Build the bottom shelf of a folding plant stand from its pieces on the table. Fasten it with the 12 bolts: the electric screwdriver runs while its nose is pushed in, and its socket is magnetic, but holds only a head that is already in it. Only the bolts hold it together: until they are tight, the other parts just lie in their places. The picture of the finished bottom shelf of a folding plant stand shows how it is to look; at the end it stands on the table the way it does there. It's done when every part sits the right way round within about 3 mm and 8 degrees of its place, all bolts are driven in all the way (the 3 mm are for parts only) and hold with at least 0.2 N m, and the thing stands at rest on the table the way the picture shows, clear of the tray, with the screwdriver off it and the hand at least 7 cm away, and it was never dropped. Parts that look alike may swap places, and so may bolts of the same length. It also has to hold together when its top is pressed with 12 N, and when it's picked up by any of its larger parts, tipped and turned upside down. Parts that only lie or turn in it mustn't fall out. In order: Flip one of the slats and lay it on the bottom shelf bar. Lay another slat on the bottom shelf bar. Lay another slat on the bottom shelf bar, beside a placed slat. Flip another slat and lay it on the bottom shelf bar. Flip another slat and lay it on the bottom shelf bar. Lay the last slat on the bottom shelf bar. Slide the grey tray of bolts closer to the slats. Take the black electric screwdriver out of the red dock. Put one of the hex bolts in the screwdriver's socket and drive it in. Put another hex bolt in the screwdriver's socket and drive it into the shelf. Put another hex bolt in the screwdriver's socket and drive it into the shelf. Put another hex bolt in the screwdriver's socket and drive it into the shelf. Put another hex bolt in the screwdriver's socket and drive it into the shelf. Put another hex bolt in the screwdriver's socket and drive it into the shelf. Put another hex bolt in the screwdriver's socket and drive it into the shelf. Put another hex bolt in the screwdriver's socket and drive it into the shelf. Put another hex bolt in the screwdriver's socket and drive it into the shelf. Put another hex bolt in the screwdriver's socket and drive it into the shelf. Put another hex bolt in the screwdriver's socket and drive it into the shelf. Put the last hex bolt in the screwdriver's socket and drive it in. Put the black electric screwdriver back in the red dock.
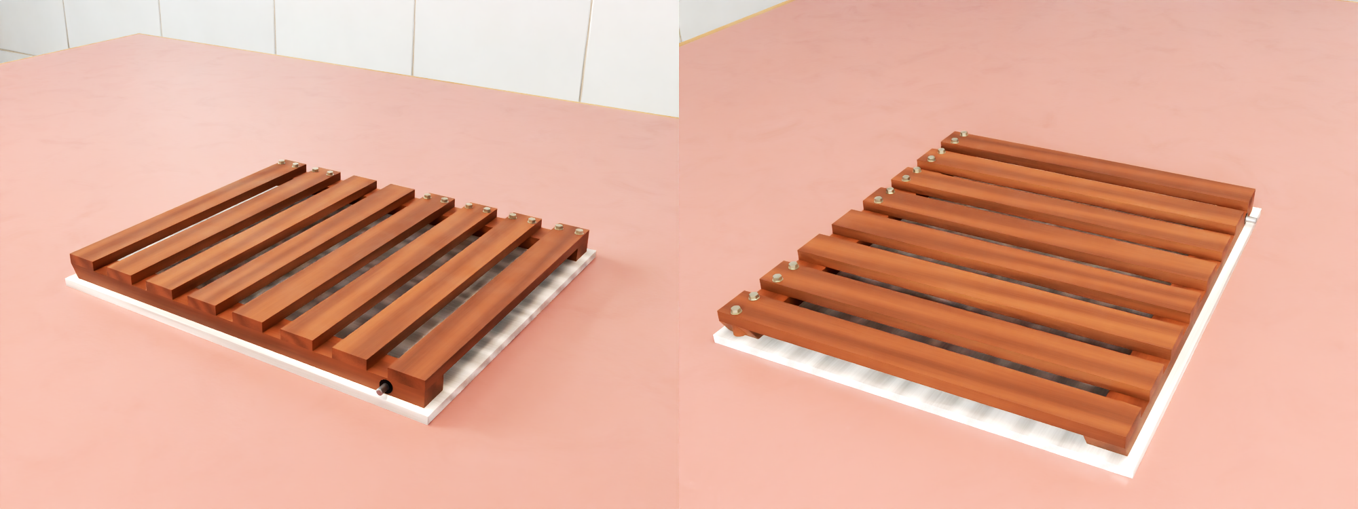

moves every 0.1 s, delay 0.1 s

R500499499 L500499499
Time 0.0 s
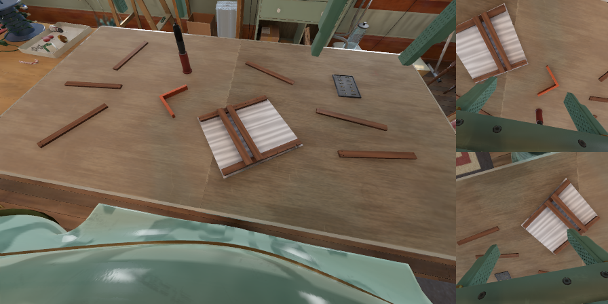C563 R546533306500600500401500515110e607497271 L463535342500600500401500515110e407499301 E510562

hold
hold
hold
R500500500
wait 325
E503497
E519478
E545450
E568423
E577413
E565426
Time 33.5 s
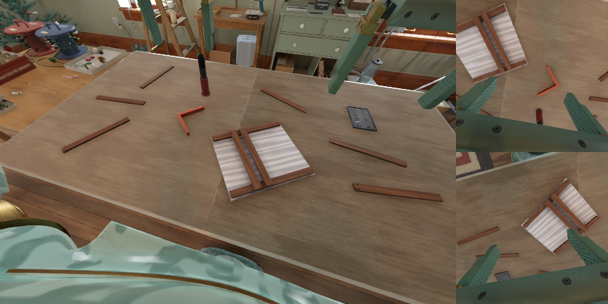C553 R556536296500600500405500530110e611500252 L480538344500600500405500530110e418502311 E519553

hold
hold
hold
hold
hold
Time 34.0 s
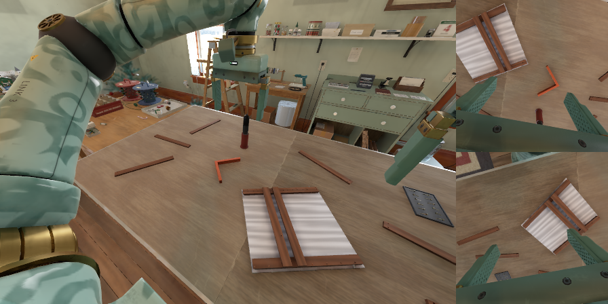C539 R569541279500600500414500551110e613505224 L506543343500600500414500551110e438507325 E531538

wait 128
E494500
E475500
E444500
E410500
E381500
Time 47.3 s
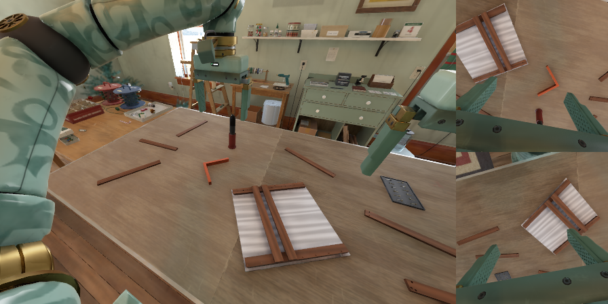C539 R562541287500600500408500539110e613505240 L490543343500600500408500539110e425507316 E524538

E362500
E355500
E362500
E381500
E410500
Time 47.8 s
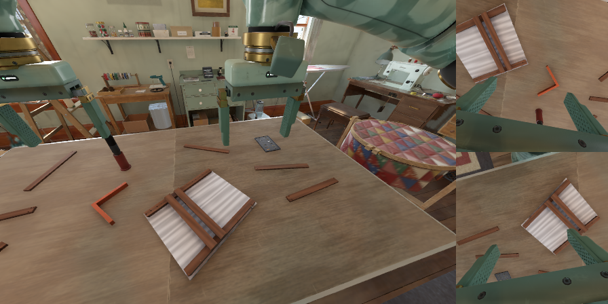C539 R507541313500600500405500467110e577505311 L417543306500600500405500468110e386507244 E482538

E446500
hold
hold
hold
hold
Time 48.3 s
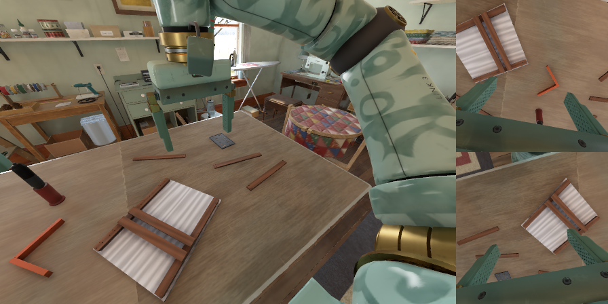C539 R486541312500600500416500445110e555505327 L400543283500600500416500445110e386507215 E468538

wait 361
L500500500
L501501501501499500500
L501502503502499500500
L502503506503499501500e500500500
L502504508504498501500
L503505510505498501500e500500500
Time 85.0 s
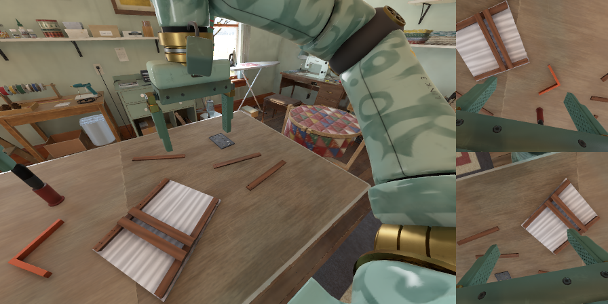C539 R486542312500600500416500445110e555505327 L401544285500600503417501444110e386508215 E468538

L503506512507498501500
L503506515509498502500e499501499
L503507518510499502500e500501499
L504506521512500502500e499501500
L504506524514500502500e498502500
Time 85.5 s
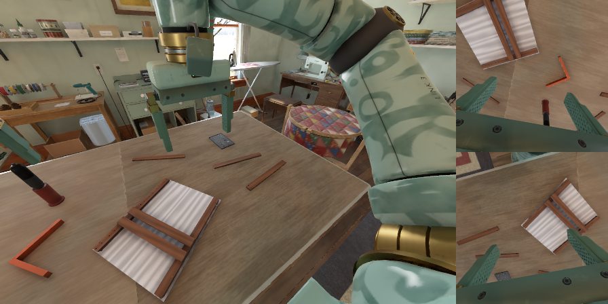C539 R486541312500600500416500445110e554505327 L402547292496599516419506442110e386508215 E468538

L506504526516501503500e499502499
L507504528517503503500e499504500
L508500532519505503500e498503499
L512496533521508504500e498502499
L517493531523510504500e498503499
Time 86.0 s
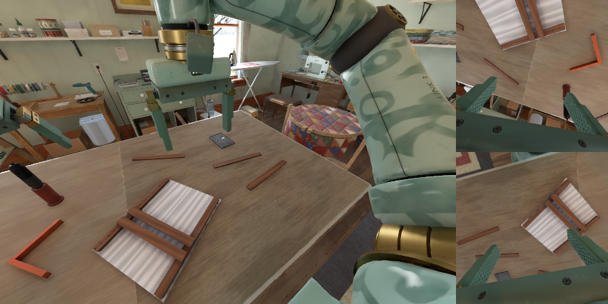C539 R486541312500600500416500445110e555505327 L405550307493590543416518448110e386509215 E468538

R501500499 L519491531524513504500e497504498
L521486530525516505500e497505497
L522479526527518506500e495506494
L519472519529519507500e493509490
L515462512532520509500e491509485
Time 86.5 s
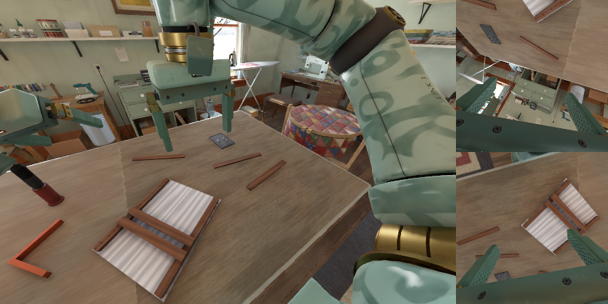C539 R486541312500600500416500445110e555505327 L414544324501562578405525481110e384511215 E468538

L511460504532520512500e490512482
L512456497532521516500e491510482
L517456491531522519500e493509484
L525455485530523521500
L532463479528524524500
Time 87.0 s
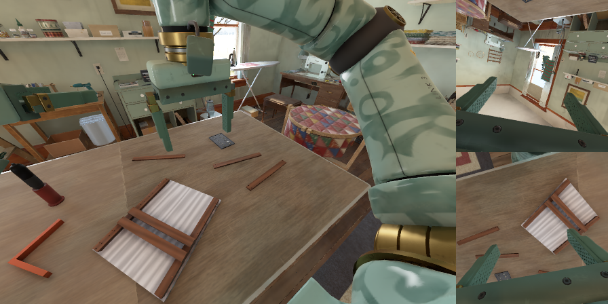C539 R486541312500600500416500445110e555505327 L422522326526514595404496527110e381515206 E468538

L535471474527525526500e499499492
L536483469524526528500e499500494
L534496464520526530500
L529509462517525531500e499499494
L523519461514525532500e498501495
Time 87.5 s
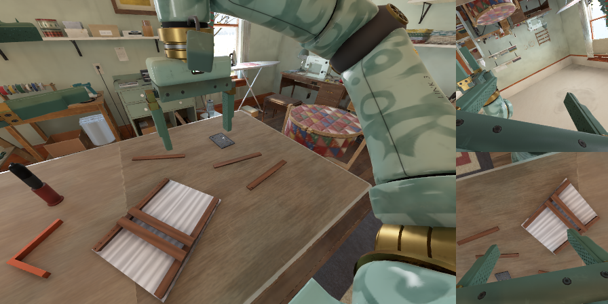C539 R487540312500600500416500445110e555504327 L440510311565498576440437550110e380514202 E468538

L515528463511524532500
L505536464508522533500e500499495
L496540466504520533500e500500495
L487542469501518532500
L479540471499516532500e501498496
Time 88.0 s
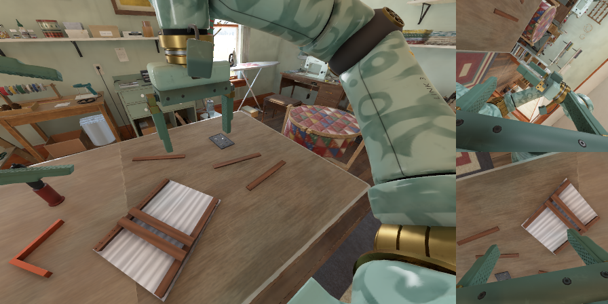C539 R486542312500600500416500445110e555505327 L446527292582534545510412547110e380515199 E468538

L473537474498514531500
L467535476496511530500e500498497
L463530478494508528500e500499497
L461525479493506526500e500498497
L460521482493504524500e501499498
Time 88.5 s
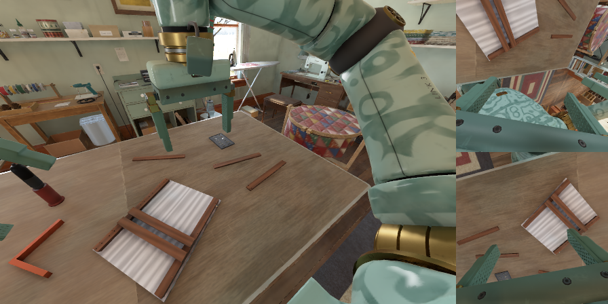C539 R486541312500600500416500445110e554505327 L431547278560576525563436543110e380515196 E468538

L462515484493502522500e501497498
L463511483492501521500e501499498
L466506484493500519500
L469505486493498516500e500499498
L472501488494497514500
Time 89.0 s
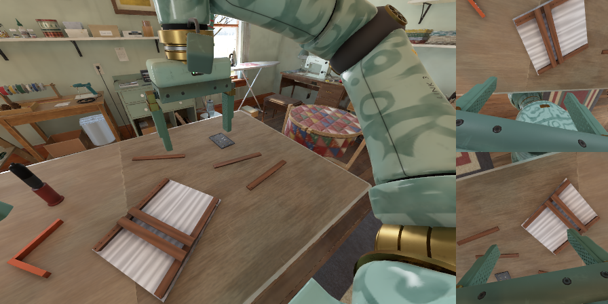C539 R487541312500600500416500445110e555505327 L412554268527596511584471547110e380513193 E468538

L476500489495497512500e500499499
L480500490496497511500
L483499493496497509500e500500500
L487498494497498507500
L490498495498498505500
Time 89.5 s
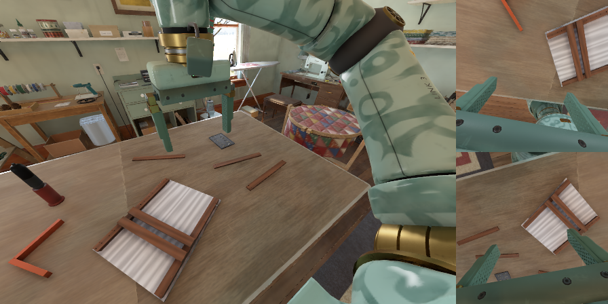C539 R486542312500600500416500445110e555505327 L399555263506600503584493553110e380514192 E468538

L494499496498499503500
L497499498499499502500
hold
hold
hold
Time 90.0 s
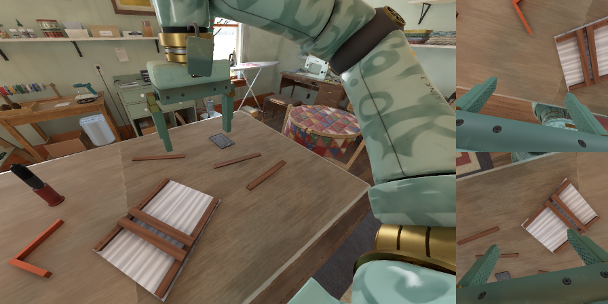C539 R486542312500600500416500445110e555505327 L396555262501600500583499555110e380513192 E468538

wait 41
R500500499500500500497
R503504502499502500507
R508510507499506500490
R514520515497512501500
R519529521495517501492
R523534525495520501500
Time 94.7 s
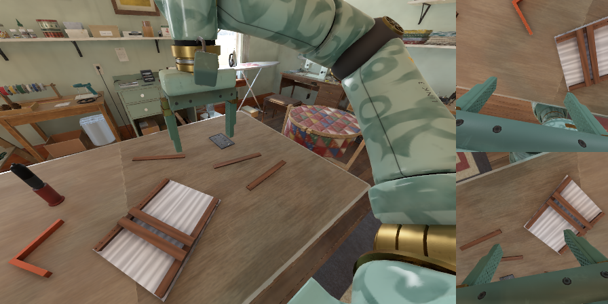C539 R489546315499600497412498453100e559509330 L396555262501600500583499555110e380513192 E468538

R524536525495521501493
R525537525494522501500
R526537526494522500492
R526537526495521500500
R525538526495521501493
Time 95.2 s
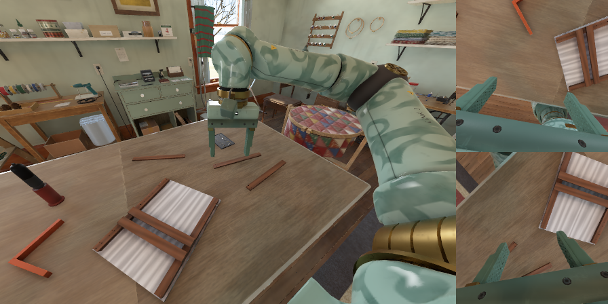C539 R502566329495599487401494492078e576525332 L396555262501600500583499555110e380513192 E468538

R524538526495522501500
R525538526495522501493
R524537526495522501500 L500500499
R524537526494522501492
R525537526495522501500
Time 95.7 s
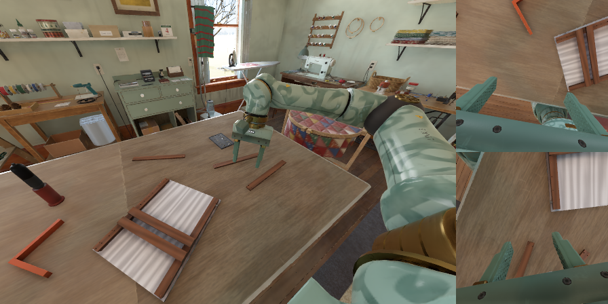C539 R515587344487597480406494533064e589538328 L396555261501600500583499555110e380513192 E468538

R526538527495522501494
R524538527495521501500
R522539525495520500500
R517538520497516500500
R512534513498510501500
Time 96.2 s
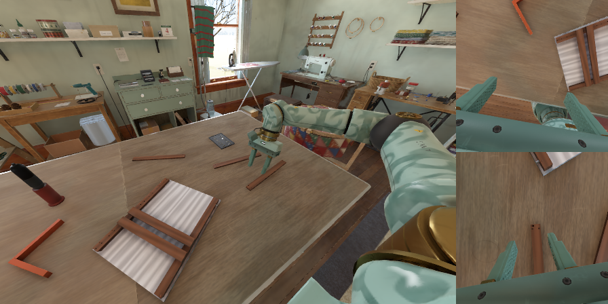C539 R528608359477595477427499568050e595546325 L396555261501600500583499555110e380513192 E468538

R506527506499505501500
R501521502500502500503
R499513500
R500507500501500500495
R500503500
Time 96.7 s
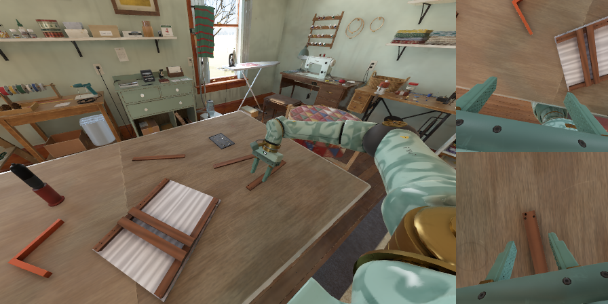C539 R531622362475594477434501575053e594551326 L396555261501600500583499555110e380513192 E468538

R500502500
R500503499
R500503499
R500502499
hold
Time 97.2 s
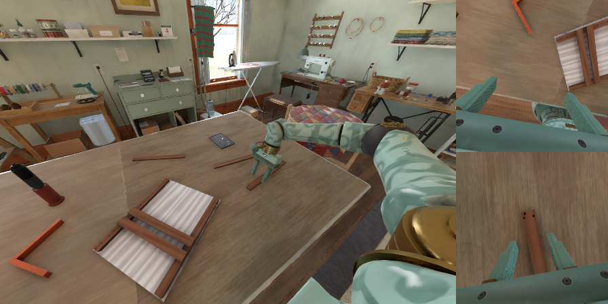C539 R531624362474594477434500575048e594552326 L396555261501600500583499555110e380513192 E468538

R500500500
hold
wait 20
R500500499
R500504499
R501509500
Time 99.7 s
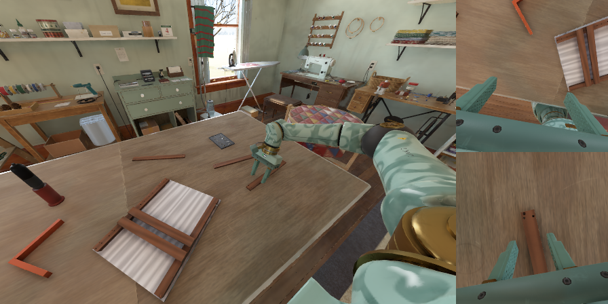C539 R531625362474594478434500575048e593552326 L396555261501600500583499555110e380513192 E468538

R500511500
R500510500
R500508499
R500506499
R500504500
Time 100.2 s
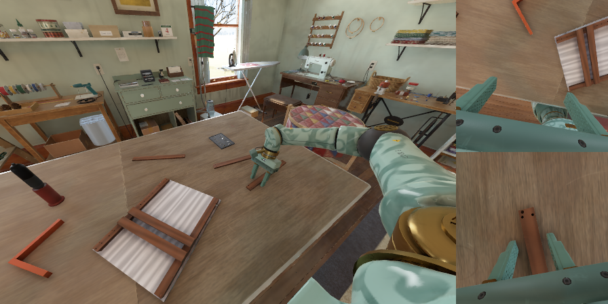C539 R531630362474594477434500575048e592554326 L396555261501600500583499555110e380513192 E468538

R501502500
hold
hold
R500499500500500500460
R500499500500500500460
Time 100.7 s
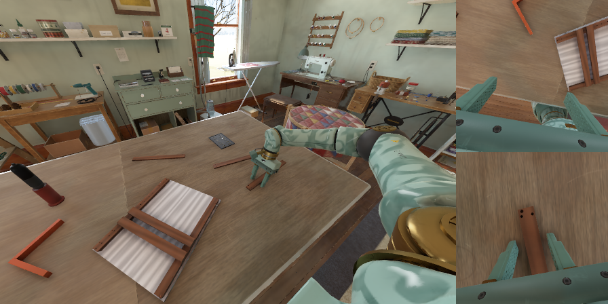C539 R531631362474594477434500575048e592554326 L396555261501600500583499555110e380513192 E468538

R500500500500500500460
R500500499500500500490
R500500499500500500490
R500500499500500500490
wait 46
R501495500 L504500502502500499500
R500486500 L510501507504499496492
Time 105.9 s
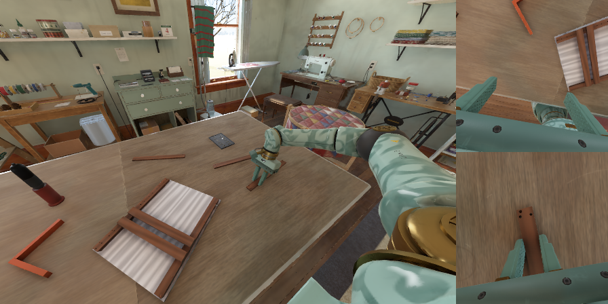C539 R531631362474594477434500575025e592554326 L396555261501600500583499555110e380513192 E468538

R496474499497501499500 L518503513507497493500
R489463497493503499500 L526506520511495489492
R478460492486507499500e484488511 L532507525515494487500
R467462488479510498500 L536507528517494485493
R460467486474513497500 L538507529517494484500
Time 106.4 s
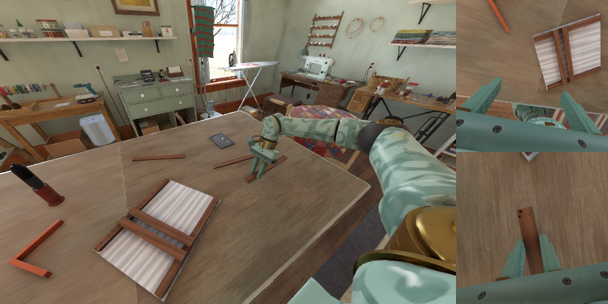C539 R526617361474591469438509578025e590550328 L407557270514598517578478559095e378519194 E468538

R457470485472514497500 L539507530517494484493
R457471484472514497500 L539506529518494484500
R456471484472514497500 L539506529518493484493
R456471485472515497500 L537506529518493484500
R456471486472515497500 L537505529518494484493
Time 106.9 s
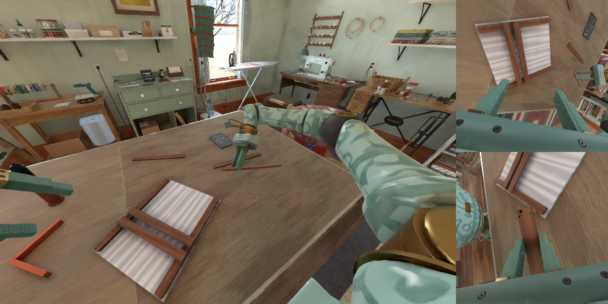C539 R503600353467568435461553575025e569550335 L427561287535580548560441554074e375530197 E468538

R456470487471515497500 L537504529518494484500
R455470488471515497500 L537504528518493484493
R455470488472515498500 L537503527518494484500
R455470489472515498500 L537503527518494484495
R456470490472515497500 L535503525517494484500
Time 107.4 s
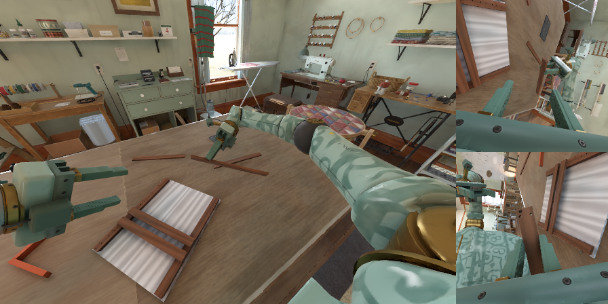C539 R479584346450531419483588544025e554556336 L446564303546549574534413536060e375544206 E468538

R457472491473515497500 L532501523516495485496
R463475492476514498500e499511497 L527500520514495488500
R469480494480512498500 L523500516512496490500e533571514
R478485497485509498500 L518500511509496492500e540575506
R485490498490506499500 L510502509506496495500e539562501
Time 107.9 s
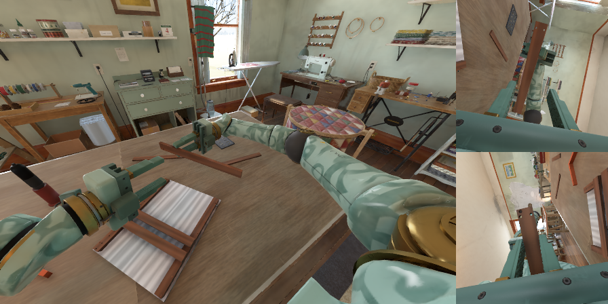C539 R458570341432498427495600502025e550562335 L462565315547516587509401514051e386575219 E468538

R492492499495504500500 L505501505504498497500e528537498
R497498499 L502501501502499499503
hold
R500500499500500500500 L500500500500500500496
hold
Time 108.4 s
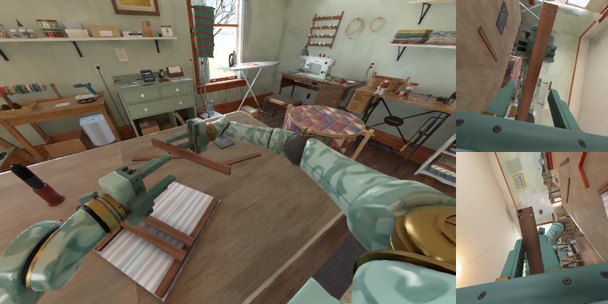C539 R453567341428492432496600492025e551564334 L464566318545509589504400508054e397592219 E468538

hold
hold
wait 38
L503500504
L506500511501499500500e512507510
L510501518e520512516
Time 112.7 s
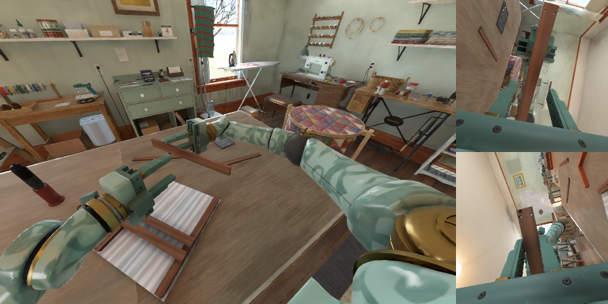C539 R453567340428492431496600492025e551564334 L465566319545509589504400508050e398592220 E468538

L513502523e524512519
L512502522
L511501519e518505515
L508501513
L505501509
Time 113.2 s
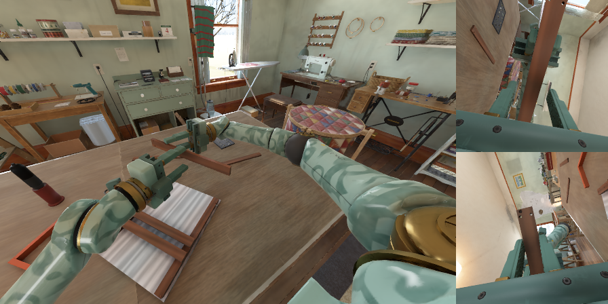C539 R453567340428492431496600492025e551564334 L470567330545508589504400507050e408596229 E468538

L503500504
L501499501
hold
L500499499500500500460
L500499499500500500460
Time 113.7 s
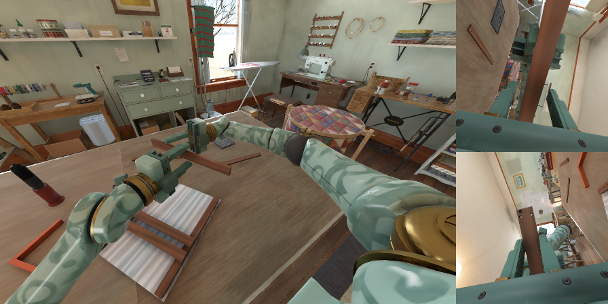C539 R453567340428492431496600492025e551564334 L472568332545508589504400507050e410596231 E468538

L500499500500500500460
L500500500500500500490
L500500500500500500490
L500500499500500500490
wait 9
R501499500500500500522
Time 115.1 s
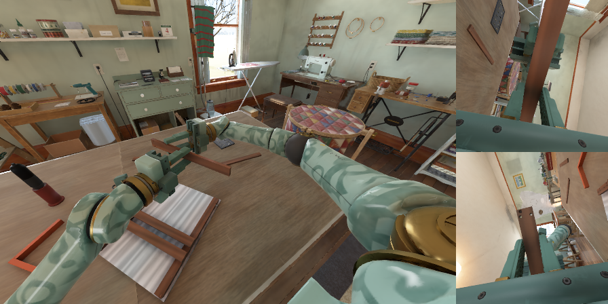C539 R453567340428492432496600492025e551564334 L472568332545508589504400507025e410596231 E468538

hold
hold
R500500499
R501500500
R506500505
R512501510
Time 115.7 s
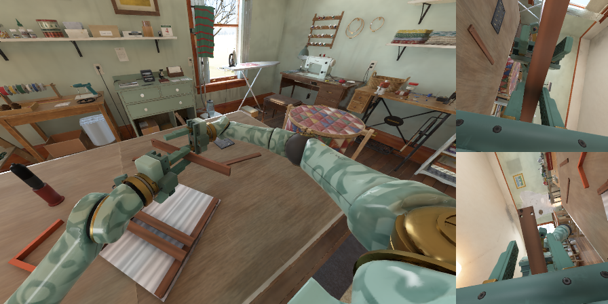C539 R454567341428492431496600492047e551564334 L472568332545508589504400508025e410596231 E468538

R516501513 L501499500
R516501513
R512501511
R508500507
hold
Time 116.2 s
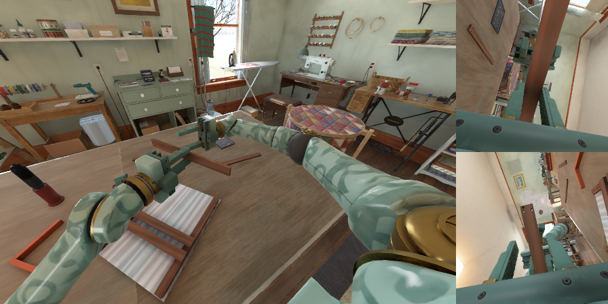C539 R461568348427492432496600492047e552563335 L472568333545508589504400508025e410596231 E468538

hold
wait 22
R501500500
R504500502 L498504499497500502500
R507500505 L495510498492500504500
R513496506502500497500 L491518496485499507500
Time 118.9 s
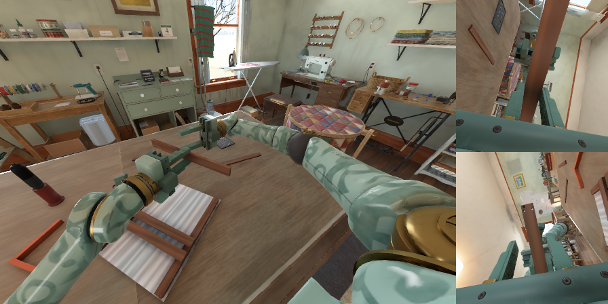C539 R462568349428492432496600492047e552563335 L471569332544510589505401509025e410596231 E468538

R518491504506501492500 L486526495478499511500
R522485499510501487500 L484531494473499513500
R522480494514501483500 L482534493471499514500
R522480491515501481500 L481534492471499514500
R522482491515501481500 L480532491470499515500
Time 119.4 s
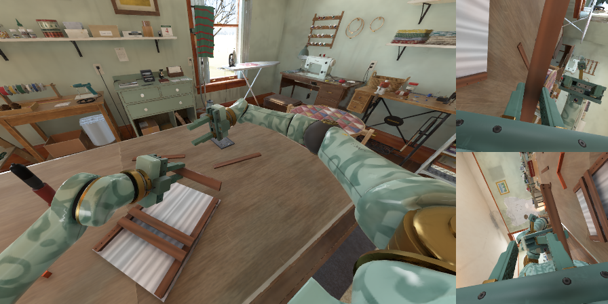C539 R471563349427514433514599506047e564553336 L464583330537553577522415548025e401582237 E468538

R522486491515501481500 L481531490470499515500
R522489491516501480500 L481531490471499514500
R523492491516501480500e516469494 L480531489471499514500
R523496491515501481500 L481529489471499514500
R524500491515501481500 L482532490473499513500
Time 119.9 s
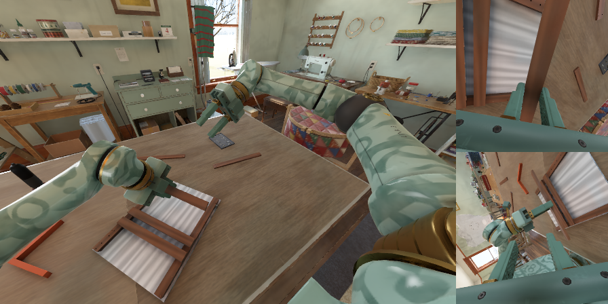C539 R483556345438557446547582532047e576536334 L454601325517592536537460584025e401564248 E468538

R524503492515501480500 L484536491476499512500
R524508492515502480500 L489536493484499509500
R523511491515501480500 L495531496493499504500
R524515491515501480500 L499524498
R523517492515501481500 L500516499
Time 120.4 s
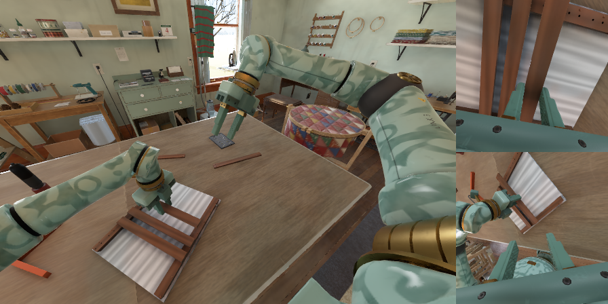C539 R496559341463587469572548549047e582526330 L447619320501600500539500592025e412560257 E468538

R522518493514501483500 L500509500
R520518494512501484500 L500505500
R517516495510501486500 L500503500
R513513496508500489500 L500503499
R510509496506500492500 L500503499
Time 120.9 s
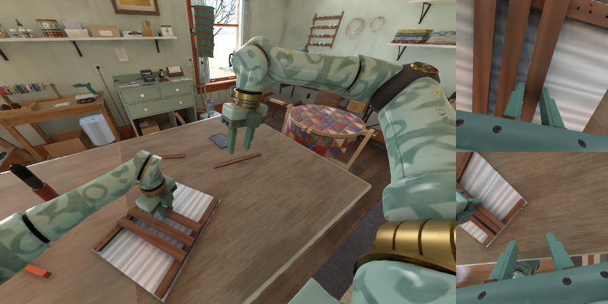C539 R507569338491599493583511555047e583523328 L447625320501600500539499592025e412563257 E468538

R507506497504500494500 L500502499
R504504498 L500501500
hold
hold
L501499499
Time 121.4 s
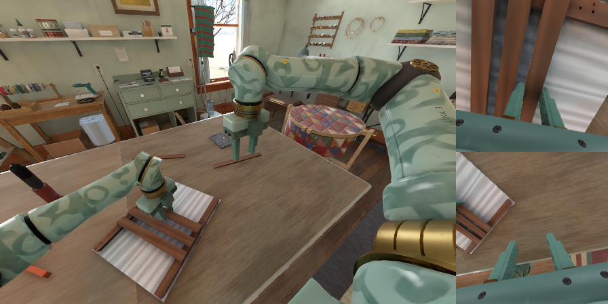C539 R511572337500600499583501555047e583522328 L447626320501600500539499592025e413564257 E468538

hold
hold
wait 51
L500501500500500501500
L499503500
L500503500
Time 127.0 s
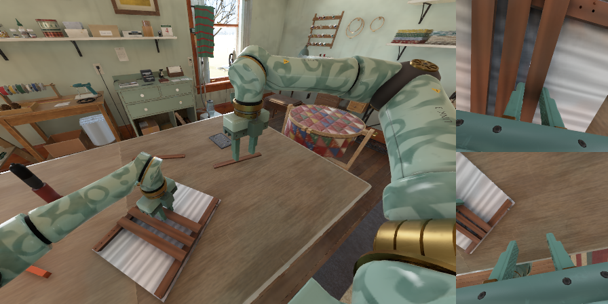C539 R511572337500600499583501555047e583522328 L447626320500600500539500592025e413564257 E468538

L500503500
L500502500
L500502499
L500503499
L500503500
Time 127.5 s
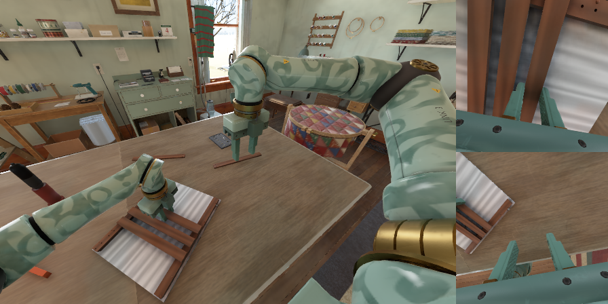C539 R511572337500600499583501555047e583522328 L447628321500600500539500592025e413565257 E468538

L500503500
hold
hold
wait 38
L500503500500500501515
L500503500500500501507
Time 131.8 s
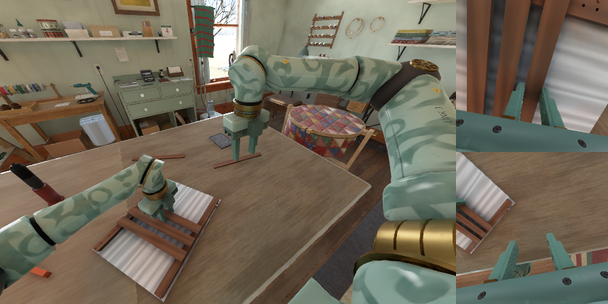C539 R511572337500600499583501555047e583522329 L446628321500600500539500592025e413565257 E468538

L500502499500500500500
hold
hold
hold
hold
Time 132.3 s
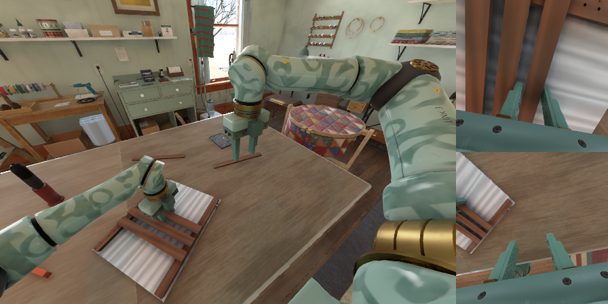C539 R511572337500600499583501555047e583522328 L446629321500600500539500592032e413565257 E468538

hold
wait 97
E502500
E517499
E541498
E572496
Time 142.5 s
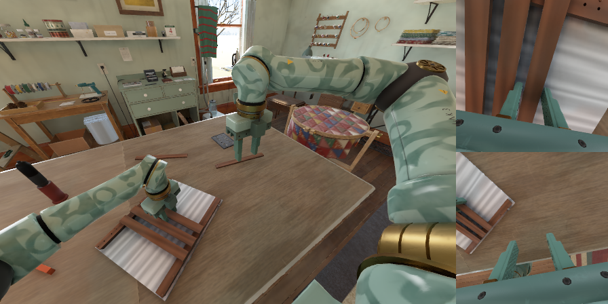C539 R514572336500600499585501552047e586522325 L450629322500600500542500591032e415565260 E470538

E602494
E628492
E648491
E660491
E664490
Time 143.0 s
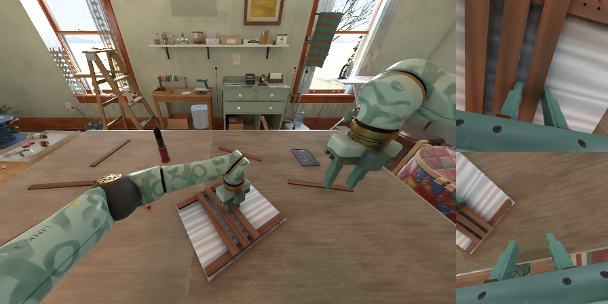C536 R574573309499600499600501494047e626523258 L513630335500600500587500550032e448566304 E505536

E660491
E648491
E629492
E603494
E572496
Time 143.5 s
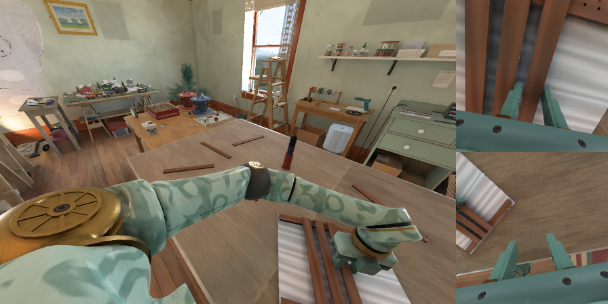C534 R610574230499600500564501423047e609524158 L587631292500600500596500471032e520567318 E551533

hold
hold
hold
hold
hold
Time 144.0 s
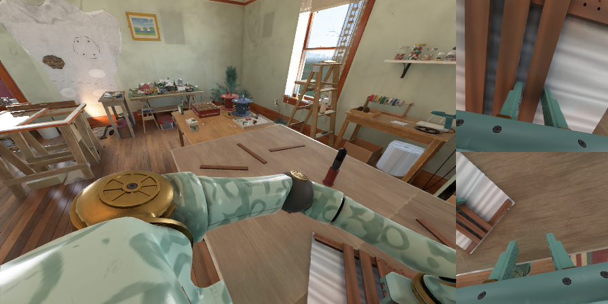C533 R608574209499600500548501412047e594524138 L597631275500600500588500453032e536568313 E562532

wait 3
L500499500
L500492500
L499483500
L494475507500497500500
L487471517500493500505
L479476530500489500500
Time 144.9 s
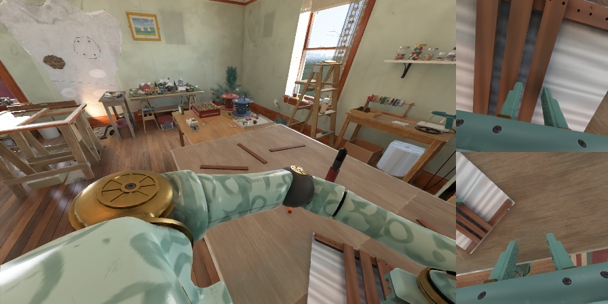C533 R608574209499600500548501412047e594524138 L596625276500600500589500455032e536564316 E562532

L472487539500485501500
L468495544500482501500
L467498545500482500500
L467498544500482500500
L467499545500482501500
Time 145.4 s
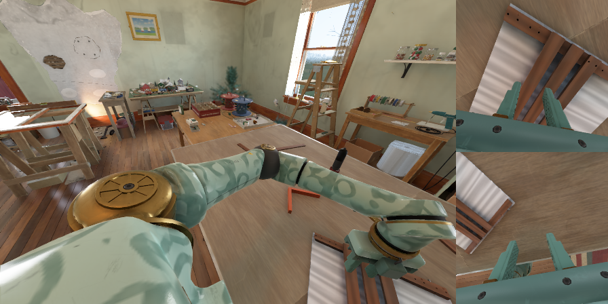C533 R608574209499600500548501412047e594524138 L582618296501600501598499481037e521562335 E562532

L467500545500482501500
L467499546500482501504
L467499545500482501500
L467500545500482501500
L467500545500482500500
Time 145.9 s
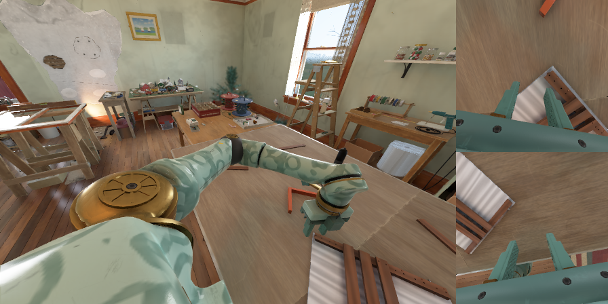C533 R608574209499600500548501412047e594524138 L564617320500600500599499514041e499562350 E562532

L468499544500482500500
L468498544500482501500
L469498544500482501500
L469498543500482500500
L468498544500482500504
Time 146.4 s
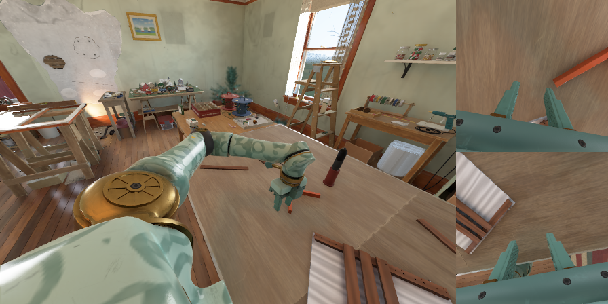C533 R608574209499600500548501412047e594524138 L547617343500600500588500547041e476559356 E562532

L468498544500483500500
L469499545500483501500
L469498545500482501500
L469498544501482500500
L468498544501482500500
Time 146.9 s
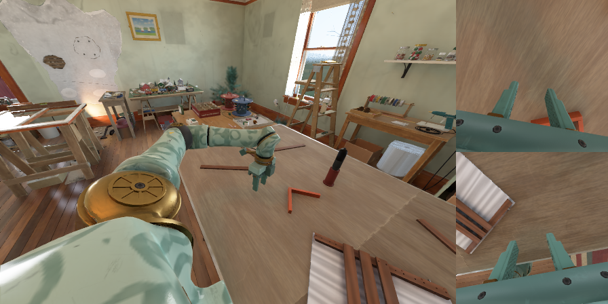C533 R608574209499600500548501412047e594524138 L530616367500600499568501573045e458555356 E562532

L467498544500482500500
L467499544500483500500
L468499544501483500505
L469499544501482500500
L468499544501482500500
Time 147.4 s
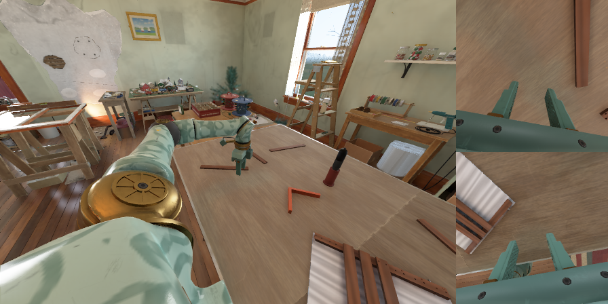C533 R608574209499600500548501412047e594524138 L512616391500600499540500592046e450552355 E562532

L469500543500483500500
L470501542500483501500
L475508536501485501500
L482518526501490500500
L491521515501495500503
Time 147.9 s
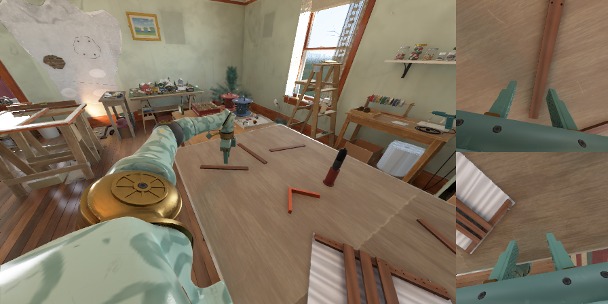C533 R608574209499600500548501412047e594524138 L495617413500600499509501600050e454554356 E562532

L497518505
L500513500501500501497
L501507499
L501504499
L500503500
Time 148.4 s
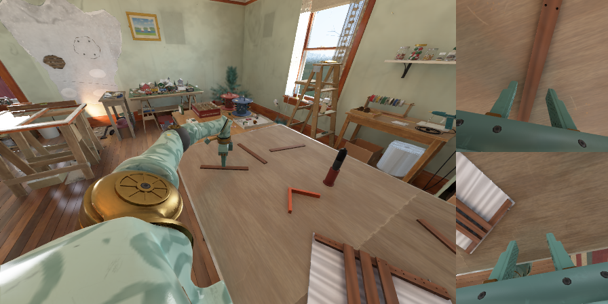C533 R608574209499600500548501412047e594524138 L493625417500600500505500600048e458557356 E562532

L500503500
L500503500
L500502499
hold
hold
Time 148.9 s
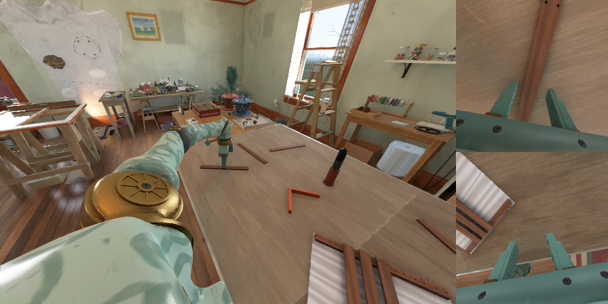C533 R608574209499600500548501412047e594524138 L493627417500600500505500600048e458558356 E562532

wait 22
L500500500
L500504500500499499500
L500508499
L500511499
L500511499
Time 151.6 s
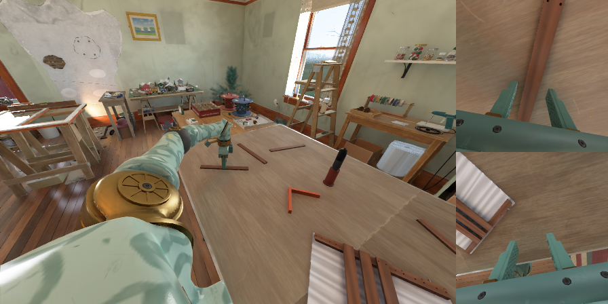C533 R608574209499600500548501412047e594524138 L493629417500600500504500600048e458559356 E562532

L499509500
L499506500
L500503500
L500502500
hold
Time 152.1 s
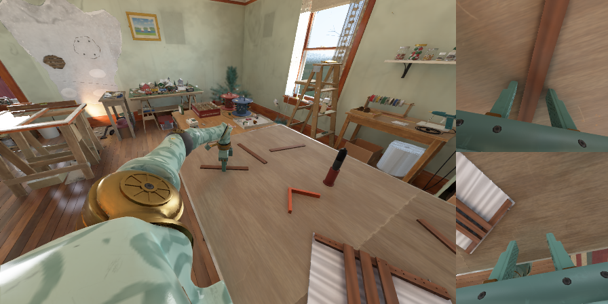C533 R608574209499600500548501412047e594524138 L493634417501600500504500600048e460561355 E562532

hold
L500499499500500500460
L500499499500500500460
L499499500500500500460
L499500500500500500490
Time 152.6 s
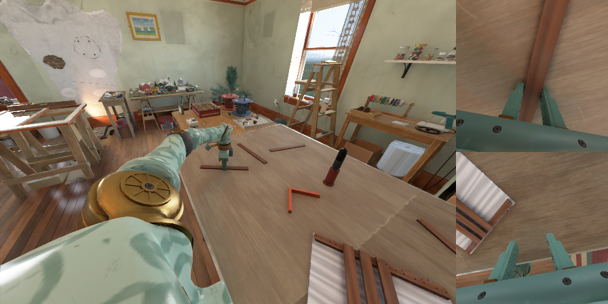C533 R608574209499600500548501412047e594524138 L493634417501600500504500600025e460561355 E562532

L500500500500500500490
L500500499500500500490
hold
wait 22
E495501
E475507
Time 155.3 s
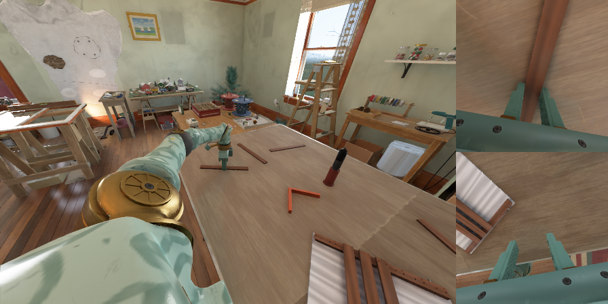C533 R608574209499600500548501412047e594524138 L493634417501600500504500600025e459561355 E562532

E445516
E411526
E382534
E363539
E356540
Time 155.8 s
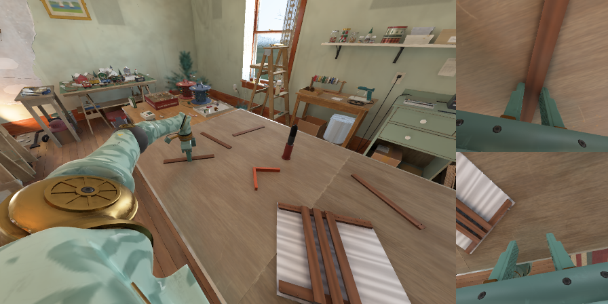C538 R609572245499600500573501432047e618522173 L434632405500600500472500596025e421559336 E544538

E363539
E382534
E411525
E446515
hold
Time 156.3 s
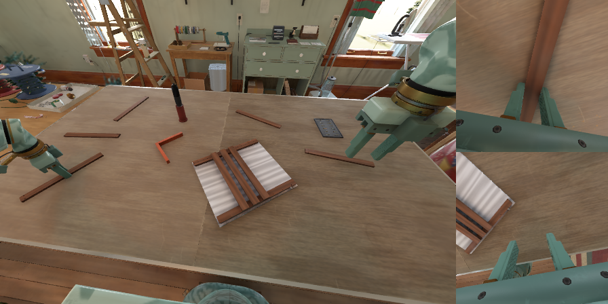C550 R573568312499600499600501495047e626518262 L336628323500600500417500556025e371555262 E504549

hold
hold
hold
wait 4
L500494500
L500485500
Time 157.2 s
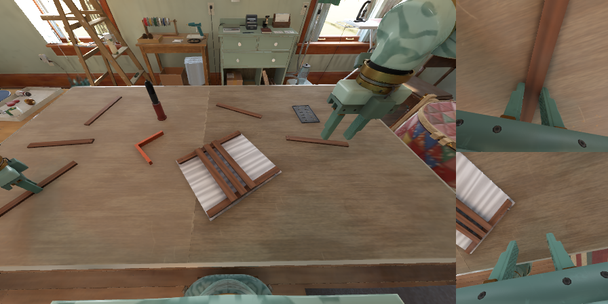C551 R566567318499600499600501504047e623517274 L328627308500600500412500548025e368555251 E499550

L507474500500503500500
L518466500500507500500
L532470501500513500500
L545481502500518500500
L553491503500520499500
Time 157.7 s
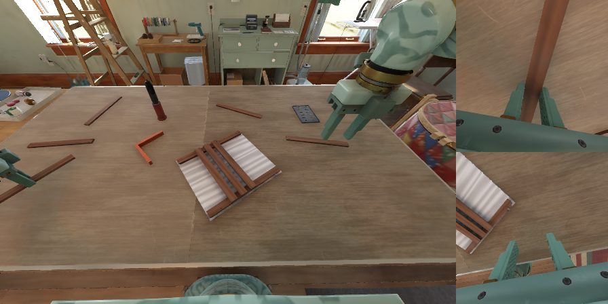C551 R566567318499600499600501504047e623517274 L336615309499600501418499557025e365548243 E499550

L555495503500521499500
L555496503500521499500
L556497503499521499500e501497503
L556497503499521499500
L556497502500522499500
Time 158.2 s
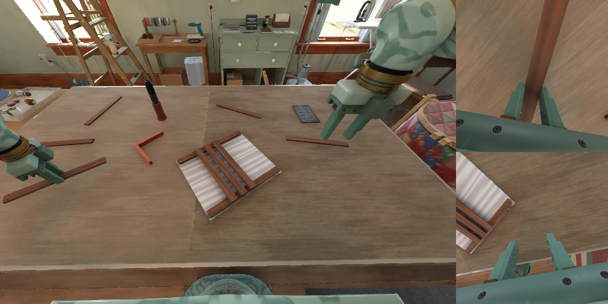C551 R566568318499600499600501504047e623518274 L365612311500600500445500584025e364546240 E499550

L556498502500522499500
L555497503500521499500
L556497504500521499500
L555497504500521500500
L555496503500521500500
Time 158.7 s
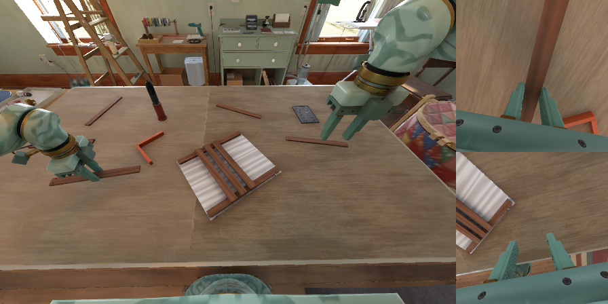C551 R566568319499600499600501504047e623518274 L394611314500600500483500598025e366549247 E499550

L554495503500521500500
L553496503500521500500e515505532
L553497503499521499500
L553497503499521499500
L554496503500521500500
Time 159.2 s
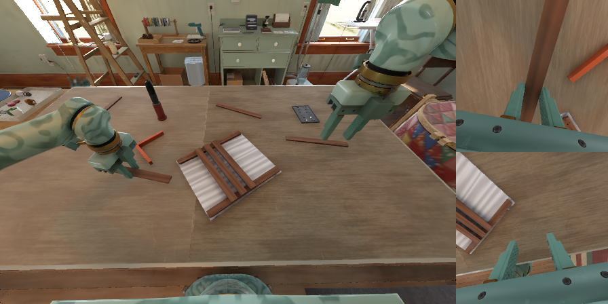C551 R566568318499600499600501504047e623518274 L424609316500600500523500597025e374553263 E499550

L554497502501521500500
L554497503500520499500
L554497503500521499500
L554497503500521500500
L554499502500521500500
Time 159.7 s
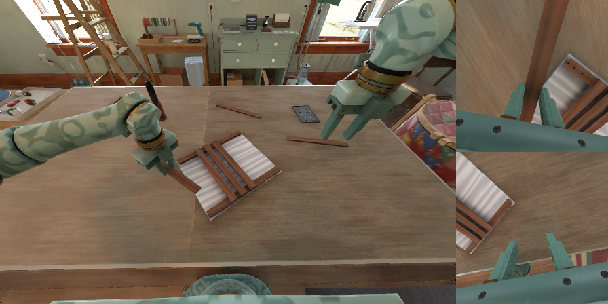C551 R566568318500600499600501504047e623517274 L453607318500600499558501581025e390555283 E499550

L553503502500520499500
L542512502501515499500
L525524501501509499500
L511527500500505499500
L503522500
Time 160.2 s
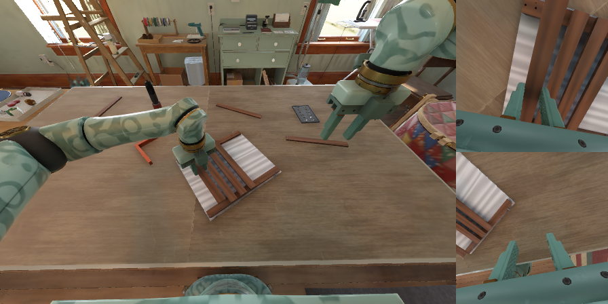C551 R566568318499600499600501504047e622517274 L476613320500600499581501559025e409557294 E499550

L500514501
L499507500
L499503500
L500503499
L500503499
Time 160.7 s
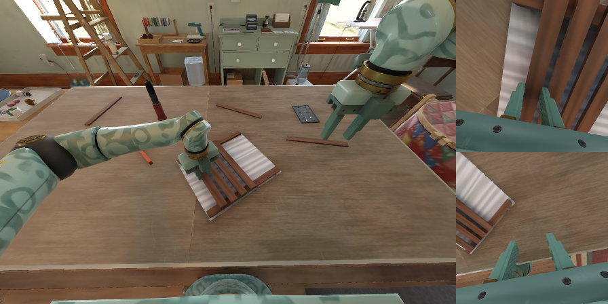C551 R566568318499600499600501504047e623518274 L478620320500600499582500558025e410561294 E499550

L500503499
hold
hold
L500500500
hold
hold
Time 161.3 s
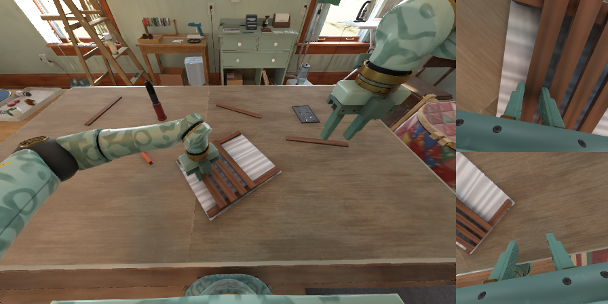C551 R566568318499600499600501504047e623518274 L478621320500600499581500558025e410562294 E499550

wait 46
L500500499
L500502499501500500500
L500503499
L500502500
L500501500
L500502500
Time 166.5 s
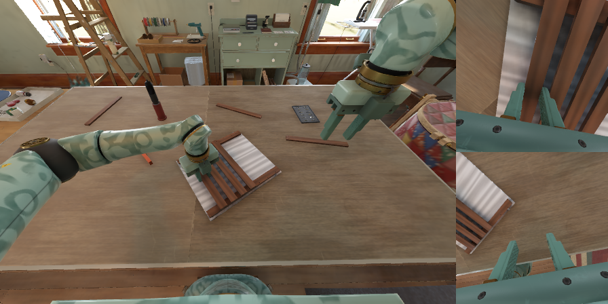C551 R566568318499600499600501504047e623518274 L478623320500600500581500558025e411563293 E499550

L500503500
L500503500
L500503500
hold
hold
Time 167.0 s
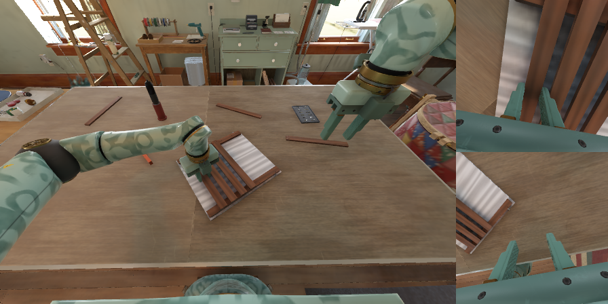C551 R566568318499600499600501504047e623518274 L478623320500600500581500558025e411564293 E499550

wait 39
L500503499500500500515
L500503499500500500507
hold
hold
hold
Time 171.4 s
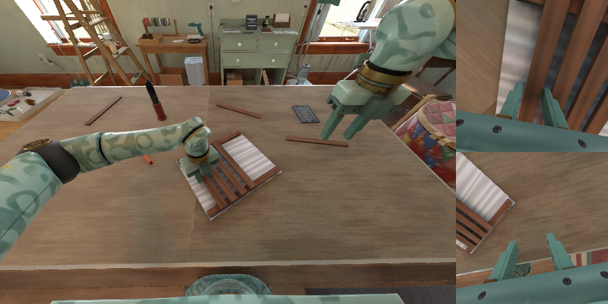C551 R566568318499600499600501504047e623518274 L478624320500600500581500558032e411564293 E499550

hold
hold
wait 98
L500498500
L500491500
L499482500
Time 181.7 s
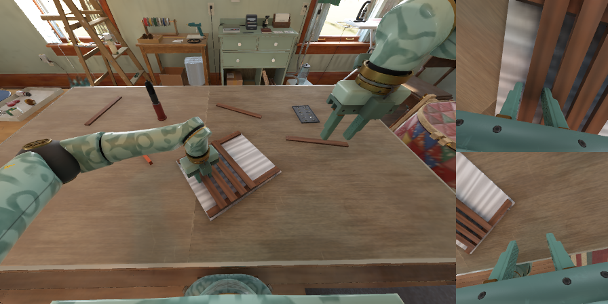C551 R566568318499600499600501504047e623518274 L478624320500600500581500558032e411564293 E499550

L495471500
L489463498
L479460497
L471461496500501500500
L466464495
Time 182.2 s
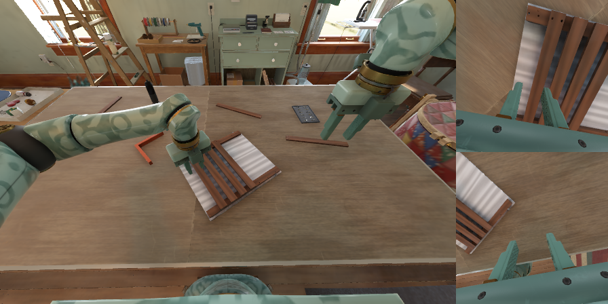C551 R566568318499600499600501504047e623518274 L471606319501600500582499558032e405554293 E499550

L464465495500502501500
L463466495
L463465495499501500500
L463466495499501500500
L464466495499502500500
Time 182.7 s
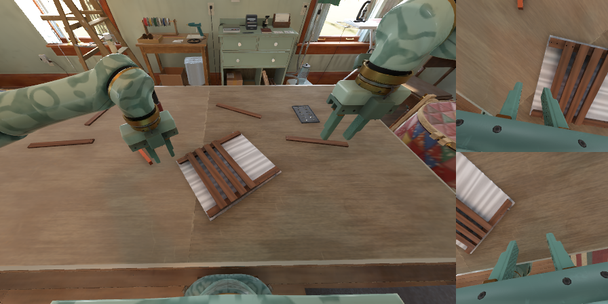C551 R566568318499600499600501504047e623518274 L452587316501600501583499556032e389542284 E499550

L465467495
L467468495499501501500
L472473496500501501500
L477478497500501500500
L483485498
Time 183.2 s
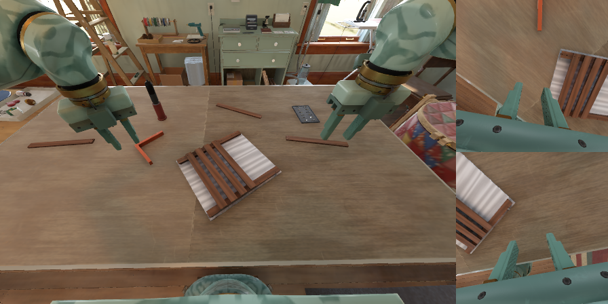C551 R566568318499600499600501504047e623518274 L435571314501600501584499554032e379532272 E499550

L489490499
L495495499
hold
hold
hold
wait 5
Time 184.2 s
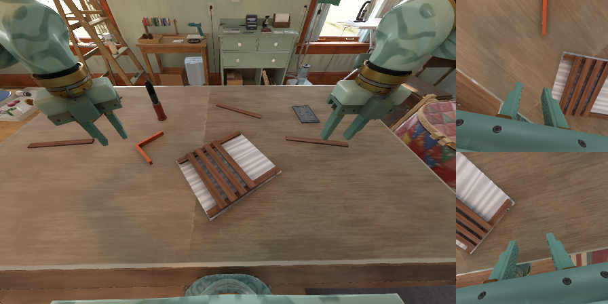C551 R566568318499600499600501504047e623518274 L431568313501600500584499553032e376530269 E499550

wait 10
B500497502
B499489509
B499477517
B499466526
B498457533
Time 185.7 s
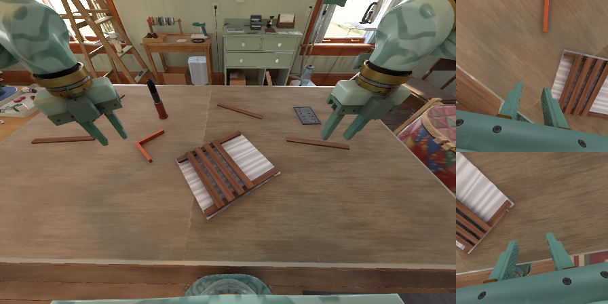C551 R566568318500600499600500504047e622518273 L431568314501600500585499553032e376530270 E499550

B498451538
L500499499 B499447540
B499447540
B498450538
B498456533
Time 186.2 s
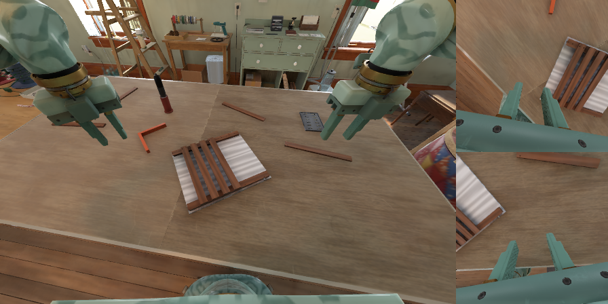C551 R565568318499600499600501504047e621518272 L431568313501600500584499553032e374530271 E499550

B499465527
B499475519
B499487509
hold
hold
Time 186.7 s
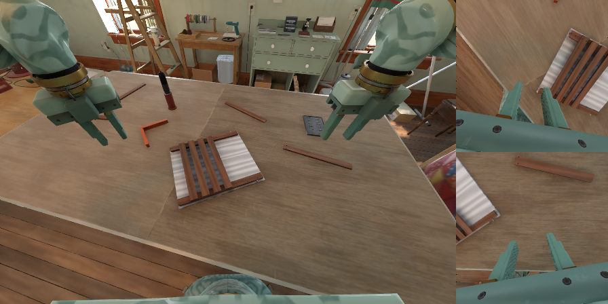C551 R565568318499600499600501504047e622518274 L431568313500600500584500553032e376530269 E499550

hold
hold
hold
hold
hold
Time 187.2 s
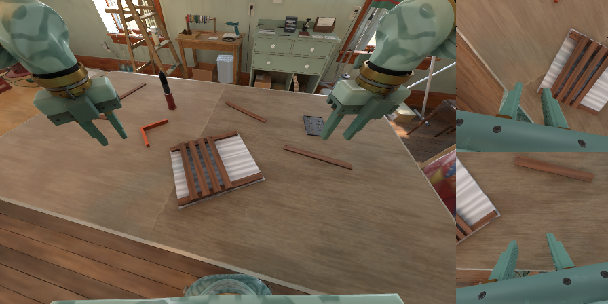C551 R566568318499600499600501504047e623518274 L431568313501600500584499553032e376530269 E499550

hold
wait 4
R501501500500499500500
R504506504500495500500
R509513510500489500500
R515522518500482500500
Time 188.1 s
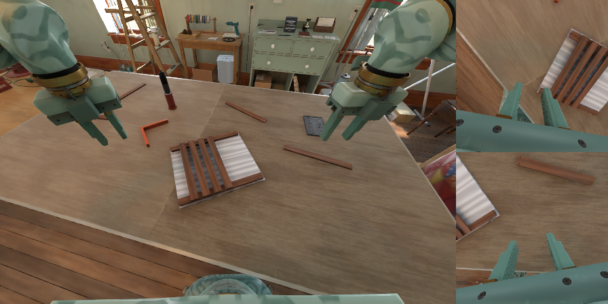C551 R567570320499600499600501509047e623518274 L431568313501600500584499553032e376530269 E499550

R520530524500476500500
R522534526500472500500
R522536526501471500500
R523537527501471500500
R523536527501471500504
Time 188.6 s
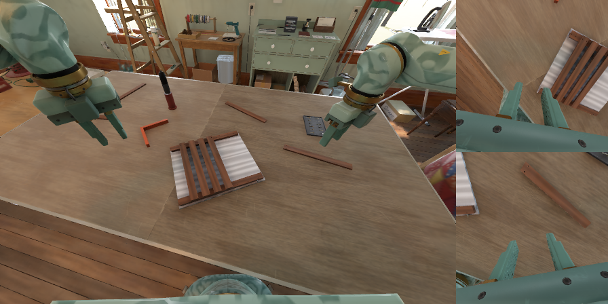C551 R577587333500600498584501554047e622524277 L431568313501600500584499553032e376530269 E499550

R523536527501471500500
R523537526501471500500
R521537523501474500497
R517536519501479500500
R510532512501487500500
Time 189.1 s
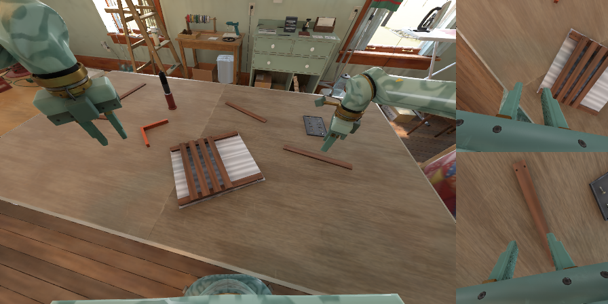C551 R589607347500600498547502588048e618532283 L431568313501600500584499553032e376530269 E499550

R505528506501493500500
R502520502
R500513500
R500507500
R500504499
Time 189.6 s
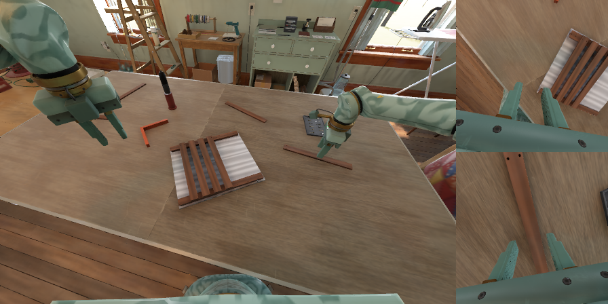C551 R591619349500600499538501592048e615539286 L431568313501600500584499553032e376530269 E499550

R500503499
R500502500
R500502500
R500502500
hold
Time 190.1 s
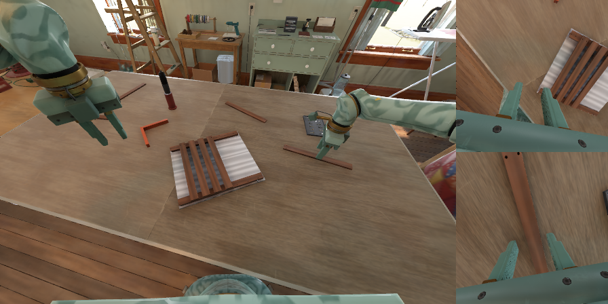C551 R591621349500600499539501592048e615540287 L431568313501600500584499553032e376530269 E499550

hold
R500500499
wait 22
R500502500
R500506500
R500509500
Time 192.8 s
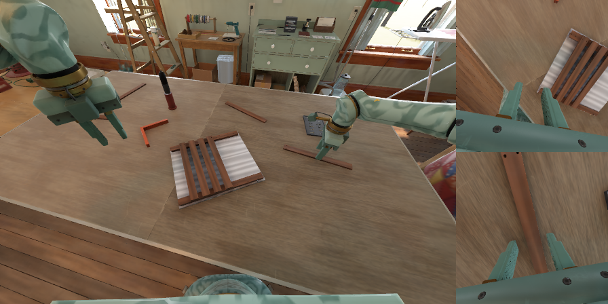C551 R591622350500600499539501592048e615540287 L431568313501600500584499553032e376530269 E499550

R500511499
R500510500
R500507500
R500505499
hold
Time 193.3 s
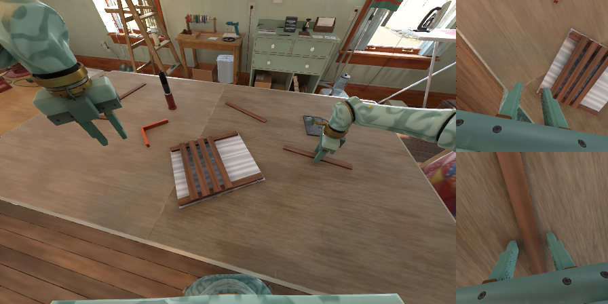C551 R591627349500600499539501592048e614543288 L431568313501600500584499553032e376530269 E499550

R500500500
R500500500501500500460
R500500500501500500460
R500500499500500500467
hold
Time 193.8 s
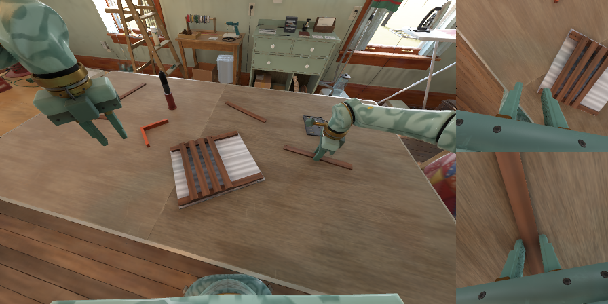C551 R591628350500600500539500592025e614544287 L431568313501600500584499553032e376530269 E499550

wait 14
R500494499
R500485499
R493475500500501500500
R482467499500504500500
R468469499500508500500e493481506
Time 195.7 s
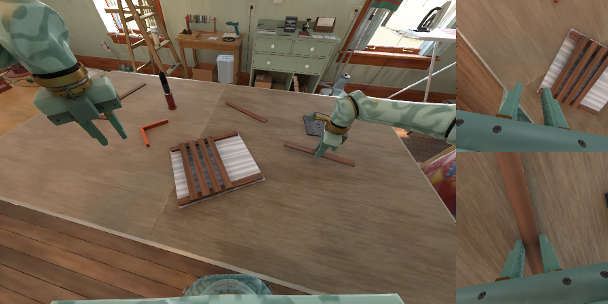C551 R589620349500600499540501592025e615541287 L431568313501600500584499553032e376530269 E499550

R455479499500511500500
R447488498500513500500
R446493498500514500500
R445494498499514500500
R445495497500513500500
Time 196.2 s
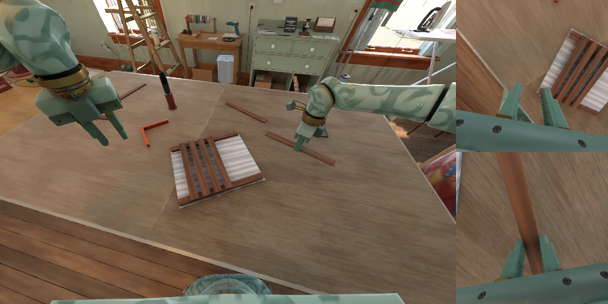C551 R563612349500600499560500580025e607535293 L431568314501600500584499553032e376530269 E499550

R445495497500513500500
R444494497500514501500
R444494497500514501500
R445494497501513500500
R446494497501513500500
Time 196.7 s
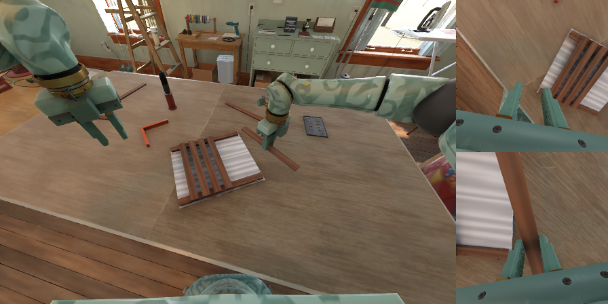C551 R533609347500600499578500562025e590536302 L431568314501600500584499553032e376530269 E499550

R446494497500514501500
R446497497500514501500
R445500497500513500500
R454509498501511500500
R470521499501507500500
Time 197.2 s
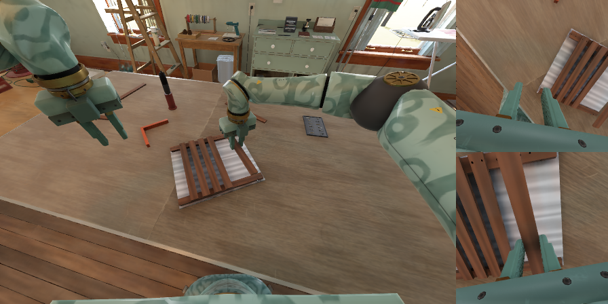C551 R504608345500600498591500541025e566538308 L431568314501600500584499553032e376530269 E499550

R486526500501504501500
R496523500
R500516500
R501509500
R501505500
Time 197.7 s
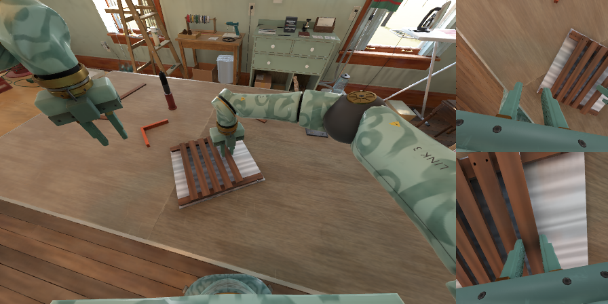C551 R498619345500600499593500535025e557545307 L431568314501600500585499553032e376530269 E499550

R501503500
R501502499
R500502499
R500502500
hold
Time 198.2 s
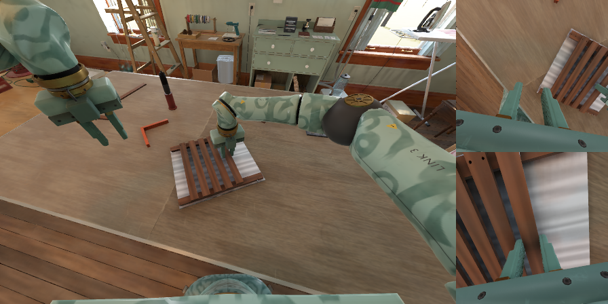C551 R498621345500600499593500536025e557547307 L431568314501600500584499553032e376530269 E499550

R500500499
hold
hold
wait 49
R501501499
R501503499
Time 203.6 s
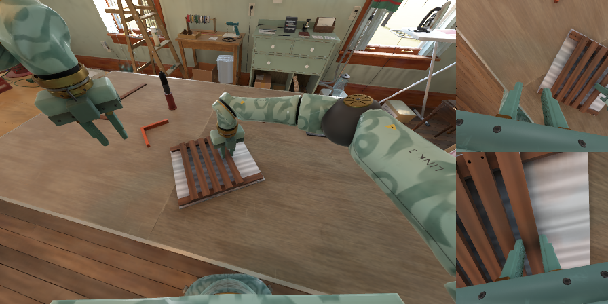C551 R498622345500600499593500536025e557547307 L431568314501600500584499553032e376530269 E499550

R500503500
R499502500
R500502500
R500502500
R500503500
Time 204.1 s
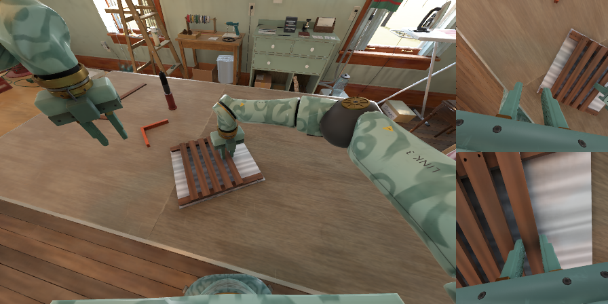C551 R498623345500600499593500536025e557548307 L431568314501600500584499553032e376530269 E499550

R500504499
hold
R500503500
hold
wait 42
R500503500500500500515
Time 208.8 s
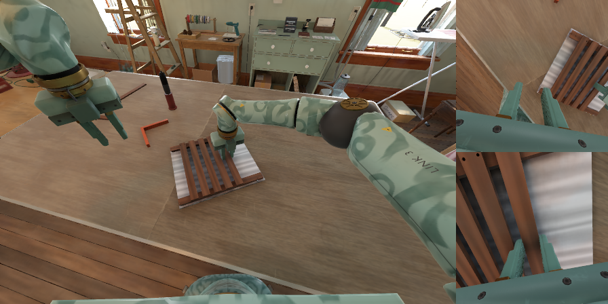C551 R498624345500600499593500536025e557548307 L431568314501600500584499553032e376530269 E499550

R500503500500500500507
hold
hold
hold
hold
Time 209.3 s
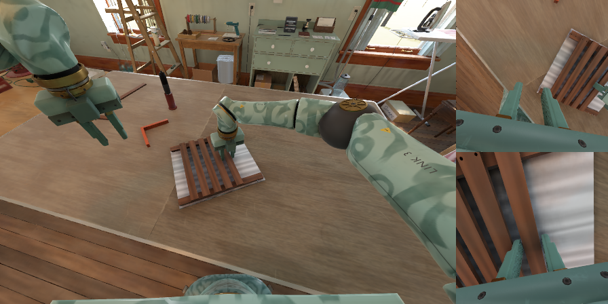C551 R498625345500600499593500536032e557549307 L431568314501600500584499553032e376530269 E499550

hold
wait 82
R500494499
R501484499
R505472497
R512463494500499500500
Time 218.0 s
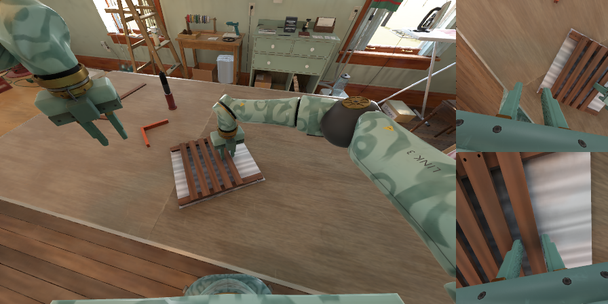C551 R498622345500600500593500536032e557547307 L431568314501600500584499553032e376530269 E499550

R523461490500498500500
R534464486500497500500
R541468483500496500500
R543470482499496499500
R543471482499497499500
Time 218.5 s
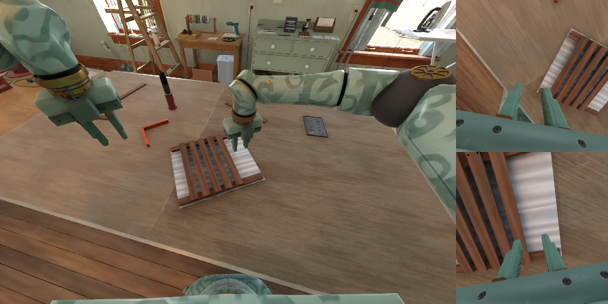C551 R512603339499600501592500540032e576534306 L431568314501600500584499553032e376530269 E499550

R544472482499497500500
R544472482499496500500
R543472481499496499500
R543472481499497499500
R544472481498497499500
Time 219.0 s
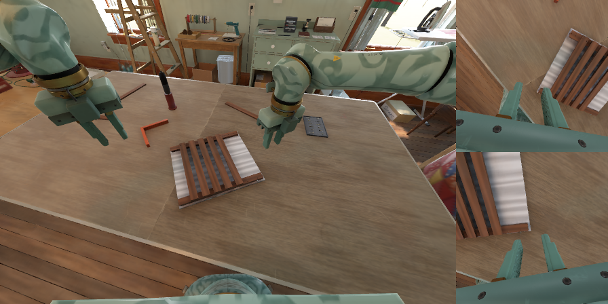C551 R535588330499600501589500546032e599523297 L431568314501600500584499553032e376530269 E499550

R543473482498496499500
R542473483499497500500
R537475484499497500500
R531479486499497499500
R524484489
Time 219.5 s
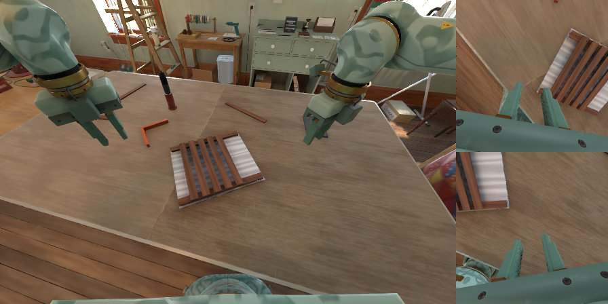C551 R557573322499600500586501551032e617518280 L431568314501600500584499553032e376530269 E499550

R517489493499499499500
R509494496
R504498498
hold
hold
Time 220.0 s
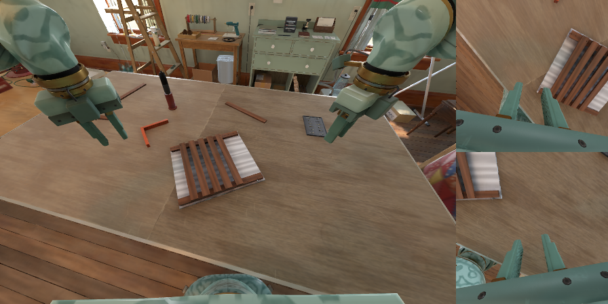C551 R565568319500600499585501553032e622517274 L431568314501600500584499553032e376530269 E499550

hold
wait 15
B500503499
B500508497
B500514494
B500519492
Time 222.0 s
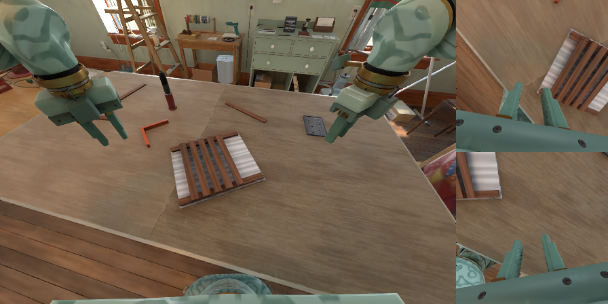C551 R565568319500600499585501553032e622516274 L431568314500600500584500553032e376530269 E499550

B500523490
B500528488
B501533486
B501537485
R499499500 B500542483
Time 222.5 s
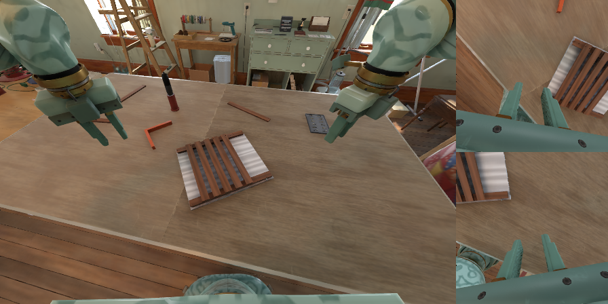C551 R565568319500600499585501553032e622517274 L431568314501600500584499553032e376530269 E499550

B500546481
B501550480
B501553478
B501555477
B502558476
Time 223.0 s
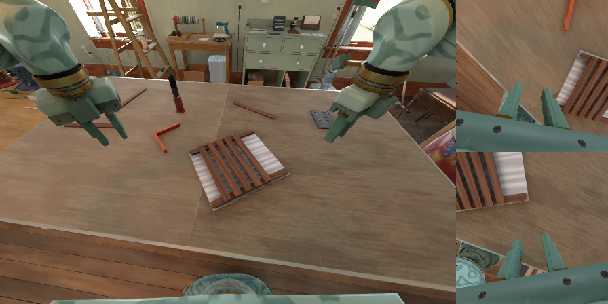C551 R565568319500600499585501553032e622516274 L431568314501600500584499553032e376530269 E499550

B502561475
B501563474
B501565473
B502565473
B502566473
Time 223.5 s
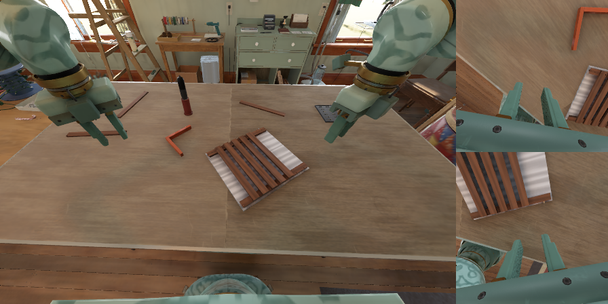C551 R565568319500600499585501553032e622516274 L431568314501600500584499553032e376530269 E499550

B501566473
B501567472
B502566473
B502565473
B502563474
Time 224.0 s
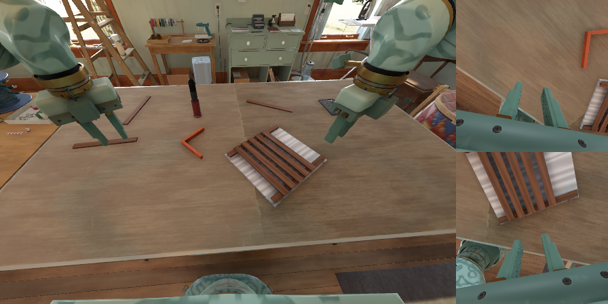C551 R565568319500600499585501553032e622516274 L431568314501600500584499553032e376530269 E499550

B501562474
B501559476
B501557477
B501554478
B501551479
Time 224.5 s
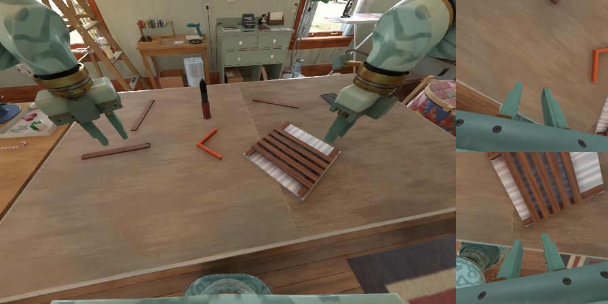C551 R565568319500600499585500553032e622516274 L431568314501600500584499553032e376530269 E499550

B501548480
B501544482
B501539484
B500535485
B500531487
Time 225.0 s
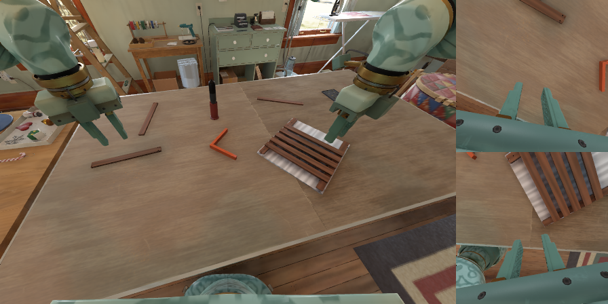C551 R565568319500600499585500553032e622516274 L431568314501600500585499553032e377530269 E499550

B500526490
B500521492
B500516493
B500510495
B500505498
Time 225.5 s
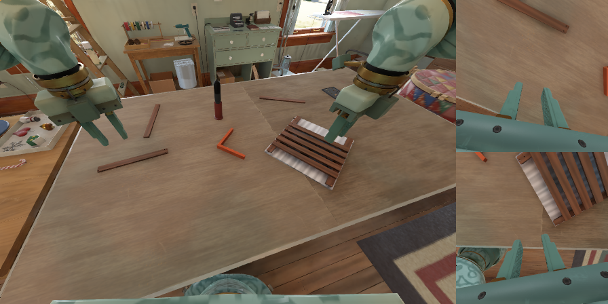C551 R565568319500600499585500553032e622516274 L431568314501600500585499553032e377530269 E499550

hold
hold
hold
hold
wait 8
L500501501500499500504
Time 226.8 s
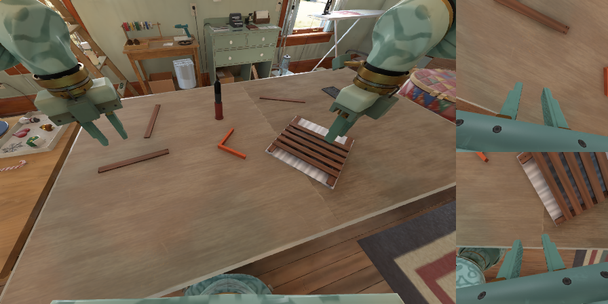C551 R565568319500600499585501553032e622516274 L431568314501600500584499553032e376530269 E499550

L498506505500494500500
L496513511500487500500
L494521519500478500500
L493528524500471500503
L492533527500468500500
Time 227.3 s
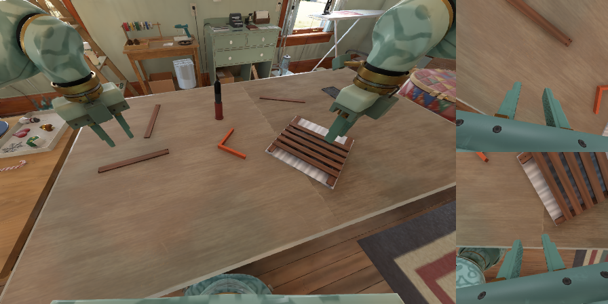C551 R565568319500600499585501553032e622516274 L429575320501600500569500573039e377533271 E499550

L492534528501467500503
L491533528501466500500
L491533528501466500503
L491534528501467501500
L491534528501467501500
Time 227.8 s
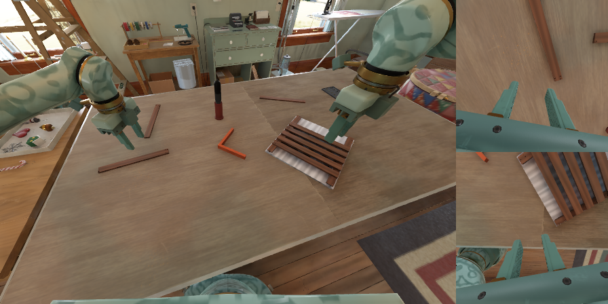C551 R565568319500600499585500553032e622516274 L424594335501600500513500599045e381544276 E499550

L491536528501467500500
L492537526501470500503
L494536518501478500500
L497533510501487500500
L499524504
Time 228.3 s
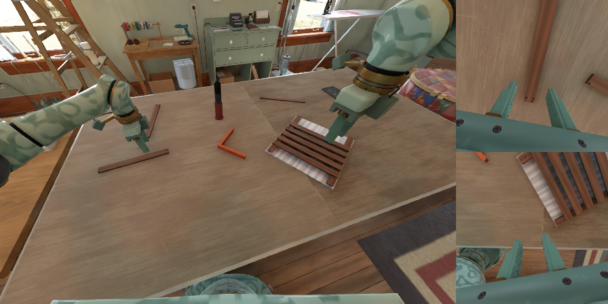C551 R565568319500600499585501553032e622516274 L420613347500600500463501593048e389555282 E499550

L500516501
L501509500
L501505500
L500502500
L500502499
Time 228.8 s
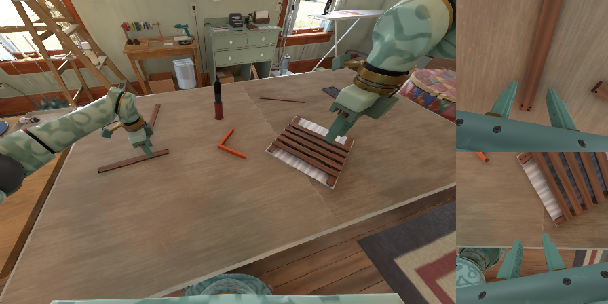C551 R565568319500600499585501553032e622516274 L420620348500600500461500592048e391560282 E499550

L500503499
L500503500
hold
hold
hold
L500499499500499500500
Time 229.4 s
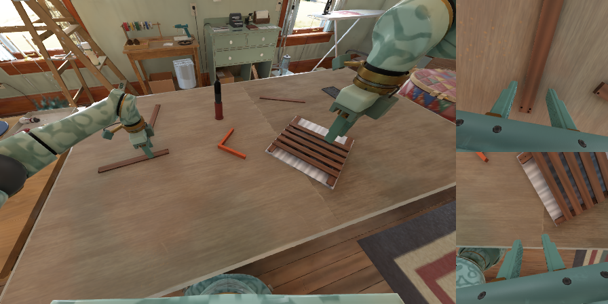C551 R565568319500600499585501553032e622516274 L420622348500600500461500592048e391561282 E499550

hold
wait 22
L500500500
L500504499
L500509499
L500511499
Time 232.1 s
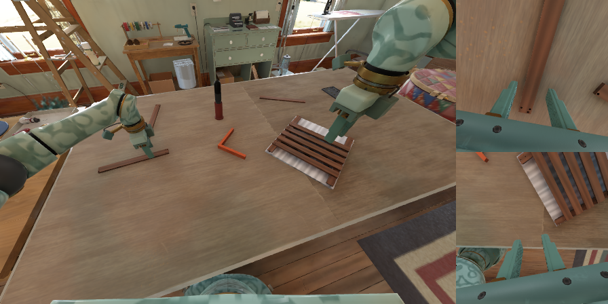C551 R565568319500600499585501553032e622516274 L420622348500600500460500592048e391561282 E499550

L500510500
L500508500
L501506499
L500504499
hold
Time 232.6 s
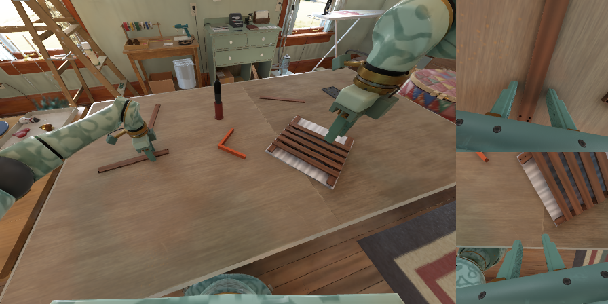C551 R565568319500600499585501553032e622516274 L420627348500600500460500592048e392563282 E499550

L500500500
L500500500500500500460
L500500500500500500460
L500499499500501500470
hold
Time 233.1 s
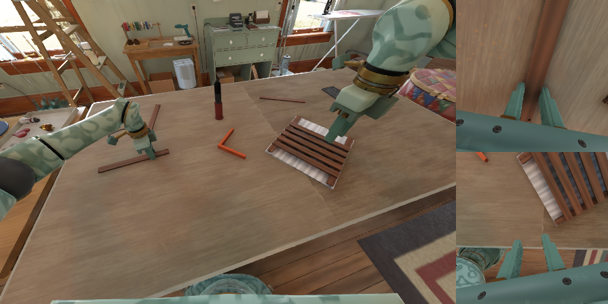C551 R565568319500600499585501553032e622516274 L420628348500600500460500592025e392564282 E499550

hold
hold
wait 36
R497500500500500502500 L500494500
R492502501500500506500 L500486500
R485504504500500511503 L503473497499499498500
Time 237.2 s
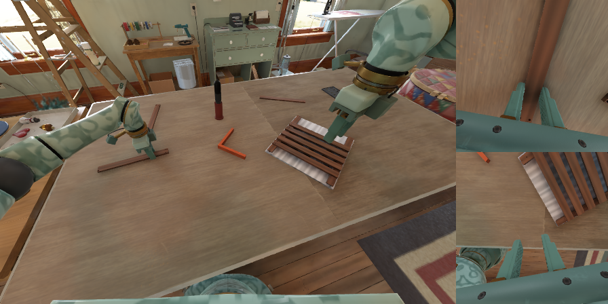C551 R564568319498600499585503553032e622517274 L420626348500600500461500592025e392563282 E499550

R477506506500500516500 L508461494498498494500
R470507507500500521504 L517456489496496488500
R465508508500500524500 L528457481492493479500
R464508509500500526500 L536460478490491473500
R463508510500500527500 L540463479489491469500
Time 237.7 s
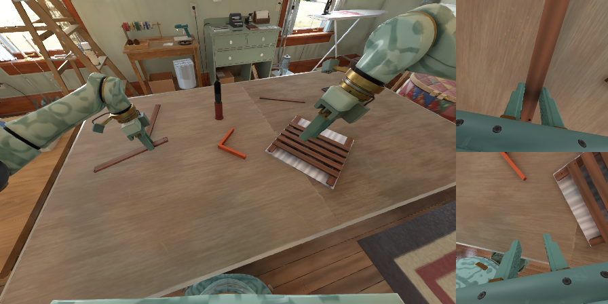C551 R549572322464593497579532553037e623525276 L429606343524597494455516588025e388557280 E499550

R463507510500501527505 L543464482489490468500
R463506510500501527500 L545465487489490468500
R463505509500500527500 L547467492489490468500
R464505510500500527500 L549470497489490468500
R464505510500500527505e492531507 L552473503489490468500
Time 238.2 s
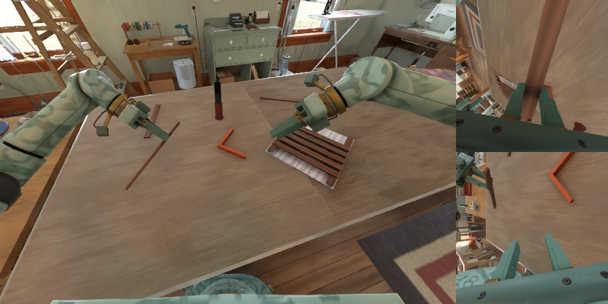C551 R529576328425566496554566552042e623539279 L453587336574566488462556573025e388565277 E499550

R466505510500500527500 L552475508490490468500
R468504509500501526500 L552477512490490469500
R472504508500501523500 L550480516490490470500
R476503507500501520503 L545483517491491473500
R480503506500501516500 L537486515492492478500
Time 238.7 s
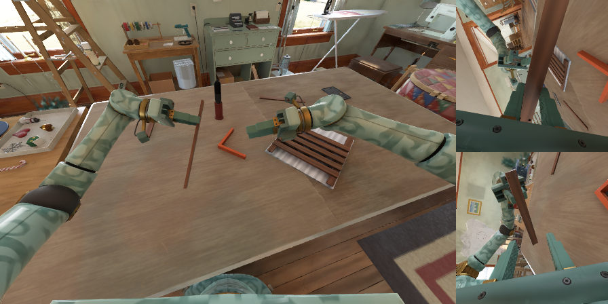C551 R512578332404526495520584551050e616558282 L480576343599515496490582556025e404583278 E499550

R485502504500501512500 L528490512494494483500
R490501502500501509500 L519494509496496488500
R494500501500500506500 L511496505498497493500
L504498502499498497500
R499499499
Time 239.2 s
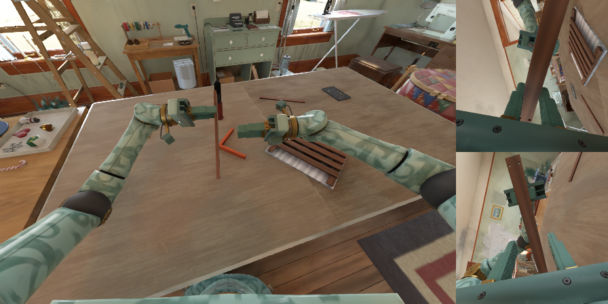C551 R506579334400509495505586550050e610569283 L491572349600492504505586550025e417591278 E499550

hold
hold
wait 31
R495500499
R488500499
R480501499
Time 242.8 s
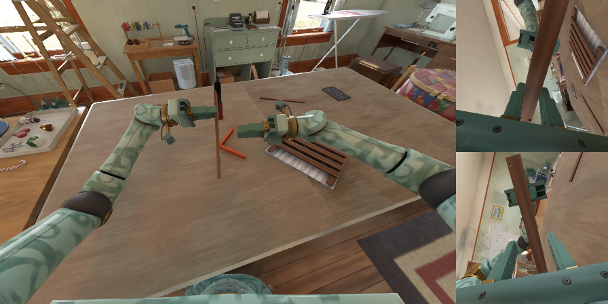C551 R505579334400509495505586550050e609570284 L491572349600492504505587550025e418592278 E499550

R474501499
R474501498
R476501498
R482501499
R488500500
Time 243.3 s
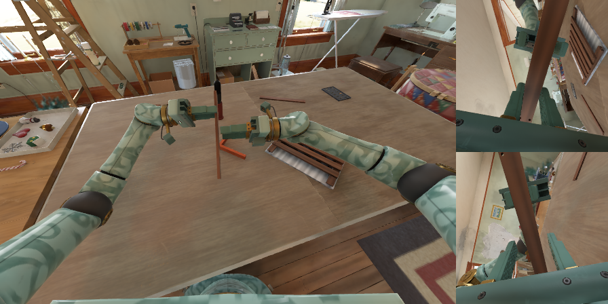C551 R493580333400509495505586550050e602572288 L491572349600492504505587550025e418592278 E499550

R494500499
R498500499 L501499499
hold
R500500500500501500460
R500500500500501500460
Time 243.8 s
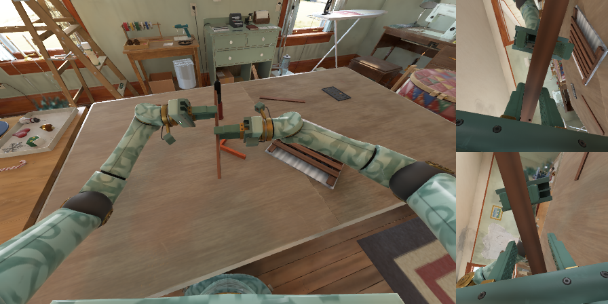C551 R490580333400509495505586550050e600572289 L491572349600492504505587550025e418592278 E499550

R500499499500500500462
hold
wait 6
L500500499500500500522
hold
hold
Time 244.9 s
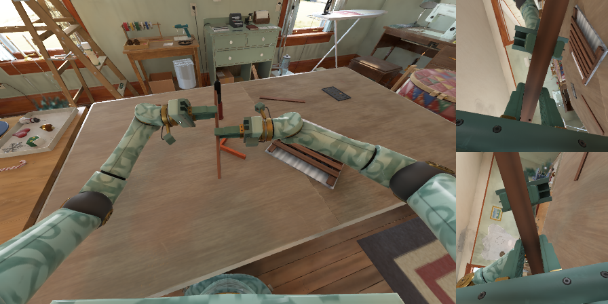C551 R490580334400509496506586550025e600572289 L491572349600492504505587550026e418592278 E499550

hold
L499499500
L493499500e500501500
L487500499
L481502498
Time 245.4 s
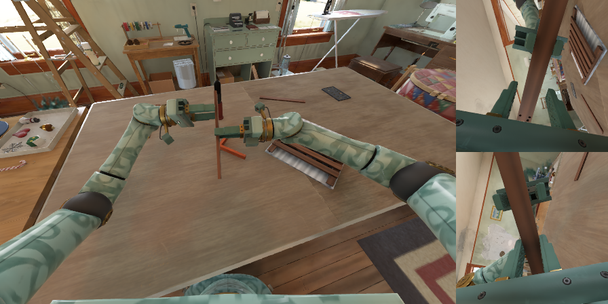C551 R490580333400509496506587550025e600572289 L489572348600492504505587550047e418592278 E499550

L478502498
L481501499
L487500499
L493500499
hold
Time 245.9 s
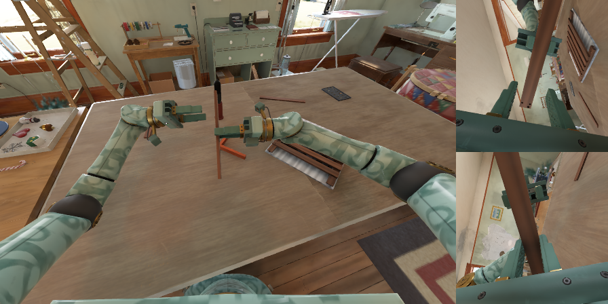C551 R490580333400509496506586550025e600572289 L480573348600492504505587550047e413591276 E499550

hold
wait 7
R503500499501500499500 L499500499
R511504499502499494500 L493500499
R521509500502497488500 L486498498501501501500
R534513500503496480500e520463502 L480492494504504507500
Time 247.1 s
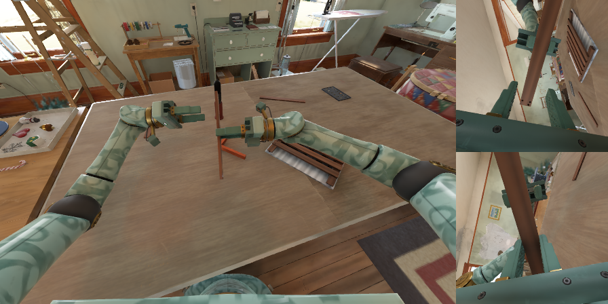C551 R492581333401512496508586551025e602570289 L479573348600492504505587550047e412591275 E499550

R545518500505495474500 L478484488507507513500
R553520501506494471500 L479478483510509517500
R557521502505494469500 L480476481512511520500
R558521502505494468500 L480477481512512522500
R558520502506494468500 L480479481512512522500
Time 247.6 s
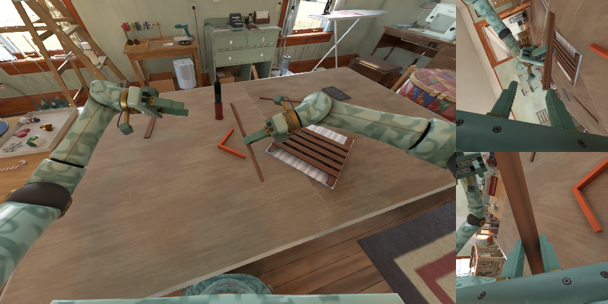C551 R516591334417555491540569560025e612550289 L468565341598516492492578561047e399578279 E499550

R558519501506494468500e504466498 L479484481512512522500
R559518501505494467500 L478487482512512522500
R559516501505494468500 L477490483512511522500
R558517502505494468500 L478493483512512522500
R556521502505495470500 L478497483512512522500
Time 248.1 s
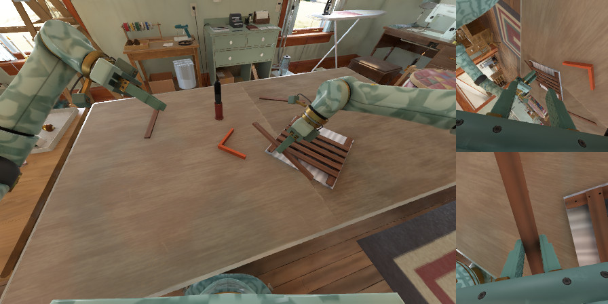C551 R547602336462592493562531572025e615535287 L457557331580557480479557580047e389557281 E499550

R549525502505495473500 L477501483512512522500
R532528502504496482500 L476505483512511522500
R516529501502498491500 L476507484512511522500
R506525500 L477511485512512522500
R502518500501500499500 L478513485511512522500
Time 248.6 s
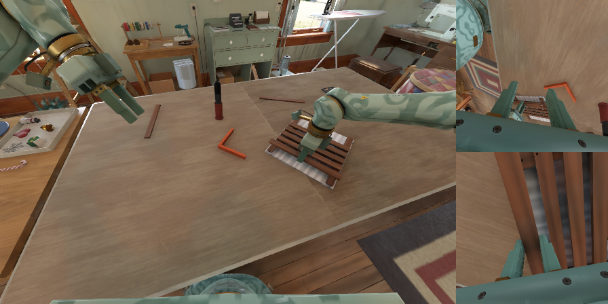C551 R568616337500600498563502578025e613533288 L444558322545588483480528594047e383542278 E499550

R500509500 L479514486510510520500
R499504500 L480515488510509518500
R499503499 L484513491508508515500
R500503499 L488510493506506512500
R500503500 L491507495504504508500
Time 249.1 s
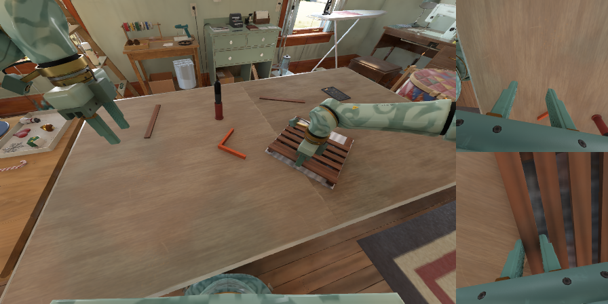C551 R568622338501600499563500578025e612536289 L434566316509599496492505600047e378535272 E499550

R500502500 L494504496503503505500
L497501497
L499500499
hold
hold
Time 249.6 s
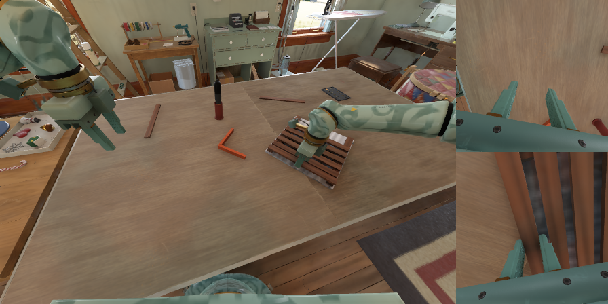C551 R568623338501600499563500578025e612537289 L431569314501600500496500600047e377535270 E499550

hold
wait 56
R500501500
R499502500
R499503500
R500503500
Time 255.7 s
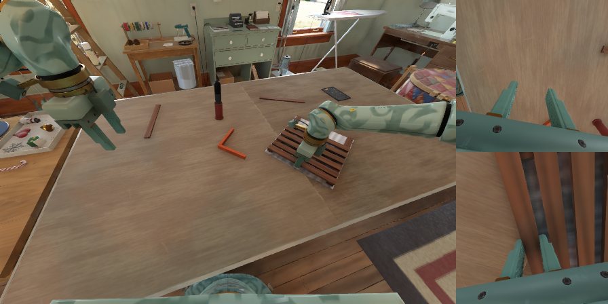C551 R568624338500600499563500578025e612537290 L431569314501600500496500600047e377535270 E499550

R500503499
R500502499
R500502499
R500503500
R499504500
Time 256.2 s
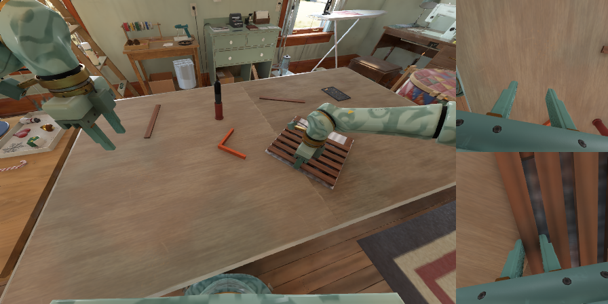C551 R568625338500600499563500578025e612538290 L431569314501600500496500600047e377535270 E499550

hold
hold
R500503499
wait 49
R500503499500500500514
R500503499500500500507
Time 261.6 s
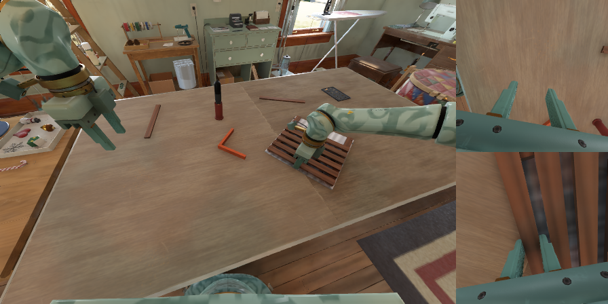C551 R568625338501600500563500578025e612538290 L431569314501600500496500600047e377535271 E499550

hold
hold
hold
hold
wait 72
R500497500 L498503504501503502500
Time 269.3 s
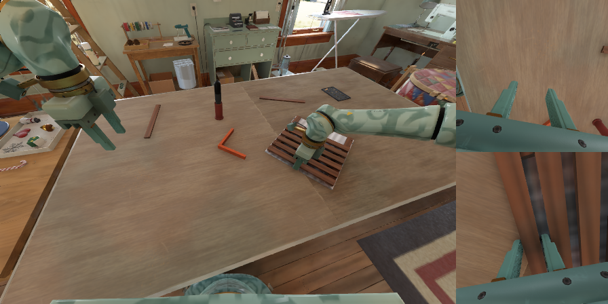C551 R568626338501600499563500578032e612538290 L431569314501600500496500600047e377535270 E499550

R500494500 L495507512503508503500
R500489499 L490513524505514505500
R499484499 L485519534506520507500
R499480499 L483523540507524508500
R500476498e503484497 L482524544509526509500
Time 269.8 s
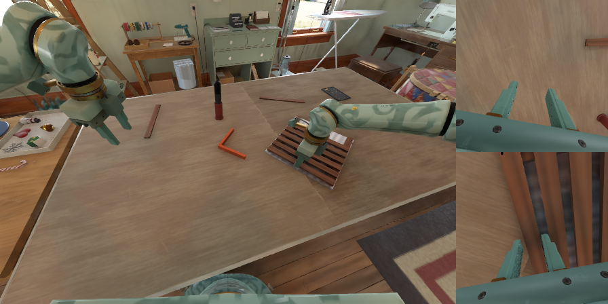C551 R568621338501600500563500578032e612536289 L425576326493599508521494598047e378535272 E499550

R500473496500499500500 L481524545509526509500
R499472494500498500500 L481525544509526509500
R498471491499497500500 L482525545510526509500
R498472489499497500500 L483524545510526509500
R499473489500497500500 L483524545509526509500
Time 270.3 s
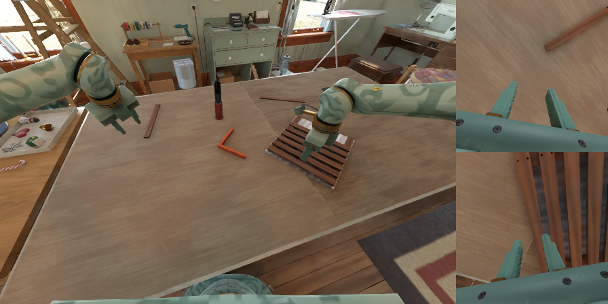C551 R567605334500600499560500580032e615527286 L415589350486595528565488575047e381540276 E499550

R499474488500497500500 L484524544509526509504
R498473488499497500500 L485523545510527509500
R498473488499497500500 L485524545510527509500
R498473488499497500500 L486525542509525509497
R498473488499497500500 L487527539509523508500
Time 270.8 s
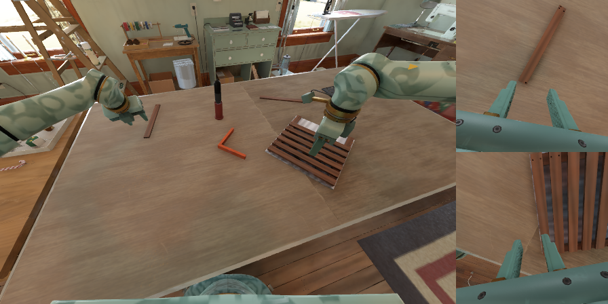C551 R567591328500600500556500583032e618520280 L406602374489587548594493533051e385548280 E499550

R499473488500496500500 L491528529507517506500
R499474488500496500500 L494529516505510503500
R498476489499497500500 L497523507503505501500
R498478491499498499500 L499516502
R498480492500498499500 L500510500
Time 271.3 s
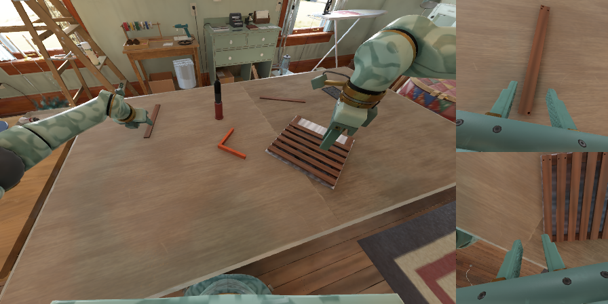C551 R566577322500600499550501586032e621515275 L402616385495582557599499511048e392557284 E499550

R498483493500498500500 L500506499
R499486493 L500503499
R500488494499499500500 L500502500
R500491496499498500500 L500502500
R499493497500499500500e499494498 L500502500
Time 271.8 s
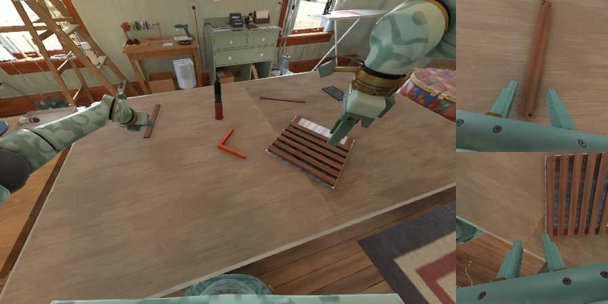C551 R565569319500600499548501588032e621511273 L402619385495582557599499511048e393559284 E499550

hold
hold
hold
hold
hold
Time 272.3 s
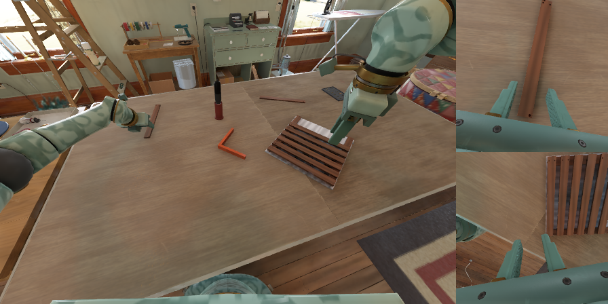C551 R565568319500600499547501588032e621510272 L402621385495582557599499511048e394560284 E499550

hold
hold
hold
hold
hold
hold
L500500499
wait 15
L499503500
L499507500
L500510499
L500510499
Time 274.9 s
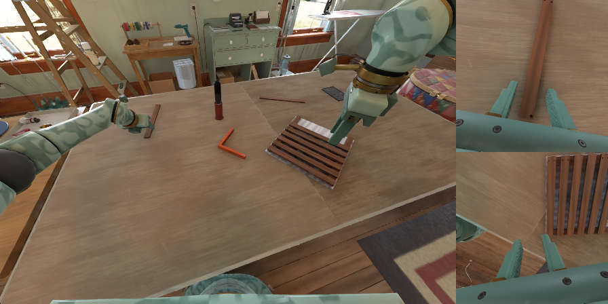C551 R565568319500600499547501588032e621510273 L402623385495582557599499511048e394561284 E499550

L500508500
L500506500
L500504499
L500502499
hold
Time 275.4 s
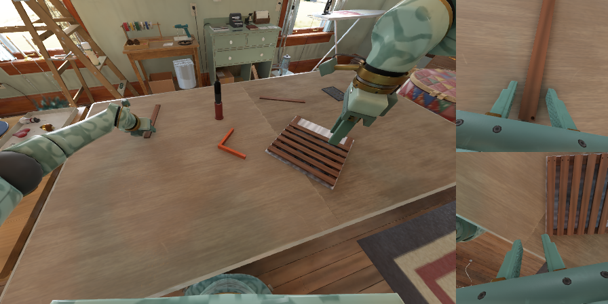C551 R565568319500600499547501588032e621510272 L402627385495582557599499511048e395563284 E499550

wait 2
L500499500500500500460
L500499500500500500460
L500499500500500500460
L500500499500500500490
L500499499500500500490
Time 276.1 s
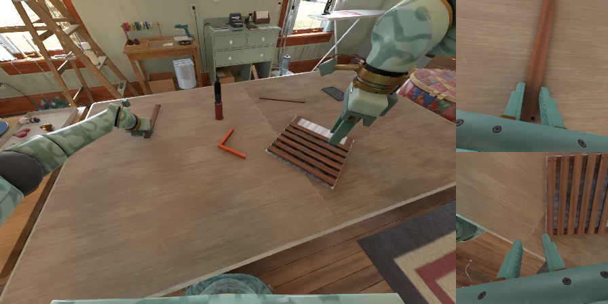C551 R565568319500600499547501588032e621510273 L402627385495582557599499511025e396563285 E499550

L500499500500500500490
hold
hold
hold
L500499499
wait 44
R495499499499502502500 L500492500
R487498500499506505505 L500483499
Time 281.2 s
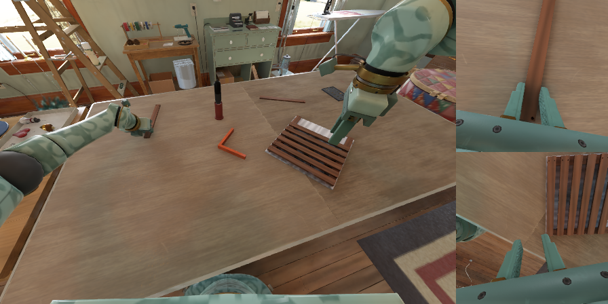C551 R565568319500600499547501588032e621510272 L402627385495582557599499511025e396563285 E499550

R476497501498511509500 L503471494499501496500
R465496501496515513500 L510462487498502490500
R458495501495518517500 L519461476496503482500
R454495502496520518500 L527467466494505474500
R453495503496521519500e496510510 L532471460493506469500
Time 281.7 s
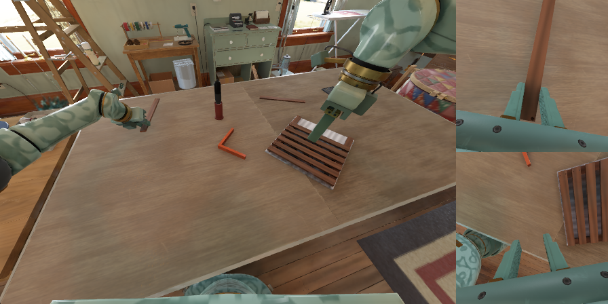C551 R551567319481598495564516575037e618514277 L406612380508583555599485509025e387556279 E499550

R452494503495521519504 L534472458493507467500
R452493503495521519500 L534472457493507466500
R453494503495521519500 L534472457493507466500
R454492504495521520500 L532471457493507466500
R454492504495521520504 L531470457493507466500
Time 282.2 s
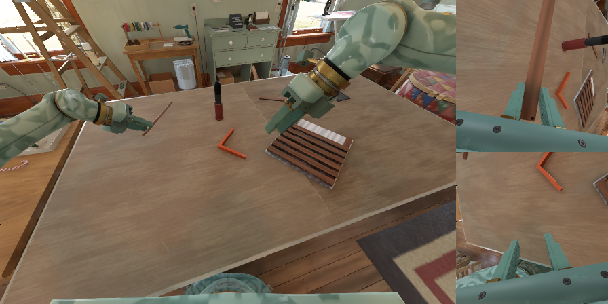C551 R525565321449586500577546544041e615521284 L424598359559569542575434503025e376558265 E499550

R454492505496522519500e492507510 L530469457493507466500
R454493505496522519500 L530468456493507466500
R454492505496521519500 L529469457493507466500
R455492505496521519504 L528468457493507467500
R458493504496520518500 L526469457493507467500
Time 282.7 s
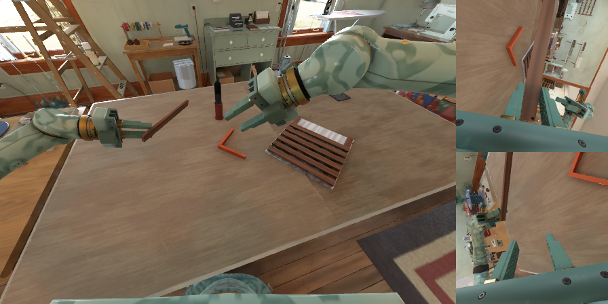C551 R501561324427566518568573508045e609524290 L441581336593525527524403507025e371563251 E499550

R462493503496518517500 L524469459493507468500e498514482
R468493503496515515500e479518517 L520473465494506471500
R474493503497513512500 L516478471495504476500
R481494502499510509500 L512483478497503482500
R487496501500507506504 L508489485498502488500
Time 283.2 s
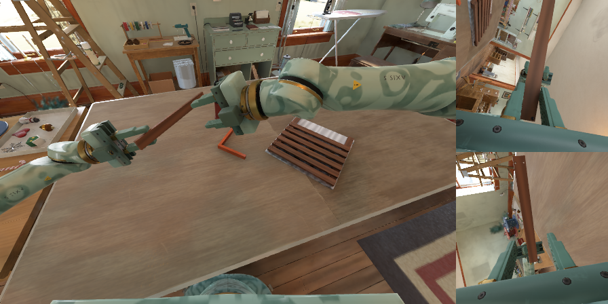C551 R482557325420547537544588483049e598530298 L453566316595476517473405518025e371569241 E499550

R493498501500504504500 L504494492499502493500
hold
R500499499500500500497
hold
L500499500
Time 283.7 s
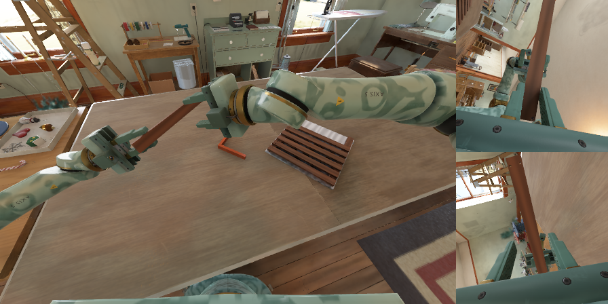C551 R478556326420542542537591480050e594534301 L455563312592465515462410520025e372572240 E499550

hold
hold
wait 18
B501498500
B503491500
R501500500 B505480500
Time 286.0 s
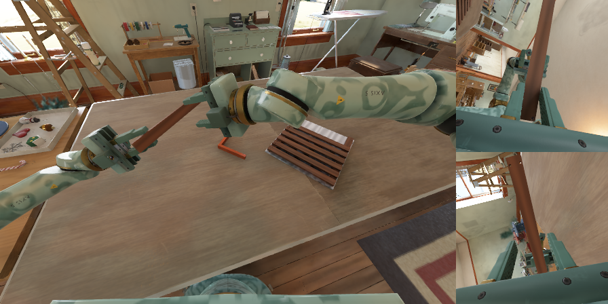C551 R478556326420543542538590480050e595534301 L455563312592465515462410520025e372572240 E499550

B508468500
B511458500
B513450501
B515444501
B516440501
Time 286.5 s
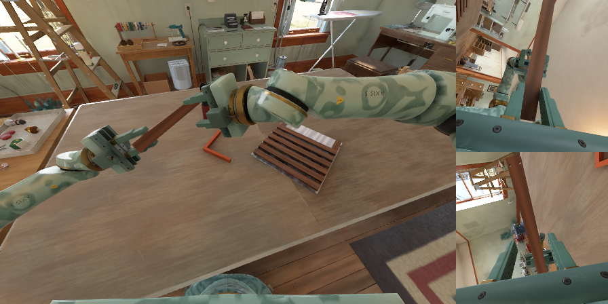C551 R478556326420543542538590480050e595534301 L455563312592465515462410520025e372572240 E499550

B517437500
B517436500
B516439501
B515443501
B514449500
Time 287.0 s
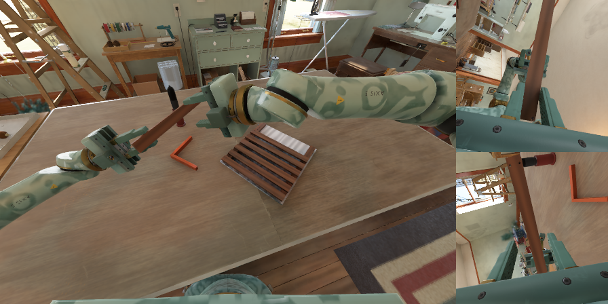C551 R478556326420542542537591480050e594534300 L455563312592465515463410520025e371572240 E499550

B511458500
B508469500
B506480500
B503490500
hold
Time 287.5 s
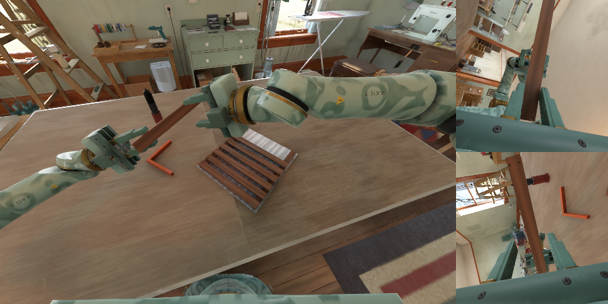C551 R478556326420542542537591480050e594534301 L455563312592465515462410520025e371572240 E499550

hold
hold
hold
hold
hold
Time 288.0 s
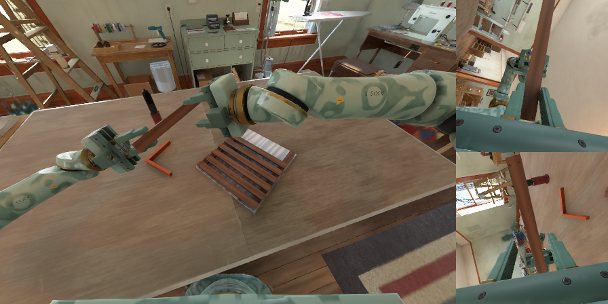C551 R478556326420543542538590480050e594534300 L455563312592465515462410520025e372572240 E499550

hold
hold
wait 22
R497501501
R492503504
R485507508
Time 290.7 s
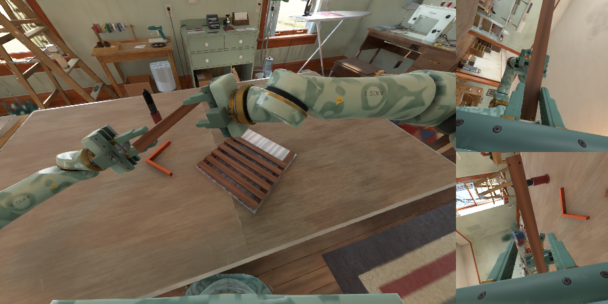C551 R478557326420543542538590480050e594534301 L455563312592465515462410520025e372572240 E499550

R480510511
R479511511
R482509509e481506507
R486507507
R490504505
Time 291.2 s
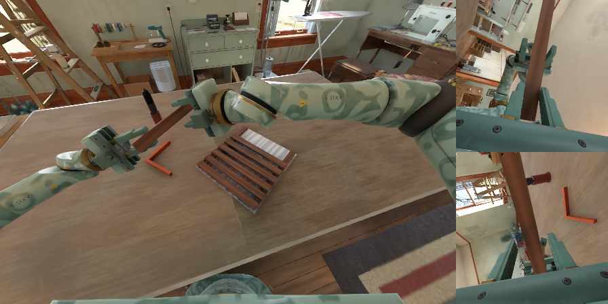C551 R468562331420543542538590480050e584538305 L455563312592465515462410520025e372572240 E499550

R495502503
hold
hold
R500500499500501500460
R500500499500501500460
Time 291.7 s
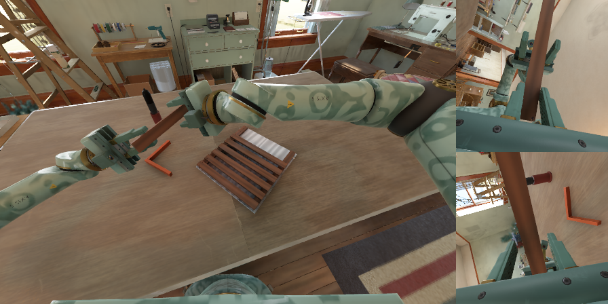C551 R465563333420543542538590480050e581539305 L455562312592465515462410520025e371572240 E499550

R500499499501500501460
R500499500500500501490
R500499500500500500490
R500499499500500500490
hold
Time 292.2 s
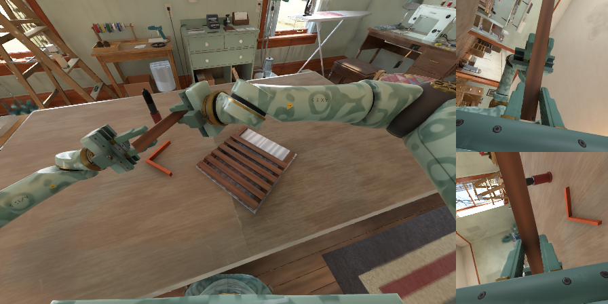C551 R465563333420542543537591480025e581540305 L455562312592465515462409520025e371572240 E499550

hold
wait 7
L500500499500500500522
hold
hold
L500499500
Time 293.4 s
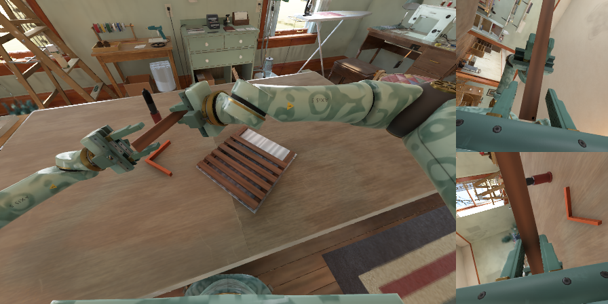C551 R465563333420542543537591480025e581540305 L455563312592465515462410520047e371572240 E499550

L498500500
L493502498
L486504497
L481506497
L481507497
L484506497
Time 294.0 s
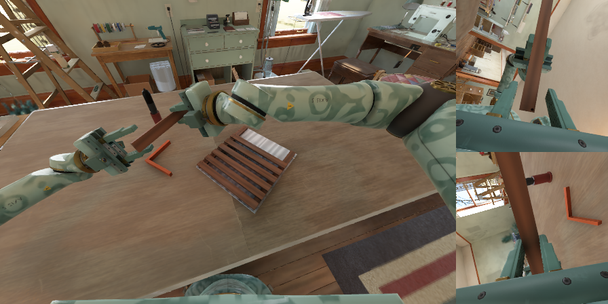C551 R465563333420542543537591480025e581540305 L449564311592465515463409520047e370570238 E499550

L490503498
L496502499
L499500499
hold
hold
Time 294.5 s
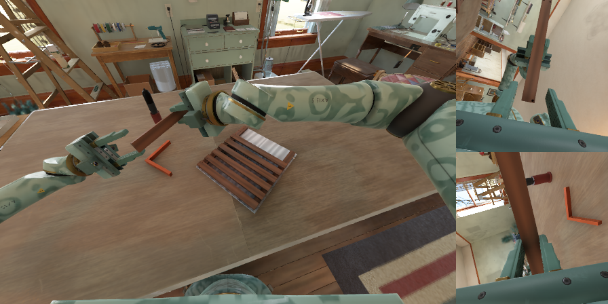C551 R465563333420542543537591480025e581540305 L444566310592465515462410520047e369569236 E499550

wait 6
R504502501501498498500 L498501499
R511507504501494494500e509485497 L493503498
R519514507502489489500 L491504500499500503500
R528519509502485486500 L492504504498500509500
R534522512502484484500e514472492 L495504508497499514500
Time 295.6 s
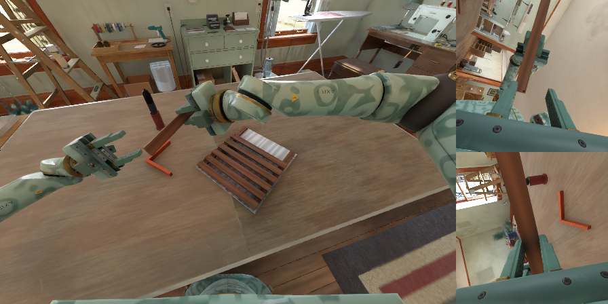C551 R469566335421548537546587485025e584534304 L442568310593466515464409521047e369567235 E499550

R536522515503483482500 L501503510497499518500
R536522514503482481500 L506502512496499520500
R539524514503480480500 L507501513495499522500
R543527514504478479500 L506501512495499523500
R545528515504477478500 L505501511495499524500
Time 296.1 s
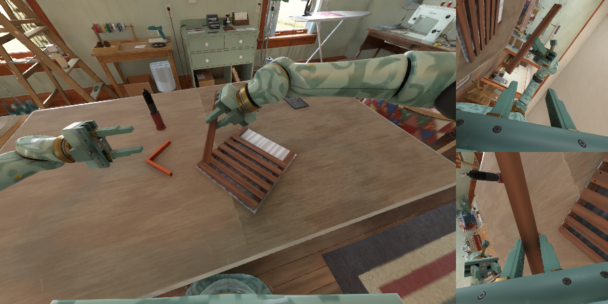C551 R488579343432572516573567510025e590528302 L443569316598500518495404528047e366559238 E499550

R546528516503477477500 L503500510495498525500
R546528517504477477500 L501500508495498525500
R547528518504477476500 L499500506495499525500
R547528518504477476500 L498501503494499525500
R547527519505477476500 L496500502495498525500
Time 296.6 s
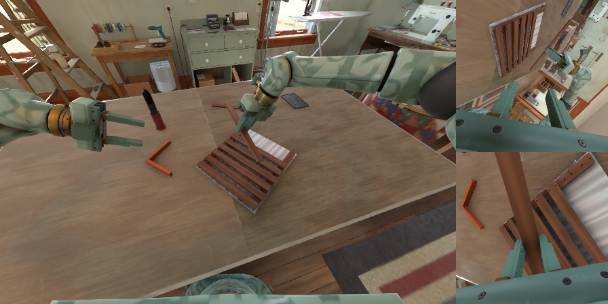C551 R513594352463593499581533548025e584528304 L444570321588545517536415537047e367552246 E499550

R544529519505479478500 L494500501495498525500
R539533517504482481500 L493499498495499525500
R528535512503487486500 L491499496495499525500
R515533506502493492500 L489498495495499525500
R505526502501497496500 L488498492495499525500
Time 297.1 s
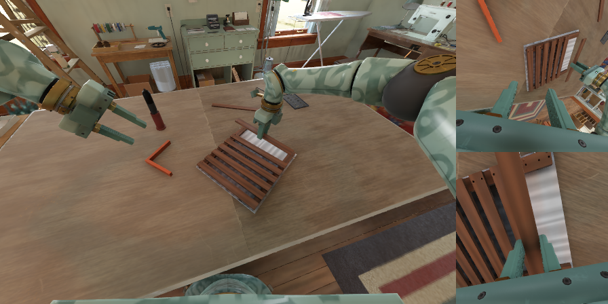C551 R534611362497600498565503576025e575532306 L441570321558581512568444547047e370547257 E499550

R502519500 L487497490494499525500
R501512499 L487497489494499523500
R500506500 L487497489495500521500
R499503500 L489498490496500517500
R499502499 L491498492497500514500
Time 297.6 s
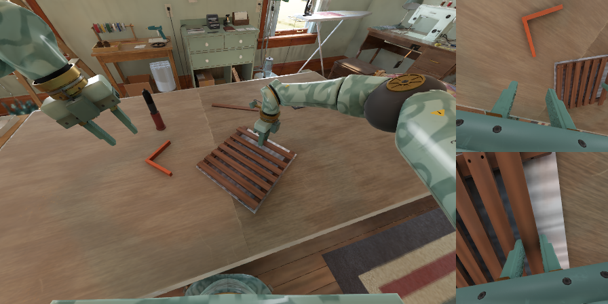C551 R535621362501600499563500577025e572538307 L434569316518598504583483553047e374538267 E499550

R500503500 L493498494497500511500
R501503500 L496498495498500507500
L498499497499500504500
R500500499
hold
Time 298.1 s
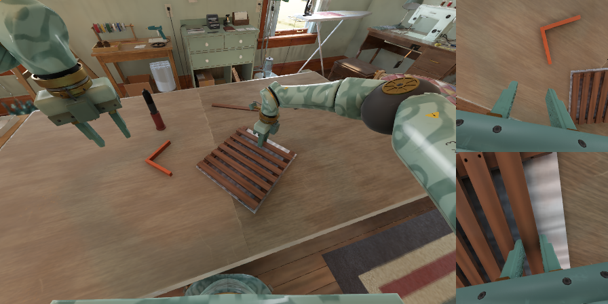C551 R535622362501600499563500577025e572539307 L431568314501600500584500554047e376533270 E499550

hold
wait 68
R500500500501500500500
R499502501
R499503501501499500500
R500503500
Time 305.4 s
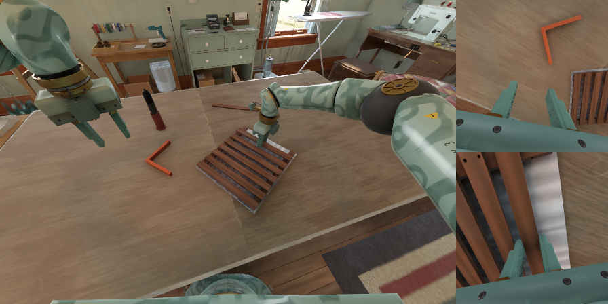C551 R535623363501600500563500577025e572539307 L431568314500600500585500553047e377533270 E499550

R501502499
R501502499
R500502499
R499503499
R500503500
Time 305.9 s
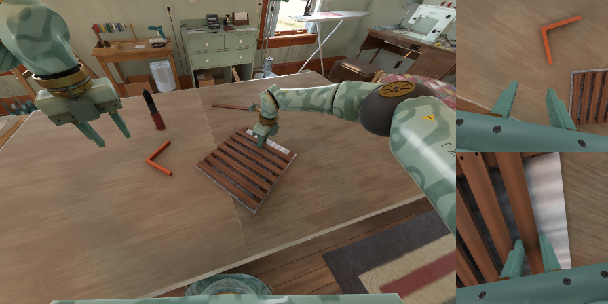C551 R535625363501600500563499578025e572540307 L431568314501600500585500553047e377533270 E499550

hold
hold
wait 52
R500503499500500500514
R500503499500500500507
hold
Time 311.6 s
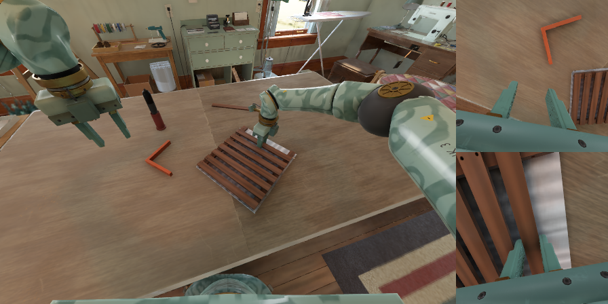C551 R535625363501600500563499578025e571541307 L431568314501600500585500553047e377533270 E499550

hold
hold
hold
hold
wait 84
R500495500
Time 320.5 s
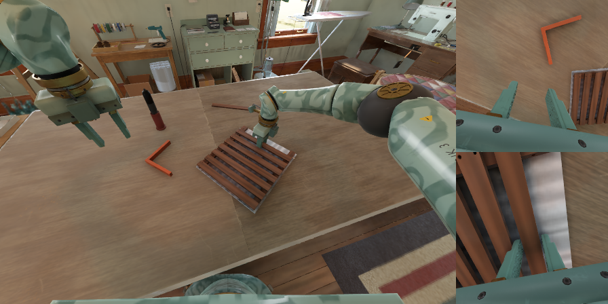C551 R535626363501600500563499578032e571541307 L431568314500600499585500553047e377533270 E499550

R500486500
R501475497
R505465491500499500500
R510459484500498500500
R516459476500497500500
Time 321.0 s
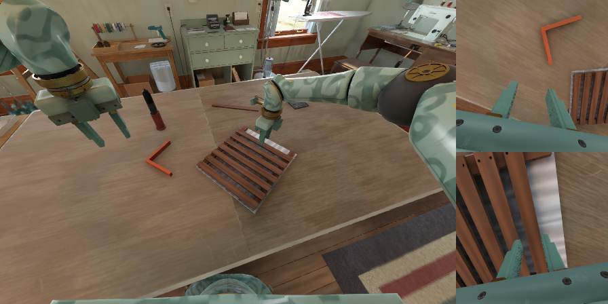C551 R537614360501600501562499578032e575534306 L431568314501600499585500553047e377533270 E499550

R520462469499496500500
R522464466499496500500
R523466466499496500500e534470476
R524466465499496500500
R524466465498496500500
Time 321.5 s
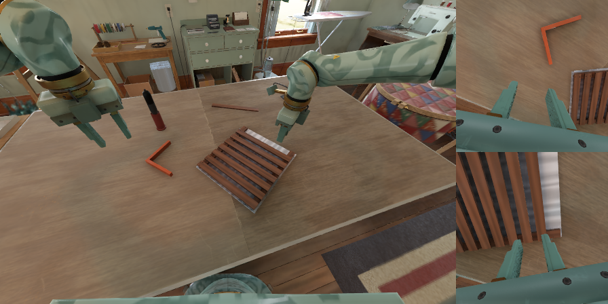C551 R548595345501600501556499583032e595518297 L431569314501600500585500553047e377534270 E499550

R523468465498496500500
R522467467498496500500
R521468466499496500500e529493469
R520470468499496500500
R518475473
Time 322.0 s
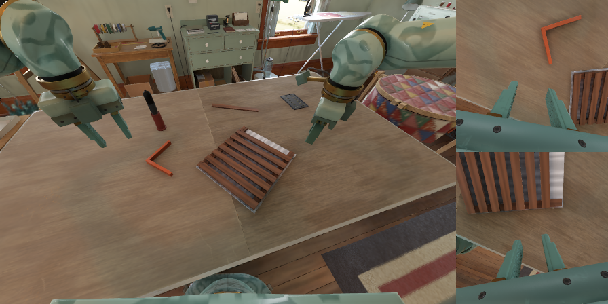C551 R560577327500600501550499587032e612507281 L431569314501600499584500553047e377533270 E499550

R514479480499498499500e515500481
R509486485499498499500
R505492491
hold
hold
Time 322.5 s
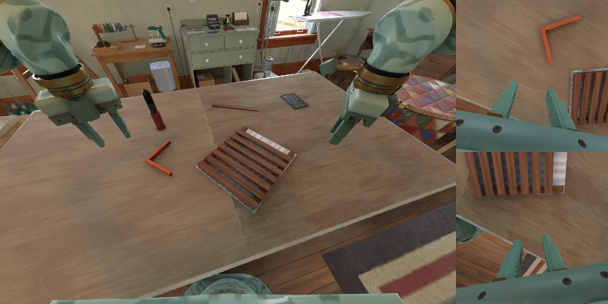C551 R565568319500600500547500588032e620507271 L431568314501600499584500553047e377533270 E499550

R500500499499500500500
hold
hold
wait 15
B502495494
B506484482
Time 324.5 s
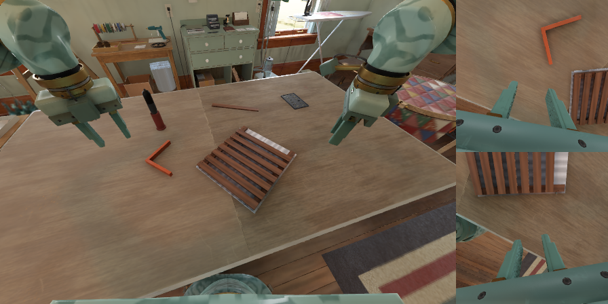C551 R565568318500600499547501588032e620507271 L431568314500600500585500553047e377533270 E499550

B511471467
B515461454
B517454446
B517452445
B516456449
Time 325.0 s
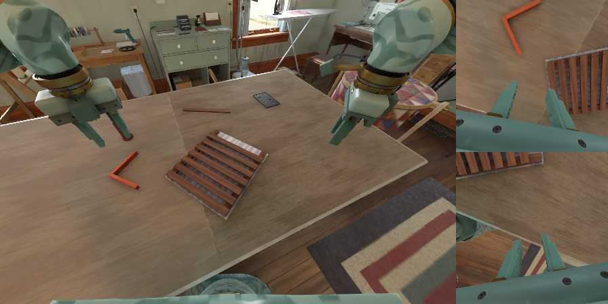C551 R565569318500600499547501588032e620507271 L431568314501600499585500553047e377533269 E499550

B513464458
B509476472
B505488486
B504494492
B507491488
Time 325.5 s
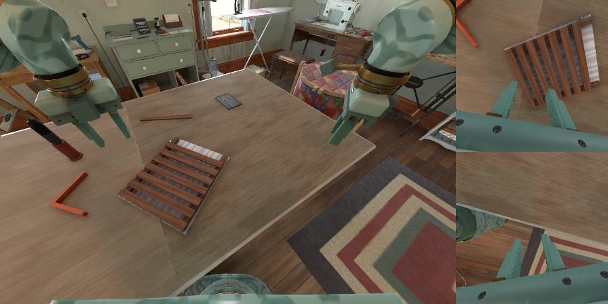C551 R565569318500600499547501588032e619507271 L430568314500600499584500553047e376533270 E499550

B512484480
B516478472
B518474466
B520472462
B522470460
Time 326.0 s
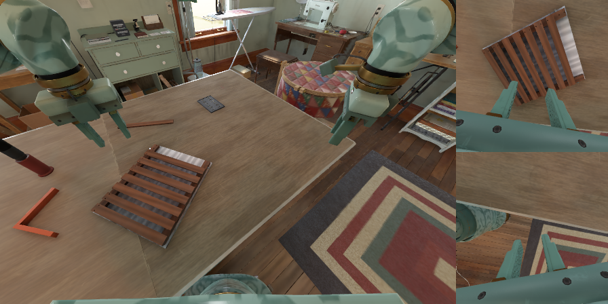C551 R565569318500600499547501588032e620507271 L431568314501600499585500553047e377533270 E499550

B522470461
B520471463
R500499499 B518475467
B514481474
B510486482
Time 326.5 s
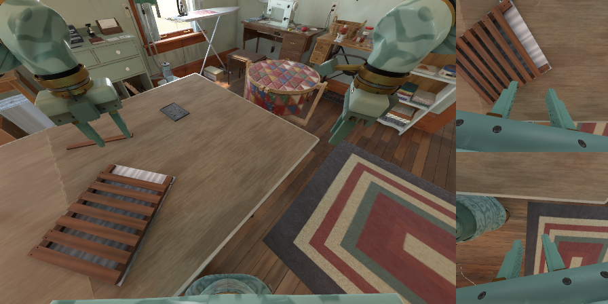C551 R565569318500600499547501588032e619507271 L430568314500600499585500553047e376533270 E499550

B505493491
B503497495
B505497494
B509494489
B512490483
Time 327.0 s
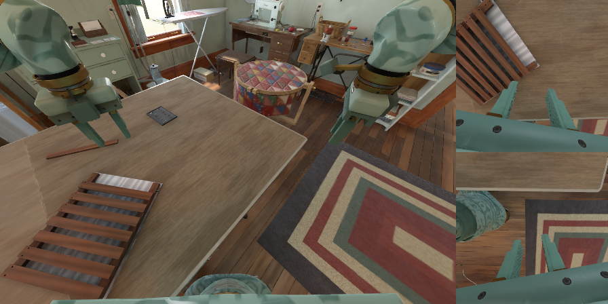C551 R565568319500600500547500588032e620507272 L431568314501600500585500553047e377533270 E499550

B515487478
B519485475
B521483472
B522482469
B523482468
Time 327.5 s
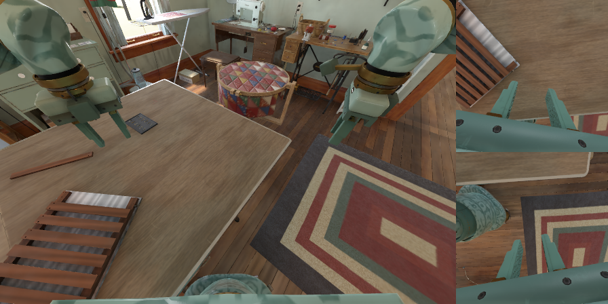C551 R565568318500600499547500588032e620507271 L431568314501600500585500553047e377533270 E499550

B523482468
B522482470
B521483472
B519485475
B515488480
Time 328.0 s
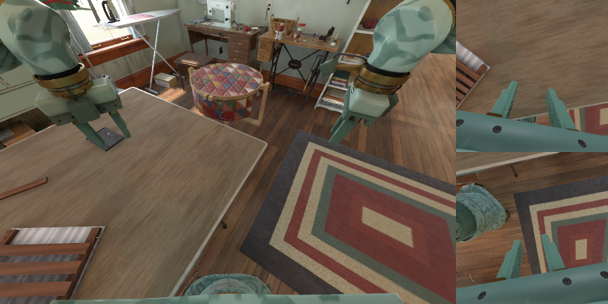C551 R565568318500600499547501588032e620507271 L431568314500600499585500553047e377533270 E499550

B511491485
B508494490
B504497495
hold
hold
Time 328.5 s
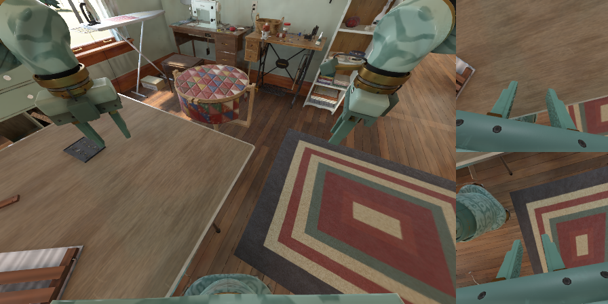C551 R565569318500600499547501588032e620507271 L431568314500600499585500553047e376533269 E499550

hold
hold
hold
hold
hold
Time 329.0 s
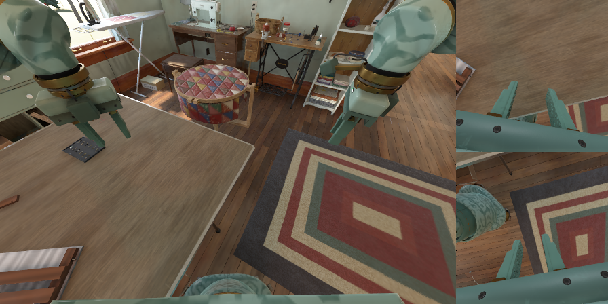C551 R565568318500600499547501588032e620507271 L431568314500600499585500553047e377533270 E499550

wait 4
E505499
E522495
E550487
E582479
E613471
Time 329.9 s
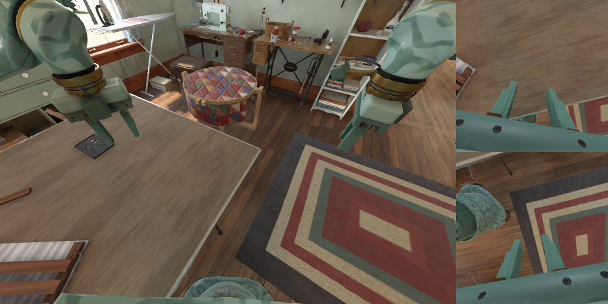C550 R572569313500600499554501584032e623507261 L437569319500600499589500547047e380533279 E504549

E635465
E648462
E650462
E641464
E621469
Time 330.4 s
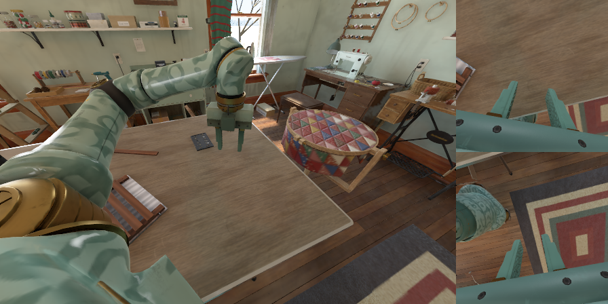C540 R609572246500600499596501529032e614511174 L510572337500600499598500478047e440537344 E544539

E593476
E558485
hold
hold
hold
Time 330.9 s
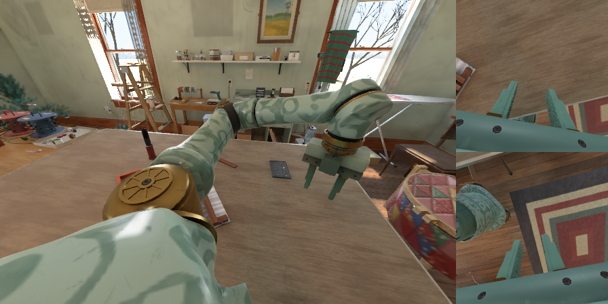C533 R604575193499600500598501482032e576513127 L559575320500600499577500436047e501539358 E571532

hold
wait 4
L498500502500501500500
L494503509500504502500
L489507519500507504500
L483512532499512506500
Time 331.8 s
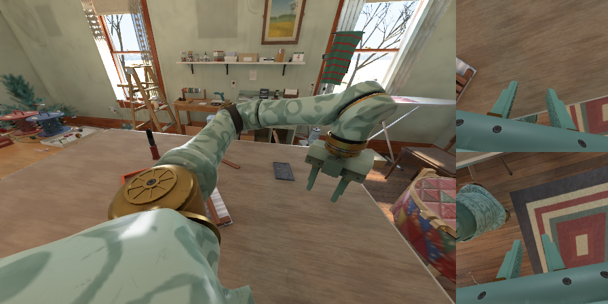C532 R604575192499600500598501481032e574514126 L559576321499600499574501433047e501539359 E572532

L479515542499516507500
L476516546499518508500
L476516546500518508500
L476517546500518508500
L476517546500518508500
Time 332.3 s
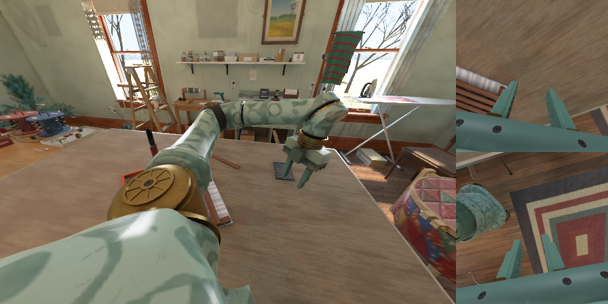C532 R604575192499600500598501481032e574514126 L548584342486599499551507415047e487540362 E572532

L477517547500518508500
L477517548500518509500
L476517548501518509500
L476516548501518508500
L477516548500518508500
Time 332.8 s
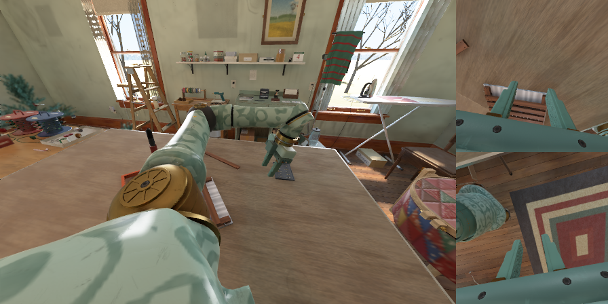C532 R604575192499600500598501481032e574514126 L535594368471596505519511402047e478541362 E572532

L477517549500518508500
L477517550500519508500
L477516549501519508500
L477516549501519509500
L477516549500518509504
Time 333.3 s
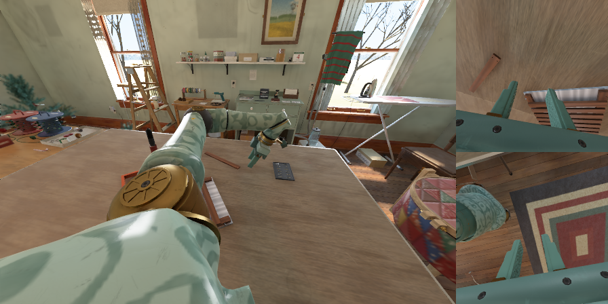C532 R604575192499600500598500481032e574513126 L522603394461591515483509402047e475543362 E572532

L478516548500518508500
L478517548501519508497
L479518547501518507500
L481520543501516507500
L486524532501512505500
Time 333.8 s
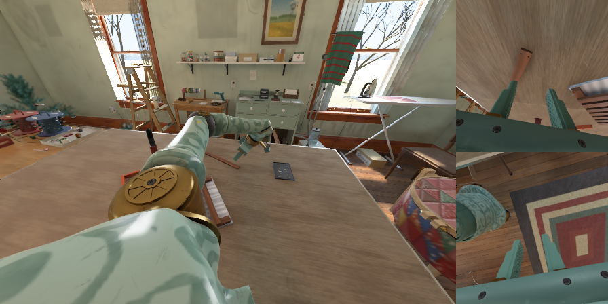C532 R604575192499600500598500481032e574514126 L509613420455584528451503413048e478547362 E572532

L492526519501508503500
L497522509
L501516503
L501509500500501499500
L501505499
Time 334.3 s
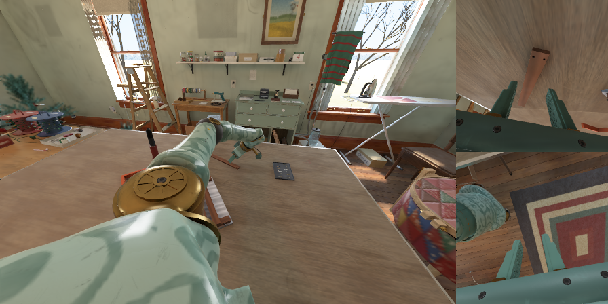C532 R604575192499600500598500481032e574514126 L504625429453582534441500420048e484552362 E572532

L500503499
L500503500
L500503500
L501502500
hold
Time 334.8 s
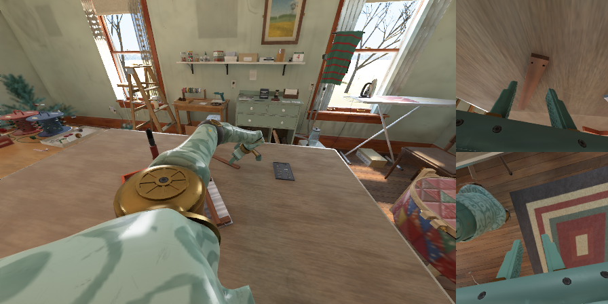C532 R604575192499600500598501481032e574514126 L505627429454582534440500420048e484553362 E572532

hold
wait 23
L499501500
L500504499
L500508499
L500511500
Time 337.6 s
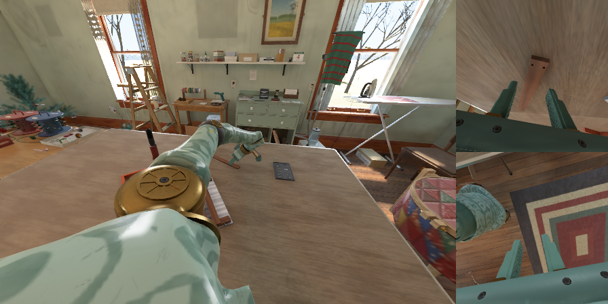C532 R604575192499600500598500481032e574513126 L505628429454582534440500420048e485554361 E572532

L500511500
L500509499
L500506499
L500503500
L500501500
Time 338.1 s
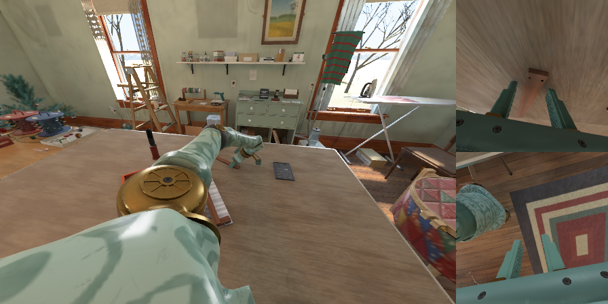C532 R604575192499600500598501481032e574514126 L505633429454582534440500420048e487557361 E572532

hold
L500500500500500500460
L500500500500500500460
L500500500500500500467
hold
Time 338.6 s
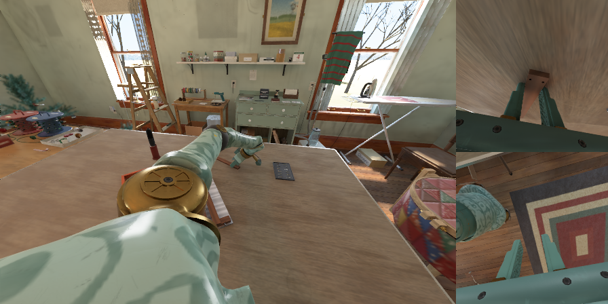C532 R604575192499600500598500481032e574514126 L505634429454582534440500420025e488557361 E572532

hold
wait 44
L499496500
L499486500
L501472498500497500500
L503461491500492500500
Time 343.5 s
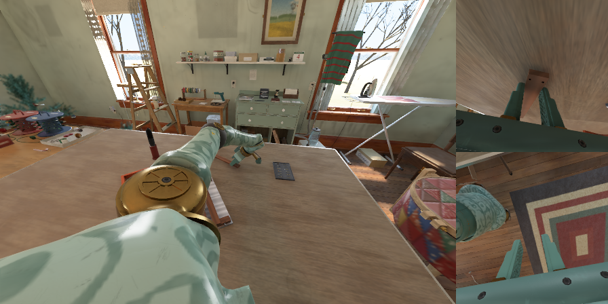C532 R604575192499600500598501481032e574513126 L505630429454582534440500420025e486555361 E572532

L507457482500483500500
L510460472500474501500e514481499
L514464466500468501500
L516468464500466501500
L516474463500465501500
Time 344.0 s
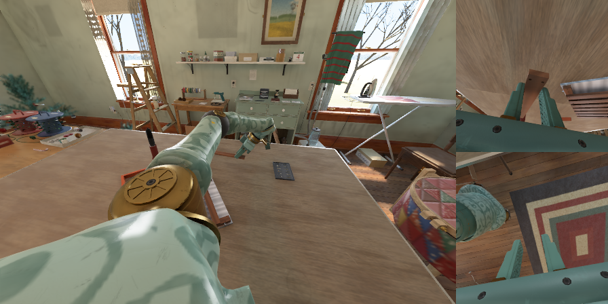C532 R604575192499600500598501481032e574513126 L510609416444582513478500402025e488546362 E572532

L517478463500465500500
L517481463499465500500
L517485463499466500500
L518489464500466501500
L519493464500465500500
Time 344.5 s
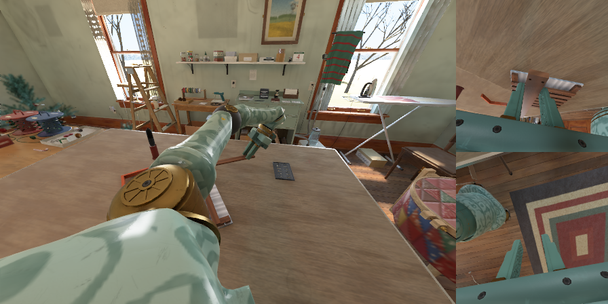C532 R604575192499600500598500481032e574513126 L520599397448582477541500409025e497541360 E572532

L520497464499465500500
L520502463499465500500
L521506464499465500500
L522509465499466500500
L522512466499466500500
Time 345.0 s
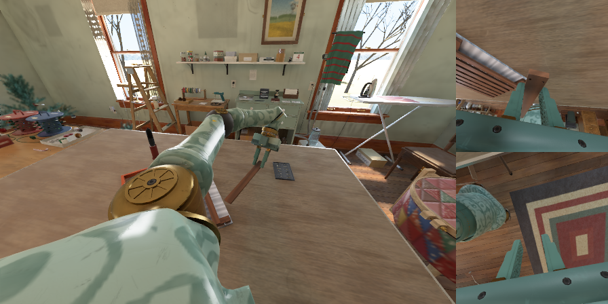C532 R604575192499600500598501481032e574513126 L531599378472582450587500451025e492544361 E572532

L521514468500466499500
L519514471500468499500
L516513475499473499500
L512511481499480499500
L509508487500485499500
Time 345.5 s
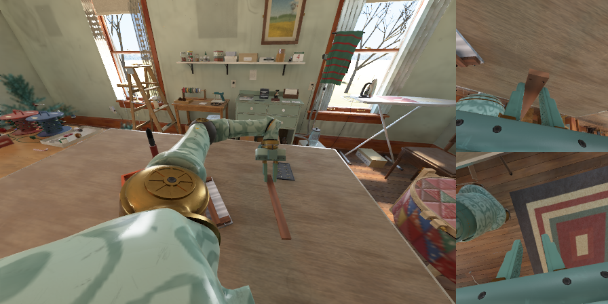C532 R604575192499600500598501481032e574513126 L542607363501582442600500503025e478552362 E572532

L505504492500491500500
L502501497499496500500
hold
hold
hold
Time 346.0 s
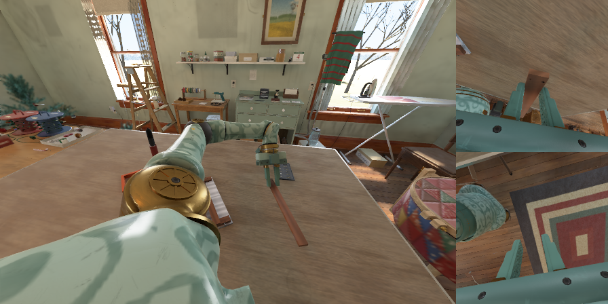C532 R604575192499600500598501481032e574513126 L544608361508581442599500514025e474553362 E572532

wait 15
B495504507
B486510521
B477516536
L496499501 B470521547
B465525553
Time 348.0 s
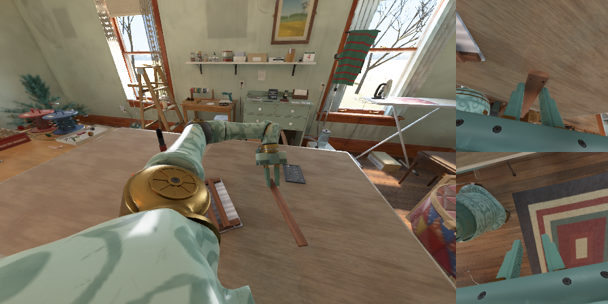C532 R604575192499600500598501481032e574513126 L543608361508581442599501514025e474553362 E572532

B465525553
B468523549
B474518539
B483512526
B493506511
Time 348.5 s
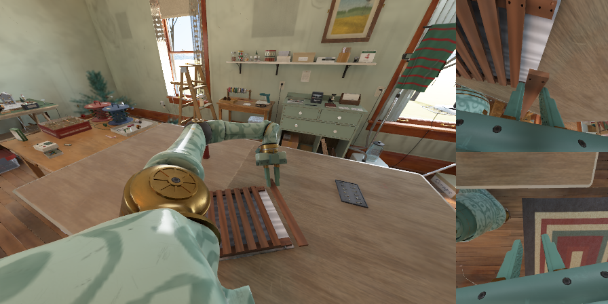C532 R604575192500600499598500481032e575513125 L544609360509581442599500515025e475553361 E572532

hold
hold
hold
hold
hold
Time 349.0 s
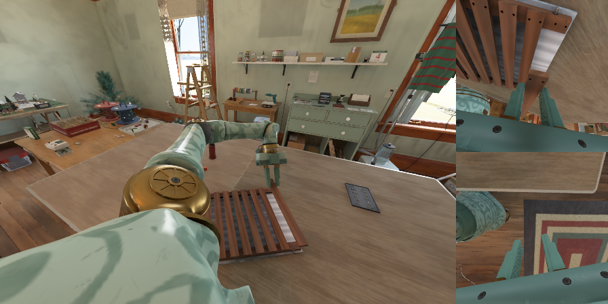C532 R604575192499600500598501481032e574513126 L543608360508581442599500514025e474553362 E572532

hold
hold
hold
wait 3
E493503
E471510
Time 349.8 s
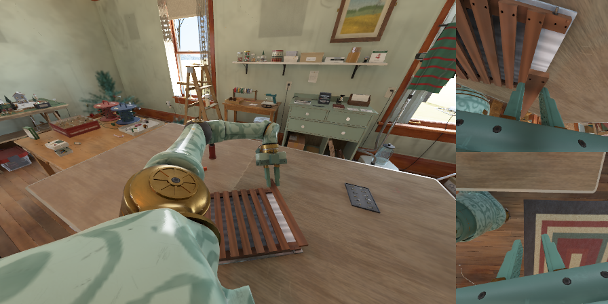C532 R604575192499600500598501481032e574513126 L543608361508581442599500514025e474553362 E572532

E439521
E408532
E390538
E391538
E412530
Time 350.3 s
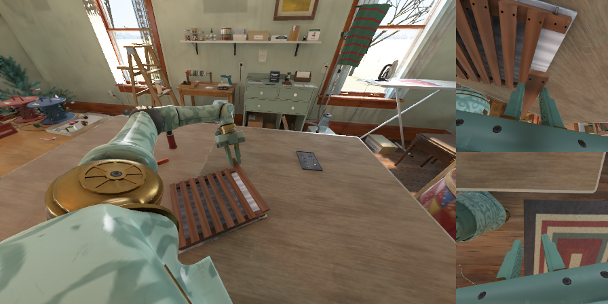C539 R610573228500600499599501514032e604511156 L498606368527581448589500546025e432550346 E553538

E446518
hold
hold
hold
hold
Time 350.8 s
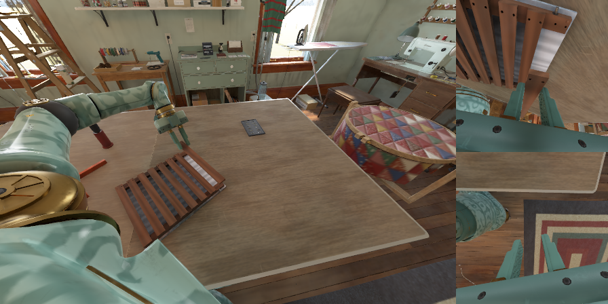C545 R605570262500600499590501543032e621509192 L455604361541581459571500571025e399548321 E535544

hold
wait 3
L499501504
L498503511
L498510518
L498519522
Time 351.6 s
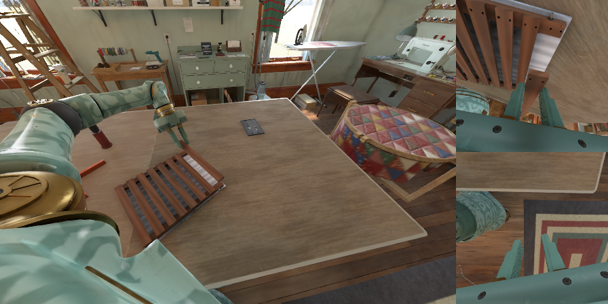C545 R605570263500600499590500544032e621509192 L454605364541581459570500571025e401549322 E535544

L498523518
L499524509
L499519502
L499513499
L499507499
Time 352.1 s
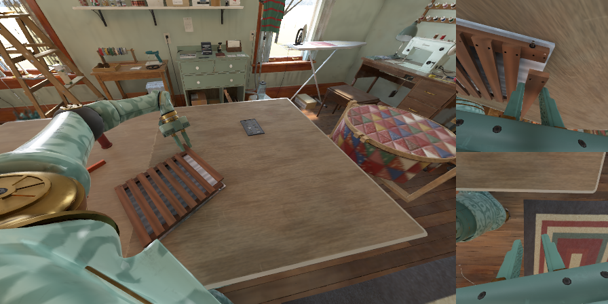C545 R605570263500600499590500544032e621509192 L454616370541581459570500571025e409554326 E535544

L500504499
L500502500
L500502500
L500503499
L500503499
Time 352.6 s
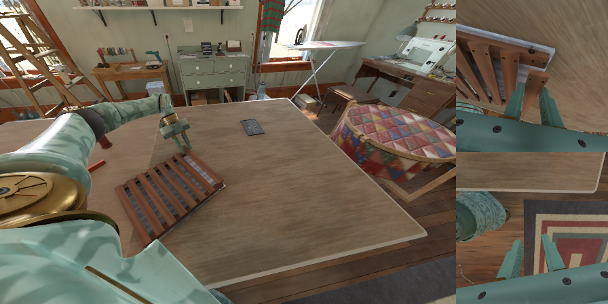C545 R605570263500600499590501544032e621509192 L454619370541581459570500571025e409555326 E535544

hold
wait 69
L500500500
L499501500
L499503500501499500500
L499507500
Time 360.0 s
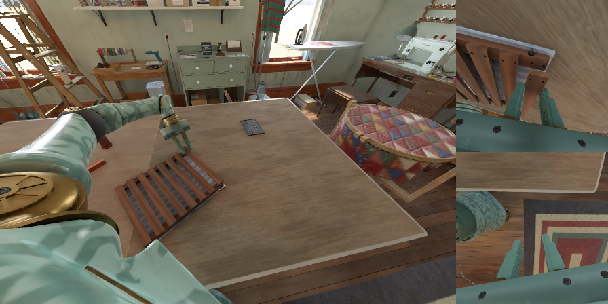C545 R605570263500600499590501544032e621509192 L453620370541581459570500571025e410556326 E535544

L499509499
L500508499
L500505500
L500503500
L499502499
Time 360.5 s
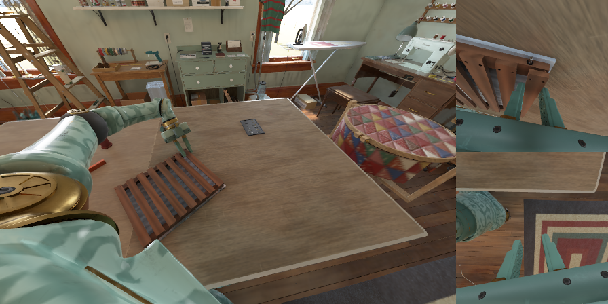C545 R605570263500600499590501544032e621509192 L453624370542582460570500572025e410557326 E535544

L499503499
L500503500
L500503500
hold
hold
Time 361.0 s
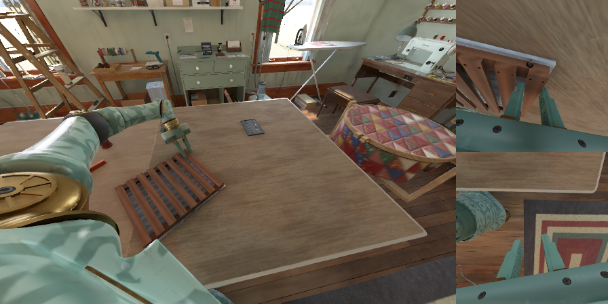C545 R605570263500600499590500544032e621509193 L453624371542581460570499572025e411558327 E535544

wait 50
L500503500500500501514
L500503500500500501507
hold
hold
hold
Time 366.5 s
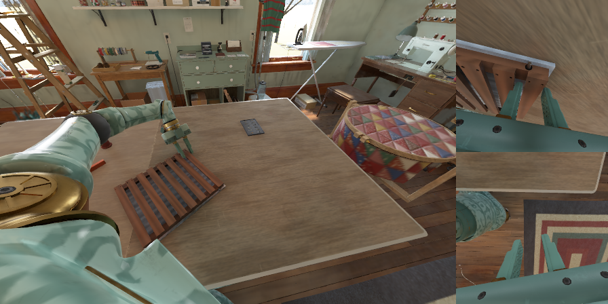C545 R605570263500600499590501544032e621509192 L453625370541582460570500572032e411558327 E535544

hold
hold
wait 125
L500496499
L500489499
L496479501502501501508
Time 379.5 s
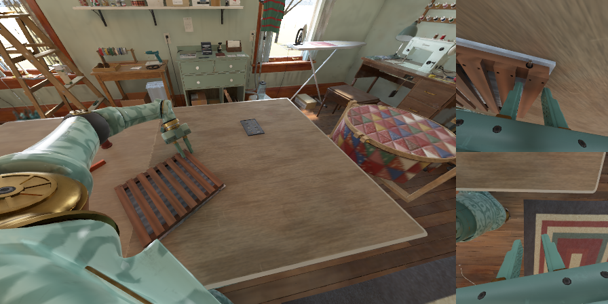C545 R605570263500600499590501544032e621509192 L453624370541582460570500572032e411558327 E535544

L491470503504502503500
L481469507509505506526
L467475512515509511500
L458482516519511515524
L457486517520511515500
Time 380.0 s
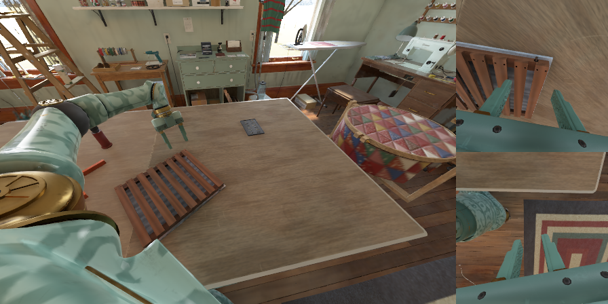C545 R605570263500600499590501544032e621509192 L442611374526592472577498564080e404550324 E535544

L463489516518510513515
L470491513515508511500
L477493510512506509506
L484494507509504506500
L491496504505502504500
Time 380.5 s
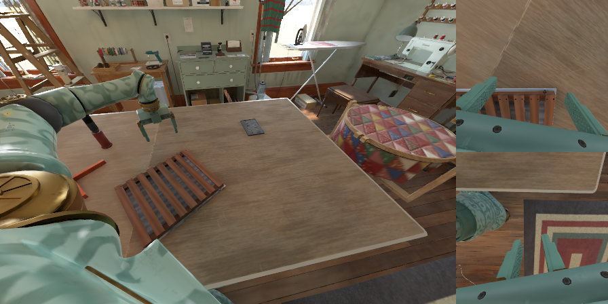C545 R605570263500600499590501544032e621509192 L426606381503600497586499551110e395544317 E535544

L496498502
hold
hold
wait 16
B502498498
B507494495
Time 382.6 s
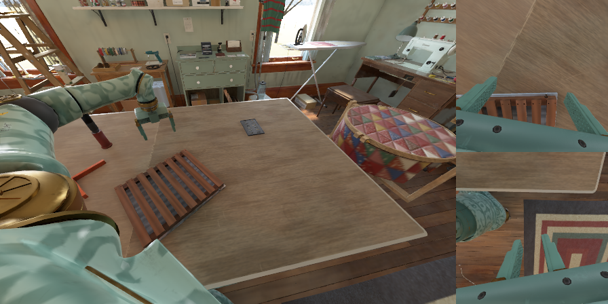C545 R605570263500600499590501544032e621509192 L424605382501600500586500550110e394544316 E535544

B512490491
B516486488
B519483485
B522480483
B523479482
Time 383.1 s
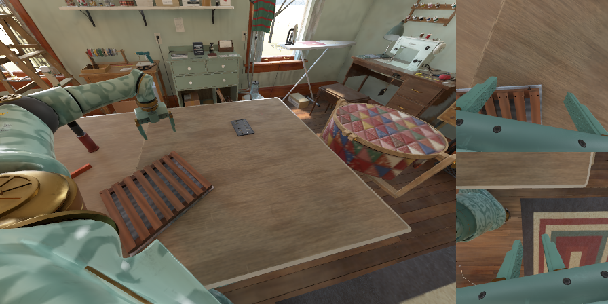C545 R605570263500600499590500544032e621509192 L424605382501600500586500550110e394544316 E535544

B523479482
B523479482
B522480484
B519483486
B515487488
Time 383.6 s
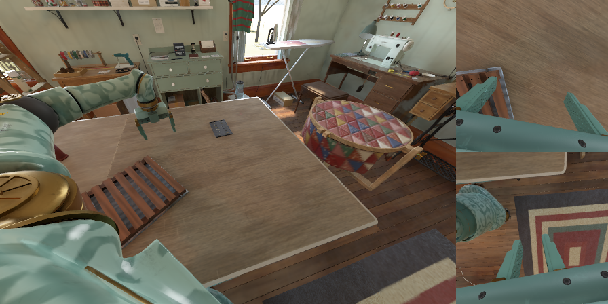C545 R605570263500600499590501544032e621509192 L424605382500600500586500550110e394544316 E535544

B511491491
B506495495
B503497498
B504497497
B508494495
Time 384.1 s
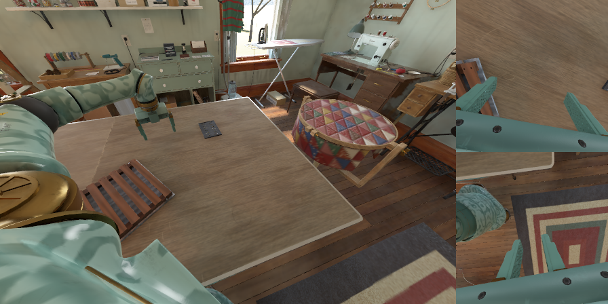C545 R605570263500600499590501544032e621509192 L424605382500600500586500550110e394544316 E535544

B513491491
B517489488
B520487486
B522485485
B524483484
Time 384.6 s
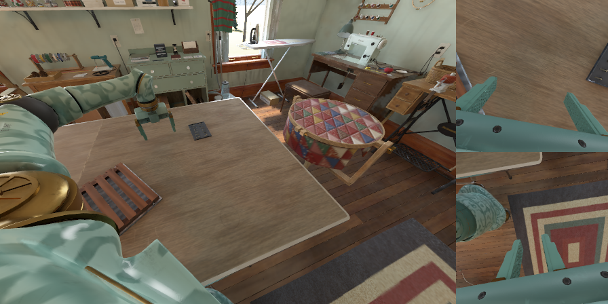C545 R605570263500600499590500544032e621509192 L424605382501600500586500550110e395544316 E535544

B524483483
B524484484
B523484485
B520486486
B517488488
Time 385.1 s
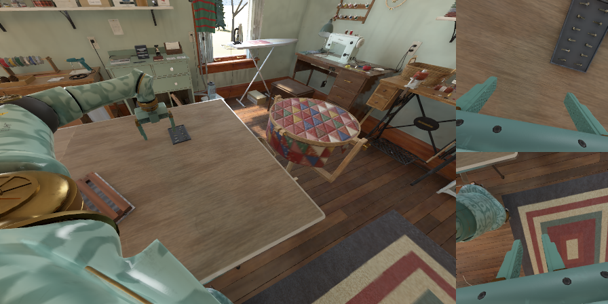C545 R605570263500600499590500544032e621509192 L424605382501600500586500550110e394544316 E535544

B514491490
B509494494
B504497497
hold
hold
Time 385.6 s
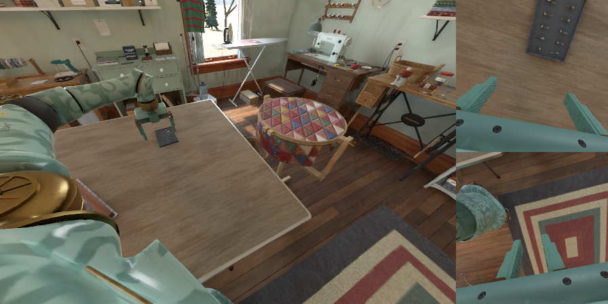C545 R605570263500600499590501544032e621509192 L424605382500600499586500550110e394544316 E535544

hold
hold
hold
hold
hold
hold
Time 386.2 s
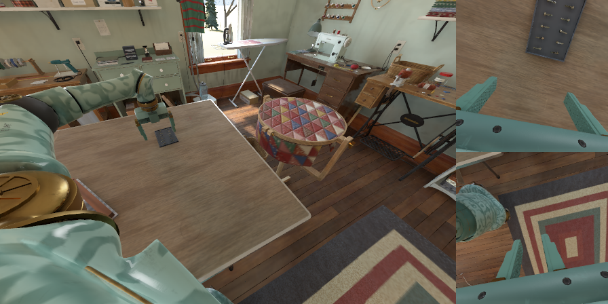C545 R605570263500600499590501544032e621509192 L424605382501600500586500550110e394544316 E535544

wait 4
L499501503
L498504510
L497510520
L495517530
L495523533
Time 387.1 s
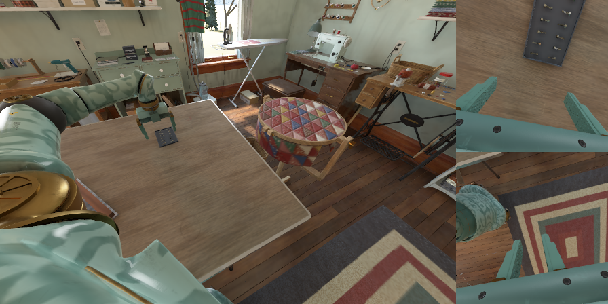C545 R605570263500600499590500544032e621509192 L423607387501600499586500550110e398546320 E535544

L496527525
L498526513
L498521505
L499514501
L500508500
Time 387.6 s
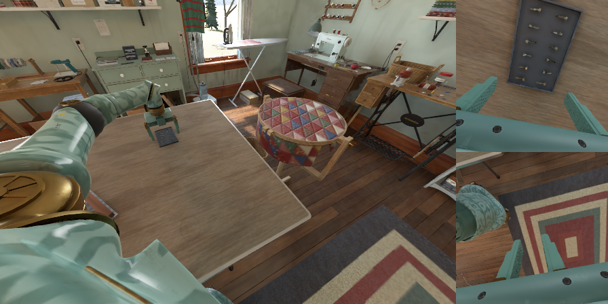C545 R605570263500600499590500544032e621509192 L421620397501600499586500550110e410552327 E535544

L500504500
L500503500
L500503500
L500503500
hold
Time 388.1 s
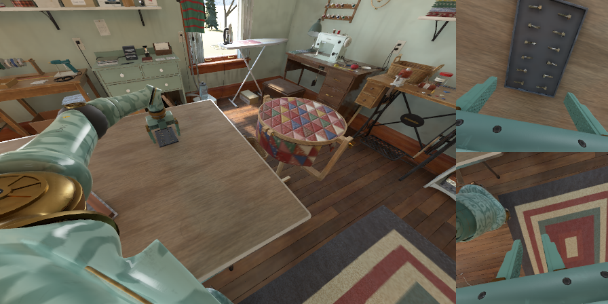C545 R605570263500600499590501544032e621509192 L421624398501600500586500550110e411554328 E535544

hold
L499500499
hold
hold
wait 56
L500502500
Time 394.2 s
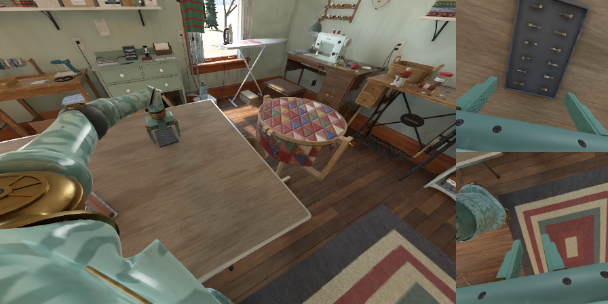C545 R605570263500600499590501544032e621509192 L421624398501600500586500550110e411554328 E535544

L501506500
L501509500
L500509500
L500507499
L499505499
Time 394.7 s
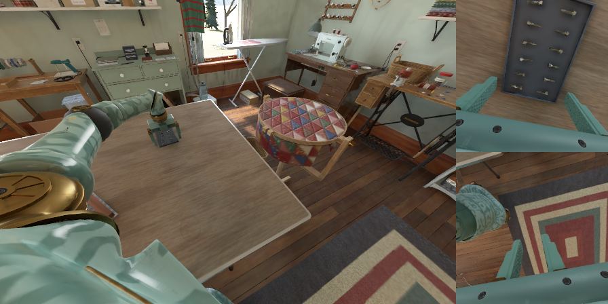C545 R605570263500600499590501544032e621509192 L421628398501600500586500550110e412556328 E535544

L499503500
L500502500
hold
L500500500
L500499500500501500470
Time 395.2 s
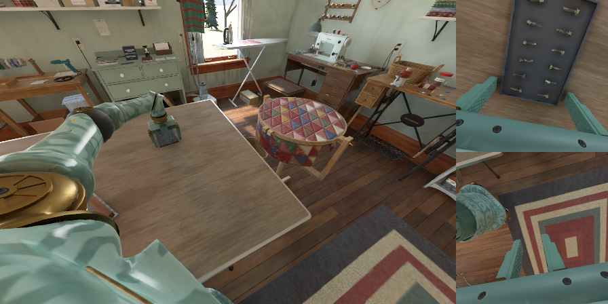C545 R605570263500600499590501544032e621509192 L421630398501600500586500550110e413557328 E535544

hold
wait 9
L500499499
hold
L501498498
L502498497
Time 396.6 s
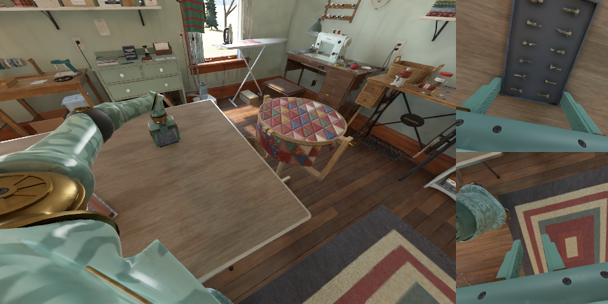C545 R605570263500600499590501544032e621509192 L421630398501600500587500550096e413556328 E535544

L503498496
L504498495
L505498494
L505498493
L506498492
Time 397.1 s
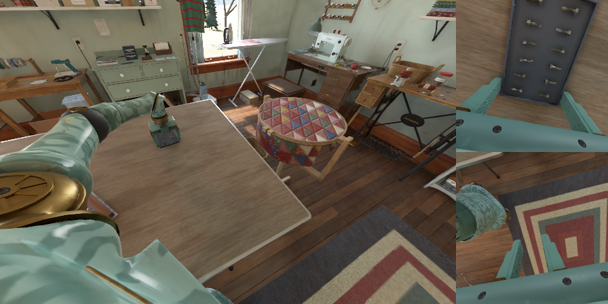C545 R605570263500600499590501544032e621509192 L423630396500600500587500550096e411556327 E535544

L506498491
L507498490
L508498490
L508498489
L509499488
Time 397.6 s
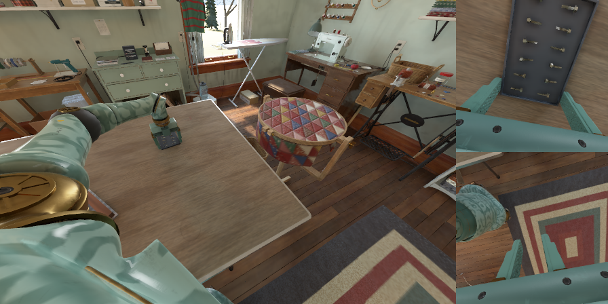C545 R605570263500600499590501544032e621509192 L426630392500600501587500550096e407555325 E535544

L509496489
L510496488
L510496488
L510497488
L510497487
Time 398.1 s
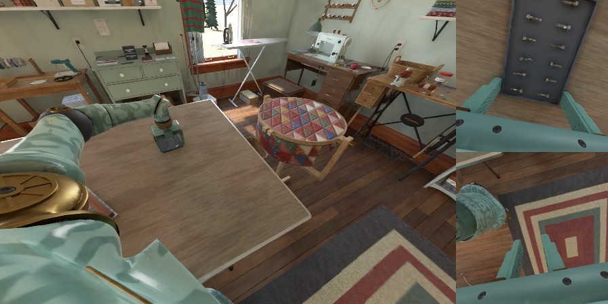C545 R605570263500600499590501544032e621509192 L430629387500600500586500550096e404554323 E535544

L511497486
L511497486
L511497486
L511497486
L512500485
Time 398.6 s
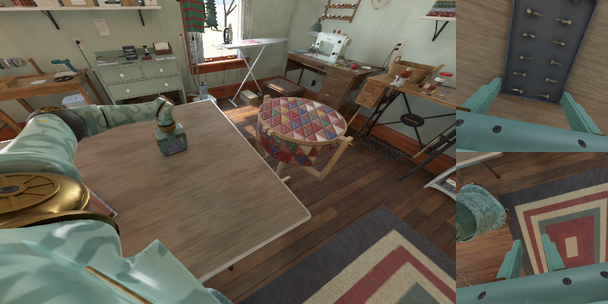C545 R605570263500600499590501544032e621509192 L436629380500600500587500550096e401553321 E535544

L512497485
L513497484
L513497484
L513498483
L513498482
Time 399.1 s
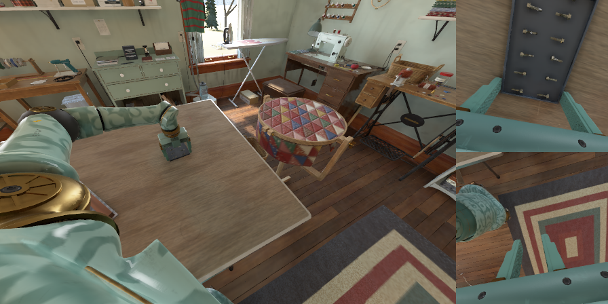C545 R605570263500600499590501544032e621509192 L442629373500600500586500550096e399552319 E535544

L513498482
L514498482
L514498482
L514498483
L513498483
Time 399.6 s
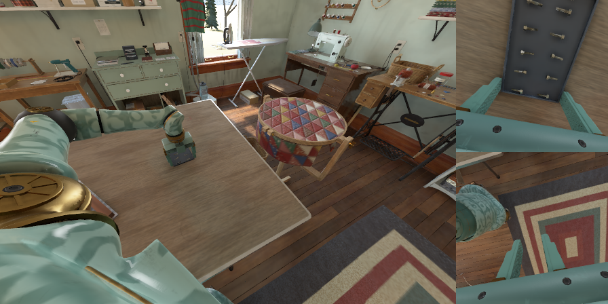C545 R605570263500600499590501544032e621509192 L449629365500600500586500550096e398552318 E535544

L514500482
L514498482
L514501483
L514499485
L512502485
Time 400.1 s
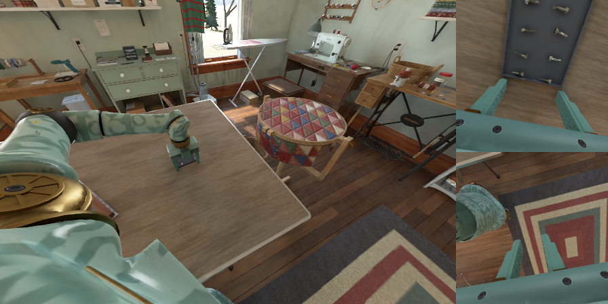C545 R605570263500600499590501544032e621509193 L456629357500600500587500550080e398552319 E535544

L511501486
L495499505
hold
hold
hold
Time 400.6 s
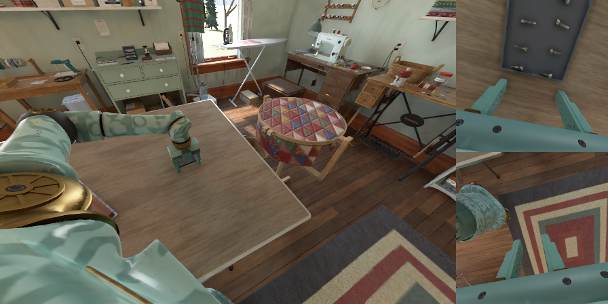C545 R605570263500600499590500544032e621509192 L457629356500600499587500550080e398552319 E535544

hold
hold
hold
L500499500500500500530
hold
hold
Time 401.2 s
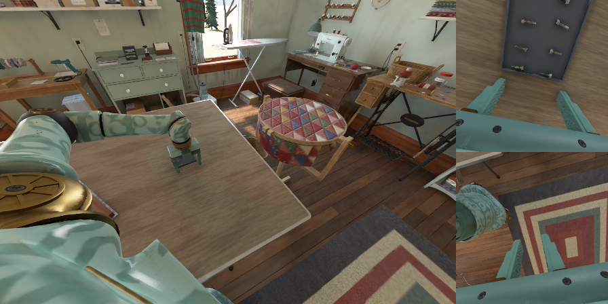C545 R605570263500600499590501544032e621509192 L457629356500600499587500550100e398552319 E535544

hold
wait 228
L499497499
L499490499
L497483504500500500489
L490482518
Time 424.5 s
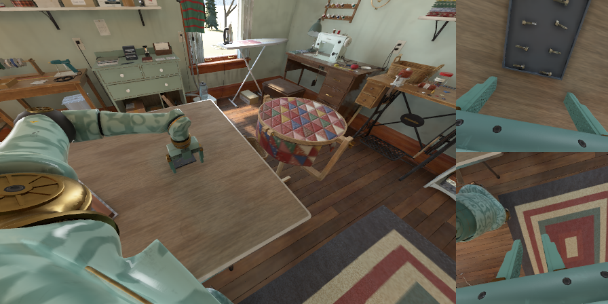C545 R605570263500600499590501544032e621509192 L456626356500600499587500550110e398552319 E535544

L482486530500500500476
L476492538
L474497543501499500485
L474499545
L473500545501500500487
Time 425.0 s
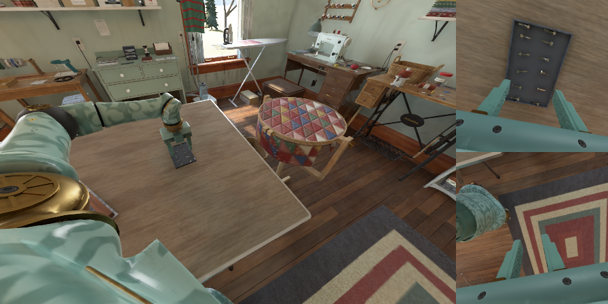C545 R605570263500600499590500544032e621509192 L445621374501600500586500550069e399551320 E535544

L473500543
L476502539501500501494
L482508530501499501500
L489514520
L494514510
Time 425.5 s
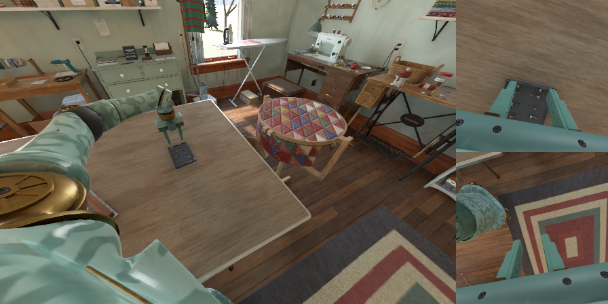C545 R605570263500600499590500544032e621509192 L433623394501600499586499551050e409554326 E535544

L498512502
L500508500
L500504500
L500502500
L500503499
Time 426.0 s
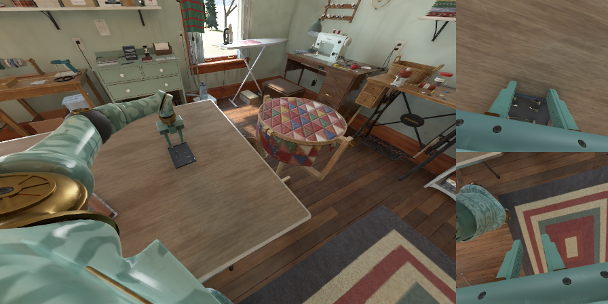C545 R605570263500600499590501544032e621509192 L432628395501600500586500551050e412557327 E535544

L500503499
L500502499
L500501500
hold
hold
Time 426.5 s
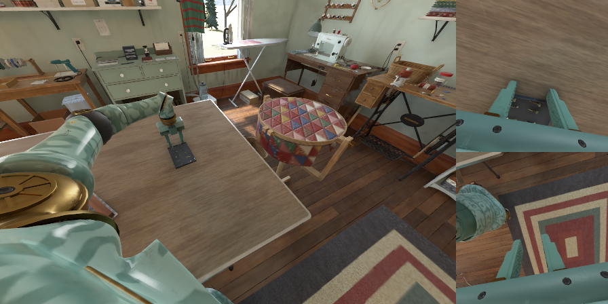C545 R605570263500600499590501544032e621509192 L432630395500600500586499551050e412558328 E535544

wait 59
L500499498
L501499497
L501500497
L502500497
L502499497
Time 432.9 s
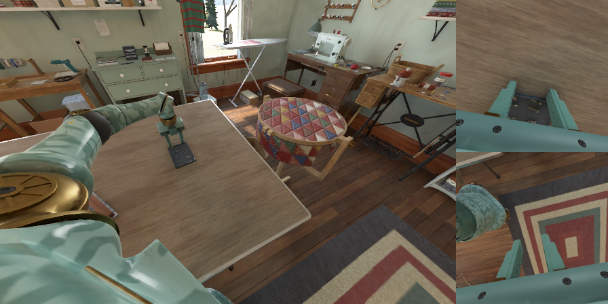C545 R605570263500600499590501544032e621509192 L433630394500600500586500551050e411558327 E535544

L502499496
L503499494
L504500493
L505500493
L505500492
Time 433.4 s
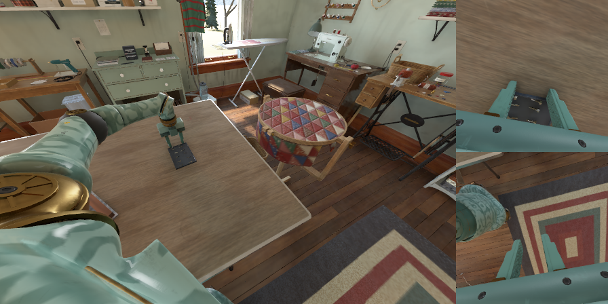C545 R605570263500600499590500544032e621509192 L433630393500600501586500551050e410557326 E535544

L506500491
L506500490
L507500489
L507500488
L507500488
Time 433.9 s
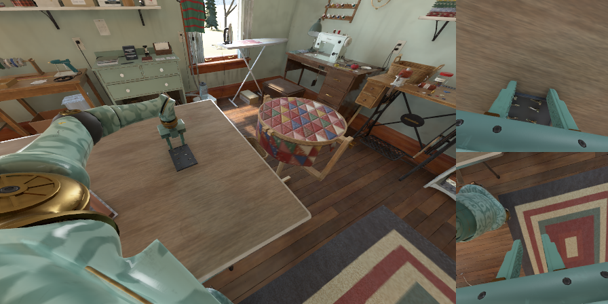C545 R605570263500600499590501544032e621509192 L435630390499600502586500551050e407557325 E535544

L507500488
L507499488
L507499489
L507499489
L508500488
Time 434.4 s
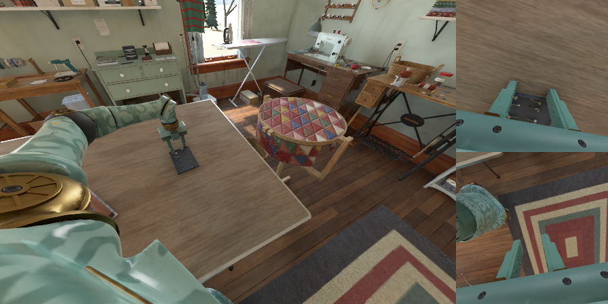C545 R605570263500600499590501544032e621509192 L437630386499600502586500551050e405556323 E535544

L508500488
L508500488
L508500488
L507500488
L507500488
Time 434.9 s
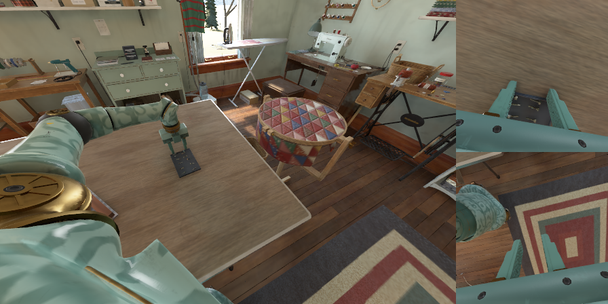C545 R605570263500600499590501544032e621509192 L440630382499600502586500551050e403555322 E535544

L507500489
L508499489
L508499488
L507499488
L507499488
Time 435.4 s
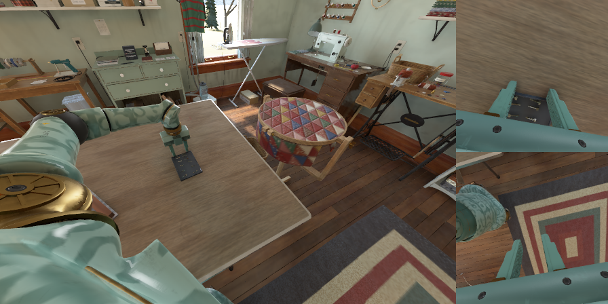C545 R605570263500600499590501544032e621509192 L442630378500600501586500551050e401555321 E535544

L507500488
L507500489
L507500488
L507500488
L507500488
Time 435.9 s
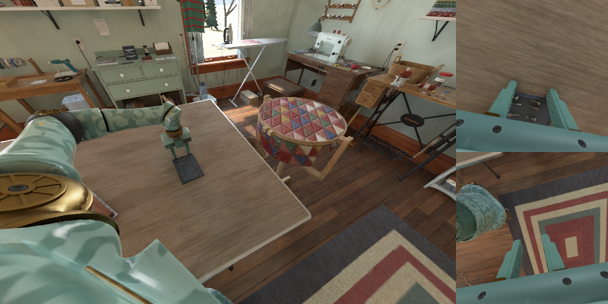C545 R605570263500600499590501544032e621509192 L444630374500600501586500551050e400554320 E535544

L507500488
L507500488
L507500488
L507500488
L507500488
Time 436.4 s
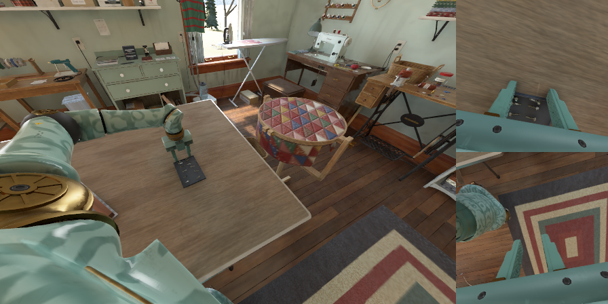C545 R605570263500600499590501544032e621509192 L447630370500600501586500551050e399553319 E535544

L507499488
L507499488
L507499488
L507500488
L507500489
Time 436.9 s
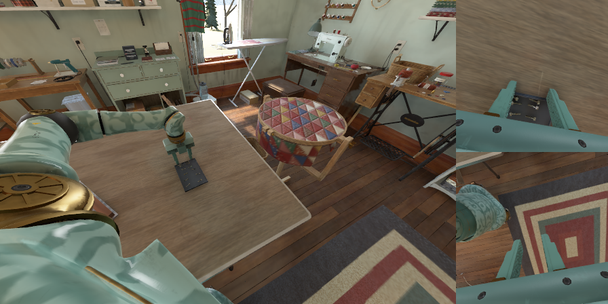C545 R605570263500600499590500544032e621509192 L449630365500600501586500551050e398553318 E535544

L507500489
L507500488
L507499488
L507500488
L507500488
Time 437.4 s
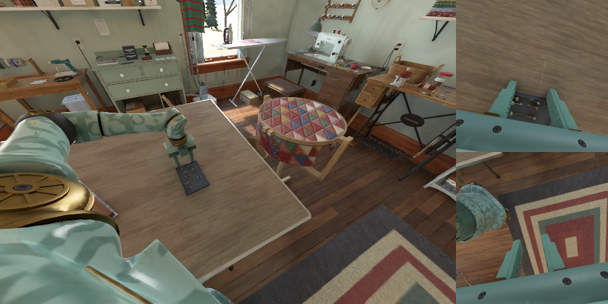C545 R605570263500600499590501544032e621509192 L451630362499600501586500551051e398553318 E535544

L507500487
L507500487
L505500490
L504500492
L504500492
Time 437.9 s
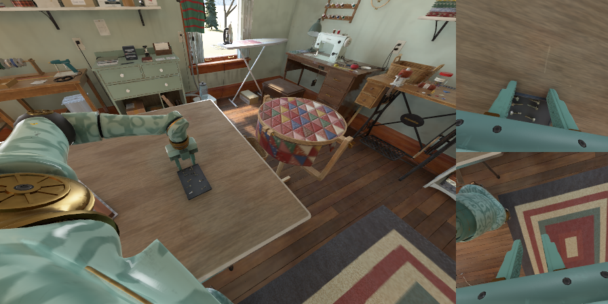C545 R605570263500600499590501544032e621509192 L454630357500600501586500551050e397553318 E535544

L505500491
L505500491
L505500492
L504500493
L504500494
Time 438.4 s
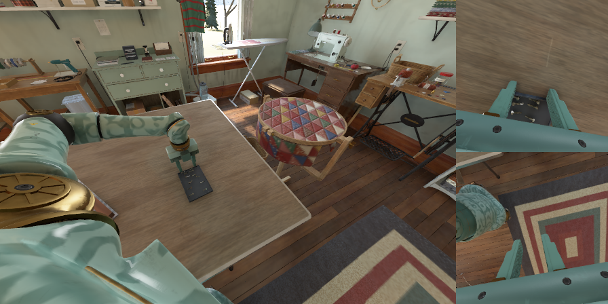C545 R605570263500600499590500544032e621509192 L455630355500600501586500551050e397553318 E535544

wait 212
L502500497
hold
hold
hold
hold
hold
hold
hold
hold
hold
hold
hold
hold
hold
hold
hold
hold
hold
hold
hold
hold
hold
hold
hold
hold
hold
hold
hold
hold
hold
hold
hold
hold
hold
hold
hold
hold
hold
hold
hold
hold
hold
hold
hold
hold
hold
hold
hold
hold
hold
hold
hold
hold
hold
hold
hold
hold
hold
hold
hold
hold
hold
hold
hold
hold
hold
hold
hold
hold
hold
hold
hold
hold
hold
hold
hold
hold
hold
hold
hold
hold
hold
hold
hold
hold
hold
hold
L501500499
L500500501
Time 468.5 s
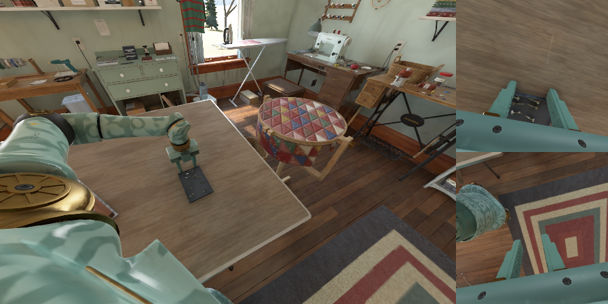C545 R605570263500600499590500544032e621509192 L456630355500600501586500551050e397553318 E535544

L499499503
L498497503
L497494502
L498489501
L500483501
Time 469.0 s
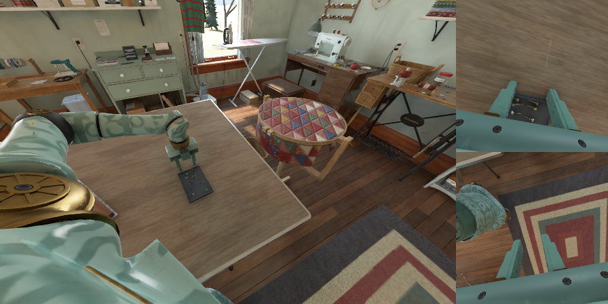C545 R605570263500600499590501544032e621509192 L455628356500600500586500551050e397553318 E535544

L499475501
L497464503
L490459508500498500500
L480462516499496500500
L472466523499494500504
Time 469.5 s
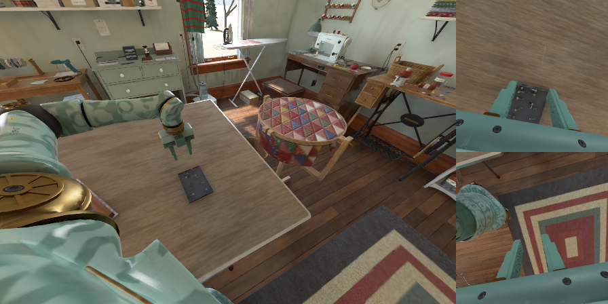C545 R605570263500600499590501544032e621509192 L452611359500600500585500552050e394548316 E535544

L468469527500493500500
L466470528500493500500
L466471527500493500500
L467472527500493501500
L467471528500493501500
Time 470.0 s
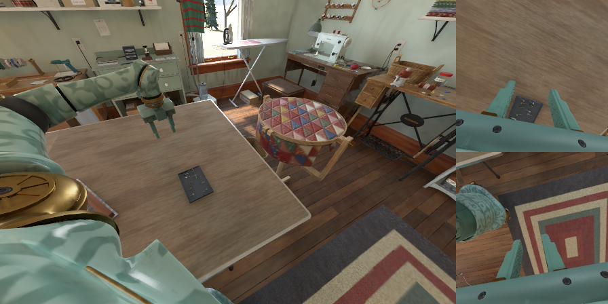C545 R605570263500600499590500544032e621509192 L434594373501600500578499563054e392543314 E535544

L467471528500493500500
L468472527501493500500
L468474527501493501500
L468474528500493501500e520491517
L471477526500494501504
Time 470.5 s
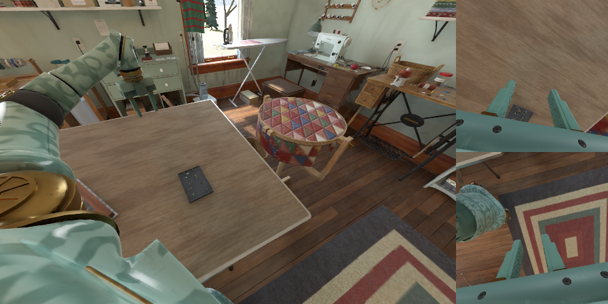C545 R605570263500600499590500544032e621509192 L416580388502600500569499572054e397542319 E535544

L475479521501495502500e522483516
Re500501500 L481483516501496502500
L486487512501498501497e516485510
L492494508500499502500
L496495504
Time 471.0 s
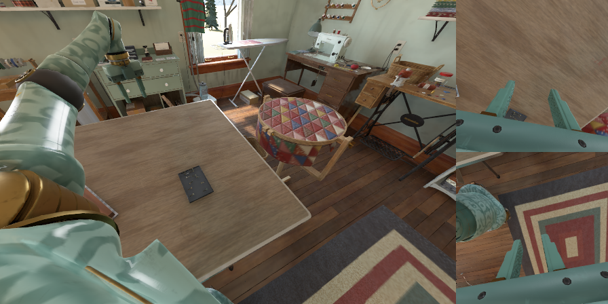C545 R605570263500600499590500544032e621509192 L405571397502600500564499577055e408535327 E535544

hold
hold
hold
hold
L499499499
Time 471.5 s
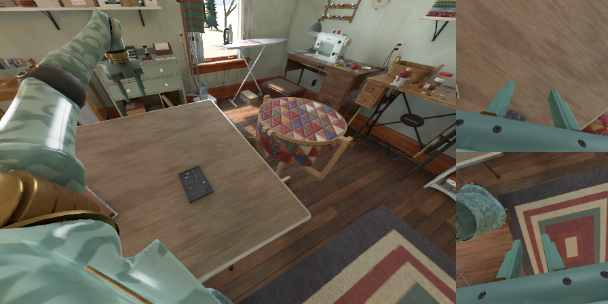C545 R605571263500600499590501544032e621509192 L405570397500600500563500577055e409533328 E535544

hold
hold
hold
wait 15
B497502500
B491505500
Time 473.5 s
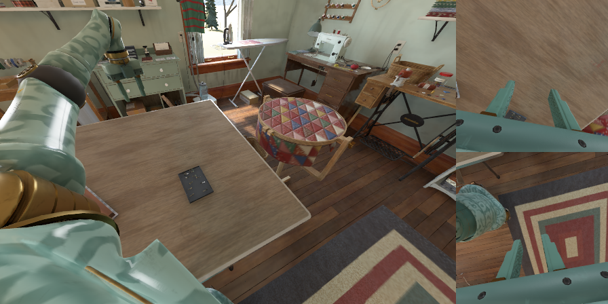C545 R605571263500600499590501544032e621509192 L404570397500600500563500577055e409533328 E535544

B484509501
B477514502
B471518503
B466521503
B461523504
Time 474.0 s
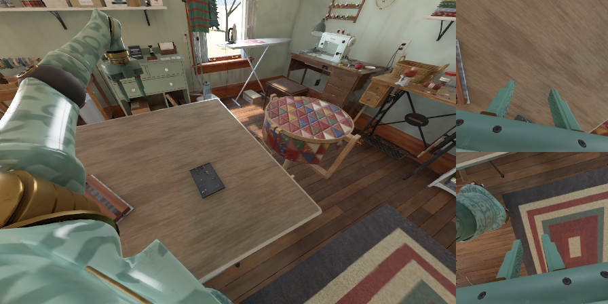C545 R605571263500600499590501544032e623509193 L404570397500600500563500577055e411533328 E535544

B457526504
B455528504
B453529504
B452529505
B453528504
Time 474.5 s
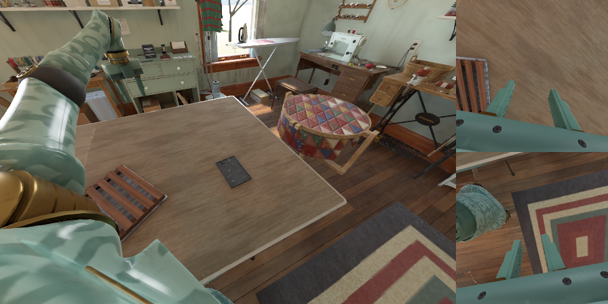C545 R605571263500600499590501544032e624509193 L404570397500600500563500577055e412533329 E535544

B454527504
B457526504
B461524504
B465521503
B471517502
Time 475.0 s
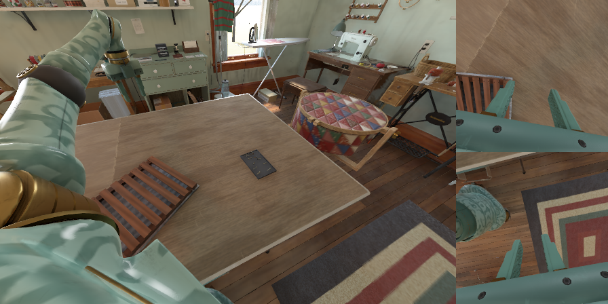C545 R605570263500600499590500544032e623509193 L405570397501600500563500577055e412533329 E535544

B476514502
B483510502
B490506501
B496503500
B495504500
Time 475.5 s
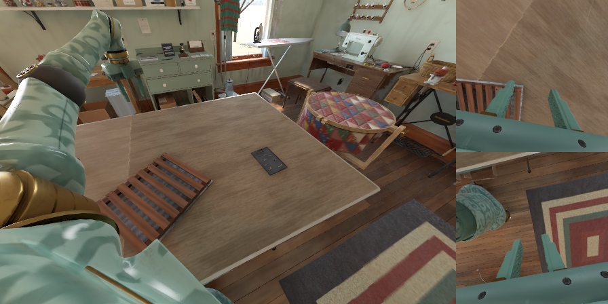C545 R605570263500600499590500544032e622509193 L405570397501600500563500577055e410533328 E535544

B489507501
B483511502
B477516502
B471519502
B466522503
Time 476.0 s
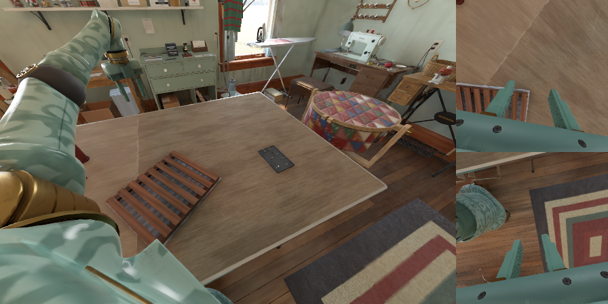C545 R605571263500600499590501544032e622509193 L404570397500600500563500577055e411533328 E535544

B462525503
B459528503
B456529504
B454530504
B454531504
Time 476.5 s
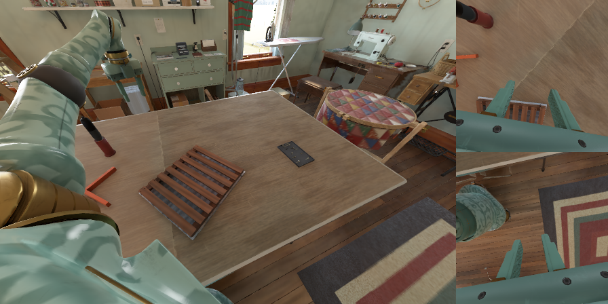C545 R605571263500600499590501544032e624509193 L404570397500600500563500577055e412533329 E535544

B455530504
B457528504
B460527503
B464524503
B468521503
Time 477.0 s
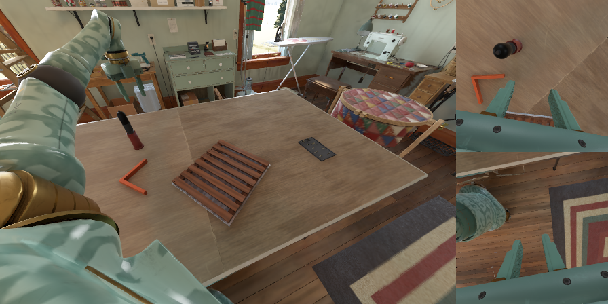C545 R605570263500600499590500544032e623509193 L405570397500600500563500577055e412533329 E535544

B472518502
B479515501
B485510501
B491505501
hold
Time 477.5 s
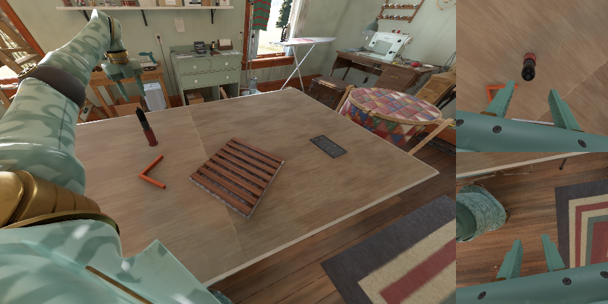C545 R605570263500600499590500544032e622509193 L405571397501600500563500577055e410533328 E535544

hold
hold
hold
hold
hold
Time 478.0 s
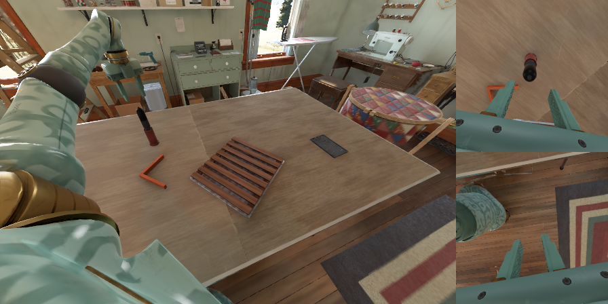C545 R605570263500600499590500544032e621509192 L405570397500600500563500577055e409533328 E535544

hold
hold
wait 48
L499503499
L499510499
L498521498
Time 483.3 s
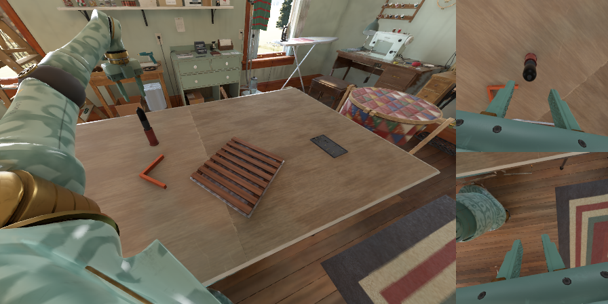C545 R605571263500600499590501544032e621509192 L404571397500600500563500577055e409534327 E535544

L497533498
L496540498
L498541498
L499536499
L499531500
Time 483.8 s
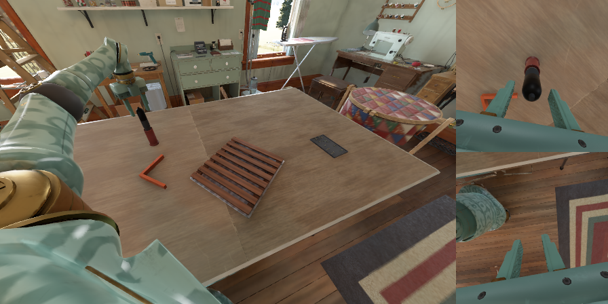C545 R605570263500600499590501544032e621509192 L403589396500600499563501577055e404542325 E535544

L499523500
L499516500
L500509499
L500503499500499500500
hold
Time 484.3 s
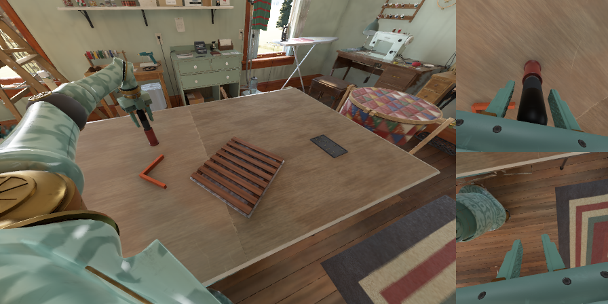C545 R605570263500600499590501544032e621509192 L403600396500600500563500577055e404546324 E535544

hold
L500499500500500500460
L500499500500500500460
L500500500500500500460
L500500499
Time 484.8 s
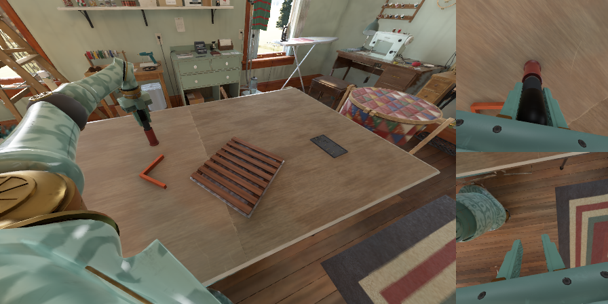C545 R605571263500600499590501544032e621509192 L403600396500600499562500578031e404546325 E535544

hold
hold
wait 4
L500498499
L500491499
L500481499
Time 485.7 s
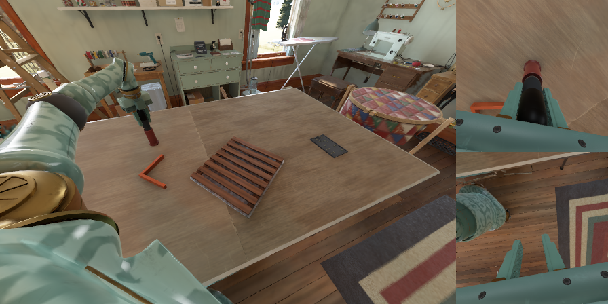C545 R605570263500600499590501544032e621509192 L403600396500600499562500578031e404546324 E535544

L500467499
L499455499
L499450500
L500453500
L501459500e509477504
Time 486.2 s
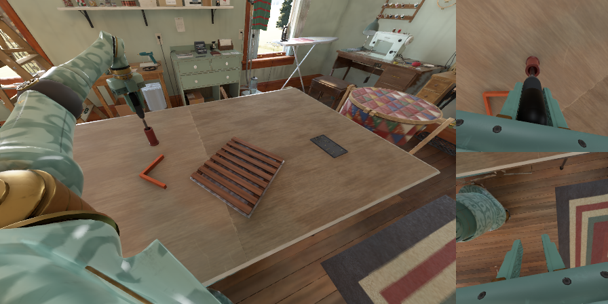C545 R605570263500600499590500544032e621509192 L403580396501600500562500578031e405539325 E535544

L501466500
L500474500
L500484499
L500492499
hold
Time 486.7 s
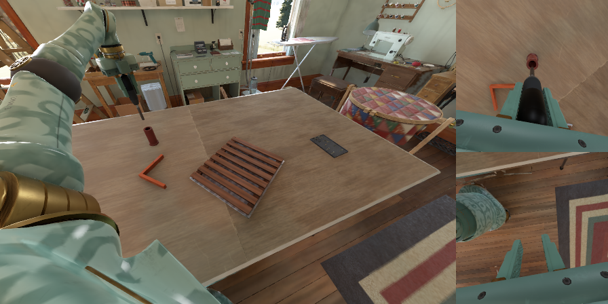C545 R605570263500600499590500544032e621509192 L403566396500600499563500578031e409530327 E535544

L500498499
hold
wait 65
L506499497500502499500e494498496
L515499492500503498500
L527500486498505497500
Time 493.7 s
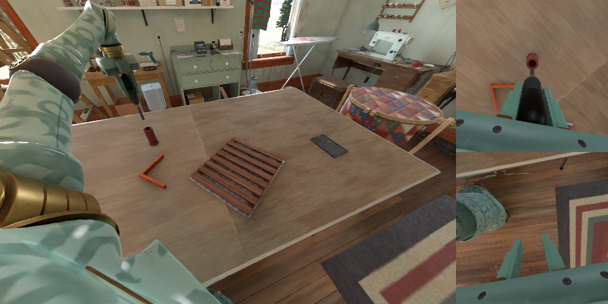C545 R605571263500600499590501544032e621509192 L404566396501600499563500577031e408530326 E535544

L539502481497508495500
L547501478497510494500
L548500476496510494500
L549500475496510493500
L551501476496511493500
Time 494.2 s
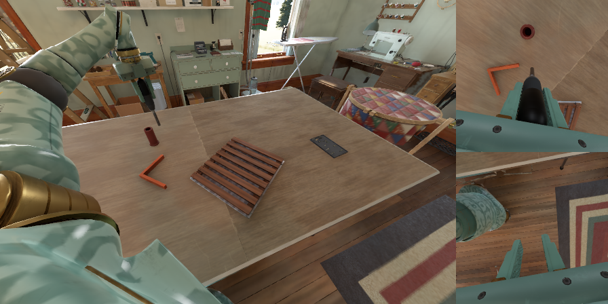C545 R605571263500600499590501544032e621509193 L424568387508600495574498568031e402534323 E535544

L550501476496511493500e502501502
L549501476496510493500
L550501475496510493500
L550501475496510494500
L550501476496510494500
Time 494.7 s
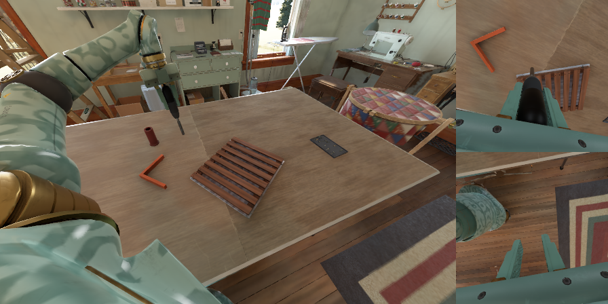C545 R605571263500600499590500544032e621509193 L451569375518597486585492552031e404535324 E535544

L550500476496511493500
L550500476497511493500
L549500476497510493500
L549501476496510494500
L549501476496510494500e524503511
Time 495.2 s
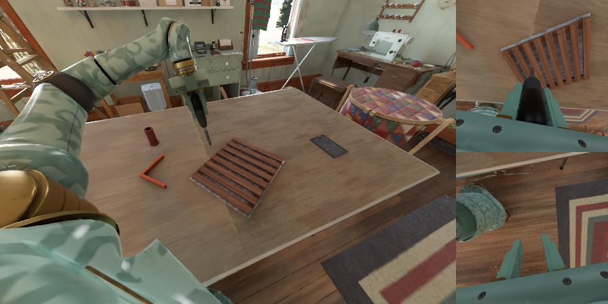C545 R605571263500600499590500544032e621509193 L478570362525594476592485536031e412537330 E535544

L550501475497510493500
L549500475497510493500
L549499475496510493500
L549499476496511493500
L550500476497511494500
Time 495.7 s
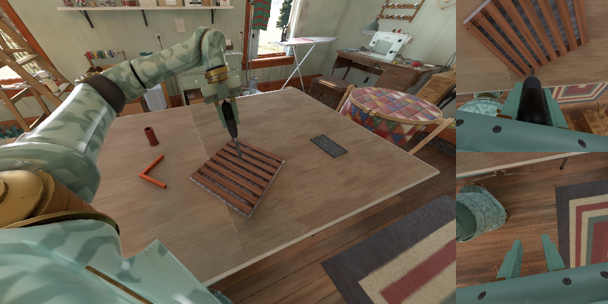C545 R605571263500600499590500544032e621509193 L505571350529589464595476519031e427540336 E535544

L550501476497510494500
L549501476496510493500
L549500476496510493500
L549500477497510493500
L549500476497510493500
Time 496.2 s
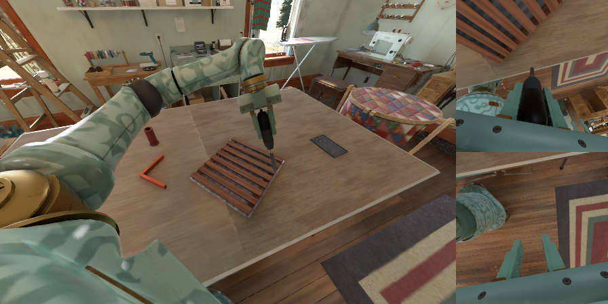C545 R605571263500600499590500544032e621509192 L531572338530583453594467502031e449543339 E535544

L548500476497510493500
L546500477497509494500
L541501479497508494500
L534500483497507495500
L525500487498505496500
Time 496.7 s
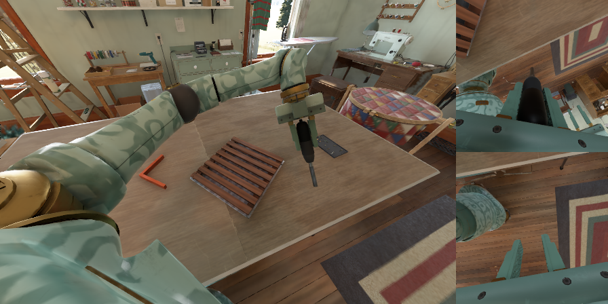C545 R605571263500600499590500544032e621509193 L556573327530576443589456488031e472545335 E535544

L517499491499503497500
L509499495
L503498498500501499500
L500499499
hold
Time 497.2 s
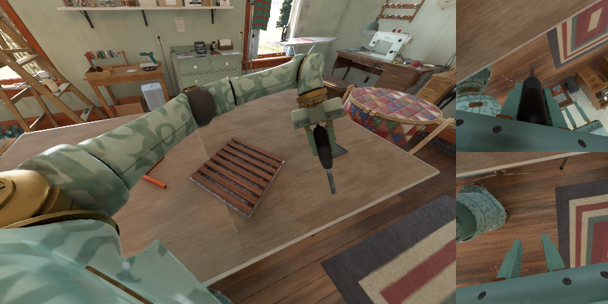C545 R605571263500600499590501544032e621509193 L564573323530574440586452484031e481545332 E535544

hold
hold
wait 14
B501498502
B503496505
B505493507
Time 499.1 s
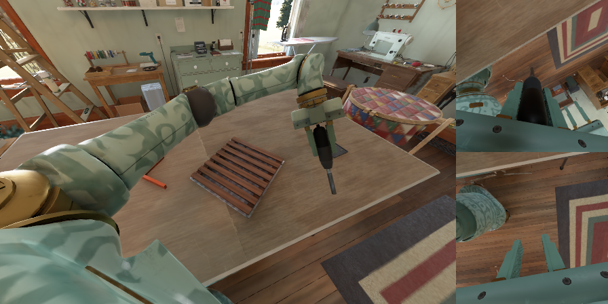C545 R605571263500600499590500544032e621509193 L564573323530574440586452483031e481545332 E535544

B507491510
B508488513
B510486516
L500498499 B512484519
B514481521
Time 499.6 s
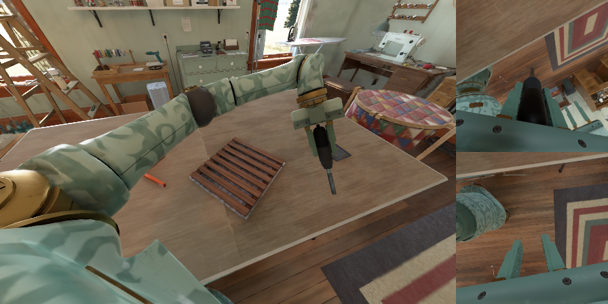C545 R605571263500600499590500544032e621509193 L564573323530574440586452483031e481545332 E535544

B515479523
B517477525
B518475527
B520474529
B521472531
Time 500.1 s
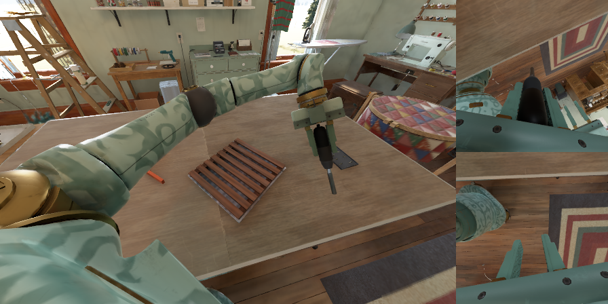C545 R605571263500600499590500544032e621509193 L564573323530574440586452483031e481545332 E535544

B522471533
B522470534
B523469535
B524468535
B524468535
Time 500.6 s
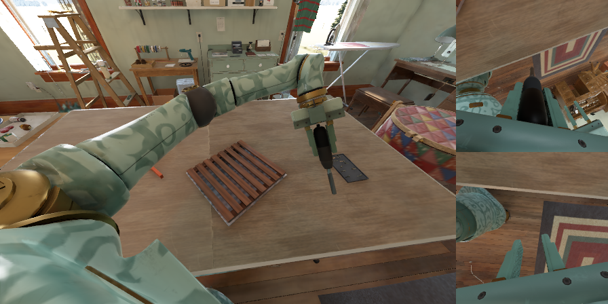C545 R605571263500600499590501544032e621509193 L564573323530574440586452483031e481545332 E535544

B524468537
B525467537
B525467537
B524468536
B524468535
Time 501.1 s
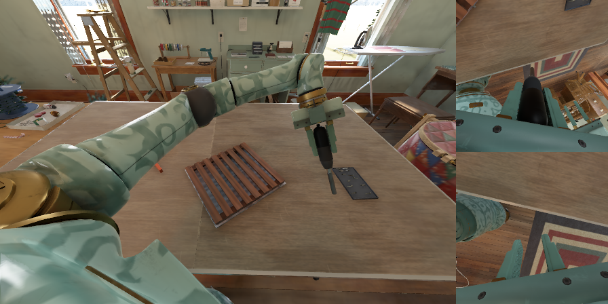C545 R605571263500600499590501544032e621509193 L564573323530574440586452483031e480545332 E535544

B523469535
B523470534
B522471532
B521472531
B519474529
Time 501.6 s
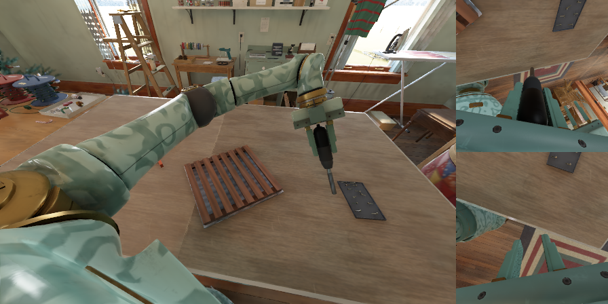C545 R605571263500600499590501544032e621509192 L564573323530574440586452483031e481545332 E535544

B518475527
B517477526
B515479524
B514481521
B512484518
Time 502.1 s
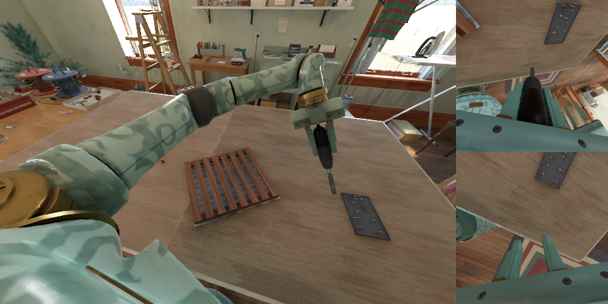C545 R605571263500600499590501544032e621509192 L564573323530574440586452483031e480545332 E535544

B510486516
B509488513
B507490510
B505493508
B503496505
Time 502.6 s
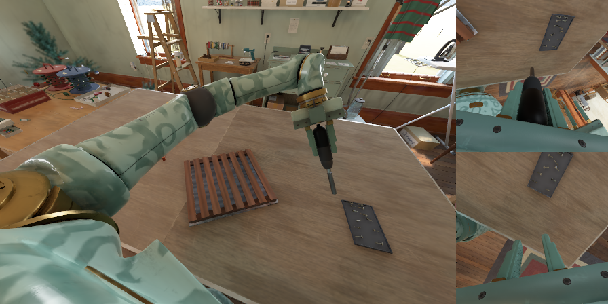C545 R605571263500600499590501544032e621509192 L564573323530574440586452483031e480545332 E535544

hold
hold
hold
hold
hold
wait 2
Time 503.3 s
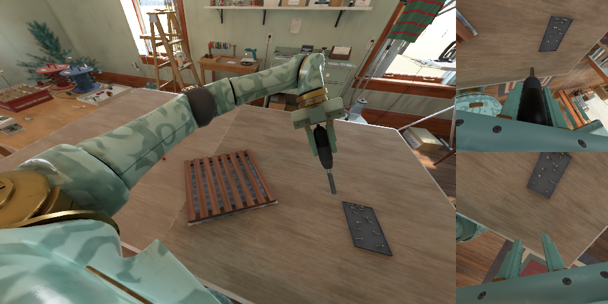C545 R605571263500600499590501544032e621509193 L564573323530574440586452483031e481545332 E535544

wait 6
R500502502500498500503
R500508507500492500500
R501517514500485500492
R503528522500477500500
R503535527501472500494
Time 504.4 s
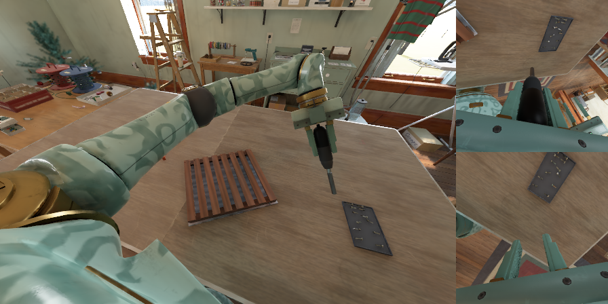C545 R605575266500600499584501554028e621510196 L564573323530574440586452483031e481545332 E535544

R503537530501469500500 L499499501
R504538531501467500496
R504539531501467500500
R504539531501467500496
R504538532501467500500
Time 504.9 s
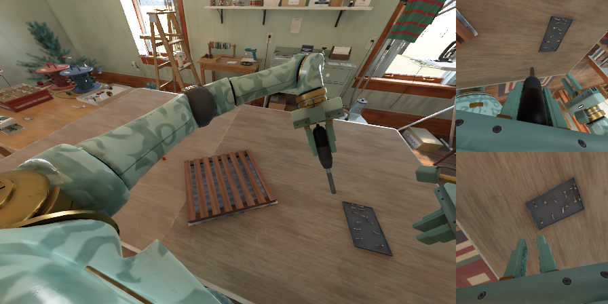C545 R607595282499600499542501591018e621518215 L564573323530574440586452483031e481545332 E535544

R504537531501468500497 L499498500
R503536530501469499500
R503534526502474499500
R502532518502482500500 L499499500499499500500
R501526510501490500500
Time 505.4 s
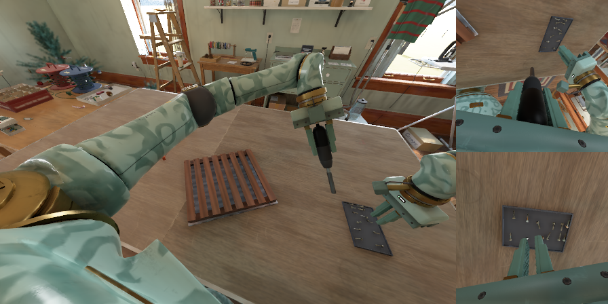C545 R609615298500600499486501599011e616531233 L564573323530574440586452483031e481545332 E535544

R500519504 L499499500500500500500
R499511500501499499503
R500506499
R500504499500500500497
R499503500
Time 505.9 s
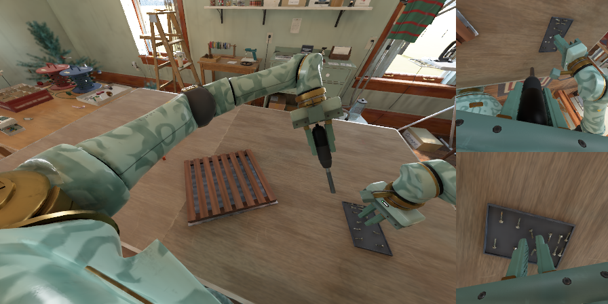C545 R609625301500600500477500597014e614537236 L564573323530574440586452484031e480545332 E535544

R499502500
R500501500 L499498500
R500501499
hold
hold
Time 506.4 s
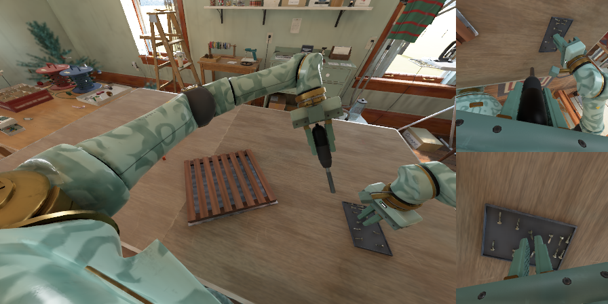C545 R609627301500600499477500597010e614538237 L564573324530574440586452484031e480545332 E535544

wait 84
R500500500
R499502500501501500500
R498503500501502499500
R499504499
R499504500
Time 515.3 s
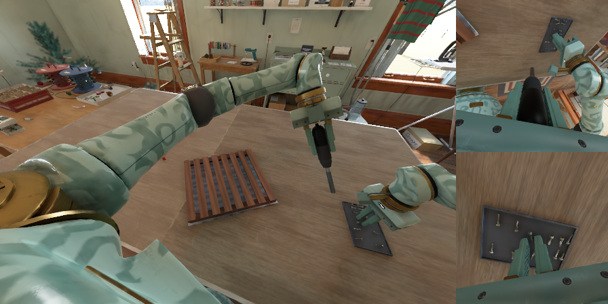C545 R608628301500600500478500598010e614539237 L564573324530574440586452484031e480545332 E535544

R500503500
R500502499
R500501499
R499501499
R499502500
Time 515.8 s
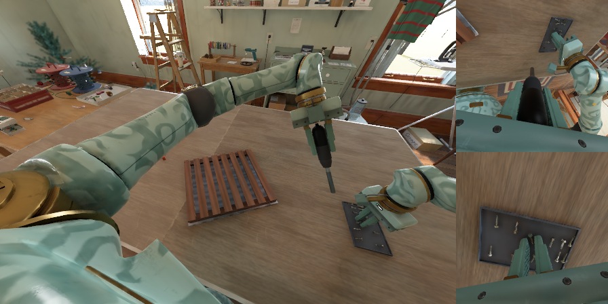C545 R608630301500600500479500598010e614540237 L564573324530574440586452484031e480545332 E535544

hold
R500502500
R500499500
hold
hold
hold
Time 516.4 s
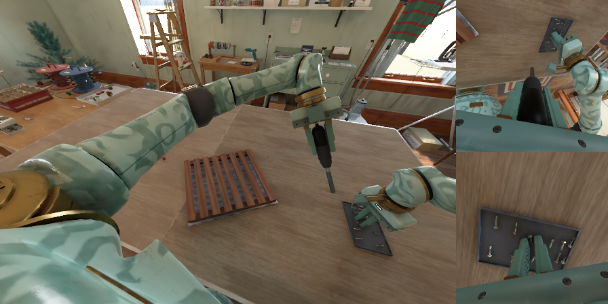C545 R608630301500600500479500598010e614540237 L564573324530574440586452484031e480545332 E535544

hold
hold
R500499499500500500497
hold
R499499499500500500497
hold
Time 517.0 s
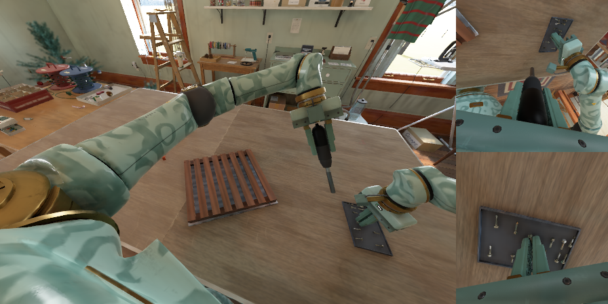C545 R608630301500600500479500598002e614540237 L564573324530574440586452484031e480545332 E535544

hold
hold
hold
R500500500500500500505
hold
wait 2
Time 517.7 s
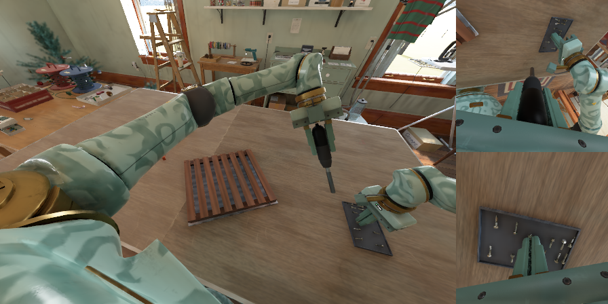C545 R608630301500600500479500598002e614540237 L564573324530574440586452484031e480545332 E535544

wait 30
R500498499500500500490 L500499499
R499491499 L501502497
R498482500501502501500 L502504494
R493474498502508504500 L503507490
R487472496503514507500 L504509489
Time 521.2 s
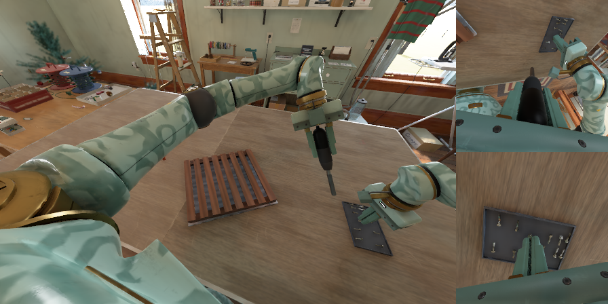C545 R608625301499600501481499598002e615538236 L565575322530574440586452484031e481546332 E535544

R481479496505520511500 L504509490
R477487496507524513500 L503508491
R475492495507526515500 L503506493
R476492496507527515500 L502503495
R476491496508527515500 L501502497
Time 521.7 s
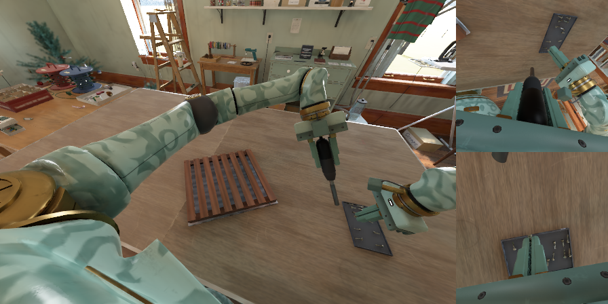C545 R597616299481597516524489596002e621536225 L567579318530574440586452484031e481549331 E535544

R476491496508527514500
R477491496507526514500 L499500499
R477491496507526515500 L499500498
R479491497507526514500 L500501498
R481492497507524513500
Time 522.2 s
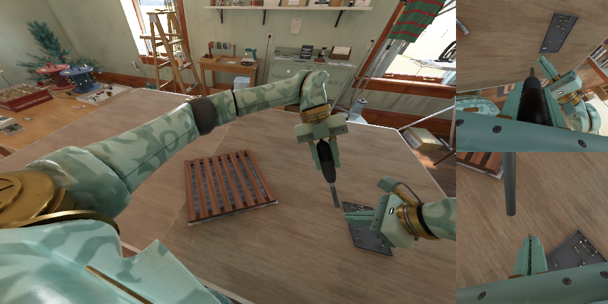C545 R585611297470586541570491571002e626541211 L567581317530574440586452484031e482550331 E535544

R484492497506520511500e502506485 L500500499
R487494497505516509500 L500500498
R490496498503512507500 L500500498
R494497499502508504500 L500500499
R497498499501504502500
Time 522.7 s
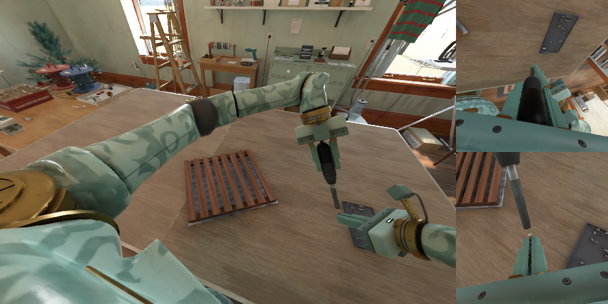C545 R578608296472577557589499545002e627545204 L567581316530574440586452484031e482551331 E535544

hold
hold
hold
hold
hold
hold
hold
hold
L500499499
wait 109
L499500498498496503500
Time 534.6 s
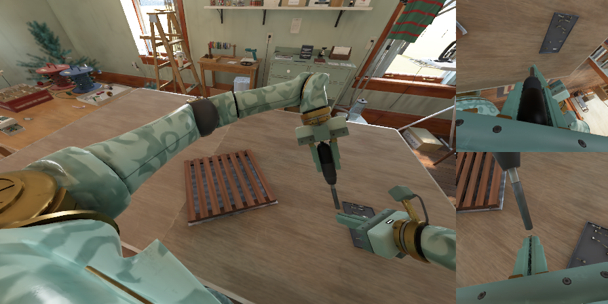C545 R577608295472577558590500543002e627546203 L568582316530574440586452484031e482551331 E535544

L499503496496489509500
L499504496494484513500
L499502497492481515500
L500500498493482514500
L500500498495486511500
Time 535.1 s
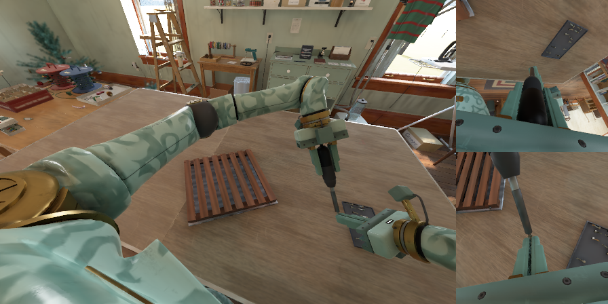C545 R577608295472577558590500543002e627546203 L568583315530574440594468508031e481553331 E535544

R500499499 L500500497496492507500
L500500498498497503500
L501500498502506496500
L500501498507517486500
L500501498511527477500
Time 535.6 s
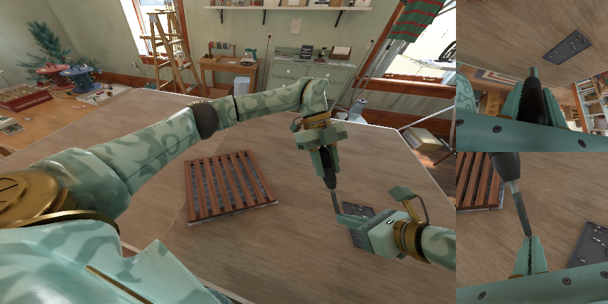C545 R578608295472577558590500543002e627546203 L568584314529574439596477519031e482553331 E535544

L500501498513534472500
L500500498514537470500
L500500498514538469500
R499497501 L500500499511530475500
L500500499507517486500
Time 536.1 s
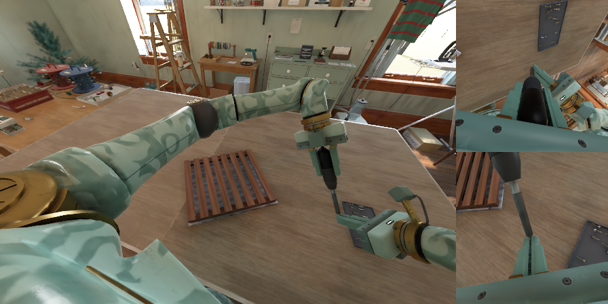C545 R578608295472577557590500543002e627546203 L568584314530574439565438456031e482552331 E535544

L500500498501502499500
L500500498496489509500
L500500498494486511500
L500501498497492506500
hold
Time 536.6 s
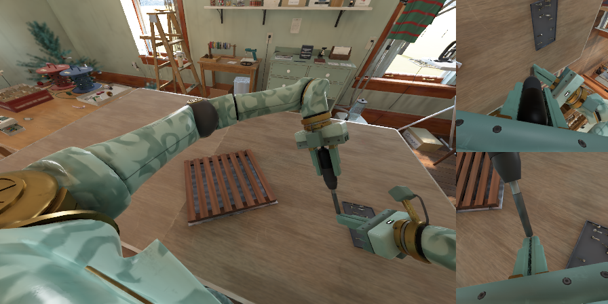C545 R578608295472577557590500543002e627546203 L568584314530574439563437454031e482552331 E535544

hold
L499500499
hold
hold
hold
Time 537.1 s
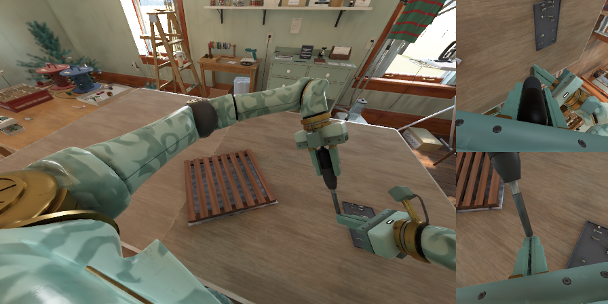C545 R578608295472577557590500543002e627546203 L568584314530574440564438456031e481552331 E535544

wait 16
L500500499
L500500499499499502500
L500500500498495505500
L500500500497491507500
L500501500497490508500
L500501499498494505500
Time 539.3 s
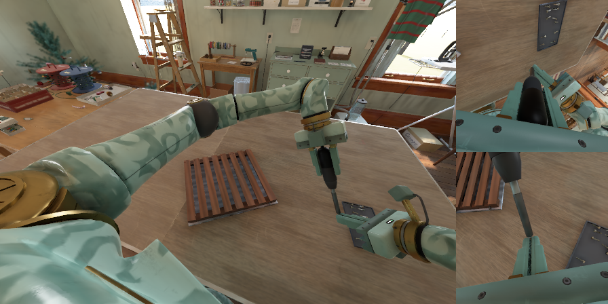C545 R578608295472577557590500543002e627546203 L568584314530574439572441464031e482552331 E535544

L500501499505510492500
L500500499511526478500
L499500499514535471500
L499500499515537469500
L500500498515537469500
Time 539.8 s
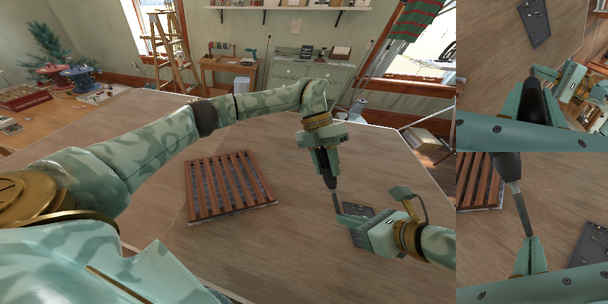C545 R578608295472577557590500543002e627546203 L568584314530574439535432435031e482552331 E535544

L500500498513534472500
L500500498508521483500
hold
hold
hold
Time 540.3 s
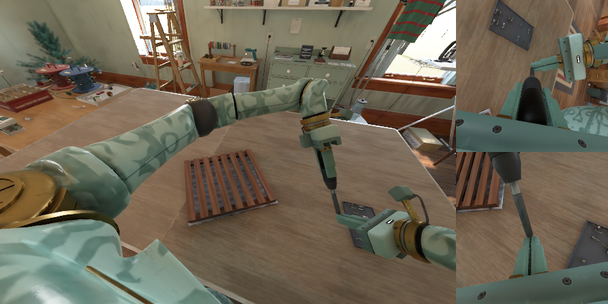C545 R578608295472577557590500543001e627546203 L568584314530574440484441421031e481551331 E535544

hold
hold
hold
hold
hold
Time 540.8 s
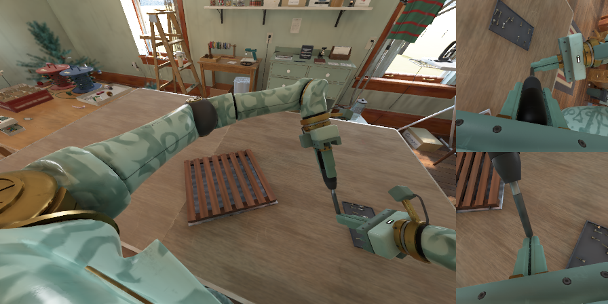C545 R578608295472577557590500543001e627546203 L568584314530574440484441421031e481551331 E535544

hold
hold
hold
hold
hold
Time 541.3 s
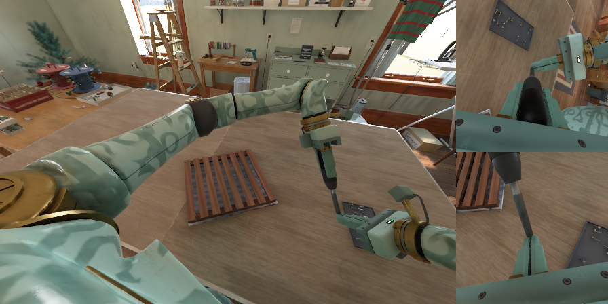C545 R578608295472577557590500543001e627546203 L568584314530574440484441421031e481551331 E535544

hold
L500499499
hold
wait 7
L500498499500500500500
L500498499501503497500
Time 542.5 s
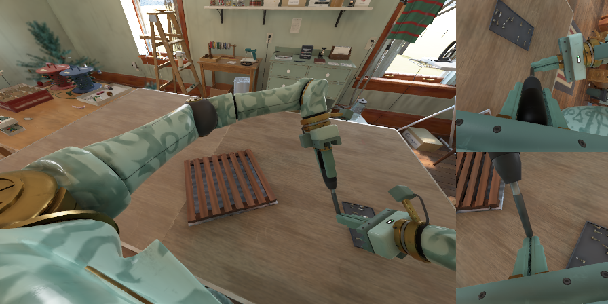C545 R578608295472577558590500543002e627546203 L568584314530574440484441421031e481551331 E535544

L501498498503508494500
L501498498504510492500
L501498498503509493500
L500499498497495504500
L500499498490477518500
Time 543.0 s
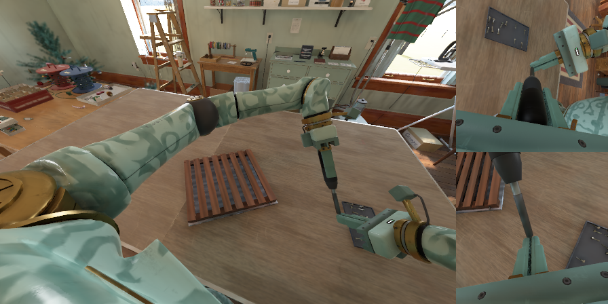C545 R578608295472577558590500543002e627546203 L568584314529575440470448420031e482550331 E535544

L499499498486466526500e499507500
L499499499485463529500
L499499499485462530500
L500499499485463530500
L500499499490475520500
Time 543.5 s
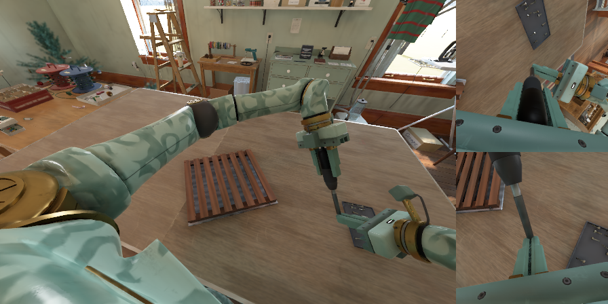C545 R578608295472577558590500543001e627546203 L568584314530574440549434443031e482552331 E535544

L500499499496490508500
hold
L499498500500500500500
hold
hold
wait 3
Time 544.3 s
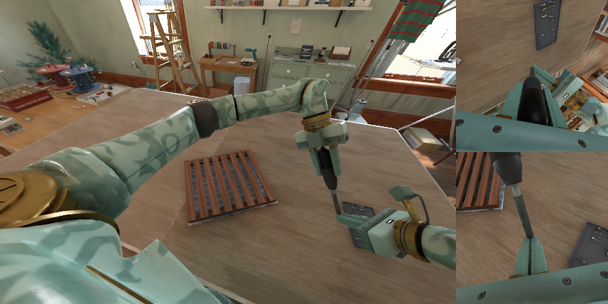C545 R578608295472577558590500543001e627546203 L568584314530574439565438456031e482552331 E535544

hold
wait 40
L499497500
R499500500500500500514 L499497501
R500500499500500500513 L499497501
R500500499
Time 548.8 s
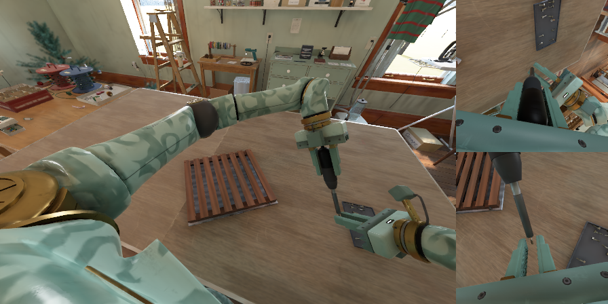C545 R577608296472577558590500543016e627546203 L568584314530574439565438456031e482552331 E535544

hold
R500498498 L498497501
R502493494 L496491506
R506489491499504501500 L490487512501499501500
R511492492496513503500 L476488516503497503500
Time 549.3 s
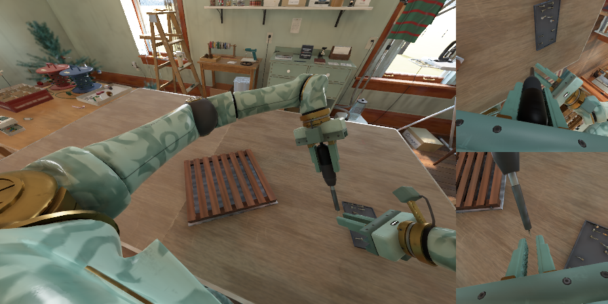C545 R578606294472577558591500543015e627546201 L567582316530574440565438456031e481551331 E535544

R513499493493522505503 L462493519504494504500
R515504495491527507500e500500500 L453497520505493506500
R515505497491528507496 L450500519506493507500
R515505497491528507500 L450501518507493507500
R515506496492529507497 L449502518507492507500
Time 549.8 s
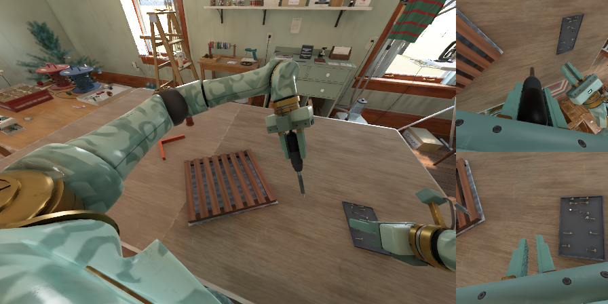C545 R586607291489583555599514499013e627545199 L545580326528582451575449459031e462548338 E535544

R515506496492529507500 L449501518506492507500
R515506496491528507500 L449501518506492507500
R515506496491528507500e499498511 L450501519507493507500
R515505496491528507500 L449501519507493507500
R514505496491528507500 L449501519506492507500
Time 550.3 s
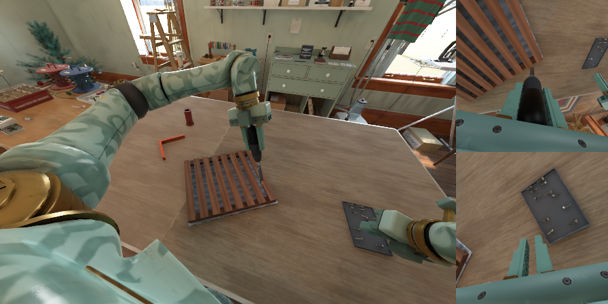C545 R595611289504590542581522446011e627546203 L518581336524591466587464465031e438544338 E535544

R514506495491529507503 L448501518506492507500
R514506495491529507500 L448501518507492507500
R513505494491528507495 L448501518507492507500
R512505495491528507500 L448500518507492507500
R513505495491528507500 L448500519507492507500
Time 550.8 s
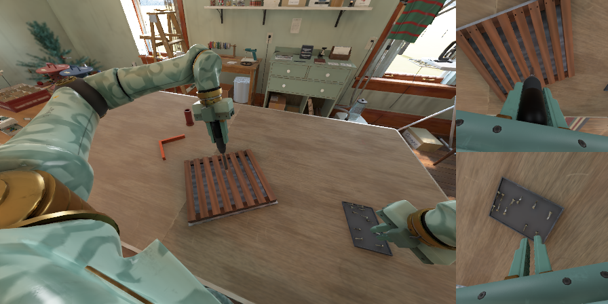C545 R603614287508597523538518409009e626547208 L490582345516597481595479475031e416541332 E535544

R512505495492528507500 L449501520507492507500
R512506495492528507500 L449501519506492507500
R511507495492526506500 L450500518506492507500
R509509496493522506503e498502509 L453500517506493507500
R507514497495516504503 L460503514506494506500
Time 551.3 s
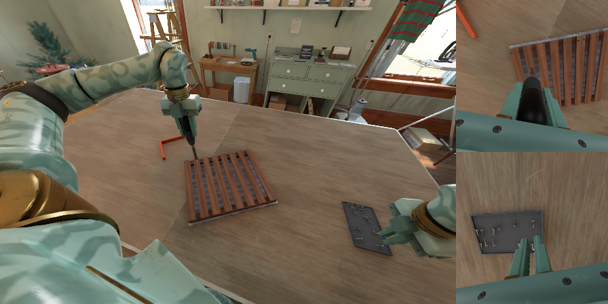C545 R609617285502600504487504401009e625550213 L463583355506600494599493488031e400539322 E535544

R505517499497509502503 L471507510504495504500
R502515499499504501503 L483509505502497503500
R500510499500501500503 L492509502
R500506499500500499503 L498506500
R500503500500500500496 L499504500
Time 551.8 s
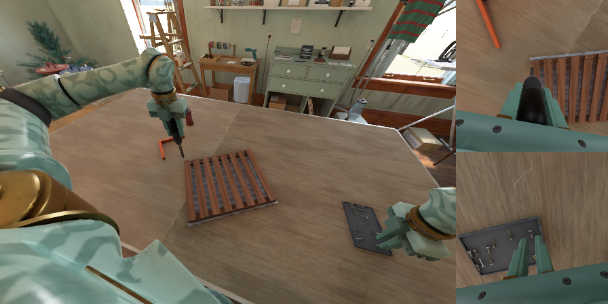C545 R611625284499600500474499403012e624552215 L452587358500600499600500494031e394540316 E535544

R500502500 L500502500
R500502499 L500502499
R500503499 L500502499501500500500
L500501499
R500501500
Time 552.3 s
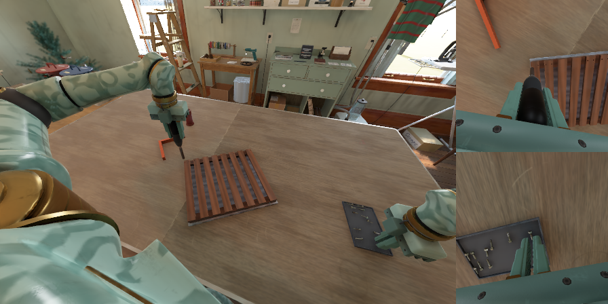C545 R611626284499600500474499403006e623553215 L452589358500600499600500494031e394540316 E535544

hold
hold
hold
hold
hold
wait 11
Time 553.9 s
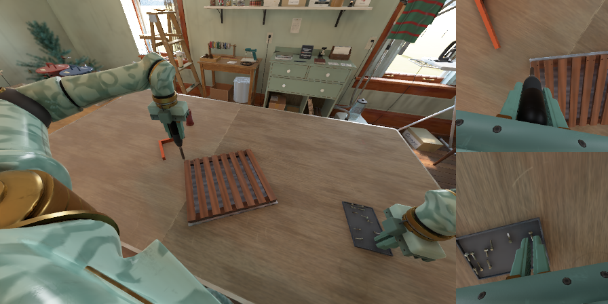C545 R611627284499600500474499403006e623554215 L452589358500600499600500494031e394540316 E535544

hold
hold
hold
hold
hold
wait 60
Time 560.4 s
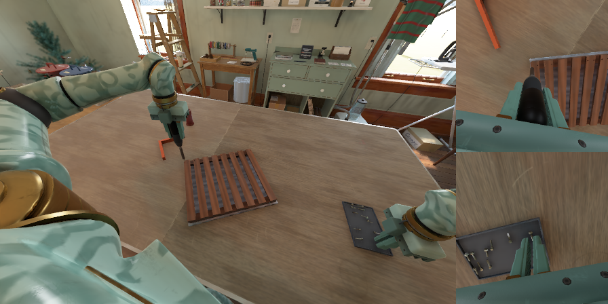C545 R611627284499600500474499403006e623554215 L452589358500600499600500494031e394540316 E535544

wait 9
L499500500
L499501500
L500502500
L500503500
L500503499
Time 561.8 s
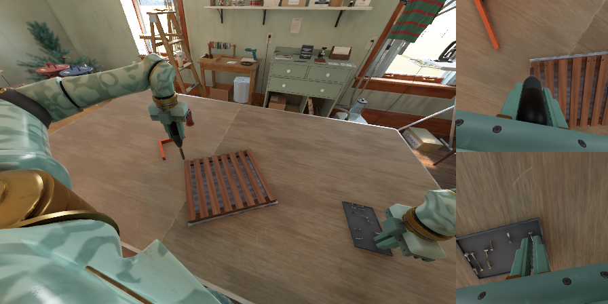C545 R611627284499600500474499403006e623554215 L452590359500600499600500494031e394540316 E535544

L499502499
hold
L500500500
hold
L500500500
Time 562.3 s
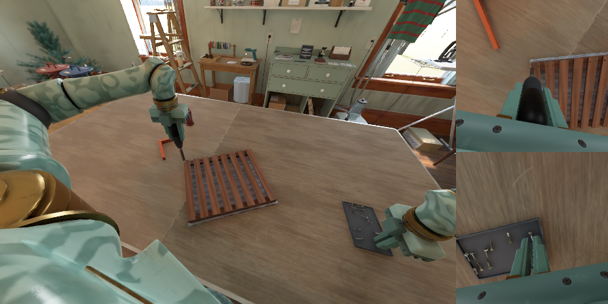C545 R611627284499600500474499403006e623554215 L452592359500600499600500494031e394541316 E535544

L500500499
L500501499
hold
hold
hold
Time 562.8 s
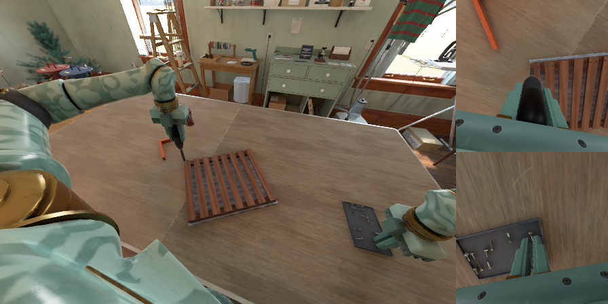C545 R611627284499600500474499403006e623554215 L452593359500600499600500494031e394541316 E535544

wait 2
L500500499
L500504499
L499508499
L499510500
L500510500
L500508500
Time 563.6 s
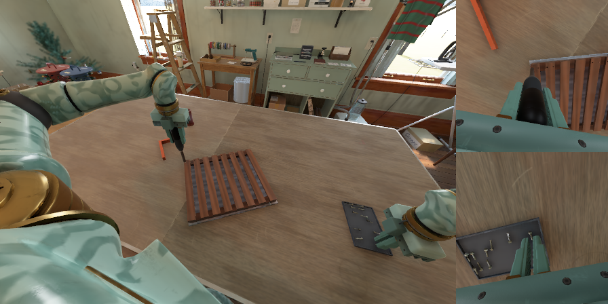C545 R611627285499600500474500403006e623554216 L452595359501600500600499494031e393541316 E535544

hold
L499507500
L499506500
L499505500
hold
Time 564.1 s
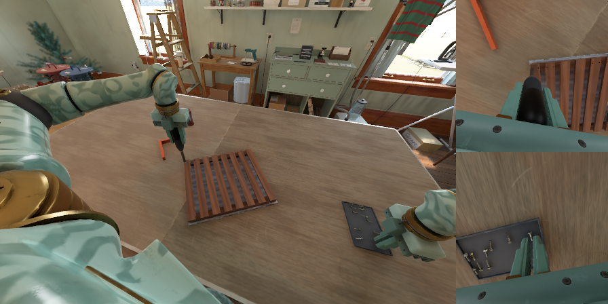C545 R611627285499600500474499403006e623554216 L452595359500600500600500494031e394541316 E535544

hold
hold
hold
hold
hold
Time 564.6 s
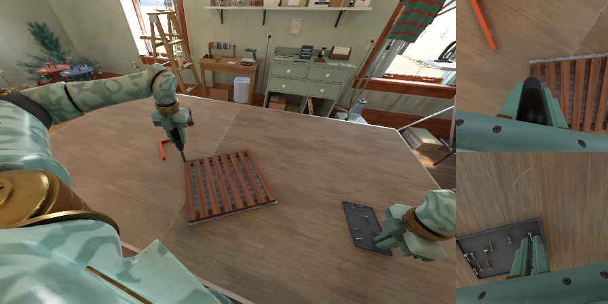C545 R611627285499600500474499403006e623554216 L452595359500600500600500494031e394541316 E535544

hold
hold
L500504500
hold
L499505500
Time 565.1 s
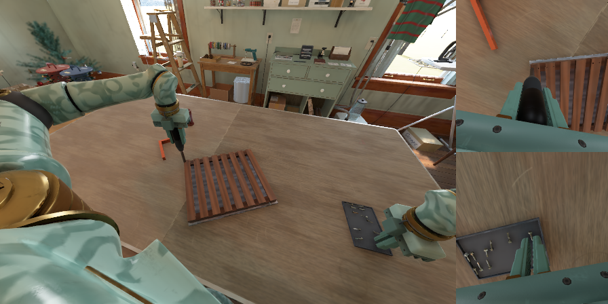C545 R611627285499600500474499403006e623554216 L452596359500600500600500494031e394541316 E535544

hold
hold
hold
hold
hold
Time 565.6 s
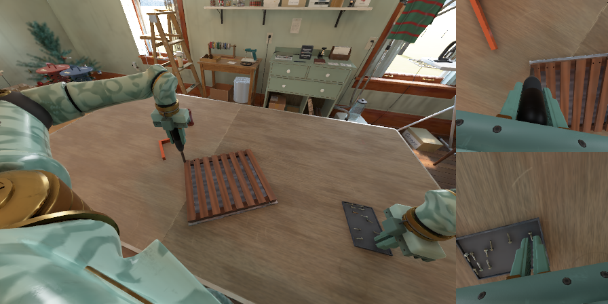C545 R611627285499600500474499403006e623554216 L452596359501600500600499494031e394541316 E535544

hold
L500505500
hold
hold
hold
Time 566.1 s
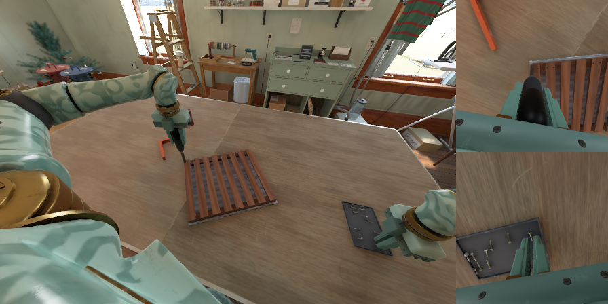C545 R611627285499600500474500403006e623554216 L452596359500600500600500494031e394541316 E535544

hold
hold
hold
R500502500500499500500
R500504499500498500500 L499504500
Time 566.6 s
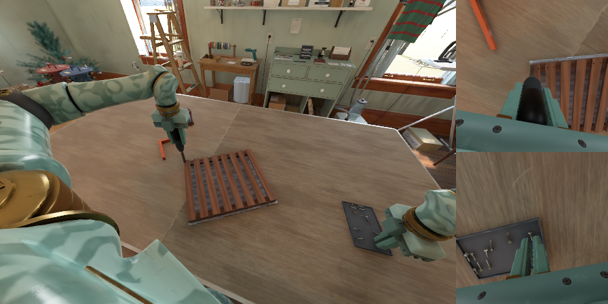C545 R611627285499600500475500403006e623554216 L452596359500600499600500494031e394541316 E535544

R499505499
R499505500 L499505500
R500505501
R500503500
R500502500
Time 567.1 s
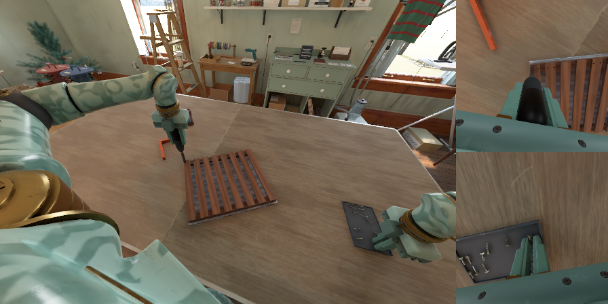C545 R611629284499600500476499403006e623555216 L452597359500600500600499494031e394541316 E535544

hold
hold
R499500500500500499497
hold
hold
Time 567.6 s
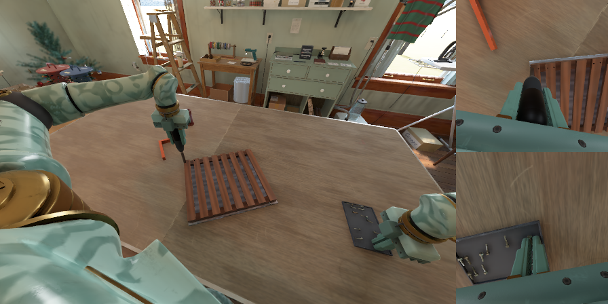C545 R611630284500600500476500403002e623555216 L452597359500600500600499494031e394541316 E535544

R500500501
hold
hold
R500500500500500500505
hold
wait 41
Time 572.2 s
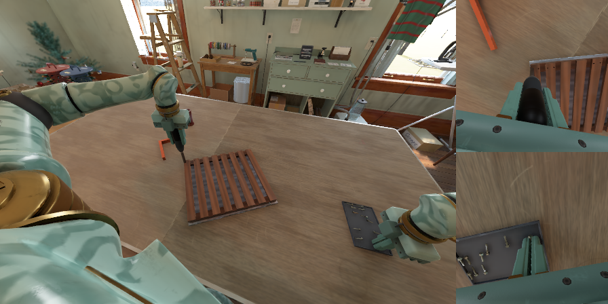C545 R611630284500600500476500403002e623555216 L452597359501600500600499494031e394541316 E535544

hold
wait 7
R500500501500500500490
R500497501 L500500499
R499493500 L499495500499500500500
R499488500 L496496506494500497500
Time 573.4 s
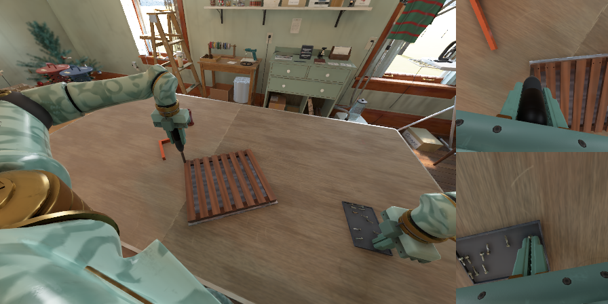C545 R611629284500600500476500403002e623555216 L452596359500600500600500494031e394541316 E535544

R499485500500499500500 L493498513488500494500
R498482500501496500500 L491499518484500493500
R497480500502493499500 L490500520482500492500
R495485501504489497500 L490502520481500492500
R493492502505485496500 L491504519482500492500
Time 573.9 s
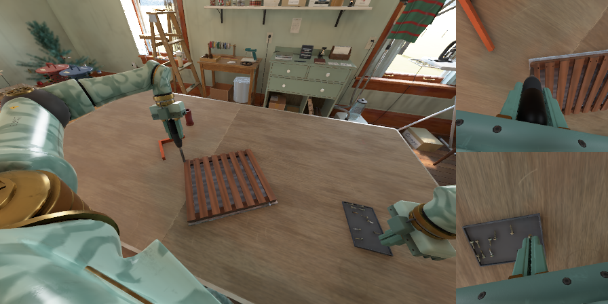C545 R610620284501600502484503401002e624551214 L448596367514595471599484496031e399542321 E535544

R493496503505483496500 L494498515489500495500
R493497503505484496500 L496490509
R493497502505484496500 L498484505
R492497501505484496500 L502483504500500500500
R492497503505484496500 L517486496499501499500
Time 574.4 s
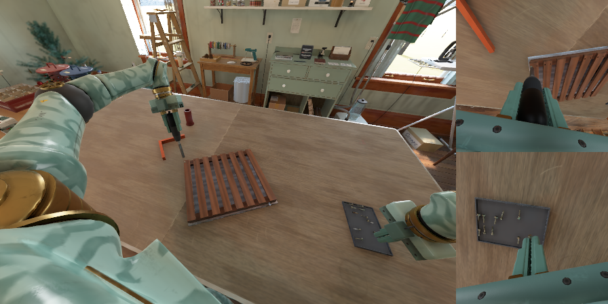C545 R606618286507599513515512402002e625549212 L446593373520589459597477499031e409542328 E535544

R492497503505484496500 L534489485498502498500
R492497503505484496500 L544492478498503497500
R492497503505484496500 L546494477498502497500
R492496503506483496500 L547494476498502497500
R491496503506483496500 L548494475498502497500
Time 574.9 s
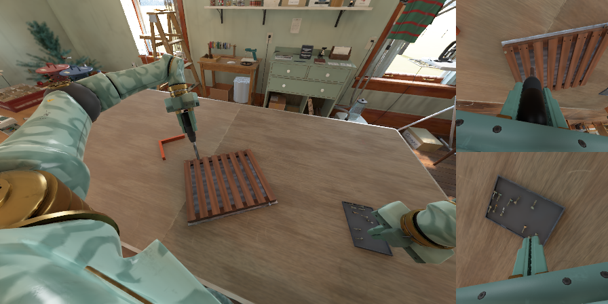C545 R601616288508597525545519413002e626549210 L466588365522587455596473496031e412542329 E535544

R491497503505484496500 L549494475498503496500
R491497503505484496500 L549494476498503496500
R491496503505484496500e501496496 L548494477498502497500
R492496503505484496500 L547494477498502497500
R492496503505483496500 L548494476497502496500
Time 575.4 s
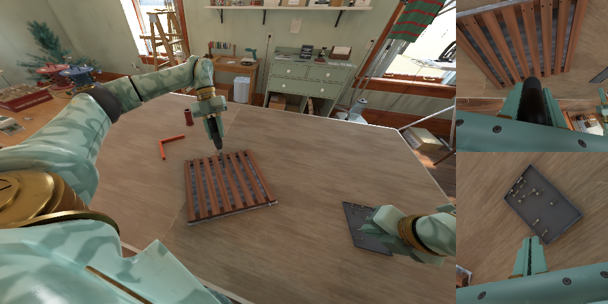C545 R597615290506593537571522433002e626548207 L492586352524584451594468492031e421545334 E535544

R491497502505483496500 L548494476497502496500
R491496502506484496500 L548494477498502497500
R491496502506484496500 L549493476498503497500e534502506
R490497502505484496500 L548494476498503497500
R490496503505484496500 L548494477498502496500
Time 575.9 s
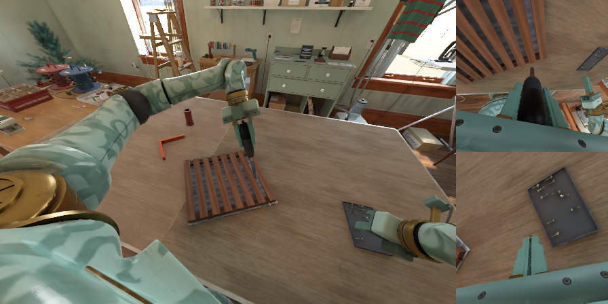C545 R592613292500588547589521460002e626548204 L518583340526580446592463488031e438548338 E535544

R490496503505484496500 L549493477498502496500
R490496502505484496500 L548493476498502497500
R490496502505484496500e500496498 L549493476499502497500
R491496502506483496500 L549493476499502496500
R490496502506483496500 L547493477498502496500
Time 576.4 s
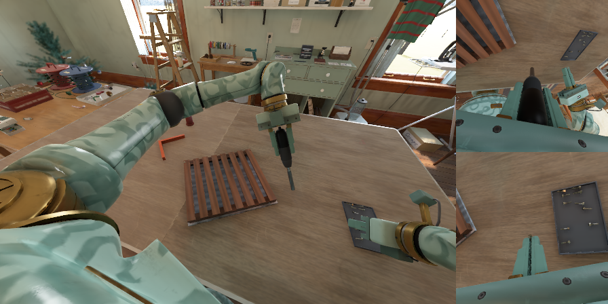C545 R586611293491584554598516491002e627548203 L544580328527577443589458485031e459549338 E535544

R490497502505484496500 L545494478498502497500
R490496503505485496500 L539497480499501497500
R490496502505485496500 L531500482499501497500
R491496501504486497500 L519503486
R492497501504487497500 L510506490
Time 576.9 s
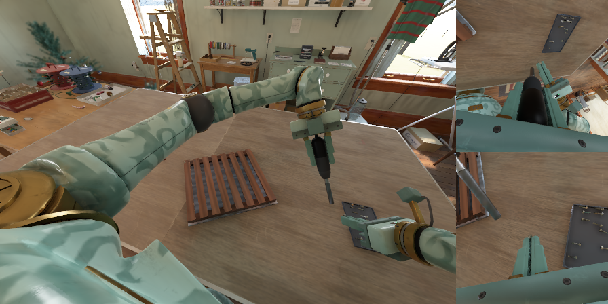C545 R581610295481580558597508522002e627547202 L565579318529574439587453483031e479549333 E535544

R493497501503489497500 L505506495
R494497501503490497500 L502503497
R495498501503492498500 L501501498
R496498500502494499500e500495502 L500501498
R497499500501495499500 L500501498
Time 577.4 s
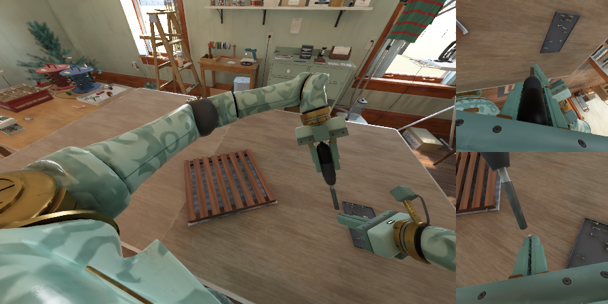C545 R578609295474577558592502540002e627546203 L567582316529574439587453484031e482551331 E535544

R497499500501496499500 L500501498
hold
R499498499
hold
hold
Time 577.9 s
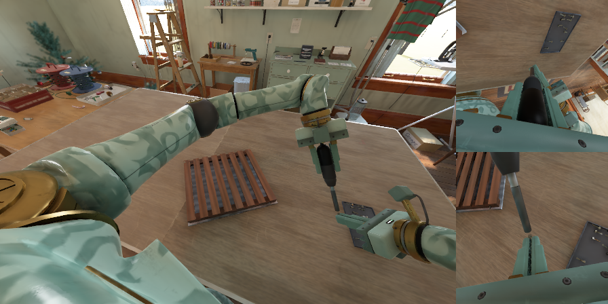C545 R577608295472577557590500544002e627545203 L567582315529574439587453484031e482552331 E535544

R500500499
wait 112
L500499499499499501500
L501500498497493506500
L501502497495486511500
L501502498493482514500
L500501498493481515500
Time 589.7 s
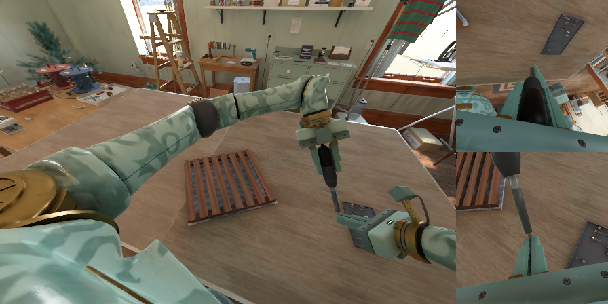C545 R578608295472577557590500544002e627545203 L568583315529574439592460495031e482552331 E535544

L500500498494484513500
L500500498496488510500
L500500498497494505500
L500501498500500500500
L500501497504512490500
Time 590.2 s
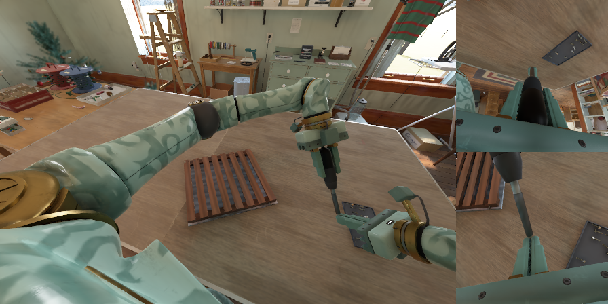C545 R578608295472577557590500544002e627545203 L568584314529574439596480522031e483553331 E535544

L500501497508523481500
L500501498511531475500
L500501498514536470500
L500500498515538468500
L499500499514536470500
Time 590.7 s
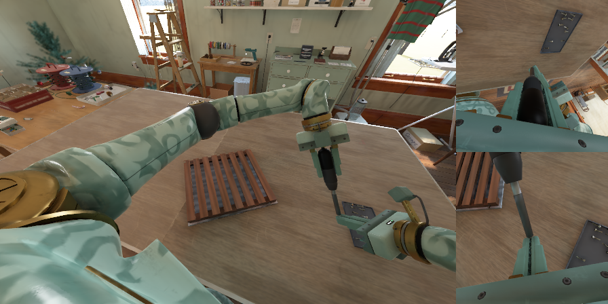C545 R578609295472577557590500544002e627545203 L568585314529574439582448477031e482553331 E535544

L500500499509524480500
hold
L500500498498495504500
L500500498495486511500
L500500498496489509500
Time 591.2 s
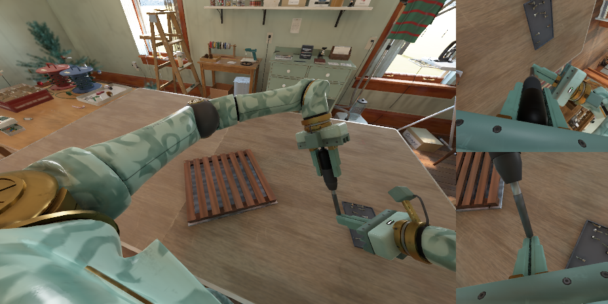C545 R578609295472577557590500544001e627545203 L568585314529574439555435447031e482552331 E535544

hold
hold
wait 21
L499500499
L499500500499497502500
L499501500497493506500
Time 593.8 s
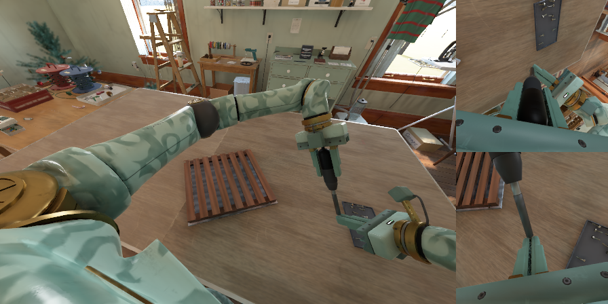C545 R578609295472577557590500544002e627545203 L568584314529574439565438455031e482552331 E535544

L499501499496490508500
L500501499497490509500
L500500499501502499500
L500500498508519484500
L499500498513531474500
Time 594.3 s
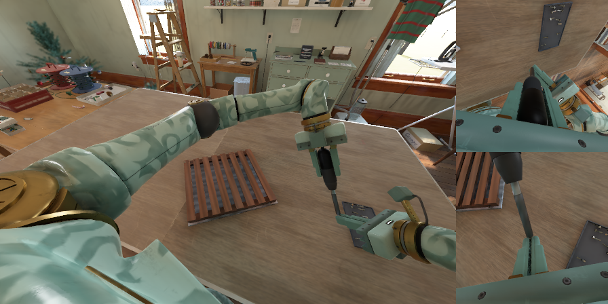C545 R578609295472577557590500544002e627545203 L568585314529573439573442465031e482552331 E535544

L500500498514537470500e501503500
L500501499514539469500
L500501499514538469500
L500499499511528476500
L499499498505513489500
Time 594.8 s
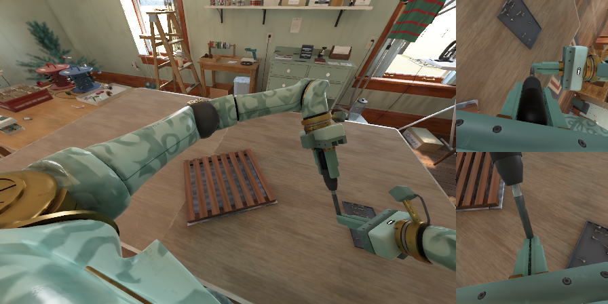C545 R577608295472577557590500544001e627544203 L568585314529574439499436423031e482552331 E535544

hold
L500500499
hold
hold
hold
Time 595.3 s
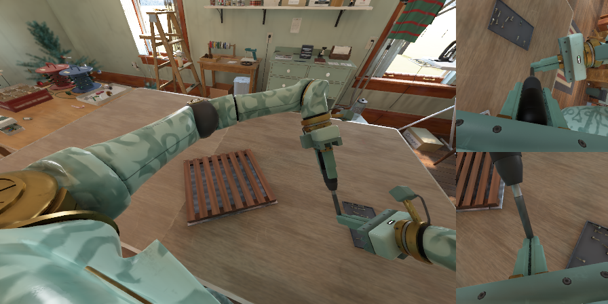C545 R577608295472577557590500544001e627544203 L568585314529574439485441421031e482552331 E535544

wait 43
L499498499
R499499500500500500514 L499497500
R499499500500500500513 L499497501
hold
hold
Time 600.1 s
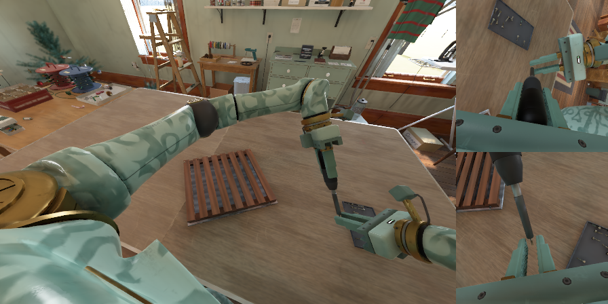C545 R577608295472577557590500544015e627544203 L568584314529574439485441421031e482552331 E535544

R500500499
R501498497 L497493503
R502495495 L494487509
R505492494499499499500 L481487516502498502500
R511492494497496497503 L465491521505496504500
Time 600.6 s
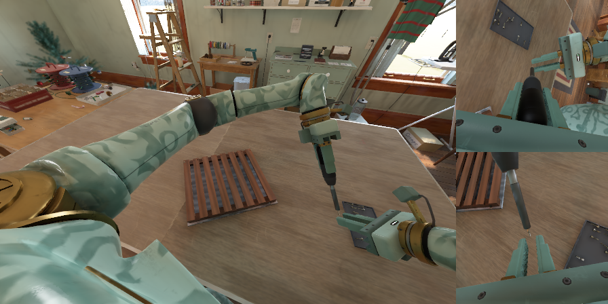C545 R578606294472577557590500544015e627544202 L566581317529574439485441421031e481550332 E535544

R518498497493493494500 L452496522507495505500
R524505501490491491495 L448500521507494506500
R528509504488489490500 L447502520507493507500
R530511505487488489500 L446502521507493507500
R530510506488488489500 L447501521507494507500
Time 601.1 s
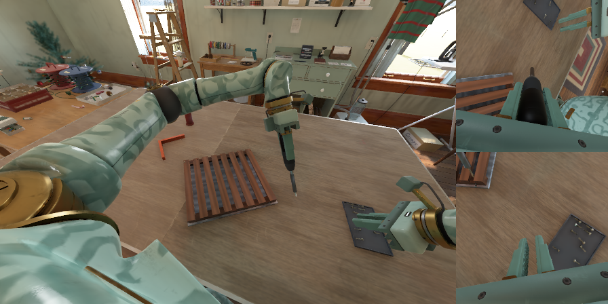C545 R590608294476589540581496558013e627538205 L540581328527584453501451413031e458547338 E535544

R530510506488488489500 L447500521508494507500
R531509506488488489500 L447500521508494507500
R531509505488488489503 L447501520507493507500
R529509505488488489500 L447501520507493507500
R528510505489489489495 L446501520508493507500
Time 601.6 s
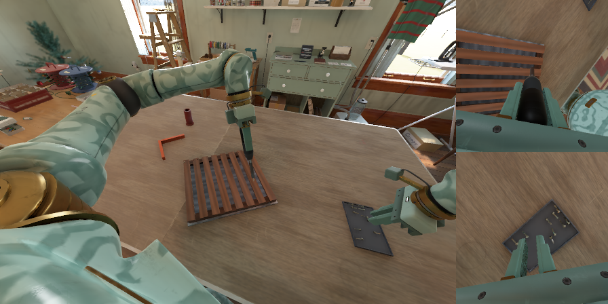C545 R607614298488598514565497576016e622534221 L512582338520593469517465408031e433542337 E535544

R524511504491491491500 L447501521508494507500
R519513502493493493500 L448501521508494507500
R513514501495496495500 L448501521508493507500
R506514500498498497500 L447500521508493507500
R502511500 L446500521507493507500
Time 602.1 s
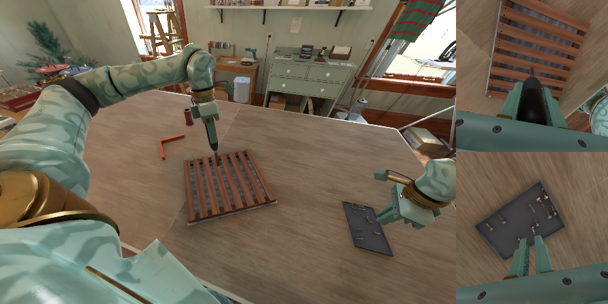C545 R617621300499600500555501584011e617536233 L483583349511598485532482407031e413539330 E535544

R501508500500500499500 L447501520507493507500
R500505500 L452502518507494506500
R500503499 L459503515506495505500
R500502499 L471506510505497504500
L483510506503498503500
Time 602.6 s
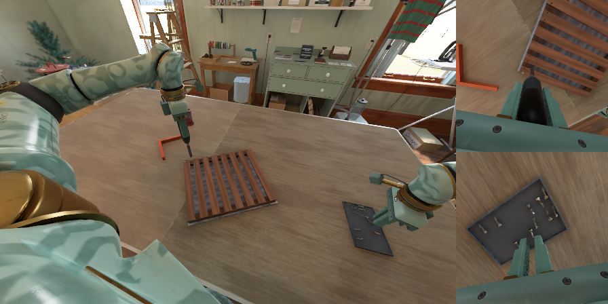C545 R618624300500600500554500584011e616539234 L458585358502600497543497410031e399539320 E535544

R500501500 L493510502
R500501500 L498506501
R499501500 L499502500
R499501499 L500501499
R500502499 L500502499
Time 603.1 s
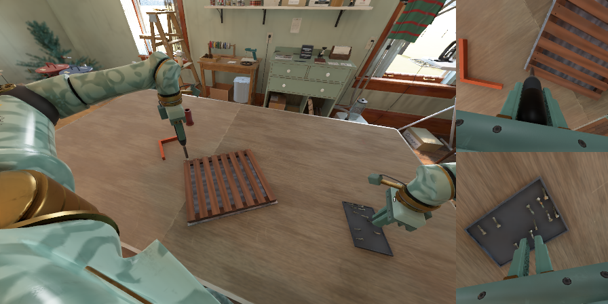C545 R617625300500600500554500584011e616539234 L455589360500600499544499410031e396540318 E535544

R500502499 L500502500
R500501500 L500501500
hold
hold
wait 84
L499500499
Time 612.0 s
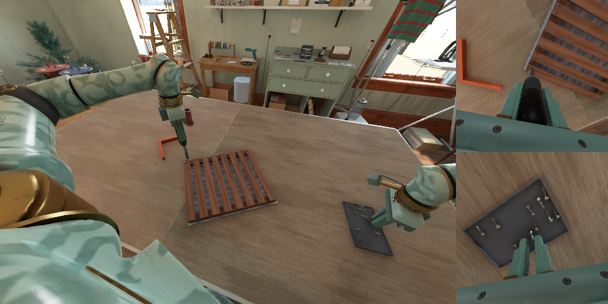C545 R617626300500600500554500584011e616540235 L455590360500600499544499410031e397540318 E535544

L499501500
L499501500
L500500500
L500500499
L500500499
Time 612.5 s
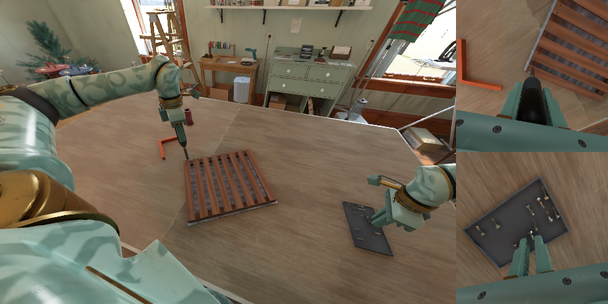C545 R617626300500600500554500584011e616540235 L455591360500600499544499410031e396540318 E535544

L500500499
L500500499
L500500499
L499501499
hold
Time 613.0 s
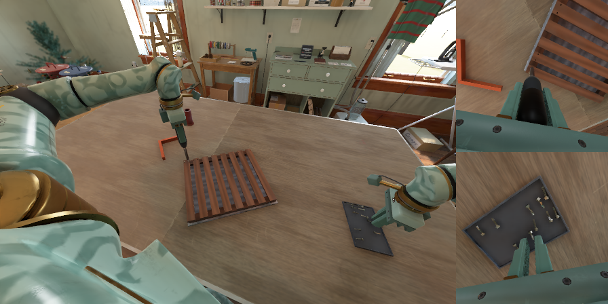C545 R617626300500600500554500584011e616540235 L455592360500600499544499410031e396540318 E535544

hold
hold
hold
hold
L500499499
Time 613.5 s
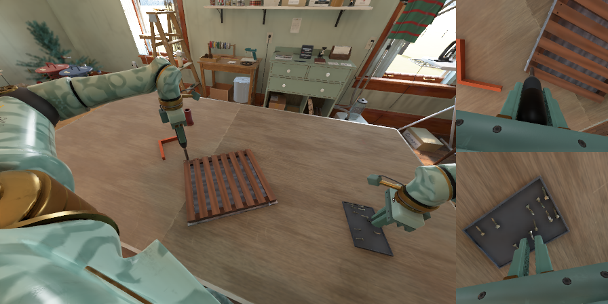C545 R617626300500600500554500584011e616540235 L455592360500600499544499410031e396540318 E535544

L500504499
L500508499
L500510500
L499510499
L499509499
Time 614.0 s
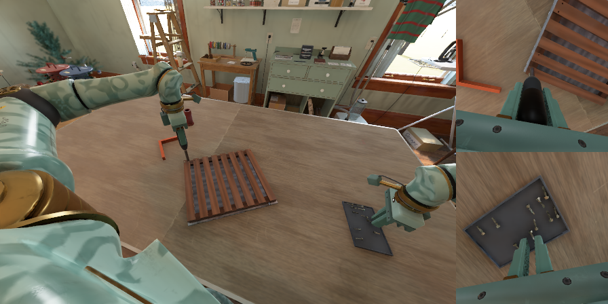C545 R617626300500600500554500584011e616540235 L455595360500600499545499410031e396541319 E535544

L499508500
L499507500
L499506500
hold
hold
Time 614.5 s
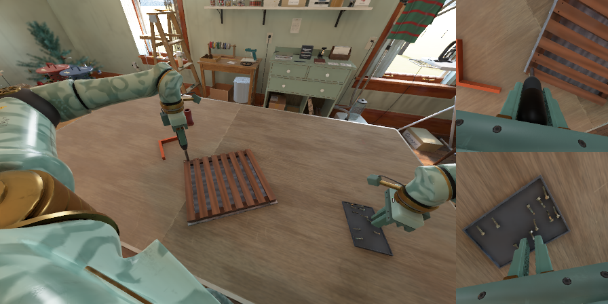C545 R617626300500600500554500584011e616540235 L455595360500600499545499410031e396541319 E535544

hold
hold
hold
L499504500
hold
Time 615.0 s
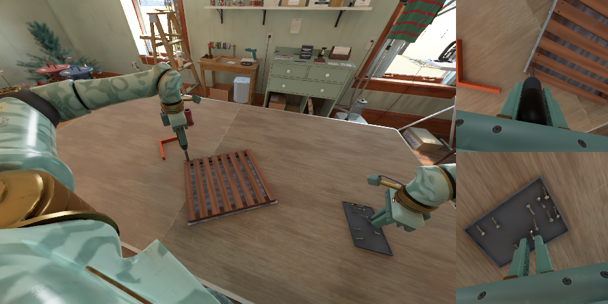C545 R617626300500600500554500584011e616540235 L455595360500600499545499410031e396541319 E535544

hold
L500504499
L500505499
hold
hold
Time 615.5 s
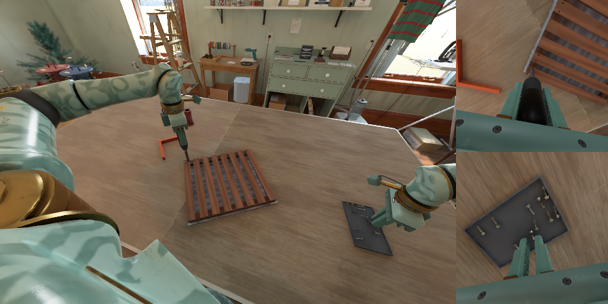C545 R617626300500600500554500584011e616540235 L455595360500600499545499410031e396541319 E535544

L499504500
hold
L499505499
hold
hold
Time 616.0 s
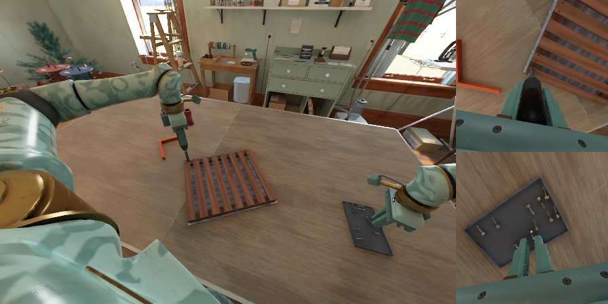C545 R617626300500600500554500584011e616540235 L455596360500600499545499410031e396541319 E535544

hold
hold
hold
hold
L499505500
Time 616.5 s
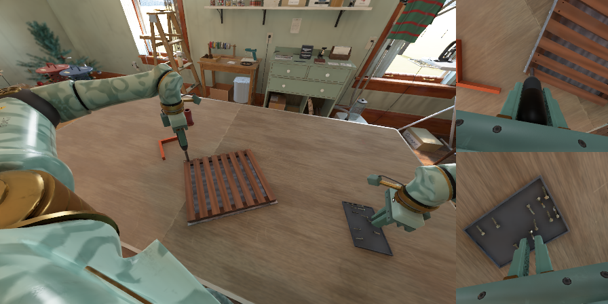C545 R617626300500600500554500584011e616540235 L455596360500600499544499410031e396541319 E535544

hold
R499501500500498500500
R499503500500495500500
R499504500500493500500
R500505501
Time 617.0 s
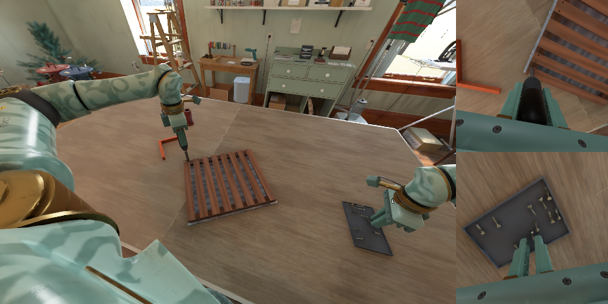C545 R617627300500600500550500587011e616540235 L455596360500600499544499410031e396541319 E535544

R500505500
R499504500 L500505499
R499503500
R500502500
R500501500
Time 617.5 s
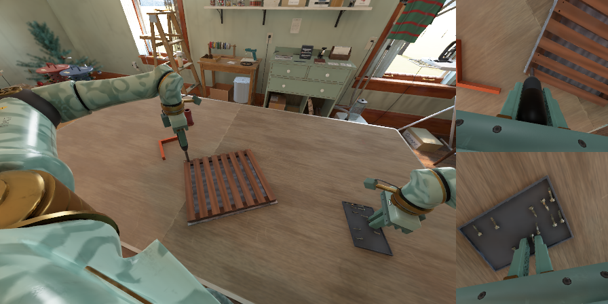C545 R617629300500600500548500588011e615542236 L455596360500600499544500410031e396541319 E535544

R500500500500500500497
L499504500
R500500500500500500497
L499505500
hold
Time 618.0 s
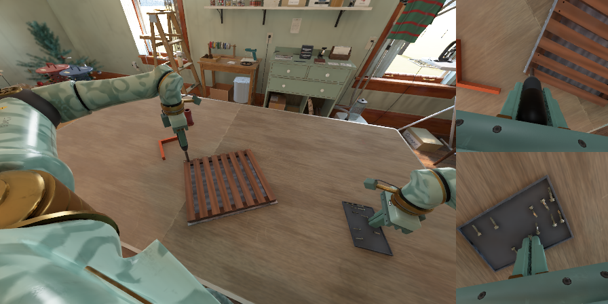C545 R617629300500600500548500588002e615542235 L455596360500600499545499410031e396541319 E535544

hold
R499500500500500500497
hold
hold
R500500501499500500505
hold
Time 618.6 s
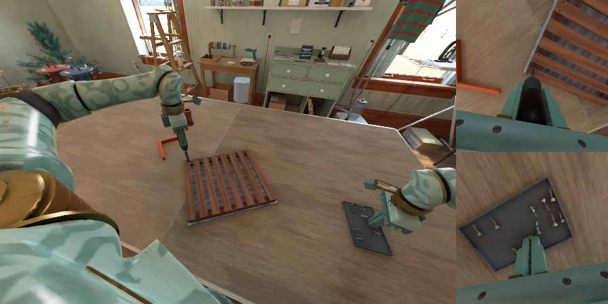C545 R617629300500600500548500588002e615542235 L455596360500600499545499410031e396541319 E535544

hold
hold
hold
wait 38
R500500500500500500490 L499504499
R500499500 L499500499
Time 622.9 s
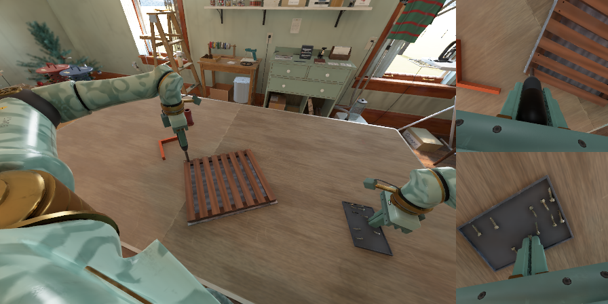C545 R617629300500600499548501588002e615542236 L455596360500600499544499410031e396541319 E535544

R500497500 L499495501498500500500
R499495500 L496496507493500498500
R499494500 L493499514488500494500
R500493499 L490500519484500492500
R500491499 L490501521483500492500
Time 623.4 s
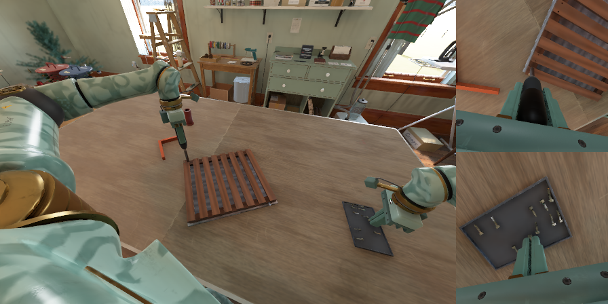C545 R617628300500600499548501588002e615541235 L454595363506599488544486411031e398541320 E535544

R500490500 L490503521482500492500
R499489500 L491503518483500493500
R496488499501501501500 L493497513490500496500
R494487498503502502500 L496489508497500498500
R490488498504504504500 L499484505500499500500
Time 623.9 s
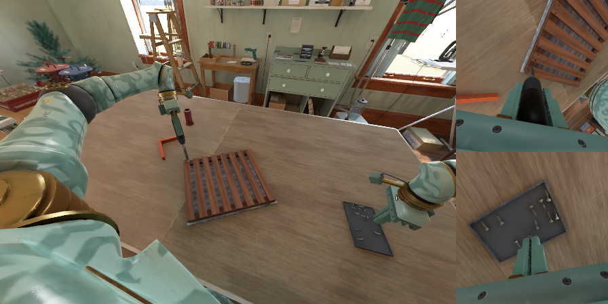C545 R617622300500600500548500587002e616537233 L449597372520589458539454421031e410542328 E535544

R487491497504505505500 L505482502499498501500
R486494498505506505500 L522485493498496502500
R485494498506506505500 L538490482496494503500
R484495497506506505500 L547492476495493503500
R484496498506507506500 L549493474495492502500
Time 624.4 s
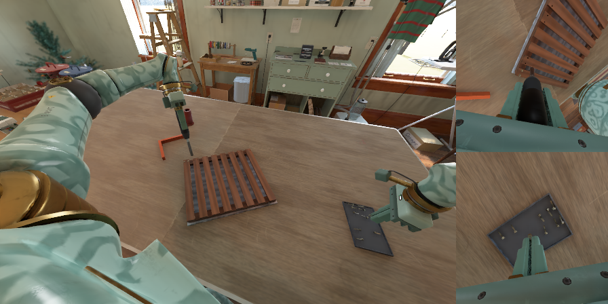C545 R610618299492599509557497582002e620536227 L458589371520588457545452425031e413540330 E535544

R485496498505507506500 L549493474495491502500
R485496498505506505500 L549493474495491502500
R485495498506506505500 L549493474495492503500
R485496497506506506500 L549494474495492503500
R485496497506506506500 L550494474495492503500
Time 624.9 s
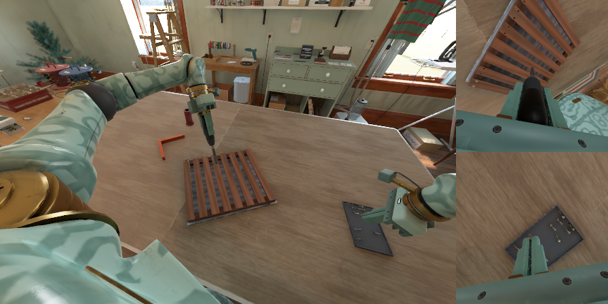C545 R602615298485597521567495574002e623537220 L484586358522585452558449437031e421543333 E535544

R485496498505506505500 L550494474495492503500
R485495498505506505500 L550494474495492503500
R485495499506506505500 L550494474495491503500
R485495498506506505500 L550493473495491503500e533504504
R486495497506506506500 L550493474495492503500
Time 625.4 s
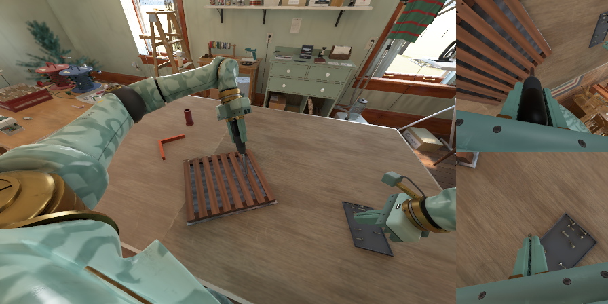C545 R594613297478592532575495566002e625539213 L512583345524582447570448452031e436547337 E535544

R486495498505506505500 L550493474494492503500
R487496498505506505500 L550494474494492503500
R487496498505505504500 L550494475495492503500
R488496498505505504500 L550493475495492503500
R489496498504505504500 L549492475495492503500
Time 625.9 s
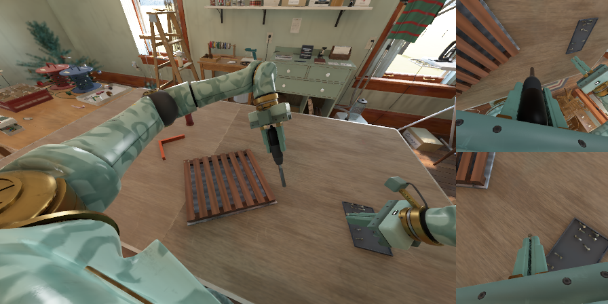C545 R586611296474586544583496556002e626542208 L539581332526578443580449468031e457549338 E535544

R490496498504504504500 L548493476495493503500
R490496498504504503500 L543495477495494503500
R491496498503503503500 L536498479496494503500
R492497499503503503500 L524502483
R493497499503503503500 L514506488499498500500
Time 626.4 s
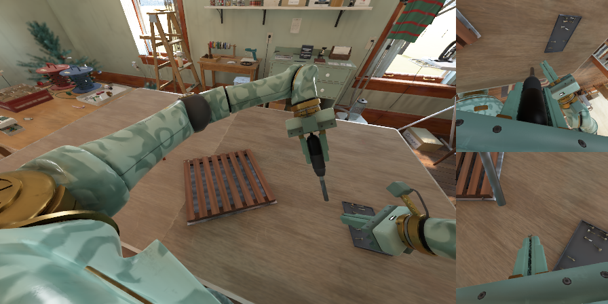C545 R581609296473581551587498549002e627544205 L563579320528574439586453482031e479550333 E535544

R493497499502503502500 L506506493
R495498499502502501500 L502503496
R495499499502501501500 L501501497
R496499499502502502500 L501501497
R497498499 L500501497
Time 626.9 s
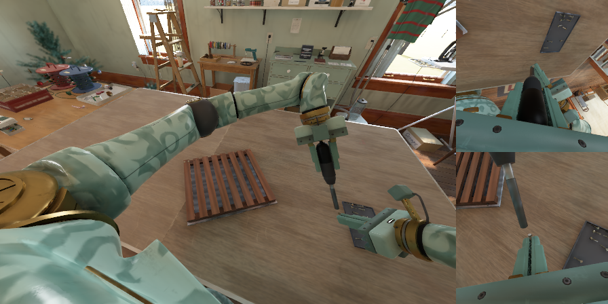C545 R578609295472578556589499545002e627546203 L567581316529574439587453484031e482552331 E535544

R498498500e501497501 L500501498
R498498500 L500500499
R499499499500500500500
hold
hold
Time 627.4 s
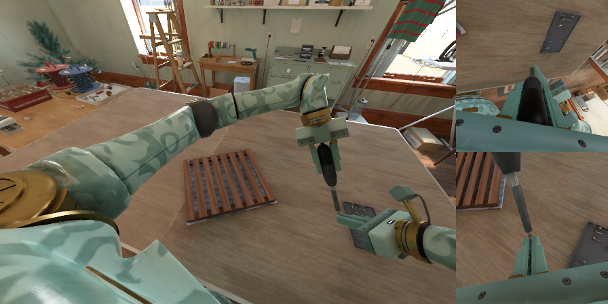C545 R577607295472577557590500544002e627545202 L567582315529574439587453484031e482552331 E535544

hold
hold
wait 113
L499499499499498502500
L500500498497491507500
L501501498495485512500
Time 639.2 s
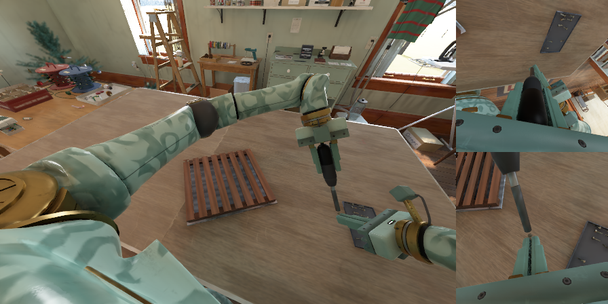C545 R577607295472577557590500544002e627545203 L567582315529574439587454485031e482552331 E535544

L501501498493482515500
L501501498493482515500
L500500498494485512500
L500500499496489508500
L500501499498495504500
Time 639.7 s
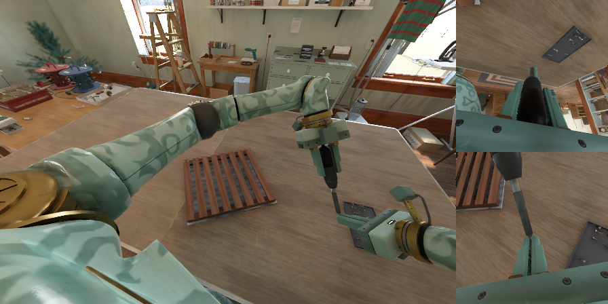C545 R577607295472577557590500544002e627545203 L568583314529574439596477517031e482553330 E535544

L500501498501502498500
L500501498505513489500
L500501498509524480500
L500500498512532473500
L499499499514537470500
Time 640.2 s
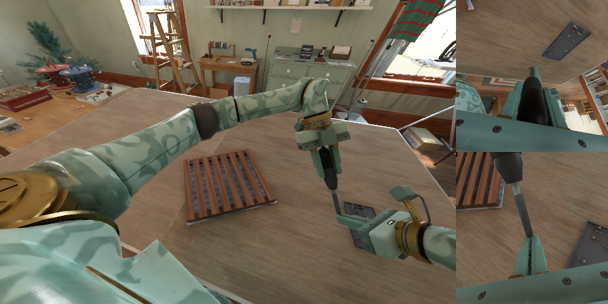C545 R577608295472577557590500544002e627545203 L568584313529574439593465502031e482553330 E535544

L499499499515538469500
L499500499513533472500
L499500499507520483500
L500500499502506495500
L500499498497492507500
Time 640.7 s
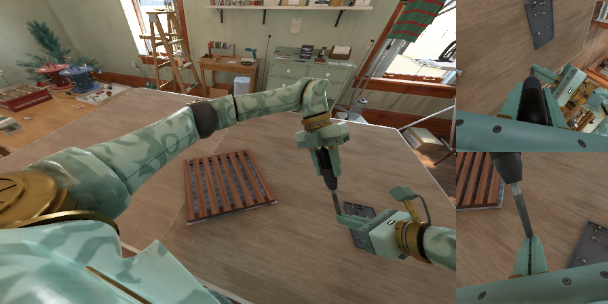C545 R577608295472577557590500544001e627545203 L568584313529574439551434445031e482553331 E535544

L500499498495486512500
L500499499496490508500
hold
hold
hold
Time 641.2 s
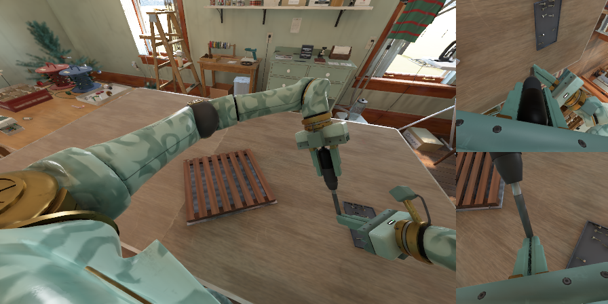C545 R577608295472577557590500544002e627545203 L568584313529574439565438456031e482552331 E535544

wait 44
L499498500
R499500500500500500515
R499500500500500500513 L499498500
hold
hold
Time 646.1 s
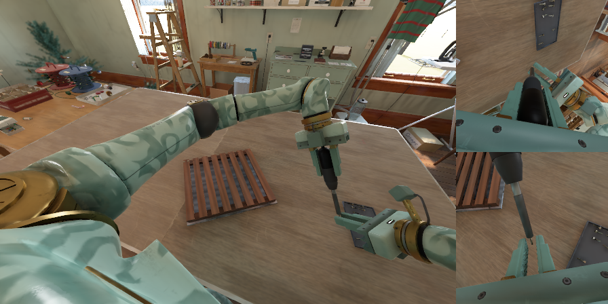C545 R577608295472577557590500544015e627545203 L568584313529574439565438456031e482552331 E535544

R501498498 L499496502
R503492493500501500500 L496490507
R506488490499506501500 L489487512501499501500
R509493492495516504500 L474488518503497503500
R510500495492524507500 L460493522506496504500
R510504498491528507500 L453499523507496505500
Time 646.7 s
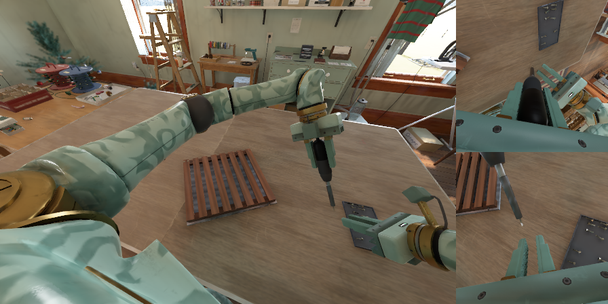C545 R580605292476578558594504533015e627544199 L562580319529576442567440456031e477549334 E535544

R511506498491530507500 L450501522507495506500
R511506498491531508500e499501512 L449502521508495507500
R510506498491531508503 L449502522508495507500
R510506499491530507500 L449502522508495506500
R509506498490530507496 L449502523508495506500
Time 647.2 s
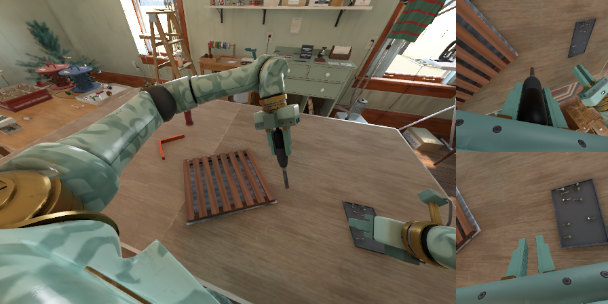C545 R586607291495586551595519477017e627545203 L536580330525586456577455455031e453545339 E535544

R509506497490530507500 L448502522508495507500
R510506497491531508500 L448501521508495507500
R509506496491531508500e496499514 L448501521508495507500
R508506496490530507500 L449501521508495506500e462494490
R508505496490530507500 L449501522509495506500
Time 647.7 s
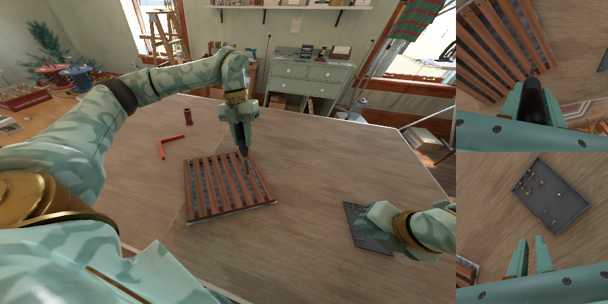C545 R592612290507594534563522426013e625547211 L508582342518594472586471457031e430541336 E535544

R508506496491530508503 L449502522509495507500
R508506497491530508500 L449500523508495507500
R507506497491530507500 L448500522508495506500
R506505497491529507496 L449500522508495506500
R505507497492526507495 L452501520508495506500
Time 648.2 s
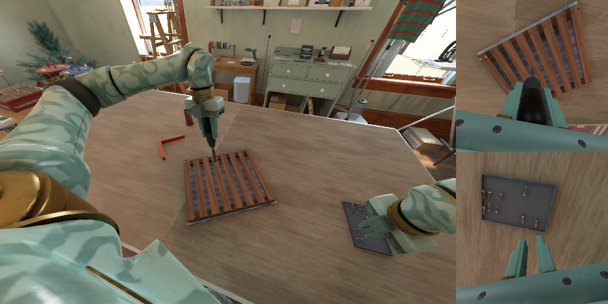C545 R596615289506599512509511401016e623549217 L481583353509599488592487462031e411539329 E535544

R505513497493521506500 L460502517507496505500
R504518498495515504500 L468506513505497505500
R502517499 L480510508503498503500
R500513499500502500500 L492510503
R499508499 L498506501
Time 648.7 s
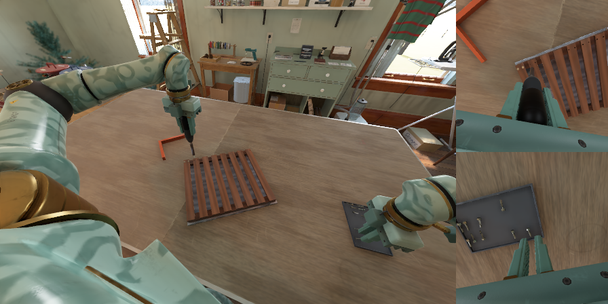C545 R598623288499600499475499403011e622554220 L462587361501600499595499468031e401539322 E535544

R500504499 L499503500
R500502500 L499502500
R500502500 L500502499
R500503500 L500502499
R500503499 L500502499
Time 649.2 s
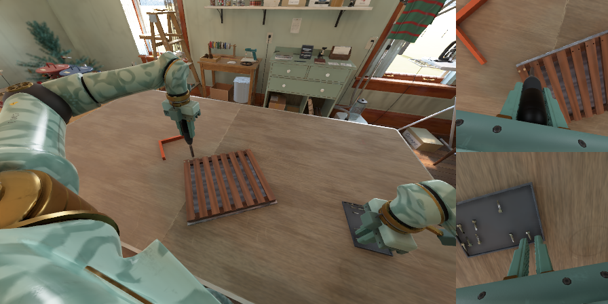C545 R598626288499600500475500403011e621556221 L461590362501600499595499468031e401540322 E535544

hold
hold
hold
hold
hold
hold
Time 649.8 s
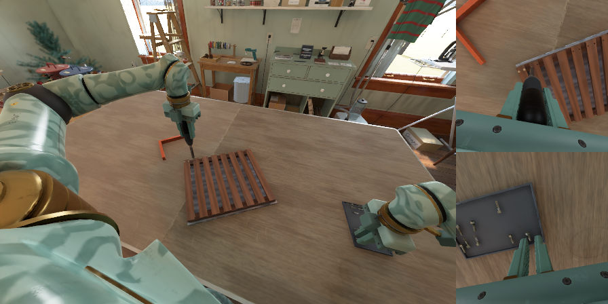C545 R598627288500600500475500403011e621556220 L461591362501600499595499468031e401540322 E535544

hold
hold
hold
hold
hold
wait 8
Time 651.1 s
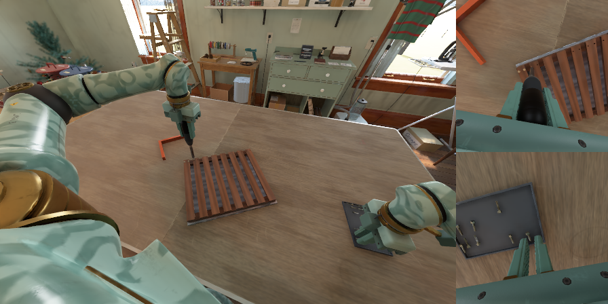C545 R598627288500600500475500403011e621556220 L461591362501600499595499468031e401540322 E535544

hold
hold
hold
hold
hold
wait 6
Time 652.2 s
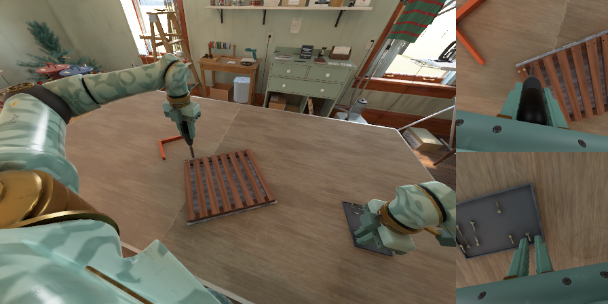C545 R598627288500600500475500403011e621556220 L461591362501600499595499468031e401540322 E535544

hold
hold
hold
hold
hold
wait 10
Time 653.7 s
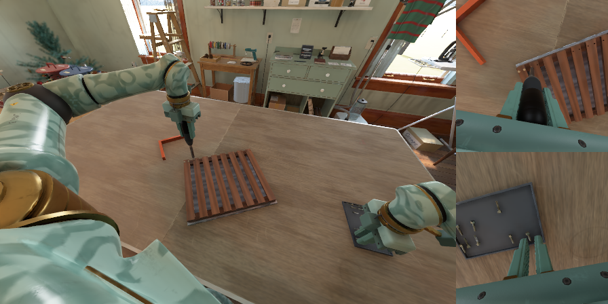C545 R598627288500600500475500403011e621556220 L461591362501600499595499468031e401540322 E535544

hold
hold
hold
hold
hold
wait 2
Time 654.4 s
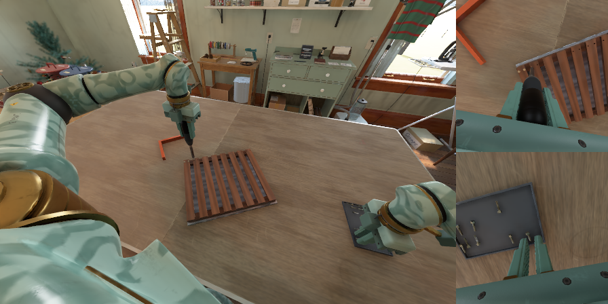C545 R598627288500600500475500403011e621556220 L461591362501600499595499468031e401540322 E535544

hold
hold
hold
hold
hold
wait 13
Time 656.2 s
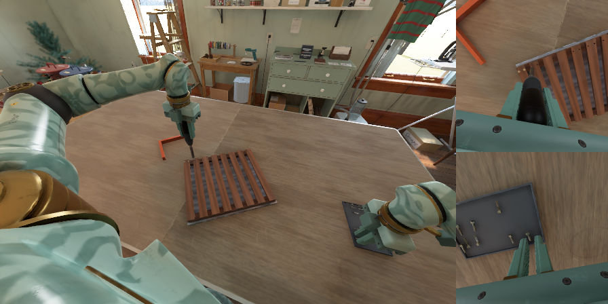C545 R598627288500600500475500403011e621556220 L461591362501600499595499468031e401540322 E535544

hold
hold
hold
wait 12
L499500500
L499501500
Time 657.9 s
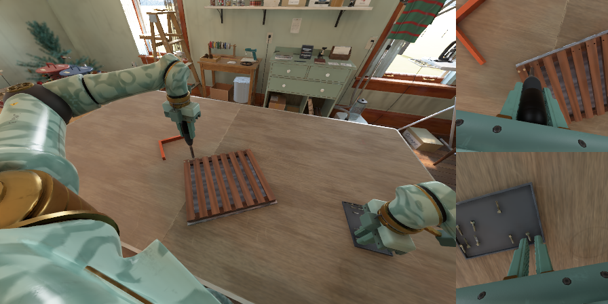C545 R598627288500600500475500403011e621556220 L461591362501600499595499468031e401540322 E535544

L500501499
L500500499
L500500499
L499500499
L499501499
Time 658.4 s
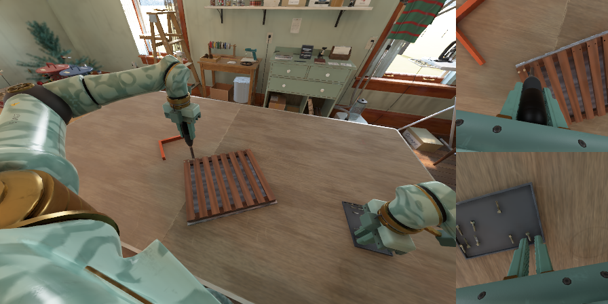C545 R598627288500600500475500403011e621556220 L461592362501600499595499468031e401541322 E535544

hold
L500500500
L500500500
hold
hold
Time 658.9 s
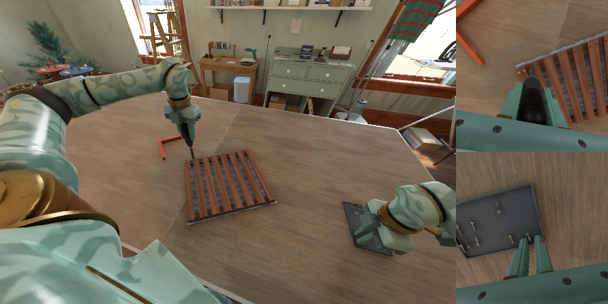C545 R598627288500600500475500403011e621556220 L461592362501600499595499468031e401541322 E535544

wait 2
L500499499
L500503499
L500508499
L500510499
L500511499
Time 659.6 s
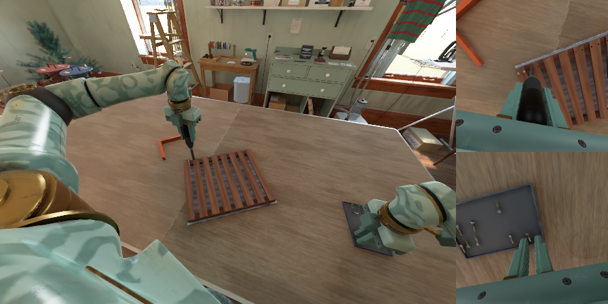C545 R598627288500600500475500403011e621556221 L461595362501600499595499468031e401541322 E535544

L499510500
R500500501 L499508500
L499507500
hold
L499506500
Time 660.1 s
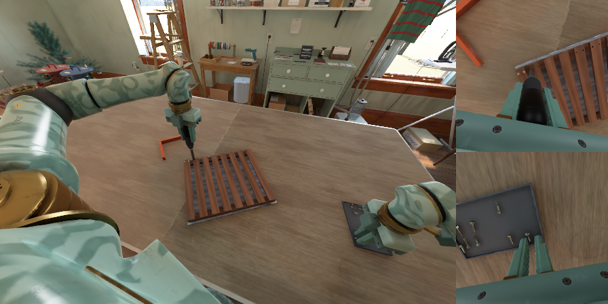C545 R598627288499600500475500403011e621556221 L461595362501600499595499468031e400542322 E535544

hold
hold
hold
Le500507500
hold
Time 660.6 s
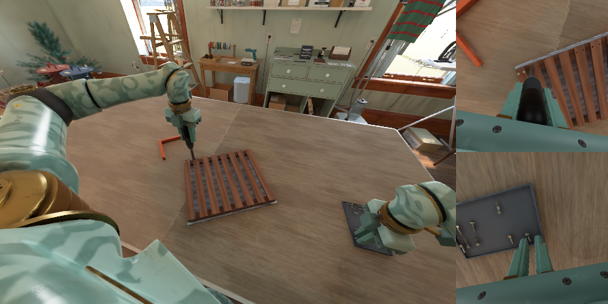C545 R598627288499600500475500403011e621556221 L461595362501600499595499468031e400542322 E535544

L500504500
hold
hold
L499505499
hold
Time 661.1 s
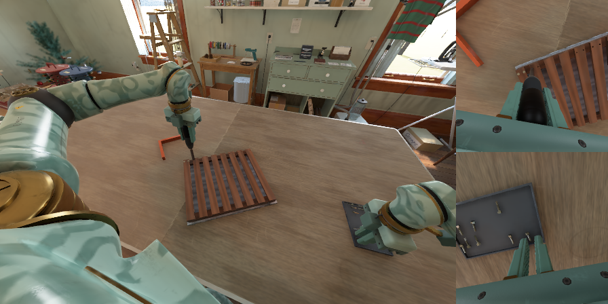C545 R598626288500600500475500403011e621556221 L461595362501600499595499468031e400543322 E535544

hold
hold
hold
L500505500
hold
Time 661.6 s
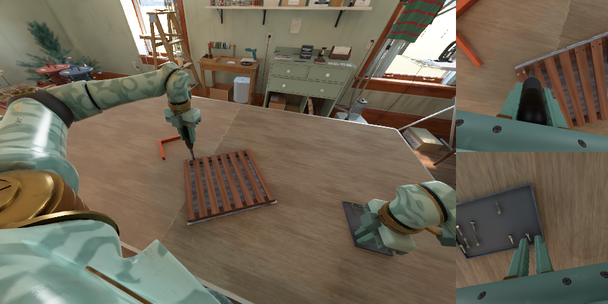C545 R598626288499600500475500403011e621556221 L461595362501600499595499468031e400543322 E535544

hold
hold
hold
hold
L499505499
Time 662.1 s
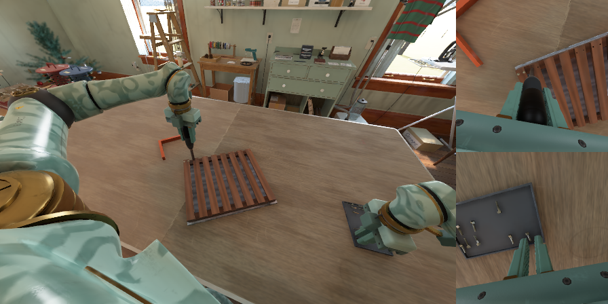C545 R598626288500600500475500403011e621556221 L461596362501600499595499468031e400543322 E535544

hold
hold
hold
L500505500
hold
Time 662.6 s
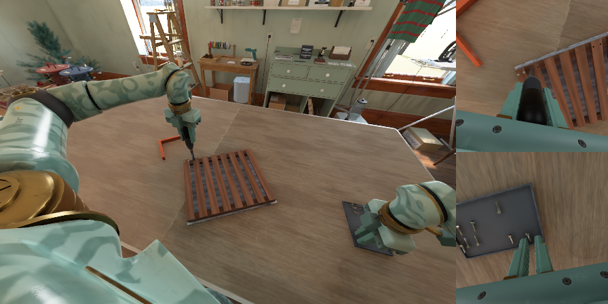C545 R598626288499600500475500403011e621556221 L461596362501600499595499468031e400543322 E535544

hold
R500500500500499500500
R502501501500496500500
R504502501500494500500 L499505499
R505502501500493500500
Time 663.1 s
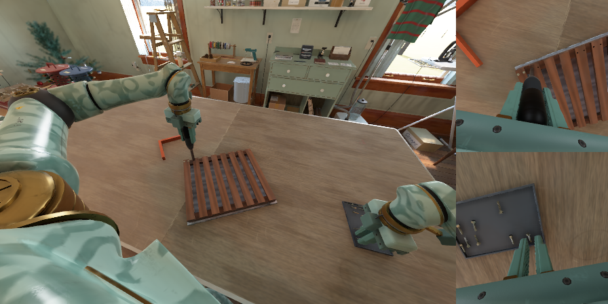C545 R599626288499600500479500402011e621556221 L461596362501600499595499468031e400543322 E535544

R504502501500494500500
R502503501 L500505500
R500503500
R500503500
R500502500 L499505499
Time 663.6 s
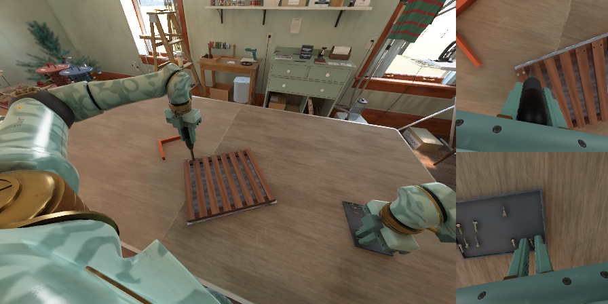C545 R600628288499600500485500401011e621556221 L461596362501600499595499468031e400543322 E535544

hold
R500500500500500500497
hold
hold
R499500500500500500497
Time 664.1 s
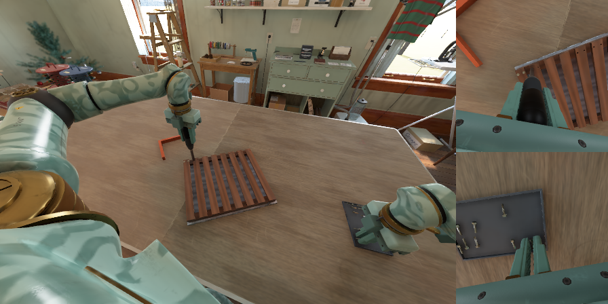C545 R600628288499600500485500401007e621557221 L461596362501600500595499468031e400543322 E535544

hold
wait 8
R500499501
R501498501
R503498500
R505498499
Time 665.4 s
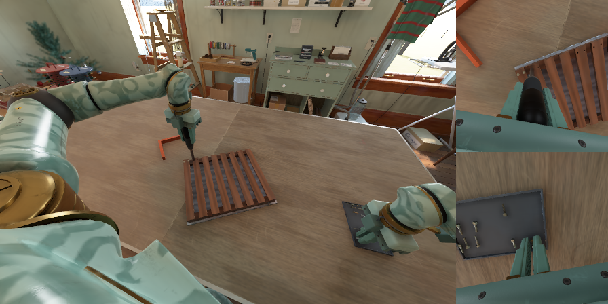C545 R601628288499600500485500401006e621557221 L461596362501600499595499468031e400543322 E535544

R504500499
R502501500500500500506
hold
hold
R499498500
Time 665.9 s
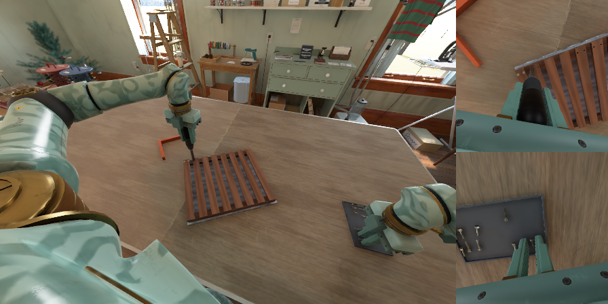C545 R602628288499600500485500401012e621556220 L461596362501600500595499468031e400543322 E535544

R499496500
R498495501
R497496501
R496497501
R496498501
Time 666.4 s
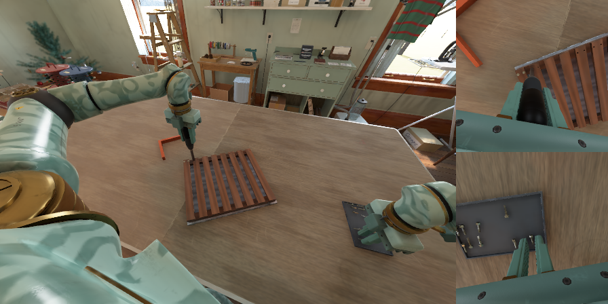C545 R601626288499600500485500401012e621556220 L461596362501600500595499468031e400543322 E535544

R497499501 L500506500
hold
R499500500
L499505500
hold
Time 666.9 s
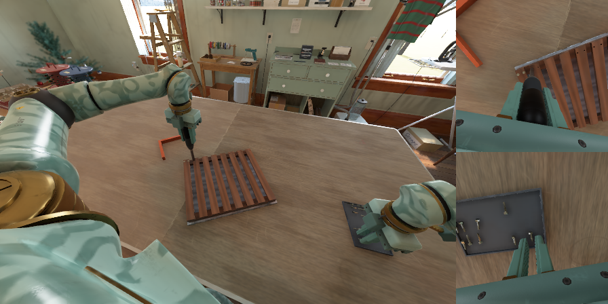C545 R600626288499600500485500401012e621556221 L461596362501600499595499468031e401543322 E535544

hold
hold
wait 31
R500502500499502500500
R499504500499505500500
R499505500500504500500
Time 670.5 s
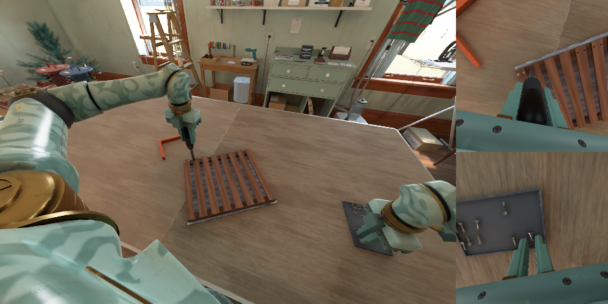C545 R600626288499600500484499401012e621556221 L461596362501600499595499468031e400543322 E535544

R500505500
R500505500
R499504500
R499503500
hold
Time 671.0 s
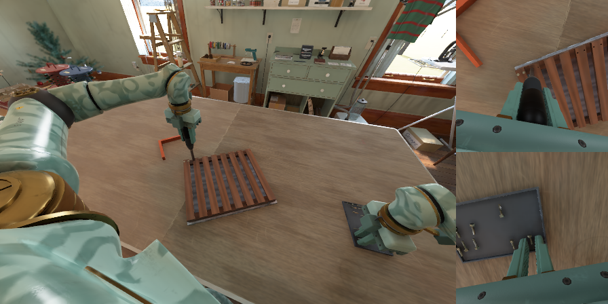C545 R600629288499600500480499402012e621557221 L461596362501600499595499468031e400543322 E535544

hold
R500500501500501500497
R500500501500501500497
R500501500500500500497
hold
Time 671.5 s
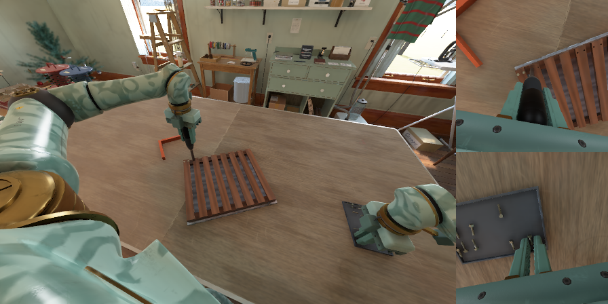C545 R600629288499600500480500402002e621558221 L461596362501600499595499468031e400543322 E535544

R500500500500500500497
hold
hold
R500500500500500500505
hold
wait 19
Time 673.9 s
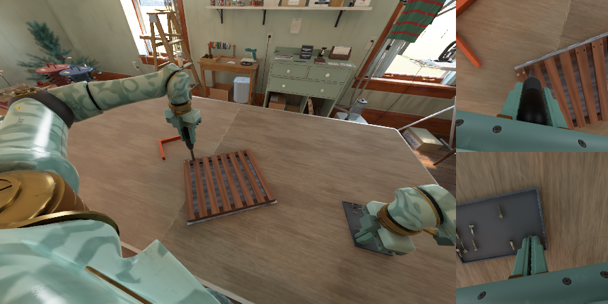C545 R600629288499600500480500402002e621558221 L461596362501600499595499468031e400543322 E535544

hold
hold
hold
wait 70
R500499500499500500490 L499504499
R500496500 L500499499
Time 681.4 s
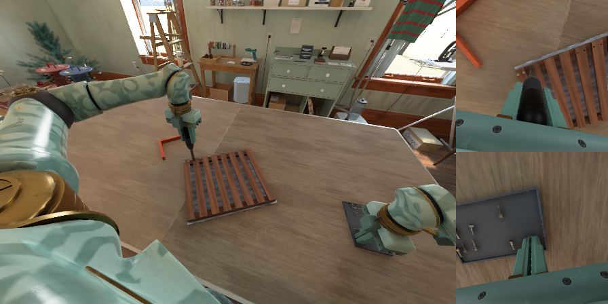C545 R600629288499600500480500402002e621558221 L461596362501600499595499468031e400543322 E535544

R499492501 L499495502498500500500
R499487500 L495497508492500497500
R499483500501498499500 L492499515487500494500
R499480500502494498500 L490500518484500492500
R498482500503490498500 L490502520482500492500
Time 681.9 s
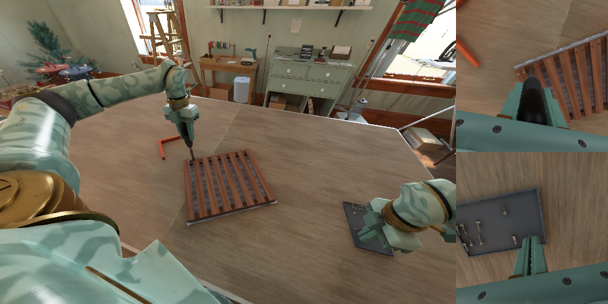C545 R600624288500600500481500402002e622555220 L459595365507599487594489469031e402543323 E535544

R496487501504486497500e502489497 L490504520481500492500
R495494502505484496500 L491502518484500493500
R495496502505484496500 L494495512492499496500
R495497501505483496500 L497488507
R495497501506483496500 L499484505500500500500
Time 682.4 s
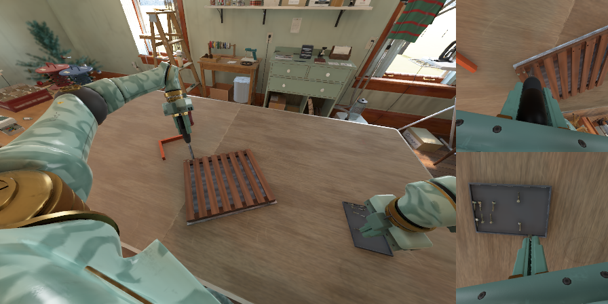C545 R598618289505600508506508401002e623550218 L455597374521588458591467476031e415544330 E535544

R494497502506483496500 L506483501
R494497503506483496500 L523486490499500500500
R495496503505483496500 L539490480498500499500
R495496501505483496500 L546492475497500499500
R495496502506484496500 L548493473496500498500
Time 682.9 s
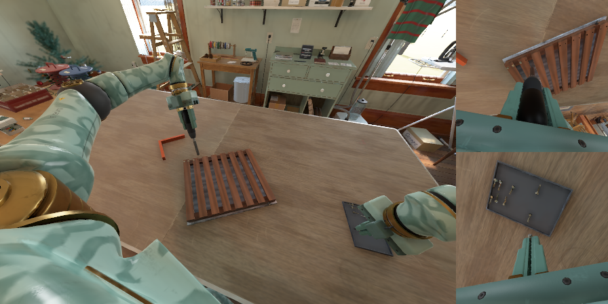C545 R595617291508598521539516409002e624550216 L464590372521588457591466476031e417542332 E535544

R494497502506484496500 L549493473497500498500
R494497502506483496500 L548493473497500498500
R494496501506483496500 L548492473497500498500
R494496501505483496500e502495495 L547492472497500498500
R493496502505483495500 L548493472497500498500
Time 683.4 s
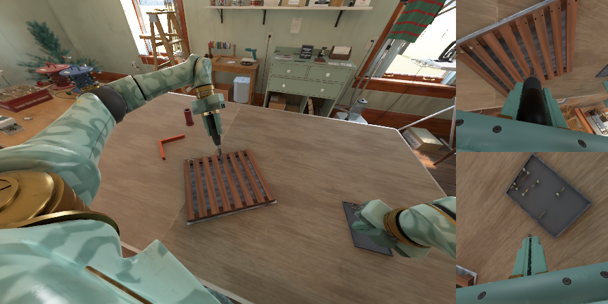C545 R592615292506594534566521428002e625549212 L490586358523585452590463478031e425546335 E535544

R493496502505483496500 L548494473496500498500
R494496502506483496500 L549494473497500498500
R494496501506483496500 L549494473497500498500
R493496501506483496500 L548493473497500498500
R493497502505484496500 L547493474497500498500
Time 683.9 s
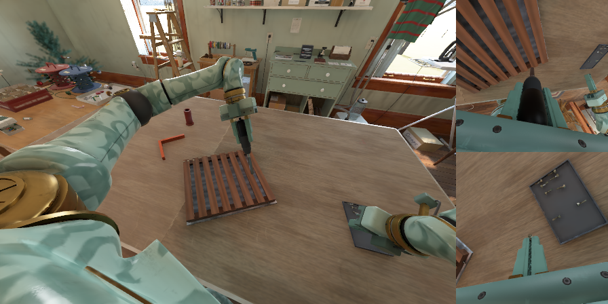C545 R588613293501590544587521455002e626548209 L516583344525581448589459479031e440549338 E535544

R493497502505484496500 L547494474497500498500
R493496501506483496500 L548494474497499498500
R493495501506483496500 L548494473497499498500
R493495501506483496500 L548494473497500498500
R493496501505483496500e501495496 L548494474497500498500
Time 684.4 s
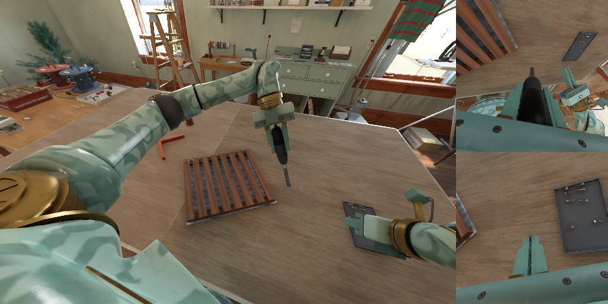C545 R584611294493585552598517487002e626548205 L542580331527578443588456482031e460552337 E535544

R493496501505483496500 L545494475
R492496501505484496500 L538496478498499499500
R492496501505484496500 L530499480
R493496501505485496500 L520504485499500498500
R494497500505487497500 L510506489
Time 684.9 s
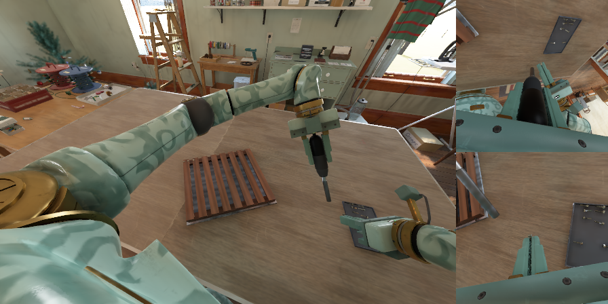C545 R580609295482581556598508519002e627546204 L564579319528575440587454484031e480551332 E535544

R495497500504489498500 L504504494
R495497500503491498500 L501502497
R496498500502492498500 L500502498
R496499500502493498500 L500501498
R498499500502495499500 L500501498
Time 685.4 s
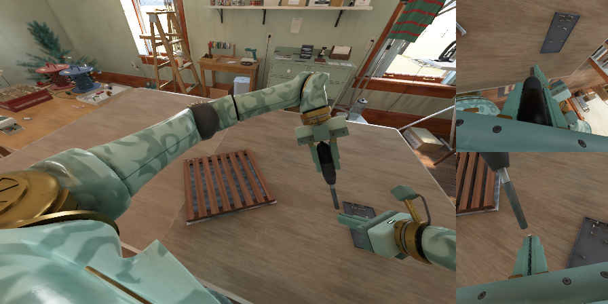C545 R578608295474578557592502539002e627545203 L567581316529574440586452483031e482554330 E535544

R498499499501497499500 L500501498
R499498499 L500500498
hold
hold
hold
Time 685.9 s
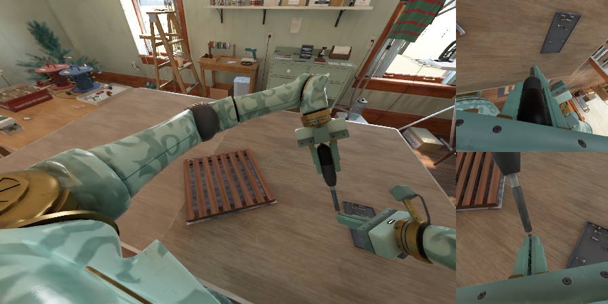C545 R577607295472577557590500544002e627545203 L567582315529574440586452483031e482554330 E535544

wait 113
L500499500499499500500
L500499498497492506500
L501500496493482515500
L501500496491477519500
L501501497491477518500
L501501498494485513500
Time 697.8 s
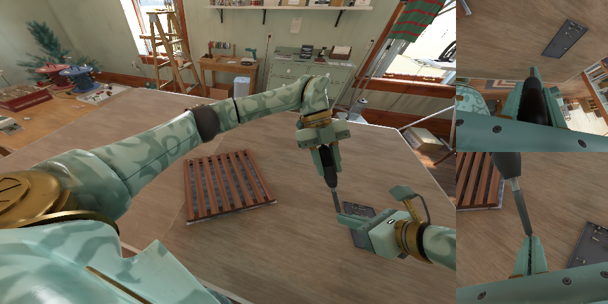C545 R577607295472577557590500544002e627545203 L568583314529574439595468508031e483555330 E535544

L500501498498494505500
L500500497503507494500
L500501498507520484500
L500500498511529476500
L499500498513535471500
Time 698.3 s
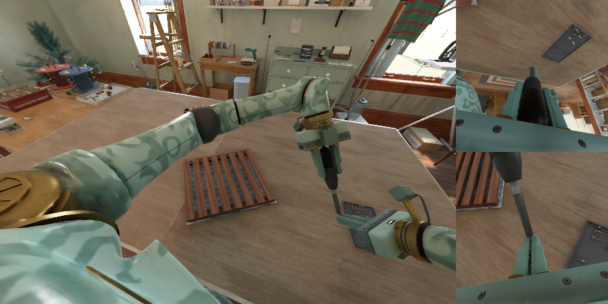C545 R577607295472577557590500544002e627545203 L568584313529574440595469508031e483555330 E535544

L499499499514538469500
L499499499514538470500
L500500499510527478500
L499500499505513489500
L499500499499498501500
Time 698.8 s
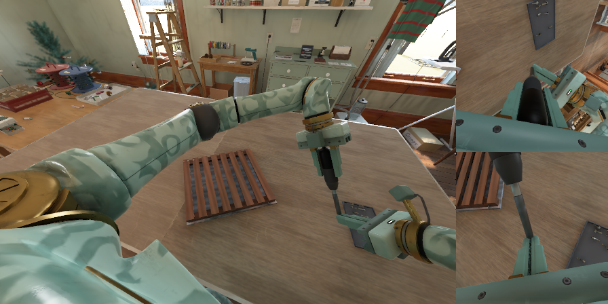C545 R577608295472577557590500544002e627545203 L568584313529574440553435446031e482554330 E535544

L500500499495487511500e501505498
L500500499495487511500
hold
L499499499499498501500
hold
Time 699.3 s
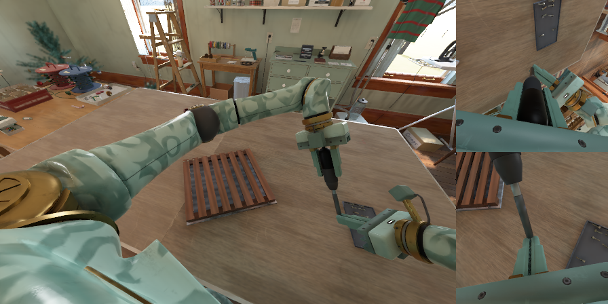C545 R577608295472577557590500544001e627545203 L568584313529574440564438455031e482555330 E535544

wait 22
L500499499
hold
hold
hold
hold
hold
hold
hold
hold
L499499500
R499500500500500500514 L499498501
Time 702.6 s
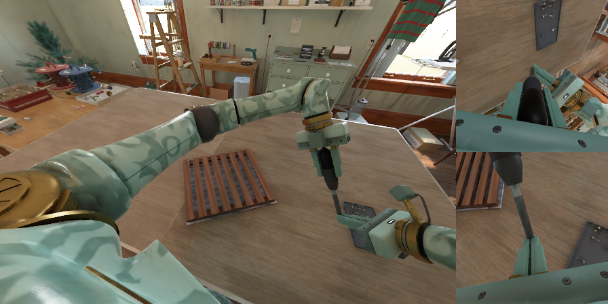C545 R577607295472577557590500544001e627545203 L568584313529574440565438455031e483555330 E535544

L499497501
hold
hold
R500499499
R501497497 L497494504
R502494495e501493494 L494488509
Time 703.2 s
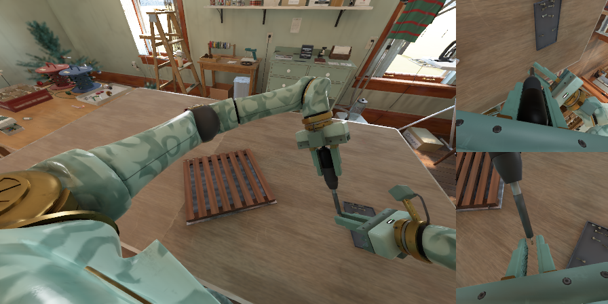C545 R577607295472577557590500544015e627545203 L568583313529574440565438456031e482555330 E535544

R506492493499497499500 L482487515502498502500
R512493491497494496503 L468491520505497504500
R518499493494490493500 L457495523507496505500
R522504497492486491497 L452499523507495506500
R524508499491484489500 L450501523507495506500
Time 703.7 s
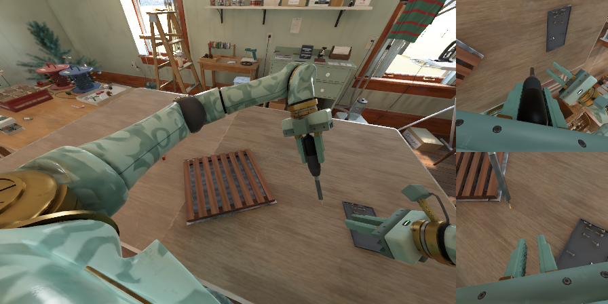C545 R583605292472581551586497551018e627540200 L556579322528579446570444454031e471551335 E535544

R525509500490483489500 L450501523508495506500
R525509499490483489500 L451501522508495507500
R526508499491483489500 L451502522508495507500
R526509499491483488500 L451503523508495507500
R527509499491483488503 L450503523508495506500
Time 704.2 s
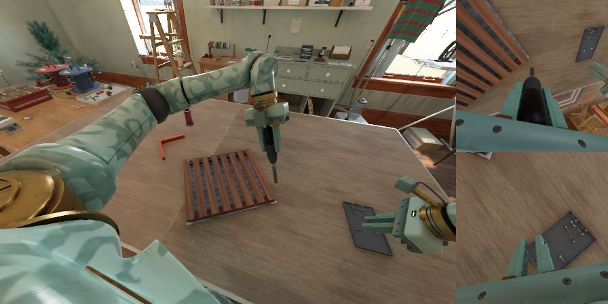C545 R596610292477593528565493576013e626535210 L529581334523589461580460455031e448547339 E535544

R527508499491484488500 L450502523508495506500
R527508499491484488496 L449502522508495507500
R526509499491485489500 L449501522508495507500
R523510499492486490500 L450501522508495507500
R518512499494489492500 L450501523509495506500
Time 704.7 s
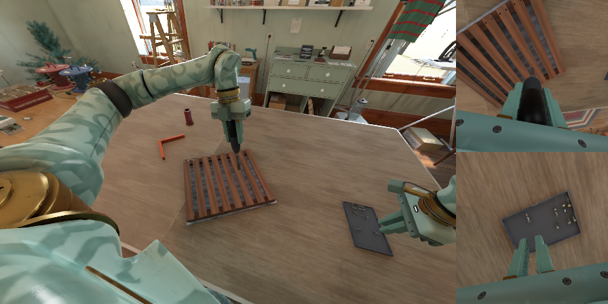C545 R611615292491599507537496593012e622533221 L502582346515596477588477458031e426542335 E535544

R513514500496492494500 L450501523508495506500
R507514500497496497500 L451501522508495507500
R503513500 L452501522508495507500
R501509499500500499503 L458503520507495506500
R499505499 L465505516506496504500
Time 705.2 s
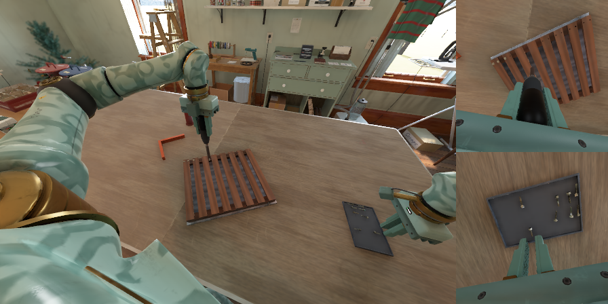C545 R617623292499600499525501597012e619535227 L476584358505600493593493465031e410539328 E535544

R499503500501500500496 L476508510504498503500
R500502500 L488510504502499502500
R500501499500500500500 L497508501
R500501499 L500504500
R499501500 L500502500
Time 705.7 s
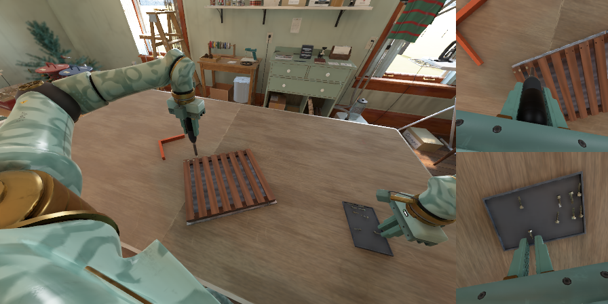C545 R617625292500600500525500597011e619537228 L465588363500600499595500468031e404540324 E535544

R499502500 L499501499
R500502500 L500501499
R500501499 L500501499
R500501499 L500501499
R500500499
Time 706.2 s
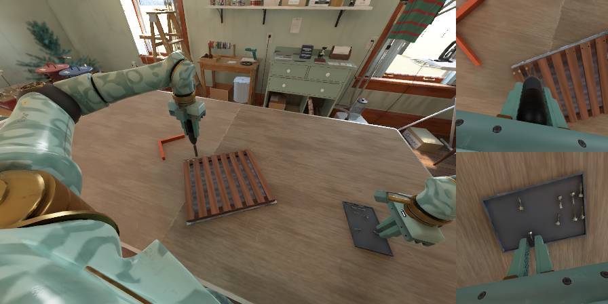C545 R617626292500600500525500597011e619537228 L465590363500600499595500468031e404541324 E535544

hold
hold
hold
hold
hold
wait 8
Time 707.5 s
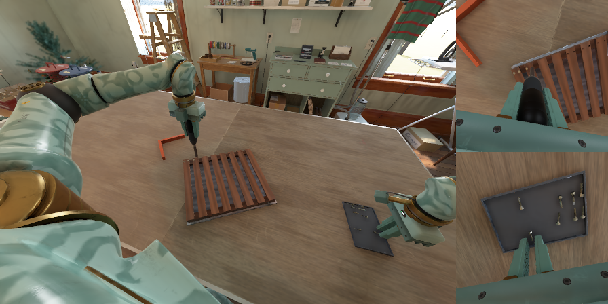C545 R617626292500600500525500597011e619537228 L465590363500600499595500468031e404541324 E535544

hold
hold
hold
hold
hold
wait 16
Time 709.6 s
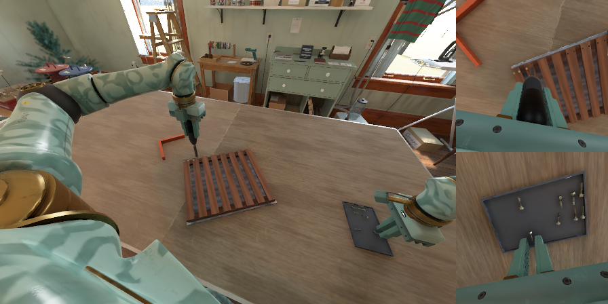C545 R617626292500600500525500597011e619537228 L465590363500600499595500468031e404541324 E535544

hold
hold
hold
hold
hold
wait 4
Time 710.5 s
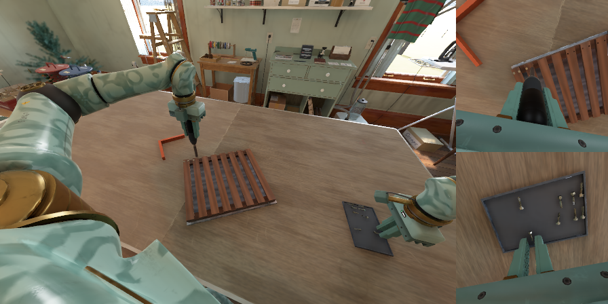C545 R617626292500600500525500597011e619537228 L465590363500600499595500468031e404541324 E535544

hold
hold
hold
hold
hold
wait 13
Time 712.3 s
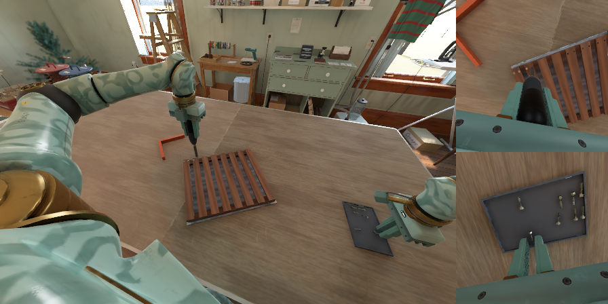C545 R617626292500600500525500597011e619537228 L465590363500600499595500468031e404541324 E535544

hold
hold
hold
hold
hold
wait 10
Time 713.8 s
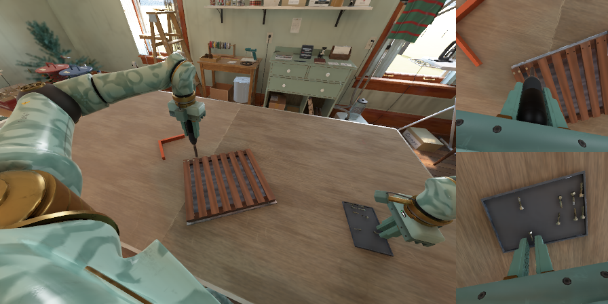C545 R617626292500600500525500597011e619537228 L465590363500600499595500468031e404541324 E535544

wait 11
L500500500
L500501500
L500501500
hold
L500500499
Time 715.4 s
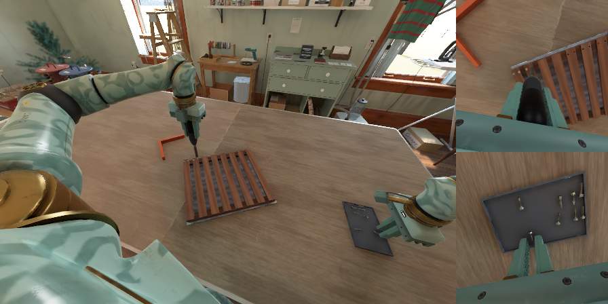C545 R617626292500600500525500597011e619537228 L465591363500600499595500468031e404541325 E535544

L500501499
hold
L499500499
L499500499
L500500499
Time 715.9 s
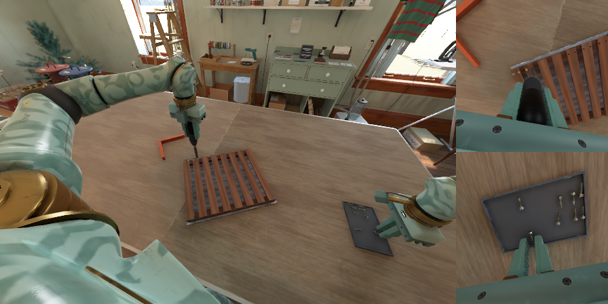C545 R617626292500600500525500597011e619537228 L465592363500600499595500468031e404541325 E535544

hold
hold
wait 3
L500502500
L499507500
L499510499
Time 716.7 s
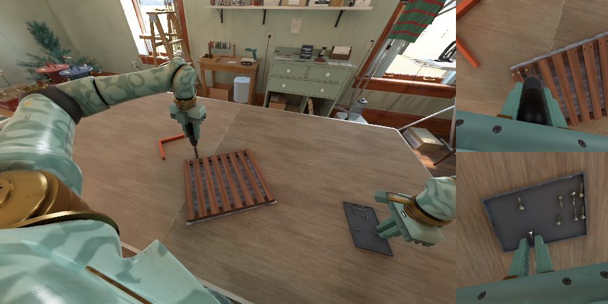C545 R617626292500600500525500597011e619537228 L465593363500600499595500468031e404542325 E535544

L500510499
L500510499
hold
L499508500
L499506500
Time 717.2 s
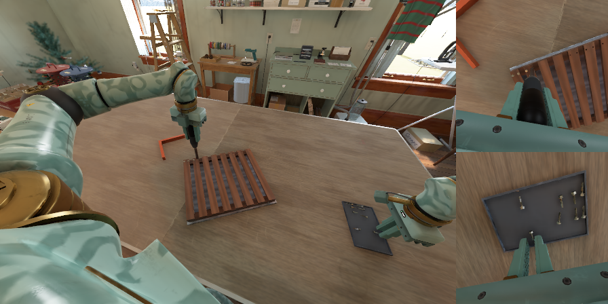C545 R617626292500600500525500597011e619538229 L465595363500600500595500468031e404542325 E535544

hold
hold
hold
hold
hold
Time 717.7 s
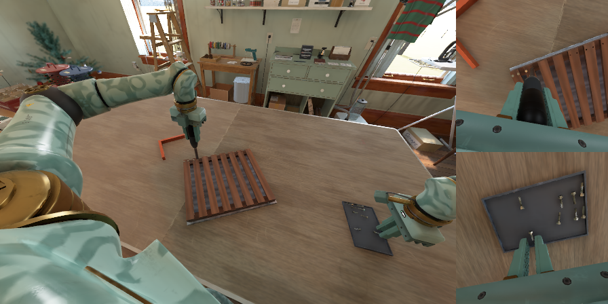C545 R617626292500600500525500597011e619537228 L465595363500600500595500468031e404542325 E535544

Le500507500
hold
hold
hold
hold
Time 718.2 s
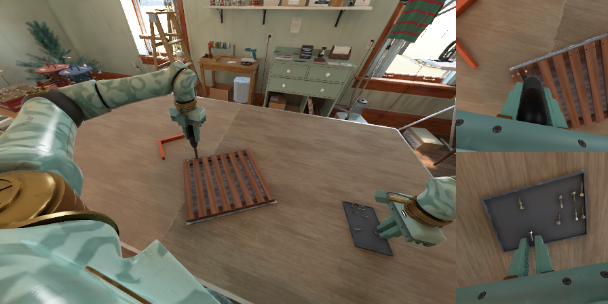C545 R617626292500600500525500597011e619537228 L465595363500600500595500469031e404544325 E535544

hold
L500505500
hold
hold
L499505499
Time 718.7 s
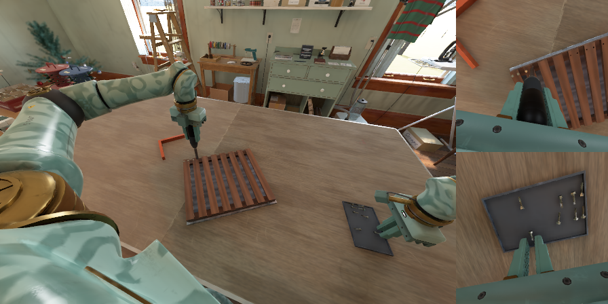C545 R617626292500600500525500597011e619537228 L465595363500600499595500469031e404544325 E535544

hold
hold
L500505500
hold
hold
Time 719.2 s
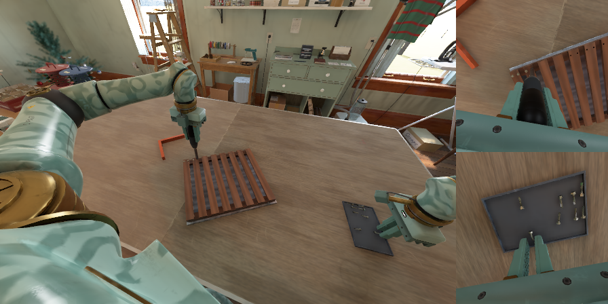C545 R617626292500600500525500597011e619537228 L465595363500600499595500469031e404544325 E535544

hold
L499505499
hold
hold
L500505500
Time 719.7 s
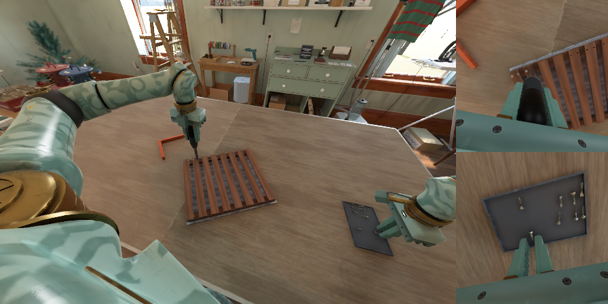C545 R617626292500600500525500597011e619537228 L465596363500600500595500468031e404544325 E535544

hold
hold
L499505499
hold
hold
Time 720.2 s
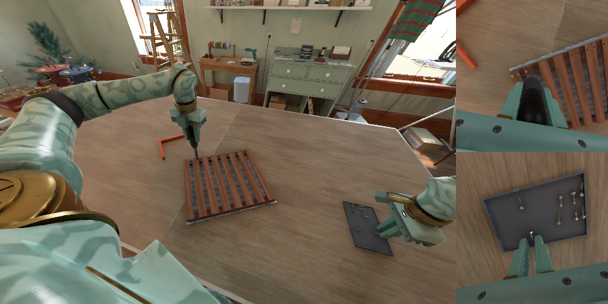C545 R617626292500600500525500597011e619537228 L465596363500600500595500468031e404544325 E535544

R498501501 L500505500
R496502501500499500500
R495502501
R495503501500499500500
R497504501 L499505499
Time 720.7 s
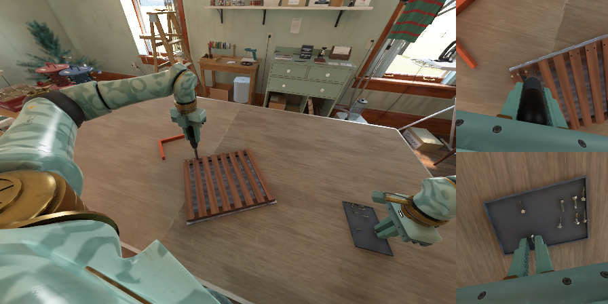C545 R615627292500600500524500597011e619537229 L465596363500600499595500469031e404544325 E535544

R499504500
R500503500e498499502
hold
R500500501
L500506500
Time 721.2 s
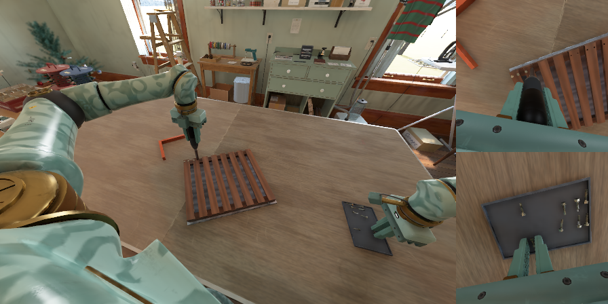C545 R615629293500600500524500597011e619538230 L465597363500600500595500469031e404544325 E535544

hold
R500500500500500500497
hold
hold
R500500501500500500497
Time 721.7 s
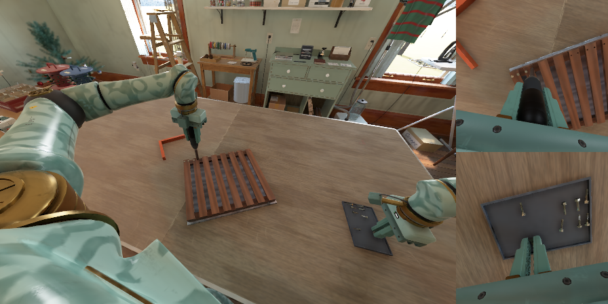C545 R615629293500600500524500597007e619539230 L465597363500600499595500469031e404544325 E535544

hold
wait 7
R500499500
R500498500
R499498500
R497499501
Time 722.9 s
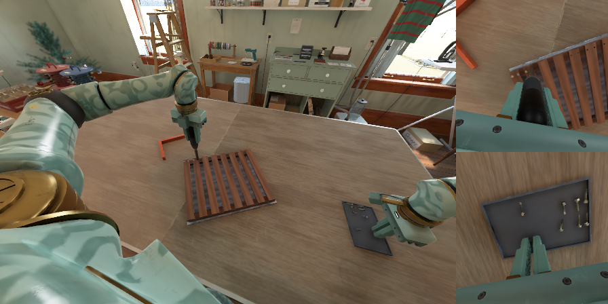C545 R615629293500600500524500597006e619538230 L465597363500600499595500469031e404544325 E535544

R496500501
R497501501
R499501501500500500506
hold
hold
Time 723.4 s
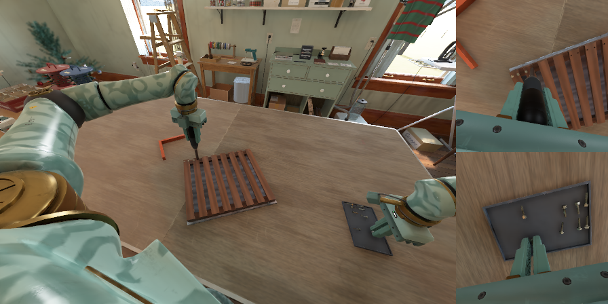C545 R614629293500600500524500597008e618538230 L465597363500600499595500468031e404544325 E535544

hold
R500499500
R500497500
R501495500
R503495500
R504496499
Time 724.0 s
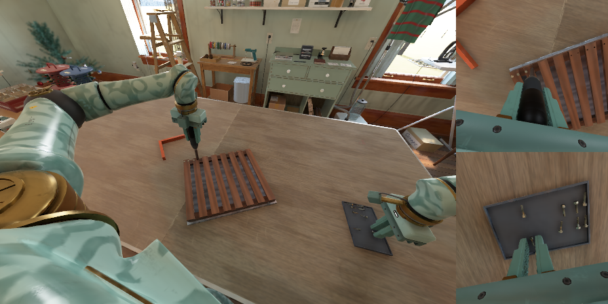C545 R614628293500600500524500597012e619538230 L465597363500600499595500469031e404544325 E535544

R504498499
R503499499
R502500500
hold
hold
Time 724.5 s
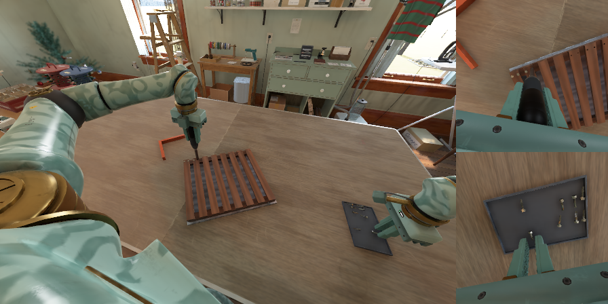C545 R616627292500600500524500597012e619537229 L465597363500600499595500469031e404544325 E535544

hold
hold
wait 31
R500502500
R499504500
R499506500
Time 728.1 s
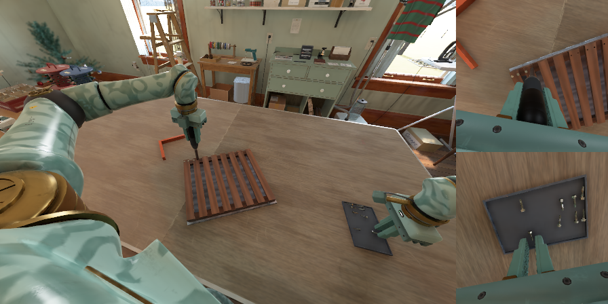C545 R616627292500600500524500597012e619537229 L465597363500600499595500468031e404544325 E535544

R500506501
R500505501
R499503500
R500502500
hold
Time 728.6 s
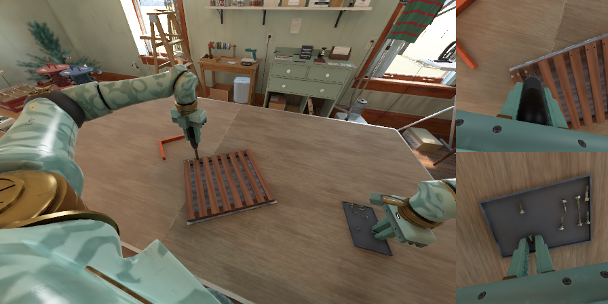C545 R616630292500600500524500597012e619539230 L465597363500600499595500468031e404544325 E535544

hold
R500501500500500500497
hold
R500501500499500500497
hold
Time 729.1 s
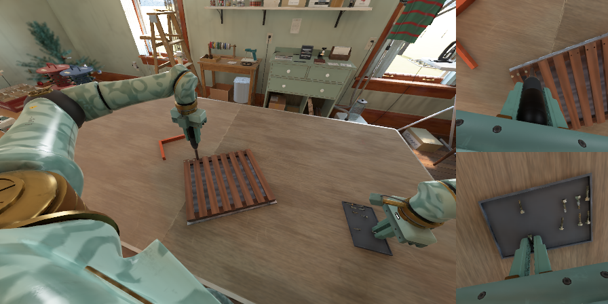C545 R616630292500600500524500597002e619539230 L465597363500600500595500468031e404544325 E535544

R500501500500500500497
hold
hold
R499501500499500500505
hold
hold
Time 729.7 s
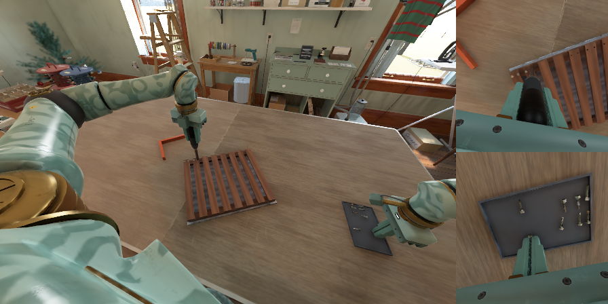C545 R616630292500600500524500597002e619539230 L465597363500600500595500468031e404544325 E535544

hold
hold
hold
hold
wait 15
R500501500500500500490
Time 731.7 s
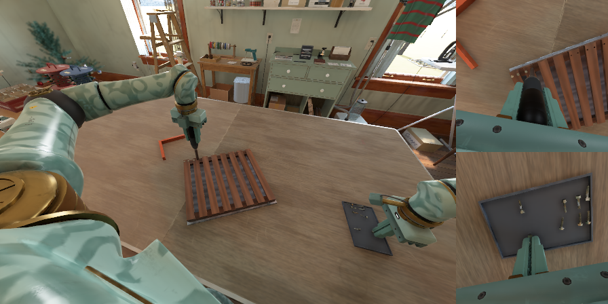C545 R616630292500600499524501597002e619539230 L465597363500600500595500468031e404544325 E535544

R500500500 L499502499
R500498500 L499497499
R499496500 L497496504496500498500
R499493500 L494498511490500496500
R500491500 L492500517485500493500
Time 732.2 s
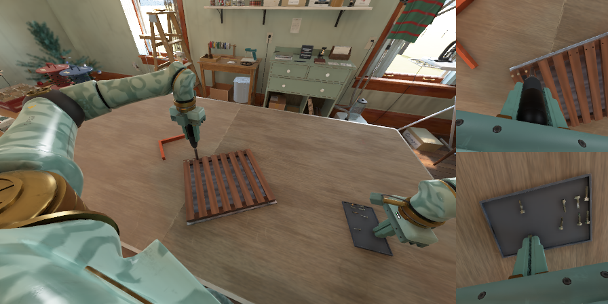C545 R616629292500600499524501597002e619539229 L464596364503600494595495469031e404544325 E535544

R500490500 L491501520483500492500
R499489500 L490502521482500492500
R498487499 L490504520482500492500
R496486499501502502500 L492500516487500494500
R492487500503505504500 L495492510495499497500
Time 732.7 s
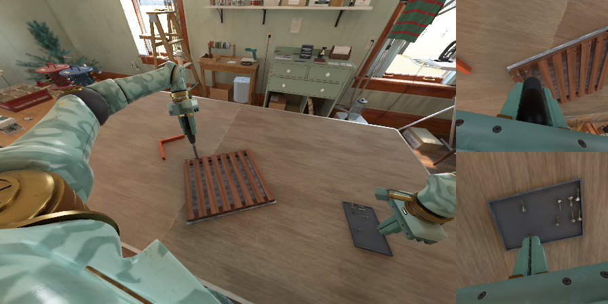C545 R615623292500600500524500597002e619535228 L459598374519590460592469475031e415545331 E535544

R488489500504507505500 L497486506
R486492500504508505500 L499483504500500501500
R486495500504508505500 L512484497499500500500
R486497500505508506500 L530488485498500499500
R487497500505508506500 L541491476497500499500
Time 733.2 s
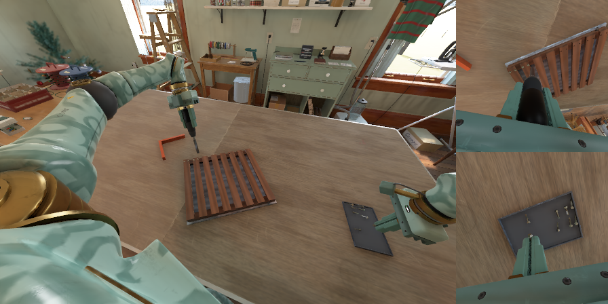C545 R609618293491599507537496593002e621534223 L462591376521588458591467476031e420542333 E535544

R486497500505509506500 L545492473497500499500
R486496501505509506500 L546493472497500498500
R486495501505508506500 L547493472497500498500
R486495501505508505500 L547493472497500498500
R486496500504508505500 L547494473497500498500
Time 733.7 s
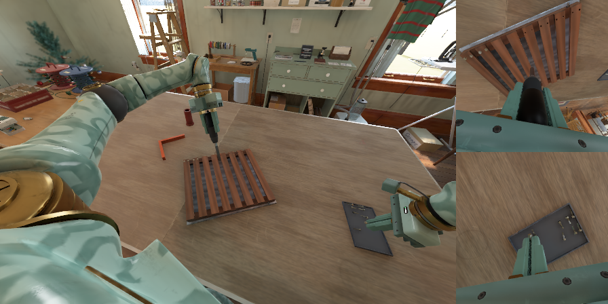C545 R602616293483597518552493585002e624536217 L487587362522586454591464477031e425545335 E535544

R486496500504508506500 L546494473496500498500
R486495501505508506500 L546493472496500498500
R487495501505508506500 L546493472497500498500
R487496500505509506500 L545493472497500498500e529512503
R487496500505509505500 L546494473497500498500
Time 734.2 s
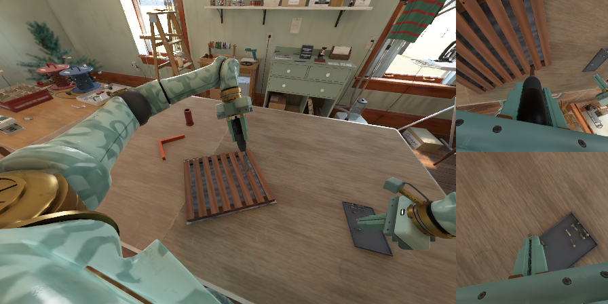C545 R594614294477593529566493575002e625538212 L512584348524582448590461479031e437549338 E535544

R487496501505508505500e502501493 L547494473497500498500
R487495501505508506500 L546493473497500498500
R487495501504508506500 L546493473497500498500
R487495501504508505500 L546493472497500498500
R488495500504507505500 L546494472497499498500
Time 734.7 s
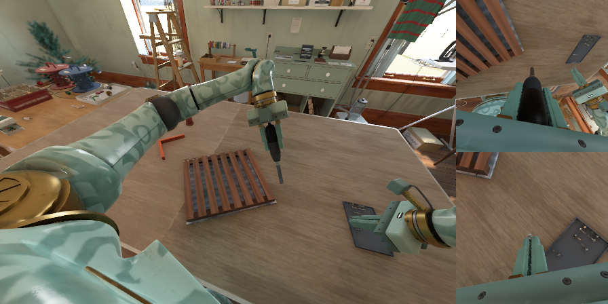C545 R587611294473587541577495563002e626539208 L537581334526579444588457481031e456553338 E535544

R489495500504507505500 L546494473497499497500
R490496501504506504500 L546494473497500498500
R490497501504506504500 L541495476498500498500
R491497500503505504500 L534498478
R492497500503504503500 L523501483499499499500
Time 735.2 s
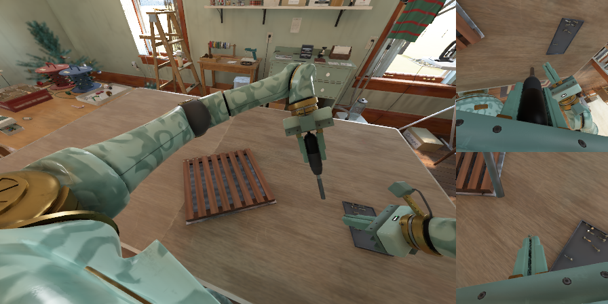C545 R582609295472582550585497553002e626541205 L561578320528575440587454483031e477553333 E535544

R493497500503504502500 L513505488
R494497500502504502500 L506506492499500499500
R494498500502504502500 L502504496
R495498500502503502500 L501501497
R496498500502502502500 L500501497
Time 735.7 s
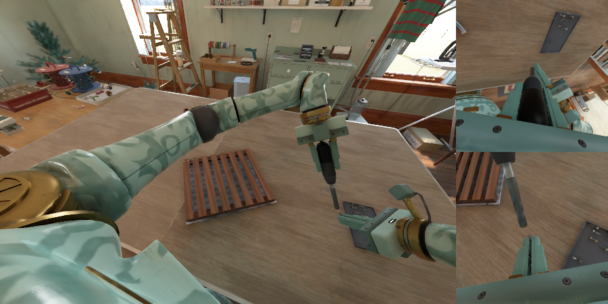C545 R578608295472578555589499546002e627543204 L567581316529574439587453484031e483555330 E535544

R497498500501502501500 L500501498
R497499500 L500501498
R498499499500501501500
L500500499
R500499499
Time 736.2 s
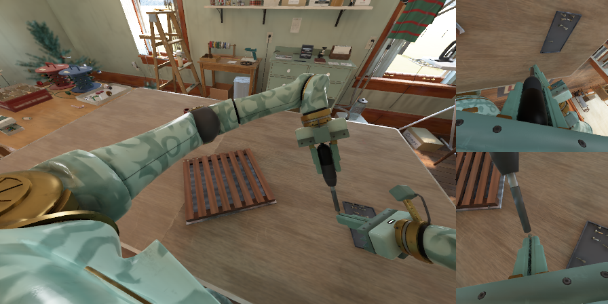C545 R577607295472577557590501544002e627544203 L567582315529574439587453484031e483556330 E535544

hold
hold
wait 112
L500499499499497502500
L501499498495487510500
L502500497492479517500
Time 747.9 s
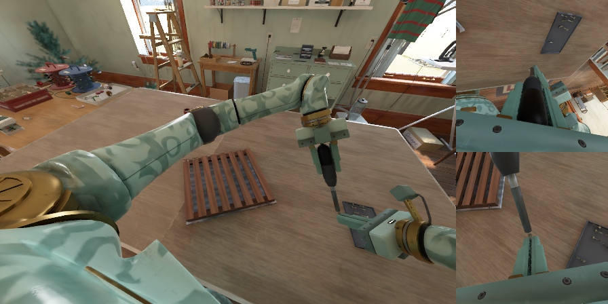C545 R577607295472577557590501544002e627544203 L567582315529574439589455489031e483556330 E535544

L501501497491477519500
L501501498492480517500
L500501499496489509500
L500501498500500500500
L500501498505513489500
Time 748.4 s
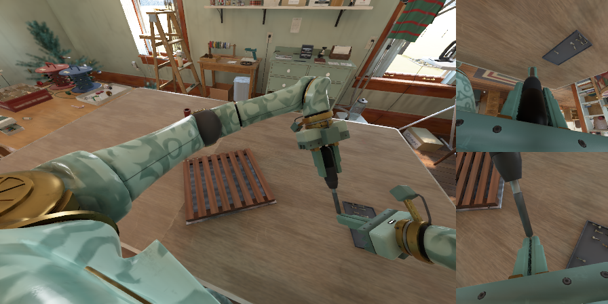C545 R577607295472577557590501544002e627544203 L568583314529574439596480522031e484557329 E535544

L499500498510525480500
L499500498513533473500
L499500498514536470500
L499501498514538469500
L500500498512534472500e501501498
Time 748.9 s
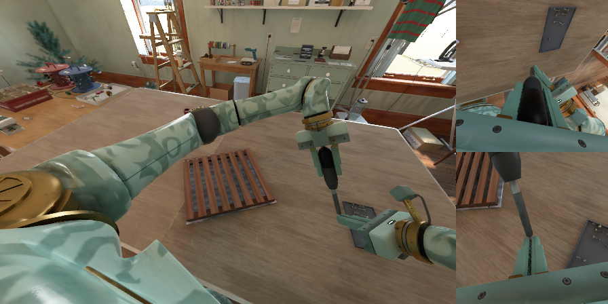C545 R577608295472577557590501543002e627544203 L568583313529574440575443466031e483556330 E535544

L500500498508521483500
L500499498502506495500
L500500499497492506500
L500500499494486512500
L500499499496490508500
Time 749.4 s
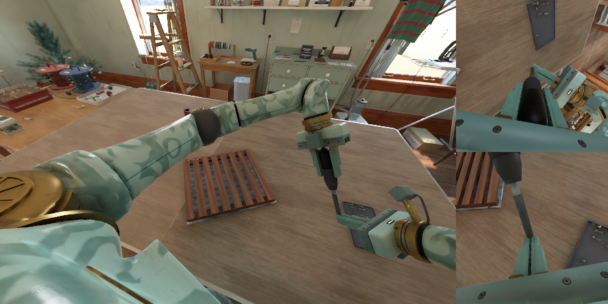C545 R578608295472577557590501544001e627544203 L568584313529574440559436450031e483557329 E535544

hold
hold
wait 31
R499499500501500500514 L499498500
R499499500501500500513
L499498500
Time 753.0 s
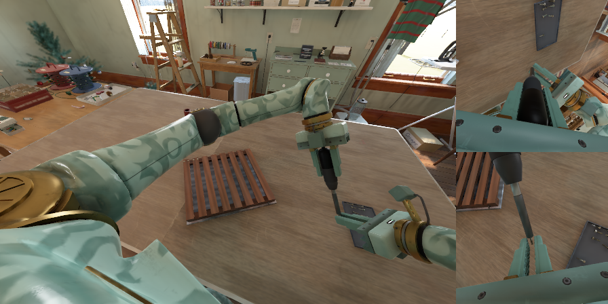C545 R577608295472577557590500544016e627544203 L568584313529574440565438455031e483557329 E535544

hold
hold
R501495496 L498494503
R504488491499501500500 L496489508
R508482492497510502500 L488487514501499502500
R511479497493521505500 L477489521504497503500
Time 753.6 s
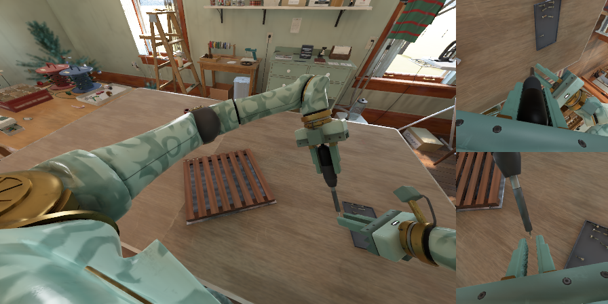C545 R578606293472577557590501543015e627543201 L567582315529574439565438456031e483555330 E535544

R512480501491527507500 L468494527507495504500
R511482503491530508500e499488509 L462499529508495506500
R511485503491531508500 L461501527508495507500
R512488502491531507503 L461502527509495507500
R512492501490530507500 L461502528509495507500
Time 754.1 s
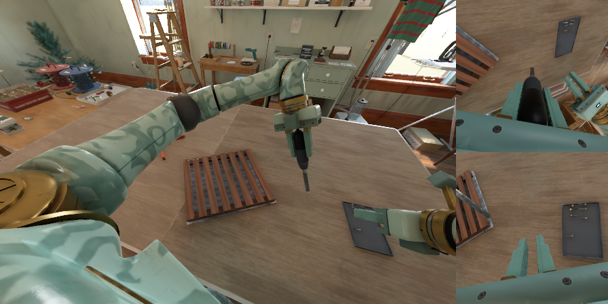C545 R585596294490583554599516494015e627538202 L550580329526583451574450455031e468550336 E535544

R512495501490530508495 L460502529509494507500
R511499501491530508500 L460502528509494507500
R511503501491531507500 L459501528509494507500
R510507501490531507500e495496520 L459501528509495507500
R510510501490530507500 L459501528509495506500e472494500
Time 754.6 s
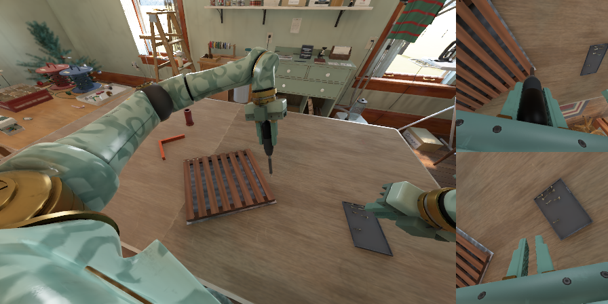C545 R592595295505592540576523439013e625536211 L529582344519593469584468456031e451545339 E535544

R510513500490530507500 L460502528509494507500
R509517499491531508503 L460503528509494507500
R509520500491531508500 L460501529509495507500
R508524500491530507497 L460501528509495507500
R508527500491529507500 L463501526508495506500
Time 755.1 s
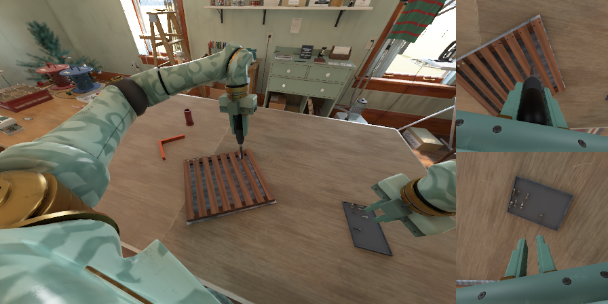C545 R597603295507598518526515405016e623539220 L507584359509599487591486461031e436542338 E535544

R508530500491529507500 L466501523507495505500
R506531500493524506500 L474504517506496504500
R504530500495517504500 L483508512504498503500
R503525499497510502500 L491509506502499502500
R501518499499504501503 L496507502
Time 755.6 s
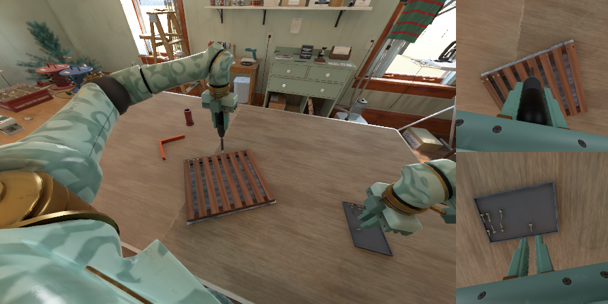C545 R601620295500600500478500402012e620549227 L491586369501600498595498468031e428540336 E535544

R500510500 L499504499
R500504500 L500502499
R500502499501499499496 L500502499
R499502499 L500501499
R500503499500500500500 L500501499
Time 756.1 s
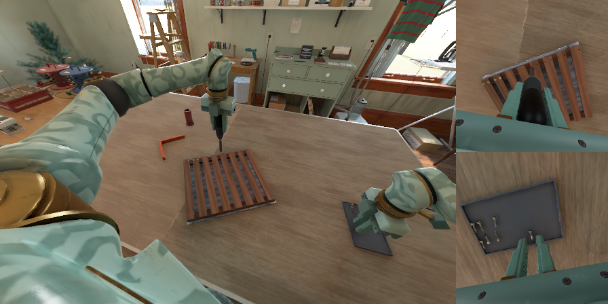C545 R601625295500600500475499403011e619552228 L490590370500600499595499468031e427542336 E535544

R500503500 L500501499
hold
hold
L499499499
hold
hold
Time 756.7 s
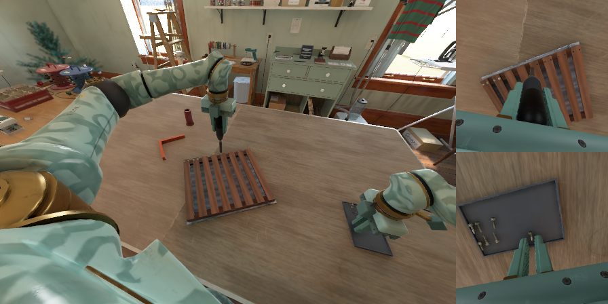C545 R601627296499600499475499403011e618553228 L490591370500600499595499468031e427542336 E535544

hold
hold
hold
hold
hold
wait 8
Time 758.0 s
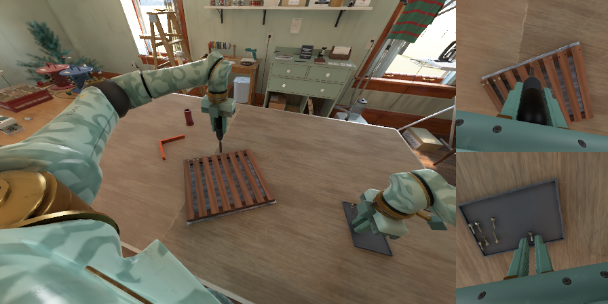C545 R601627295500600499475499403011e618553228 L490591370500600499595499468031e427542336 E535544

hold
hold
hold
hold
hold
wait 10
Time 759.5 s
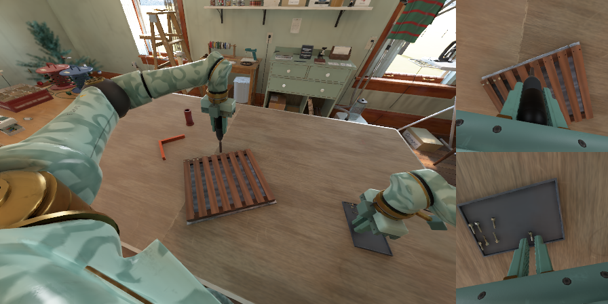C545 R601627295500600499475499403011e618553228 L490591370500600499595499468031e427542336 E535544

hold
hold
hold
hold
hold
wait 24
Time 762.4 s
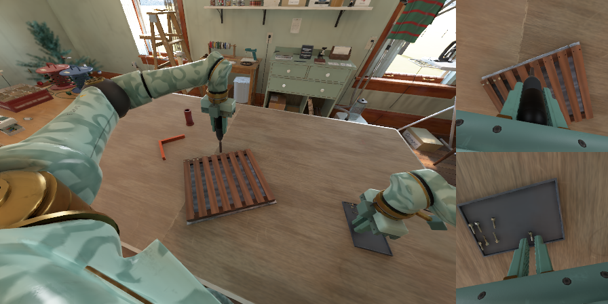C545 R601627295500600499475499403011e618553228 L490591370500600499595499468031e427542336 E535544

hold
hold
hold
hold
hold
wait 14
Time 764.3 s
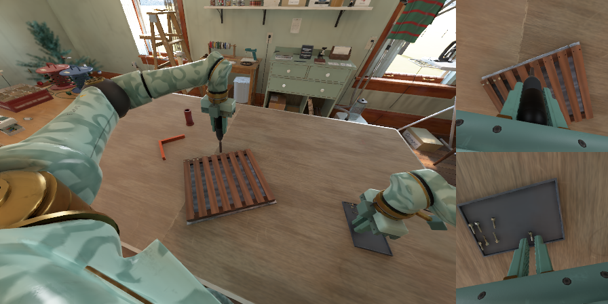C545 R601627295500600499475499403011e618553228 L490591370500600499595499468031e427542336 E535544

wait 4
L500499500
L500500500
L499501500
L499501499
hold
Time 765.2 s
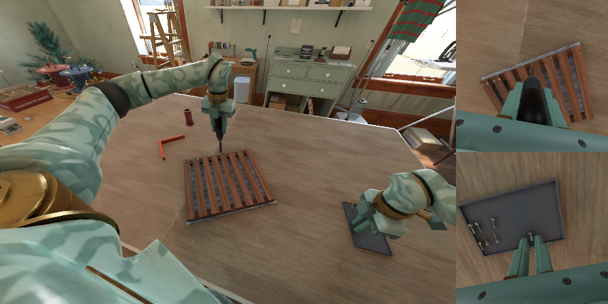C545 R601627295499600499475499403011e618553228 L490592370500600499595499468031e427542336 E535544

L500500499
hold
L500500499
L500500499
L500500500
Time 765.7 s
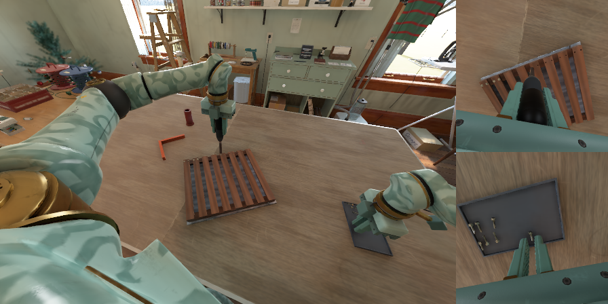C545 R601627295500600499475499403011e618553228 L490592370500600499595499468031e427543336 E535544

L500500500
hold
hold
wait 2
L499499499
L499503499
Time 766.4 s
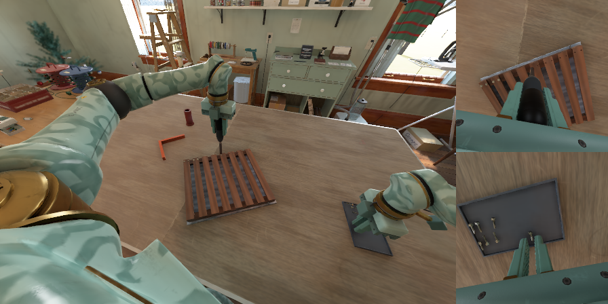C545 R601627295500600499475499403011e618553228 L490593370500600499595499468031e427543336 E535544

L500508499
L500511499
L500512499
L499511500
L499510500
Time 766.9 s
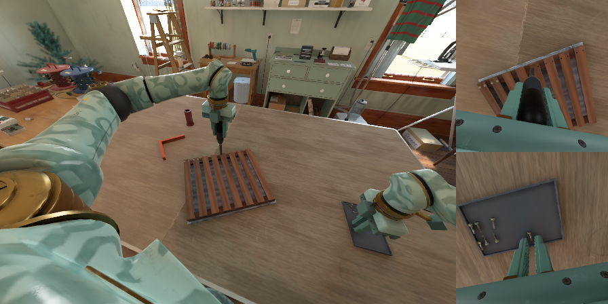C545 R601627296500600500475500403011e619553229 L490596371500600500595500468031e427545336 E535544

L499508501
L500507500
hold
R500499500
hold
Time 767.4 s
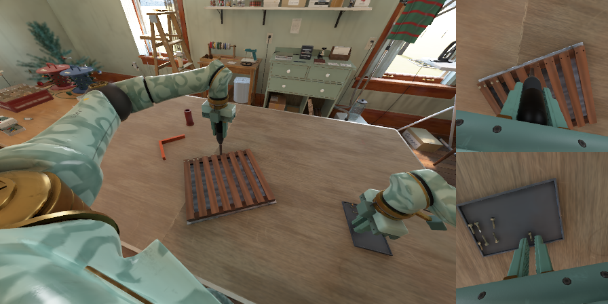C545 R601627296499600500475499403011e618553228 L490596370500600500595500468031e427544336 E535544

L499506500
hold
L499505500
hold
hold
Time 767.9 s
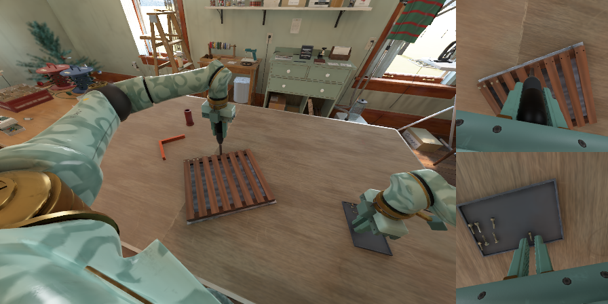C545 R601627296500600500475499403011e618553228 L490596370500600499595499468031e427545336 E535544

hold
L500505500
hold
hold
L499505500
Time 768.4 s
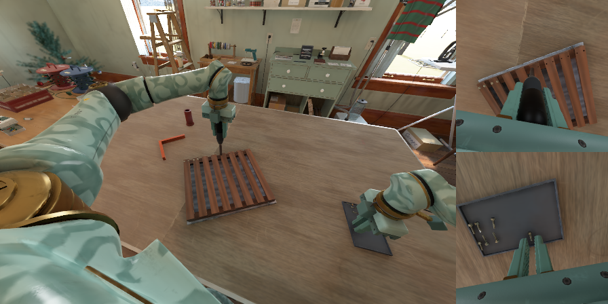C545 R601627296500600500475500403011e619553228 L490596370500600499595500468031e427545336 E535544

hold
L500505499
hold
L500506500
hold
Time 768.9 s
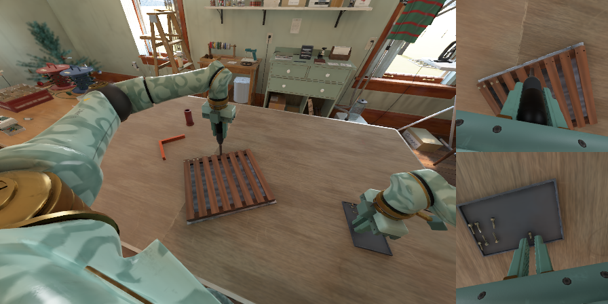C545 R601627296500600500475499403011e619553228 L490596370500600500595500468031e427545336 E535544

hold
hold
hold
hold
hold
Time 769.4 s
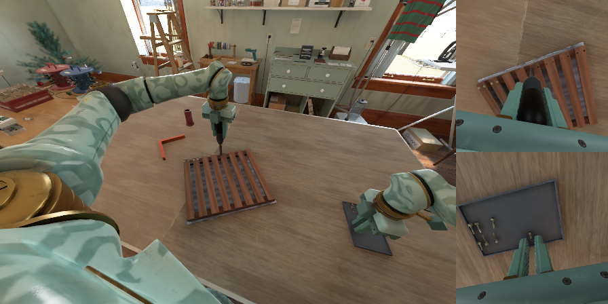C545 R601627296500600500475499403011e619553228 L490597370500600499595500468031e427545336 E535544

hold
hold
L499505500
L499506499
hold
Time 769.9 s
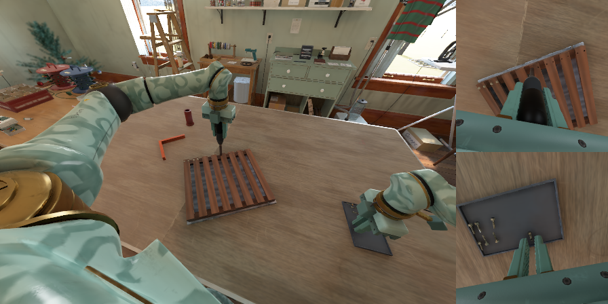C545 R601627296500600500475500403011e618553228 L490597370500600499595499468031e427545336 E535544

hold
R502501500 L500505500
R504502499
R504502499
R504502499 L499506500
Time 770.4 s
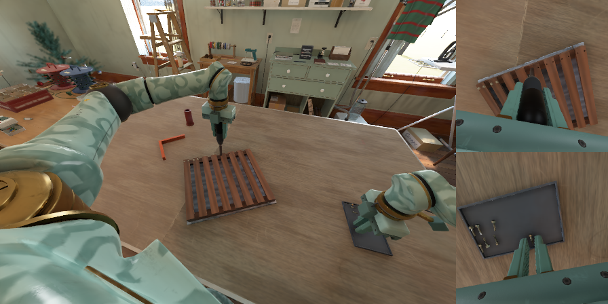C545 R602627295499600500475500403011e619553228 L490597370500600499595500468031e427545336 E535544

R502503499
R500504500
R500503501
R500502501
hold
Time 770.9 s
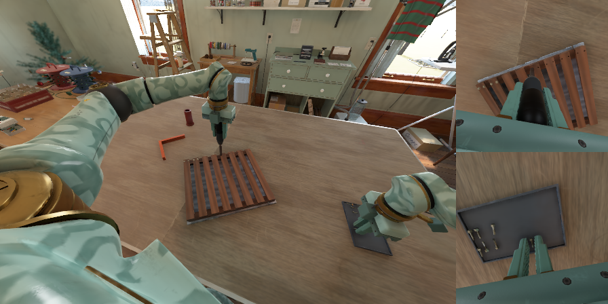C545 R603629295500600500475499403011e619554228 L490597370500600499595499468031e427545336 E535544

hold
R500500500500500500497
hold
hold
R500500500500500500497
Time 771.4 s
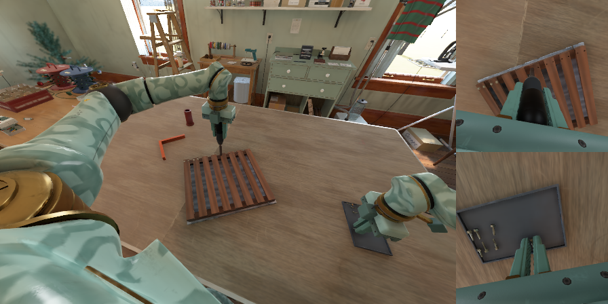C545 R603629295499600500475500403007e619554228 L490597370500600499595499468031e427545336 E535544

hold
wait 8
R500499501
R500498501
R502498500
R503499499
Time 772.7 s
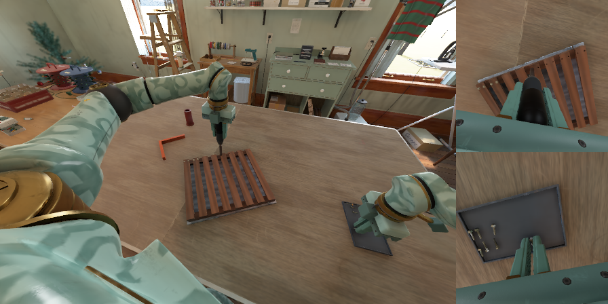C545 R603628295499600500475500403006e619554228 L490597370500600499595499468031e427545336 E535544

R502501499
R500502500500500500506
hold
hold
hold
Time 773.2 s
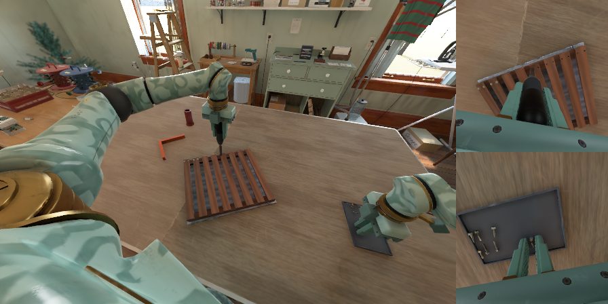C545 R604629295499600500475500403012e619554227 L490597370500600499595499468031e427545336 E535544

R500499500
R500497501
R499495501
R497495501
R496496501
R496497501
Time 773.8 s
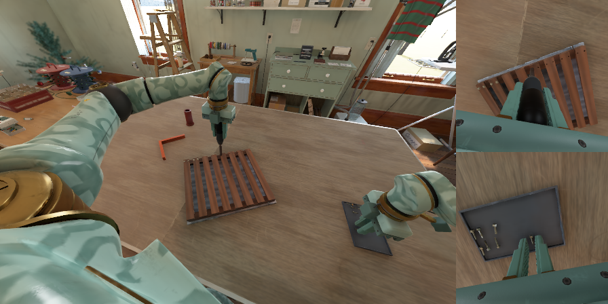C545 R603627295499600500475500403012e619553227 L490597370500600499595499468031e427545336 E535544

R497498501
R498499501
R499500501
hold
hold
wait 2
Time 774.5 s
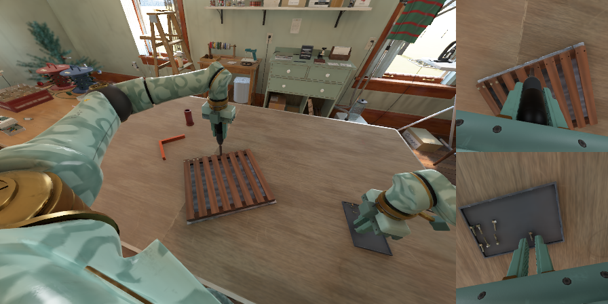C545 R602627295499600500475500403012e619553228 L490597370500600499595499468031e427545336 E535544

hold
hold
hold
hold
hold
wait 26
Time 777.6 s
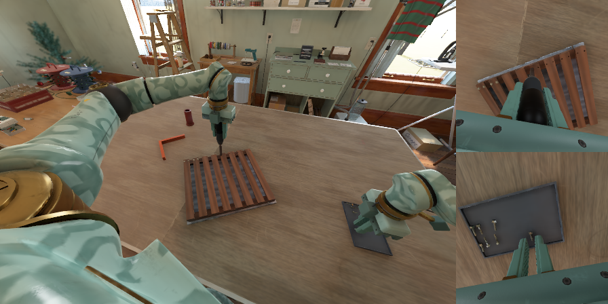C545 R602627295499600500475500403012e619553228 L490597370500600499595499468031e427545336 E535544

hold
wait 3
R500501500
R500503500500501500500
R499505500500502500500
R499506500
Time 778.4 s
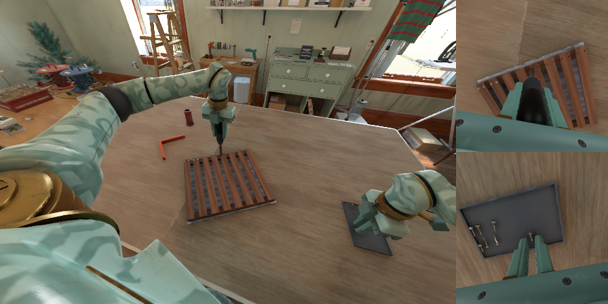C545 R602627295499600500474500403012e619553228 L490597370500600499595499468031e427545336 E535544

R499506500
R500505500
R500503500
hold
R500501501
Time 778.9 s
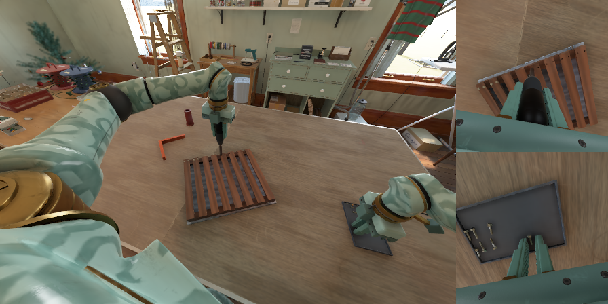C545 R602630295499600500473500404012e618555228 L490597370500600499595499468031e427545336 E535544

R500501501500500500497
R500501500500500500497
R500501500500500500497
hold
R500501500500500500497
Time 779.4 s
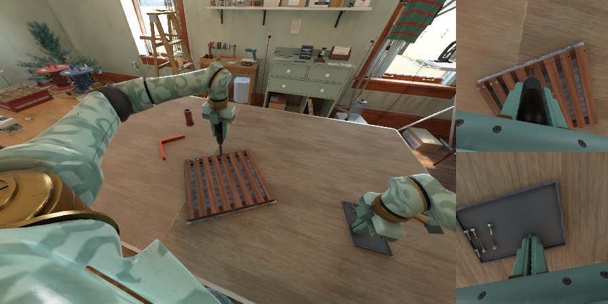C545 R602630295499600500473500404003e618555228 L490597370500600499595499468031e427545336 E535544

hold
hold
R500501500500500500505
hold
hold
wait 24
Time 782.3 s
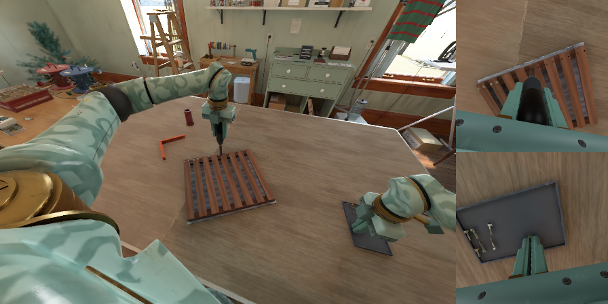C545 R602630295500600500473500404002e618555228 L490597370501600499595499468031e427545336 E535544

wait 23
R500500500499500500490 L500505500
R500497500 L500501500
R500493500 L499496500
R500487500e503490499 L494496505496500495500
R499482500500499500500 L489499510491500491500
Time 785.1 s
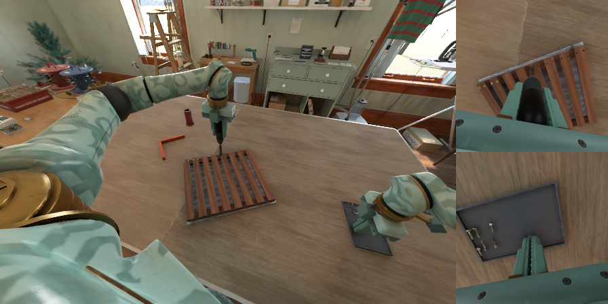C545 R602628295500600500473499404002e618554227 L490596370501600498595499468031e427544336 E535544

R497476500501495499500 L485500514488500487500
R497473500503491498500 L483501516487500486500
R496475499504486497500 L483503516486500486500
R495478500505483496500 L484503516486500486500
R495481500506482495500 L489497511491499491500
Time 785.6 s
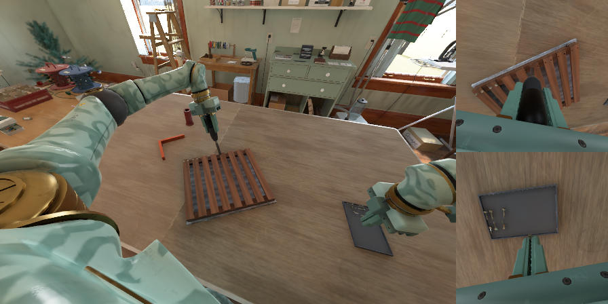C545 R600615295503600505490505401002e621546225 L482597378528592472590465473031e424547334 E535544

R494482500506482495500 L493490506
R494483499505482495500 L496485503500500500500
R495484500505482495500 L499483501
R494486500505481496500 L514485490498501500500
R493487500506481496500 L530488478497501500500
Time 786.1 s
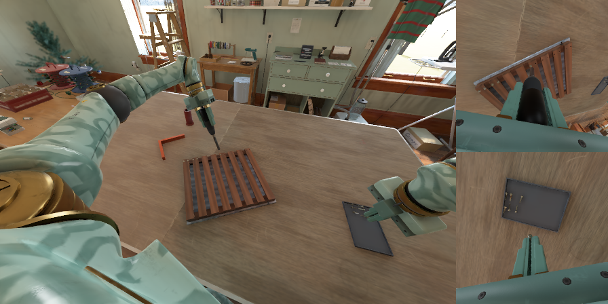C545 R597606295508598517525515404002e623540221 L480591380533589468588458476031e426545335 E535544

R494488500506482495500 L539490470496501500500
R494489500506482495500 L541492468495501500500
R493490500505482496500 L540492468495500500500
R493492500506482496500 L541492467495501500500
R493493500506482495500e502495491 L541492468495501500500
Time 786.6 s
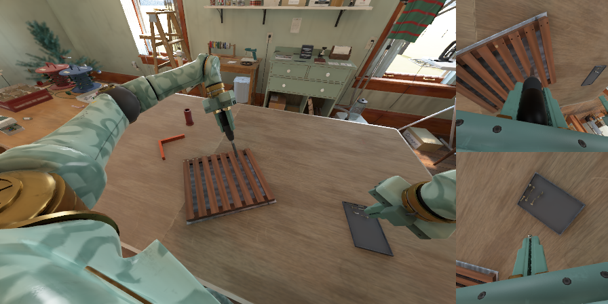C545 R594600296508595531557521421002e624537216 L501587365532586460588457478031e431547337 E535544

R493494500506482495500 L541493468496501500500
R493495500505482496500 L541493468496501499500
R493497499505482496500 L541493467495501499500
R492498499506482495500 L542493467495500500500
R492499499506482495500 L542493468496500500500
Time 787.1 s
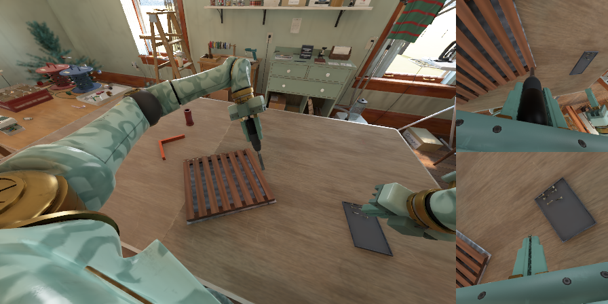C545 R590598296503590543582522447002e625537212 L524584348531582452587455479031e444549338 E535544

R492500500506482496500 L541493469496501500500
R492502500506481496500 L541492469495501500500
R492503499505482495500 L541492468495501499500
R492504499505482495500 L542492467496501499500
R492505499506482496500 L540493469496500500500
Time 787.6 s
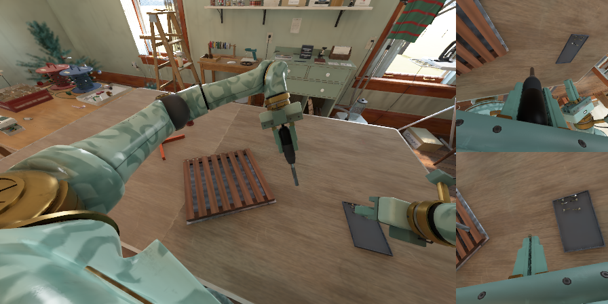C545 R585598296495585552597517481002e626539207 L547581331530578445587454482031e463551337 E535544

R492507499506481496500e501503493 L538493471496500500500
R492508498506481495500 L532496474497501499500
R491509499506482495500 L526500478497501499500
R491509499505484496500 L516504484
R493509499505485496500 L509506490
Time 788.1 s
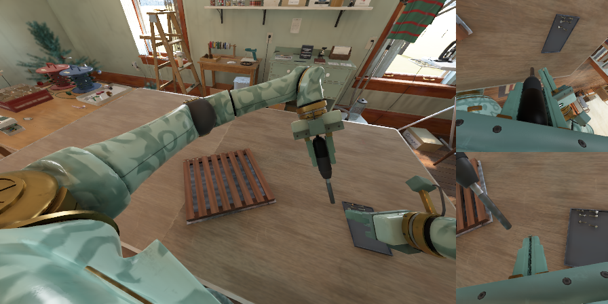C545 R581603296483580557598509517002e627541204 L565579318529574439587453483031e480551332 E535544

R494508498504486497500 L503504494
R494507498504488497500 L501502497
R495505499503490498500 L500502499
R496504499502492498500 L500502498
R497503499502494498500 L500501498
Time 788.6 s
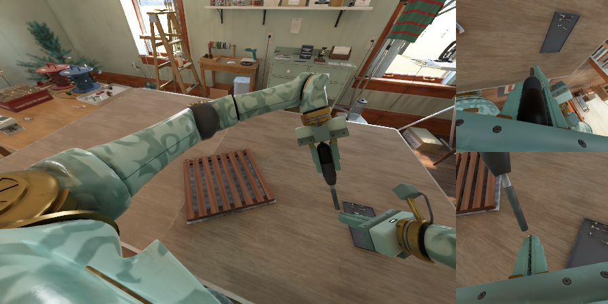C545 R578607295474578557592502539002e627543203 L567582315529574440587453484031e482553331 E535544

R498502499501496499500 L500501498
hold
hold
R499499500
hold
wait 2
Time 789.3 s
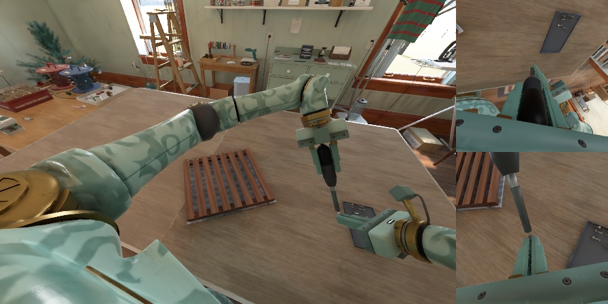C545 R577608295472577557590501543002e627544203 L568583315529574440587453484031e482554330 E535544

hold
hold
L500499499
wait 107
L499499500500499500500
L500499499497492506500
L501501497493482515500
L502501497491477519500
L501501497491477518500
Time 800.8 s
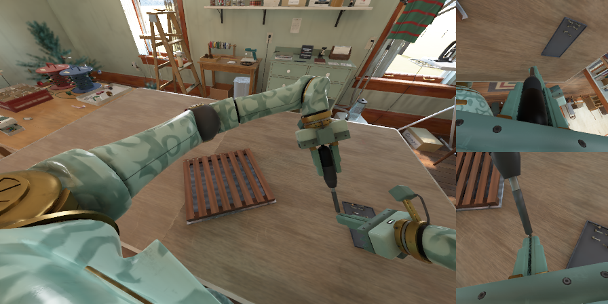C545 R578608295472577557590501543002e627544203 L568583314529574440594465503031e483554330 E535544

L500500497494484512500e502506498
L500501498498494505500
L500501498503508495500
R500499500501500500500 L500501498507520484500
L500501498511529476500
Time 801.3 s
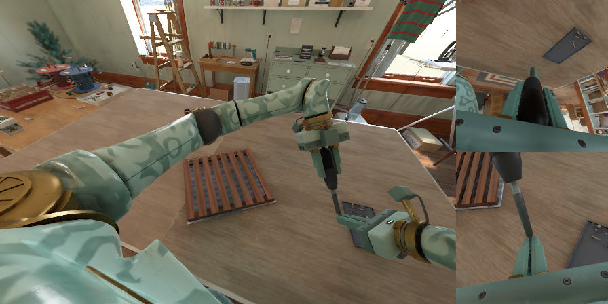C545 R578609295472577557590501543002e627544204 L569584314529574440595473513031e484556329 E535544

R499498500 L499501498513535471500
L499501498514537470500
L499500499514537470500
L499499499511528477500
L499499499505514488500
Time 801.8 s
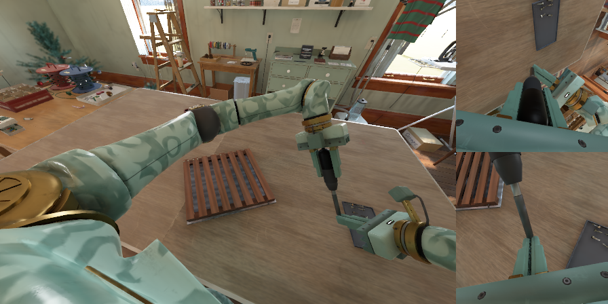C545 R578608295472577557590500543002e627544203 L568585313529574439557436449031e483555330 E535544

L499499499499499501500
L500500499495487511500
L500500499495487511500
L500499499498494505500
hold
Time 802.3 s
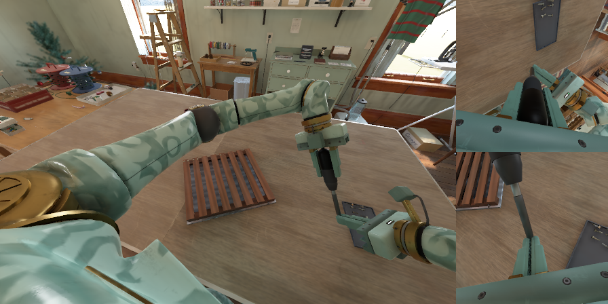C545 R578608295472577557590500543002e627544203 L568585313529574439564438455031e483555330 E535544

hold
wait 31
L499498500
R499499500500500500514 L499498501
R499500500500500500513
R500500499 L499498500
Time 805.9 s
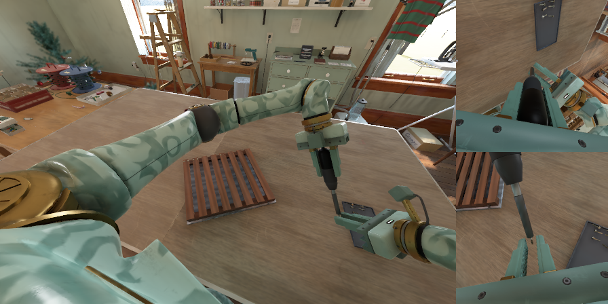C545 R577608295472577557590500544016e627544203 L568585314529574440565438455031e483555330 E535544

hold
R501497497 L499496501
R503490493500501500500 L497492504
R507483493499506502500 L493489509500499501500
R511480498496517505500e501490494 L485488517502498502500
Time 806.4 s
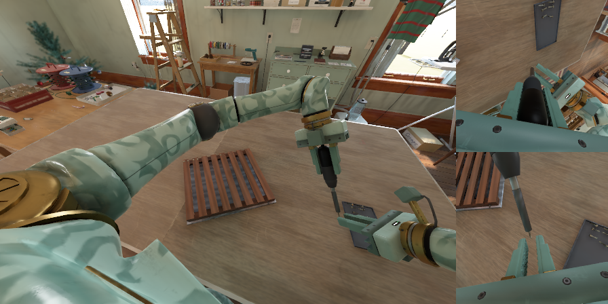C545 R579606293473577558591501542015e627543201 L567583315529574440565438455031e482554330 E535544

R514482503493527508500 L476491523505497503500
R516483506493531509500 L469496527507496505500
R516484506493532509500 L466500527508495506500
R516486506493532509500 L465502526508495506500
R516490506493532509503e498491515 L464502526508495506500
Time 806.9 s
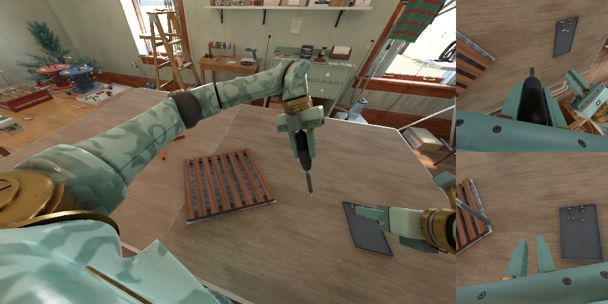C545 R587596296491581557598518490015e627539201 L553580328527583451573449454031e471549336 E535544

R516493506492532509500 L464502528508495507500
R516495506492532509496 L464501528508495507500
R515498505493532509500 L464501528509494506500
R515501505493532509496 L464501527509494506500
R515504504492532509500 L463502527508495507500
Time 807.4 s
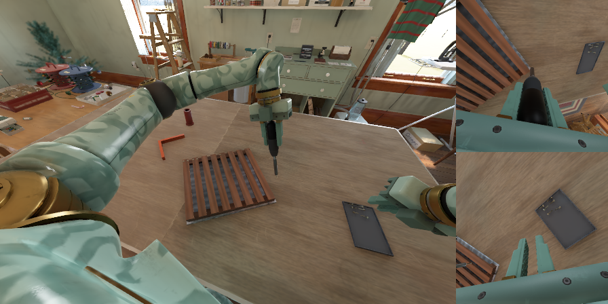C545 R596593299508589545570528434012e626536209 L533581342521592467583466456031e455544339 E535544

R515507504492532509500 L463502527508495507500
R513510504493531509500e494500519 L464501527509495507500
R513513504493531509500 L464500527509495506500e478495499
R513516503493532509500 L463500527509495506500
R513519503493532509500 L463501528508494507500
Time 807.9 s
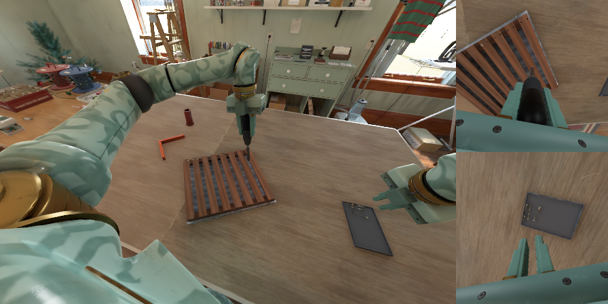C545 R604599302512596525515523404012e623537220 L513583357511598484590483460031e442539339 E535544

R512520504493531509500 L465500527508495506500
R512523504493531509503 L468501524508495506500
R511525504493531508500 L473503520507496505500
R511527504493529508496 L480505515505497504500
R509529504495524507500 L487508509
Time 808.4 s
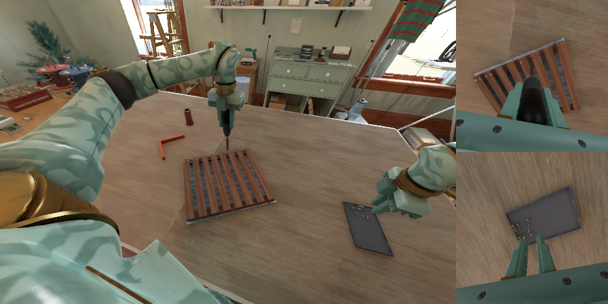C545 R610612304505600505455507411015e619544229 L496585369502600497594498467031e432537337 E535544

R506527503497516504500 L494508505502499501500
R503522501498508502500 L498506501
R501515500 L500503499
R499508499 L500502499
R499504499 L500501500
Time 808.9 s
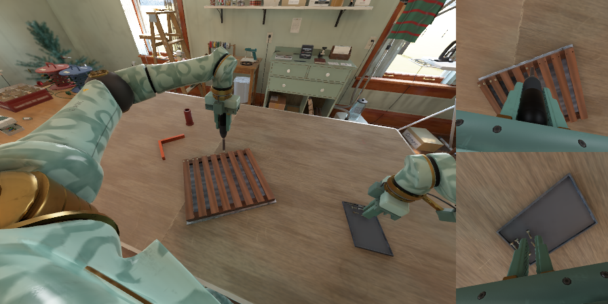C545 R613624305499600499437499422011e614553235 L494589371500600500595500469031e430539337 E535544

R500503499 L500501499
R500503500 L500501499
R500502500 L499501499
R500502499 L499501499
R500501499
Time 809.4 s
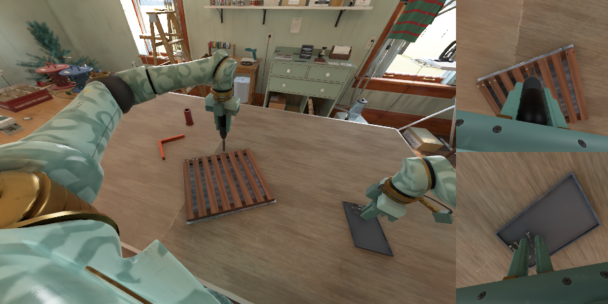C545 R612626305499600500438499422011e614554235 L494590371500600500595500469031e430539337 E535544

hold
hold
hold
hold
hold
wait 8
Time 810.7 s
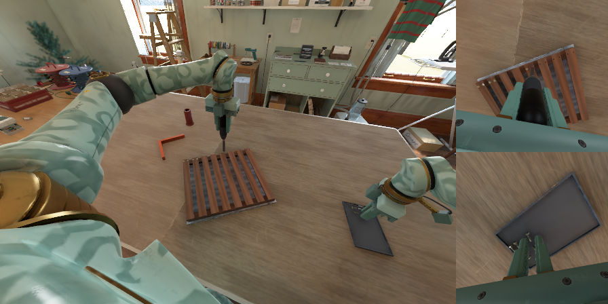C545 R613626305499600500438499422011e614554235 L494590371500600500595500469031e430540337 E535544

hold
hold
hold
hold
hold
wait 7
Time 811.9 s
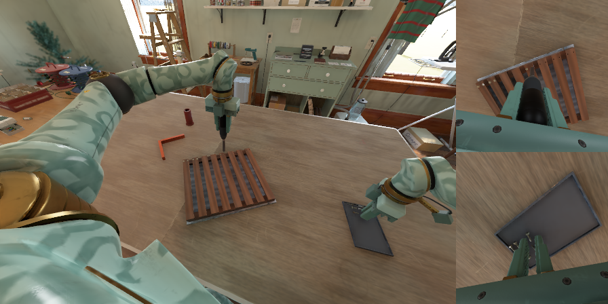C545 R613626305499600500438499422011e614554235 L494590371500600500595500469031e430540337 E535544

hold
hold
hold
hold
hold
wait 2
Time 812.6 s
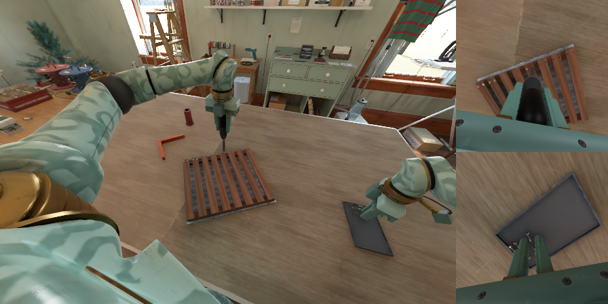C545 R613626305499600500438499422011e614554235 L494590371500600500595500469031e430540337 E535544

hold
hold
hold
hold
hold
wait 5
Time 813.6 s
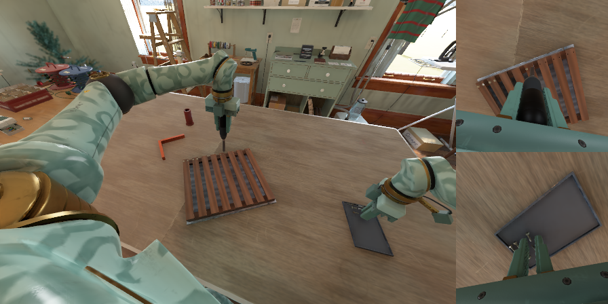C545 R613626305499600500438499422011e614554235 L494590371500600500595500469031e430540337 E535544

hold
hold
hold
hold
hold
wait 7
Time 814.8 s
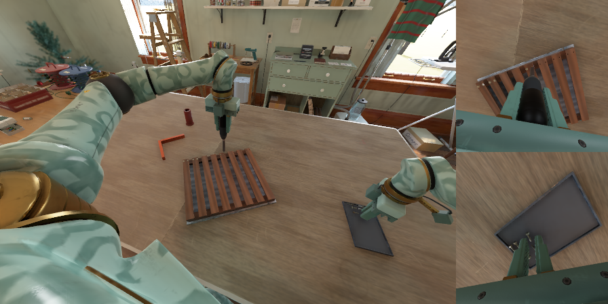C545 R613626305499600500438499422011e614554235 L494590371500600500595500469031e430540337 E535544

hold
hold
hold
hold
hold
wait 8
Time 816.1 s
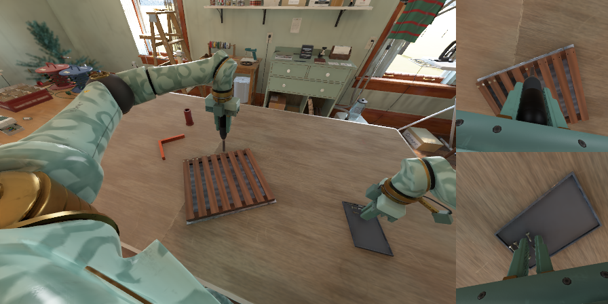C545 R613626305499600500438499422011e614554235 L494590371500600500595500469031e430540337 E535544

hold
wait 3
L500499500
L500500500
L500501499
L500501499
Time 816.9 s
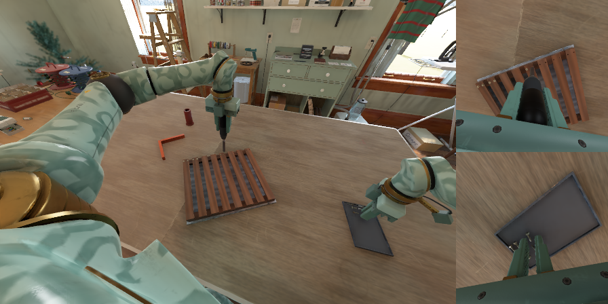C545 R613626305499600500438499422011e614554235 L494591371500600500595500469031e430540337 E535544

L500500499
L500500499
hold
L500500499
L500500499
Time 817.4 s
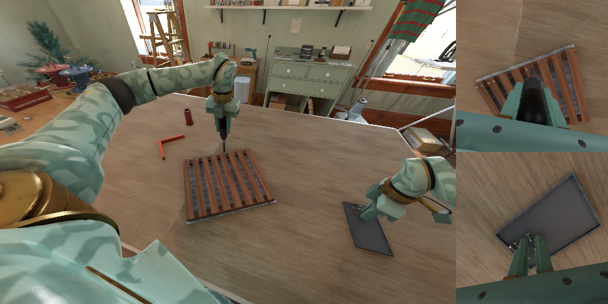C545 R613626305499600500438499422011e614554235 L494592371500600500595500469031e430540337 E535544

L500501499
hold
hold
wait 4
L500502500
L500507500
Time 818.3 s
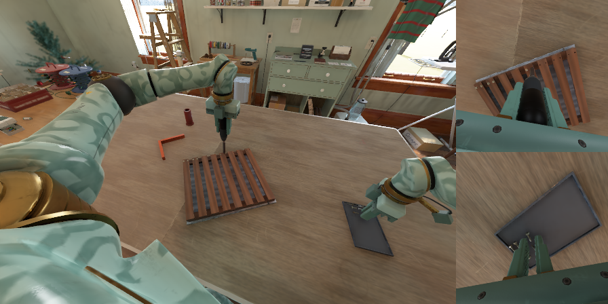C545 R613626305499600500438499422011e614554235 L494593371500600500595500469031e431541337 E535544

L499511499
L499511499
L500511500
L500510500
L499508500
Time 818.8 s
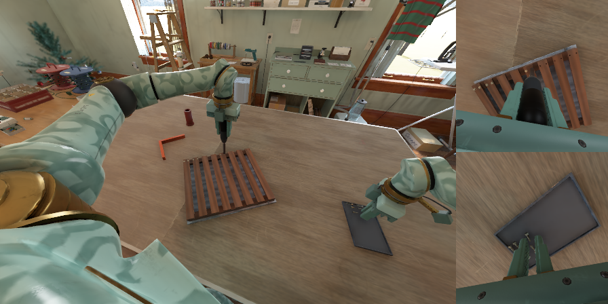C545 R613626305499600500438499422011e614554236 L494595372500600500595500469031e431542337 E535544

L499507500
hold
hold
hold
hold
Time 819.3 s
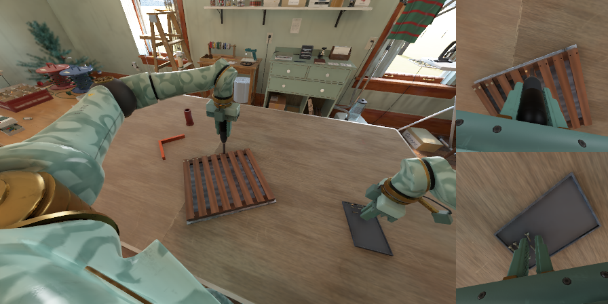C545 R613626305499600500438499422011e614554235 L494595371500600500595500469031e431542337 E535544

hold
L500505500
hold
hold
hold
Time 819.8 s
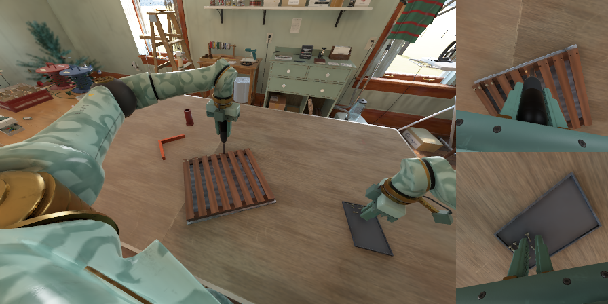C545 R613626305499600500438499422011e614554235 L494595371500600500595500469031e431542337 E535544

hold
L500505500
hold
L500505500
hold
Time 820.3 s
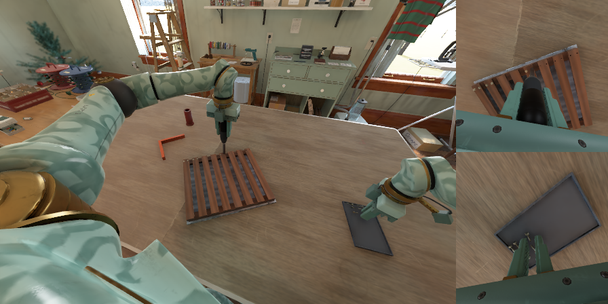C545 R613626305499600500438499422011e614554235 L494596371500600500595500469031e431542337 E535544

L499506500
hold
hold
L500505500
hold
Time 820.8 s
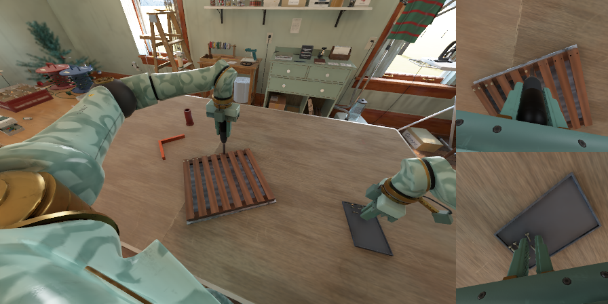C545 R613626305499600500438499422011e614554235 L494596371500600500595500469031e431542337 E535544

hold
L500505500
hold
L500505500
hold
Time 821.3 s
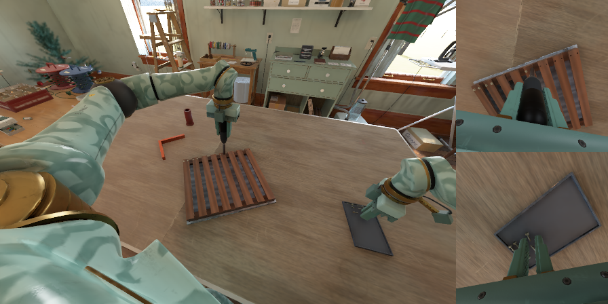C545 R613626305499600500438499422011e614554235 L494596371500600500595500469031e431542337 E535544

L499506500
hold
hold
R500500500500499500500 L500505500
R502501500500496500500
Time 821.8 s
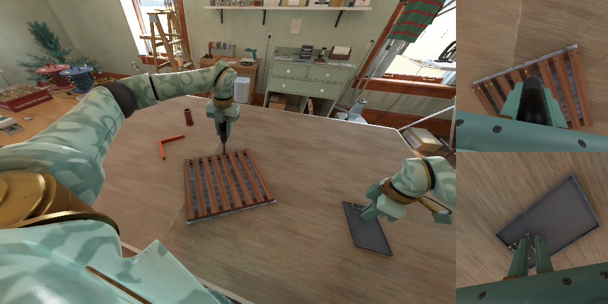C545 R613626305499600500438499422011e614554235 L494596371500600500595500469031e431543337 E535544

R504501500500493500500
R504502499500491500500 L500506500
R504502499500492500500
R503503500500495500500
R501504501
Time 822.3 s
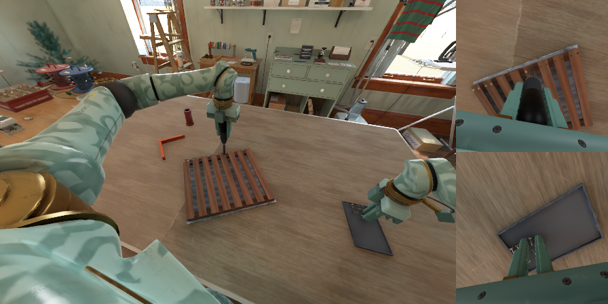C545 R615627305499600500448499414011e614554235 L494596372500600500595500469031e431543337 E535544

R500504501
R500502500
R500501500
hold
hold
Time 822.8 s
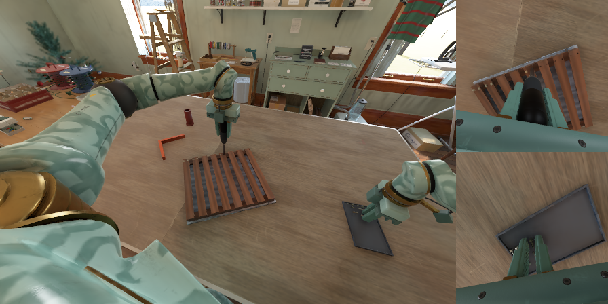C545 R615629305499600500449499414011e614555235 L494596371500600500595500469031e431543337 E535544

R500500500500500500497
hold
hold
R500499501500500500497
hold
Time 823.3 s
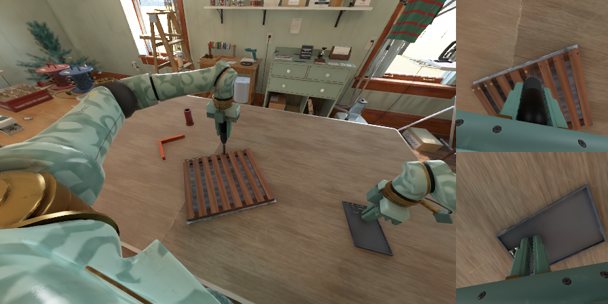C545 R615629305499600500449499414007e614555235 L494596371500600500595500469031e431543337 E535544

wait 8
R500499500
R500498499
R502498499
R503500499
R502501499
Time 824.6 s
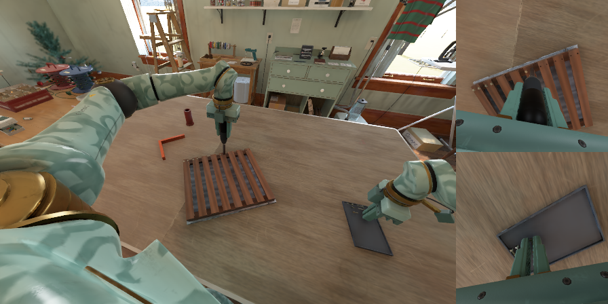C545 R615628305499600500449500414006e614555235 L494596371500600500595500469031e431543337 E535544

R500502499500500500506
hold
hold
hold
R500499501
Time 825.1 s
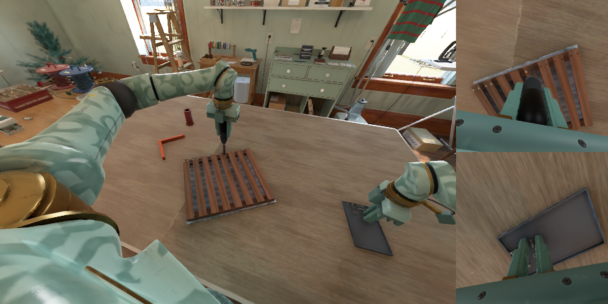C545 R615628304499600500449500414012e614555235 L494596371500600500595500469031e431543337 E535544

R500497501
R499495501
R498495501
R497496502
R496498503
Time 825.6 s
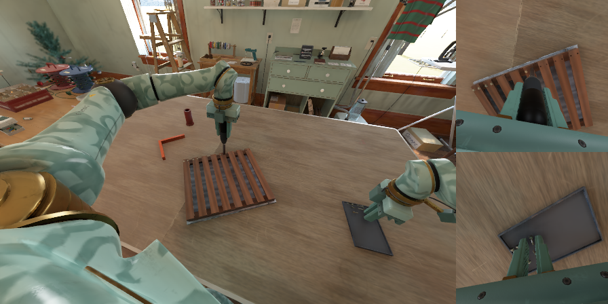C545 R615627305499600500449500414012e615554235 L494596371500600500595500469031e431543337 E535544

R496499503
hold
hold
hold
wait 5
R500500500
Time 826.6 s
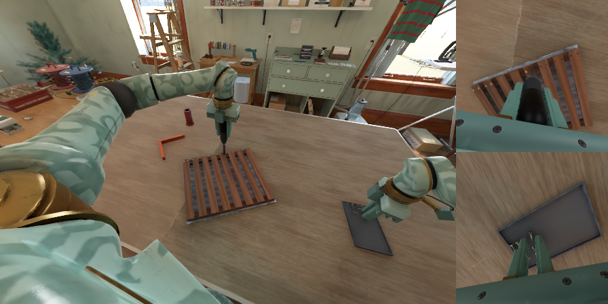C545 R614626306499600500449500414012e614554235 L494596371500600500595500469031e431543337 E535544

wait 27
R500502500500504500500
R500505500500507500500
R500506500500505500500
R500506500500502500500
R500504500
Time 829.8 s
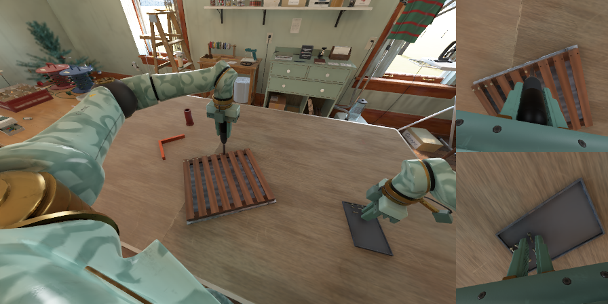C545 R614628305499600500444500417012e614555235 L494596371500600500595500469031e431543337 E535544

R500503500
R500502501
R500502501
hold
hold
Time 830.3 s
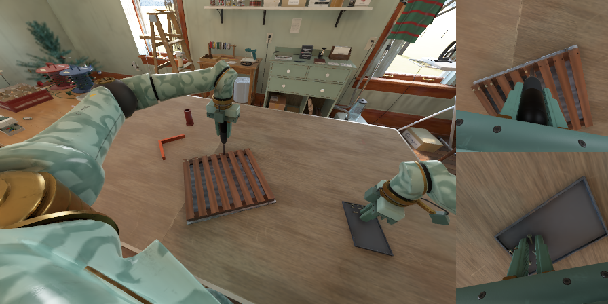C545 R614629305499600500443500418012e614556236 L494596371500600500595500469031e431543337 E535544

R500500500500500500497
R500500500500500500497
R500500500500500500497
R500500500500500500497
hold
R500500500500500500497
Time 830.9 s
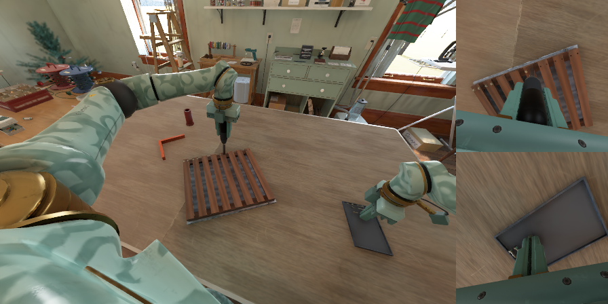C545 R614629305499600500443500418002e614556236 L494596371500600500595500469031e431543337 E535544

hold
hold
R500500500500500500505
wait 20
R500500501500500500490 L500504500
R500496501 L500500499
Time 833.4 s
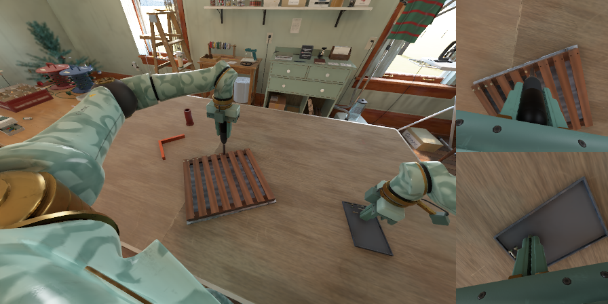C545 R614629305499600500443500418002e614556235 L494596371500600500595500469031e431543337 E535544

R500490500 L499495500499500499500
R500482499500499499500 L494496505495500494500
R498477499501497499500 L488498511490500490500
R495479498502490497500 L484499515488500487500
R493485497504483495500 L483501516487500486500
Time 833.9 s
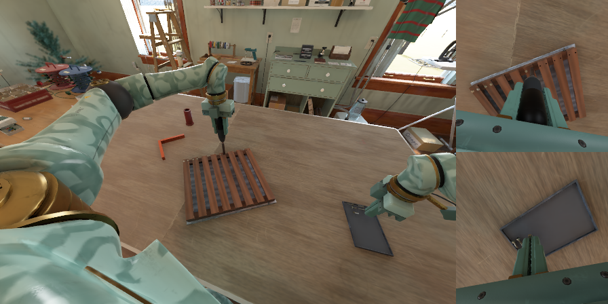C545 R613621305501600502446502416002e615552234 L491595374511599489594486469031e428543336 E535544

R491491497505479494500 L483503516485500485500
R490495497505478494500 L484503515486500485500
R490497497505478494500 L489496511492500491500
R491497497505479494500 L494489506
R490497497505479494500 L498483501500500500500
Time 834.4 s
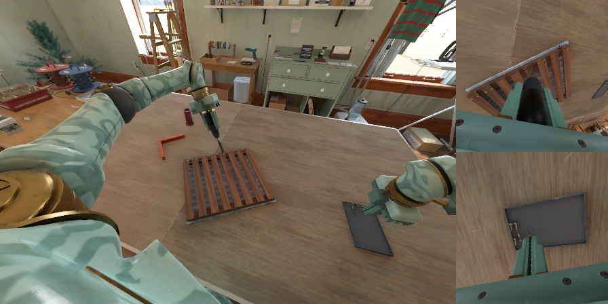C545 R609618304510599513484514402002e619548228 L484596382533589468588459475031e429546336 E535544

R490497497505479495500 L502482498499500500500
R490496497505479494500 L516485487497500500500
R490496497505479494500e504494490 L533489474496501500500
R489496497505479494500 L541491467496501500500
R490496497505479494500 L542491465495501500500
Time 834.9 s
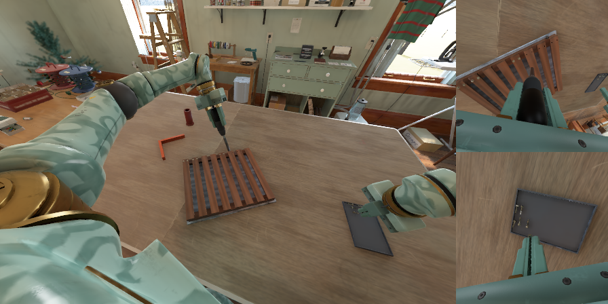C545 R603616303512596527525523406002e622547223 L493589375532588465588458476031e431544337 E535544

R489496497505479494500 L543492464494501500500
R489496497505478494500 L543492465495501500500
R489496497505478494500 L543493465495501500500
R489496497506479494500 L543493465495501500500
R488496497506479495500 L544493465495501499500
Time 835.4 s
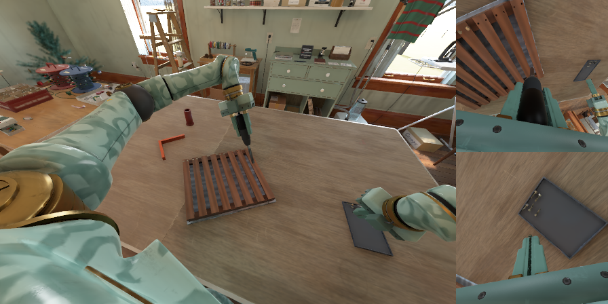C545 R597614301510591541563526427002e624546217 L517586357531584456588457479031e440546338 E535544

R488496497505479495500 L544492464495501499500
R488495497505479494500e503495491 L543492464495501500500
R489495496505479494500 L542493465495501500500
R489496496505479494500 L542493465495501499500
R488496496505479494500 L542492465495500499500
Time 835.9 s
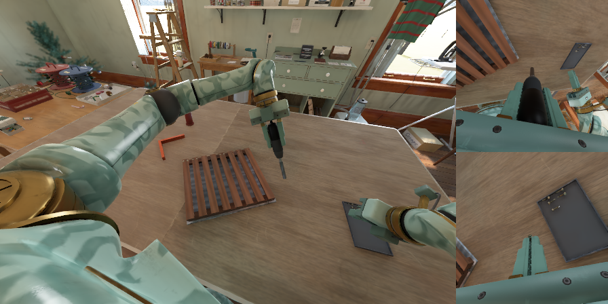C545 R591612300501586552589524460002e625544211 L540582338530580448587455481031e457548338 E535544

R488496496505479494500 L541491465495500500500
R487496496505478494500 L541492466495501500500
R487496496506478494500 L537494469496501499500
R487496496506479494500e501494495 L530497474497500499500
R488496496505480494500 L520502481
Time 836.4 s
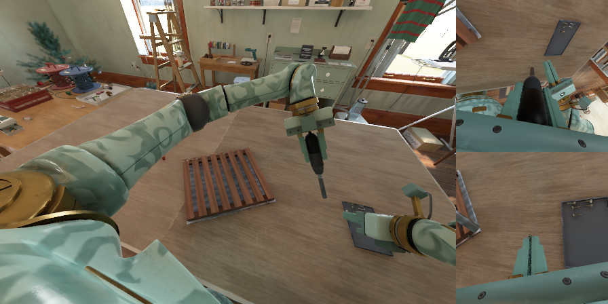C545 R584610298488581558599514501002e626544207 L562579321529575441587453483031e476549334 E535544

R488496496504480495500 L511506487499500500500
R489497496504482495500 L505506493
R491497497504485496500 L502503496
R492497497503488497500 L500501497
R494497497502490497500 L500501497
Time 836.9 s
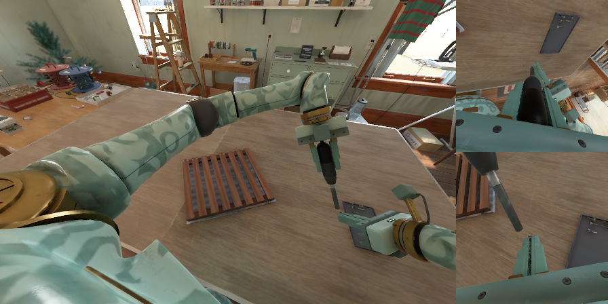C545 R579608296476577558594504534002e627540205 L567581316529574440587453484031e482551331 E535544

R495498498502492498500 L500502498
R497499499501495499500 L500501498
R499499499500497499500 L500500498
R499498499
hold
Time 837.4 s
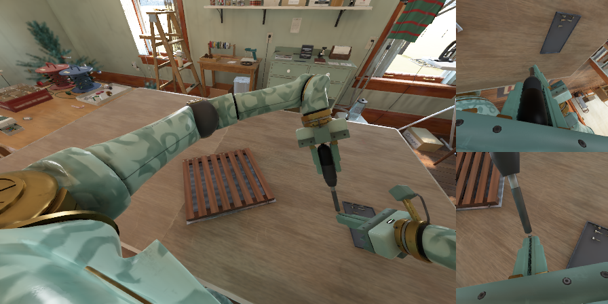C545 R577608295472577557590500544002e627539205 L568582315529574440587453484031e482552331 E535544

hold
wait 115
L500500499497492506500
L500501498493482515500
L500501498491477519500
L501500498491477518500
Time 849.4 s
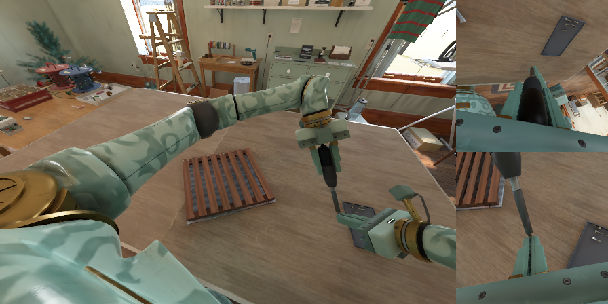C545 R577607295472577557590500544002e627539205 L568583314529574440592462498031e482552331 E535544

L501500498494484512500
L500501497
L500501497503507494500
R499498500501500500500 L500501498507520484500
L500501498511530477500
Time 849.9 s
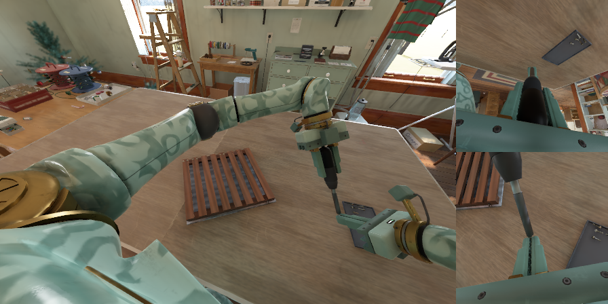C545 R577608295472578557590501544002e627539205 L568583314530574440595476518031e482553331 E535544

L499501498514535471500
L499501498515538469500
R499498501 L499501499514538469500
L500500499511528477500
L500500498505514488500
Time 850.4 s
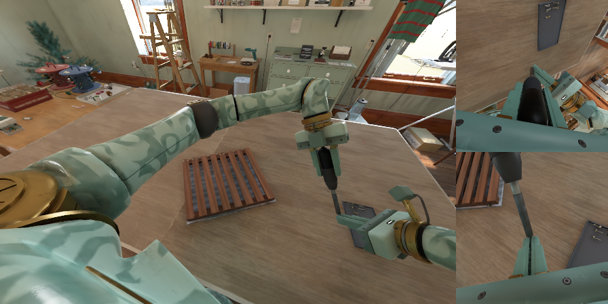C545 R577608295472577557590500544001e627539205 L568584313529574440563438454031e482552331 E535544

L500500498499499500500
L501500498495487510500
L501499498495487511500e503504498
hold
hold
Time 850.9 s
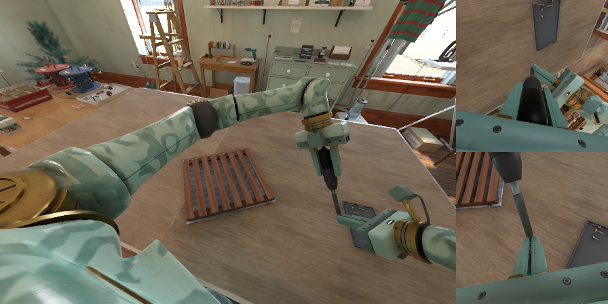C545 R577608295472577557590500544002e627539205 L568584313529575440564438454031e482553331 E535544

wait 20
L500500499
L499500499
L499500500498496502500
L499500500497492506500
L499501500496490508500
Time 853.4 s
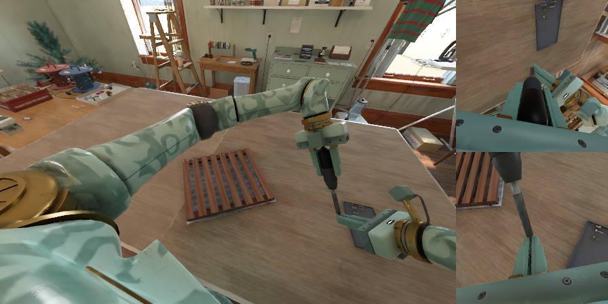C545 R577608295472577557590500544002e627539205 L568584314530574440567439458031e482553331 E535544

L500501499497491508500
L500501499502505496500
L500500499509523482500
L499500498514533473500
L499500498515537470500
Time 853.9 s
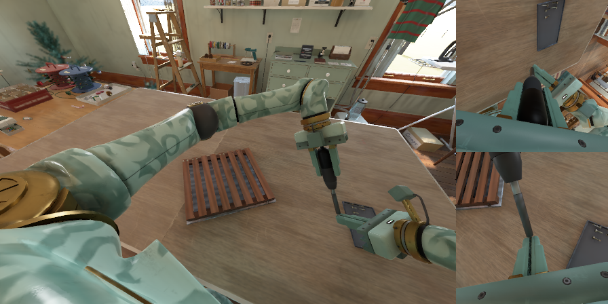C545 R577608295472577557590500544002e627539205 L568584314529574439562437454031e482553331 E535544

L500500499515538469500
L500500499514537470500
L500500498510526479500
L500500498
hold
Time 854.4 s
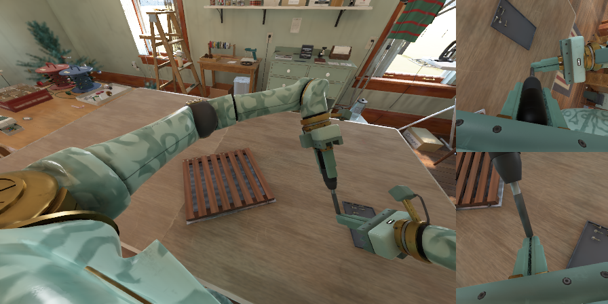C545 R577608295472577557590500544002e627539205 L568584314529574440487441421031e481552331 E535544

hold
L500500499500500500500
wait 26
L499498499
R499499500500500500514 L499497500
R500499500500500500513
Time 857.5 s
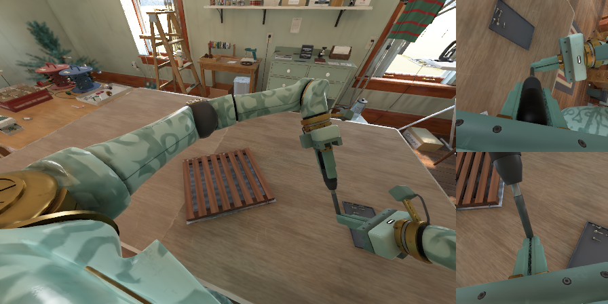C545 R577608295472577557590500544002e627539205 L568584314529574440485441420031e481552331 E535544

hold
hold
L499498500
R500497497 L497494504
R502492494e500493493 L494488509
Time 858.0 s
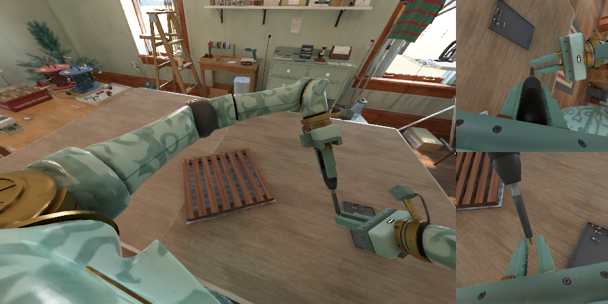C545 R577607295472577557590500544015e627539205 L567584314529574440485441420031e481552331 E535544

R508492494498496497500 L485487518502498502500
R515496497495491493503 L473490527505496506500
R520503504492487490500 L463497534507494509500
R523508510490483488494 L459500537509493510500
R524510512489482488500 L458502536510492510500e469490511
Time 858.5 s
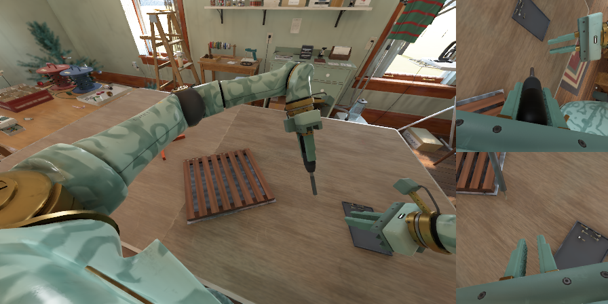C545 R585607295473584546582495557016e626533207 L555581327526581448496447415031e473546335 E535544

R524510512488481487500 L458502535510492510500
R525510512488481487500 L457502535510492510500
R525509512489481487500 L457501536510492509500
R525510511489481487500 L458502535511492509500
R525510511489481486503 L458502535511491509500
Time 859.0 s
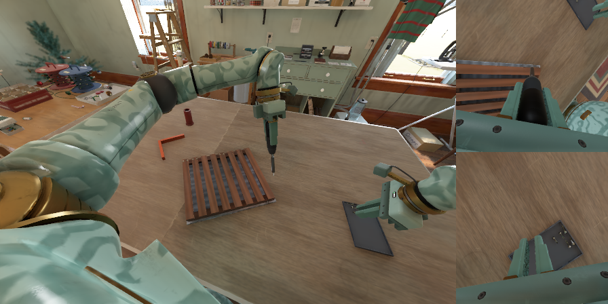C545 R598612302482597519556494583011e620530224 L532582346517593467518465408030e457540339 E535544

R524511511490483487500 L458502536511491508500
R523512510491485489495 L458501536511491508500
R518515507494489491500 L459500535511491507500
R511517504496493494500 L460500533511491507500
R505515501498496497500e496514506 L465502528510493506500
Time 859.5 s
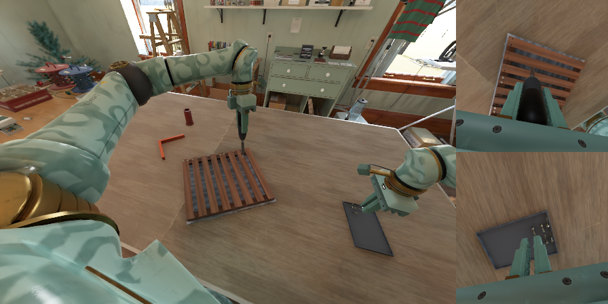C545 R609619307498600501531500595008e611532241 L509583365506599489537487408031e443535338 E535544

R501512500 L472505524508494505500
R500507499 L483507515505496503500
R500504499 L492509507503498501500
R500502499 L497508502
R500502499 L499504499
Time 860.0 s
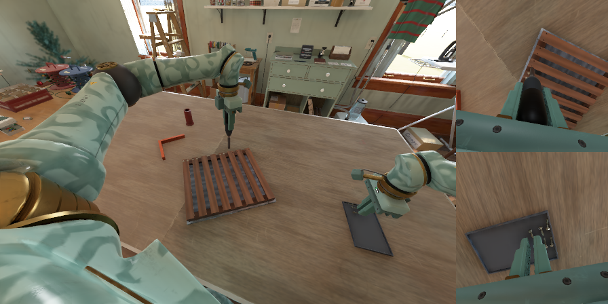C545 R610625308500600499528501596008e610537243 L499588374500600499545499411031e436535338 E535544

R500502499 L500502499
L500502499
R500501500 L500502499
R500502500 L500502499
hold
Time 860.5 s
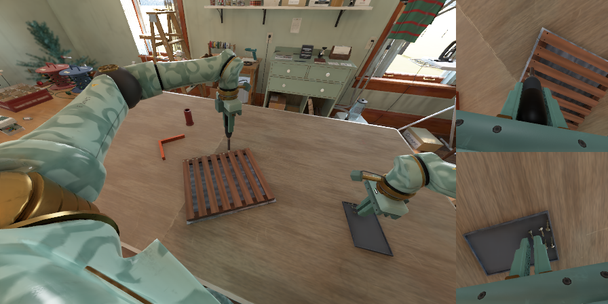C545 R610626308500600499528500596008e610538243 L499590373500600499545499411031e436536338 E535544

hold
hold
hold
hold
hold
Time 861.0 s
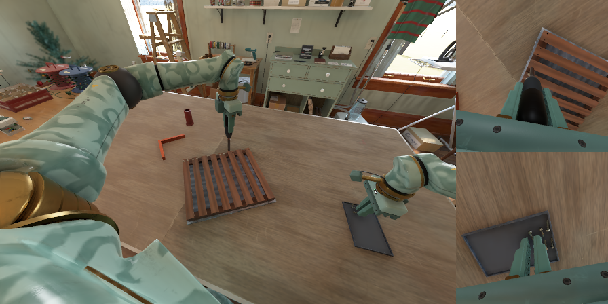C545 R610626308500600500528500596008e609539243 L499591373500600499545499411031e436536338 E535544

hold
hold
hold
hold
hold
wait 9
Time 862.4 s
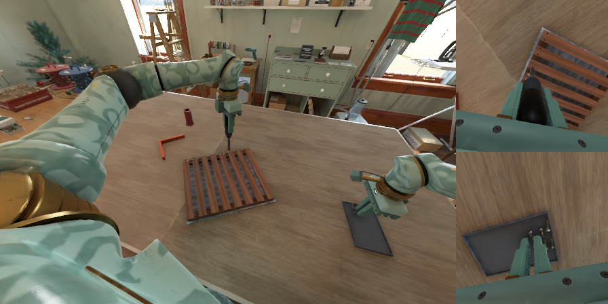C545 R610626308500600500528500596008e609539243 L499591373500600499545499411031e436536338 E535544

hold
hold
hold
hold
hold
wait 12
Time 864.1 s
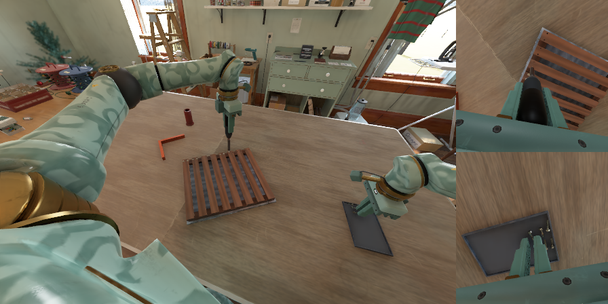C545 R610626308500600500528500596008e609539243 L499591373500600499545499411031e436536338 E535544

hold
hold
hold
hold
hold
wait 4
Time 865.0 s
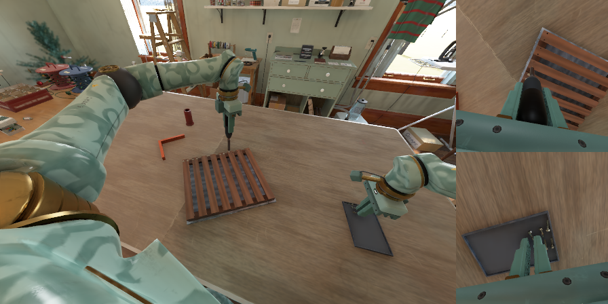C545 R610626308500600500528500596008e609539243 L499591373500600499545499411031e436536338 E535544

hold
hold
hold
hold
hold
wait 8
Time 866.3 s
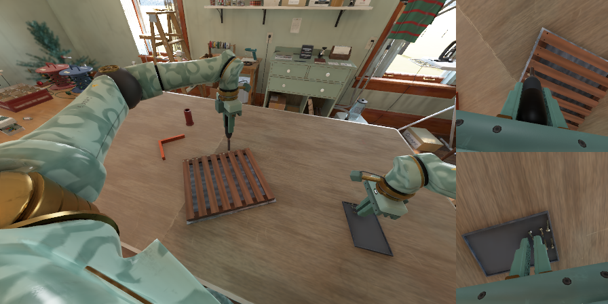C545 R610626308500600500528500596008e609539243 L499591373500600499545499411031e436536338 E535544

hold
hold
hold
hold
hold
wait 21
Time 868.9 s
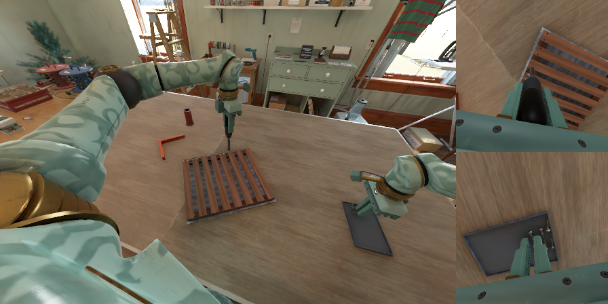C545 R610626308500600500528500596008e609539243 L499591373500600499545499411031e436536338 E535544

hold
hold
L499500500
hold
L499500499
L499500499
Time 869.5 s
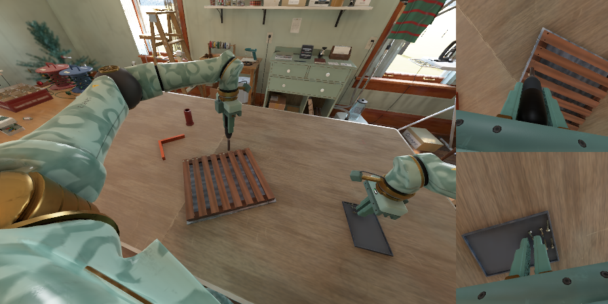C545 R610626308500600500528500596008e609539243 L499591374500600499545499411031e436537338 E535544

L500500499
L500500499
L500500499
L499500499
L500500499
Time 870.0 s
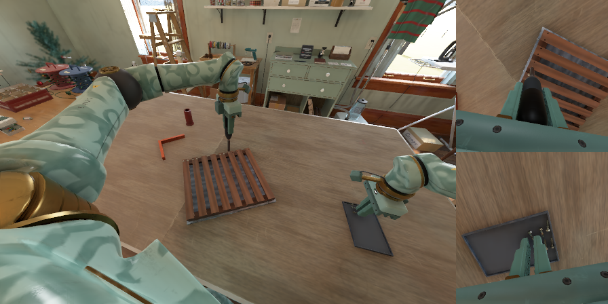C545 R610626308500600500528500596008e609539243 L499592373500600499545499411031e436537338 E535544

L500500499
hold
hold
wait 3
L500502500
L500507499
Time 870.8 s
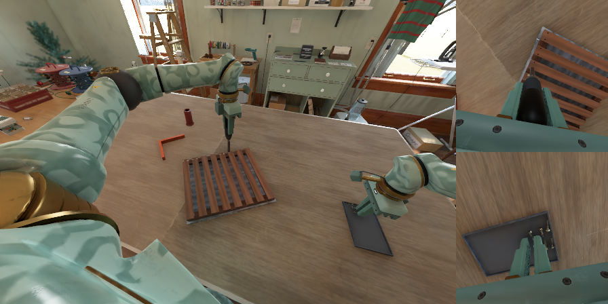C545 R610626308500600500528500596008e609539243 L499593373500600499545499411031e436537338 E535544

L500510499
L499510499
L499511500
L499509500
L500508500
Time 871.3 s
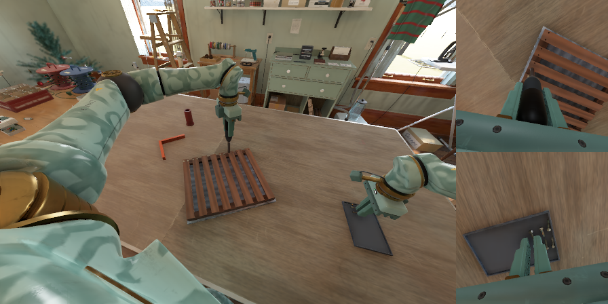C545 R610626308500600500528500596008e610539244 L499595374501600500545500411031e436539338 E535544

L500507500
L499506500
hold
hold
hold
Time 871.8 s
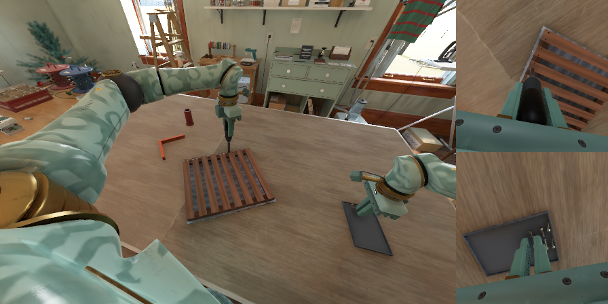C545 R610626308500600500528500596008e610539243 L499595374500600500545499411031e436539338 E535544

hold
hold
hold
hold
hold
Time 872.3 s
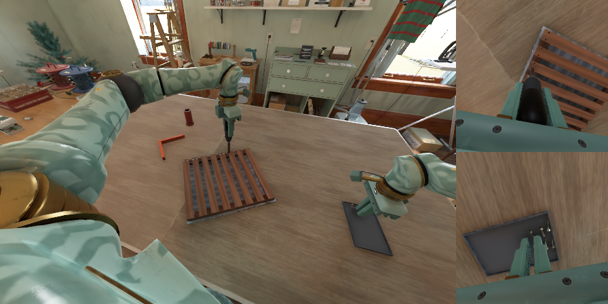C545 R610626308500600500528500596008e610539243 L499595374500600500545499411031e436539338 E535544

hold
L500505499
hold
L500506500
hold
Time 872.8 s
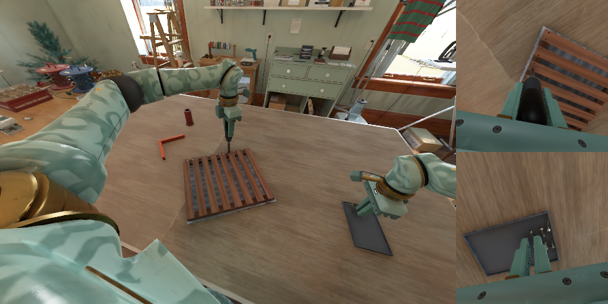C545 R610626308500600500528500596008e610539243 L499596374500600500545500411031e436539338 E535544

L499505500
hold
hold
L500506499
hold
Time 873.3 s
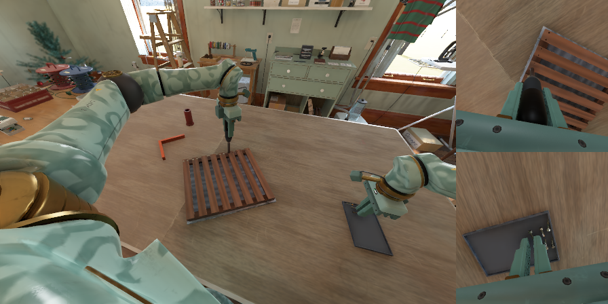C545 R610626308500600500528500596008e610539243 L499596374500600500545499411031e436539338 E535544

hold
L499505500
hold
hold
R499502500 L500505500
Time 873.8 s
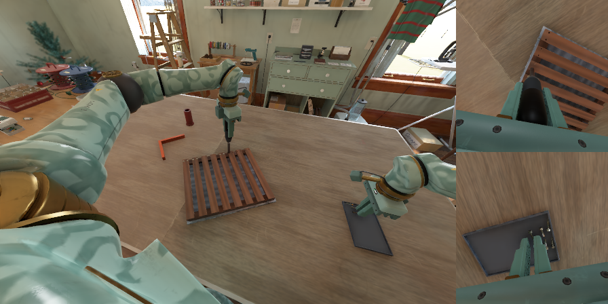C545 R610626308500600500528500596008e610539243 L499596374500600500545500411031e436539338 E535544

R499505501 L500506500
R499506501
R500506501
R500505500
R499503500
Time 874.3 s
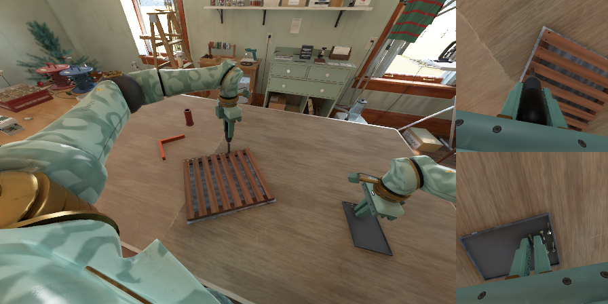C545 R610629308500600500529500596008e609540244 L499596374500600500545499411031e436539338 E535544

R499502500
hold
hold
R500501501500500500497
L499505499
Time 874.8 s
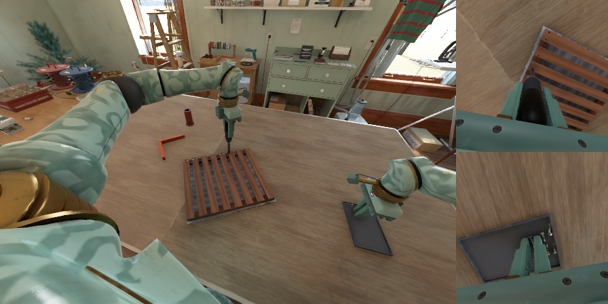C545 R610630308500600500529500596008e609541244 L499596374500600500545500411031e436539338 E535544

R500501500
R500500500500500500497 L500506500
hold
hold
R500501500500500500505
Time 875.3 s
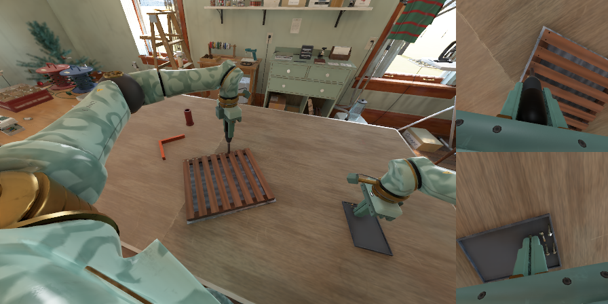C545 R610630308500600500529500596001e609541244 L499596374500600500545500411031e436540338 E535544

hold
hold
hold
hold
hold
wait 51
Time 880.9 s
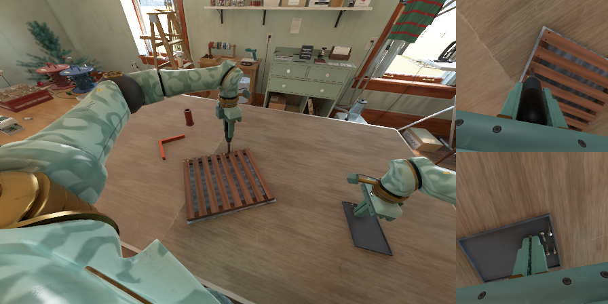C545 R610630308500600500529500596002e609541244 L499596374500600500545500411031e436540338 E535544

hold
hold
hold
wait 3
R500500500500500500490 L499503500
R500498500 L499498499
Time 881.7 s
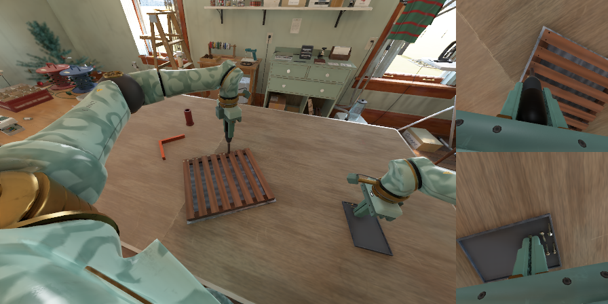C545 R610630308500600500529500596002e609541244 L499596374500600500545500411031e436540338 E535544

R500496500 L497495501498500498500
R500493500 L492498507494500494500
R500491500 L487499512489500489500
R500489500 L484500515487500487500
R500488499500501500500 L483502516486500486500
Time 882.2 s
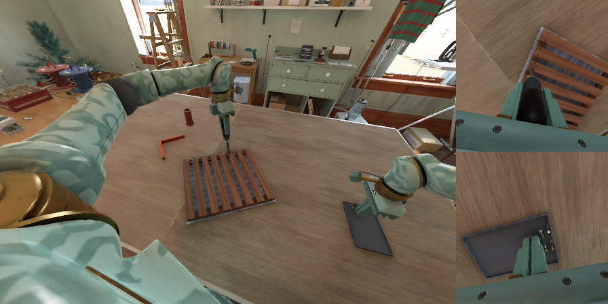C545 R610626308500600500529500596002e609539243 L495596377514598487543482412031e433541337 E535544

R498485498501502501500 L483504516485500485500
R495485497502503502500 L486501513488500487500
R491487496503505504500 L491494509494499493500
R488489495505508506500 L495488504
R487492495505509506500 L497483502499499501500
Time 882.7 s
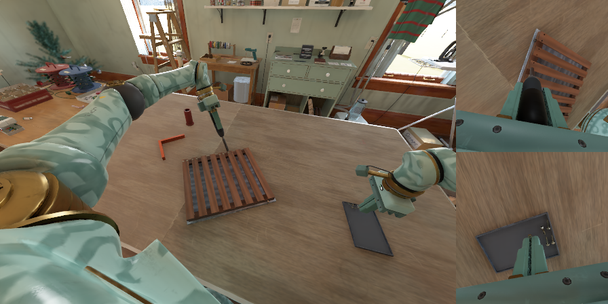C545 R607619307496600504535498594002e612534240 L488596384534588468537456418031e435544337 E535544

R487494495505509506500 L504482496498498502500
R486496494505509507500 L520487482496495504500
R486496494506508507500 L534490469493493505500
R486496494506508506500 L540491463492491505500
R487496494505509506500 L541492462491491505500
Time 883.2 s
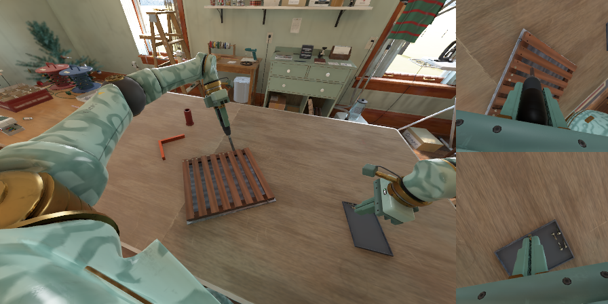C545 R600616304486598515550494586002e617533231 L498589376531588464547453425031e436541338 E535544

R487495495505509506500 L540493463491491506500
R487495495505508506500 L541492463491491506500
R487495494505508506500 L540492463492491505500
R487495494506509507500 L540492463492491505500
R487495495506509507500 L540492464492491505500
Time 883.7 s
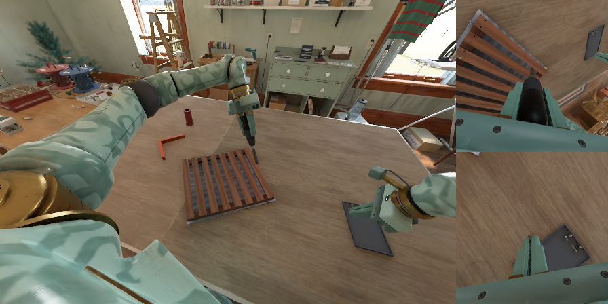C545 R593614301479594527565493576002e621534223 L521585356528585455563448443031e445543339 E535544

R487495495505508506500 L541491464492491505500
R487495494505508506500 L540491464491491505500
R487495494505509506500 L541491464491491505500
R488495495505508506500 L541492464492491506500
R489495496505508506500e503501489 L541493464492491506500
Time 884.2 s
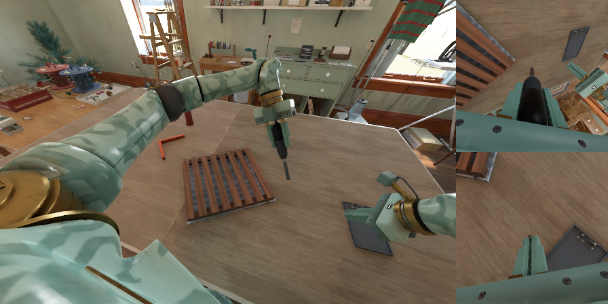C545 R586611299474588540577494563002e625536214 L543581337528580447577448463031e460545338 E535544

R489496496505507505500 L540493465492491505500
R490496496504506504500 L537493467493492504500
R491496496504506504500 L532495470494493503500
R492496496504506504500 L525499476495495503500
R492496497503505504500 L516504483497497502500
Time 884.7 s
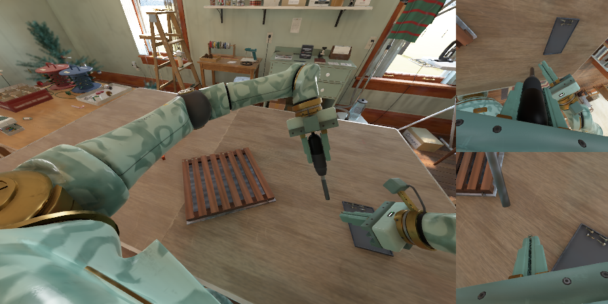C545 R581609297472582550585497552002e626537209 L563579320529575440586452481031e477547333 E535544

R493497498503504503500 L508506489
R493497498503504503500 L502505494
R495498497502504502500 L501502497
R496498498501503502500 L500501497
R497498499501502502500 L500501497
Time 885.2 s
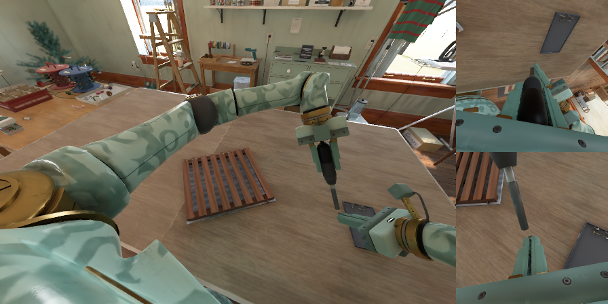C545 R578608295472578556589499545002e627540205 L567581315529574440587453484031e482549331 E535544

R497499499501501501500 L500501498
R498498498501501500500 L500501498
hold
hold
hold
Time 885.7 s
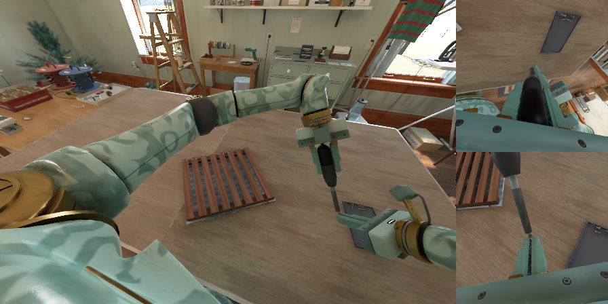C545 R577607295472577557590500544002e627540204 L567582315529574440587453484031e482550331 E535544

hold
hold
hold
hold
hold
hold
L500499499
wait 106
L500499500498496503500
L501499499495486511500
L501500498492478518500
L501500497491476519500
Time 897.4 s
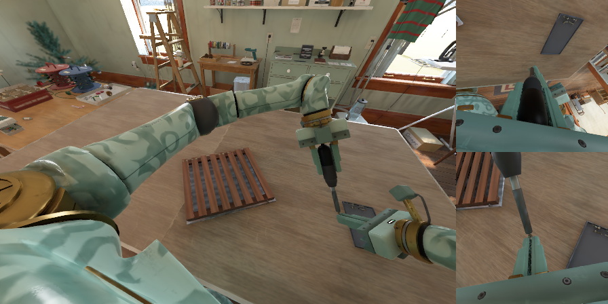C545 R577607295472577557590500544002e627540204 L568582314529574440591459493031e482550331 E535544

L501501498493481515500
L500501498496490508500
L500501498500501499500
R499499500 L500501498505515488500
L500501498510526479500
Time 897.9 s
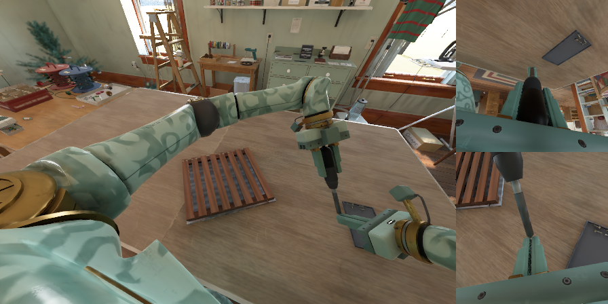C545 R577608295472577557590500544002e627540204 L568583314529574440596479520031e482551331 E535544

L499501498513533473500
L499500498514537470500
L499500498514538469500
L499500499512533473500
L499501499507520483500
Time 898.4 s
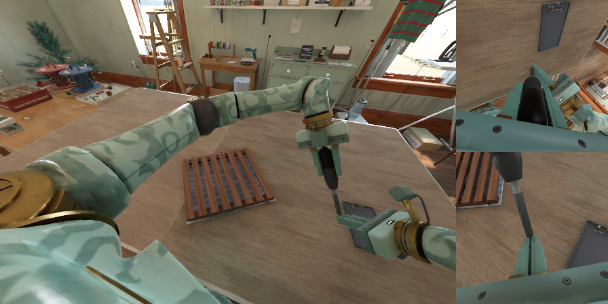C545 R577608295473577557590500544001e627541204 L568583313529574439568440458031e482550331 E535544

L500501499502504496500
L500500498497491507500e501505498
L501500498495486511500
L500499499496490507500
L500500499
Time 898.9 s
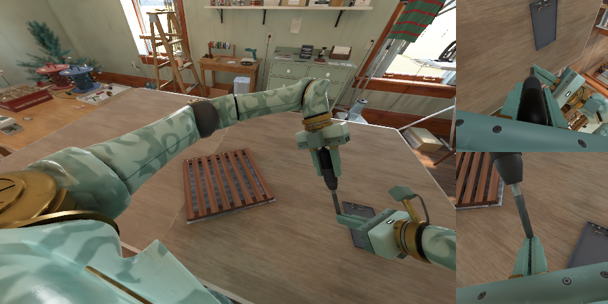C545 R577608295472577557590500544002e627541205 L568584313529574440562437453031e482552331 E535544

hold
L500499499500500500500
hold
hold
hold
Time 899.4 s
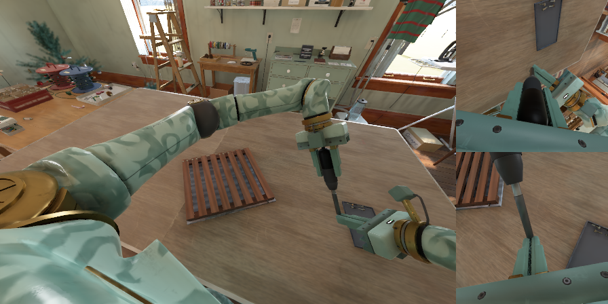C545 R577608295472577557590500544002e627541205 L568584314529574439565438456031e482552331 E535544

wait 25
L499498500
R499499500500500500514 L499497501
R499500500500500500513
hold
hold
R500498498 L499497501
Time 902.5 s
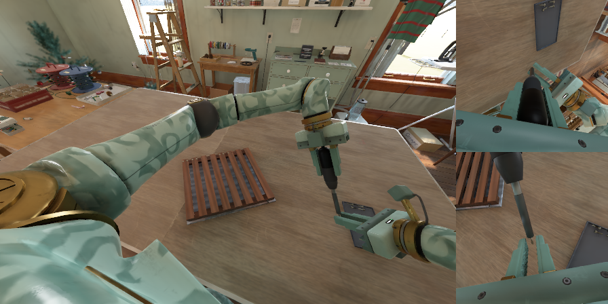C545 R577608295472577557590500544015e627541205 L568584314529574439565438456031e482552331 E535544

R502494495 L496491506
R505492494499498499500 L490487513501499501500
R512494498497493495500 L480488523504497503500
R519499504494487492503 L470493531507495505500
R522505510491483489500 L464498535509494507500
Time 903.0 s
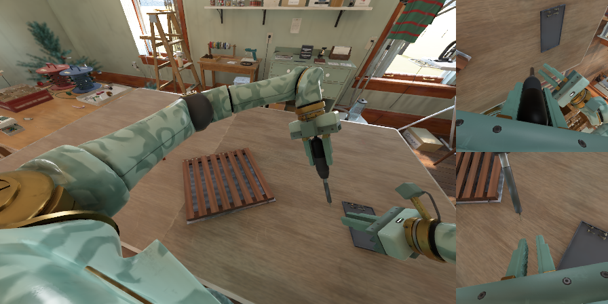C545 R581606294472580553586497550017e627538204 L562580321529577444568442455031e479548333 E535544

R523509513490481487495 L462501536510494508500
R524510514490480487500 L460502536511494508500
R525509514490479487500 L459503536511493508500
R525509515490479487500 L460502536511493508500
R525509515490480487500 L461502536511494508500
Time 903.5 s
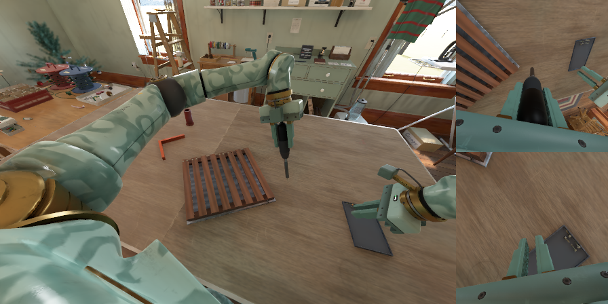C545 R594611302477593528561492579013e623533219 L541581340522590463581462455031e462542338 E535544

R526509515490480486500 L461503537511493509500
R526509514490480486503 L460503537511493508500
R524511514491481487500 L460502537511493508500
R521513512492484489495 L460502537511493508500
R516516508494489491500 L461501535510494508500
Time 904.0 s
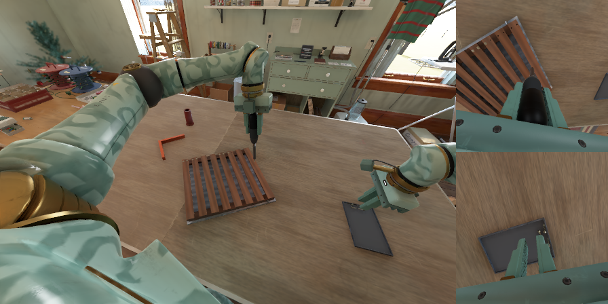C545 R607616310493600505528497596016e613533239 L520583360511598484591483461031e449536339 E535544

R510517505497493494500 L463501533510494508500
R504515502499496497500 L470503527508495506500
R501511500 L478506519506496504500
R500506500 L488508510504498503500
R500504499 L495508504
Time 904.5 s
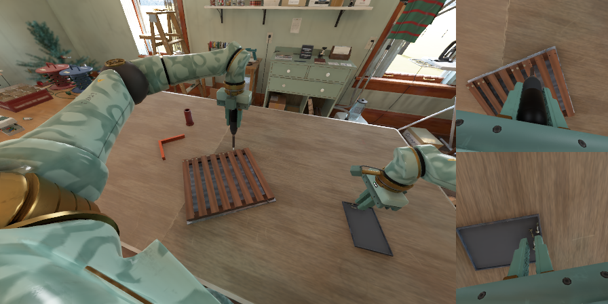C545 R611624312500600500518500598011e607539246 L503586374501600499595499468031e441534338 E535544

R500503499 L499506501
R500502499 L500503500
R500501500 L500502499
R500501500 L499502499
R500502499 L499502499
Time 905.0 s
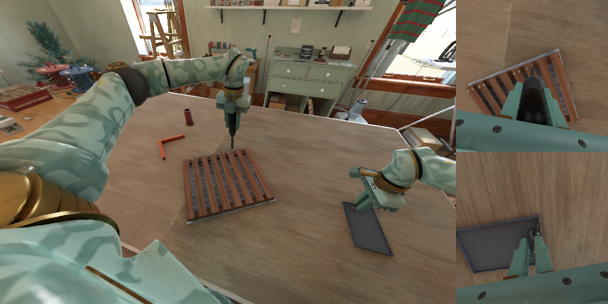C545 R611626312500600500518500598011e606540247 L503590375500600499595500468031e441535338 E535544

R500502499 L500501499
hold
hold
hold
hold
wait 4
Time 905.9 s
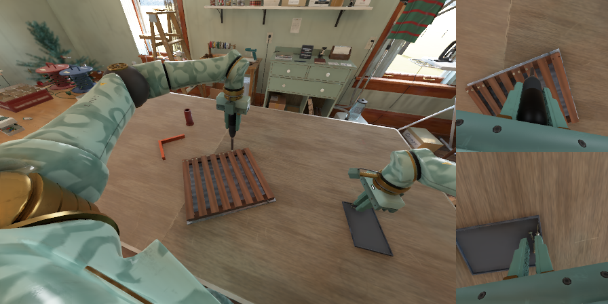C545 R611626312500600500518500598011e606541247 L503591375500600499595500468031e441536338 E535544

hold
hold
hold
hold
hold
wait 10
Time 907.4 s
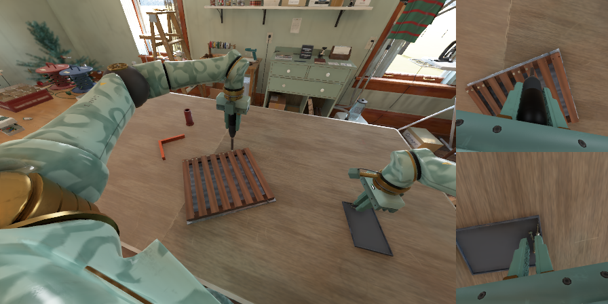C545 R611626312500600500518500598011e606541247 L503591375500600499595500468031e441536338 E535544

hold
hold
hold
hold
hold
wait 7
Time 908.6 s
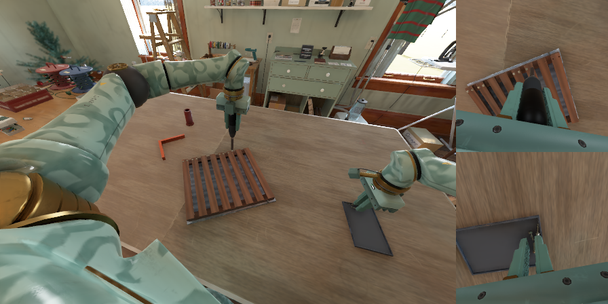C545 R611626312500600500518500598011e606541247 L503591375500600499595500468031e441536338 E535544

hold
hold
hold
hold
hold
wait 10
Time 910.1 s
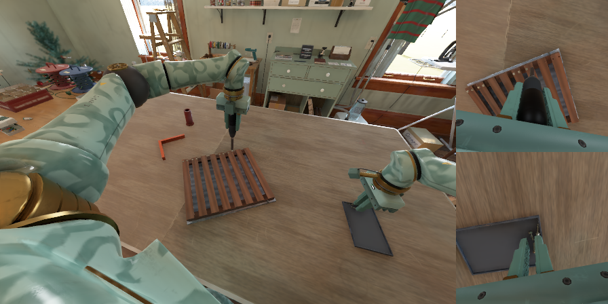C545 R611626312500600500518500598011e606541247 L503591375500600499595500468031e441536338 E535544

hold
hold
hold
hold
hold
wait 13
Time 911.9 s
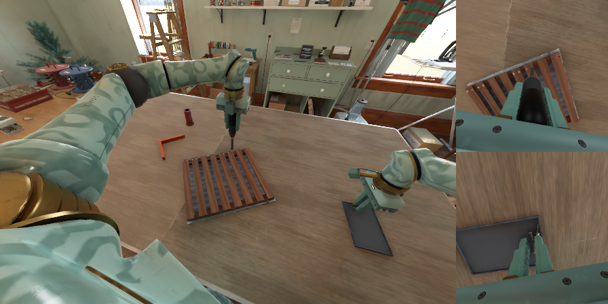C545 R611626312500600500518500598011e606541247 L503591375500600499595500468031e441536338 E535544

hold
hold
hold
hold
hold
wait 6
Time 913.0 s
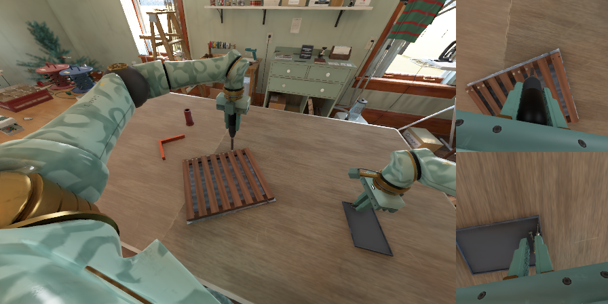C545 R611626312500600500518500598011e606541247 L503591375500600499595500468031e441536338 E535544

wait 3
L499500500
hold
L500501499
L500500499
L500500499
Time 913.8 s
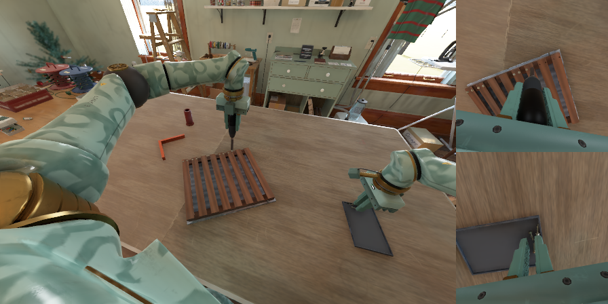C545 R611626312500600500518500598011e606541247 L503591375500600499595500468031e440536338 E535544

hold
L499500499
L499500500
L500501500
hold
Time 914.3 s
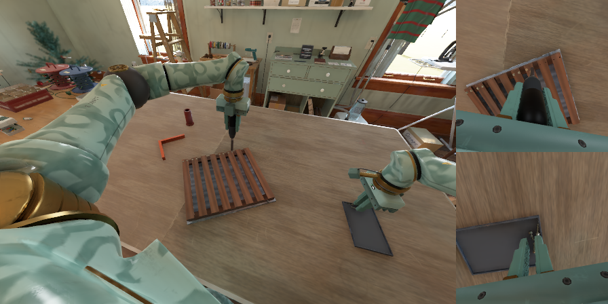C545 R611626312500600500518500598011e606541247 L503592375500600499595500468031e440536338 E535544

L500500499
hold
hold
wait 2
L500500499
L500504499
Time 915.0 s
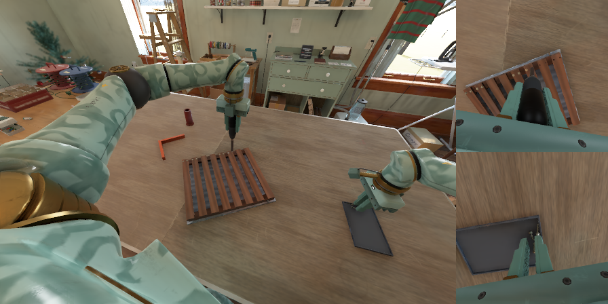C545 R611626312500600500518500598011e606541247 L503593375500600499595500468031e441537338 E535544

L500509499
L499510500
L499511500
hold
L500509500
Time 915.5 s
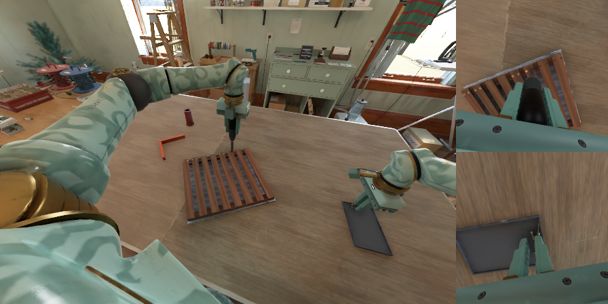C545 R611626313500600500518500598011e606541247 L503595375500600500595500468031e441538339 E535544

L500508500
L499507500
hold
hold
hold
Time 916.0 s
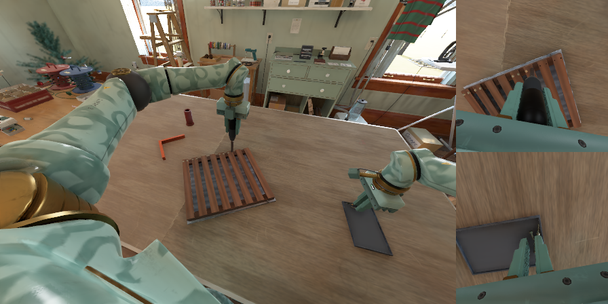C545 R611626312500600500518500598011e606541247 L503595375500600500595500468031e441538339 E535544

L500506500
hold
hold
hold
hold
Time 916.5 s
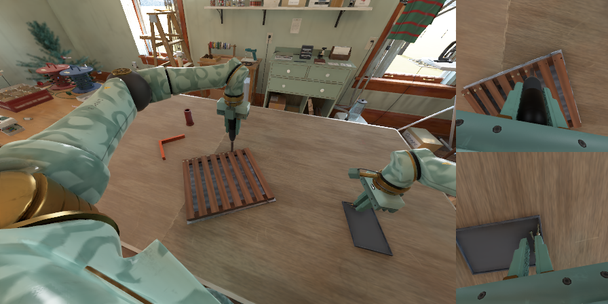C545 R611626312500600500518500598011e606541247 L503596375500600500595500468031e441538339 E535544

hold
hold
hold
hold
hold
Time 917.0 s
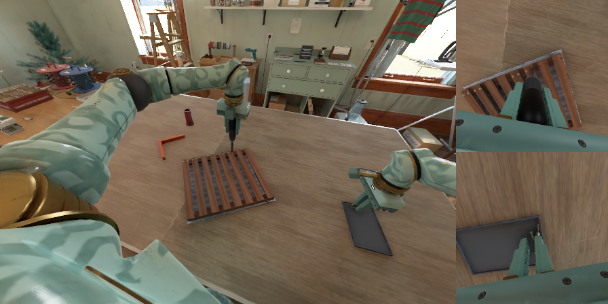C545 R611626312500600500518500598011e606541247 L503596375500600500595500468031e441538339 E535544

L499505500
hold
L500506500
hold
hold
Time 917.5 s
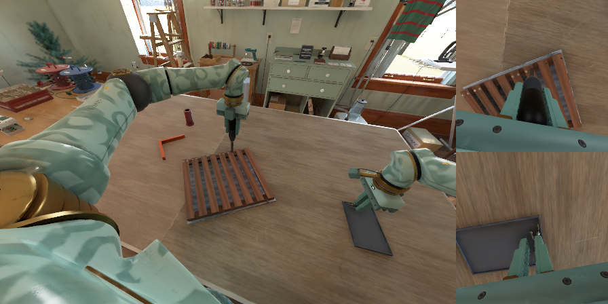C545 R611626312500600500518500598011e606541247 L503596375500600499595500468031e441539339 E535544

hold
hold
hold
hold
R498500501500496500500
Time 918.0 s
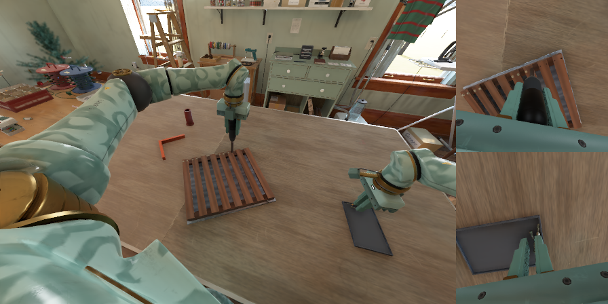C545 R611626312500600500518500598011e606541247 L503596375500600499595500468031e441539339 E535544

R496500501500491500500
R494500500500487500500 L499505500
R494500500500486500500
R494501501500485500500 L500506500
R494501501500485500500
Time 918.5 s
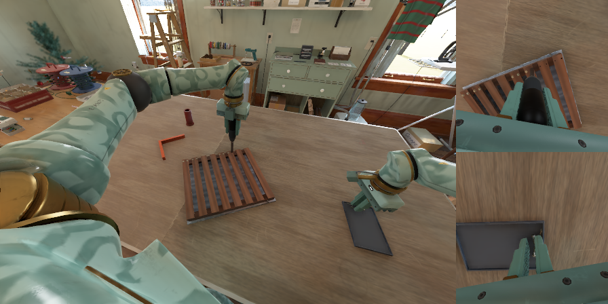C545 R609627312500600500501500600011e606541247 L503596375500600499595500468031e441539339 E535544

R494501501500486500500
R494501501500486500500
R495502501500490500500
R498503500500495500500
R500503500
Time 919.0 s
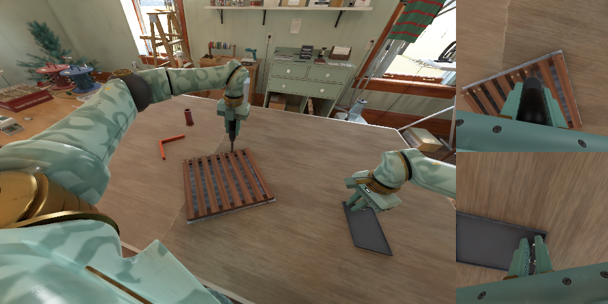C545 R606627313500600500476500597011e606541248 L503597375500600499595500468031e441539339 E535544

R500503500
R500502501 L500506500
hold
hold
R500500500499500500497
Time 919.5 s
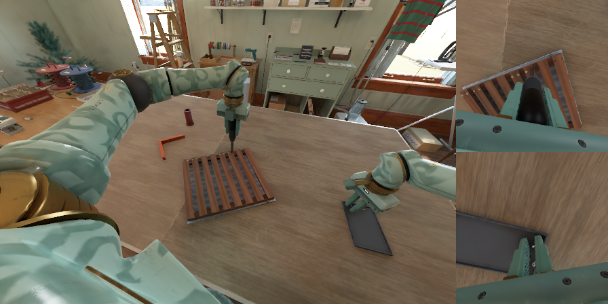C545 R606628313500600500475500597011e606542248 L503597375500600499595500469031e441539339 E535544

hold
hold
R500501500500500500497
hold
R500502500500500500507
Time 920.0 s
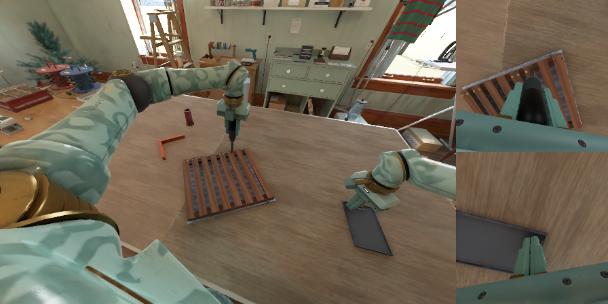C545 R606628313500600500475500597000e605542248 L503597375500600500595500468031e441539339 E535544

hold
R500501500
hold
hold
hold
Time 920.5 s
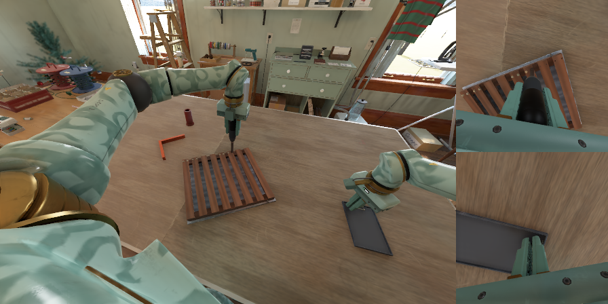C545 R606628313500600500475500597004e606541248 L503597375500600499595500468031e441539339 E535544

hold
hold
R500501501500500500508
R501502501
R501502501
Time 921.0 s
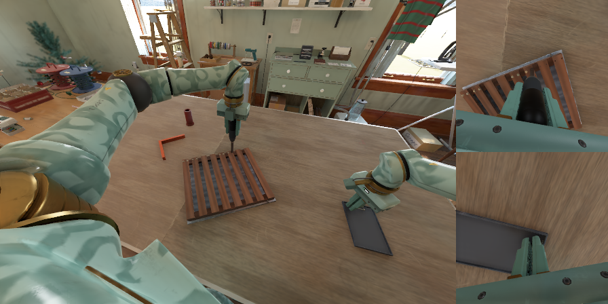C545 R606628313500600500475500597012e605541248 L503597375500600499595500468031e441539339 E535544

R501500501
R500496501
R500494501
R500495500
hold
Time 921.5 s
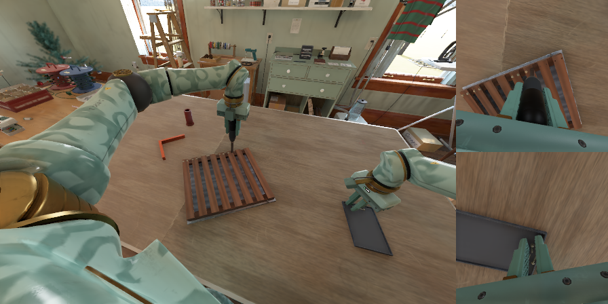C545 R606627313500600500475500597012e605541248 L503597375500600499595500468031e441539339 E535544

hold
hold
hold
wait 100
R500500500500501500500
R503500500500505500500
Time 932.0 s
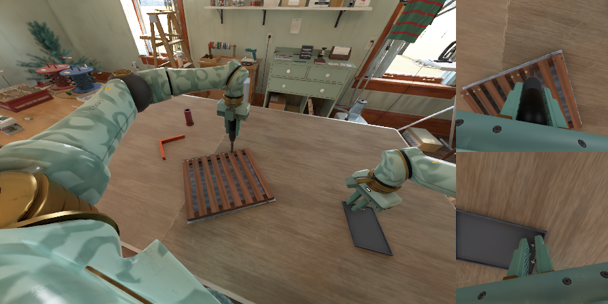C545 R606626313500600500475500597012e606540248 L503597375500600499595500468031e441539339 E535544

R505501500500509500500
R506501500499510500500
R507501500499510500500
R507501500500511500500
R507501500500511500500
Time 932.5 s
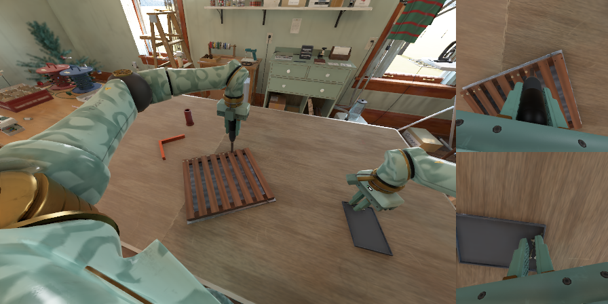C545 R609627313500600499489501599012e605541248 L503597375500600499595500468031e441539339 E535544

R506500500500510500500
R505500500500510500500
R506501500500511500500
R507501500500510500500
R504501500500506500500
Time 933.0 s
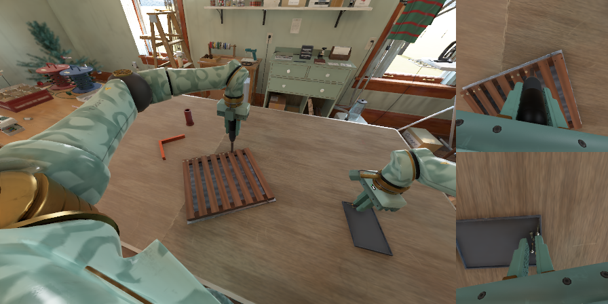C545 R612627313500600499510501600012e606542248 L503597375500600499595500468031e441539339 E535544

R501501501
R500502501
R500503500
R500503500
R500502500
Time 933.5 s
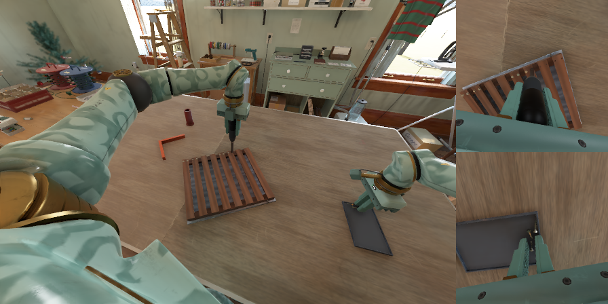C545 R613628313500600500515501599012e606543248 L503597375500600499595500468031e441539339 E535544

R498501501
R496501501
R495501501
R496500501
R496500501
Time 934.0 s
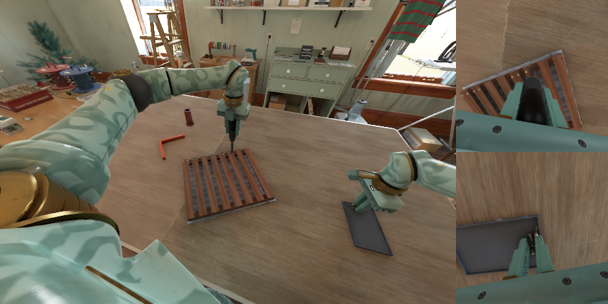C545 R612629313500600499515501599012e605544248 L503597375500600499595500468031e441539339 E535544

R496500501
hold
R498500501
hold
R500501500
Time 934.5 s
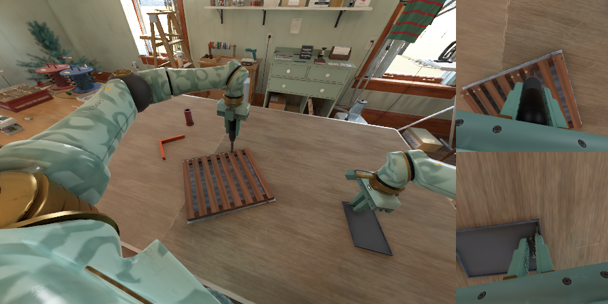C545 R610629313500600499515501599012e605543248 L503597375500600499595500468031e441539339 E535544

hold
R501501500500500500497
R501501500500500500505
R500501500500500500505
R500501500500500500507
R500501500499500500506
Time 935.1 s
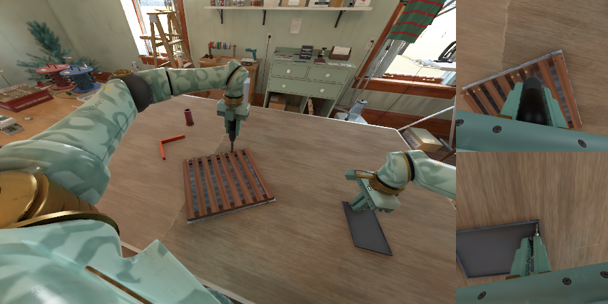C545 R610629313500600500515500599007e605543248 L503597375500600499595500468031e441539339 E535544

hold
hold
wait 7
R500500500
R500499499
R499499496
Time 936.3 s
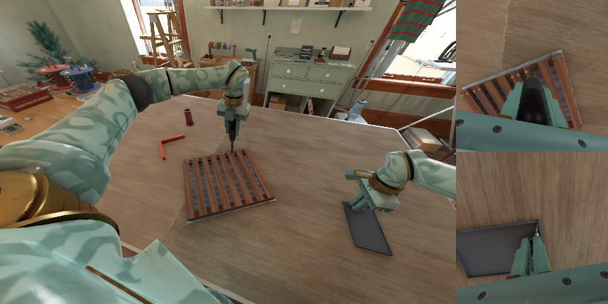C545 R610629313500600499515501599006e605543248 L503597375500600499595500468031e441539339 E535544

R499499494
R498499491
R498499489
R498500490
R499500493
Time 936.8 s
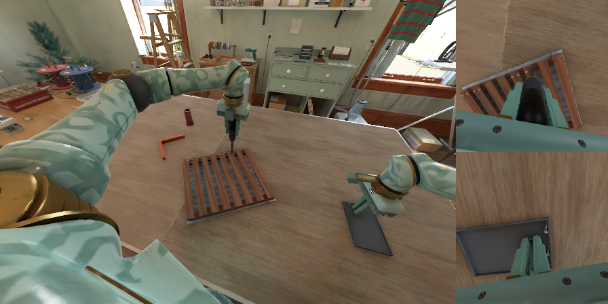C545 R610628309500600499515501599006e608541245 L503597375500600499595500468031e441539339 E535544

R499501497
R500502499500500500515
R500502500500500500506
hold
hold
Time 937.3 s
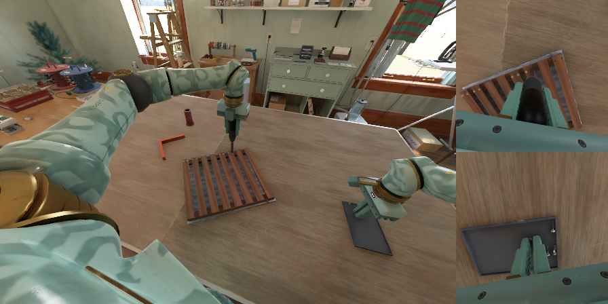C545 R609629307500600500515500599006e610540243 L503597375500600499595500468031e441539339 E535544

hold
hold
hold
R500498501
R500496501
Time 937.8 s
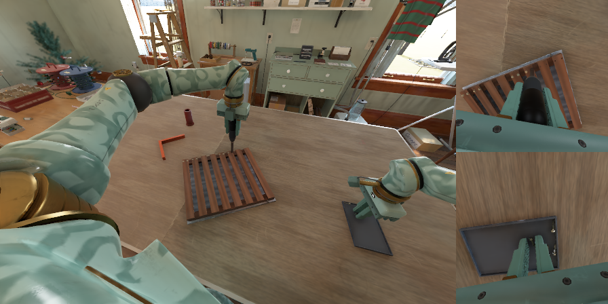C545 R609629307500600499515501599012e610541244 L503597375500600499595500468031e441539339 E535544

R502494500
R505495499
R504497499
hold
hold
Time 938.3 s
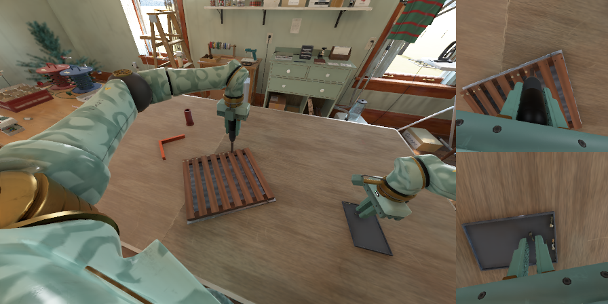C545 R611627307500600500515501599012e610539243 L503597375500600499595500468031e441539339 E535544

hold
hold
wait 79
R501501501500499500500
R501502501500495500500
R500503501500492500500
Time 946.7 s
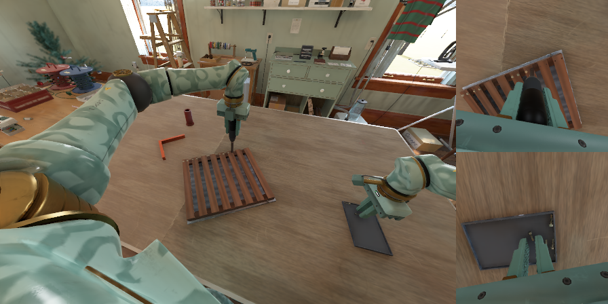C545 R611627307500600500513501599012e610539243 L503597375500600499595500468031e441539339 E535544

R500503501500491500500
R501503501500492500500
R501504501
R500504501
R500504501
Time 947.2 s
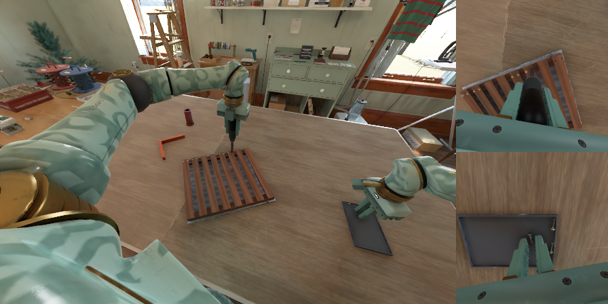C545 R611629307500600500501500600012e610541243 L503597375500600499595500468031e441539339 E535544

R500503500
R500502500
hold
R500501500500500500497
hold
R500501500500500500497
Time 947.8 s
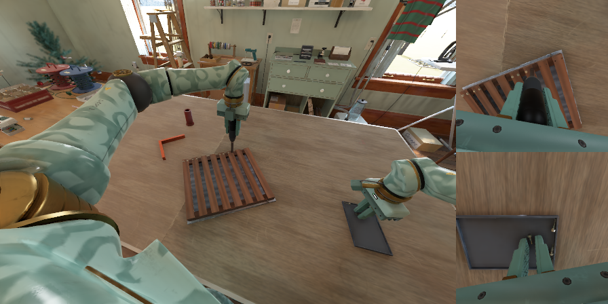C545 R611630308500600500501500600011e610542244 L503597375500600500595500468031e441539339 E535544

R500501500500500500497
hold
R500501500500500500497
hold
hold
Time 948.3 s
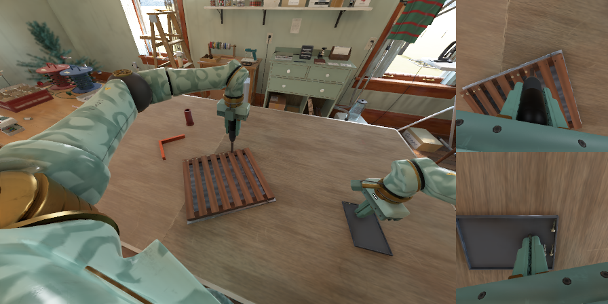C545 R611630308500600500501500600002e610542243 L503597375500600499595500468031e441539339 E535544

R500501500499500500505
hold
R500501500500500500500
hold
hold
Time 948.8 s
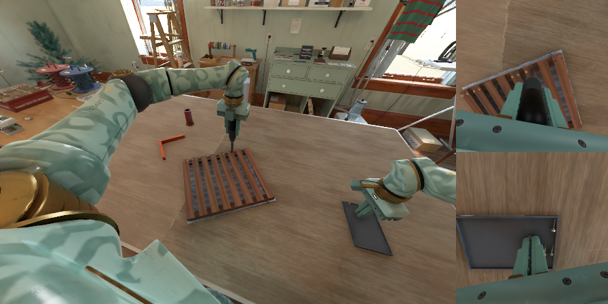C545 R611630307500600500501500600002e610542244 L503597375500600499595500468031e441539339 E535544

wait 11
R500501500500500500490
R500499500 L499502500
R500497501 L499497500
R500494501 L495496504497500496500
R499491500 L490499509492500491500
R499487499 L486500514488500488500
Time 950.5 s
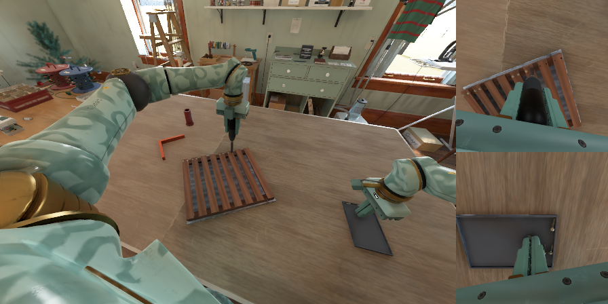C545 R611629307500600500501500600002e609541243 L502595376502600497595497468031e439539338 E535544

R500486499 L484501516487500487500
R497485498500503502500 L483503516486500486500
R492483497502506504500 L483504516486500486500
R489486496503508505500 L487499512490500489500
R489491495504510506500 L493492507
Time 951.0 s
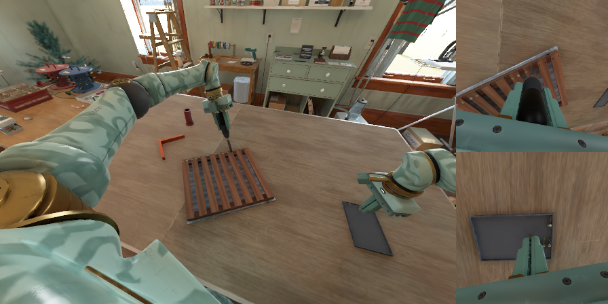C545 R610621307497600501506499600002e612536240 L494597383529591471589463474031e439544338 E535544

R488495495504511506500 L496485503
R487496495504511507500 L498481501
R486496495504510507500 L510484490498500500500
R487496495504511507500 L526488476496500500500
R488496495504511506500 L536490466495501500500
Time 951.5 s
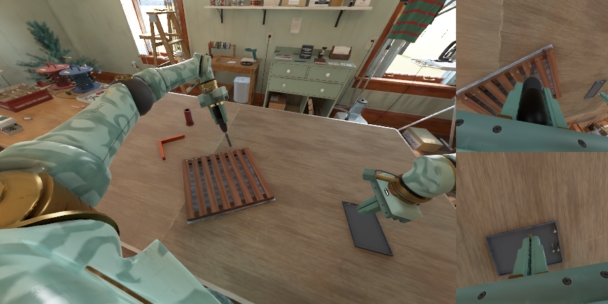C545 R603617304487599510525494597002e617535233 L494591384533588467587458475031e441541338 E535544

R487496495505511506500 L538491462495501500500
R486495495505511507500 L538492462495501500500
R487495495504511507500e506499486 L539492462495501500500
R488496495504511507500 L540492462495501500500
R488496495504510506500 L540492462495501499500
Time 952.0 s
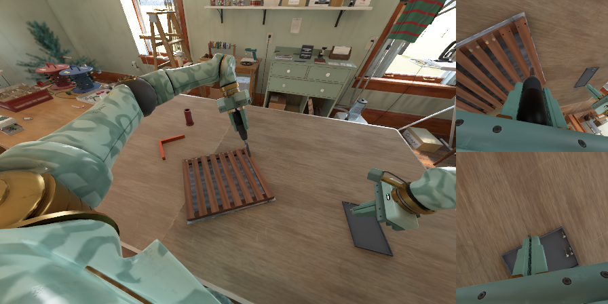C545 R596615302479595521546491588002e621535225 L514587366532586459587457478031e444542339 E535544

R487495495504510506500 L539492462494501499500
R487495496504511507500 L538491463495501500500
R487495496505511507500 L539491462495501500500
R489495495505511506500 L540492462495501500500
R489495495504511506500 L539493462495501499500
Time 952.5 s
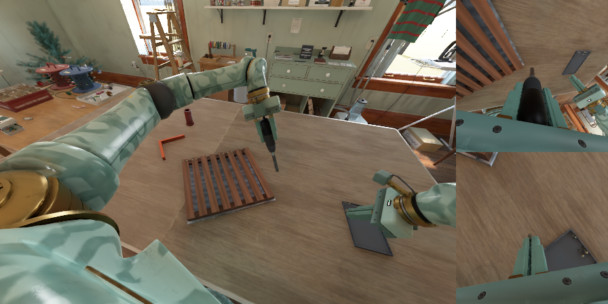C545 R589613300473590533564491576002e624536217 L536583346531581451587455480031e456544339 E535544

R488495496504510507500 L539492463495500499500
R488495496504510506500 L538492464495500500500
R489495495504510506500 L537492464495501500500
R490496496504509506500 L533495468496501499500
R490496496504508505500 L527498472497500499500
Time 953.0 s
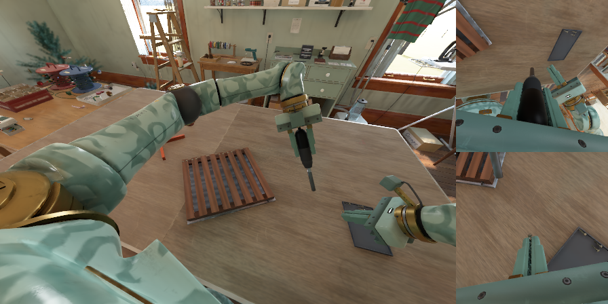C545 R584611298471584545579494561002e626538211 L558579326530576443587453483031e473546335 E535544

R491497497503507504500 L518502479498500500500
R493497497503507504500 L510505486
R493497497502506504500 L505506492
R494497498502505503500 L502504496
R495497498502504502500 L500501497499500499500
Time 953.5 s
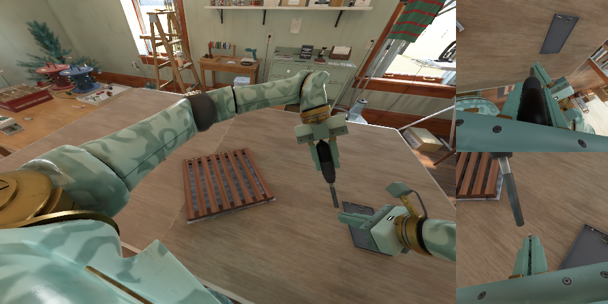C545 R579609296471579554587499550002e626540206 L567581316530575440587453484031e481548332 E535544

R496498498502504502500 L500501498
R496498498e500499499 L500501498
R498499499500502501500 L500501498
R499498499 L500500498
R499499499
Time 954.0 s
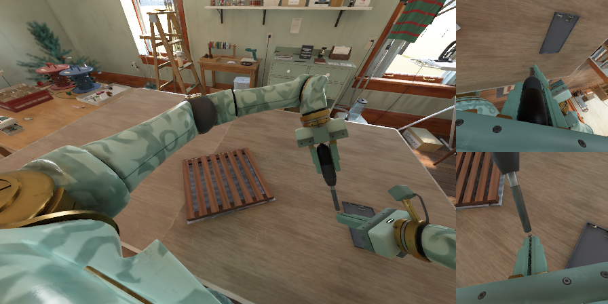C545 R578608296472577557590500544002e627541205 L568583315530574440586452484031e481549332 E535544

L499499499
hold
hold
hold
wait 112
L500499499498494505500
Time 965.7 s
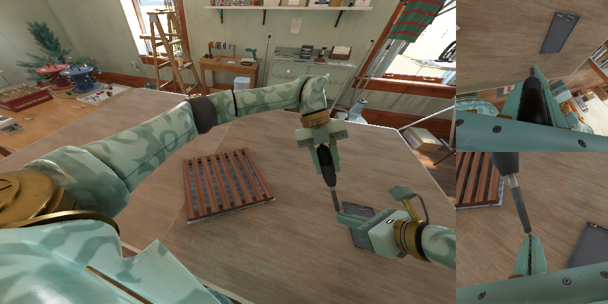C545 R578608295472577557590501544002e627541205 L568583315530574440586452484031e481550332 E535544

L501500499494484513500
L501501499491478518500
L501501498491477519500
L501501498493482514500
L501501498497492507500
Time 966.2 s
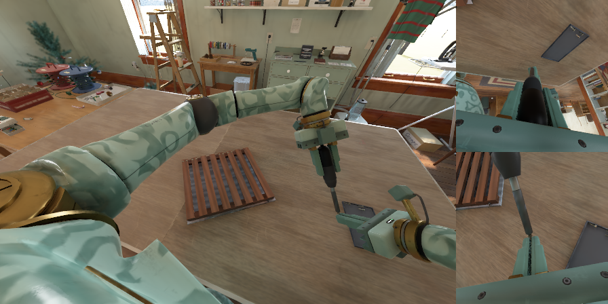C545 R578608295472577557590501544002e627541205 L568584315530574440595474515031e482550331 E535544

L500501498502504497500
R499499500501500500500 L500501497507517486500
R499498500 L499501498510527477500
L499501498513534472500
L499501498514538470500
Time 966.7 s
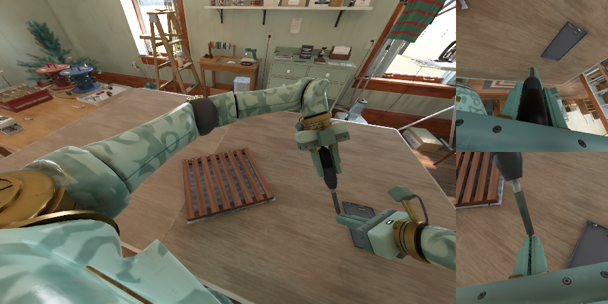C545 R578609295472577557590500544002e627541205 L569584314530574440592461499031e482550331 E535544

L499501498515538469500
L500501498512531475500
L499501498507517486500
L500500498501502499500
L500500498496489509500
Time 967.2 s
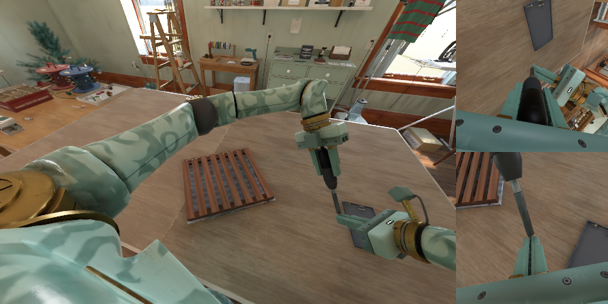C545 R578609295472577557590500544001e627541204 L568585314531574440550434445031e481550332 E535544

L500501498495486511500
L500501498497493506500
L500501499499498502500
hold
hold
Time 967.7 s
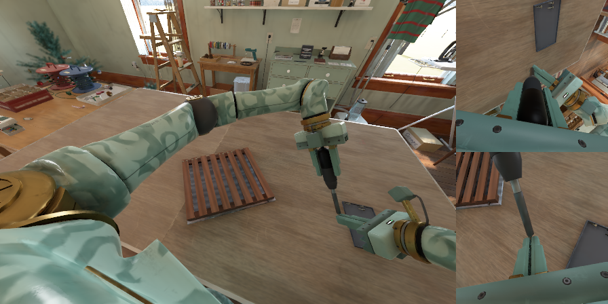C545 R578609295472577557590500544001e627541204 L568585314530574440564437456031e481550331 E535544

hold
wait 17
L499500498
L498500499
L497500499499499501500
L497500499498495505500
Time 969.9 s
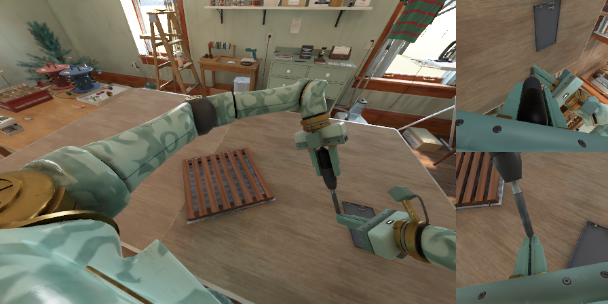C545 R578608295472577557590500544001e627541205 L568585314531574440565437456031e481550332 E535544

L498499498497491508500
L499499498496490509500
L499500498498495504500
L499500499504512490500
L500500499510528477500
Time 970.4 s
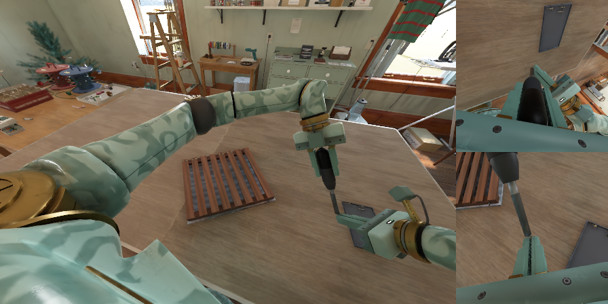C545 R578608295472577557590500544002e627541204 L567585314530574440573442465031e480550332 E535544

L500500499514536471500
L501500499515537469500
L500500499514538469500
L500500499512534473500
L500500499507519484500
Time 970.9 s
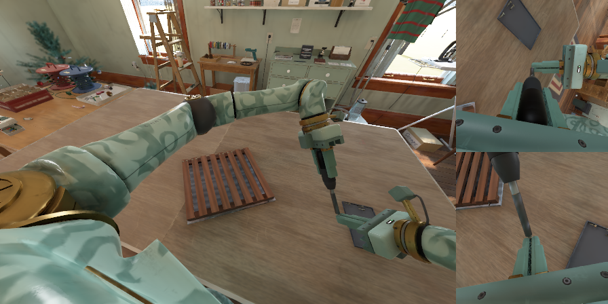C545 R578608295472577557590500544002e627541204 L567585314530574439498437422031e480550332 E535544

hold
hold
L500499499500500500500
hold
hold
hold
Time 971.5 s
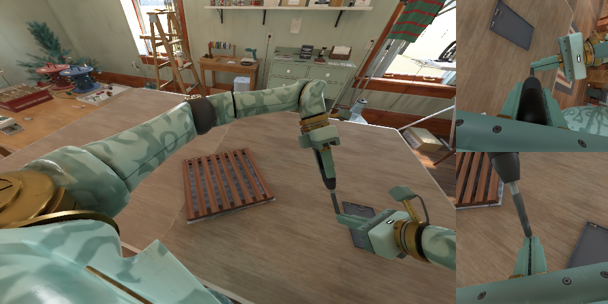C545 R578608295472577557590500544001e627541204 L568585314530574439484441421031e480550332 E535544

hold
hold
hold
hold
hold
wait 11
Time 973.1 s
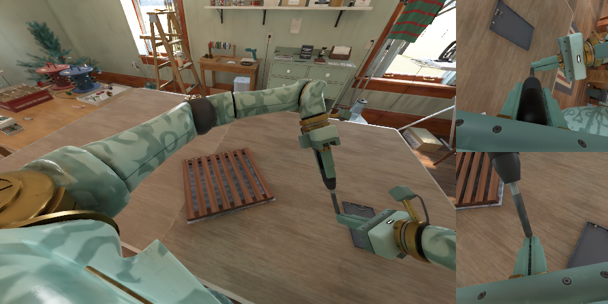C545 R578608295472577557590500544001e627541204 L568585314530574439485441421031e480550332 E535544

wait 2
L500499499
L501499499501502498500
L501499499502506495500
L501499499503509493500
L501499499504510492500
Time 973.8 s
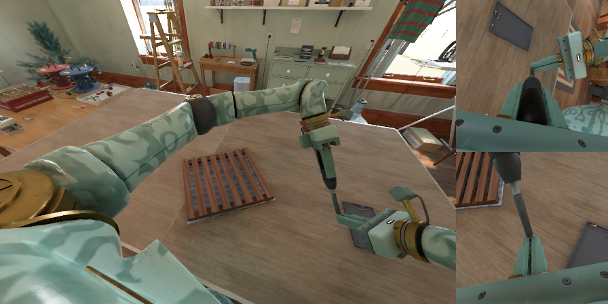C545 R578608295472577558590500544002e627541204 L568585314530574439479443421031e481550332 E535544

L500499499501502498500
L500499499494484512500
L499498500488470524500
L499498500486464529500
L499499499486463530500e500504500
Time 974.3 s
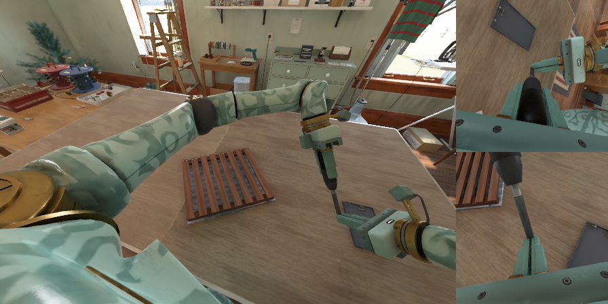C545 R578608296472577558590500544001e627541204 L568585314530573439499436423031e481550332 E535544

L499499499486462531500
L499499500488469525500
L499498500494484513500
hold
hold
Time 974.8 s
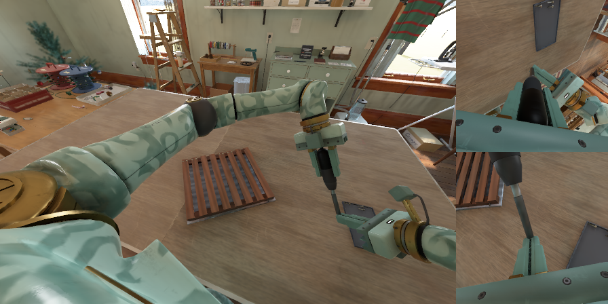C545 R578608295472577558590500544001e627541204 L568585314531573439564437456031e481551331 E535544

hold
hold
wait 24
L499498500
R500500500500500500514 L499497501
hold
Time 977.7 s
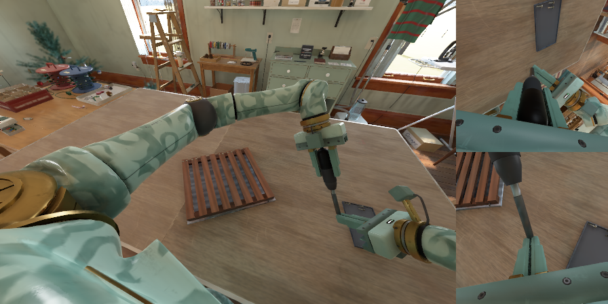C545 R578608295472577558590500544001e627541204 L568585314531574440565437456031e481551332 E535544

hold
hold
R499498499 L499498500
R502493495500501500500 L497494503
R505488492499503501500 L495490508
R509491497496512503500 L489488515502499502500
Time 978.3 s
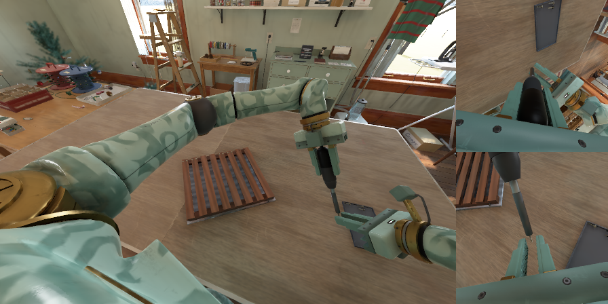C545 R578607295472577558590500543015e627541203 L567584315530574440565438456031e481550332 E535544

R513498505493522505503 L482489523504497504500
R514503511491528507500 L475494529506496505500
R514505513491530507496e498501519 L470500532508495506500
R514506512491530507500 L468502533510494507500
R514506512491530507500 L469501533510494507500
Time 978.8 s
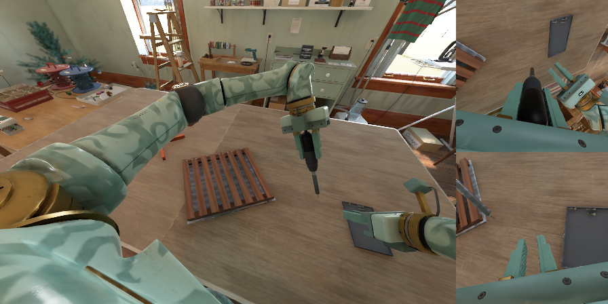C545 R585607298487582555599513504015e626541207 L557580327528581448572447455031e472544335 E535544

R514506512491530507500 L469501532509494507500
R513506512491530507500 L468501532509494507500
R513506511490531508500 L468502533510494507500
R512506511490530508503e491499525 L468502532510495507500
R512506511491530507500 L468502533510495508500
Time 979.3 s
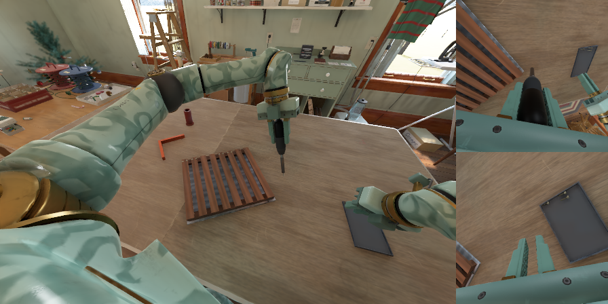C545 R592610304503591542582522447014e623542219 L540582345521592467583465456031e460538338 E535544

R512505511491530506497 L467501533510494507500
R512506510491530507500 L467501533509494507500
R511505511491530507496 L468501533509494507500
R511506510491530507500 L469501533510494507500
R510505511491530507500 L470501531510494507500
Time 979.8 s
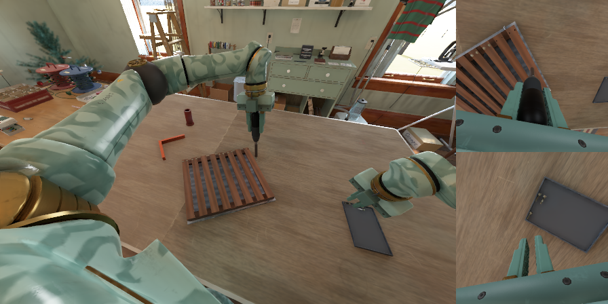C545 R599614311508597522537517409012e617544232 L522584363511598485591484461031e451533339 E535544

R510505511491529507500 L474502527508495506500
R509506510491527507500 L478504522506496505500
R508512508493522506500 L485506515504497503500
R506517505496516504500 L491508508503499502500
R503517502498509501500 L497507503
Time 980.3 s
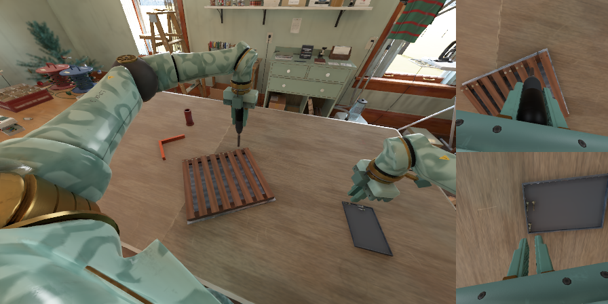C545 R604619316501600502486502401012e608548245 L509586376502600498595498468031e447532338 E535544

R501513500 L499504500
R500508500 L500502499
R500504500 L500501499
R500502500 L500501499
R500503499 L500501499
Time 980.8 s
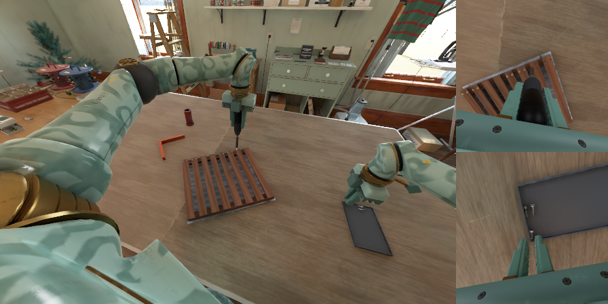C545 R605625317500600500478500403012e605552247 L508590377501600500595499468031e447533339 E535544

R500503499 L499501499
R500502499 L499500500
L500500500
R499500499 L500499499
hold
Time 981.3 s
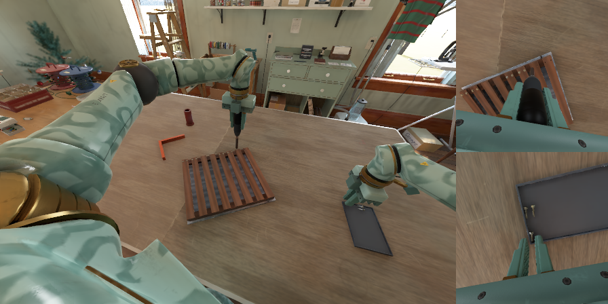C545 R605627317500600500478500402012e605553247 L508591377501600500595499468031e447534339 E535544

hold
hold
hold
hold
hold
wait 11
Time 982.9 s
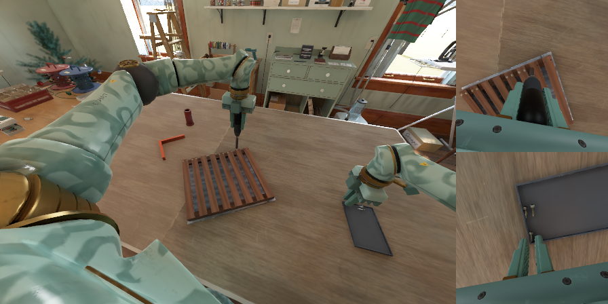C545 R605627317500600500478500402012e605553247 L508591377501600500595499468031e447534339 E535544

hold
hold
hold
hold
hold
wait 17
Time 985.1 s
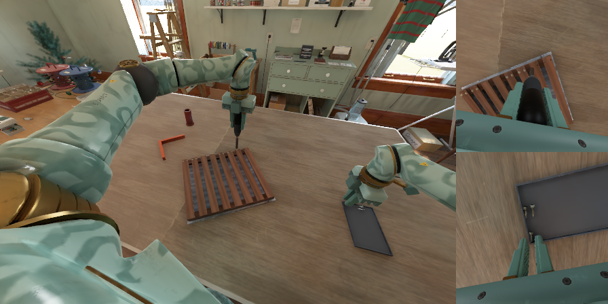C545 R605627317500600500478500402012e605553247 L508591377501600500595499468031e447534339 E535544

hold
hold
hold
hold
hold
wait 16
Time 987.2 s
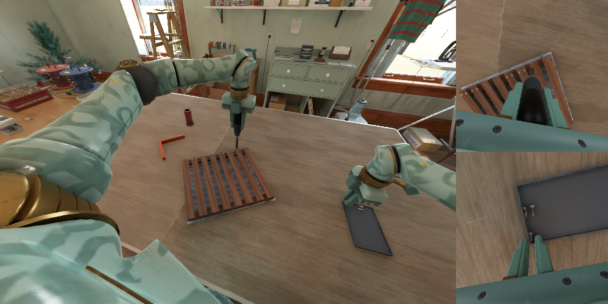C545 R605627317500600500478500402012e605553247 L508591377501600500595499468031e447534339 E535544

hold
hold
hold
hold
hold
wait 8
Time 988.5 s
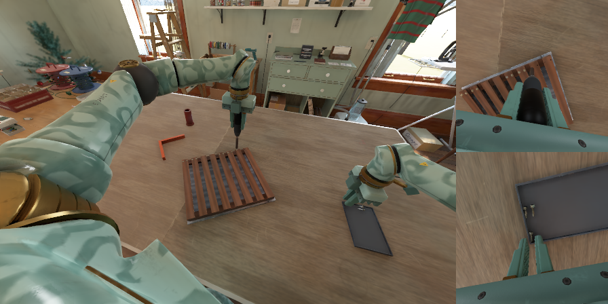C545 R605627317500600500478500402012e605553247 L508591377501600500595499468031e447534339 E535544

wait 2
L500499499
L499500499
L499500499
L499500499
L500500499
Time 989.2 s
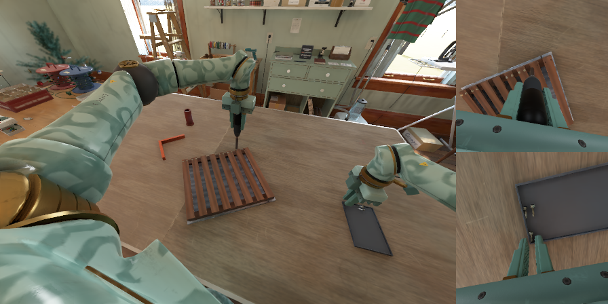C545 R605627317500600500478500402012e605553247 L508591377501600500595499468031e446534339 E535544

L500500499
L500500499
L500500499
L499500499
L499501499
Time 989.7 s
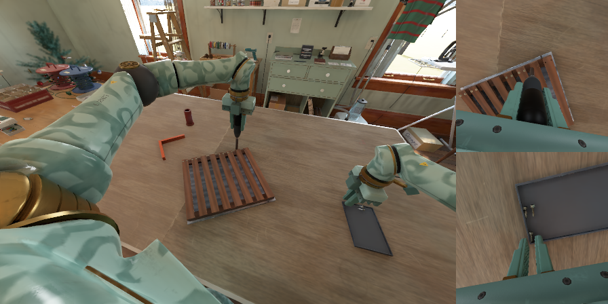C545 R605627317500600500478500402012e605553247 L508592377501600500595499468031e446535339 E535544

hold
hold
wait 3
L500499500
L500504500
L500509499
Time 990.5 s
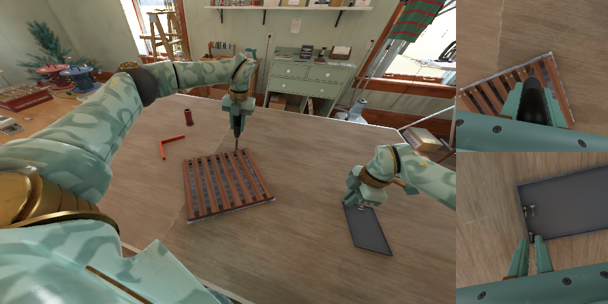C545 R605627317500600500478500402012e605553247 L508593377501600500595499468031e446535339 E535544

L500510499
L500511499
hold
hold
L499507500
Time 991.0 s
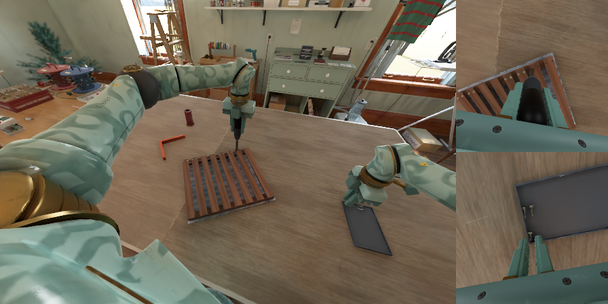C545 R605627317500600500478500402012e605553248 L508596377500600500595500468031e447537339 E535544

hold
hold
hold
hold
hold
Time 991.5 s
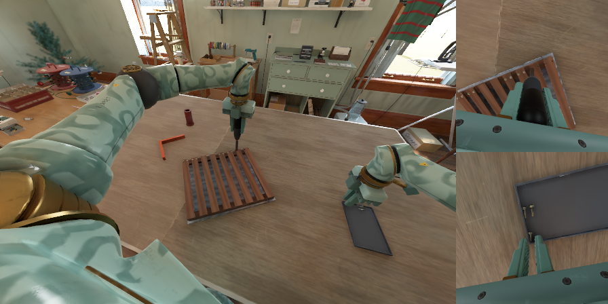C545 R605627317500600500478500402012e605553248 L508596377500600500595500468031e447537339 E535544

hold
L499505500
hold
hold
L500506499
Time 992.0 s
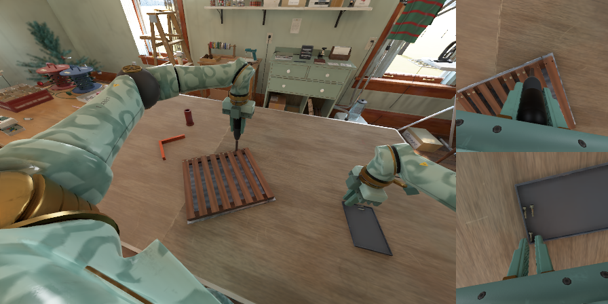C545 R605627317500600500478500402012e605553247 L508596377501600500595499468031e447537339 E535544

hold
hold
L499505500
hold
L499506500
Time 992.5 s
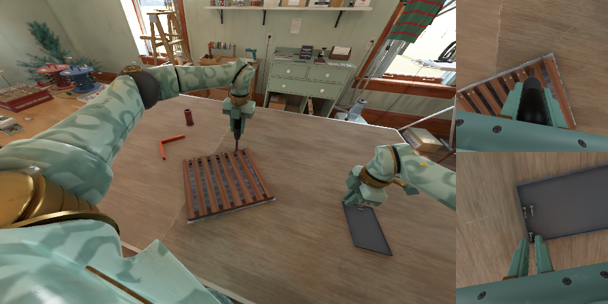C545 R605627317500600500478500402012e605553247 L508596377500600500595500468031e447537339 E535544

hold
hold
hold
hold
hold
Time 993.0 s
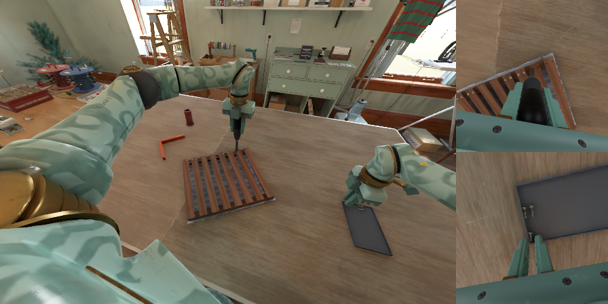C545 R605627317500600500478500402012e605553247 L508596377501600500595499468031e447537339 E535544

hold
L500506500
hold
hold
hold
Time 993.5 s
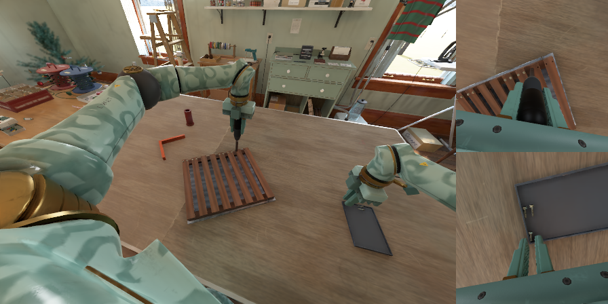C545 R605627317500600500478500402012e605553248 L508597377500600500595500468031e447537339 E535544

L499505499
hold
L499505500
hold
R502500500 L500506500
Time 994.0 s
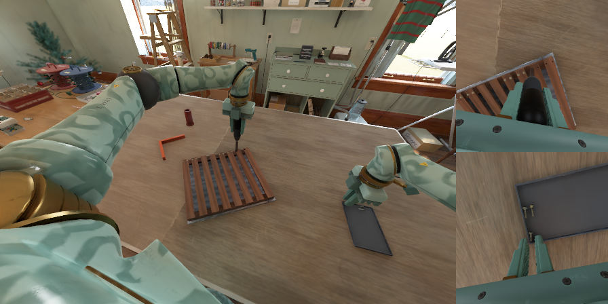C545 R605627317500600500478500402012e605553247 L508597377501600500595499468031e447537339 E535544

R504501499500501501500
R505501498500502501500
R505501498
R504501498
R502501499
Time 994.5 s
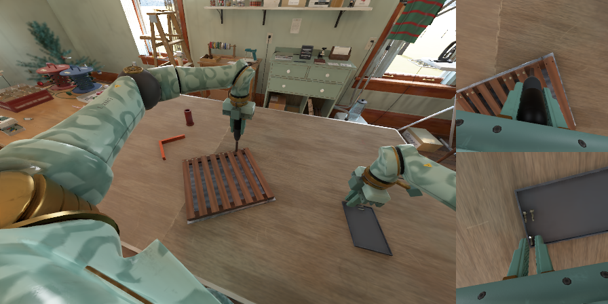C545 R607627317499600500476500403012e605554247 L508597377500600500595500469031e447537339 E535544

R500502500
R499504501
R500503501
R500502501
R500501500
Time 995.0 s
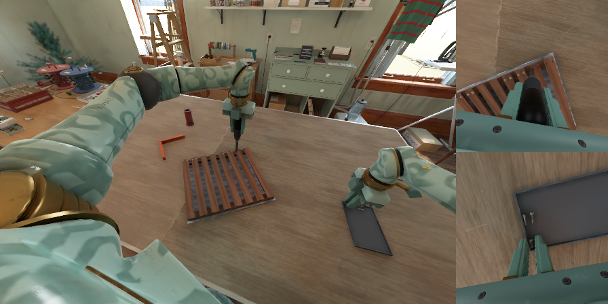C545 R607628316500600500476500403012e605554247 L508597377500600500595500468031e447537339 E535544

R500502500
hold
hold
R500500500500500500497
hold
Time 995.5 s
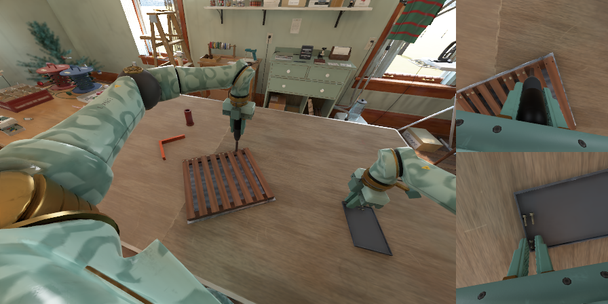C545 R607629317500600500476500403012e605555247 L508597377500600500595500468031e447537339 E535544

hold
hold
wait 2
R500500500500500500503
R500500500500500500503
R500500501500500500503
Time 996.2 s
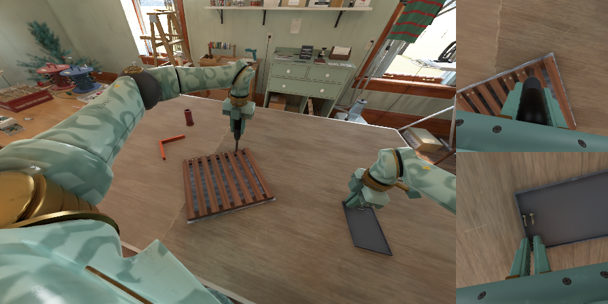C545 R607629316500600500476500403008e605555247 L508597377500600500595500468031e447537339 E535544

R500501501500500500497
hold
R499500500500500500497
hold
hold
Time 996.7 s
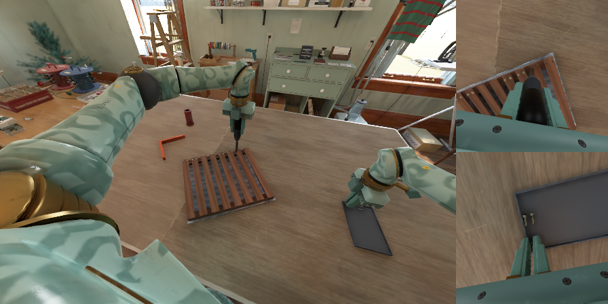C545 R607629317500600500476500403006e605555247 L508597377500600500595500468031e447537339 E535544

R500500500500500501507
hold
R501499500
R501498499
R501498494
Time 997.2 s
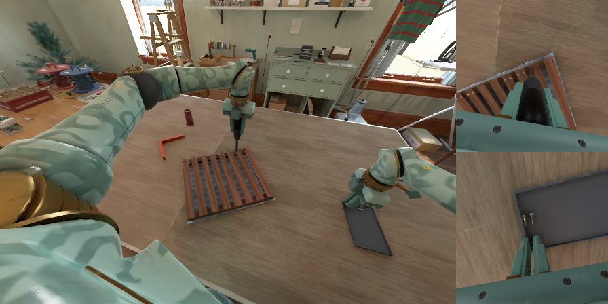C545 R607629316499600500476500403006e605555247 L508597377500600500595500468031e447537339 E535544

R501499489
R501499484
R502500482
R502500483
R501501488
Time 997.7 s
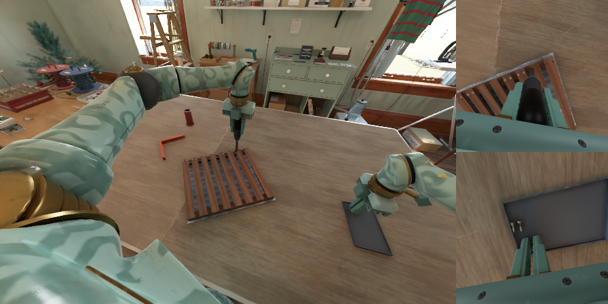C545 R608628310499600501476500403006e611554240 L508597377500600500595500468031e447537339 E535544

R501501494 L499506500
R501502498499500500514
R500502500499500500506
hold
hold
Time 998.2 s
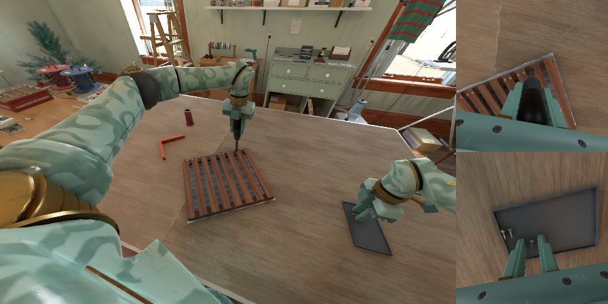C545 R609629307499600500476499403013e613554238 L508597377500600500595499468031e447537339 E535544

R500499500
R500497501
R500495501
R497495501
R495496501
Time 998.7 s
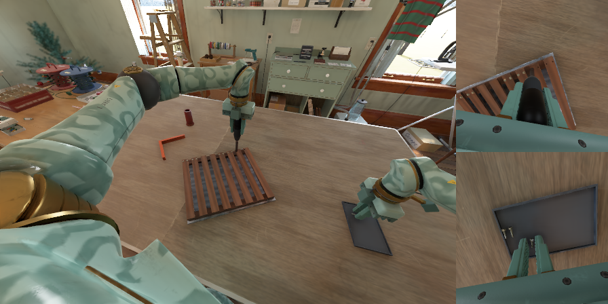C545 R609628307499600499476499403012e613553238 L508597377500600500595499468031e447537339 E535544

R494498502
R495499502
hold
hold
hold
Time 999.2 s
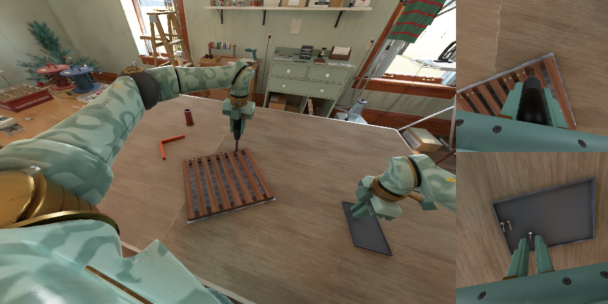C545 R606627307499600499476499403012e613552238 L508597377500600500595499468031e447537339 E535544

hold
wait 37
R500501500500503499500
R500502501500507499500
R500503501500510500500
R500503502501511500500
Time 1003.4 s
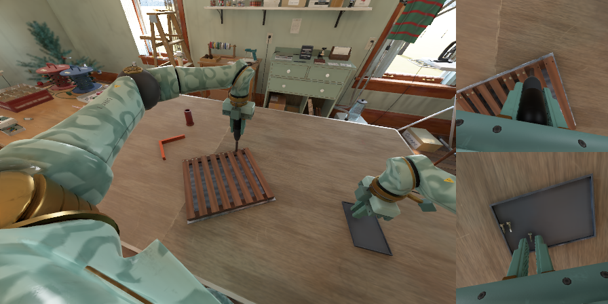C545 R606627307500600500470500405012e613553238 L508597377500600500595499468031e447537339 E535544

R500503501501508500500
R500504500
R500505500
R500504501
R500503500
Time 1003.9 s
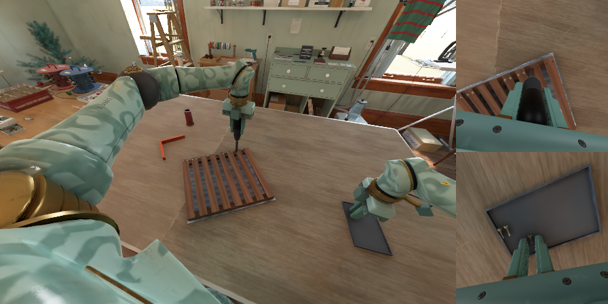C545 R606629308500600501461500408012e612554238 L508597377500600500595499468031e447537339 E535544

hold
hold
R500500501499500500497
R500500501499500500497
R499500500500500500497
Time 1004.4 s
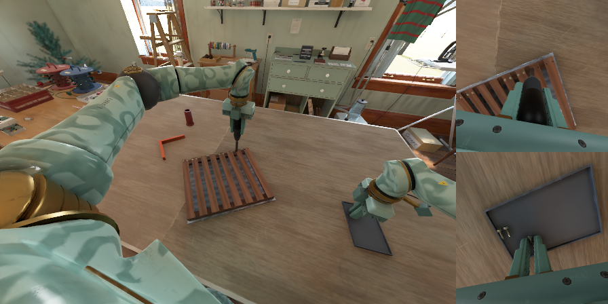C545 R607630308500600500461500408008e612555238 L508597377500600500595499468031e447537339 E535544

hold
R500500500500500500497
hold
hold
R500500501500500500505
hold
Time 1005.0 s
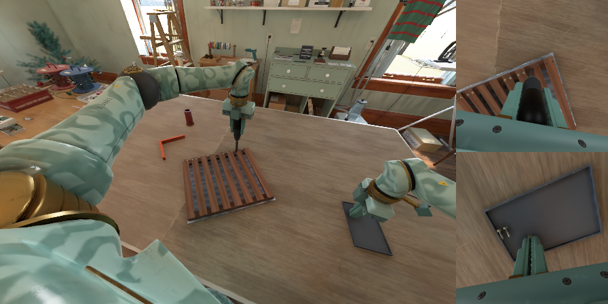C545 R606630307500600500461500408002e612555238 L508597377500600500595499468031e447537339 E535544

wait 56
R500500500500500500490
R500496500 L499501500
R500491500 L499496500500500499500
R499484500 L493496502497500494500
R499479500500499499500 L486499506495500488500
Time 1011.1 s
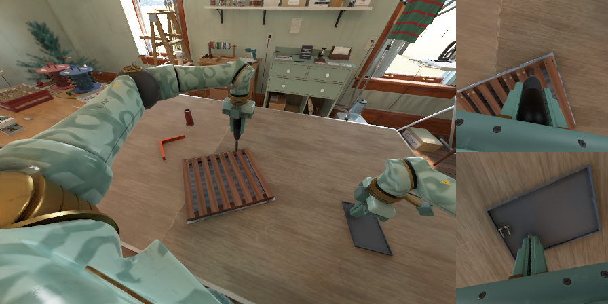C545 R606628307500600500461500408002e612554238 L508596377501600500595499468031e446537339 E535544

R496479498502492498500 L480500508492500484500
R495483497504485496500 L478501509491500482500
R494490496505481495500 L478503509491500481500
R493494496505481495500 L479503509491500481500
R492496496506480495500 L484498506495500488500
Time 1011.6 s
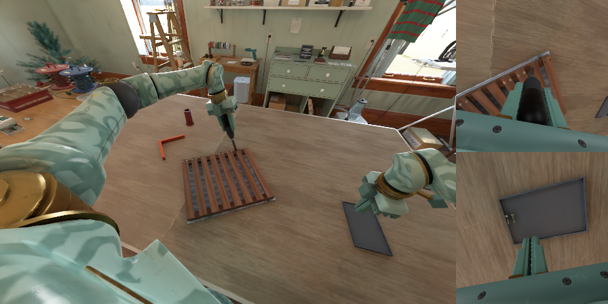C545 R605619306504600506479507402002e616548234 L499597381532594486589465471030e431544337 E535544

R493497496506480495500 L491492503
R493497496505480495500e506493490 L495485500499500500500
R493497496505480495500 L498482498
R492496497506480495500 L511484487497500501500
R491495497506481495500 L526488473495501501500
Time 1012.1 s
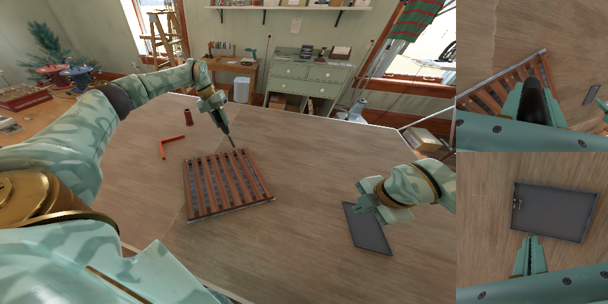C545 R601617305509598519518517403002e619545228 L494592383542589481585454473031e427543335 E535544

R492496496506481495500 L536490465494502501500
R492497496506480495500 L538491463493502501500
R492497496505480494500 L539492463492502502500
R491496496505480494500 L539492465493502502500
R491496497506480495500 L539492464493502501500
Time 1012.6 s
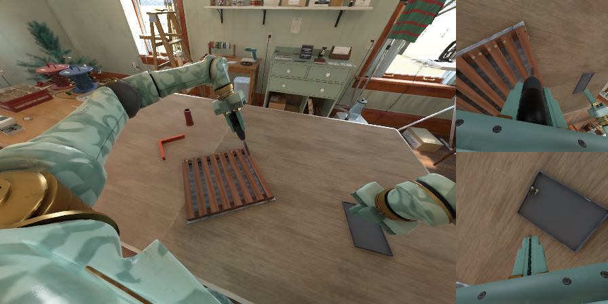C545 R596615303509594533554523419002e622544222 L512587366539587470585454476031e434543337 E535544

R491496496506480495500 L539492463493502501500
R490496496506480495500 L539493463493501501500
R490496496505480495500e503496490 L538492464493501501500
R491496496505480495500 L538491464493502501500
R491495496506480495500 L538491464493502501500
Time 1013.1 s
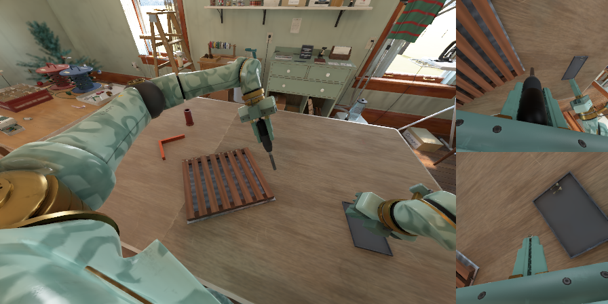C545 R591613301503589545582524448002e624543216 L534584347535583457586453479031e449544339 E535544

R490496496506480495500 L538492464493501501500
R489496496506480494500 L538491464493501501500
R490495496506480494500 L537491466494502501500
R490495495506480495500e502495491 L536492467494502501500
R491496495505481495500 L531495471494501500500
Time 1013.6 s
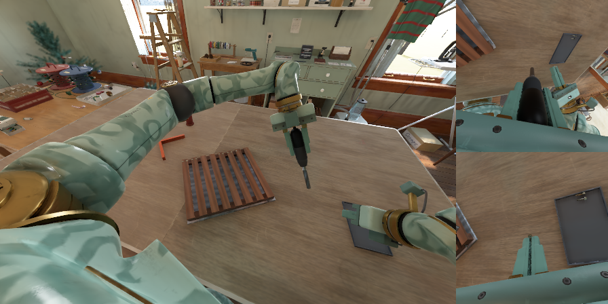C545 R586611299493584555597518485002e626543211 L555580328531578446587453482031e469544336 E535544

R490496496505480495500 L525499476496500500500
R490496496505481495500 L515503482498500500500
R491496495505482495500 L507506487
R491497495505484496500 L503505493
R492497496504486497500 L501503497
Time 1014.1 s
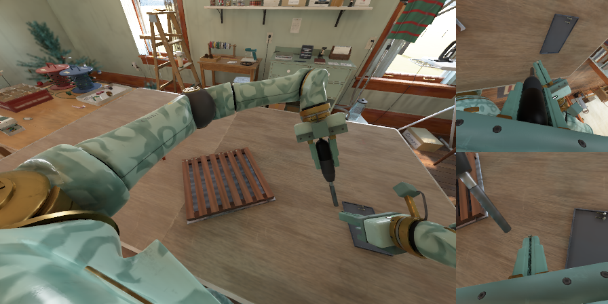C545 R581609297481579558597508522002e626540207 L567580317529575440587453484031e480546332 E535544

R494498497503488497500e500493500 L500502498
R495498497503491497500 L500501498
R496498498502493498500 L500501498
R497498498501495499500 L500501497
R499498499
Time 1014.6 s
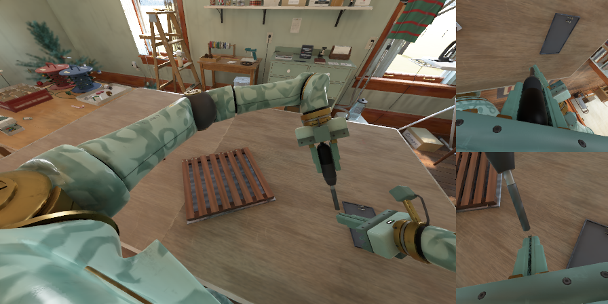C545 R578608295473577558591501541002e627538206 L567582315530575440587453484031e481547332 E535544

L500499499499500500500
L500499500
hold
hold
hold
hold
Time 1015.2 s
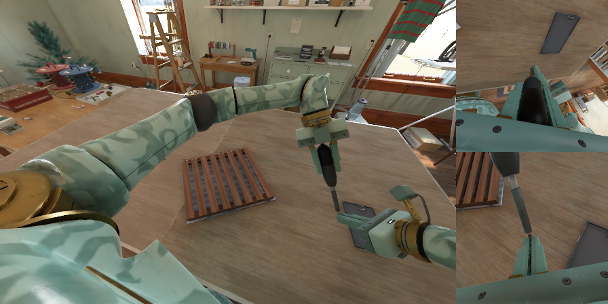C545 R578608295472577558590501543002e627537206 L568582315530574440587453484031e481548332 E535544

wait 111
L500499499497491507500
L501500498493481516500
L501501497491477519500
L501501497492477518500
L500501498494485511500
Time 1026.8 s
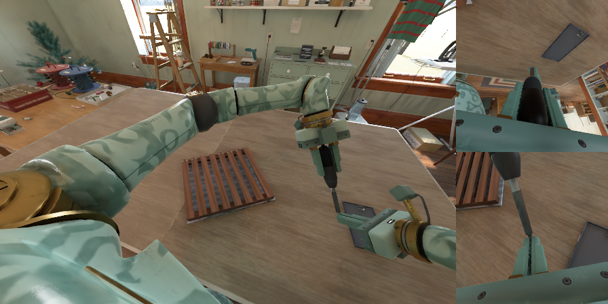C545 R578608295472577558590501543002e626537206 L568583314529574440595473513031e482548332 E535544

L500501498
L500501498503509493500
L500501497508521483500
L499501498512530476500
L499500499513535472500
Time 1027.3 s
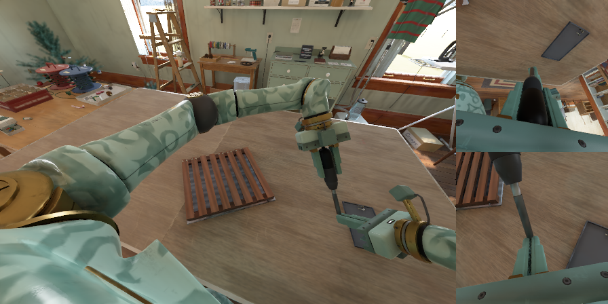C545 R578608295472577557590501543002e626537206 L568584314530574440593463501031e482549331 E535544

L499500499514537470500
L499500499514537470500
L499500499510527478500
L499499499505512490500
L500499499499497503500
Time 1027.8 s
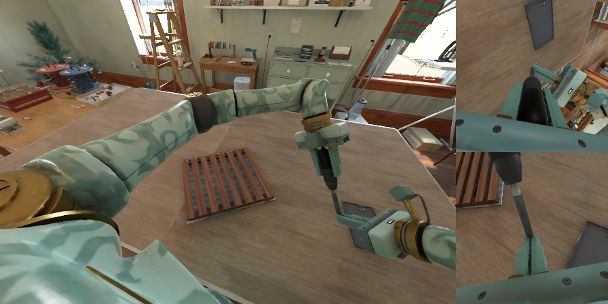C545 R578608295472577557590501543002e626537206 L568584314530574440551434445031e481549332 E535544

L500499499495486511500
L500500499495487510500
hold
hold
hold
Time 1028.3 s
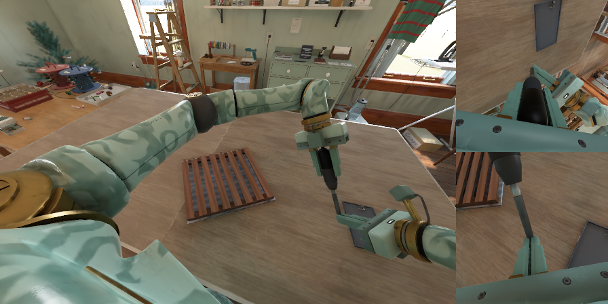C545 R578608295472577557590501543001e626537206 L568584314530574440565438456031e481549332 E535544

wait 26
L499498500
R499500499500500500514 L499497501
R499500499
L499498500
hold
R500499499 L499498500
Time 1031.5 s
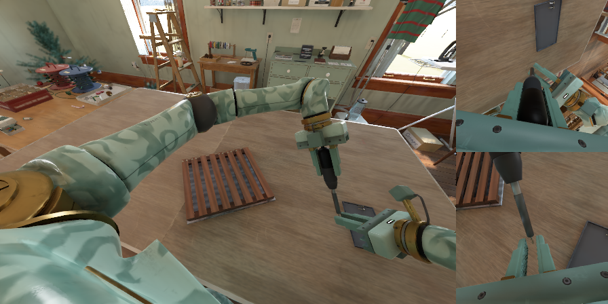C545 R577608295472577557590501543015e626537206 L568584314530574440565438456031e481548332 E535544

R502494496 L498494503
R505487492500502500500 L496490507500500501500
R510481495497511503500 L489489514502499502500
R515479502494522506503 L483490522504497503500
R517481508491529507500e498489505 L477493529506496504500
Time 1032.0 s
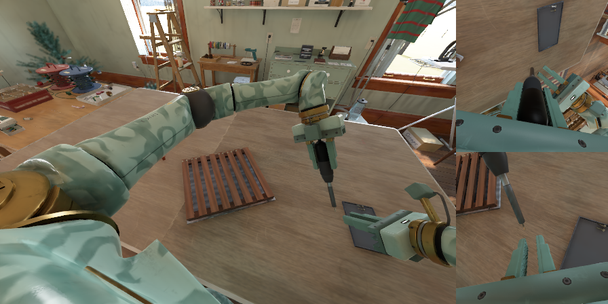C545 R581602294476578558594505532015e627535202 L565581319529576442567441455031e480546333 E535544

R518483511491531508500 L473499532508495506500
R519485511491531508496 L470501534509494507500
R519489510491531508495 L470503534509494507500
R519491510491531508500e496489519 L471501535510494507500
R517495509491531508500 L470501534510494507500
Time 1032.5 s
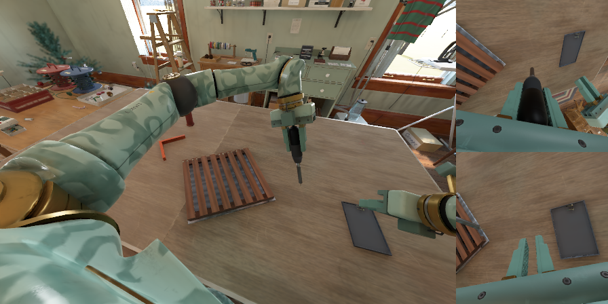C545 R591595300496586552594520474013e626532207 L550582337525587457578456455031e469540336 E535544

R517499509491531508500 L469501534510494507500
R517501508491531508500 L470500535510494507500
R517506507490531508500 L470502534509495507500
R517510508490531508500 L470502534509494507500
R517515509491531507500 L469501535510494507500
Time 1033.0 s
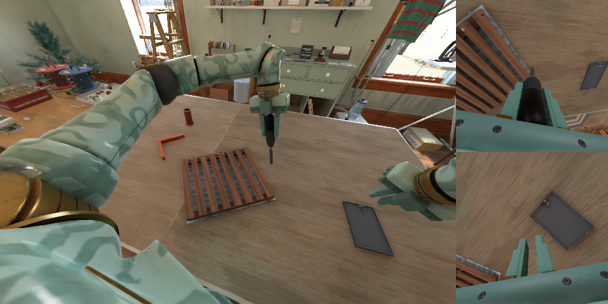C545 R601595304507594533559523423013e622528218 L533582355516596476587475458031e459534338 E535544

R516517508491531507503 L470500534510494507500
R515520507491531508500 L471500533510494507500
R515523508491531508495 L472500532509495507500
R514527508491531507500 L474501528508495506500
R513528508492529507500 L479503522507496505500
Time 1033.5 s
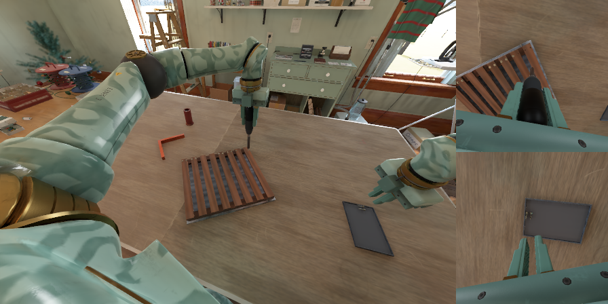C545 R609607309506599511502511401011e617534231 L517583372505600493593493465031e453530338 E535544

R511529506494524506500 L486507514505497503500
R508530504495518504500 L492509508502499502500
R505526502497510502500e488515513 L497508503501500501500
R502519501 L500504500
R500510499501501500500 L500502498
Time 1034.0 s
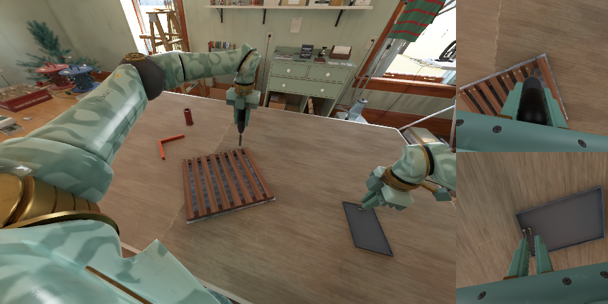C545 R614623312499600499468499405011e610545242 L512588378500600499595499468031e451531338 E535544

R500506499 L499502499
R501503500 L499501500
R500502500 L500501499
R500502499 L500500499
R500502499 L500500499
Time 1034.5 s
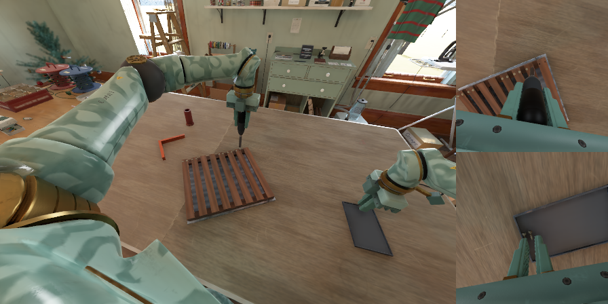C545 R614626312499600500468500405011e609548243 L512590378501600499595499468031e451532338 E535544

R500501499 L500500499
hold
hold
hold
hold
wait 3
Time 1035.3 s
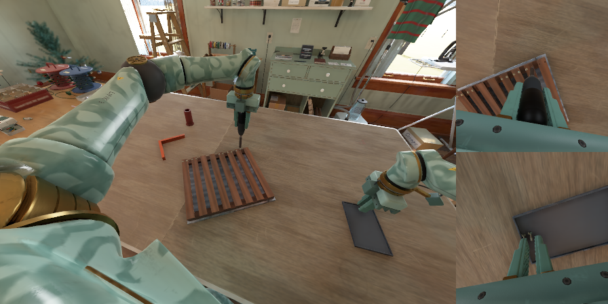C545 R614627312499600500468500405011e609548243 L512591378501600500595499468031e451532338 E535544

hold
hold
hold
hold
hold
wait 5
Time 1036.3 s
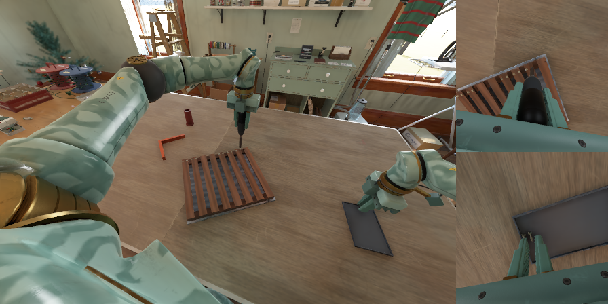C545 R614627312499600500468500405011e609548243 L512591378501600500595499468031e451532338 E535544

hold
hold
hold
hold
hold
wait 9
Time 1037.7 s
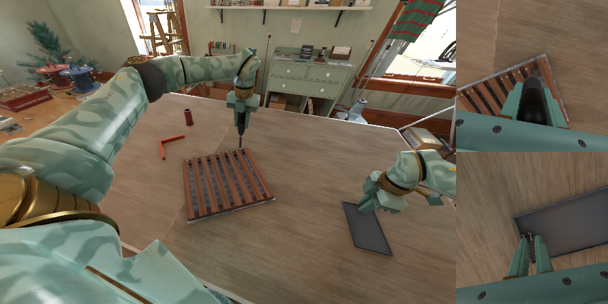C545 R614627312499600500468500405011e609548243 L512591378501600500595499468031e451532338 E535544

hold
hold
hold
hold
hold
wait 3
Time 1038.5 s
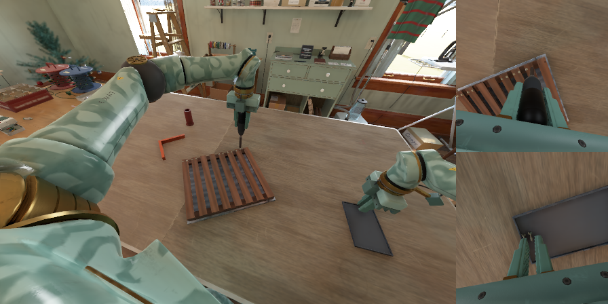C545 R614627312499600500468500405011e609548243 L512590378501600500595499468031e451532338 E535544

hold
hold
hold
hold
hold
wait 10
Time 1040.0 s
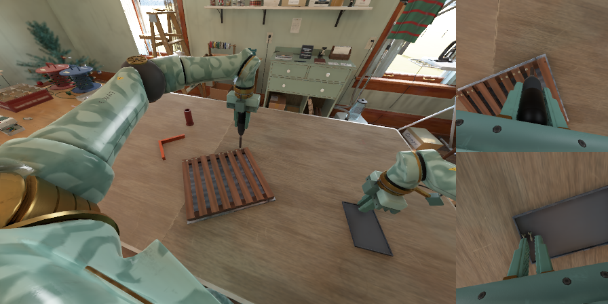C545 R614627312499600500468500405011e609548243 L512590378501600500595499468031e451532338 E535544

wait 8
L499499499
L499500499
L499501500
hold
L500500499
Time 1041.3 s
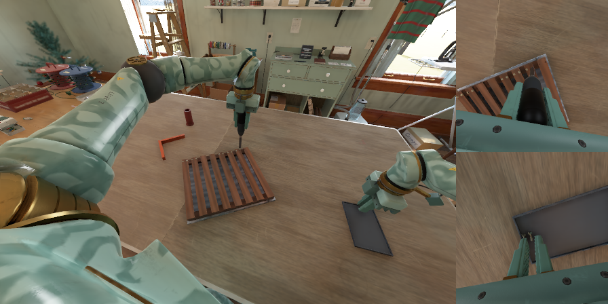C545 R614627312499600500468500405011e609548243 L512591378501600500595499468031e451533338 E535544

L500500499
L500500499
L500500499
L500500499
L499500499
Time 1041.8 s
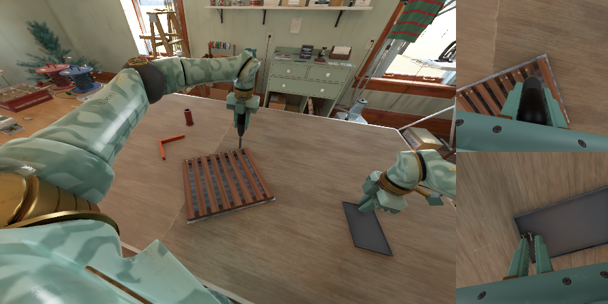C545 R614627312499600500468500405011e609548243 L512592378501600499595499468031e451533338 E535544

L499500499
hold
hold
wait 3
L500501499
L500507499
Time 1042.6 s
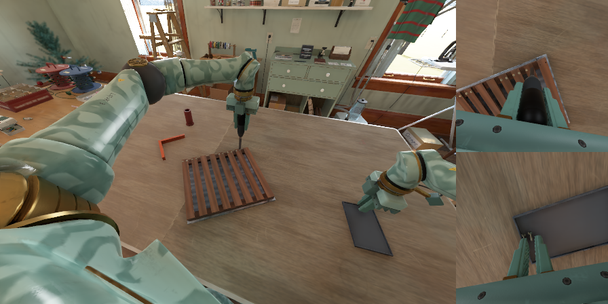C545 R614627312499600500468500405011e609548243 L512593378501600500595499468031e451533339 E535544

L500510499
L499511499
L499511499
hold
R500501501 L499508500
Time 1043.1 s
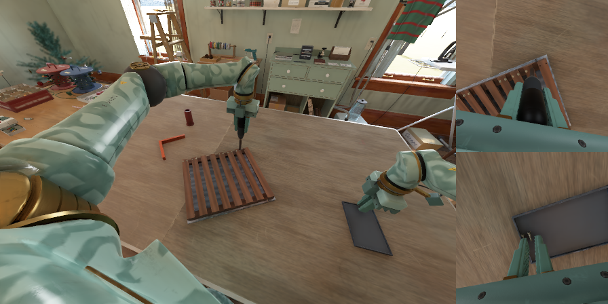C545 R614626312499600500468500405011e609548244 L512595379501600500595500468031e451535339 E535544

L499507500
hold
hold
hold
hold
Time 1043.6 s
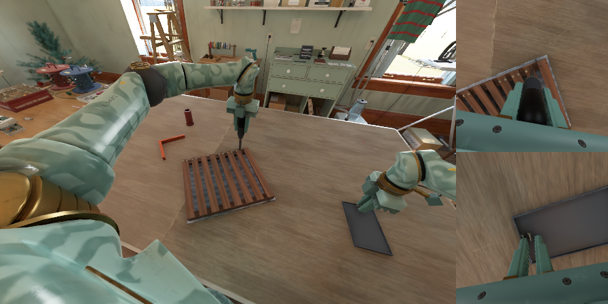C545 R614627312499600500468500405011e609549244 L512595379501600500595499468031e451535339 E535544

hold
hold
L499505500
hold
L500505499
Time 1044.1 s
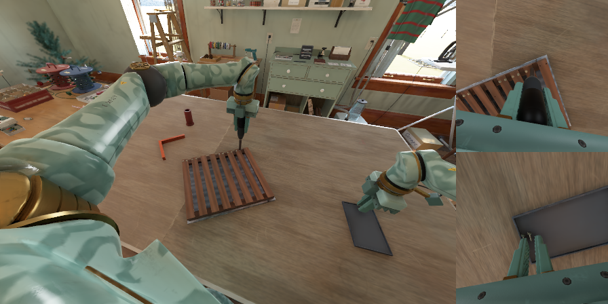C545 R614627312499600500468500405011e609548243 L512596379501600500595499468031e451535339 E535544

L500506499
hold
hold
hold
hold
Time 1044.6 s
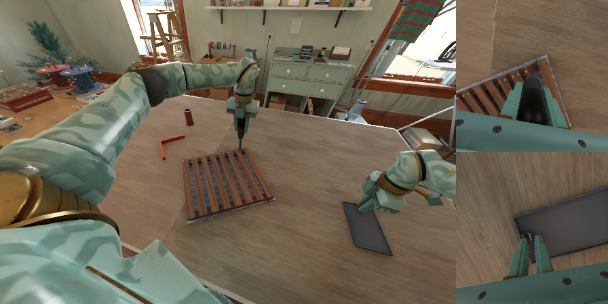C545 R614627312499600500468500405011e609548243 L512596378500600500595500468031e452535339 E535544

hold
hold
hold
L499506500
hold
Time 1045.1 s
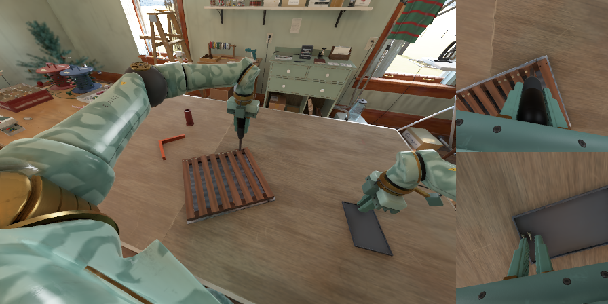C545 R614627312499600500468500405011e609548243 L512596378500600500595500468031e452535339 E535544

hold
hold
hold
hold
hold
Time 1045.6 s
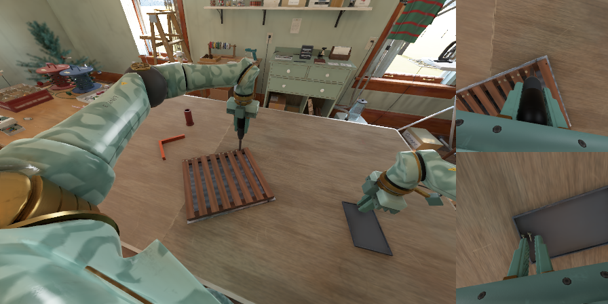C545 R614627312499600500468500405011e609548243 L512596379500600500595500468031e452536339 E535544

L499506499
R501500500500499500500
R504500499
R506500499499498500500
R506500498499498500500
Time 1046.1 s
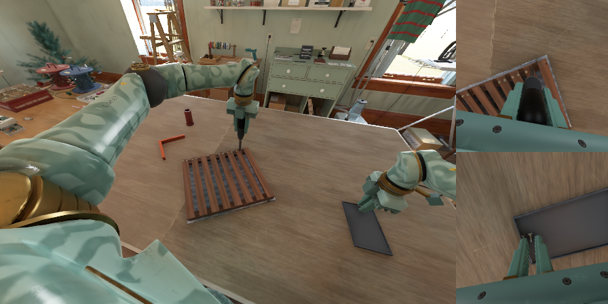C545 R615627312499600500469500405011e609548243 L512596378501600500595499468031e451536339 E535544

R505500498500498500500
R506500498500498500500
R507501499500497500500 L500506500
R506501499
R506500498500498500500
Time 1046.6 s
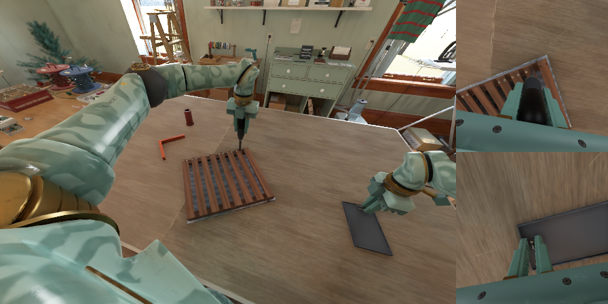C545 R619627311499600500473500404011e609549243 L512597379501600500595499468031e452536339 E535544

R506500498500498500500
R505501499500498500500
hold
R501502500
R500503500
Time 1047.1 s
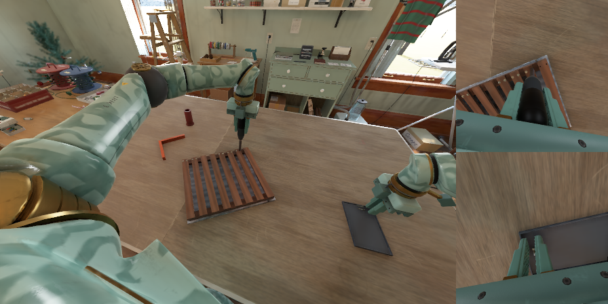C545 R621627310499600500476500403011e610549243 L512597379500600500595500468031e452536339 E535544

R500503501
R500502501
R499502501
R497501501
R496500501
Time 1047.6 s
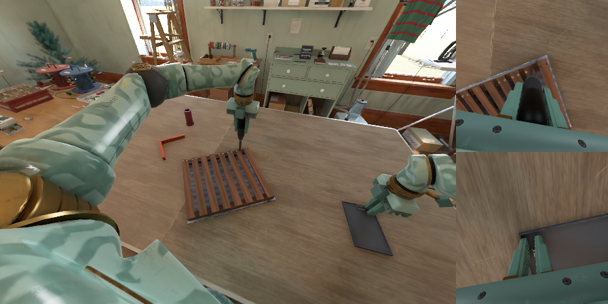C545 R621629310499600500476500403011e609550243 L512597379500600500595500468031e452536339 E535544

R495499501
R496500501
R497500501
R497500501
R498500501
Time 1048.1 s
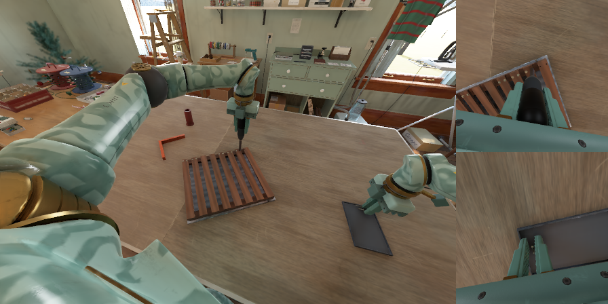C545 R619629311499600500476500403011e609550243 L512597379500600500595500468031e452536339 E535544

R499500501
R499501501
hold
R500501500
R500501500500500500497
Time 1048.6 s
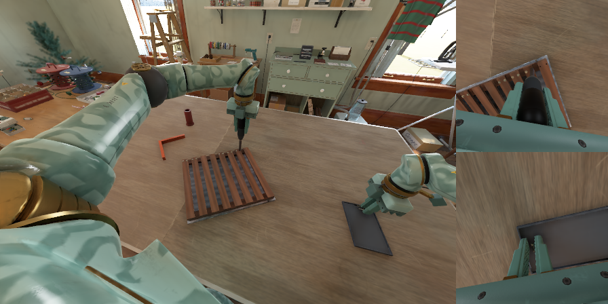C545 R618629311499600500476500403011e609550244 L512597379500600500595500468031e452536339 E535544

hold
R500500500500500500497
hold
hold
R500500500500500500507
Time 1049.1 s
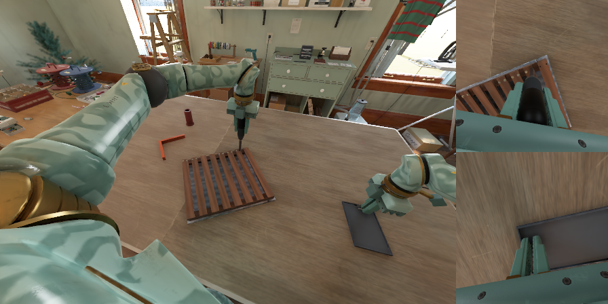C545 R618629311499600500476500403006e609550244 L512597379500600500595500468031e452536339 E535544

hold
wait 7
R500499500
R500498500
R499498497
R498499493
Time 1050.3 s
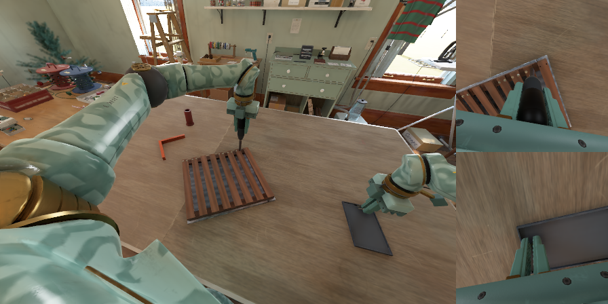C545 R618628311499600500476500403006e609550243 L512597379500600500595500468031e452536339 E535544

R498500490
R498500489
R498500490
R499500493
R500501497
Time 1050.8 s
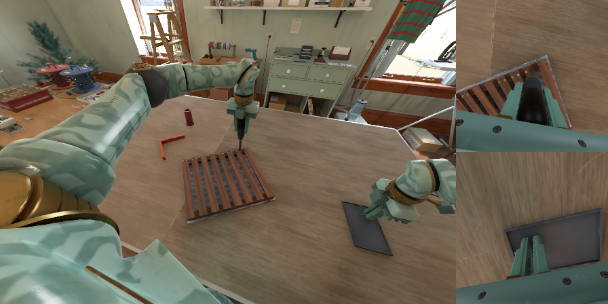C545 R617628306499600500476500403006e613548238 L512597379500600500595500468031e452536339 E535544

R500502499500500500514
R500501500500500500506
R500500500
R500500500499500500495
R500500500
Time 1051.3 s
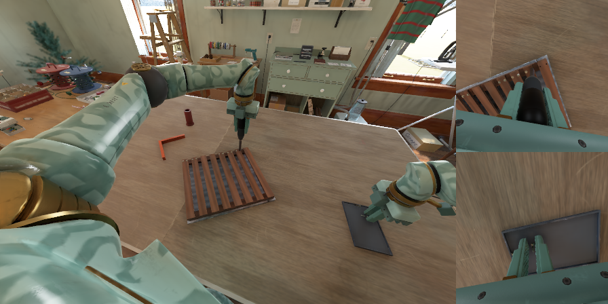C545 R617629305499600500476500403013e614548237 L512597379500600500595500468031e452536339 E535544

R500498501500500500497
R499496501
R495495501
R492495502
R491497503
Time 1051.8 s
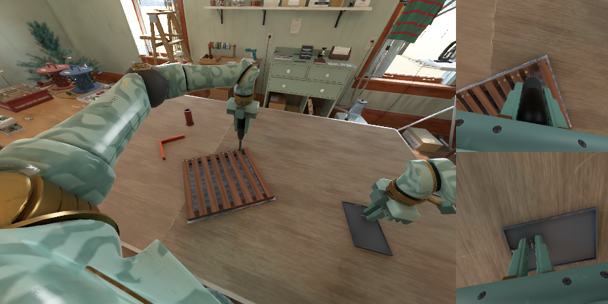C545 R616627305499600500476500403012e614547238 L512597379500600500595500468031e452536339 E535544

R491499503
hold
hold
hold
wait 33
R500501500500503500500
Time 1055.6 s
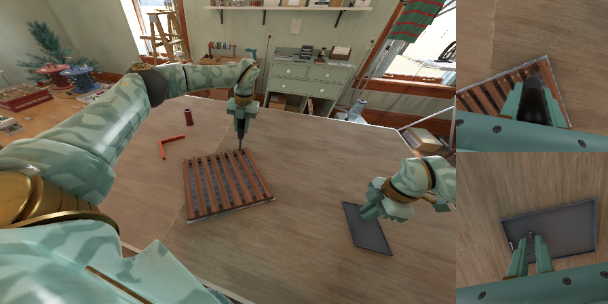C545 R613626306499600500476500403012e613547238 L512597379500600500595500468031e452536339 E535544

R500502501500506500500
R500503501500508500500
R500503501500509500500
R500504501500507500500
R500505501
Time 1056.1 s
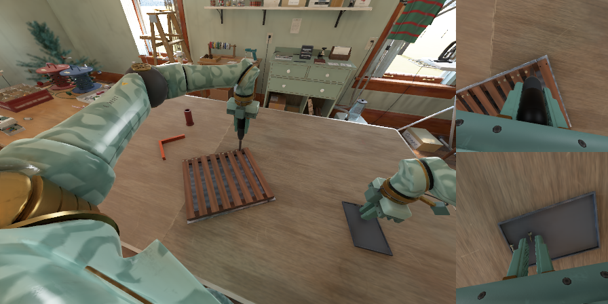C545 R613628306499600500465499406012e613548238 L512597379500600500595500468031e452536339 E535544

R500505500
R500503500
R500502500
R500502501
hold
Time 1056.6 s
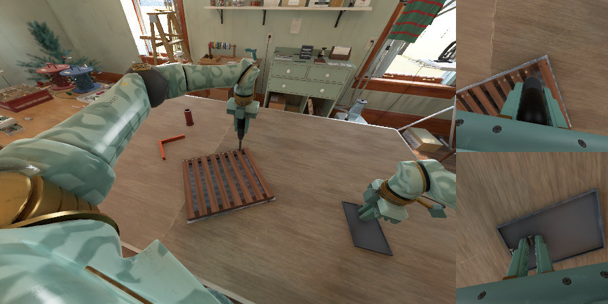C545 R613630306499600500463500407012e613549239 L512597379500600500595500468031e452536339 E535544

hold
R500501500500500500497
hold
R499501500500500500497
hold
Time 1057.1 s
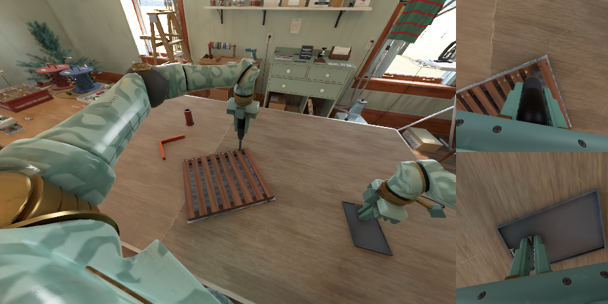C545 R614630306499600500463500407008e613549239 L512597379500600500595500468031e452536339 E535544

R500501500500500500497
R500501500
hold
R500501500500500500505
hold
hold
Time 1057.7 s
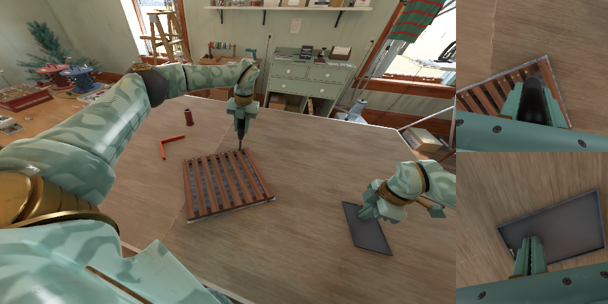C545 R613630306500600500463500407002e613549239 L512597379500600500595500468031e452536339 E535544

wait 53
R500499500500501500490 L499504499
R500495500 L499498500
R500489500500500500500 L496495501498500498500
R499482500500499500500 L490498503496500492500
R498476500501496500500 L483499506494500486500
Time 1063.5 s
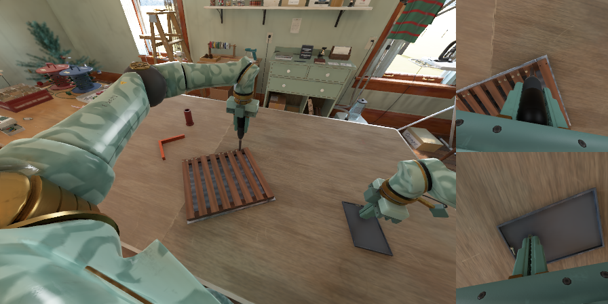C545 R613628306500600500462500407002e613548238 L511596379502600499595498468031e450535339 E535544

R495473498502491498500 L479501508492500483500
R493473497504485496500 L477502509491500482500
R492476496505482495500 L478504509490500481500
R491479497505481495500 L480501508492500484500
R491482497505480495500 L487495505496500491500
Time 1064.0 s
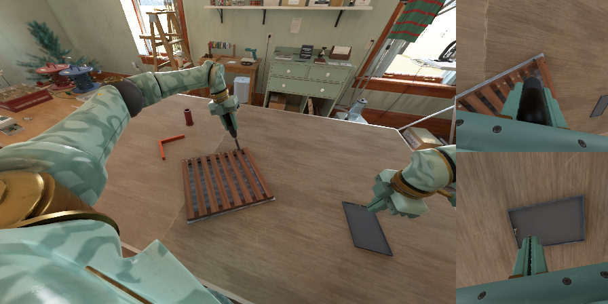C545 R611614305504600506482507402002e617539233 L502597383535592485588462471031e434543337 E535544

R490483496506480495500 L493488503
R490483496506480495500 L496483501
R490484497506480495500 L501482494498500501500
R490486497505480495500 L515486481496501501500
R490487497505480494500 L529489469494501502500
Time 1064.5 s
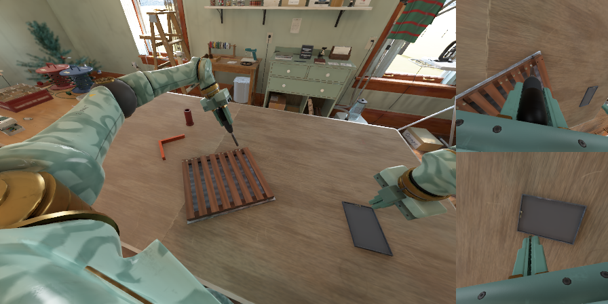C545 R605605304509598520521518404002e620533226 L498591384542589481585454473031e431542337 E535544

R490489496506480495500 L536490463493502502500
R490490497506480495500 L537491462493502501500
R489491497506480495500 L538492461493502501500
R489493497505480495500e503495489 L537492462493502501500
R489494497506480495500 L537492462493502501500
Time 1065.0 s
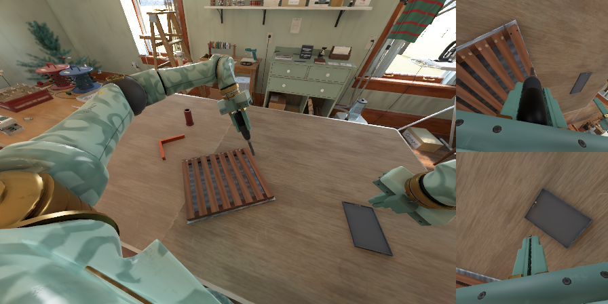C545 R600599302509594534557523421002e623530219 L517587365538587469585454476031e438541338 E535544

R489495496506480495500 L537492462493502501500
R488498496506480495500 L536492463493502501500
R488499496505480495500 L536491463493501501500
R488500496505480494500 L537492463493501501500
R488501496506480495500 L537492463493502501500
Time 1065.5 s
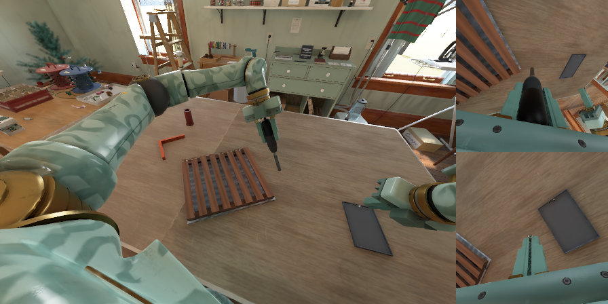C545 R594597301502589546584523451002e624530213 L537583346535583456586453479031e452542339 E535544

R488503496506480495500e502502491 L537492464493502501500
R488504496506480495500 L536492464493502501500
R488505496506480495500 L534492465493501501500
R487507496506480495500 L530494468494501501500
R487508496506480495500 L526498472495501501500
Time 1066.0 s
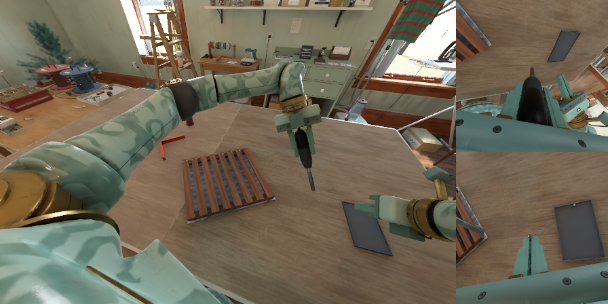C545 R587600299492584554598517488002e626532209 L557580327531577444586453483031e472543336 E535544

R487510495505481495500 L519502478496501500500
R488510495505482495500e501503498 L511504485
R489509496505483495500 L505504491
R490509497505485496500 L501503495500500500500
R492508496504487497500 L500502497
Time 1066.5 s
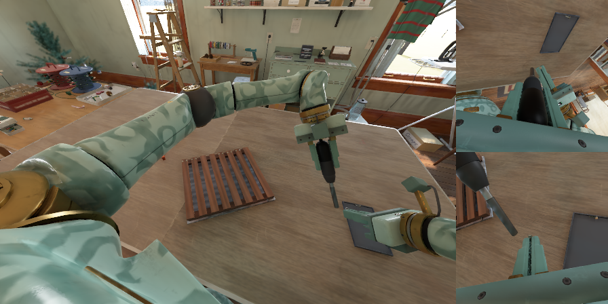C545 R581604297480579558597507524002e626534207 L567581316529574440587453484031e480545332 E535544

R494506496503489497500 L500502498
R495504497502492498500 L501501498
R496503498501494499500 L501501498
R497502499501496499500 L500501498
hold
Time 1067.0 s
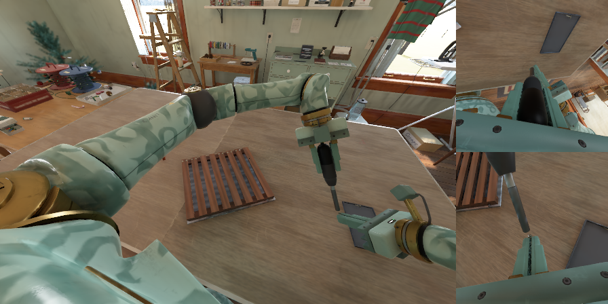C545 R578608295472577557591501542002e626535206 L567582315529574440587453484031e481546332 E535544

hold
hold
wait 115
L500499499499499501500
L500500498496490508500
L501502497493480516500
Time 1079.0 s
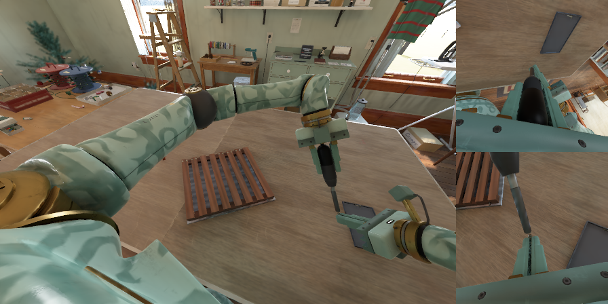C545 R577608295472577557590500543002e626535207 L568582315529574440588454487031e481546332 E535544

L501502498492476519500
L501501498492478517500
L501500498495487511500
L500500498498497503500
L500501497503510492500
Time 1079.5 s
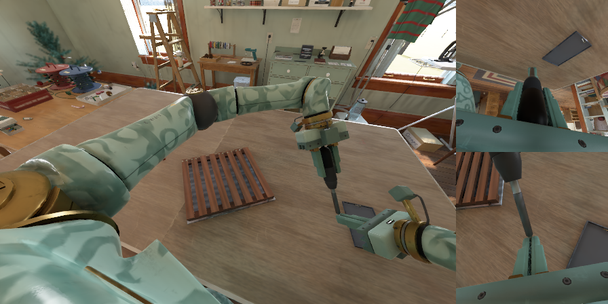C545 R577608295472577557590500543002e626535207 L568584314529575440596480522031e482546332 E535544

L500501497508521482500
L500501497511531475500
L500501498513536471500
L499501498514538469500
L499500499514537470500
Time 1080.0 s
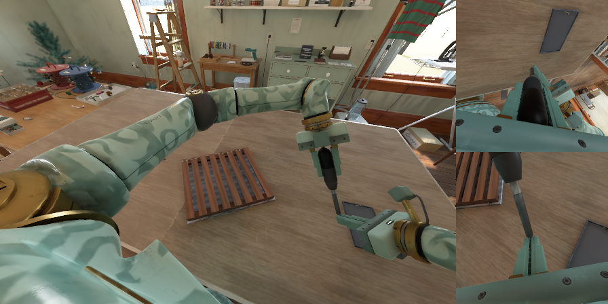C545 R577608295472577557590501543001e626535207 L568584314529574440579445471031e481547332 E535544

L499500499510526479500
L500500499504511491500
L500501498499496503500
L500500498495486511500
L500500498495488509500
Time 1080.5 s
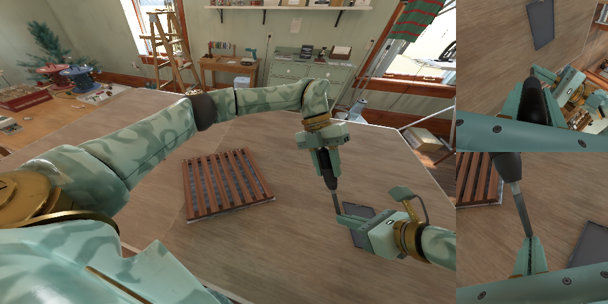C545 R578608295472577557590501543002e626535207 L568584314529574440558436449031e481547332 E535544

L500500499498495504500
hold
hold
hold
hold
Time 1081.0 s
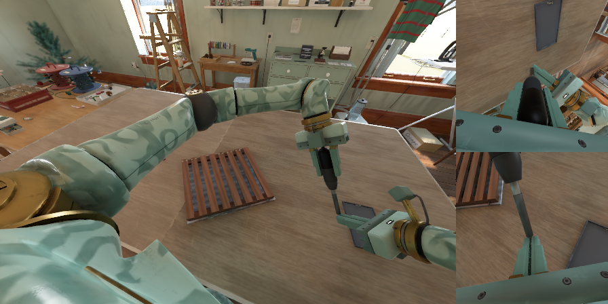C545 R578608295472577557590500543001e626535207 L568584314529574440565438456031e481547332 E535544

hold
hold
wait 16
L499500499
L499500500499497502500
L499500500497493506500
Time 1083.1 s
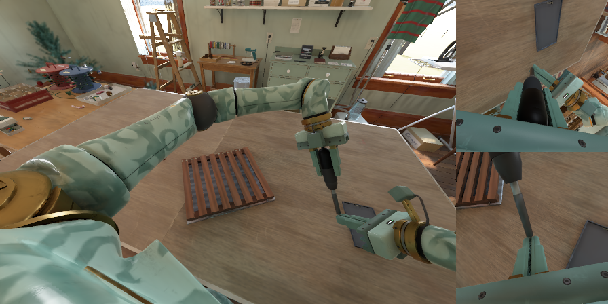C545 R577608295472577557590500543002e626535207 L568584314530574440565438456031e481547332 E535544

L499501500497491508500
L499501499497490508500
L499501499501501499500
L499501499508520485500
L500501499513532475500
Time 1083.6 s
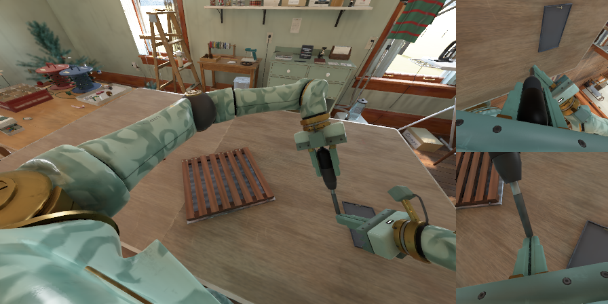C545 R577608295472577557590500544001e626535207 L568584314530574439573441466031e481548332 E535544

L500501498515537471500
L500500498515538469500
L500500499515538469500
L500500499511529477500
L499500499505513490500
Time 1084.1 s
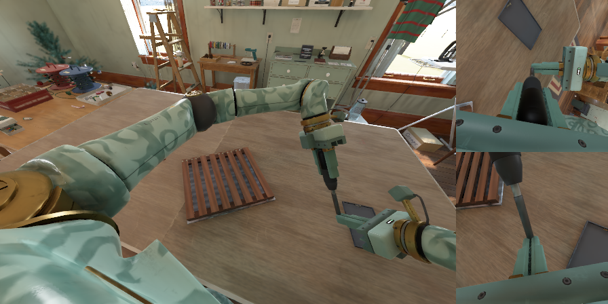C545 R577608295472577557590500543001e626535207 L568585314530574440499437422031e481548332 E535544

hold
hold
hold
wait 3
L500499499
hold
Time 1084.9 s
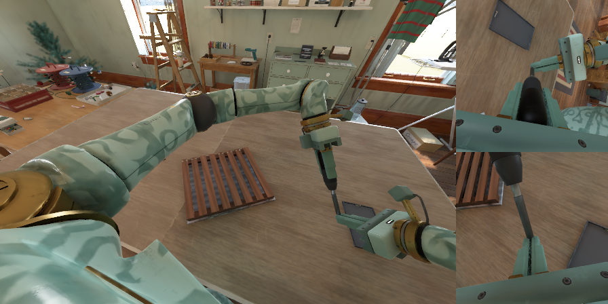C545 R577608295472577557590500544002e626535207 L568585314530574439485441421031e481548332 E535544

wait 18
L499499500
L499498500
R499499499500500500515 L499498501
R499500499500500500513
R500500499 L499498500
hold
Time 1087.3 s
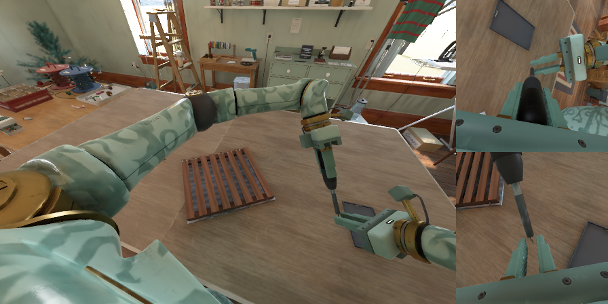C545 R577608295472577557590500544015e626535207 L568585314529574440485441421031e481548332 E535544

R501496497 L499496501
R503489493500501500500 L497492505
R507483494498507502500e500489490 L493489512501499500500
R513480501495517505500 L487488520503498502500
R516480508492525506500 L481491527505496504500
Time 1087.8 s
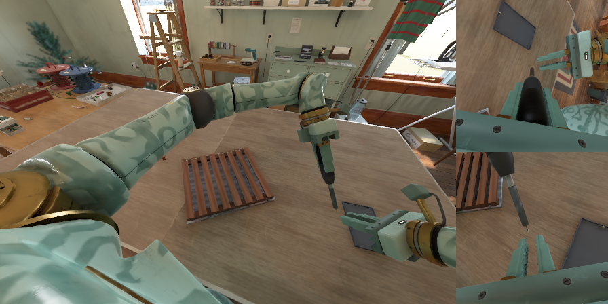C545 R580603294475578558593503536015e626533204 L566582318529575441486442420031e480546333 E535544

R519481511490530507500 L477496533507493506500
R518483512491531508500e496488514 L474499535508492507500
R518486512491531508500 L473500536509492508500
R518491511490530507503 L473502536510492508500
R518494511490531507500 L473502536510492508500
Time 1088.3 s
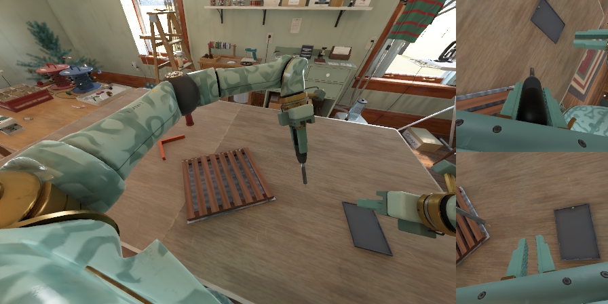C545 R590595300494585552596519480015e625528208 L553581336526586456504454412031e471539336 E535544

R517498510491531507495 L472502535509492508500
R517502510491530508500 L471502535509492508500
R517506510491530508500e492497524 L472501535510492508500
R516509510491531507500 L472501535509492508500
R516512510490531507500 L472501536509492508500
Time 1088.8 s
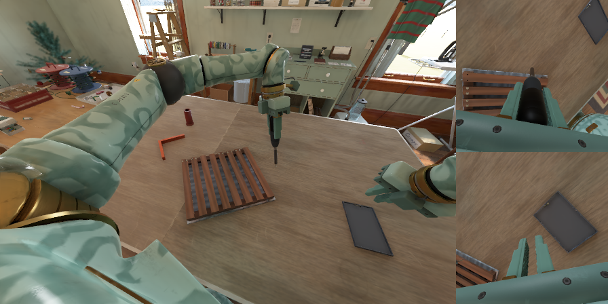C545 R599595306506594535565522428013e621525220 L537582355517595475524472407031e463533337 E535544

R515515509491530507500 L473500536510492507500
R515519509491530507503 L474501533510493507500
R515524509491530508500 L474501532509493507500
R514527510491530508500 L476502529508493507500
R514529509491529507496 L481503524506494506500
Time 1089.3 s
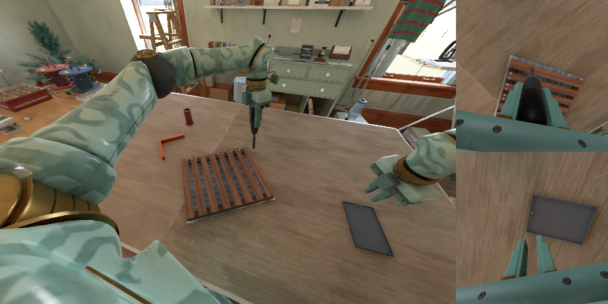C545 R608606311506599512512512401016e615531234 L522583373506600493540491409031e458529337 E535544

R512530508492525506495 L486505518505496504500
R509530506495519504500 L492508510503498502500
R505526504497512502500 L497508504
R502519501499505500500 L499505500
R501512500 L500502499501500500500
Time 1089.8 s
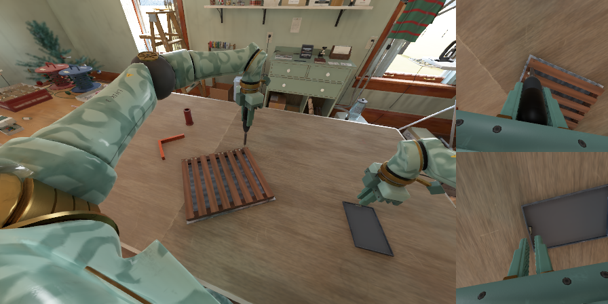C545 R612622315499600499475499403011e607543246 L517588380501600499545499411031e458530338 E535544

R501506500 L499501499
R500504500 L500501498
R499503499500500500500 L500501499
R499502499 L500501499
R500502499 L499501499
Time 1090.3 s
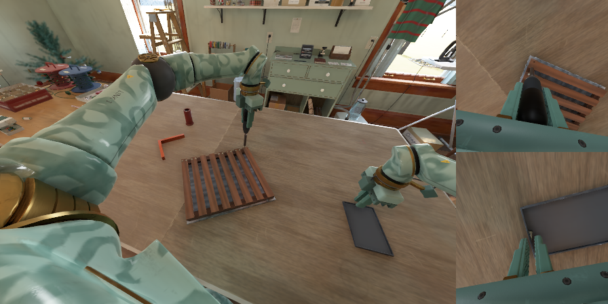C545 R613625315500600500475500403011e606546247 L517589380501600500545499411031e458531338 E535544

R500501500
R500500500
L500499499
hold
hold
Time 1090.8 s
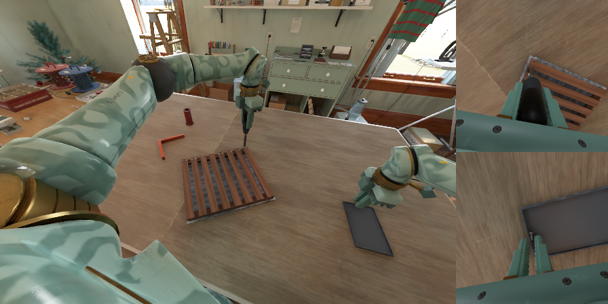C545 R613626315500600500475500403011e606547247 L517590380501600500545499411031e458531338 E535544

hold
hold
hold
hold
hold
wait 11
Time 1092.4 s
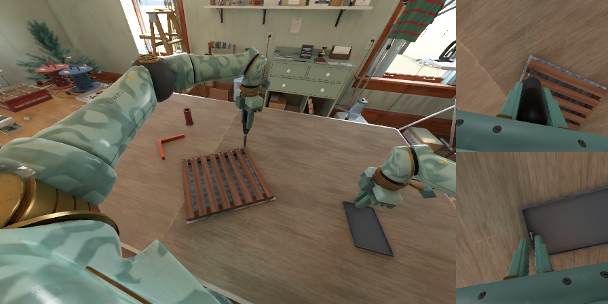C545 R613626315500600500475500403011e606547247 L517590380501600500545499411031e458531338 E535544

hold
hold
hold
hold
hold
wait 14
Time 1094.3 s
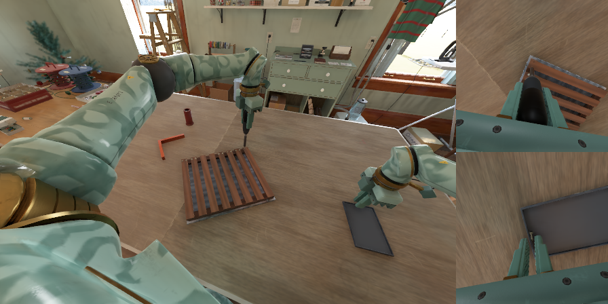C545 R613626315500600500475500403011e606547247 L517590380501600500545499411031e458531338 E535544

hold
hold
hold
hold
hold
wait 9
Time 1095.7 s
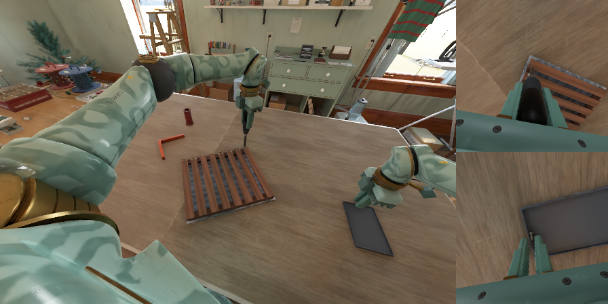C545 R613626315500600500475500403011e606547247 L517590380501600500545499411031e458531338 E535544

hold
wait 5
L499499499
L499500499
hold
L499500500
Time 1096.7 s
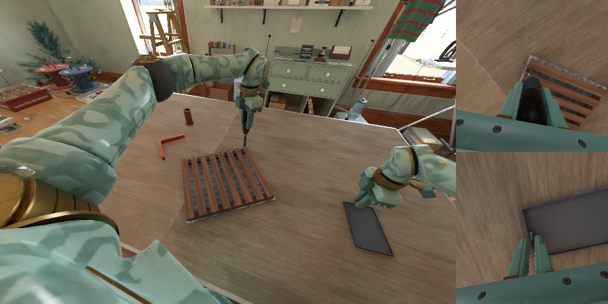C545 R613626315500600500475500403011e606547247 L517590380501600500545499411031e457532338 E535544

L499500500
L499500499
L500500499
L500500499
L500500499
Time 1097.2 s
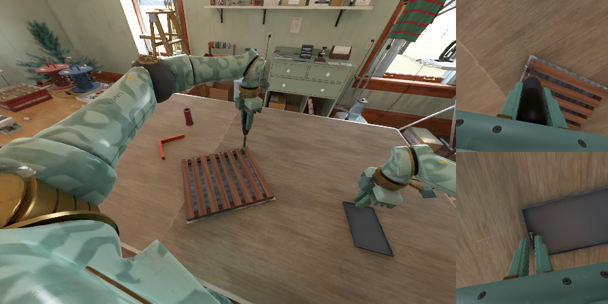C545 R613626315500600500475500403011e606547247 L517591380501600500545499411031e457532338 E535544

hold
hold
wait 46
L499500499
L499505499
L500509499
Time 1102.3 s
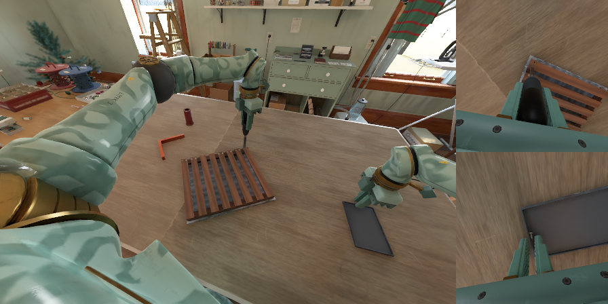C545 R613626315500600500475500403011e606547247 L517592380501600500545499411031e457532338 E535544

L500511499
L499511499
L499510500
L499509500
L499508500
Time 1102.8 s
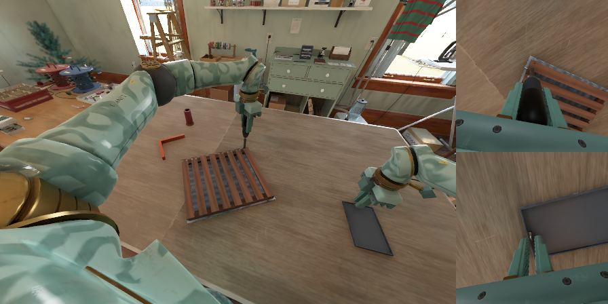C545 R613626315500600500475500403011e606547248 L517595380501600501545500411031e457534339 E535544

L499507500
hold
hold
hold
hold
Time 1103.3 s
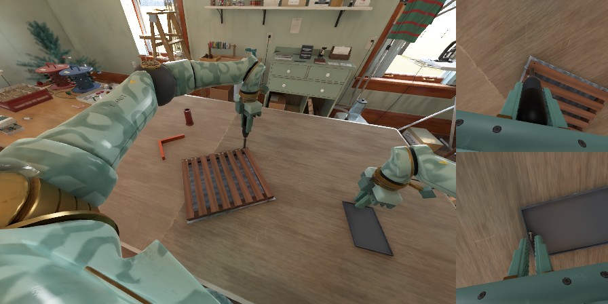C545 R613626315500600500475500403011e606547247 L517595380501600500545500411031e457534339 E535544

hold
L499505500
hold
hold
L499505499
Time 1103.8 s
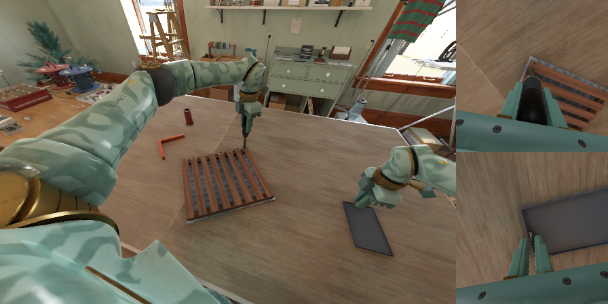C545 R613626315500600500475500403011e606547247 L517595380501600500545500411031e457534338 E535544

hold
L499506500
hold
hold
hold
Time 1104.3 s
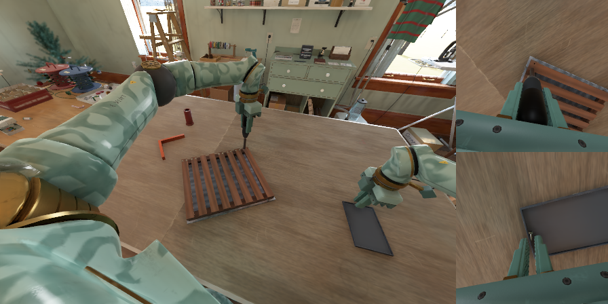C545 R613626315500600500475500403011e606547247 L517595380501600500545500411031e457535339 E535544

hold
hold
L499506499
hold
hold
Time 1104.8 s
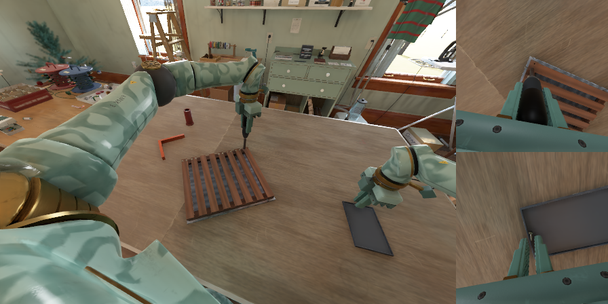C545 R613626315500600500475500403011e606547247 L517595380501600500545500411031e457535339 E535544

hold
hold
L499506500
hold
hold
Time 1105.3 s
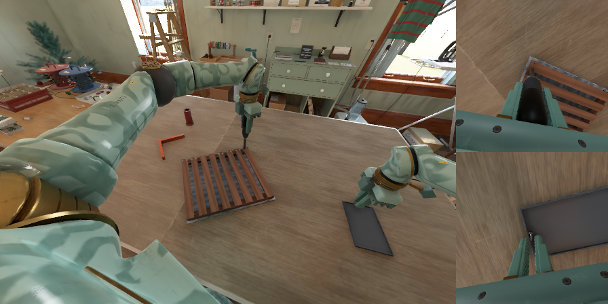C545 R613626315500600500475500403011e606547247 L517596380501600500545500411031e457535339 E535544

hold
hold
L499506499
hold
hold
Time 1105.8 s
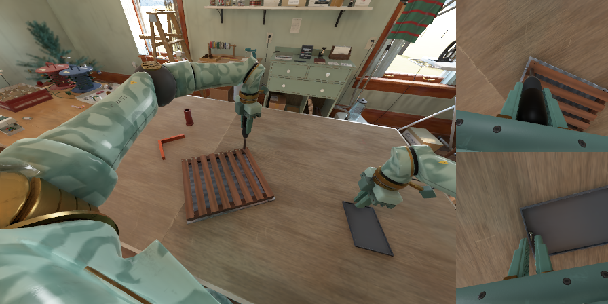C545 R613626315500600500475500403011e606547247 L517596380501600500545500411031e457535339 E535544

hold
R501500499
R503501498500499500500 L499506500
R505501498
R505501498500499500500
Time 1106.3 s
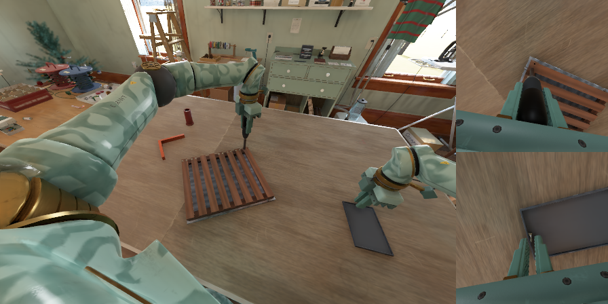C545 R613626315500600500475500403011e606547247 L517596380501600500545500411031e457535339 E535544

R504501498
hold
R500502500
R500503501
R500503501
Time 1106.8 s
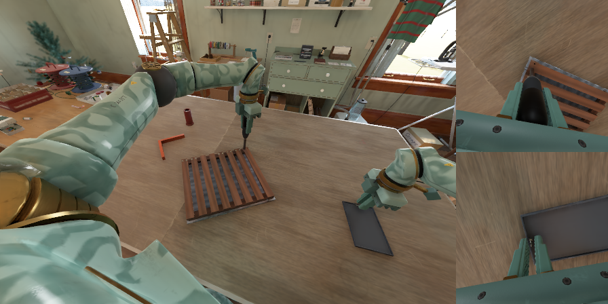C545 R615627314500600500476500403011e607548246 L517596380501600500545500411031e457535339 E535544

R499503500
hold
R500501500
hold
R500501500
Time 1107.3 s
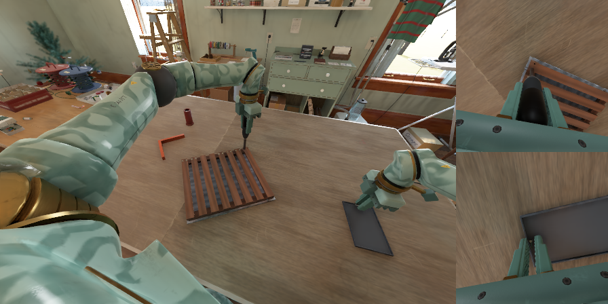C545 R615628314500600500476500403011e606548247 L517596380501600500545500411031e457535339 E535544

R500500500500500500497
hold
hold
R500501501500500500497
hold
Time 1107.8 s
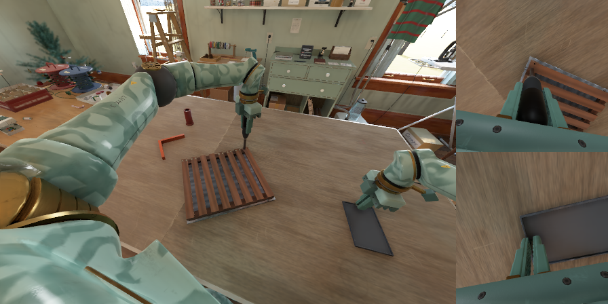C545 R615628314500600500476500403005e606548247 L517596380501600500545500411031e458535339 E535544

hold
R500503500500500500507 L499507500
R500500500
hold
R500500501
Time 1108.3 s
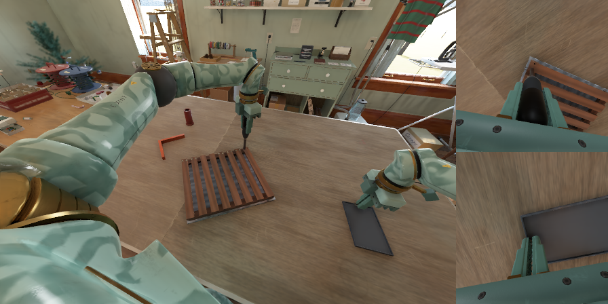C545 R615627314500600500476500403004e606548247 L517596380501600500545500411031e457535339 E535544

hold
hold
hold
R500500500500500500508
hold
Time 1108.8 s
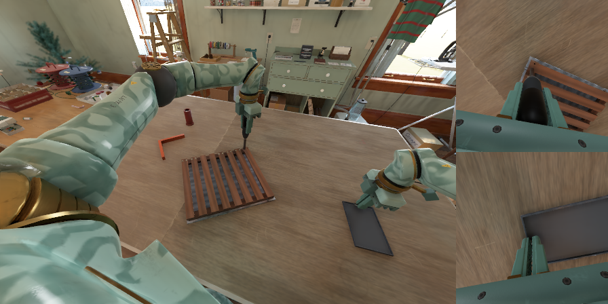C545 R615627314500600500476500403006e606548247 L517596380501600500545500411031e457535339 E535544

hold
R500499501 L499506499
R500498501
R500496501499500500500
R500496500
R499497500
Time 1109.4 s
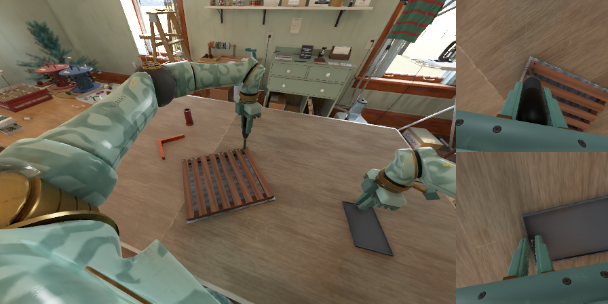C545 R615627314500600500476500403012e606548247 L517596380501600500545500411031e457535339 E535544

hold
R500499500
hold
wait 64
R500501500500502501500
R499503500500506501500
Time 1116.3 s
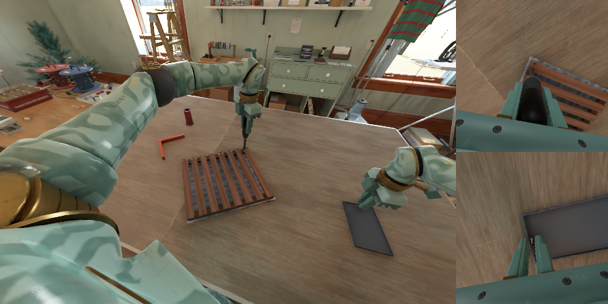C545 R615626314500600499476499403012e606547247 L517596380501600500545500411031e457535339 E535544

R499505500500506500500
R499505500
R500504500
R500502500
R500501500
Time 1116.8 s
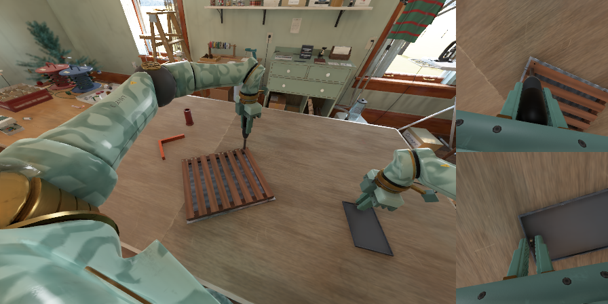C545 R615628314499600499470499405012e606549247 L517596380501600500545500411031e457535339 E535544

R500501500
R500501500500500500497
hold
hold
hold
hold
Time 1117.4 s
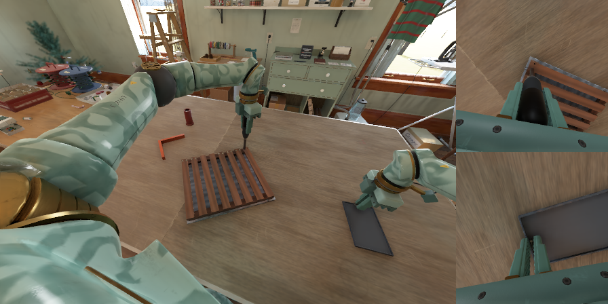C545 R615628314499600500470499405008e606549247 L517596380501600500545500411031e457535339 E535544

hold
R500501500500500500503
R500501500500500500503
R500501500500500500497
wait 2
R500501500500500500497
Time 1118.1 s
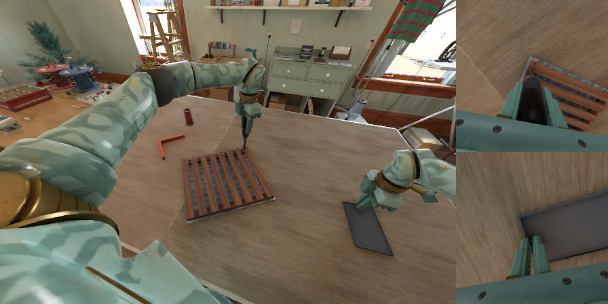C545 R615628314499600500470500405007e606549247 L517596380501600500545500411031e457535339 E535544

hold
hold
R500501500500500500509
hold
R500500498
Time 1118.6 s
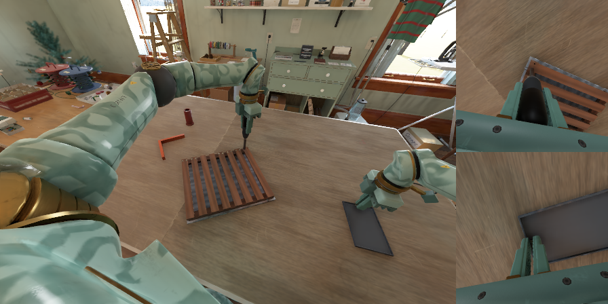C545 R615628314499600500470500405006e606549247 L517596380501600500545500411031e457535339 E535544

R499500496
R499500494
R498500493
R498501491
R498501490
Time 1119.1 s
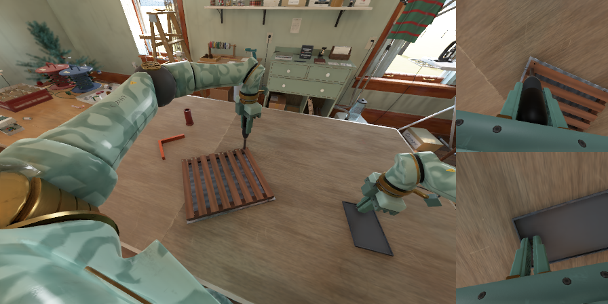C545 R614628311500600500470500405006e609548244 L517596380501600500545500411031e457535339 E535544

R498501491
R498500492
R499500494 L499506500
R500500497500500501514
R500500499500500500505
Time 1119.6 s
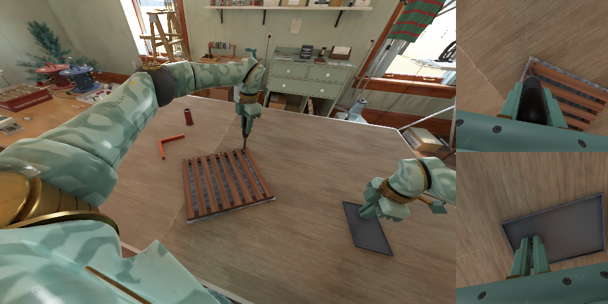C545 R614628307499600500470500405007e612546240 L517596380501600500545500411031e457535339 E535544

hold
R500500500
R500499500
R500497500
R499495501
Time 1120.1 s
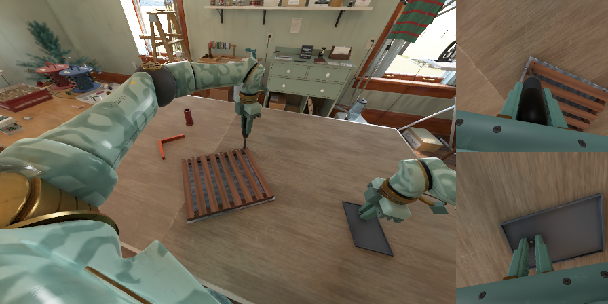C545 R614628307499600500470500405012e612546239 L517596380501600500545500411031e457535339 E535544

R497495502
R495496502
R495497502
R496498502
R497499501
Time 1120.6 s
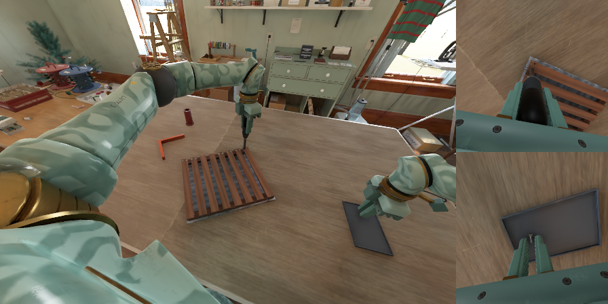C545 R612626307499600500470500405012e612545240 L517596380501600500545500411031e457535339 E535544

hold
hold
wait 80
R500502501499505500500
R500505502499511501500
R500506502500510501500
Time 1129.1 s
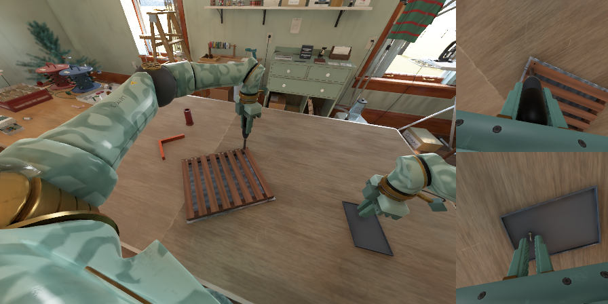C545 R611626308499600500467500406012e612545240 L517596380501600500545500411031e457535339 E535544

R500506501500505500500
R500504501
R500503500
R500503500
hold
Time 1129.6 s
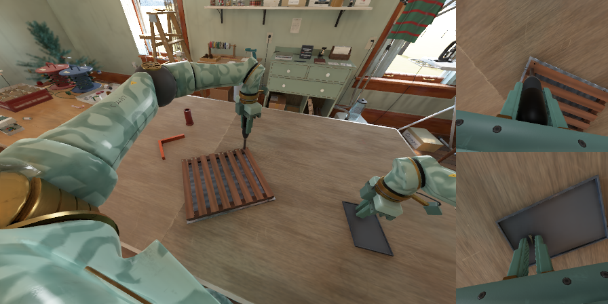C545 R611629308499600499458499409012e611547241 L517596380501600500545500411031e457535339 E535544

hold
R500501501500500500497
hold
R500501500500500500497
hold
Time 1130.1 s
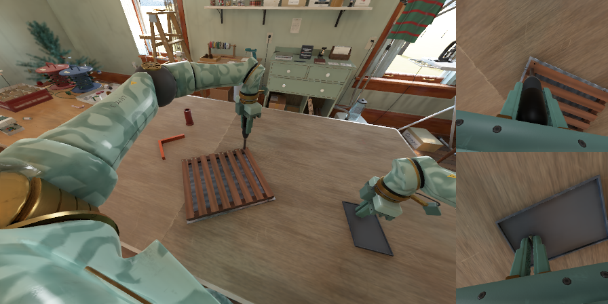C545 R612629308499600500458499409002e611547241 L517596380501600500545500411031e457535339 E535544

hold
hold
R500501500500500500497
hold
hold
R499501500500500500505
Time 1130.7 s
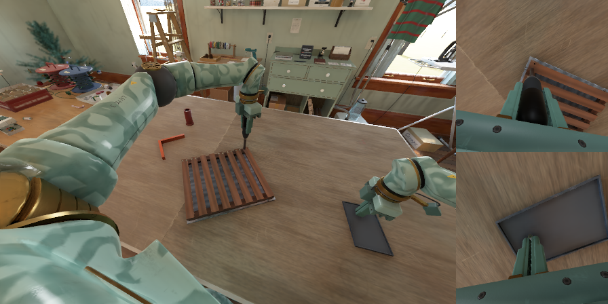C545 R612629308499600500458500409002e611547241 L517596380501600500545500411031e457535339 E535544

hold
hold
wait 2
R500501500500500501490
R500498500 L499503500
R500493499 L499497500
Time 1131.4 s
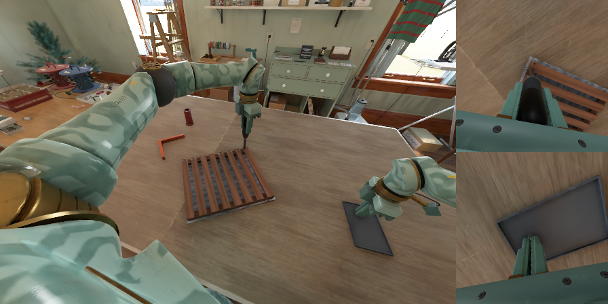C545 R611629308499600500458500409002e611547241 L517596380501600500545500411031e457535339 E535544

R499485500 L495496502498500497500
R498477499500498499500 L488499505495500490500
R496477498502492498500 L481500508493500485500
R493483497504485496500 L477501509492500483500
R491489496505481495500 L477503509491500482500
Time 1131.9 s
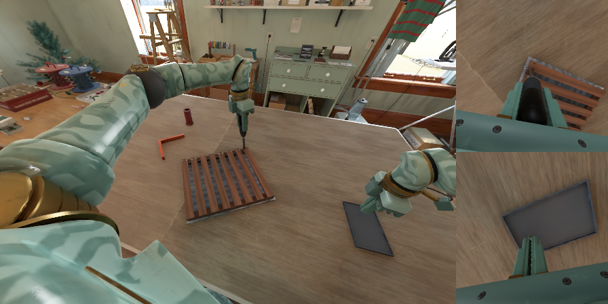C545 R611621307500600501463501407002e613542238 L513595382516599493544487411031e449537339 E535544

R491493496505479494500 L478505509490500480500
R490496496506478494500 L482500507493500485500
R490497496506479495500 L489493504
R491496496506479495500 L495486500499500499500
R491496496506479494500 L497482498499499501500
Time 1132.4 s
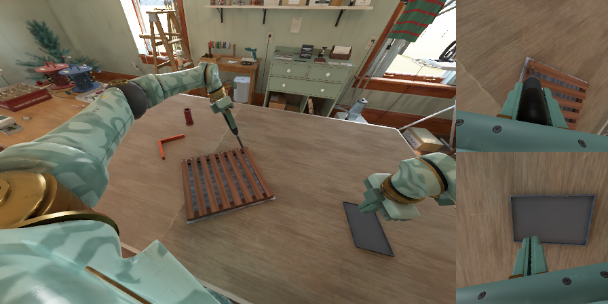C545 R606617305508599514502513401002e617537232 L503596386542589482537465414031e437543338 E535544

R490496496506479494500 L506483488496497503500
R490496496506479494500 L521487472492494505500
R491496496506479495500 L533489461489492506500
R491496496506478495500e504494490 L537490458488491507500
R489496496506478494500 L537491458488490507500
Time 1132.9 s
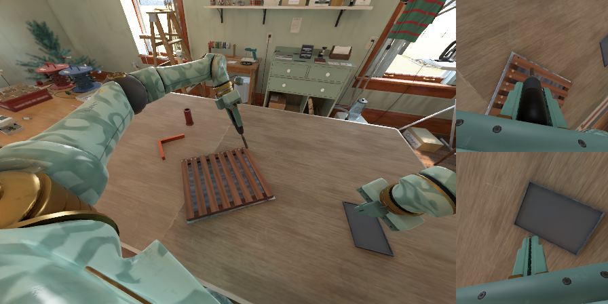C545 R601615304510595528542522412002e620535226 L511589376538589475547458422031e439540338 E535544

R488496496506479494500 L536492459488490507500
R489496496506479494500 L536492459488491506500
R489496496506479494500 L537491458487491506500
R489496496506479495500 L537491458487491507500
R488496496506479495500 L536492459488491507500
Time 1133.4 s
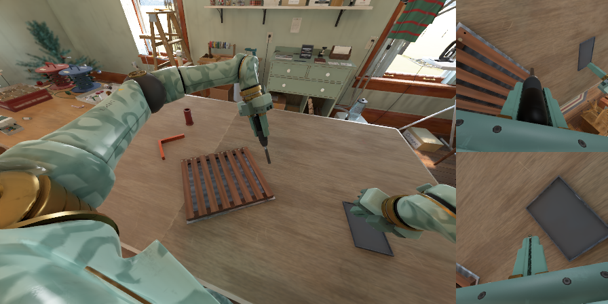C545 R595613302506590542575524439002e622533220 L531584354532586461565450443031e451540339 E535544

R488496496506479494500 L537492458488490507500
R488495496506479494500e502496491 L537490459488490506500
R488495495506479495500 L536490459488491506500
R487496495506478495500 L536490459488491506500
R488497495506478494500 L533493462490491506500
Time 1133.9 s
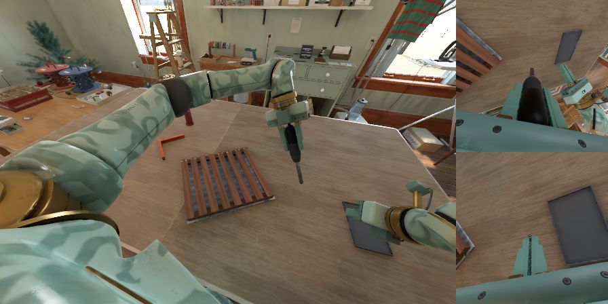C545 R588611300496585553595520476002e624533215 L552580333529580447579449467031e468541337 E535544

R488495495506479494500 L529495467491493505500
R488495495506480495500 L521499475494495503500
R488496494506480495500e502500492 L513504483497497501500
R488496495505481495500e502502493 L507506490
R490497496504483495500 L503504495499500500500
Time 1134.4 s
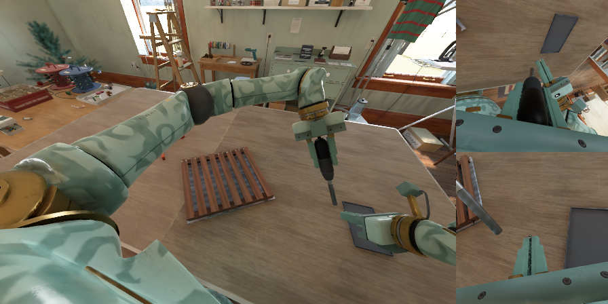C545 R582609297482579558598510517002e625532210 L566579317530574440586452484031e479544333 E535544

R492497496504486496500e501501496 L500501497
R493497496503489497500 L499501497
R494498497502492498500e501504496 L500501498
R496498499502494499500 L501501498
R498499499501497499500e501504497
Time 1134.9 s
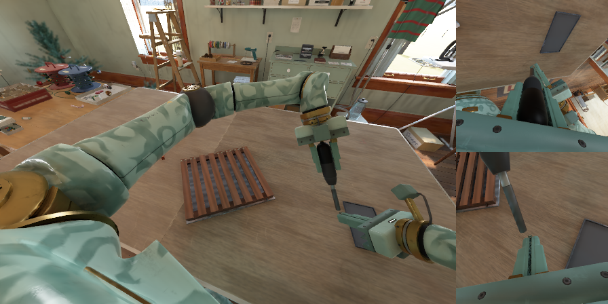C545 R578607295473577558591501541002e626532208 L567581315530574439587452484031e480545332 E535544

R499499499
hold
hold
hold
hold
hold
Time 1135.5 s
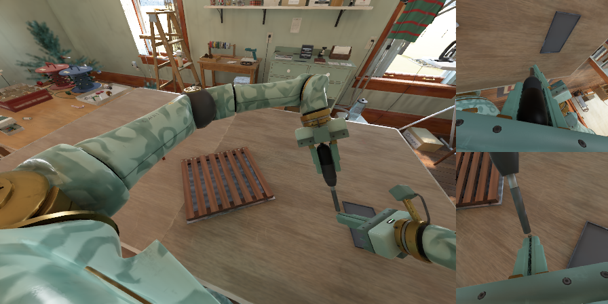C545 R577607295472577558590500543002e626534207 L567582315530574439586452484031e481546332 E535544

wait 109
L500499499
L500500499498494504500
L501502499495487510500
L501502500493482514500
L501501499492480516500
L500501498493483513500
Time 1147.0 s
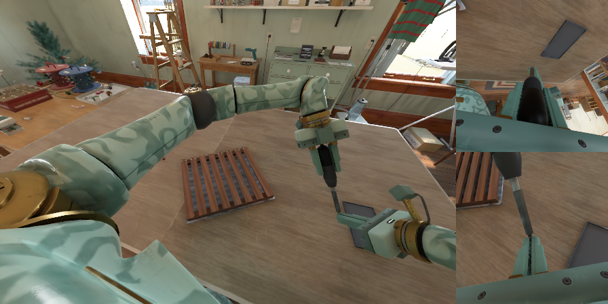C545 R577607295472577558590500543002e626533207 L568583315530574439594466506031e481546332 E535544

L500501498495488510500
L500500498497493506500
L501500498500498502500
L500501497504509492500
L500501498508521483500
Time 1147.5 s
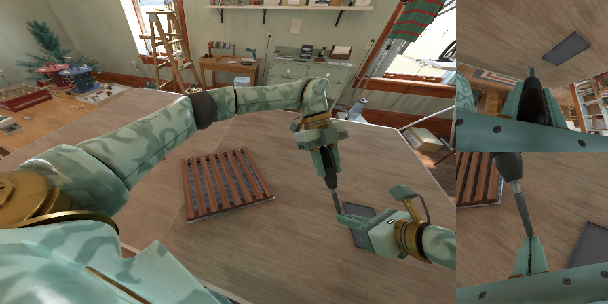C545 R577608295473577557590500543002e626534207 L568584314530574440595478521031e481546332 E535544

L500501498511530476500
L500501498514535472500
L499501498515538469500
L499501498514538470500
L500501498510527479500
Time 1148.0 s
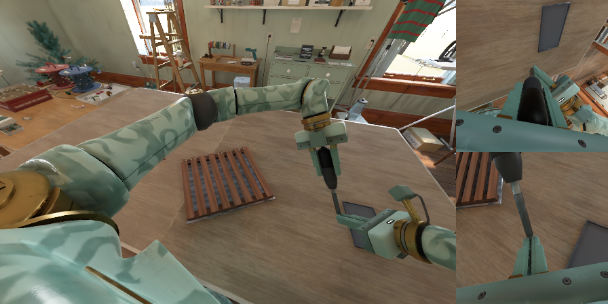C545 R577608295473577557590500543002e626533208 L568584314530574439568439459031e481547332 E535544

L500501498505513490500
L499500498499498502500
L499500498495487511500
L500500498496488510500
hold
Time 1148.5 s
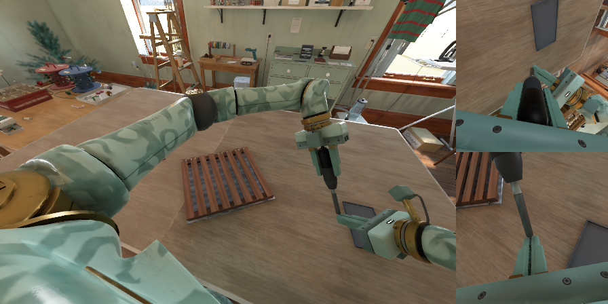C545 R577608295473577557590500543001e626534208 L568584314529574439563437454031e481547332 E535544

hold
L500500498500500500500
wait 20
L499500499
L498500499499499501500
L498500499498495505500
R500498500 L499500499497491508500
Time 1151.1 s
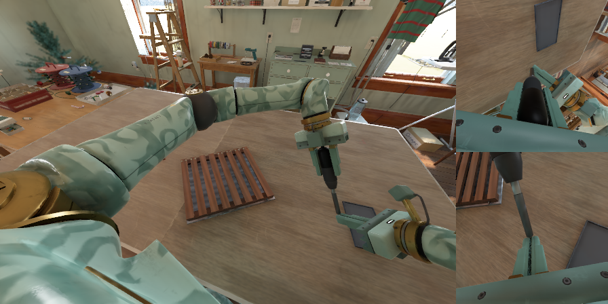C545 R577608295472577557590500543002e626533208 L568584314530574439565438457031e481547332 E535544

L499501499496490509500
L499501499499497503500
L499501499506514489500
L499500498512529477500
L499500498514536472500
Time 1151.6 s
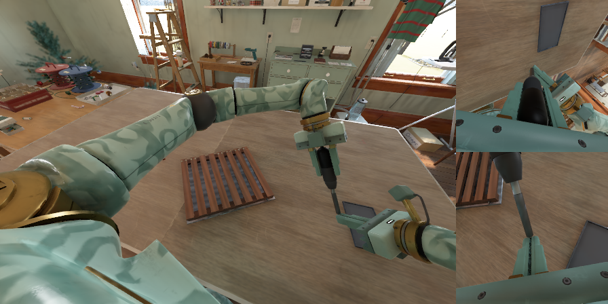C545 R577608295473577557590500543001e626534207 L568584314530573439567438459031e481547332 E535544

L499500499514538470500
L499500499514539469500
L499500498513533473500
L499500498507519486500
hold
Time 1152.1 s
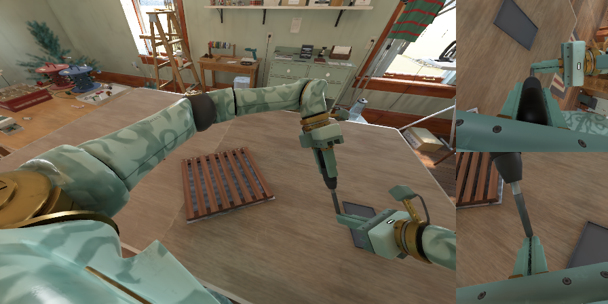C545 R577608295472577557590500543002e626533207 L568584314530573439491439422031e480548332 E535544

hold
hold
hold
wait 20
L499500499501503498500
L499500499503507495500
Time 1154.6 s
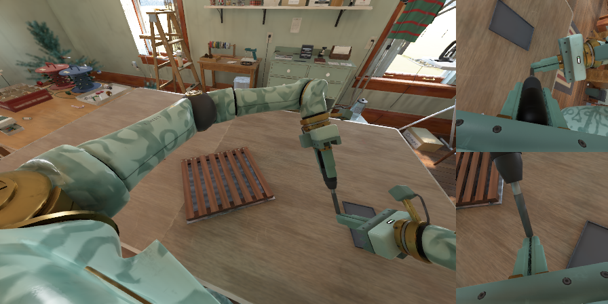C545 R577608295472577557590500543002e626533207 L568584314530573439484440421031e481548332 E535544

L498500499504510493500
L498500499504511492500
L498500499500499502500
L499500498493481517500
L500499498488469528500
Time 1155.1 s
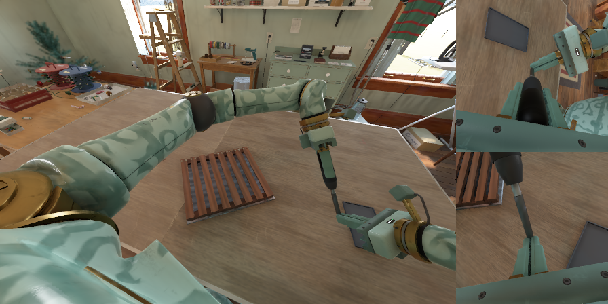C545 R577608295472577557590500543001e626534207 L568585314530573439472445421031e480548332 E535544

L500499498486465531500
L500499498486463532500
L500499499486463532500
L500499499490472524500
L500499499496488511500
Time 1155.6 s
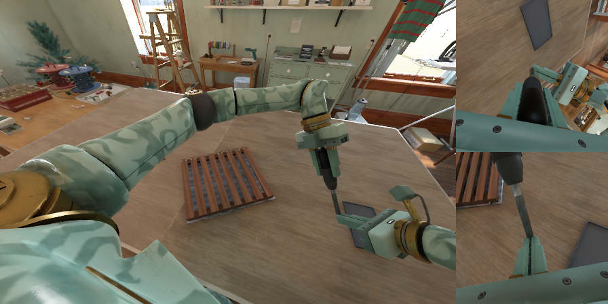C545 R577608295472577557590500543001e626533207 L568585314530574439553434447031e481547332 E535544

L499499499
L499499499500500500500
hold
hold
hold
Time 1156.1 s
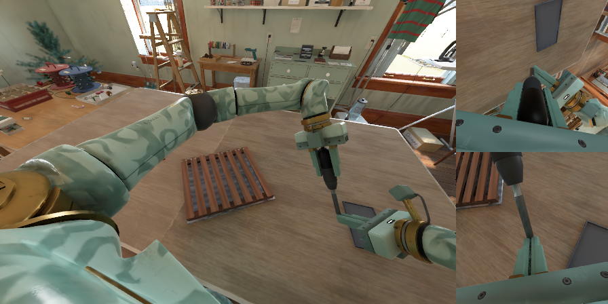C545 R577607295472577557590500543001e626533207 L568584314530574439565438456031e481547332 E535544

hold
hold
hold
hold
L499499499
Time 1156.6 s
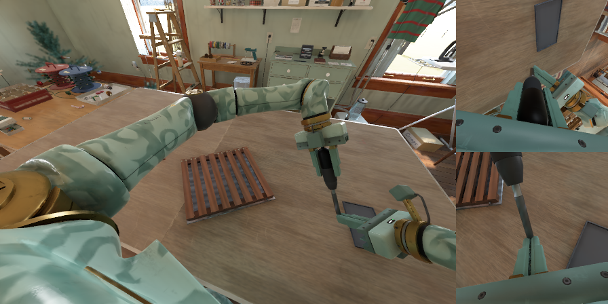C545 R577607295472577557590500543001e626533207 L568584314530574439565438456031e481547332 E535544

hold
hold
hold
hold
hold
hold
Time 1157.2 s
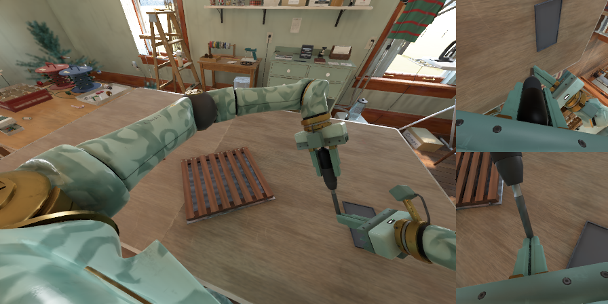C545 R577607295472577557590500543001e626534207 L568584314530574439565438456031e481547332 E535544

hold
hold
hold
hold
hold
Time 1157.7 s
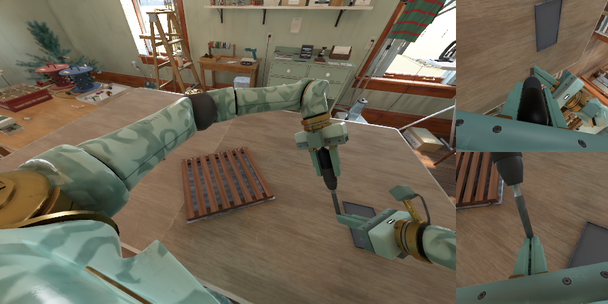C545 R577607295472577557590500543001e626534207 L568584314530574439565438456031e481547332 E535544

hold
hold
hold
hold
hold
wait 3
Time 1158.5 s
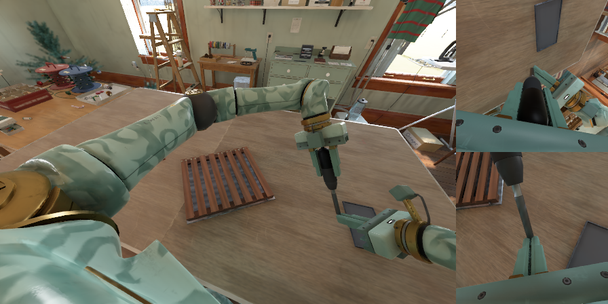C545 R577607295472577557590500543001e626533207 L568584314530574439565438456031e481547332 E535544

L499498500
R500500500500500500514 L498497501
hold
R499500499
R499497497 L498493504
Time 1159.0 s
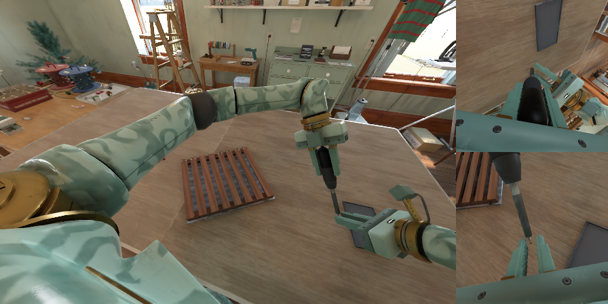C545 R578608295472577557590500543015e626534207 L568584314529574439565438456031e481547332 E535544

R501494496 L494487510
R503491493 L486487522504498502500
R504488490499499500500 L478491534508495505500
R507485487496499498500 L472496542510493508500
R510483486493500497500e500488487 L468500545511493509500
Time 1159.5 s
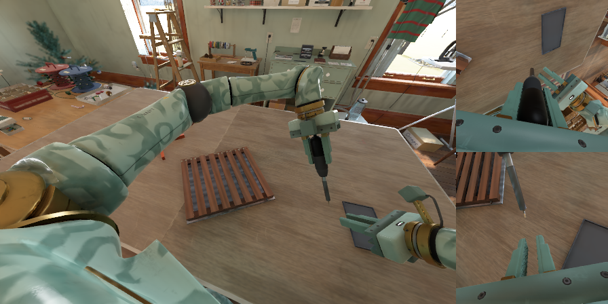C545 R579604292472577557590501544015e626531204 L562580323528578445568443455031e477541334 E535544

R512482484491500496500 L468502546512492509500
R513481482489500495500 L469503546513492509500
R514479482489500495500 L468502546513492509500
R515480482489500495500 L467502547513492509500
R516480482488500495500 L467503547513492509500
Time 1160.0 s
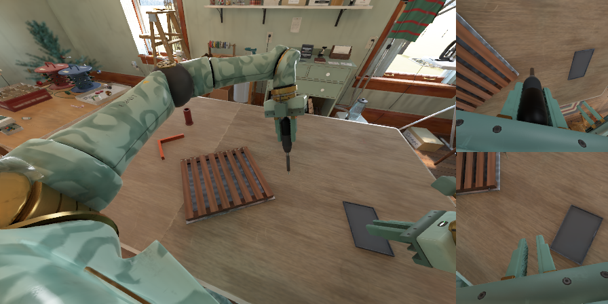C545 R585594284478587544590501543015e625522197 L545581347520592467583466456031e467533336 E535544

R515480482488500495500 L467502546513493509500
R514480482489499494500e497488496 L468502545512493509500
R515480482489499494500 L469502543512492508500
R515480482488500495500 L474503537511493507500
R515481482488500495500 L478507531509495506500
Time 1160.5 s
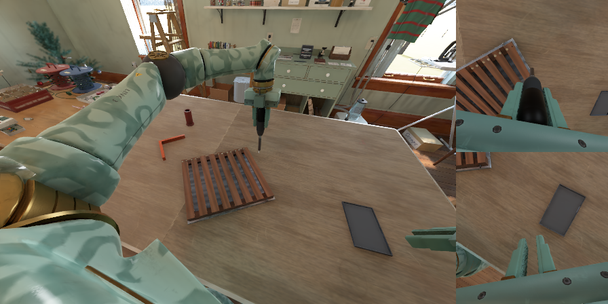C545 R594585275487596526590500544015e624517194 L528585373508599490592489463031e464529337 E535544

R514481484490500495500e496491498 L486508521506497504500
R512482485491500495500e498496499 L492509510503498502500
R510484486491500496500 L497507503
R509487488492500496500 L500503500
R508489490494500497500 L500502499
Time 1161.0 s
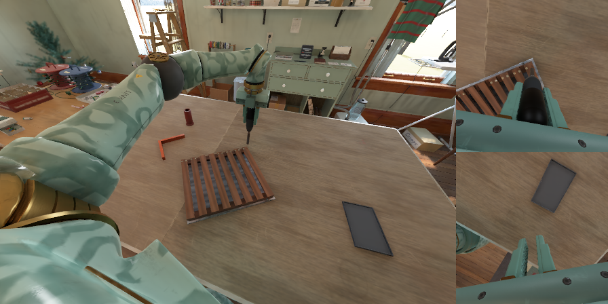C545 R601575267495600508590501544015e622512192 L521588382501600500595499468031e463530337 E535544

R506491492495500497500e499498500 L500502499
R505493494496500498500 L500502499
R503495496 L500501500
R501496497499500499500e501501500 L500500500501500500500
hold
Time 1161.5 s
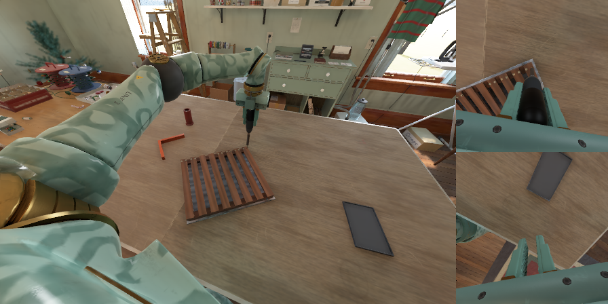C545 R604570263499600500590501544015e621509192 L521590382501600500595499468031e463531337 E535544

R500500499
hold
hold
hold
hold
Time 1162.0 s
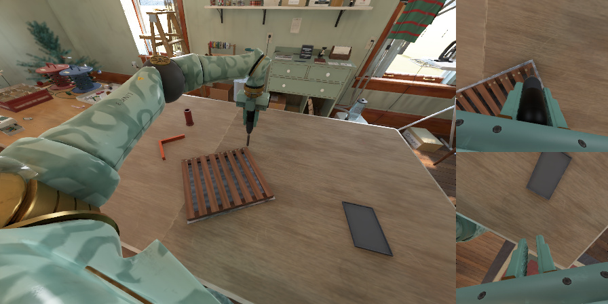C545 R605571263500600500590500544015e622510192 L521591382501600500595499468031e463532337 E535544

hold
hold
hold
hold
hold
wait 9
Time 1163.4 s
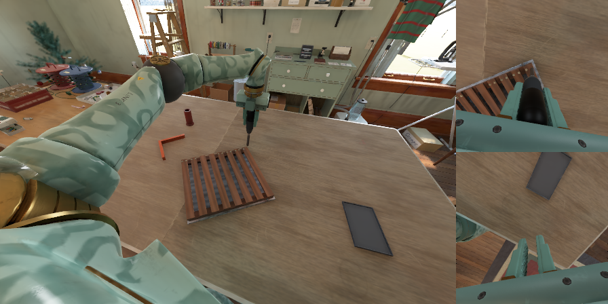C545 R605571263500600500590500544015e622510192 L521591382501600500595499468031e463532337 E535544

hold
hold
hold
hold
hold
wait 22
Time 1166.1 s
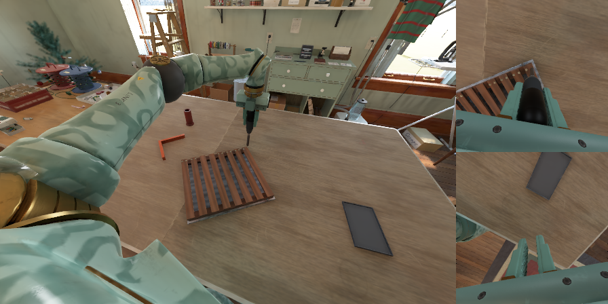C545 R605571263500600500590500544015e622510192 L521591382501600500595499468031e463532337 E535544

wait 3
L499499499
L499500499
L499501499
hold
L500500499
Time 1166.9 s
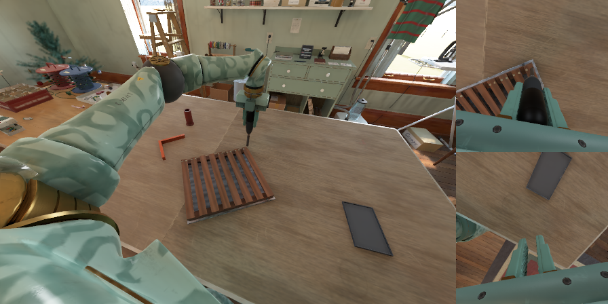C545 R605571263500600500590500544015e622510192 L521591382501600500595499468031e463532337 E535544

L500500499
L499500499
L499500500
L500501500
hold
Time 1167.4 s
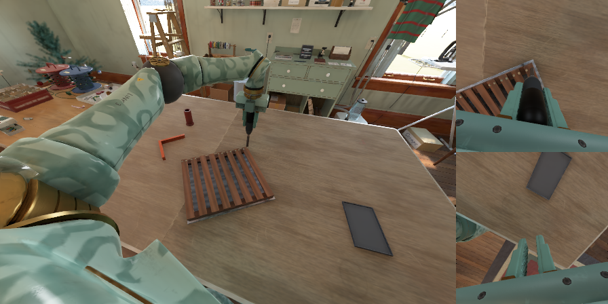C545 R605571263500600500590500544015e622510192 L521592382501600500595499468031e463532337 E535544

L500499499
hold
hold
hold
hold
L499503499
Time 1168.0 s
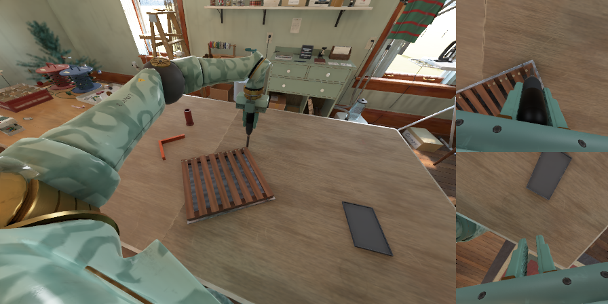C545 R605571263500600500590500544015e622510192 L521593382501600500595499468031e463533337 E535544

L499508499
L500510499
L500511499
hold
hold
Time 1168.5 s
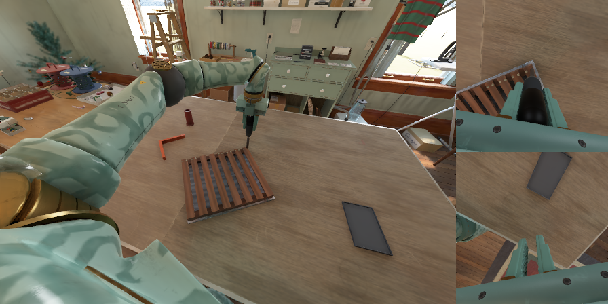C545 R605571263500600500590500544015e622511193 L521595382501600501595499469031e463534338 E535544

hold
L499507500
L499506500
hold
hold
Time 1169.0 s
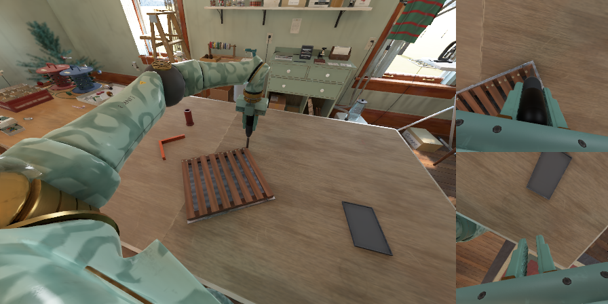C545 R605571263500600500590500544015e622510193 L521595382501600501595499469031e463534338 E535544

hold
hold
hold
hold
hold
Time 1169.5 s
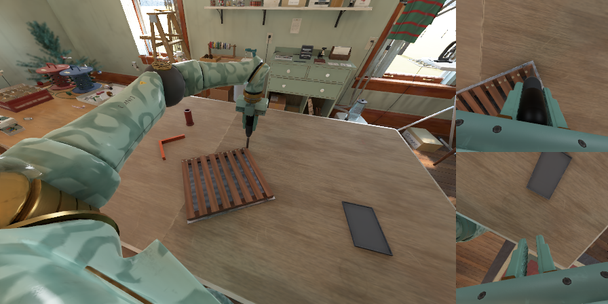C545 R605571263500600500590500544015e622510193 L521596382501600501595499469031e463534338 E535544

hold
L500506500
hold
hold
hold
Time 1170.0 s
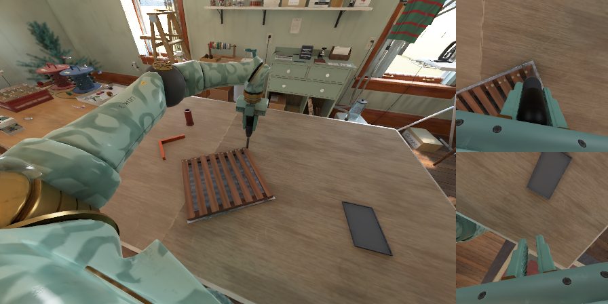C545 R605571263500600500590500544015e622510193 L521596382501600501595499469031e463535338 E535544

hold
L499506499
hold
hold
hold
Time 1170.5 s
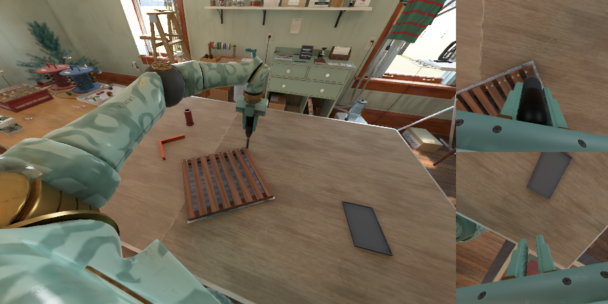C545 R605571263500600500590500544015e622510193 L521596382501600501595499469031e463535338 E535544

hold
L500506500
hold
hold
hold
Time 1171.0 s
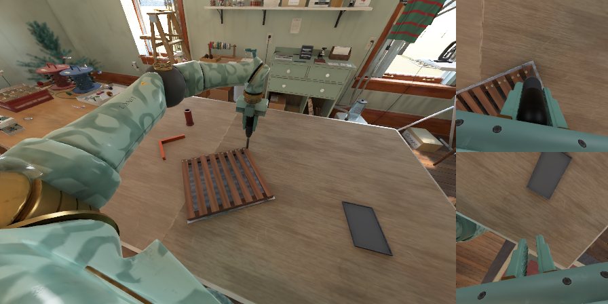C545 R605571263500600500590500544015e622510193 L521596382501600501595499469031e463535338 E535544

hold
L499506499
hold
hold
hold
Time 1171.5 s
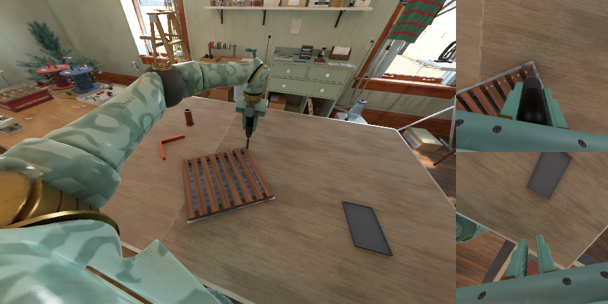C545 R605571263500600500590500544015e622510193 L521597382501600501595499469031e463535338 E535544

hold
hold
hold
hold
L500506500
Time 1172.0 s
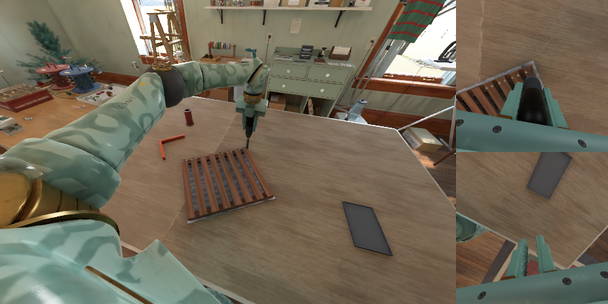C545 R605571263500600500590500544015e622510193 L521597382501600501595499469031e463535338 E535544

hold
hold
hold
hold
hold
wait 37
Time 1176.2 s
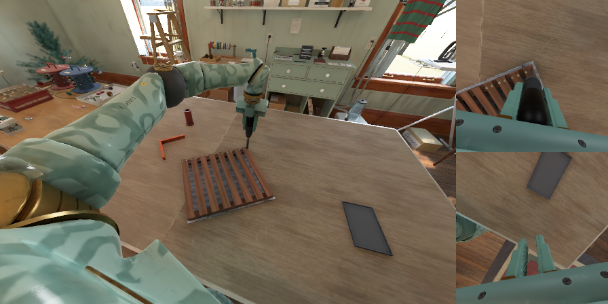C545 R605571263500600500590500544015e622510193 L521597382501600501595499469031e463535338 E535544

hold
hold
hold
hold
hold
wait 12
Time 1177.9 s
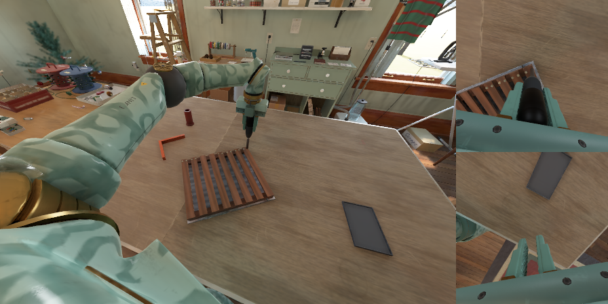C545 R605571263500600500590500544015e622510193 L521597382501600501595499469031e463535338 E535544

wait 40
L499505500
L499500500
L499495499
L495497493505500497500
L491499486511500493500
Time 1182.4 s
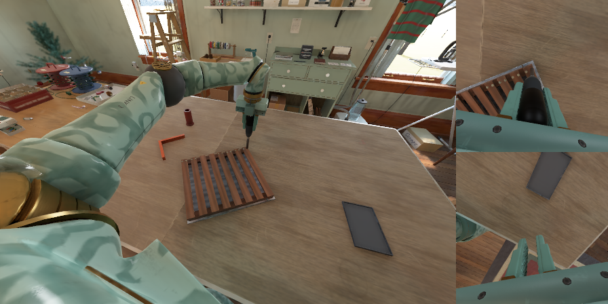C545 R605571263500600500590500544015e622510192 L521596382501600501595499469031e463534338 E535544

L487501482516500490500
L486503480517500490500
L486505479517500490500
L487504480515501491500
L491498484508501494500
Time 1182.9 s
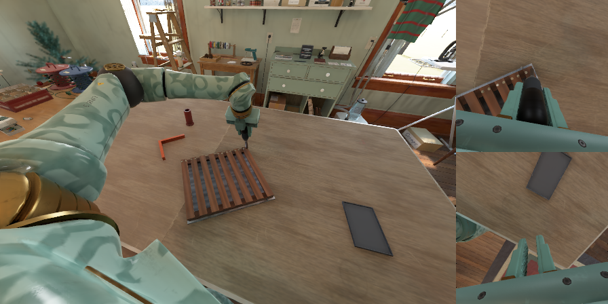C545 R605571263500600500590500544015e622510192 L515597373519593533594492468031e435536337 E535544

L494490490
L494484494500499500500
L490482495500498501500
L476483501498495501500
L461485509495491500500
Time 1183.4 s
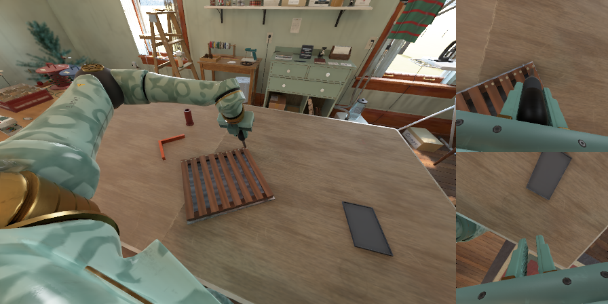C545 R605571263500600500590500544015e621510192 L511592368523589540594490467031e427535335 E535544

L452486513493488500500
L449487514493487501500
L449487515494487501500
L449488516494487501500
L449488516493487501500
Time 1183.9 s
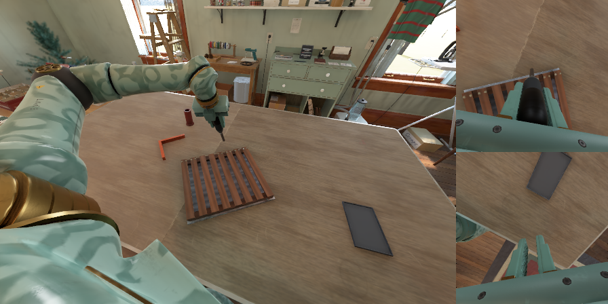C545 R605571263500600500590500544015e622510192 L486585374515593533599488489031e411534329 E535544

L448488515493487501500
L449487515494487500500
L449487515494487501500
L449487515493488501500
L450487515493487501500
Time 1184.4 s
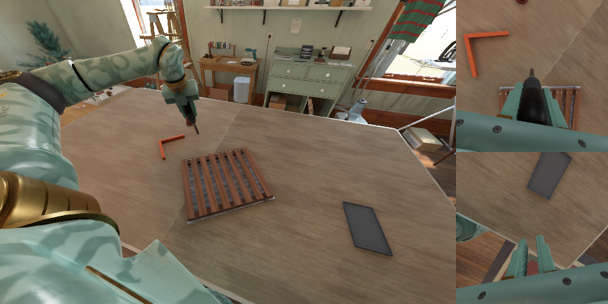C545 R605571263500600500590500544015e622510192 L459579382508597524598489514030e400535322 E535544

L450488516494487501500
L449489516494487501500
L449488515494487501500
L449487514494487501500
L451487514494488501500
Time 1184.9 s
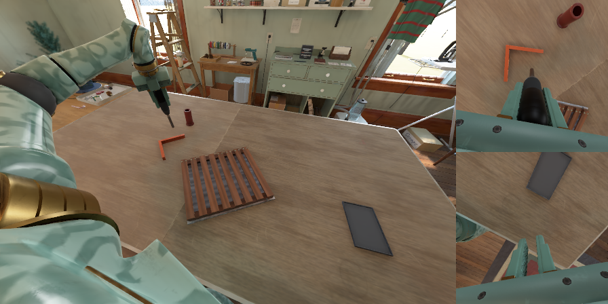C545 R605571263500600500590500544015e622510192 L432573389503599513592492537031e398534319 E535544

L454487513494488501500
L461488511495489501500e516486509
L467490510496491502500
L476492508497494502500
L484495505498496501500
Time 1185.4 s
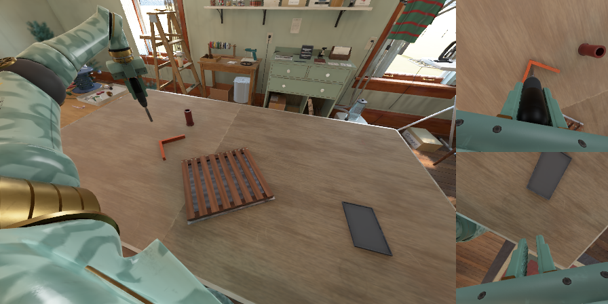C545 R605571263500600500590500544015e622511193 L410568396502600502583497556031e405529324 E535544

L492497502
hold
hold
hold
hold
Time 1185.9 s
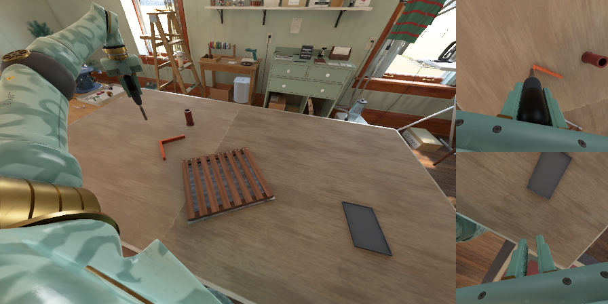C545 R605571263500600500590500544015e622511193 L405567397501600501581499559031e409527326 E535544

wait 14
B499501499
B497504496
B495508492
B492512487
B489516483
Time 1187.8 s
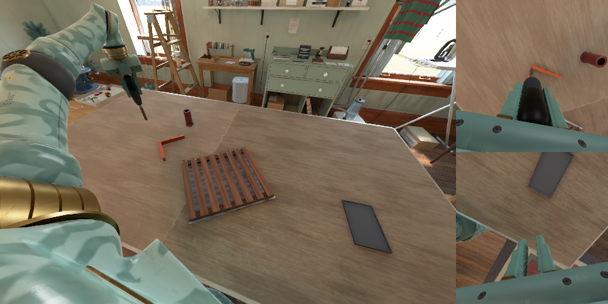C545 R605571263500600500590500544015e622511193 L405567397501600500581499559031e409527326 E535544

B487520479
B484524475
B482528471
B480531467
B478533464
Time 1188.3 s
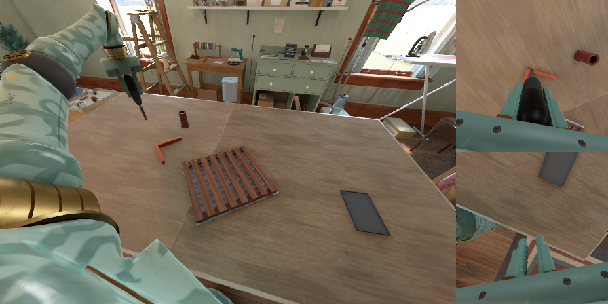C545 R605571263500600500590500544015e624511194 L405567397501600501581499559031e409527325 E535544

B476536462
B475539460
B474541457
B473542456
B472543455
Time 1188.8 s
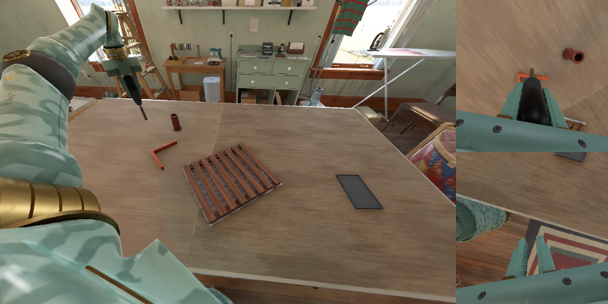C545 R605571263500600500590500544015e625511195 L405567397501600500581499559031e409527325 E535544

B472544455
B472544455
B472543455
B473542455
B474541457
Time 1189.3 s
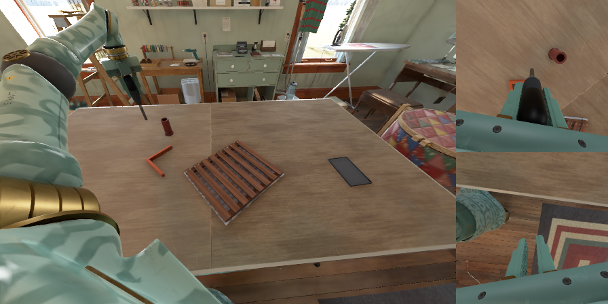C545 R605571263500600500590500544015e625511195 L405567397501600500581499559031e410527325 E535544

B474540458
B475538461
B477535464
L501498500 B479532466
B481529469
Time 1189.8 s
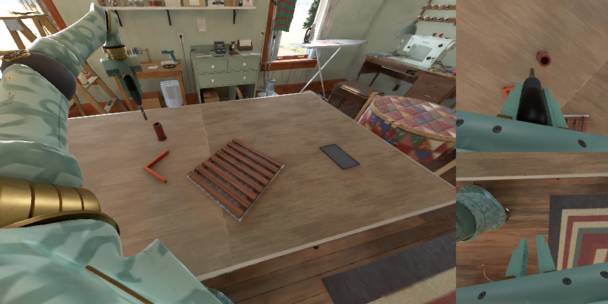C545 R605571263500600500590500544015e624511195 L405567397501600500581499559031e409527325 E535544

B483526473
B486522477
B488518481
B490514485
B493510490
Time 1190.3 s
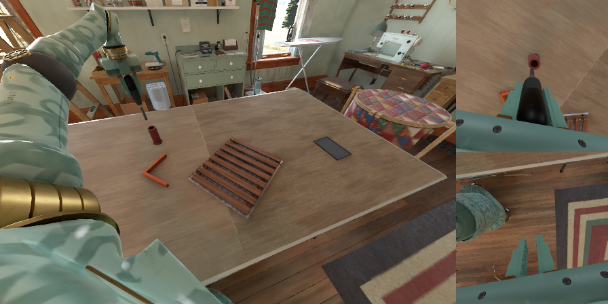C545 R605571263500600500590500544015e623511193 L405567397501600500581499559031e409527326 E535544

B496506494
hold
hold
hold
hold
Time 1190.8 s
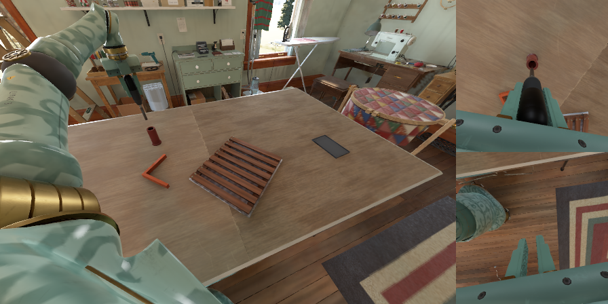C545 R605571263500600500590500544015e622511193 L405567397501600500581499559031e409527326 E535544

hold
hold
hold
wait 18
L500500499
L500508500
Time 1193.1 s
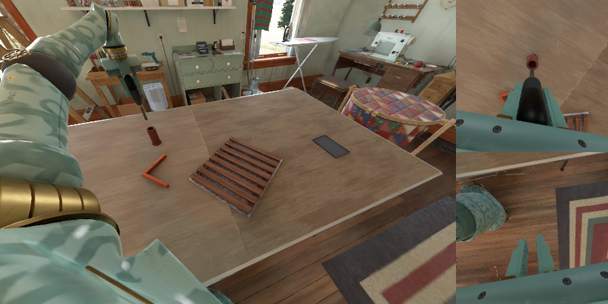C545 R605571263500600500590500544015e622511193 L405567397501600500581499559031e409527326 E535544

L499518501
L499528501
L500534501
L500537500
L499538499
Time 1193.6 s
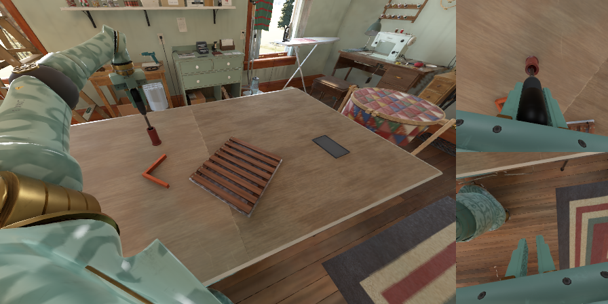C545 R605571263500600500590500544015e622511193 L405581398500600500581500559031e407533326 E535544

L499536499
L499531500
L500523500
L500515499
L500506499
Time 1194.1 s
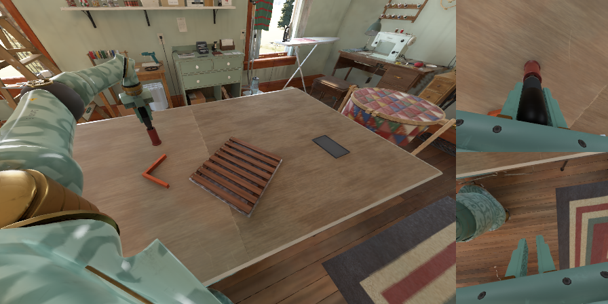C545 R605571263500600500590500544015e622511193 L405598398501600500581499559031e405540325 E535544

hold
L500499499
hold
hold
hold
L500501500
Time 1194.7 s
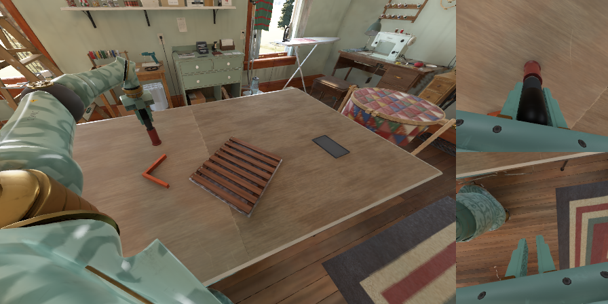C545 R605571263500600500590500544015e622511193 L405600398501600501581499559031e405541325 E535544

L500502500
L500503499
L499503499
L499503500
L499499500
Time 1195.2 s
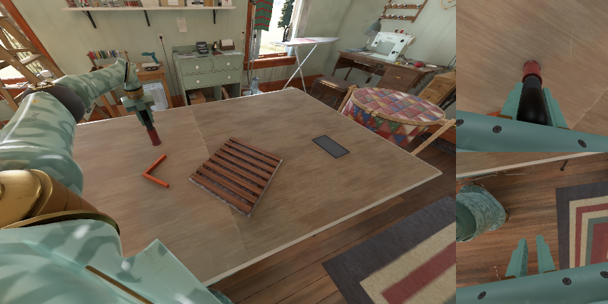C545 R605571263500600500590500544015e622511193 L405601398501600501581499559031e405541325 E535544

hold
hold
hold
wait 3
L499499500500500500525
hold
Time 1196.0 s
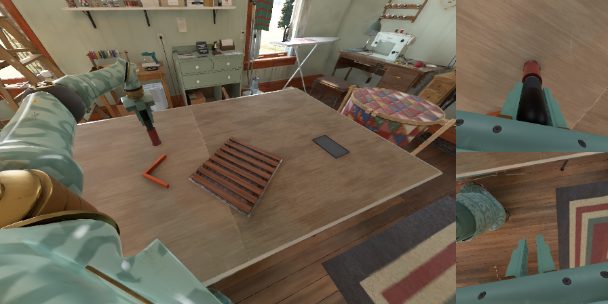C545 R605571263500600500590500544015e622511193 L405601398501600500581499559031e405541325 E535544

hold
hold
L499497500
L499491499
L500482499
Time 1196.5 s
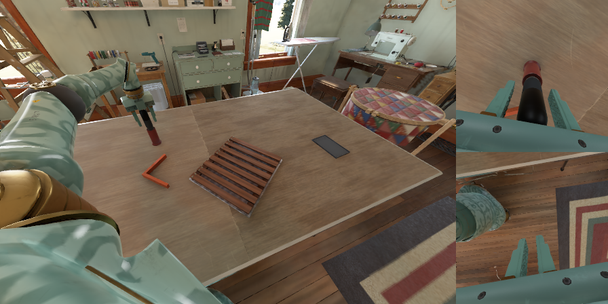C545 R605571263500600500590500544015e622511193 L405601398501600500581499559056e405541326 E535544

L501469499
L501460499
L500458499500500501500
L500460500
L500466500
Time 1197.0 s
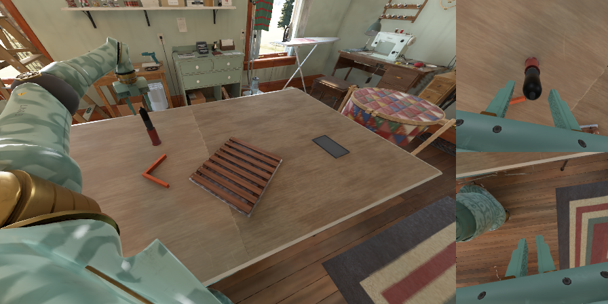C545 R605571263500600500590500544015e622511193 L405584398501600501581499559056e405535325 E535544

L500472499
L500480499500500500500
L500488499
L500494500
L500498500
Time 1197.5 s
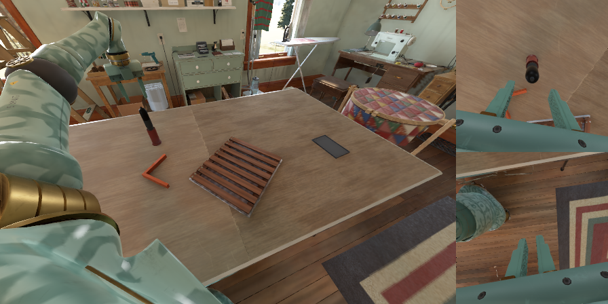C545 R605571263500600500590500544015e622511193 L405571398500600501581499559056e408530326 E535544

hold
hold
hold
hold
hold
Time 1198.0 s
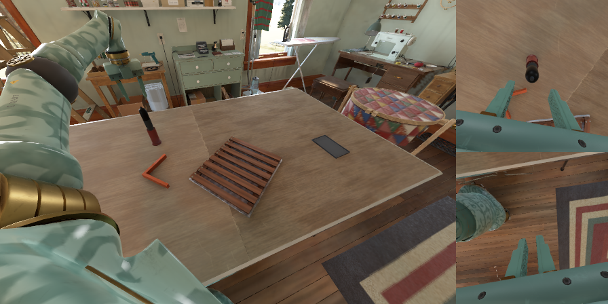C545 R605571263500600500590500544015e622511193 L405571398500600501581499559056e408529327 E535544

hold
hold
hold
hold
hold
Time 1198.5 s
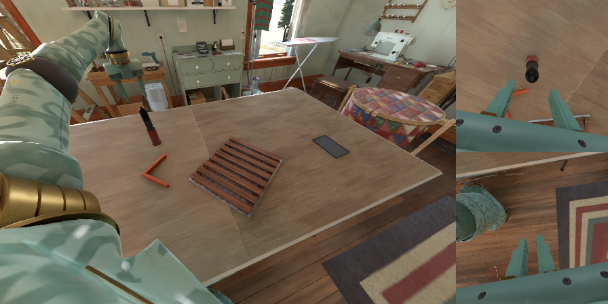C545 R605571263500600500590500544015e622511193 L405571398500600501581499559056e408529327 E535544

done
